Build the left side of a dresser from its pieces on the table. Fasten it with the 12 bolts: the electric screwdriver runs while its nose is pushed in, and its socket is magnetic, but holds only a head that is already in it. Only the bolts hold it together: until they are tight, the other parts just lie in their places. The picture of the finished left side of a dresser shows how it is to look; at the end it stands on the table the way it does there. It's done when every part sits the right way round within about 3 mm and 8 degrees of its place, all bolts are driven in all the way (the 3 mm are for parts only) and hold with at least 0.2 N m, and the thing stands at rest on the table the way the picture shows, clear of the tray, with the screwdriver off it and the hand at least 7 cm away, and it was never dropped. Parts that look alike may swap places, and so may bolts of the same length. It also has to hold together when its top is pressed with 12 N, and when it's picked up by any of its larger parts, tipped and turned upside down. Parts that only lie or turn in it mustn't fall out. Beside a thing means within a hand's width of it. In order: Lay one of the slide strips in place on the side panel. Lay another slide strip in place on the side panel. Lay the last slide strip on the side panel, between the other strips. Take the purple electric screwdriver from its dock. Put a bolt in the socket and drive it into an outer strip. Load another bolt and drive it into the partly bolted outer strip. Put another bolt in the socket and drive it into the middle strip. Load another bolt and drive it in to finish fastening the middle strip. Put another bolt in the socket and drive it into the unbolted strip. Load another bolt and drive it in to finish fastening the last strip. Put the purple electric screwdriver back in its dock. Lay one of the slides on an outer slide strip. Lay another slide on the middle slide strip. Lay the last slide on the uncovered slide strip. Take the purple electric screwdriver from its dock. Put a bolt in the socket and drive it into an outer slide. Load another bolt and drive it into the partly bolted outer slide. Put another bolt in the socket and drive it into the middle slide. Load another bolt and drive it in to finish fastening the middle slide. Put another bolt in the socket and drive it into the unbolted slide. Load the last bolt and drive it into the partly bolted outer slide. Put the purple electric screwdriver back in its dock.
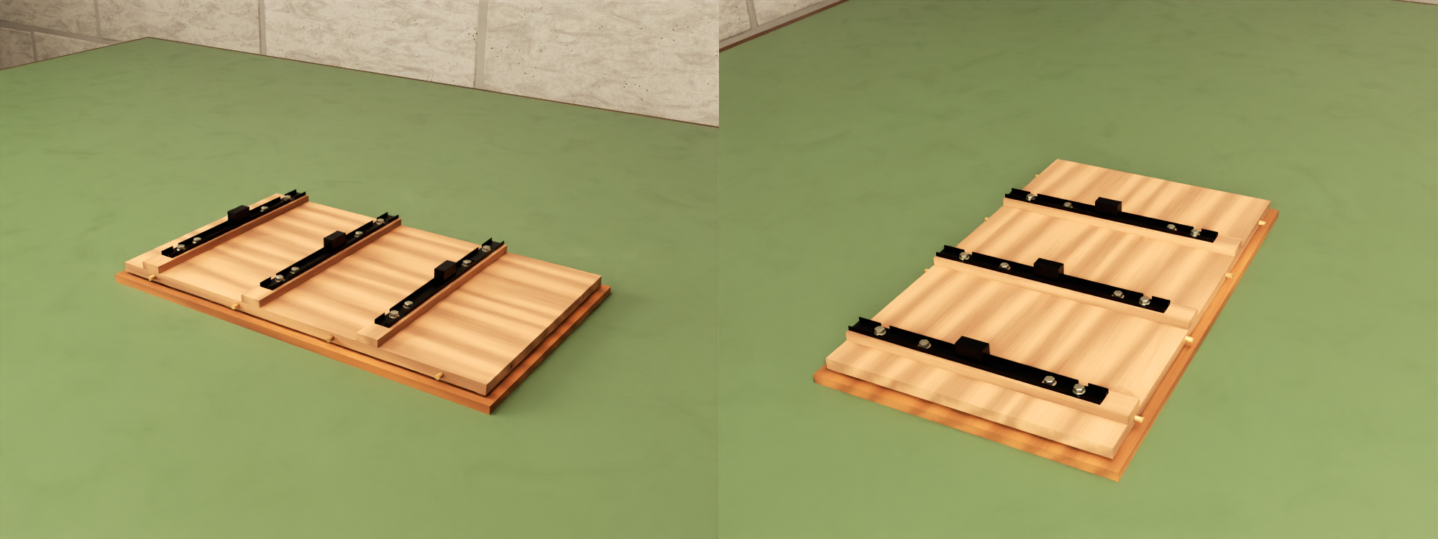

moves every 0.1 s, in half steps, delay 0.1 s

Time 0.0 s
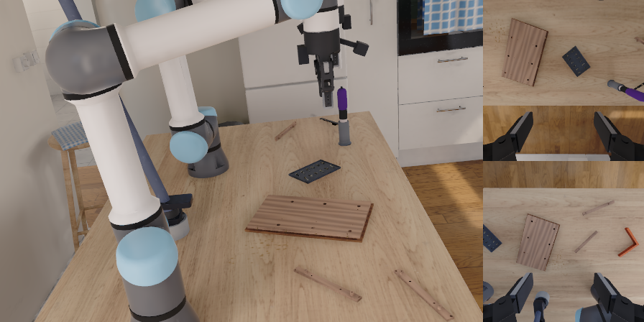C524 R538594527500600499495499400085 L557597622500600500505500600085

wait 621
R499504499
R497512497499504499500
R496524490499508496500
R493538485499510496500
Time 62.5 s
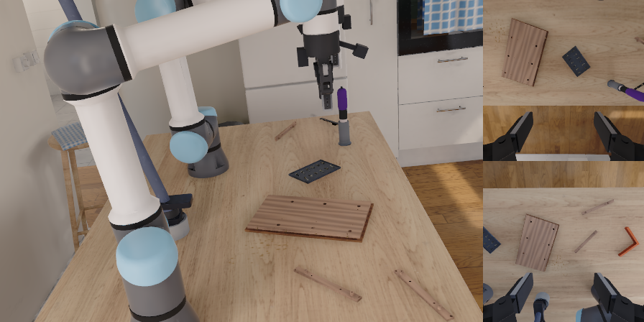C524 R537597526501600499492499400085 L557597622500600500505500600085

R490554479497514494500
R485570475497520492465
R481582471496522490500
R480588469496524490500
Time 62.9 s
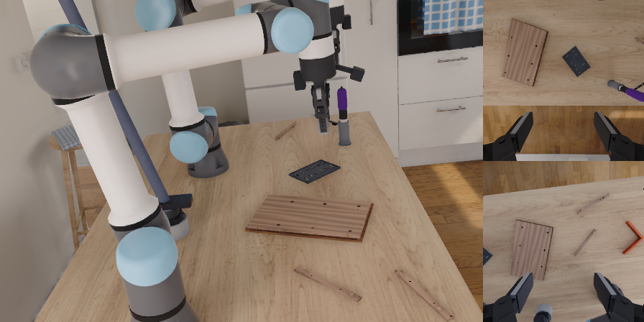C524 R534611521505600496479497402059 L557597622500600500505500600086

R480592472496524490500
R481596473494524489500
R483594472494524489500
R483594466496524490500
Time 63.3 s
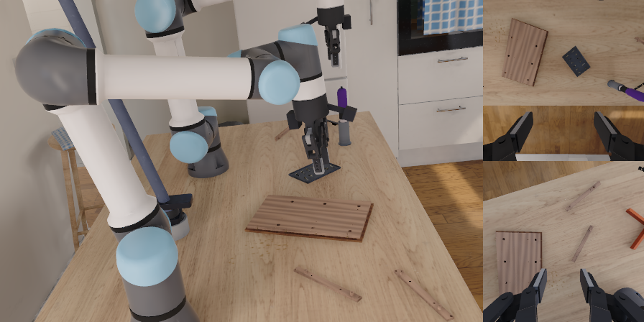C524 R530632514511599491461496408050 L557597622500600500505500600086

R481592465496526490500
R481586465494526489500
R481588465496524487500
R481592465496524487500
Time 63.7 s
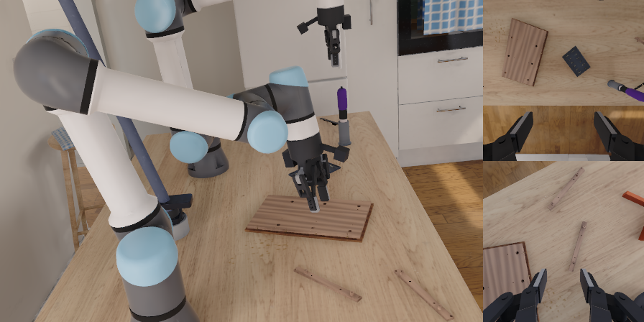C524 R527651507516598485445497417050 L557597622500600500505500600086

R483590466496524490500
R485584466494522492500
R488574472496520490500
R488560478497516492500
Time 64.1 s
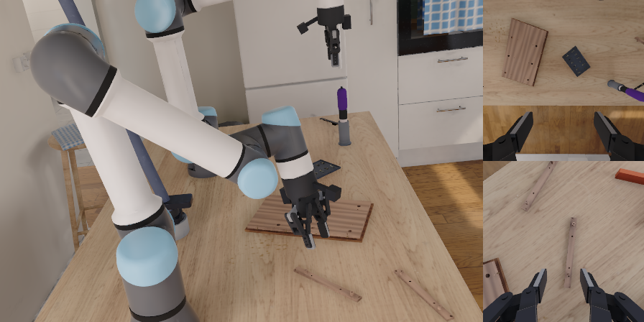C524 R523670500519596479431498428050 L557597622500600500505500600086

R491542486497512494500
R494528492497508497500
R497514497
hold
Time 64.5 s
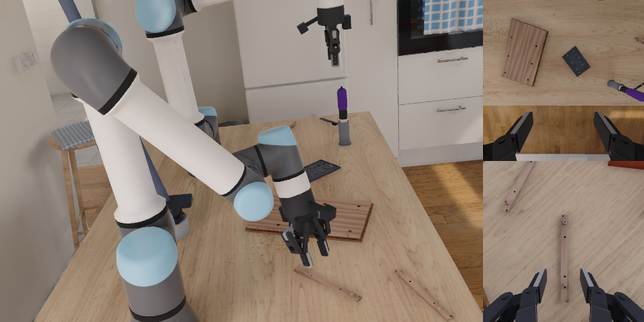C524 R522676498520595477427499432050 L557597622500600500505500600085

hold
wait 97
R500504500500500500480
R500508500
R499514499
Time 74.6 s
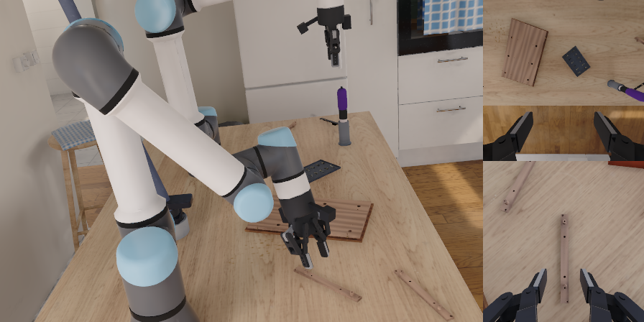C524 R522677498520595477427499432039 L557597622500600500505500600086

R500522497503500500500
R501530496
R503532497
R500530497
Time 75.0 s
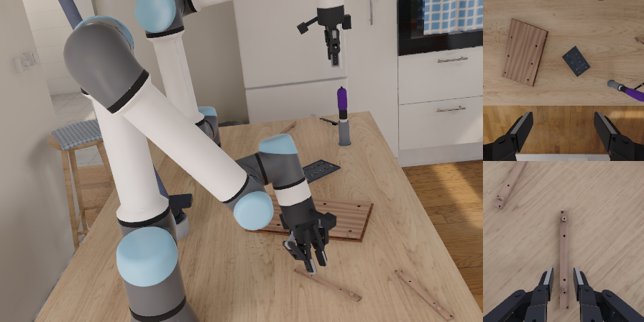C524 R522682497520595478427500432030 L557597622500600500505500600086

R499522499
R499514499
R500508500
hold
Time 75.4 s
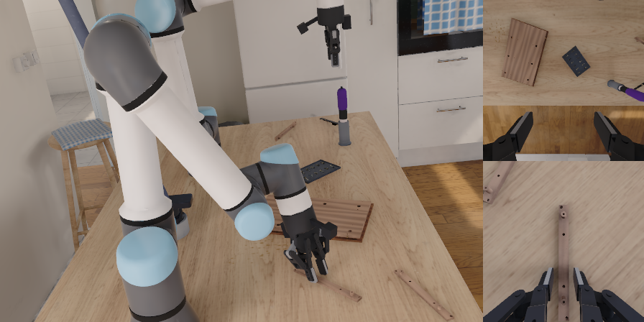C524 R522686497520595478427500432030 L557597622500600500505500600086

hold
R500500500500500500477
hold
hold
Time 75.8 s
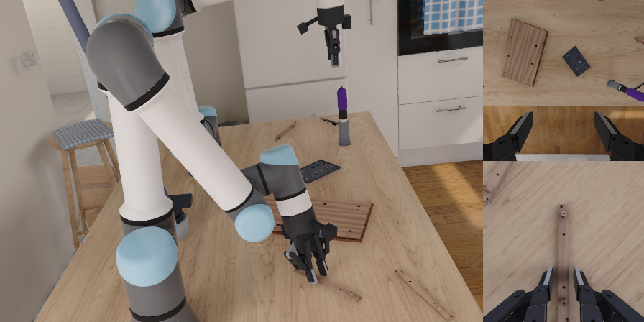C524 R522687497520595478427500432019 L557597622500600500505500600086

hold
hold
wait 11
R500496500 L500504494497502503500
R501490501 L500510486494504506500
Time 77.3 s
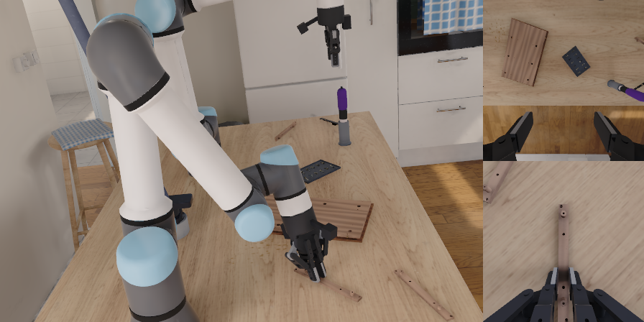C524 R522686497520595478427500432015 L557597622499600499505501600085

R501476504501500499500 L497520475487506510500
R502462510504502496500 L494528463480510514500
R502446518507504490500 L492536451473514522500
R503434528512504484500 L492542439466518526460
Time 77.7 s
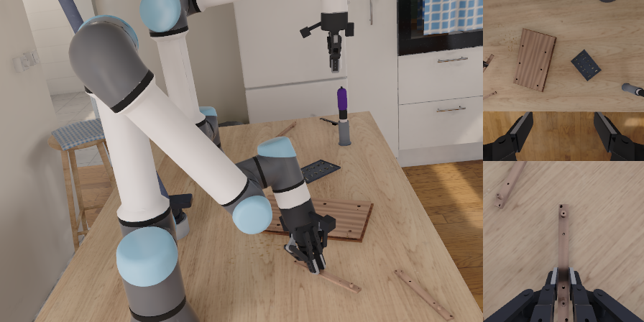C524 R522678499524595480426505433015 L556603614488598486512515598086

R506432540518508476500 L492548434464520529460
R509436548524510470500 L489550431462520530467
R509446556526512464500 L489550428461522532500
R511456563529512461500 L488550424459522533500
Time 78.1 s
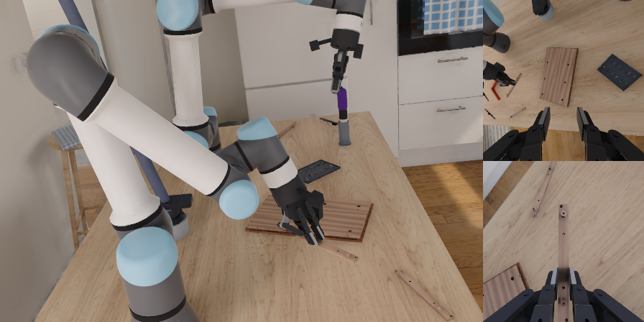C524 R524665509543590493425531441015 L554613599464586465520544588041

R509472565529512459500 L490548424459522533500
R508482564530512457500 L492544425458520532500
R508484561530512457500 L492546425459520533500
R509482556529512459500 L490546427461520532500
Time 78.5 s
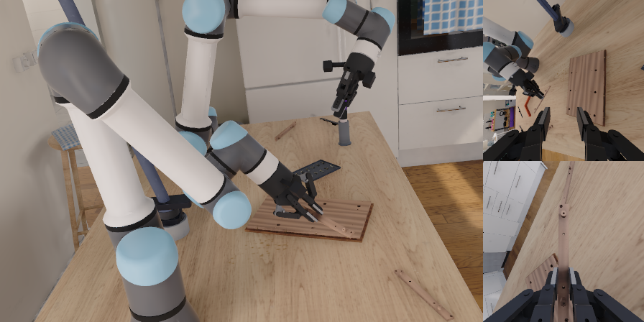C524 R526659523568573505435563459015 L552623583439563451519571568041

R511478558529512459500 L488548427459522533500
R511474558530512457500 L488544429459522533500
R511468558530512457500 L489546428461520532500
R511464558530512457500 L490548429461520532500
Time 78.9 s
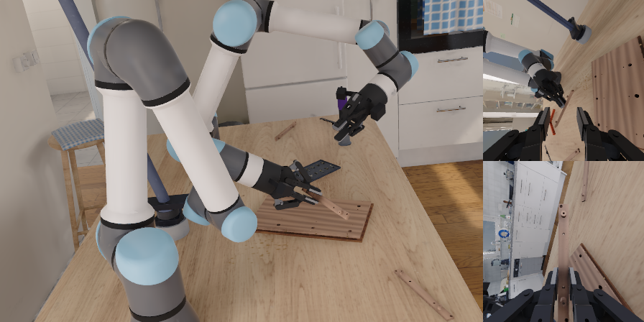C524 R528653535587548511454587481015 L549633568421533449510590542041

R512464556529512459500 L489548434462520533500
R509466554526512461500 L488546438464520532500
R506472545522510466500 L491538446469516526500
R503480534517508471500 L497532458476512522500
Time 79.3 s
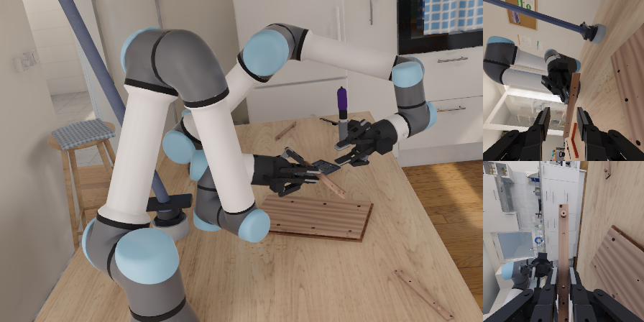C524 R529645547597521510478598502015 L547642554410503456495598518041

R503488523511506480500 L500520472483508514500
R503494514507504490500 L498510484490506510500
R502498507503502494500 L498504493494504506500
hold
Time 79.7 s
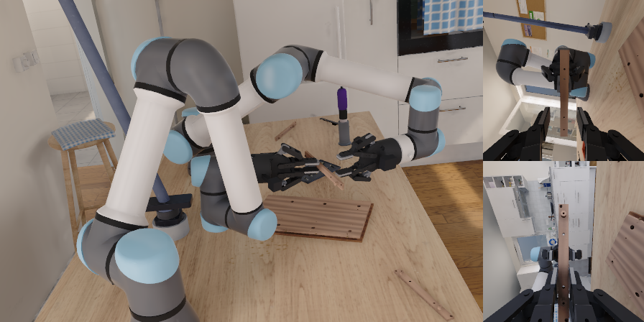C524 R530643550599512508488599509015 L547645550408493461489599510041

hold
hold
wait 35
L499500499500500500490
L494500497
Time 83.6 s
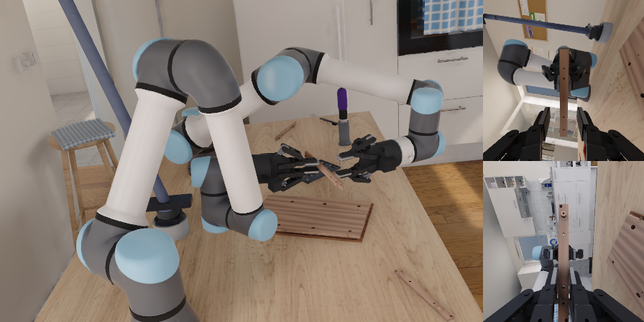C524 R530643550599511508488599509015 L547645550408493461488599510041

L489500495
L481500490500502500500
L474500489
L472498489499502499500
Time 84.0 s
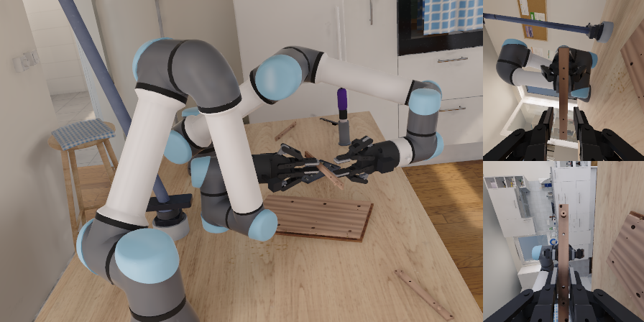C524 R530643550599511508488599509015 L544645549408493462488599510031

L476498490
L483500492
L489500495
L493500496
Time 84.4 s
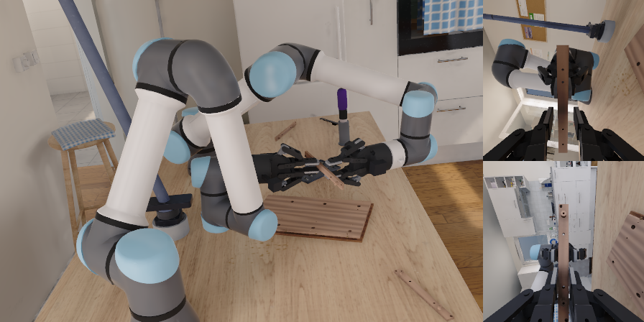C524 R530643550599511508488599509015 L539645547408493462489599509031

L494498497
hold
L499498499
hold
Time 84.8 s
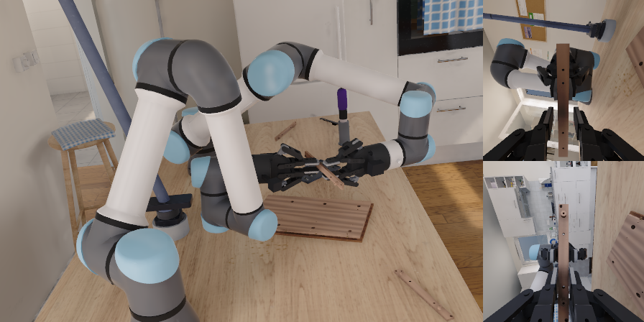C524 R530643550599511508488599509015 L538645546408493462489599509031

L500500500500500500477
hold
hold
hold
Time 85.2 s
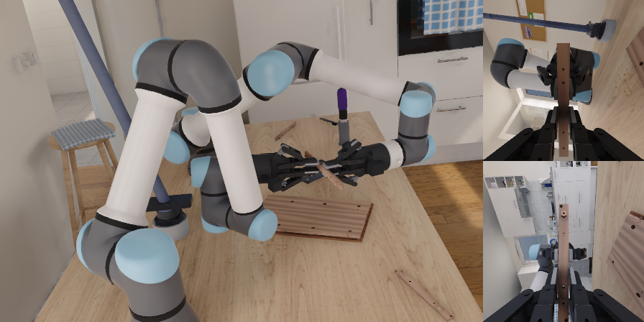C524 R530643550599511508488599509015 L538645546408493462489599509015

hold
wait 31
R500500500500500500518
hold
hold
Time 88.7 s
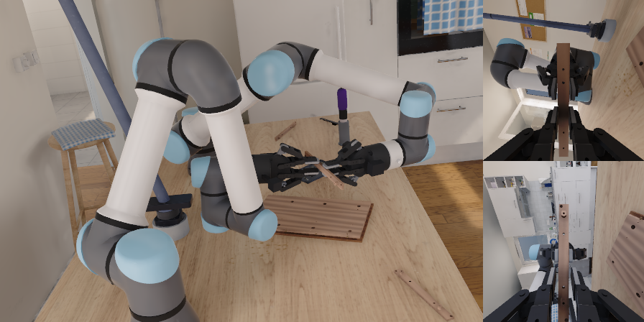C524 R530643550599511508488599509032 L538645546408493462489599509015

hold
hold
R494500500
R486498500 L500502500500502500500
R472496498 L501504501500502497500
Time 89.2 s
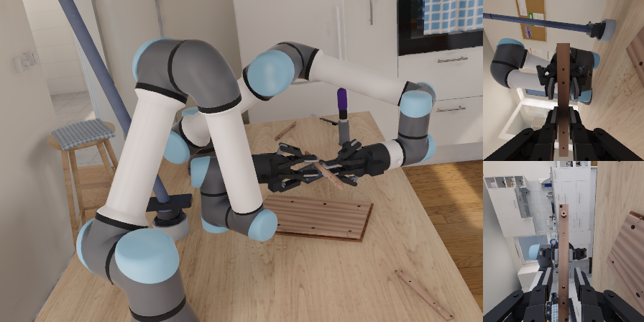C524 R529643550599511508488599509033 L538645546408493462489599509015

R456496496 L503506500500504492500
R443496492500500503500 L506508503498506482500
R439496488499500504500 L507514504498510473500
R452502478496500510500 L510520507498514465500
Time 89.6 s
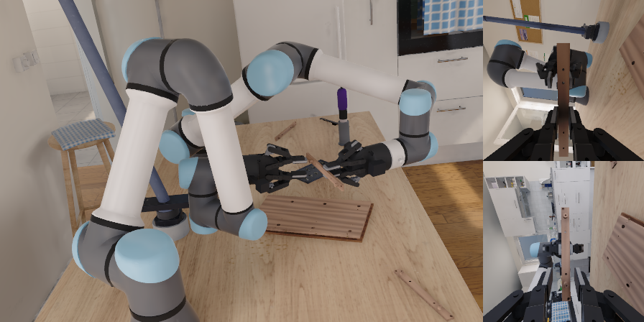C524 R518642549599512509487599509033 L539646547406501466498600508015

R475510468492500517500 L511522505498516459500
R504522459489500526500 L514522505496516455500
R530530449485500533518 L514522505498518453500
R553534443482500538500 L511524508498518453500
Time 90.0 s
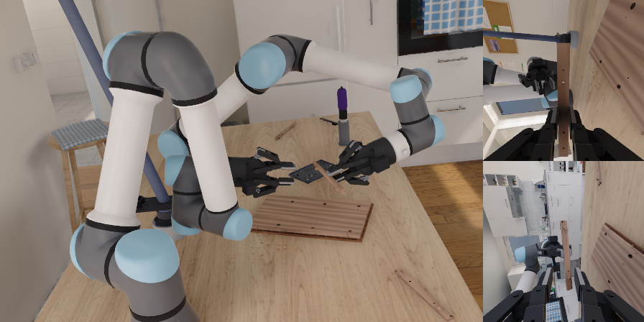C524 R516645541596526507474596502033 L542651548407528477528596505015

R563536438482498541500 L511524508496518452500
R563538435482498544500 L514524508498518451500
R561538434482498544500 L516524510498518451500
R565538430482498544500 L516524510498518451500
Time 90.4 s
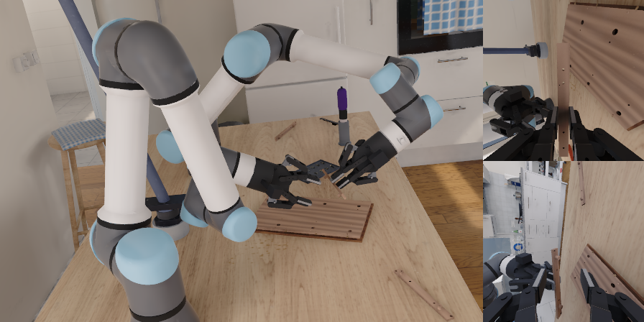C524 R529654528584554502447584489051 L545657550419558488559581497015

R567536431482498544500 L514524508496518452500
R570536434481500543500 L514526508496518452500
R570536434481500543500 L514526508498518451500
R568536432481498543500 L516526510498518451500
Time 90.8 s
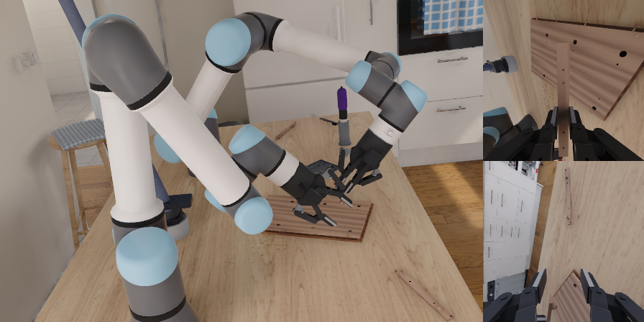C524 R544662514563577494424561478051 L548662552442581496581557486015

R564532431482498541500 L517524508498518451500
R564534431482500541500 L517524508496520452500
R564532434481500540500 L516524510498518453500
R563532435481498540500 L514528508497516458500
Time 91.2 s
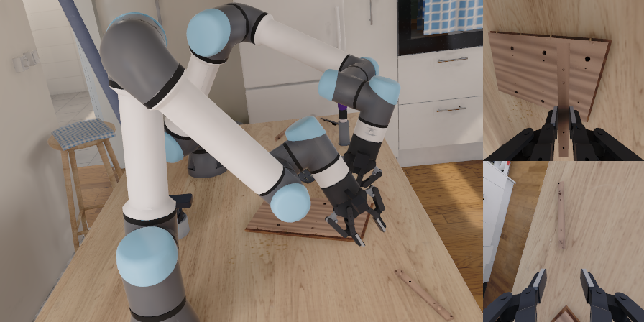C524 R558670499537591483409532472051 L552668554473596500593526473015

R557528441482498536500 L511530505497514463500
R549522453486500528500 L510534504498510473500
R536514465490500521500 L504534504500508480500
R522510477493500513500 L500534503500504489500
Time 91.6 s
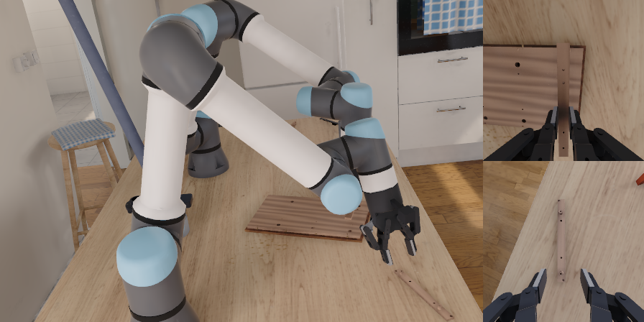C524 R569676488514595473405505469051 L555674555496600500593504465015

R513506487496500507500 L499526501
L501520501
L500512500
R500500500 L500506500
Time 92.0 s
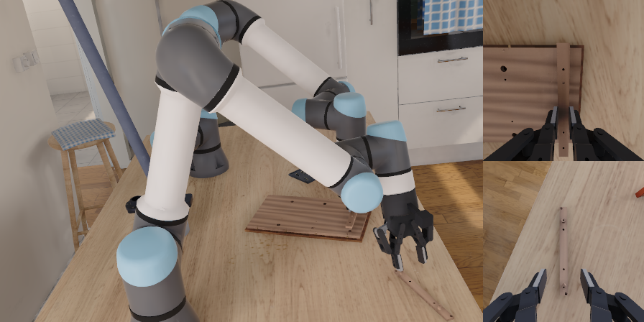C524 R571677485509595470405499468051 L555679555499600500593501464015

hold
hold
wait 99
L500502500
hold
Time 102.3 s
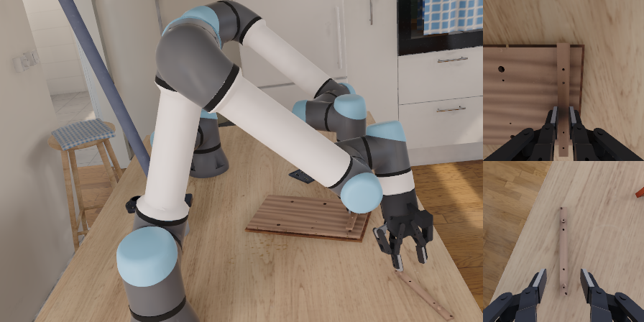C524 R571677485509595470405499469051 L555680555499600500593501464015

L499504499
L499506499499502499500
L499508499
L499506499
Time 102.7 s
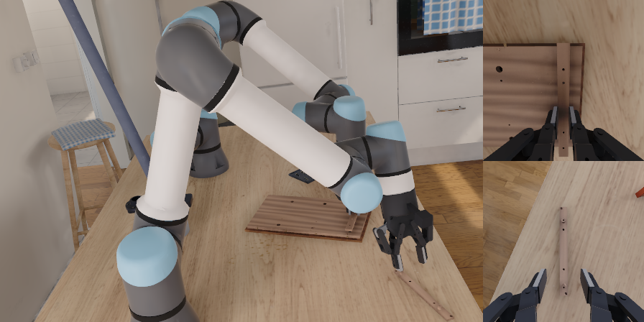C524 R571677485509595470405499469051 L555681555500600499593500463015

L497506500
L499506501
L500508500
L500508500501500499500
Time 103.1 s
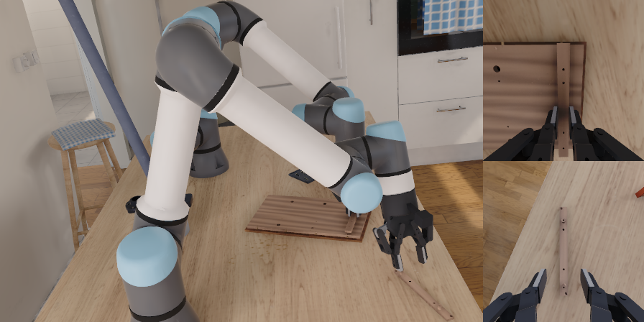C524 R571677485509595470405499469051 L555682555500600499593500463015

L500510500
hold
L500500500500500500500
hold
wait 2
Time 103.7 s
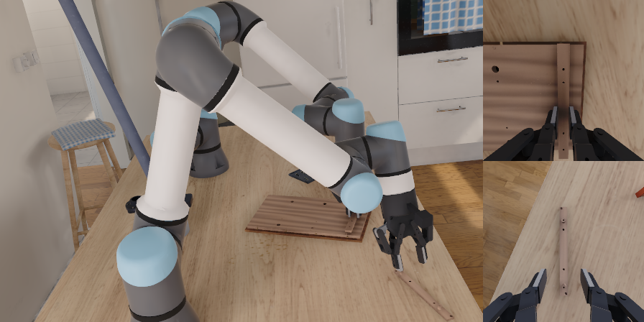C524 R571677485509595470405499469051 L555682555500600499593499463015

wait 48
L500500500501500499500
L501500501504498499500
L501502501507498498500
hold
L499500501
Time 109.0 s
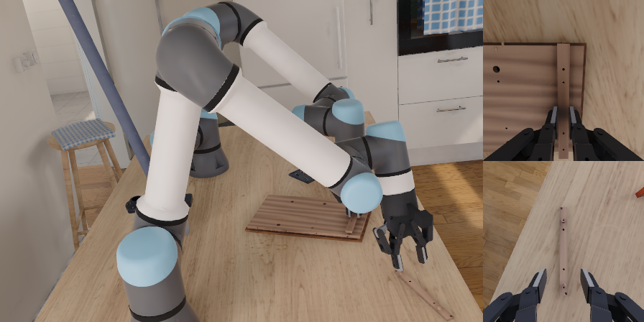C524 R571677485509595470405499469051 L555683555501600502593500464015

L500500503501500499500
hold
L500500503
hold
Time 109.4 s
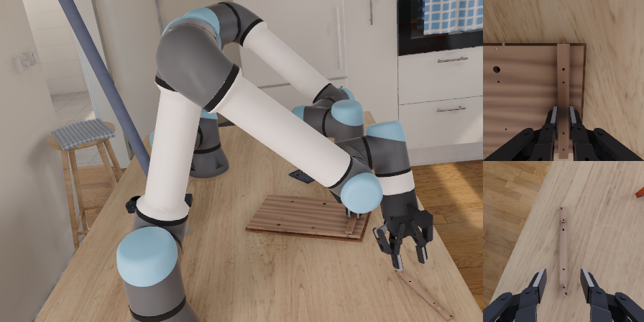C524 R571677485509595470405499469051 L555683555502600503593500464015

hold
L500500500
hold
L500502497
L500504497
L500504497
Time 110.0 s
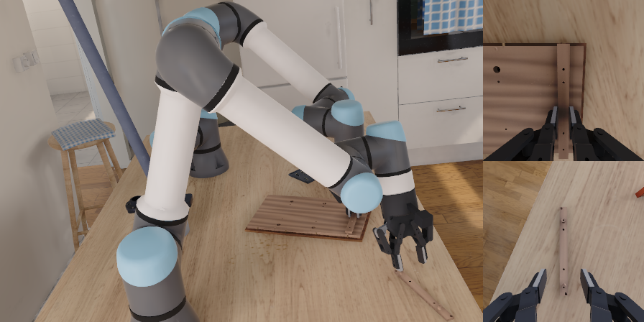C524 R571677485509595470405499468051 L555683555502600503593500464015

L500504500
L500506500
hold
hold
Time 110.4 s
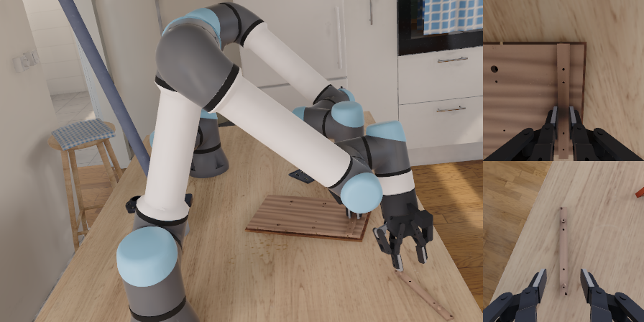C524 R571677485509595470405499469051 L555684555502600503593500464015

L499504499
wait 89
R500500500500500500480 L500504500500500500514
R501504499 L500504500500500500510
R503510497
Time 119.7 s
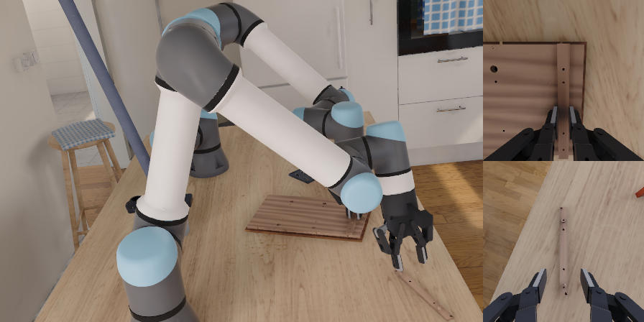C524 R572677485509595470405499468040 L555684555502600503593499464015

R501520496
R501528496
R500532497
R499532499 L500500500
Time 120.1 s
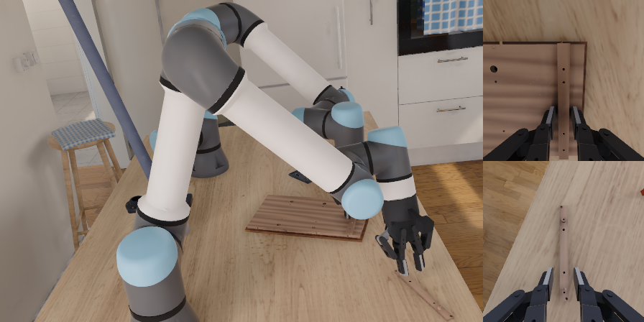C524 R572682484509595470405499469031 L555684555502600503593500464025

R499524501 L500496500
R500518503 L499488499
R501510501 L500468497
R500506500 L501450496
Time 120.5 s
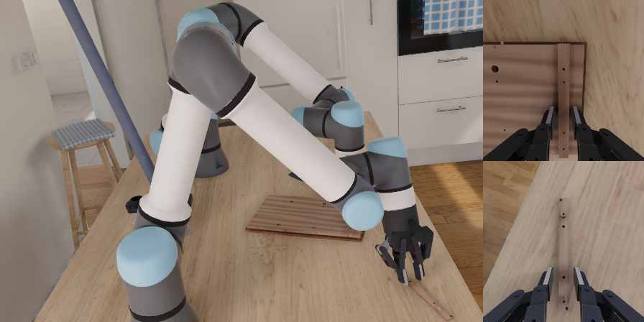C524 R572686485509595470405499469031 L554682555502600503593500464025

L500448497
R501502499 L499462499
L500478500
hold
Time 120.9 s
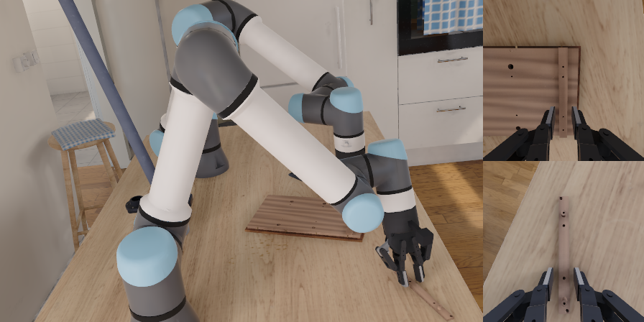C524 R572687484509595470405499469031 L555672554502600503593499464025

hold
R500498500500498500476
hold
R500500500
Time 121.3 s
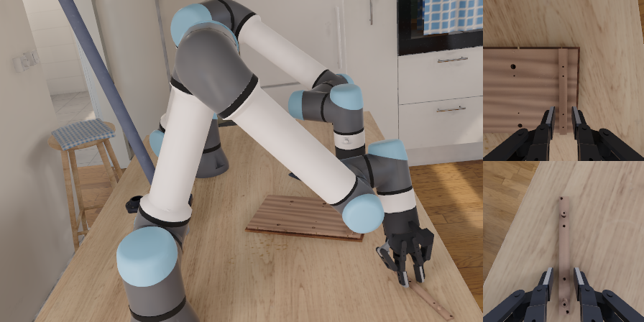C524 R572687484510595470405499468016 L555672554502600503593499464025

hold
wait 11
L500498500
R500496500 L500494497496502501500
R499490501 L496488493490502502500
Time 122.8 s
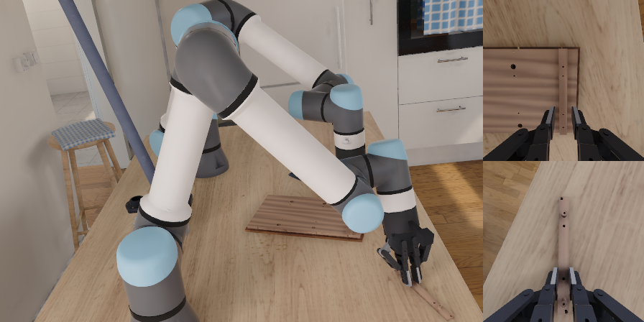C524 R572687484509595470405499468015 L555672554502600503593499463025

R499476501501500499500 L491478486483502500500
R497462503504500499500 L486468478476504502515
R493442504510502498500 L480458469466506503500
R487428507516502498500 L474454461456506505500
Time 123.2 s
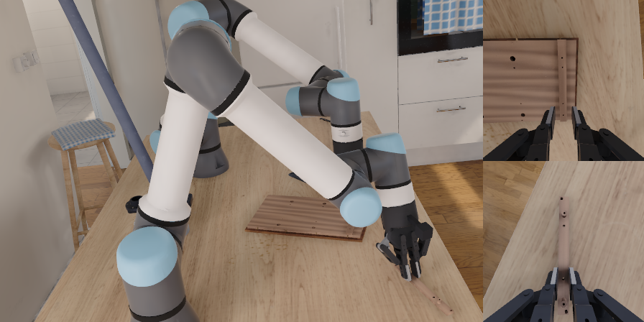C524 R571681485510596473405501468015 L552667550500599488592495461042

R482412510524500498500 L470452454451506505500
R476402510530500498500 L468454450449508506500
R471398513535502498500 L465456450448508505500
R468406516540502497500 L465456452448508505500
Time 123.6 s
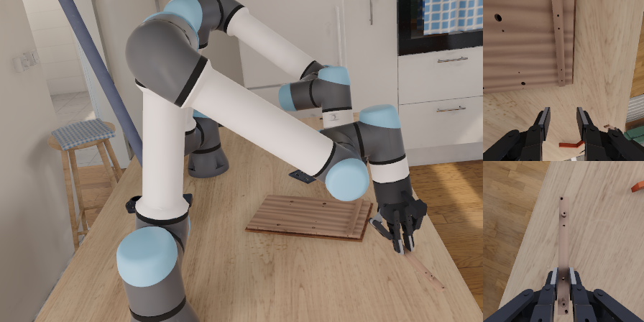C524 R567661487513599490405509469015 L546656540496589455590484461040

R465424516542502497500 L465452452446508506500
R465442516545500496500 L468448452446508506500
R465462516548500496500 L470450454449508506500
R463478518549500495500 L471452458452508506500
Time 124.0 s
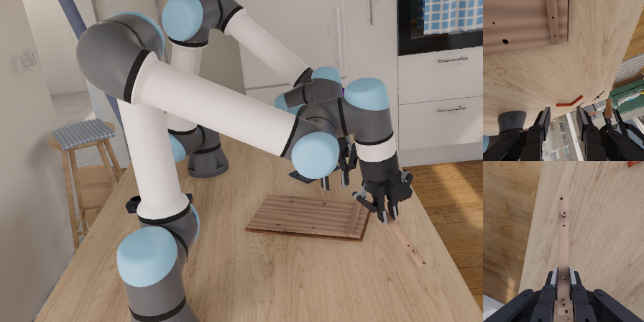C524 R559646491516596521406521475015 L539646530491566425589472464040

R461490518552502495500 L474460464459506505500
R459496519552502495500 L478468471468506505500
R459500519552500495500 L486478480476504505500
R461500518554500494500 L493488490486502503500
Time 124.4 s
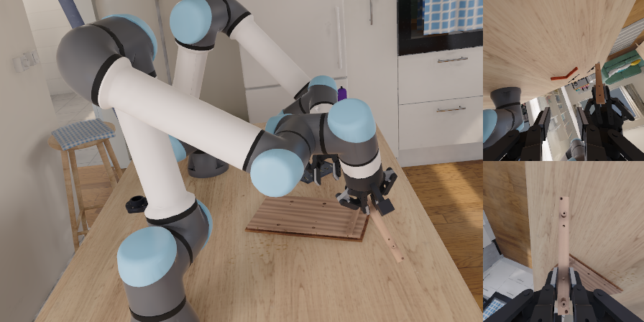C524 R551644495520582554406532486015 L534637523486545412589466469040

R459498519555502495500 L496494496493502502500
R461498520552502495500
R461498520552500495500
R461496518554500494500
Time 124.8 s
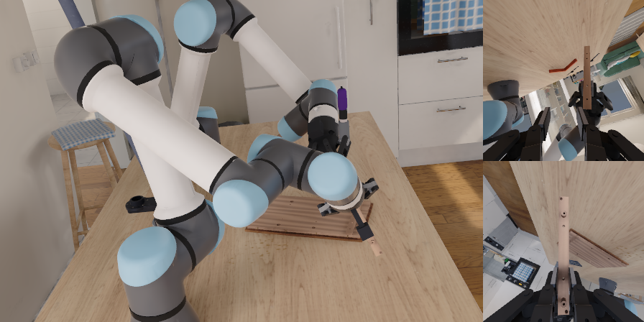C524 R542644499524555580408539501015 L533636522485541410589465469040

R461494518554500494500
R462492516552500495500
R463488515551498496500
R465484513549498495500
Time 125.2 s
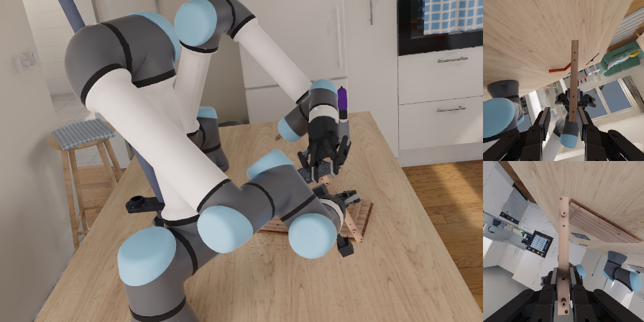C524 R533642503527520594410540518015 L533636522485540410589465469040

R469482512541498495500
R476482507534498497500
R485486504525498497500
R492490503516498498500
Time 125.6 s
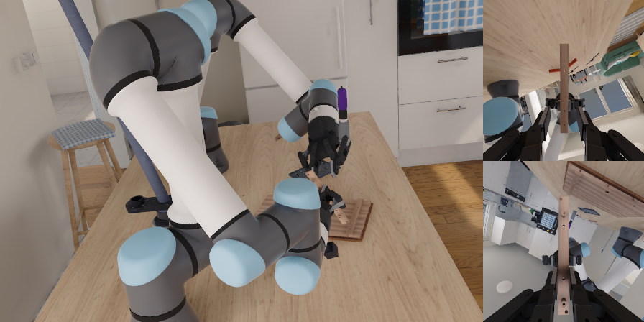C524 R527638505528493596411536528015 L533636522485540410589465469040

R496494501507498498500
hold
hold
hold
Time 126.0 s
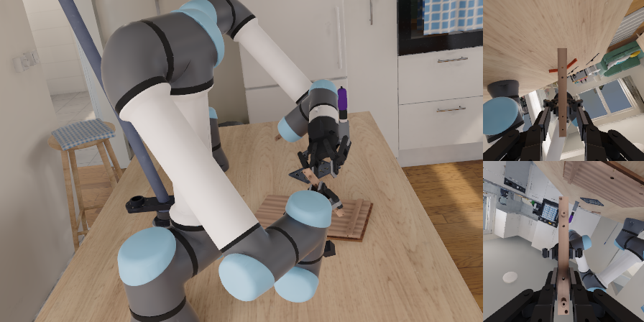C524 R527637505527488596411536529015 L533636522485540410589465469040

hold
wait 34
L501502499500500500490
L500502494
L498504490
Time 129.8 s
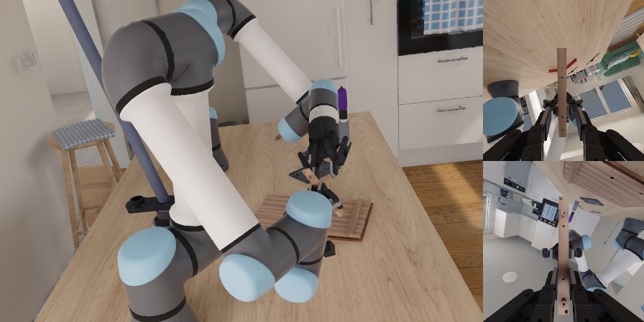C524 R527637506527488596411535529015 L533637521485540410589465469031

L494508483
L493512476501502501500
L493514473
L495514476
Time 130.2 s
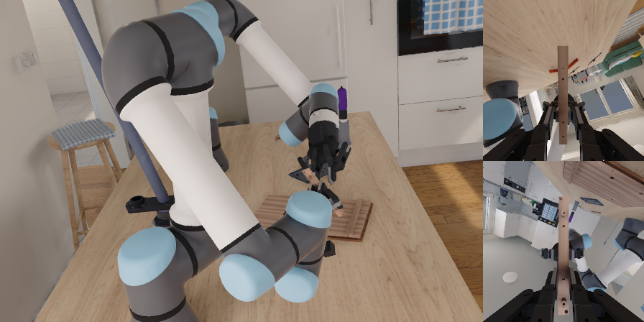C524 R527637506527488596411535529015 L532639517484541410588466468030

L495510482
L497506489
L498500493500500500500
L501500496
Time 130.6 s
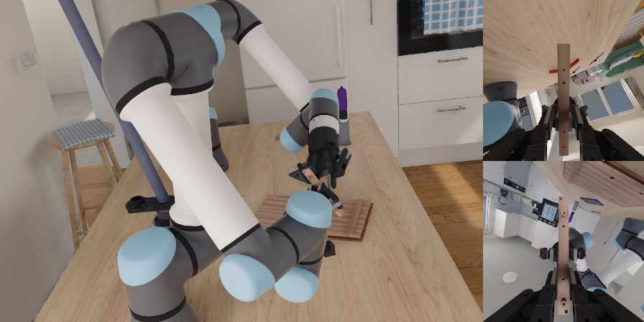C524 R527637506527488596411535529015 L531640514484541410588466468030

L500500497
hold
L499500499500500500477
hold
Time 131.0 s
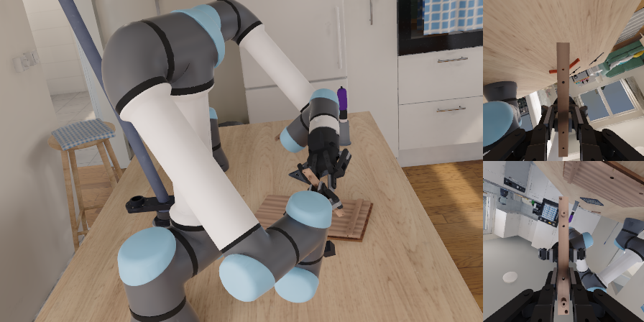C524 R527637505527488596411535529015 L531640513484541410588466468022

hold
hold
hold
hold
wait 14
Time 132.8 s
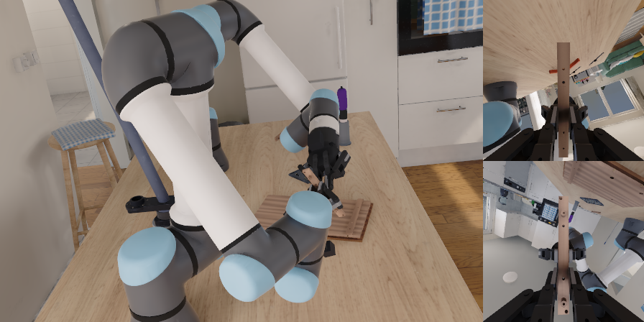C524 R527637505527488596411535529015 L531640513484541410588466468015

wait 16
R500500500500500500517
hold
hold
hold
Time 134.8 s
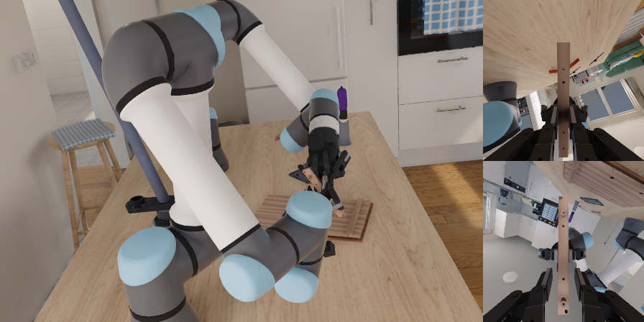C524 R527637505527488596411535529032 L531640513484541410588466468015

R500500497
R497502489
R493504476 L500502503
R487504456 L497506509506498500500
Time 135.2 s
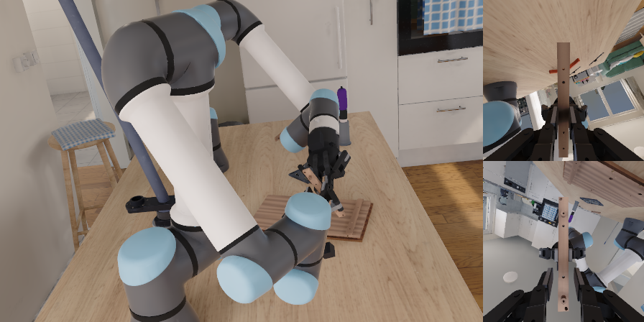C524 R526637503527488596411535530032 L531640513484541410588466468015

R484506445 L495510520511498500500
R488506452 L489518534520498497500
R491504469 L484528548528496497500
R496502485 L476536565540494497500
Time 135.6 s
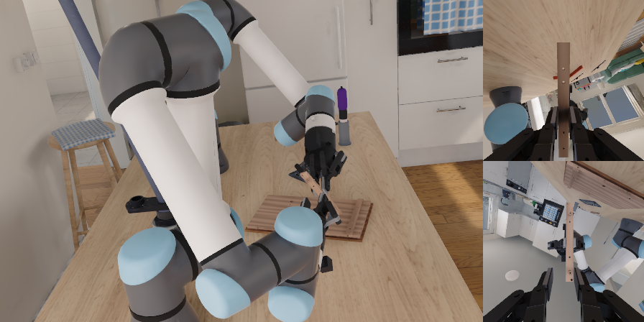C524 R523638493527488595411535530032 L529645521486552416589469466015

L469542581548494496500
L462544591554492494500
L459544597556492493500
L463540598558492495500
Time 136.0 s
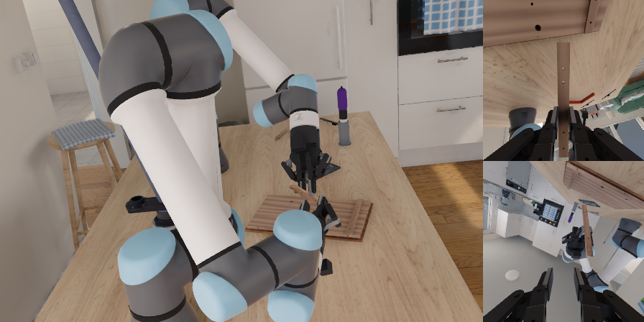C524 R523638492527488596411535530032 L521654539492579439590479462015

L468538597557492496500
L469540595555492495500
L470546591552494495500
L474548581549494495500
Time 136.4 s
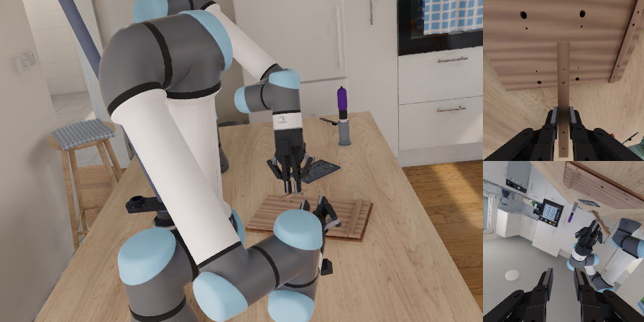C524 R523638492527488596411535529032 L514663560497596472592491461015

L478550568542494497500
L482554553534496497500
L485554538524496498500
L490546521513498498500
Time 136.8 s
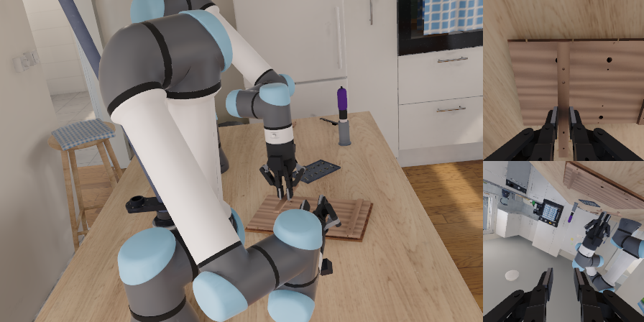C524 R523638492527488596411535529032 L510674572500600497593499463015

L494536509507500498500
L497524503
L500514500
hold
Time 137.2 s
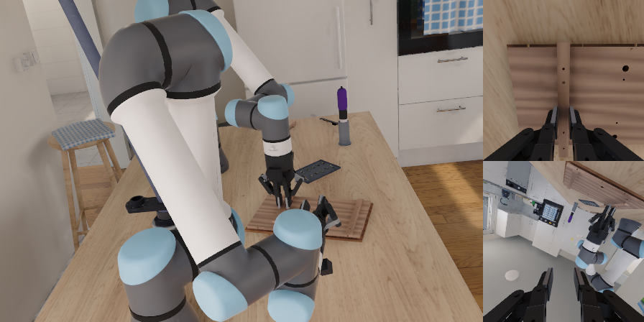C524 R523638492527488596411535529032 L509680573500600500593500463015

hold
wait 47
L500502500
L500504500
L501504499500498500500
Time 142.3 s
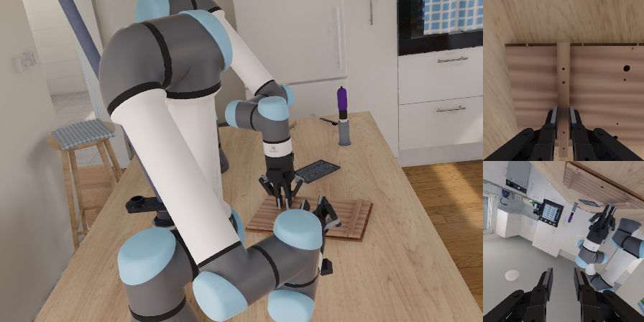C524 R523638492527488596411535529032 L509681573500600500593500463015

L501506499
L500506500
L500506500
L500506500
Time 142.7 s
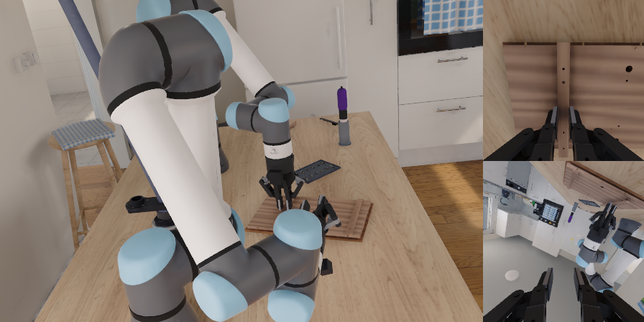C524 R523638492527488596411535529032 L509682573500600500593500464015

L500508500
L500510500500500500500
L500500500
hold
hold
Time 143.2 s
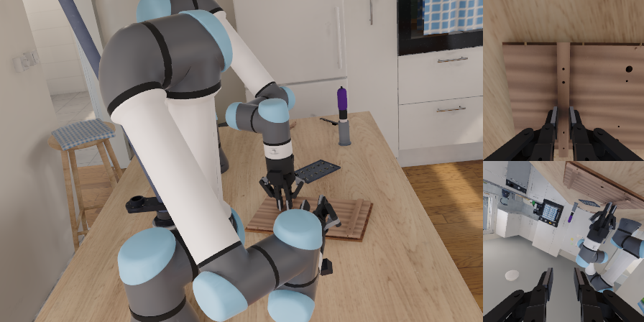C524 R523638492527488596411535529032 L509682573500600500593500464015

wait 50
L500502500
L499502501500502500500
L499502499
hold
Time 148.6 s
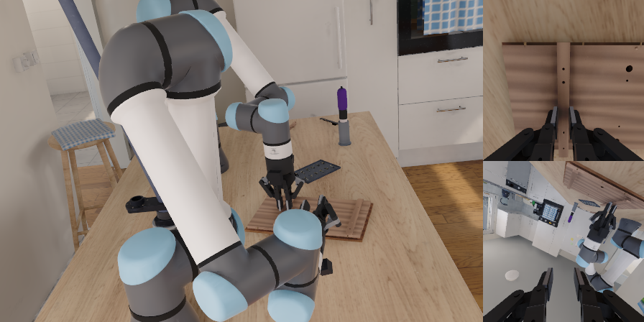C524 R523638492527488596411535529032 L509682573501600500593500463015

L499502499
hold
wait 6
L499502499
L499504499
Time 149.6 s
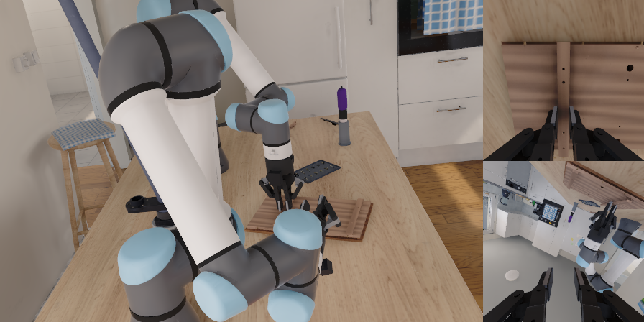C524 R523638492527488596411535529032 L509682573501600500593500464015

L499506499
L499508499
L499508499
L500506500
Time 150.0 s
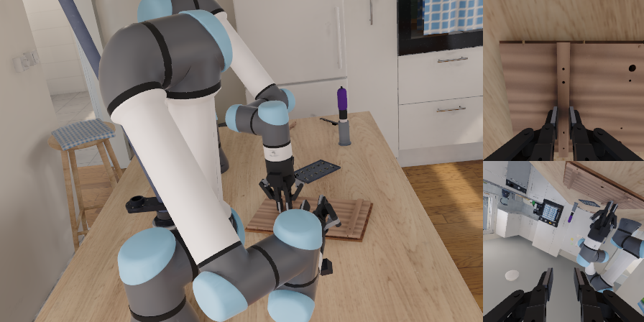C524 R523638492527488596411535529032 L509683573501600501593500464015

L500504500
hold
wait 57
L500502500501500501514
L500502500501500501510
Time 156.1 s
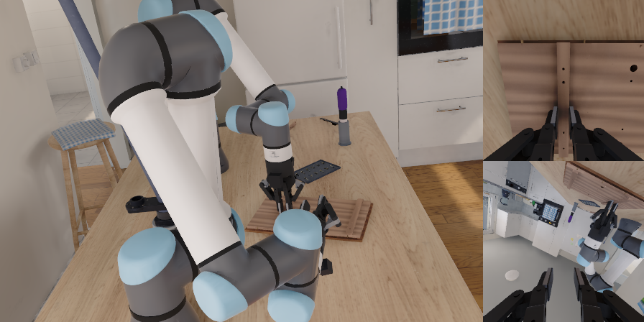C524 R523638492527488596411535529032 L509684573501600501593500464015

L500502500500500500500
hold
hold
hold
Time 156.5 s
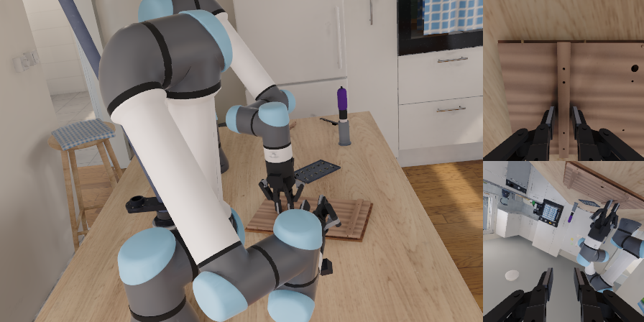C524 R523638492527488596411535529032 L509684573500600501593500464025

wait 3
L500498500
L500496500
L500484500
L500472503500498500500
L502462516500492500500
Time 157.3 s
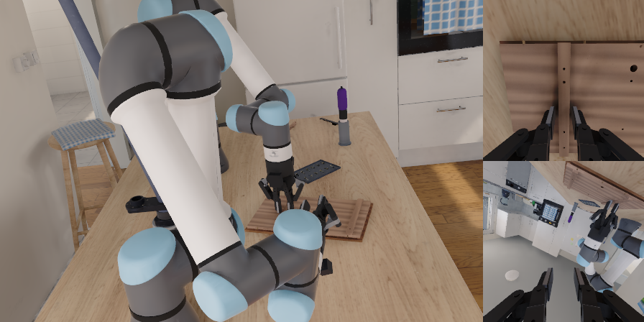C524 R523638492527488596411535529032 L509682573500600501593500464025

L503460531500486500500
L505464547500478500500
L509470562500468500500
L511480580501460501500
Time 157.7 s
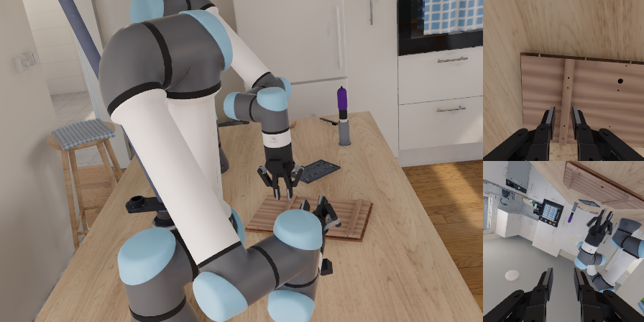C524 R523638492527488596411535529032 L510674581501600500597500477025

L511490597501454501500
L510494605500450500500
L511494603501450499515
L514494603503450500500
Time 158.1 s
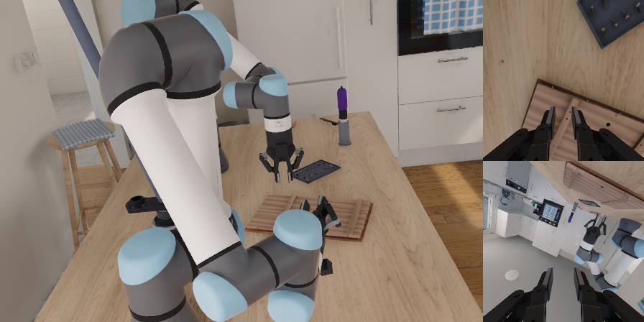C524 R523638492527488596411535530032 L512671601500600499599500511026

L516496604504450501500
L514496603503450500500
L513496599503450500500
L509498597503450500500
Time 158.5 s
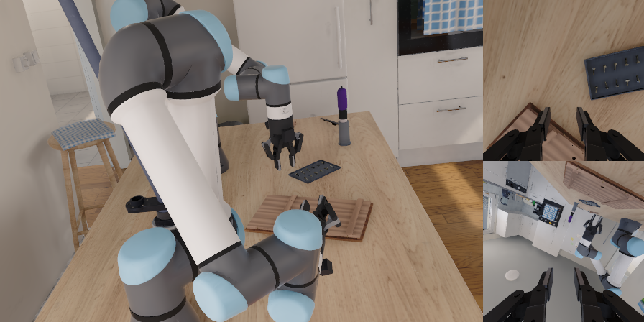C524 R523638492527488596411535530032 L515670623500600499588500547040

L510498596503450500500
L510500599501450501500
L511502600501450501500
L510502605503448500500
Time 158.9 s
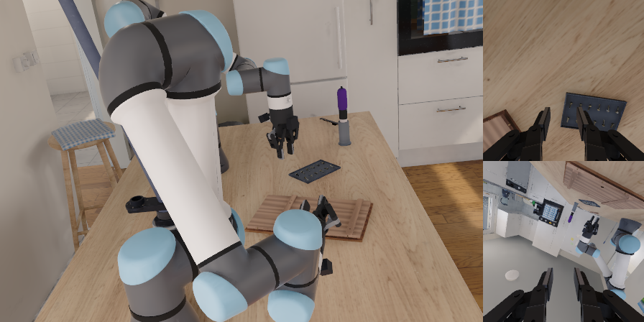C524 R523638492527488596411535530032 L517670644500600499565501576040

L509502603503450500500
L509500606504450501500
L509498609504450501500
L512498609503450500500
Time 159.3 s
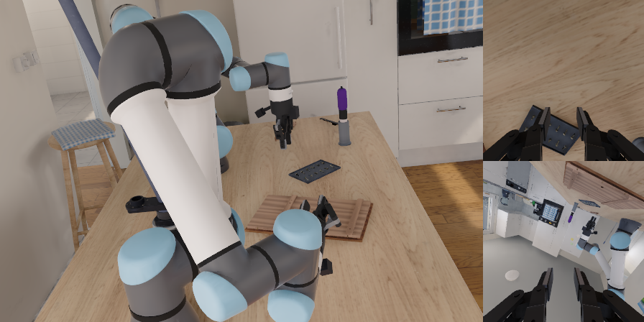C524 R523638492527488596411535529032 L518670667500600499532501595040

L513500604503450500500
L516500602501450501500
L519500602501450501500
L517502600503450500500
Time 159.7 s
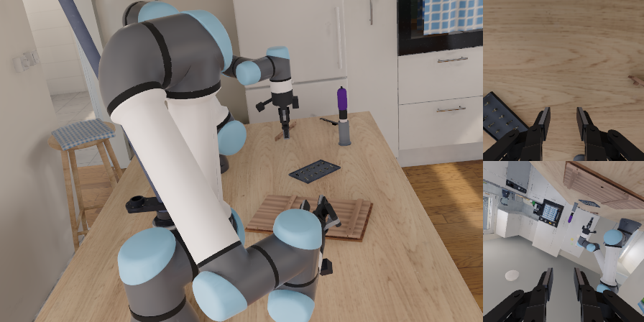C524 R523638492527488596411535529032 L521670689500600498495502600040

L516504602503448500500
L513506602503450500500
L513508604503450500500
L512512606503450500500
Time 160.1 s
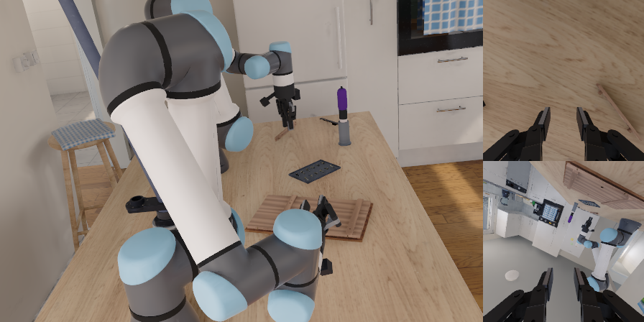C524 R523638492527488596411535529032 L524671711500600499458501591040

L510516605501450501500
L510518602501452501500
L511520597503452500500
L511516583501460499500
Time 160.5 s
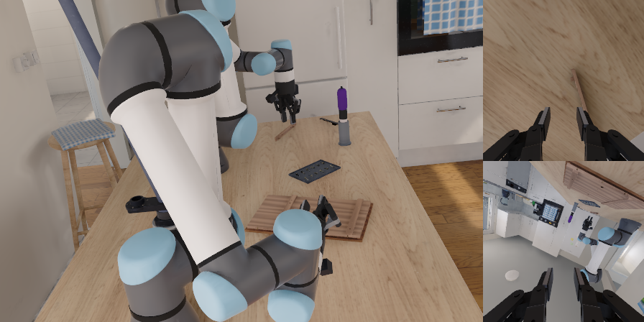C524 R523638492527488596411535529032 L526674733499600499428500569040

L508510566501468499500
L505506549503478500500
L502504530503486500500
L502502516501492499500
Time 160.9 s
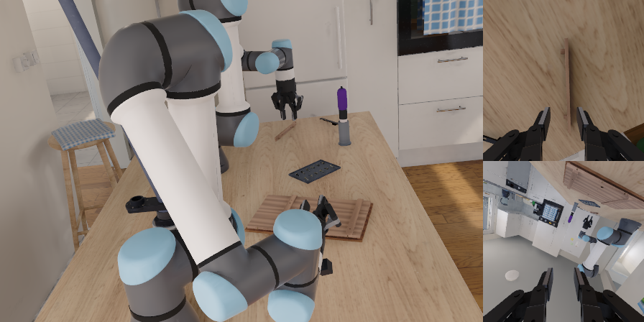C524 R523638492527488596411535529032 L527676746500600499415500552040

hold
hold
hold
hold
hold
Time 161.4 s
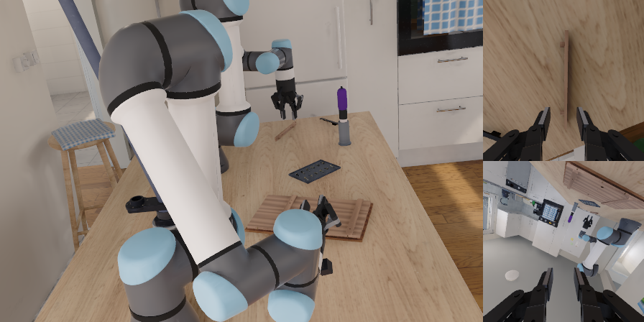C524 R523638492527488596411535529032 L527677747500600499414501550040

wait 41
L499502501500500500475
L499506501
L499512501
L499522504
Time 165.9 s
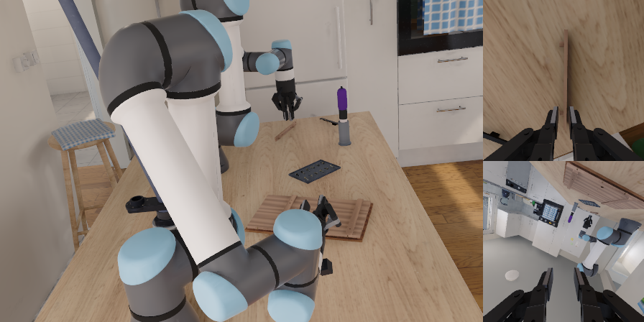C524 R523638492527488596411535529032 L527678747500600499414501550015

L499528504
L499532501
L497530500
L499522501
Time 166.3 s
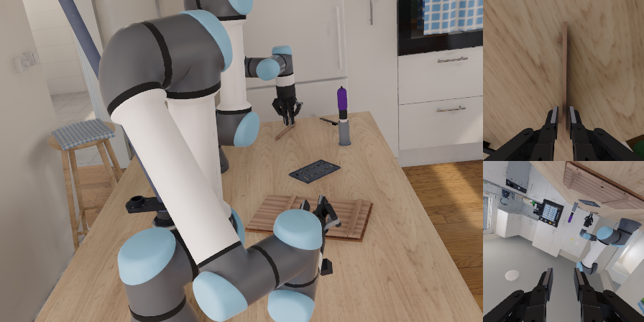C524 R523638492527488596411535529032 L527684748500600499414501550015

L500512500
L501506499
L500504500
L500504500
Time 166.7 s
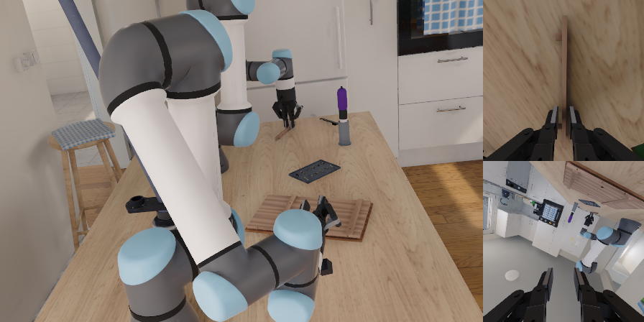C524 R523638492527488596411535529032 L527686748500600499414501550015

hold
hold
L500500500500500500485
hold
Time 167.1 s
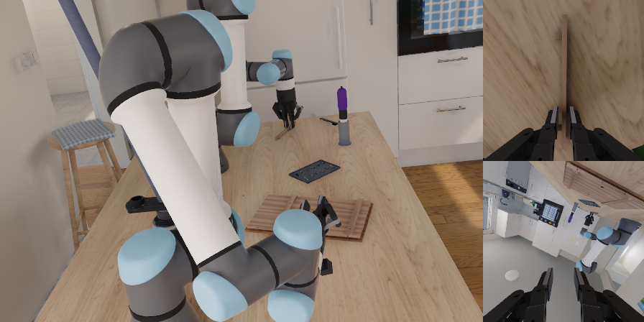C524 R523638492527488596411535529032 L527687748500600499414500550005

L500500500
hold
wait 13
R500500503500498500500 L500498500
R500500508499496501500 L501494499
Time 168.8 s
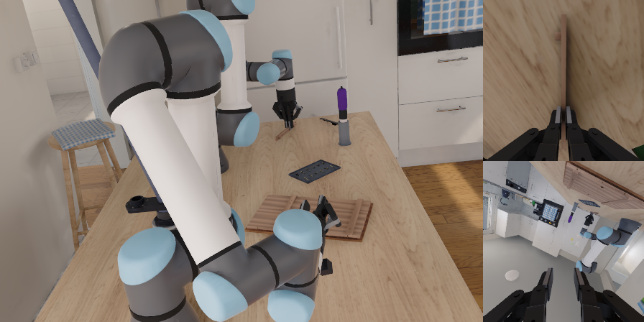C524 R523638492527488596411535529032 L527687748500600499414501550005

R500498517496490504500 L501486499
R500498525492482506500 L501474496500500503500
R501498540489474509500 L503462486500498506500
R501496554485468510500 L502450472502494510500
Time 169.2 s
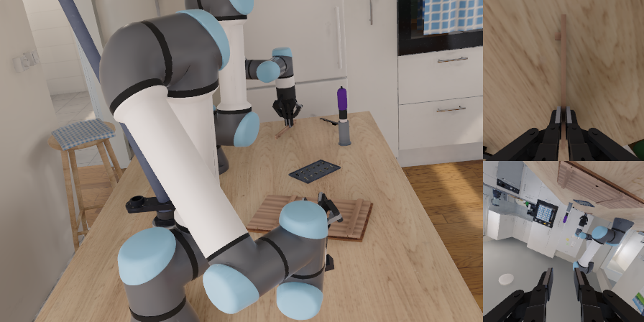C524 R523638497517493598408533518032 L527682747499600500414499550005

R502494566482464513500 L504442456502488516500
R505498572479462513500 L503438439500484520500
R504498573475462512509 L504440424500482525500
R503496572472464512500 L503446414499480530500
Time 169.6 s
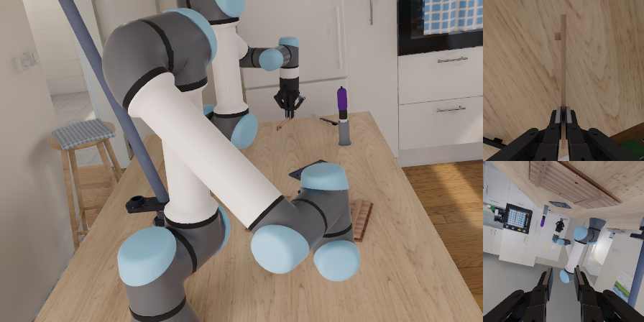C524 R524638511489508599404525487033 L528670736488599501410489542005

R503494572468464510500 L501458407499478533500
R505496572466466509500 L501470404501478534500
R507498573465470508500 L501480401501478534500
R507498576462472505500 L503488397501476534500
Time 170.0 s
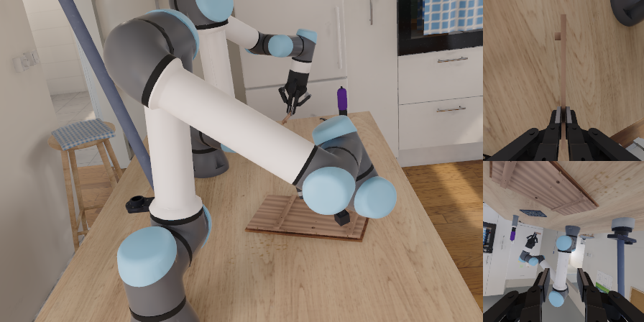C524 R524637527461529587411511457041 L528661716465594499410467527005

R507496576460474501500 L504492395499474535500
R510496576458476498500 L505490394501474537500
R510498576457480495500 L505486394501474537500
R510498582457482489500 L507482392499474535500
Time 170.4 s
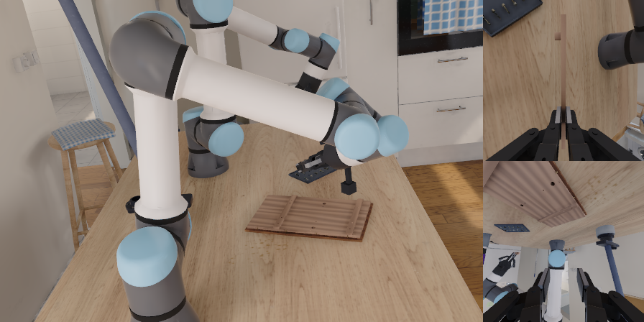C524 R526636543446553565421494439041 L529659693443582493418444511005

R508496586457486484500 L505478394499474535500
R506494589457490481500 L507474395501472537500
R507494590460492475500 L508472397501472537500
R511492595464496471500 L507470395499474535500
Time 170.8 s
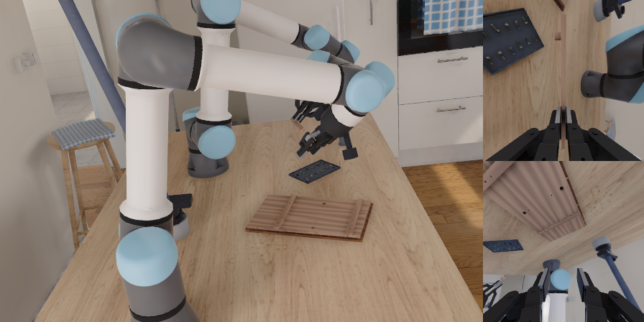C524 R528635562448576538427483434041 L531654671427566482434425495005

R514490597468502467500 L507470395499474535500
R514490597473506462500 L508472394499474535500
R513492599478508459500 L510472395499474535500
R514492600487512456500 L510470404501474534500
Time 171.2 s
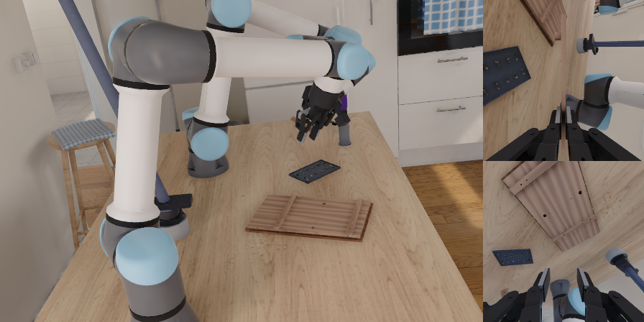C524 R530633583470594518422487439041 L533647648417547469456412485005

R517494597495514456500 L510472418500476531500
R517492592502516458500 L507478432500480525500
R517494580506516462500 L503484448500486520500
R514492566509512467500 L501490465500490514500
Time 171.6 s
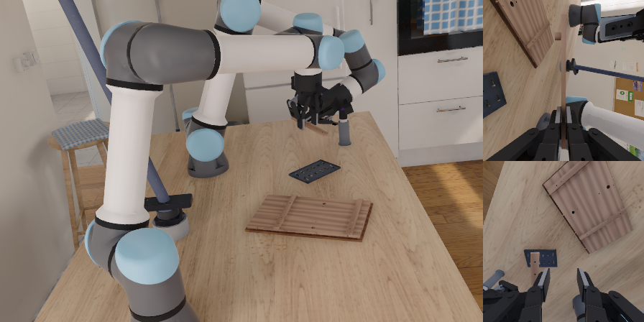C524 R534631604501599516415510448041 L534641632415531457477405479005

R509496548510510476500 L503496480
R506500531507506484500 L503500491500496503500
R505502518504504490500
R502502507
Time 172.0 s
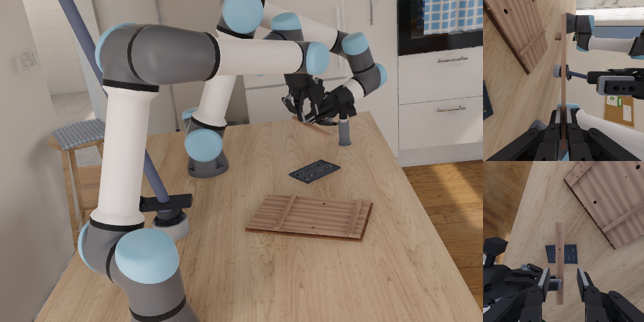C524 R535630614517596521415525454041 L535640628415527454482404478005

hold
hold
hold
hold
hold
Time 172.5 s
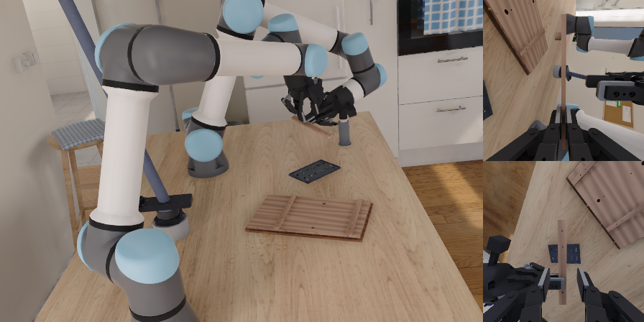C524 R535630614519596521415527454041 L535640628415527454482404478005

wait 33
R500500500500500500490
R501502501
R501506504
R502514507
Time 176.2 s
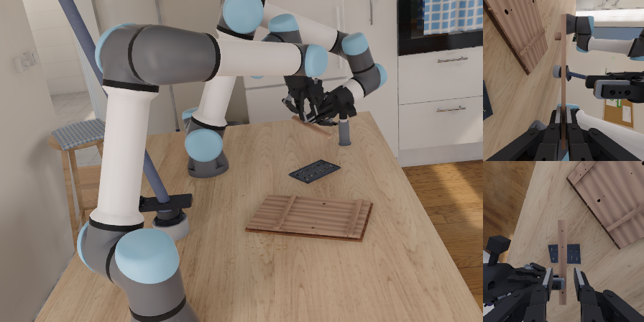C524 R536631614519596521415527454031 L535640628415527454482404478005

R502522510501500501500
R504530510
R509530508
R507524507
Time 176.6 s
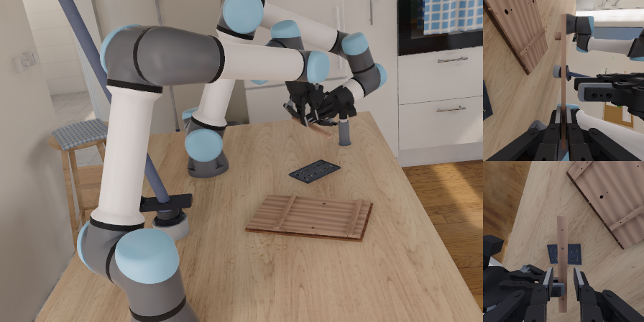C524 R536637616518596522415526455031 L535640628415527454482404478005

R504516504
R501510501
R501506501
hold
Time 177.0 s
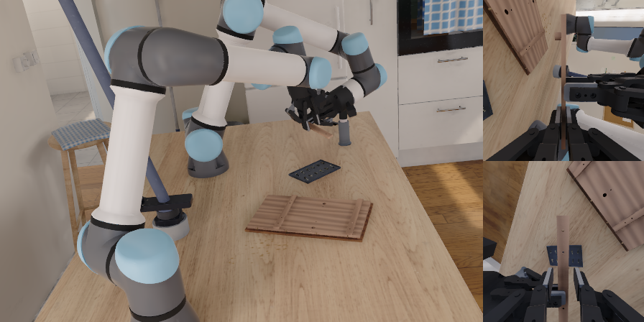C524 R537639617518596522415526455031 L535640628415527454482404478005

hold
R500500500501500501476
hold
hold
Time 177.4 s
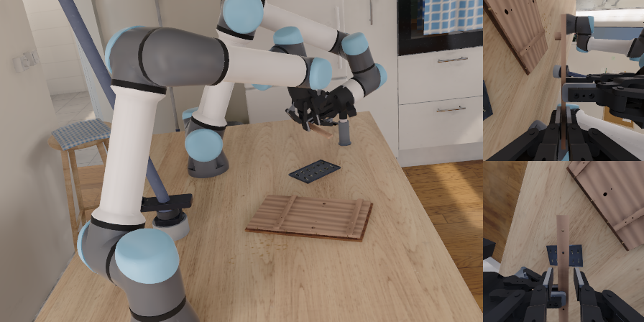C524 R537640617517596522415526455031 L535640628415527454482404478005

hold
hold
hold
hold
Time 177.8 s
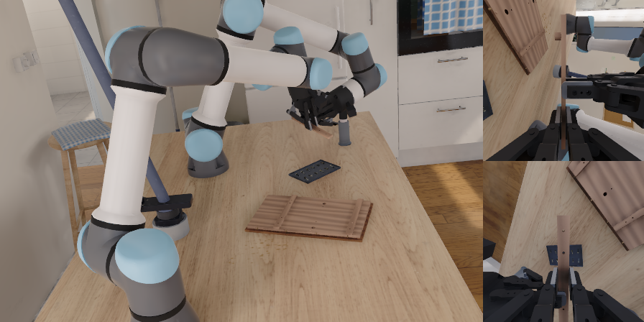C524 R537640617517596522415526455015 L535640628415527454482404478005

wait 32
L500500500500500500516
hold
hold
hold
L501500501
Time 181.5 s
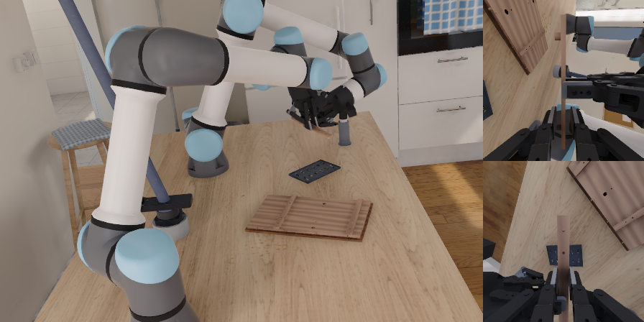C524 R537640617517596522415526455015 L535640628415527454482404478022

L506500503
R500500497 L516496507
R500504492499504501500 L526490514
R500512480497510503500 L539482521496500499500
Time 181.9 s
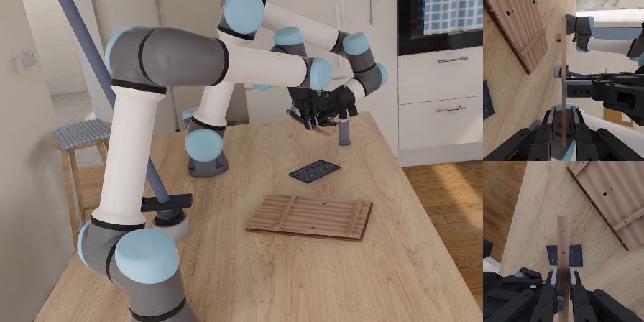C524 R537640617517596522415526455015 L537640629415527454482404478022

R501522467497516506500 L551472527493502496500
R499532452497522506500 L554458533489504495500
R495542436494530509500 L553444537484506493500
R492546425495536511500 L547432537480506492500
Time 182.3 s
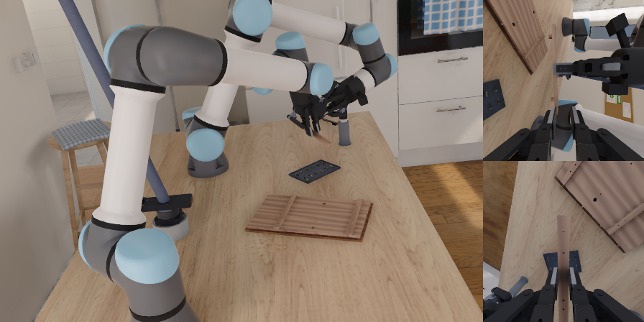C524 R537645608517597518408522467015 L548632635416527454478404484022

R492548417493540513500 L544416538474508489500
R492546414492540514500 L542414538473510488500
R494544411492540514500 L540426542469510486500
R494544411490540513500 L540442550466512486540
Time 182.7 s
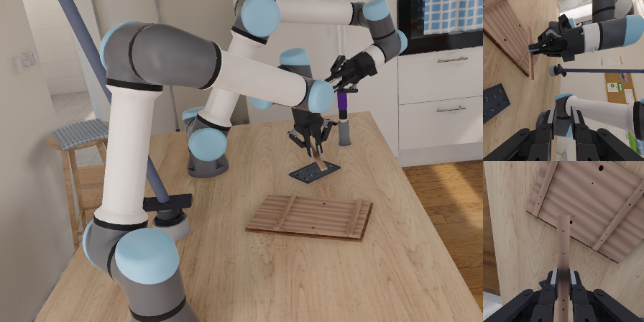C524 R535655590511599509401512495015 L557615644416528454467406502022

R493546412492540511500 L542460555463512486500
R493550418492538511500 L543472559460514484500
R492552431495534511500 L546484567457514481500
R491552446494526509500 L545490569456514479500
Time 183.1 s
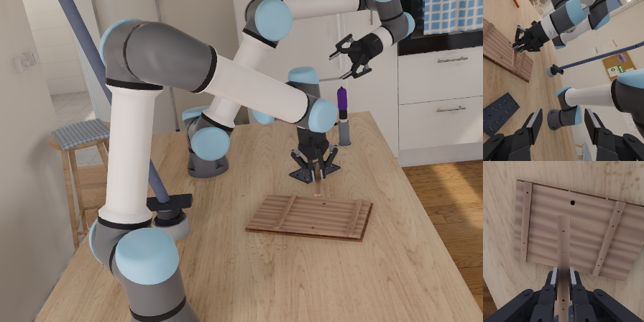C524 R534666572504600502403503523015 L567607656415528455456416531062

R494554460494518506500 L542498569454516481500
R498550473497512503500 L538502567454516481500
R498540487499506501500 L536504569454514481500
R497526497 L532508567457514481500
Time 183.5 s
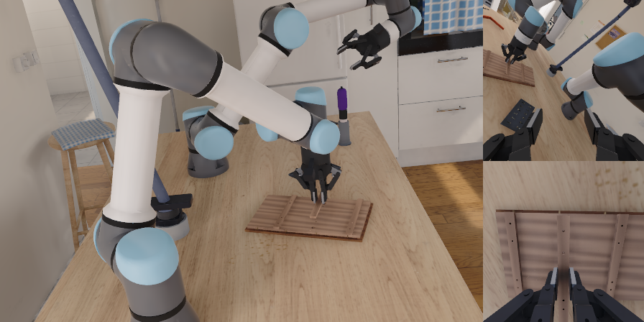C524 R533677564500600499407500536015 L575606671415527455448439560062

R497516500 L528524566462514482500
R499508499500500500500 L522542558466512486500
L518562551470510488500
L515576542474508489500
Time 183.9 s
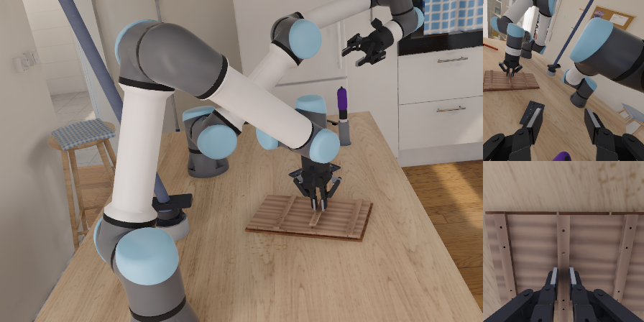C524 R533680564500600499407500536015 L581613684415526455448465578062

L515584537479508490500
L513592532481508490500
L509600531481506490500
L506602534483506489500
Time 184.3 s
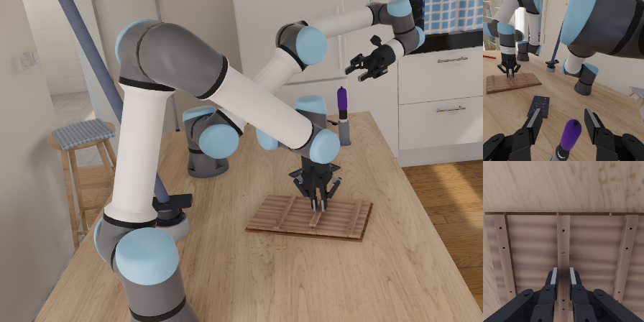C524 R533680564500600499407500536015 L584632692414525455451482585062

L505598535484506490500
L506584531486504492500
L506570523490504493500
L504550513493504493500
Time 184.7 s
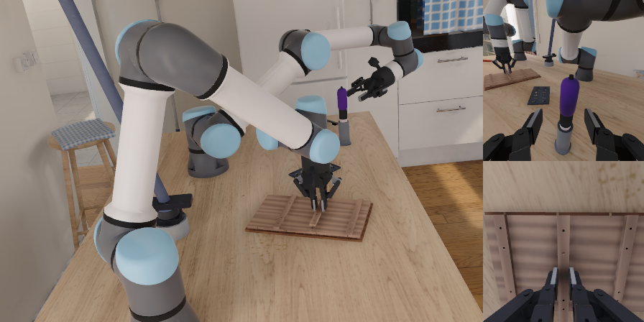C524 R533680564500600499407500536015 L585652699414525455453496588062

L502530507496502496500
L500518506497502497500
hold
hold
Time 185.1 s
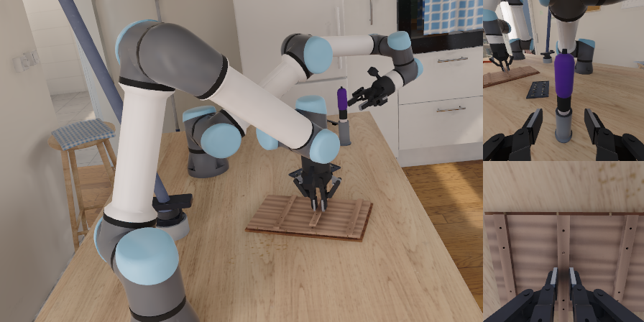C524 R533680564500600499407500536015 L585658701414525456454500589062

hold
hold
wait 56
R500502500
R499504499501500501500
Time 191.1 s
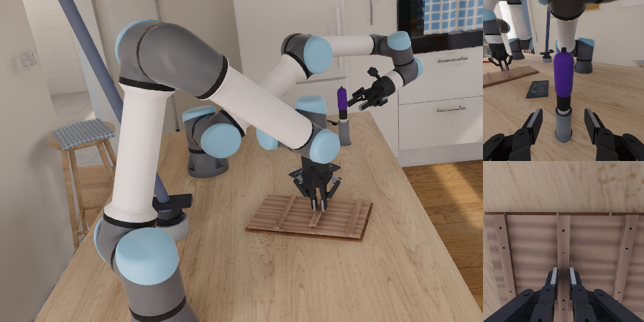C524 R533680564500600499407500536015 L585658701414526456454500589062

R496506499
R497506500
R499506499501502499500
R500506500
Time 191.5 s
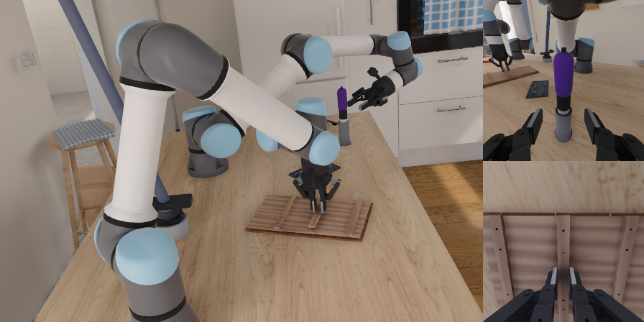C524 R532681564499600500407500536015 L585658701414526456454500589062

R500506500
R499508501
R497510500
R500500500
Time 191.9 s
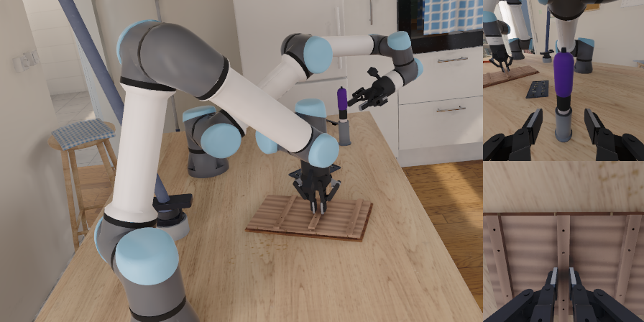C524 R532682564500600500407500537015 L585658701414526456454500589062

hold
R500500500
hold
hold
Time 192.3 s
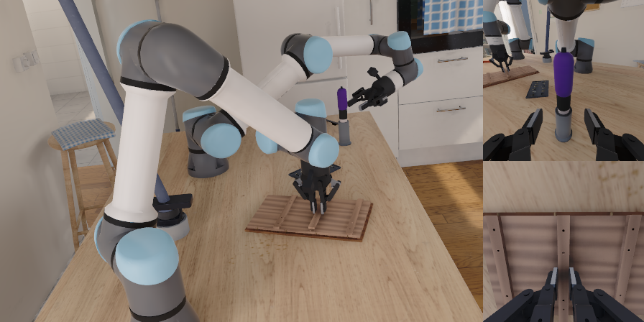C524 R532682564500600500407500537015 L585658701414526456454500589062

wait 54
R497502500
R496502499
R499502499
R500502497
hold
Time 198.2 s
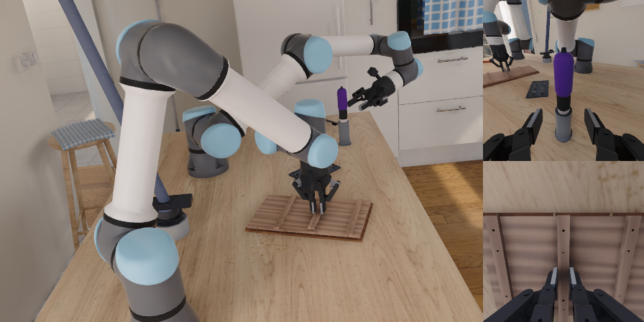C524 R532682564500600500407500536015 L585658701414526456454500589062

R499500499
R497500497
R499502496
hold
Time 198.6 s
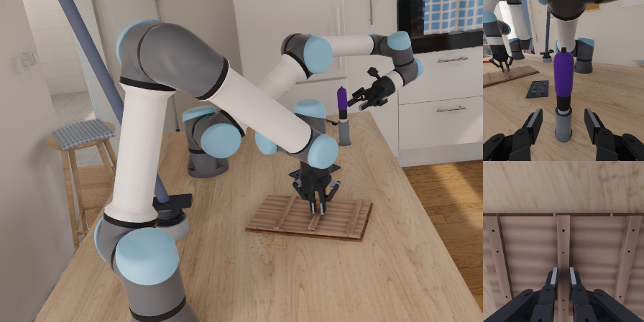C524 R532682563500600501407500536015 L585658701414526456454500589062

R500502497499500501500
hold
R500502500
hold
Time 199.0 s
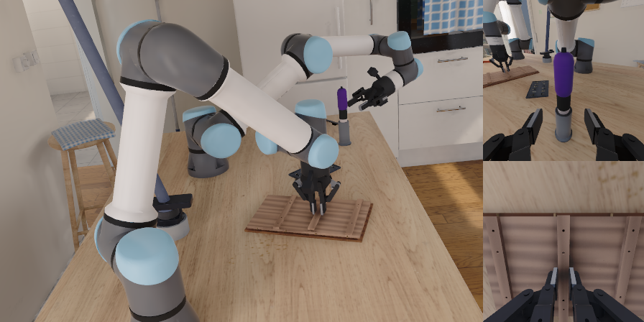C524 R532682563500600500407500537015 L585658701414526456454500589062

R500504500
R499506501
R499506501
R500506500
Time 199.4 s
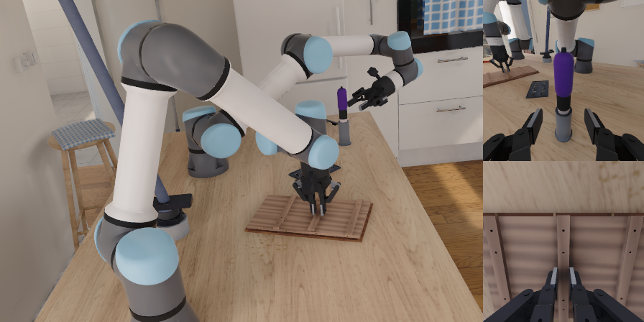C524 R531683563500600500407500536015 L585658701414526456454500589062

R500506500
R500506500
R500500500
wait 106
R500500500500500500514 L499500499500500500490
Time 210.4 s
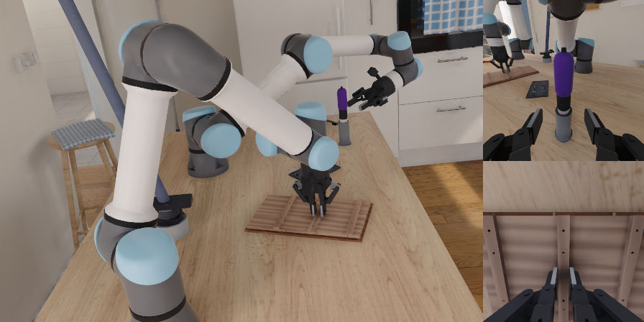C524 R532684563500600500407500536015 L585658701414526456454500589062

R500500500500500500510 L496502499
L489504495
L477508489
L467510485
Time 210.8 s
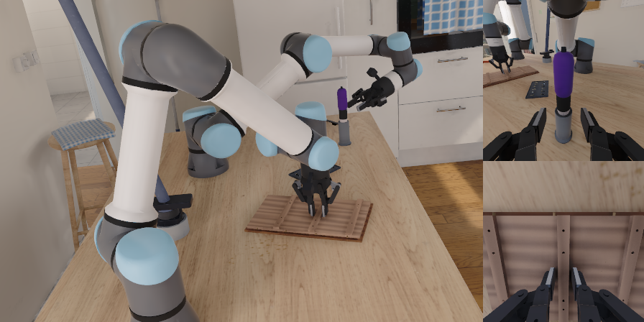C524 R532684563500600500407500536025 L584659700414525456454500589052

L463510484
R500498500 L463510484
R500492500 L469510484
R501480499 L476508488
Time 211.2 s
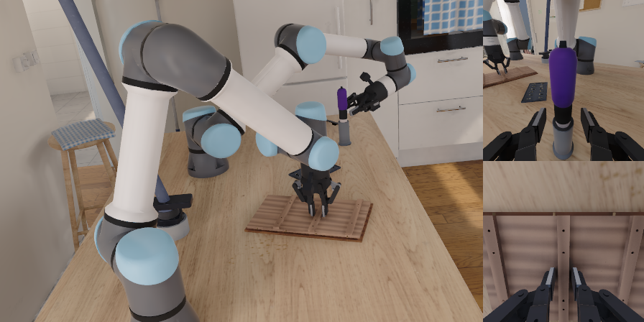C524 R532683563500600500407500536025 L576661696414525456454500589052

R500460497 L484504493
R499450499 L491502497
R500452500 L496500499
R501468501 L499500499
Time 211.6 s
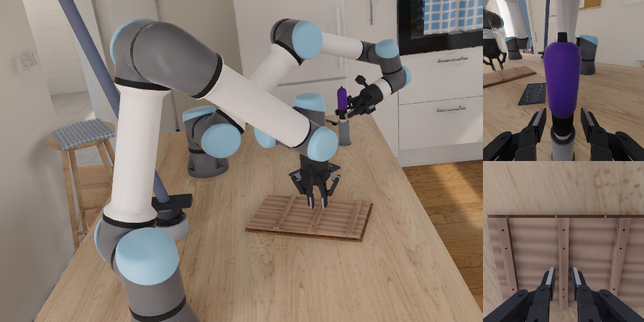C524 R532675563500600500407500536025 L573662695414525456454500589052

R501484501
R500496500
hold
L500500500500500500463
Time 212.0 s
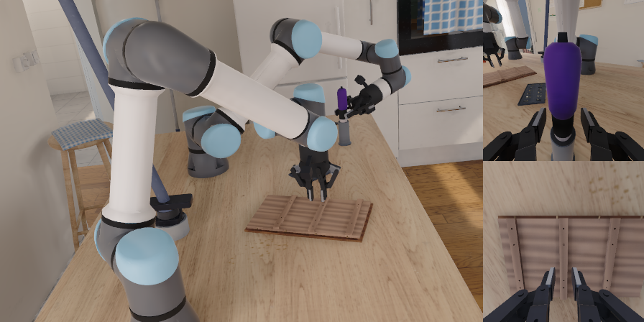C524 R532672563500600500407500536025 L572662694414526456454500589052

hold
hold
hold
hold
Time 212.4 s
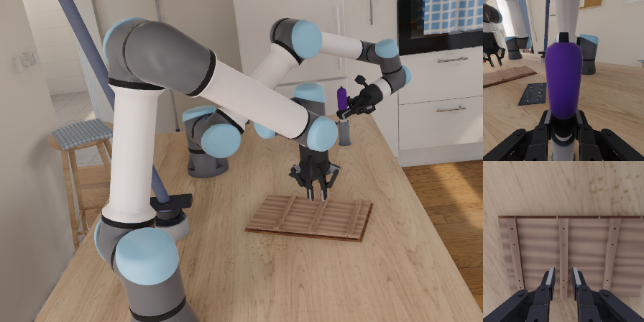C524 R532672563500600500407500536025 L573662694414526456454500589029

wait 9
R500498500500498500500
R503492503500494500500 L499496499
R506484506500488500500 L499486499
R509476508500480500500 L499470499
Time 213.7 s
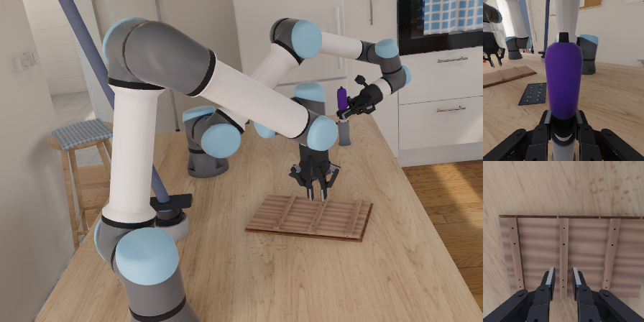C524 R532671564500600500406500533025 L573662694414526456454500589029

R510466513500470500500 L500454500
R514456517500462500500 L500438497
R516450518500456500500 L500428494
R517446520500452500500 L498426490
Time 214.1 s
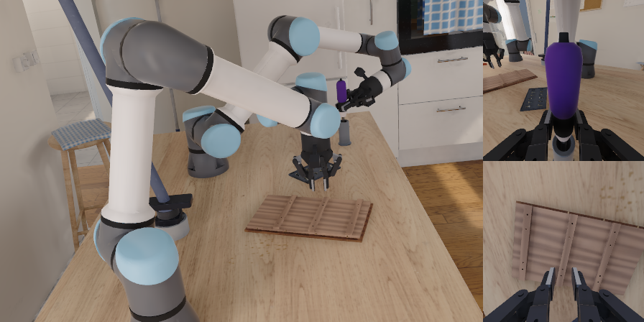C524 R535663567500600500400500510025 L572651694414526456454500589029

R519442521500450500537 L497432480
R522442521500450500500 L494444466
R520444522500450500500 L491456444
R519446524500452500500 L488474424
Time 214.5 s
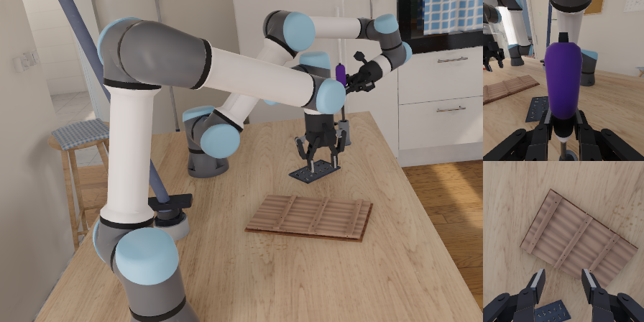C524 R539650571500600500404500473062 L572637688414526456455500589029

R517444522500452500500 L484482410
R519444521500450500500 L486492403
R520444519500450500500 L487496398
R520446519499450501500 L486496397
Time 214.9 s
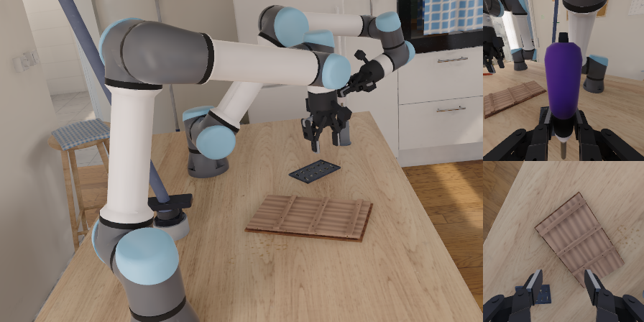C524 R543638576500600500421500439062 L569635668414525456455500589029

R519448521499450501500 L486496397
R519448521500450500500 L486500400
R519444521500452500500 L487502401
R520442522500452500500 L489500400
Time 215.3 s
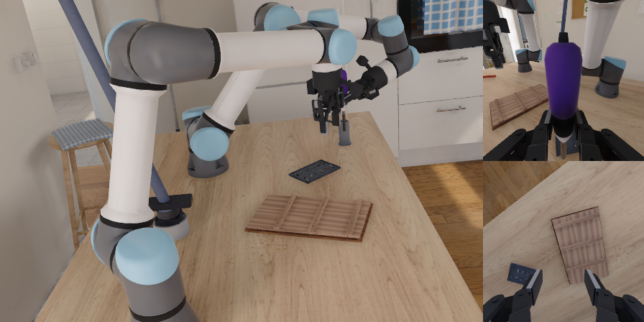C524 R547626580500600499449499414062 L565634646414525457455500589029

R520442522501450501500 L490498395
R520444522501450501500 L487500393
R520448522500452500500 L484502396
R520446522500452500500 L481502396
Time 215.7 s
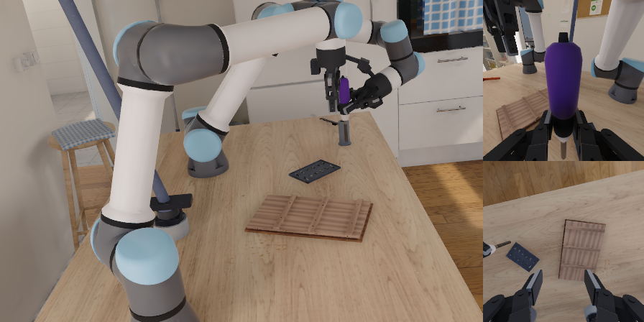C524 R551614585500600500484500401062 L563634624414526457455500589029

R522442521500450500500 L481500398
R522442521500450500500 L480500406
R520450519500454500500 L483502417
R517464517499460501500 L490502432
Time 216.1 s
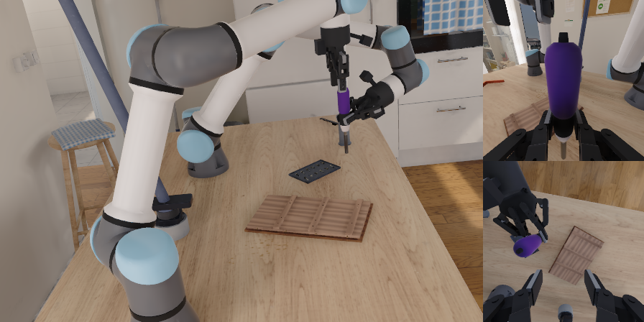C524 R556601590500600500521500402062 L558635602414526457455500589029

R513480515499466501500 L495502451
R510496513500474500500 L497502469
R506508508500482500500 L498500484
R503518506
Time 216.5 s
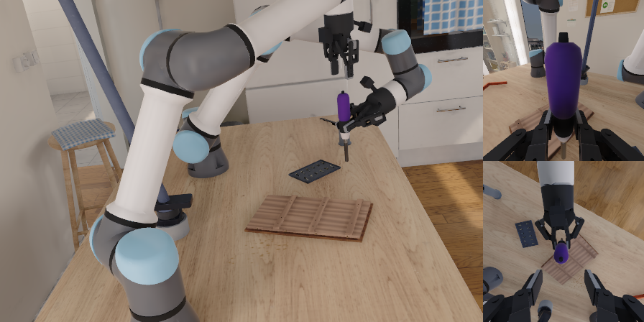C524 R558598593500600499543499410062 L557635593414526456455500589029

R500518503500496500500
R501514501
R501508501
hold
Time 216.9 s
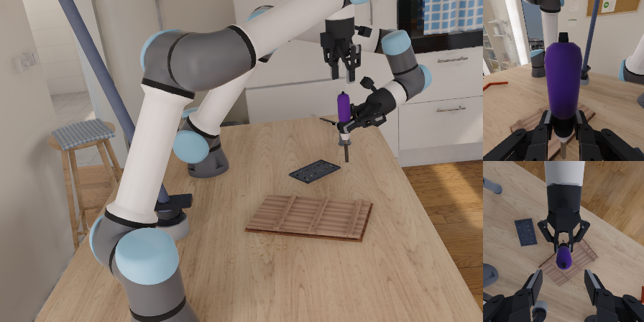C524 R559601594500600499546499411062 L557635593414526456454500589029

hold
hold
hold
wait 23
R500502500500500500494
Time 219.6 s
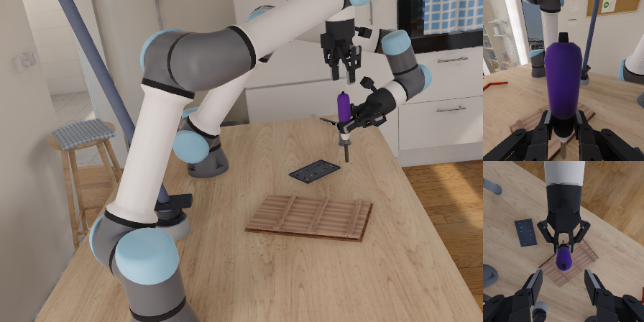C524 R559601594500600499546499411062 L557635593414526456454500589029

R500510497
R499520499
R499532499501500499500
R499544499
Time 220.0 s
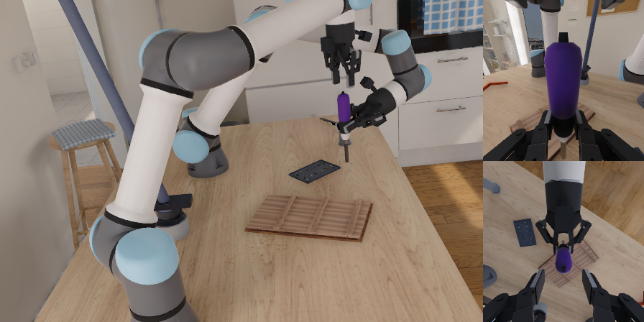C524 R558606593500600499546499411056 L557635593414526456454500589029

R499554499503500500500
R497558500
R497550500
R500538500
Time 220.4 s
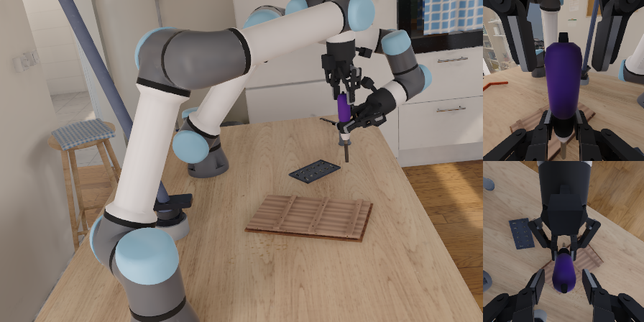C524 R558617593500600500546501411056 L557635593414526456454500589029

R500526500
R499518499
R499510499
hold
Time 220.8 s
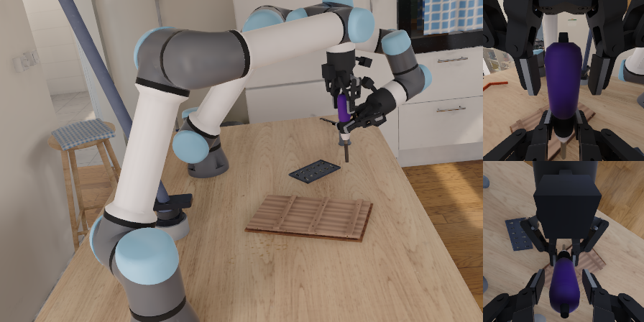C524 R558622593500600501546501411056 L557635593414526456454500589029

R500502500
R500502500500500500464
R500500500
hold
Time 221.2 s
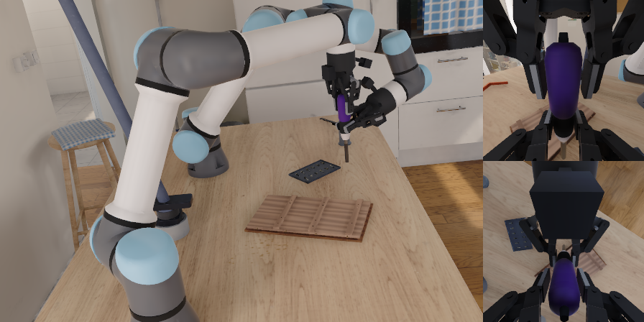C524 R558622593500600501546501411034 L557635593414526456454500589029

L501500499
hold
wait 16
L500498500500500500521
hold
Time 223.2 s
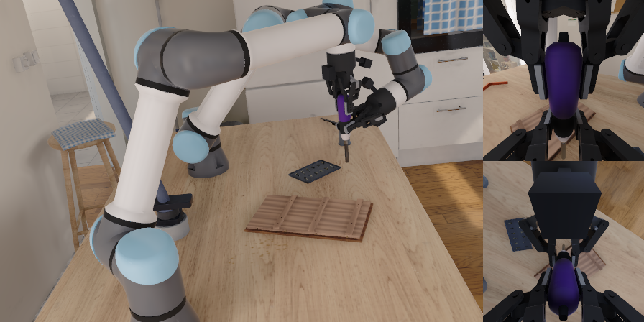C524 R558622593500600500546500411034 L557635593414526456454500589029

hold
R500498500
hold
hold
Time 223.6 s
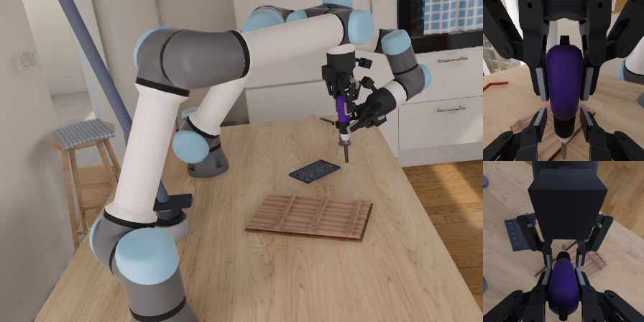C524 R558622593500600501546501411034 L557635593414526456454500589050

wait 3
L503500500
L509500503
L517498508
L527494515
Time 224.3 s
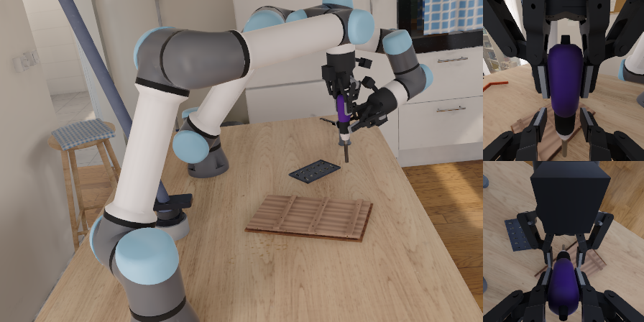C524 R558622593500600501546501411034 L559635593414526456454500589050

L531494522500502497500
L529498528498508493500
L519506532494514486500
L510516535494518480500
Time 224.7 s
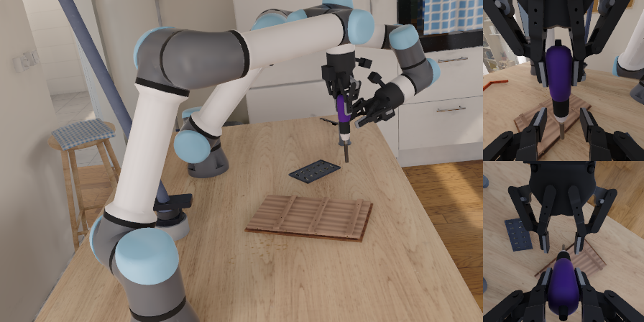C524 R558622593500600501546501411034 L565635599413530460459504591050

L495526537493524473500
L479536536490530468460
L467540534490534465460
L461542537491534461460
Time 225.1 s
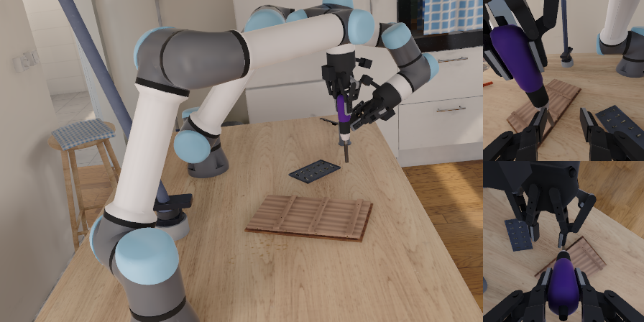C524 R558622593500600501546501411034 L561642607415546475481518597050

L460540539491534461500
L462540539491534461500
L464540537491534461462
L465540536489534459500
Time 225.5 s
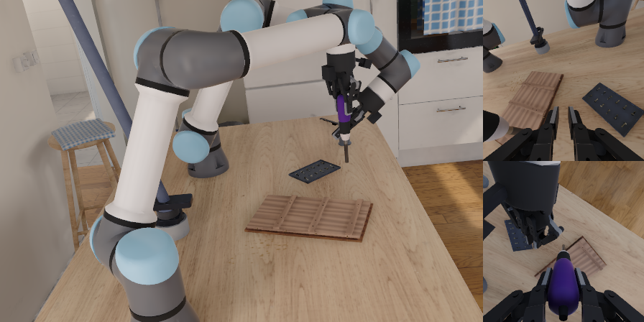C524 R558622593500600501546501411034 L553651616427567490511527596009

L468540536491534461500
L468540539492534459500
L467538537489534459500
L464538532489534459500
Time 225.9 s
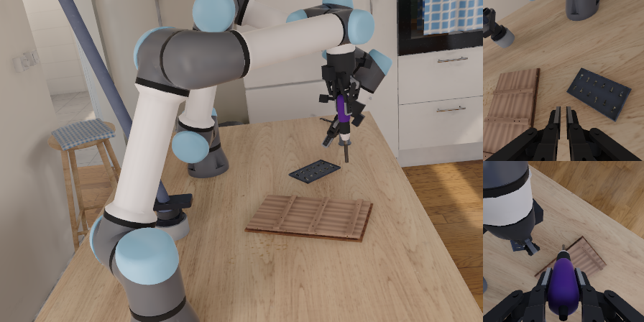C524 R558622593500600501546501411034 L546660624447585500542527587008

R503496500 L462540533491534461500
R503492500497500500500 L461540535491534461500
R503490500 L462538536491534461500
L464538535489534459500
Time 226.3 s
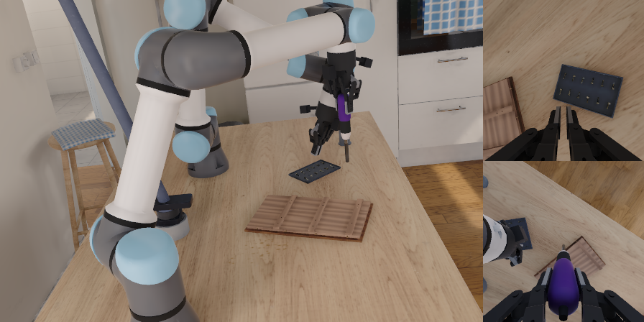C524 R558621593500600499546500411034 L538669631473596503568517571008

L468538530490530465500
R500498500 L472538526491526469500
L478534520494520475500
L483530517495516482500
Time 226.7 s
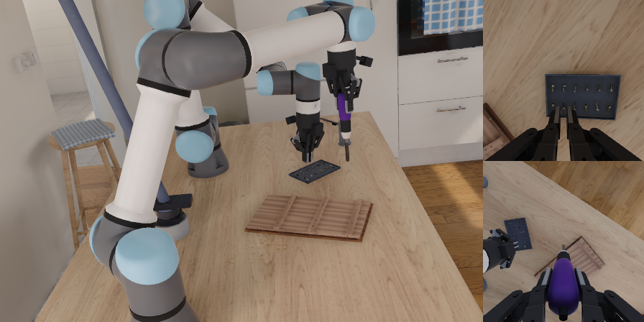C524 R558621593500600499546500411034 L532677637495600499583504556008

L489522511497510489500
L493514507500504494500
L496506501
hold
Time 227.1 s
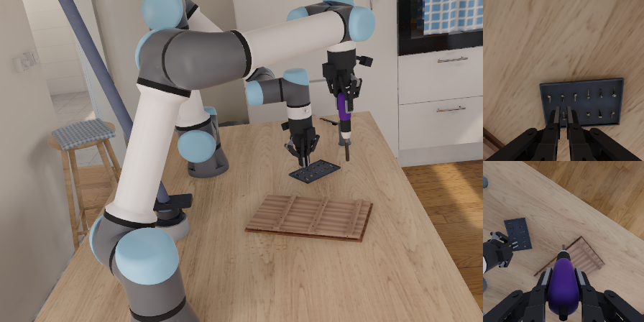C524 R558621593500600499546500411034 L530680638500600499586500552008

hold
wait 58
L500502500
L500506500
L500510500499500499500
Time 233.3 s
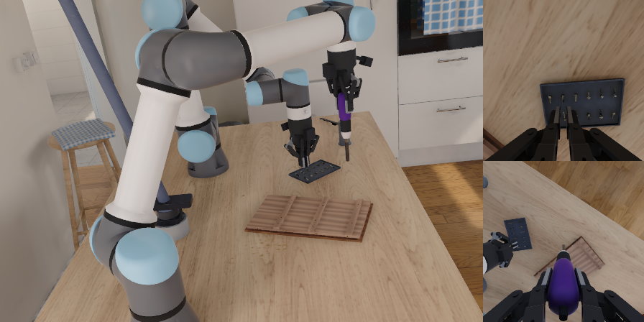C524 R558621593500600499546499411034 L530680638500600499586500552008

L499512501499498499500
L499516501
L499522499
L499524499500498500500
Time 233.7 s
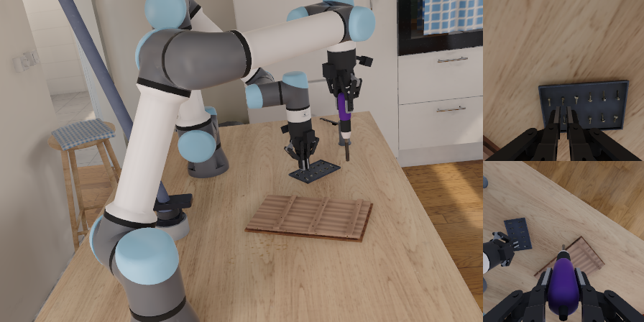C524 R558621593500600499546499411034 L530684639501600498585500552008

L500518500
L500512500
L499508499
hold
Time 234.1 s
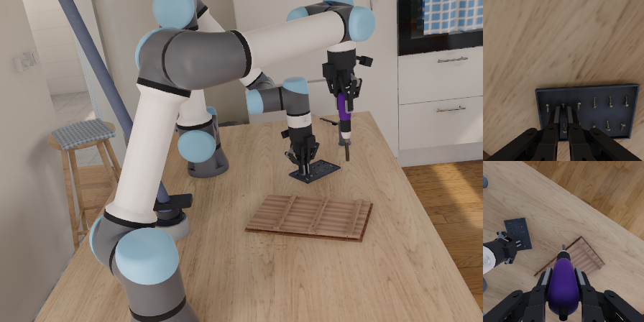C524 R558621593500600499546499411034 L530687638501600498585500553008

hold
hold
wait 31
R501498501 L499504499500500500495
R504498501
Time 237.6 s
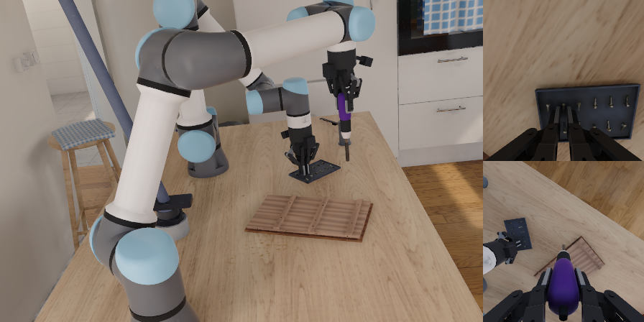C524 R558621593500600499546499411034 L530687638501600498585500553008

R506500503
R507504501
R504506501
R501504501
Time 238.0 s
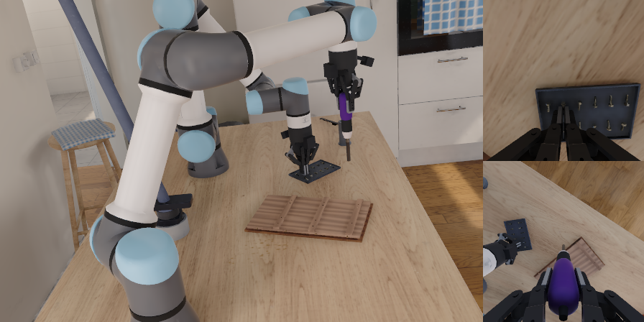C524 R560622593500600499546499411034 L530687638501600499585500553002

R499502501 L499502501
L500498500
L503490500499500501500
L506478500500498503500
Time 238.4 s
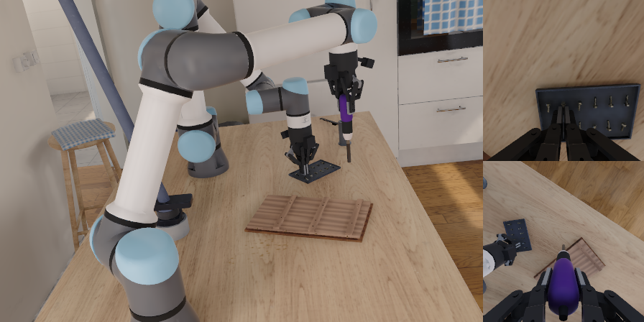C524 R560622594500600499546499411034 L530687638501600498585500553002

L513468501500492508500
L525464502502488516500
L538464504505482521500
L547466504505476527500
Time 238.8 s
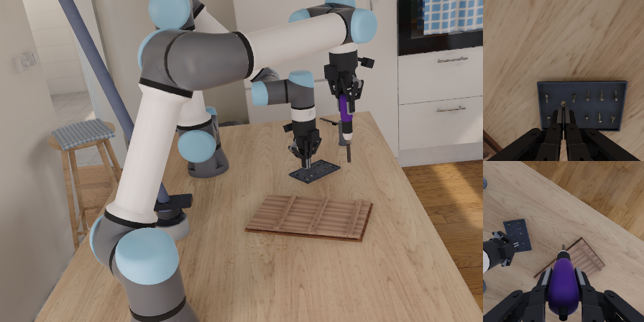C524 R560622594500600499546499411034 L534680639493600499581506559002

L554470502505472532500
L558476501505468535500
L554482494506466537500
L544486484505466538500
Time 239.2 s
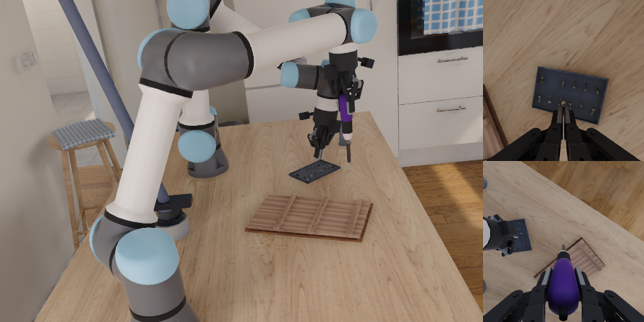C524 R559622594500600499546499411034 L546674639470596498563521575002

L535490475505468538500
L529496470505468538500
L528500466505466538500
L528502466505466538500
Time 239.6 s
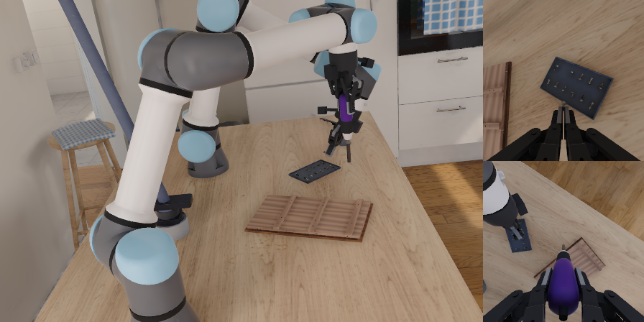C524 R560622594500600499546499411034 L553672633446584492535531588002

L526502464503466537500
L525502463503466537500
L526500464505466538500
L528500466505466538500
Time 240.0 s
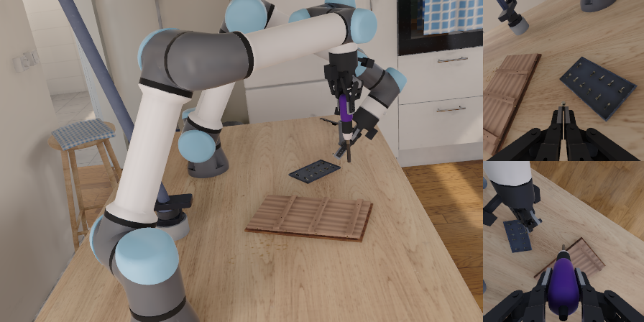C524 R560622594500600499546499411034 L559672626429568479503532595002

L528500466503466540500
L523498464502466538500
L516498460503466537500
L511500455505466538500
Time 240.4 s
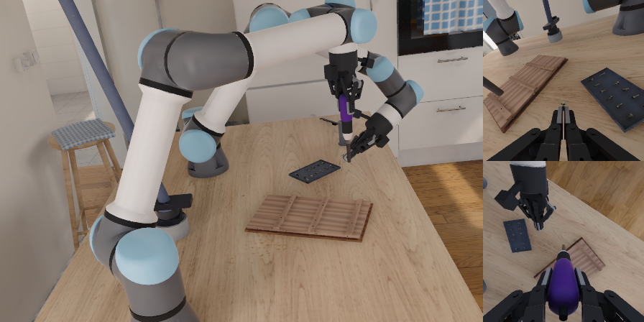C524 R559622594500600499546499411034 L564671618421548463472525593002

L502500446503466537500
L495498439503466537500
L488498438503468534500
L485502444503472528500
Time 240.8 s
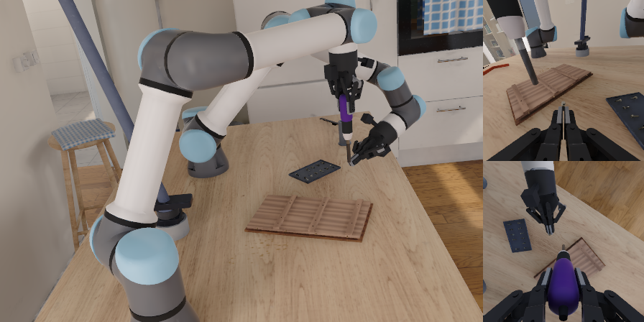C524 R560622594500600499546499411034 L564671606421528445445510583002

L484502454502478521500
L485504466500486514500
L488504475500490508500
L493502485
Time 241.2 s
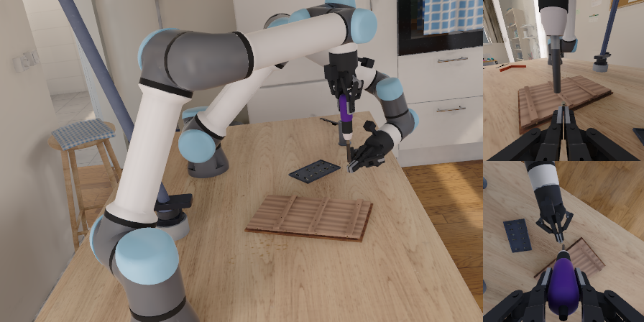C524 R560622594500600499546500411034 L561671597426518435434500575002

L496500493
hold
L497502500
hold
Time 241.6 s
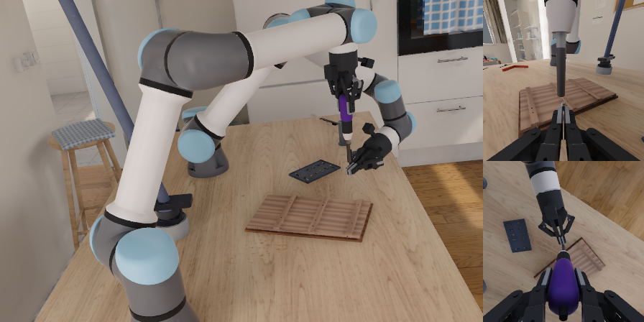C524 R560622594500600499546500411034 L561671596427518434433500574002

L500500500
hold
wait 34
R500498500500504500500
R500500500500510500500
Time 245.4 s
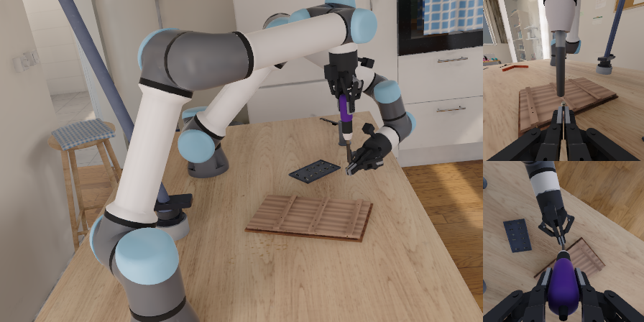C524 R560622594500600499546499411034 L560671596427518434433500574002

R497502500500520500500
R496504501500530500500
R496504501500542500500
R496504501500552500500
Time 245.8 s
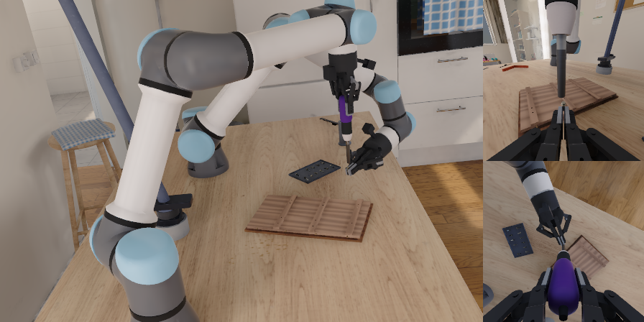C524 R559623594500600499529499404034 L560671596427518434433500574002

R497504500500550500500
R499506501500544500500
R497506500500534500500
R497506500500524500500
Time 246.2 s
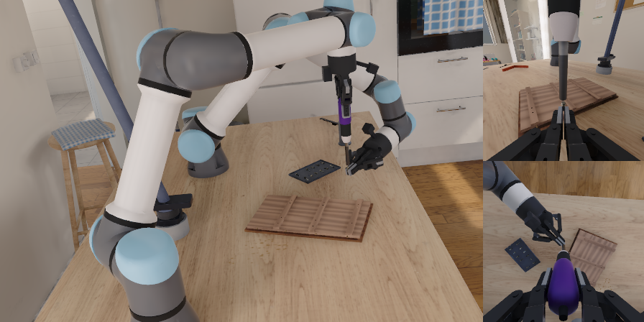C524 R558625594500600499493499400034 L560671596427518434433500574002

R499504499500514500500
R500504500
hold
hold
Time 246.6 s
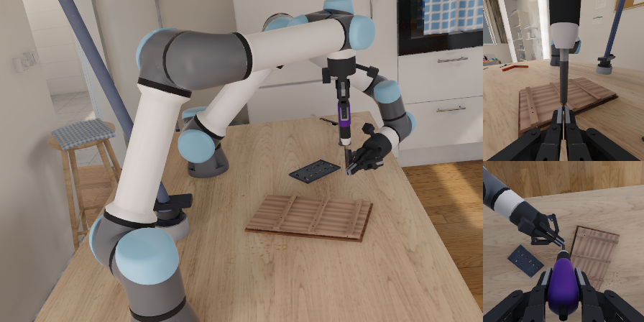C524 R558626594500600499485499401034 L560671596427518434433500574002

R500500500500486500500 L500498500
R500500500500468500500
R500500500500460500500
R500500500500460500500
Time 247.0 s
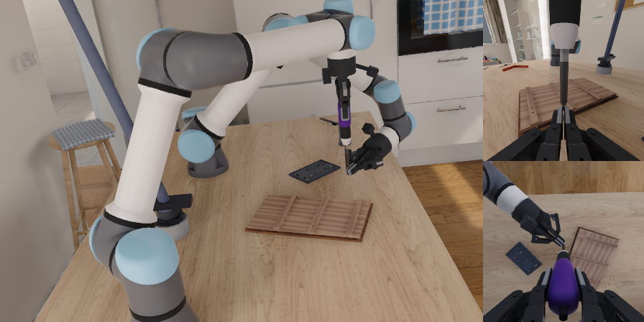C524 R558626594500600499500499400034 L560671596427518434433500574002

R500500500500458500500
R499500501500458500500
R500500500500458500500
R499500499500460500500
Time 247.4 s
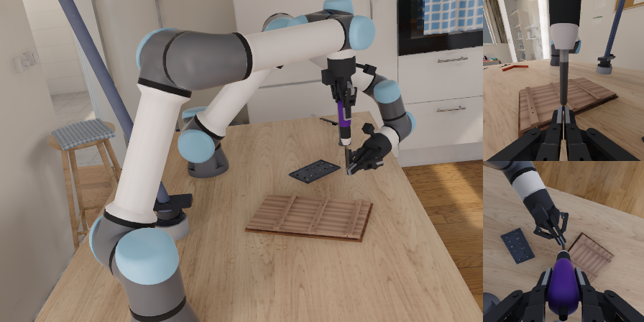C524 R558626594500600499531499405034 L560671596427518434433500574002

R499500499500460500500
R500500500500458500500
R501500499500458500500
R501500499500460500500
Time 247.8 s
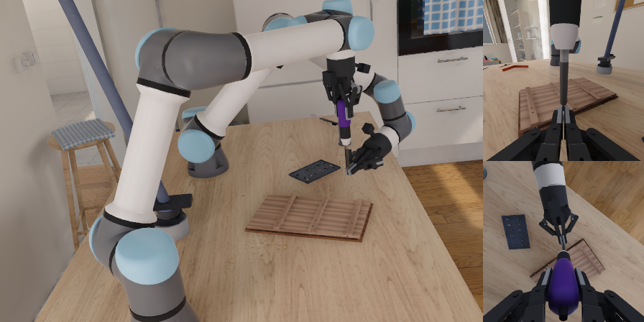C524 R558626594500600499559499419034 L560671596427518434433500574002

R500500500500460500500
R500498500500460500500
R500498500500458500500
R500498500500460500500
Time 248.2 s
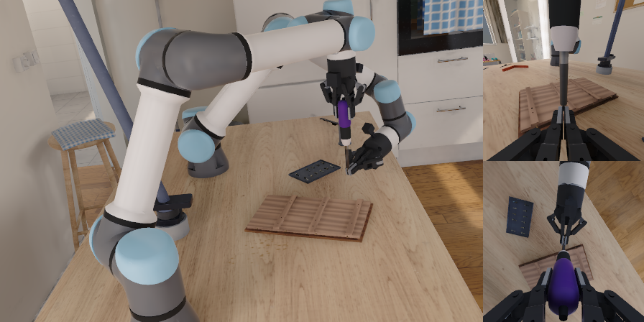C524 R558626594500600499581499441034 L560671596427518434433500574001

R500498500500474500500
R500498500500490500500
hold
hold
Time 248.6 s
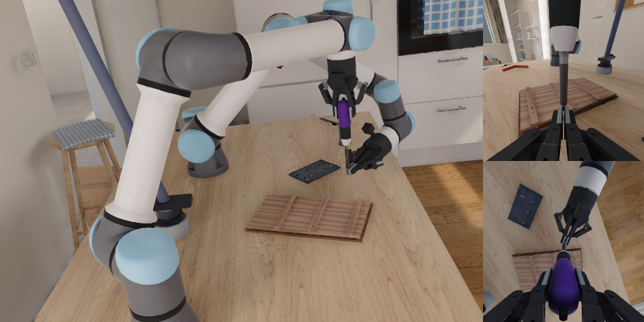C524 R558626594500600499589500455034 L560671596427518434433500574002

hold
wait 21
L500502500500500500509
hold
hold
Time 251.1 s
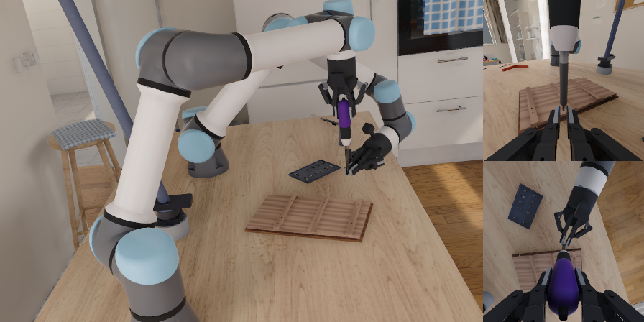C524 R558626594500600499589500455034 L560671596427518434433500574015

hold
L501498501
L506498503
L509498508
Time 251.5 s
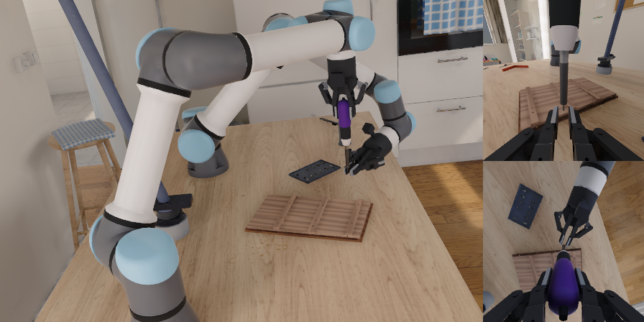C524 R558626594500600499589500455034 L561671596427518434433500574015

L512498517504496499500
R500500497 L515496525510492498500
R498500490 L510496530516488498500
R495502479 L503498534523484497500
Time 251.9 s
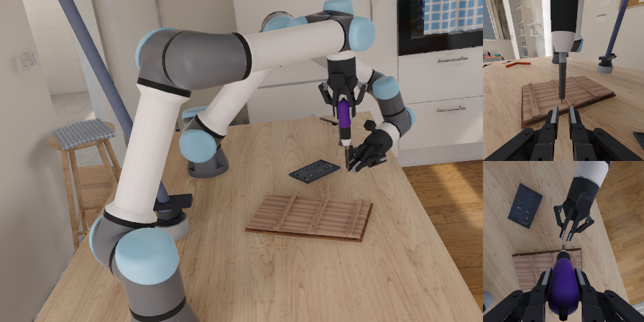C524 R558627593500600499589500455034 L563671601431523431429496570015

R494504460 L493498535530478495500
R492508442 L485500536537472494494
R490510424 L479502533541470492500
R486514414499500501500 L474502533544468492500
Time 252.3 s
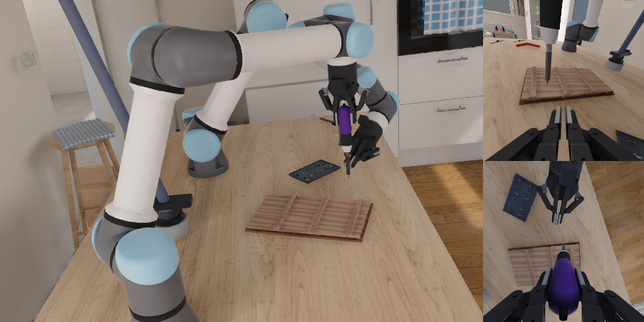C524 R556629581500600500589500455034 L561671608445542428417482553008

R486516408 L469502534544468492500
R486516405 L469504537544468492500
R487516407 L472504537542470491500
R487518413 L475502537542470491500
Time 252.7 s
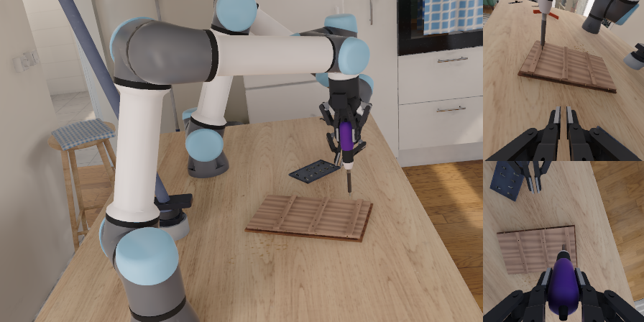C524 R554633561500600500589500455034 L554672616464566434407474525008

R489518428 L475502537544470492500
R491516446 L474502536544468492500
R492512462 L474502536544468492500
R497510477 L474504536542470494500
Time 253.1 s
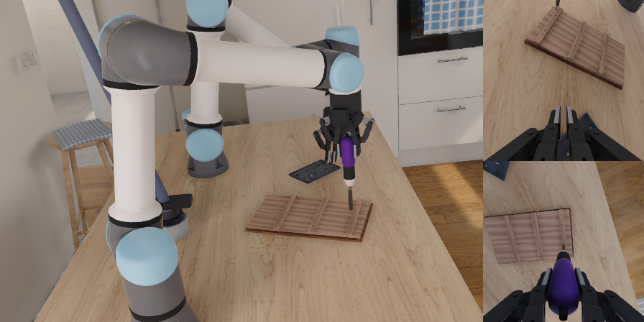C524 R552637548499600500589500455034 L549672624481585451403475494008

R498506490 L474506536542470494500
R499502496 L474508536544470492500
L472512537544470492500
L474516536541472495500
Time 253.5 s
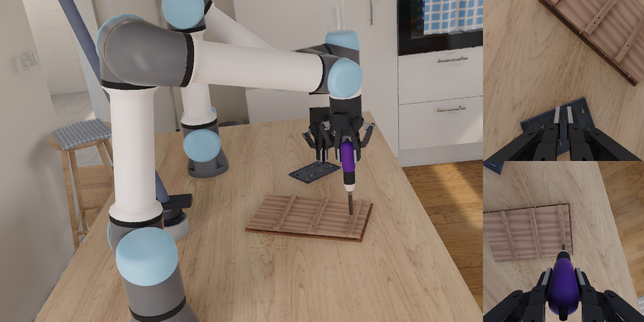C524 R551638547500600499589500455034 L543674632493597476407485466008

L476518533535474495500
L481518526530480495500
L483518520524484495500
L490516513517490497500
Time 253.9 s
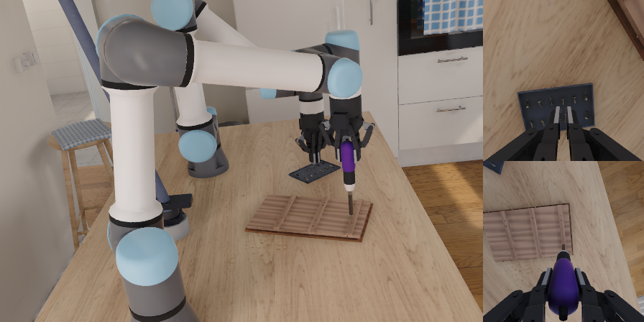C524 R551638547499600499589500455034 L538678638499600497414497449008

L496512507508496500500
L497508503
L499502501503500500500
L500500500
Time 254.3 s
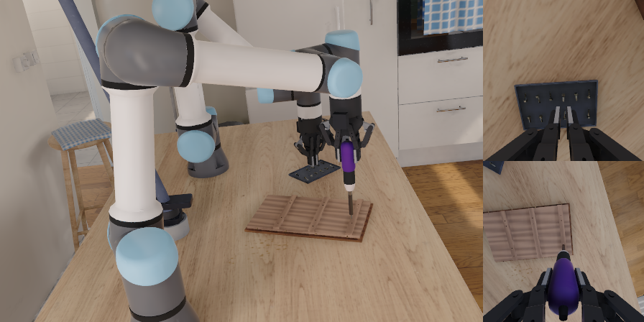C524 R551638547499600499589500455034 L538680639499600501415500447008

L500500500500500500500
hold
L500500500
hold
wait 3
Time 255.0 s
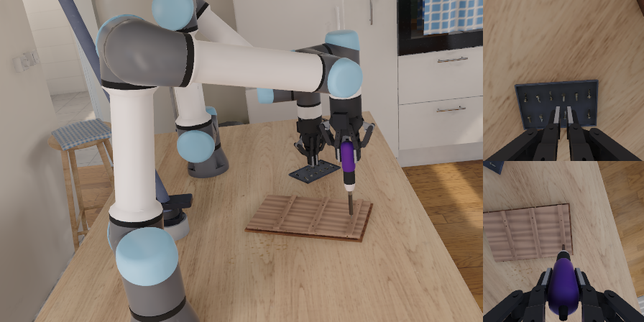C524 R551638547499600499589500455034 L538680639499600501415500447008

hold
hold
hold
hold
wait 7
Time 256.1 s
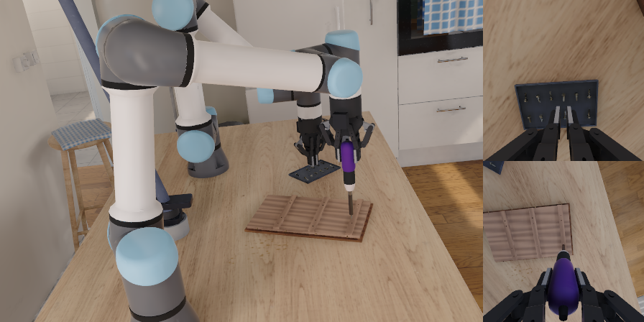C524 R551638547499600499589500455034 L538680639499600501415500447008

hold
hold
hold
hold
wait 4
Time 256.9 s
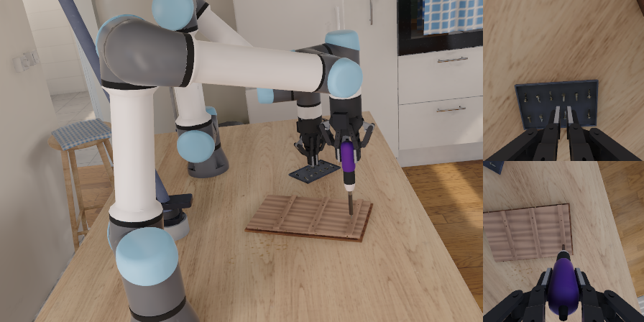C524 R551638547499600499589500455034 L538680639499600501415500447008

hold
hold
hold
hold
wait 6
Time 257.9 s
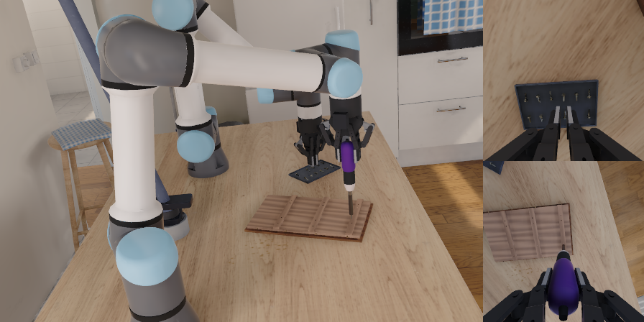C524 R551638547499600499589500455034 L538680639499600501415500447008

hold
hold
hold
hold
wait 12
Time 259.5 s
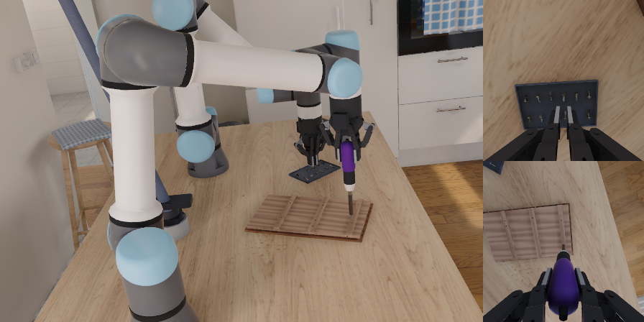C524 R551638547499600499589500455034 L538680639499600501415500447008

hold
hold
hold
hold
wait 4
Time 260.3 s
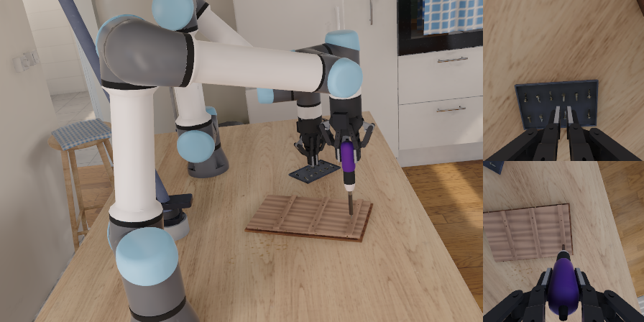C524 R551638547499600499589500455034 L538680639499600501415500447008

hold
hold
hold
hold
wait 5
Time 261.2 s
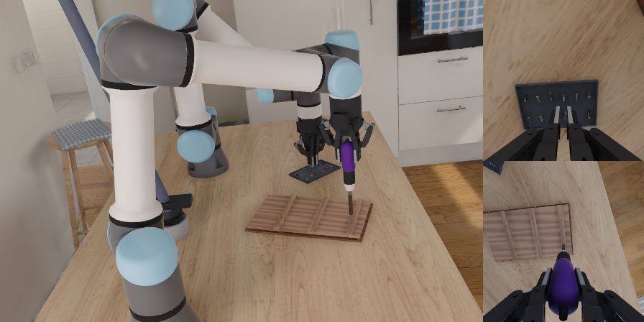C524 R551638547499600499589500455034 L538680639499600501415500447008

hold
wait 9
R500500500 L500502500
L499506499
R500502500 L499512499
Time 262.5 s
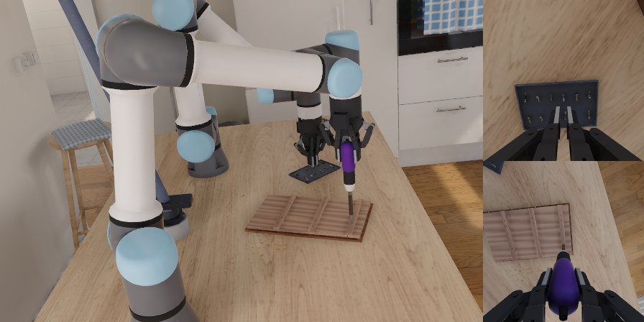C524 R551638547499600499589500455034 L538680639499600501415500447008

R500506500 L501518499
R501508501 L501522499
R500506503 L501522499
R500504503 L499520499500502500500
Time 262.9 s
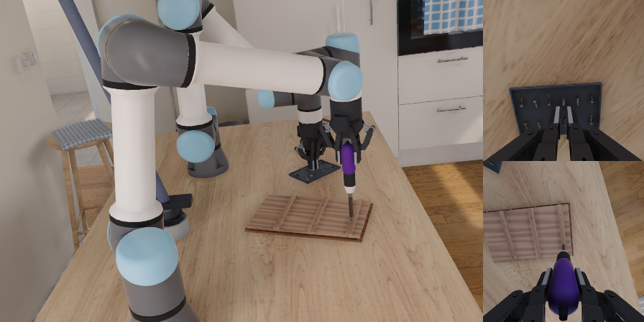C524 R551640547499600499589500455034 L538685638498600501415499447008

R499504501 L500514500
R500504500 L500508500
R500504500 L501506499
R500504500 L501504499
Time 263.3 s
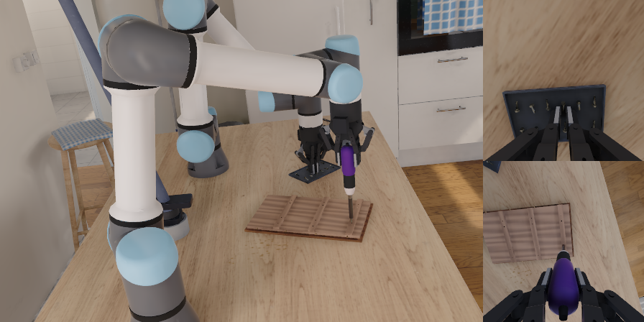C524 R551641547499600499589500455034 L538687638499600501415500448008

L500502500
R500502500
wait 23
R501500499 L497504500
hold
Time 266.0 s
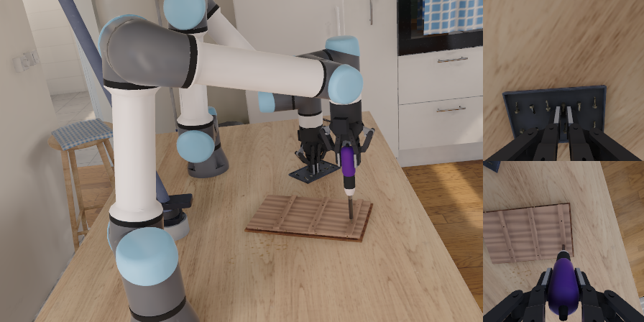C524 R551641547499600499589500455034 L538687638499600501415500448008

R500498500 L497504500500500500495
R500496500
R500494500
hold
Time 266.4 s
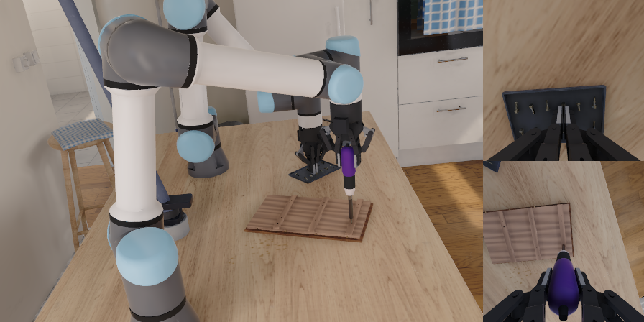C524 R551641547499600499589500455034 L538687638499600501415500448002

R501498499
R501500499
R501502499
R500502500 L500500500
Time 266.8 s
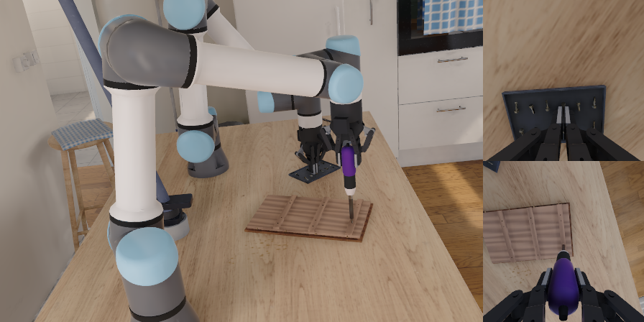C524 R552641547499600499589500455034 L538687638499600501415500448002

L500494500
R499502501 L500482500
L500470500
L501468501
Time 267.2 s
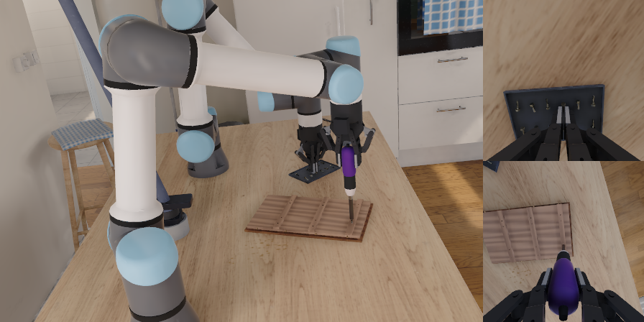C524 R551641547499600499589500455034 L538685638499600501415500448002

L500474500
L500484500
hold
L500500500
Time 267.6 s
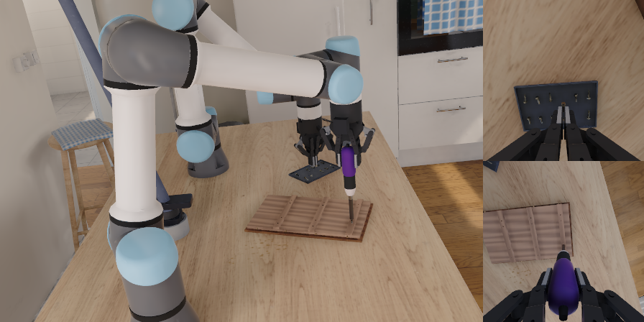C524 R551641547499600499589500455034 L538680638499600501415500448002

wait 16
R500500500
R501496499
R501492499
R500486500
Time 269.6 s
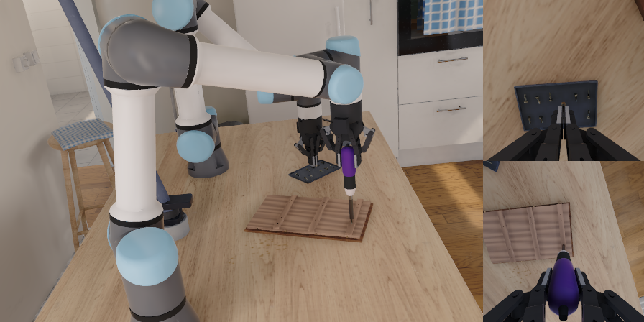C524 R552641547499600499589500455034 L538680638499600501415500448002

R500484500
R500486500
R500490500
R500492500
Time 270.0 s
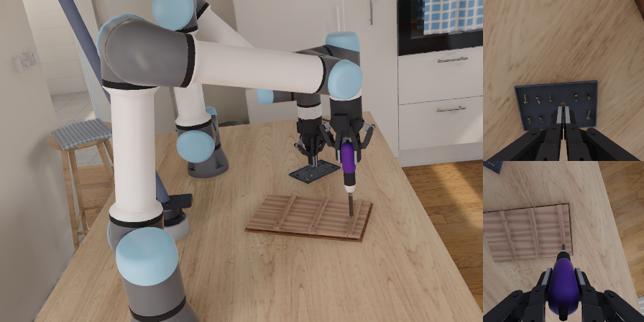C524 R552638547499600499589500455034 L538680638499600501415500448002

hold
hold
hold
hold
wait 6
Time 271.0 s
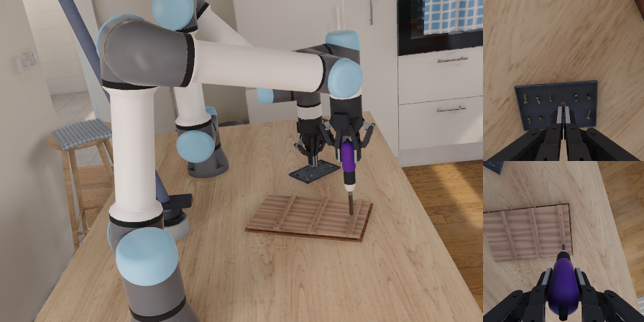C524 R552638547499600499589500455034 L538680638499600501415500448002

hold
hold
hold
hold
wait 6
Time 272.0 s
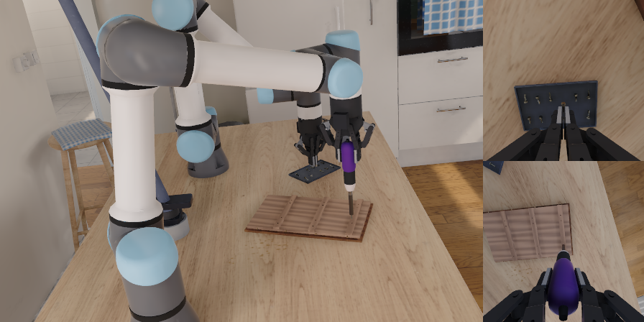C524 R552638547499600499589500455034 L538680638499600501415500448002

hold
hold
hold
hold
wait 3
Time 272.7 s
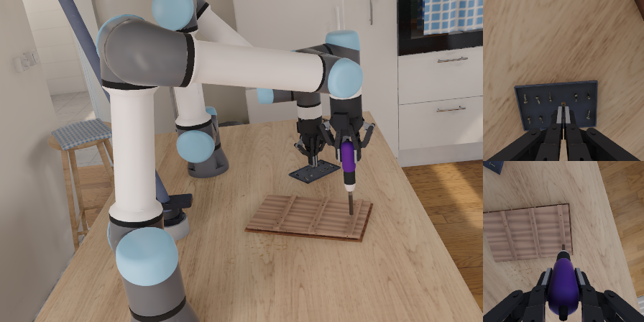C524 R552638547499600499589500455034 L538680638499600501415500448002

hold
hold
hold
hold
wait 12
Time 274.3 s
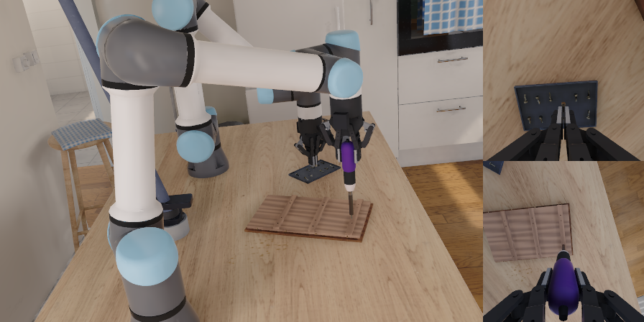C524 R552638547499600499589500455034 L538680638499600501415500448002

hold
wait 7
R500500500
hold
R501504501
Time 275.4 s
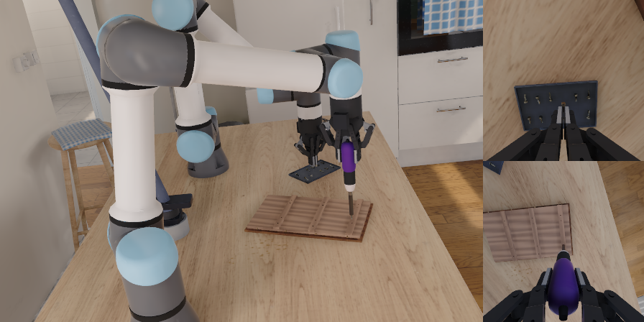C524 R552638547499600499589500455034 L538680638499600501415500448002

R501506501
R500508500
R500506500
R500506500
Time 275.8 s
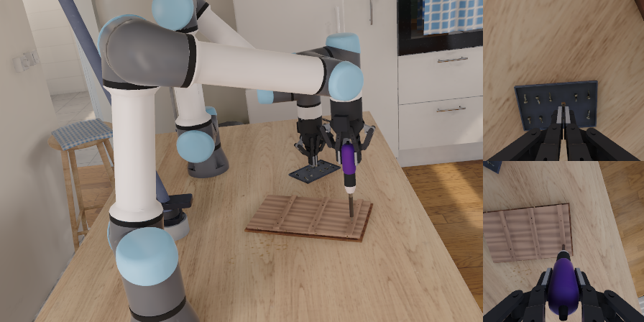C524 R552640547499600499589500455034 L538680638499600501415500448002

R500506500
R500504500
R500502500
R500502500
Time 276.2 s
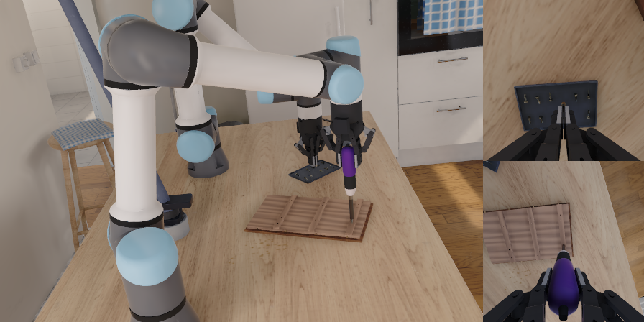C524 R552642547499600499589500455034 L538680638499600501415500448002

hold
hold
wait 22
R500500500
hold
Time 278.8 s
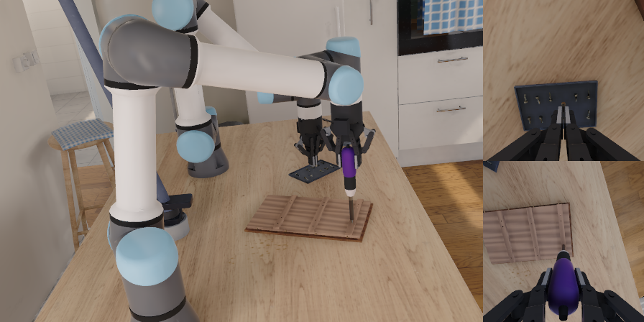C524 R552642547499600499589500455034 L538680638499600501415500448002

R500502500
R500504500
R500504500
R500502500
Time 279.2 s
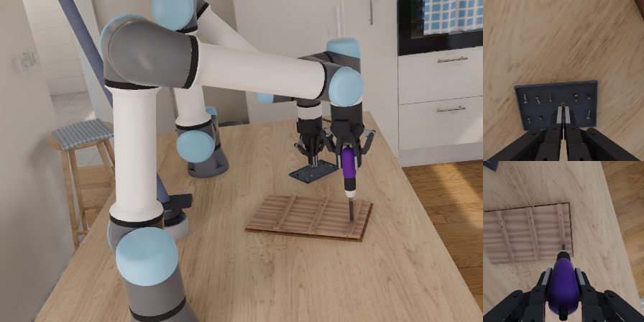C524 R552643547499600499589500455034 L538680638499600501415500448002

hold
R499500501
hold
hold
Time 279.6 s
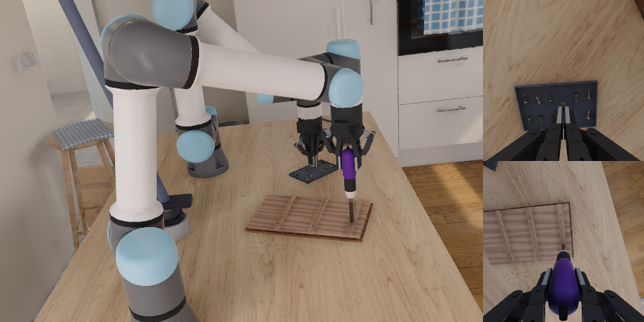C524 R552643547499600499589500455034 L538680638499600501415500448002

hold
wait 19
L503498497497502500500
R500500500 L506494491493504499500
R500502500 L508486486484506499500
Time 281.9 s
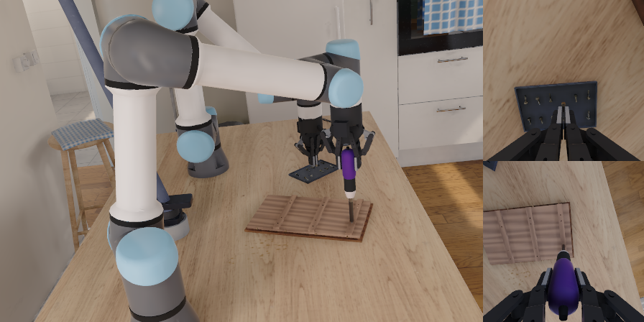C524 R551643547499600499589500455034 L538679637499600499414499449002

R500504500 L514480480477510498500
R499506501 L519476471469516498500
R499508501 L522474466462518496500
R500508500 L525478460456520496500
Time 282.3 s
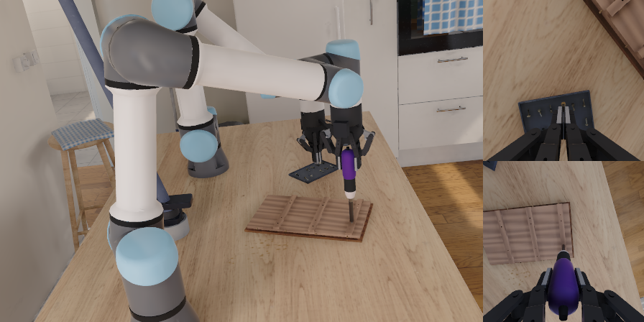C524 R551644547500600499589500455034 L542674631500597478409491459002

R499508499 L525484457453522496500
R500508497 L525490454452522495500
L523494456453522494500
L523498456452522495500
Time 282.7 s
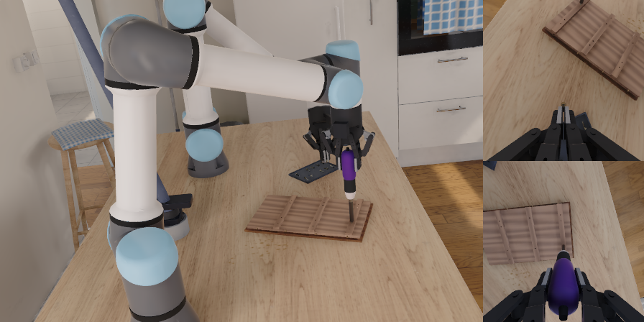C524 R552644547499600499589500455034 L547672622498585447403485479002

L525498457452522495500
R499508499 L526498459452522495500
L523498459452522495500
L522498457453522496500
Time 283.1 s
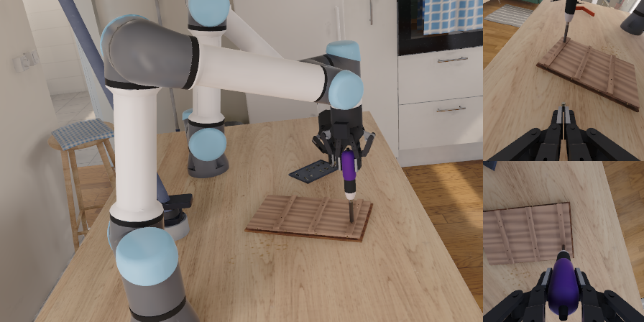C524 R551644547499600499589500455034 L553671613490562423401485501002

R500508500 L521498459453522496500
L522498460453522496500
L522498460455522495500
L518500462462518496500
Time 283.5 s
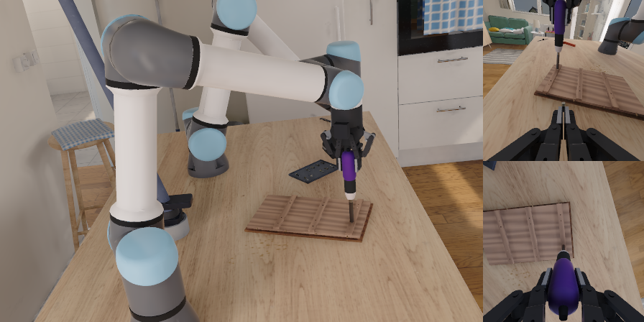C524 R552644547499600499589500455034 L557670604478535409402493521002

L512500462469516498500
R499508501 L509502467476512499500
L504502476483508500500
R500508500 L501504484
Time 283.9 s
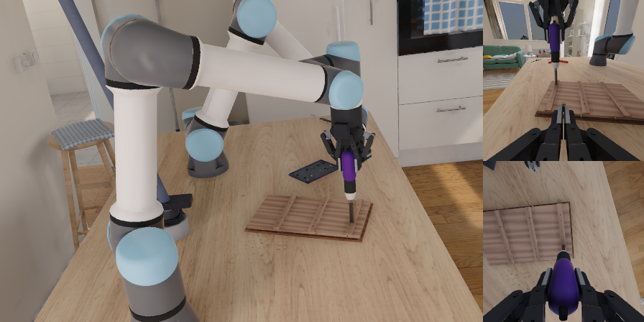C524 R552645547499600499589500455034 L560670597471519406405499530002

L497504492497502500500
hold
L499500499
hold
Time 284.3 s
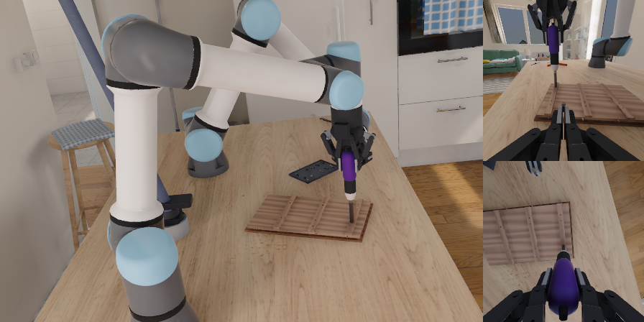C524 R552645547499600499589500455034 L559671596470518406405500531002

R499508499
hold
hold
hold
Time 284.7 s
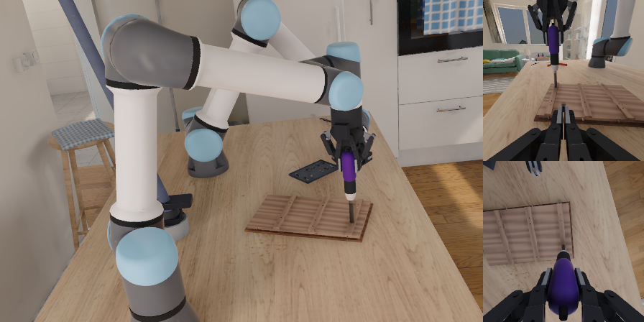C524 R552645547499600499589500455034 L559671596470518406405500531002

R499508501
hold
hold
hold
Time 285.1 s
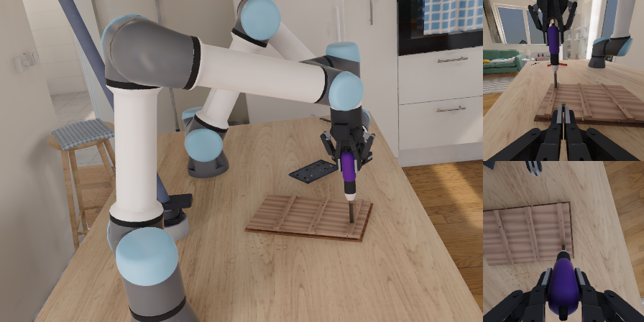C524 R552645547499600499589500455034 L559671596470518406405500531002

hold
hold
hold
hold
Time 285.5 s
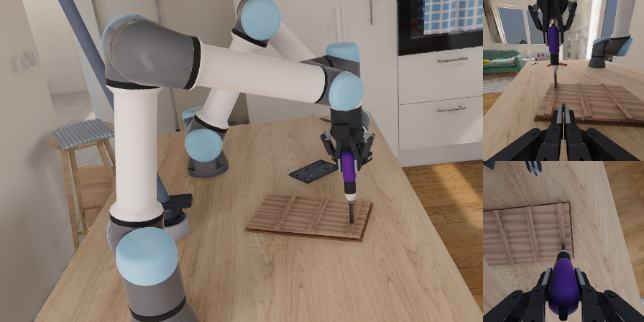C524 R552645547500600499589500455034 L559671596470518406405500531002

hold
hold
hold
hold
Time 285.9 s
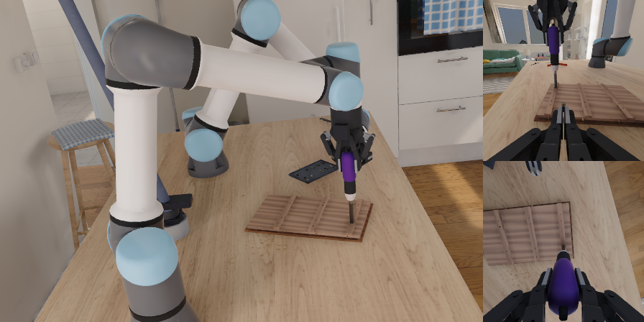C524 R552645547499600499590500456034 L559671596470518406405500531002

hold
hold
hold
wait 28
R501504501499500501500
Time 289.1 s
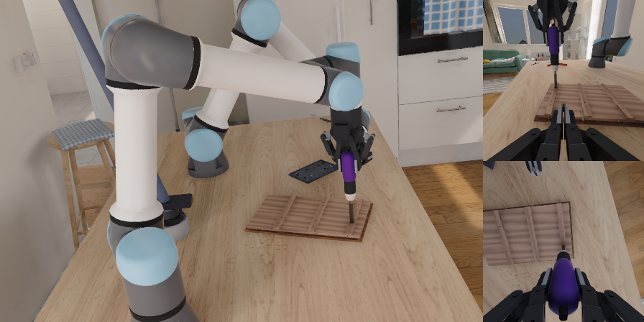C524 R552645547500600499589500455034 L559671596470518406405500531002

R502504507496500501500
R503504514494500503500
R507502521489500506500
R512502528485500507500
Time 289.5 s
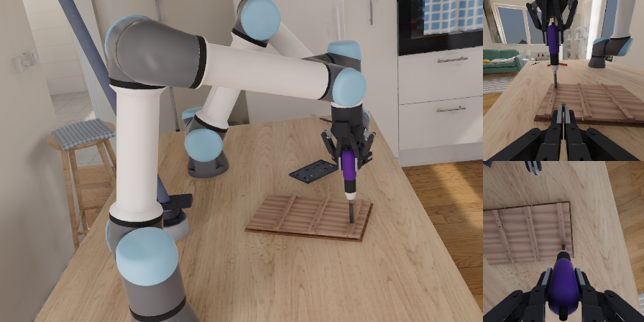C524 R553645550497600492589499455034 L559671596470518406405500531002

R513506535479500507500
R516506538476500510500
R516506535478500509500
R513506529480500506500
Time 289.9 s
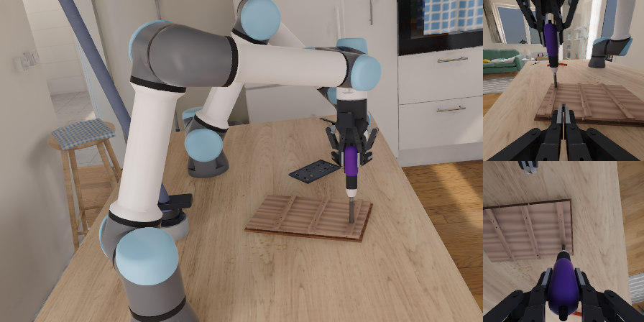C524 R556646557489596474589498455034 L559671596470518406405499531002

R509502522483500506500
R506496514486500506500 L500500500
R504484507
R501474504
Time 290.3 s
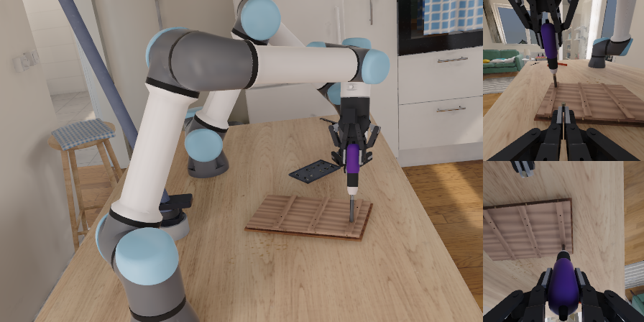C524 R557645561486593465589497455034 L559671596470518406405500531002

R502462507500502500500
R500452511501506499500
R502444521504512496500
R505440532507516493500
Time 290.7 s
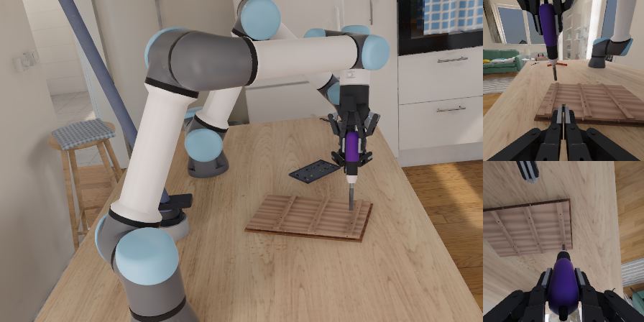C524 R557636563486593467587496451034 L559671596470518406405500531002

R505444547511524491500
R502456558514532488500
R502468566518536487500
R504472571520538486500
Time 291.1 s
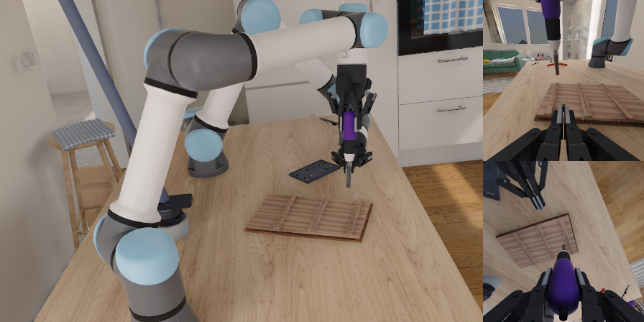C524 R558626575489597480574495433034 L559671596470518406405500531002

R505476569520538486500
R505480566518536484500
R507484556515530487500
R505490547513524490500
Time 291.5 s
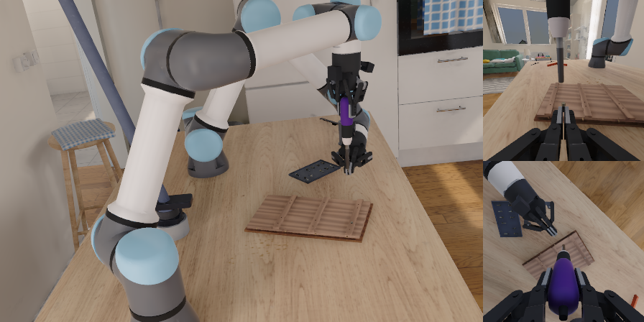C524 R559622589496600494553497415034 L559671596470518406405500531002

R503496531508516494500
R500500517506510497500
R502502507503504497500
R501502501
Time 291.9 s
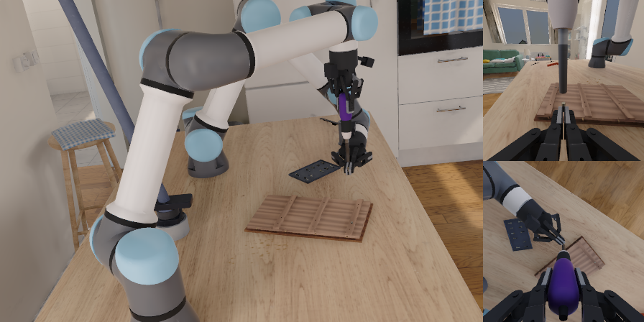C524 R559622594499600499546500411034 L559671596470518406405500531002

R500502500
hold
R500498500
hold
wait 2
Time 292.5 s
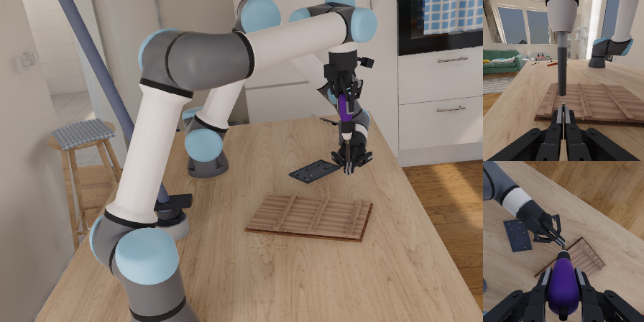C524 R559622594499600499546499411034 L559671596470518406405500531002

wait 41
R500500500500504500500
R500502497500508500500
R499506496500514500500
R497510497500520500500
R497512500500520500500
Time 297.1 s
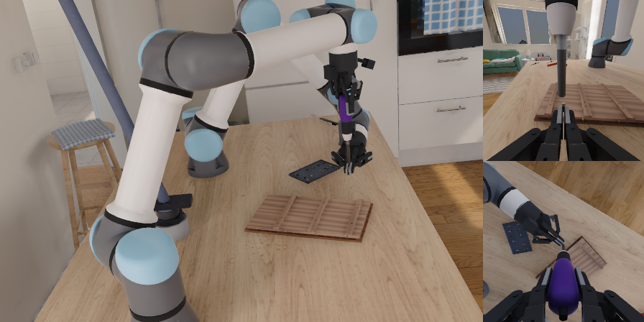C524 R559623594499600499538499408034 L559671596470518406405500531002

R499510501500518500500 L500498500
R499508501500512500500
R497506500500506500500
R499504499
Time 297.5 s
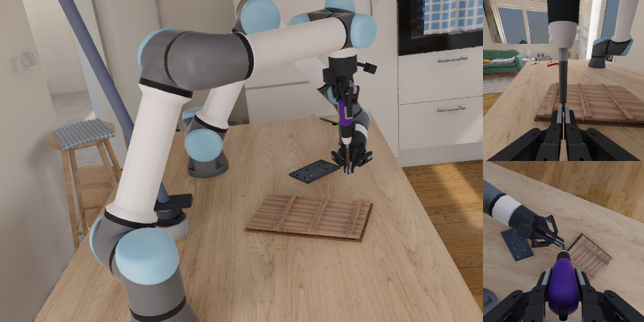C524 R559626594499600499528499404034 L559671596470518406405500531002

R500500500
R501500501500504500500 L500500500
R501500501500512500500
R500500500500516500500
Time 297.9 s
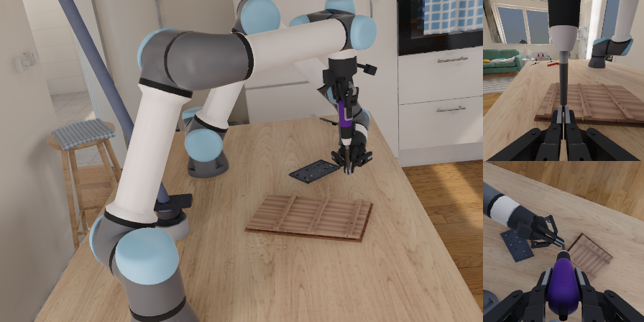C524 R559626594499600499525499403034 L559671596470518406405500531002

R500500500500518500500
R500500500500520500500
R500500500500520500500
R500498500501510499500
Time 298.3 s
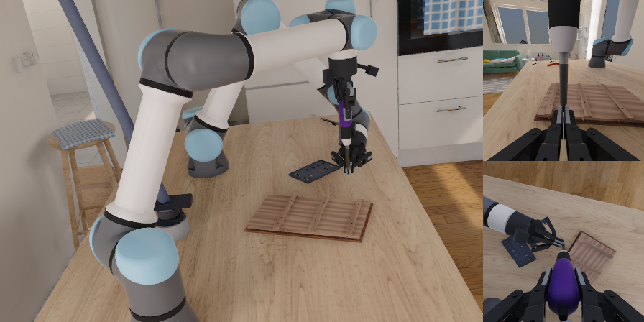C524 R559627594499600499511499401034 L559671596470518406405500531002

R500498500501492499500
R501498501500480500500
R501498501500478500500
R500498500501484499500
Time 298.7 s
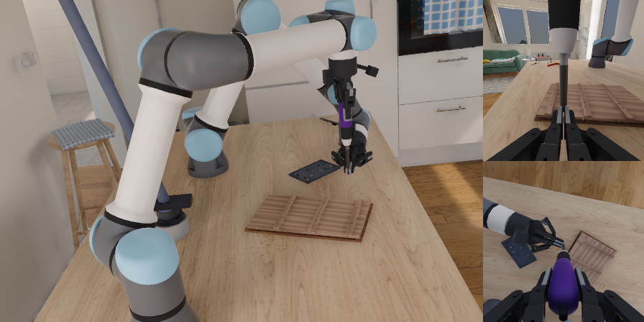C524 R559626594499600499517499402034 L559671596470518406405500531002

hold
hold
hold
hold
hold
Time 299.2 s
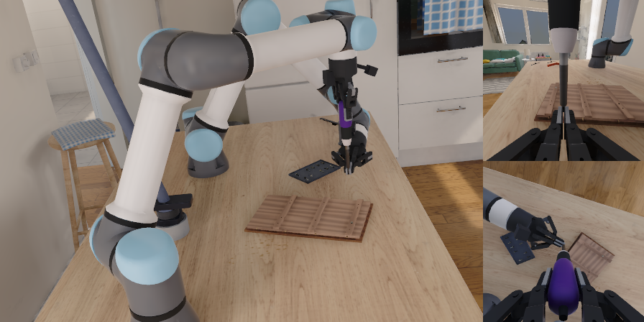C524 R559626594499600499522499402034 L559671596470518406405500531002

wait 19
L500500500500500500514
L500500500500500500509
hold
hold
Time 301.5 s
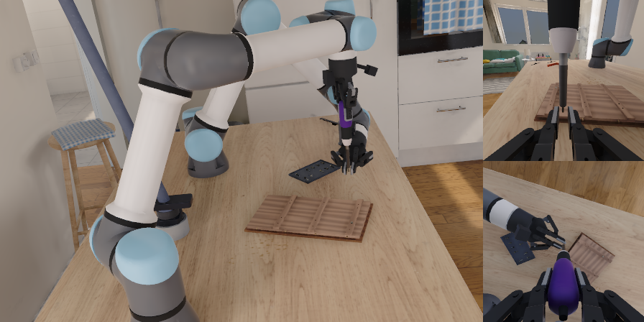C524 R559627594500600500522500402034 L559671596470518406405499531015

hold
L501500504
L503500508
L505498518503498500500
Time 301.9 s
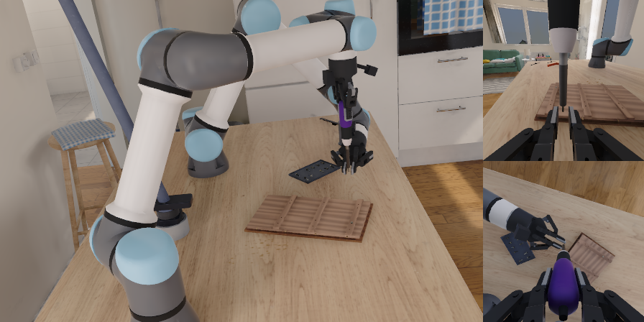C524 R559626594500600500522500402034 L560671597470518406405500531015

L505498530507496501500
R501500493 L505498538514492503500
R503502483 L502500544521488504500
R502506466 L495500545528484505500
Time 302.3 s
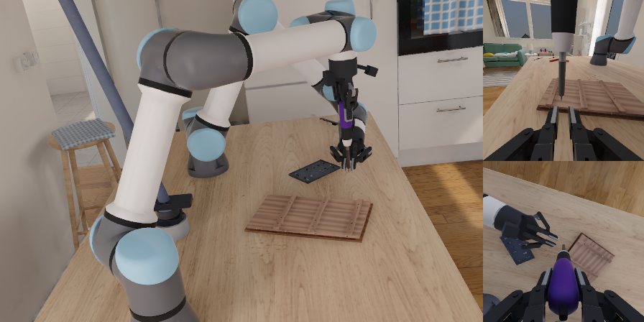C524 R559627592500600500522500402034 L560671605475526407403495525015

R502512449 L492502545535478507494
R502518432 L489504543543474508500
R499524421499500501500 L486504540545474508500
R499526421 L484502540545474508500
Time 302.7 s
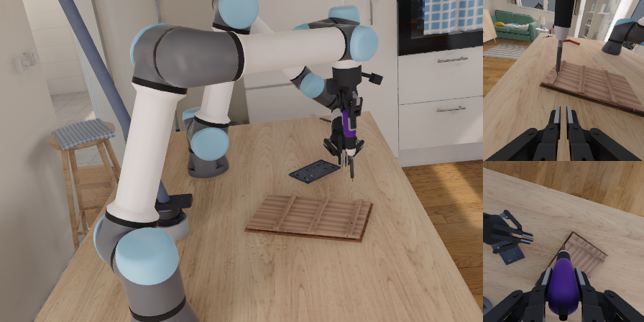C524 R559631578499600500522500402034 L558671614487550415401484505008

R500524428 L481500540545474508500
R501520448 L484500540545472508500
R501516467 L485502541545474508500
R501512484 L485502541547474509500
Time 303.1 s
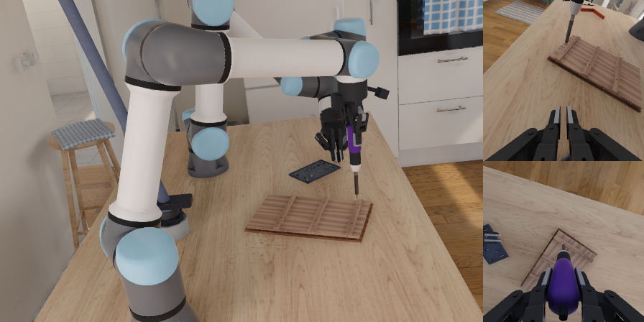C524 R560636567499600499522500402034 L554672623498575434404480480008

R500506494 L487500543547474509500
R499502501 L487502545548474508500
L484506546547474509500
L484510546547474509500
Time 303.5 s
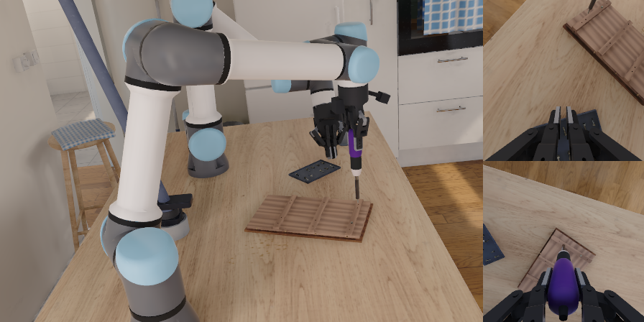C524 R560637566499600499522499402034 L551672633502592462412484456008

L485516544545476508500
L485520541543478508500
L488522536537480508500
L491518527528484505500
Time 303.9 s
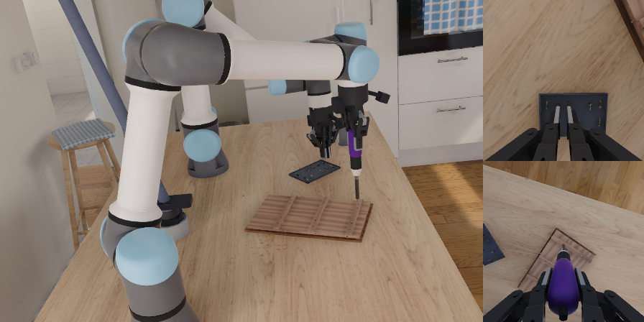C524 R560637566499600499522499402034 L548677642500600491422494438008

L495516520520490503500
L496514513513494501500
L496510504
L499506501
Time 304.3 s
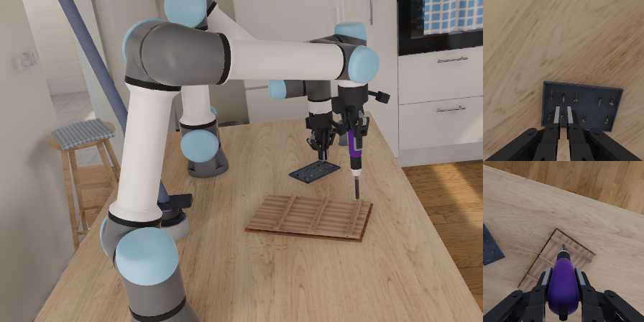C524 R560637566499600499522499402034 L547679645499600501425499434008

L500502500501500501500
hold
hold
hold
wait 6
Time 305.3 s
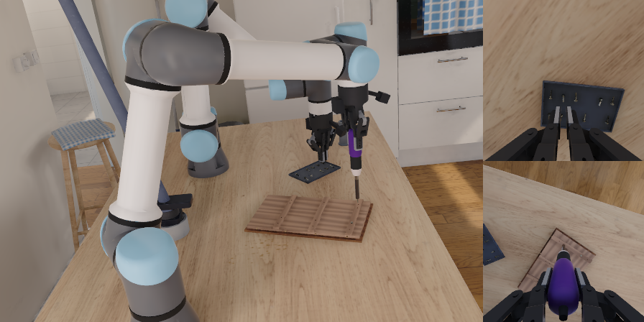C524 R560637566499600499522499402034 L547680645498600501425499434008

hold
hold
hold
hold
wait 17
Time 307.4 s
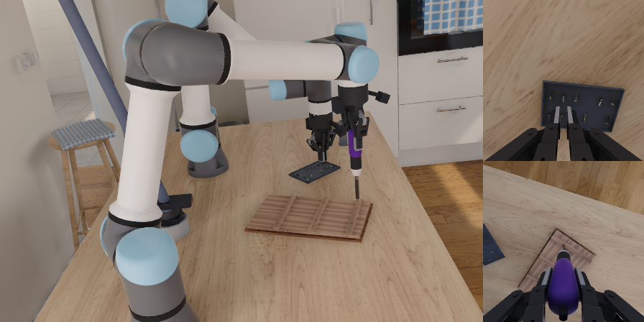C524 R560637566499600499522499402034 L547680645498600501425499434008

hold
hold
hold
hold
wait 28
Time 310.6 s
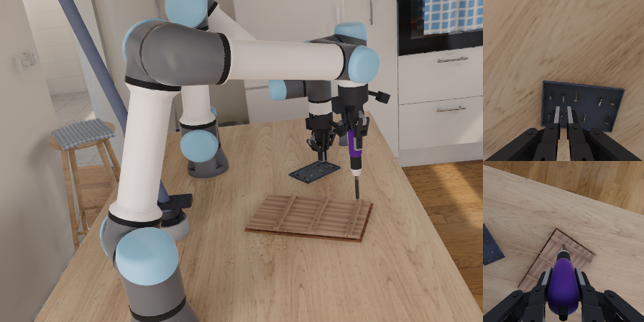C524 R560637566499600499522499402034 L547680645498600501425499434008

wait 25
L500502500
R500500500 L500506500
R499502499 L500510500
R499504499 L500514500
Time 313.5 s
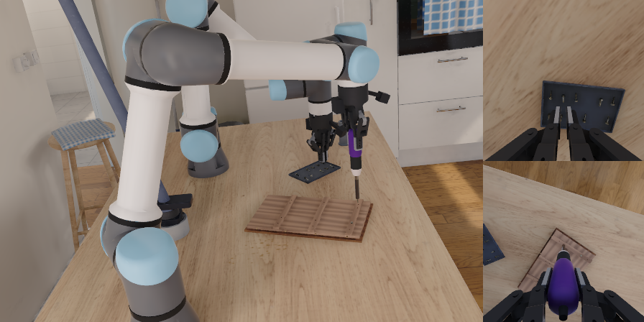C524 R560638566499600499522499402034 L547681645498600501425499434008

R499506501 L501518499
R499510501 L501522499
R499510501 L500522500
R499508501 L499516501
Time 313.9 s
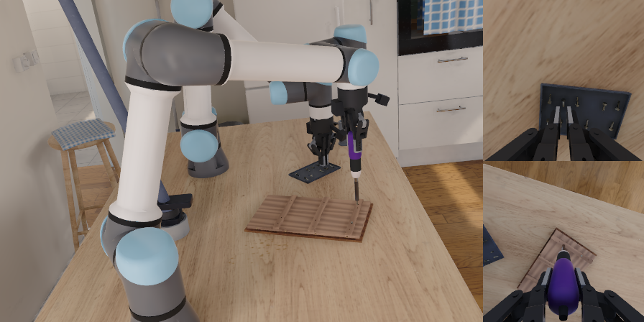C524 R559640566499600499522499402034 L547685644498600501425499434008

R499506501 L500512500
R500504500 L500508500
R501504499 L500506500
L500502500
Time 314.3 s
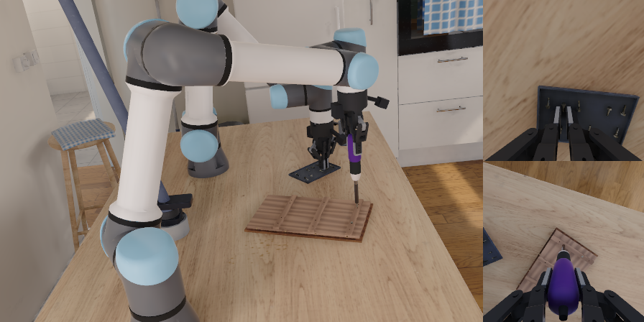C524 R559641566499600499522499402034 L547687644498600501425499434008

R501502499
R500500500
hold
hold
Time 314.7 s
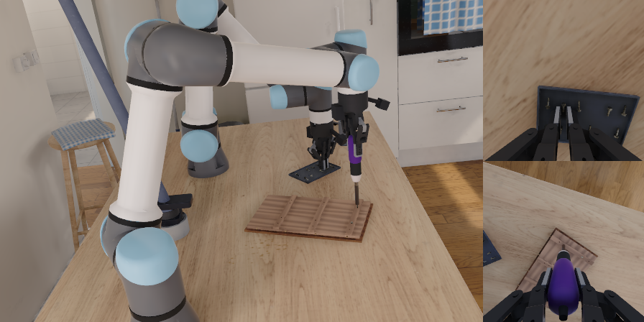C524 R559642566499600499522499402034 L547687644498600501425499434008

R500500500
hold
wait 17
R500500500 L500504500
R500504500
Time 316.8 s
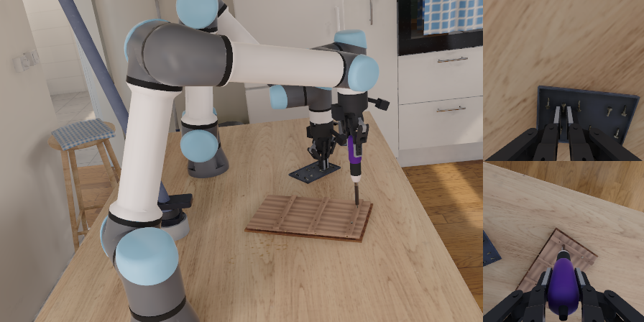C524 R559642566499600499522499402034 L547687644498600501425500434008

R501506499 L499504499500500500495
R500504500
R500502500 L499504499500500500494
L500498500
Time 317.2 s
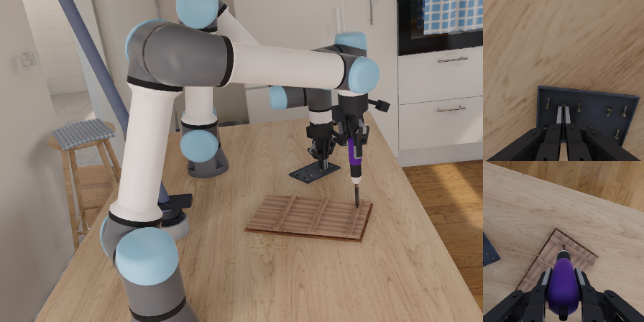C524 R559643566499600499522499402034 L547687644499600501425500433002

hold
L500504500
L500504500
L500498500
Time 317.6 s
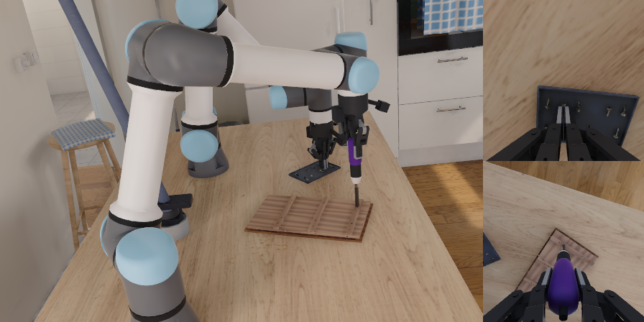C524 R559643566499600499522499402034 L547687644499600501425500434002

L500492500
L500480500
L500472500
L500470500
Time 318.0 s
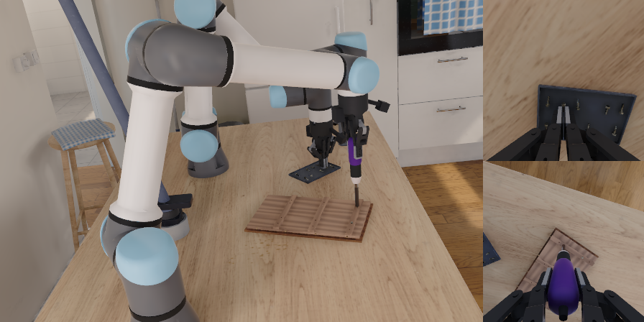C524 R559643566499600499522499402034 L547684644499600501425500434002

L500478500
L500488500
hold
hold
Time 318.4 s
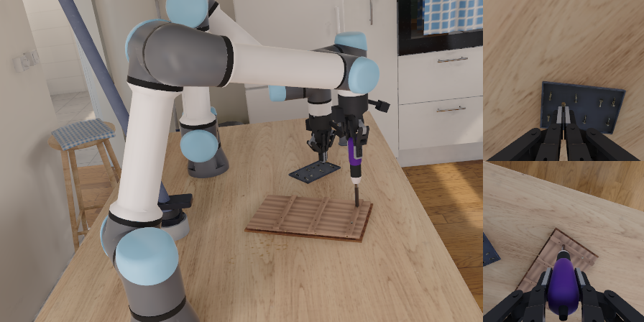C524 R559643566499600499522499402034 L547680644499600501425500434002

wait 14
R499500501
R499502501
hold
R501502501
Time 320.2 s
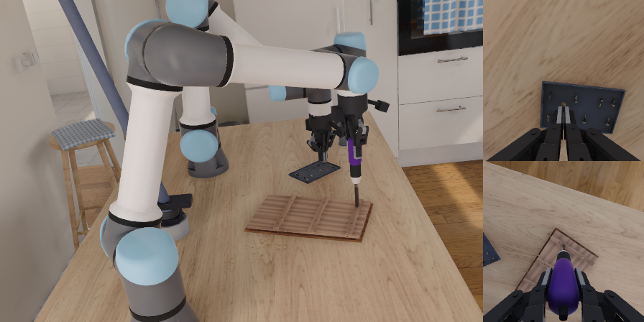C524 R559643566499600499522499402034 L547680644499600501425500434002

hold
R500502503
hold
R500502500
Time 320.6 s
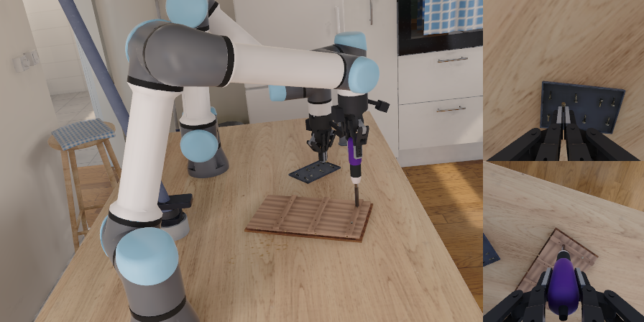C524 R559643567499600498522499402034 L547680644499600501425500434002

hold
hold
hold
hold
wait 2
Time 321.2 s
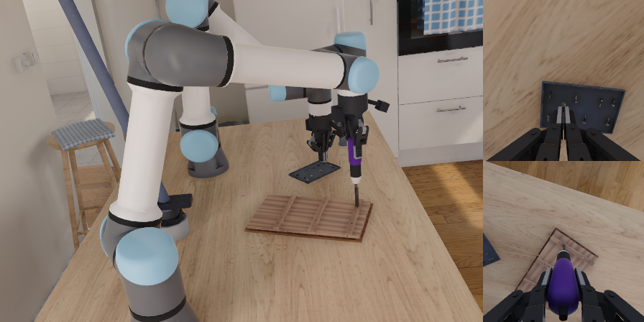C524 R559643566499600499522499402034 L547680644499600501425500434002

hold
hold
hold
hold
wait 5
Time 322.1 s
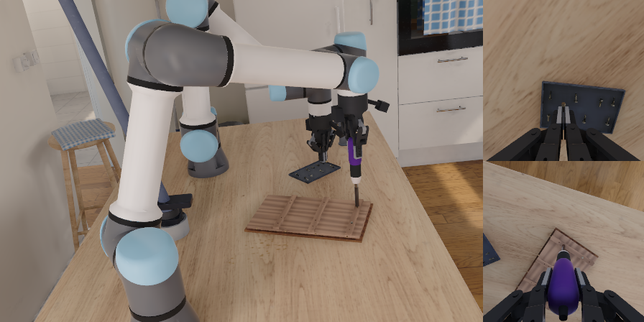C524 R559643566499600499522499402034 L547680644499600501425500434002

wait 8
L500498497497502500500
L501494493493504499500
L505488486487508496500
R500504500 L510482476480512495500
R500506500 L511478466470516493500
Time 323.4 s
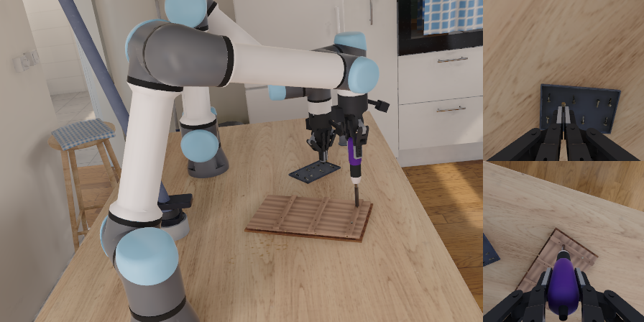C524 R559643566499600499522499402034 L548679642500600494422497437002

L513476457462522494500
R499506499 L515478453456526494500
L513480452455526492500
R499506499 L512486450453526491500
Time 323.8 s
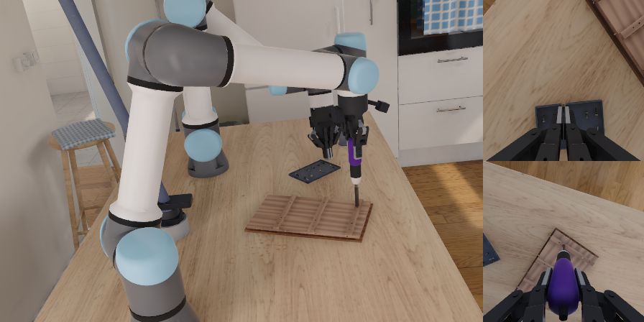C524 R559644566499600499522499402034 L551674633502594467413486453002

L513490449453526491500
R500508500 L516494452453526491500
L516496454452526492500
L515500453452528492500
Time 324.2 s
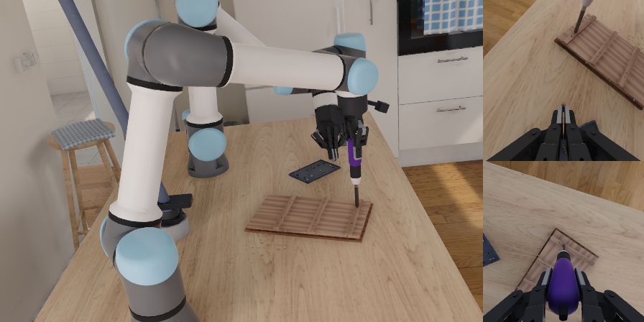C524 R559644566499600499522499402034 L554671622499578438404481477002

L513500452453528491500
L511498452453526491500
R499506501 L512496453452526492500
L512498453453526494500
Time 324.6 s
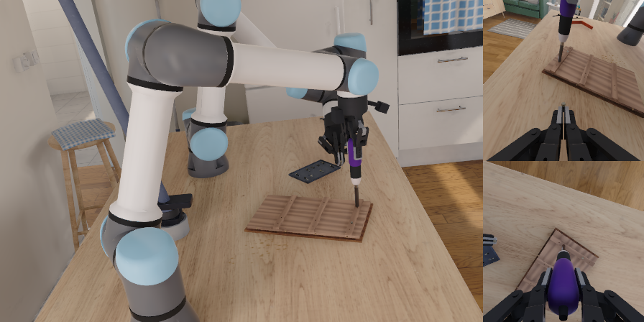C524 R559644566499600499522499402034 L557671612489554416401485503002

R500508500 L511500452455526492500
L509502453460524492500
L508502457466520495500
L505502463475516498500
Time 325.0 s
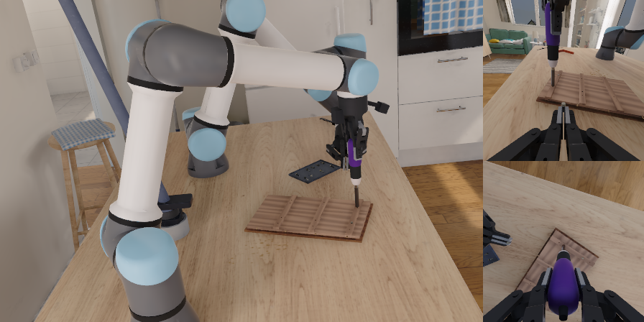C524 R559644566499600499522499402034 L559671602476528407403495524002

L502502472482510499500
R499508501 L500502480490506499500
L498504490
hold
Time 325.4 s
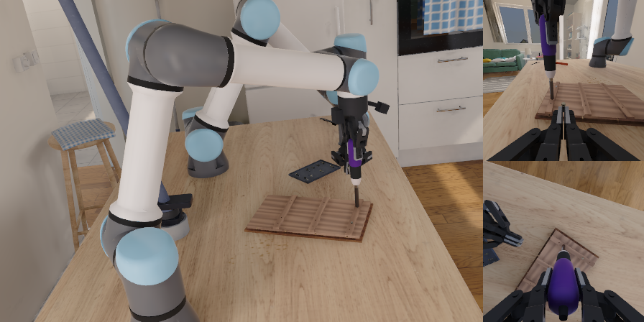C524 R559645566499600498522499402034 L560671596470518406405500530002

R500506500
hold
hold
L500500497
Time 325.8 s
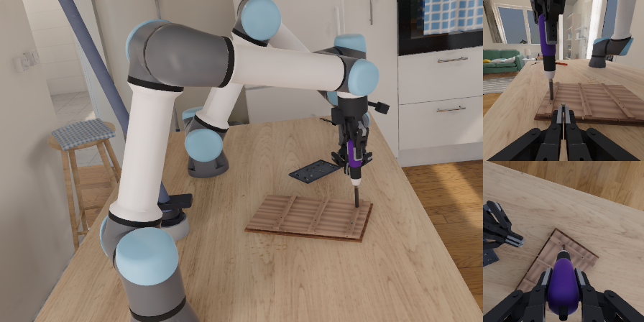C524 R559645566499600499522499402034 L559671596470518406405500530002

R499508501
L500500500
hold
hold
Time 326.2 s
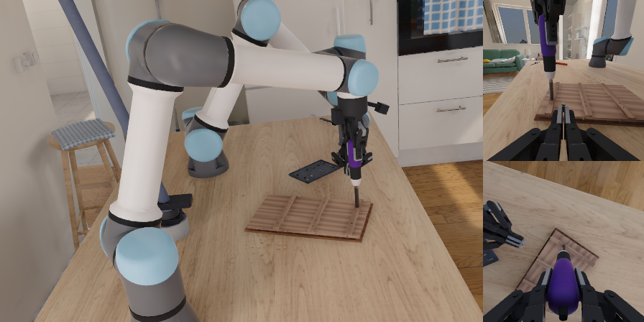C524 R559645567499600498522499403034 L559671596470518406405500530002

R500508500
hold
R501506499
hold
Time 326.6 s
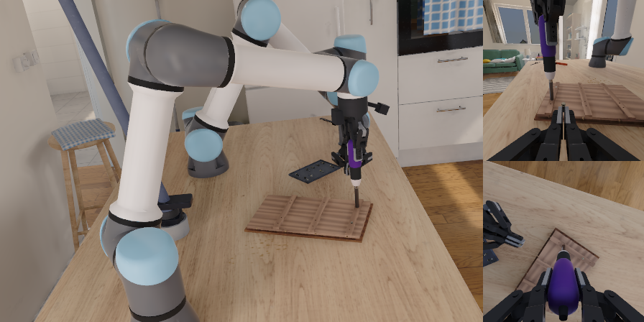C524 R559645566499600498522499403034 L559671596470518406405500530002

R499506499
hold
hold
R500506500
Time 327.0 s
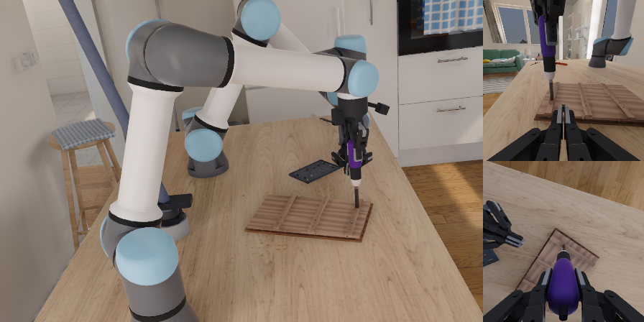C524 R559645566499600499522499402034 L559671596470518406405500530002

hold
hold
hold
hold
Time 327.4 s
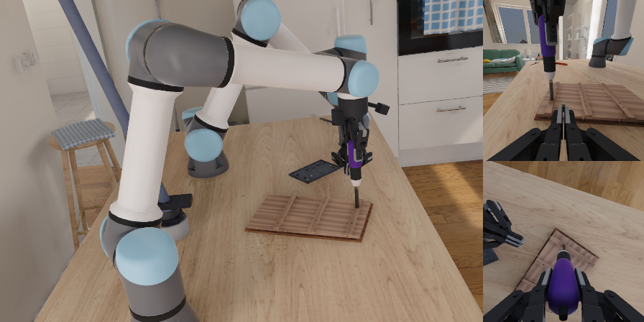C524 R559645566499600499523499403034 L559671596470518406405500530002

R500506500
hold
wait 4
R499504501
R496502504499500499500
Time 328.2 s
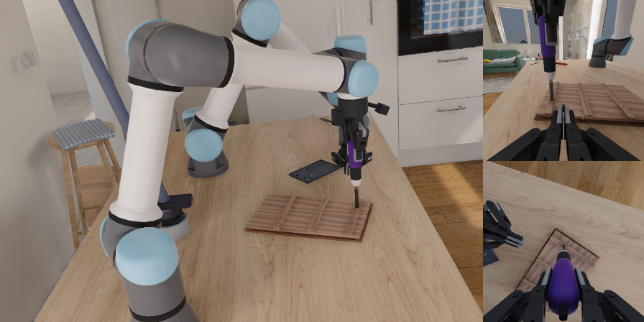C524 R559645566499600499522499402034 L559671596470518406405500530002

R492502509496500496500
R488502516493500493500
R483502523489500492500
R479502530484500488500
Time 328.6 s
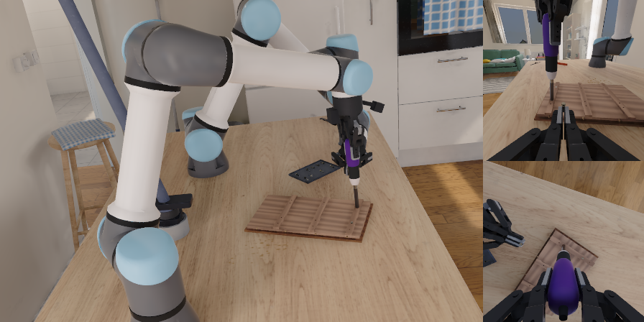C524 R557645569505600492522491403034 L559671596470518406405500530002

R474506536481500485500
R472508534480500483500
R476508530484500485500
R482504521487500487500
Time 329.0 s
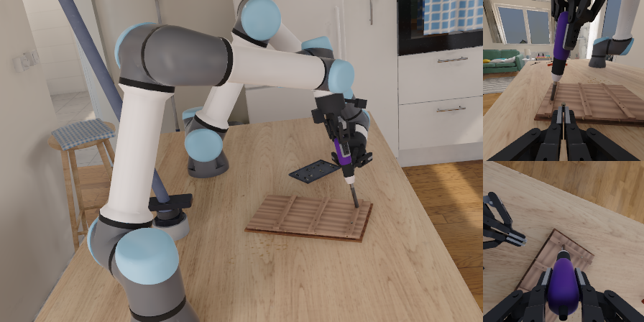C524 R551646576518595476519472406034 L559671596470518406405500530002

R488496516490500490500
R494486509494500494500
R499476504
R501466504500498500500
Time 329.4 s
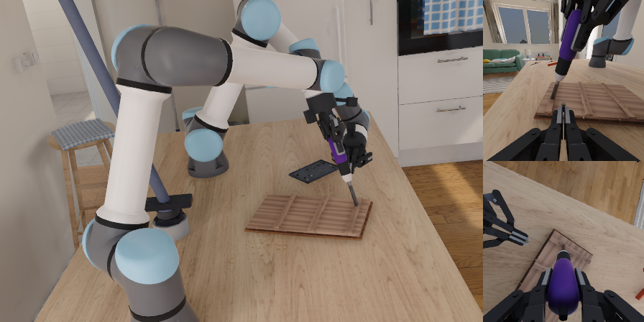C524 R550644578522593471518467407034 L559671596470518406405500530002

R504458510503494503500
R512450520507490510500
R520442531513488515500
R530438538519484518500
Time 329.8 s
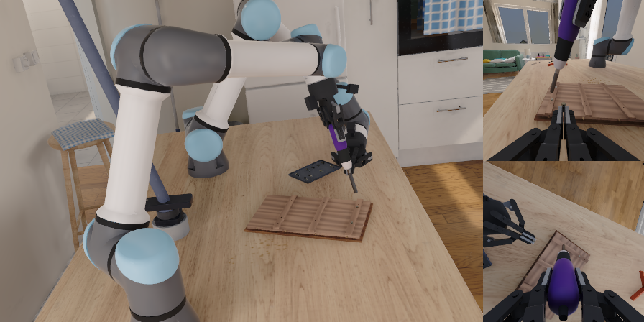C524 R552634582518596477526473407034 L559671596470518406405500530002

R533440543523480522500
R530446543524480524500
R526458539520482519500
R517474531516486515500
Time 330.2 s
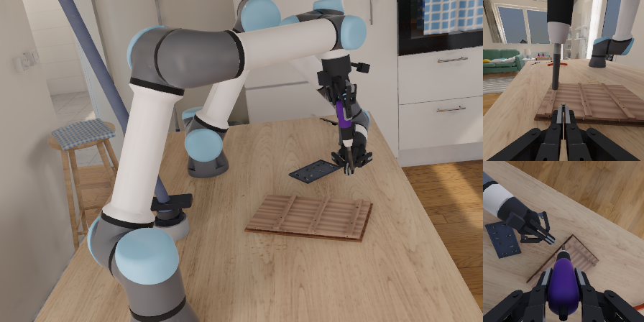C524 R558623591504600494542493409034 L559671596470518406405500530002

R510490518510492510500
R506496511506496506500
R502502507
hold
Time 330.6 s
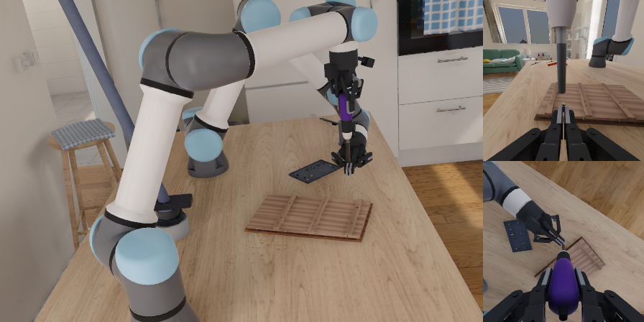C524 R560622594499600499546500411034 L559671596470518406405500530002

hold
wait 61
R500500500
R500502500500498500500
R500506500
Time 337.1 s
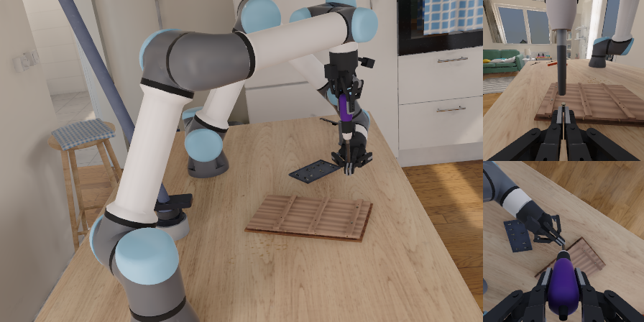C524 R560622594499600499546500411034 L559671596470518406405500530002

R499510499500496500500
R496514499
R496512499500496500500
R497510500 L500498500
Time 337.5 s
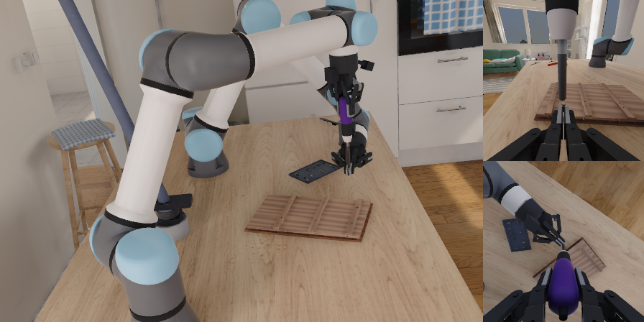C524 R559625594499600499548500412034 L559671596470518406405500530002

R500506500
R499504499
R499502499
hold
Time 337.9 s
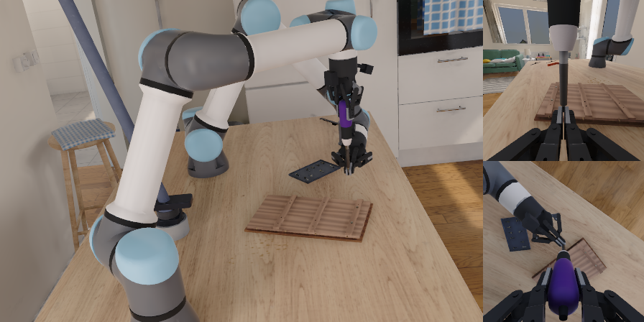C524 R559627594499600499549500413034 L559671596470518406405500530002

R500502500
R500502500500506500500
R500502500500514500500
R500502500500518500500
R500502500500520500500
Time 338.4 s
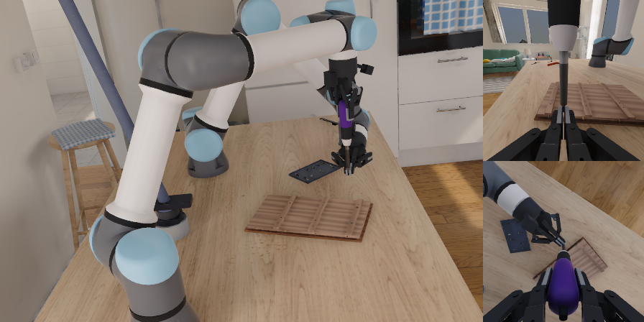C524 R559627594499600499543500410034 L559671596470518406405500530002

R500502500500520500500
R500502500500518500500
R500502500500504500500
R500502500500488500500
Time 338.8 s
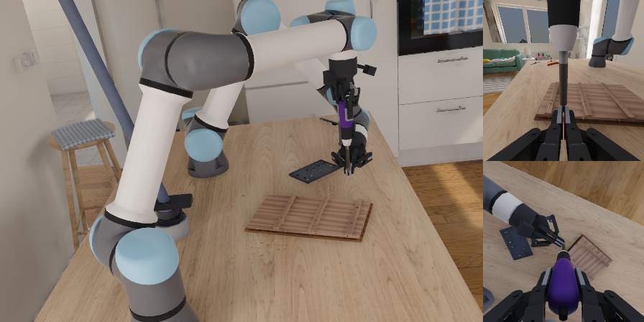C524 R559627594499600499530499405034 L559671596470518406405500530002

R500502500500478500500
R501502499500478500500
hold
R500502500500496500500
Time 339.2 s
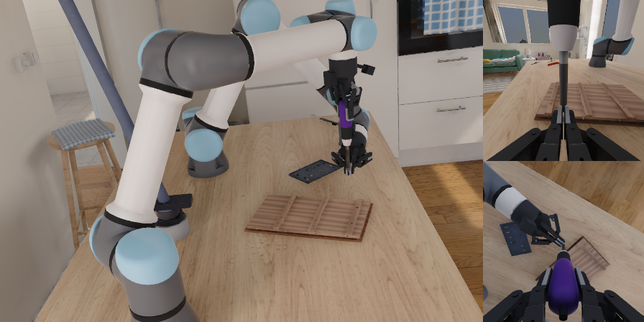C524 R559627594499600499543500410034 L559671596470518406405500530002

hold
hold
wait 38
R499500499500492500500
R499500499500484500500
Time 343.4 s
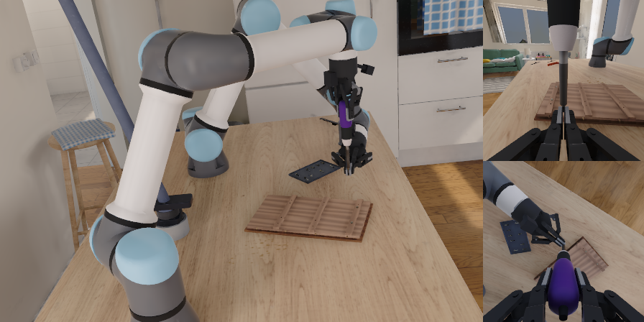C524 R559627594499600499544500410034 L559671596470518406405500530002

R499500499500492500500
R499498499500508500500
R499500499500520500500
R500500500500526500500
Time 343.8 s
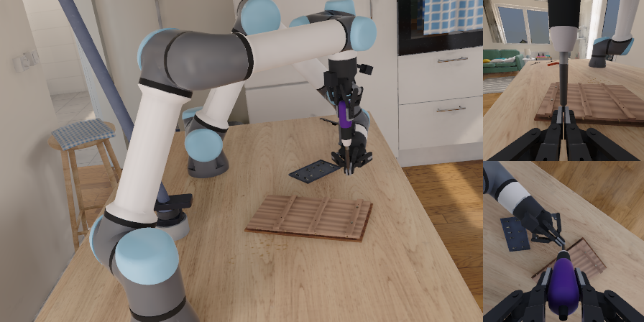C524 R559627593500600499545500411034 L559671596470518406405500530002

R501500501500528500500
R500498500500526500500
R500498500500510500500
R500498500500488500500
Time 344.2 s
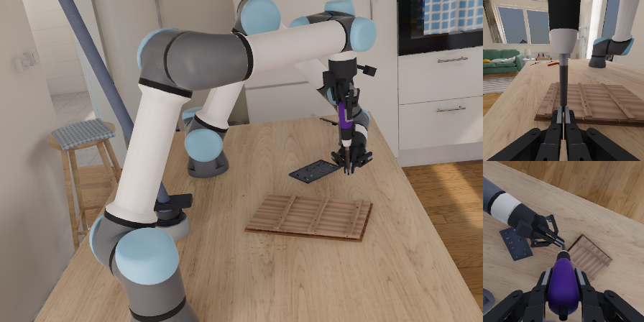C524 R559627593500600499528500404034 L559671596470518406405500530002

R500498500499476501500
R500498500500472500500
R500498500500480500500
R500498500500490500500
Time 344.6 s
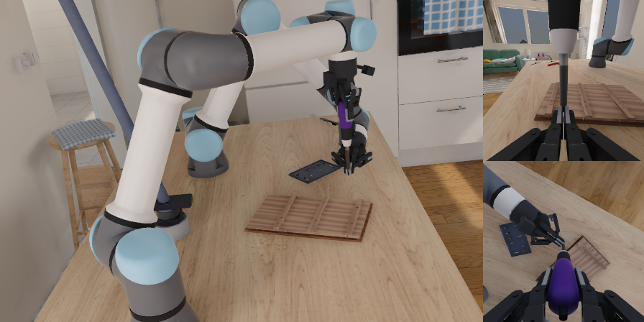C524 R559627593500600499544500410034 L559671596470518406405500530002

hold
hold
hold
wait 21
L500502500500500500514
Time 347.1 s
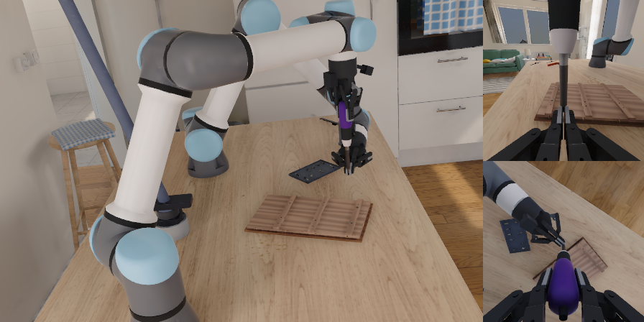C524 R559627594500600499546500411034 L559671596470518406405500530002

L500502500500500500509
hold
hold
hold
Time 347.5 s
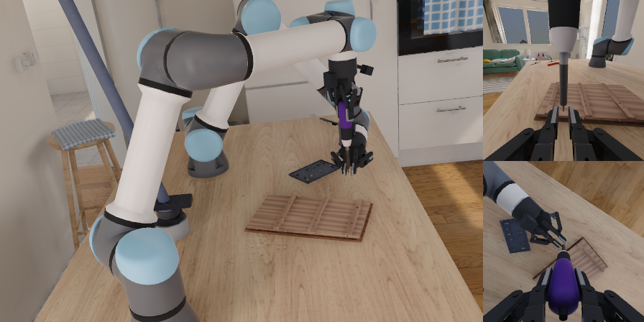C524 R559627593499600499546499411034 L559671596470518406405500530015

L501498504
L502496510
L502494518503500500500
L502494527507496501500
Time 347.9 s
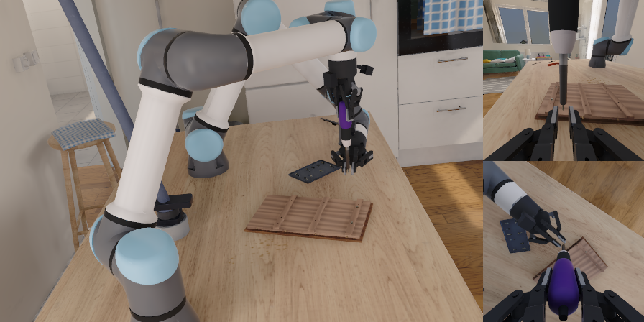C524 R559627594499600499546500411034 L560671598470519406405499530015

R496498496 L501498534514492503500
R489500489 L495500537520488505500
R478502476 L485502538530482507500
R470508462 L478502537538478506494
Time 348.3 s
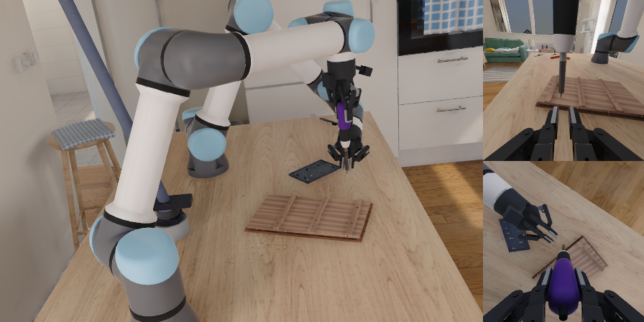C524 R556628591499600499546500411034 L558671606477531408403492521015

R458512445 L474502536543476505500
R451514433 L471504533544476506500
R444514426 L471504533545474508500
R441516423 L472502534545474508500
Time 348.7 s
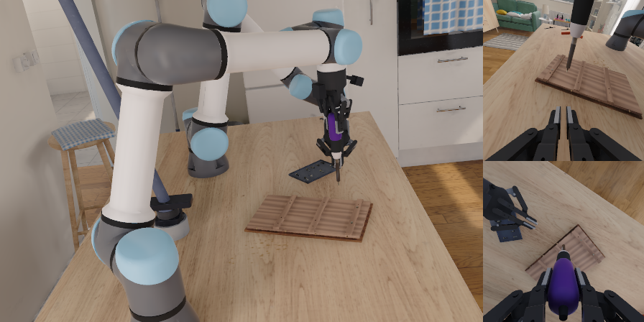C524 R546631577500600500546500411034 L552672614490558419402483499008

R437516425 L471502533545474508500
R435514426 L471502533548474508500
R444514437 L469502532548474508500
R458516448 L468502530545474508500
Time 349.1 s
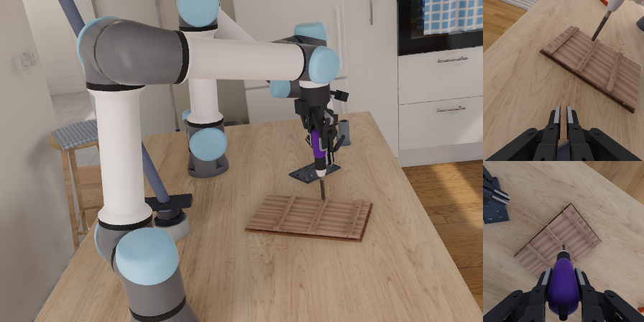C524 R533635562500600500546500411034 L546672621499581441405481474008

R474514464 L467506532545474508500
R484510476 L468508533547474509500
R493504487 L469510534547476509500
R499502496 L469512534545476508500
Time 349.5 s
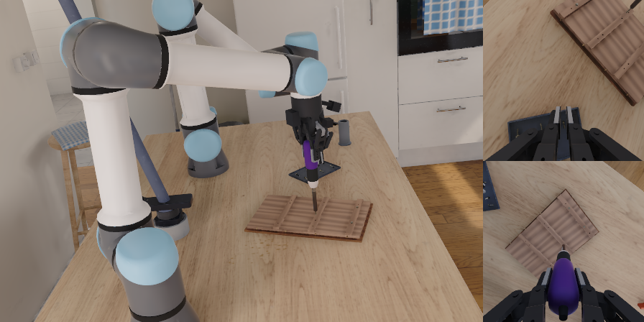C524 R529638556499600499546500411034 L539674628502596471414487451008

R501500501 L472518532541478506500
L476520527535482507500
L481520520527486507500
L487516513521490504500
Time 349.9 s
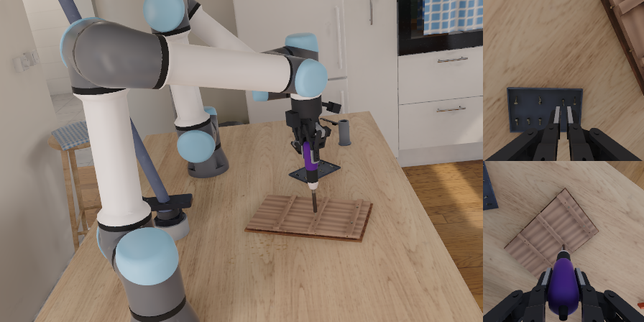C524 R529638556499600499546499411034 L534678634500600495422497437008

L493514507
L494510503504498501500
L497506500
L500502500
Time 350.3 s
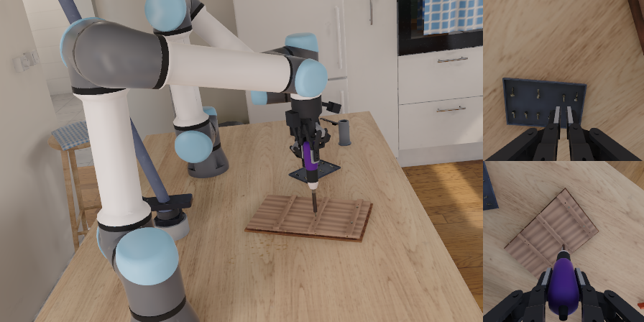C524 R529638556499600499546500411034 L533680635499600501424499435008

hold
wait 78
R500500500 L500504500
L500508500
R497504500 L499512499501500501500
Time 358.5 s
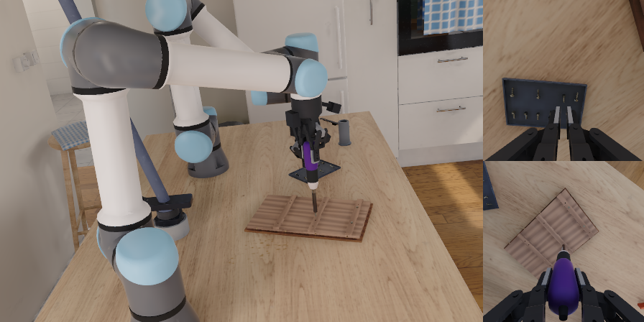C524 R529638556499600499546500411034 L533680635498600501424499435008

R497506500 L496516499
R499508499 L499520499501500499500
R500508500 L500522500
R500506500 L500520500
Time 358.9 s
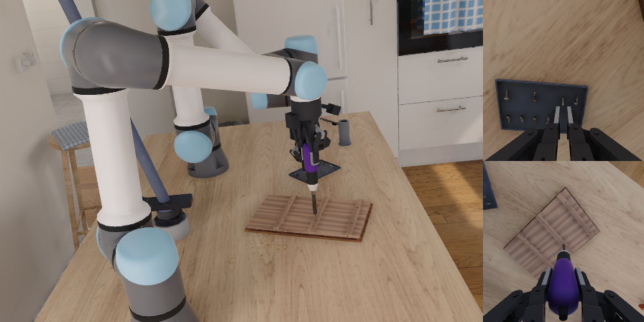C524 R529640556499600499546500411034 L532684635498600502424500435008

R499504501 L500514500
R499502501 L500508500
R500502500 L500506500
R500502500
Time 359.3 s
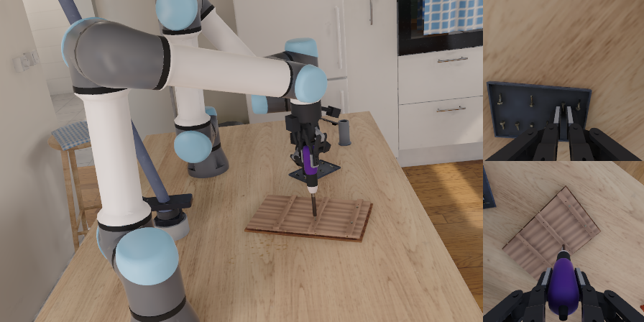C524 R528641556499600499546500411034 L532687635499600502424500435008

hold
R500500500
R501500501
hold
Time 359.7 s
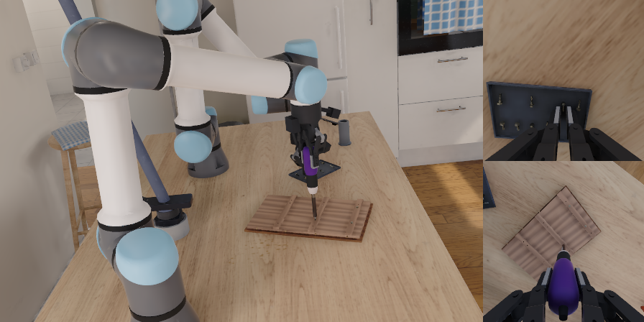C524 R529642556499600499546500411034 L532687635499600502424500435008

hold
hold
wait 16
R500500500 L500502500500500500495
hold
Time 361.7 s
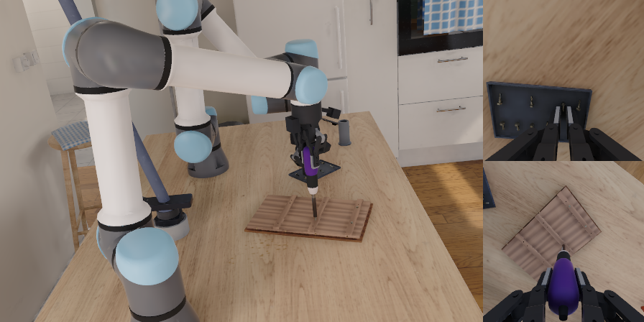C524 R529642556499600499546500411034 L532687635499600502424500435001

R500500500 L500504500500500500494
R500502500
hold
R500502500
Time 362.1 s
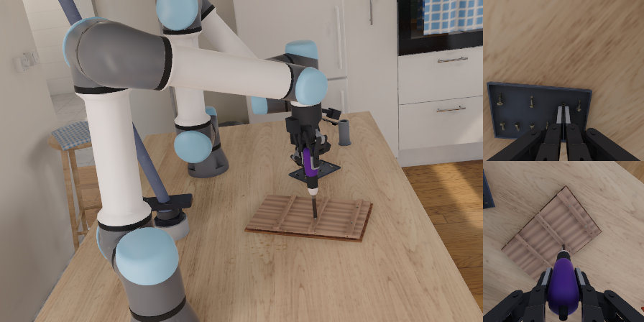C524 R529643556499600499546500411034 L533687635499600501424500435002

R500502500 L497500500
R500502500 L499488499
R500500500 L499474499
R500500500 L500464500
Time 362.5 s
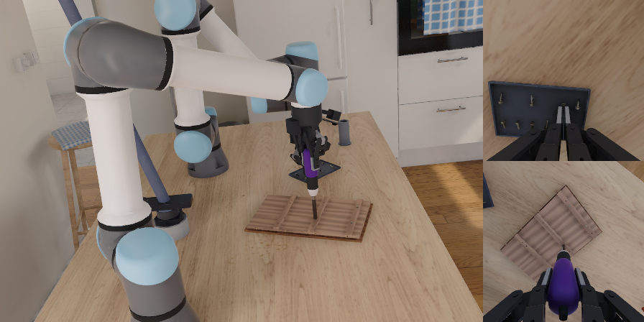C524 R529643556499600499546499411034 L532684634499600502424500435002

L503464503
L503480503
L500494500
hold
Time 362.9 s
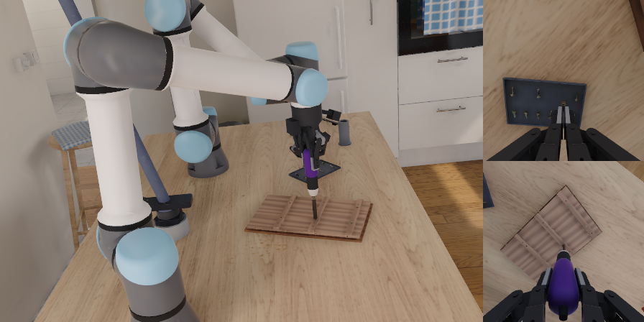C524 R529643556499600499546499411034 L532680635499600502424500435002

hold
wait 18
L503496497497502500500
R501502501 L507492493493504499500
R499504501 L511488486484508499500
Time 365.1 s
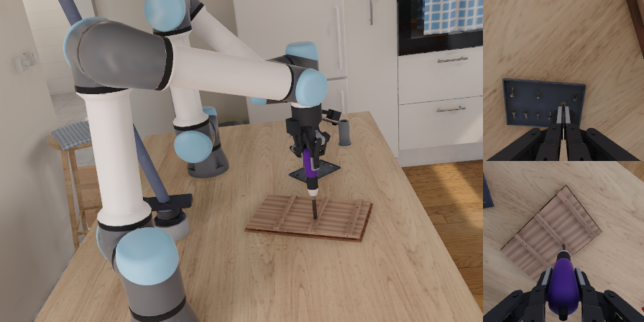C524 R529643556499600499546499411034 L533679634499600499423499437002

R499506501 L517482480477512498500
R499508499 L524478473469518495500
R501508499 L525478466462522494500
R500508500 L528482463457524492500
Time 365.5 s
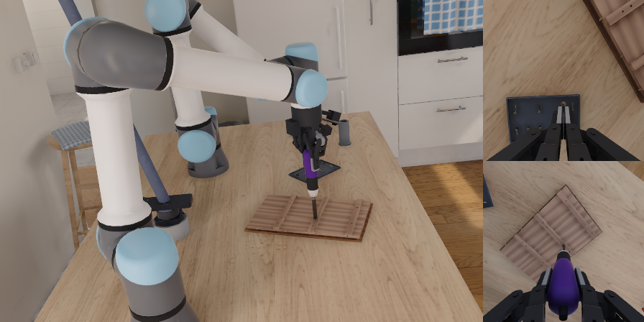C524 R529644556499600499546499411034 L538675628501597478415489448002

R500508500 L529486461453526491500
R499508499 L529490459453526491500
L529492459452526492500
L531496463452526492500
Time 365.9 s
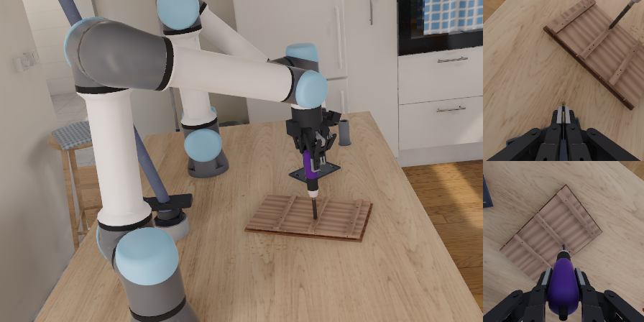C524 R529644556499600499546499411034 L544672619500585447406482471002

R500508500 L532498464452526492500
L529498464453526491500
R499508501 L528500463453526491500
L526500461452526492500
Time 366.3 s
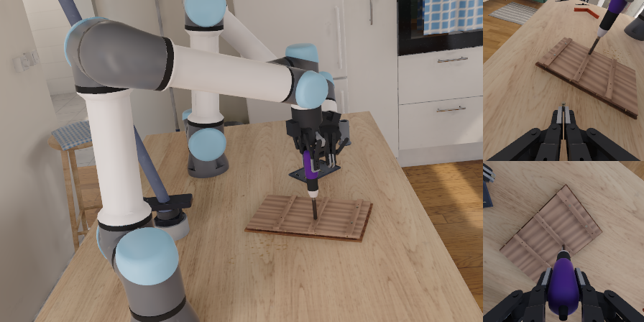C524 R529644556499600499546499411034 L551671611492563422402483496002

R500506500 L526498461453526494500
L528498463453524494500
R501508499 L526500461456524494500
R500508500 L522502463462522494500
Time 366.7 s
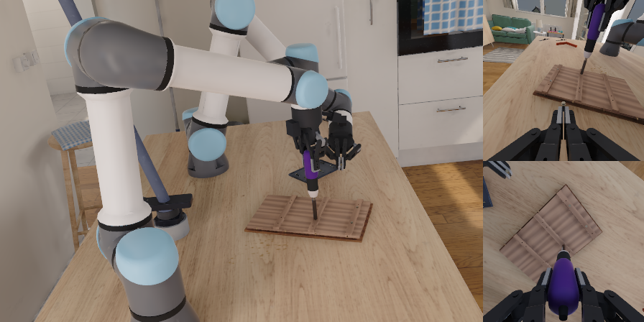C524 R529645556499600499546499411034 L557671603480535409402492519002

R499508499 L516502466469518495500
R497508500 L509502473476514496500
L504502479483510497500
L501502487492506500500
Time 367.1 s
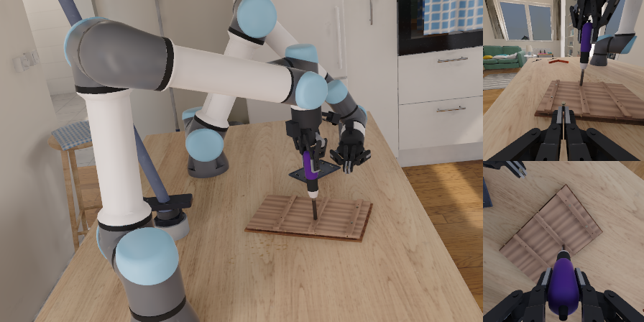C524 R529645556500600499546499411034 L559671597471519406404500530002

R500506500 L500502492
hold
R500508500
hold
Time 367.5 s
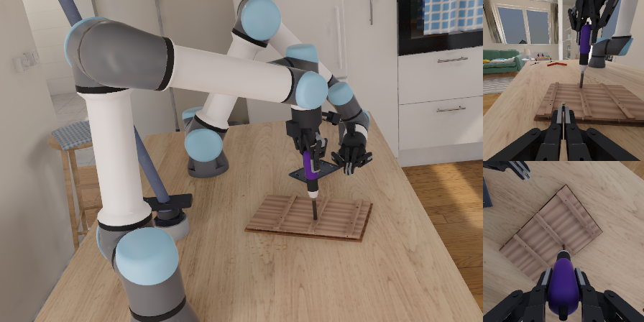C524 R529645556499600499546499411034 L559671596470518406405500531002

R500506500
hold
hold
hold
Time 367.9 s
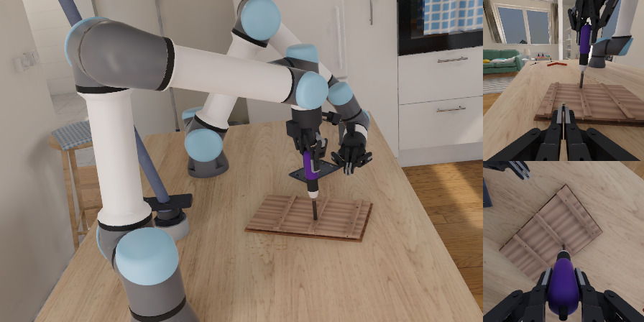C524 R529645556499600499546499411034 L559671596470518406405500531002

R499508499
hold
hold
hold
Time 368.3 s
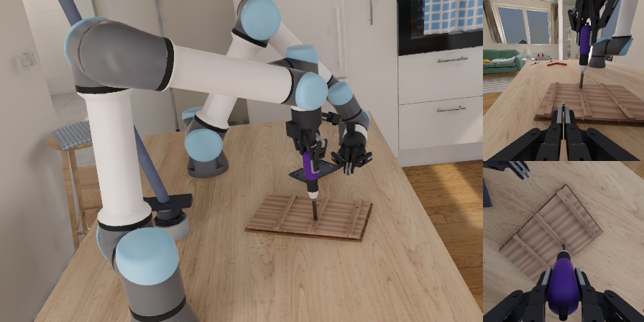C524 R529645556500600499546499411034 L559671596470518406405500531002

R500508500
hold
hold
hold
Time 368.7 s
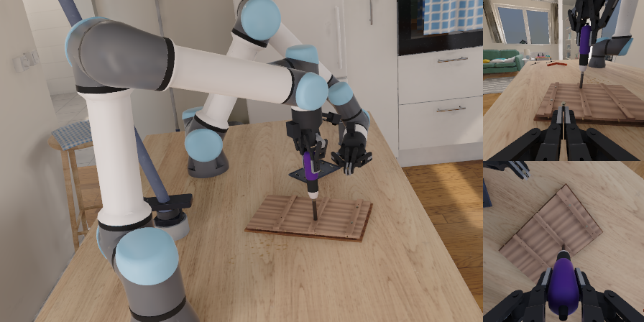C524 R529645556499600499546499411034 L559671596470518406405500531002

hold
R500506500
hold
hold
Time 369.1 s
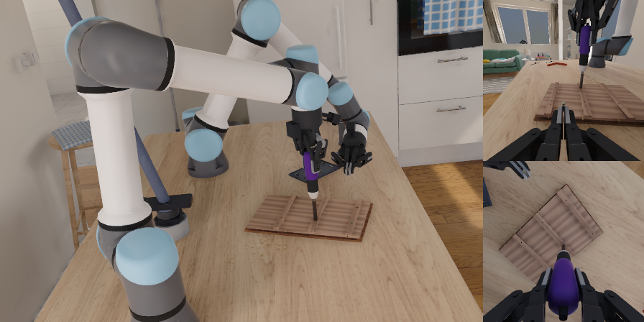C524 R529645556499600499546499411034 L559671596470518406405500531002

hold
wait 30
R501506501
R503504506497500500500
R504502513493500502500
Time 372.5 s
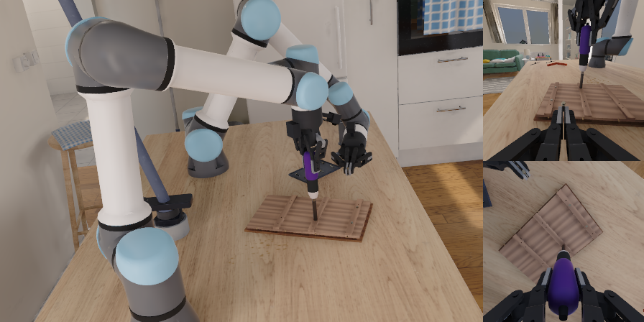C524 R529645556499600498546499411034 L559671596470518406405500531002

R507504521487500504500
R510506532483500506500
R513508538480500509500
R515510542478500509500
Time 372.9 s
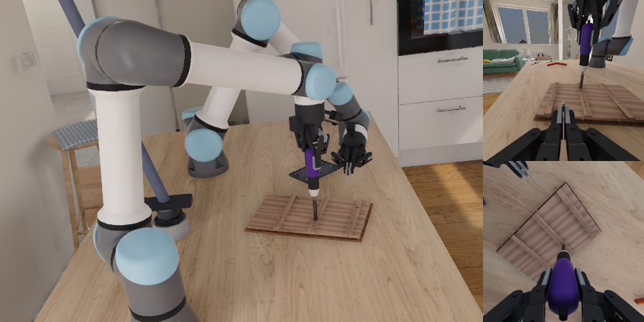C524 R531645562494599486546490412034 L559671596470518406405500531002

R513510538478500509500
R512508531482500507500
R510502521486500506500
R509496514490500504500
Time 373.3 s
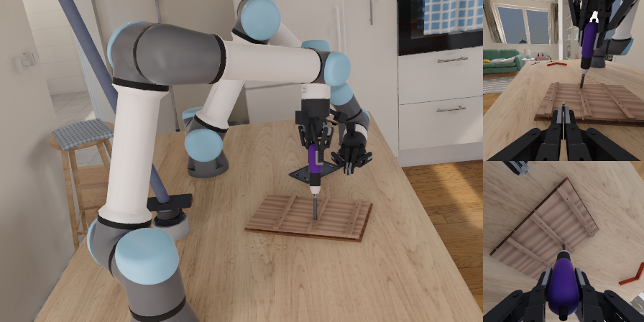C524 R533647569487594468547478415034 L559671596470518406405500531002

R506484508494500503500
R504470504497500500500
R507454507
R511444511503500497500
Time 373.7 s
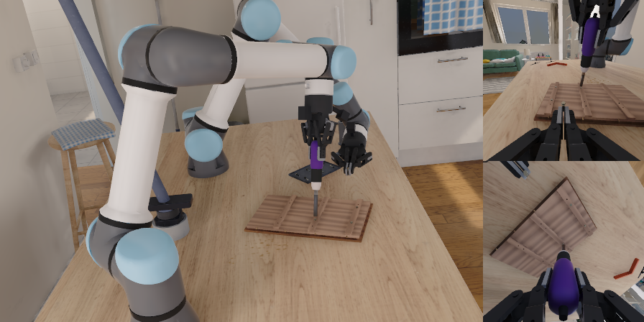C524 R535643570486593465547475415034 L559671596470518406405500531002

R520442519508500497500
R532444528513500496500
R544452540517500494500
R557456553522500491500
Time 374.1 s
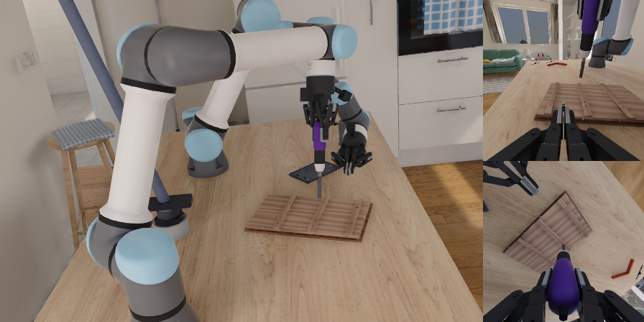C524 R540631575489595472547480414034 L559671596470518406405500531002

R565462560527500490500
R566468561527500490500
R559476554524500490500
R546482542520500491500
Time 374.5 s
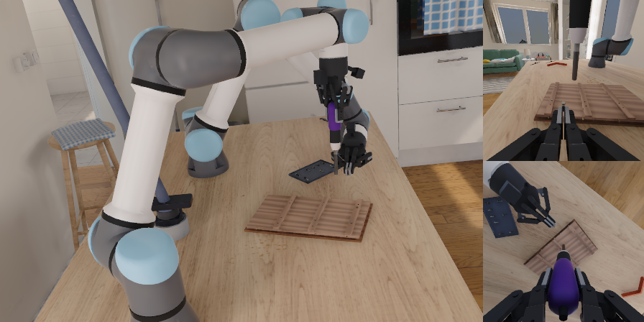C524 R553623588495599490546493411034 L559671596470518406405500531002

R532490528514500494500
R520494519508500497500
R509500511504500499500
R503504503
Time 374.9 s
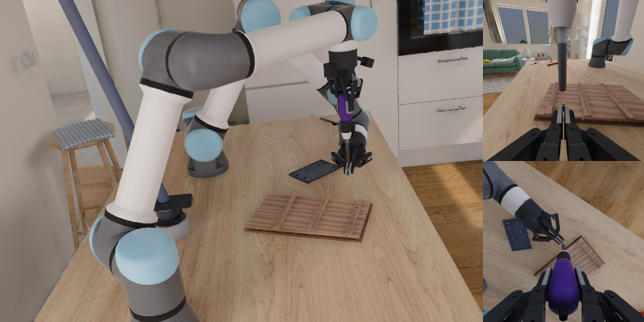C524 R559621594499600499545499411034 L559671596470518406405500531002

hold
hold
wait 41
R499500501
R497504500
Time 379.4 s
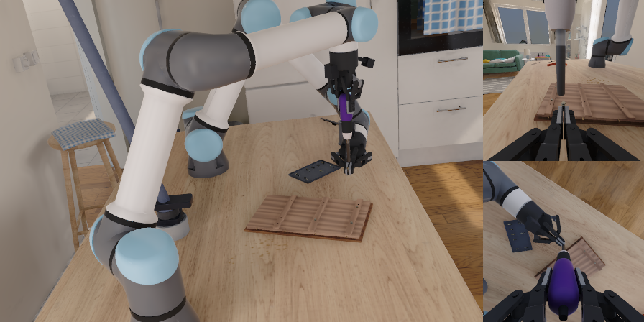C524 R560622594499600499545500411034 L559671596470518406405500531002

R496506499
R497508497
R496508499
R496510499
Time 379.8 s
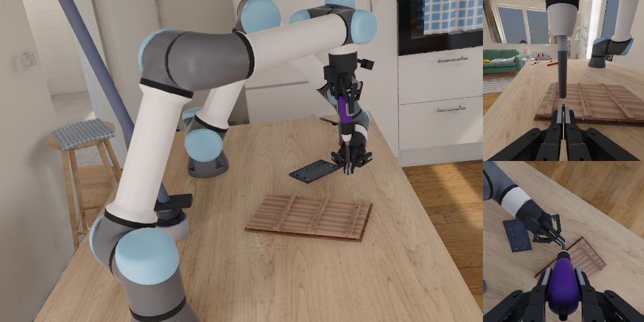C524 R559624594499600499545500411034 L559671596470518406405500531002

R499508499 L500498500
R500506500
R500504500
R500504500
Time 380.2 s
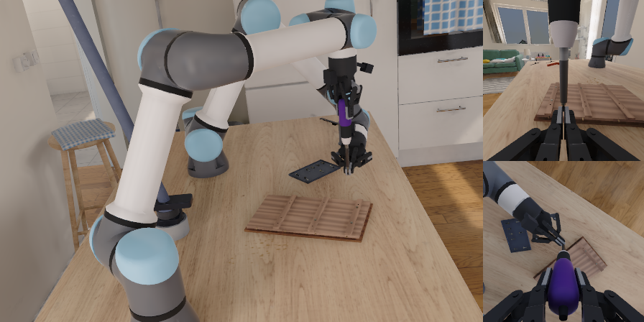C524 R558626594499600499545500411034 L559671596470518406405500531002

hold
R500500500500498500500
R500500500500492500500
R501502501500486500500
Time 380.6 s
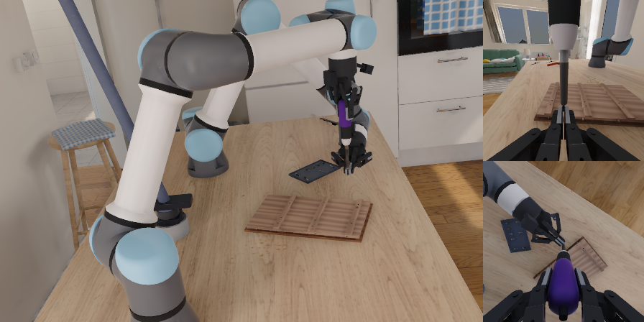C524 R558626594499600499547500412034 L559671596470518406405500531002

R501500499500482500500
R500498500501480499500
R500498500501480499500
R500498500500484500500
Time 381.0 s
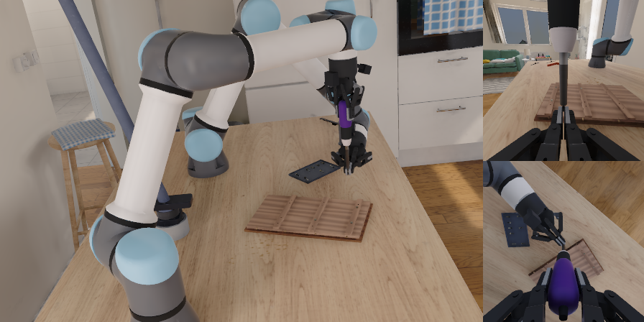C524 R559627594499600499558500419034 L559671596470518406405500531002

R500498500500500500500
R500498500501514499500
R500498500501520499500
R500498500500520500500
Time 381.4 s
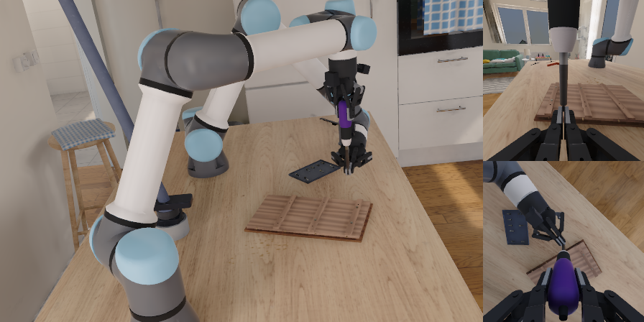C524 R559627594499600499556500417034 L559671596470518406405500531002

R500498500500512500500 L499500499
hold
hold
R501498501501500499500
hold
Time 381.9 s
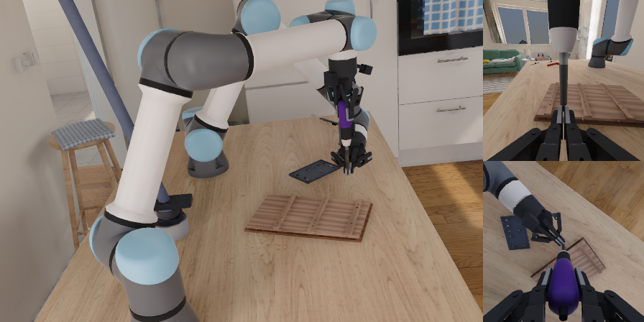C524 R559627594499600499550500413034 L559671596470518406405500531002

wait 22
L501500499500500500514
L501500499500500500509
hold
hold
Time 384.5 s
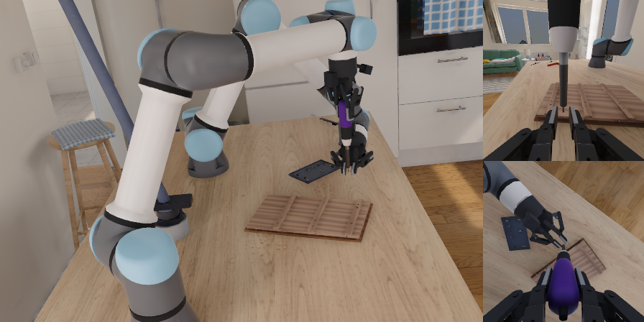C524 R559627594499600499550500413034 L559671596470518406405500531015

L500500503
L502500507
L503498514
L505498524504498501500
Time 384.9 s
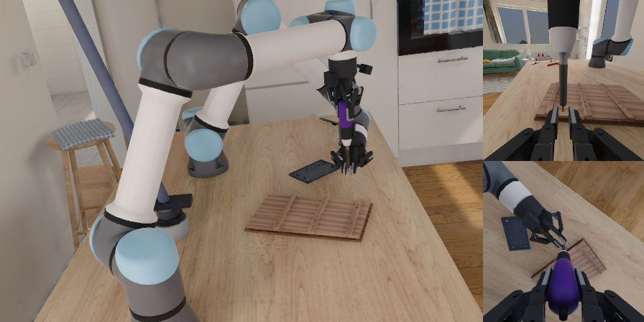C524 R559627594499600499550500413034 L559671597470518406405500531015

R497500497 L503498537511494503500
R491500492 L501500545520490503500
R480504483 L495500548527486504500
R464510474 L492500551535482504500
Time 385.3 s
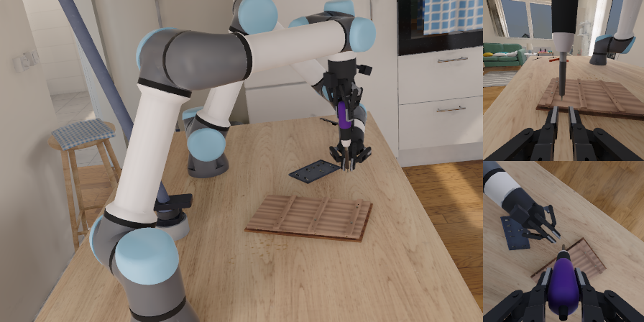C524 R557627592499600500550500413034 L560671605475527407403495525015

R450516463 L487500554543480505494
R438520451 L482500553545478508500
R434524447499500501500 L481500554547476506500
R440526450 L478500554550476506500
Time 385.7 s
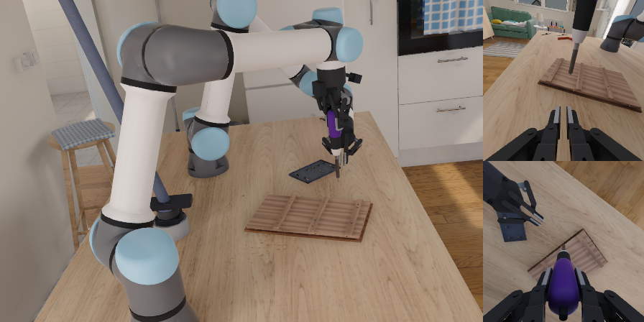C524 R546632583500600500550500414034 L556671617486553416401484507008

R456522460 L477502553550476506500
R470516471 L477504550547476506500
R481512482 L477504550547478506500
R491508492 L478502551550478506500
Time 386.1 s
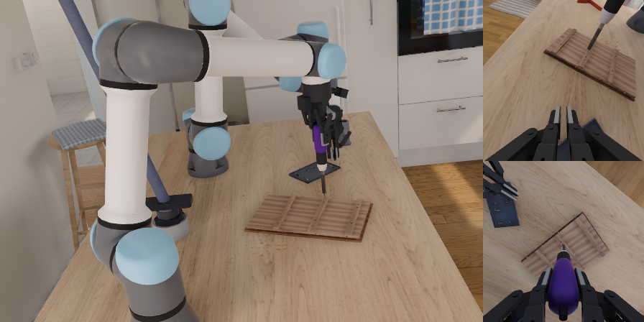C524 R537636576499600499550500414034 L551672628495577437403481483008

R499504499 L480502553550476506500
L480504553548476508500
L480508553548478508500
L478512554548478508500
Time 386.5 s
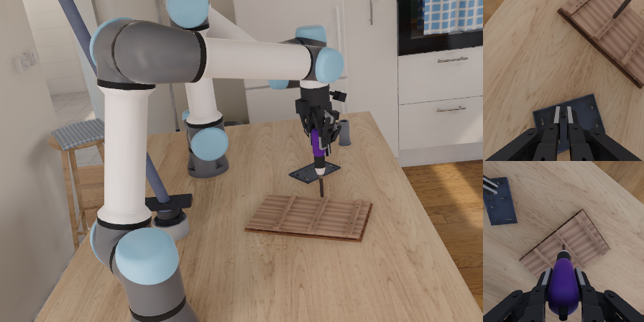C524 R537638575499600499550500413034 L547672639499594466409485461008

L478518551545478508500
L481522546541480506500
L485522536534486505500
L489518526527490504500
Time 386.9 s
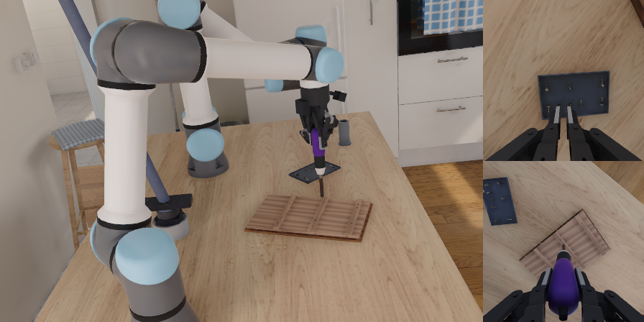C524 R537638575499600499550500413034 L543676650496600496417495444008

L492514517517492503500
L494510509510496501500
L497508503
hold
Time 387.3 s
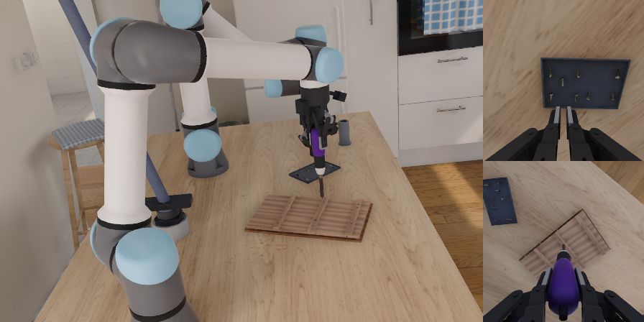C524 R537638575499600499550500413034 L541679653495600507420500440008

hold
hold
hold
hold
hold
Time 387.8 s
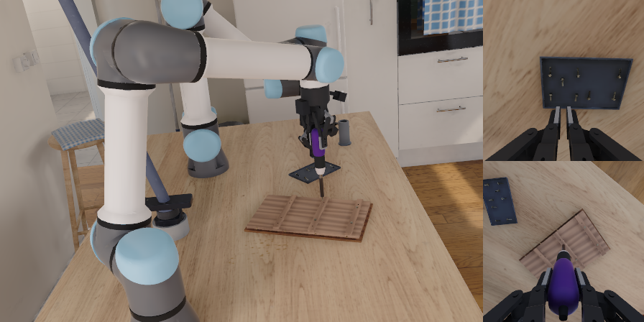C524 R537638575499600499550500413034 L541680653495600507420500440008

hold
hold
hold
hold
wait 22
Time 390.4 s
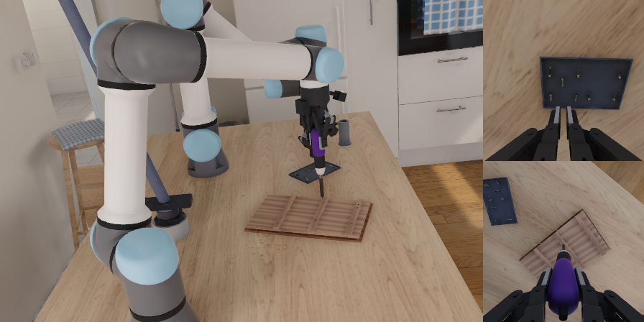C524 R537638575499600499550500413034 L541680653495600507420500440008

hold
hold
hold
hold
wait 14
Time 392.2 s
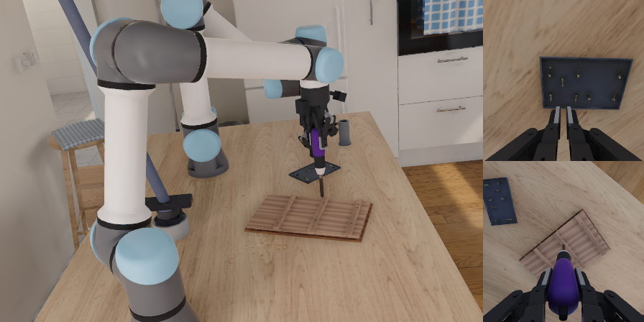C524 R537638575499600499550500413034 L541680653495600507420500440008

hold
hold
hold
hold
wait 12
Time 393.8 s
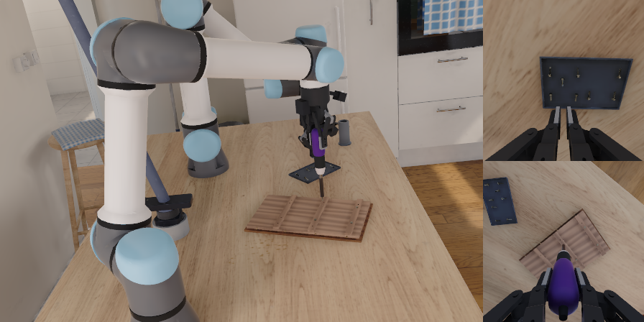C524 R537638575499600499550500413034 L541680653495600507420500440008

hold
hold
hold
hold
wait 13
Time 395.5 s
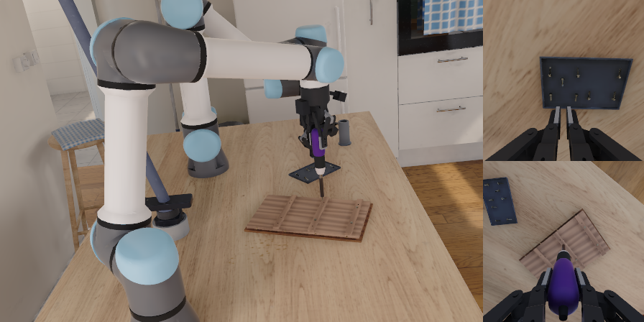C524 R537638575499600499550500413034 L541680653495600507420500440008

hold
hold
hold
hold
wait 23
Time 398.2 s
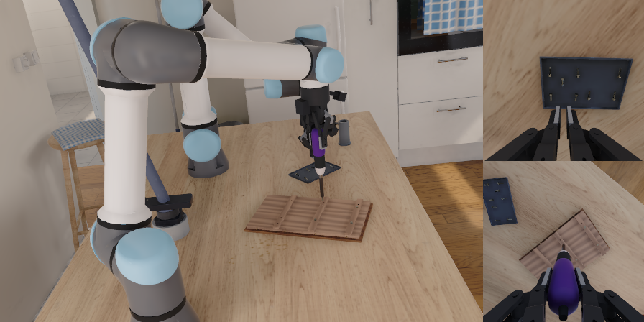C524 R537638575499600499550500413034 L541680653495600507420500440008

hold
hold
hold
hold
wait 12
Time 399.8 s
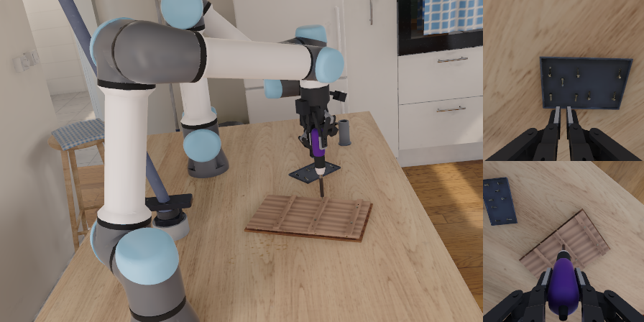C524 R537638575499600499550500413034 L541680653495600507420500440008

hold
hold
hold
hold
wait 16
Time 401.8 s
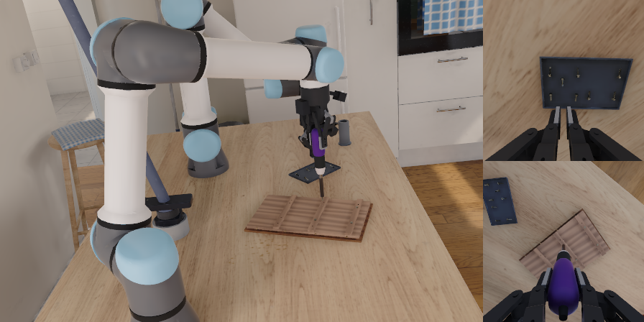C524 R537638575499600499550500413034 L541680653495600507420500440008

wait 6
L501500499
L506500494497500500500
R500500500 L508502489496500499500
R500504500 L511506486496498496500
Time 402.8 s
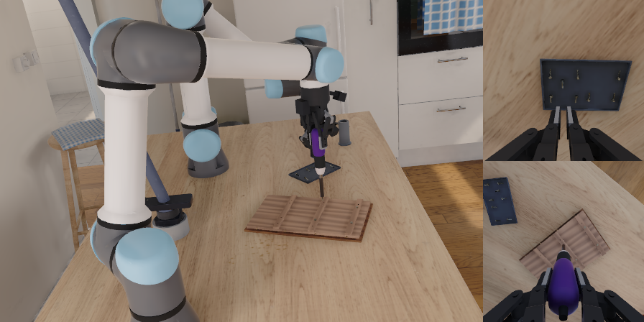C524 R537638575499600499550500413034 L542680652495600505420499440008

R501508499 L514510483496498496500
R500508500 L515516481496498496500
R501508501 L514520483496498496500
R499508501 L508520489
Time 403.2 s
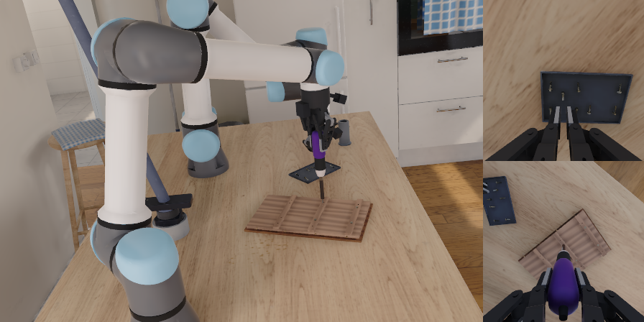C524 R537640575499600499550500414034 L545683648498600502421500439008

R499508501 L503520494497500497500
R497504500 L501516499
R497504500 L501512499
L500508500
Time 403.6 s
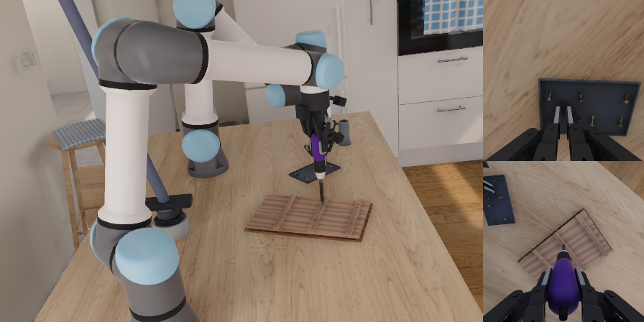C524 R536641575499600499550500413034 L546687647499600501421500439008

R500502500 L501504501
L501502501
R500502500
hold
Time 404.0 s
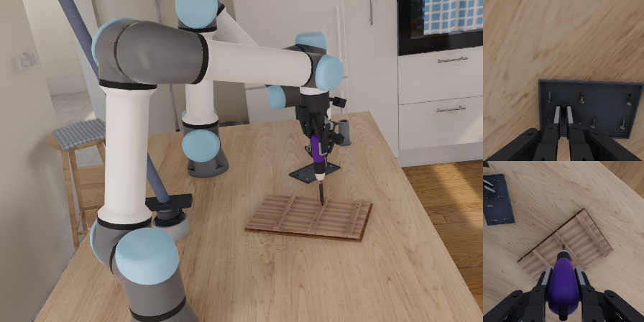C524 R536642575499600499550500413034 L546687647499600501421500439008

hold
R501498501
hold
hold
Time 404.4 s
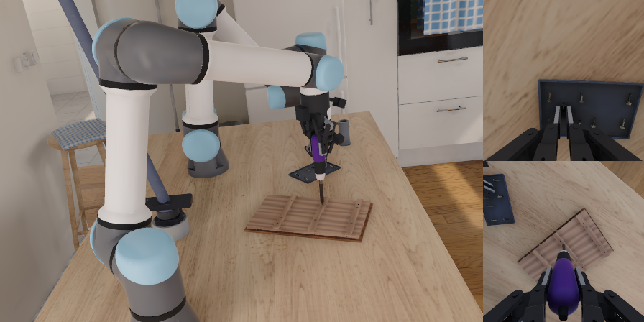C524 R536642575499600499550500413034 L546687647499600501421500439008

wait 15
L500502500
R500498497
R500500497 L500504500
R500504500 L500504500500500500492
R501506501
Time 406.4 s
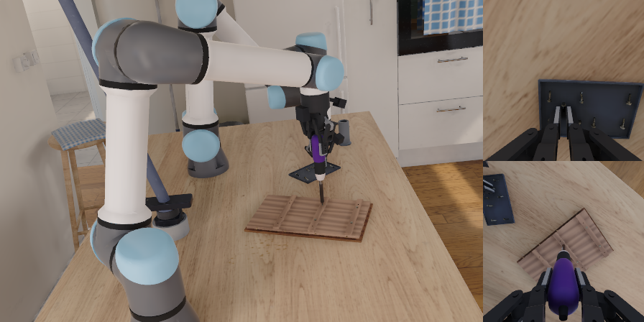C524 R536642575499600499550500413034 L546687647499600501421500439008

R499506501
L500500500
R500502500
L500500500
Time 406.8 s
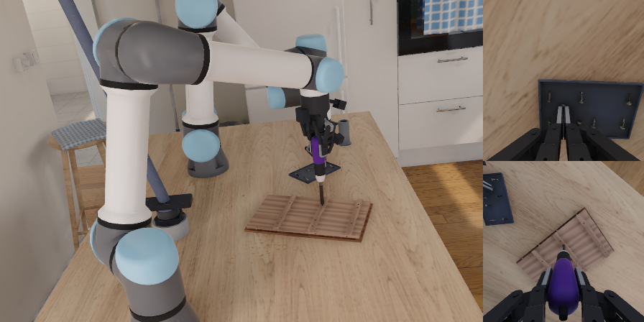C524 R536643575499600499550499413034 L546687648499600501421500439002

R500502500 L500504500
L500502500
L500498500
L497484500
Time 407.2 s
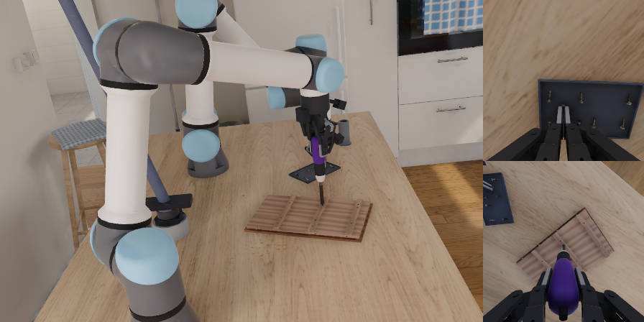C524 R536643575499600499550500413034 L546687648499600501421500439002

L497468500
L497464500
L497472500500500503500
L500484500
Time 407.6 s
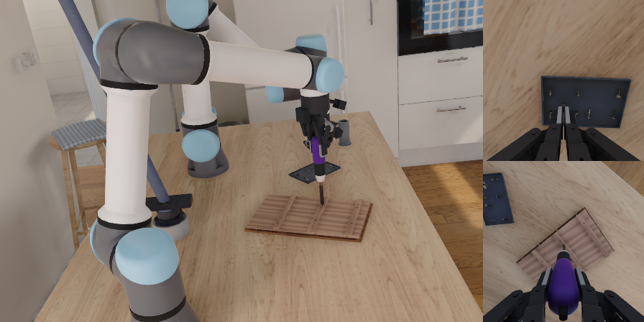C524 R536643575499600499550500413034 L545681647499600501421500439002

hold
hold
hold
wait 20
L501498496496502499500
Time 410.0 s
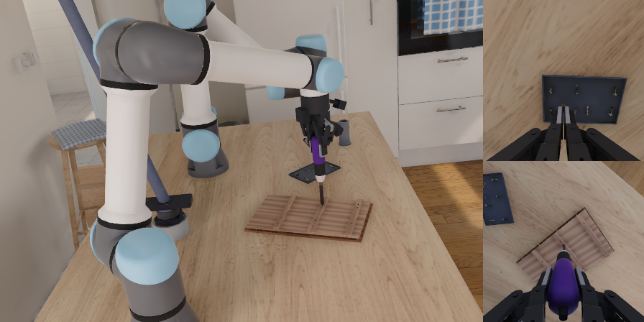C524 R536643575499600499550500413034 L545680647498600501421499439002

L503494491491504497500
R501504499 L507486484486508497500
R501506499 L511482474477512498500
R500508500 L515478462469518495500
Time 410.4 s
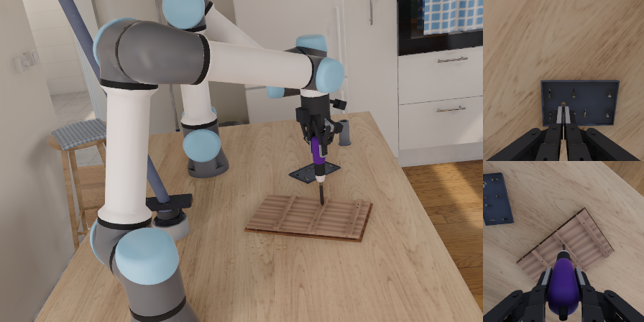C524 R536644575498600499550500413034 L547677644500600491417495444002

L515476453462522494500
R500508500 L515478447456524494500
L515486445453524494500
L515492445452524492500
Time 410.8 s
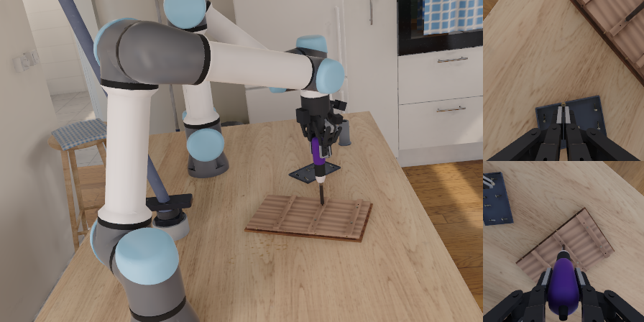C524 R536644575499600499550500413034 L550673633501592462409485462002

R500506500 L516494446452524492500
R501508499 L516498446452524492500
L515500447452526492500
L513500446452526492500
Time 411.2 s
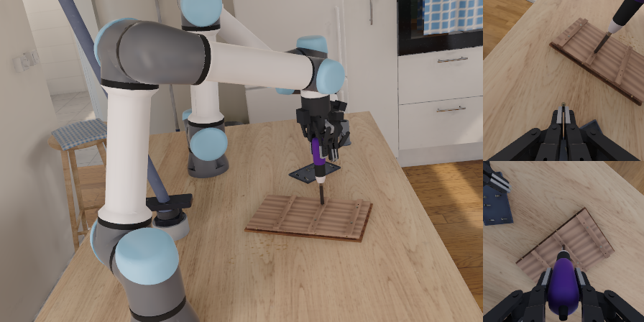C524 R537644575498600499550500414034 L553672621496575433403482485002

R500506500 L516498449453524494500
L515498450452524495500
R499508501 L516498452452526492500
L516500452453526494500
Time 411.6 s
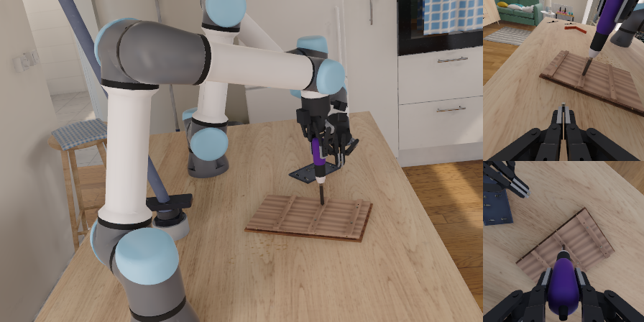C524 R536644575498600499550500413034 L557671611486549414401487509002

L515500450456524494500
L511498452460520495500
L506498456467518496500
L504500465477512498500
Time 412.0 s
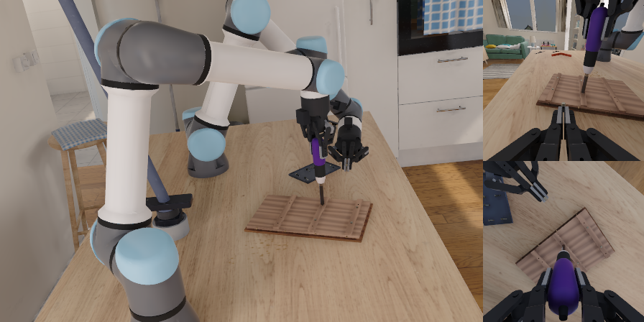C524 R536645575499600499550499414034 L559671601474525407404497527002

L502502475484508499500
L500504483490506499500
L498502490
L499500496
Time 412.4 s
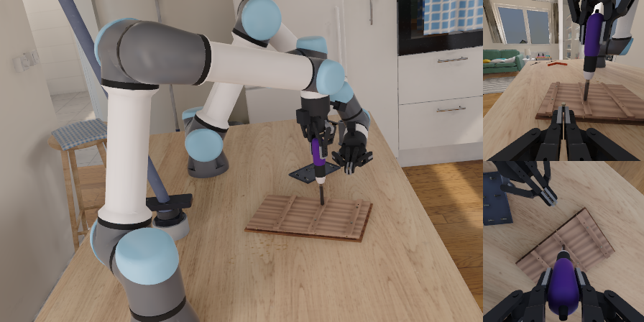C524 R536645575499600499550500414034 L560671597470518406405500531002

hold
R500508500
hold
hold
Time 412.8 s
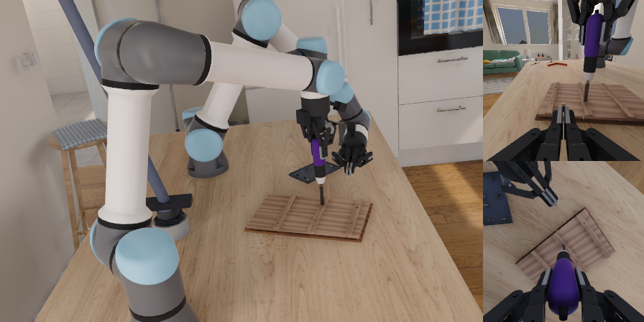C524 R536645575499600499550500414034 L560671596470518406405500531002

hold
hold
R499508499
hold
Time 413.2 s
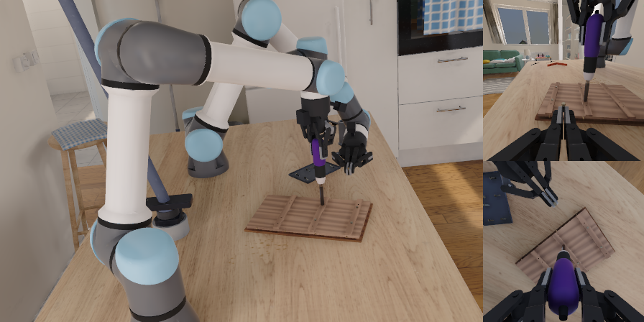C524 R536645575499600499550500414034 L560671596470518406405500531002

hold
hold
R500508500
hold
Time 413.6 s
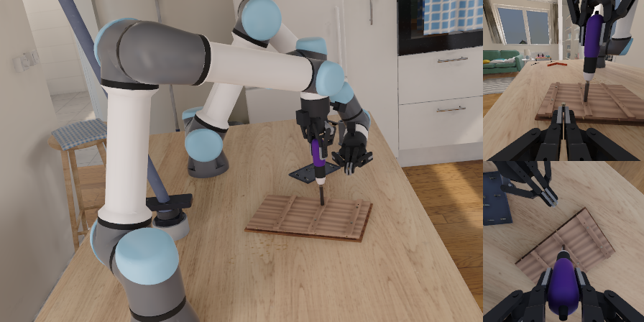C524 R536645575499600499550500414034 L560671596470518406405500531002

hold
hold
hold
hold
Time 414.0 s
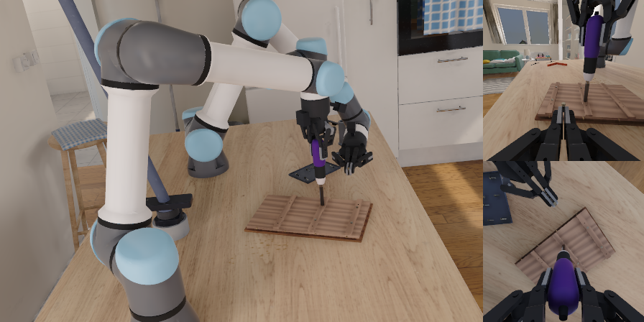C524 R536645575499600499551500414034 L560671596470518406405500531002

hold
hold
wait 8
R499504501
R500502503
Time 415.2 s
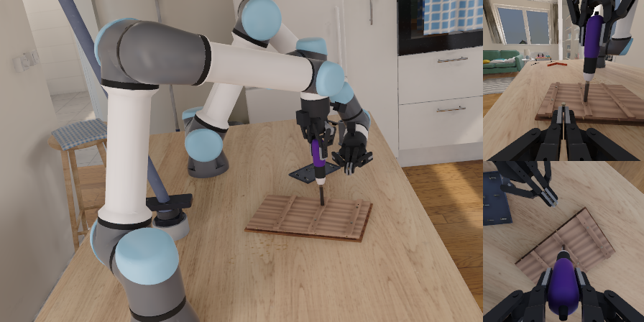C524 R536645575499600499550500414034 L560671596470518406405500531002

R506502506499500501500
R511504508496500507500
R520504514493500510500
R526506519489500514500
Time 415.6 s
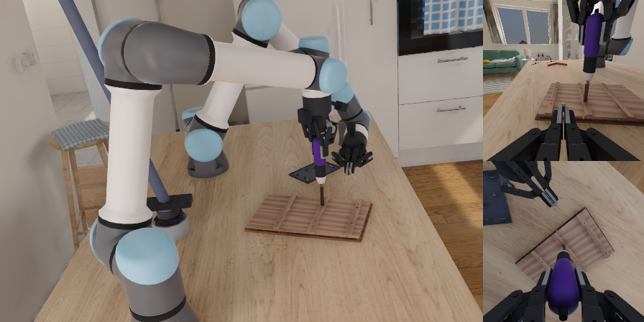C524 R538645577495600495550499414034 L560671596470518406405500531002

R533506524485500519500
R536506526483500520500
R532508525485500519500
R524506521488500516500
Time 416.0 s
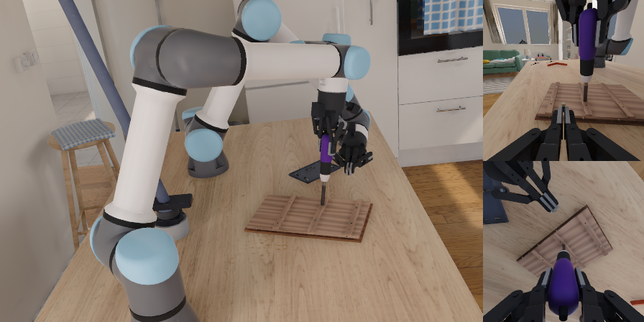C524 R545646582478596482551496414034 L560671596470518406405500531002

R519500515492500511500
R513492510494500509500 L500500500
R507478507496500504500
R503466506500500500500
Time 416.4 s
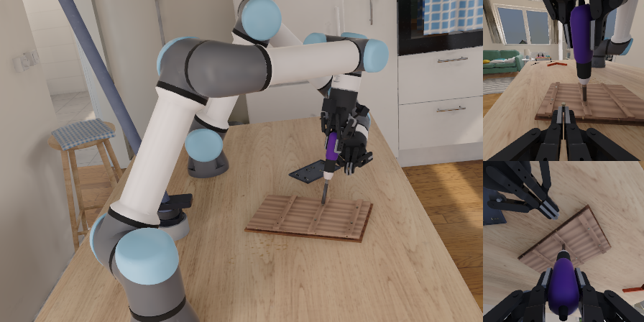C524 R548645585471593476551494414034 L560671596470518406405500531002

R509452508506502494500
R516440512510502487500
R527434521514504480500
R536432532519504474500
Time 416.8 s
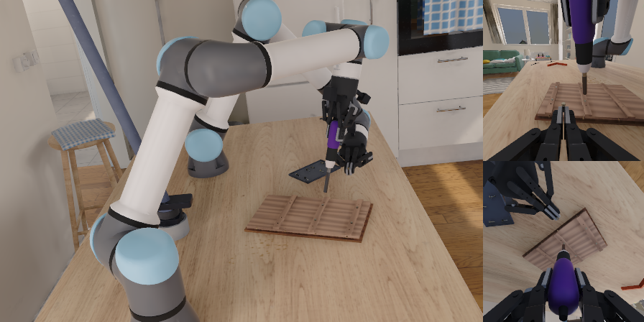C524 R551635587477595481550495413034 L560671596470518406405500531002

R539444532521504473500
R536452529519504474500
R527468521514504480500
R516482512510502487500
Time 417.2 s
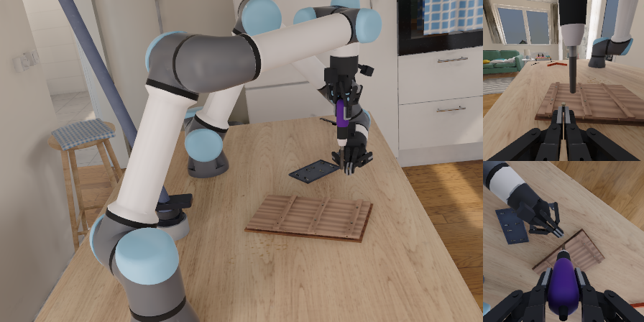C524 R558623594495600496546499411034 L560671596470518406405500531002

R506492506
R501498501503500497500
hold
hold
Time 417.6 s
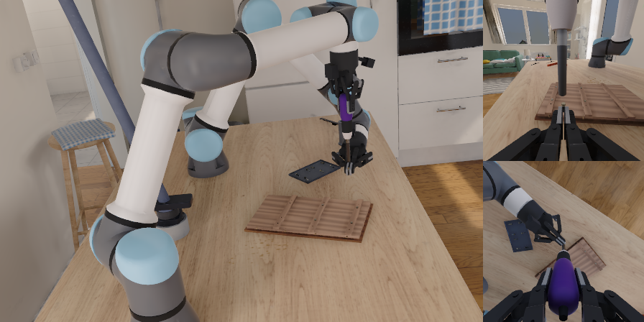C524 R560622595499600499546500411034 L560671596470518406405500531002

hold
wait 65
R500500500500498500500
R501502499500496500500
R499504499500492500500
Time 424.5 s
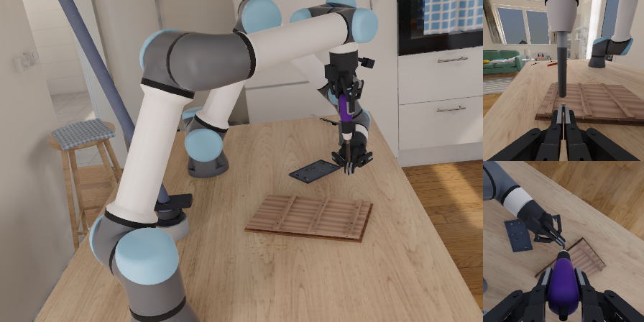C524 R560623594499600499547500412034 L560671596470518406405500531002

R497508497500488500500
R496510499500486500500
R499510499500486500500
R499508499500488500500
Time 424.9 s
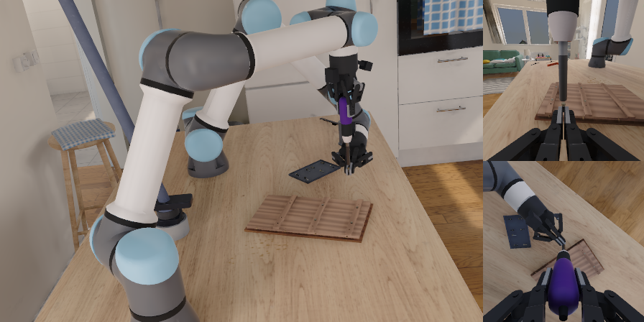C524 R559625594499600499555500417034 L560671596470518406405500531002

R500506500500492500500
R499504501
R497504500
hold
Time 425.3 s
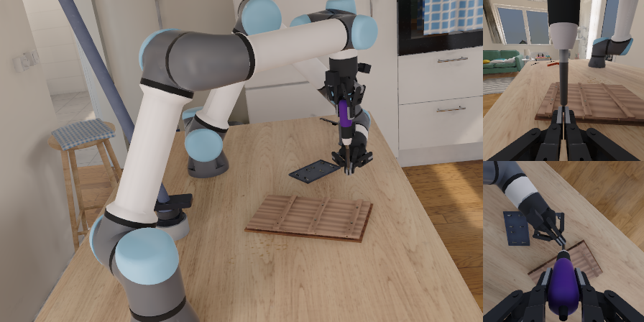C524 R559626594499600499558500419034 L560671596470518406405500531002

hold
R501500499500494500500
R501500499500488500500
R500502500499484499500
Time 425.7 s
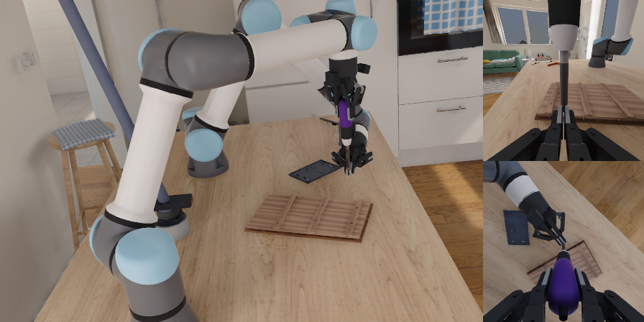C524 R559627594499600499562500421034 L560671596470518406405500531002

R500502500499482499500
R500502500500480500500
R501502499500480500500
R500502500500492500500
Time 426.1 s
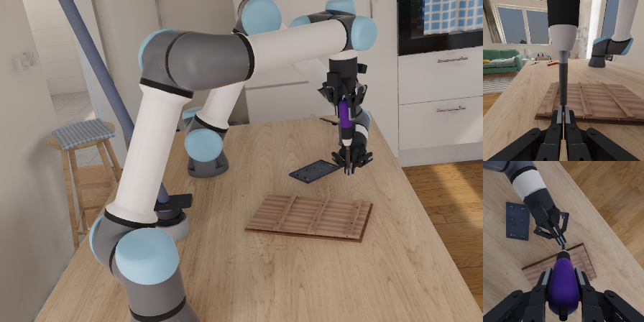C524 R559627594499600499573500431034 L560672596470518406405500531002

R500502500500508500500
R499502501500518500500
R499502501500522500500
R500502500500516500500
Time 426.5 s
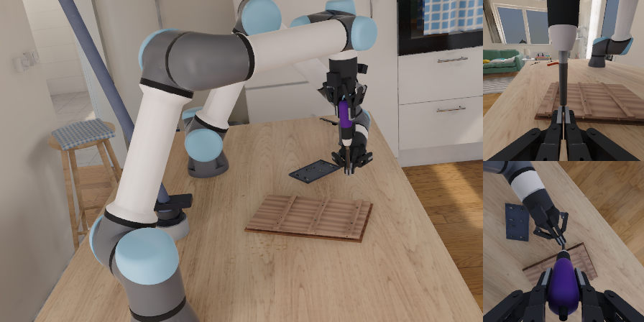C524 R559627594499600499565500424034 L560672596470518406405500531002

R500502500
R500502500500502500500
L500498500499500501500
hold
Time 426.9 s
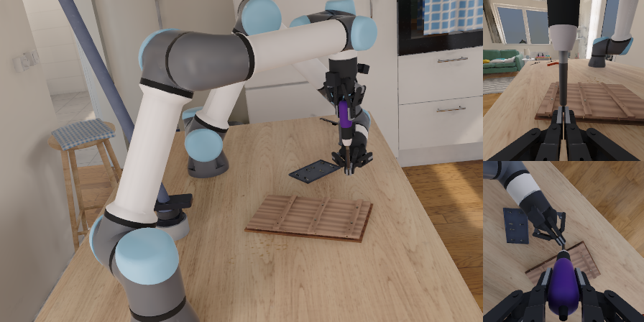C524 R559627594499600499562499422034 L560672596470518406405500531002

hold
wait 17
R499500499500508500500
R499500499500516500500
R499500499500506500500
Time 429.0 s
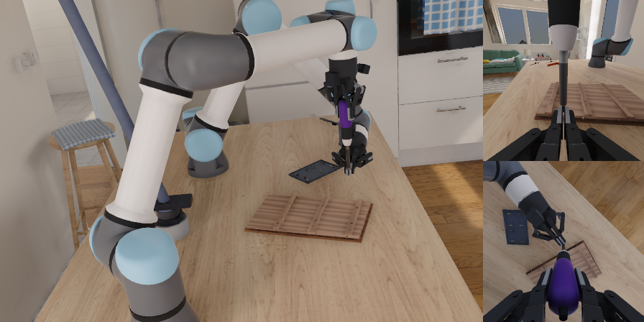C524 R559627594499600499558499418034 L560671596470518406405500531002

R499498499500488500500
R499496499500478500500
R500498500499474501500
R500498500499472501500 L500500500
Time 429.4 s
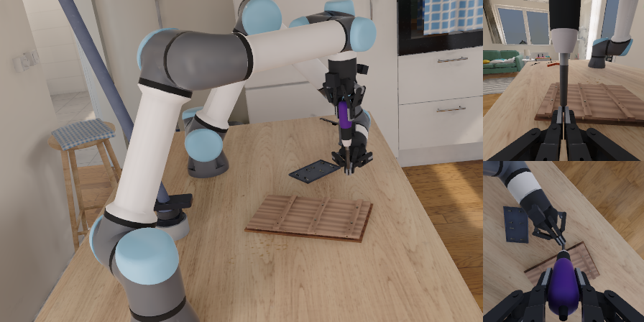C524 R559627594499600499568500427034 L560671596470517406405500531002

R500498500499476501500
R500498500500494500500
R500498500500514500500
R500498500500526500500
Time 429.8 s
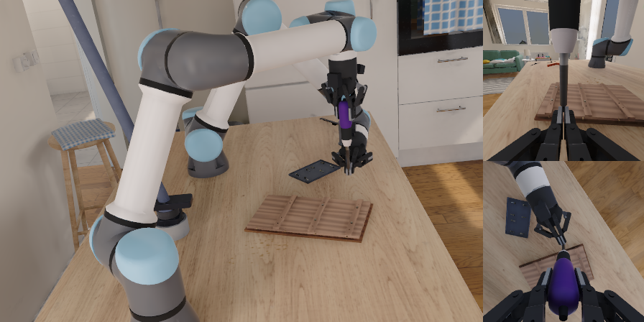C524 R559627594499600499572500430034 L560671596470517406405500531002

R500498500500528500500
R500498500500518500500
hold
hold
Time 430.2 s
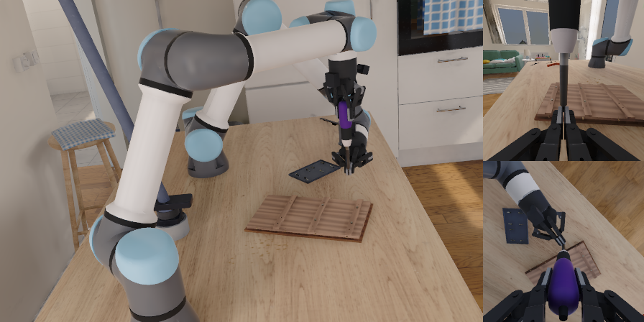C524 R559627594499600499562500421034 L560671596470517406405500531002

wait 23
L500500500500500500514
L500500500500500500509
hold
hold
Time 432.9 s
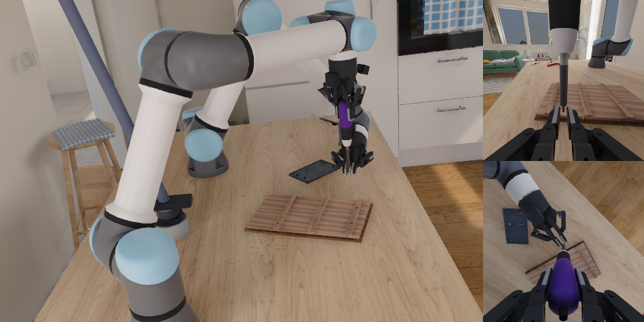C524 R559627594499600499562499421034 L560671596470517406405500531015

L500500503
L502500507
L503498514503498500500
L505498524506498500500
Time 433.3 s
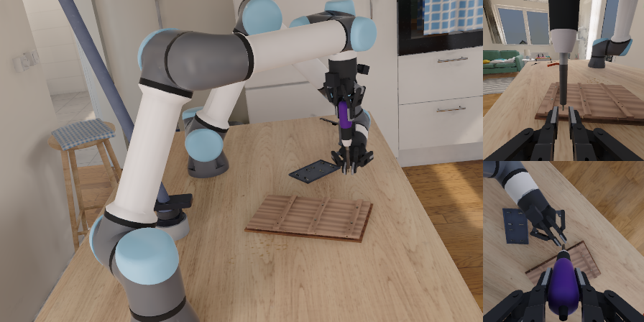C524 R559627594499600499562499421034 L560671598470518406405499530015

R496498499 L503496534510496501500
R490500496 L501498540517492503500
R477500489 L494500544527490504500
R464502479 L488502547535486504500
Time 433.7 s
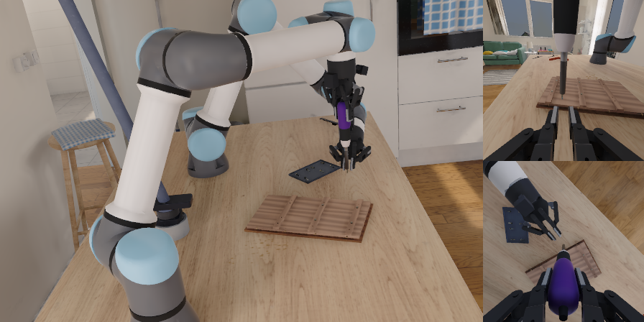C524 R556628592499600499562500421034 L560671606474529408403494525015

R447504471 L482502547541484504494
R429510464 L477502544544482504500
R416512460 L477502541545480505500
R410512458 L477504541547480504500
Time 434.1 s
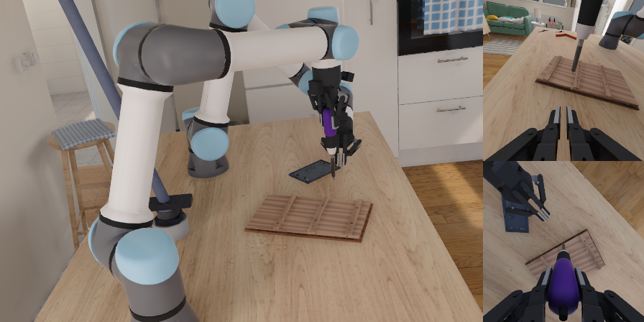C524 R542630585500600499562500421034 L555671616484555418402485509008

R409510456499502501500 L478504543547482504500
R404508452 L477502544548482505500
R406508451 L475502543548480505500
R412510453 L474502541548480505500
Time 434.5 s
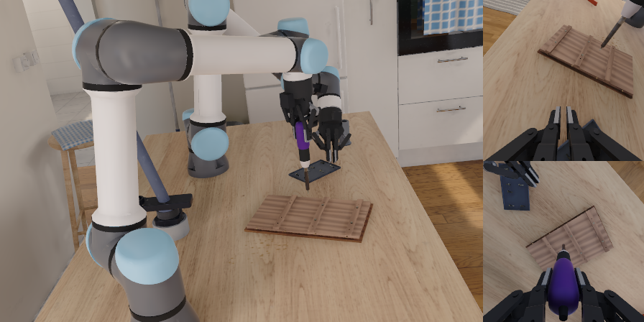C524 R522633575500600499561500421034 L550672625491579439403481489008

R424512457 L475500543545482505500
R436514463 L477498544545482505500
R451516472 L477500544547482506500
R470514482 L475504543547482506500
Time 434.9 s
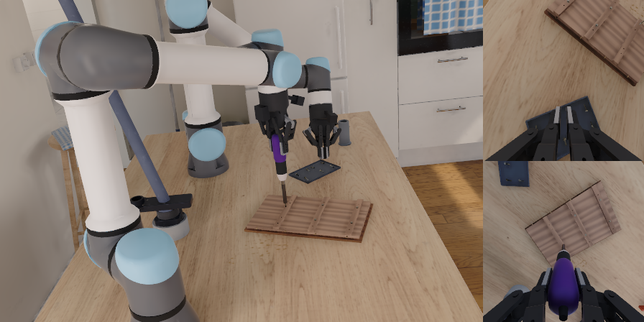C524 R507636567499600499561500421034 L545672635494594467406483469008

R484510490 L475508543548482505500
R497506497 L478512543547482506500
L478514540544484506500
L481518537538486504500
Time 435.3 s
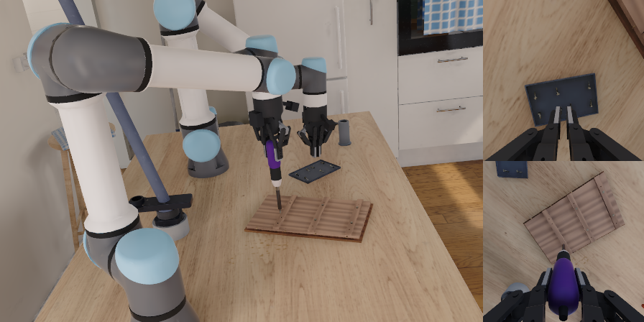C524 R506638565499600499561499421034 L540675644492600498412492453008

R500498500 L485520530531488502500
L488518521524492504500
L490514513514496503500
L496512507507498501500
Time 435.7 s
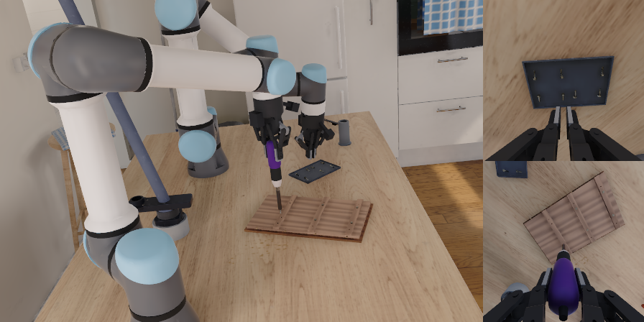C524 R506638565499600499561499421034 L537678649490598515416499446008

L499508501
hold
hold
hold
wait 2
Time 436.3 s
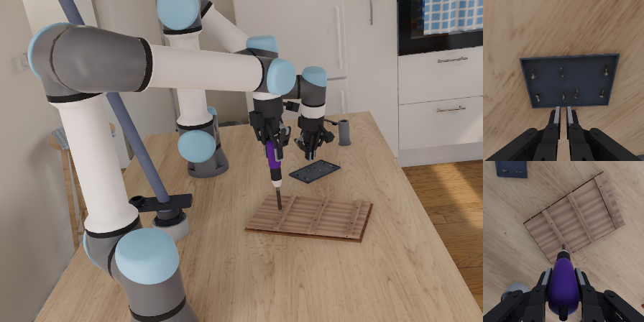C524 R506638565499600499561499421034 L537679649489598516416500446008

hold
hold
hold
hold
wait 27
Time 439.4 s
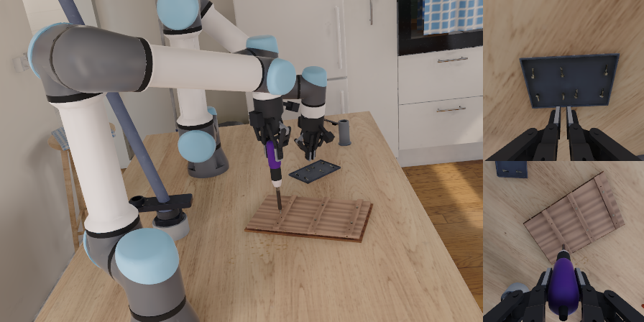C524 R506638565499600499561499421034 L537679649489598516416500446008

hold
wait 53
R500500500 L500502500
R500502500 L499504499
R500504500 L497510500
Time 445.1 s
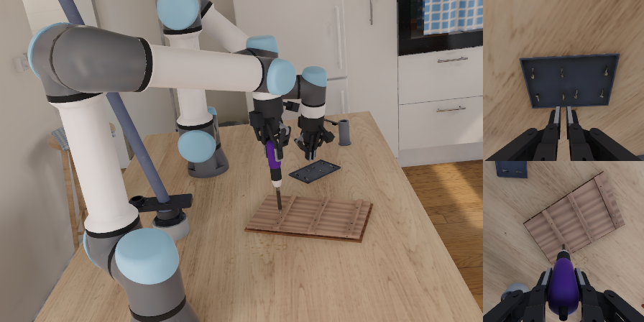C524 R506638565499600499561499421034 L537680649489598516416500446008

R500504500 L497516500
R500508500 L499520501
R500510500 L500520500
R500510500 L500520500
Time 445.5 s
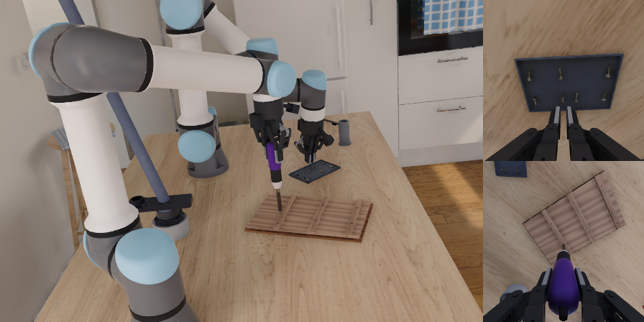C524 R506640565499600499561499421034 L536683649489598516416499446008

R500508500 L500518500
R500506500 L499512501
R500504500 L501506501
R500506500
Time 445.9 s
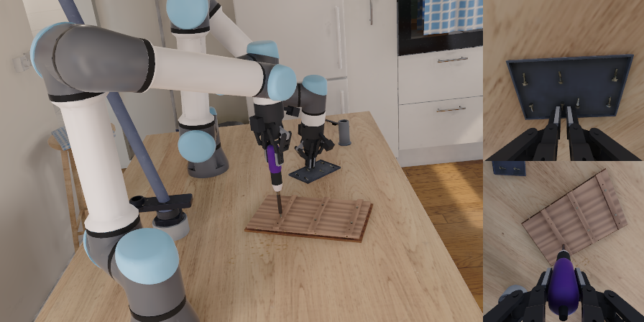C524 R506642565499600499561499421034 L536686650489598516416499446008

L500502500
R500506500
R500508500
L500502500
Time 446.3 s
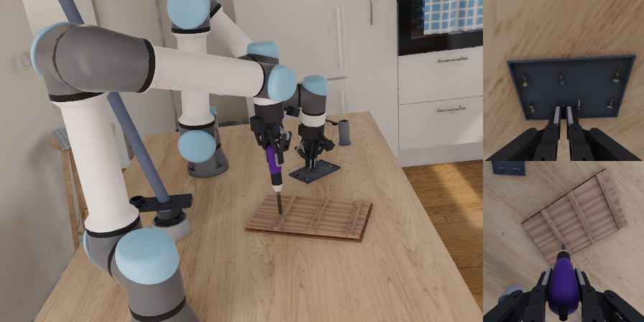C524 R506642565499600498561499421034 L537687650489598516416500446008

hold
hold
hold
R500498500
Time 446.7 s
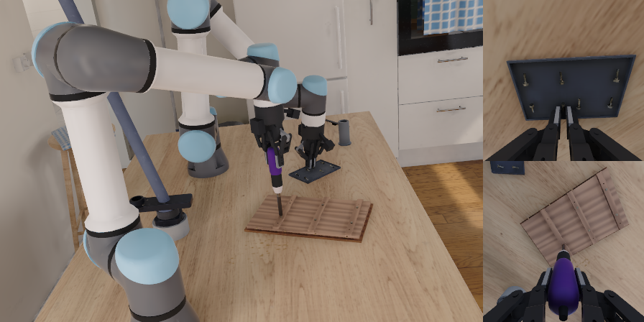C524 R506643565499600498561499421034 L537687650489598516416500446008

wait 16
R500500500
hold
R500502500 L500504500
R501504499 L500504500500500500495
R503504500
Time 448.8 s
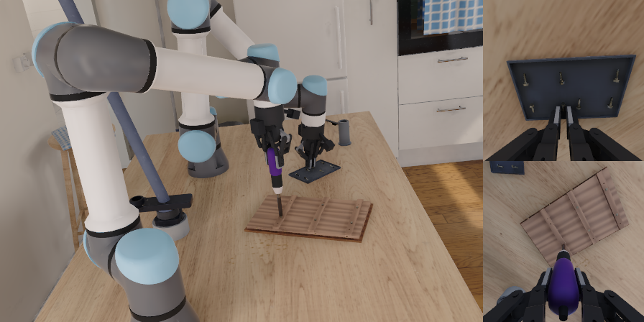C524 R506643565499600498561499421034 L537687650490598516416500446001

L500504500500500500494
R500504500
hold
hold
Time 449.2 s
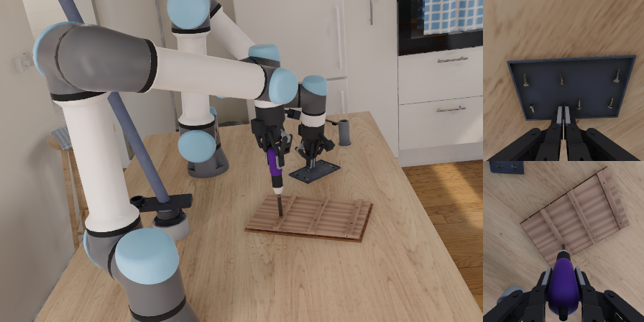C524 R506644565499600498561500421034 L537687650490598516416500446002

R501504499
L500500500
L500494500
R500504500 L499480499
L499466499
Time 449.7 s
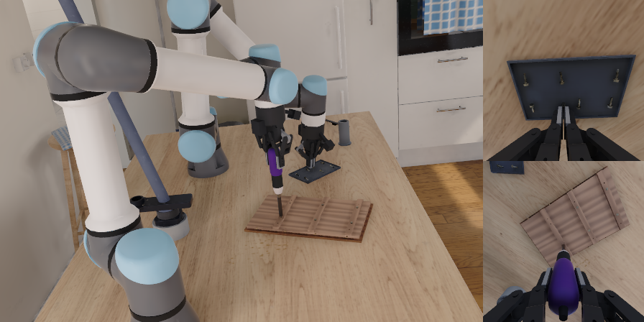C524 R506644565498600499561500421034 L536686650489598516416500446002

L501468499
L501478501
L501488501
hold
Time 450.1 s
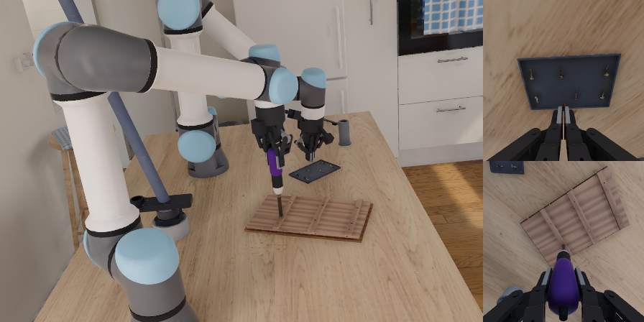C524 R506644565498600498561500421034 L537680650490598516416500446002

hold
L500500500
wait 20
R503504500
hold
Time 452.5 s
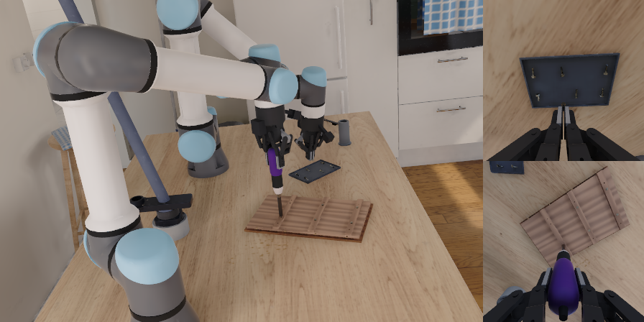C524 R506644565498600498561500421034 L537680649490598516416500446002

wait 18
R500502500
hold
R501502499
hold
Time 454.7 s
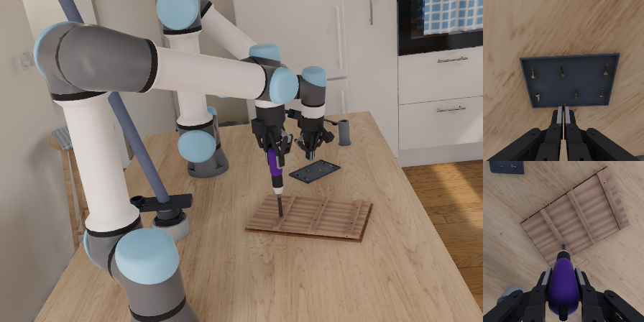C524 R506644565498600498561500421034 L537680649490598516416500446002

hold
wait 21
R503502500
R506500500
hold
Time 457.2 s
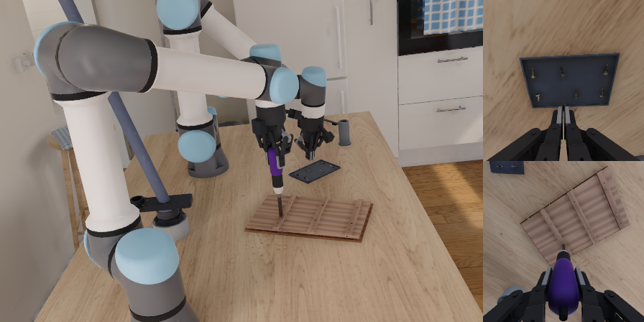C524 R507643565498600498561500421034 L537680649490598516416500446002

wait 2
R503502500
R503504500
R501504499
hold
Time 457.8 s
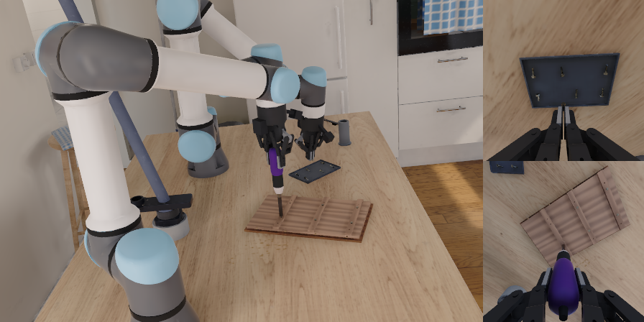C524 R507644565497600499561500421034 L537680649490598516416500446002

hold
hold
R503502500500500497500
hold
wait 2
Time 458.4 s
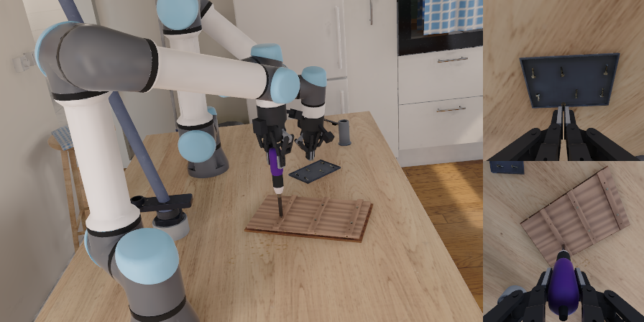C524 R507643565497600499561501421034 L537680649490598516416500446002

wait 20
R504502499
hold
hold
hold
R500502500
hold
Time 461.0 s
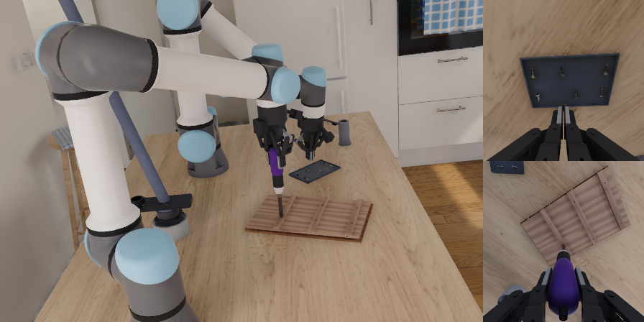C524 R507643565497600499561501421034 L537680649490598516416500446002

hold
hold
hold
hold
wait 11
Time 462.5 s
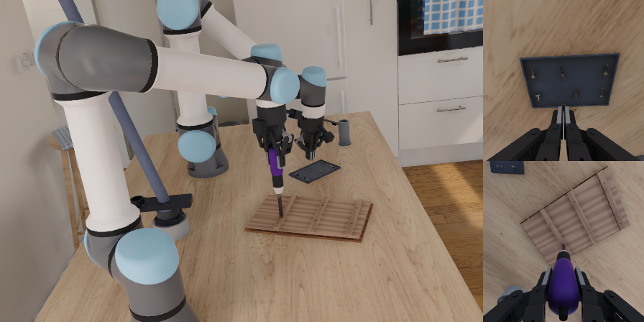C524 R507643565497600499561500421034 L537680649490598516416500446002

hold
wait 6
R503504500 L501498496497500500500
L504494490493504499500
R503506500 L507486482486508497500
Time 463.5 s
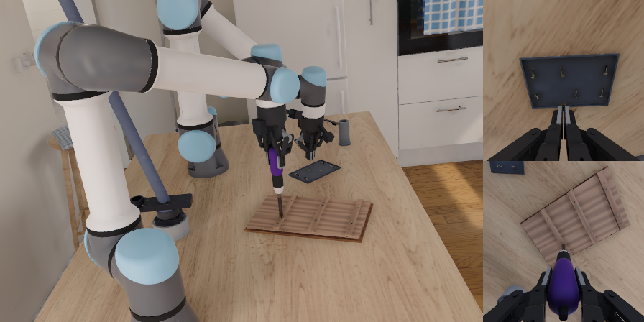C524 R507644565497600499561501421034 L537679649490598514416499446002

R503506500 L511482472477512498500
R503508500 L516480460469516498500
R501510499 L520480450462518496500
R501512499 L522482446456520496500
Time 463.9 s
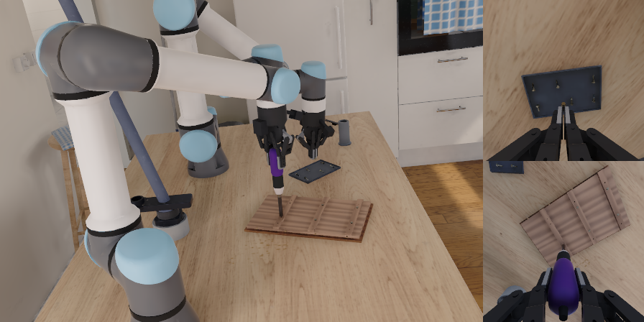C524 R507644565497600498561501421034 L540675642493600497411492456002

L526484444452522495500
R500510500 L527490446450524494500
L527496446452524495500
L526498444452522495500
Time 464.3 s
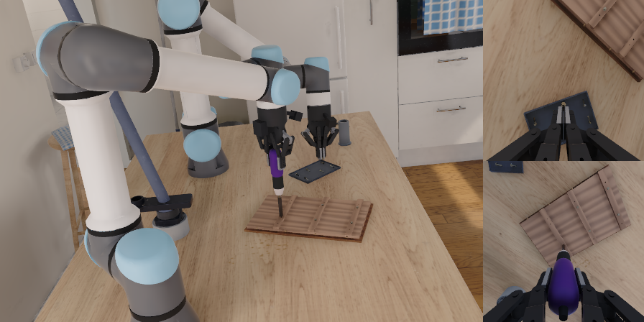C524 R507645565497600498561500421034 L545672630494594466404485476002

L526498444452522495500
L529498447452522495500
L529500447452522495500
L526500447453522494500
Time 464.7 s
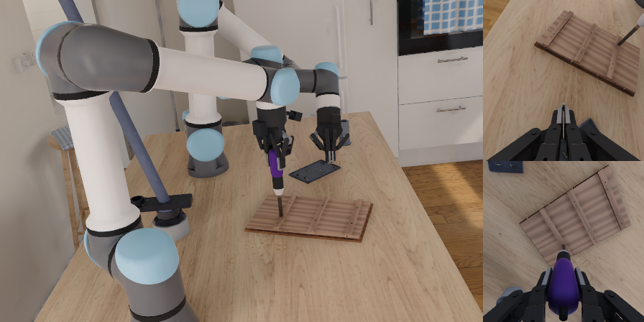C524 R507645565498600498561500421034 L551672618489577438401484498002

R500508497 L522502449453522494500
L520508447452522495500
R500508500 L520514447453522496500
L516516452462518496500
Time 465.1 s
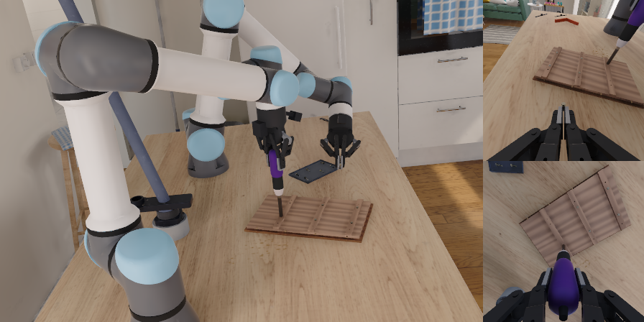C524 R506645565498600499561500421034 L556673607480554418402491519002

R501508499 L513516457469514498500
R501508499 L509514464477510498500
L507512473484508499500
L503508483492504500500
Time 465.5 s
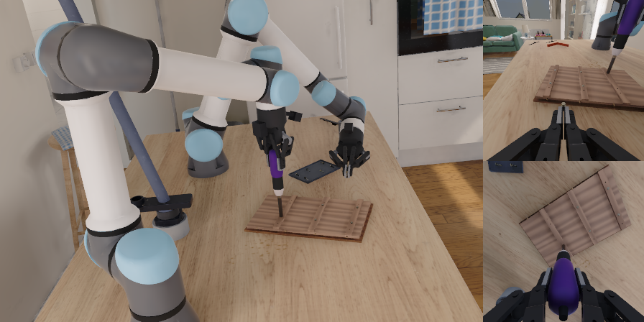C524 R506645565498600499561500421034 L559676598472537411404499529002

R501508499 L501504493
R501510499 L500500497
hold
L500500500
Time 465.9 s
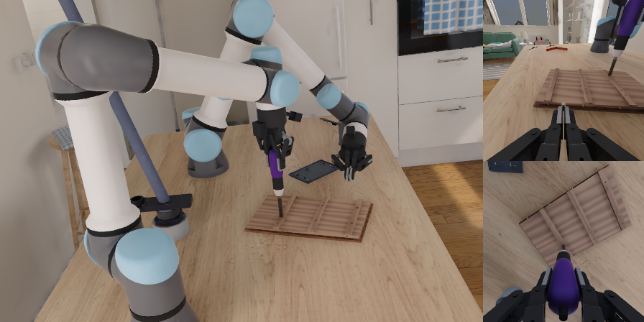C524 R507645565498600499561500421034 L559676596471534411405499530002

hold
hold
hold
R503510500
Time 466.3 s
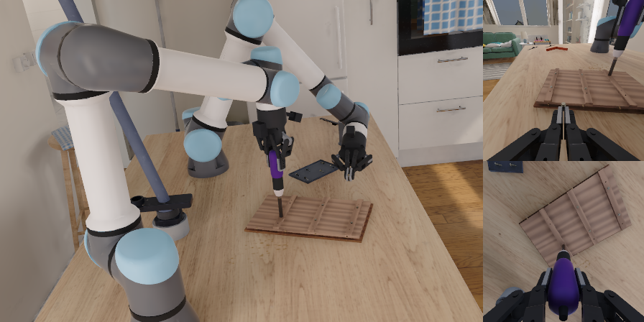C524 R507645565498600499561500421034 L559676596471534411405499530002

hold
hold
hold
hold
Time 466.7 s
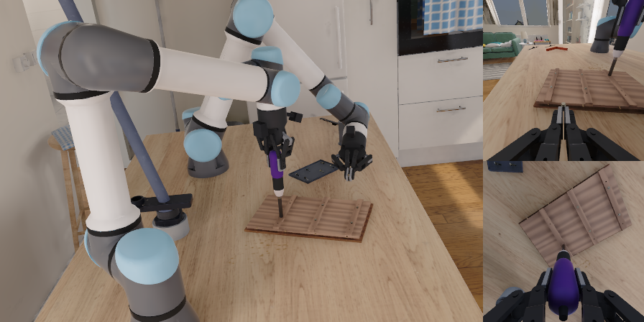C524 R507645565497600498561500421034 L559676596471534411405499530002

R500510500
hold
hold
hold
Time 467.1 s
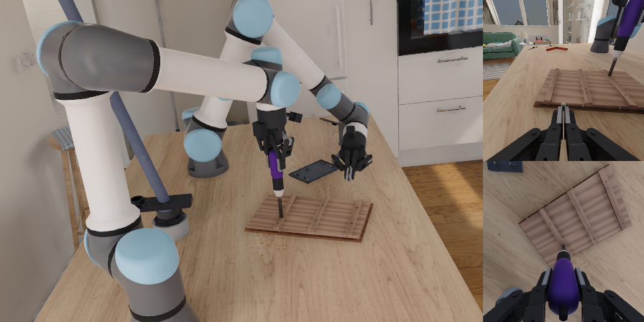C524 R507646565498600498561500421034 L559676596471534411405499530002

hold
hold
hold
hold
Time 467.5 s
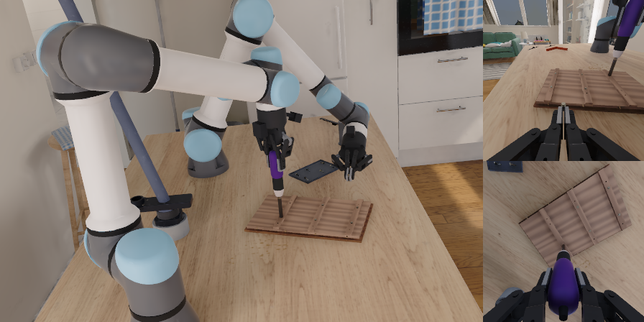C524 R507646565498600498561500421034 L559676596471534411405499530002

hold
hold
hold
hold
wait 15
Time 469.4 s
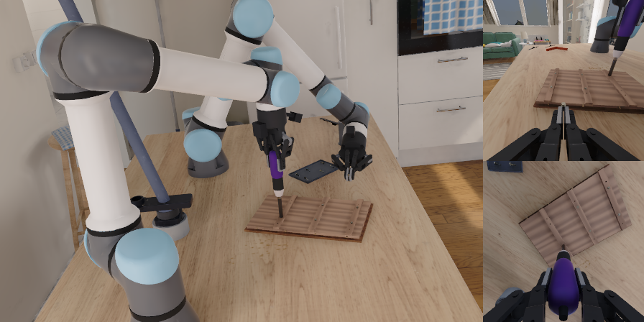C524 R507646565498600498561500421034 L559676596471534411405499530002

hold
hold
hold
hold
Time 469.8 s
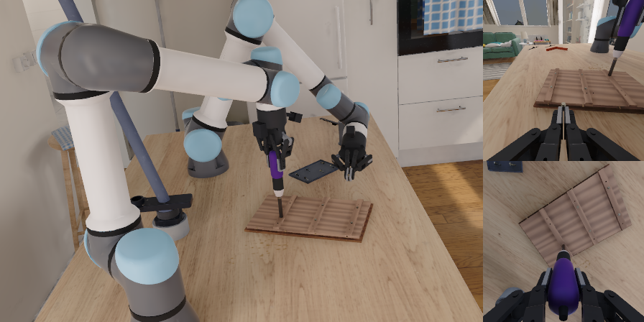C524 R507646565498600498561500421034 L559676596471534411405499530002

hold
hold
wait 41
R501508499
R503506500
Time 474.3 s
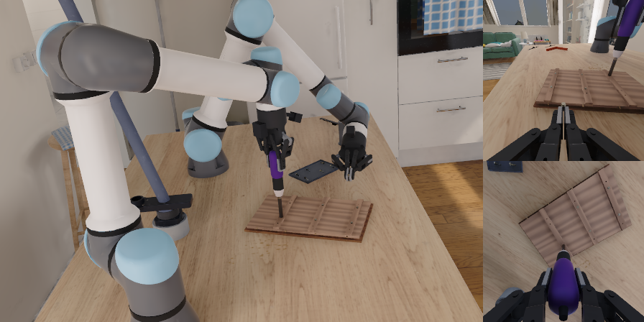C524 R507646565498600498561500421034 L559676596471534411405499530002

R509504503499500499500
R514502508496500504500
R520502514493500507500
R526504519490500510500
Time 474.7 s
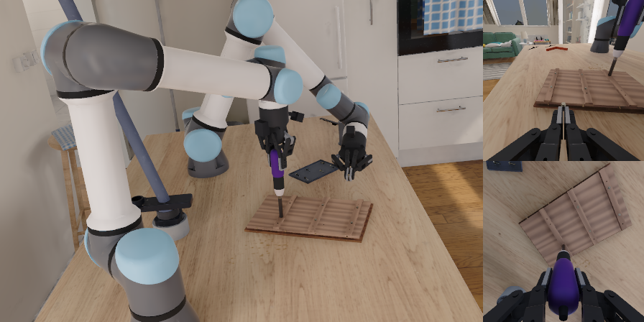C524 R508645566493600495561501421034 L559676596471535411405499530002

R532506525486500514500
R534508525486500517500
R533510524486500517500
R529508519488500516500
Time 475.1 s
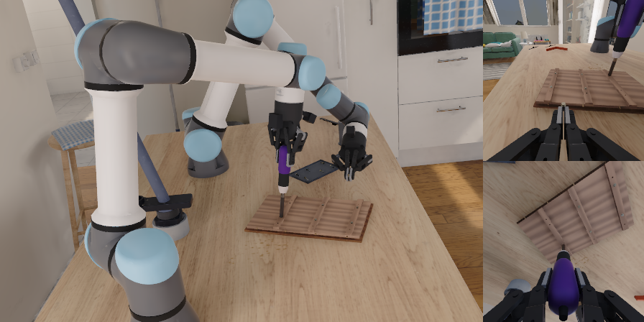C524 R514646571479596483561500421034 L559676596471535411405499530002

R521504515489500511500
R513494510492500509500
R507484507494500506500
R506472506
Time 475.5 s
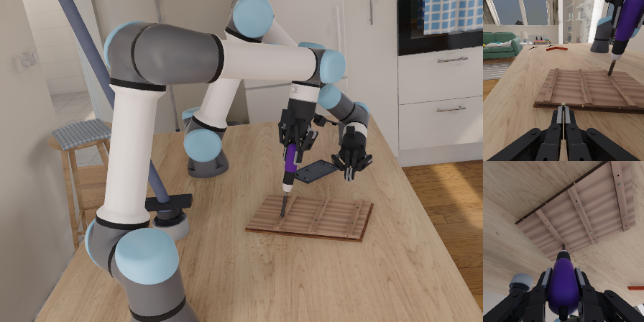C524 R518646574470592476561499421034 L559676596471534411405499530002

R509458506
R517448508503502497500
R528442514504504493500
R546444522505506489500
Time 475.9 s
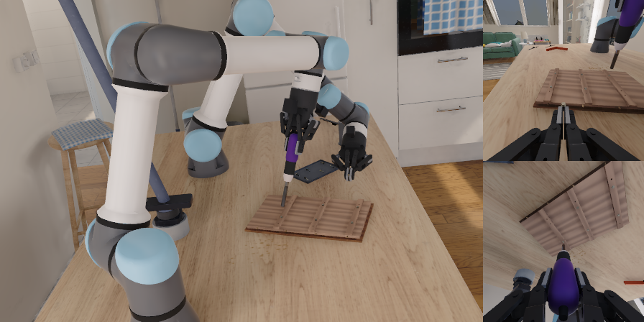C524 R521637576471593477561499421034 L559676596471534411405499530002

R561454529508508486500
R575468534511510483500
R587480540512512481500
R590490542514512480500
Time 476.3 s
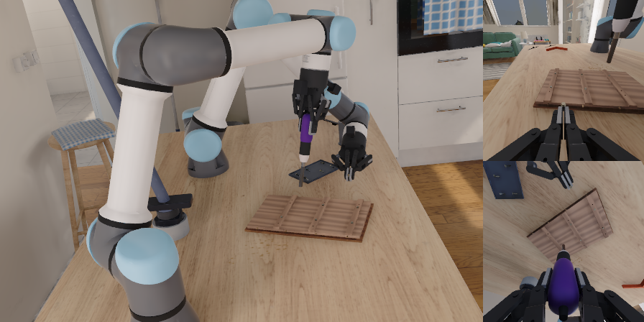C524 R535628583481597485555498417034 L559676596471535411405499530002

R593494542514512480500
R583496538512510481500
R568502533510508484500
R550502526508506486500
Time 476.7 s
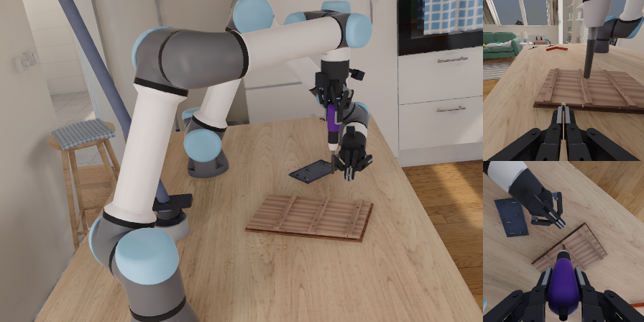C524 R554627591493600495548499412034 L559676596471535411405499530002

R531504514506504491500
R516504507
R506504503501500499500
hold
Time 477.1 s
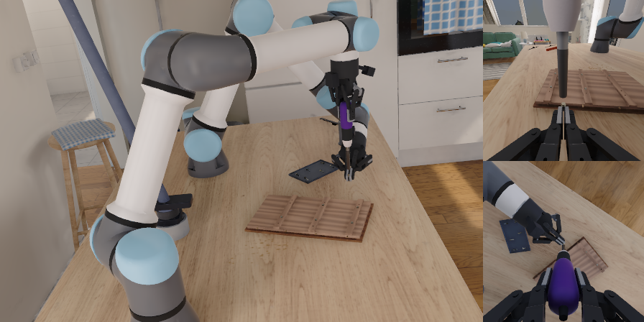C524 R560628594498600499546500411034 L559676596471534411405499530002

R500498500
hold
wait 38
R500498500500498500500
R499500499500494500500
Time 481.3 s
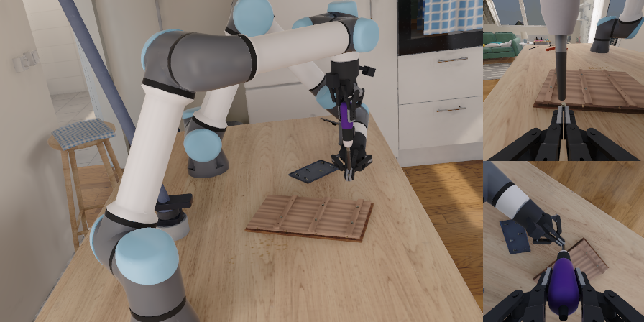C524 R560628594498600499546500411034 L559676596471534411405499530002

R499504499500488500500
R499508499500482500500
R496510499500478500500
R496510499499478499500
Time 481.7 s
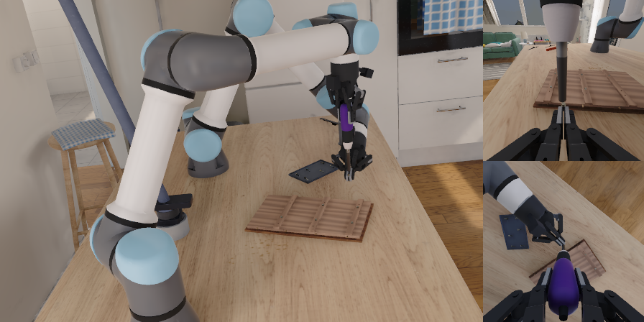C524 R559630594498600499557500418034 L559676596471534411405499530002

R497508500499482499500
R497506500500490500500
R499504499
R500502500
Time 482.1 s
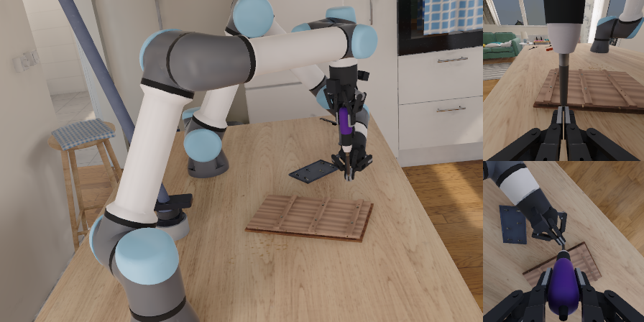C524 R559632594499600498564499423034 L559676596471534411405499530002

R500500500500498500500
R500498500500492500500
R501498501500486500500
R501500501500482500500
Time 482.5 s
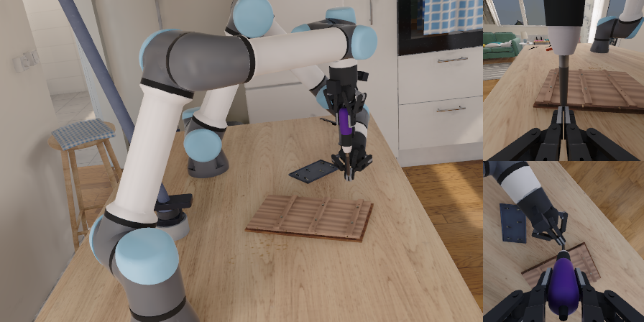C524 R559632594499600498568500427034 L559676596471535411405499530002

R500500500500480500500
R500498500500480500500
R500500500500484500500
R500500500500500500500
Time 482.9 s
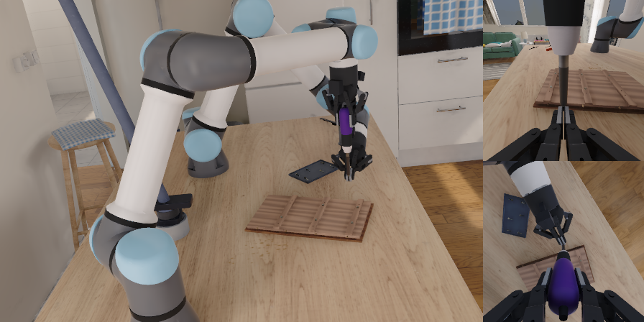C524 R559632594499600498578500437034 L559676596471535411405499530002

R500500500501514499500
R500500500500522500500
R501500501500520500500
R500500500500512500500
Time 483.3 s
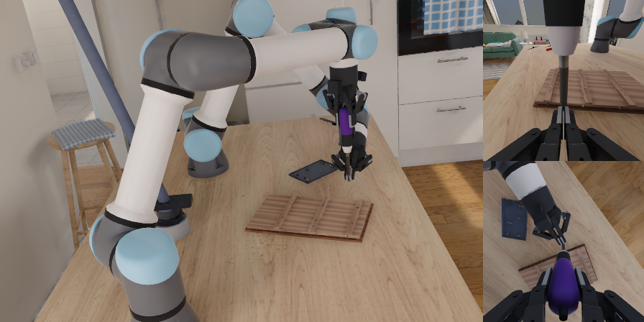C524 R559632594498600498569500428034 L559676596471535411405499530002

hold
hold
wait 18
R500500500500498500500
R500498500500486500500
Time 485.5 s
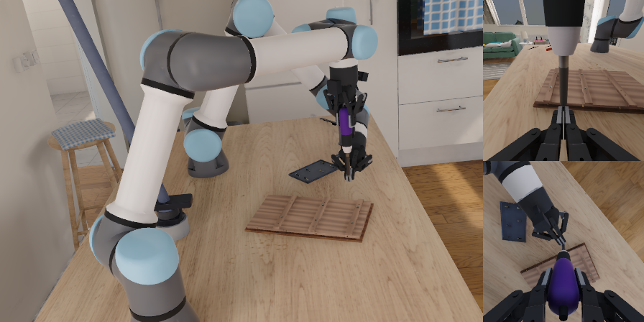C524 R559632594499600498568499427034 L559676596471535411405499530002

R500498500500474500500
R500498500501468499500
R500500500501468499500
R500500500500470500500
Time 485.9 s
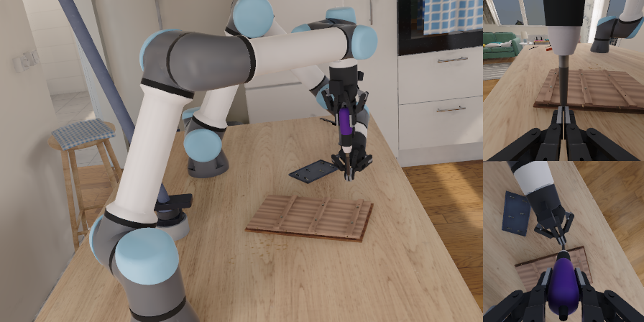C524 R559632594499600498582500443034 L560676597471535411405499530002

R500500500500474500500
R499498501500498500500
R499500501500526500500
R500500503500540500500
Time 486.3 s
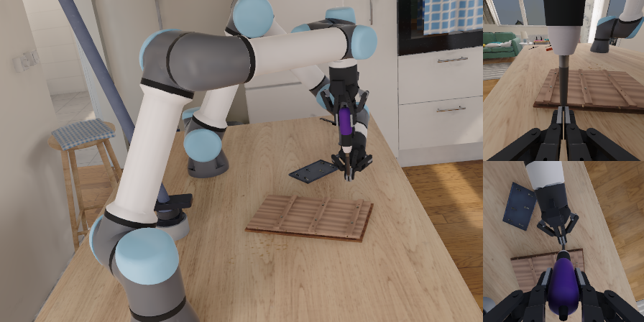C524 R559632594499600498583500444034 L559676596471535411405499530002

R501500501500542500500
R500500500500542500500
R500498500503542500500
R500498500503542500500
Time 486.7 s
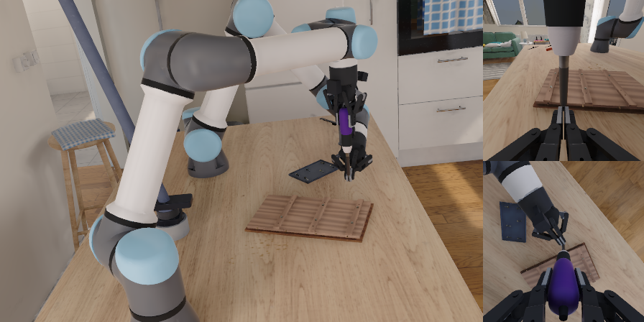C524 R559632594499600498561499421034 L559676596471535411405499530002

R500498500501542501500
R500498500501540501500
R500498500500540500500
R500496500500542500500
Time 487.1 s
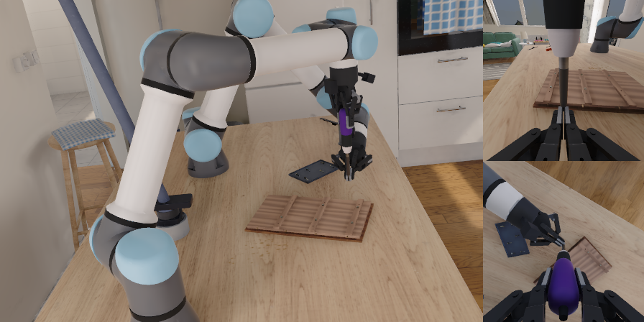C524 R559632594499600498534499406034 L559676597471534411405499531002

R500496500501542501500
R500496500503540500500
R501496501500540500500
R501496501500540500500
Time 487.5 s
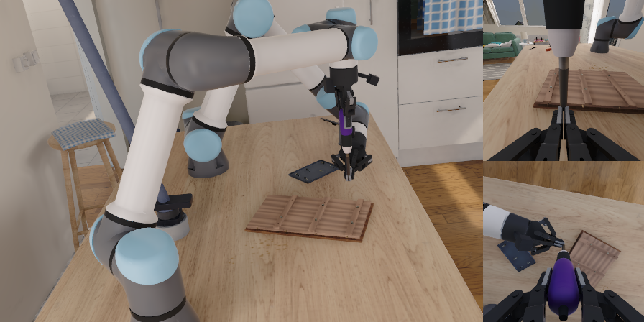C524 R559632594499600499503499400034 L560676597471534411405499530002

R501498501503538500500
R500498500503524500500
hold
hold
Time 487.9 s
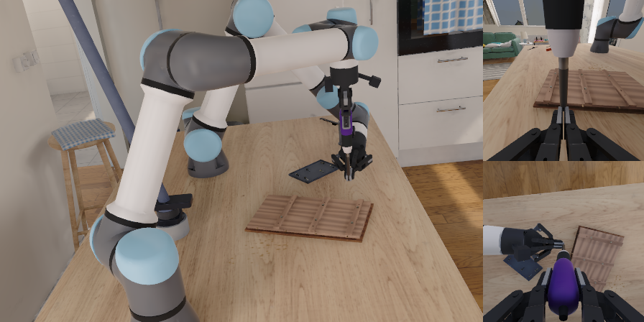C524 R559632594498600499485499401034 L559676597471534411405499530002

hold
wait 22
L500500500500500500514
L500500500500500500509
hold
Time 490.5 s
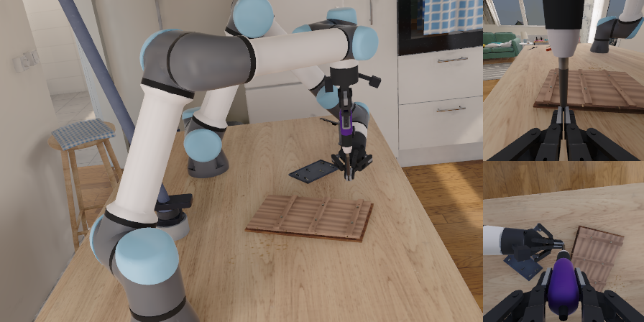C524 R559632594498600500485500401034 L559676597471534411405499530021

hold
hold
L501498504
L504492513500502500500
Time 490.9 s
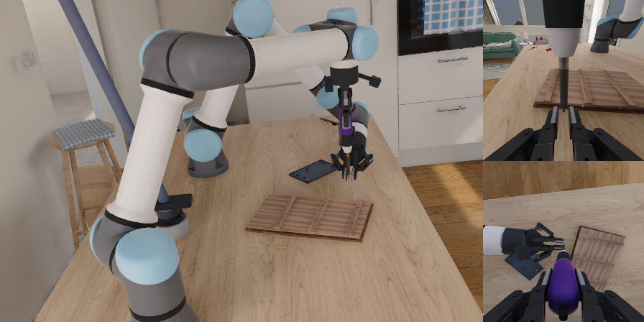C524 R559632594498600500485500401034 L560676597471534411405499530015

L509482520500506500500
R496498499 L516466521499512501500
R489500497 L523450522499520501500
R476500496 L531436519497530503540
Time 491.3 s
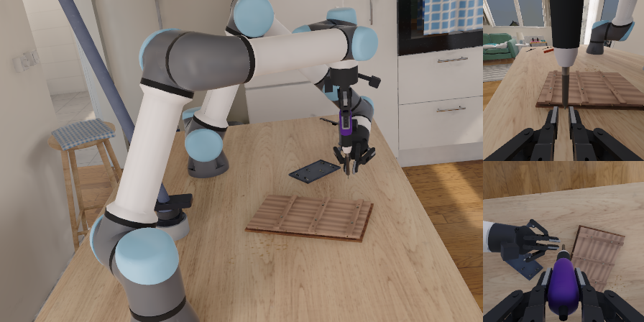C524 R558632594498600500485500401034 L563669601464534413408499538015

R460502492 L536422512496540504540
R442500488 L540410505496546504538
R426502484 L538400501496550504500
R415502482 L535398498494550506500
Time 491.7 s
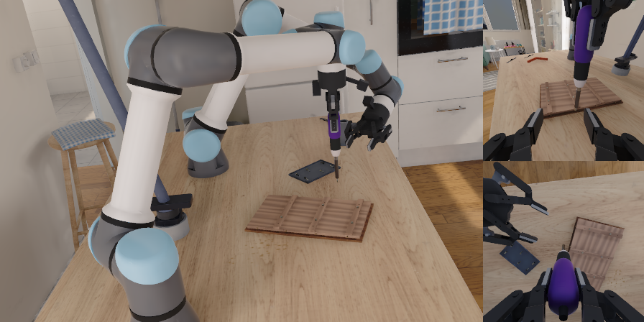C524 R546633591499600500485500401034 L571651604439532428423499564061

R406504482 L537402499493550507500
R404506482 L533420501493544507500
R404506482497502500500 L524438498493538507500
R416506483 L513456498494528506500
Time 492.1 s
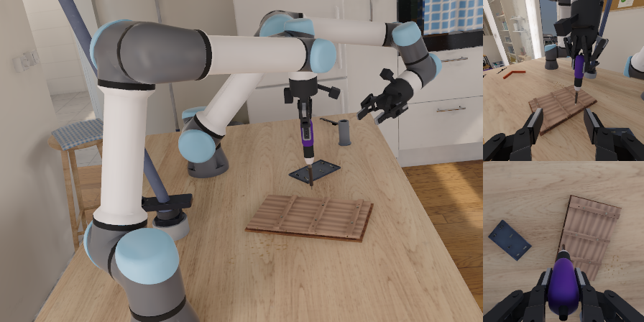C524 R526635587499600500485500401034 L578633604419529449447499585061

R432508484 L507472498497518506500
R452508487 L503486500497510506500
R469508492
R483506497 L500500500
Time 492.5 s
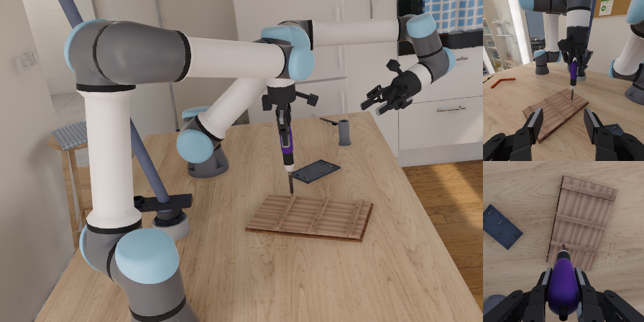C524 R514637584499600499484499401034 L579629604414526456454500589061

R494502500
R500500500
hold
hold
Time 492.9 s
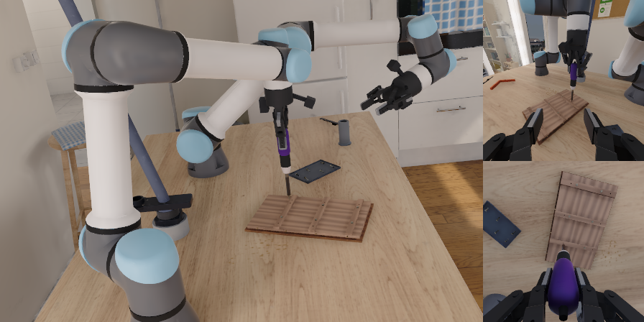C524 R514638584499600499484499401034 L579629604414525456454500589061

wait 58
R500500500
R500504500
R500506503
R499506501
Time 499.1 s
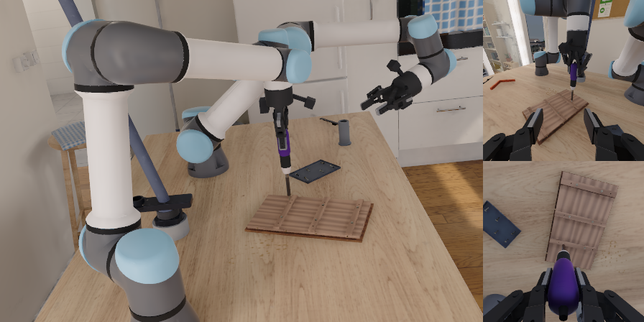C524 R514639584499600499484499401034 L579629604414525456454500589061

R500506500
R501506499
R503508500
R503506500
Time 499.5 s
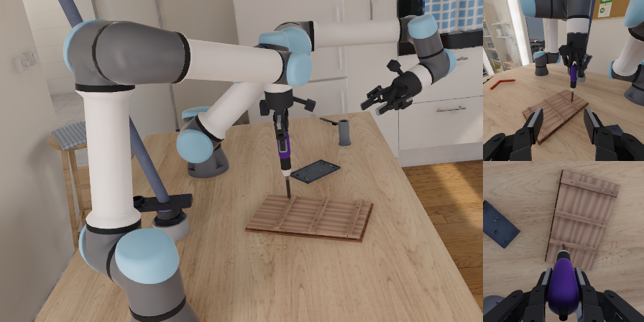C524 R514641584499600499484499401034 L579629604414525456454500589061

R500504500
R500502500
R500502500
R500502500
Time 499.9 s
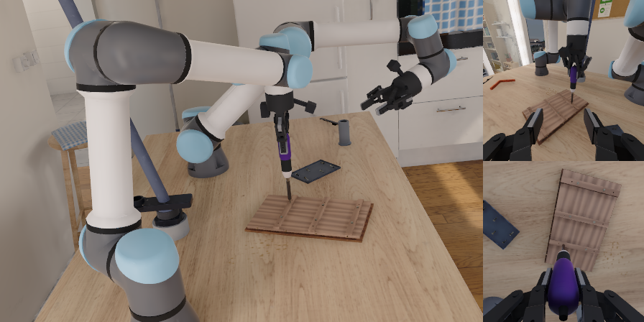C524 R514642584499600499484499401034 L579629604414525456454500589061

R500502500
hold
hold
R501498501
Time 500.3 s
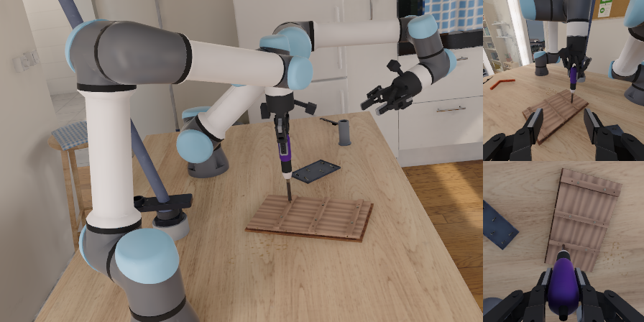C524 R514642584499600499484499401034 L579629604414525456454500589061

hold
hold
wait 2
R500498500
R500498500501500499500
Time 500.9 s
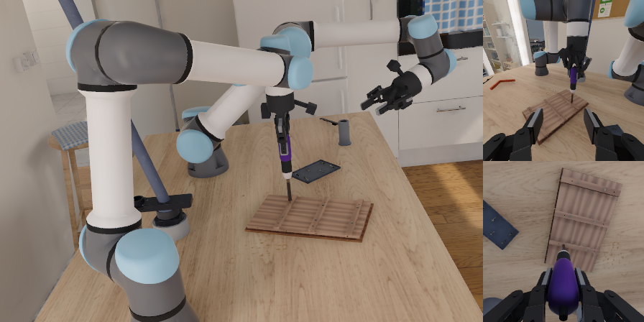C524 R514642584499600499484499401034 L579629604414525456454500589061

hold
hold
hold
hold
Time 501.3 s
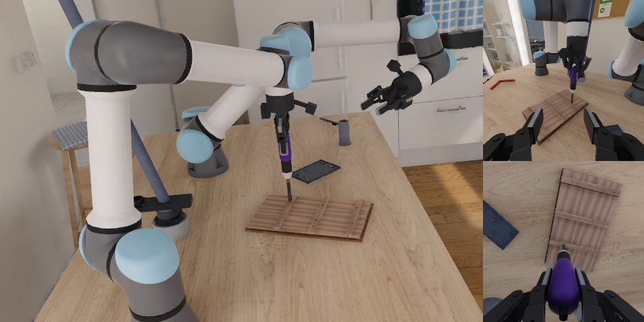C524 R514642584499600499484499401034 L579629604414525456454500589061

hold
hold
hold
hold
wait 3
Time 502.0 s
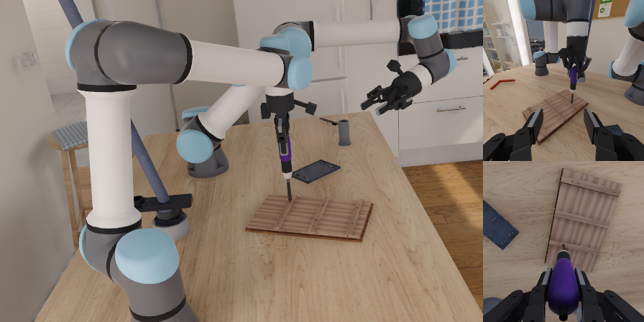C524 R514642584499600499484499401034 L579629604414525456454500589061

hold
hold
hold
hold
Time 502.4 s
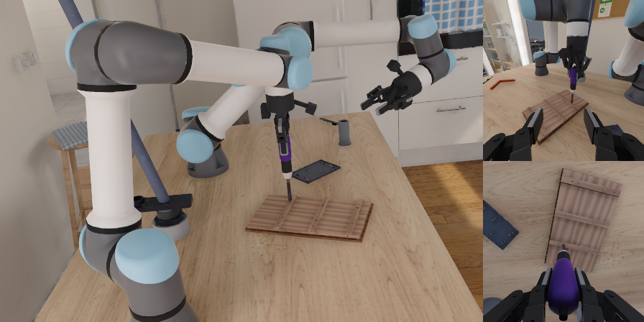C524 R514642584499600499484499401034 L579629604414525456454500589061

hold
hold
R499500499
R499504499
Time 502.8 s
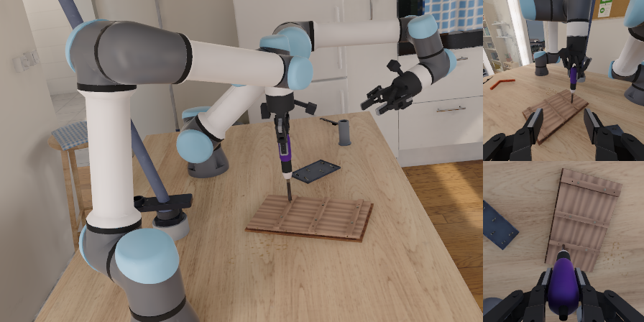C524 R514642584499600499484499401034 L579629604414525456454500589061

R500504500
R500504500
R500502500
R501502501
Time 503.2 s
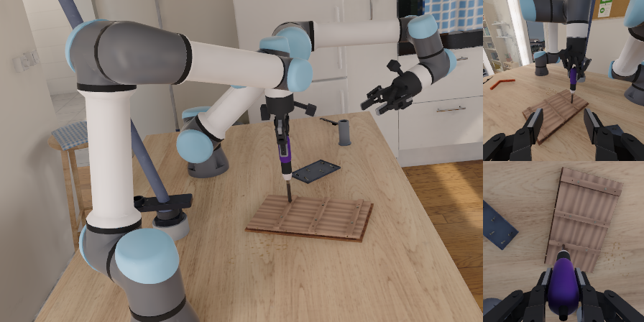C524 R514643584499600499484499401034 L579629604414525456454500589061

hold
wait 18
R500504500
hold
R500504500
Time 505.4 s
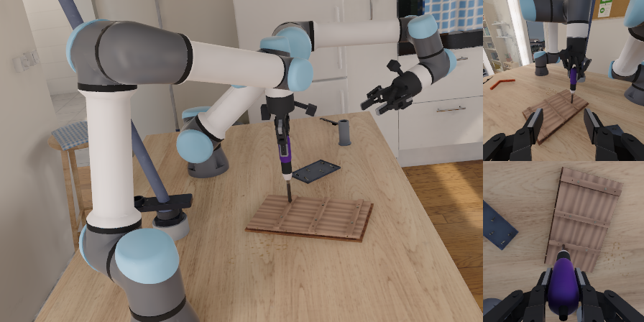C524 R514644584499600499484499401034 L579629604414525456454500589061

R500506500
R500508500
R500508500
R501508501
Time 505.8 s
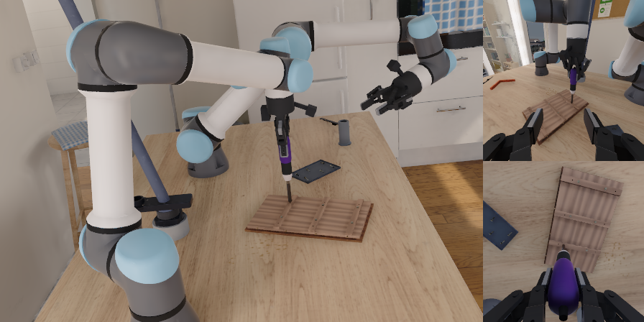C524 R514644584499600499484499401034 L579629604414525456454500589061

hold
hold
R500506500
R500508500
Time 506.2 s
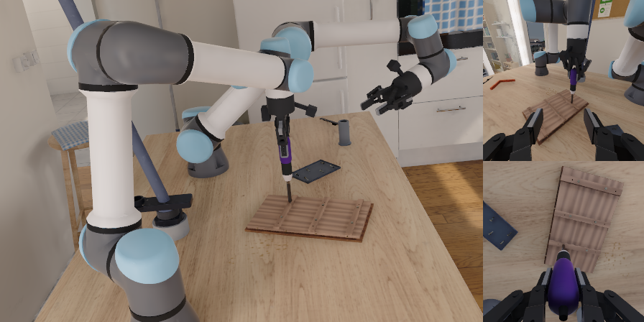C524 R514644584499600499484499401034 L579629604414525456454500589061

hold
R499506499
R499506499
hold
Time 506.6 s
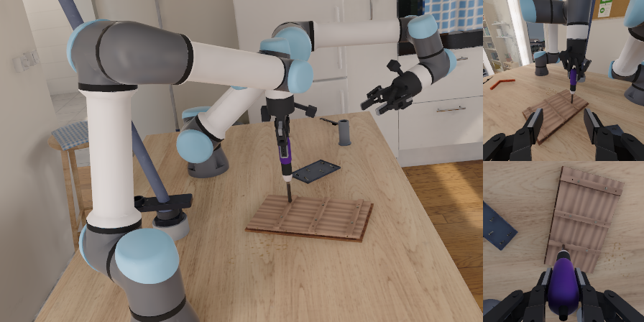C524 R514644584499600499484499401034 L579629604414525456454500589061

R500508500
hold
hold
R499506501
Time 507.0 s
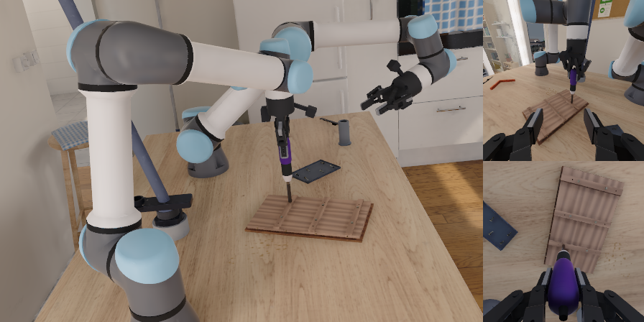C524 R514645584499600499484499401034 L579629604414525456454500589061

hold
hold
hold
hold
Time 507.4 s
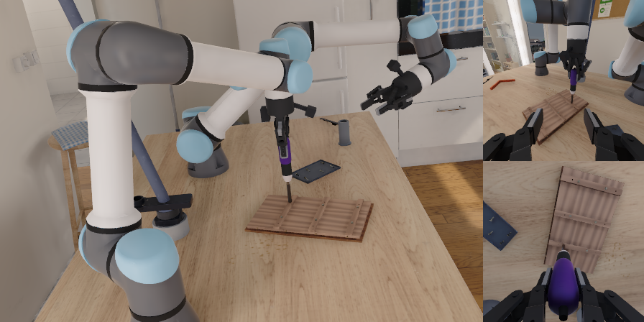C524 R514645584499600499484499401034 L579629604414525456454500589061

R500506500
R500508500
hold
R501506499
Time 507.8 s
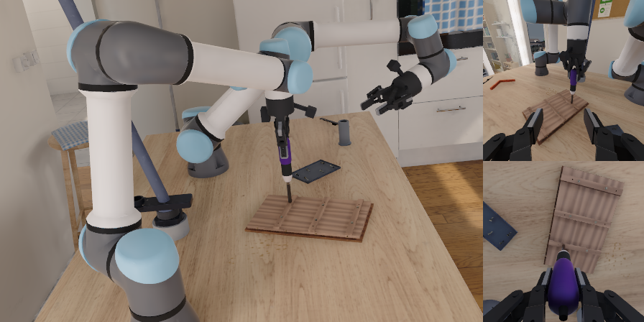C524 R514645584499600499484499401034 L579629604414525456454500589061

R501506499
hold
hold
hold
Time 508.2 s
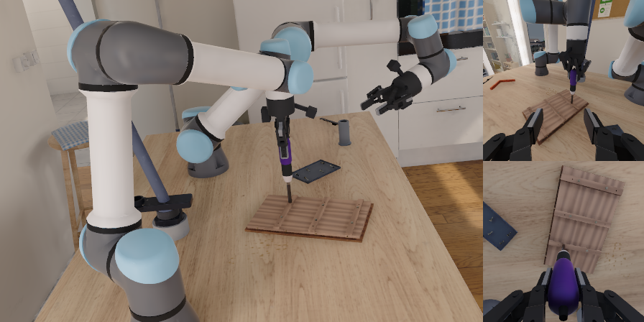C524 R514645584499600499484499401034 L579629604414525456454500589061

R500508500
hold
hold
hold
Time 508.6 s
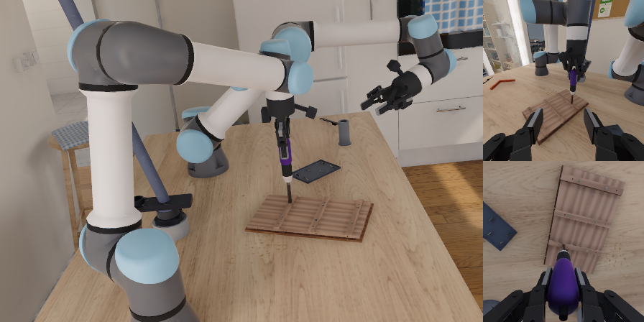C524 R514645584499600499484499401034 L579629604414525456454500589061

hold
hold
hold
hold
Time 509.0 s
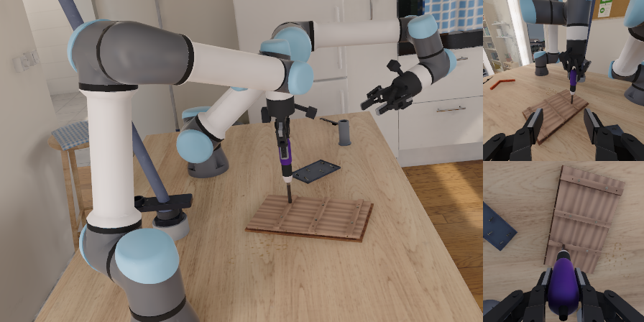C524 R514645584499600499484499401034 L579629604414525456454500589061

R500506500
hold
hold
hold
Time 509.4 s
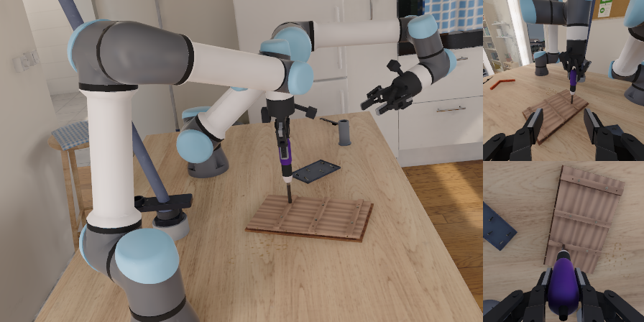C524 R514645584499600499484499401034 L579629604414525456454500589061

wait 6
L497502497
L487504493
R501504501501500501500 L474508486
R508502500500500506500 L460510481
R517504503500500508500 L454514478
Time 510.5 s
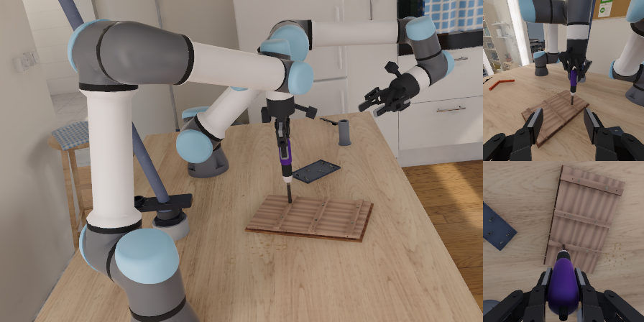C524 R514645584498600499485499401034 L575630602414525456455500589061

R527506504499500516500 L466510484
R537506505497500520500 L479506490
R544508506498500525500 L490504496
R544510506498500525500
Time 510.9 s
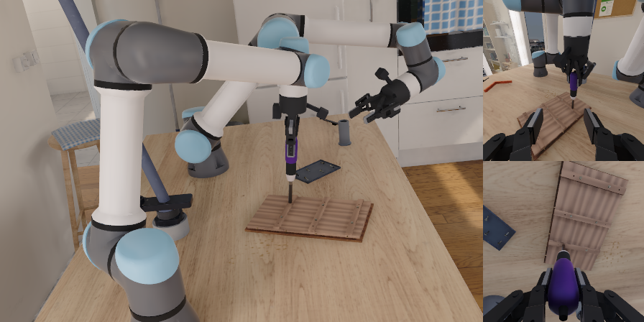C524 R521645585482598497485494401034 L568632599414525456454500589061

R538510506499500524500
R531506505499500518500
R520498503499500513500
R510486501500500508500
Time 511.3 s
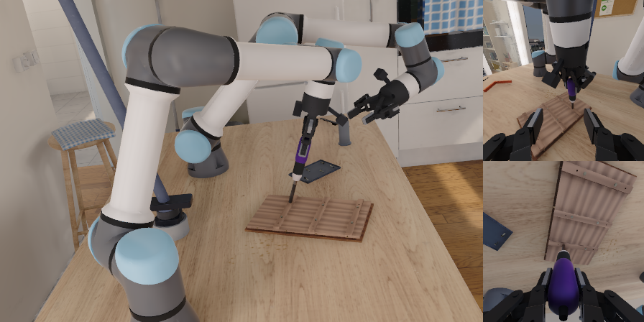C524 R528647586465593494487489401034 L568632598414525456454500589061

R504470501
R506458503500496500500
R514446505501492496500
R524438510504486493500
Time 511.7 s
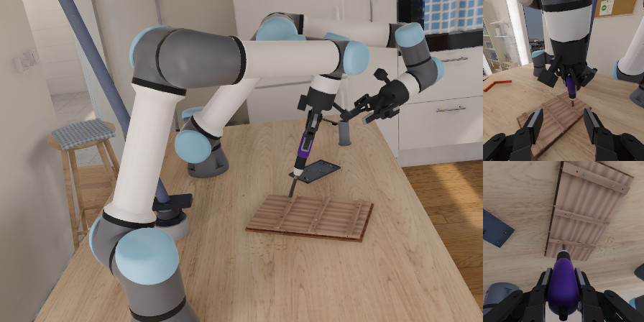C524 R530640587464593494489489401034 L568632599414525456454500589061

R537442511505478489500
R548450511507470484500
R560464513510464481500
R564474515511460477500
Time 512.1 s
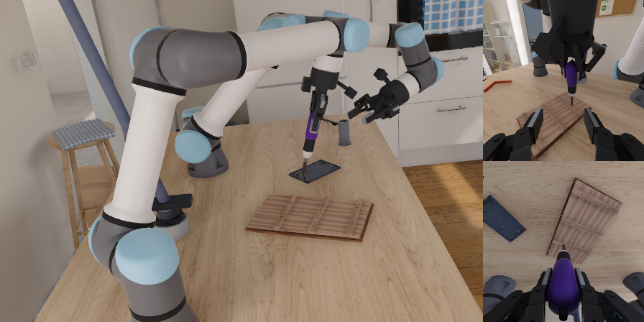C524 R538628589474596493507495400034 L568632598414525456455500589061

R567480515511460477500
R565480513511460477500
R558482509510468479500
R545482508508476483500
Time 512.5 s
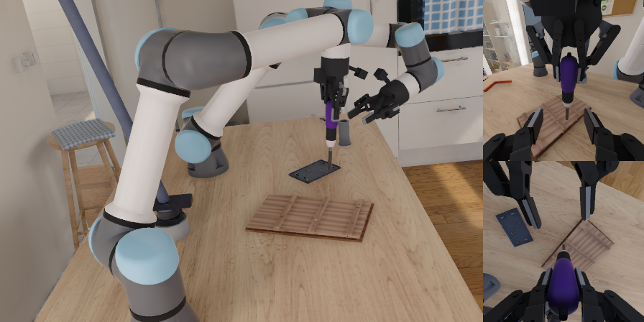C524 R553624592492600496535499407034 L568632598414525456454500589061

R530486507505482489500
R516492504503490494500
R506496503
hold
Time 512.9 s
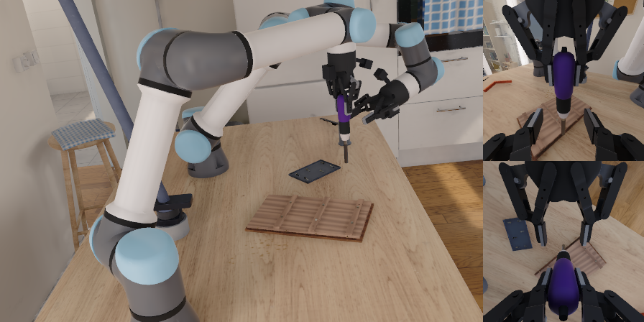C524 R558622593499600499545500411034 L568632598414525456454500589061

hold
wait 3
R500498500500498500500
hold
hold
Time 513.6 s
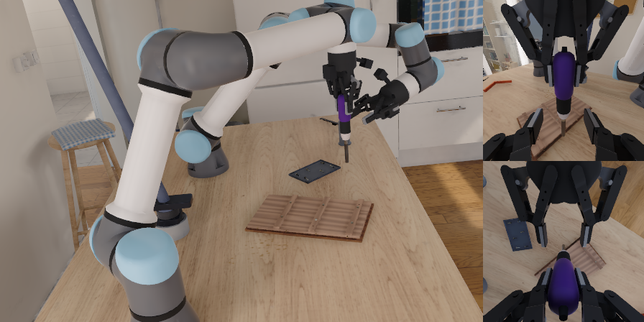C524 R558622594499600499546500411034 L568632598414525456454500589061

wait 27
L497500497500500500492
L493502496
L484506493
L473510491
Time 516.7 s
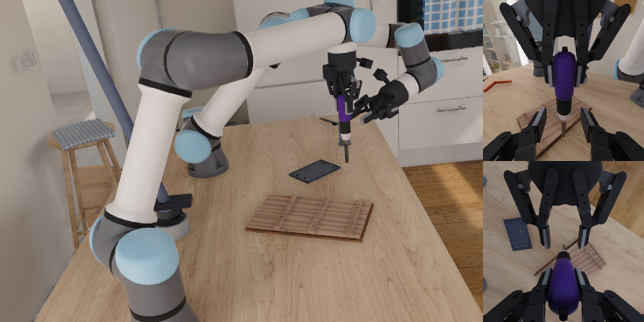C524 R558622594499600499546500411034 L567632598414525456454500589053

L466510486
L466508484500500497500
L470508485
L477506486
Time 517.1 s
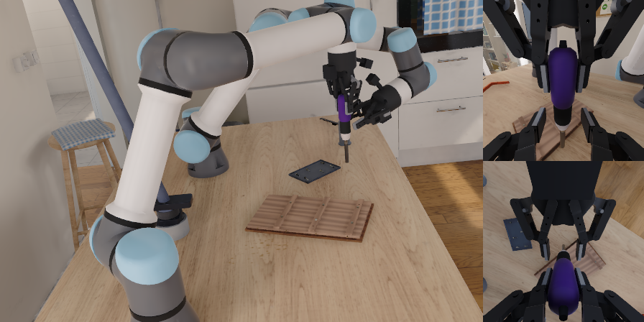C524 R558622594499600499546500411034 L560635595414526456455500589053

L486506492
L493502496500500500500
hold
hold
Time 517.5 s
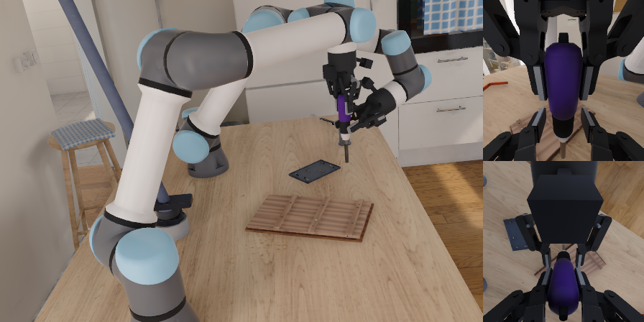C524 R558622594499600499546500411034 L557636593414526456454500589053

L500500500500500500462
hold
hold
hold
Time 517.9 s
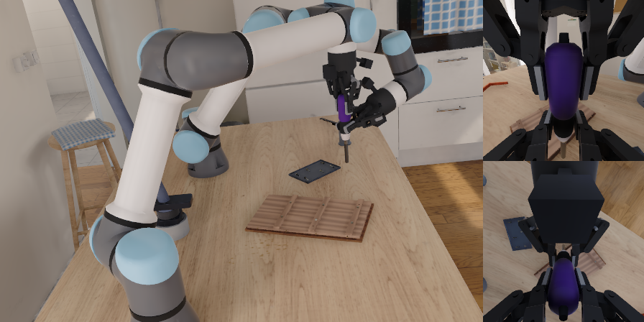C524 R558622594499600499546500411034 L557636593414526456455500589029

hold
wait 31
R500500500500500500524
hold
hold
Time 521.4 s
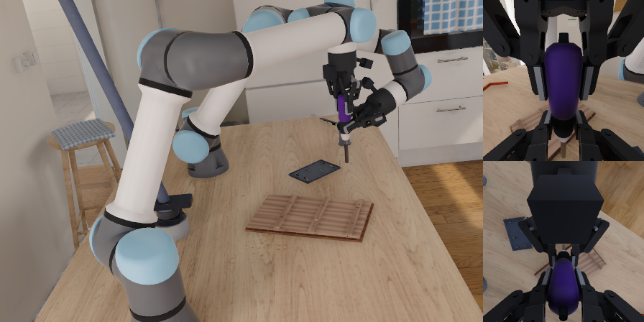C524 R558622594499600499546500411048 L557636593414526456454500589029

hold
hold
hold
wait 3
R500496500
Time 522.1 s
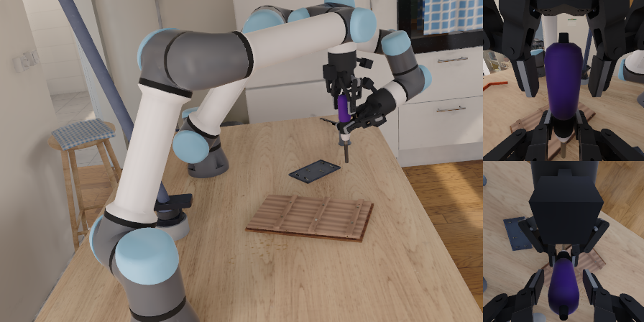C524 R558622594499600499546500411058 L557636593414526456454500589029

R501490501
R501478501
R500466500 L501498501
R500450500 L504498507
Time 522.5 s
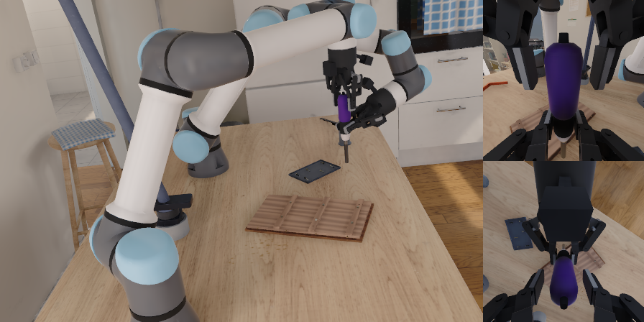C524 R558618594499600499546500411058 L557636593414526456455500589029

R499440499 L506498517
R500438489 L506498534
R500446475 L508498549
R501464459500498500500 L510496568
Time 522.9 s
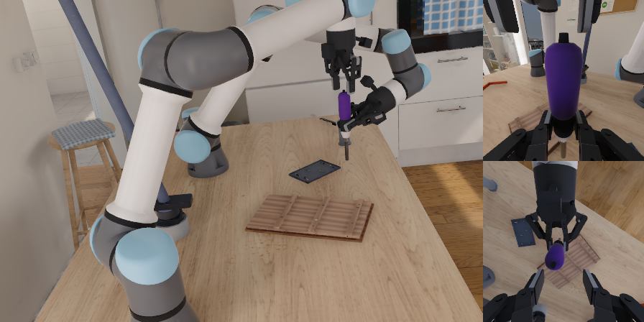C524 R558605591499600499546500411058 L559635600414526456454500589029

R502482443500496500500 L511496583
R504504424500494500500 L513494596
R506520411500494500500 L516494602
R507530404500494500500 L520496603
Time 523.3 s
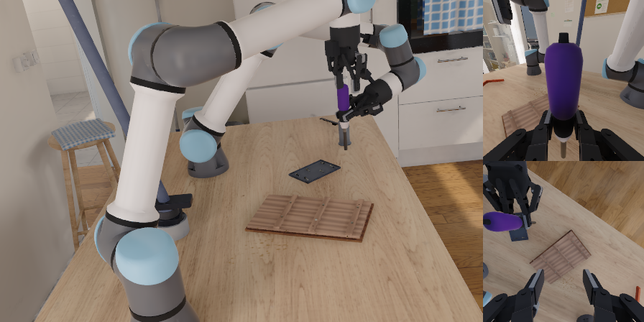C524 R559605576499600500549500413058 L561634620414526455454500589029

R508534399499494499500 L523498606
R507536398499492499500 L523498606
R506538399499492499484 L519500604
R506540402500494500500 L517500603
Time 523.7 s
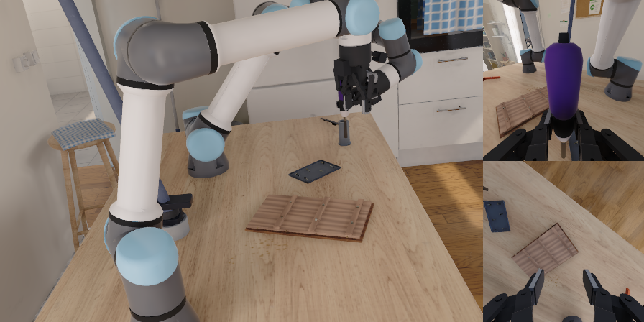C524 R561613554499600500554500416055 L566634643414526455454500589029

R506540402500494500500 L517500603
R506542402499494499500 L517500606
R503540402499492499500 L516500610
R501540401497492500500 L514500609
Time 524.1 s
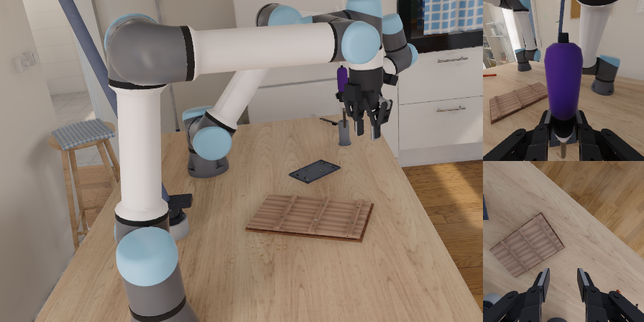C524 R562622533499600500558501419042 L569634666414526455454500589029

R500540400497494500500 L513500604503502500500
R500538400499494499500 L511502595
R501536401499492499500 L514506583
R504538401499492499500 L511516566
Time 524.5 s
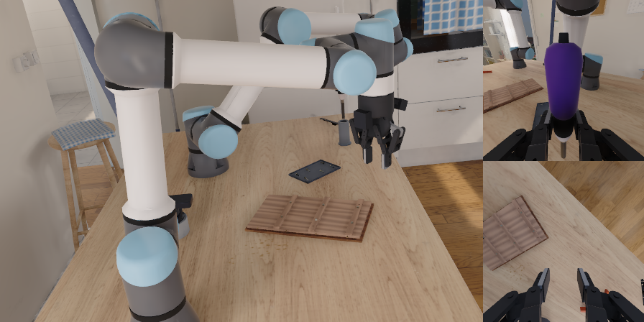C524 R562631511499600500563500422042 L572635687414527456454500589029

R506538399499494499500 L508526547
R504536398499494501500 L506536528
R501538398499494501500 L503544514
R501538401499494499500 L500548506500500500500
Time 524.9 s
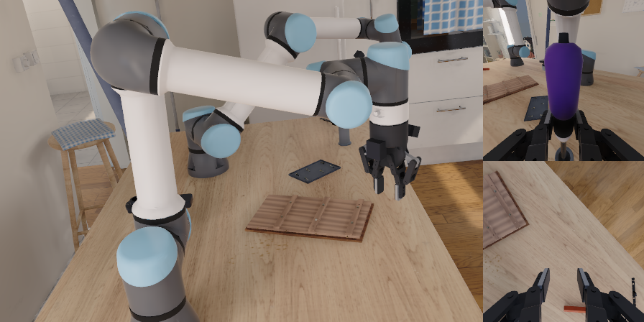C524 R563639489498600500567501425042 L573642694414526456455499589029

R503540400499492499500 L499552501
R504538401497492500500 L499552501
R506536402497494500500 L496548501
R507536401499494499500 L497542503
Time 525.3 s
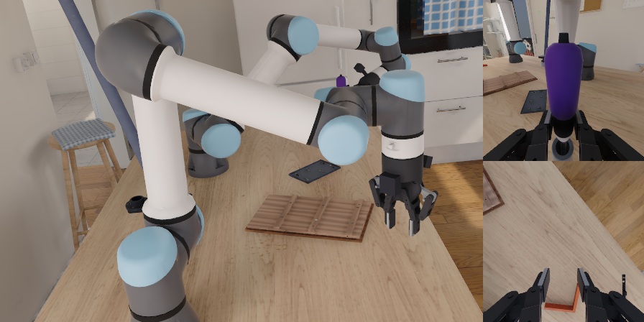C524 R564647468499600500570501429042 L572654695414526456454499589029

R507540398499494499500 L499536501
R507540401499494499500 L503528500
R507542404499492501500 L501520499
R506540402499492501500 L500514497
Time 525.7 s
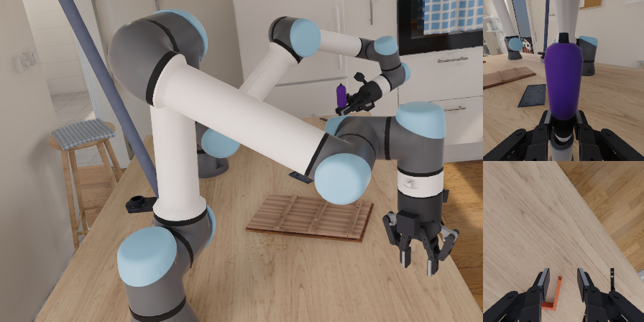C524 R566656446499600500574501433042 L572660695414526456454500589029

R507540401499494499500 L499510499
R508538405499494499500 L500508500
R510538406499494499500
R510538404499494499500
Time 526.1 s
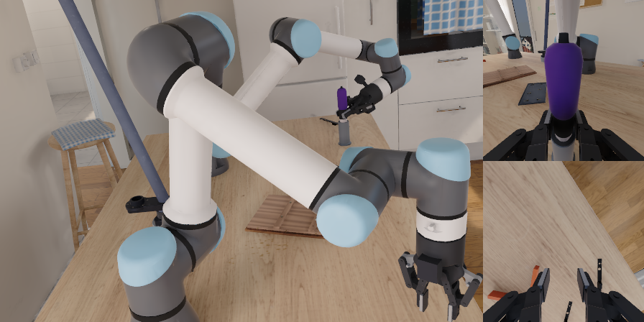C524 R567664425499600501577501437042 L573662694414527456454500589029

R508538402499494499500 L497502500
R507538404497492500500
R507536409497494500500
R504530424499496499500
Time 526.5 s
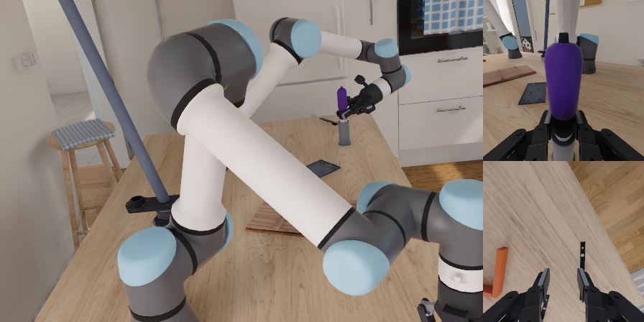C524 R569672405499600500580501441042 L573662694414527456454500589029

R505522438499496499500
R504512459
R502508477
R501502490
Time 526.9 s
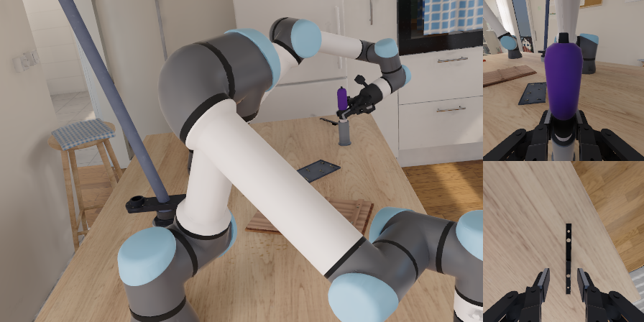C524 R570676395499600500582501442042 L573662694414527456454500589029

R500502497500498500500
hold
hold
hold
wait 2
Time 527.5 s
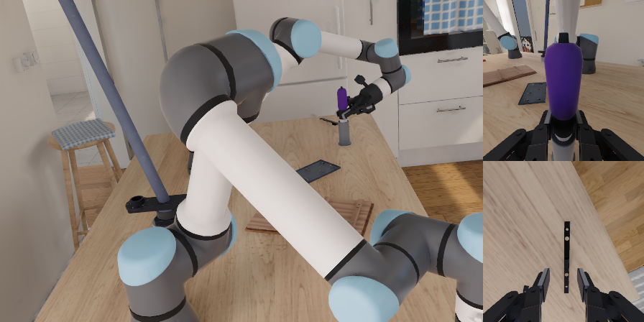C524 R570676394499600500582501443042 L573662694414527456454500589029

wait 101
R501502499500500500480 L497502500500500500524
R501508499
R501516496
R503522491
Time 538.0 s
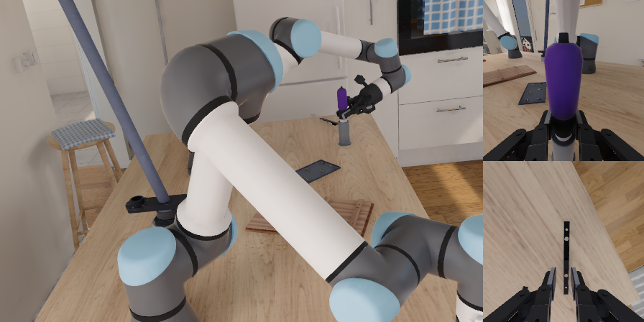C524 R570678394499600500582501443022 L573662694414527456454500589029

R504528490
R501532493501500499500
R497530497 L504498501
R499522499 L509498503
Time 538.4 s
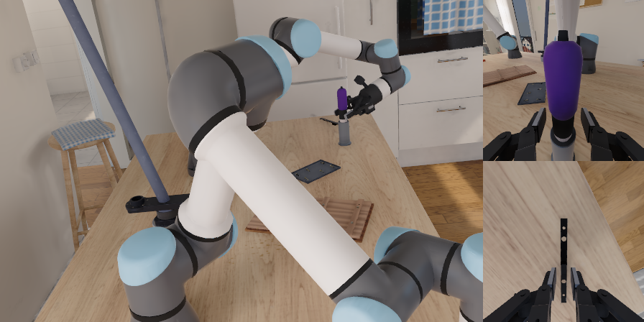C524 R570684392500600501582501443022 L573662694414527456454500589053

R499514501 L520496508
R500508500 L537494516
L550490523
R501502501 L557486527
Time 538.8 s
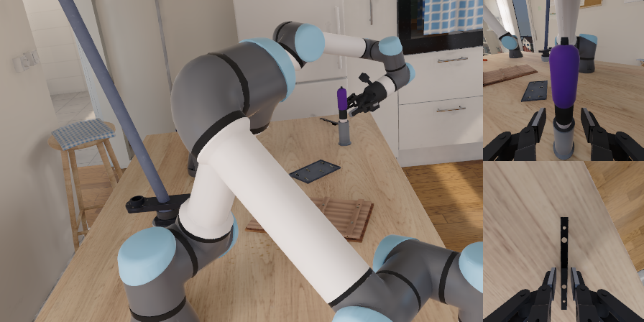C524 R570686392500600501582501443022 L580661698414527456454500589053

R501500501500500500486 L550484523
L536488518
L517494511
R500502500500500500497
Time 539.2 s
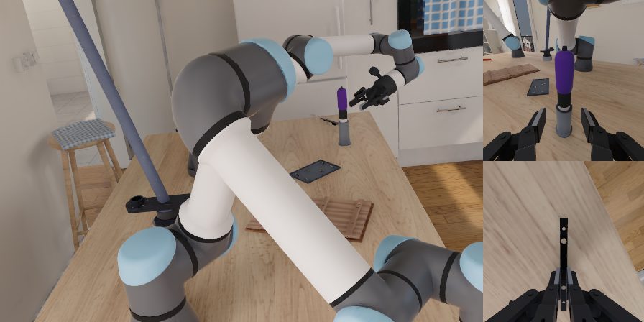C524 R571686393500600501582501443007 L588658702414527456454500589053

hold
hold
L500500500
hold
hold
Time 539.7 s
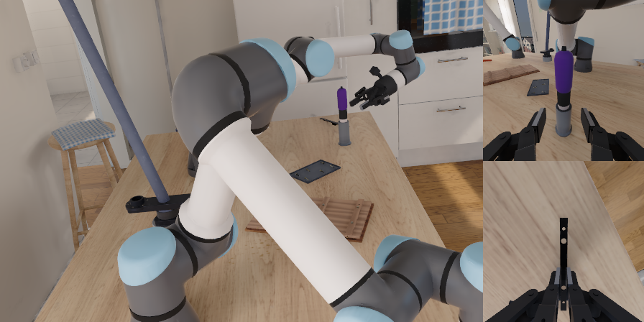C524 R571686393500600501582501443007 L588658702414527456454500589053

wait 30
R500500500
R501496499
R500490500
R500478506
R502470516
R500462531
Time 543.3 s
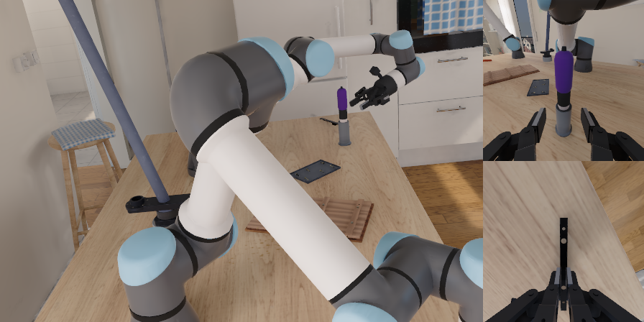C524 R571683393500600500582500443007 L588658702414527456454500589053

R495462548500498500500
R491464567500496500500
R487470585
R485476599500496500500
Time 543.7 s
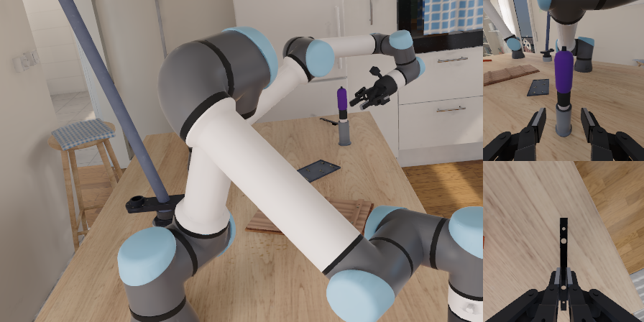C524 R569675405500600500583500444007 L588658702414527456454500589053

R485484605500494500500
R489488606501496501500
R493492608501496501500
R493498608501496501500
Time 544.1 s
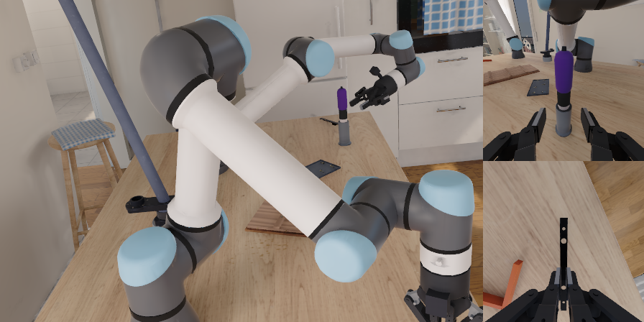C524 R566672428500600500585500447007 L588658702414527456454500589053

R493498608501496501500
R493496608501496501500
R493496605500494500500
R490496605
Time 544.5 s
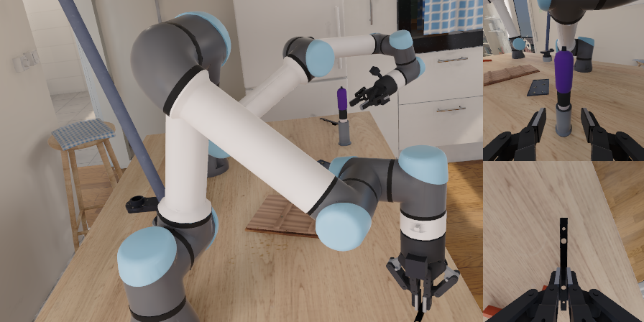C524 R565671451499600499586500449007 L588658702414527456454500589053

R489496609503496500500
R489500609503496500500
R489504609503494500500
R493506608
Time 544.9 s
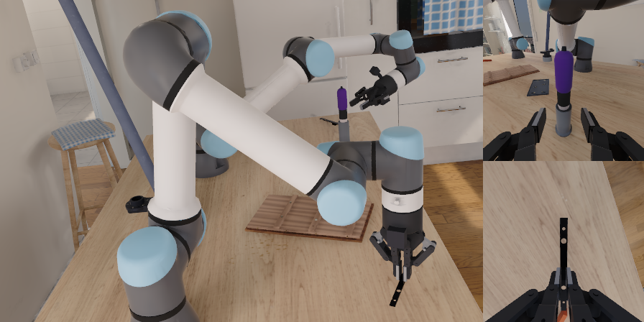C524 R562671475499600499588500453007 L588658702414527456454500589053

R495506606500496500500
R493502608500496500500
R492500606503496500500
R490500610503494500500
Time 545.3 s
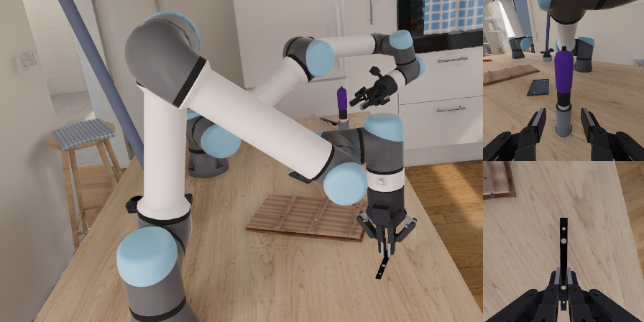C524 R560672498499600499589500455007 L588658702414527456454500589053

R489500612
R489498609500496500500
R490496605501494501500
R490494602503494500500
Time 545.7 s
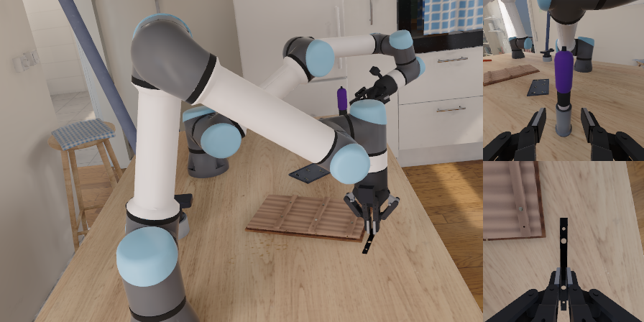C524 R558672522499600499591500459007 L588658702414527456454500589053

R490498599
R492502595501496499500
R491510586
R491514572501496501500
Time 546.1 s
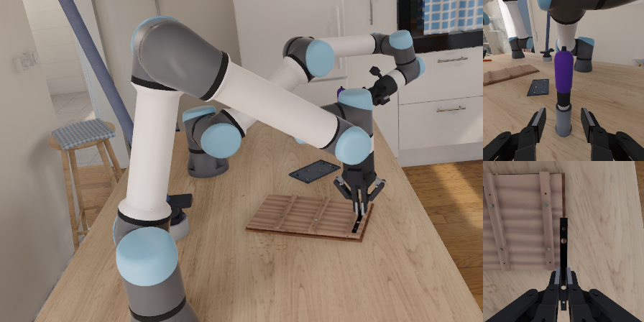C524 R555671543500600499592500462007 L588658702414527456454500589053

R494520555
R498522534
R500522517
R500518508
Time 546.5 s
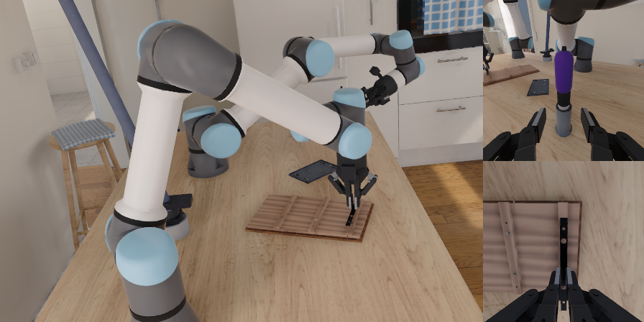C524 R554676554499600499593500463007 L588658702414527456454500589053

R501512504501500499500
hold
hold
hold
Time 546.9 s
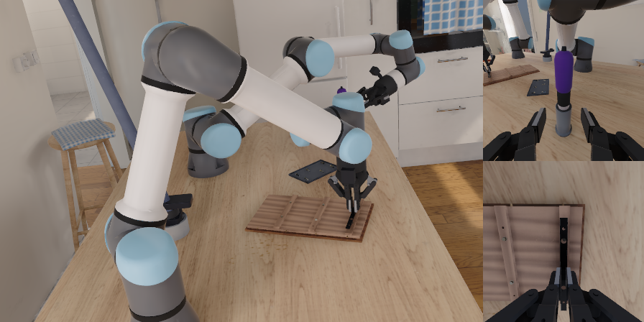C524 R554678554500600499593500463007 L588658702414527456454500589053

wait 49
R500502500
R499504501
R499506501
R501506501
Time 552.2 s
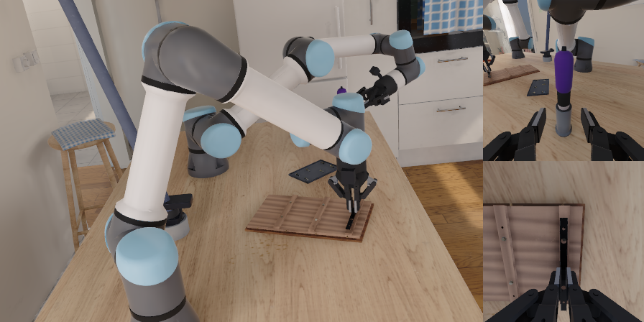C524 R554678555500600500593500463007 L588658702414527456454500589053

R503508500501500499500
R501508499
R501506499
R500504500
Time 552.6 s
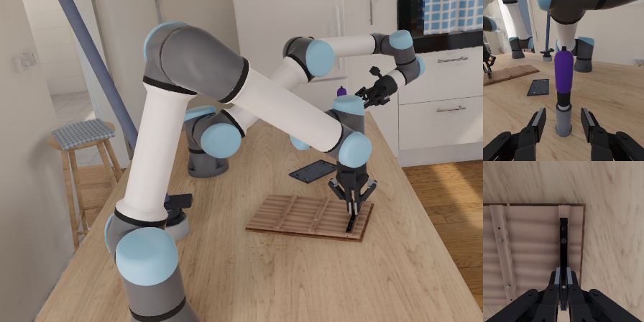C524 R554680554500600500593500463007 L588658702414527456454500589053

R500502500
R500502500
R500504500
hold
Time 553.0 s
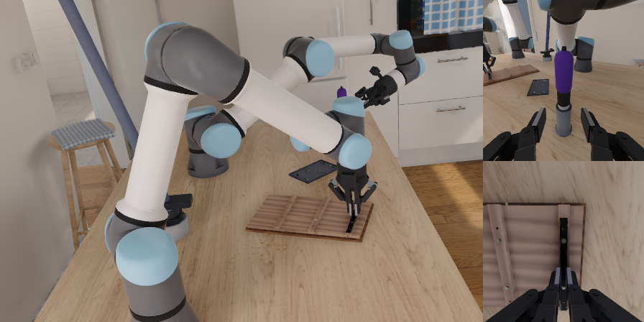C524 R555681554500600500593500463007 L588658702414527456454500589053

R500502500
hold
R500504500
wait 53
R501504499
hold
hold
R501504499
hold
R503504500
hold
hold
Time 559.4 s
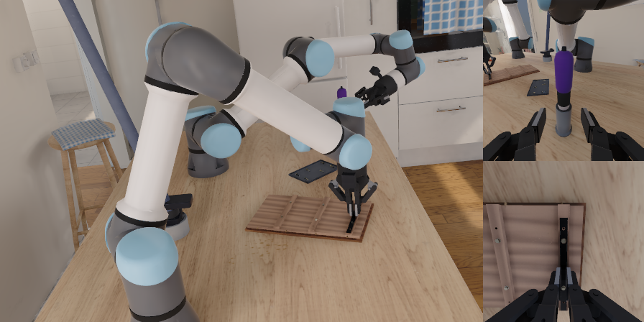C524 R555681554500600500593500463007 L588658702414527456454500589053

hold
hold
hold
hold
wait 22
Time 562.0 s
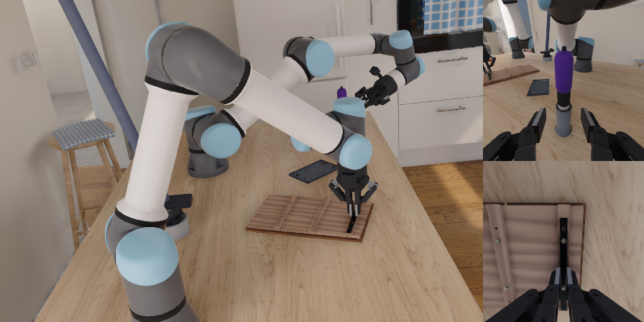C524 R555681554500600500593500463007 L588658702414527456454500589053

hold
hold
hold
hold
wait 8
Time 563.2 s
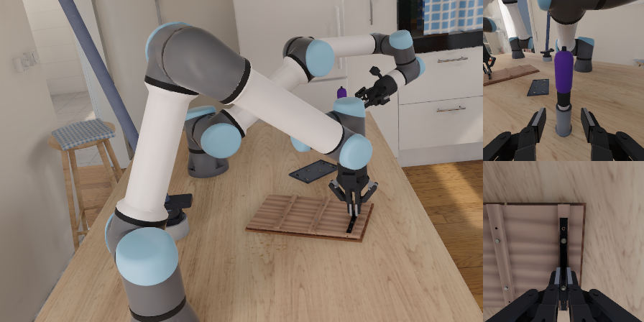C524 R555681554500600500593500463007 L588658702414527456454500589053

hold
hold
hold
hold
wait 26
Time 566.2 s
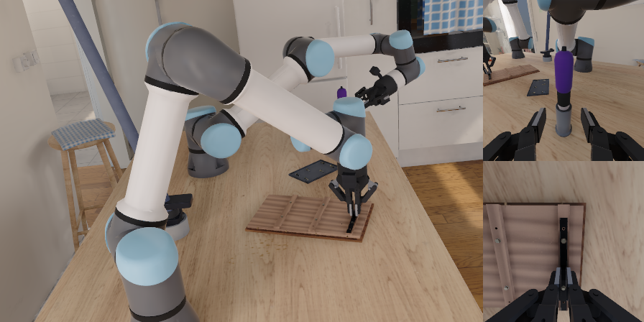C524 R555681554500600500593500463007 L588658702414527456454500589053

hold
hold
hold
hold
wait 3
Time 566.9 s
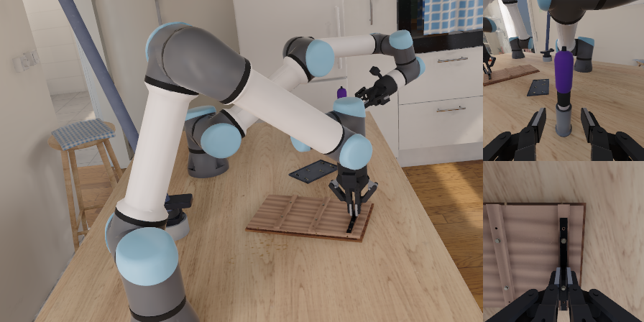C524 R555681554500600500593500463007 L588658702414527456454500589053

hold
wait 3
R501506499500502500510
hold
R500504500
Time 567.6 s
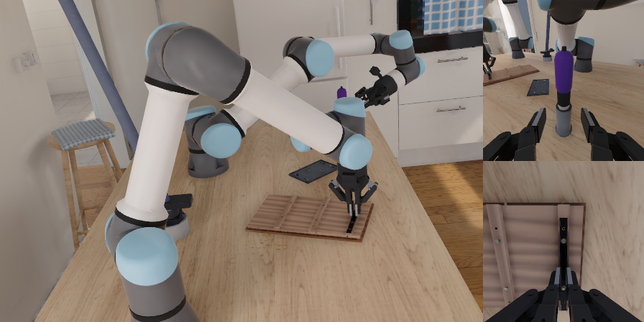C524 R555682554500600500593500462016 L588658702414527456454500589053

hold
hold
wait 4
R500496500
R500490500
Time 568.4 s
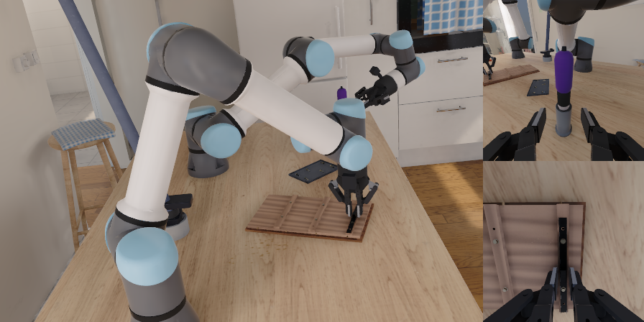C524 R555682554500600500593500462017 L588658702414527456454500589053

R500478497
R500468494500502500500
R497464483500510500500
R494464472500518500500
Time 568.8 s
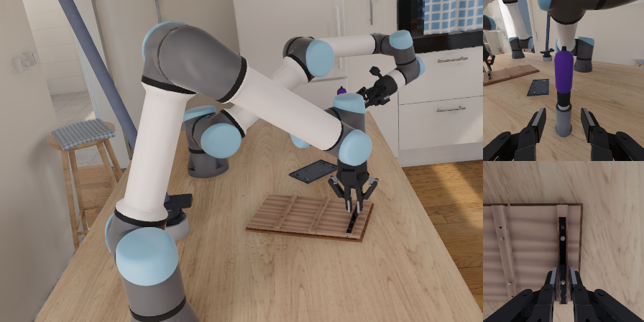C524 R555676553500600500592500461017 L588658702414527456454500589053

R492468456500528500500
R489478442500536503500
R486490428500542503500
R485498421499548501500
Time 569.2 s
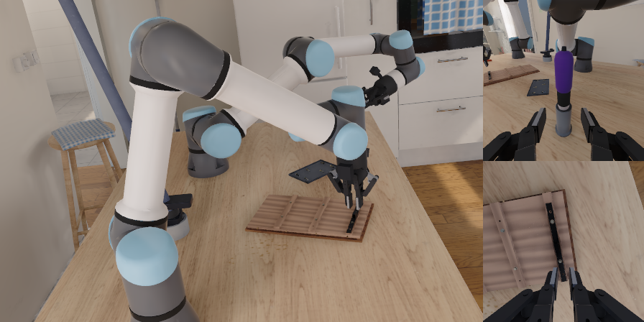C524 R553670543500600501581501441017 L588658702414527456454500589053

R486500420499550501500
R487498418500550500526
R489498417500552500500
R487500415499552501500
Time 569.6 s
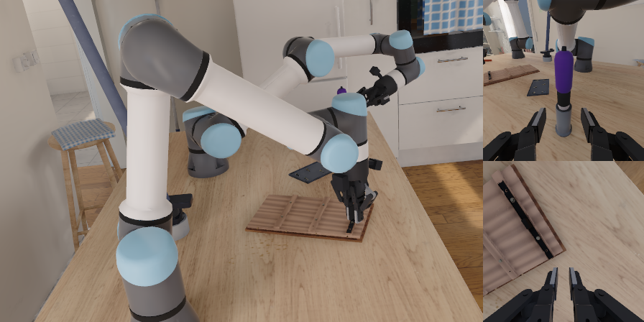C524 R550670525500600501553501415034 L588658702414527456454500589053

R487502415499550501500
R489502414499552501500
R487504415499552501500
R486504414499550501500
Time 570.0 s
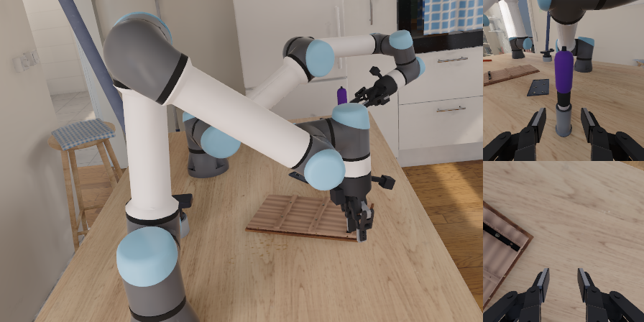C524 R547670506500600501516501401043 L588658702414527456454500589053

R486502414497550500500
R487498415497550500500
R486498417499550501500
R487498415499552501500
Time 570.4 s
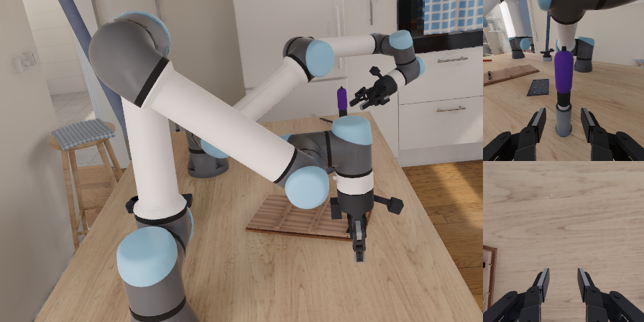C524 R545671488501600501478501402043 L588658702414527456454500589053

R485500415499552501500
R483500417499552501500
R483502417499550501500
R485502415499550501500
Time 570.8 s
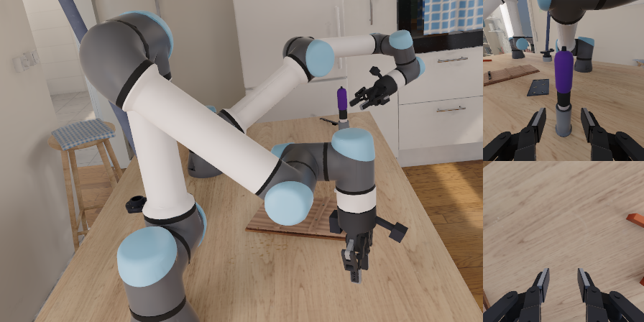C524 R541671469500600501442501418043 L588658702414527456454500589053

R486504417499550501500
R486504417499552501500
R486500420499550501500
R486498417499552501500
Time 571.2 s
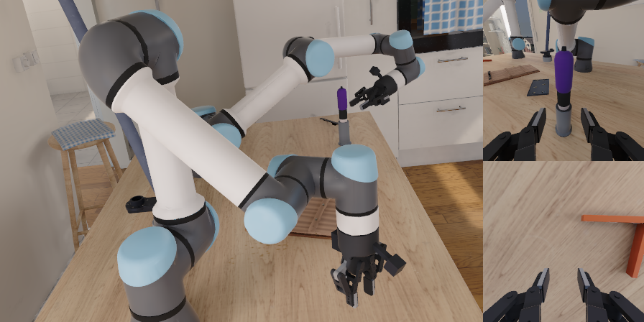C524 R538671451500600501416500446043 L588658702414527456454500589053

R486498417497550500500
R485500415497550500500
R485500415499550501500
R485500415499550501500
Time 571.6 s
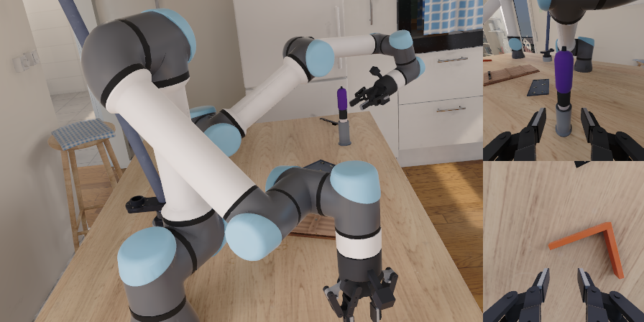C524 R535671433500600501402500482043 L588658702414527456454500589053

R483500417499552501500
R485502415499552501500
R487506415499550501500
R490512415499550501500
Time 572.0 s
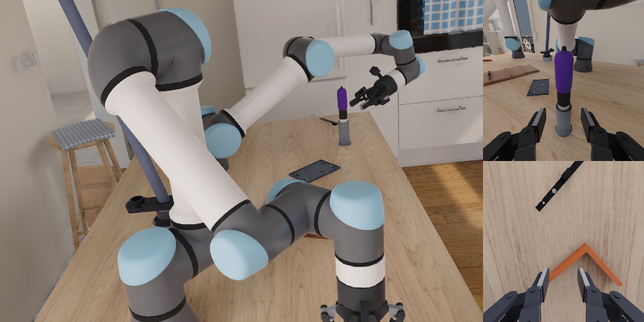C524 R532671415500600501402499520043 L588658702414527456454500589053

R492514414497552500500
R489516414497550500500
R487514415500548500500
R488514424500546500500
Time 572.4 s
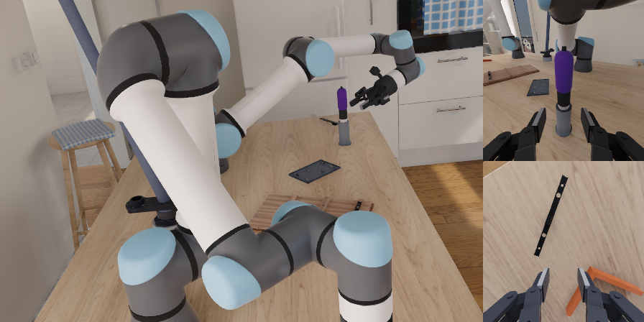C524 R529674396499600500417499556043 L588658702414527456454500589053

R489512439497538500500
R489508453497530500500
R492504468499520501500
R498502482500510500500
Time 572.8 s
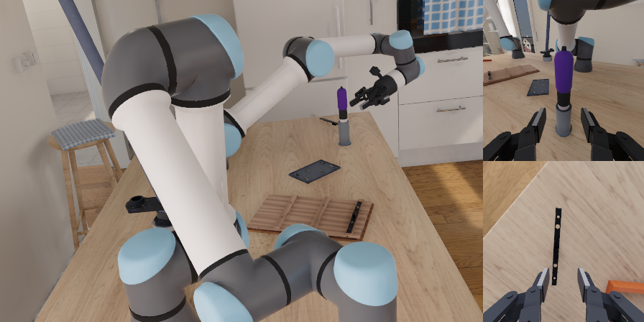C524 R527677384499600500435499576043 L588658702414527456454500589053

R500502492499504499500
hold
hold
hold
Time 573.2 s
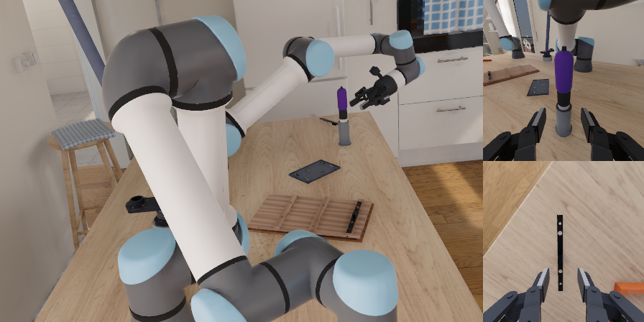C524 R527677382500600500437500578043 L588658702414527456454500589053

hold
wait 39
R499502499501500501479
R500506497
R500512494
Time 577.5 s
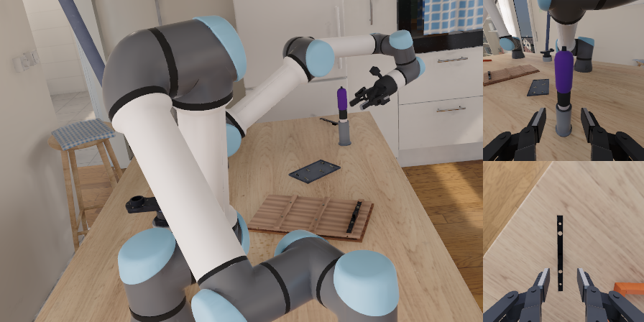C524 R527677382499600501437499578020 L588658702414527456454500589053

R500520492
R500526489
R500530492
R500528494
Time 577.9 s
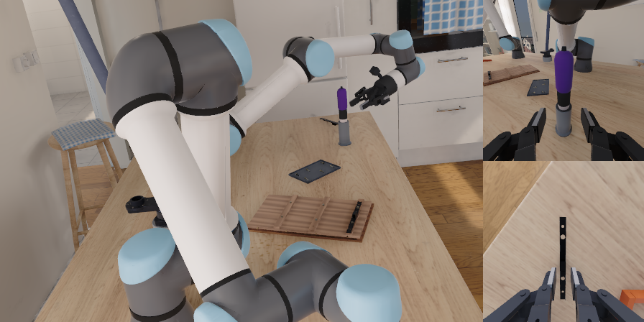C524 R527683380499600501437499578022 L588658702414527456454500589053

R499522499
R499514499500500500500
R500508500
hold
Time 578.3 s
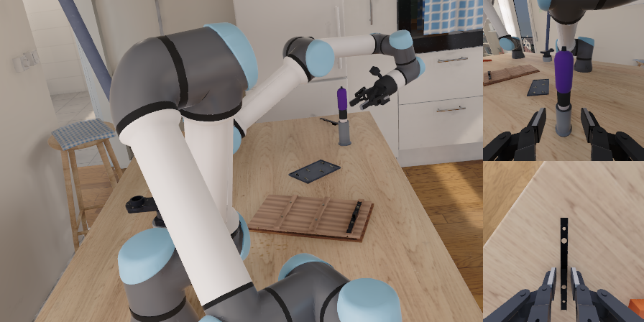C524 R527686379499600501437499578022 L588658702414527456454500589053

R501502501
R501502499500500500486
hold
R500500500
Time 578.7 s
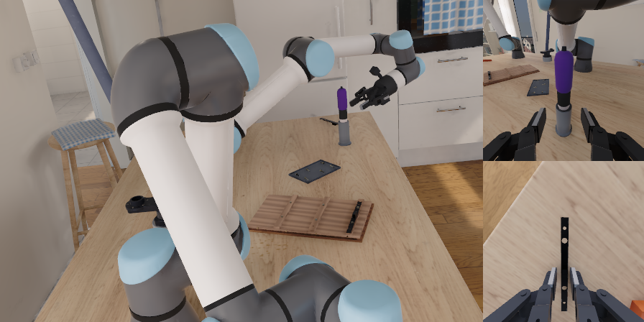C524 R527687379499600501437499578007 L588658702414527456454500589053

hold
hold
R500500500500500500497
hold
hold
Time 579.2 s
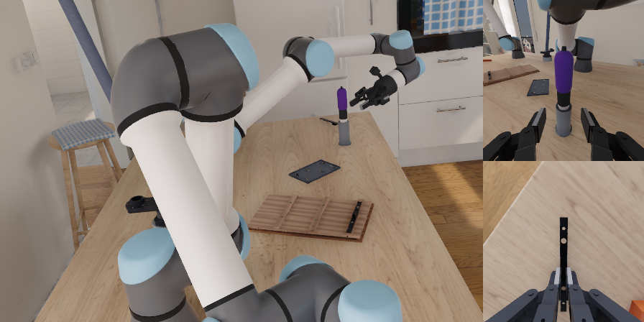C524 R527687379499600501437499578007 L588658702414527456454500589053

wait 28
R500498500
R500496500 L497502503501498501500
R501490501 L496502507503492500500
R500480506500498500500 L495506514507484498500
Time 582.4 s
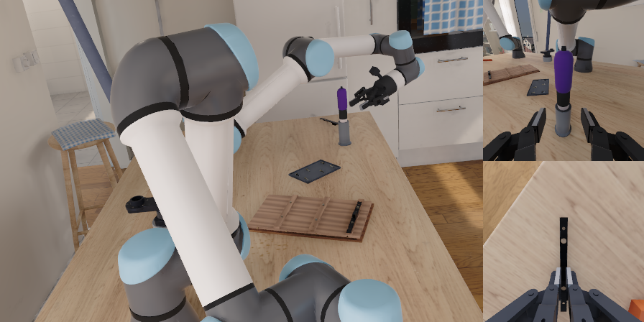C524 R527686380499600501437499578007 L587658703415527454452499588053

R497470511500496500500 L492508523511478497500
R498466523500488500500 L486512531514470494500
R501464537500478500500 L482512541518462493492
R501468554500470500500 L482514544521458493500
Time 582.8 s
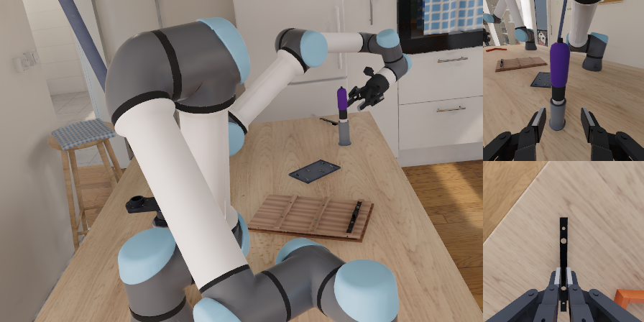C524 R527679384499600501430499572007 L584661709427534440434492575052

R500470569500462500500 L481516548524454493500
R501478582501454501500 L482516547524454493500
R504486588501450501500 L482516547522454491500
R506490589501450501500 L482516547522454491500
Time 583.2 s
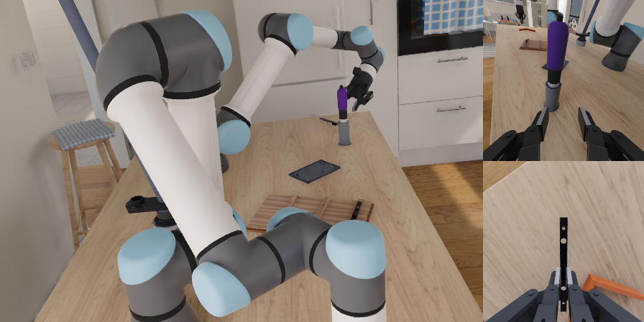C524 R527674401499600501411499545007 L580665719452548426413485547045

R506488589500450500500 L481514554524454493500
R506488589501450499500 L481514554524454493500
R506490592501448499500 L481514554524454493500
R506494589501450501500 L482512550524454493500
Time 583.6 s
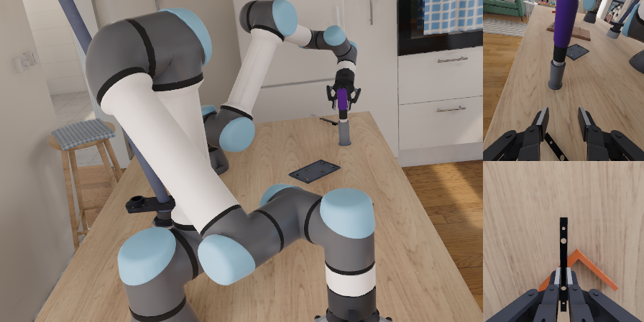C524 R528672421499600500400499508007 L576668730481562424402484511045

R507500588501450501500 L481512548524454493500
R504502590503448500500 L480512550525454491500
R501498590501450499500 L481516551525454494500
R500498586501450499500 L482516550524456495500
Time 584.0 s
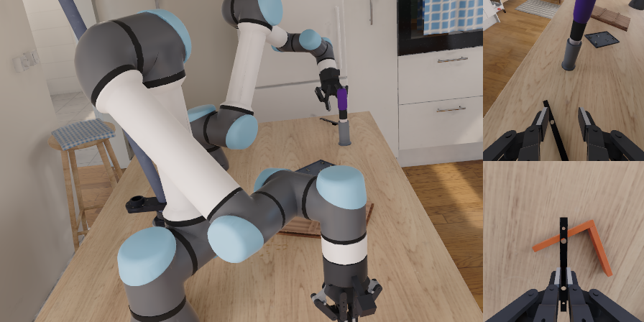C524 R529671440499600500405499470007 L572671741509574433404489475045

R501500588501448499500 L482520547523458494500
R503500586500450500500 L488516538520464494500
R504500588501450501500 L489514531515472496500
R503500589503450500500 L492508523511480497500
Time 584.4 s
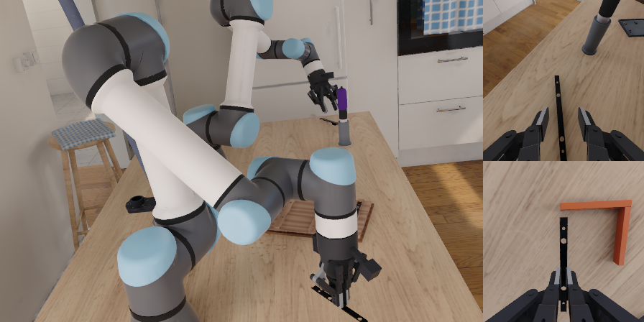C524 R529671459499600499423499436007 L569675750527581448414497450045

R500500592503450500500 L493506513508488497500
R503502595501448499500 L497502506
R507502593501448499500 L500502503503498500500
R507502590503450500500 L500502500
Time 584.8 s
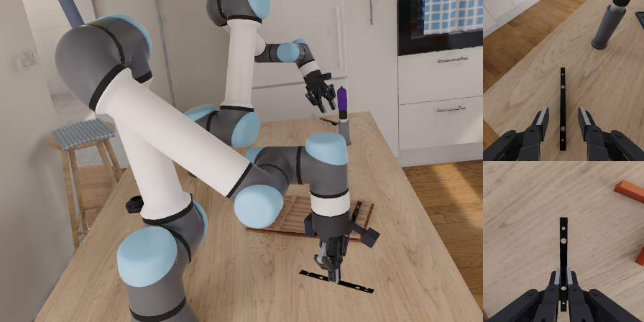C524 R529672479499600499453499412007 L568675752531583453417500445045

R506502589503450500500
R503500586503450500500
R500498586503450500500
R503498589501450499500
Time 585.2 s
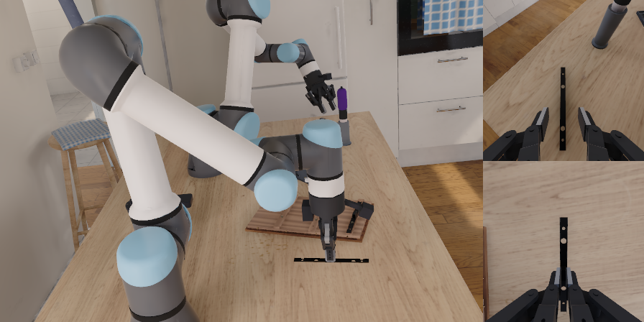C524 R530672498499600499489499401007 L568675752531583453417500445045

R507500590501450499500
R507500590503448500500
R507498590503448500500
R506498592503450500500
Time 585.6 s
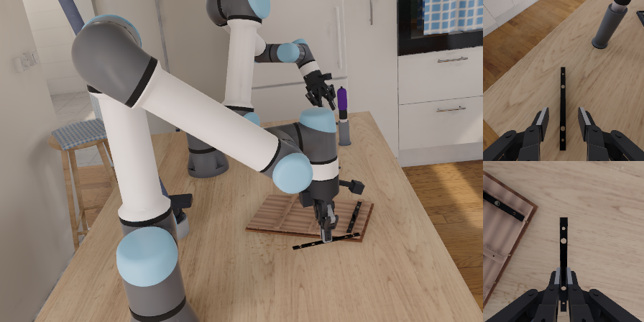C524 R531671518500600499528499404007 L568675752531583453417500445045

R504500590503450500500
R506500589501450499500
R506498589501450499500
R506496589503448500500
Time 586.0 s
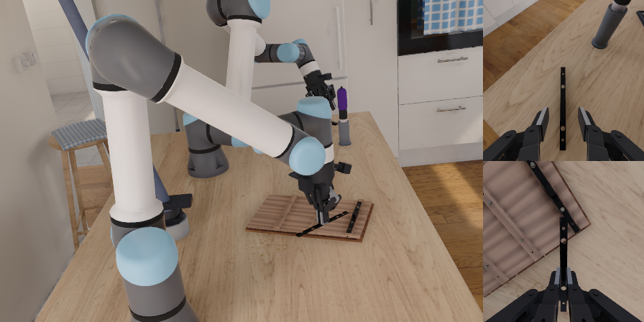C524 R531671538500600499562499421007 L568675752531583453417500445045

R506496586503450500500
R504500582503454500500
R504506576501456499500
R504512562501464499500
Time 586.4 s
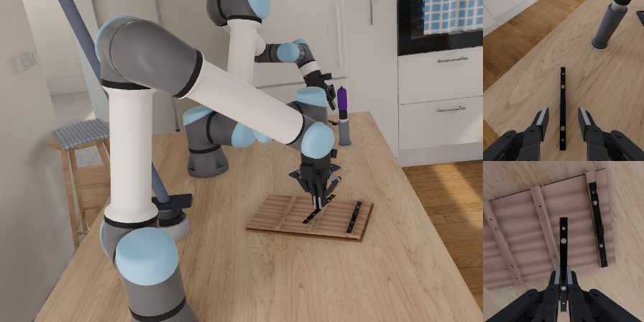C524 R532671556500600499586500449007 L568675752531583453417500445045

R502518544503472500500
R502522530501482501500
R503522517500490500500
R502518507501496499500
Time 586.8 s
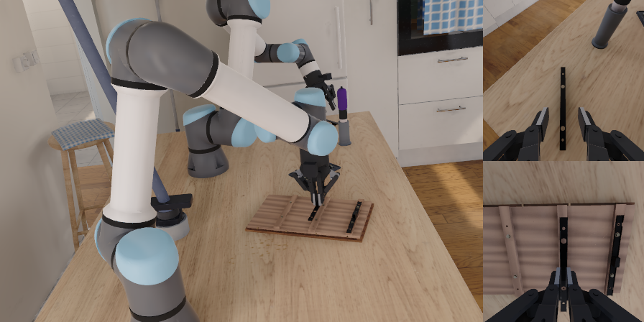C524 R532676563500600499593500462007 L568675752531583453417500445045

R500512503
R499508501
hold
hold
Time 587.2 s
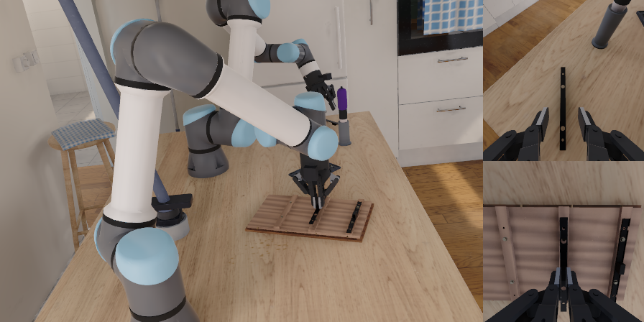C524 R532677564500600500593500463007 L568675752531583453417500445045

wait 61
R500502500
R500506500
R500510497
R500510497
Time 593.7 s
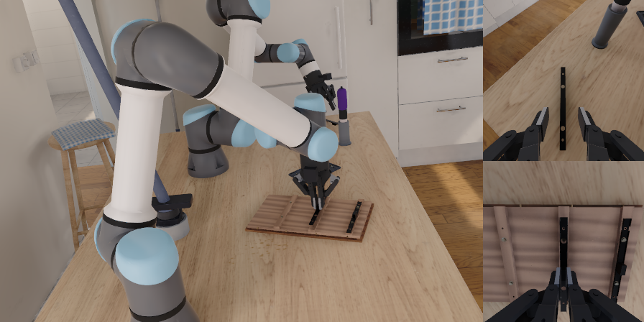C524 R532679563500600500593500463007 L568675752531583453417500445045

R500508500
R500508500
R499506501
R499504501
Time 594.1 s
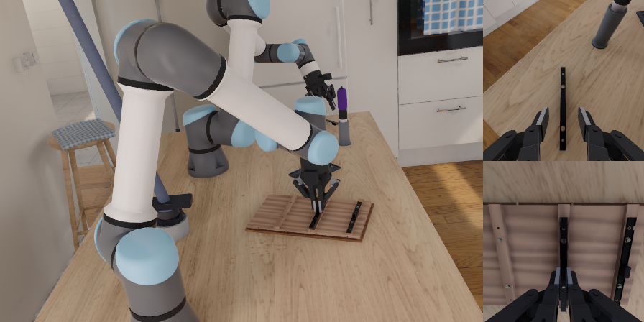C524 R532680563500600500593500463007 L568675752531583453417500445045

R500504500
R500504500
R500504500
hold
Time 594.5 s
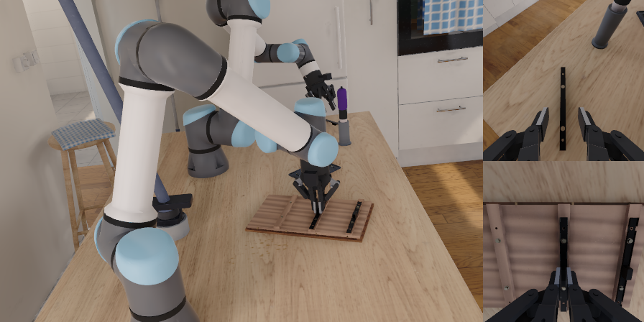C524 R532681564500600500593500463007 L568675752531583453417500445045

R501502499
R501502499
hold
hold
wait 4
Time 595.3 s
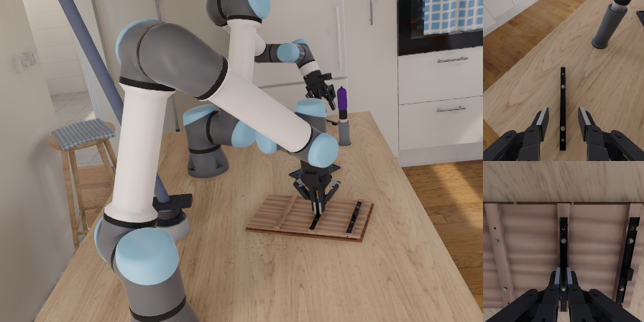C524 R532681563500600500593500463007 L568675752531583453417500445045

hold
hold
hold
hold
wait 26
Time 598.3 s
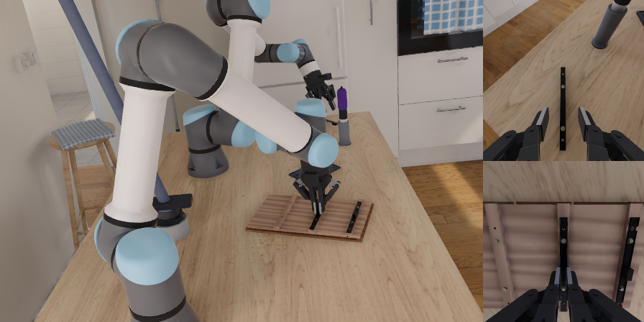C524 R532681563500600500593500463007 L568675752531583453417500445045

hold
hold
hold
hold
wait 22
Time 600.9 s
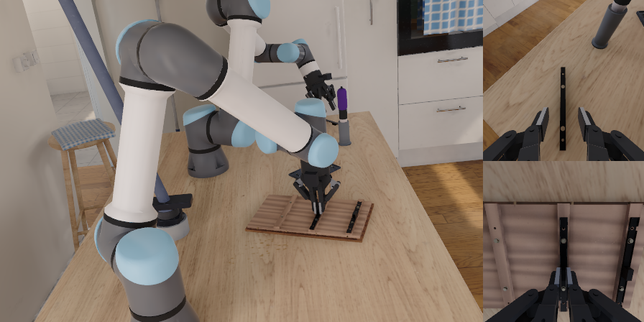C524 R532681563500600500593500463007 L568675752531583453417500445045

hold
hold
R500502500
R501504501
R500504500
R500500500
R500502500
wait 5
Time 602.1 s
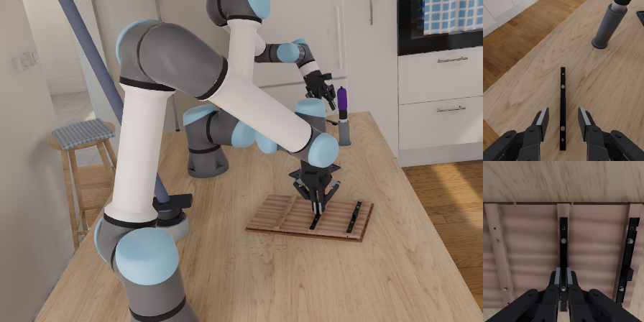C524 R532681563500600500593500463007 L568675752531583453417500445045

hold
hold
hold
hold
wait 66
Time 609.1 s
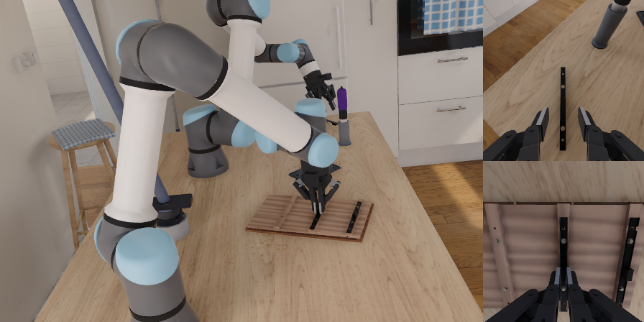C524 R532681563500600500593500463007 L568675752531583453417500445045

hold
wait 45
R499504501500500500510 L500500500500500500480
L501504501
L500510503
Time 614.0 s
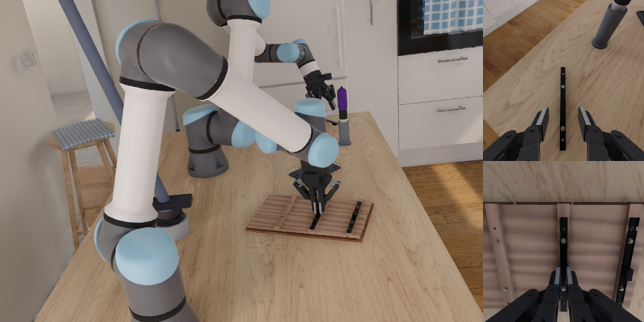C524 R532682564500600500593500463017 L568675752531583453417500445028

L499518501
L499526501
L499532501
L499532501
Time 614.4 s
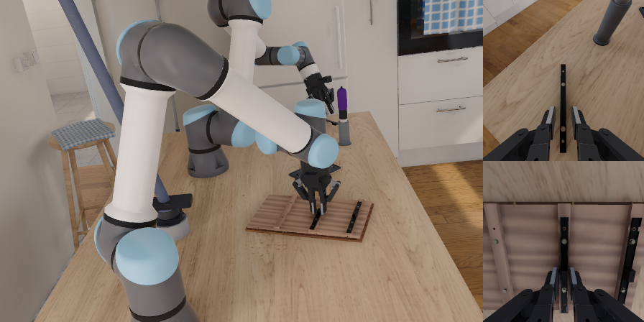C524 R532682564500600500593500463017 L568680752531583453417500445025

R500496500 L500526500
R500488500 L500518500
R499470501 L500510500
R500454503 L500506500
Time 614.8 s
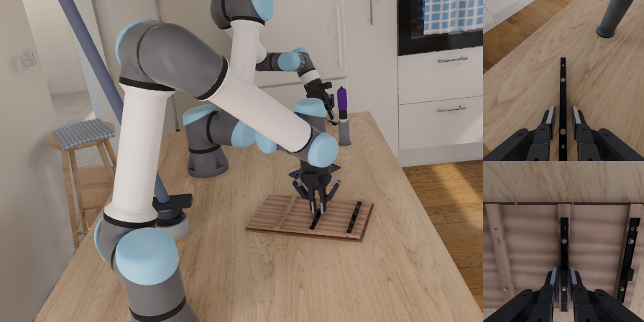C524 R532680564500600500593500463017 L568685752531583453417500445025

R500452503
R499460501 L500502500
R500476500
hold
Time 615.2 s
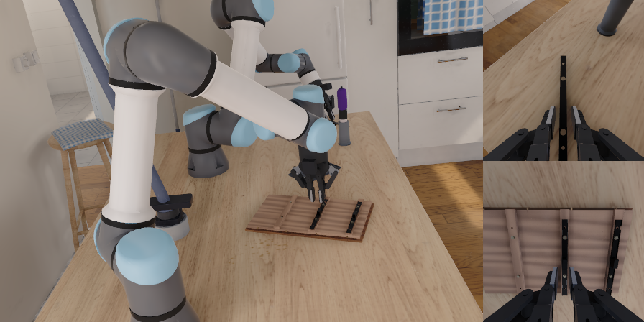C524 R532671564500600500593500463017 L568686752531583453417500445025

hold
L500500500500500500475
hold
hold
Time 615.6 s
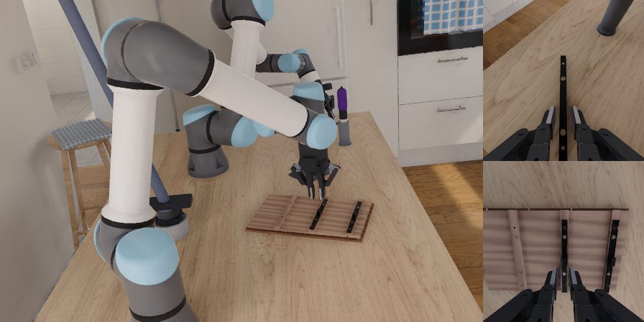C524 R532671564500600500593500463017 L568686752531583453417500445014

hold
hold
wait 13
R500498503 L500498500
R499492510503502497500 L500494500
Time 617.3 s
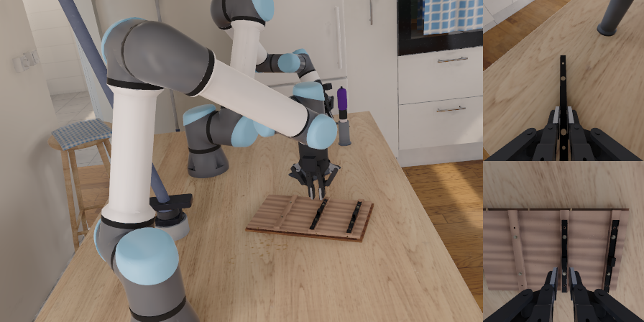C524 R532670564500600500593500463017 L568686752531583453417500445010

R497484520507502490500 L501486499
R496474533511504483500 L500472497499500501500
R496464547515506476516 L497454492497500503500
R495458565521508467500 L495436482494498506500
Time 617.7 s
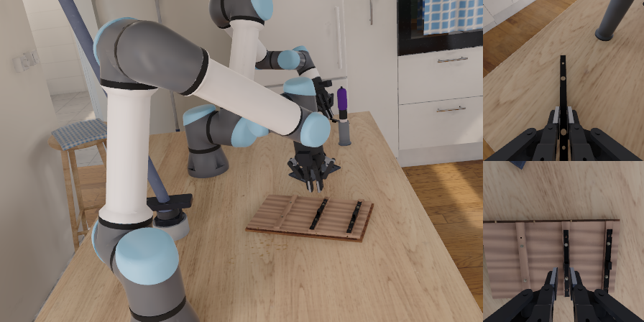C524 R531665571512599508591492460017 L568680751530583453417499444010

R491452581526508461500 L494424472492498509500
R490452588529510459500 L492416465487498513500
R492450592530510454500 L489408459485496516500
R490448588530510454500 L488408452482494519500
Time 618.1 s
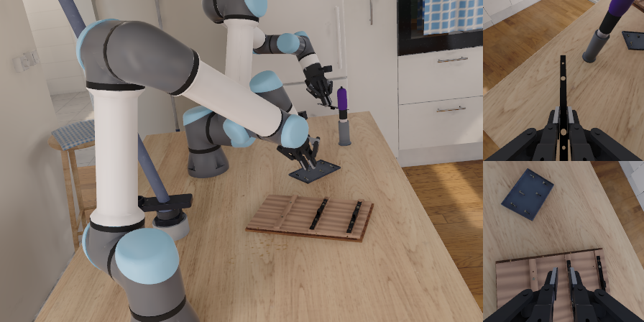C524 R529654589542588525583475450034 L566662744525581447419488442010

R490442585530510454500 L488408446482494521500
R489444581529510456500 L488408446482496521500
R490450574526508461500 L489408445482496521500
R492458562521506467500 L491412444482496524500
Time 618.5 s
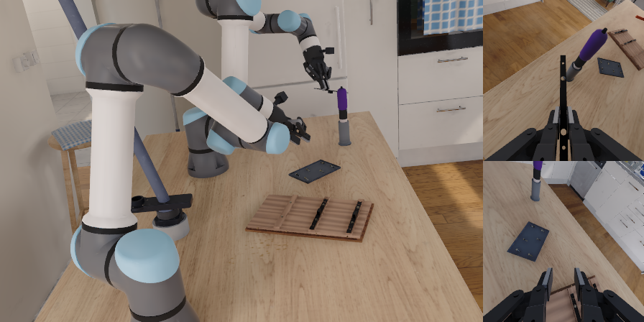C524 R527642607567564537569463438033 L564642732516577439425469441010

R498468548517506474500 L492418439482496527500
R499482530511504483500 L490434432482494530500
R500490517508502489500 L486450425481494534500
R500498508 L482468418481494540500
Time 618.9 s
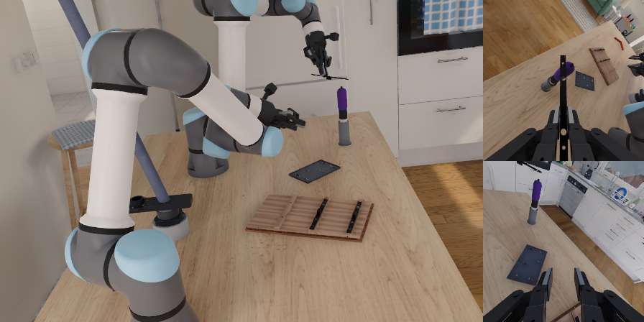C524 R526637614576551540562460432033 L561627718503572430437447443010

L476482413481494546500
L475490408481494548500
L477496408484496548500
L479502407488496550500
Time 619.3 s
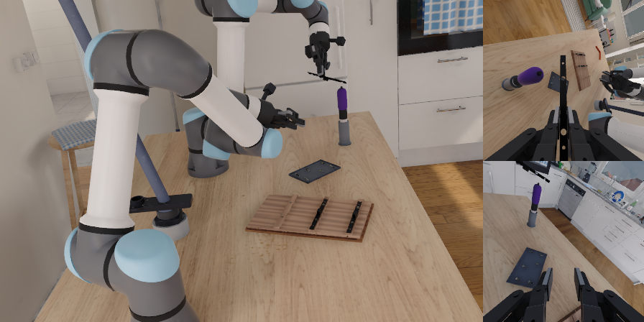C524 R526637614577550540562460432033 L556625699484560422462423448010

L477502408491498552500
L476500407492498554500
L479500407495500551500
L484502407498500551500
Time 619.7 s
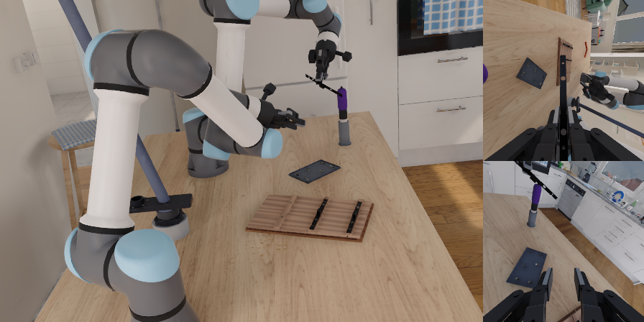C524 R526637614577550540562460432033 L552625678465546419495412452010

L487504410501502551500
L486502414504502551500
L483504414505504552500
L482512413506506551500
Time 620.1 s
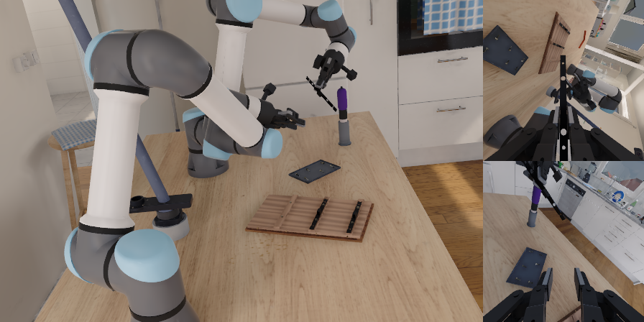C524 R526637614577550540562460432033 L549625659448531420527418450010

L480522414508506549500
L479530418511508549500
L480538420512508548500
L480542420513510546500
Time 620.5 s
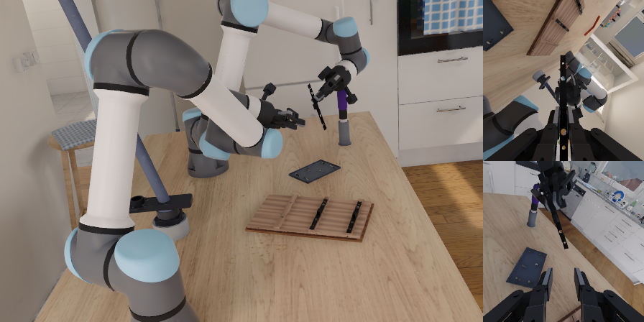C524 R526637614577550540562460432033 L544631641435515426551437442010

L483540428513508541500
L489534442512508531500
L494528455510506524500
L497518469506504517500
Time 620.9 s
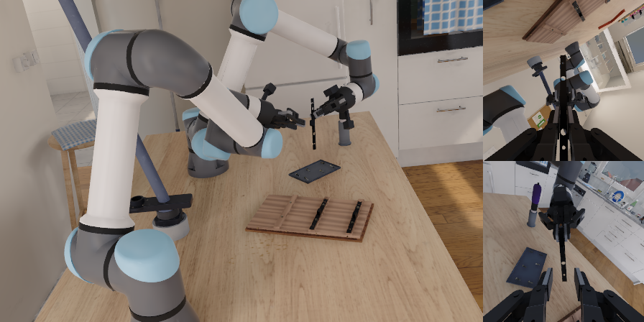C524 R526637614577550540562460432033 L542639628427503431561457433010

L498508484503500508500
L498502493
L500500497500500500500
L500500500
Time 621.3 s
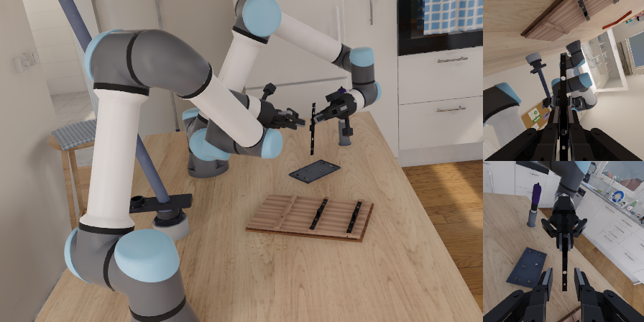C524 R526637614577550540562460432033 L542640625427501432562460433010

hold
hold
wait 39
R504500501500500500489
R509502503
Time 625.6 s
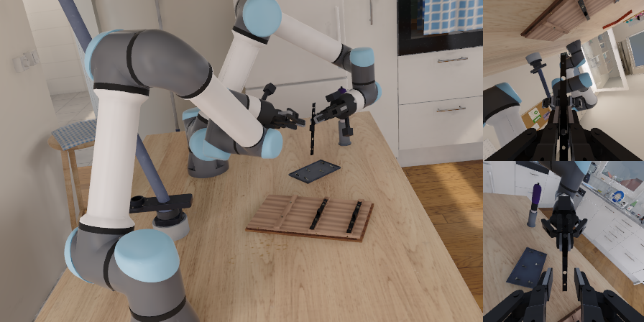C524 R526637614577550540562460432032 L541640626427501432562460433010

R514508505500498500500
R520514508503498500500
R524516512503498500500
R524514512
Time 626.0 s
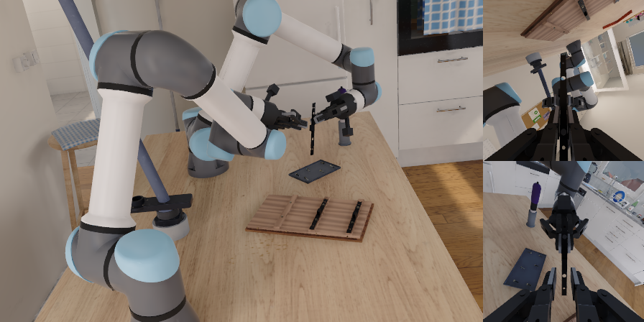C524 R530639616576550541562461432022 L541640626427501432562460433010

R521514510
R516510507
R510506504
R506502503
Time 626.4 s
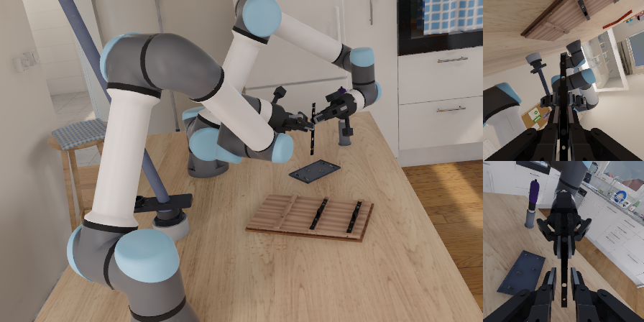C524 R534642618576550541562461433022 L541640626427501432562460433010

hold
R501500501
R500500503501500499486
hold
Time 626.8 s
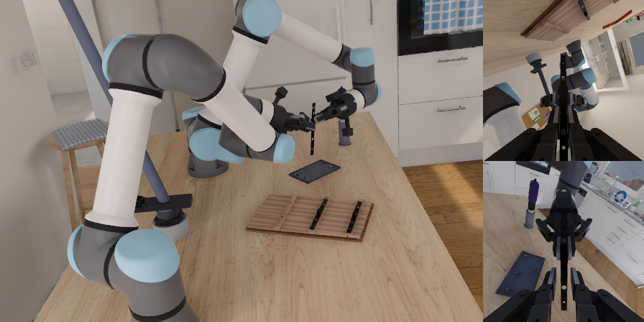C524 R535642618576550542562461432022 L541640626427501432562460433010

R500500500
hold
hold
R499500501500498500497
hold
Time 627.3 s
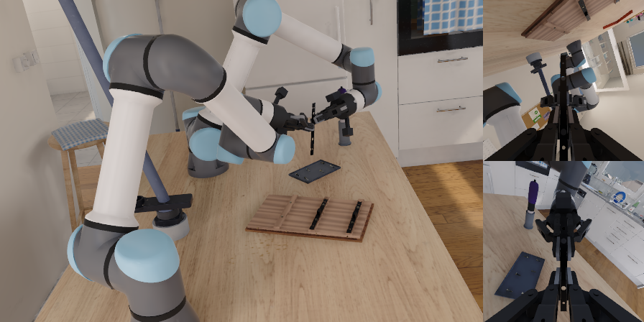C524 R535642618577549542562461432007 L541640626427501432562460433010

hold
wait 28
L501500499500500500517
hold
L500500500
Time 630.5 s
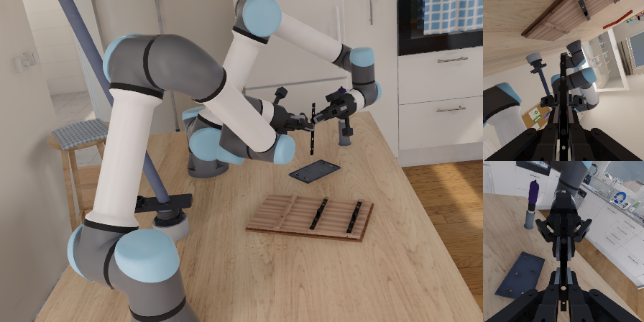C524 R535642618576549542563461433007 L542640626427502432562460432028

hold
hold
L501500504
R500500497 L506498508
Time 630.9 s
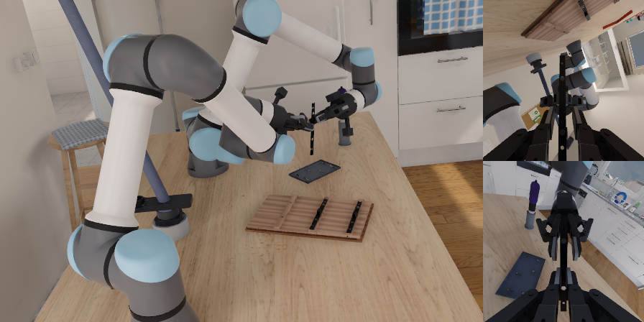C524 R535642619576549542563461433007 L542640626427501432562460433027

R496502493499500504500 L517498517
R493506487494500509500 L529494525499500499500
R488512478490498513500 L539482535493502493500
R483522466486496520500 L544466540487502487500
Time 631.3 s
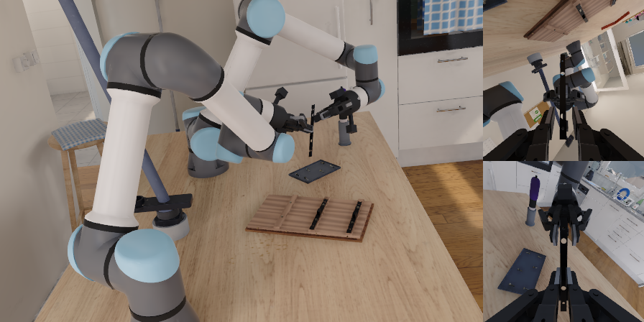C524 R533644615573555541565462435007 L547638631427502432561457433027

R472528454482494527500 L546450545481502482500
R468536441478492534500 L542436546476504476500
R462540433474490539500 L537422542468506469500
R461542428472490540500 L533416538464508468500
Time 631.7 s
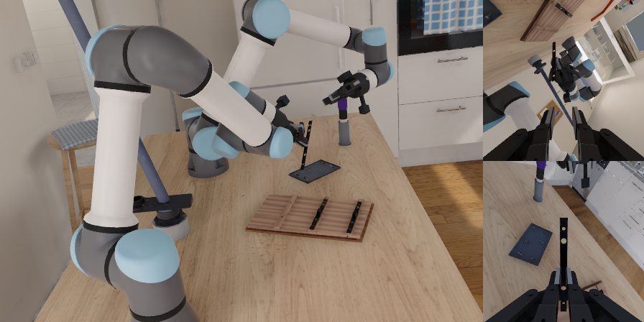C524 R527651603556576534577468444007 L557624641425504434549436441027

R462540427471492541500 L532420536463508467500
R462538427471492541500 L530430538461508465535
R459534427471490541500 L532444536460510467500
R456536430471490541500 L530460535461510468500
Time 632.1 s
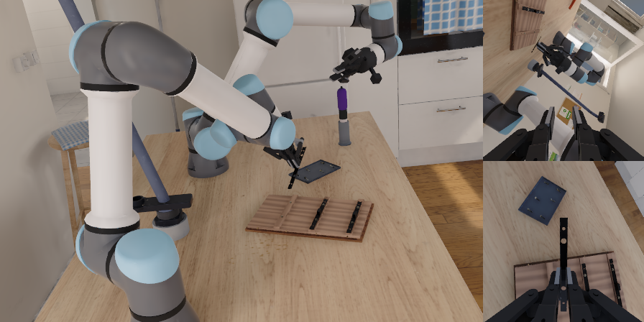C524 R518660588529594519587482455007 L563609649423508437525412459054

R459538436474492539500 L529480536461510468500
R467538443476494533500 L528492541460510467500
R477544455481494526500 L528500541458510468500
R484548468486496520500 L528502541460510470500
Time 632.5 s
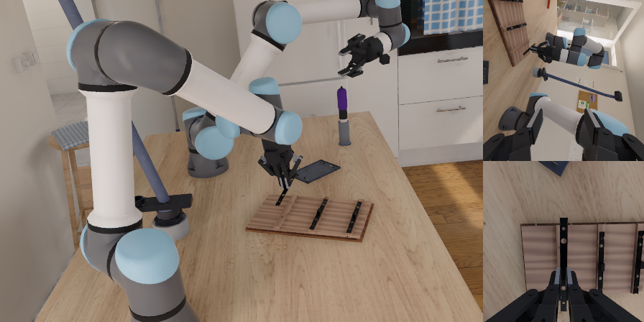C524 R511669575506600504592496462007 L569606658421511440498401485062

R493546482492498511500 L526504539461512468500
R498536493496498504500 L523502539461512468500
R500524497 L522500538460512470500
R499512499 L522502541460512470500
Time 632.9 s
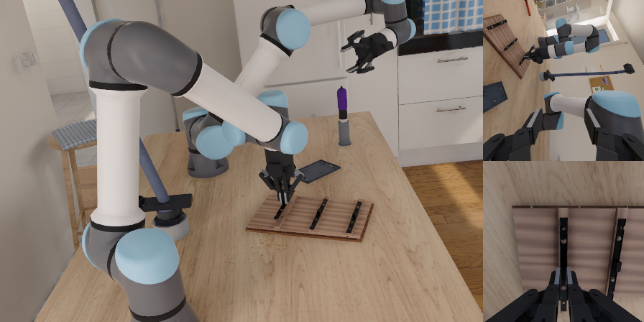C524 R510677573500600500593500463007 L575606666419514443473405515062

L518500542460512470500
R500502500 L516500546461514471500
L518500545461514471500
L518504542461514471500
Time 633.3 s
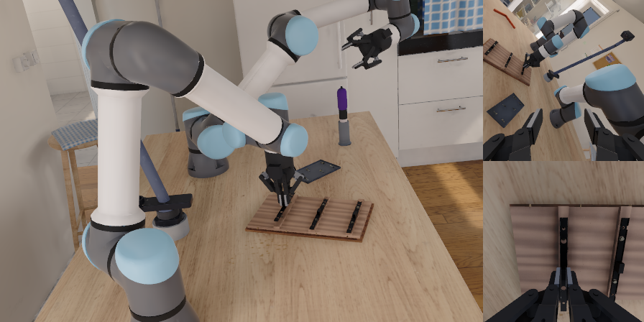C524 R509677572501600500593499463007 L579606676417517447455422544062

L515512542461514474500
L512528542463514475500
L511548541464514477500
L508564538469514478500
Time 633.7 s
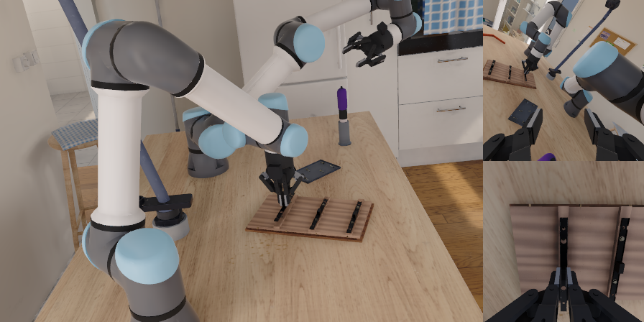C524 R509677572501600500593499463007 L582612685416520450447448567062

L508582535471512481500
L506594534473512479500
L503604531474512481500
L502606530474512481500
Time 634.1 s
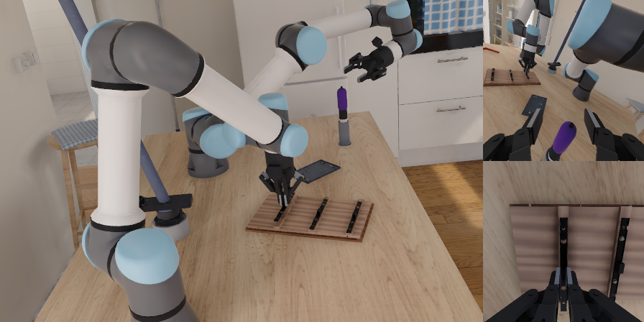C524 R509677572501600500593499463007 L583632693415522453448472581062

L506602531476510482500
L510592532477510483500
L510576527481510485500
L505560518486508486500
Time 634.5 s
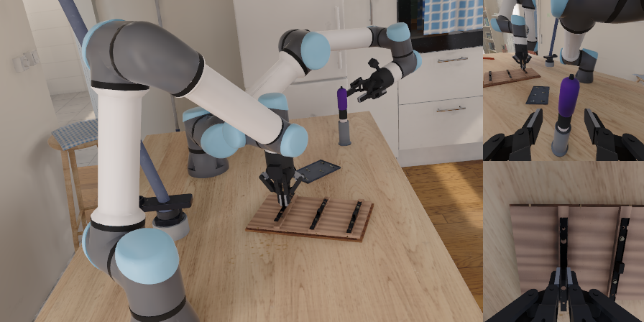C524 R509677572501600500593499463007 L584652699414524455452493588062

L502540513490504490500
L502522507494502494500
L503510503
hold
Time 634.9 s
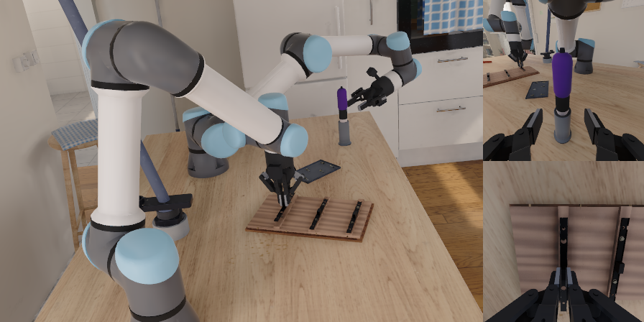C524 R509677572501600500593499463007 L585658701414525455454500589062

L500500500
hold
hold
hold
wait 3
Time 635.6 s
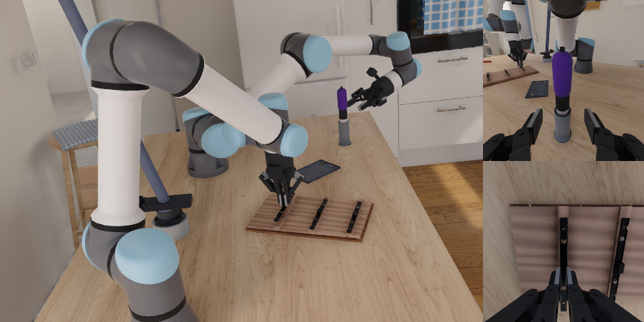C524 R509677572501600500593499463007 L585658701414526455454500589062

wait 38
R500502500
hold
R500504500
R500506500
R500508500
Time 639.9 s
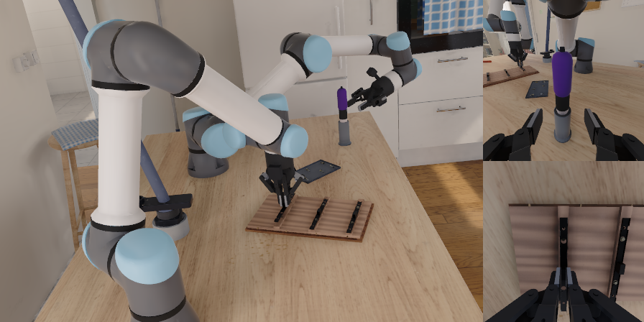C524 R509678572501600500593499463007 L585658701414526455454500589062

R500508500
R499508501
R499508501
R499506501
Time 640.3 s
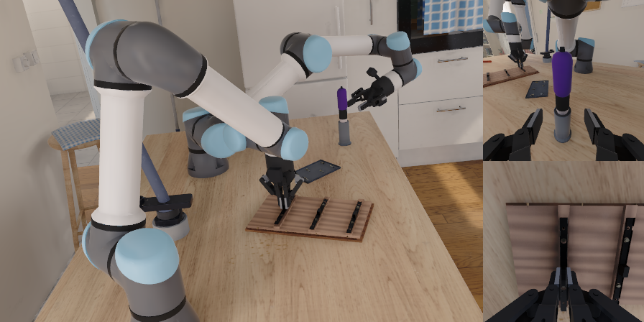C524 R509680573501600500593499463007 L585658701414526455454500589062

R499506501
R500504503
R501504501
hold
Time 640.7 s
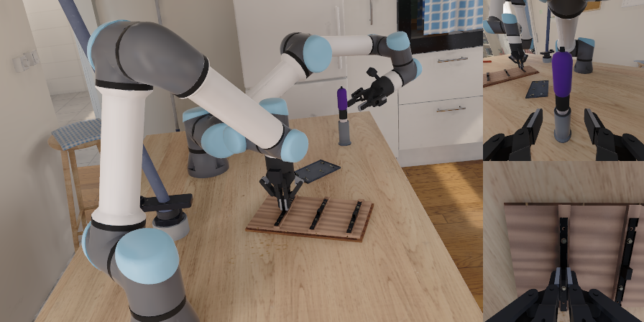C524 R509681573501600500593499463007 L585658701414526455454500589062

R501502501
R500504500
hold
hold
R500506503
hold
R500500500
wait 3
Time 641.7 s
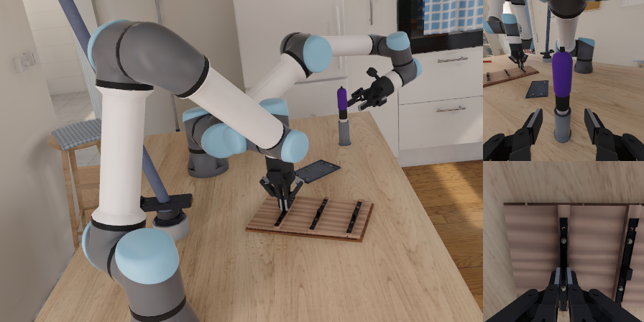C524 R509681573501600500593499463007 L585658701414526455454500589062

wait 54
R499502499
hold
R501502499
R500502497
hold
hold
R501502499
R500502500
hold
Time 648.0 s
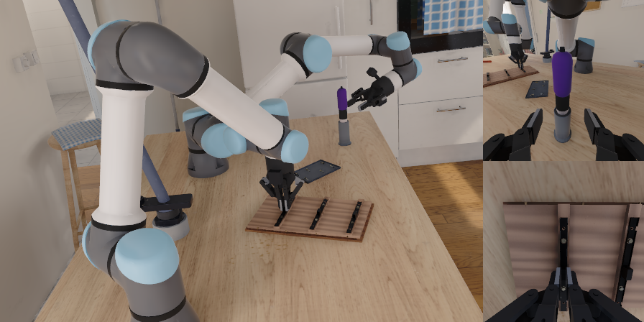C524 R509681573501600500593499463007 L585658701414526455454500589062

hold
hold
hold
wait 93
R500502500500500500510 L500500500500500500490
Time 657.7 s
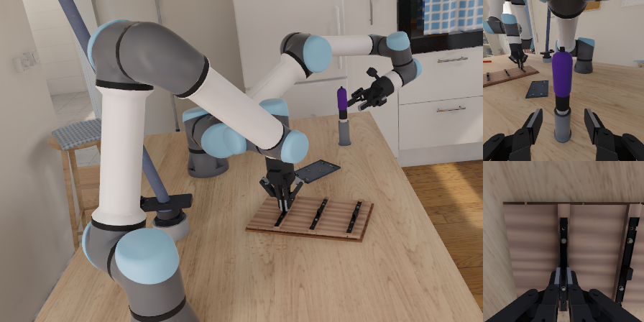C524 R509681573501600500593499463007 L585658701414526455454500589062

L496500499
R500500500 L491502497
L486504492
L477504486
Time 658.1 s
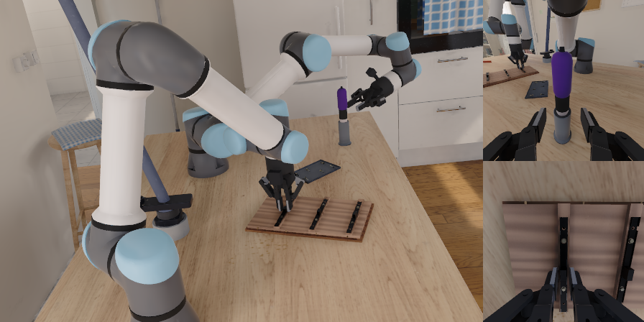C524 R509681572500600500593500463017 L584659701414526455454500589052

L471506481
L467510479
R500496500 L469510481
R499490499 L473508485
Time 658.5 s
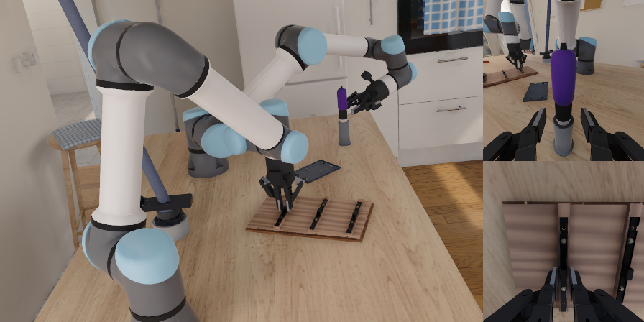C524 R509681572500600500593500463017 L577660696414525455454500589052

R497474500 L481506490
R497454503 L489504495
R500446503 L493502499
R501456501 L494502497
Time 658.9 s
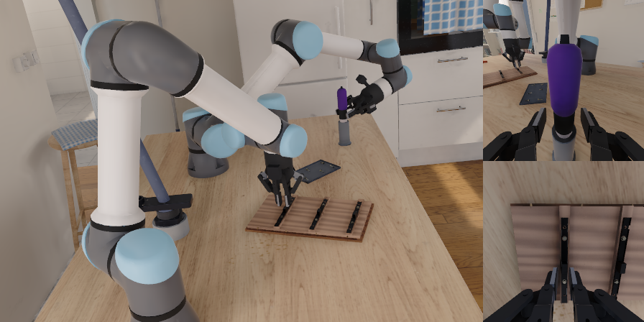C524 R509674573501600500593499463017 L573662694414525455454500589052

R503474500
hold
R500498500
L499500501500500500463
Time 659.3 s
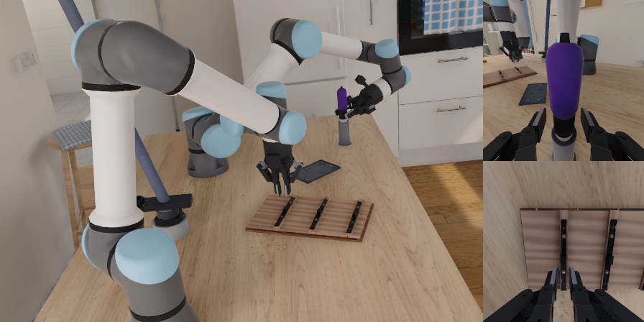C524 R509669573501600500593499463017 L573662694414526455454500589052

hold
L500500500
hold
hold
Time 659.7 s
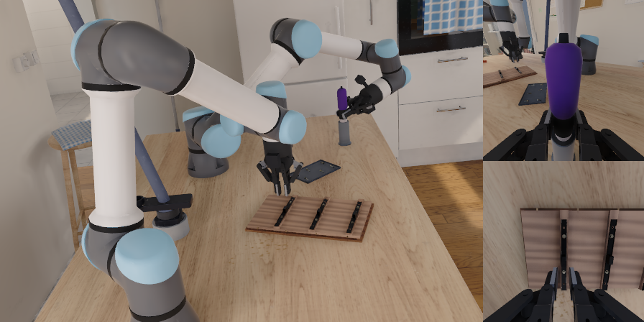C524 R509669573501600500593499463017 L573662694414526455454500589029

hold
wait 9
R503496500500502500500
R507490501 L501496499
R517476505500506500500 L501486499
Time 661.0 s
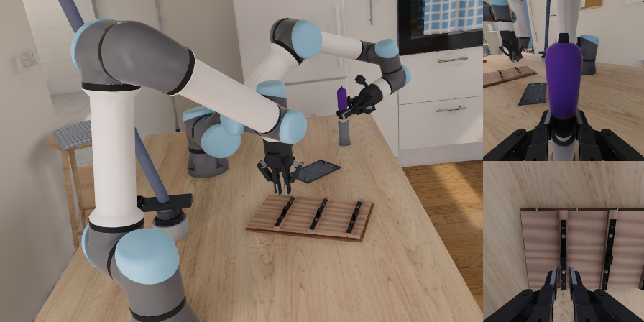C524 R510668573501600500593499462017 L573662694414526456454500589029

R526462511500510500500 L501470499
R534446516500516500500 L499452501
R544432521499520501540 L497434500
R551420522499522501540 L497424497
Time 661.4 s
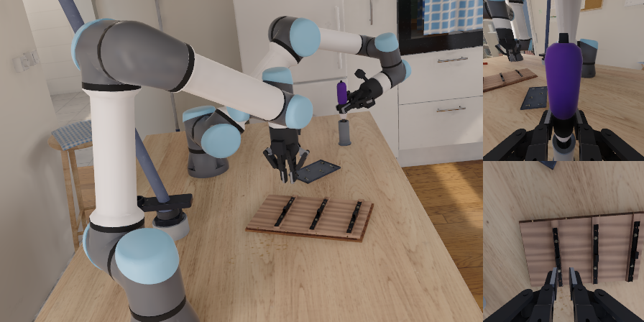C524 R517657576501600500588499452018 L573652694414526455454500589029

R554418525501522501540 L498424493
R557412525500524500516 L498432479
R561410520499524501500 L495446462
R563410519500524500500 L491462444
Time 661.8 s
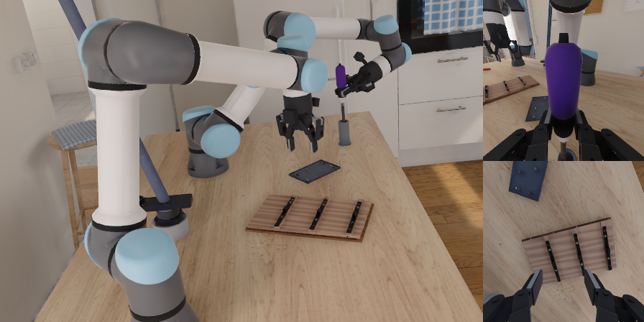C524 R529638581500600500578499437063 L572638689414526456454500589029

R561412520500524500500 L486476431
R560410525500522500500 L486486420
R560410527499522501500 L489492411
R558412526499524501500 L487496404
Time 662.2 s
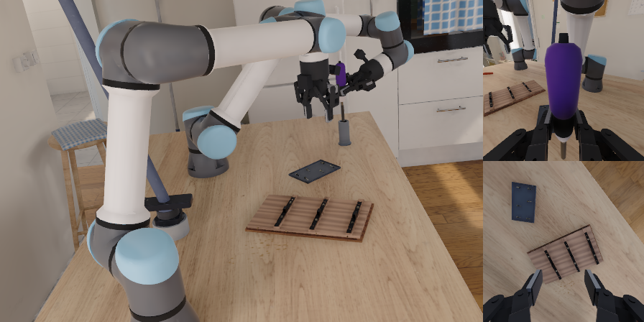C524 R542618586500600499566499425063 L569634672414525456454500589029

R557412525500524500500 L484498398
R553422523500522500500 L483498397
R550434520501520501500 L486498394
R543456516501518501500 L486496394
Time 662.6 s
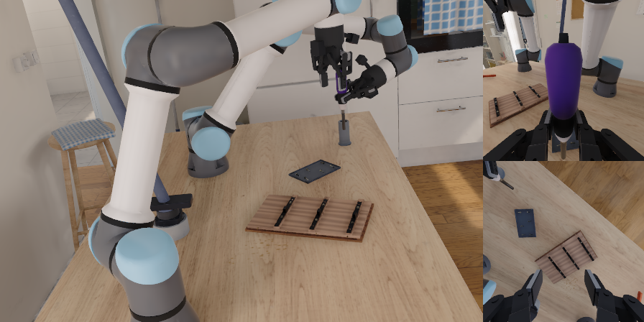C524 R554601591500600499552499415062 L566634650414525456454500589029

R533478512500512500500 L486496397
R520500508499508501500 L484500396
R510514504 L484504393
R504518501500502500500 L484504393
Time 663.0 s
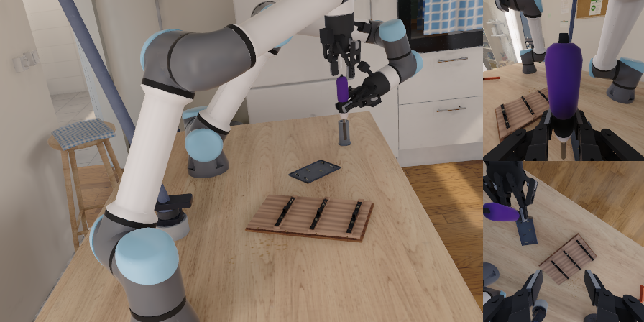C524 R559599593500600499546499411062 L563634627414526456455499589029

R501516501 L484502396
L486500400
R499504501 L484500407
L486500420
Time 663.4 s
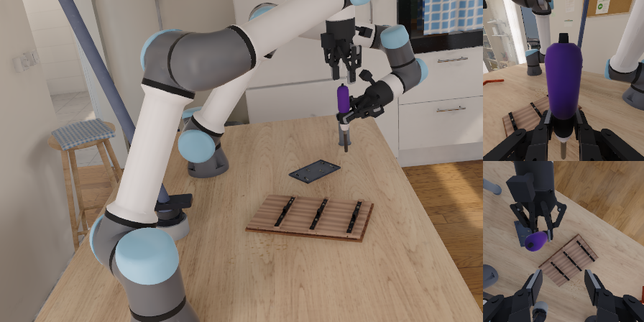C524 R559601593500600499546499411062 L559635605414526456455500589029

R500500500 L489500431
L495500451
L497502469
L498502484
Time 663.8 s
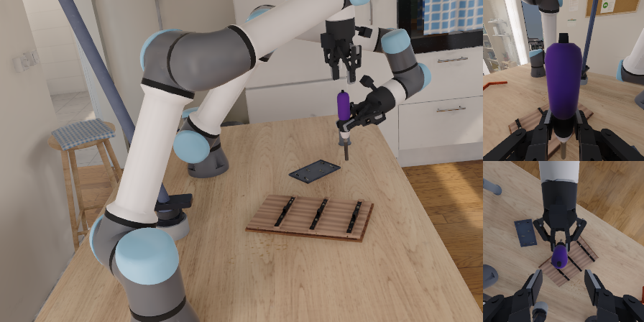C524 R559601593500600499546499411062 L557635594414526456454500589029

hold
L500498500
hold
hold
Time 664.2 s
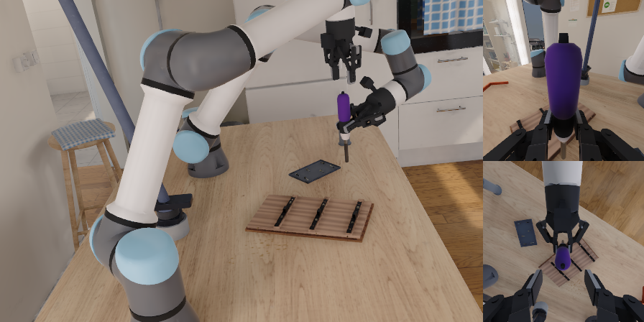C524 R559601593500600499546499411063 L557635593414526455454500589029

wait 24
R500502500500500500494
R499510501
R499520501
R497534500
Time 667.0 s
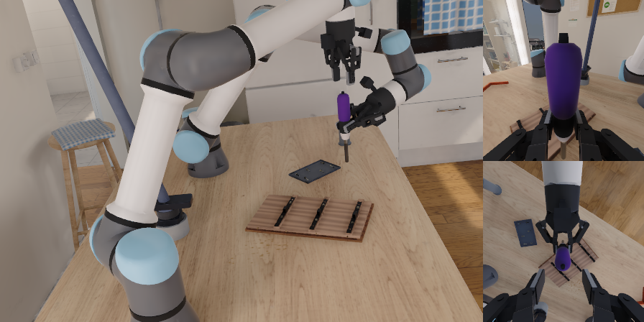C524 R559603594500600499546499411057 L557635593414526455454500589029

R499548499501500499500
R499558499
R499560499
R497554500501500499500
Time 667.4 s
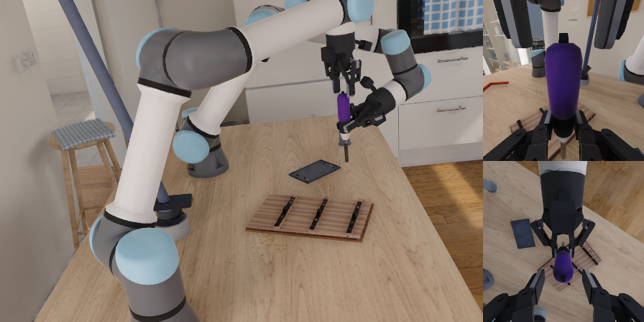C524 R558613593500600500546500411056 L557635593414526455454500589029

R499542501
R499526501
R500516500
R500508500
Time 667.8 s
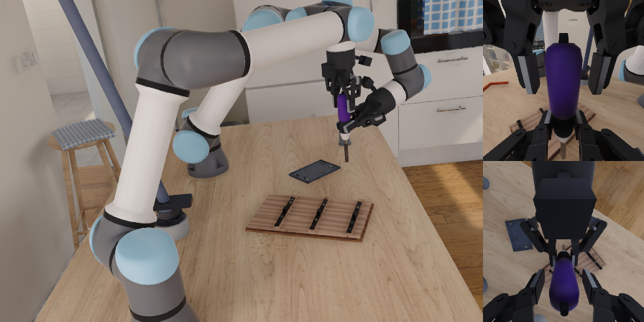C524 R558622593501600500546500411057 L557635593414526455454500589029

hold
hold
R499500501500500500464
hold
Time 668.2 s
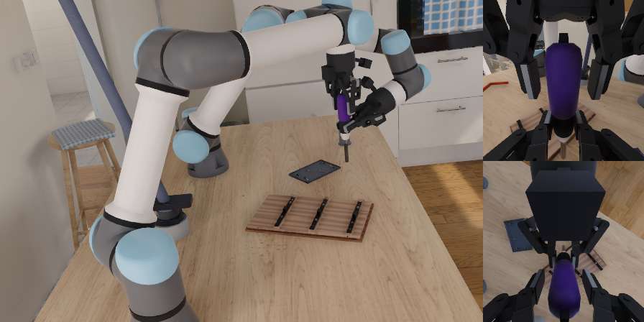C524 R558622593501600500546500411057 L557635593414526455454500589029

hold
hold
hold
hold
hold
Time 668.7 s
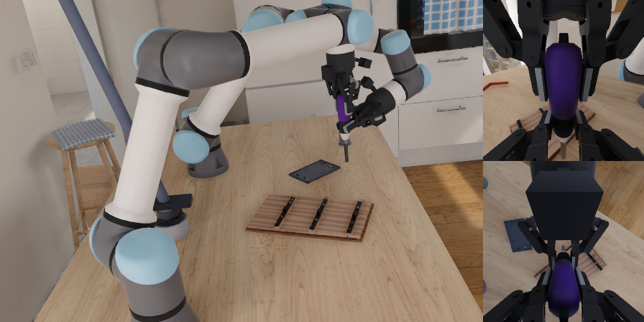C524 R558622593501600500546499411034 L557635593414526456454500589029

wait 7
L501500499500500500522
hold
hold
hold
hold
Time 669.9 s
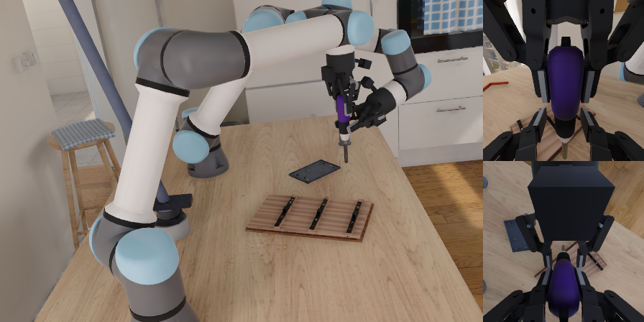C524 R558623594501600500546500411034 L557635593414526456454500589051

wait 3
L501498501
L506498503
L514496508
L524494515
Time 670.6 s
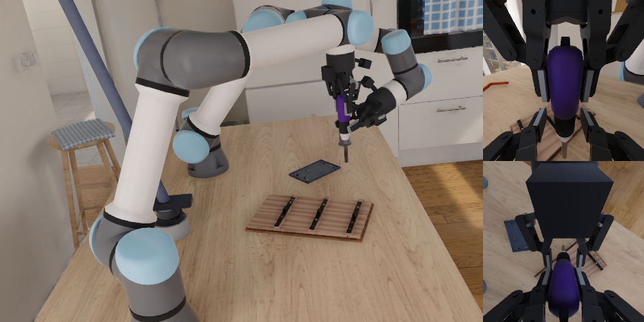C524 R558623594501600500546500411034 L558635593414526456454500589051

L531494522500504497500
L534496528498508493500
L527502532496512487500
L515512537493518482500
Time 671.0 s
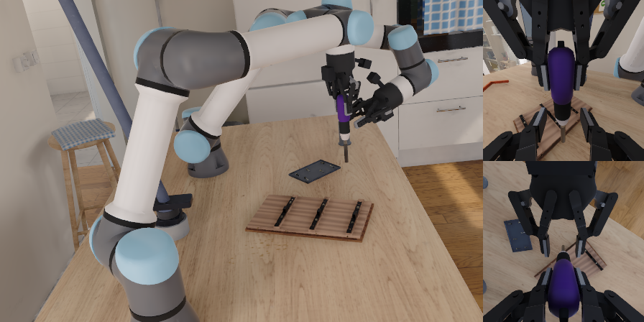C524 R558623594501600500546500411034 L565634599414529459458502590051

R501496499 L498524537493524476500
R504490499499500501500 L482532538491528469500
R506488500 L472536537490532465460
L470540540490534462460
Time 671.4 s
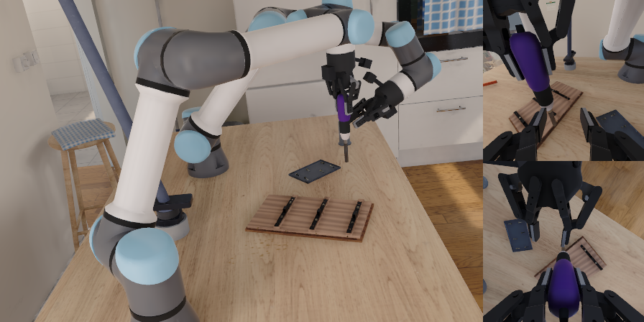C524 R558622594500600500546500411034 L563639607414543472476515596051

R501494499 L470544540491534461463
R500496500 L470544540491534461500
L468544542491534461500
L468544542491534461500
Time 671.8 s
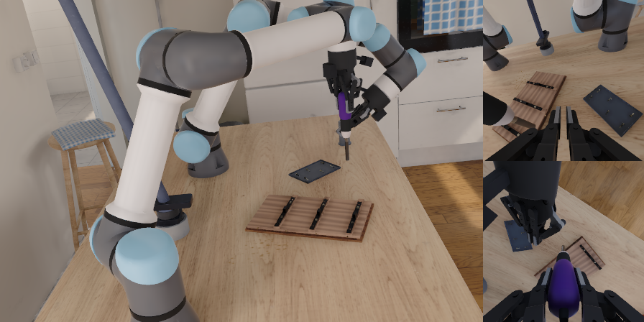C524 R559621594500600500546500411034 L557649616424564488506526596008

L467544540489534459500
L464544537489536459500
L464542537491534461500
L464540537491534461500
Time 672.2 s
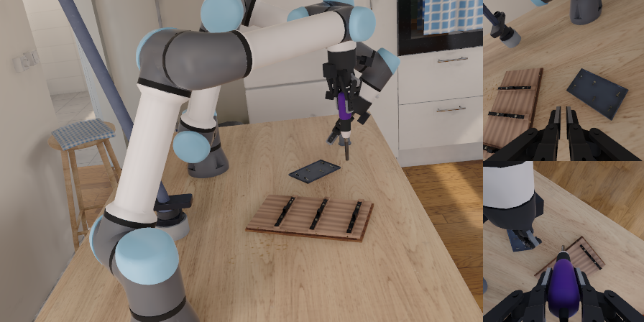C524 R559621594500600500546500411034 L549659624442582498537528589008

L465540539489534459500
L467540537489534459500
L469542537489534459500
L472542537491534461500
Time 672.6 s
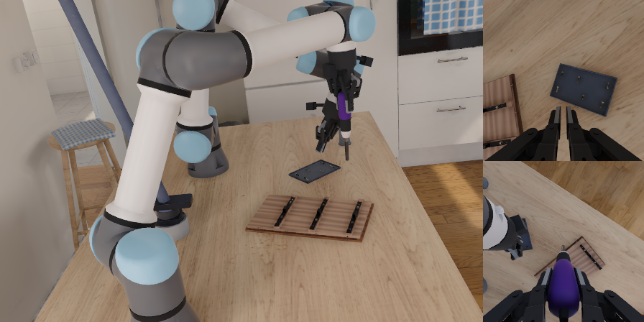C524 R559621594500600500546500411034 L542668633468595502564520574008

L472540534491532463500
L472536532492528468500
L475532526493522473500
L482528519495516479500
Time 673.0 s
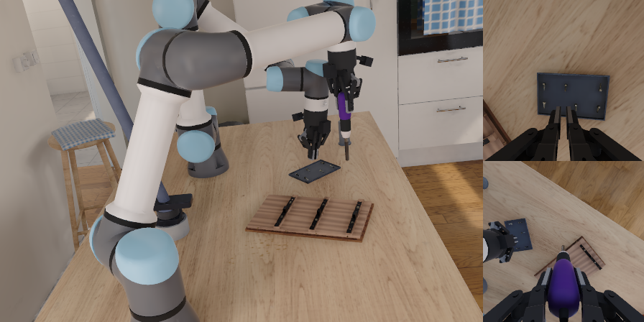C524 R559621594500600500546500411034 L537676640492600500582507557008

L489522511497510486500
L496512504498506493500
L499508501
hold
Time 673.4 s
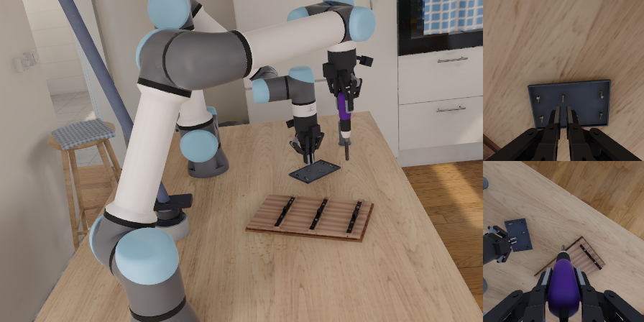C524 R559621594500600500546500411034 L535680642500600498586501551008

hold
hold
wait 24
L500502500
L501506499
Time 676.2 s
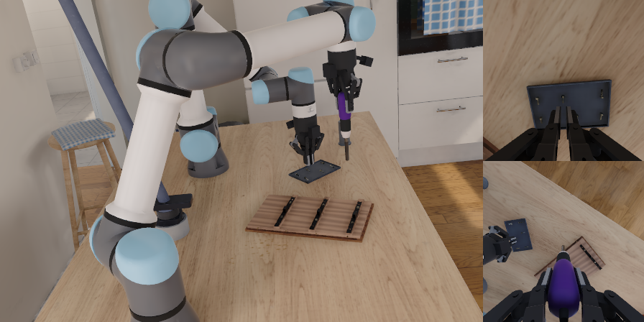C524 R559621594500600500546500411034 L535680642500600498586500551008

L501512499500498500500
L500516500
L500522500
L501522501
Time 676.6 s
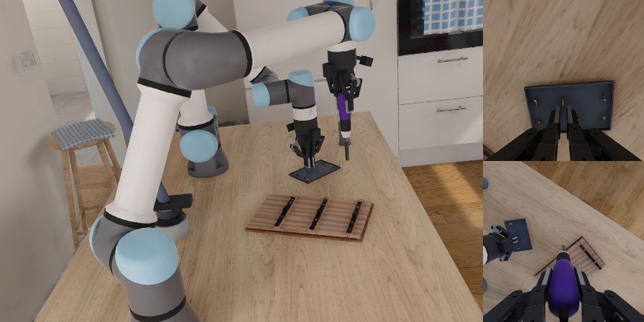C524 R559621594500600500546500411034 L535684642500600498586501552008

L501518501
L500512500
L500508500
L500506500
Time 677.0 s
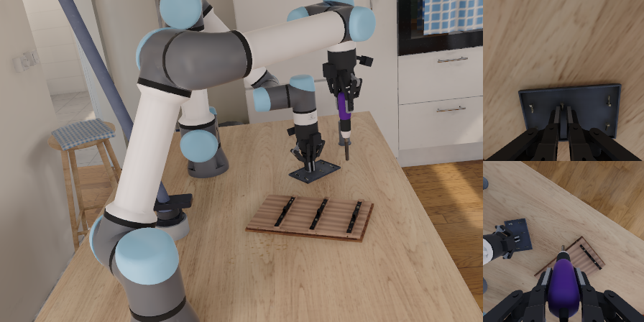C524 R559621594500600500546500411034 L535687642500600498586501552008

hold
L499504499
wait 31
L499504499500500500495
R503498503
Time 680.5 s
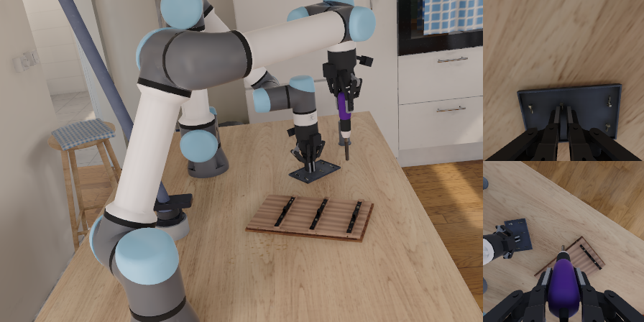C524 R559621594500600500546500411034 L535687642501600499586500552008

R507498504
R506502503
R504506501
R501508501
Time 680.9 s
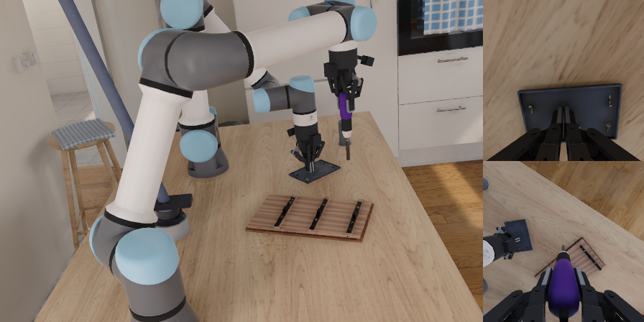C524 R560621594500600500546500411034 L535687642501600499586500552002

R500506500 L500502500
R499502499 L499498499
L500492500500498500500
L503482500500496503500
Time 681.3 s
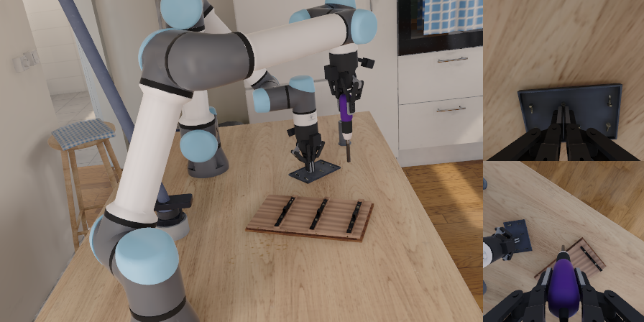C524 R560623594500600500546500411034 L535687642501600499585500552002

L510472498500494506500
L523466500502490513500
L534464499503484520500
L545464499505478527500
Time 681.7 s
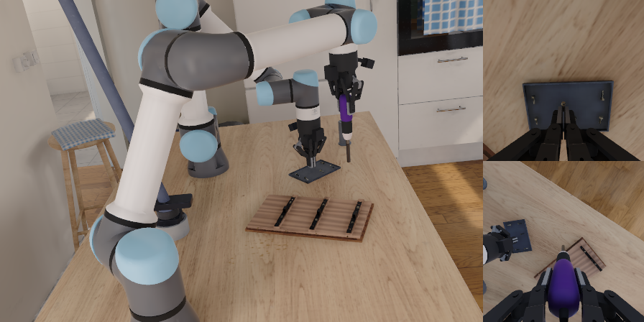C524 R560623594500600500546500411034 L538681642494600499582505557002

L554466496506472531500
L554472491505468535500
L549478487503466537500
L544486481505466538500
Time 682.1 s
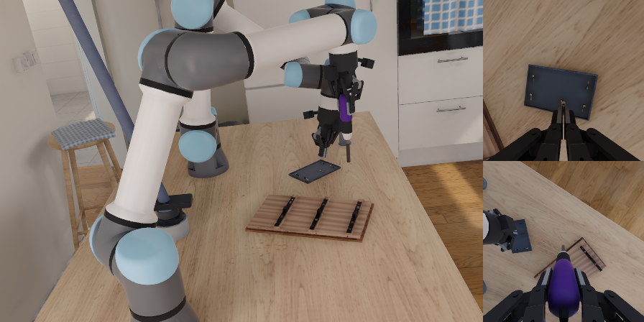C524 R560623594500600500546500411034 L549674640472596499565520574002

L538492475505466538500
L529496470503468537500
L525500466503466537500
L521500464505466538500
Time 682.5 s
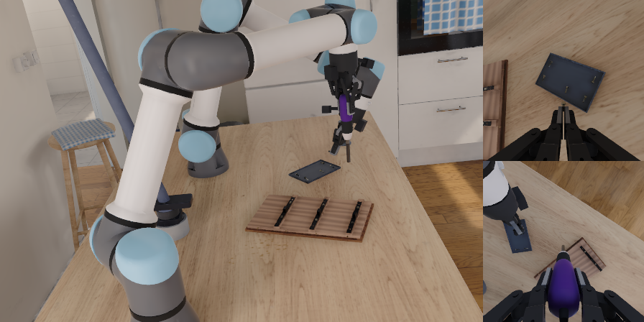C524 R560623594500600500546500411034 L557672635448585493538531587002

L521498464505466538500
L521498464503466537500
L521500464502466538500
L522502463503466540500
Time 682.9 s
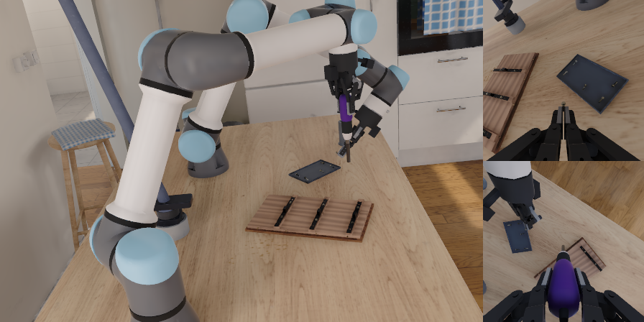C524 R560623594500600500546500411034 L561671627430569480506533594002

L522500460505466538500
L519498460503466537500
L515498459503464537500
L508500452505464538500
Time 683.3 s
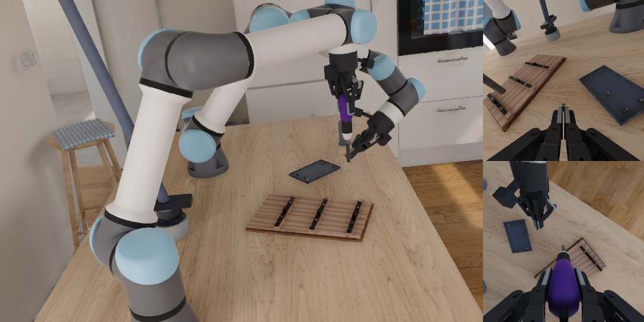C524 R560623594500600500546500411034 L566670619421549464474526593002

L499500446505466538500
L492502439503466537500
L486504437502468533500
L482502441503472528500
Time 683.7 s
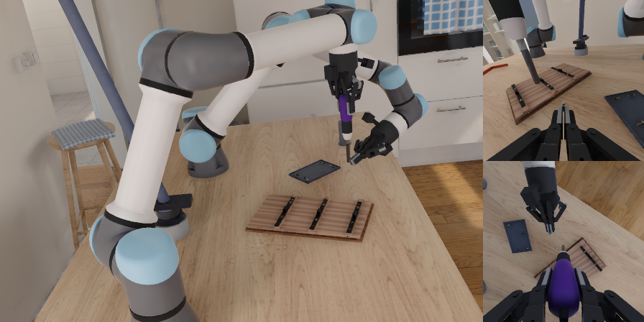C524 R560623594500600500546500411034 L565670607421529446447511584002

L481502448502476524500
L481502462500482517500
L484504473502488510500
L490502485
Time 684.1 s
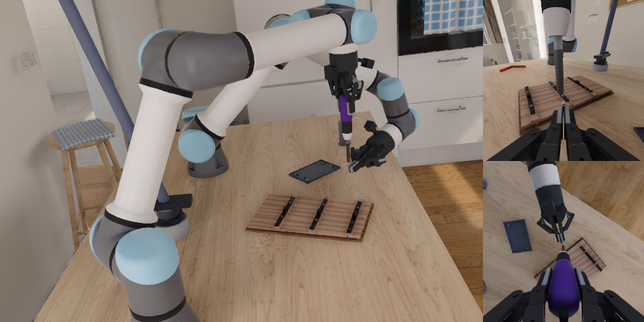C524 R560623594500600500546500411034 L562671597426518435434501575002

L493502493500498500500
hold
hold
hold
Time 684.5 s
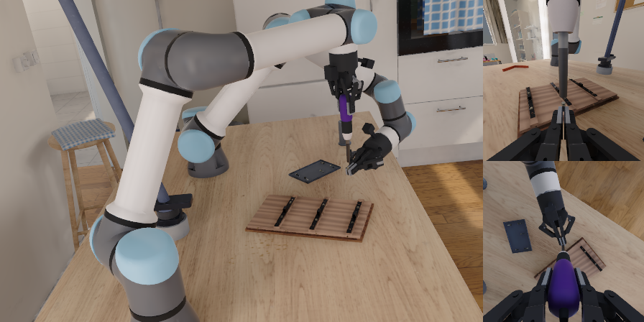C524 R560623594500600500546500411034 L560671595427518434433500574002

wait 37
R497500500500502500500
R496504499500504500500
R496508499500504500500
R497510497500504500500
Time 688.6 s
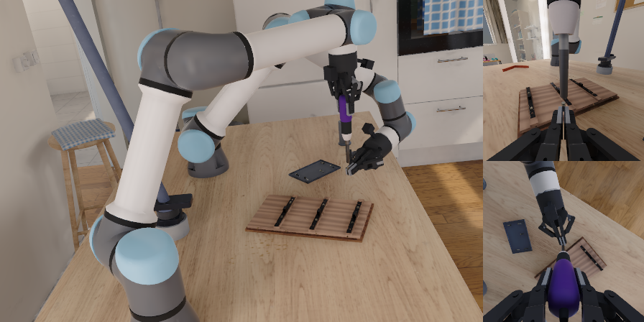C524 R559624594500600499544500410034 L560671595427518434433500574002

R497510497500504500500 L500498500
R499510499
R500506500500502500500
R500502500
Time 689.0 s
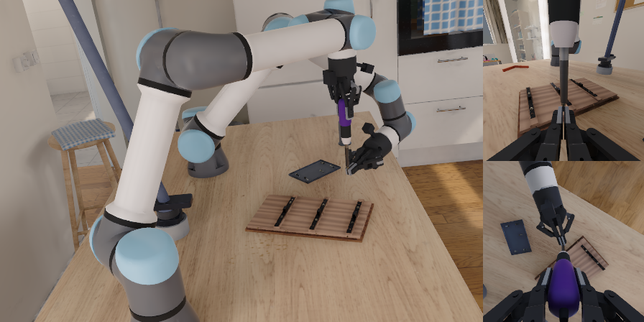C524 R559626594500600499542500409034 L560671595427518434433500574002

hold
R500502500500494500500
R500502500500488500500
R499500501500484500500
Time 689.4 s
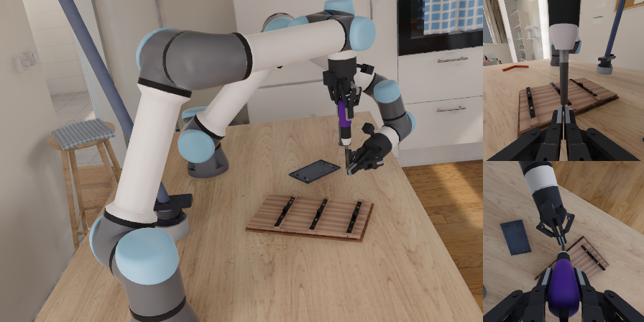C524 R559626594500600499544500410034 L560671595427518434433500574002

R499500501500482500500
R500500500500480500500
R500500500500480500500
R501500501500492500500
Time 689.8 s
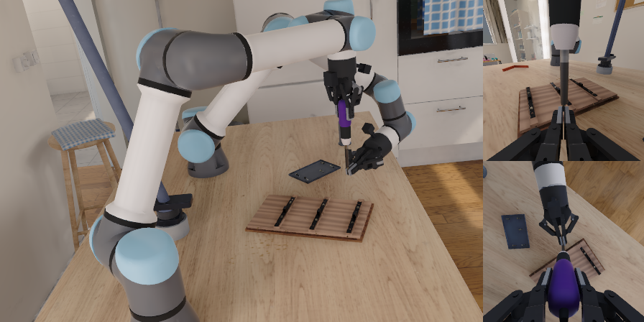C524 R559626594500600499556499417034 L560671595427518434433500574002

R501502501500508500500
R500502500500518500500
R500502500500522500500
R500502500500516500500
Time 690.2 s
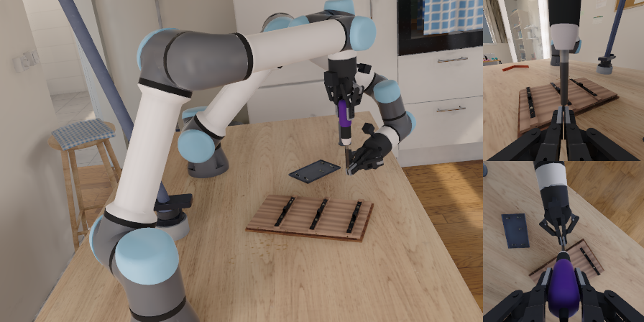C524 R559626594500600499551499414034 L560671595427518434433500574002

hold
hold
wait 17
R499500499500504500500
R499500499500512500500
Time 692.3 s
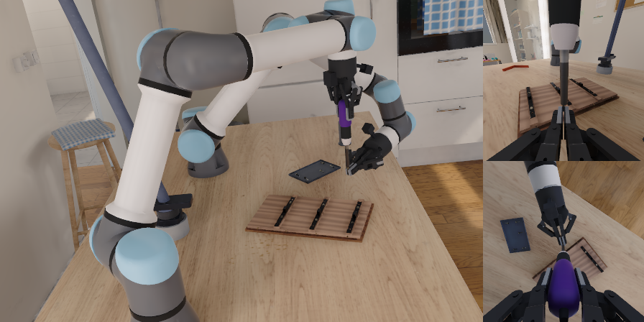C524 R559626594500600499546499411034 L560671595427518434433500574002

R499500499500512500500
R499500499500498500500
R500500500500484500500
R500500500500476500500
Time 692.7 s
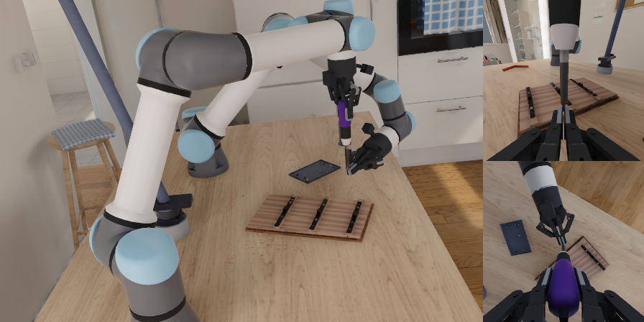C524 R558626593500600499544499410034 L560671595427518434433500574002

R500502500500474500500
R500500500500474500500
R500500500500482500500
R501500499500502500500
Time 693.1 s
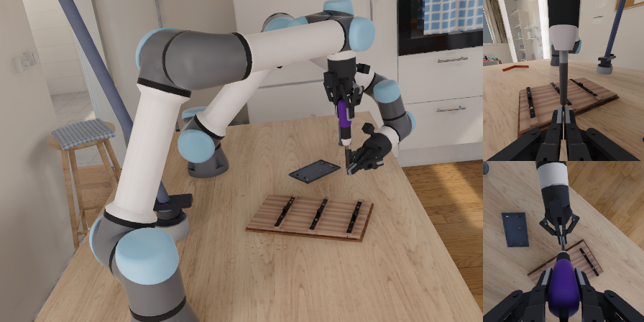C524 R558627593500600499560499420034 L560671595427518434433500574002

R501500499500520500500
R501500499500528500500
R500500500500526500500
R500500500500514500500
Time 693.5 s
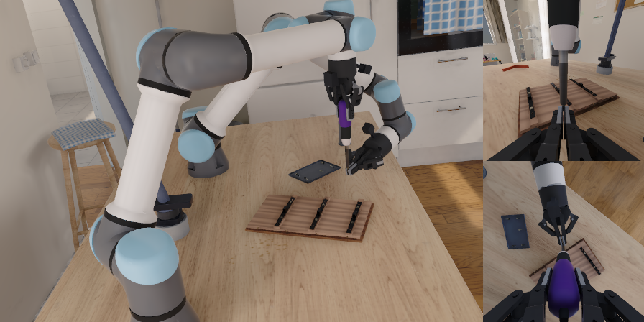C524 R559627593500600499548499412034 L560671595427518434433500574002

R500498500
hold
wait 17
L500502500500500500514
L500502500500500500509
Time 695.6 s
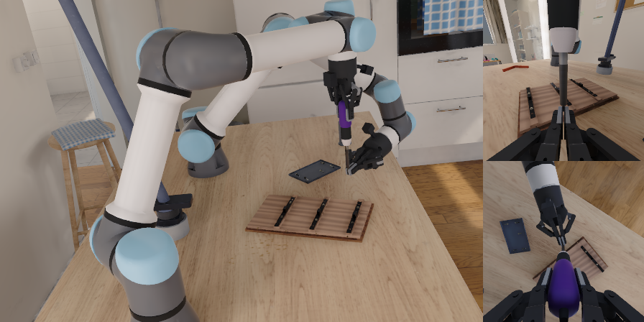C524 R559627593500600499545500411034 L560671595427518434433500574010

L500500500
hold
hold
L503500503
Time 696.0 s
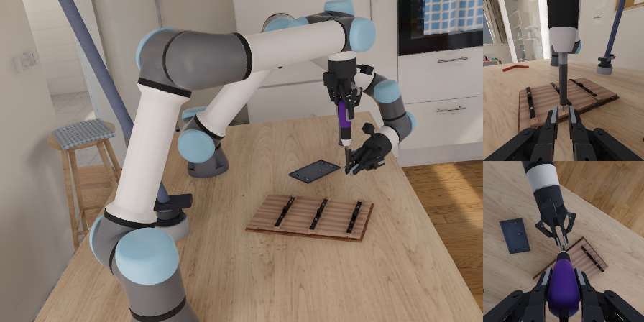C524 R559627593500600499545499411034 L560671595427518434433500574015

L506500506
L510498513500502497500
L513498521500504494500
R499498496 L513498527500508489500
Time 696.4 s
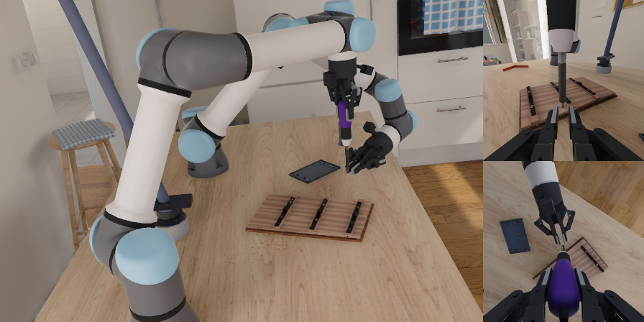C524 R559627593500600499545499411034 L562671598427519435434501575015

R497500489 L510498532498514482500
R494502475 L502498535498520473500
R489506459 L494502538498524465494
R486508439 L486502537498528459500
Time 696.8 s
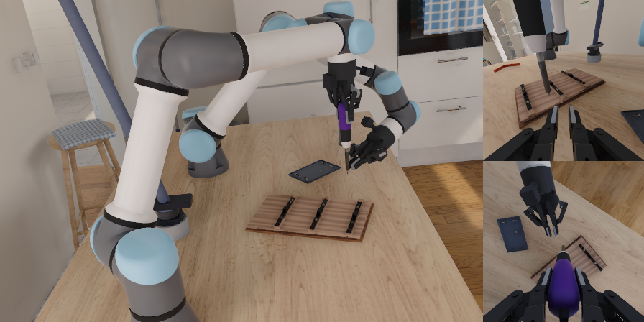C524 R557628588500600500545500411034 L563671606424533444446514583015

R485510424 L484502534498530459500
R485510415 L481502531499532458500
R483510411 L478504531499532455500
R482510410 L478504531499532455500
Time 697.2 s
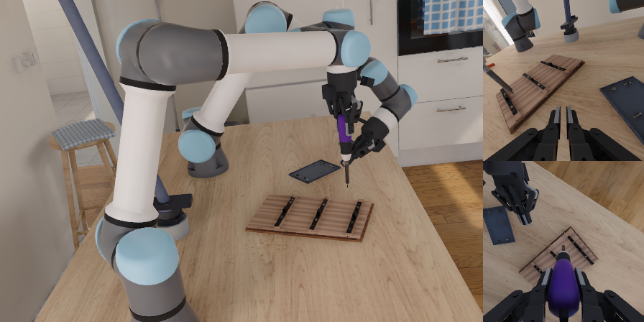C524 R554631570500600500545500411034 L559671613427556461473529592008

R482514410 L481502531498530456500
R482516413497500500500 L484502531498530456500
R482516413 L484500531498530456500
R485516424 L484500531499530455500
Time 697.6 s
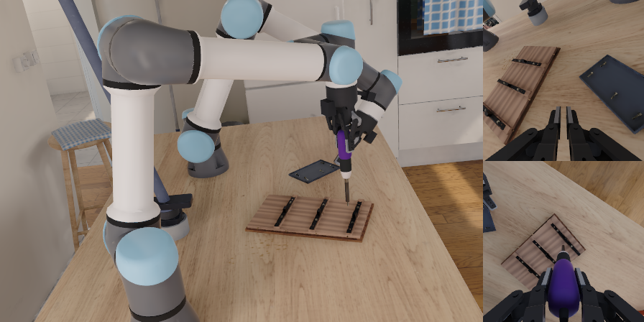C524 R550635551500600499545499411034 L555672620441576474504535594008

R489516439 L484500531499530455500
R494512458 L483502529498532456500
R497510472 L483502529498532456500
R498506484 L483502529499530455500
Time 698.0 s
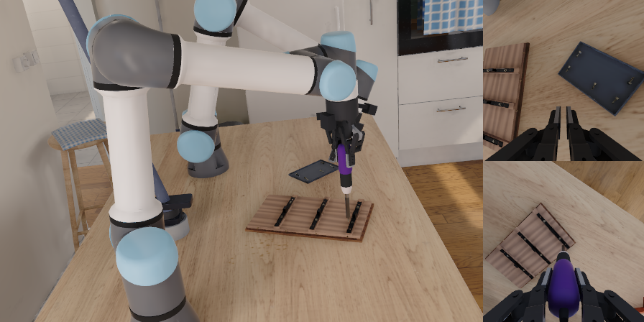C524 R549638540500600499545499411034 L551673626463591483536530588008

R500504494 L484504531499530455500
L484508531498530456500
L485514530498530456500
L488518527498526459500
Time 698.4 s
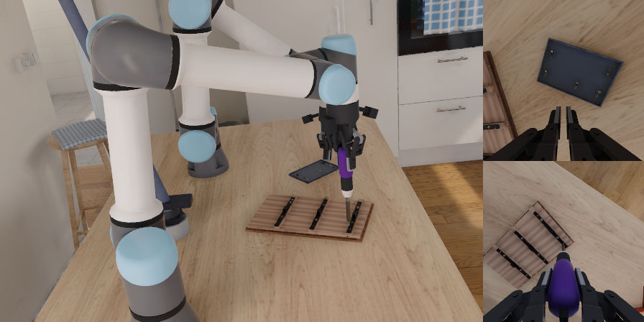C524 R549639540500600499545499411034 L548674633491599487562516577008

L488518524498524465500
L490518519498518473500
L493516513500512480500
L496514507500508489500
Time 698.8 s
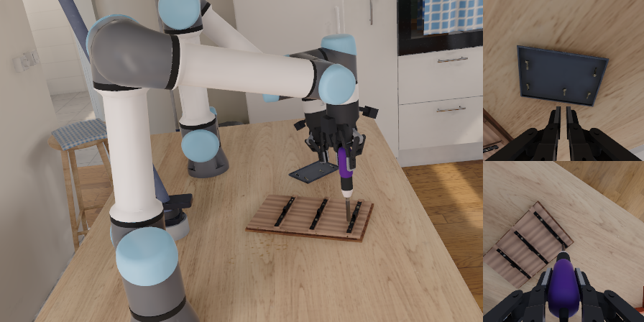C524 R549639540500600499545499411034 L546678637510598486574502567008

L497508503500504494500
L499506501
hold
L500500500
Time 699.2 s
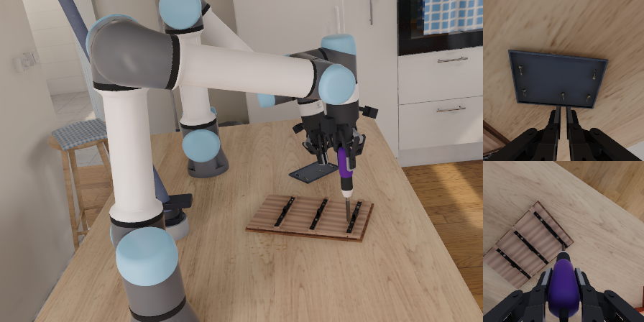C524 R549639540500600499545499411034 L546680638512598485576500566008

hold
hold
hold
hold
hold
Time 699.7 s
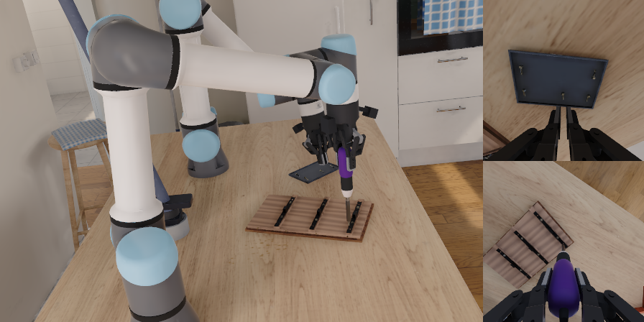C524 R549639540500600499545499411034 L546679637512598485575500566008

hold
hold
hold
hold
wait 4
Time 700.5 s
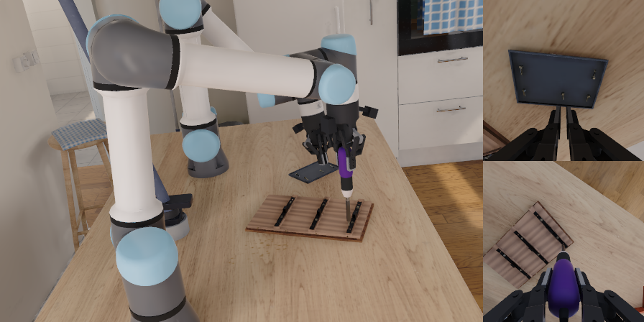C524 R549639540500600499545499411034 L546679637512598485575500566008

hold
hold
hold
hold
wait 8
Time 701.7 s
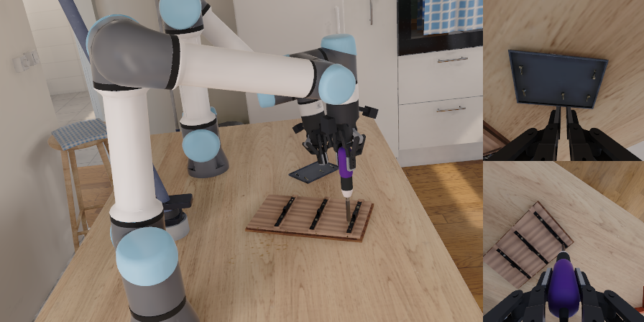C524 R549639540500600499545499411034 L546679637512598485575500566008

hold
hold
hold
hold
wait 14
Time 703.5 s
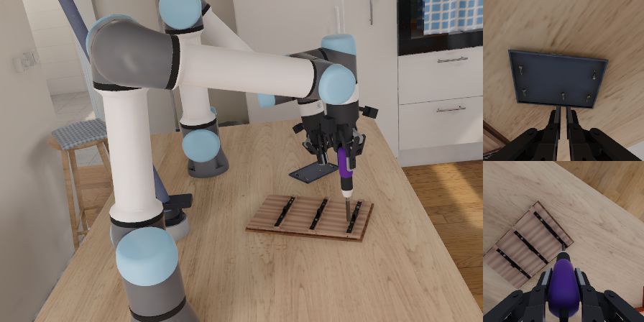C524 R549639540500600499545499411034 L546679637512598485575500566008

hold
hold
hold
hold
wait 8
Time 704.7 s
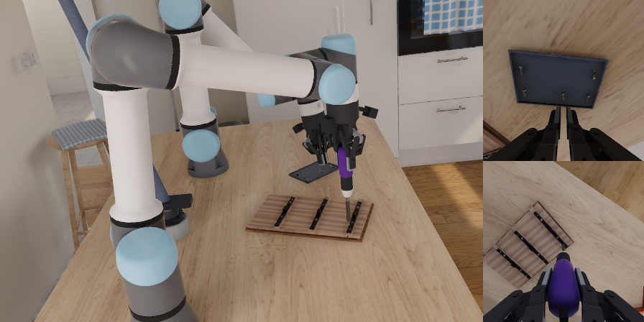C524 R549639540500600499545499411034 L546679637512598485575500566008

hold
hold
hold
hold
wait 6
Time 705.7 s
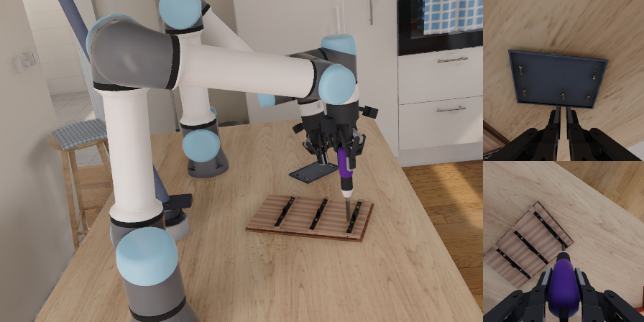C524 R549639540500600499545499411034 L546679637512598485575500566008

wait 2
L500502500
R500500500 L500504500
L500508500
R501502501 L500514500
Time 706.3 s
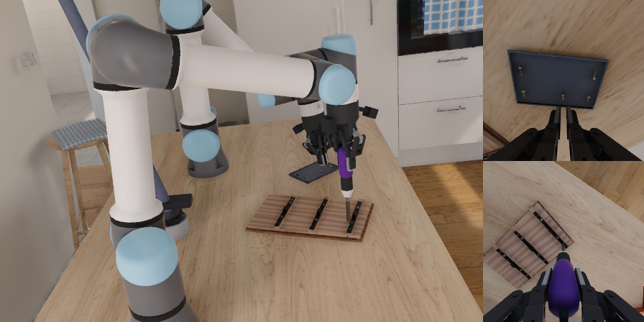C524 R549639540500600499545499411034 L546680637512598485575500566008

R501504501 L500518500
R501508501 L500522500
R501508501 L499522499
R501506499 L499518499
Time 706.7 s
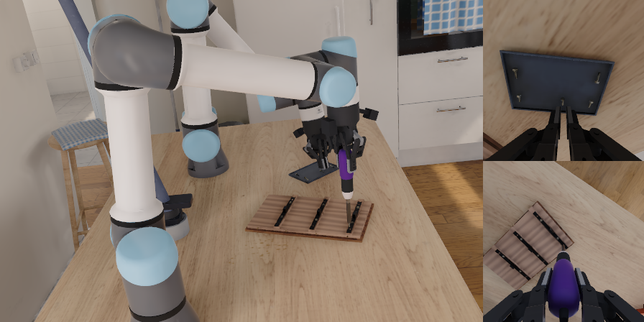C524 R549641540500600499545499411034 L546685637512598485575500566008

R501504499 L499514499
R500502500 L500510500
R500502500
L500504500
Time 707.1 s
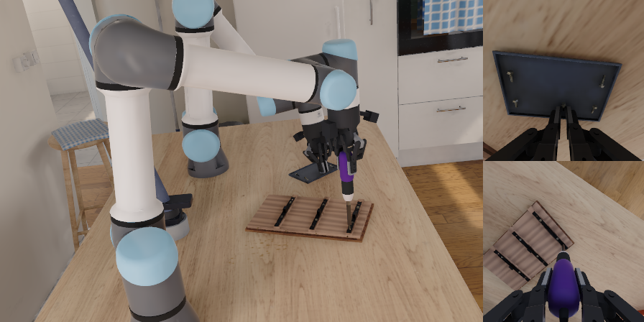C524 R549642540500600499545499411034 L546687637512598485575500566008

hold
R500500500
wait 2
R499500501
hold
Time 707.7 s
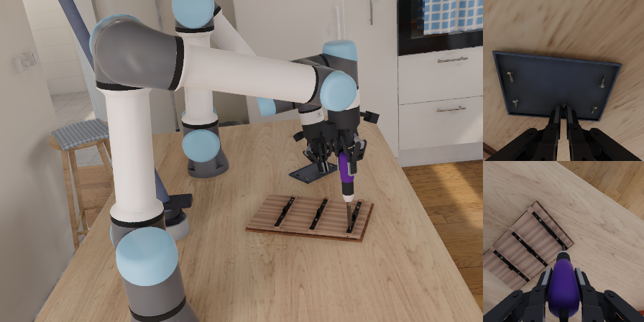C524 R549642540500600499545499411034 L546687637512598485575500566008

hold
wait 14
L500504500500500500495
hold
R501500499 L500504500500500500494
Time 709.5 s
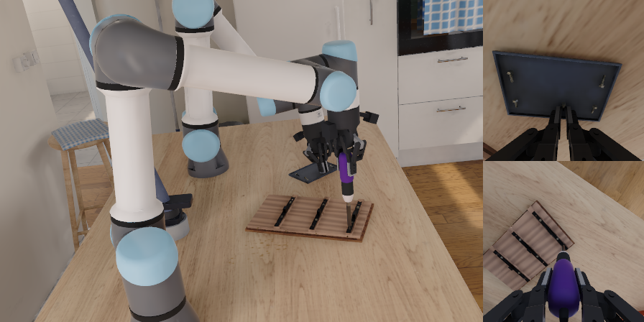C524 R549642540500600499545499411034 L546687637512598486575500566002

R501502499 L497498500
R501504499
R500502500 L500504500
R500502500 L503504500
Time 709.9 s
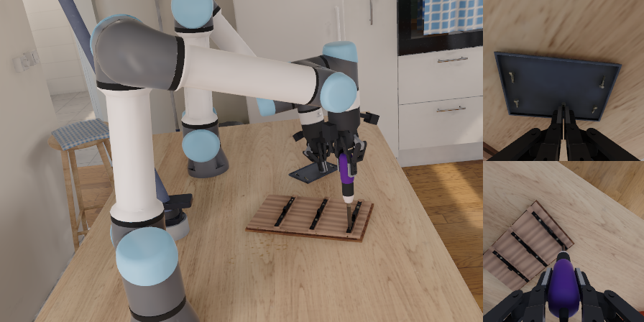C524 R549643540500600499545499411034 L545687637512598486575500566002

R501502501 L501492501
L503478503
R500500500 L503468503
L503464500
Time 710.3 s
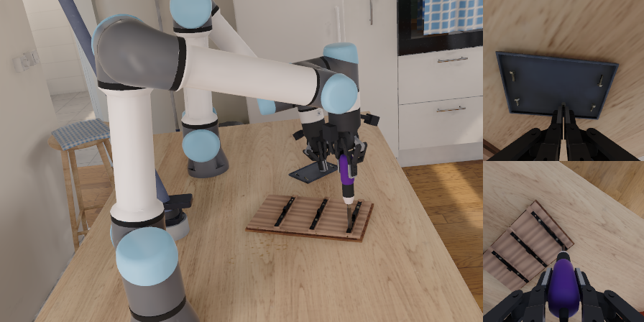C524 R549644540500600499545499411034 L546684638513598485575500566002

L500476500
hold
L500500500
hold
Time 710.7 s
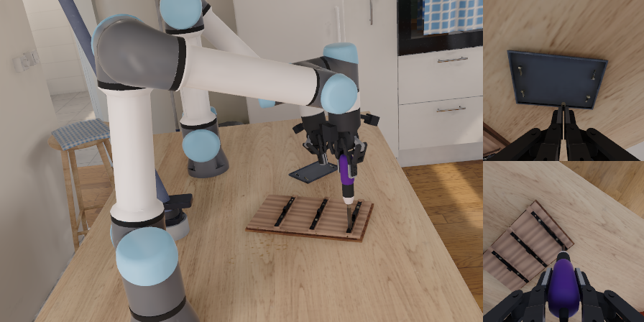C524 R549644540500600499545499411034 L546680638512598486575500566002

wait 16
L500498497500498503500
R499502499 L501496493500496506500
L503492489500490511500
R499504499 L504488484502484518500
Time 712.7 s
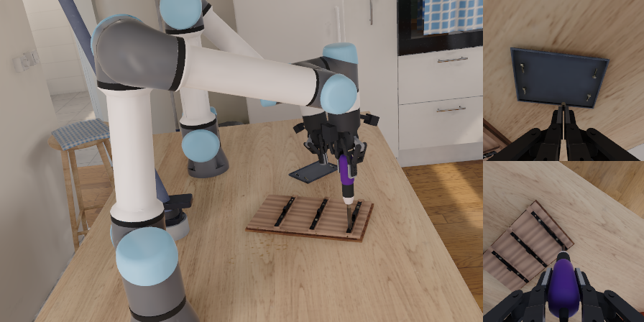C524 R549644540500600499545499411034 L546679636509599486573503569002

R500506500 L510480479503480525500
R499508501 L515478473502474533500
R500508500 L515478467501470537500
R500508500 L512482467502468538500
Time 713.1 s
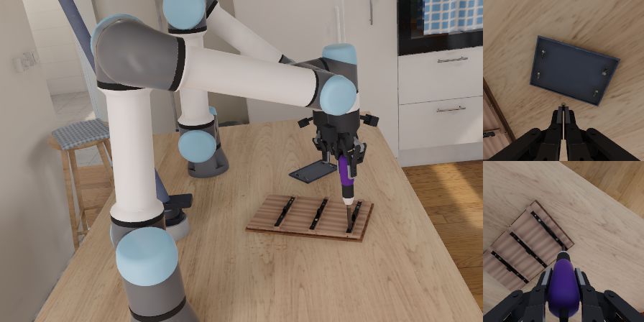C524 R549644540500600499545499411034 L549675631489599487556517581002

R501508499 L512486467502468541500
L512490467502468541500
L512494464502466541500
L514498463502466541500
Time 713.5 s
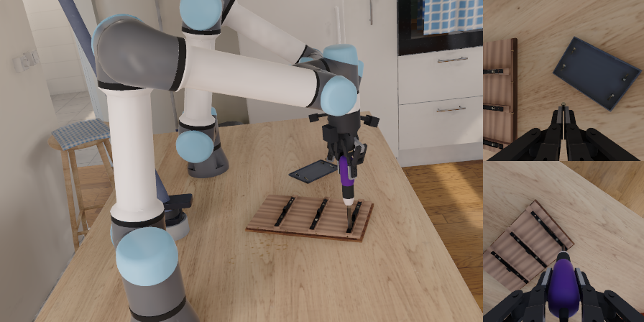C524 R549645540500600499545499411034 L551672623465592484528527592002

R500508500 L514500463499466541500
L514500463499466541500
L515498464501466540500
L518498464502468541500
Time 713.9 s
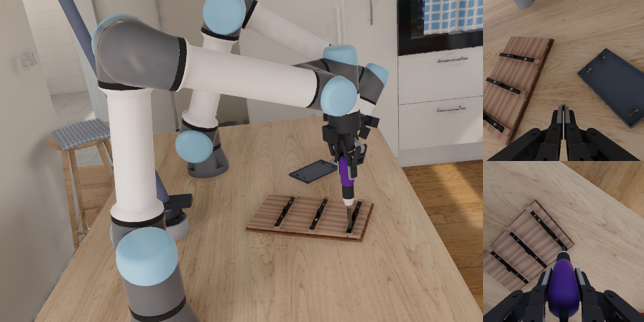C524 R549645540500600499545499411034 L554671615444579474496529596002

L519500466501468540500
L516502466501466540500
L515506467501464540500
L515508464501466542500
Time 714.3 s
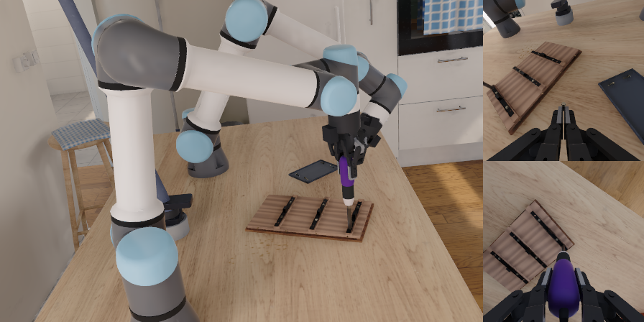C524 R549645540500600499545499411034 L558671608432561460465522591002

L515512464501466540500
L514516466502466538500
R499506499 L511518469501470534500
R499508499 L505516472499476527500
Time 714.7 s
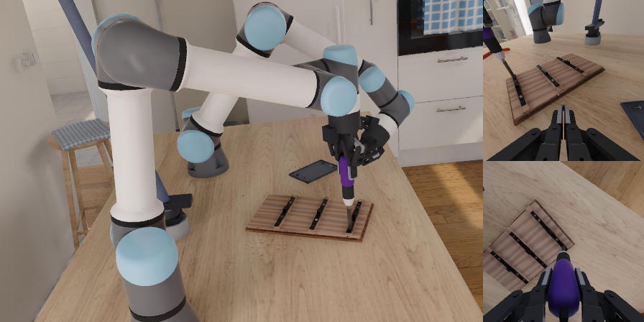C524 R549645540500600499545499411034 L561674601429543444441507580002

L501512476500482520500
L500510480500486514500
R500506500 L497506486
R500508500 L496502493500498503500
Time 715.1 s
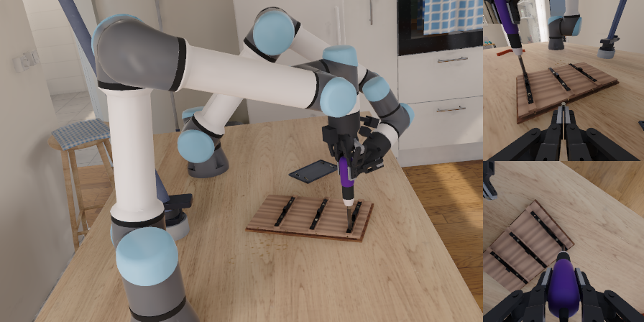C524 R549645540500600499545499411034 L561676596430535437433500574002

hold
R500508500
hold
hold
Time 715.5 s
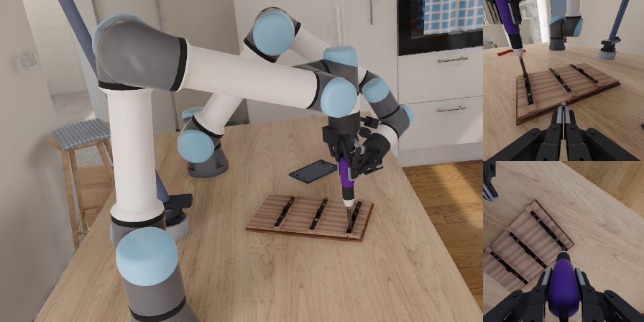C524 R549645540500600499545499411034 L560676596430535437433499574002

hold
hold
hold
hold
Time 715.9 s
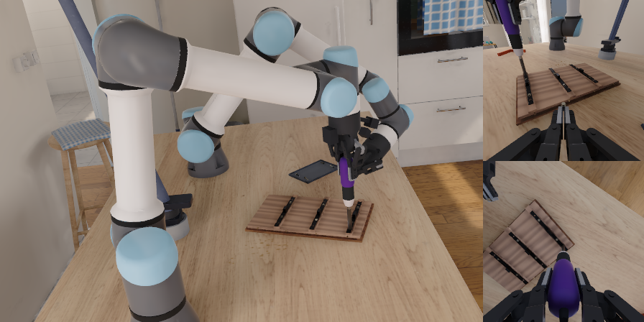C524 R549645540500600499545499411034 L560676596430535437433499574002

hold
hold
hold
hold
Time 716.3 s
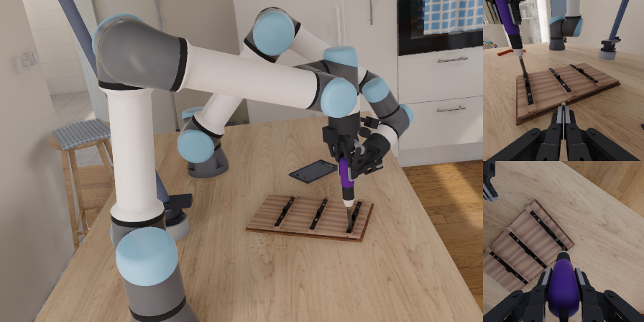C524 R549646540500600499545499411034 L560676596430535437433499574002

hold
R500504500
hold
hold
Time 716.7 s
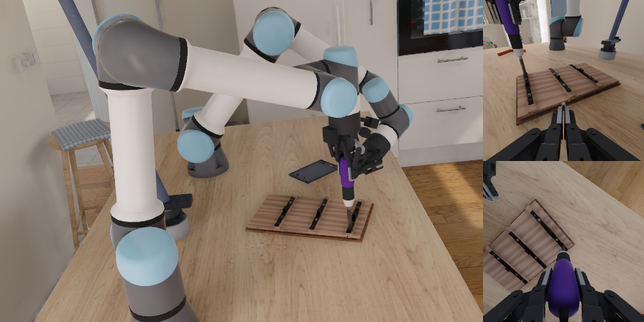C524 R549645540500600499546499411034 L561676596430535437433499574002

hold
hold
hold
hold
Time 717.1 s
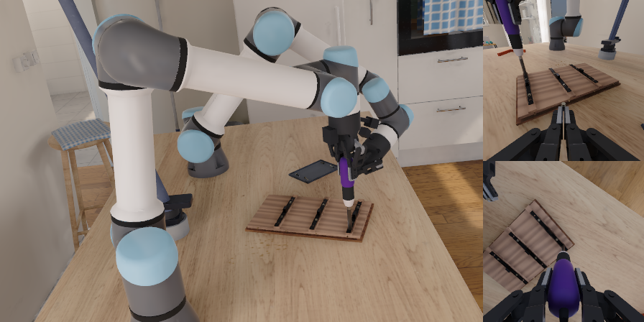C524 R549645540500600499545499411034 L561676596430535437433499574002

hold
hold
hold
hold
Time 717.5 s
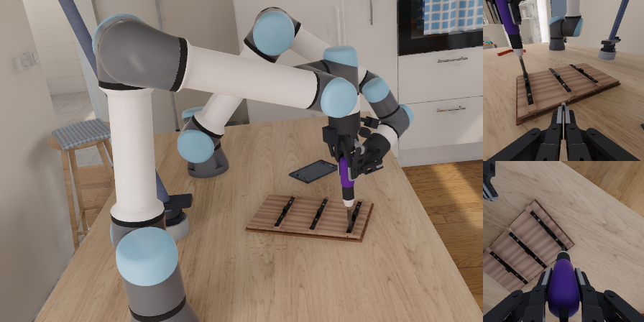C524 R549645540500600499545499411034 L561676596430535437433499574002

hold
hold
hold
hold
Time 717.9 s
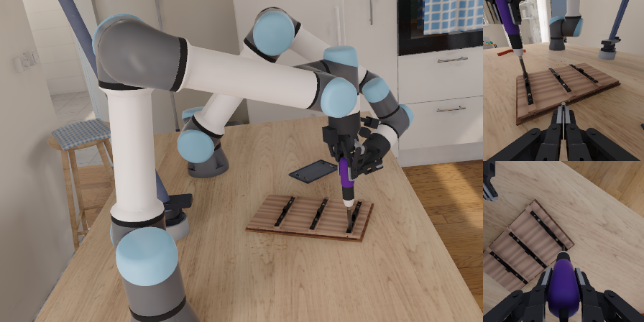C524 R549645540500600499545499411034 L561676596430535437433499574002

hold
hold
hold
hold
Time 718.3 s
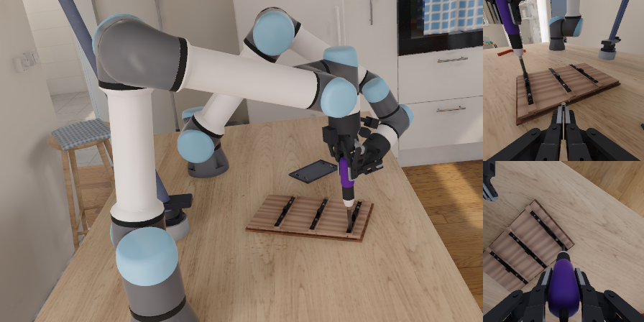C524 R549645540500600499545499411034 L561676596430535437433499574002

hold
hold
hold
hold
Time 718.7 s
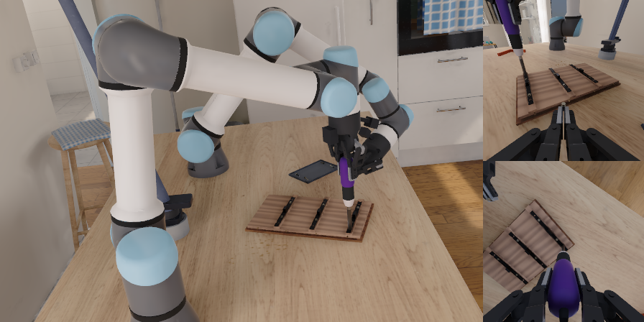C524 R549645540500600499545499411034 L561676596430535437433499574002

hold
hold
hold
hold
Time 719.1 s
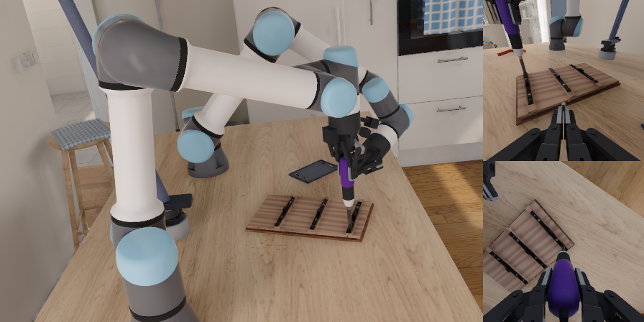C524 R549645540500600499545499411034 L561676596430535437433499574002

hold
hold
hold
hold
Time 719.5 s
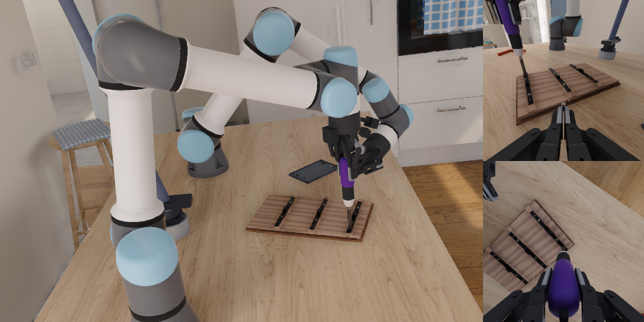C524 R549645540500600499545499411034 L561676596430535437433499574002

hold
hold
hold
hold
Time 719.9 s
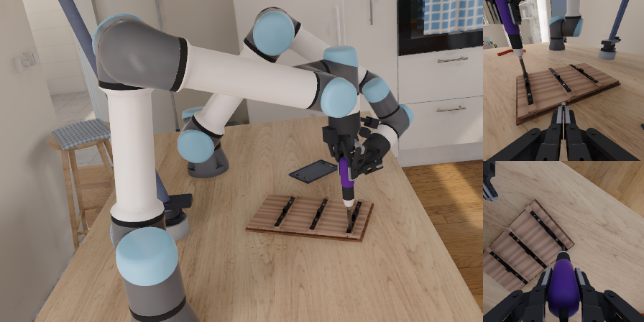C524 R549645540500600499545499411034 L561676596430535437433499574002

hold
hold
hold
hold
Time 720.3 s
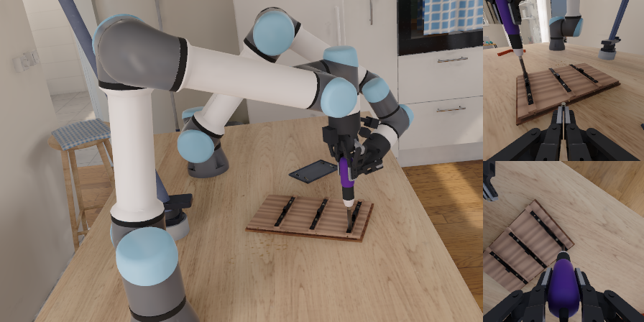C524 R549645540500600499545499411034 L561676596430535437433499574002

hold
hold
hold
hold
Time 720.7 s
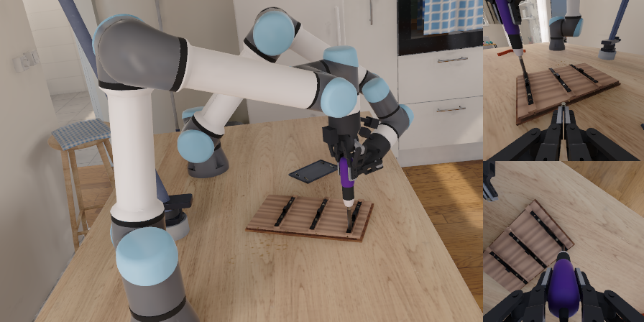C524 R549645540500600499545499411034 L561676596430535437433499574002

hold
R500504500
R501502504499500501500
R504502510494500503500
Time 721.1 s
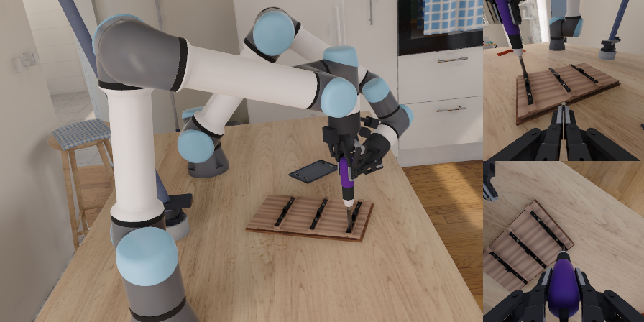C524 R549645540500600498545499411034 L561676596430535437433499574002

R507502521490500504500
R512502528485500504500
R513504535482500507500
R516506538478502509500
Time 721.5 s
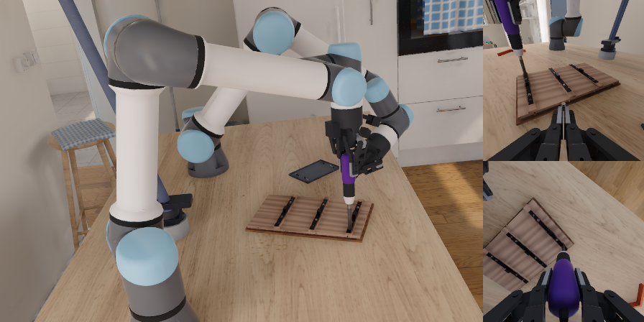C524 R551645545494599485546489412034 L561676596430535437433499574002

R518508539476500510500
R513508532479500507500
R510504524482500507500
R509496517486500506500 L500500500
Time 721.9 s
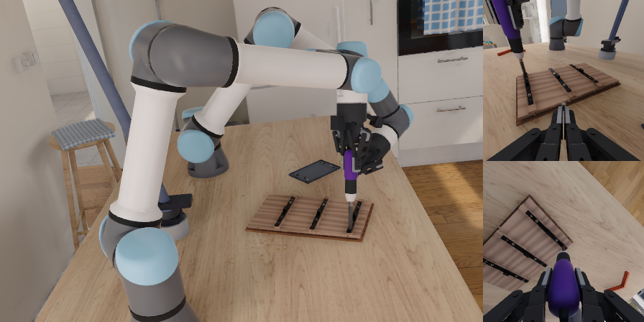C524 R554647552488594468546477414034 L561676596430535437433499574002

R506486511490500504500
R503472508
R502462510500500500500
R503452517504500499500
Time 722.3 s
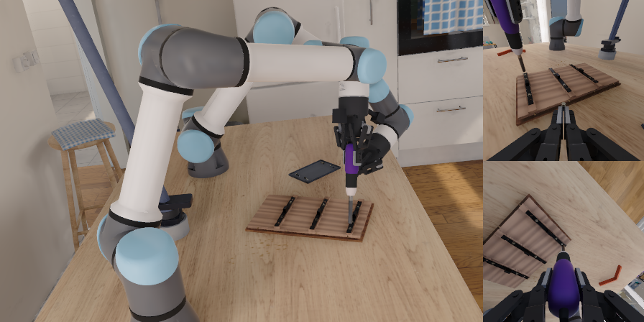C524 R555642555487593465547475415034 L560676596430535437433499574002

R503446528507500498500
R506446545510500496500
R509450562515500493500
R511460580521500493500
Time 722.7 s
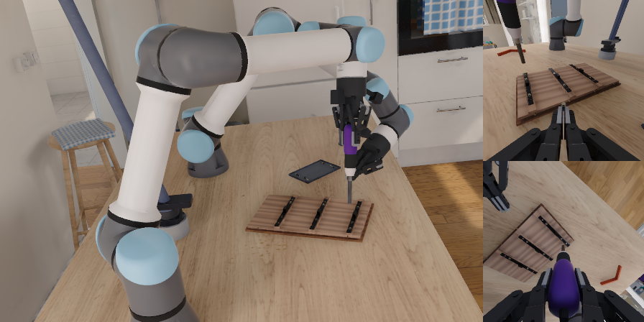C524 R556631564490596472546480414034 L560676596430535437433499574002

R511470592524500490500
R513484596524498490500
R511492592524498490500
R507500576521500493500
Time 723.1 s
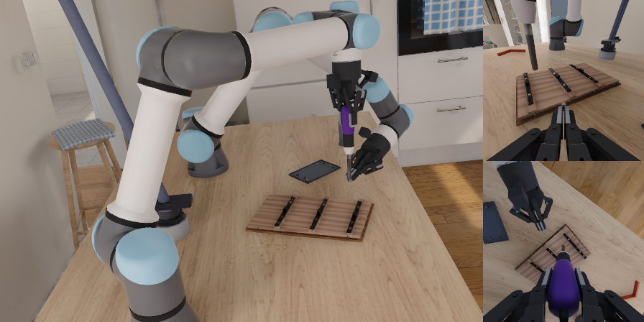C524 R559627584497599489546492412034 L560676596430535437433499574002

R504502559518500493500
R505504538513500496500
R503504523507500498500
R503504511504500499500
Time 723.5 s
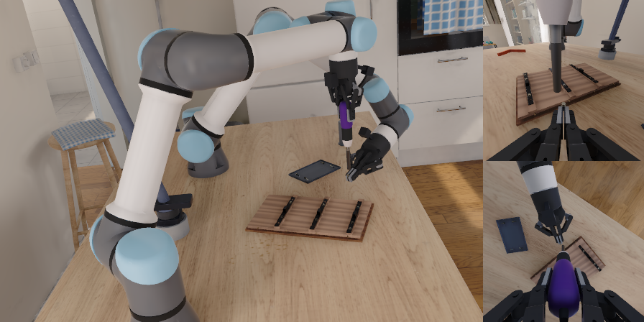C524 R559628593500600498546498411034 L560676596430535437433499574002

R501502504
hold
hold
hold
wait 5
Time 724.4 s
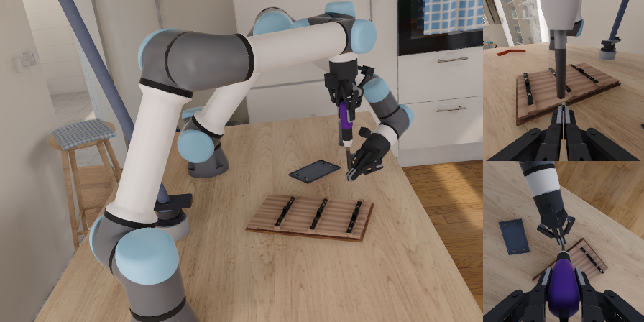C524 R560628594500600499546499411034 L560676596430535437433499574002

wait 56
R500500500500498500500
R499502501500496500500
R499506501500492500500
R497508503500488500500
R496510501500486500500
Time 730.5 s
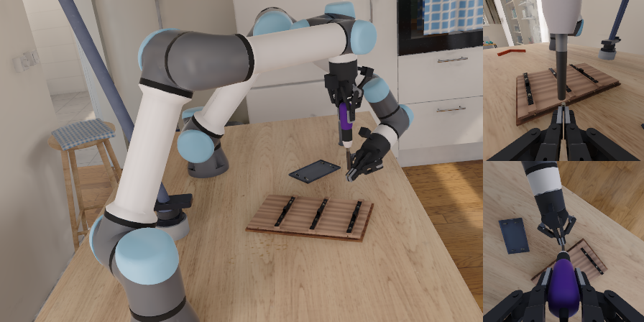C524 R559629594500600499550499413034 L560676596430535437433499574002

R494512500500486500500
R496510499500490500500
R499506499500494500500
R499504499
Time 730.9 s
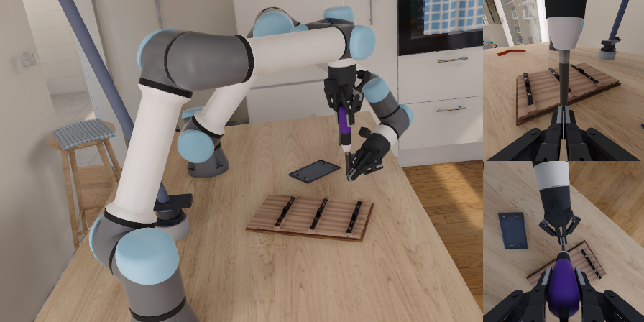C524 R558632594500600499557499418034 L560676596430535437433499574002

hold
R500500500
R500500500500498500500
R500500500500494500500
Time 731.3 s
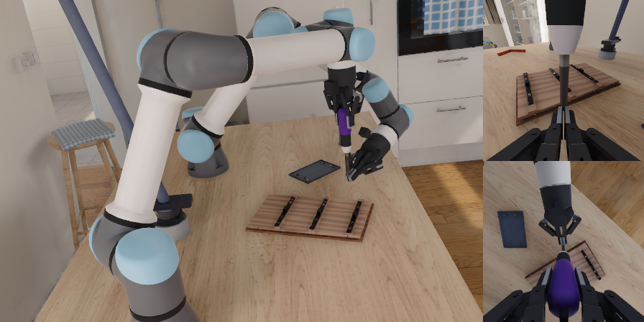C524 R558633594500600499558499418034 L560676596430535437433499574002

R500500500500488500500
R500498500500482500500
R500498500500480500500
R501498501500480500500
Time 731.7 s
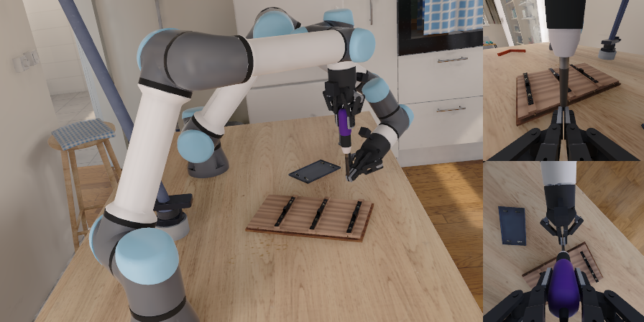C524 R558633594500600499566499425034 L560676596430535437433499574002

R500498503500480500500
R499498501500494500500
R500498500500510500500
R500498500500520500500
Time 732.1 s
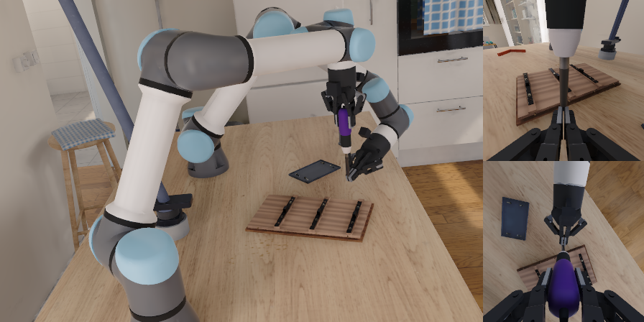C524 R558633594501600499572499430034 L560676596430535437433499574002

R501498501500522500500
R500498500500514500500
hold
R500498500501502499500
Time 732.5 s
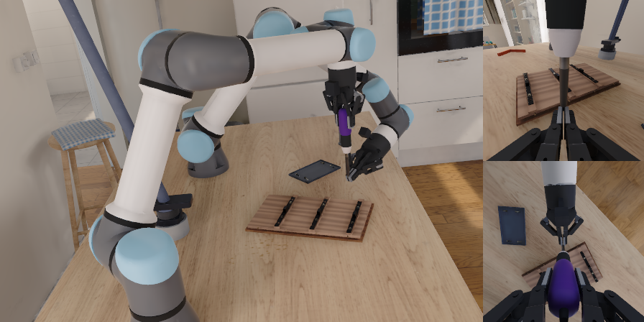C524 R558633594500600498563499422034 L561676596430535437433499574002

hold
hold
hold
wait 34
L500500500500500500514
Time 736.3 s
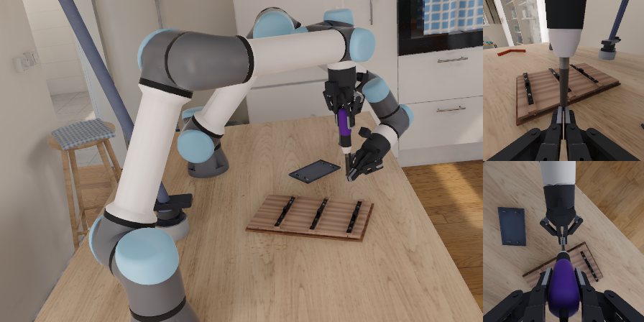C524 R558633594500600499562499422034 L561676596430535437433499574002

L500500500500500500509
hold
hold
hold
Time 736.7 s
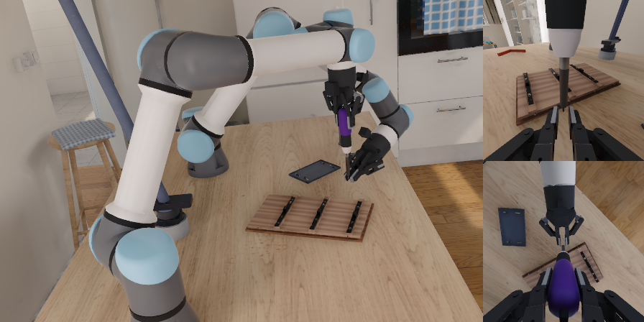C524 R558633594501600499562499422034 L561676596430535437433499574015

L501500501
L504498504
L510494510499502499500
L514492517499504496500
R500498494 L517488525498510490500
R501498484 L513486532498516484500
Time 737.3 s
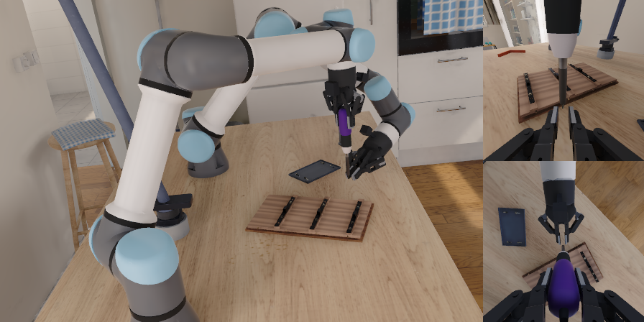C524 R558633594501600499562499422034 L563675599430536438435502576015

R504502465 L508486538498522479500
R505506443 L502488544495528473494
R506508428499500501500 L495490543495534468500
R506508422 L489492537497536466500
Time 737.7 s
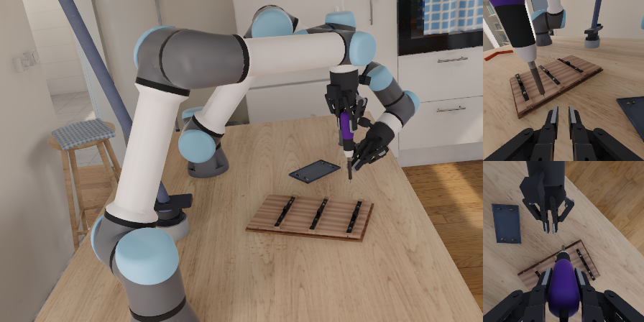C524 R559634585501600499562499422034 L564672607427547450450514585007

R506510428 L488494533498538465500
R509510448500500500500 L489498534498538465500
R507510470 L491500536495536465500
R503506489 L491502536495536465500
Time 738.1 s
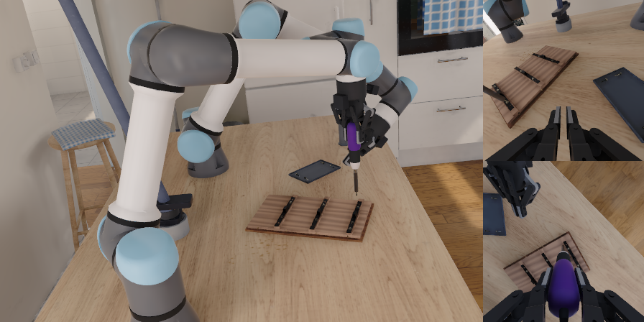C524 R561637572500600499562499422034 L562671615431564468480526595008

R500502500 L491502536497538463500
L491500538498538465500
R500498500 L491502538498536465500
L491504538497536463500
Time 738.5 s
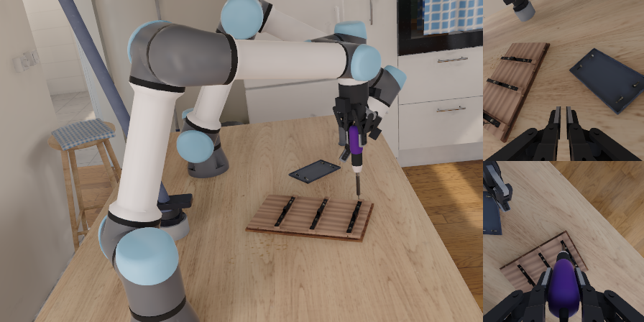C524 R561638571500600499562499422034 L560672623443580483514530594008

L491502538497536463500
L491500538497538463500
L492504537497538463500
L492508537497536463500
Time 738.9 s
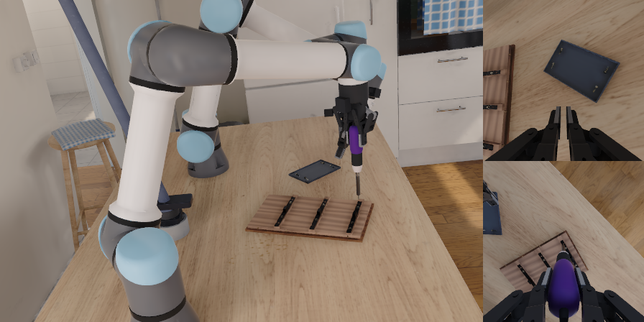C524 R561638571500600499562499422034 L558672632463592493546525585008

L491510536497536463500
L489512534497536463500
L489514528497532466500
L492518526497528472500
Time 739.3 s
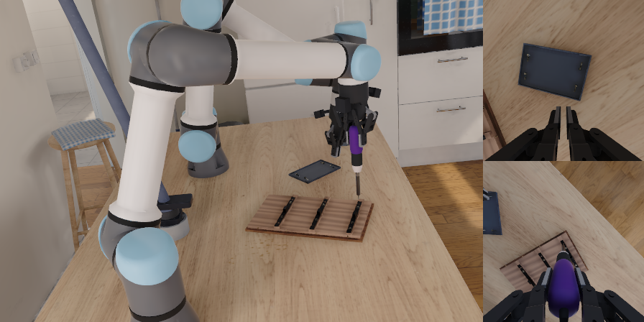C524 R561638571500600499562499422034 L556675639487599496572512568008

L495520520497524477500
L496520516498518482500
L496514510500510489500
L497510503
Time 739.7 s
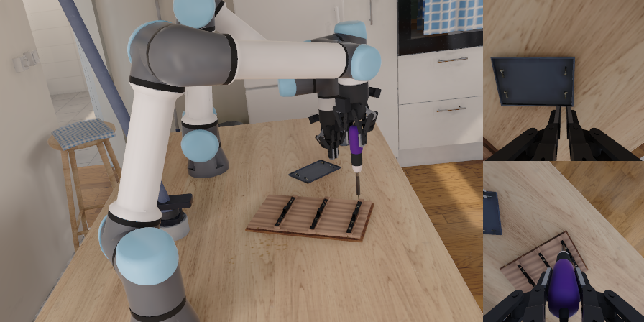C524 R561638571500600499562499422034 L555679643501600495583501556008

hold
L500502500
hold
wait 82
R500500500 L500500500500500500504
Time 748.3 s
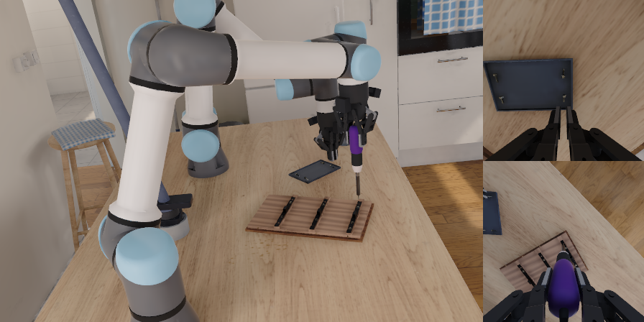C524 R561638571500600499562499422034 L555680644502600496583501556008

R499502501 L500502500
R499504501 L500506503
R500506500 L500510503
R501508499 L500512503499502499500
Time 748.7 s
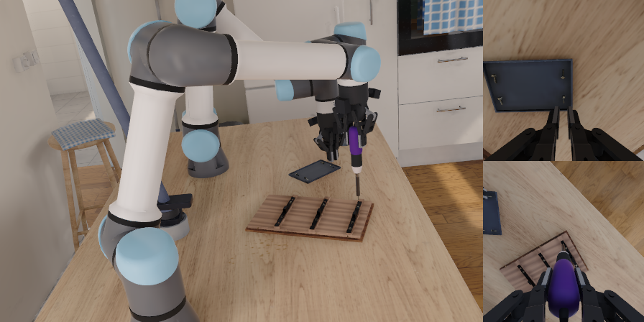C524 R561639571500600499562499422034 L555681644502600496583501556012

R503508497 L499514504
R501508499 L499514504
R500508500 L497514503
R500506500 L497514503
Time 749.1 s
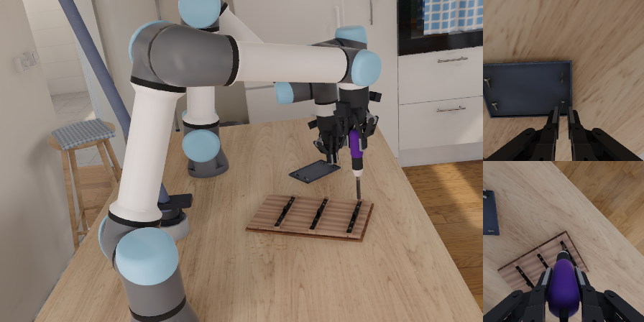C524 R561641571500600499562499422034 L554684645503600495584501555012

R500504500 L500512503
R500502500 L501508501
R500502500 L500506500
L497504500
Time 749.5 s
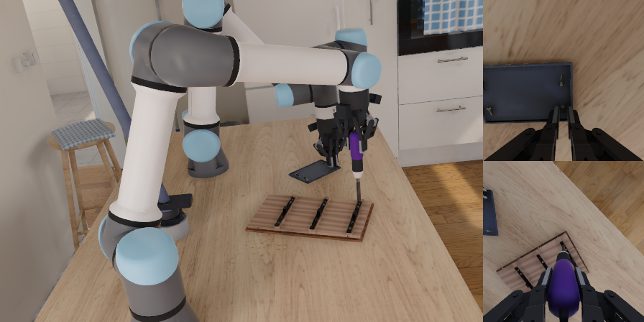C524 R561642571500600499562499422034 L554686645503600495584501555012

R500500500
R499500501
L499502499
L497500497
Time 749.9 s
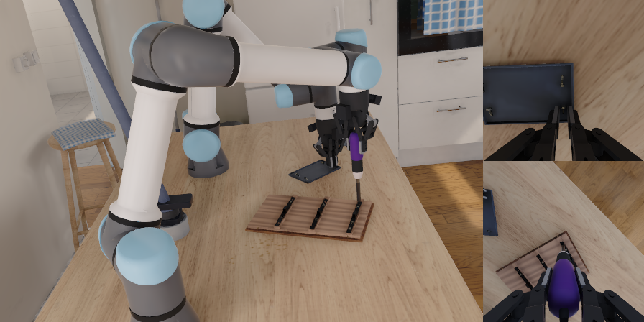C524 R561643571500600499562499422034 L554686645503600495584500555012

L496500496
L496500496
L494500497
L494500497
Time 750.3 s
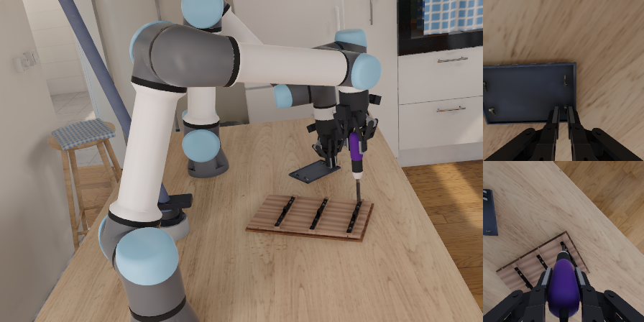C524 R561643571500600499562499422034 L553686644503600495584500555012

L497500497
L499500499
hold
hold
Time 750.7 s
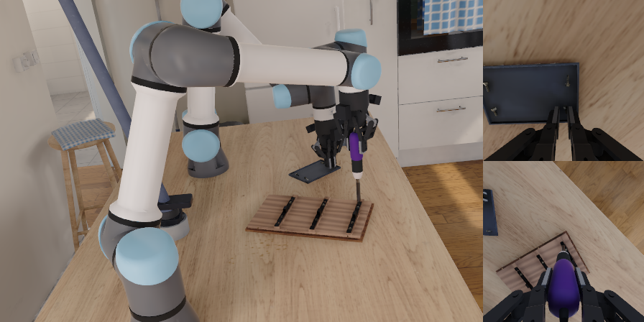C524 R561643571500600499562499422034 L553686644503600495584500555012

L501496501
L503494500497494497497
L507492498493484493500
L507492498491476492500
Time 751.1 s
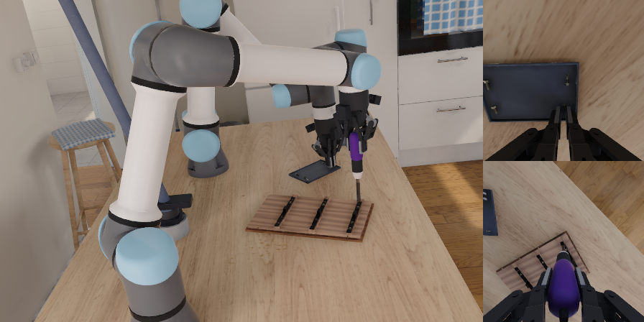C524 R561643571500600499562499422034 L553685644505600493580500559008

L506494497489472492500
L504496496489476492500
L503498497491482494500
L503498500496490496500
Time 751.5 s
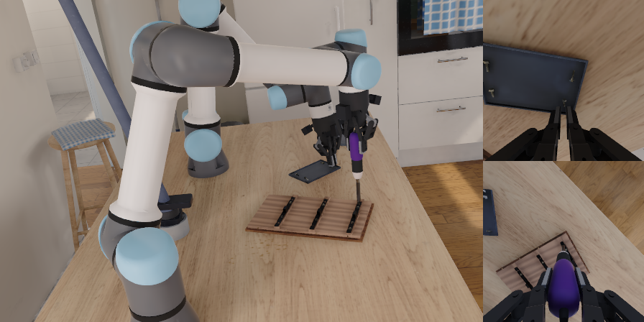C524 R561643571500600499562499422034 L554684643513598487569501573008

hold
hold
hold
hold
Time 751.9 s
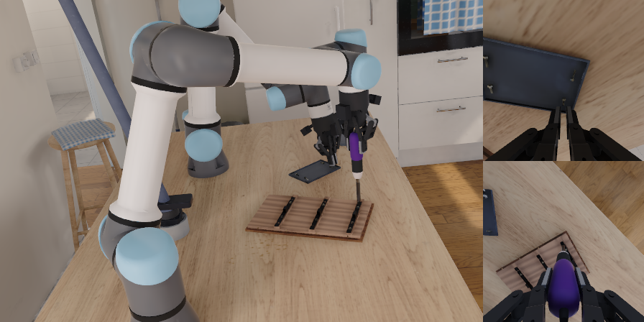C524 R561643571500600499562499422034 L554684643514598487568500574008

hold
hold
hold
hold
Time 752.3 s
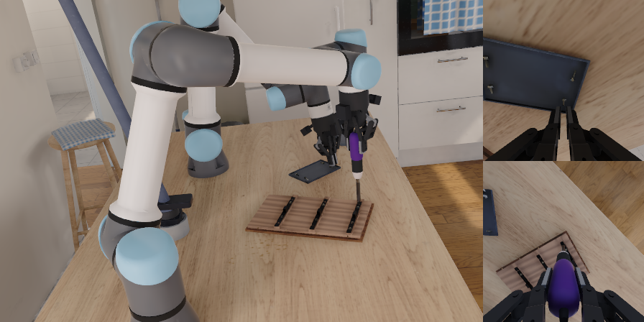C524 R561643571500600499562499422034 L554684643514598487568500573008

hold
hold
hold
hold
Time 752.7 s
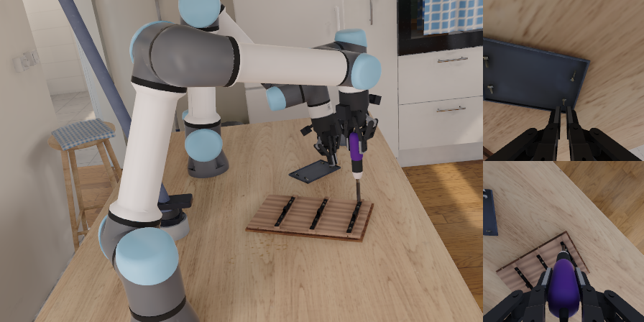C524 R561643571500600499562499422034 L554684643514598487568500573008

hold
hold
hold
hold
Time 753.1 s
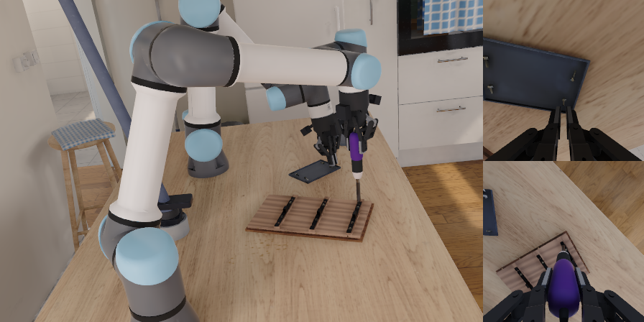C524 R561643571500600499562499422034 L554684643514598487568500573008

hold
hold
hold
hold
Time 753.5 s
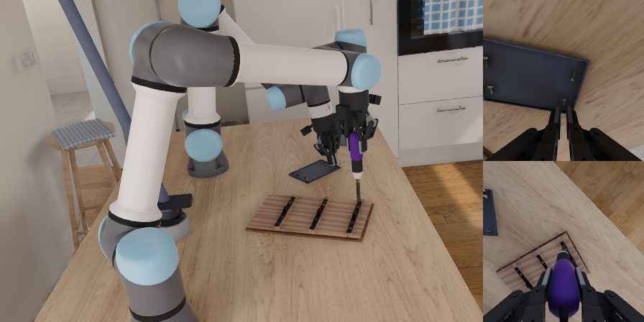C524 R561643571500600499562499422034 L554684643514598487568500573008

hold
hold
hold
hold
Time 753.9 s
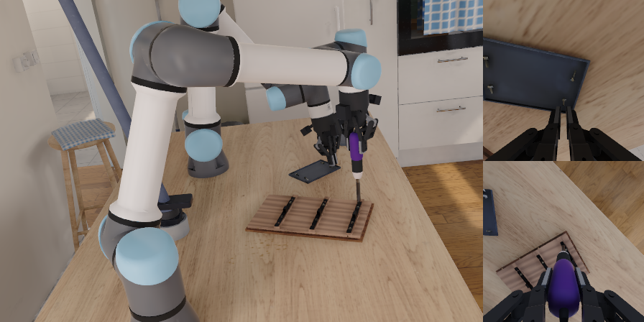C524 R561643571500600499562499422034 L554684643514598487568500573008

hold
hold
hold
hold
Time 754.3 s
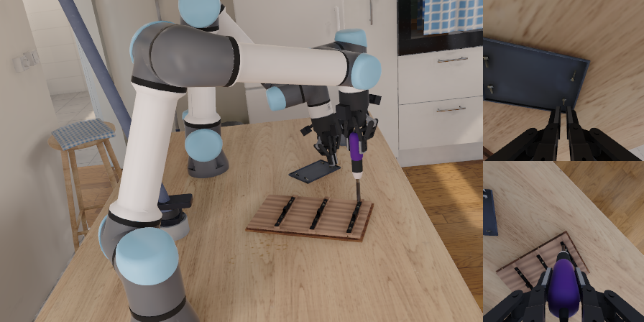C524 R561643571500600499562499422034 L554684643514598487568500573008

hold
hold
hold
hold
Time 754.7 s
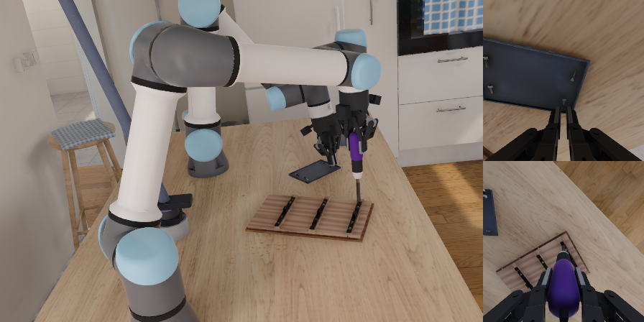C524 R561643571500600499562499422034 L554684643514598487568500573008

hold
hold
hold
hold
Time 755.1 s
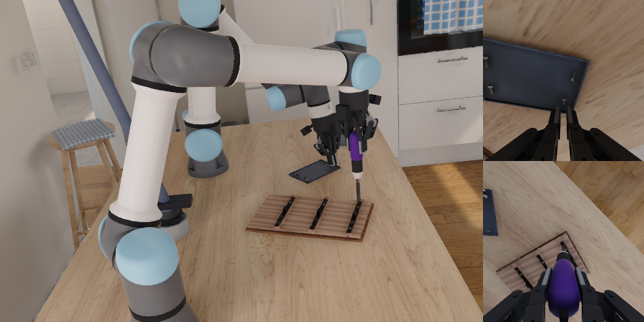C524 R561643571500600499562499422034 L554684643514598487568500573008

hold
hold
hold
hold
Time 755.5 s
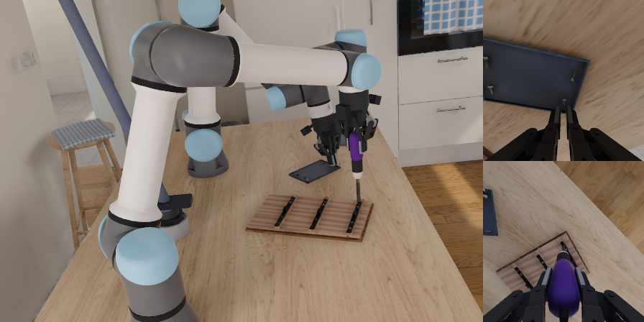C524 R561643571500600499562499422034 L554684643514598487568500573008

R500500500
L499502501500502500500
R500502500 L499506501500506500500
R500502500 L499508501500508500500
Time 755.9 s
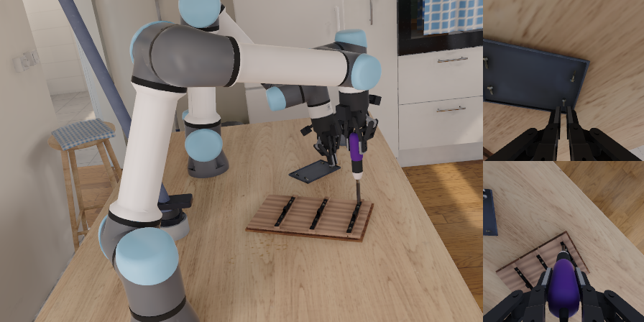C524 R561643571500600499562499422034 L554684643514598487569500572008

R500504500 L499510501500508500500
R500502500 L500510500500506500500
L500510500500504500500
L501508501
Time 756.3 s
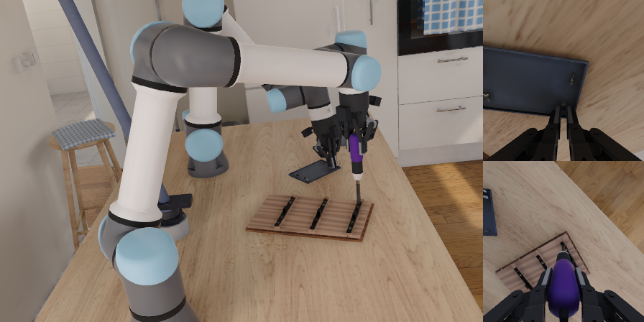C524 R561644571500600499562499422034 L554687643513598486573501569008

hold
L499504501
hold
hold
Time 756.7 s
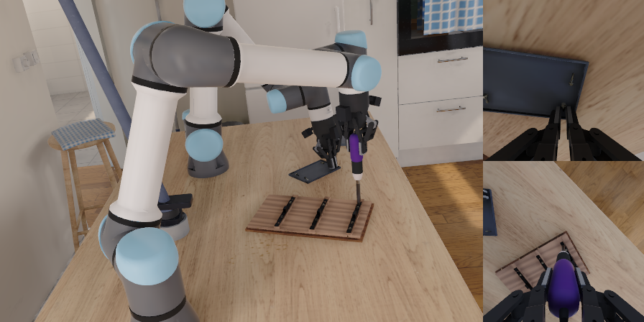C524 R561644571500600499562499422034 L554687643513598486573500569008

hold
hold
hold
hold
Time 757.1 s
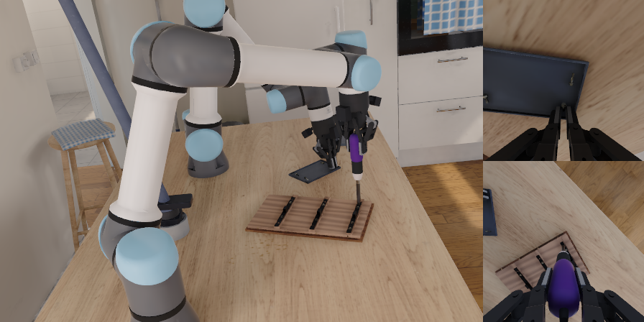C524 R561644571500600499562499422034 L554687643513598486573500569008

hold
hold
hold
hold
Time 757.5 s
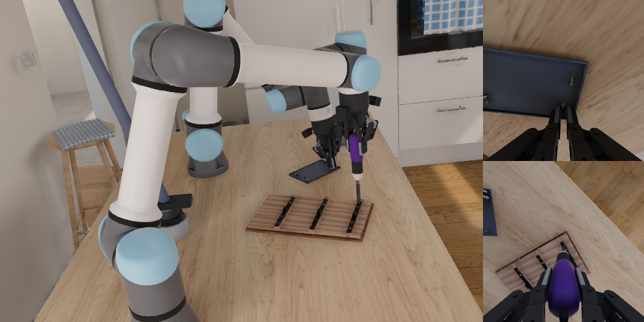C524 R561644571500600499562499422034 L554687643513598486573500569008

hold
hold
hold
hold
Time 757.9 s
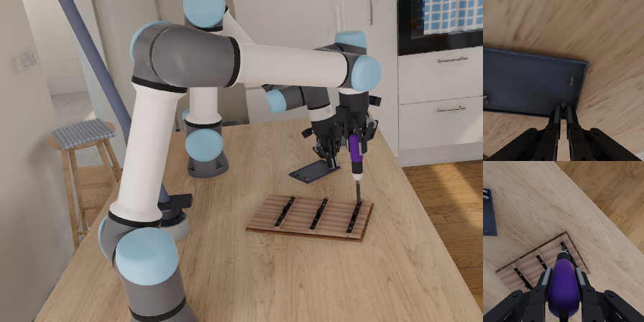C524 R561644571500600499562499422034 L554687643513598486573500569008

hold
hold
L499504501500500500492
R501502499
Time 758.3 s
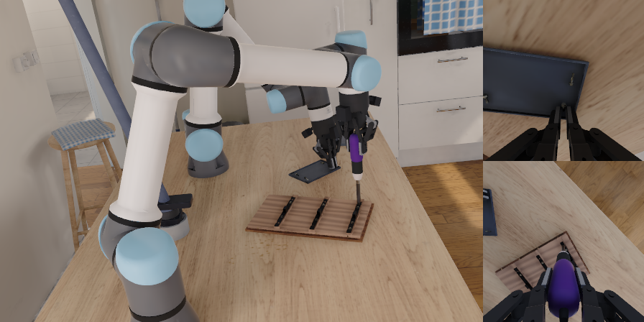C524 R561644571500600499562499422034 L554687644513598486573500569001

R503502500 L500504500
R504500499
hold
R501500499
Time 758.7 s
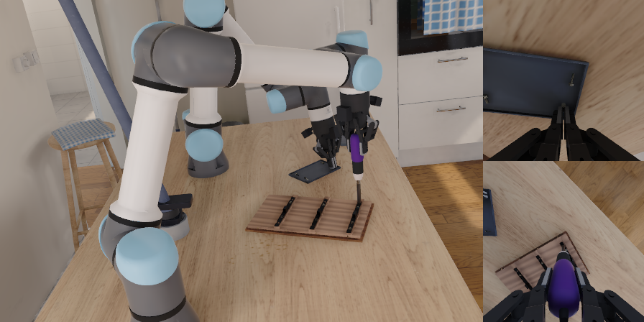C524 R562644571500600499562499422034 L554687644513598486573500569002

hold
L500496500
L503482500
L503468500
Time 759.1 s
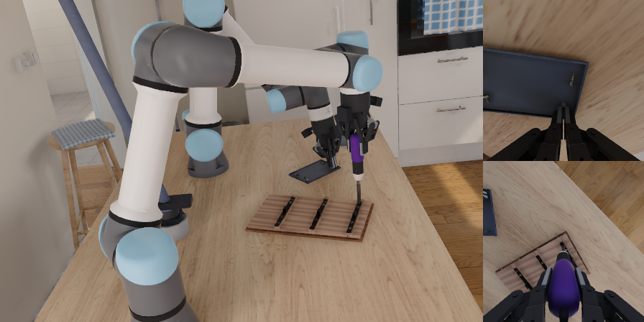C524 R562644571499600499562499422034 L554685644513598486573500569002

R500500500 L501460499
L501470499
hold
hold
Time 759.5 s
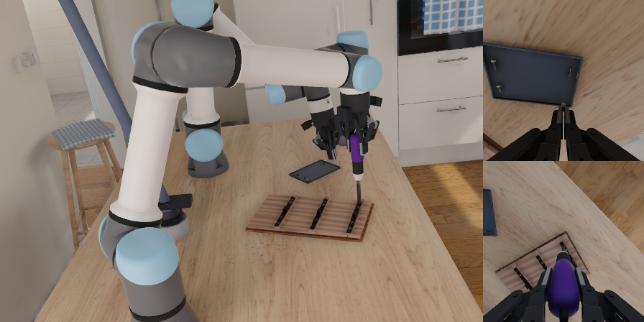C524 R562644571500600499562499422034 L554679643513598486573500569002

L500500500
hold
hold
hold
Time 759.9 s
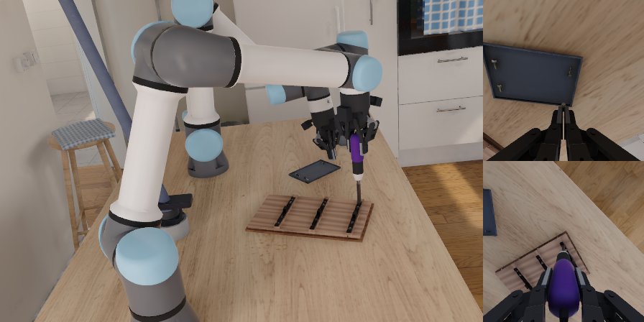C524 R562644571500600499562499422034 L554679643513598486573500569002

hold
hold
hold
hold
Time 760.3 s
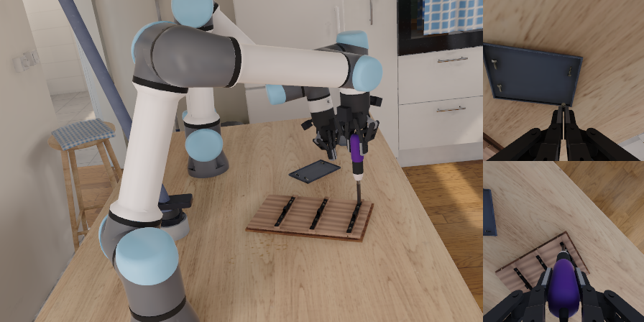C524 R562644571500600499562499422034 L554679643513598486573500569002

hold
hold
hold
hold
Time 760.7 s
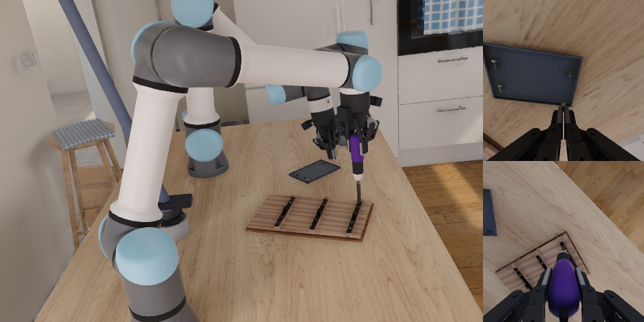C524 R562644571500600499562499422034 L554679643513598486573500569002

hold
hold
hold
hold
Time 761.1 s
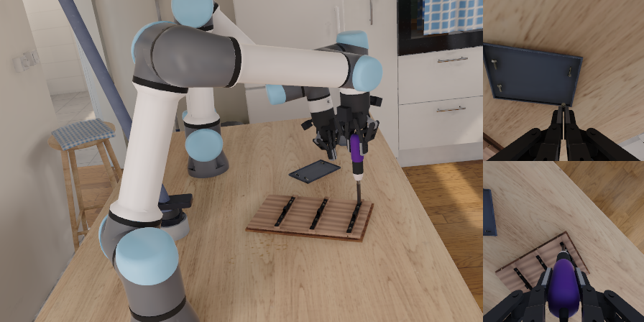C524 R562644571500600499562499422034 L554679643513598486573500569002

hold
hold
hold
L500498497500498503500
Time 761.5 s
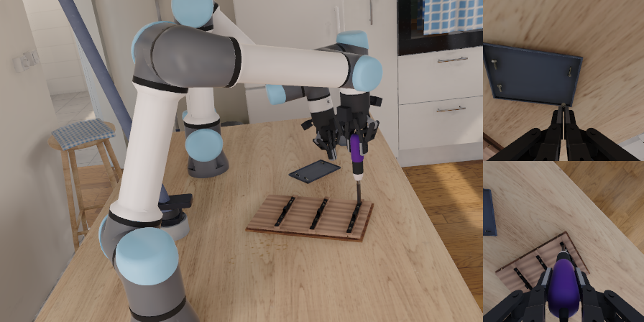C524 R562644571500600499562499422034 L554679643513598486573500569002

R500502500 L501496493500496506500
R500504500 L503492489502490513500
R500506500 L503488483502486518500
R500508500 L504482476500480525500
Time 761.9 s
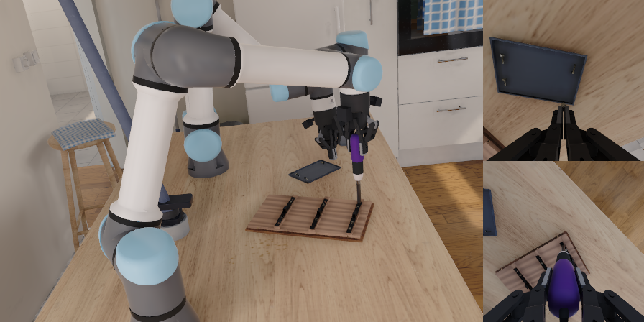C524 R562644571500600499562499422034 L555678641506599487568506573002

R500510500 L505478469502474533500
L507478465502470538500
R500508500 L508482463501468540500
L506486462501468540500
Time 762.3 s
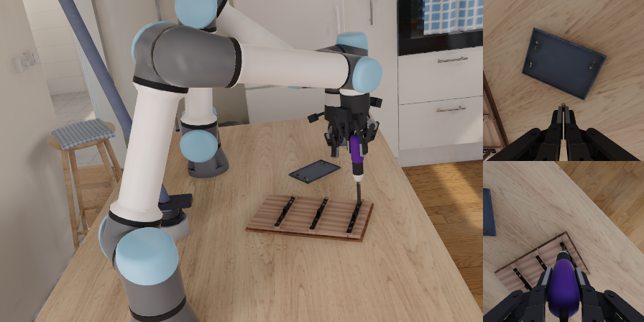C524 R562644571500600499562499422034 L556673634483598487547520586002

L505492460501468540500
L506496459501468540500
R500508500 L506500459499468541500
L508502460499468541500
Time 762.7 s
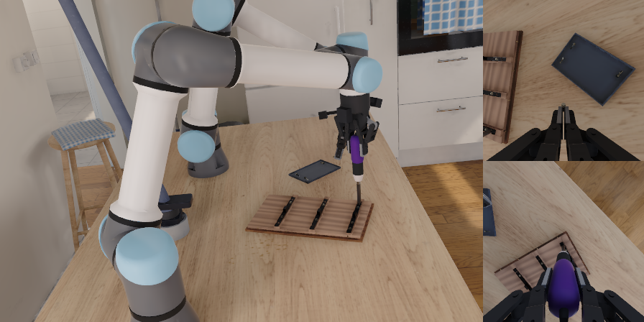C524 R562645571500600499562499422034 L557672625459589481518528594002

L509502462501468540500
L509500459501468540500
L508500455499466541500
L508500455499466541500
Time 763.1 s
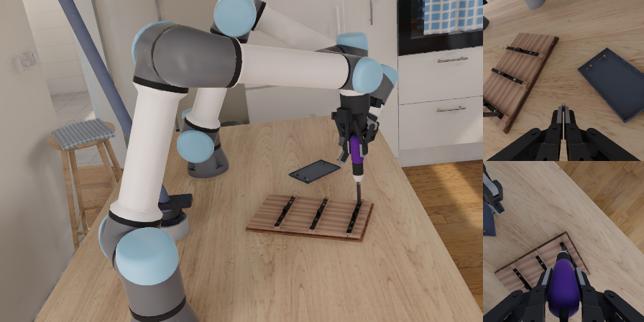C524 R562645571500600499562499422034 L559672616441575470487527595002

L508500457501466540500
R500508500 L509502459501466540500
L509508459499466541500
L506510459499468541500
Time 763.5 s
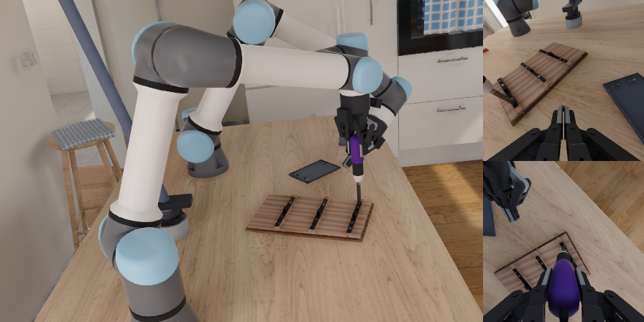C524 R562645571500600499562499422034 L561672607431557455457518589002

L506512459499468538500
R500508500 L505512460501472534500
R499508501 L501514465500476528500
L497512472500482520500
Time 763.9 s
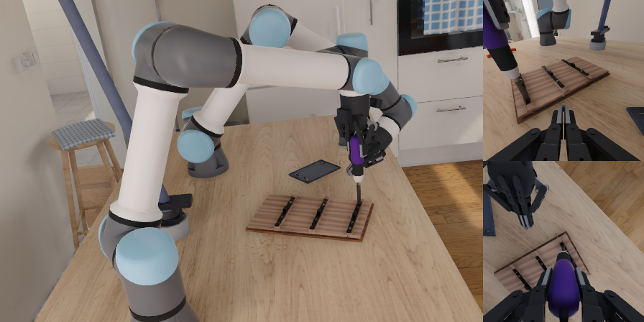C524 R562645571500600498562499422034 L562675598429539442438504578002

R497506500 L495510479499486513500
R499506499 L496506487499492507500
L497504494
hold
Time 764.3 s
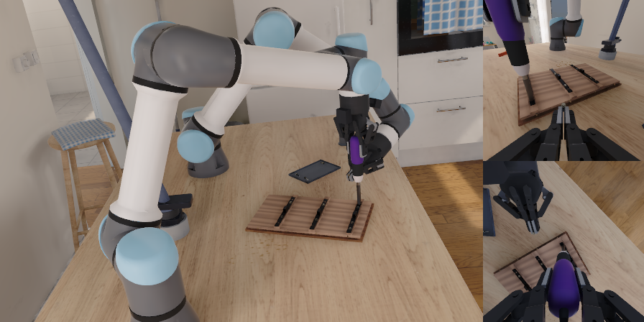C524 R561645571500600499562499422034 L561676595430534437433499574002

R500506500
R500508500
hold
R500508500
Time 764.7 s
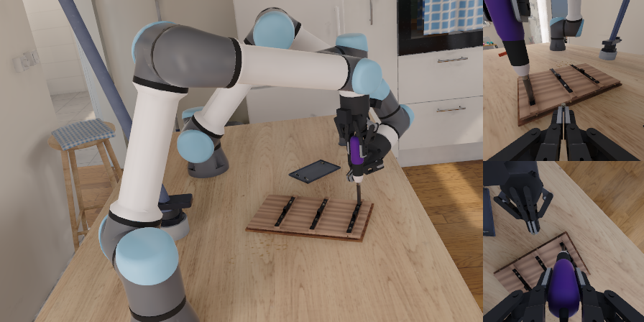C524 R561645571500600499562499422034 L561676595431534437433500574002

hold
R500508500
hold
hold
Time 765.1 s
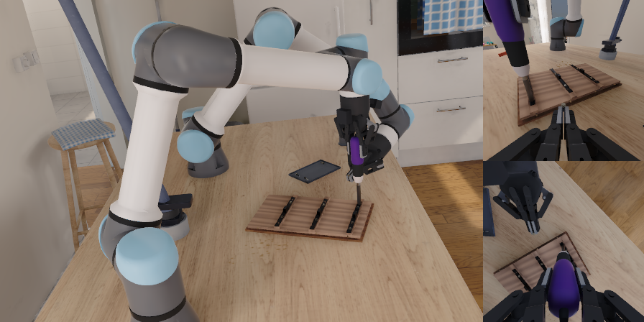C524 R562646571500600499562499422034 L561676595431534437433500574002

hold
hold
hold
hold
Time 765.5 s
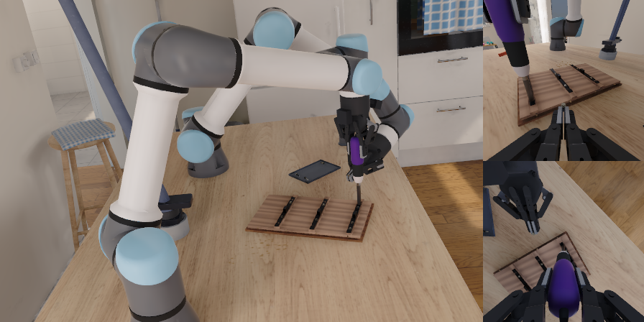C524 R562646571500600499562499422034 L561676595431534437433500574002

hold
hold
hold
hold
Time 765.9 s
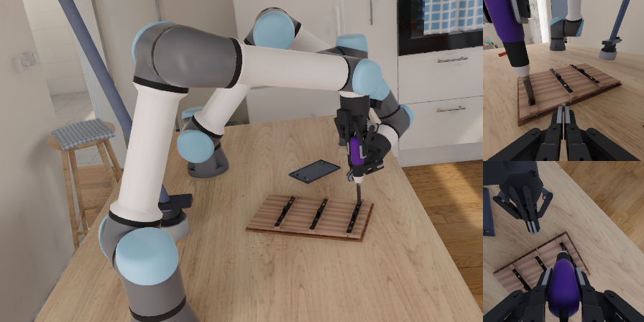C524 R562646571500600499562499422034 L561676595431534437433500574002

hold
hold
hold
hold
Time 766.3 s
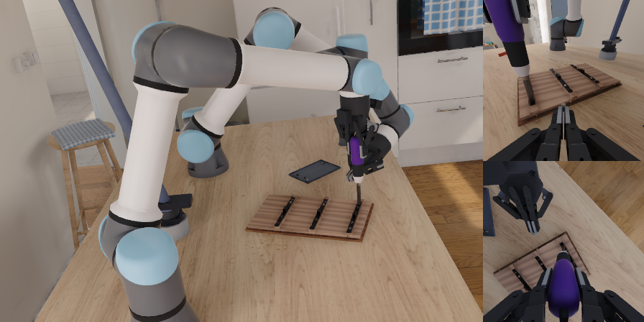C524 R562646571500600499562499422034 L561676595431534437433500574002

hold
hold
hold
hold
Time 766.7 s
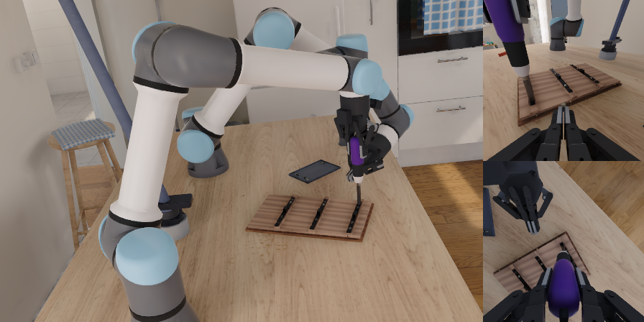C524 R562646571500600499562499422034 L561676595431534437433500574002

hold
hold
hold
hold
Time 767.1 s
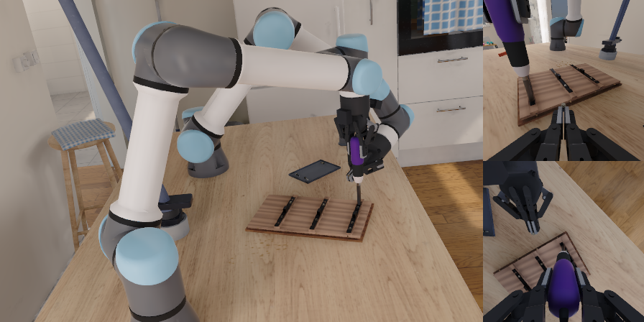C524 R562646571500600499562499422034 L561676595431534437433500574002

hold
hold
hold
R500504497501500499500
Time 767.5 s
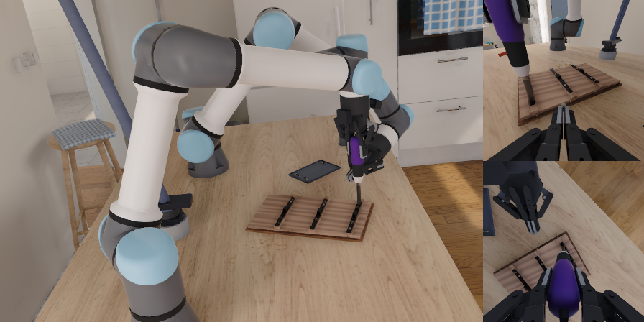C524 R562646571500600499562499422034 L561676595431534437433500574002

R498502490506500497500
R494500483510500496500
R491502475514500494500
R488504466518500493500
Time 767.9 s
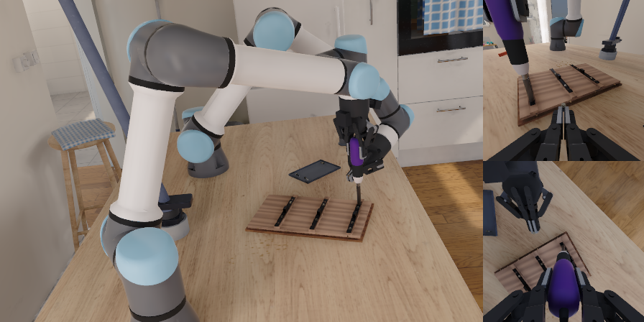C524 R560645567503600507562504422034 L561676595431534437433500574002

R487506462524500490500
R485506461524502490500
R488506466520500491500
R490504473517500491500
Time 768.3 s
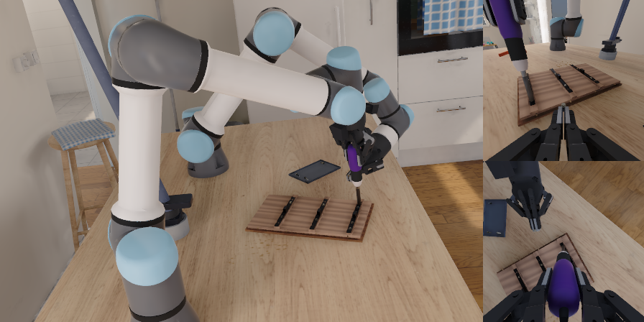C524 R557646559511596527563514424034 L561676595431534437433500574002

R493500482511500494500
R496490490507500496500
R500476497
R499464504500502500500
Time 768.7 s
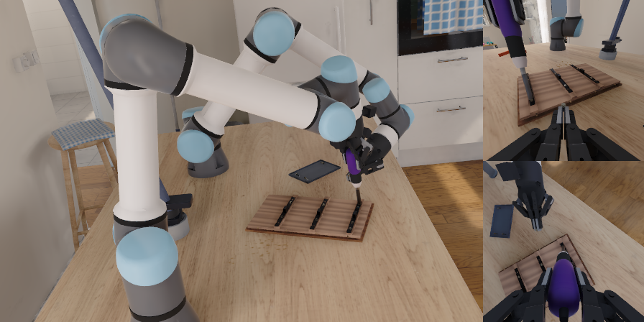C524 R556645557514593533563517425034 L561676595431534437433500574002

R499452513497502503500
R500444523494504503500
R503446540489506506500
R505452558485508507500
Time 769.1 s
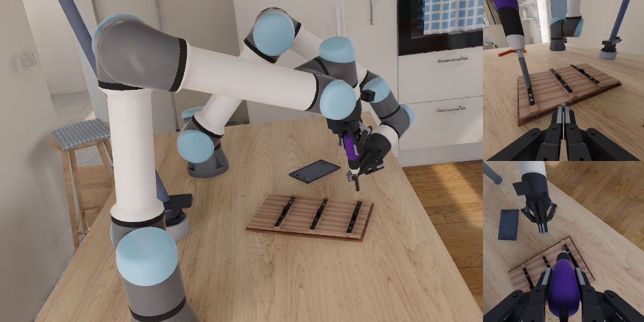C524 R556634562512595528561515422034 L561676595431534437433500574002

R507462576482510510500
R508474586479512510500
R508488592478514512500
R508496592478514512500
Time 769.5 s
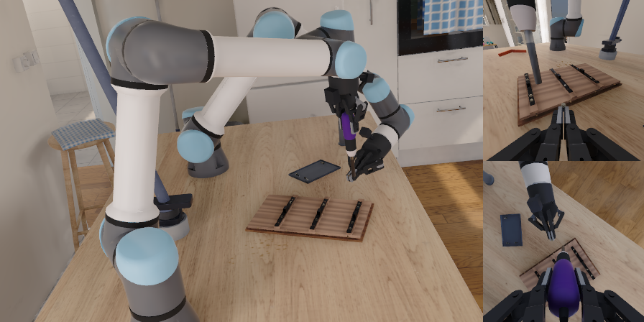C524 R558628580506599511552506415034 L561676595430534437433500574002

R510500576482512510500
R508498558487508507500
R505498538493504504500
R505500524494504503500
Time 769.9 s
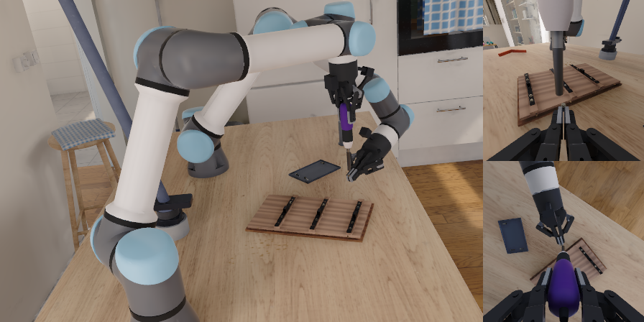C524 R559628593501600499546499411034 L561676595431534437433500574002

R503502511
hold
hold
hold
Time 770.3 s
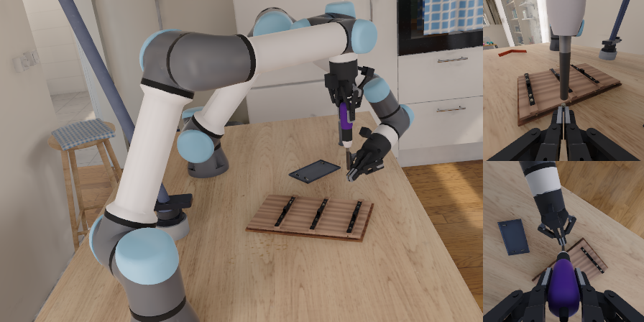C524 R560629594500600498545498411034 L561676595431534437433500574002

hold
R500498500
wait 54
R500500500
R499502499
R497506497500502500500
R497508497
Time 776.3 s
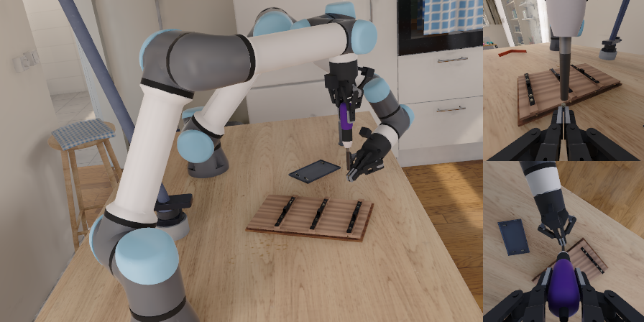C524 R559629594500600498545498411034 L561676595431534437433500574002

R497510497500502500500
R500510497500504500500
R501508499 L500498500
R500506500
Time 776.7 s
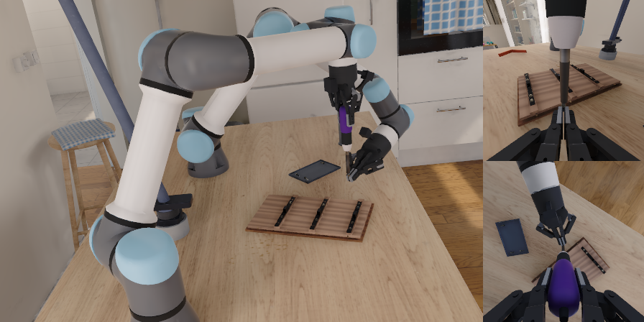C524 R559632594500600498543498410034 L561676595431534437433500574002

R499504501
hold
R500500500
R499500499501498501500
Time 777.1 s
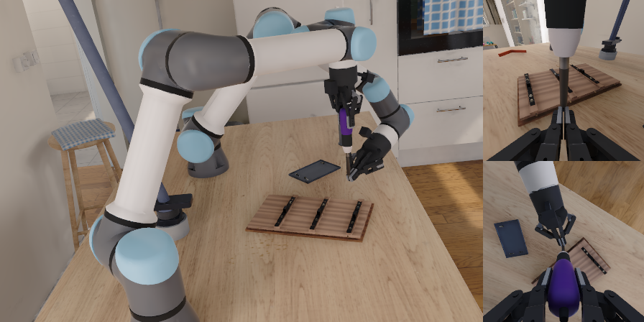C524 R559633594500600498543498410034 L561676595431534437433500574002

R499500499501492501500
R500498500500486500500
R500498503500482500500
R500498503500480500500
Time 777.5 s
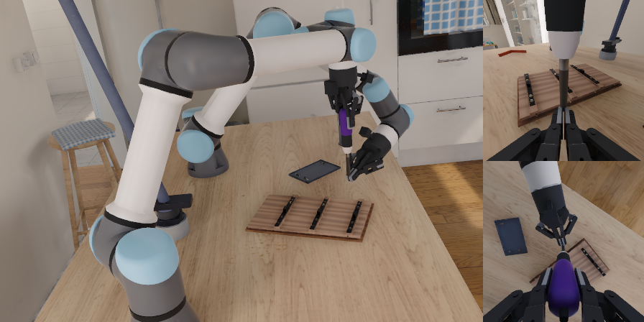C524 R559633594501600498550498413034 L561676595431534437433500574002

R499500501501478501500
R500500500501484501500
R500500500501500501500
R500500500500514500500
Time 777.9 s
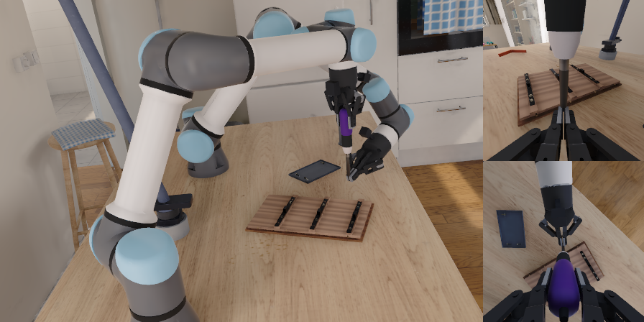C524 R559633594500600499560499420034 L561676595431534437433500574001

R500500500500522500500
R500500500501520501500
R500500500501512501500
hold
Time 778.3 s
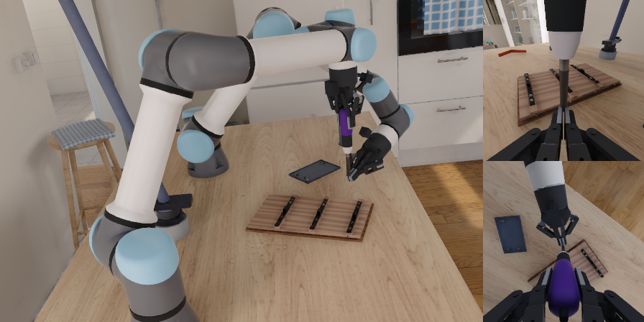C524 R559633594500600499548499413034 L561676595430534437433500574002

hold
hold
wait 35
L500500500500500500514
L500500500500500500509
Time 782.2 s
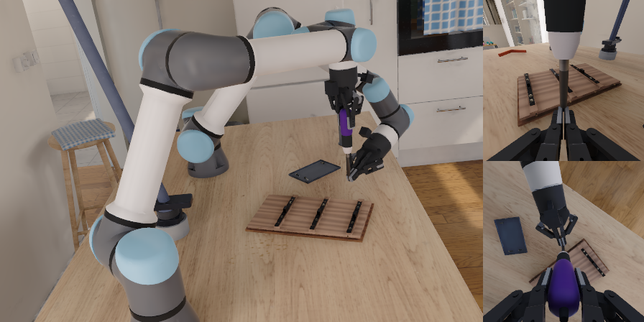C524 R559633594500600498548498412034 L561676595431535437433500574002

hold
hold
L501500501
L504498504
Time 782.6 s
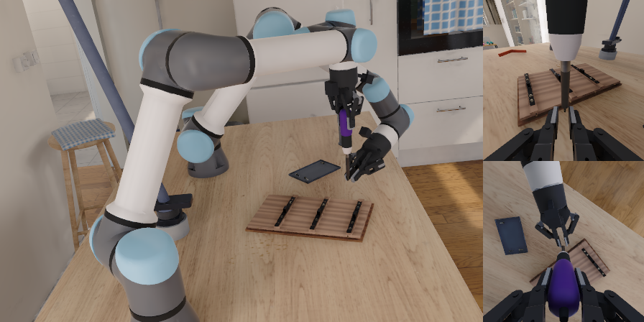C524 R559633594500600499548499412034 L561676595431535437433500574015

L507494510499502499500
L509490517499504496500
R500498497 L509488522500508492500
R496500490 L503486528498516487500
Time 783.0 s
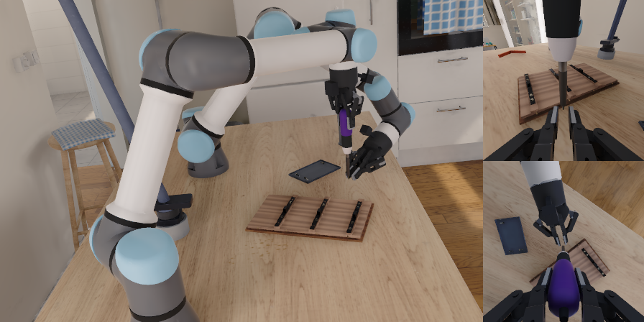C524 R559633594500600499548499412034 L562675598430536438434502575015

R488500480 L493486533497522480500
R478500468499500499500 L484488534495528473500
R468500452 L475490534495534468494
R457502438500500500500 L467494532497538466500
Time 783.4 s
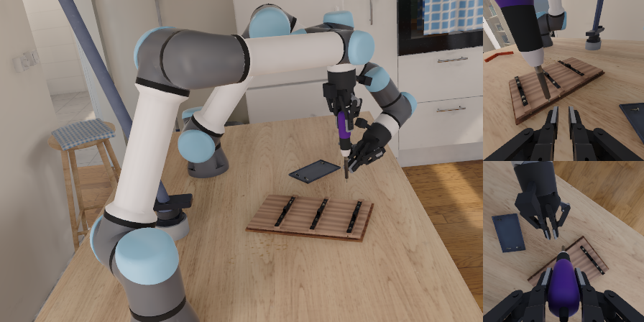C524 R556634588500600498548498412034 L560672605427546449450514585014

R447502429 L464498532495538465500
R444502426500500500500 L464500532495538465500
R444502423 L462500530495540465500
R445502427 L462500530495538465500
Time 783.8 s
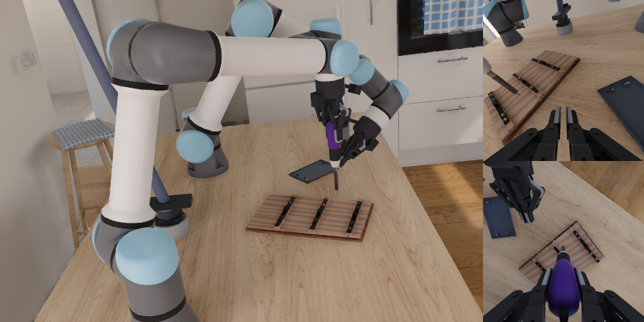C524 R545635573501600499548499412034 L552671612430563467480527594008

R445502430 L462500530497538463500
R445502430 L464500532497538463500
R450504437 L465502530495538465500
R457508447 L468504530494538463500
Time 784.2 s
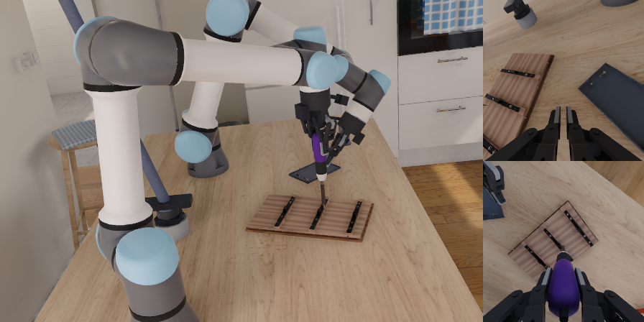C524 R533636557501600499548499412034 L544672619441579483515531594008

R470508459499500499500 L468506530497538463500
R478508473 L465504530497538463500
R487506485 L464504529495538465500
L464506529494538463500
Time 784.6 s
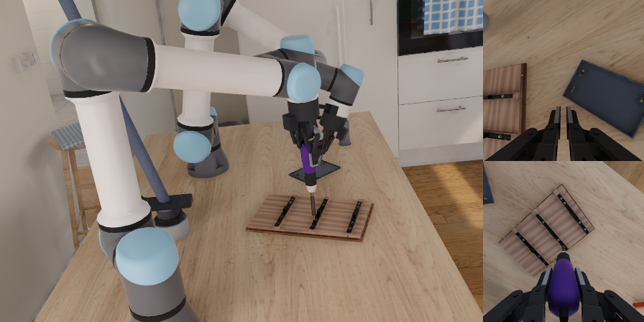C524 R526639550502600499548499412034 L537673625461592493549527583008

R500500500 L465510527495536465500
L465512525497536463500
L469514523497534466500
L473516522495530470500
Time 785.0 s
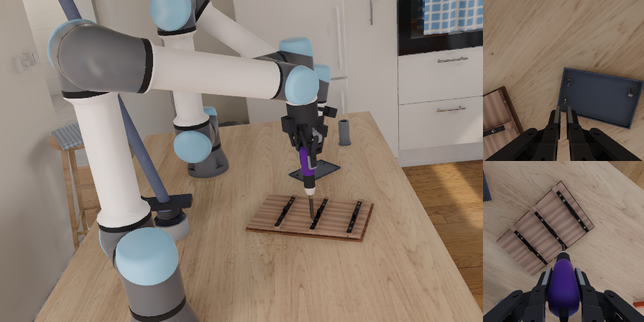C524 R526639549501600499548498412034 L530675631485599497574513565008

L479518519495524476500
L483516514498518482500
L489512509500512489500
L496508504500506494500
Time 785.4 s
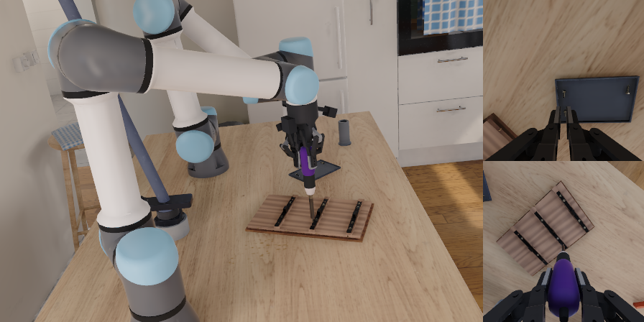C524 R526639549501600499548498412034 L525679635501600496586502552008

L500506500
L500504500
L500500500500500500500
hold
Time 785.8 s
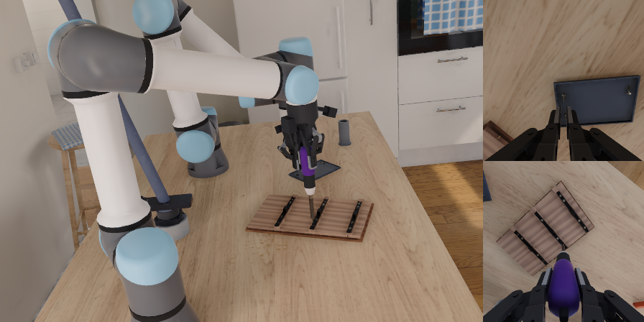C524 R526639549501600499548498412034 L525680635502600495586500550008

L500500500
hold
hold
hold
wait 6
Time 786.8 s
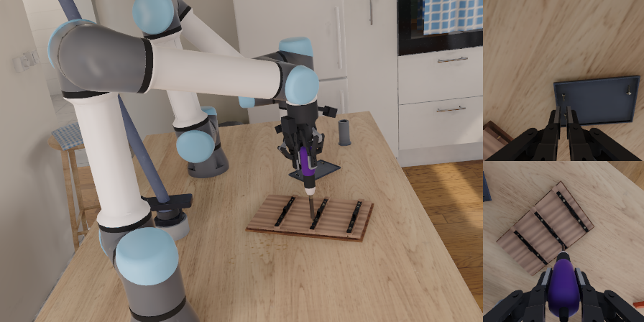C524 R526639549501600499548498412034 L525680635502600495586500550008

hold
hold
hold
hold
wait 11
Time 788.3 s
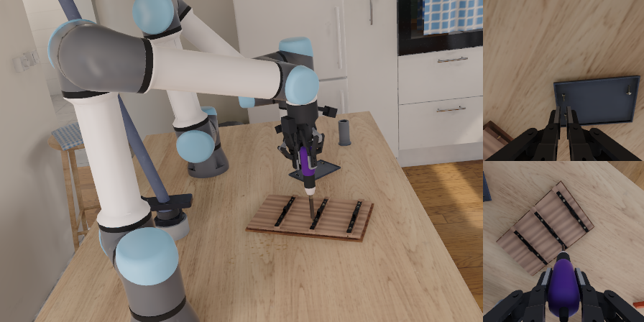C524 R526639549501600499548498412034 L525680635502600495586500550008

hold
hold
hold
hold
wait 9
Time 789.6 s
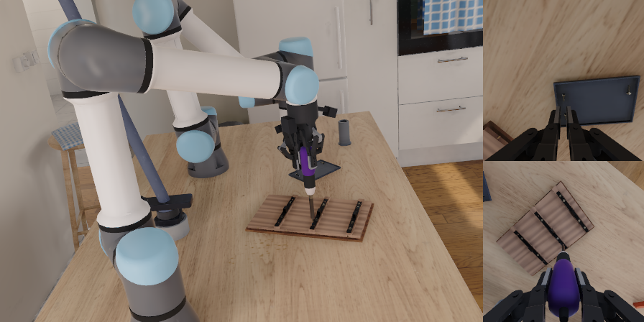C524 R526639549501600499548498412034 L525680635502600495586500550008

hold
hold
hold
hold
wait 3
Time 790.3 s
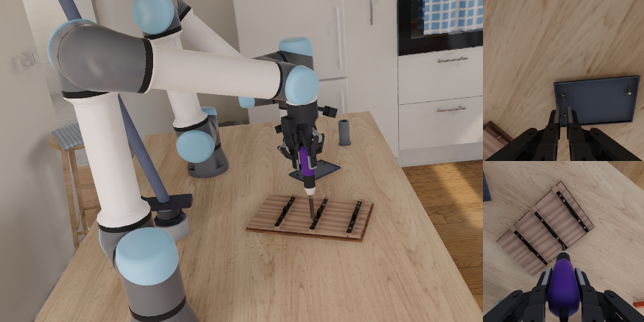C524 R526639549501600499548498412034 L525680635502600495586500550008

hold
hold
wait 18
L500500500500500500504
hold
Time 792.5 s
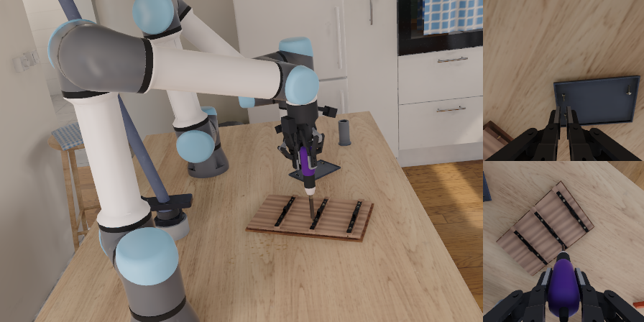C524 R526639549501600499548498412034 L525680635502600495586500550013

R500500500 L499502501
R500502500 L497504503
R500504500 L499508504
R500506500 L499510504
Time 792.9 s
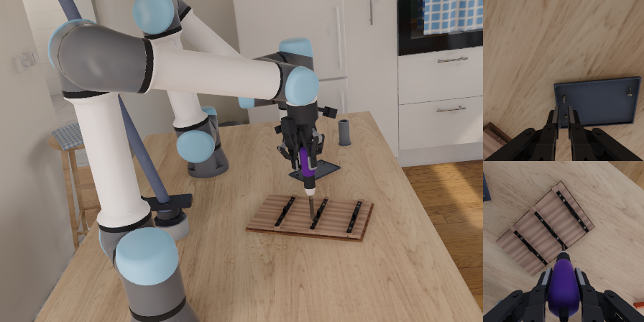C524 R526640549501600499548498412034 L525681635502600495586500550012

R500506500 L499512504500502500500
R500506500 L499514504
R500504500 L499516504
R500504500 L497514503
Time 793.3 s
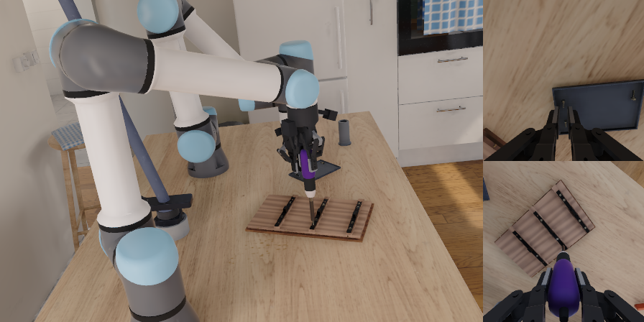C524 R526641549501600499548498412034 L525684636502600495587501549012

L499510501
R500502500 L500508500
R503502500 L499506501
L497504500
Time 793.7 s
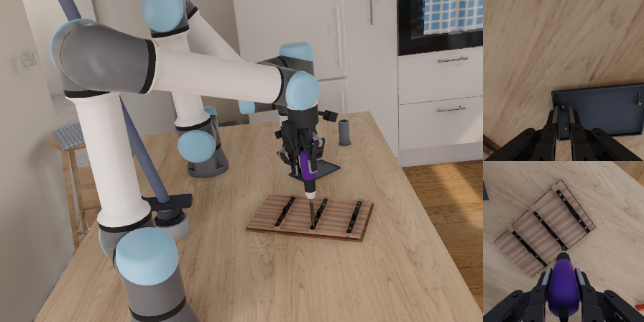C524 R527642549501600499548498412034 L524686637502600495587501550012

R500500500 L500502500
hold
R500500500 L503502500
R500500500 L504502501
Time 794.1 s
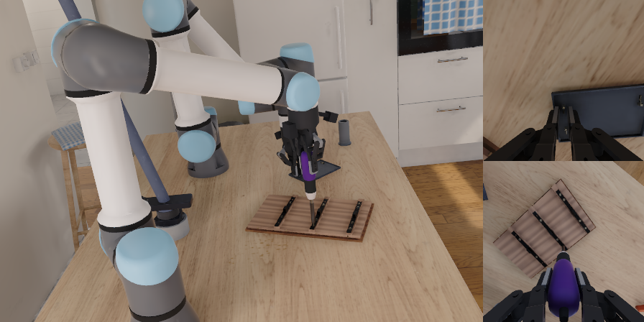C524 R527642549502600499548498412034 L524686637502600495587501550012

hold
L506502503
L509502506
L511500505
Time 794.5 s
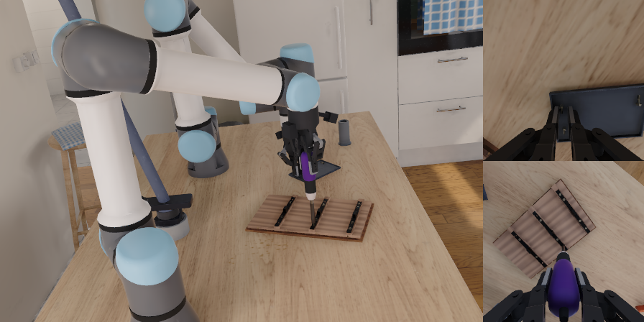C524 R527643549501600499548498412034 L526686637502600495587501550012

L510500504
L507500504
L504500504
L503498503
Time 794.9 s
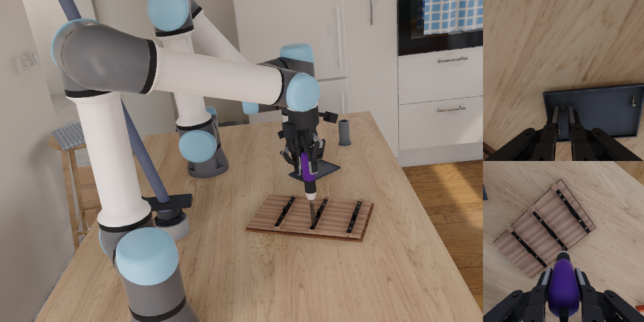C524 R527643549501600499548498412034 L527686638502600495587501550012

L501498501
hold
hold
L500498500
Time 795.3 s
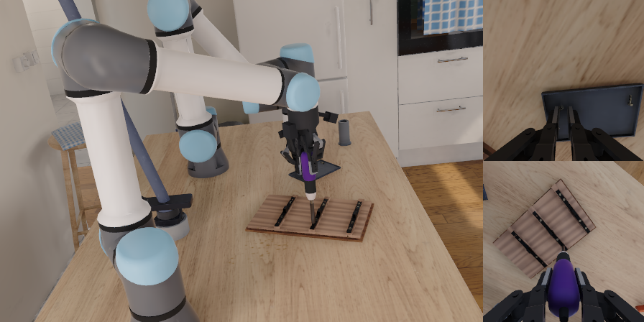C524 R527643549501600499548498412034 L527686638502600495587500550012

L499498499500500500497
L497496497499506499500
L499496496496512499500
L499496496493520499500
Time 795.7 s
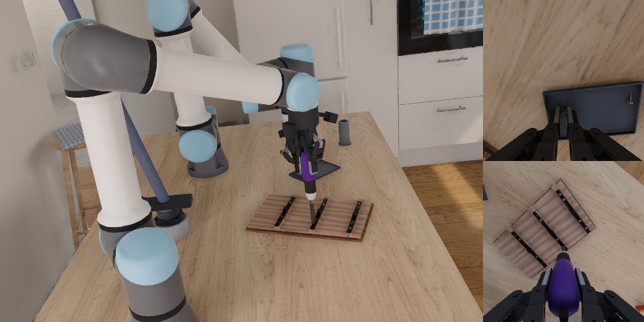C524 R527643549501600499548498412034 L527685638503600494589500546008

L497496494493528499500
L497496494491536497500
L499494496489540497500
L500496497489538497500
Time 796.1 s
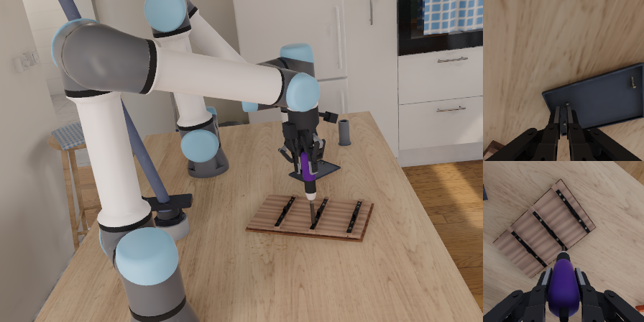C524 R527643549501600499548498412034 L527684637502599486598501522008

L500498497491532497500
L500498497493522499500
L499498496496514499500
hold
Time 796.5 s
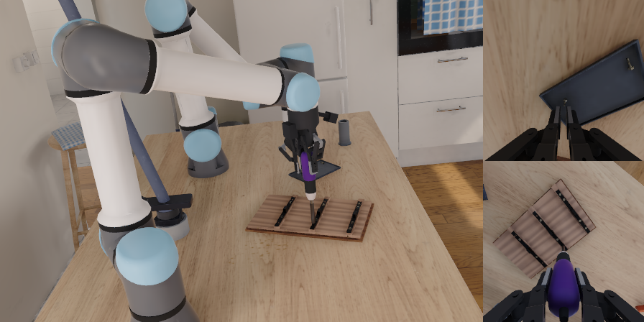C524 R527643549501600499548498412034 L526684636500598481600500503008

L500500500500502500500
hold
hold
hold
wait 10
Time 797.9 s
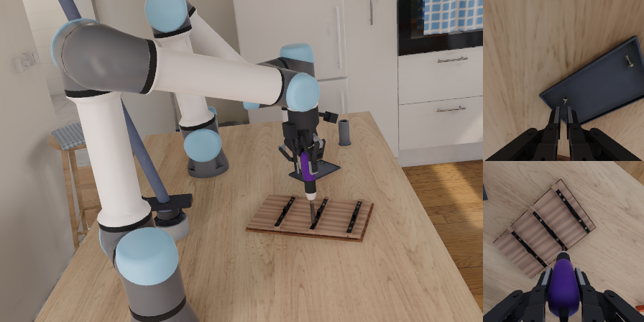C524 R527643549501600499548498412034 L526684636500598481600500503008

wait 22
R500500500 L500502500503504500500
L500504500508508500500
R500502500 L500508500511510500500
R500502500 L500510500514512500500
R500502500 L501510501514512500500
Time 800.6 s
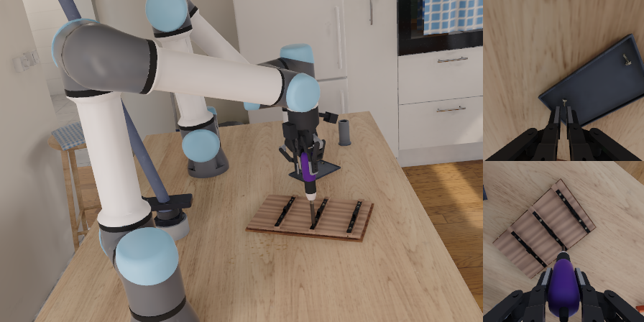C524 R527643549501600499548498412034 L527685636499599487600500497008

R500500500 L501508501513510498500
L500508500
R500502500 L500508500
hold
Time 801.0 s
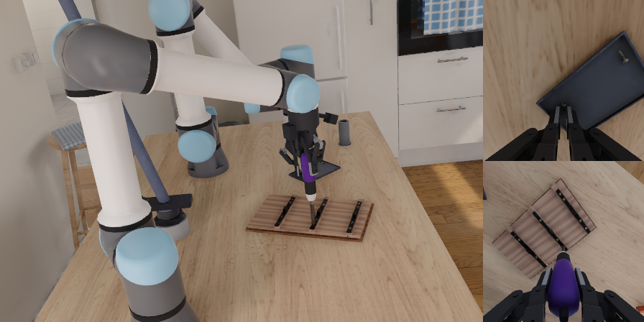C524 R527643549501600499548498412034 L527687636499600495600500491008

hold
hold
hold
hold
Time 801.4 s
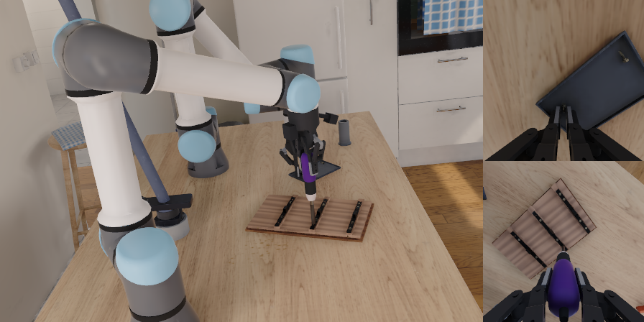C524 R527643549501600499548498412034 L527687636499600495600500491008

hold
hold
hold
hold
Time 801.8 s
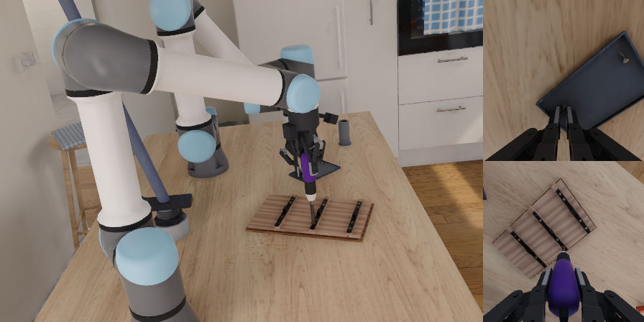C524 R527643549501600499548498412034 L527687636499600495600500491008

hold
hold
hold
hold
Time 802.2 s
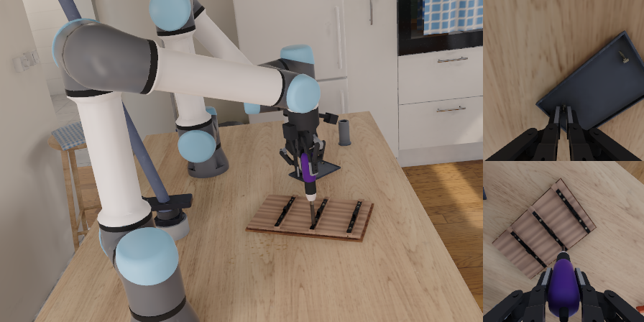C524 R527643549501600499548498412034 L527687636499600495600500491008

hold
hold
hold
hold
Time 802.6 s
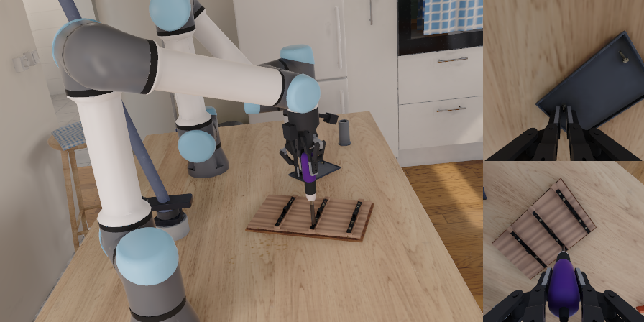C524 R527643549501600499548498412034 L527687636499600495600500491008

hold
L500502500500502500495
R499502499
hold
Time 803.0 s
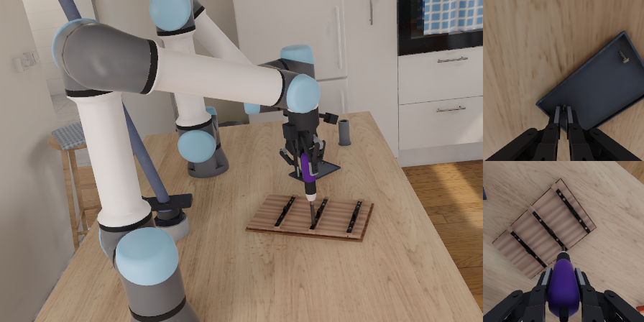C524 R527643549501600499548498412034 L527687636499600495600500490008

hold
R499502501
R497502500
L500498497
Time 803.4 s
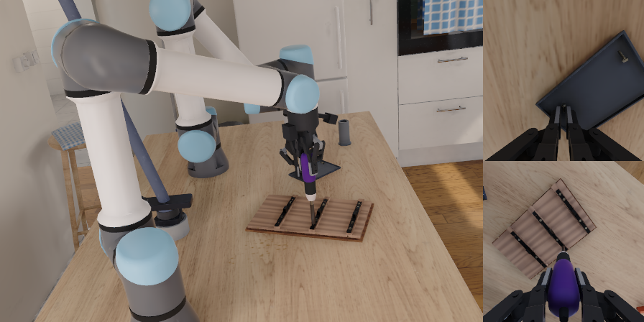C524 R526643549502600499548498412034 L527687636499600495599500490002

L500486497
R501500501 L499474499
L499464499
L499470499
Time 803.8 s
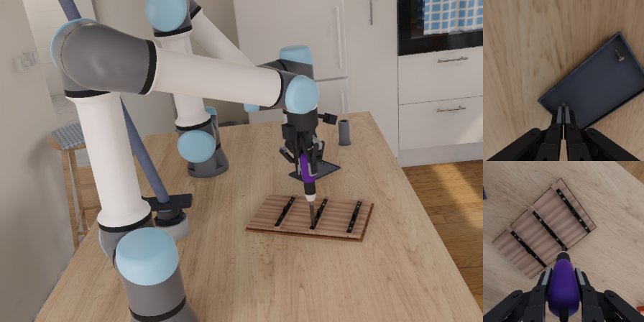C524 R526644549501600499548498412034 L526683636500600495599500490002

L500484500
hold
hold
hold
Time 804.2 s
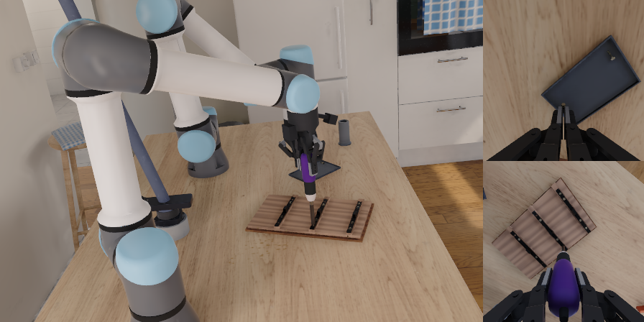C524 R526644549501600499548498412034 L526680636499600495599500490002

hold
hold
hold
hold
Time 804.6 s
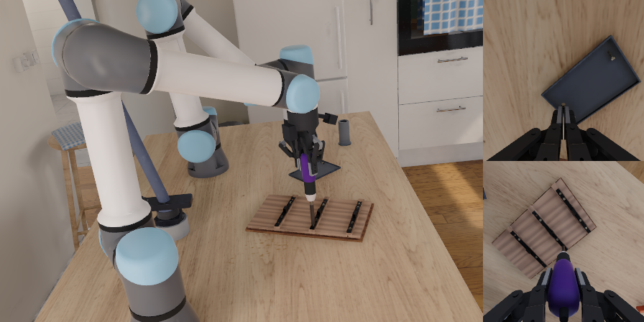C524 R526644549501600499548498412034 L526680636499600495599500490002

hold
hold
hold
hold
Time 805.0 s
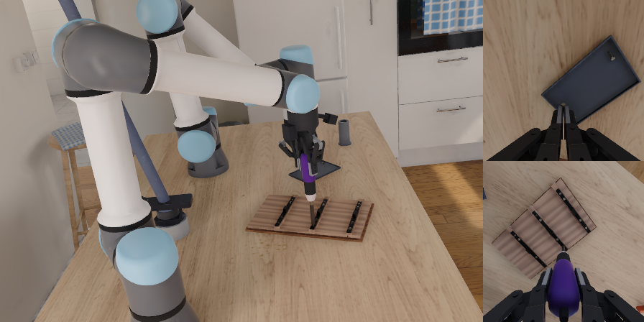C524 R526644549501600499548498412034 L526680636499600495599500490002

hold
hold
hold
hold
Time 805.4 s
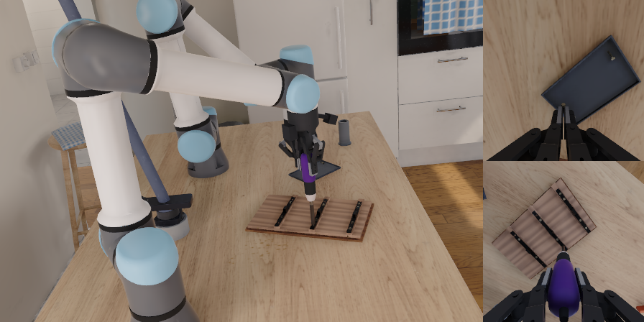C524 R526644549501600499548498412034 L526680636499600495599500490002

hold
hold
hold
hold
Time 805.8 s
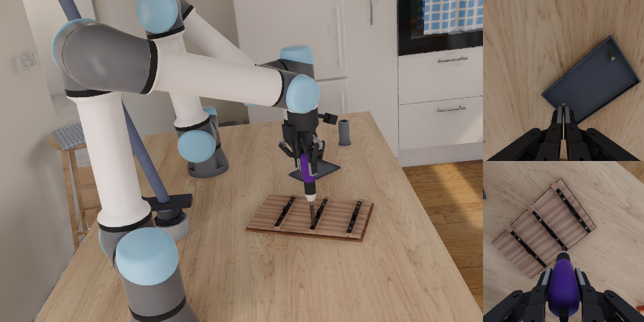C524 R526644549501600499548498412034 L526680636499600495599500490002

hold
hold
R500502500 L501498499500496503500
L504496496501494504500
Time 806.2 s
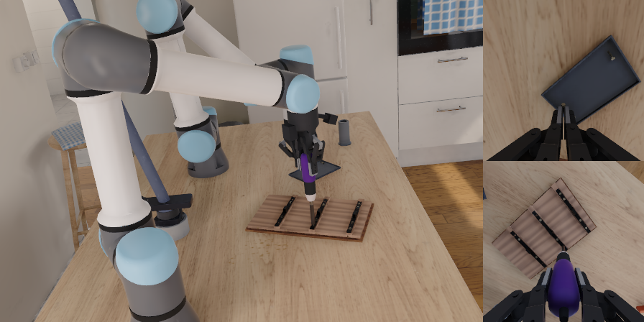C524 R526644549501600499548498412034 L526680636499600495600500490002

R500504500 L508492491504490510500
R501506499 L510490490507482515500
R501508499 L515484487512476520500
L520482483513470524500
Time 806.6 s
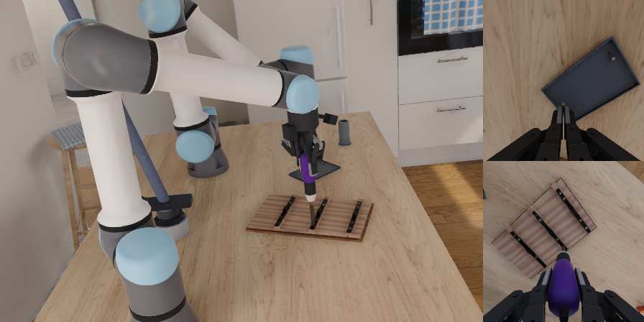C524 R526644549501600499548498412034 L528678634491600498600509501002

R500506500500500500500 L522480477513466529500
R500506500 L522480477515464531500
R500508500 L524482476516462532500
L525486474516462532500
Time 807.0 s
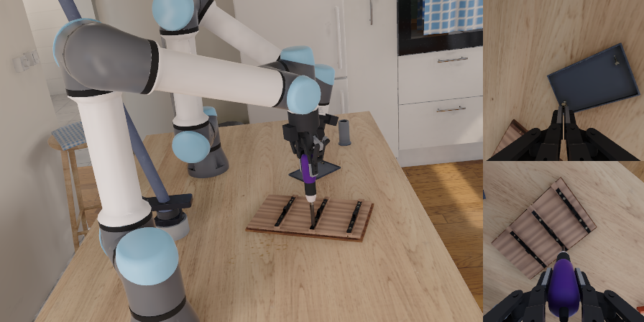C524 R527644549501600499548498412034 L533674629470595504592527528002

L524492473513462532500
R499506499 L522496474513462532500
L522500474515462531500
L522502474516462532500
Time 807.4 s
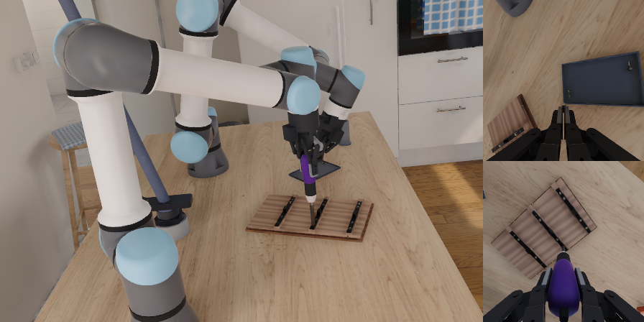C524 R526645549501600499548498412034 L538672624448585503572542556002

L524500473515462534500
R500506500 L525498474513462532500
L525500474515462531500
R500508500 L525502474515462531500
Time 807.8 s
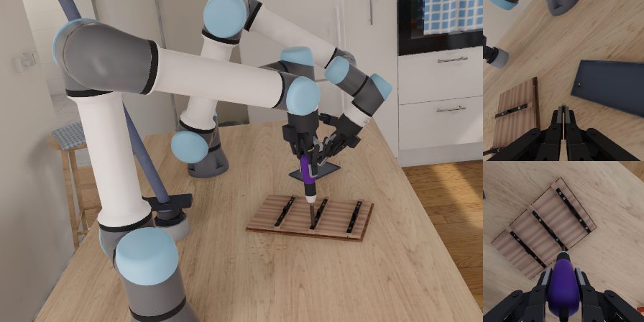C524 R526645549501600499548498412034 L543671618430571495542547577002

L525504474515462531500
L526502476515462531500
L526500476513460532500
L529500476513460532500
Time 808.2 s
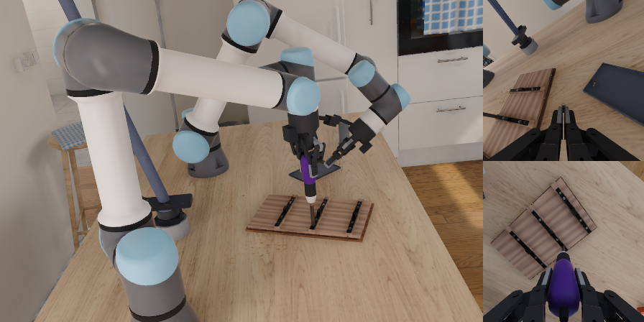C524 R526645549501600499548498412034 L549672612419555481508542590002

L528502474513462532500
R500508497 L526502473515462531500
L524502470515460531500
L524502470515460531500
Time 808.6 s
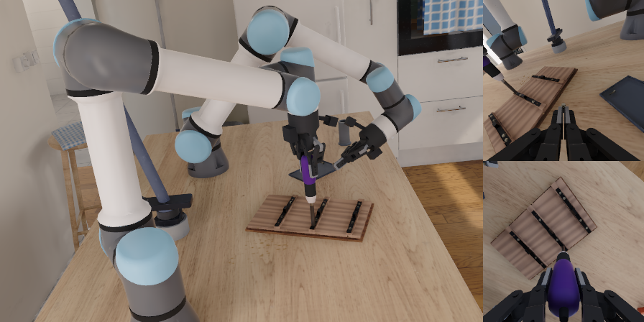C524 R526645549501600499548499412034 L555672607416539463474530592002

R499506501 L525502471515460531500
L525500474513462529500
L521502476512466525500
R500508500 L514504477509472520500
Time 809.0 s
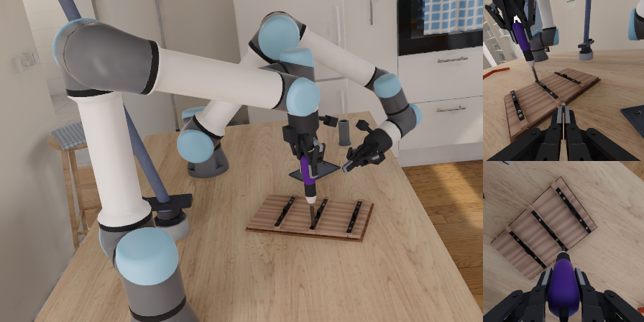C524 R526645549501600499548498412034 L560672600421526444444510583002

L508504480506480514500
L503504483504486510500
L498502487503492506500
L496500493
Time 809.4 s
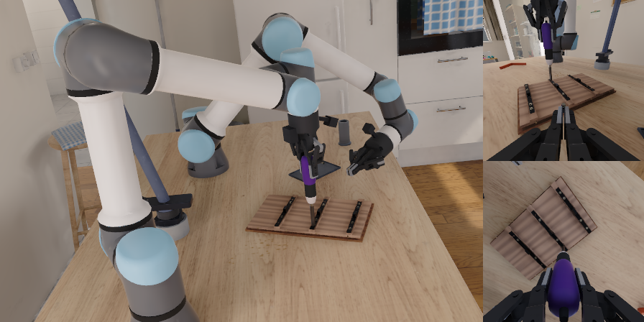C524 R526645549501600499548498412034 L561673596427521435433500575002

L496500496
L499500499
R497506500
hold
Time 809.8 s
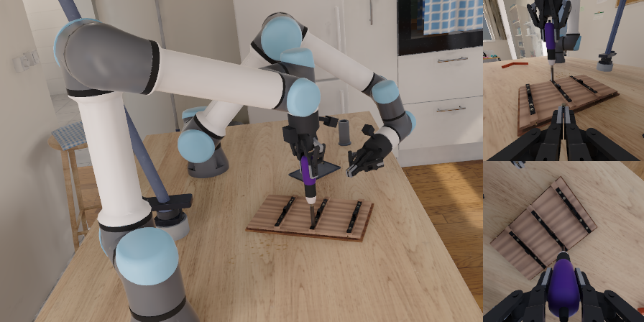C524 R526646549501600499548498412034 L561673595427521434433500574002

hold
hold
hold
hold
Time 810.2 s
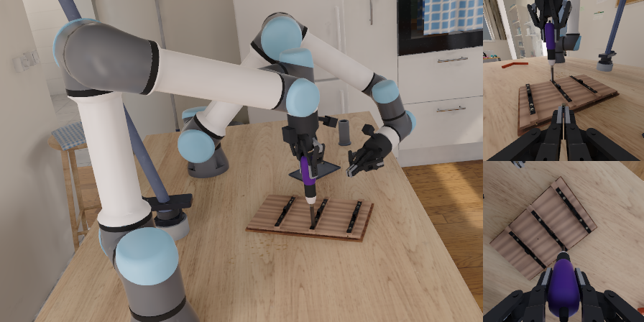C524 R526646549502600499549498413034 L561673595428521434433500574002

hold
hold
hold
hold
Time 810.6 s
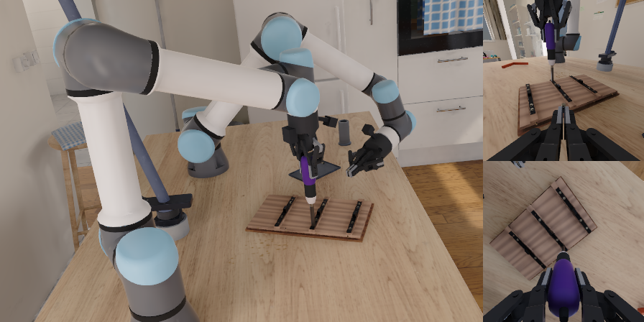C524 R526646549502600499548498412034 L561673595428521434433500574002

hold
hold
hold
hold
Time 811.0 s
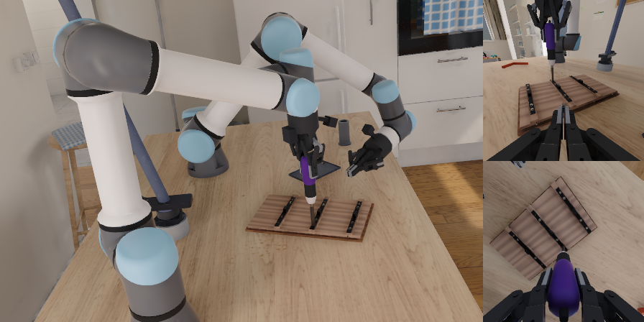C524 R526646549502600499548498412034 L561673595427521434433500574002

hold
hold
hold
hold
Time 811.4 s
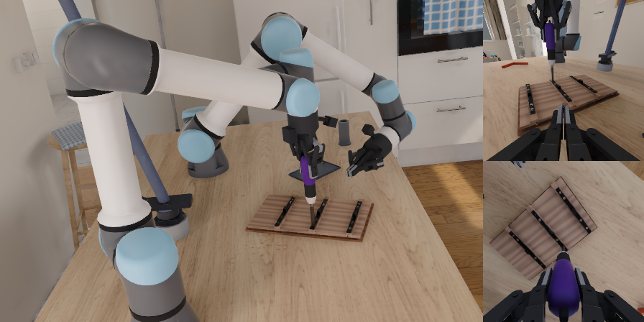C524 R526646549502600499548498412034 L561673595428521434433500574002

hold
hold
hold
hold
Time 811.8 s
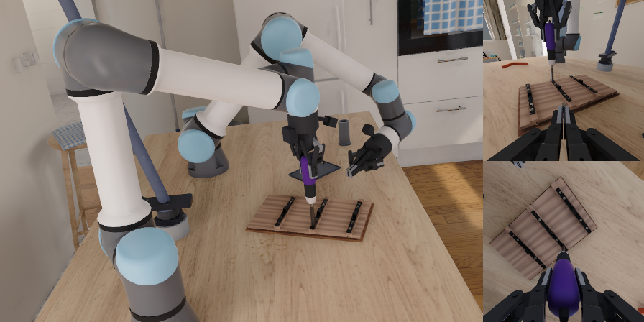C524 R526646549502600499548498412034 L561673595427521434433500574002

hold
hold
hold
hold
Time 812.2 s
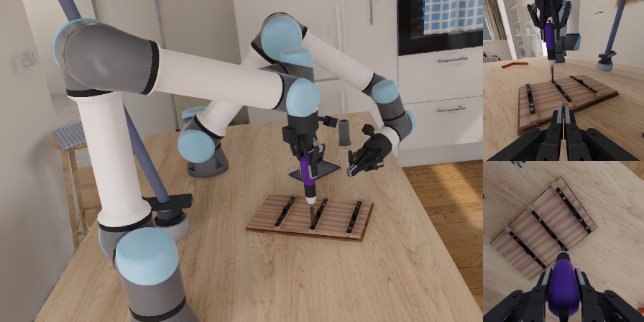C524 R526646549502600499548498412034 L561673595427521434433500574002

hold
hold
hold
hold
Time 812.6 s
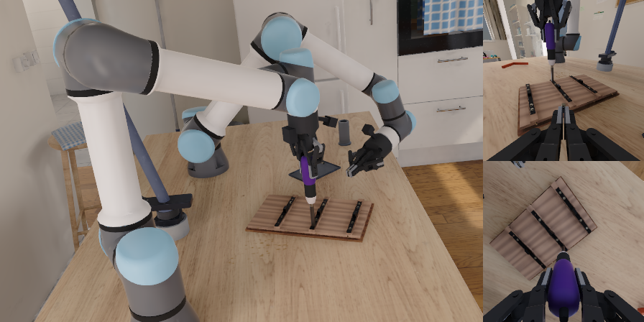C524 R526646549502600499548498412034 L561673595428521434433500574002

hold
hold
hold
hold
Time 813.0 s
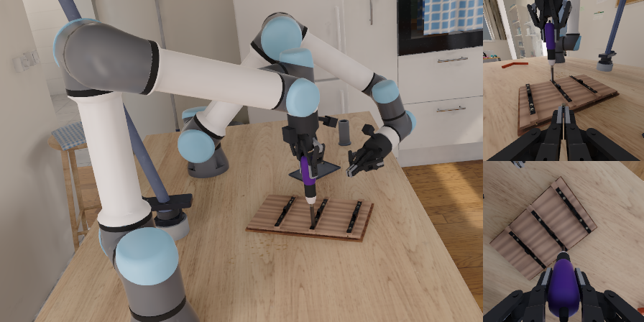C524 R526646549502600499548498412034 L561673595427521434433500574002

hold
hold
hold
hold
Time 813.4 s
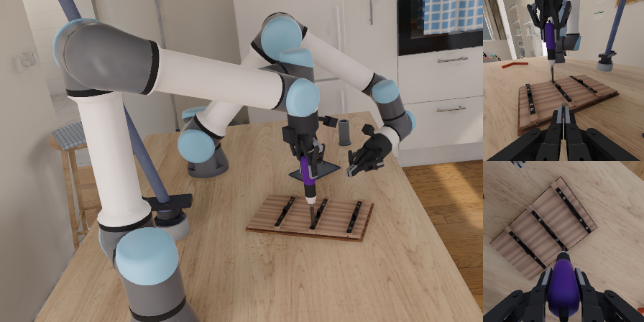C524 R526646549502600499548498412034 L561673595427521434433500574002

hold
hold
R502504507497500503500
R506504514493500504500
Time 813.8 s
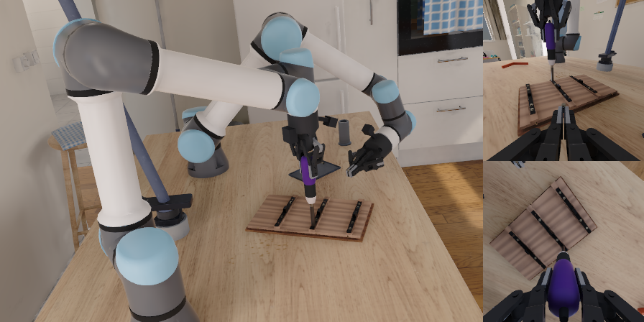C524 R526645549502600498548498412034 L561673595428521434433500574002

R510504524487500507500
R512504531485500507500
R515508537480500509500
R515510539476500510500
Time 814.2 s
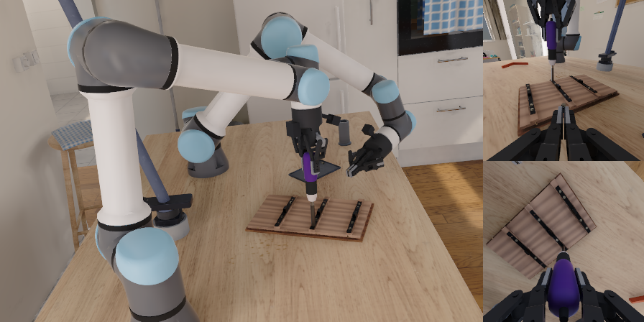C524 R529645555496599485548489413034 L561673595427521434433500574002

R515508537476500510500
R513506529480500509500
R510500521486500506500
R506490514489500503500
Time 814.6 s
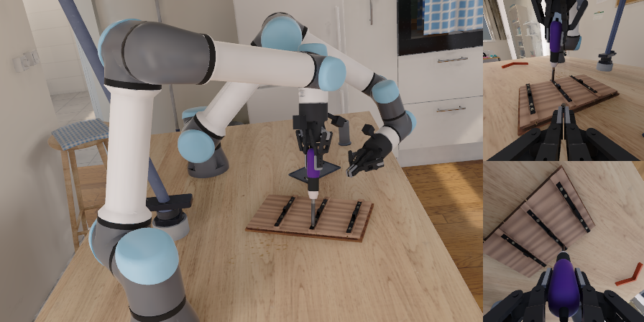C524 R532647562488594468549478416034 L561673595427521434433500574002

R506478508
R506466506
R509454511503500500500
R514442520504500499500
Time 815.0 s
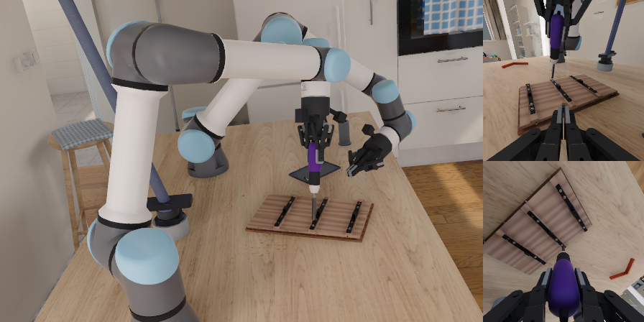C524 R533642564488593465550475417034 L561673596428521434433500574002

R527440529508500497500
R540448542514502494500
R552458556518502493500
R563464570522502491500
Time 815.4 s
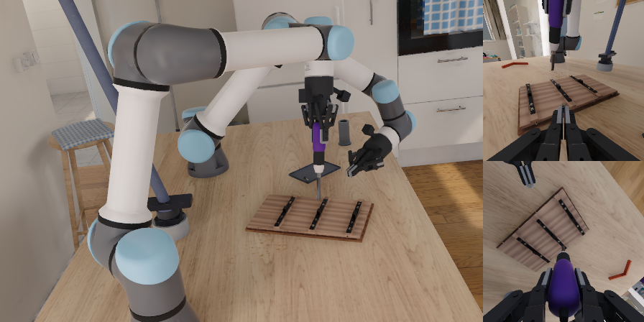C524 R539630571491596473548481414034 L561673595427521434433500574002

R568474574524502490500
R570484574525502488500
R562488563524500490500
R549490550518500493500
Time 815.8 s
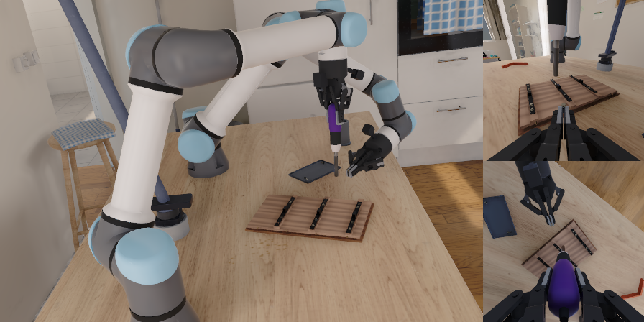C524 R554625587497599490546492412034 L561673595427521434433500574002

R535492536514500494500
R522498524510500496500
R509500511
hold
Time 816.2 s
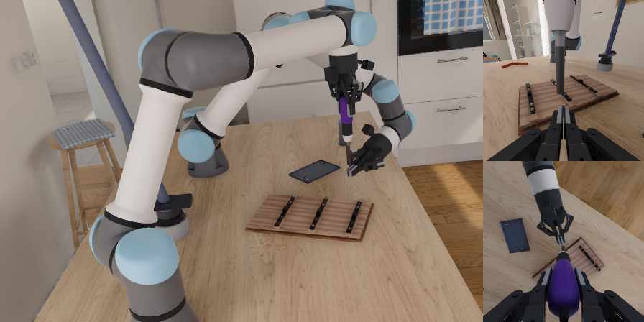C524 R560624594501600499546499411034 L561673595428521434433500574002

hold
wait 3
R500500500
hold
hold
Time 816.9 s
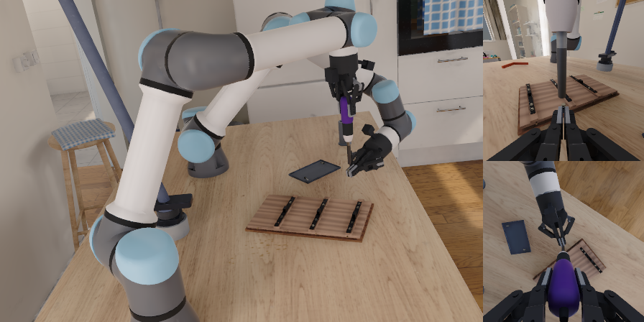C524 R560624594501600499546499411034 L561673595427521434433500574002

hold
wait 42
R500498500500502500500
R497500500500504500500
R497502500500508500500
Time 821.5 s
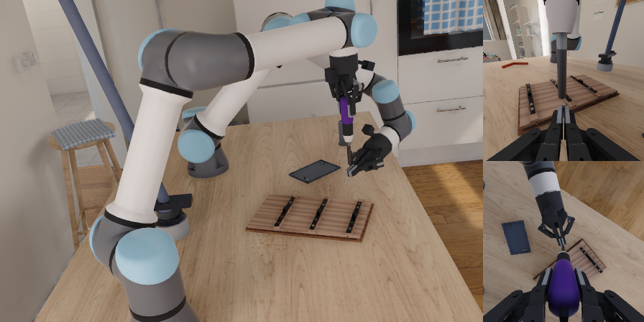C524 R560625594501600499545499410034 L561673595427521434433500574002

R497506500500514500500
R497510500500516500500
R496512499500516500500
R497510497500514500500 L500498500
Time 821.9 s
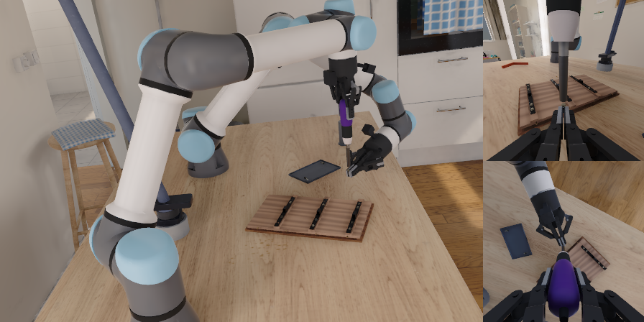C524 R559627594501600499535499406034 L561673595427521434433500574002

R499508499500508500500
R500506500
R500504500
hold
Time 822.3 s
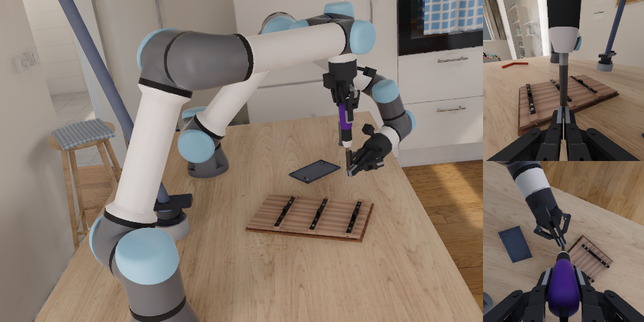C524 R559629594501600499531499405034 L561672595428521434433500574002

hold
R499500501500494500500
R499502501500480500500
R499502501500470500500
R500502500500464500500
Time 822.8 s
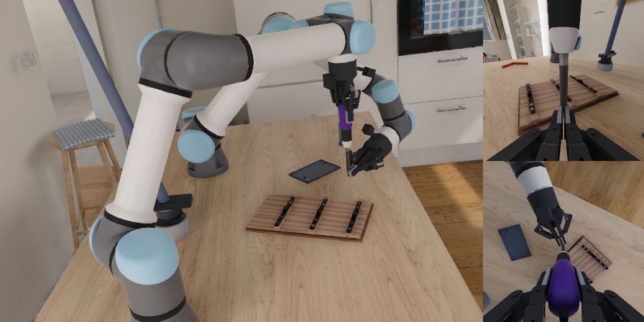C524 R559629594501600499540499409034 L561673595428521434433500574002

R500502500500462500500
R500500500500460500500
R500500500500480500500
R500500500500514500500
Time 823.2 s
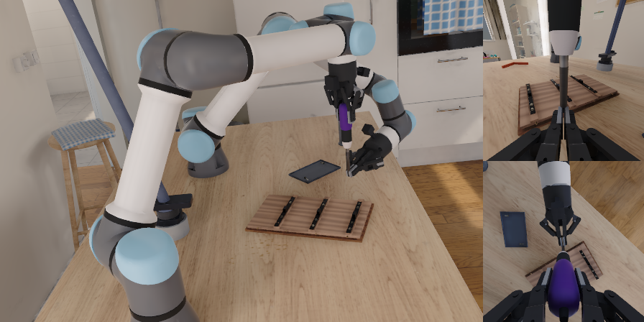C524 R559629594501600499564499423034 L561672595428521434433500574002

R500500500500536500500
R500500500500542500500
R500500500500532500500
R500500500500514500500
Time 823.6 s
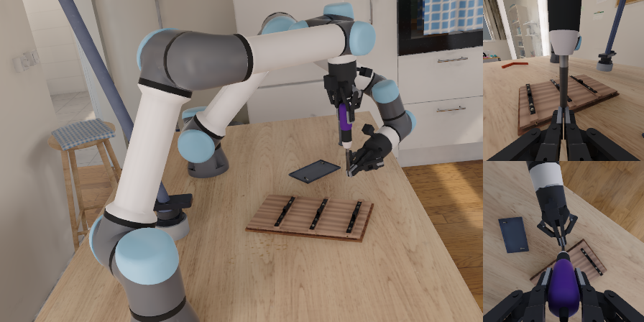C524 R559629594501600499543499410034 L561672595427521435433500574002

hold
hold
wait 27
L500500500500500500514
L500500500500500500509
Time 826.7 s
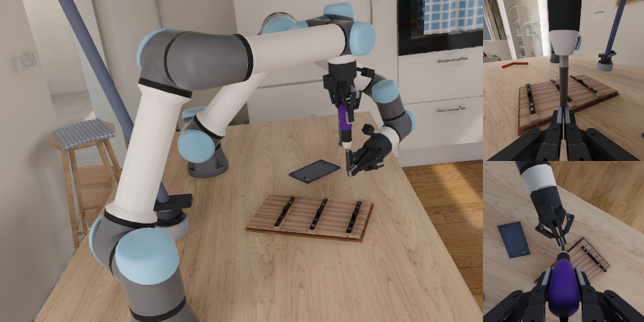C524 R559629594501600499540499409034 L561672595428521434433500574002

hold
hold
hold
L503500503
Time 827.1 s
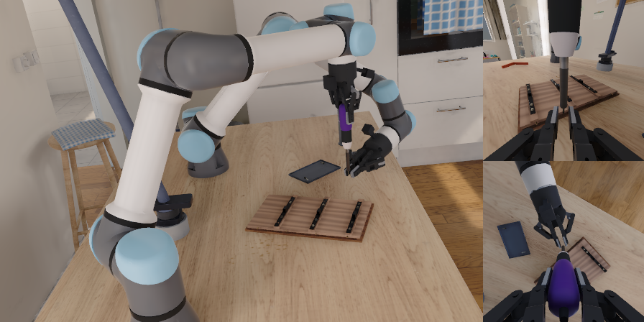C524 R559629594501600499540499409034 L561672595428521434433500574015

L507498504
L510496513503498500500
L514494522506494500500
R493498496 L515494534513490498500
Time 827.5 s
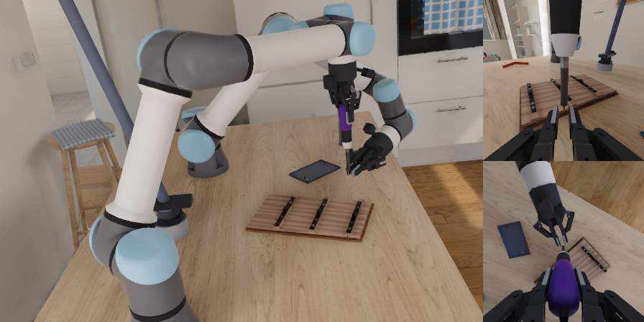C524 R559629594501600499540499409034 L563672598428522434432499573015

R486500492 L509494542520486497500
R474506483 L502496549527480495500
R461512474 L495498551534474494494
R449516464 L488498553540470494500
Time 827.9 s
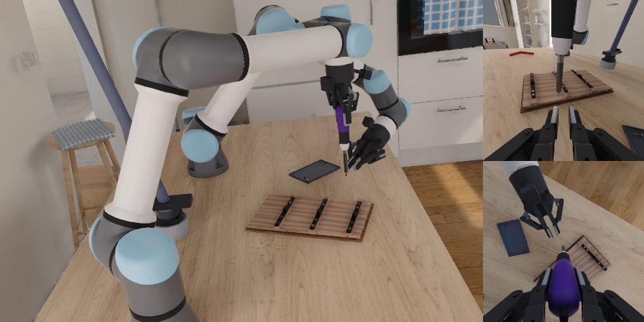C524 R555631591501600499540499408034 L564671607437534430423489563015

R439518457 L482498553541470492500
R440520458 L481500554541470492500
R450516465 L481502554544468492500
R464514477 L481504554544468492500
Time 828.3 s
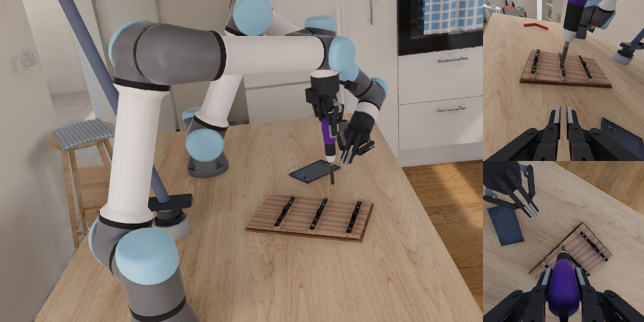C524 R543635583501600499540499409034 L560671619455557431411477539008

R480512486 L482504553544468492500
R490510493 L482506553544468492500
R497506497 L480504553544470492500
L480502553542470494500
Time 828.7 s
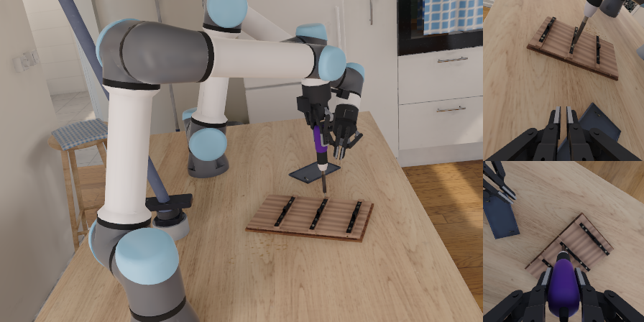C524 R539638580501600499540499409034 L556672630473578444404473509008

L481502554542470494500
L481504554542470494500
L481504551542470494500
L481508551544470492500
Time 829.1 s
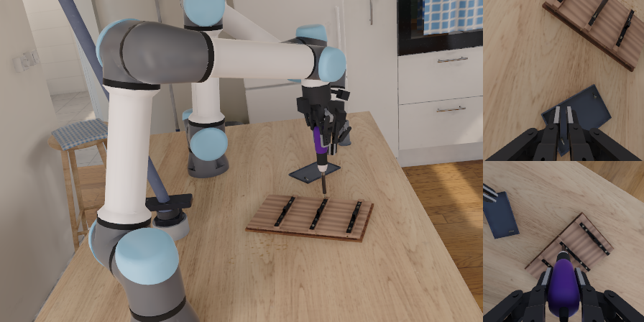C524 R539638580501600499540499409034 L552673642487593466405479479008

L482512553542470494500
L485518550540472494500
L488522541535478495500
L488522530528484497500
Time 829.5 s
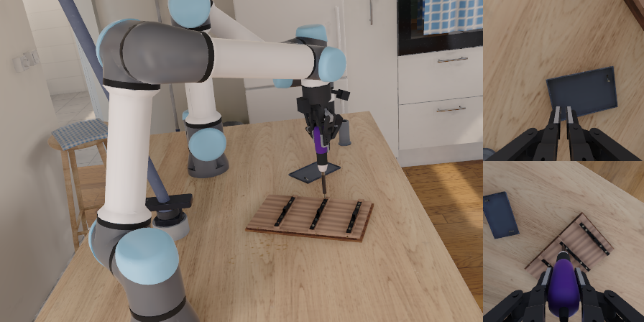C524 R539638580501600499540499409034 L548676653496600492411492454008

L489518523521488498500
L495512514511492500500
L497510506
L500506503503500500500
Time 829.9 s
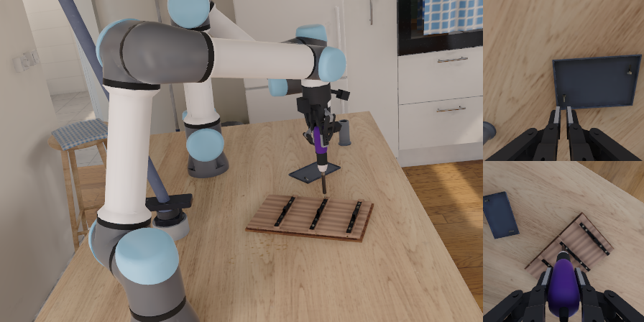C524 R539638580501600499540499409034 L546679657497600503416499446008

hold
hold
hold
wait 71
L500500500500500500504
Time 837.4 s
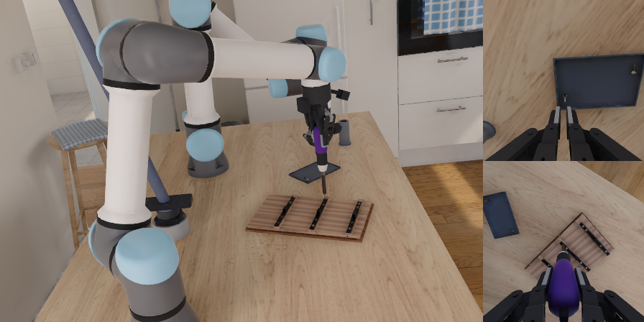C524 R539638580501600499540499409034 L546680657497600504415500447008

L499502499
R500500500
R500502500 L500504497
R500506500 L501506496
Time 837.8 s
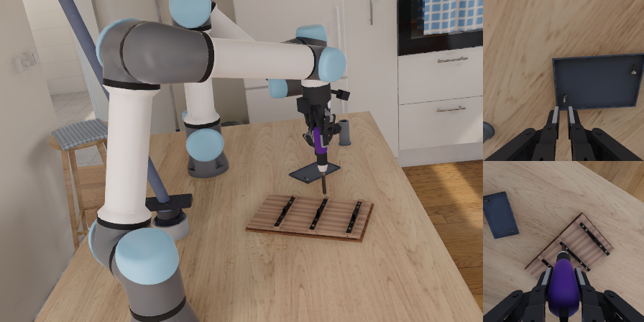C524 R539639580501600499540499409034 L546681657497600504415500447012

R500508500 L503510494
R497510500 L503514494
R497508500 L503514494500498500500
R500508500 L501514496
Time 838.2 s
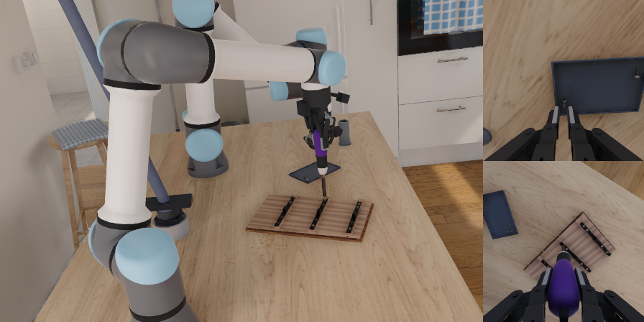C524 R539641580501600499540499409034 L547683656497600505416500446012

L500514497
R500504500 L499512499
R500502500 L500508500
R500502500 L500506500
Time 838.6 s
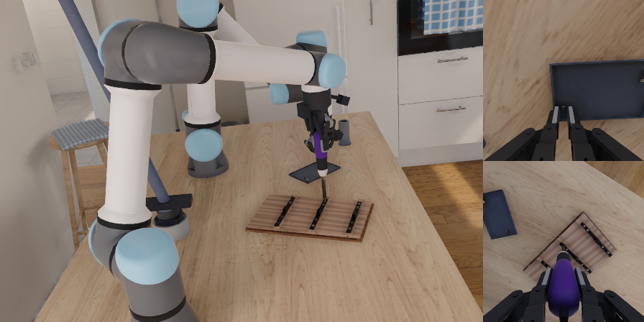C524 R539642580501600499540499409034 L547686655497600505416500446012

hold
R500500500
hold
hold
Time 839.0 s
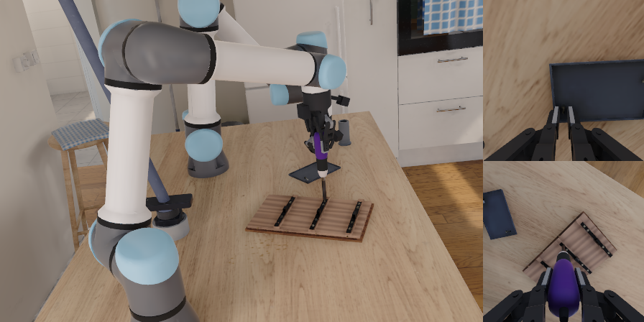C524 R539643580501600499540499409034 L547686655497600505416500446012

R499498499 L497500497
L496500496
L494502497
L494502497
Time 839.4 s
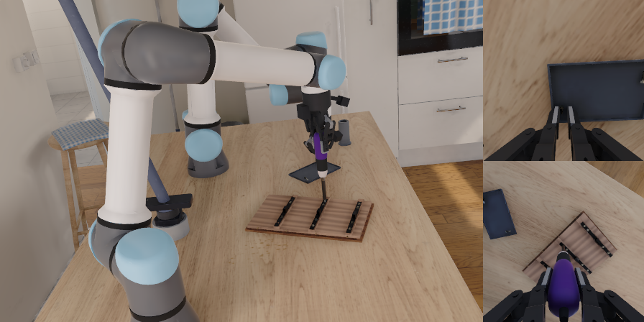C524 R539643580501600499540499409034 L546686655497600504416500446012

L494500494
L494500494
L494500497
hold
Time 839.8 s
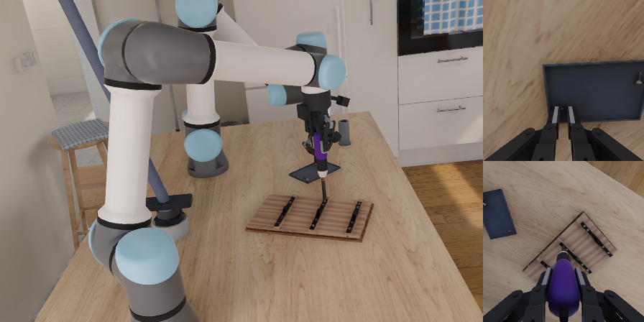C524 R539643580501600499540499409034 L545686654497600505416500446012

hold
hold
L501498501
L501496501500502500497
L500496503501506501500
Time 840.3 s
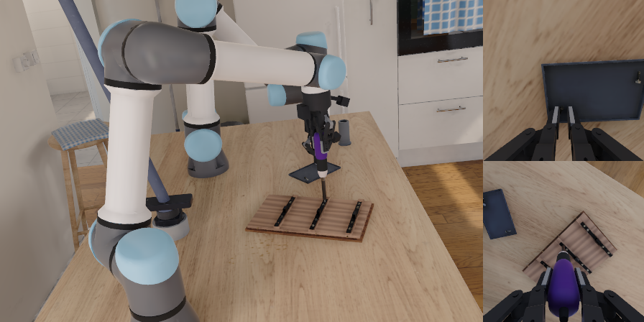C524 R539643580501600499540499409034 L545686654497600504416500446012

L501494504504512501500
L501494504509522503500
L500494506511530505500
L500496506513532507500
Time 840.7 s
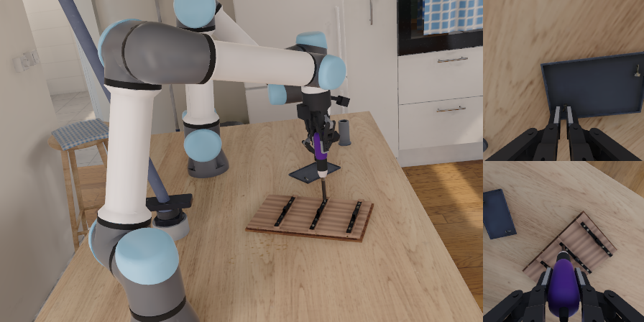C524 R539643580501600499540499409034 L545685655496600509410500457008

L501496504513528504500
L501496504509520503500
L500496503506514503500
hold
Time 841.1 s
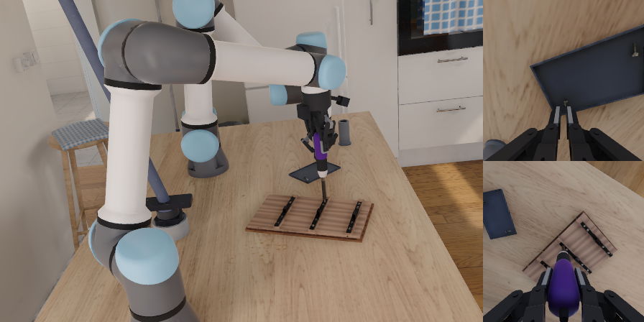C524 R539643580501600499540499409034 L545684656495598517403500474008

hold
hold
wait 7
L500500500500502500500
hold
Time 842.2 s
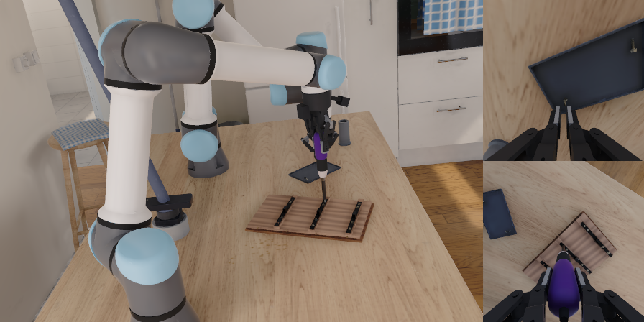C524 R539643580501600499540499409034 L545684656495598518403499476008

hold
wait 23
R501500501 L500502500
R501502501 L499504499500502500500
R500502500 L499506499501504499500
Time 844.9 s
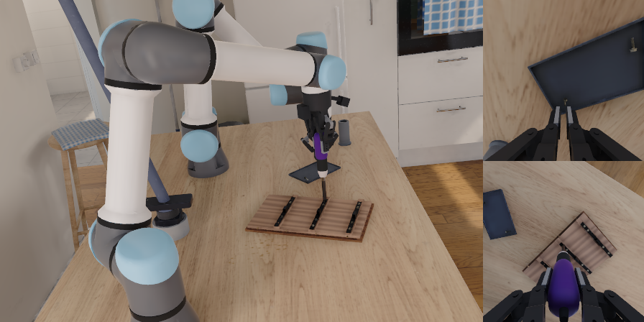C524 R539643580501600499540499409034 L545684656495598518403499477008

R500502500 L499508499501506499500
R500502500 L497510500500506500500
L497510500
R500502500 L500508500500502500500
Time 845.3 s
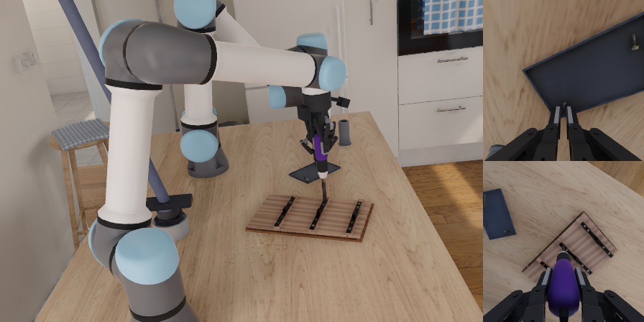C524 R539644580501600499540498409034 L544686656496598519402500481008

L500506500
hold
hold
hold
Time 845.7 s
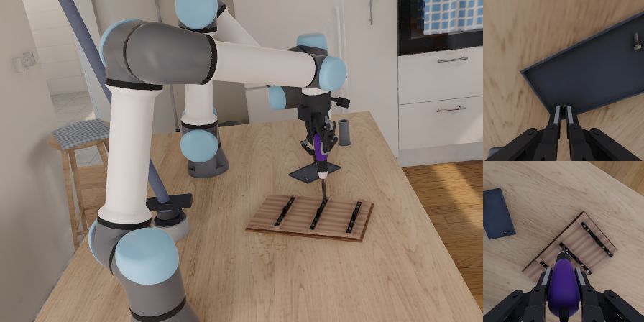C524 R539644580501600499540498409034 L545687656496598519402500481008

hold
hold
hold
hold
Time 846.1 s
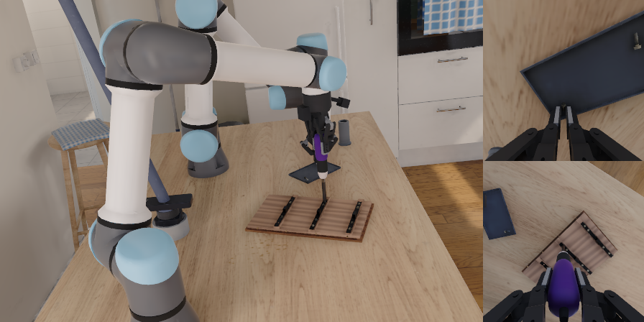C524 R539644580501600499540498409034 L545687656496598519402500481008

hold
hold
hold
hold
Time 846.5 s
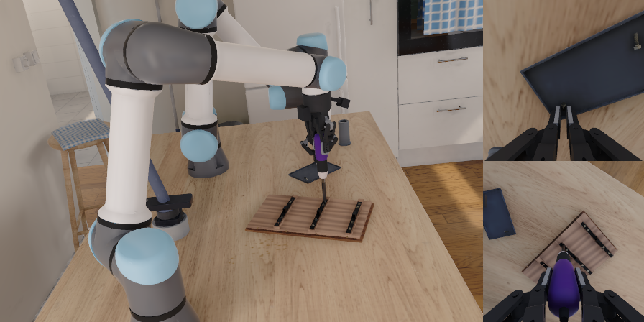C524 R539644580501600499540498409034 L545687656496598519402500481008

hold
hold
hold
hold
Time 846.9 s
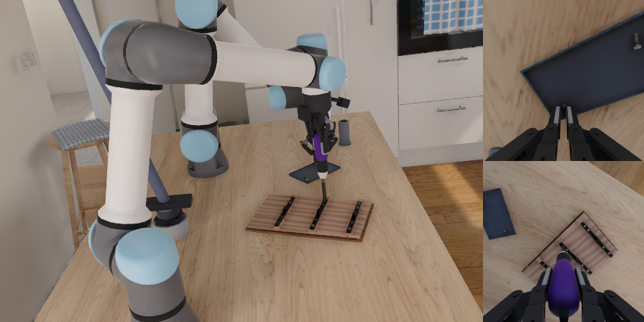C524 R539644580501600499540498409034 L545687656496598519402500481008

hold
hold
hold
hold
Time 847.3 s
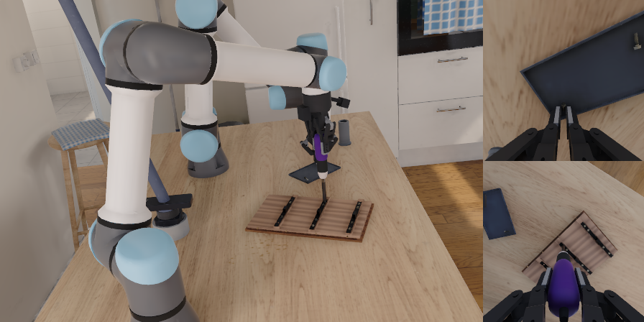C524 R539644580501600499540498409034 L545687656496598519402500481008

hold
hold
hold
hold
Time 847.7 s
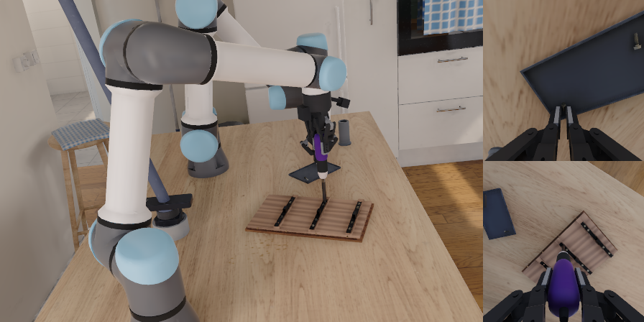C524 R539644580501600499540498409034 L545687656496598519402500481008

R500502500 L500504500
hold
R500504500
R500506500 L500504500500500500495
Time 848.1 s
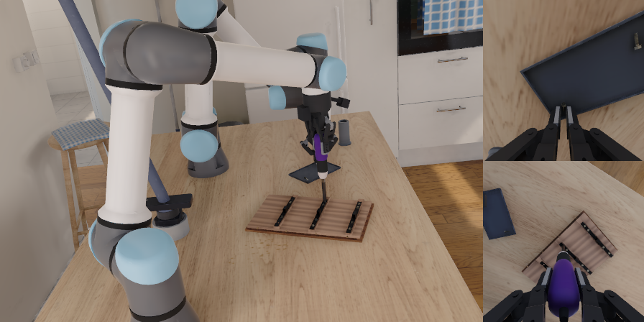C524 R539644580501600499540498409034 L545687656496598519402500481008

R500508500
R500508500 L500506500
hold
R500508500
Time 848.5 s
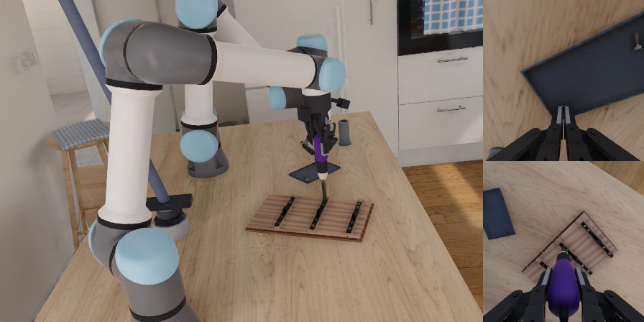C524 R539644580501600499540498409034 L545687656496598519402500481002

hold
R499508499 L499504499
L499500499
R500508500 L499494499
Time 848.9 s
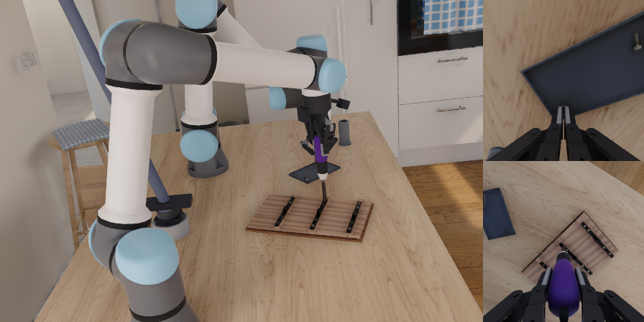C524 R539645580501600499540499409034 L545687655496598519402500481002

L500482494494502500500
L503470486489502500500
L508458474482504502500
L511456463475508503500
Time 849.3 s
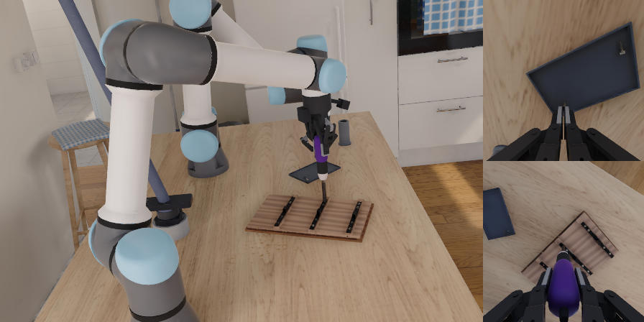C524 R539645580501600499540499409034 L545681652496599511401498483002

L515458453465510502500
L518468445456512502500
L517478436451514505500
R500508500 L517486430448516505500
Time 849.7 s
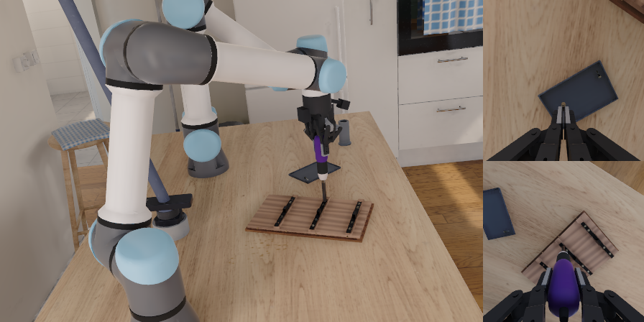C524 R539645580501600499540499409034 L549673641494598482400493493002

L517494428448516505500
L519498426446514504500
L519496429446514504500
L522494432446514504500
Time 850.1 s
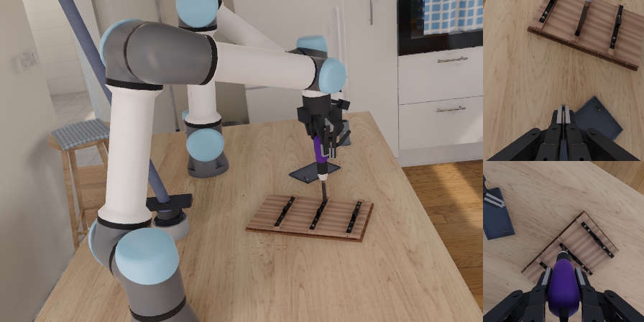C524 R539645580501600499540498409034 L553672625488585448401491508002

L523498433446514504500
L523502433446514504500
L523508430448514505500
L520512433451512505500
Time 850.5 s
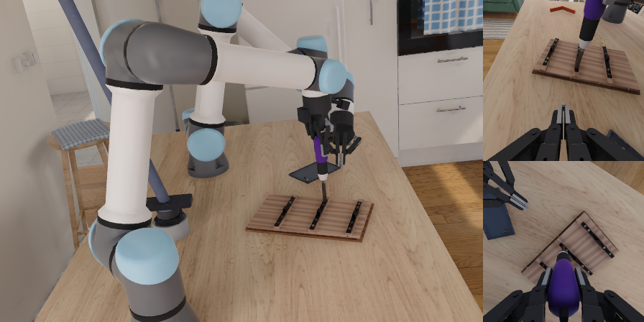C524 R539645580501600499540498409034 L558672610479560423403494522002

L516516440455510504500
L511516449465510502500
L505514460473508502500
R501508499 L501510470482504502500
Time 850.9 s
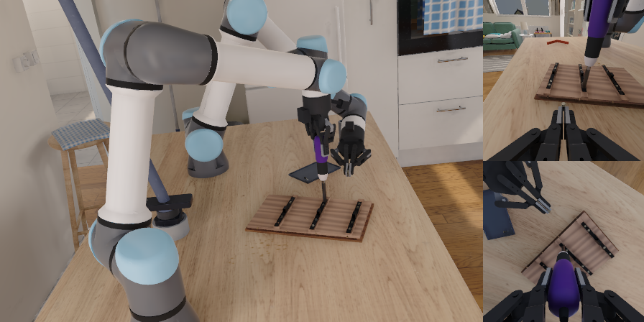C524 R539645580501600499540498409034 L560675599472538412405499530002

L498506482
L497502492
hold
R500508500
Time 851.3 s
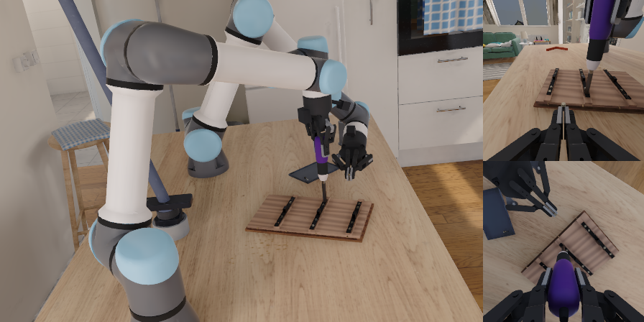C524 R539645580501600499540499409034 L560676597471535411405500530002

L500500500
hold
R500506500
hold
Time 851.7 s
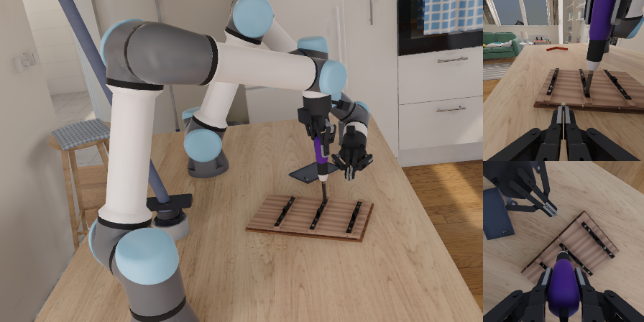C524 R539646580501600499540499409034 L560676597471535411405500530002

hold
hold
hold
hold
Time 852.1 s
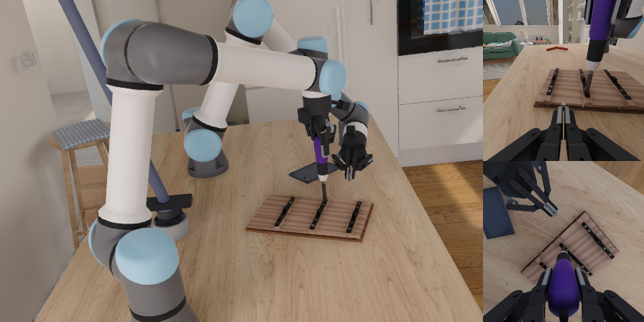C524 R539646580501600499541499409034 L560676597471535411405500530002

hold
hold
hold
hold
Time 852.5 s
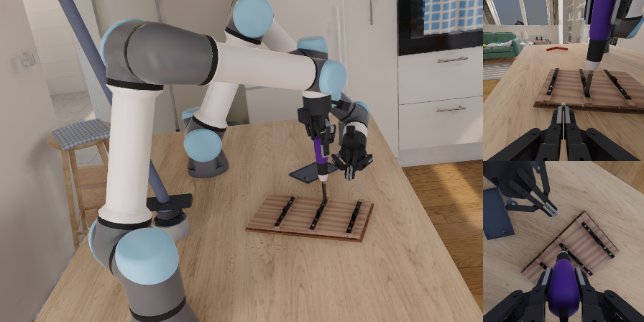C524 R539646580501600499540499409034 L560676597471535411405500530002

hold
hold
hold
hold
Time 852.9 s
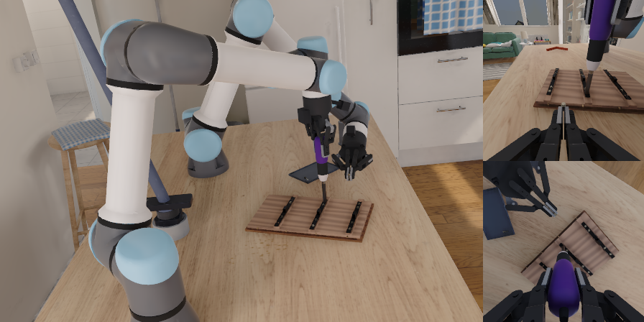C524 R539646580501600499540499409034 L560676597471535411405500530002

hold
hold
hold
hold
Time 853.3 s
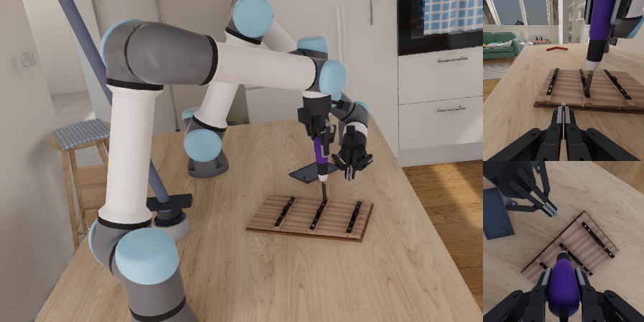C524 R539646580501600499540499409034 L560676597471535411405500530002

hold
hold
hold
hold
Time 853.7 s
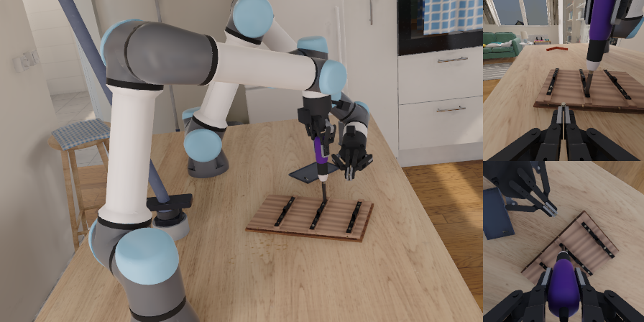C524 R539646580501600499540499409034 L560676597471535411405500530002

R501504501
R504504510496502501500
R507504518492502503500
R510506527486500506500
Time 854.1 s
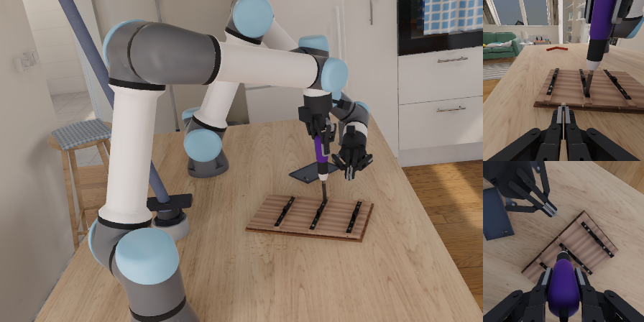C524 R540645582499600494540495408034 L560676597471535411405500530002

R515504534482500507500
R518508539478500509500
R518510542478500509500
R518510537479500507500
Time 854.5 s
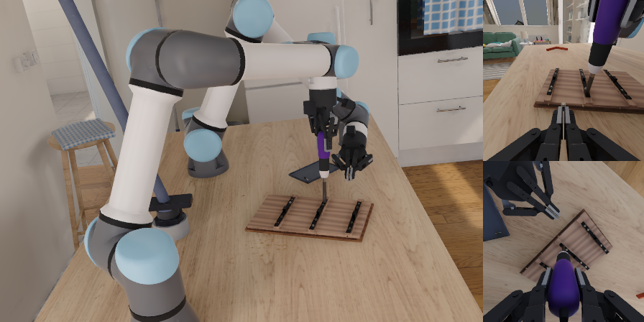C524 R543646589491597476541481411034 L560676597471535411405500530002

R512504528482498505500
R509498517487498504500
R504488510490500502500 L500500500
R504476504497500500500
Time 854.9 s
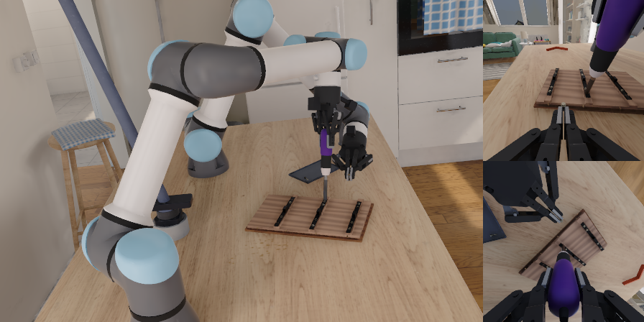C524 R544646593487593465542473413034 L560676597471535411405500530002

R506464503
R517452500511498497500
R527446498518496493500
R540446497527496490500
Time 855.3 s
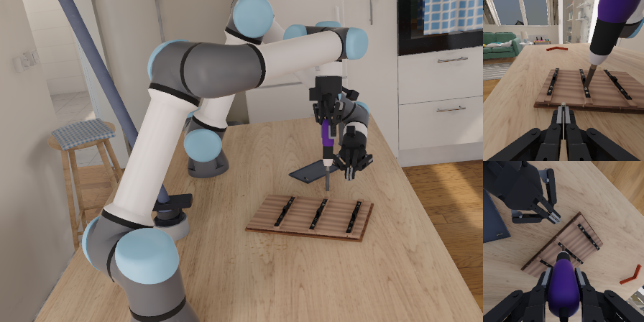C524 R548637594491596472543478412034 L560676597471535411405500530002

R545452496531496488500
R545462496531496488500
R538470498527494490500
R530484501520496491500
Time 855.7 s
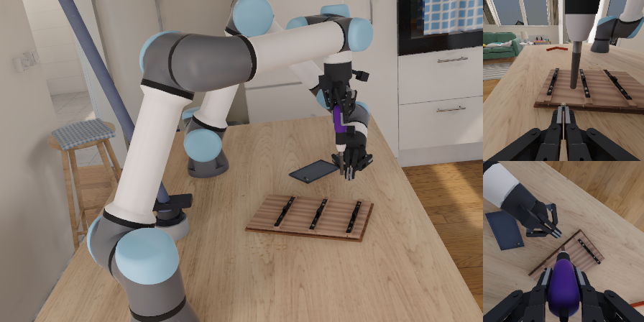C524 R557629593499600493545494411034 L560676597472535411405500530002

R520492503514498494500
R509500503
R501502501
hold
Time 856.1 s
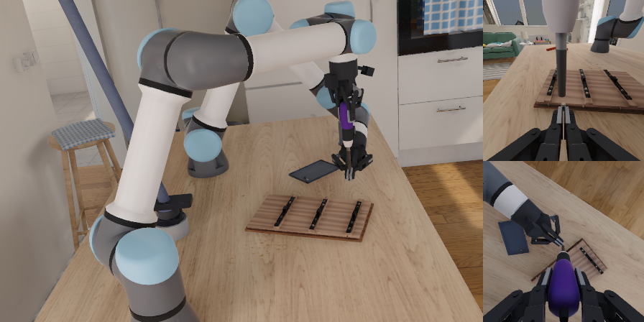C524 R560628594501600499546499411034 L560676597471535411405500530002

hold
hold
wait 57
R500500500500494500500
R500502500500488500500
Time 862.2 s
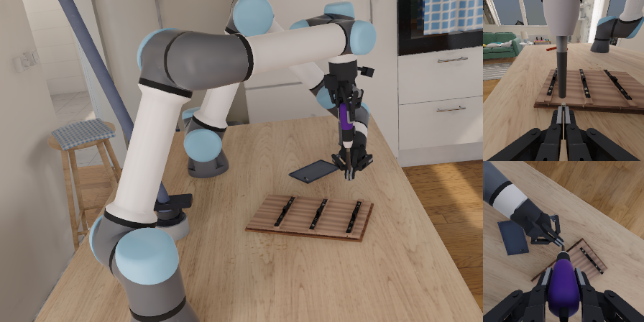C524 R559629594501600499547499412034 L560676597471535411405500530002

R499506501500478500500
R497508503500472500500
R497510503500472500500
R499510501500476500500
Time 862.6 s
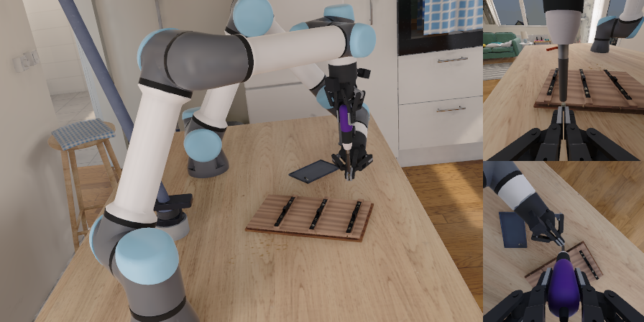C524 R559631594501600499563499422034 L560676597471535411405500530002

R499508499500486500500
R500504500500494500500
R500502500
R500500500
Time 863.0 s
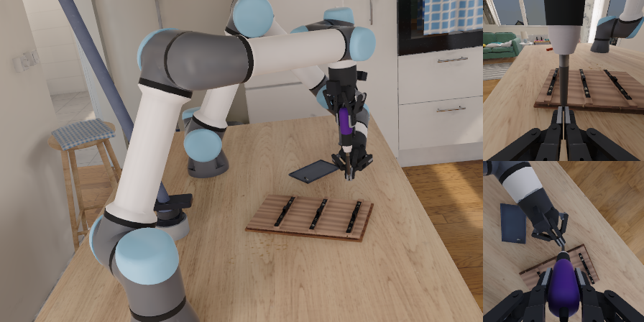C524 R559632594501600499568499427034 L560676597471535411405500530002

R500500500500494500500
R501500501500488500500
R500500500500482500500
R500498500500480500500
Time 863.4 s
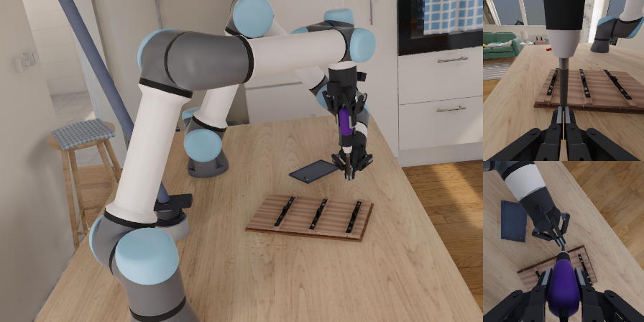C524 R559633594501600499574499432034 L560676597471535411405500530002

R501498499500480500500
R501498499500482500500
R500498500500496500500
R499498501499512499500
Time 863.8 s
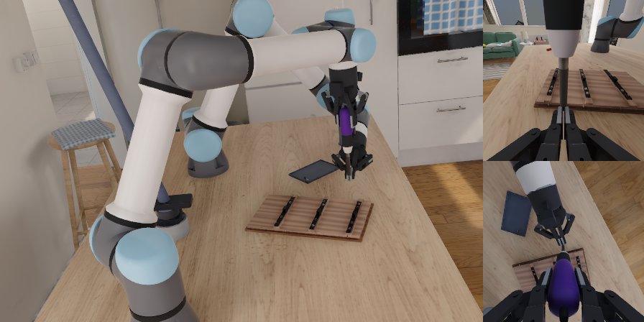C524 R559633594501600500580499440034 L560676597472535411405500530002

R500498503500520500500
R501496501500520500500
R500496500501514499500
R500496500501506499500
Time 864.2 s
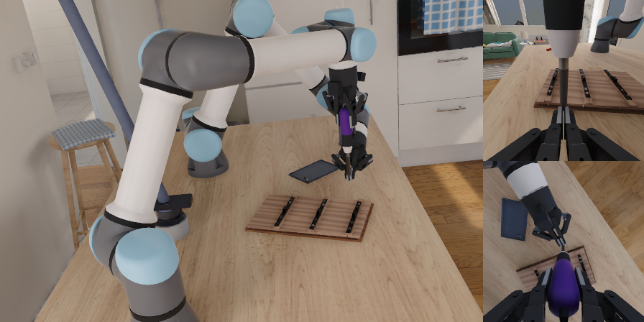C524 R559633594501600499572499430034 L560676597471535411405500530002

hold
hold
R500498500
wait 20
L500500500500500500509
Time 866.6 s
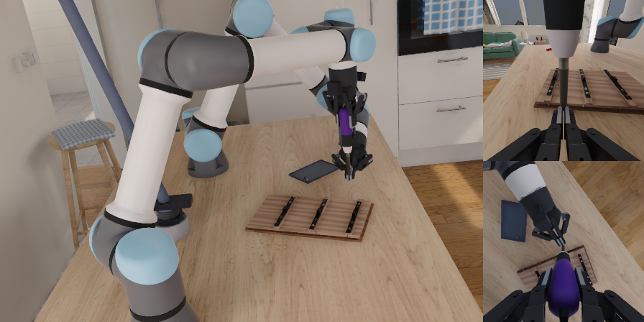C524 R559633594501600499571499430034 L560676597471535411405500530002

hold
hold
hold
hold
L501498504
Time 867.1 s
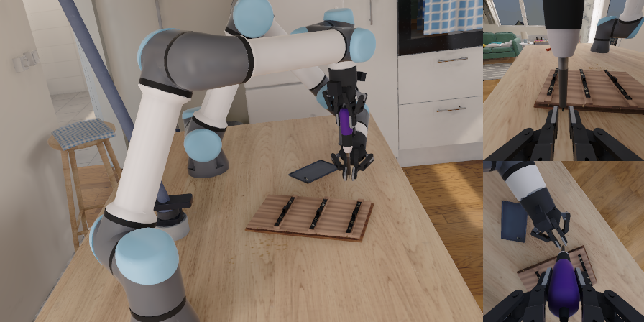C524 R559633594501600500571499430034 L560676597471535411405500530015

L503496511500502500500
L502494521500504497500
R497498497 L499490527500510492500
R490500493 L496488530501516487500
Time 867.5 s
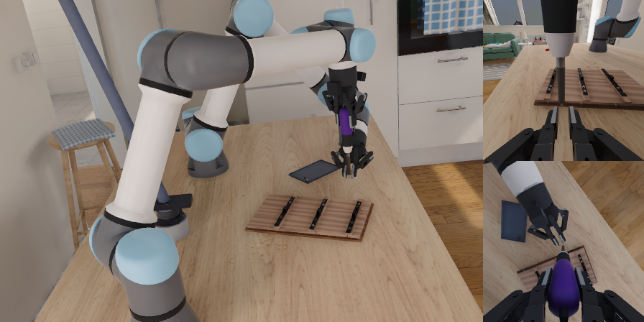C524 R559633594501600499571499430034 L560675601469535412406502534015

R479500488 L493488530503524480500
R463500478 L486488528502532475500
R447500468 L481490523504536473500
R431504456 L476492519504540470500
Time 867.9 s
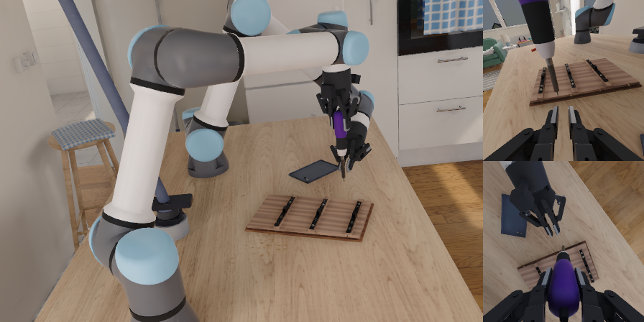C524 R551633589501600500571499430034 L557672607459543420417517553015

R420504447 L476494516504542467494
R410502443499500501500 L478496514504542467500
R407502443 L479498516505542469500
R407504443 L478498517505542469500
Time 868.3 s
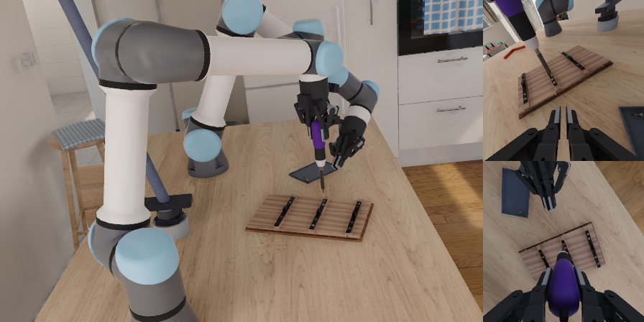C524 R533635577502600500571499430034 L552671610449557436442533575008

R407504441 L476498516504542467500
R410506441 L478500517504540467500
R417506445 L478502517504540467500
R427504454 L479504516505540469500
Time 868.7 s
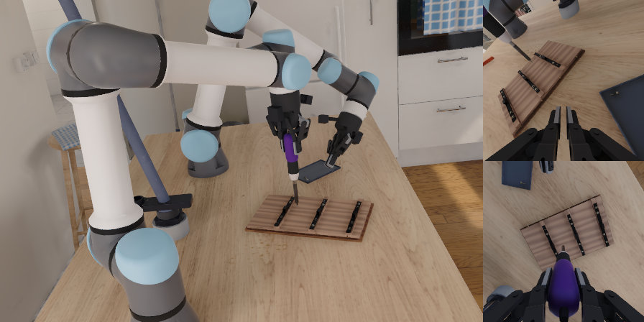C524 R513637564502600500571499430034 L547671614447571453477541588008

R441502466 L478504514507540467500
R460504478 L479504516505540466500
R476506488 L479502519504540467500
R489506495 L480502517504540467500
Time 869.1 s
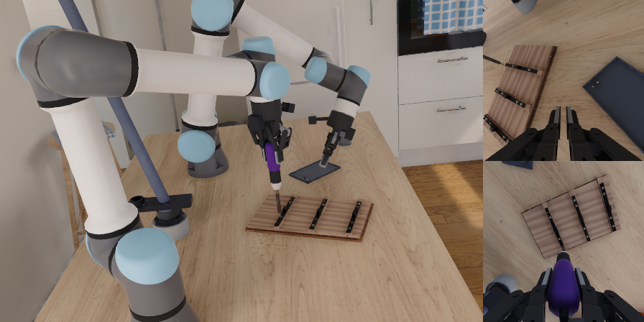C524 R504638559501600499571499430034 L543672618455584470514540591008

L479500516505540466500
R501500501 L479500516505540469500
L479502519504540467500
L479508519504540467500
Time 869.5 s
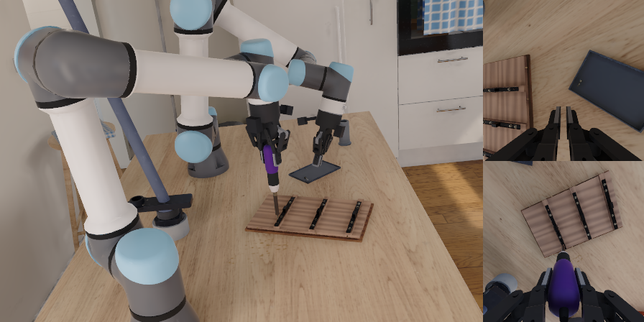C524 R504639559501600499571499430034 L538673622470594484549530582008

L479510516504540467500
L480512514504538467500
L482514513505536469500
L483518512504532473500
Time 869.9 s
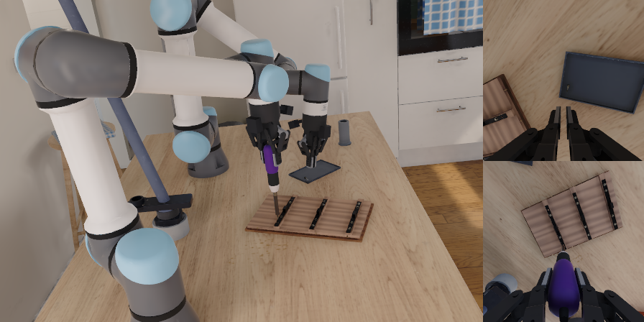C524 R504639559501600499571499430034 L534675625489599493576513564008

L486520509502528477500
L489518506503520483500
L493514504503512489500
L496510501500506494500
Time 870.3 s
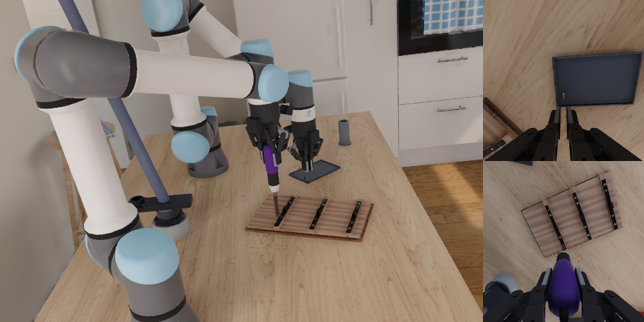C524 R504639559501600499571499430034 L532679626501600496586501551008

L497506500
hold
hold
L500500500
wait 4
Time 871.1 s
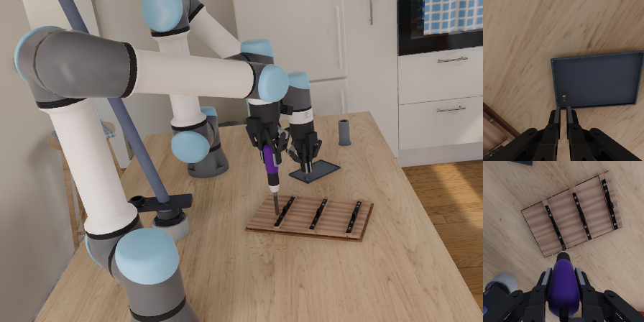C524 R504639559501600499571499430034 L531680626502600495586501551008

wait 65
L500500500500500500504
R500500500
R500502500 L500502503
R500504500 L499506504
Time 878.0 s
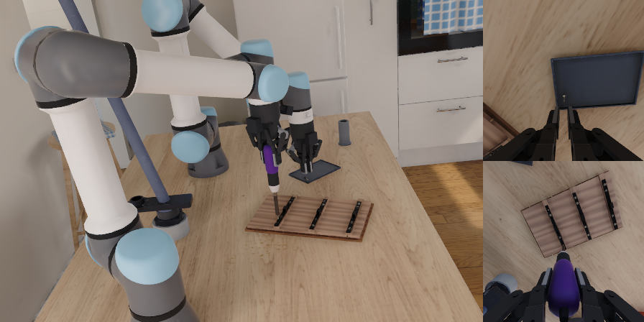C524 R504639559501600499571499430034 L531680627502600495586501551012

R500506500 L499510504500498500500
R500508500 L499514504
R500508500 L499516504501498499500
R500506500 L497514503501498499500
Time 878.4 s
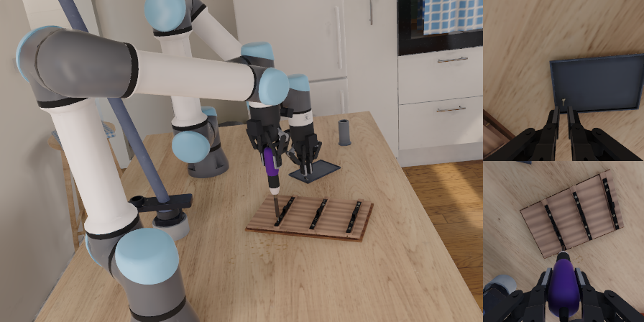C524 R504641559501600499571499430034 L531683628502600495586500552012

R500504500 L496514501
R499504499 L499512501
L499510501
R499504499 L499506501
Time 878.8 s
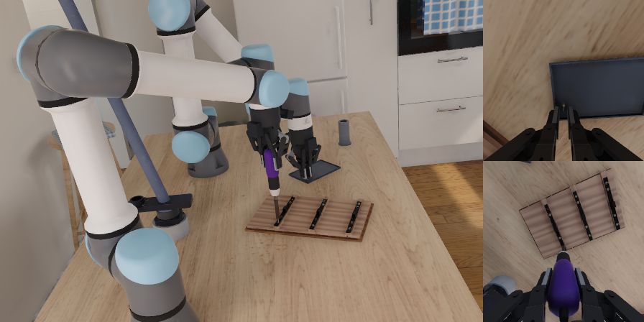C524 R504642559501600499571499430034 L530685628503600496585500552012

L500504500
hold
L501502501
R500498500
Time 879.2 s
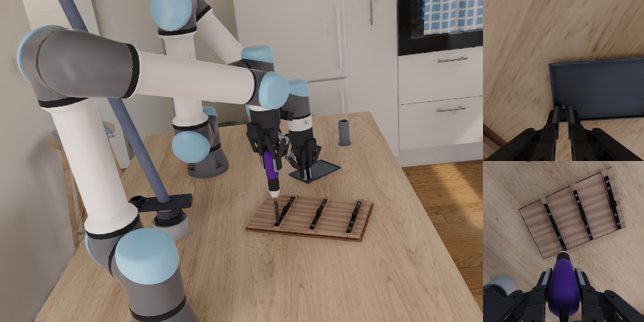C524 R503643559501600499571499430034 L530686628503600496585500552012

L503500503
R501498499 L504500501
L506500503
L507500504
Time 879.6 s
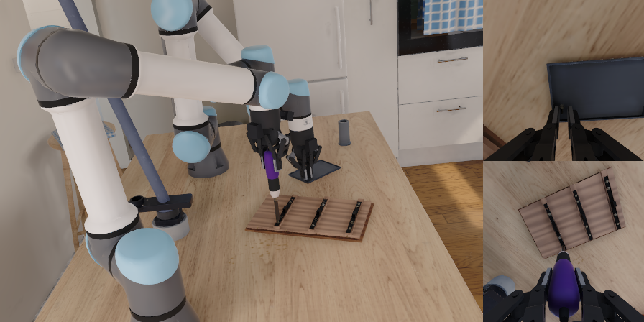C524 R504643558501600499571499430034 L531686628503600496585500552012

L506500506
L506500503
L506500503
L506500503
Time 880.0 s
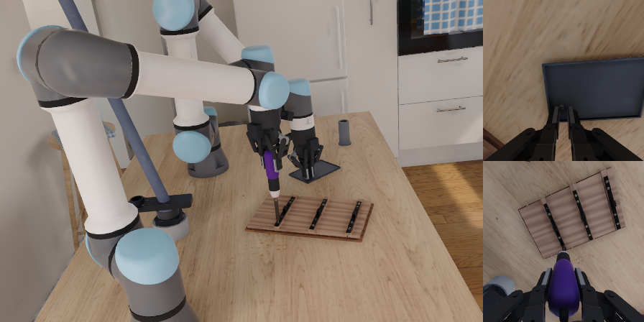C524 R504643558501600499571499430034 L533686629503600496585500552012

L504500501
hold
hold
hold
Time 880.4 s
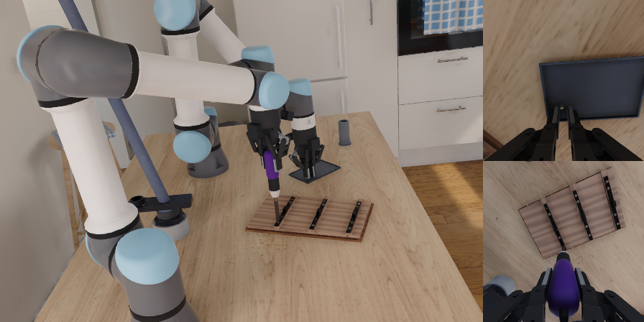C524 R504643558501600499571499430034 L533686629503600496585500552012

hold
L500498500
L497496500499502499500
L497496500497506500500
L497496497496514499497
L499494496494522497500
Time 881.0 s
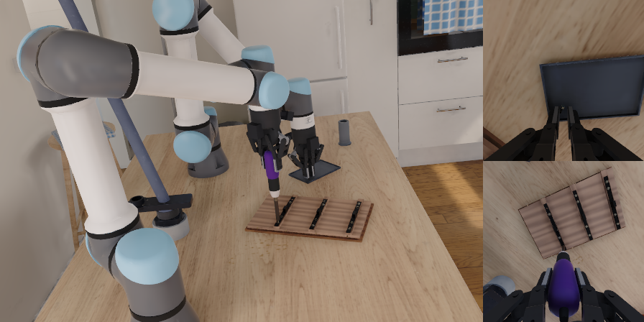C524 R504643558501600499571499430034 L533685629503600494588500548012

L497494494491528497500
L498494493489532497506
L498494493487534496500
L499496496489530497500
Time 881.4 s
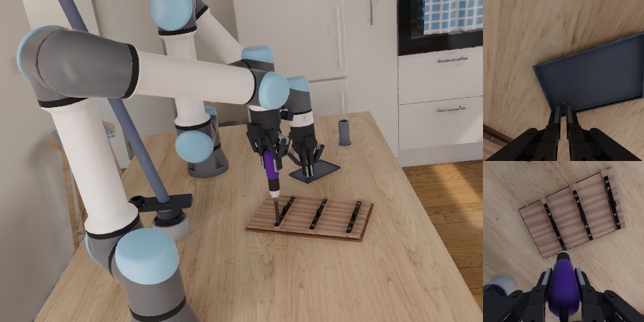C524 R504643558501600499571499430034 L532684628503599485597501526008

L500498497493522499500
L501500499496514499500
L500500500497508500500
L500500500
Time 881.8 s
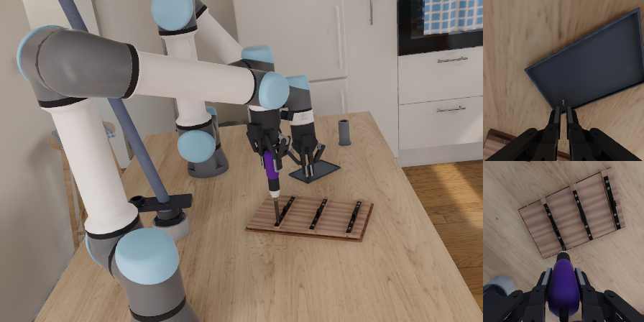C524 R504643558501600499571499430034 L532684627502598481599501514008

hold
hold
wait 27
R499500501 L500502500500498500500
R499502501 L500504500500496500500
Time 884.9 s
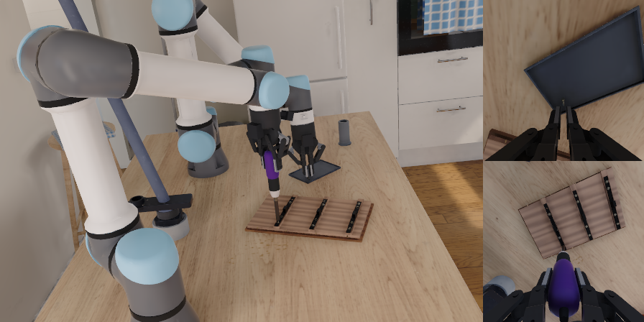C524 R504643558501600499571499430034 L532684627502598481599501514008

L500506500500494500500
R500502500 L501508499499492499500
R500504500 L500510500499492499500
R500504500 L500510500500494500500
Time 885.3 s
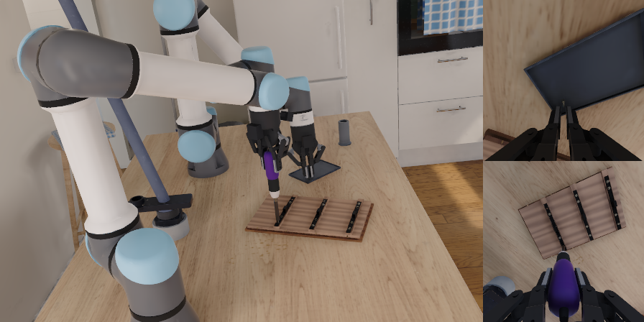C524 R503643559501600499571499430034 L532685627503598481598500519008

L500508500
R500502500
L500504500
hold
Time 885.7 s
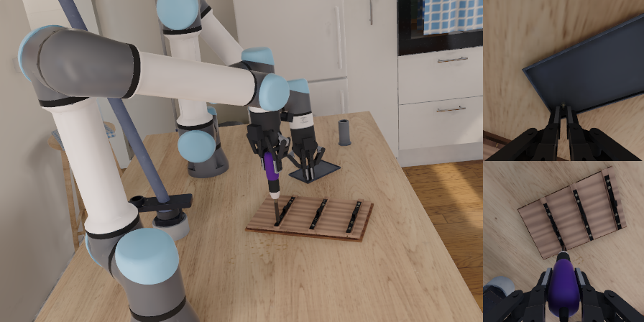C524 R503644559501600499571499430034 L532686627504598481598500521008

hold
hold
hold
hold
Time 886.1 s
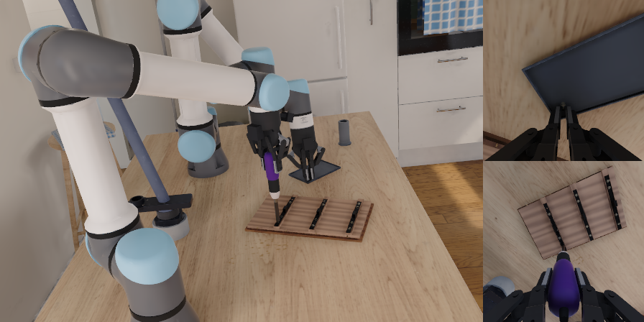C524 R503644558501600499571499430034 L532687627504598481598500521008

hold
hold
hold
hold
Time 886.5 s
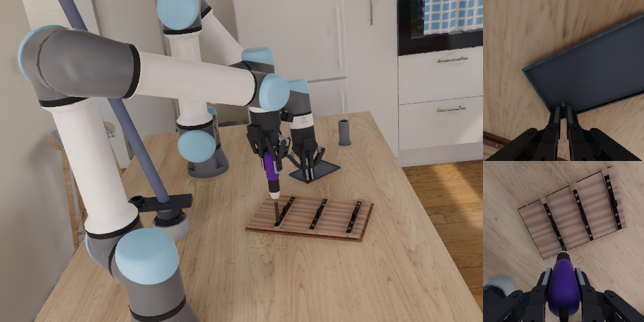C524 R503644558501600499571499430034 L532687627504598481598500521008

hold
hold
hold
hold
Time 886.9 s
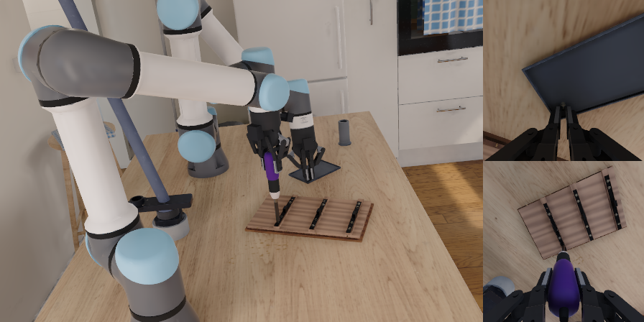C524 R503644558501600499571499430034 L532687627504598481598500521008

hold
hold
hold
hold
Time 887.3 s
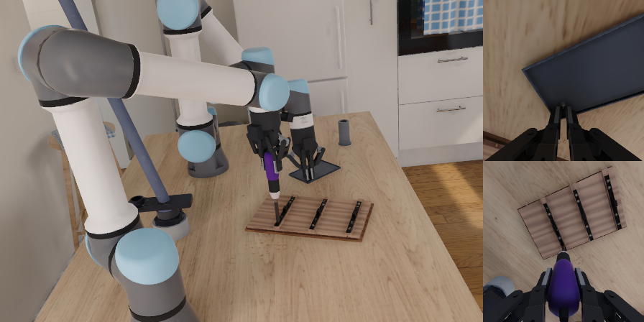C524 R503644558501600499571499430034 L532687627504598481598500521008

hold
L500504500
hold
R501500501
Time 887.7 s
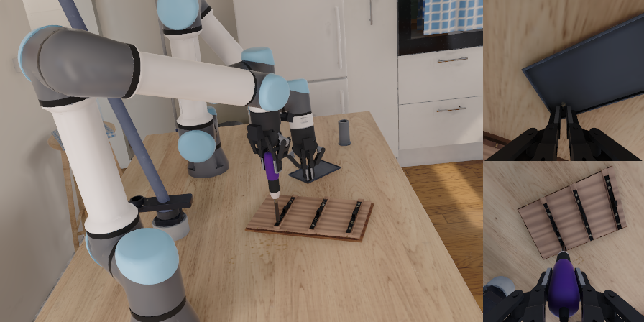C524 R503644558501600499571499430034 L533687627504598481598500521008

L500506500500500500492
hold
hold
hold
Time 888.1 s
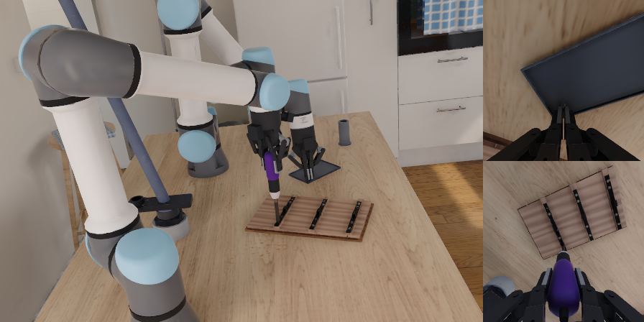C524 R504644559501600499571499430034 L533687627504598481598500521002

hold
hold
hold
hold
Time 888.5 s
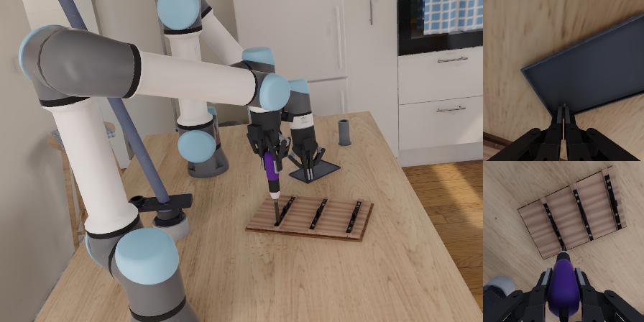C524 R504644559501600499571499430034 L533687627504598481598500521002

L497502500
L497498500
L499488499
L501472499
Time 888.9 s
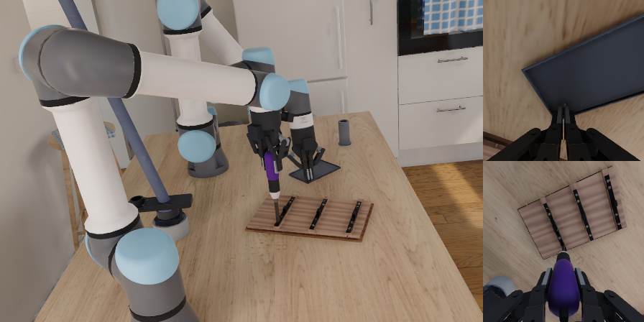C524 R504644559501600499571499430034 L532686627504598481598500521002

L501466499
L500470500
L497480500
hold
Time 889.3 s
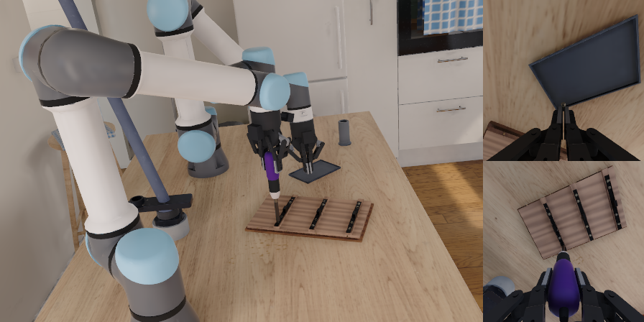C524 R504644559501600499571499430034 L533680627504598481598500521002

hold
hold
hold
hold
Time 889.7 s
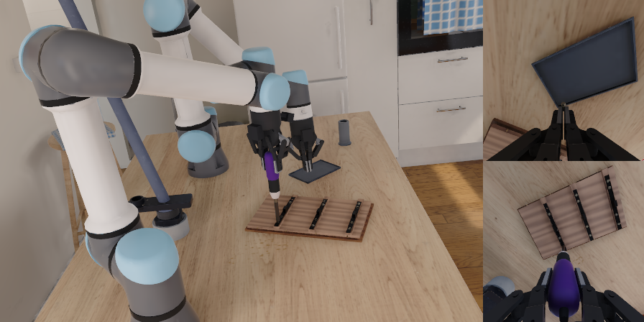C524 R504644559501600499571499430034 L532679627504598481598500521002

hold
hold
hold
hold
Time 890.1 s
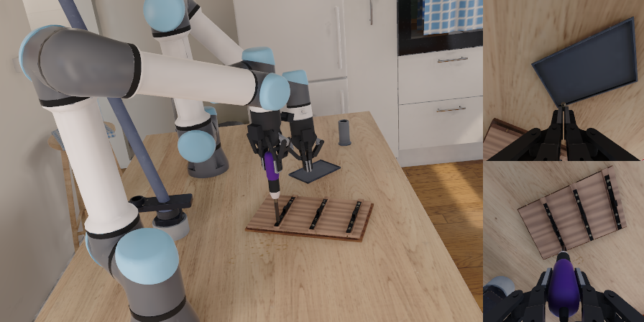C524 R504644559501600499571499430034 L532679627504598481598500521002

hold
hold
hold
hold
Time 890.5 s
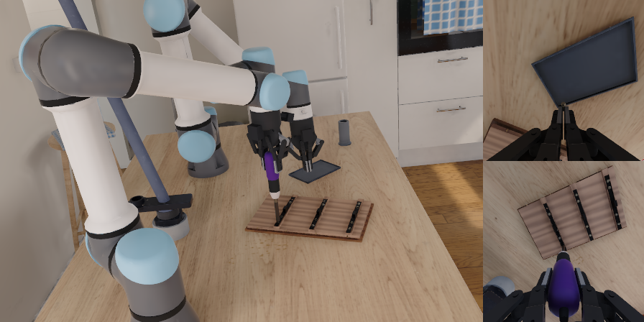C524 R504644559501600499571499430034 L532679627504598481598500521002

hold
hold
hold
hold
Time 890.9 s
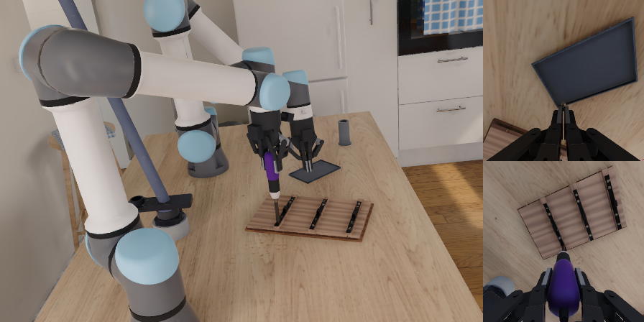C524 R504644559501600499571499430034 L532679627504598481598500521002

hold
hold
hold
hold
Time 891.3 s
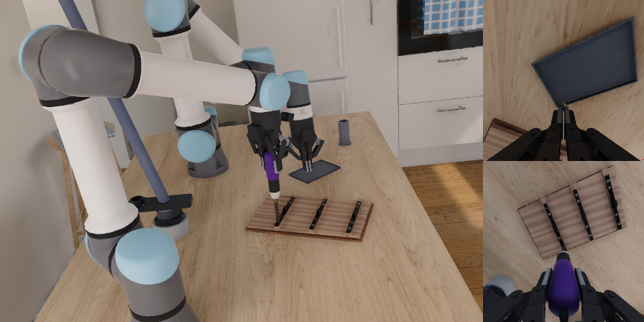C524 R504644559501600499571499430034 L532679627504598481598500521002

R500502500 L501498499501498501500
L504496499503496503500
R500504500 L506494497503492508500
R500506500 L508492494503486514500
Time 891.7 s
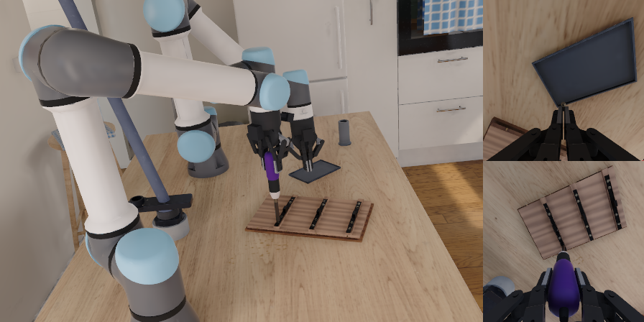C524 R504644559501600499571499430034 L533679627503598482597502523002

R500508500 L513488490506480520500
R500508500 L517482486509474525500
R500508500 L518480481510470530500
R500508500 L521484478510466532500
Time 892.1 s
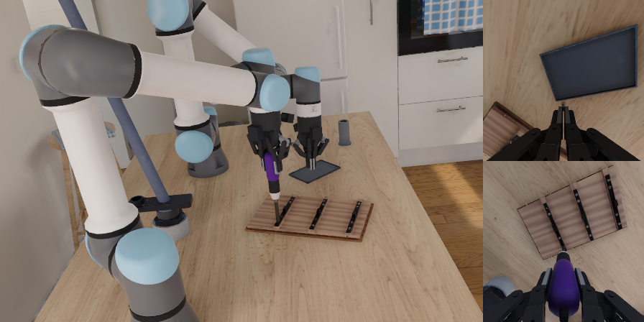C524 R504644559501600499571499430034 L536676625489599487591515539002

L522488477510464532500
L524488478510464535500
L522490480510464535500
L522494480509464534500
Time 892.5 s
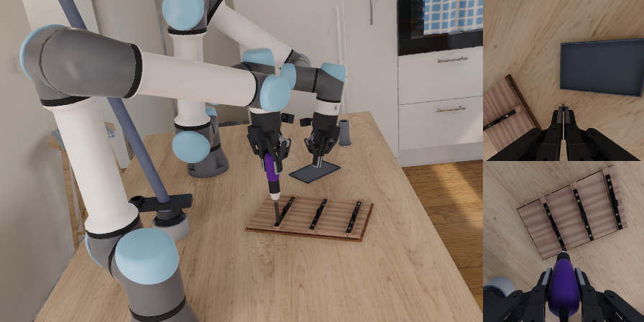C524 R504644559501600499571499430034 L541673620469594489571531563002

L522498480509464534500
L524500478510464535500
R500508500 L524500478510464535500
L524498478509464534500
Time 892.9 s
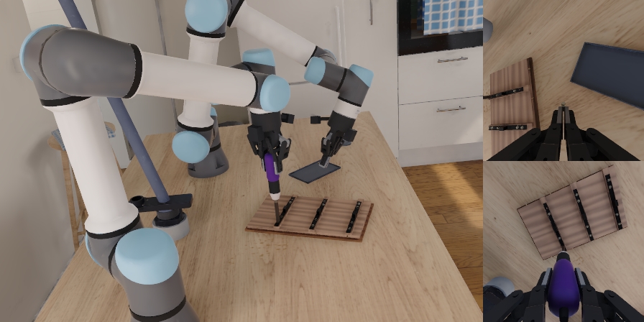C524 R504645559501600499571499430034 L545672615449585485542539582002

L524498478509464534500
L522498477510464535500
L521500478510464535500
L522498480509464534500
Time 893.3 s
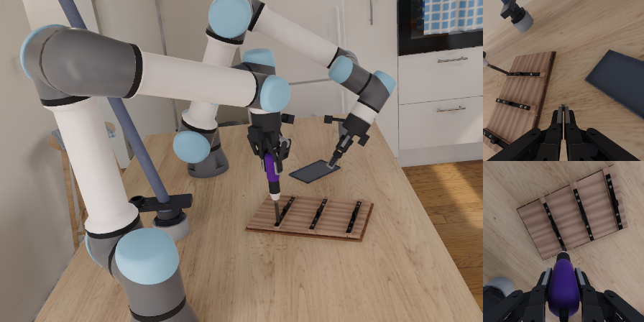C524 R504645559501600499571499430034 L550671610435572476508538592002

R497508500 L522500480509464534500
L524502476509464534500
L524504476510464535500
R500506500 L524506476510464532500
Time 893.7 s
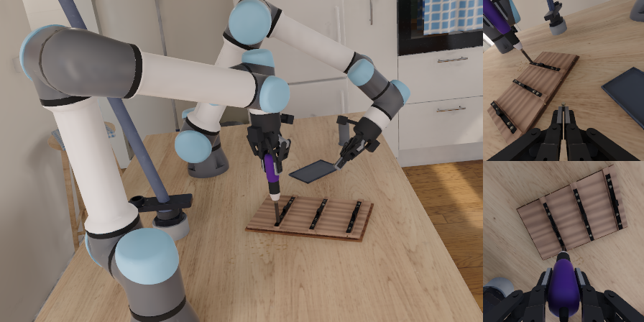C524 R503645559501600498571498430034 L555671606427557462474529592002

L521510476510462532500
R501508499 L519512477509464534500
L518512479508468530500
L514514477506472525500
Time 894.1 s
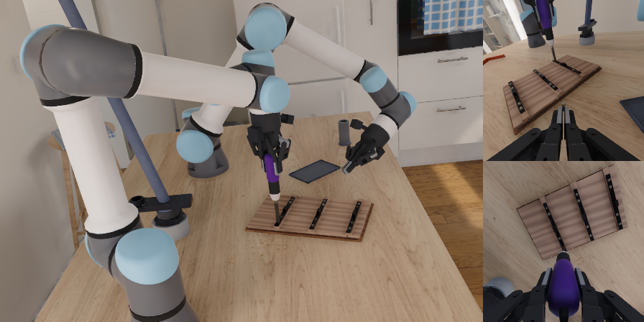C524 R504645559501600499572499430034 L560674601427542446446511583002

L507512479506478520500
L501510484504484513500
L500506489502490507500
R499508501 L498504493
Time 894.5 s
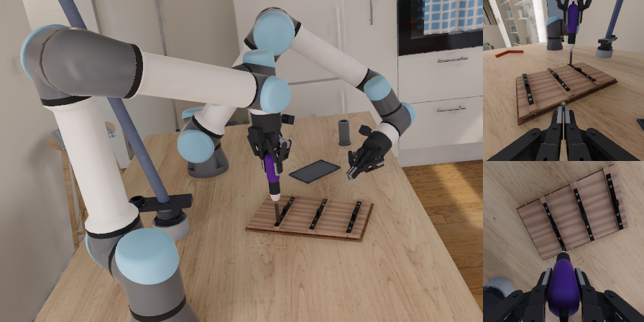C524 R504645559500600499572499430034 L561676596430535437433501575002

L497502494
R500506500
hold
hold
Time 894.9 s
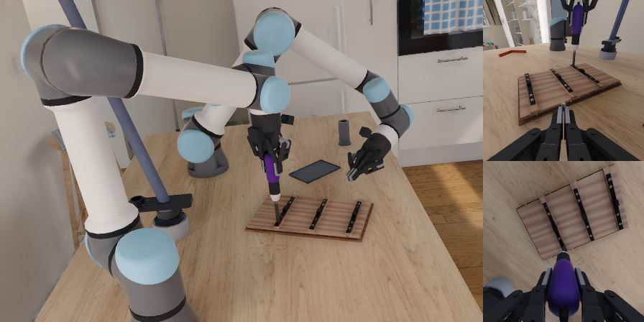C524 R504645559501600499572499430034 L561676595430534437433500574002

R500508500
hold
hold
hold
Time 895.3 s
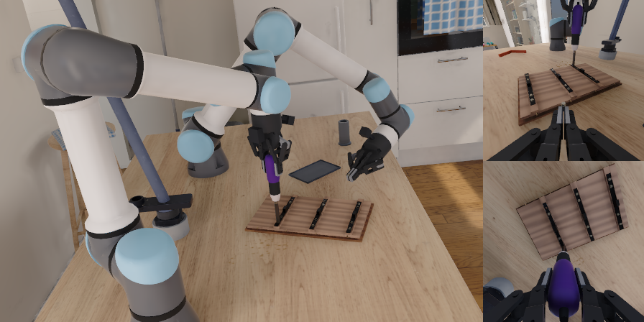C524 R504646559500600499572499430034 L561676595430534437433500574002

hold
hold
hold
hold
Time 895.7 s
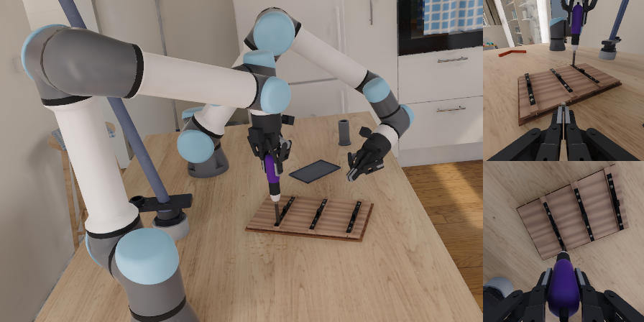C524 R504646559500600499572499430034 L561676595430534437433500574002

hold
hold
hold
hold
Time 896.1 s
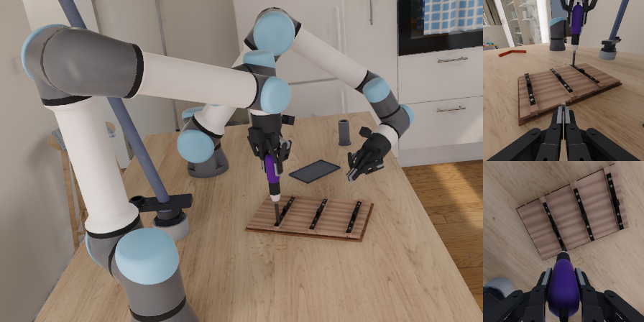C524 R504646559500600499572499430034 L561676595430534437433500574002

hold
hold
hold
hold
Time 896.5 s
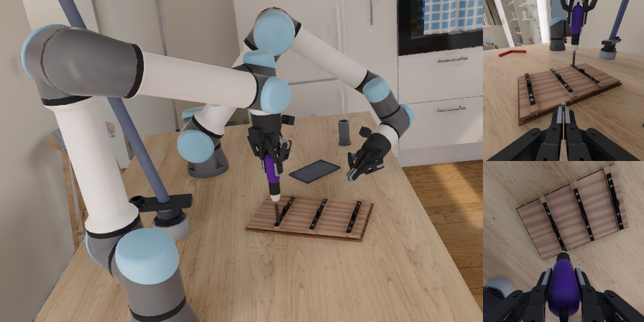C524 R504646559500600499572499430034 L561676595430534437433500574002

hold
hold
hold
hold
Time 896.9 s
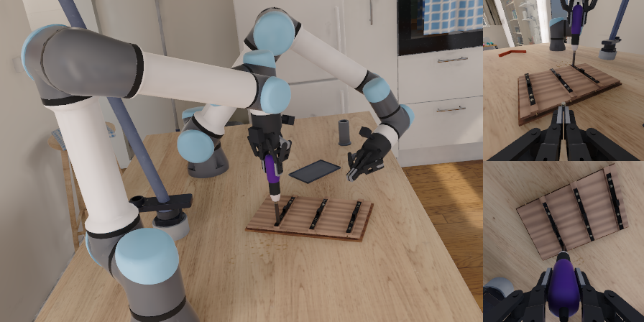C524 R504646559500600499572499430034 L561676595430534437433500574002

hold
hold
hold
hold
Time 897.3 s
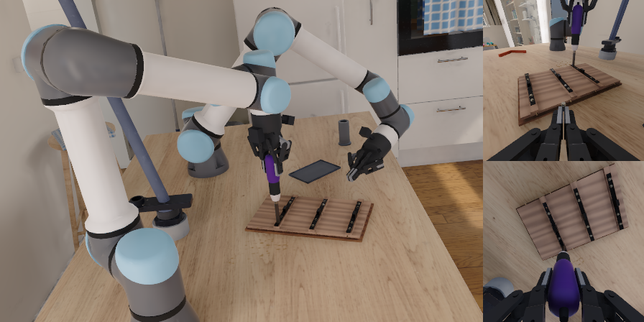C524 R504646559500600499572499430034 L561676595430534437433500574002

hold
hold
hold
hold
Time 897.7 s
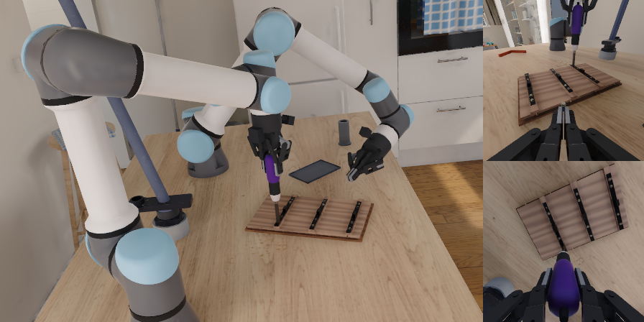C524 R504646559500600499572499430034 L561676595430534437433500574002

hold
hold
hold
hold
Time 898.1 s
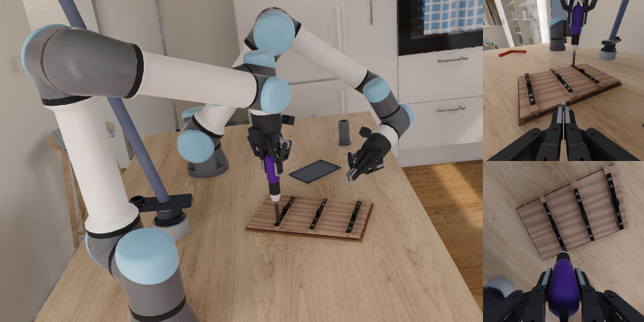C524 R504646559500600499572499430034 L561676595430534437433500574002

hold
hold
hold
hold
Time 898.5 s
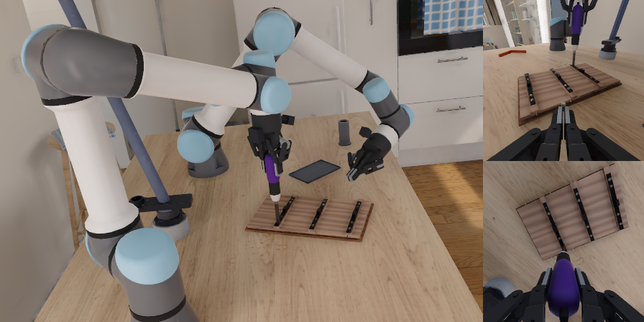C524 R504646559500600499572499430034 L561676595430534437433500574002

hold
hold
hold
hold
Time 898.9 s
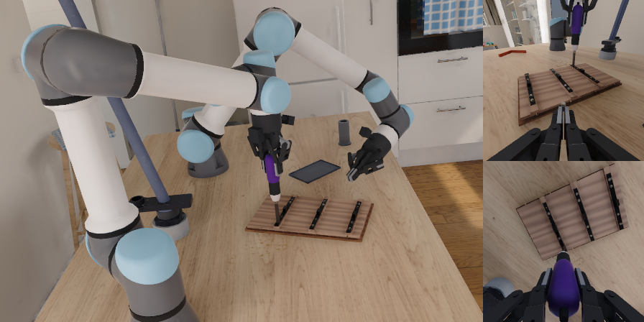C524 R504646559500600499571499430034 L561676595430534437433500574002

R500504500
R500502503500500500500
R502502510496500501500
R506504520489500503500
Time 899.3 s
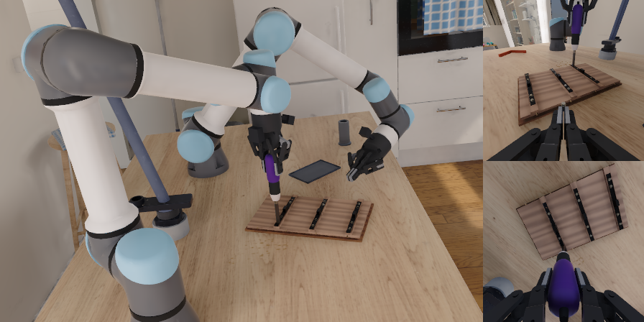C524 R504645559500600497572498430034 L561676595430534437433500574002

R510506527485500507500
R515508534480500509500
R515512537476500510500
R515512537476500510500
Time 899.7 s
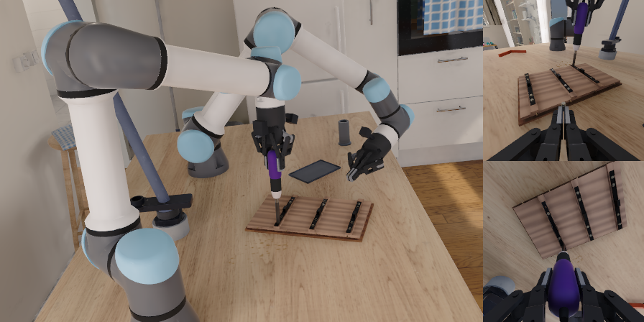C524 R506646565494598482572492431034 L561676595430534437433500574002

R515510531480500509500
R510506524483500506500
R507498515489500503500
R506484508493500502500
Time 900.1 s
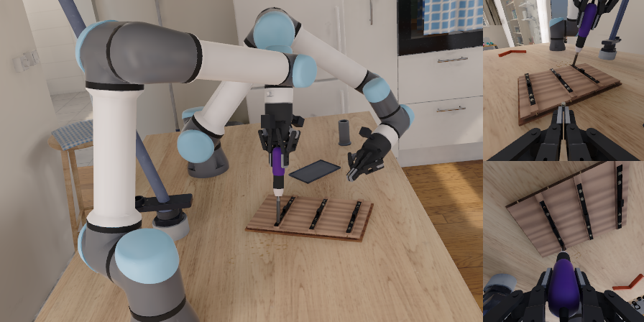C524 R509647572487593467572486433034 L561676595430534437433500574002

R504470504
R509458506500502500500
R520446511503504497500
R537444516507506496500
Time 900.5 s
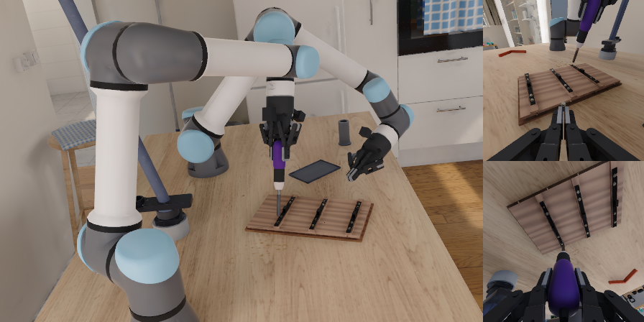C524 R511640573488593466572485432034 L561676596430534437433500574002

R554448522510508496500
R570456529511512494500
R581466534514516491500
R590478540517516488500
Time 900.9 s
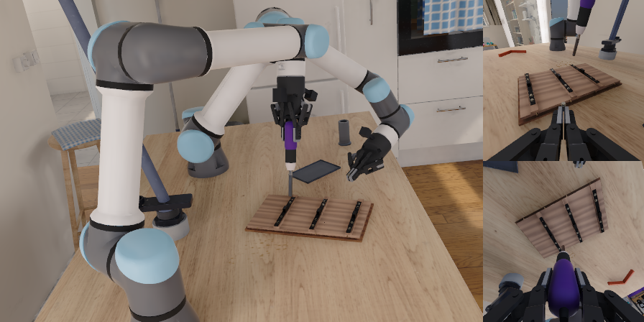C524 R523630579489596474566487426034 L561676595430534437433500574002

R594490541520518488500
R595496542520518488500
R595496540518518487500
R587498537517514488500
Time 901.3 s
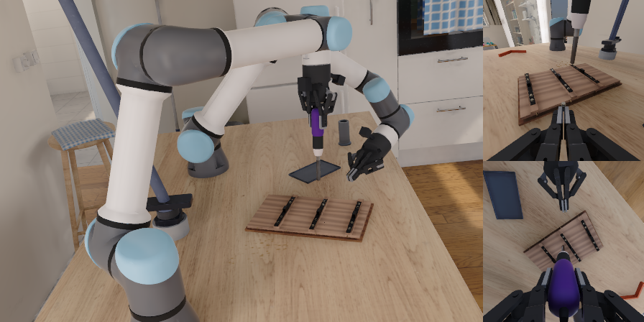C524 R543628588495599488554493416034 L561676595430534437433500574002

R574500530514512491500
R558502523510510493500
R538502515508506494500
R518504507506504497500
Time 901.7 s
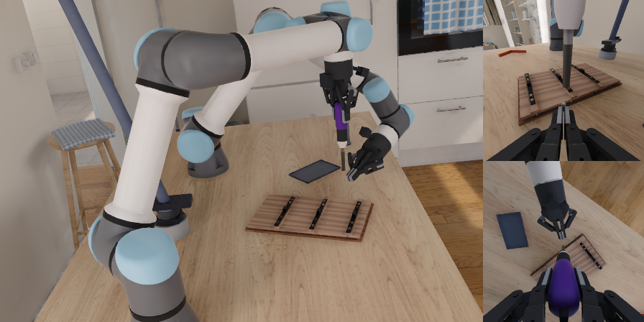C524 R558628594500600497547498412034 L561676595430534437433500574002

R507502504
R500502500
hold
hold
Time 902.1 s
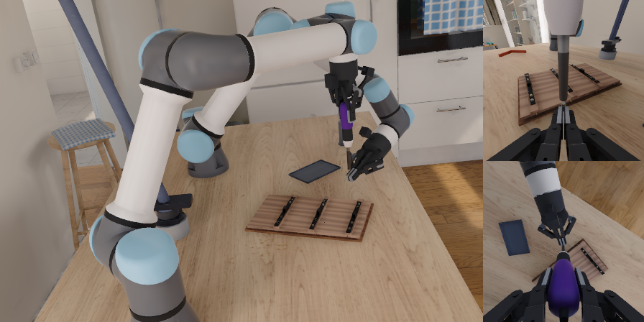C524 R560629594501600499546499411034 L561676595430534437433500574002

hold
hold
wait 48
R501494501 L499500501499500501500
R501486501 L497496500497500506500
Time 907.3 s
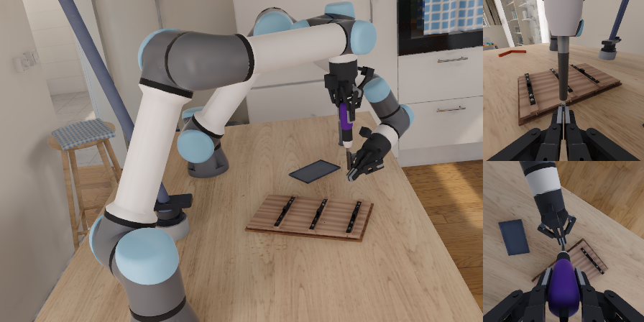C524 R560628594501600499546499411034 L561676596430534437433500574002

R501482501 L497494497493500510500
R501482501 L499492496490500510500
R500490500 L497494497490500510500
R499498499 L499496499
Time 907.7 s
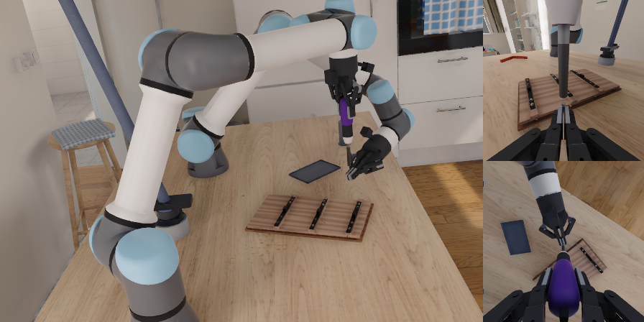C524 R560625594501600499546499411034 L560675595428526435433500574002

R499502499
R500502500
hold
hold
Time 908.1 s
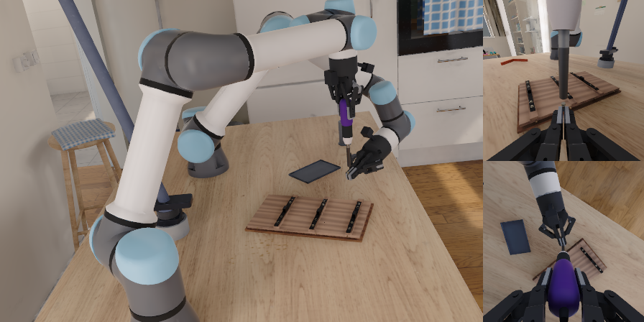C524 R560626594501600499546499411034 L560675595428524435433500574002

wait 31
R499500499500498500500
R499502499500496500500
R497506497500494500500
R497508497500494500500
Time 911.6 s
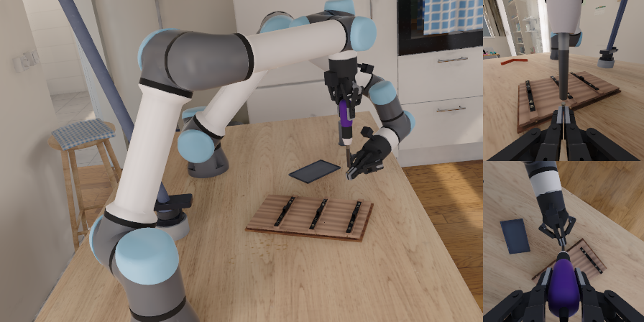C524 R559627594501600499548499412034 L560675595428524435433500574002

R496508499500494500500
R494508497500494500500
R497508497
R499504499500498500500
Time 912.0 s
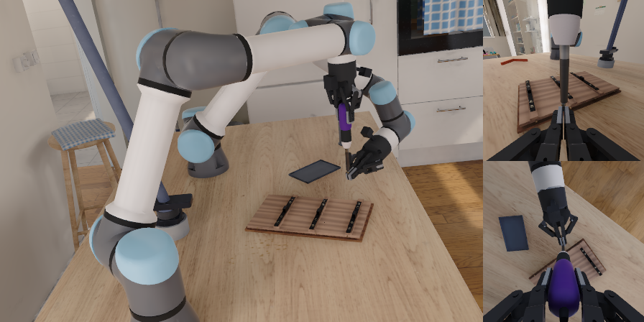C524 R559629593501600499551499414034 L560675595428524435433500574002

R500502500
hold
R501500499
R501500499500494500500
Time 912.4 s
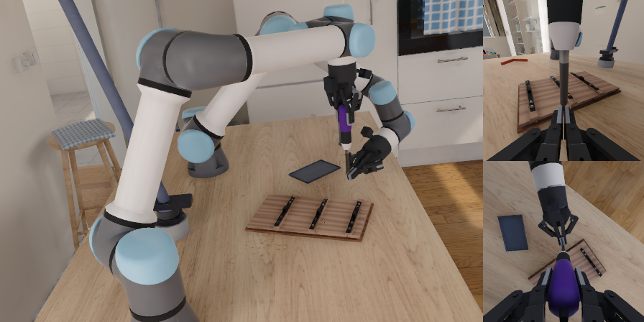C524 R559630593501600499552499414034 L560675595428524435433500574002

R500500500500482500500
R500500500500470500500
R500498500500464500500
R500498500500462500500
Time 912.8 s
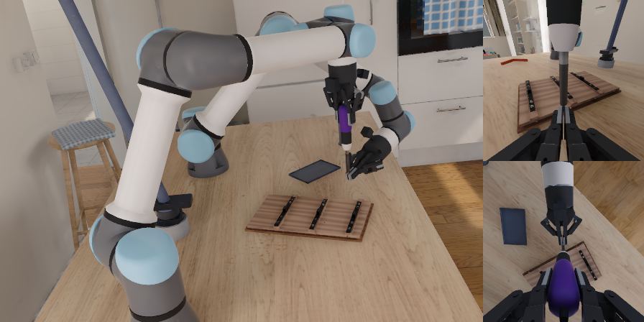C524 R559630593500600499568499426034 L560675595428524435433500574001

R499500501500462500500
R499500501500476500500
R500500500500506500500
R500498500500532500500
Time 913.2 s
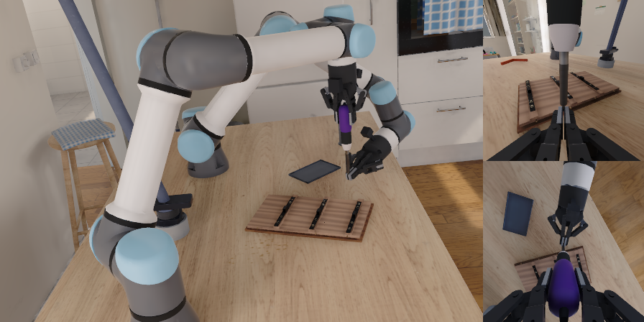C524 R559630593501600499577499437034 L560675595428524435433500574002

R500498500500542500500
R500496500500536500500
hold
hold
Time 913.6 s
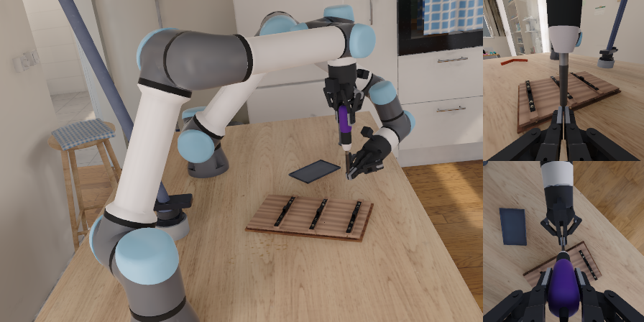C524 R559630593501600499560499420034 L560674595428524435433500574002

hold
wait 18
L500502500500500500514
L500502500500500500509
L500500500
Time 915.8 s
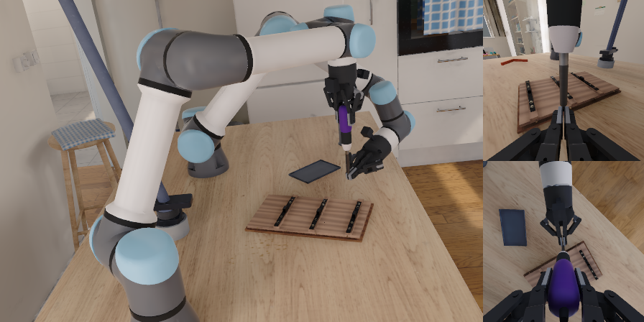C524 R559630593500600499560499420034 L560675595428524435433500574021

hold
L501498501
L504498504
L511492508
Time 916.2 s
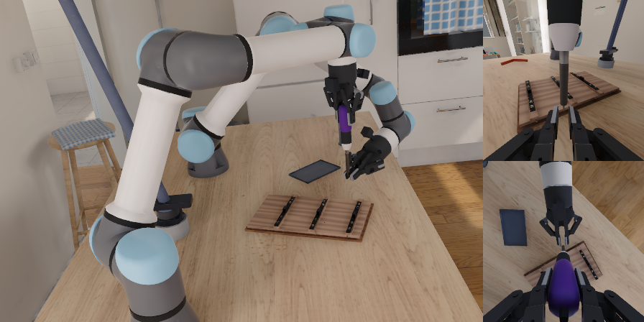C524 R559630593500600499560499420034 L561674595428524435433500574015

L519486512500502500500
R496500499 L523472517500504500500
R490500499 L526456519500506500500
R477502498 L527438521500510500540
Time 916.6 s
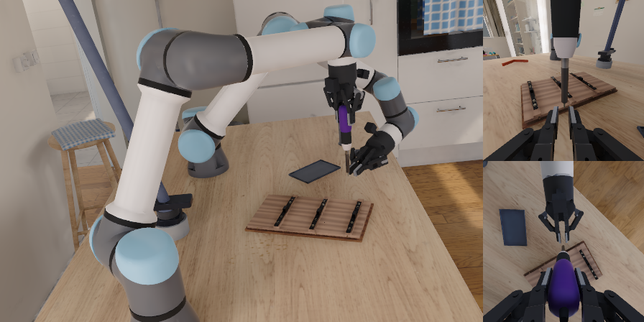C524 R558631593500600499560499420034 L565670598427524436434500575015

R462502496 L530424518500514500540
R443504495 L531412514500516500540
R426506495 L531404511500516500516
R416508494 L527406507500516500500
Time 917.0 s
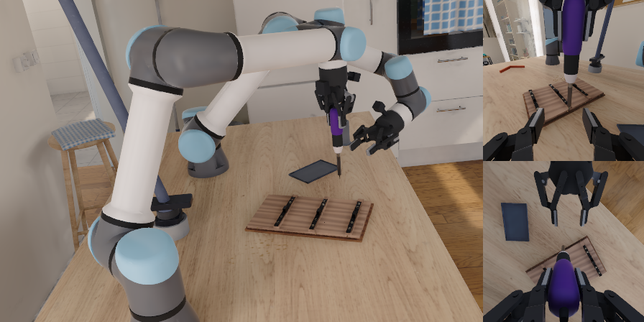C524 R548632592501600499560499420034 L571653602422526444442500581062

R408510492 L524410504499518501500
R412510490 L521424504500516503500
R414510491 L520438503500512503500
R424508493 L516452501497508503500
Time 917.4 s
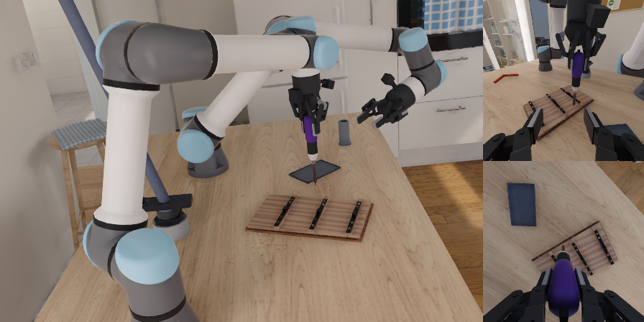C524 R529634591501600499560499420034 L577635603416527453451500587061

R439508494 L509472503497506503500
R455508495 L506486503
R469508498 L501494501500502503500
R484506499 L500500500
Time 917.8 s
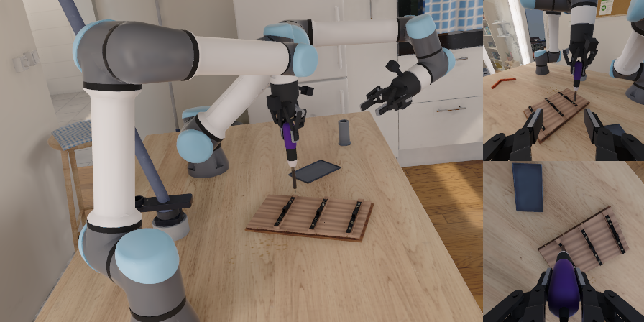C524 R517637589501600499560499420034 L579629604415526455454500589061

R494506500
hold
R500500500
hold
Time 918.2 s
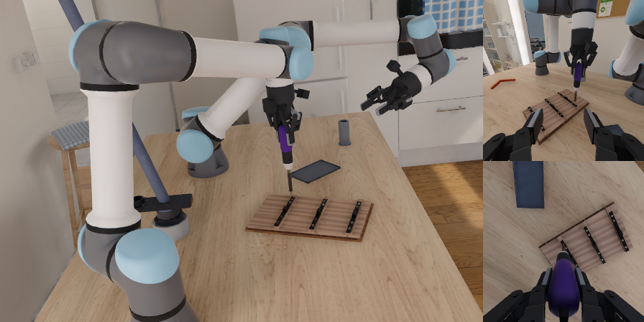C524 R516638589501600499560499420034 L579629604414526456454500589061

hold
hold
hold
hold
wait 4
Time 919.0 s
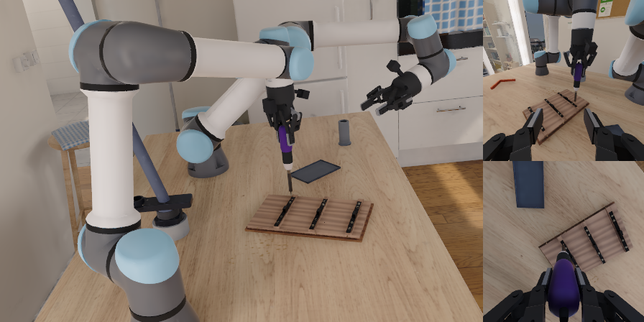C524 R516638589501600499560499420034 L579629604414526456454500589061

hold
hold
hold
hold
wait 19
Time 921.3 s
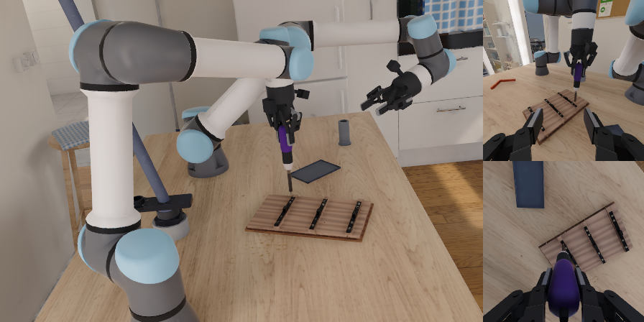C524 R516638589501600499560499420034 L579629604414526456454500589061

hold
hold
hold
hold
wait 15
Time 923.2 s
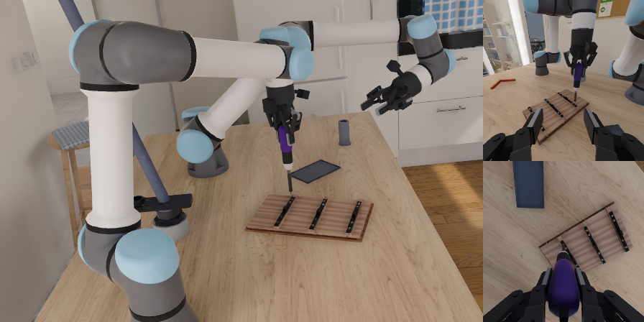C524 R516638589501600499560499420034 L579629604414526456454500589061

hold
hold
hold
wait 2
R501500499
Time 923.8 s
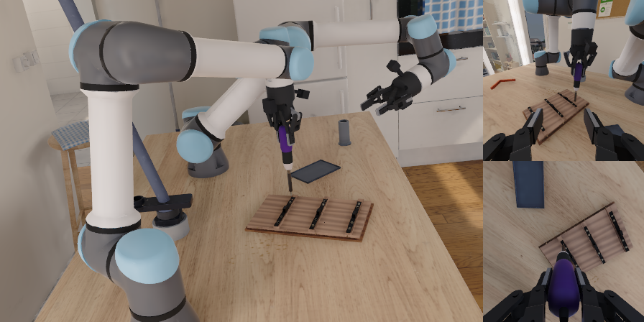C524 R516638589501600499560499420034 L579629604414526456454500589061

R503502500
R503506500
R501508501
R501508501
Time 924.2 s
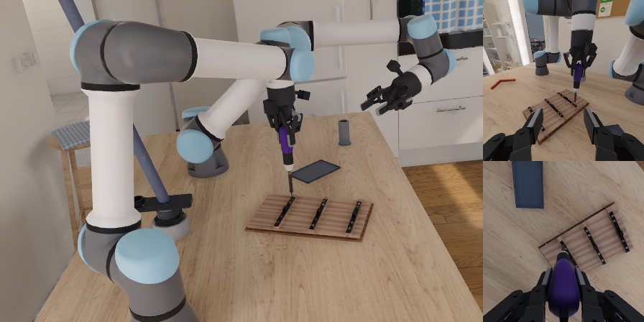C524 R516640589500600499560499420034 L579629604414526456454500589061

R500506500
R499506499
R499506499
R501504499
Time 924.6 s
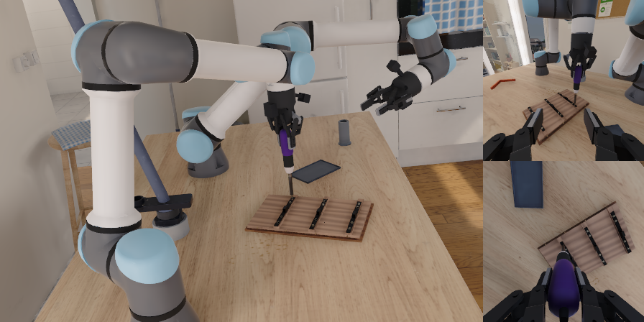C524 R516641589501600499560499420034 L579629604414526456454500589061

R501502499
R500502497
R499502499
hold
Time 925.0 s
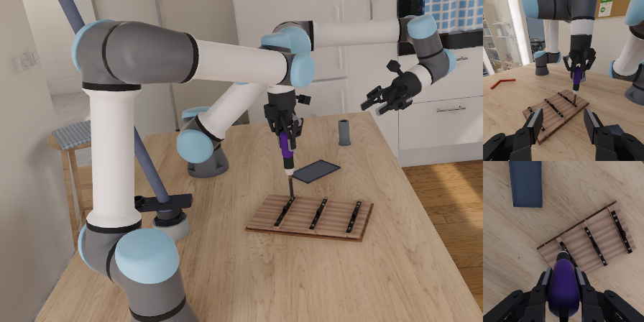C524 R516642589501600499560499420034 L579629604414526456454500589061

hold
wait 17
R500500500
hold
R500500500
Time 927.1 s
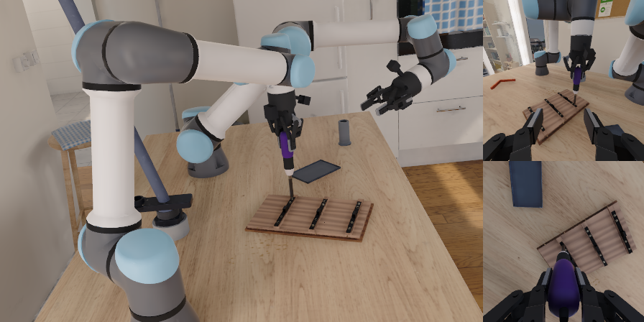C524 R516643589500600499560499420034 L579629604414526456454500589061

R500502503
R500504503
R500504500
R500502500
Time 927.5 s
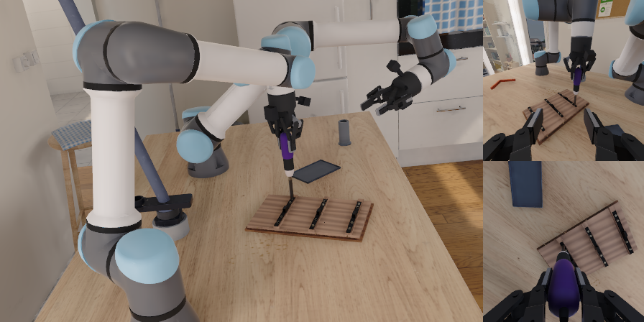C524 R516644589500600499560499420034 L579629604414526456454500589061

hold
hold
R501500501
hold
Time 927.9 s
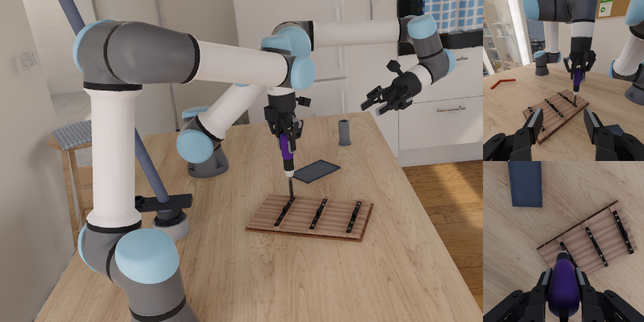C524 R516644589500600499560499420034 L579629604414526456454500589061

hold
R500500500
hold
hold
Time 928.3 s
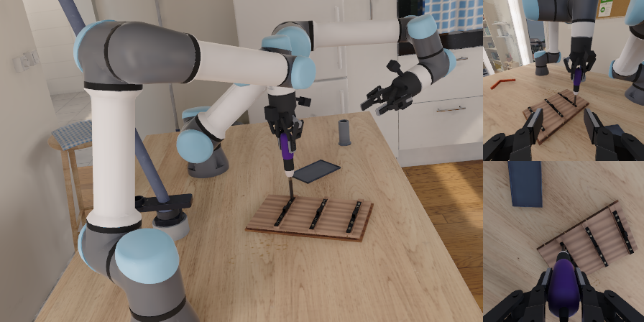C524 R516644589500600499560499420034 L579629604414526456454500589061

hold
hold
hold
hold
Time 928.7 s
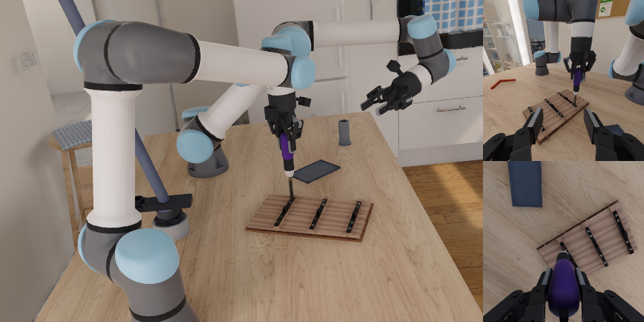C524 R516644589500600499560499420034 L579629604414526456454500589061

hold
hold
hold
hold
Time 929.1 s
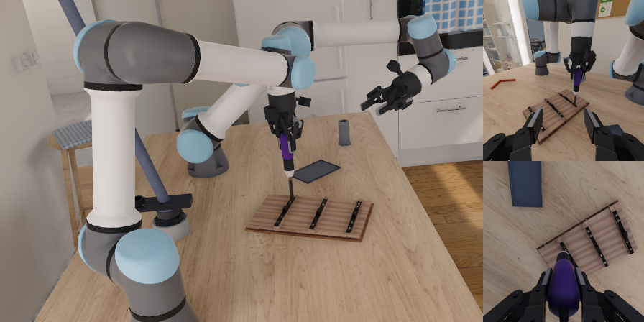C524 R516644589500600499560499420034 L579629604414526456454500589061

hold
hold
hold
hold
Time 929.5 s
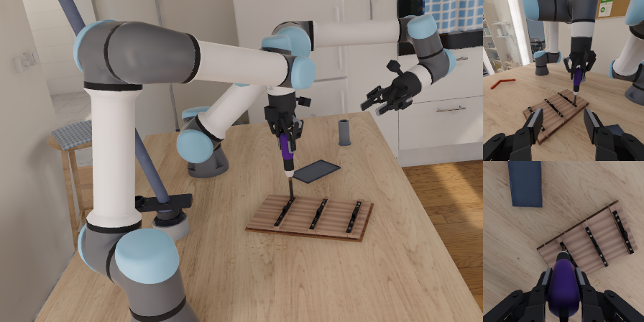C524 R516644589500600499560499420034 L579629604414526456454500589061

hold
R500502500
R500504500
R501506499
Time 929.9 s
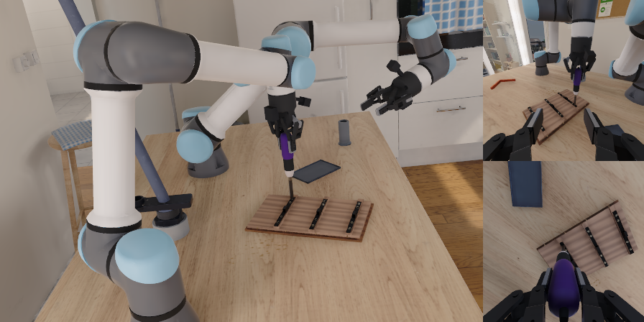C524 R516644589500600499560499420034 L579629604414526456454500589061

R501506499
R500508500
hold
R500508500
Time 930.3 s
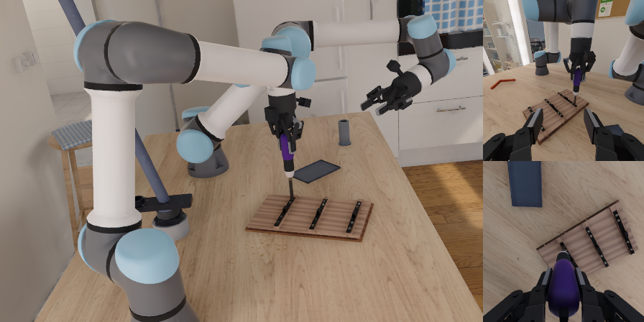C524 R516644589500600499560499420034 L579629604414526456454500589061

hold
hold
hold
R500508500
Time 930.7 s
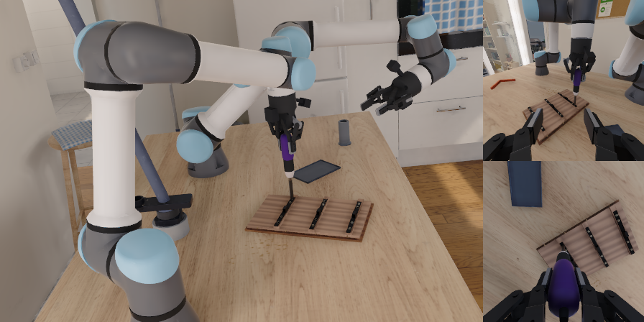C524 R516644589500600499560499420034 L579629604414526456454500589061

hold
hold
hold
hold
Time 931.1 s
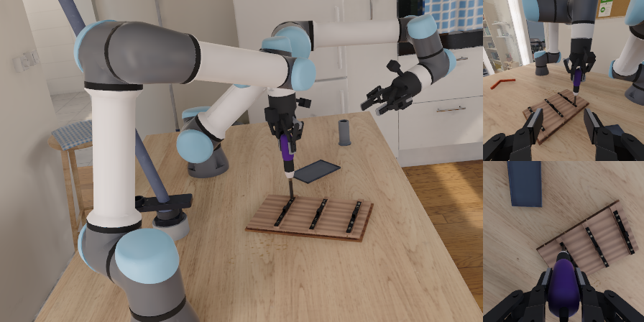C524 R516645589500600499560499420034 L579629604414526456454500589061

hold
R500508500
hold
hold
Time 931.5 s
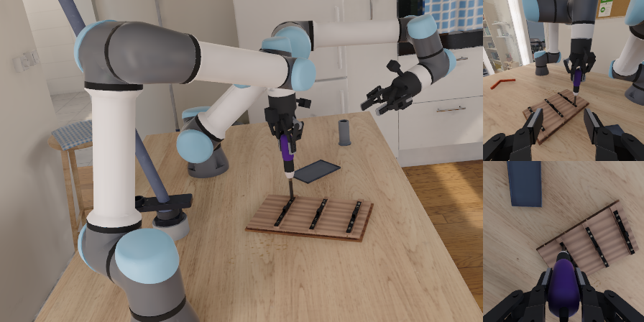C524 R516645589500600499560499420034 L579629604414526456454500589061

hold
hold
hold
R500508500
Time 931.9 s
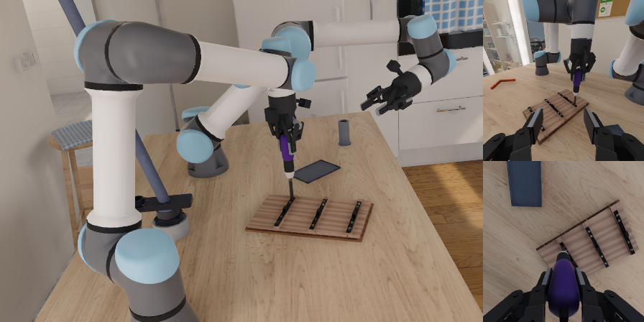C524 R516645589500600499560499420034 L579629604414526456454500589061

hold
hold
hold
R500508500
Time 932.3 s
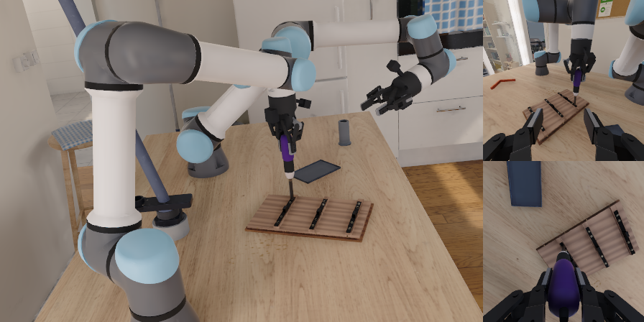C524 R516645589500600499560499420034 L579629604414526456454500589061

hold
hold
hold
R499506499
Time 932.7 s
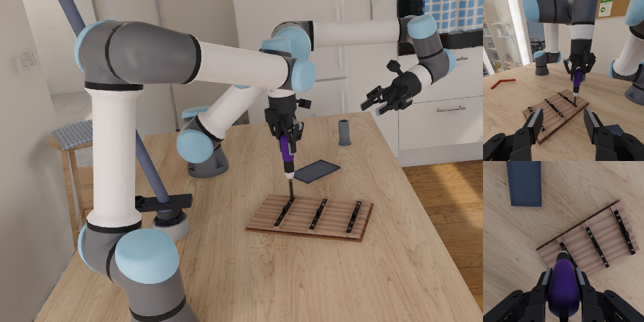C524 R516645589500600499560499420034 L579629604414526456454500589061

hold
R499508501
hold
hold
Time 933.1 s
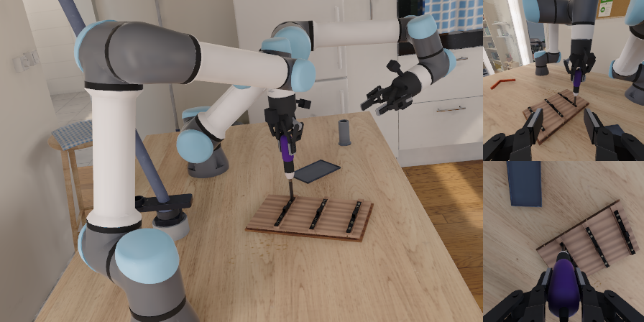C524 R516645589500600498560498420034 L579629604414526456454500589061

hold
R499508499
hold
hold
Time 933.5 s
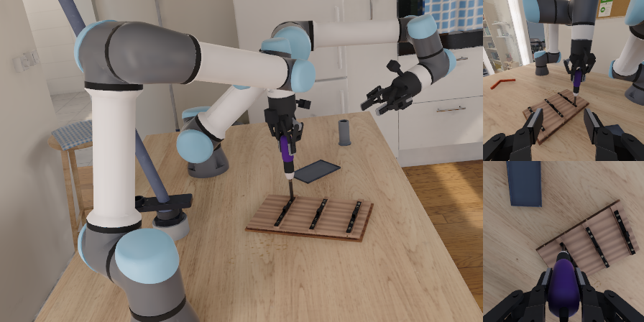C524 R516646589501600499560499420034 L579629604414526456454500589061

R500506500
hold
R500506500500502500500
hold
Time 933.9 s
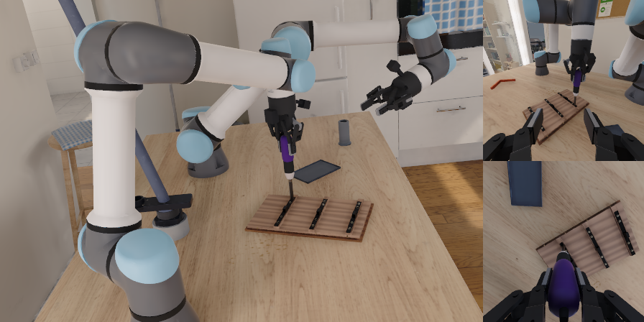C524 R516645589500600499560499420034 L579629604414526456454500589061

hold
hold
hold
hold
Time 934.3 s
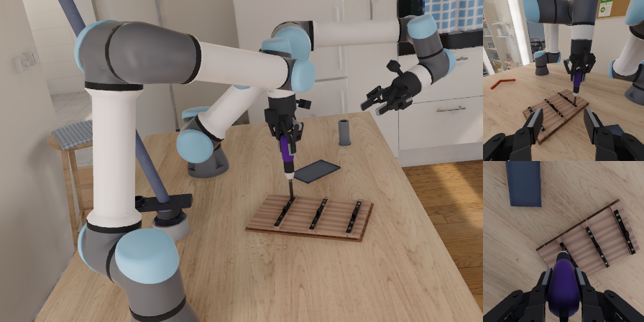C524 R516645589500600499560499420034 L579629604414526456454500589061

hold
hold
hold
hold
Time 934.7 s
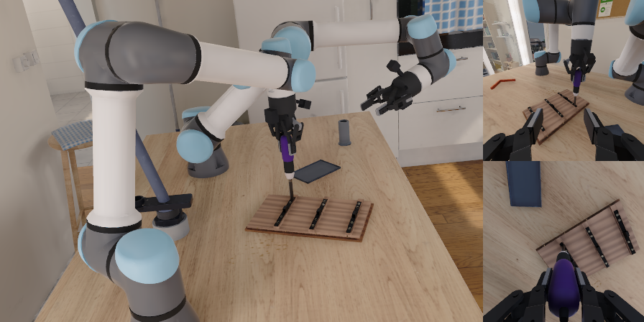C524 R516645589500600499560499420034 L579629604414526456454500589061

hold
hold
hold
hold
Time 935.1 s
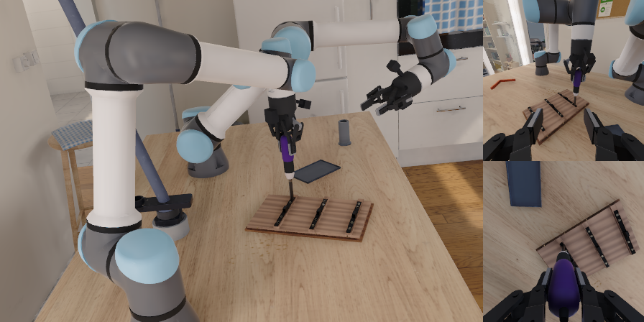C524 R516645589500600499560499420034 L579629604414526456454500589061

hold
L499500499
R499506499501500499500 L489504495
L477508489
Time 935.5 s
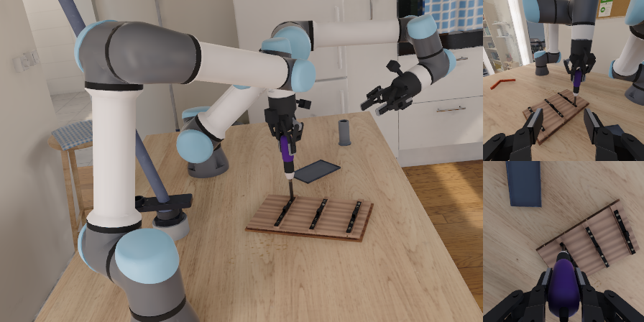C524 R516645589501600499560499420034 L578629603414526456454500589061

R497504492506500497500 L463512481
R494502483510500496500 L454514478
R490500476514500494500 L460510481
R487504471518500493500 L476508488
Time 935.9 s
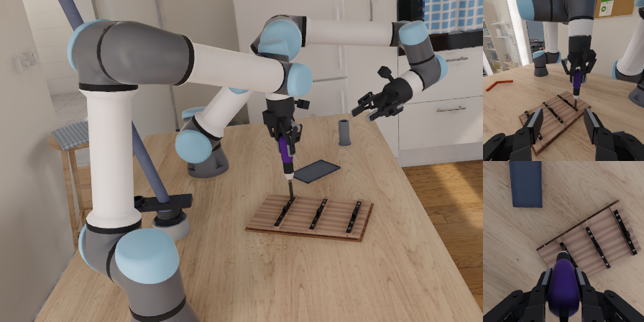C524 R515645586503600506560503420034 L569632599414525456454500589061

R485506463522500491500 L489504495
R485506461524500490500
R485508463522500491500
R487506471518500493500
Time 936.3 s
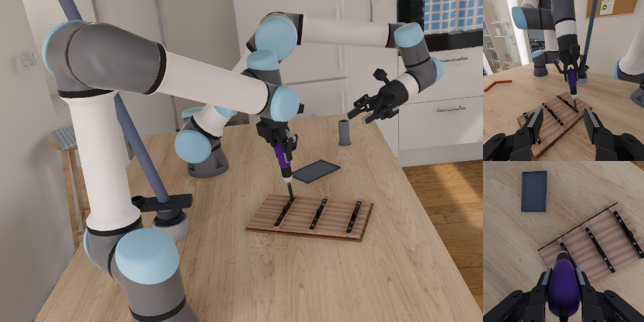C524 R512646578512596526561514422034 L568632598414526456454500589061

R488500480513500496500
R493492490507500498500
R499478496503500500500
R507466498
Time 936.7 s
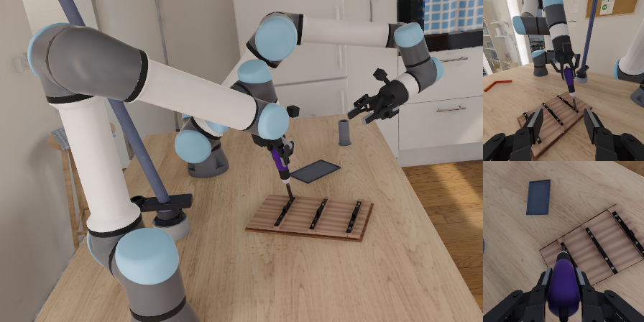C524 R510645575514593533561518423034 L568632598414526456454500589061

R516450504499502501500
R526440508497502503500
R540438516493504504500
R557444525489506506500
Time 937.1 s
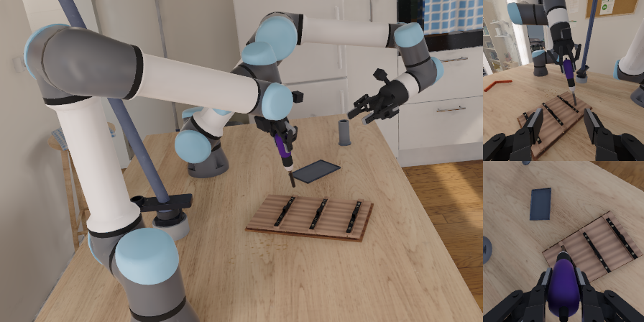C524 R516633577513594530559517421034 L568632598414526456454500589061

R571456530485508507500
R583466533483508509500
R594478535482508507500
R601488537482510507500
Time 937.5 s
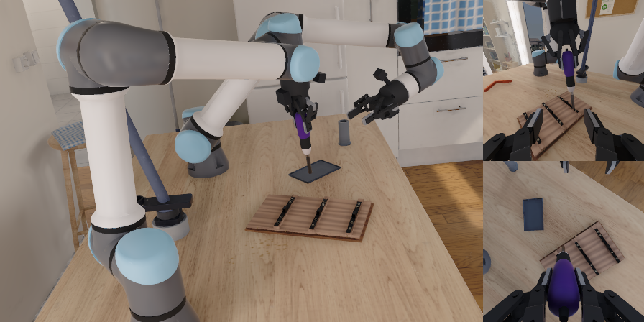C524 R533626584508598517554510416034 L568632598414526456454500589061

R598492537483510509500
R590488534483508509500
R578486528486508506500
R563488522487506504500
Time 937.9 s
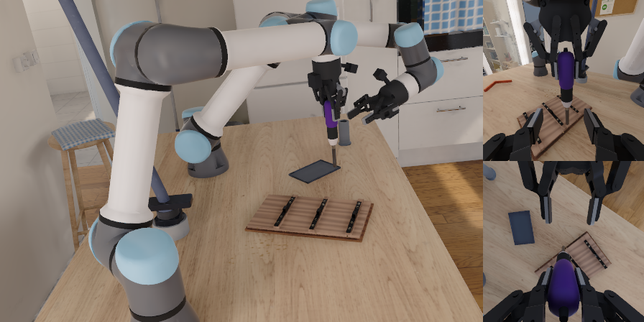C524 R552624591502600503548502412034 L568632598414526456454500589061

R543490513492504503500
R526494508
R511494505 L499500499
R504496501500500500500
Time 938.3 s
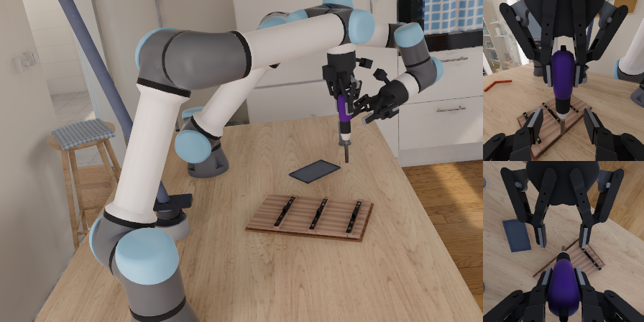C524 R559622594501600499546499411034 L568632598414526456454500589061

L500500500
R500500500
hold
hold
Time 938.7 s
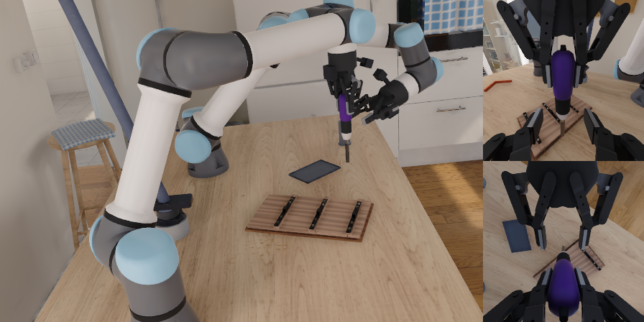C524 R559622594501600499546499411034 L568632598414526456454500589061

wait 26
L500500500500500500491
L496502499
L491504494
L483506489
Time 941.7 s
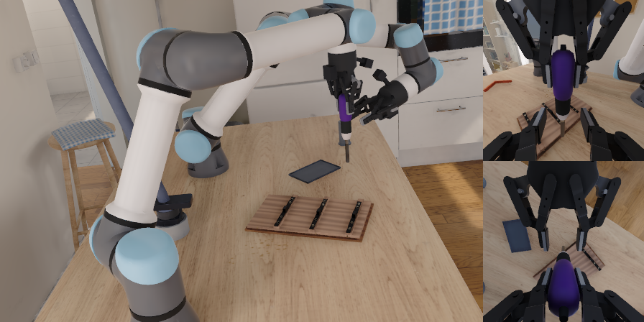C524 R559622594501600499546499411034 L567633598414526456454500589052

L473508485499500499500
L467508485
L467508485
L474506486
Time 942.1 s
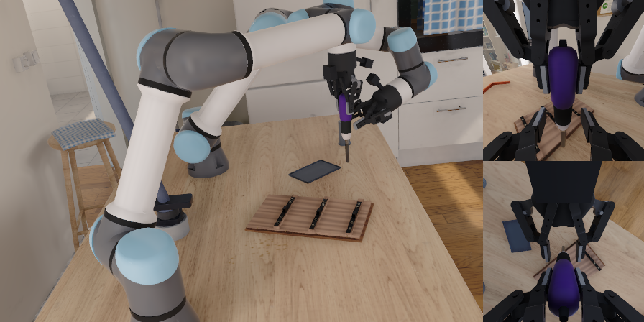C524 R559622594501600499546499411034 L560635595414525456454501589052

L481504490
L490504496
hold
hold
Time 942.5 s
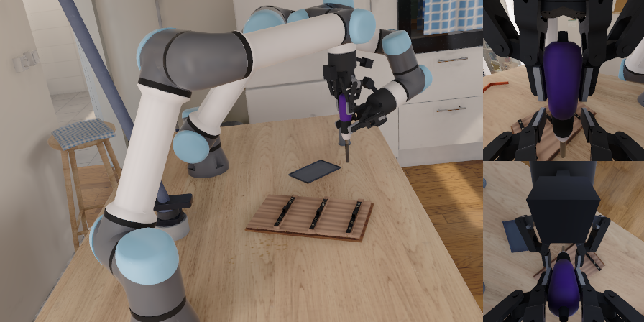C524 R559622594501600499546499411034 L558636593414526456454501589052

L500500500500500500463
hold
hold
hold
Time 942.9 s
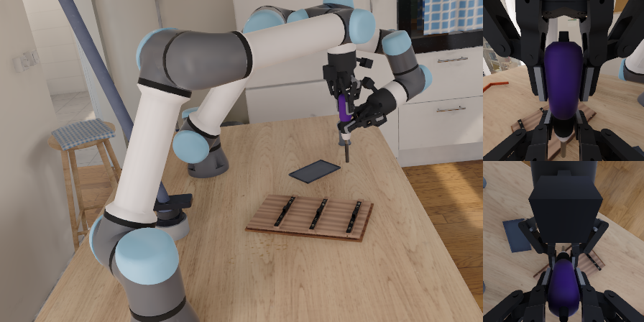C524 R559622594501600499546499411034 L558636593414525456454501589029

hold
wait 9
R500500500500500500524
hold
hold
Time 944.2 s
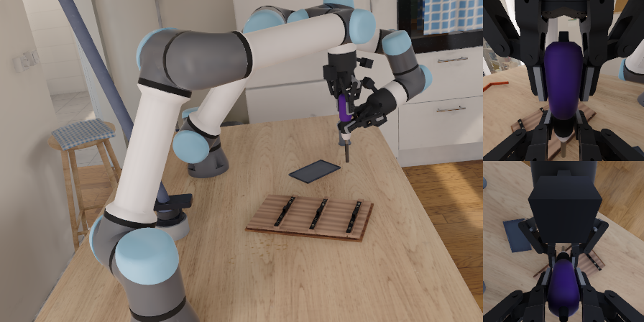C524 R559622594500600499546499411059 L558636593414526456454500589029

R499500499
L500498500
R500500500
hold
hold
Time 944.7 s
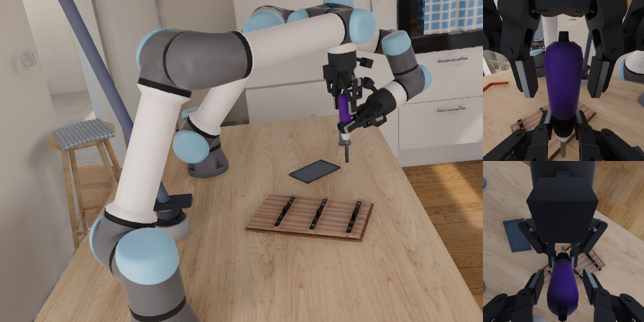C524 R559622594500600499546499411058 L558636593414526456454501589029

hold
R500494500
R499486499
R497472500
R497458500
R500438500 L500498508
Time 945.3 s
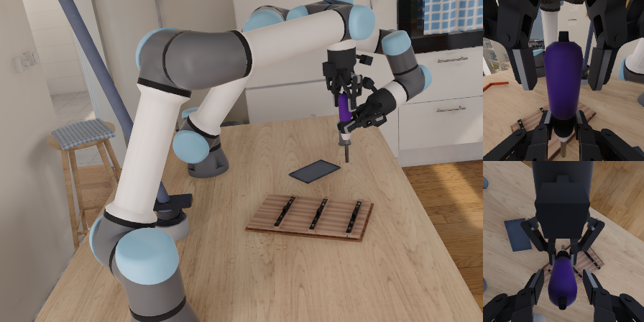C524 R559618594501600499546499411058 L558636593414526456454501589029

R500428500 L503498520
R500430500 L503496537
R500440500 L505496552
R500458500 L511496572
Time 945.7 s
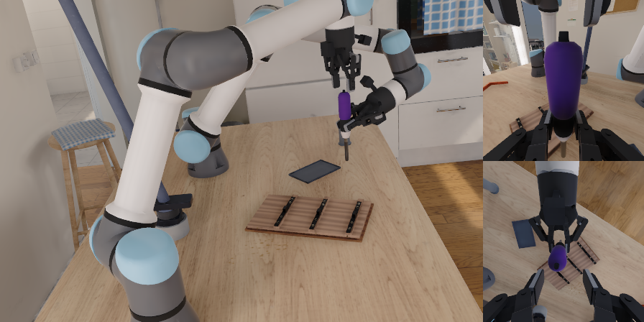C524 R558603593501600499546499411058 L558635599414526455454501589029

R501476499 L515496587
R501490499 L518496596
L518494599501502499500
L520496603
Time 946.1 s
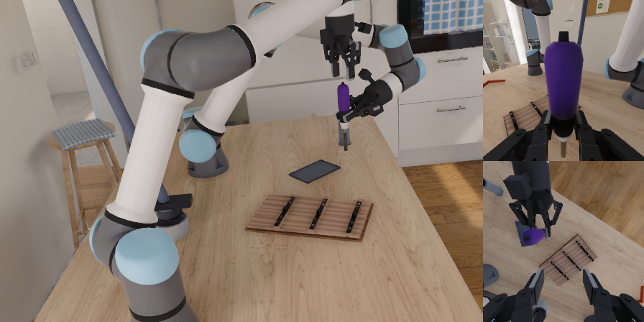C524 R559598593501600499546499411058 L561635618414526455454501589029

L521498604
L519504604
L516506604
L516502604
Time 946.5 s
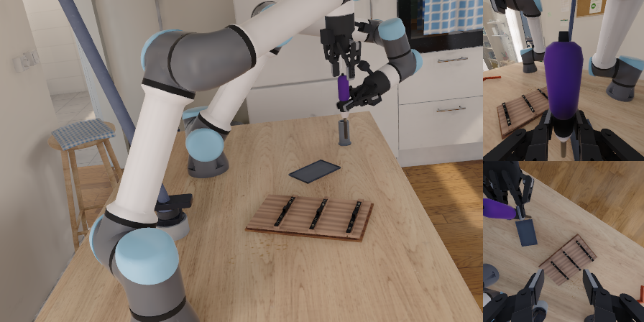C524 R559598593500600499546499411058 L565635641415527455454501589029

L514498603
L513500604503500500500
L514502606
L516502604
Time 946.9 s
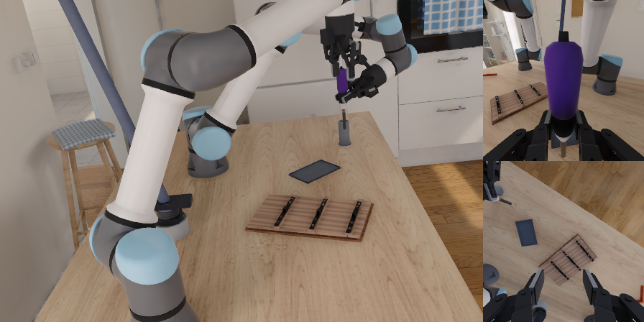C524 R559598593500600499546499411058 L568635663415527455453500588029

L517502600
L516506593
L511510580
L509518565
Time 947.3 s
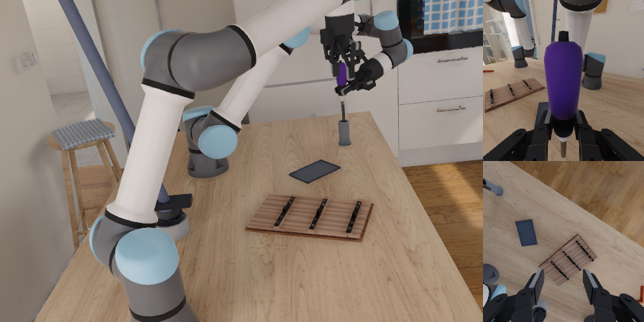C524 R559598593500600499546499411058 L571636685415527455453500588029

L508526549
L503536531
L500542514
L501548504
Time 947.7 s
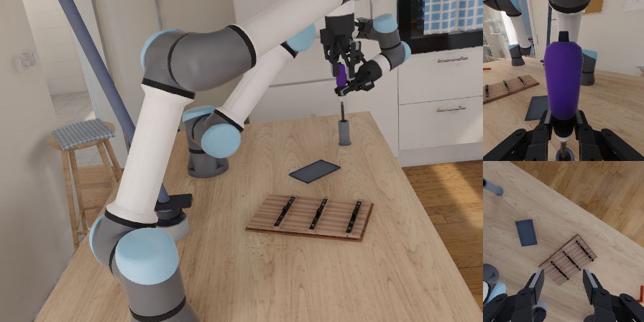C524 R559598593501600499546499411058 L572643694415527455454500589029

L503548500501502499500
L500550500
L497548500
L497542500
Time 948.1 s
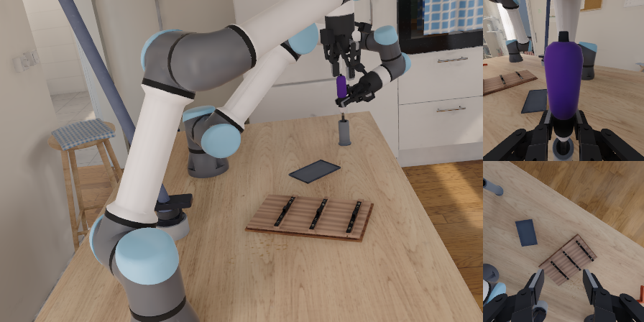C524 R559598593500600499546499411058 L572653694414527456454499589029

L500534500
L503528500
L503520500
L500512500
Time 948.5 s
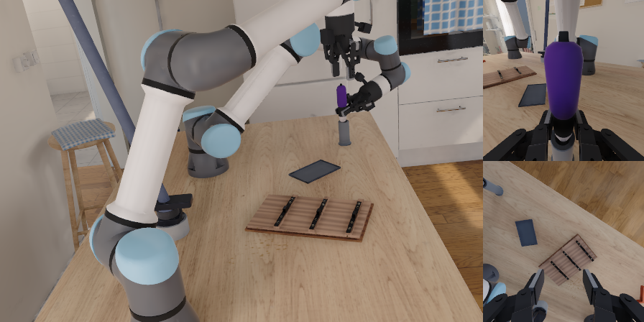C524 R559598593500600499546499411058 L572661694414527456454500589029

L500506500
L500504500
L500504500
hold
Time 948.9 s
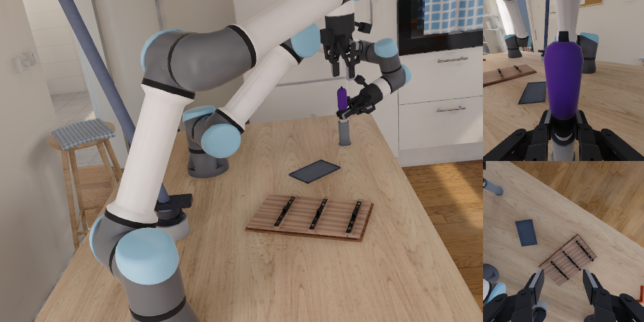C524 R559598593500600499546499411058 L573662694414527456454500589029

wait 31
L500504500500500500524
hold
hold
hold
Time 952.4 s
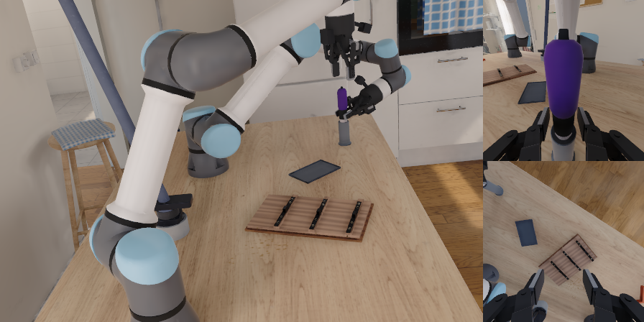C524 R559598593500600499546499411058 L573663694414527456454500589052

hold
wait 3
L501498501
L506498503
L513496507
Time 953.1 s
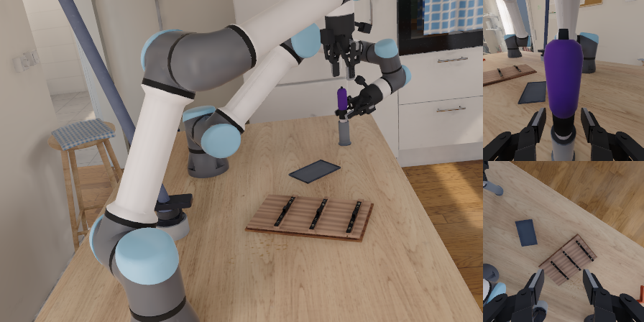C524 R559598593500600499546499411058 L573662694414527456454500589053

L528490514
L544484523
L551484527
L551488525
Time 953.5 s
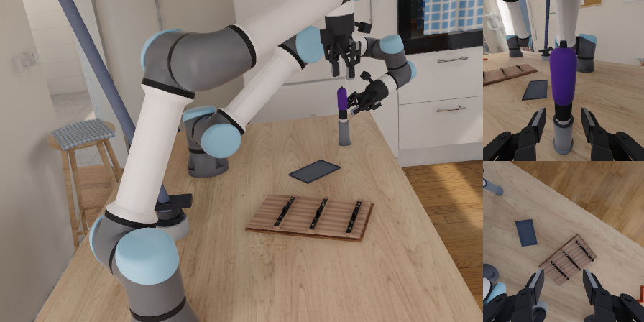C524 R559598593501600499546499411058 L582659699415528456454500589053

L540492519
L526494514
hold
hold
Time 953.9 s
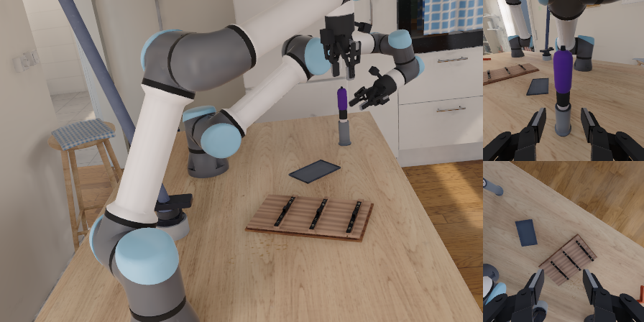C524 R559598593501600499546499411058 L588658702414528456454500589053

L500500500
hold
hold
hold
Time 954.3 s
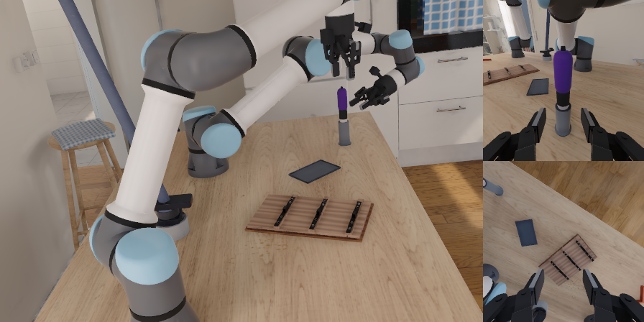C524 R559598593500600499546499411058 L588658702414527456454500589053

hold
hold
hold
hold
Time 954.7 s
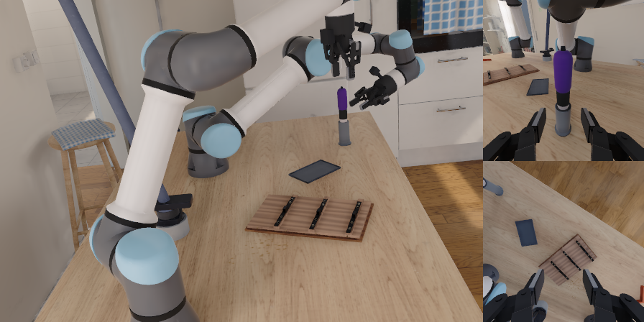C524 R559598593500600499546499411058 L588658702414527456454500589053

hold
hold
hold
hold
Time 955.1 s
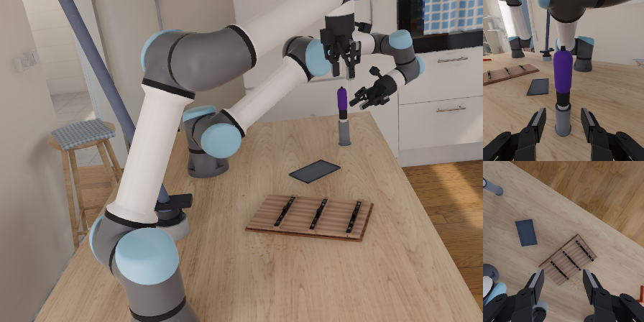C524 R559598593500600499546499411058 L588658702414527456454500589053

done
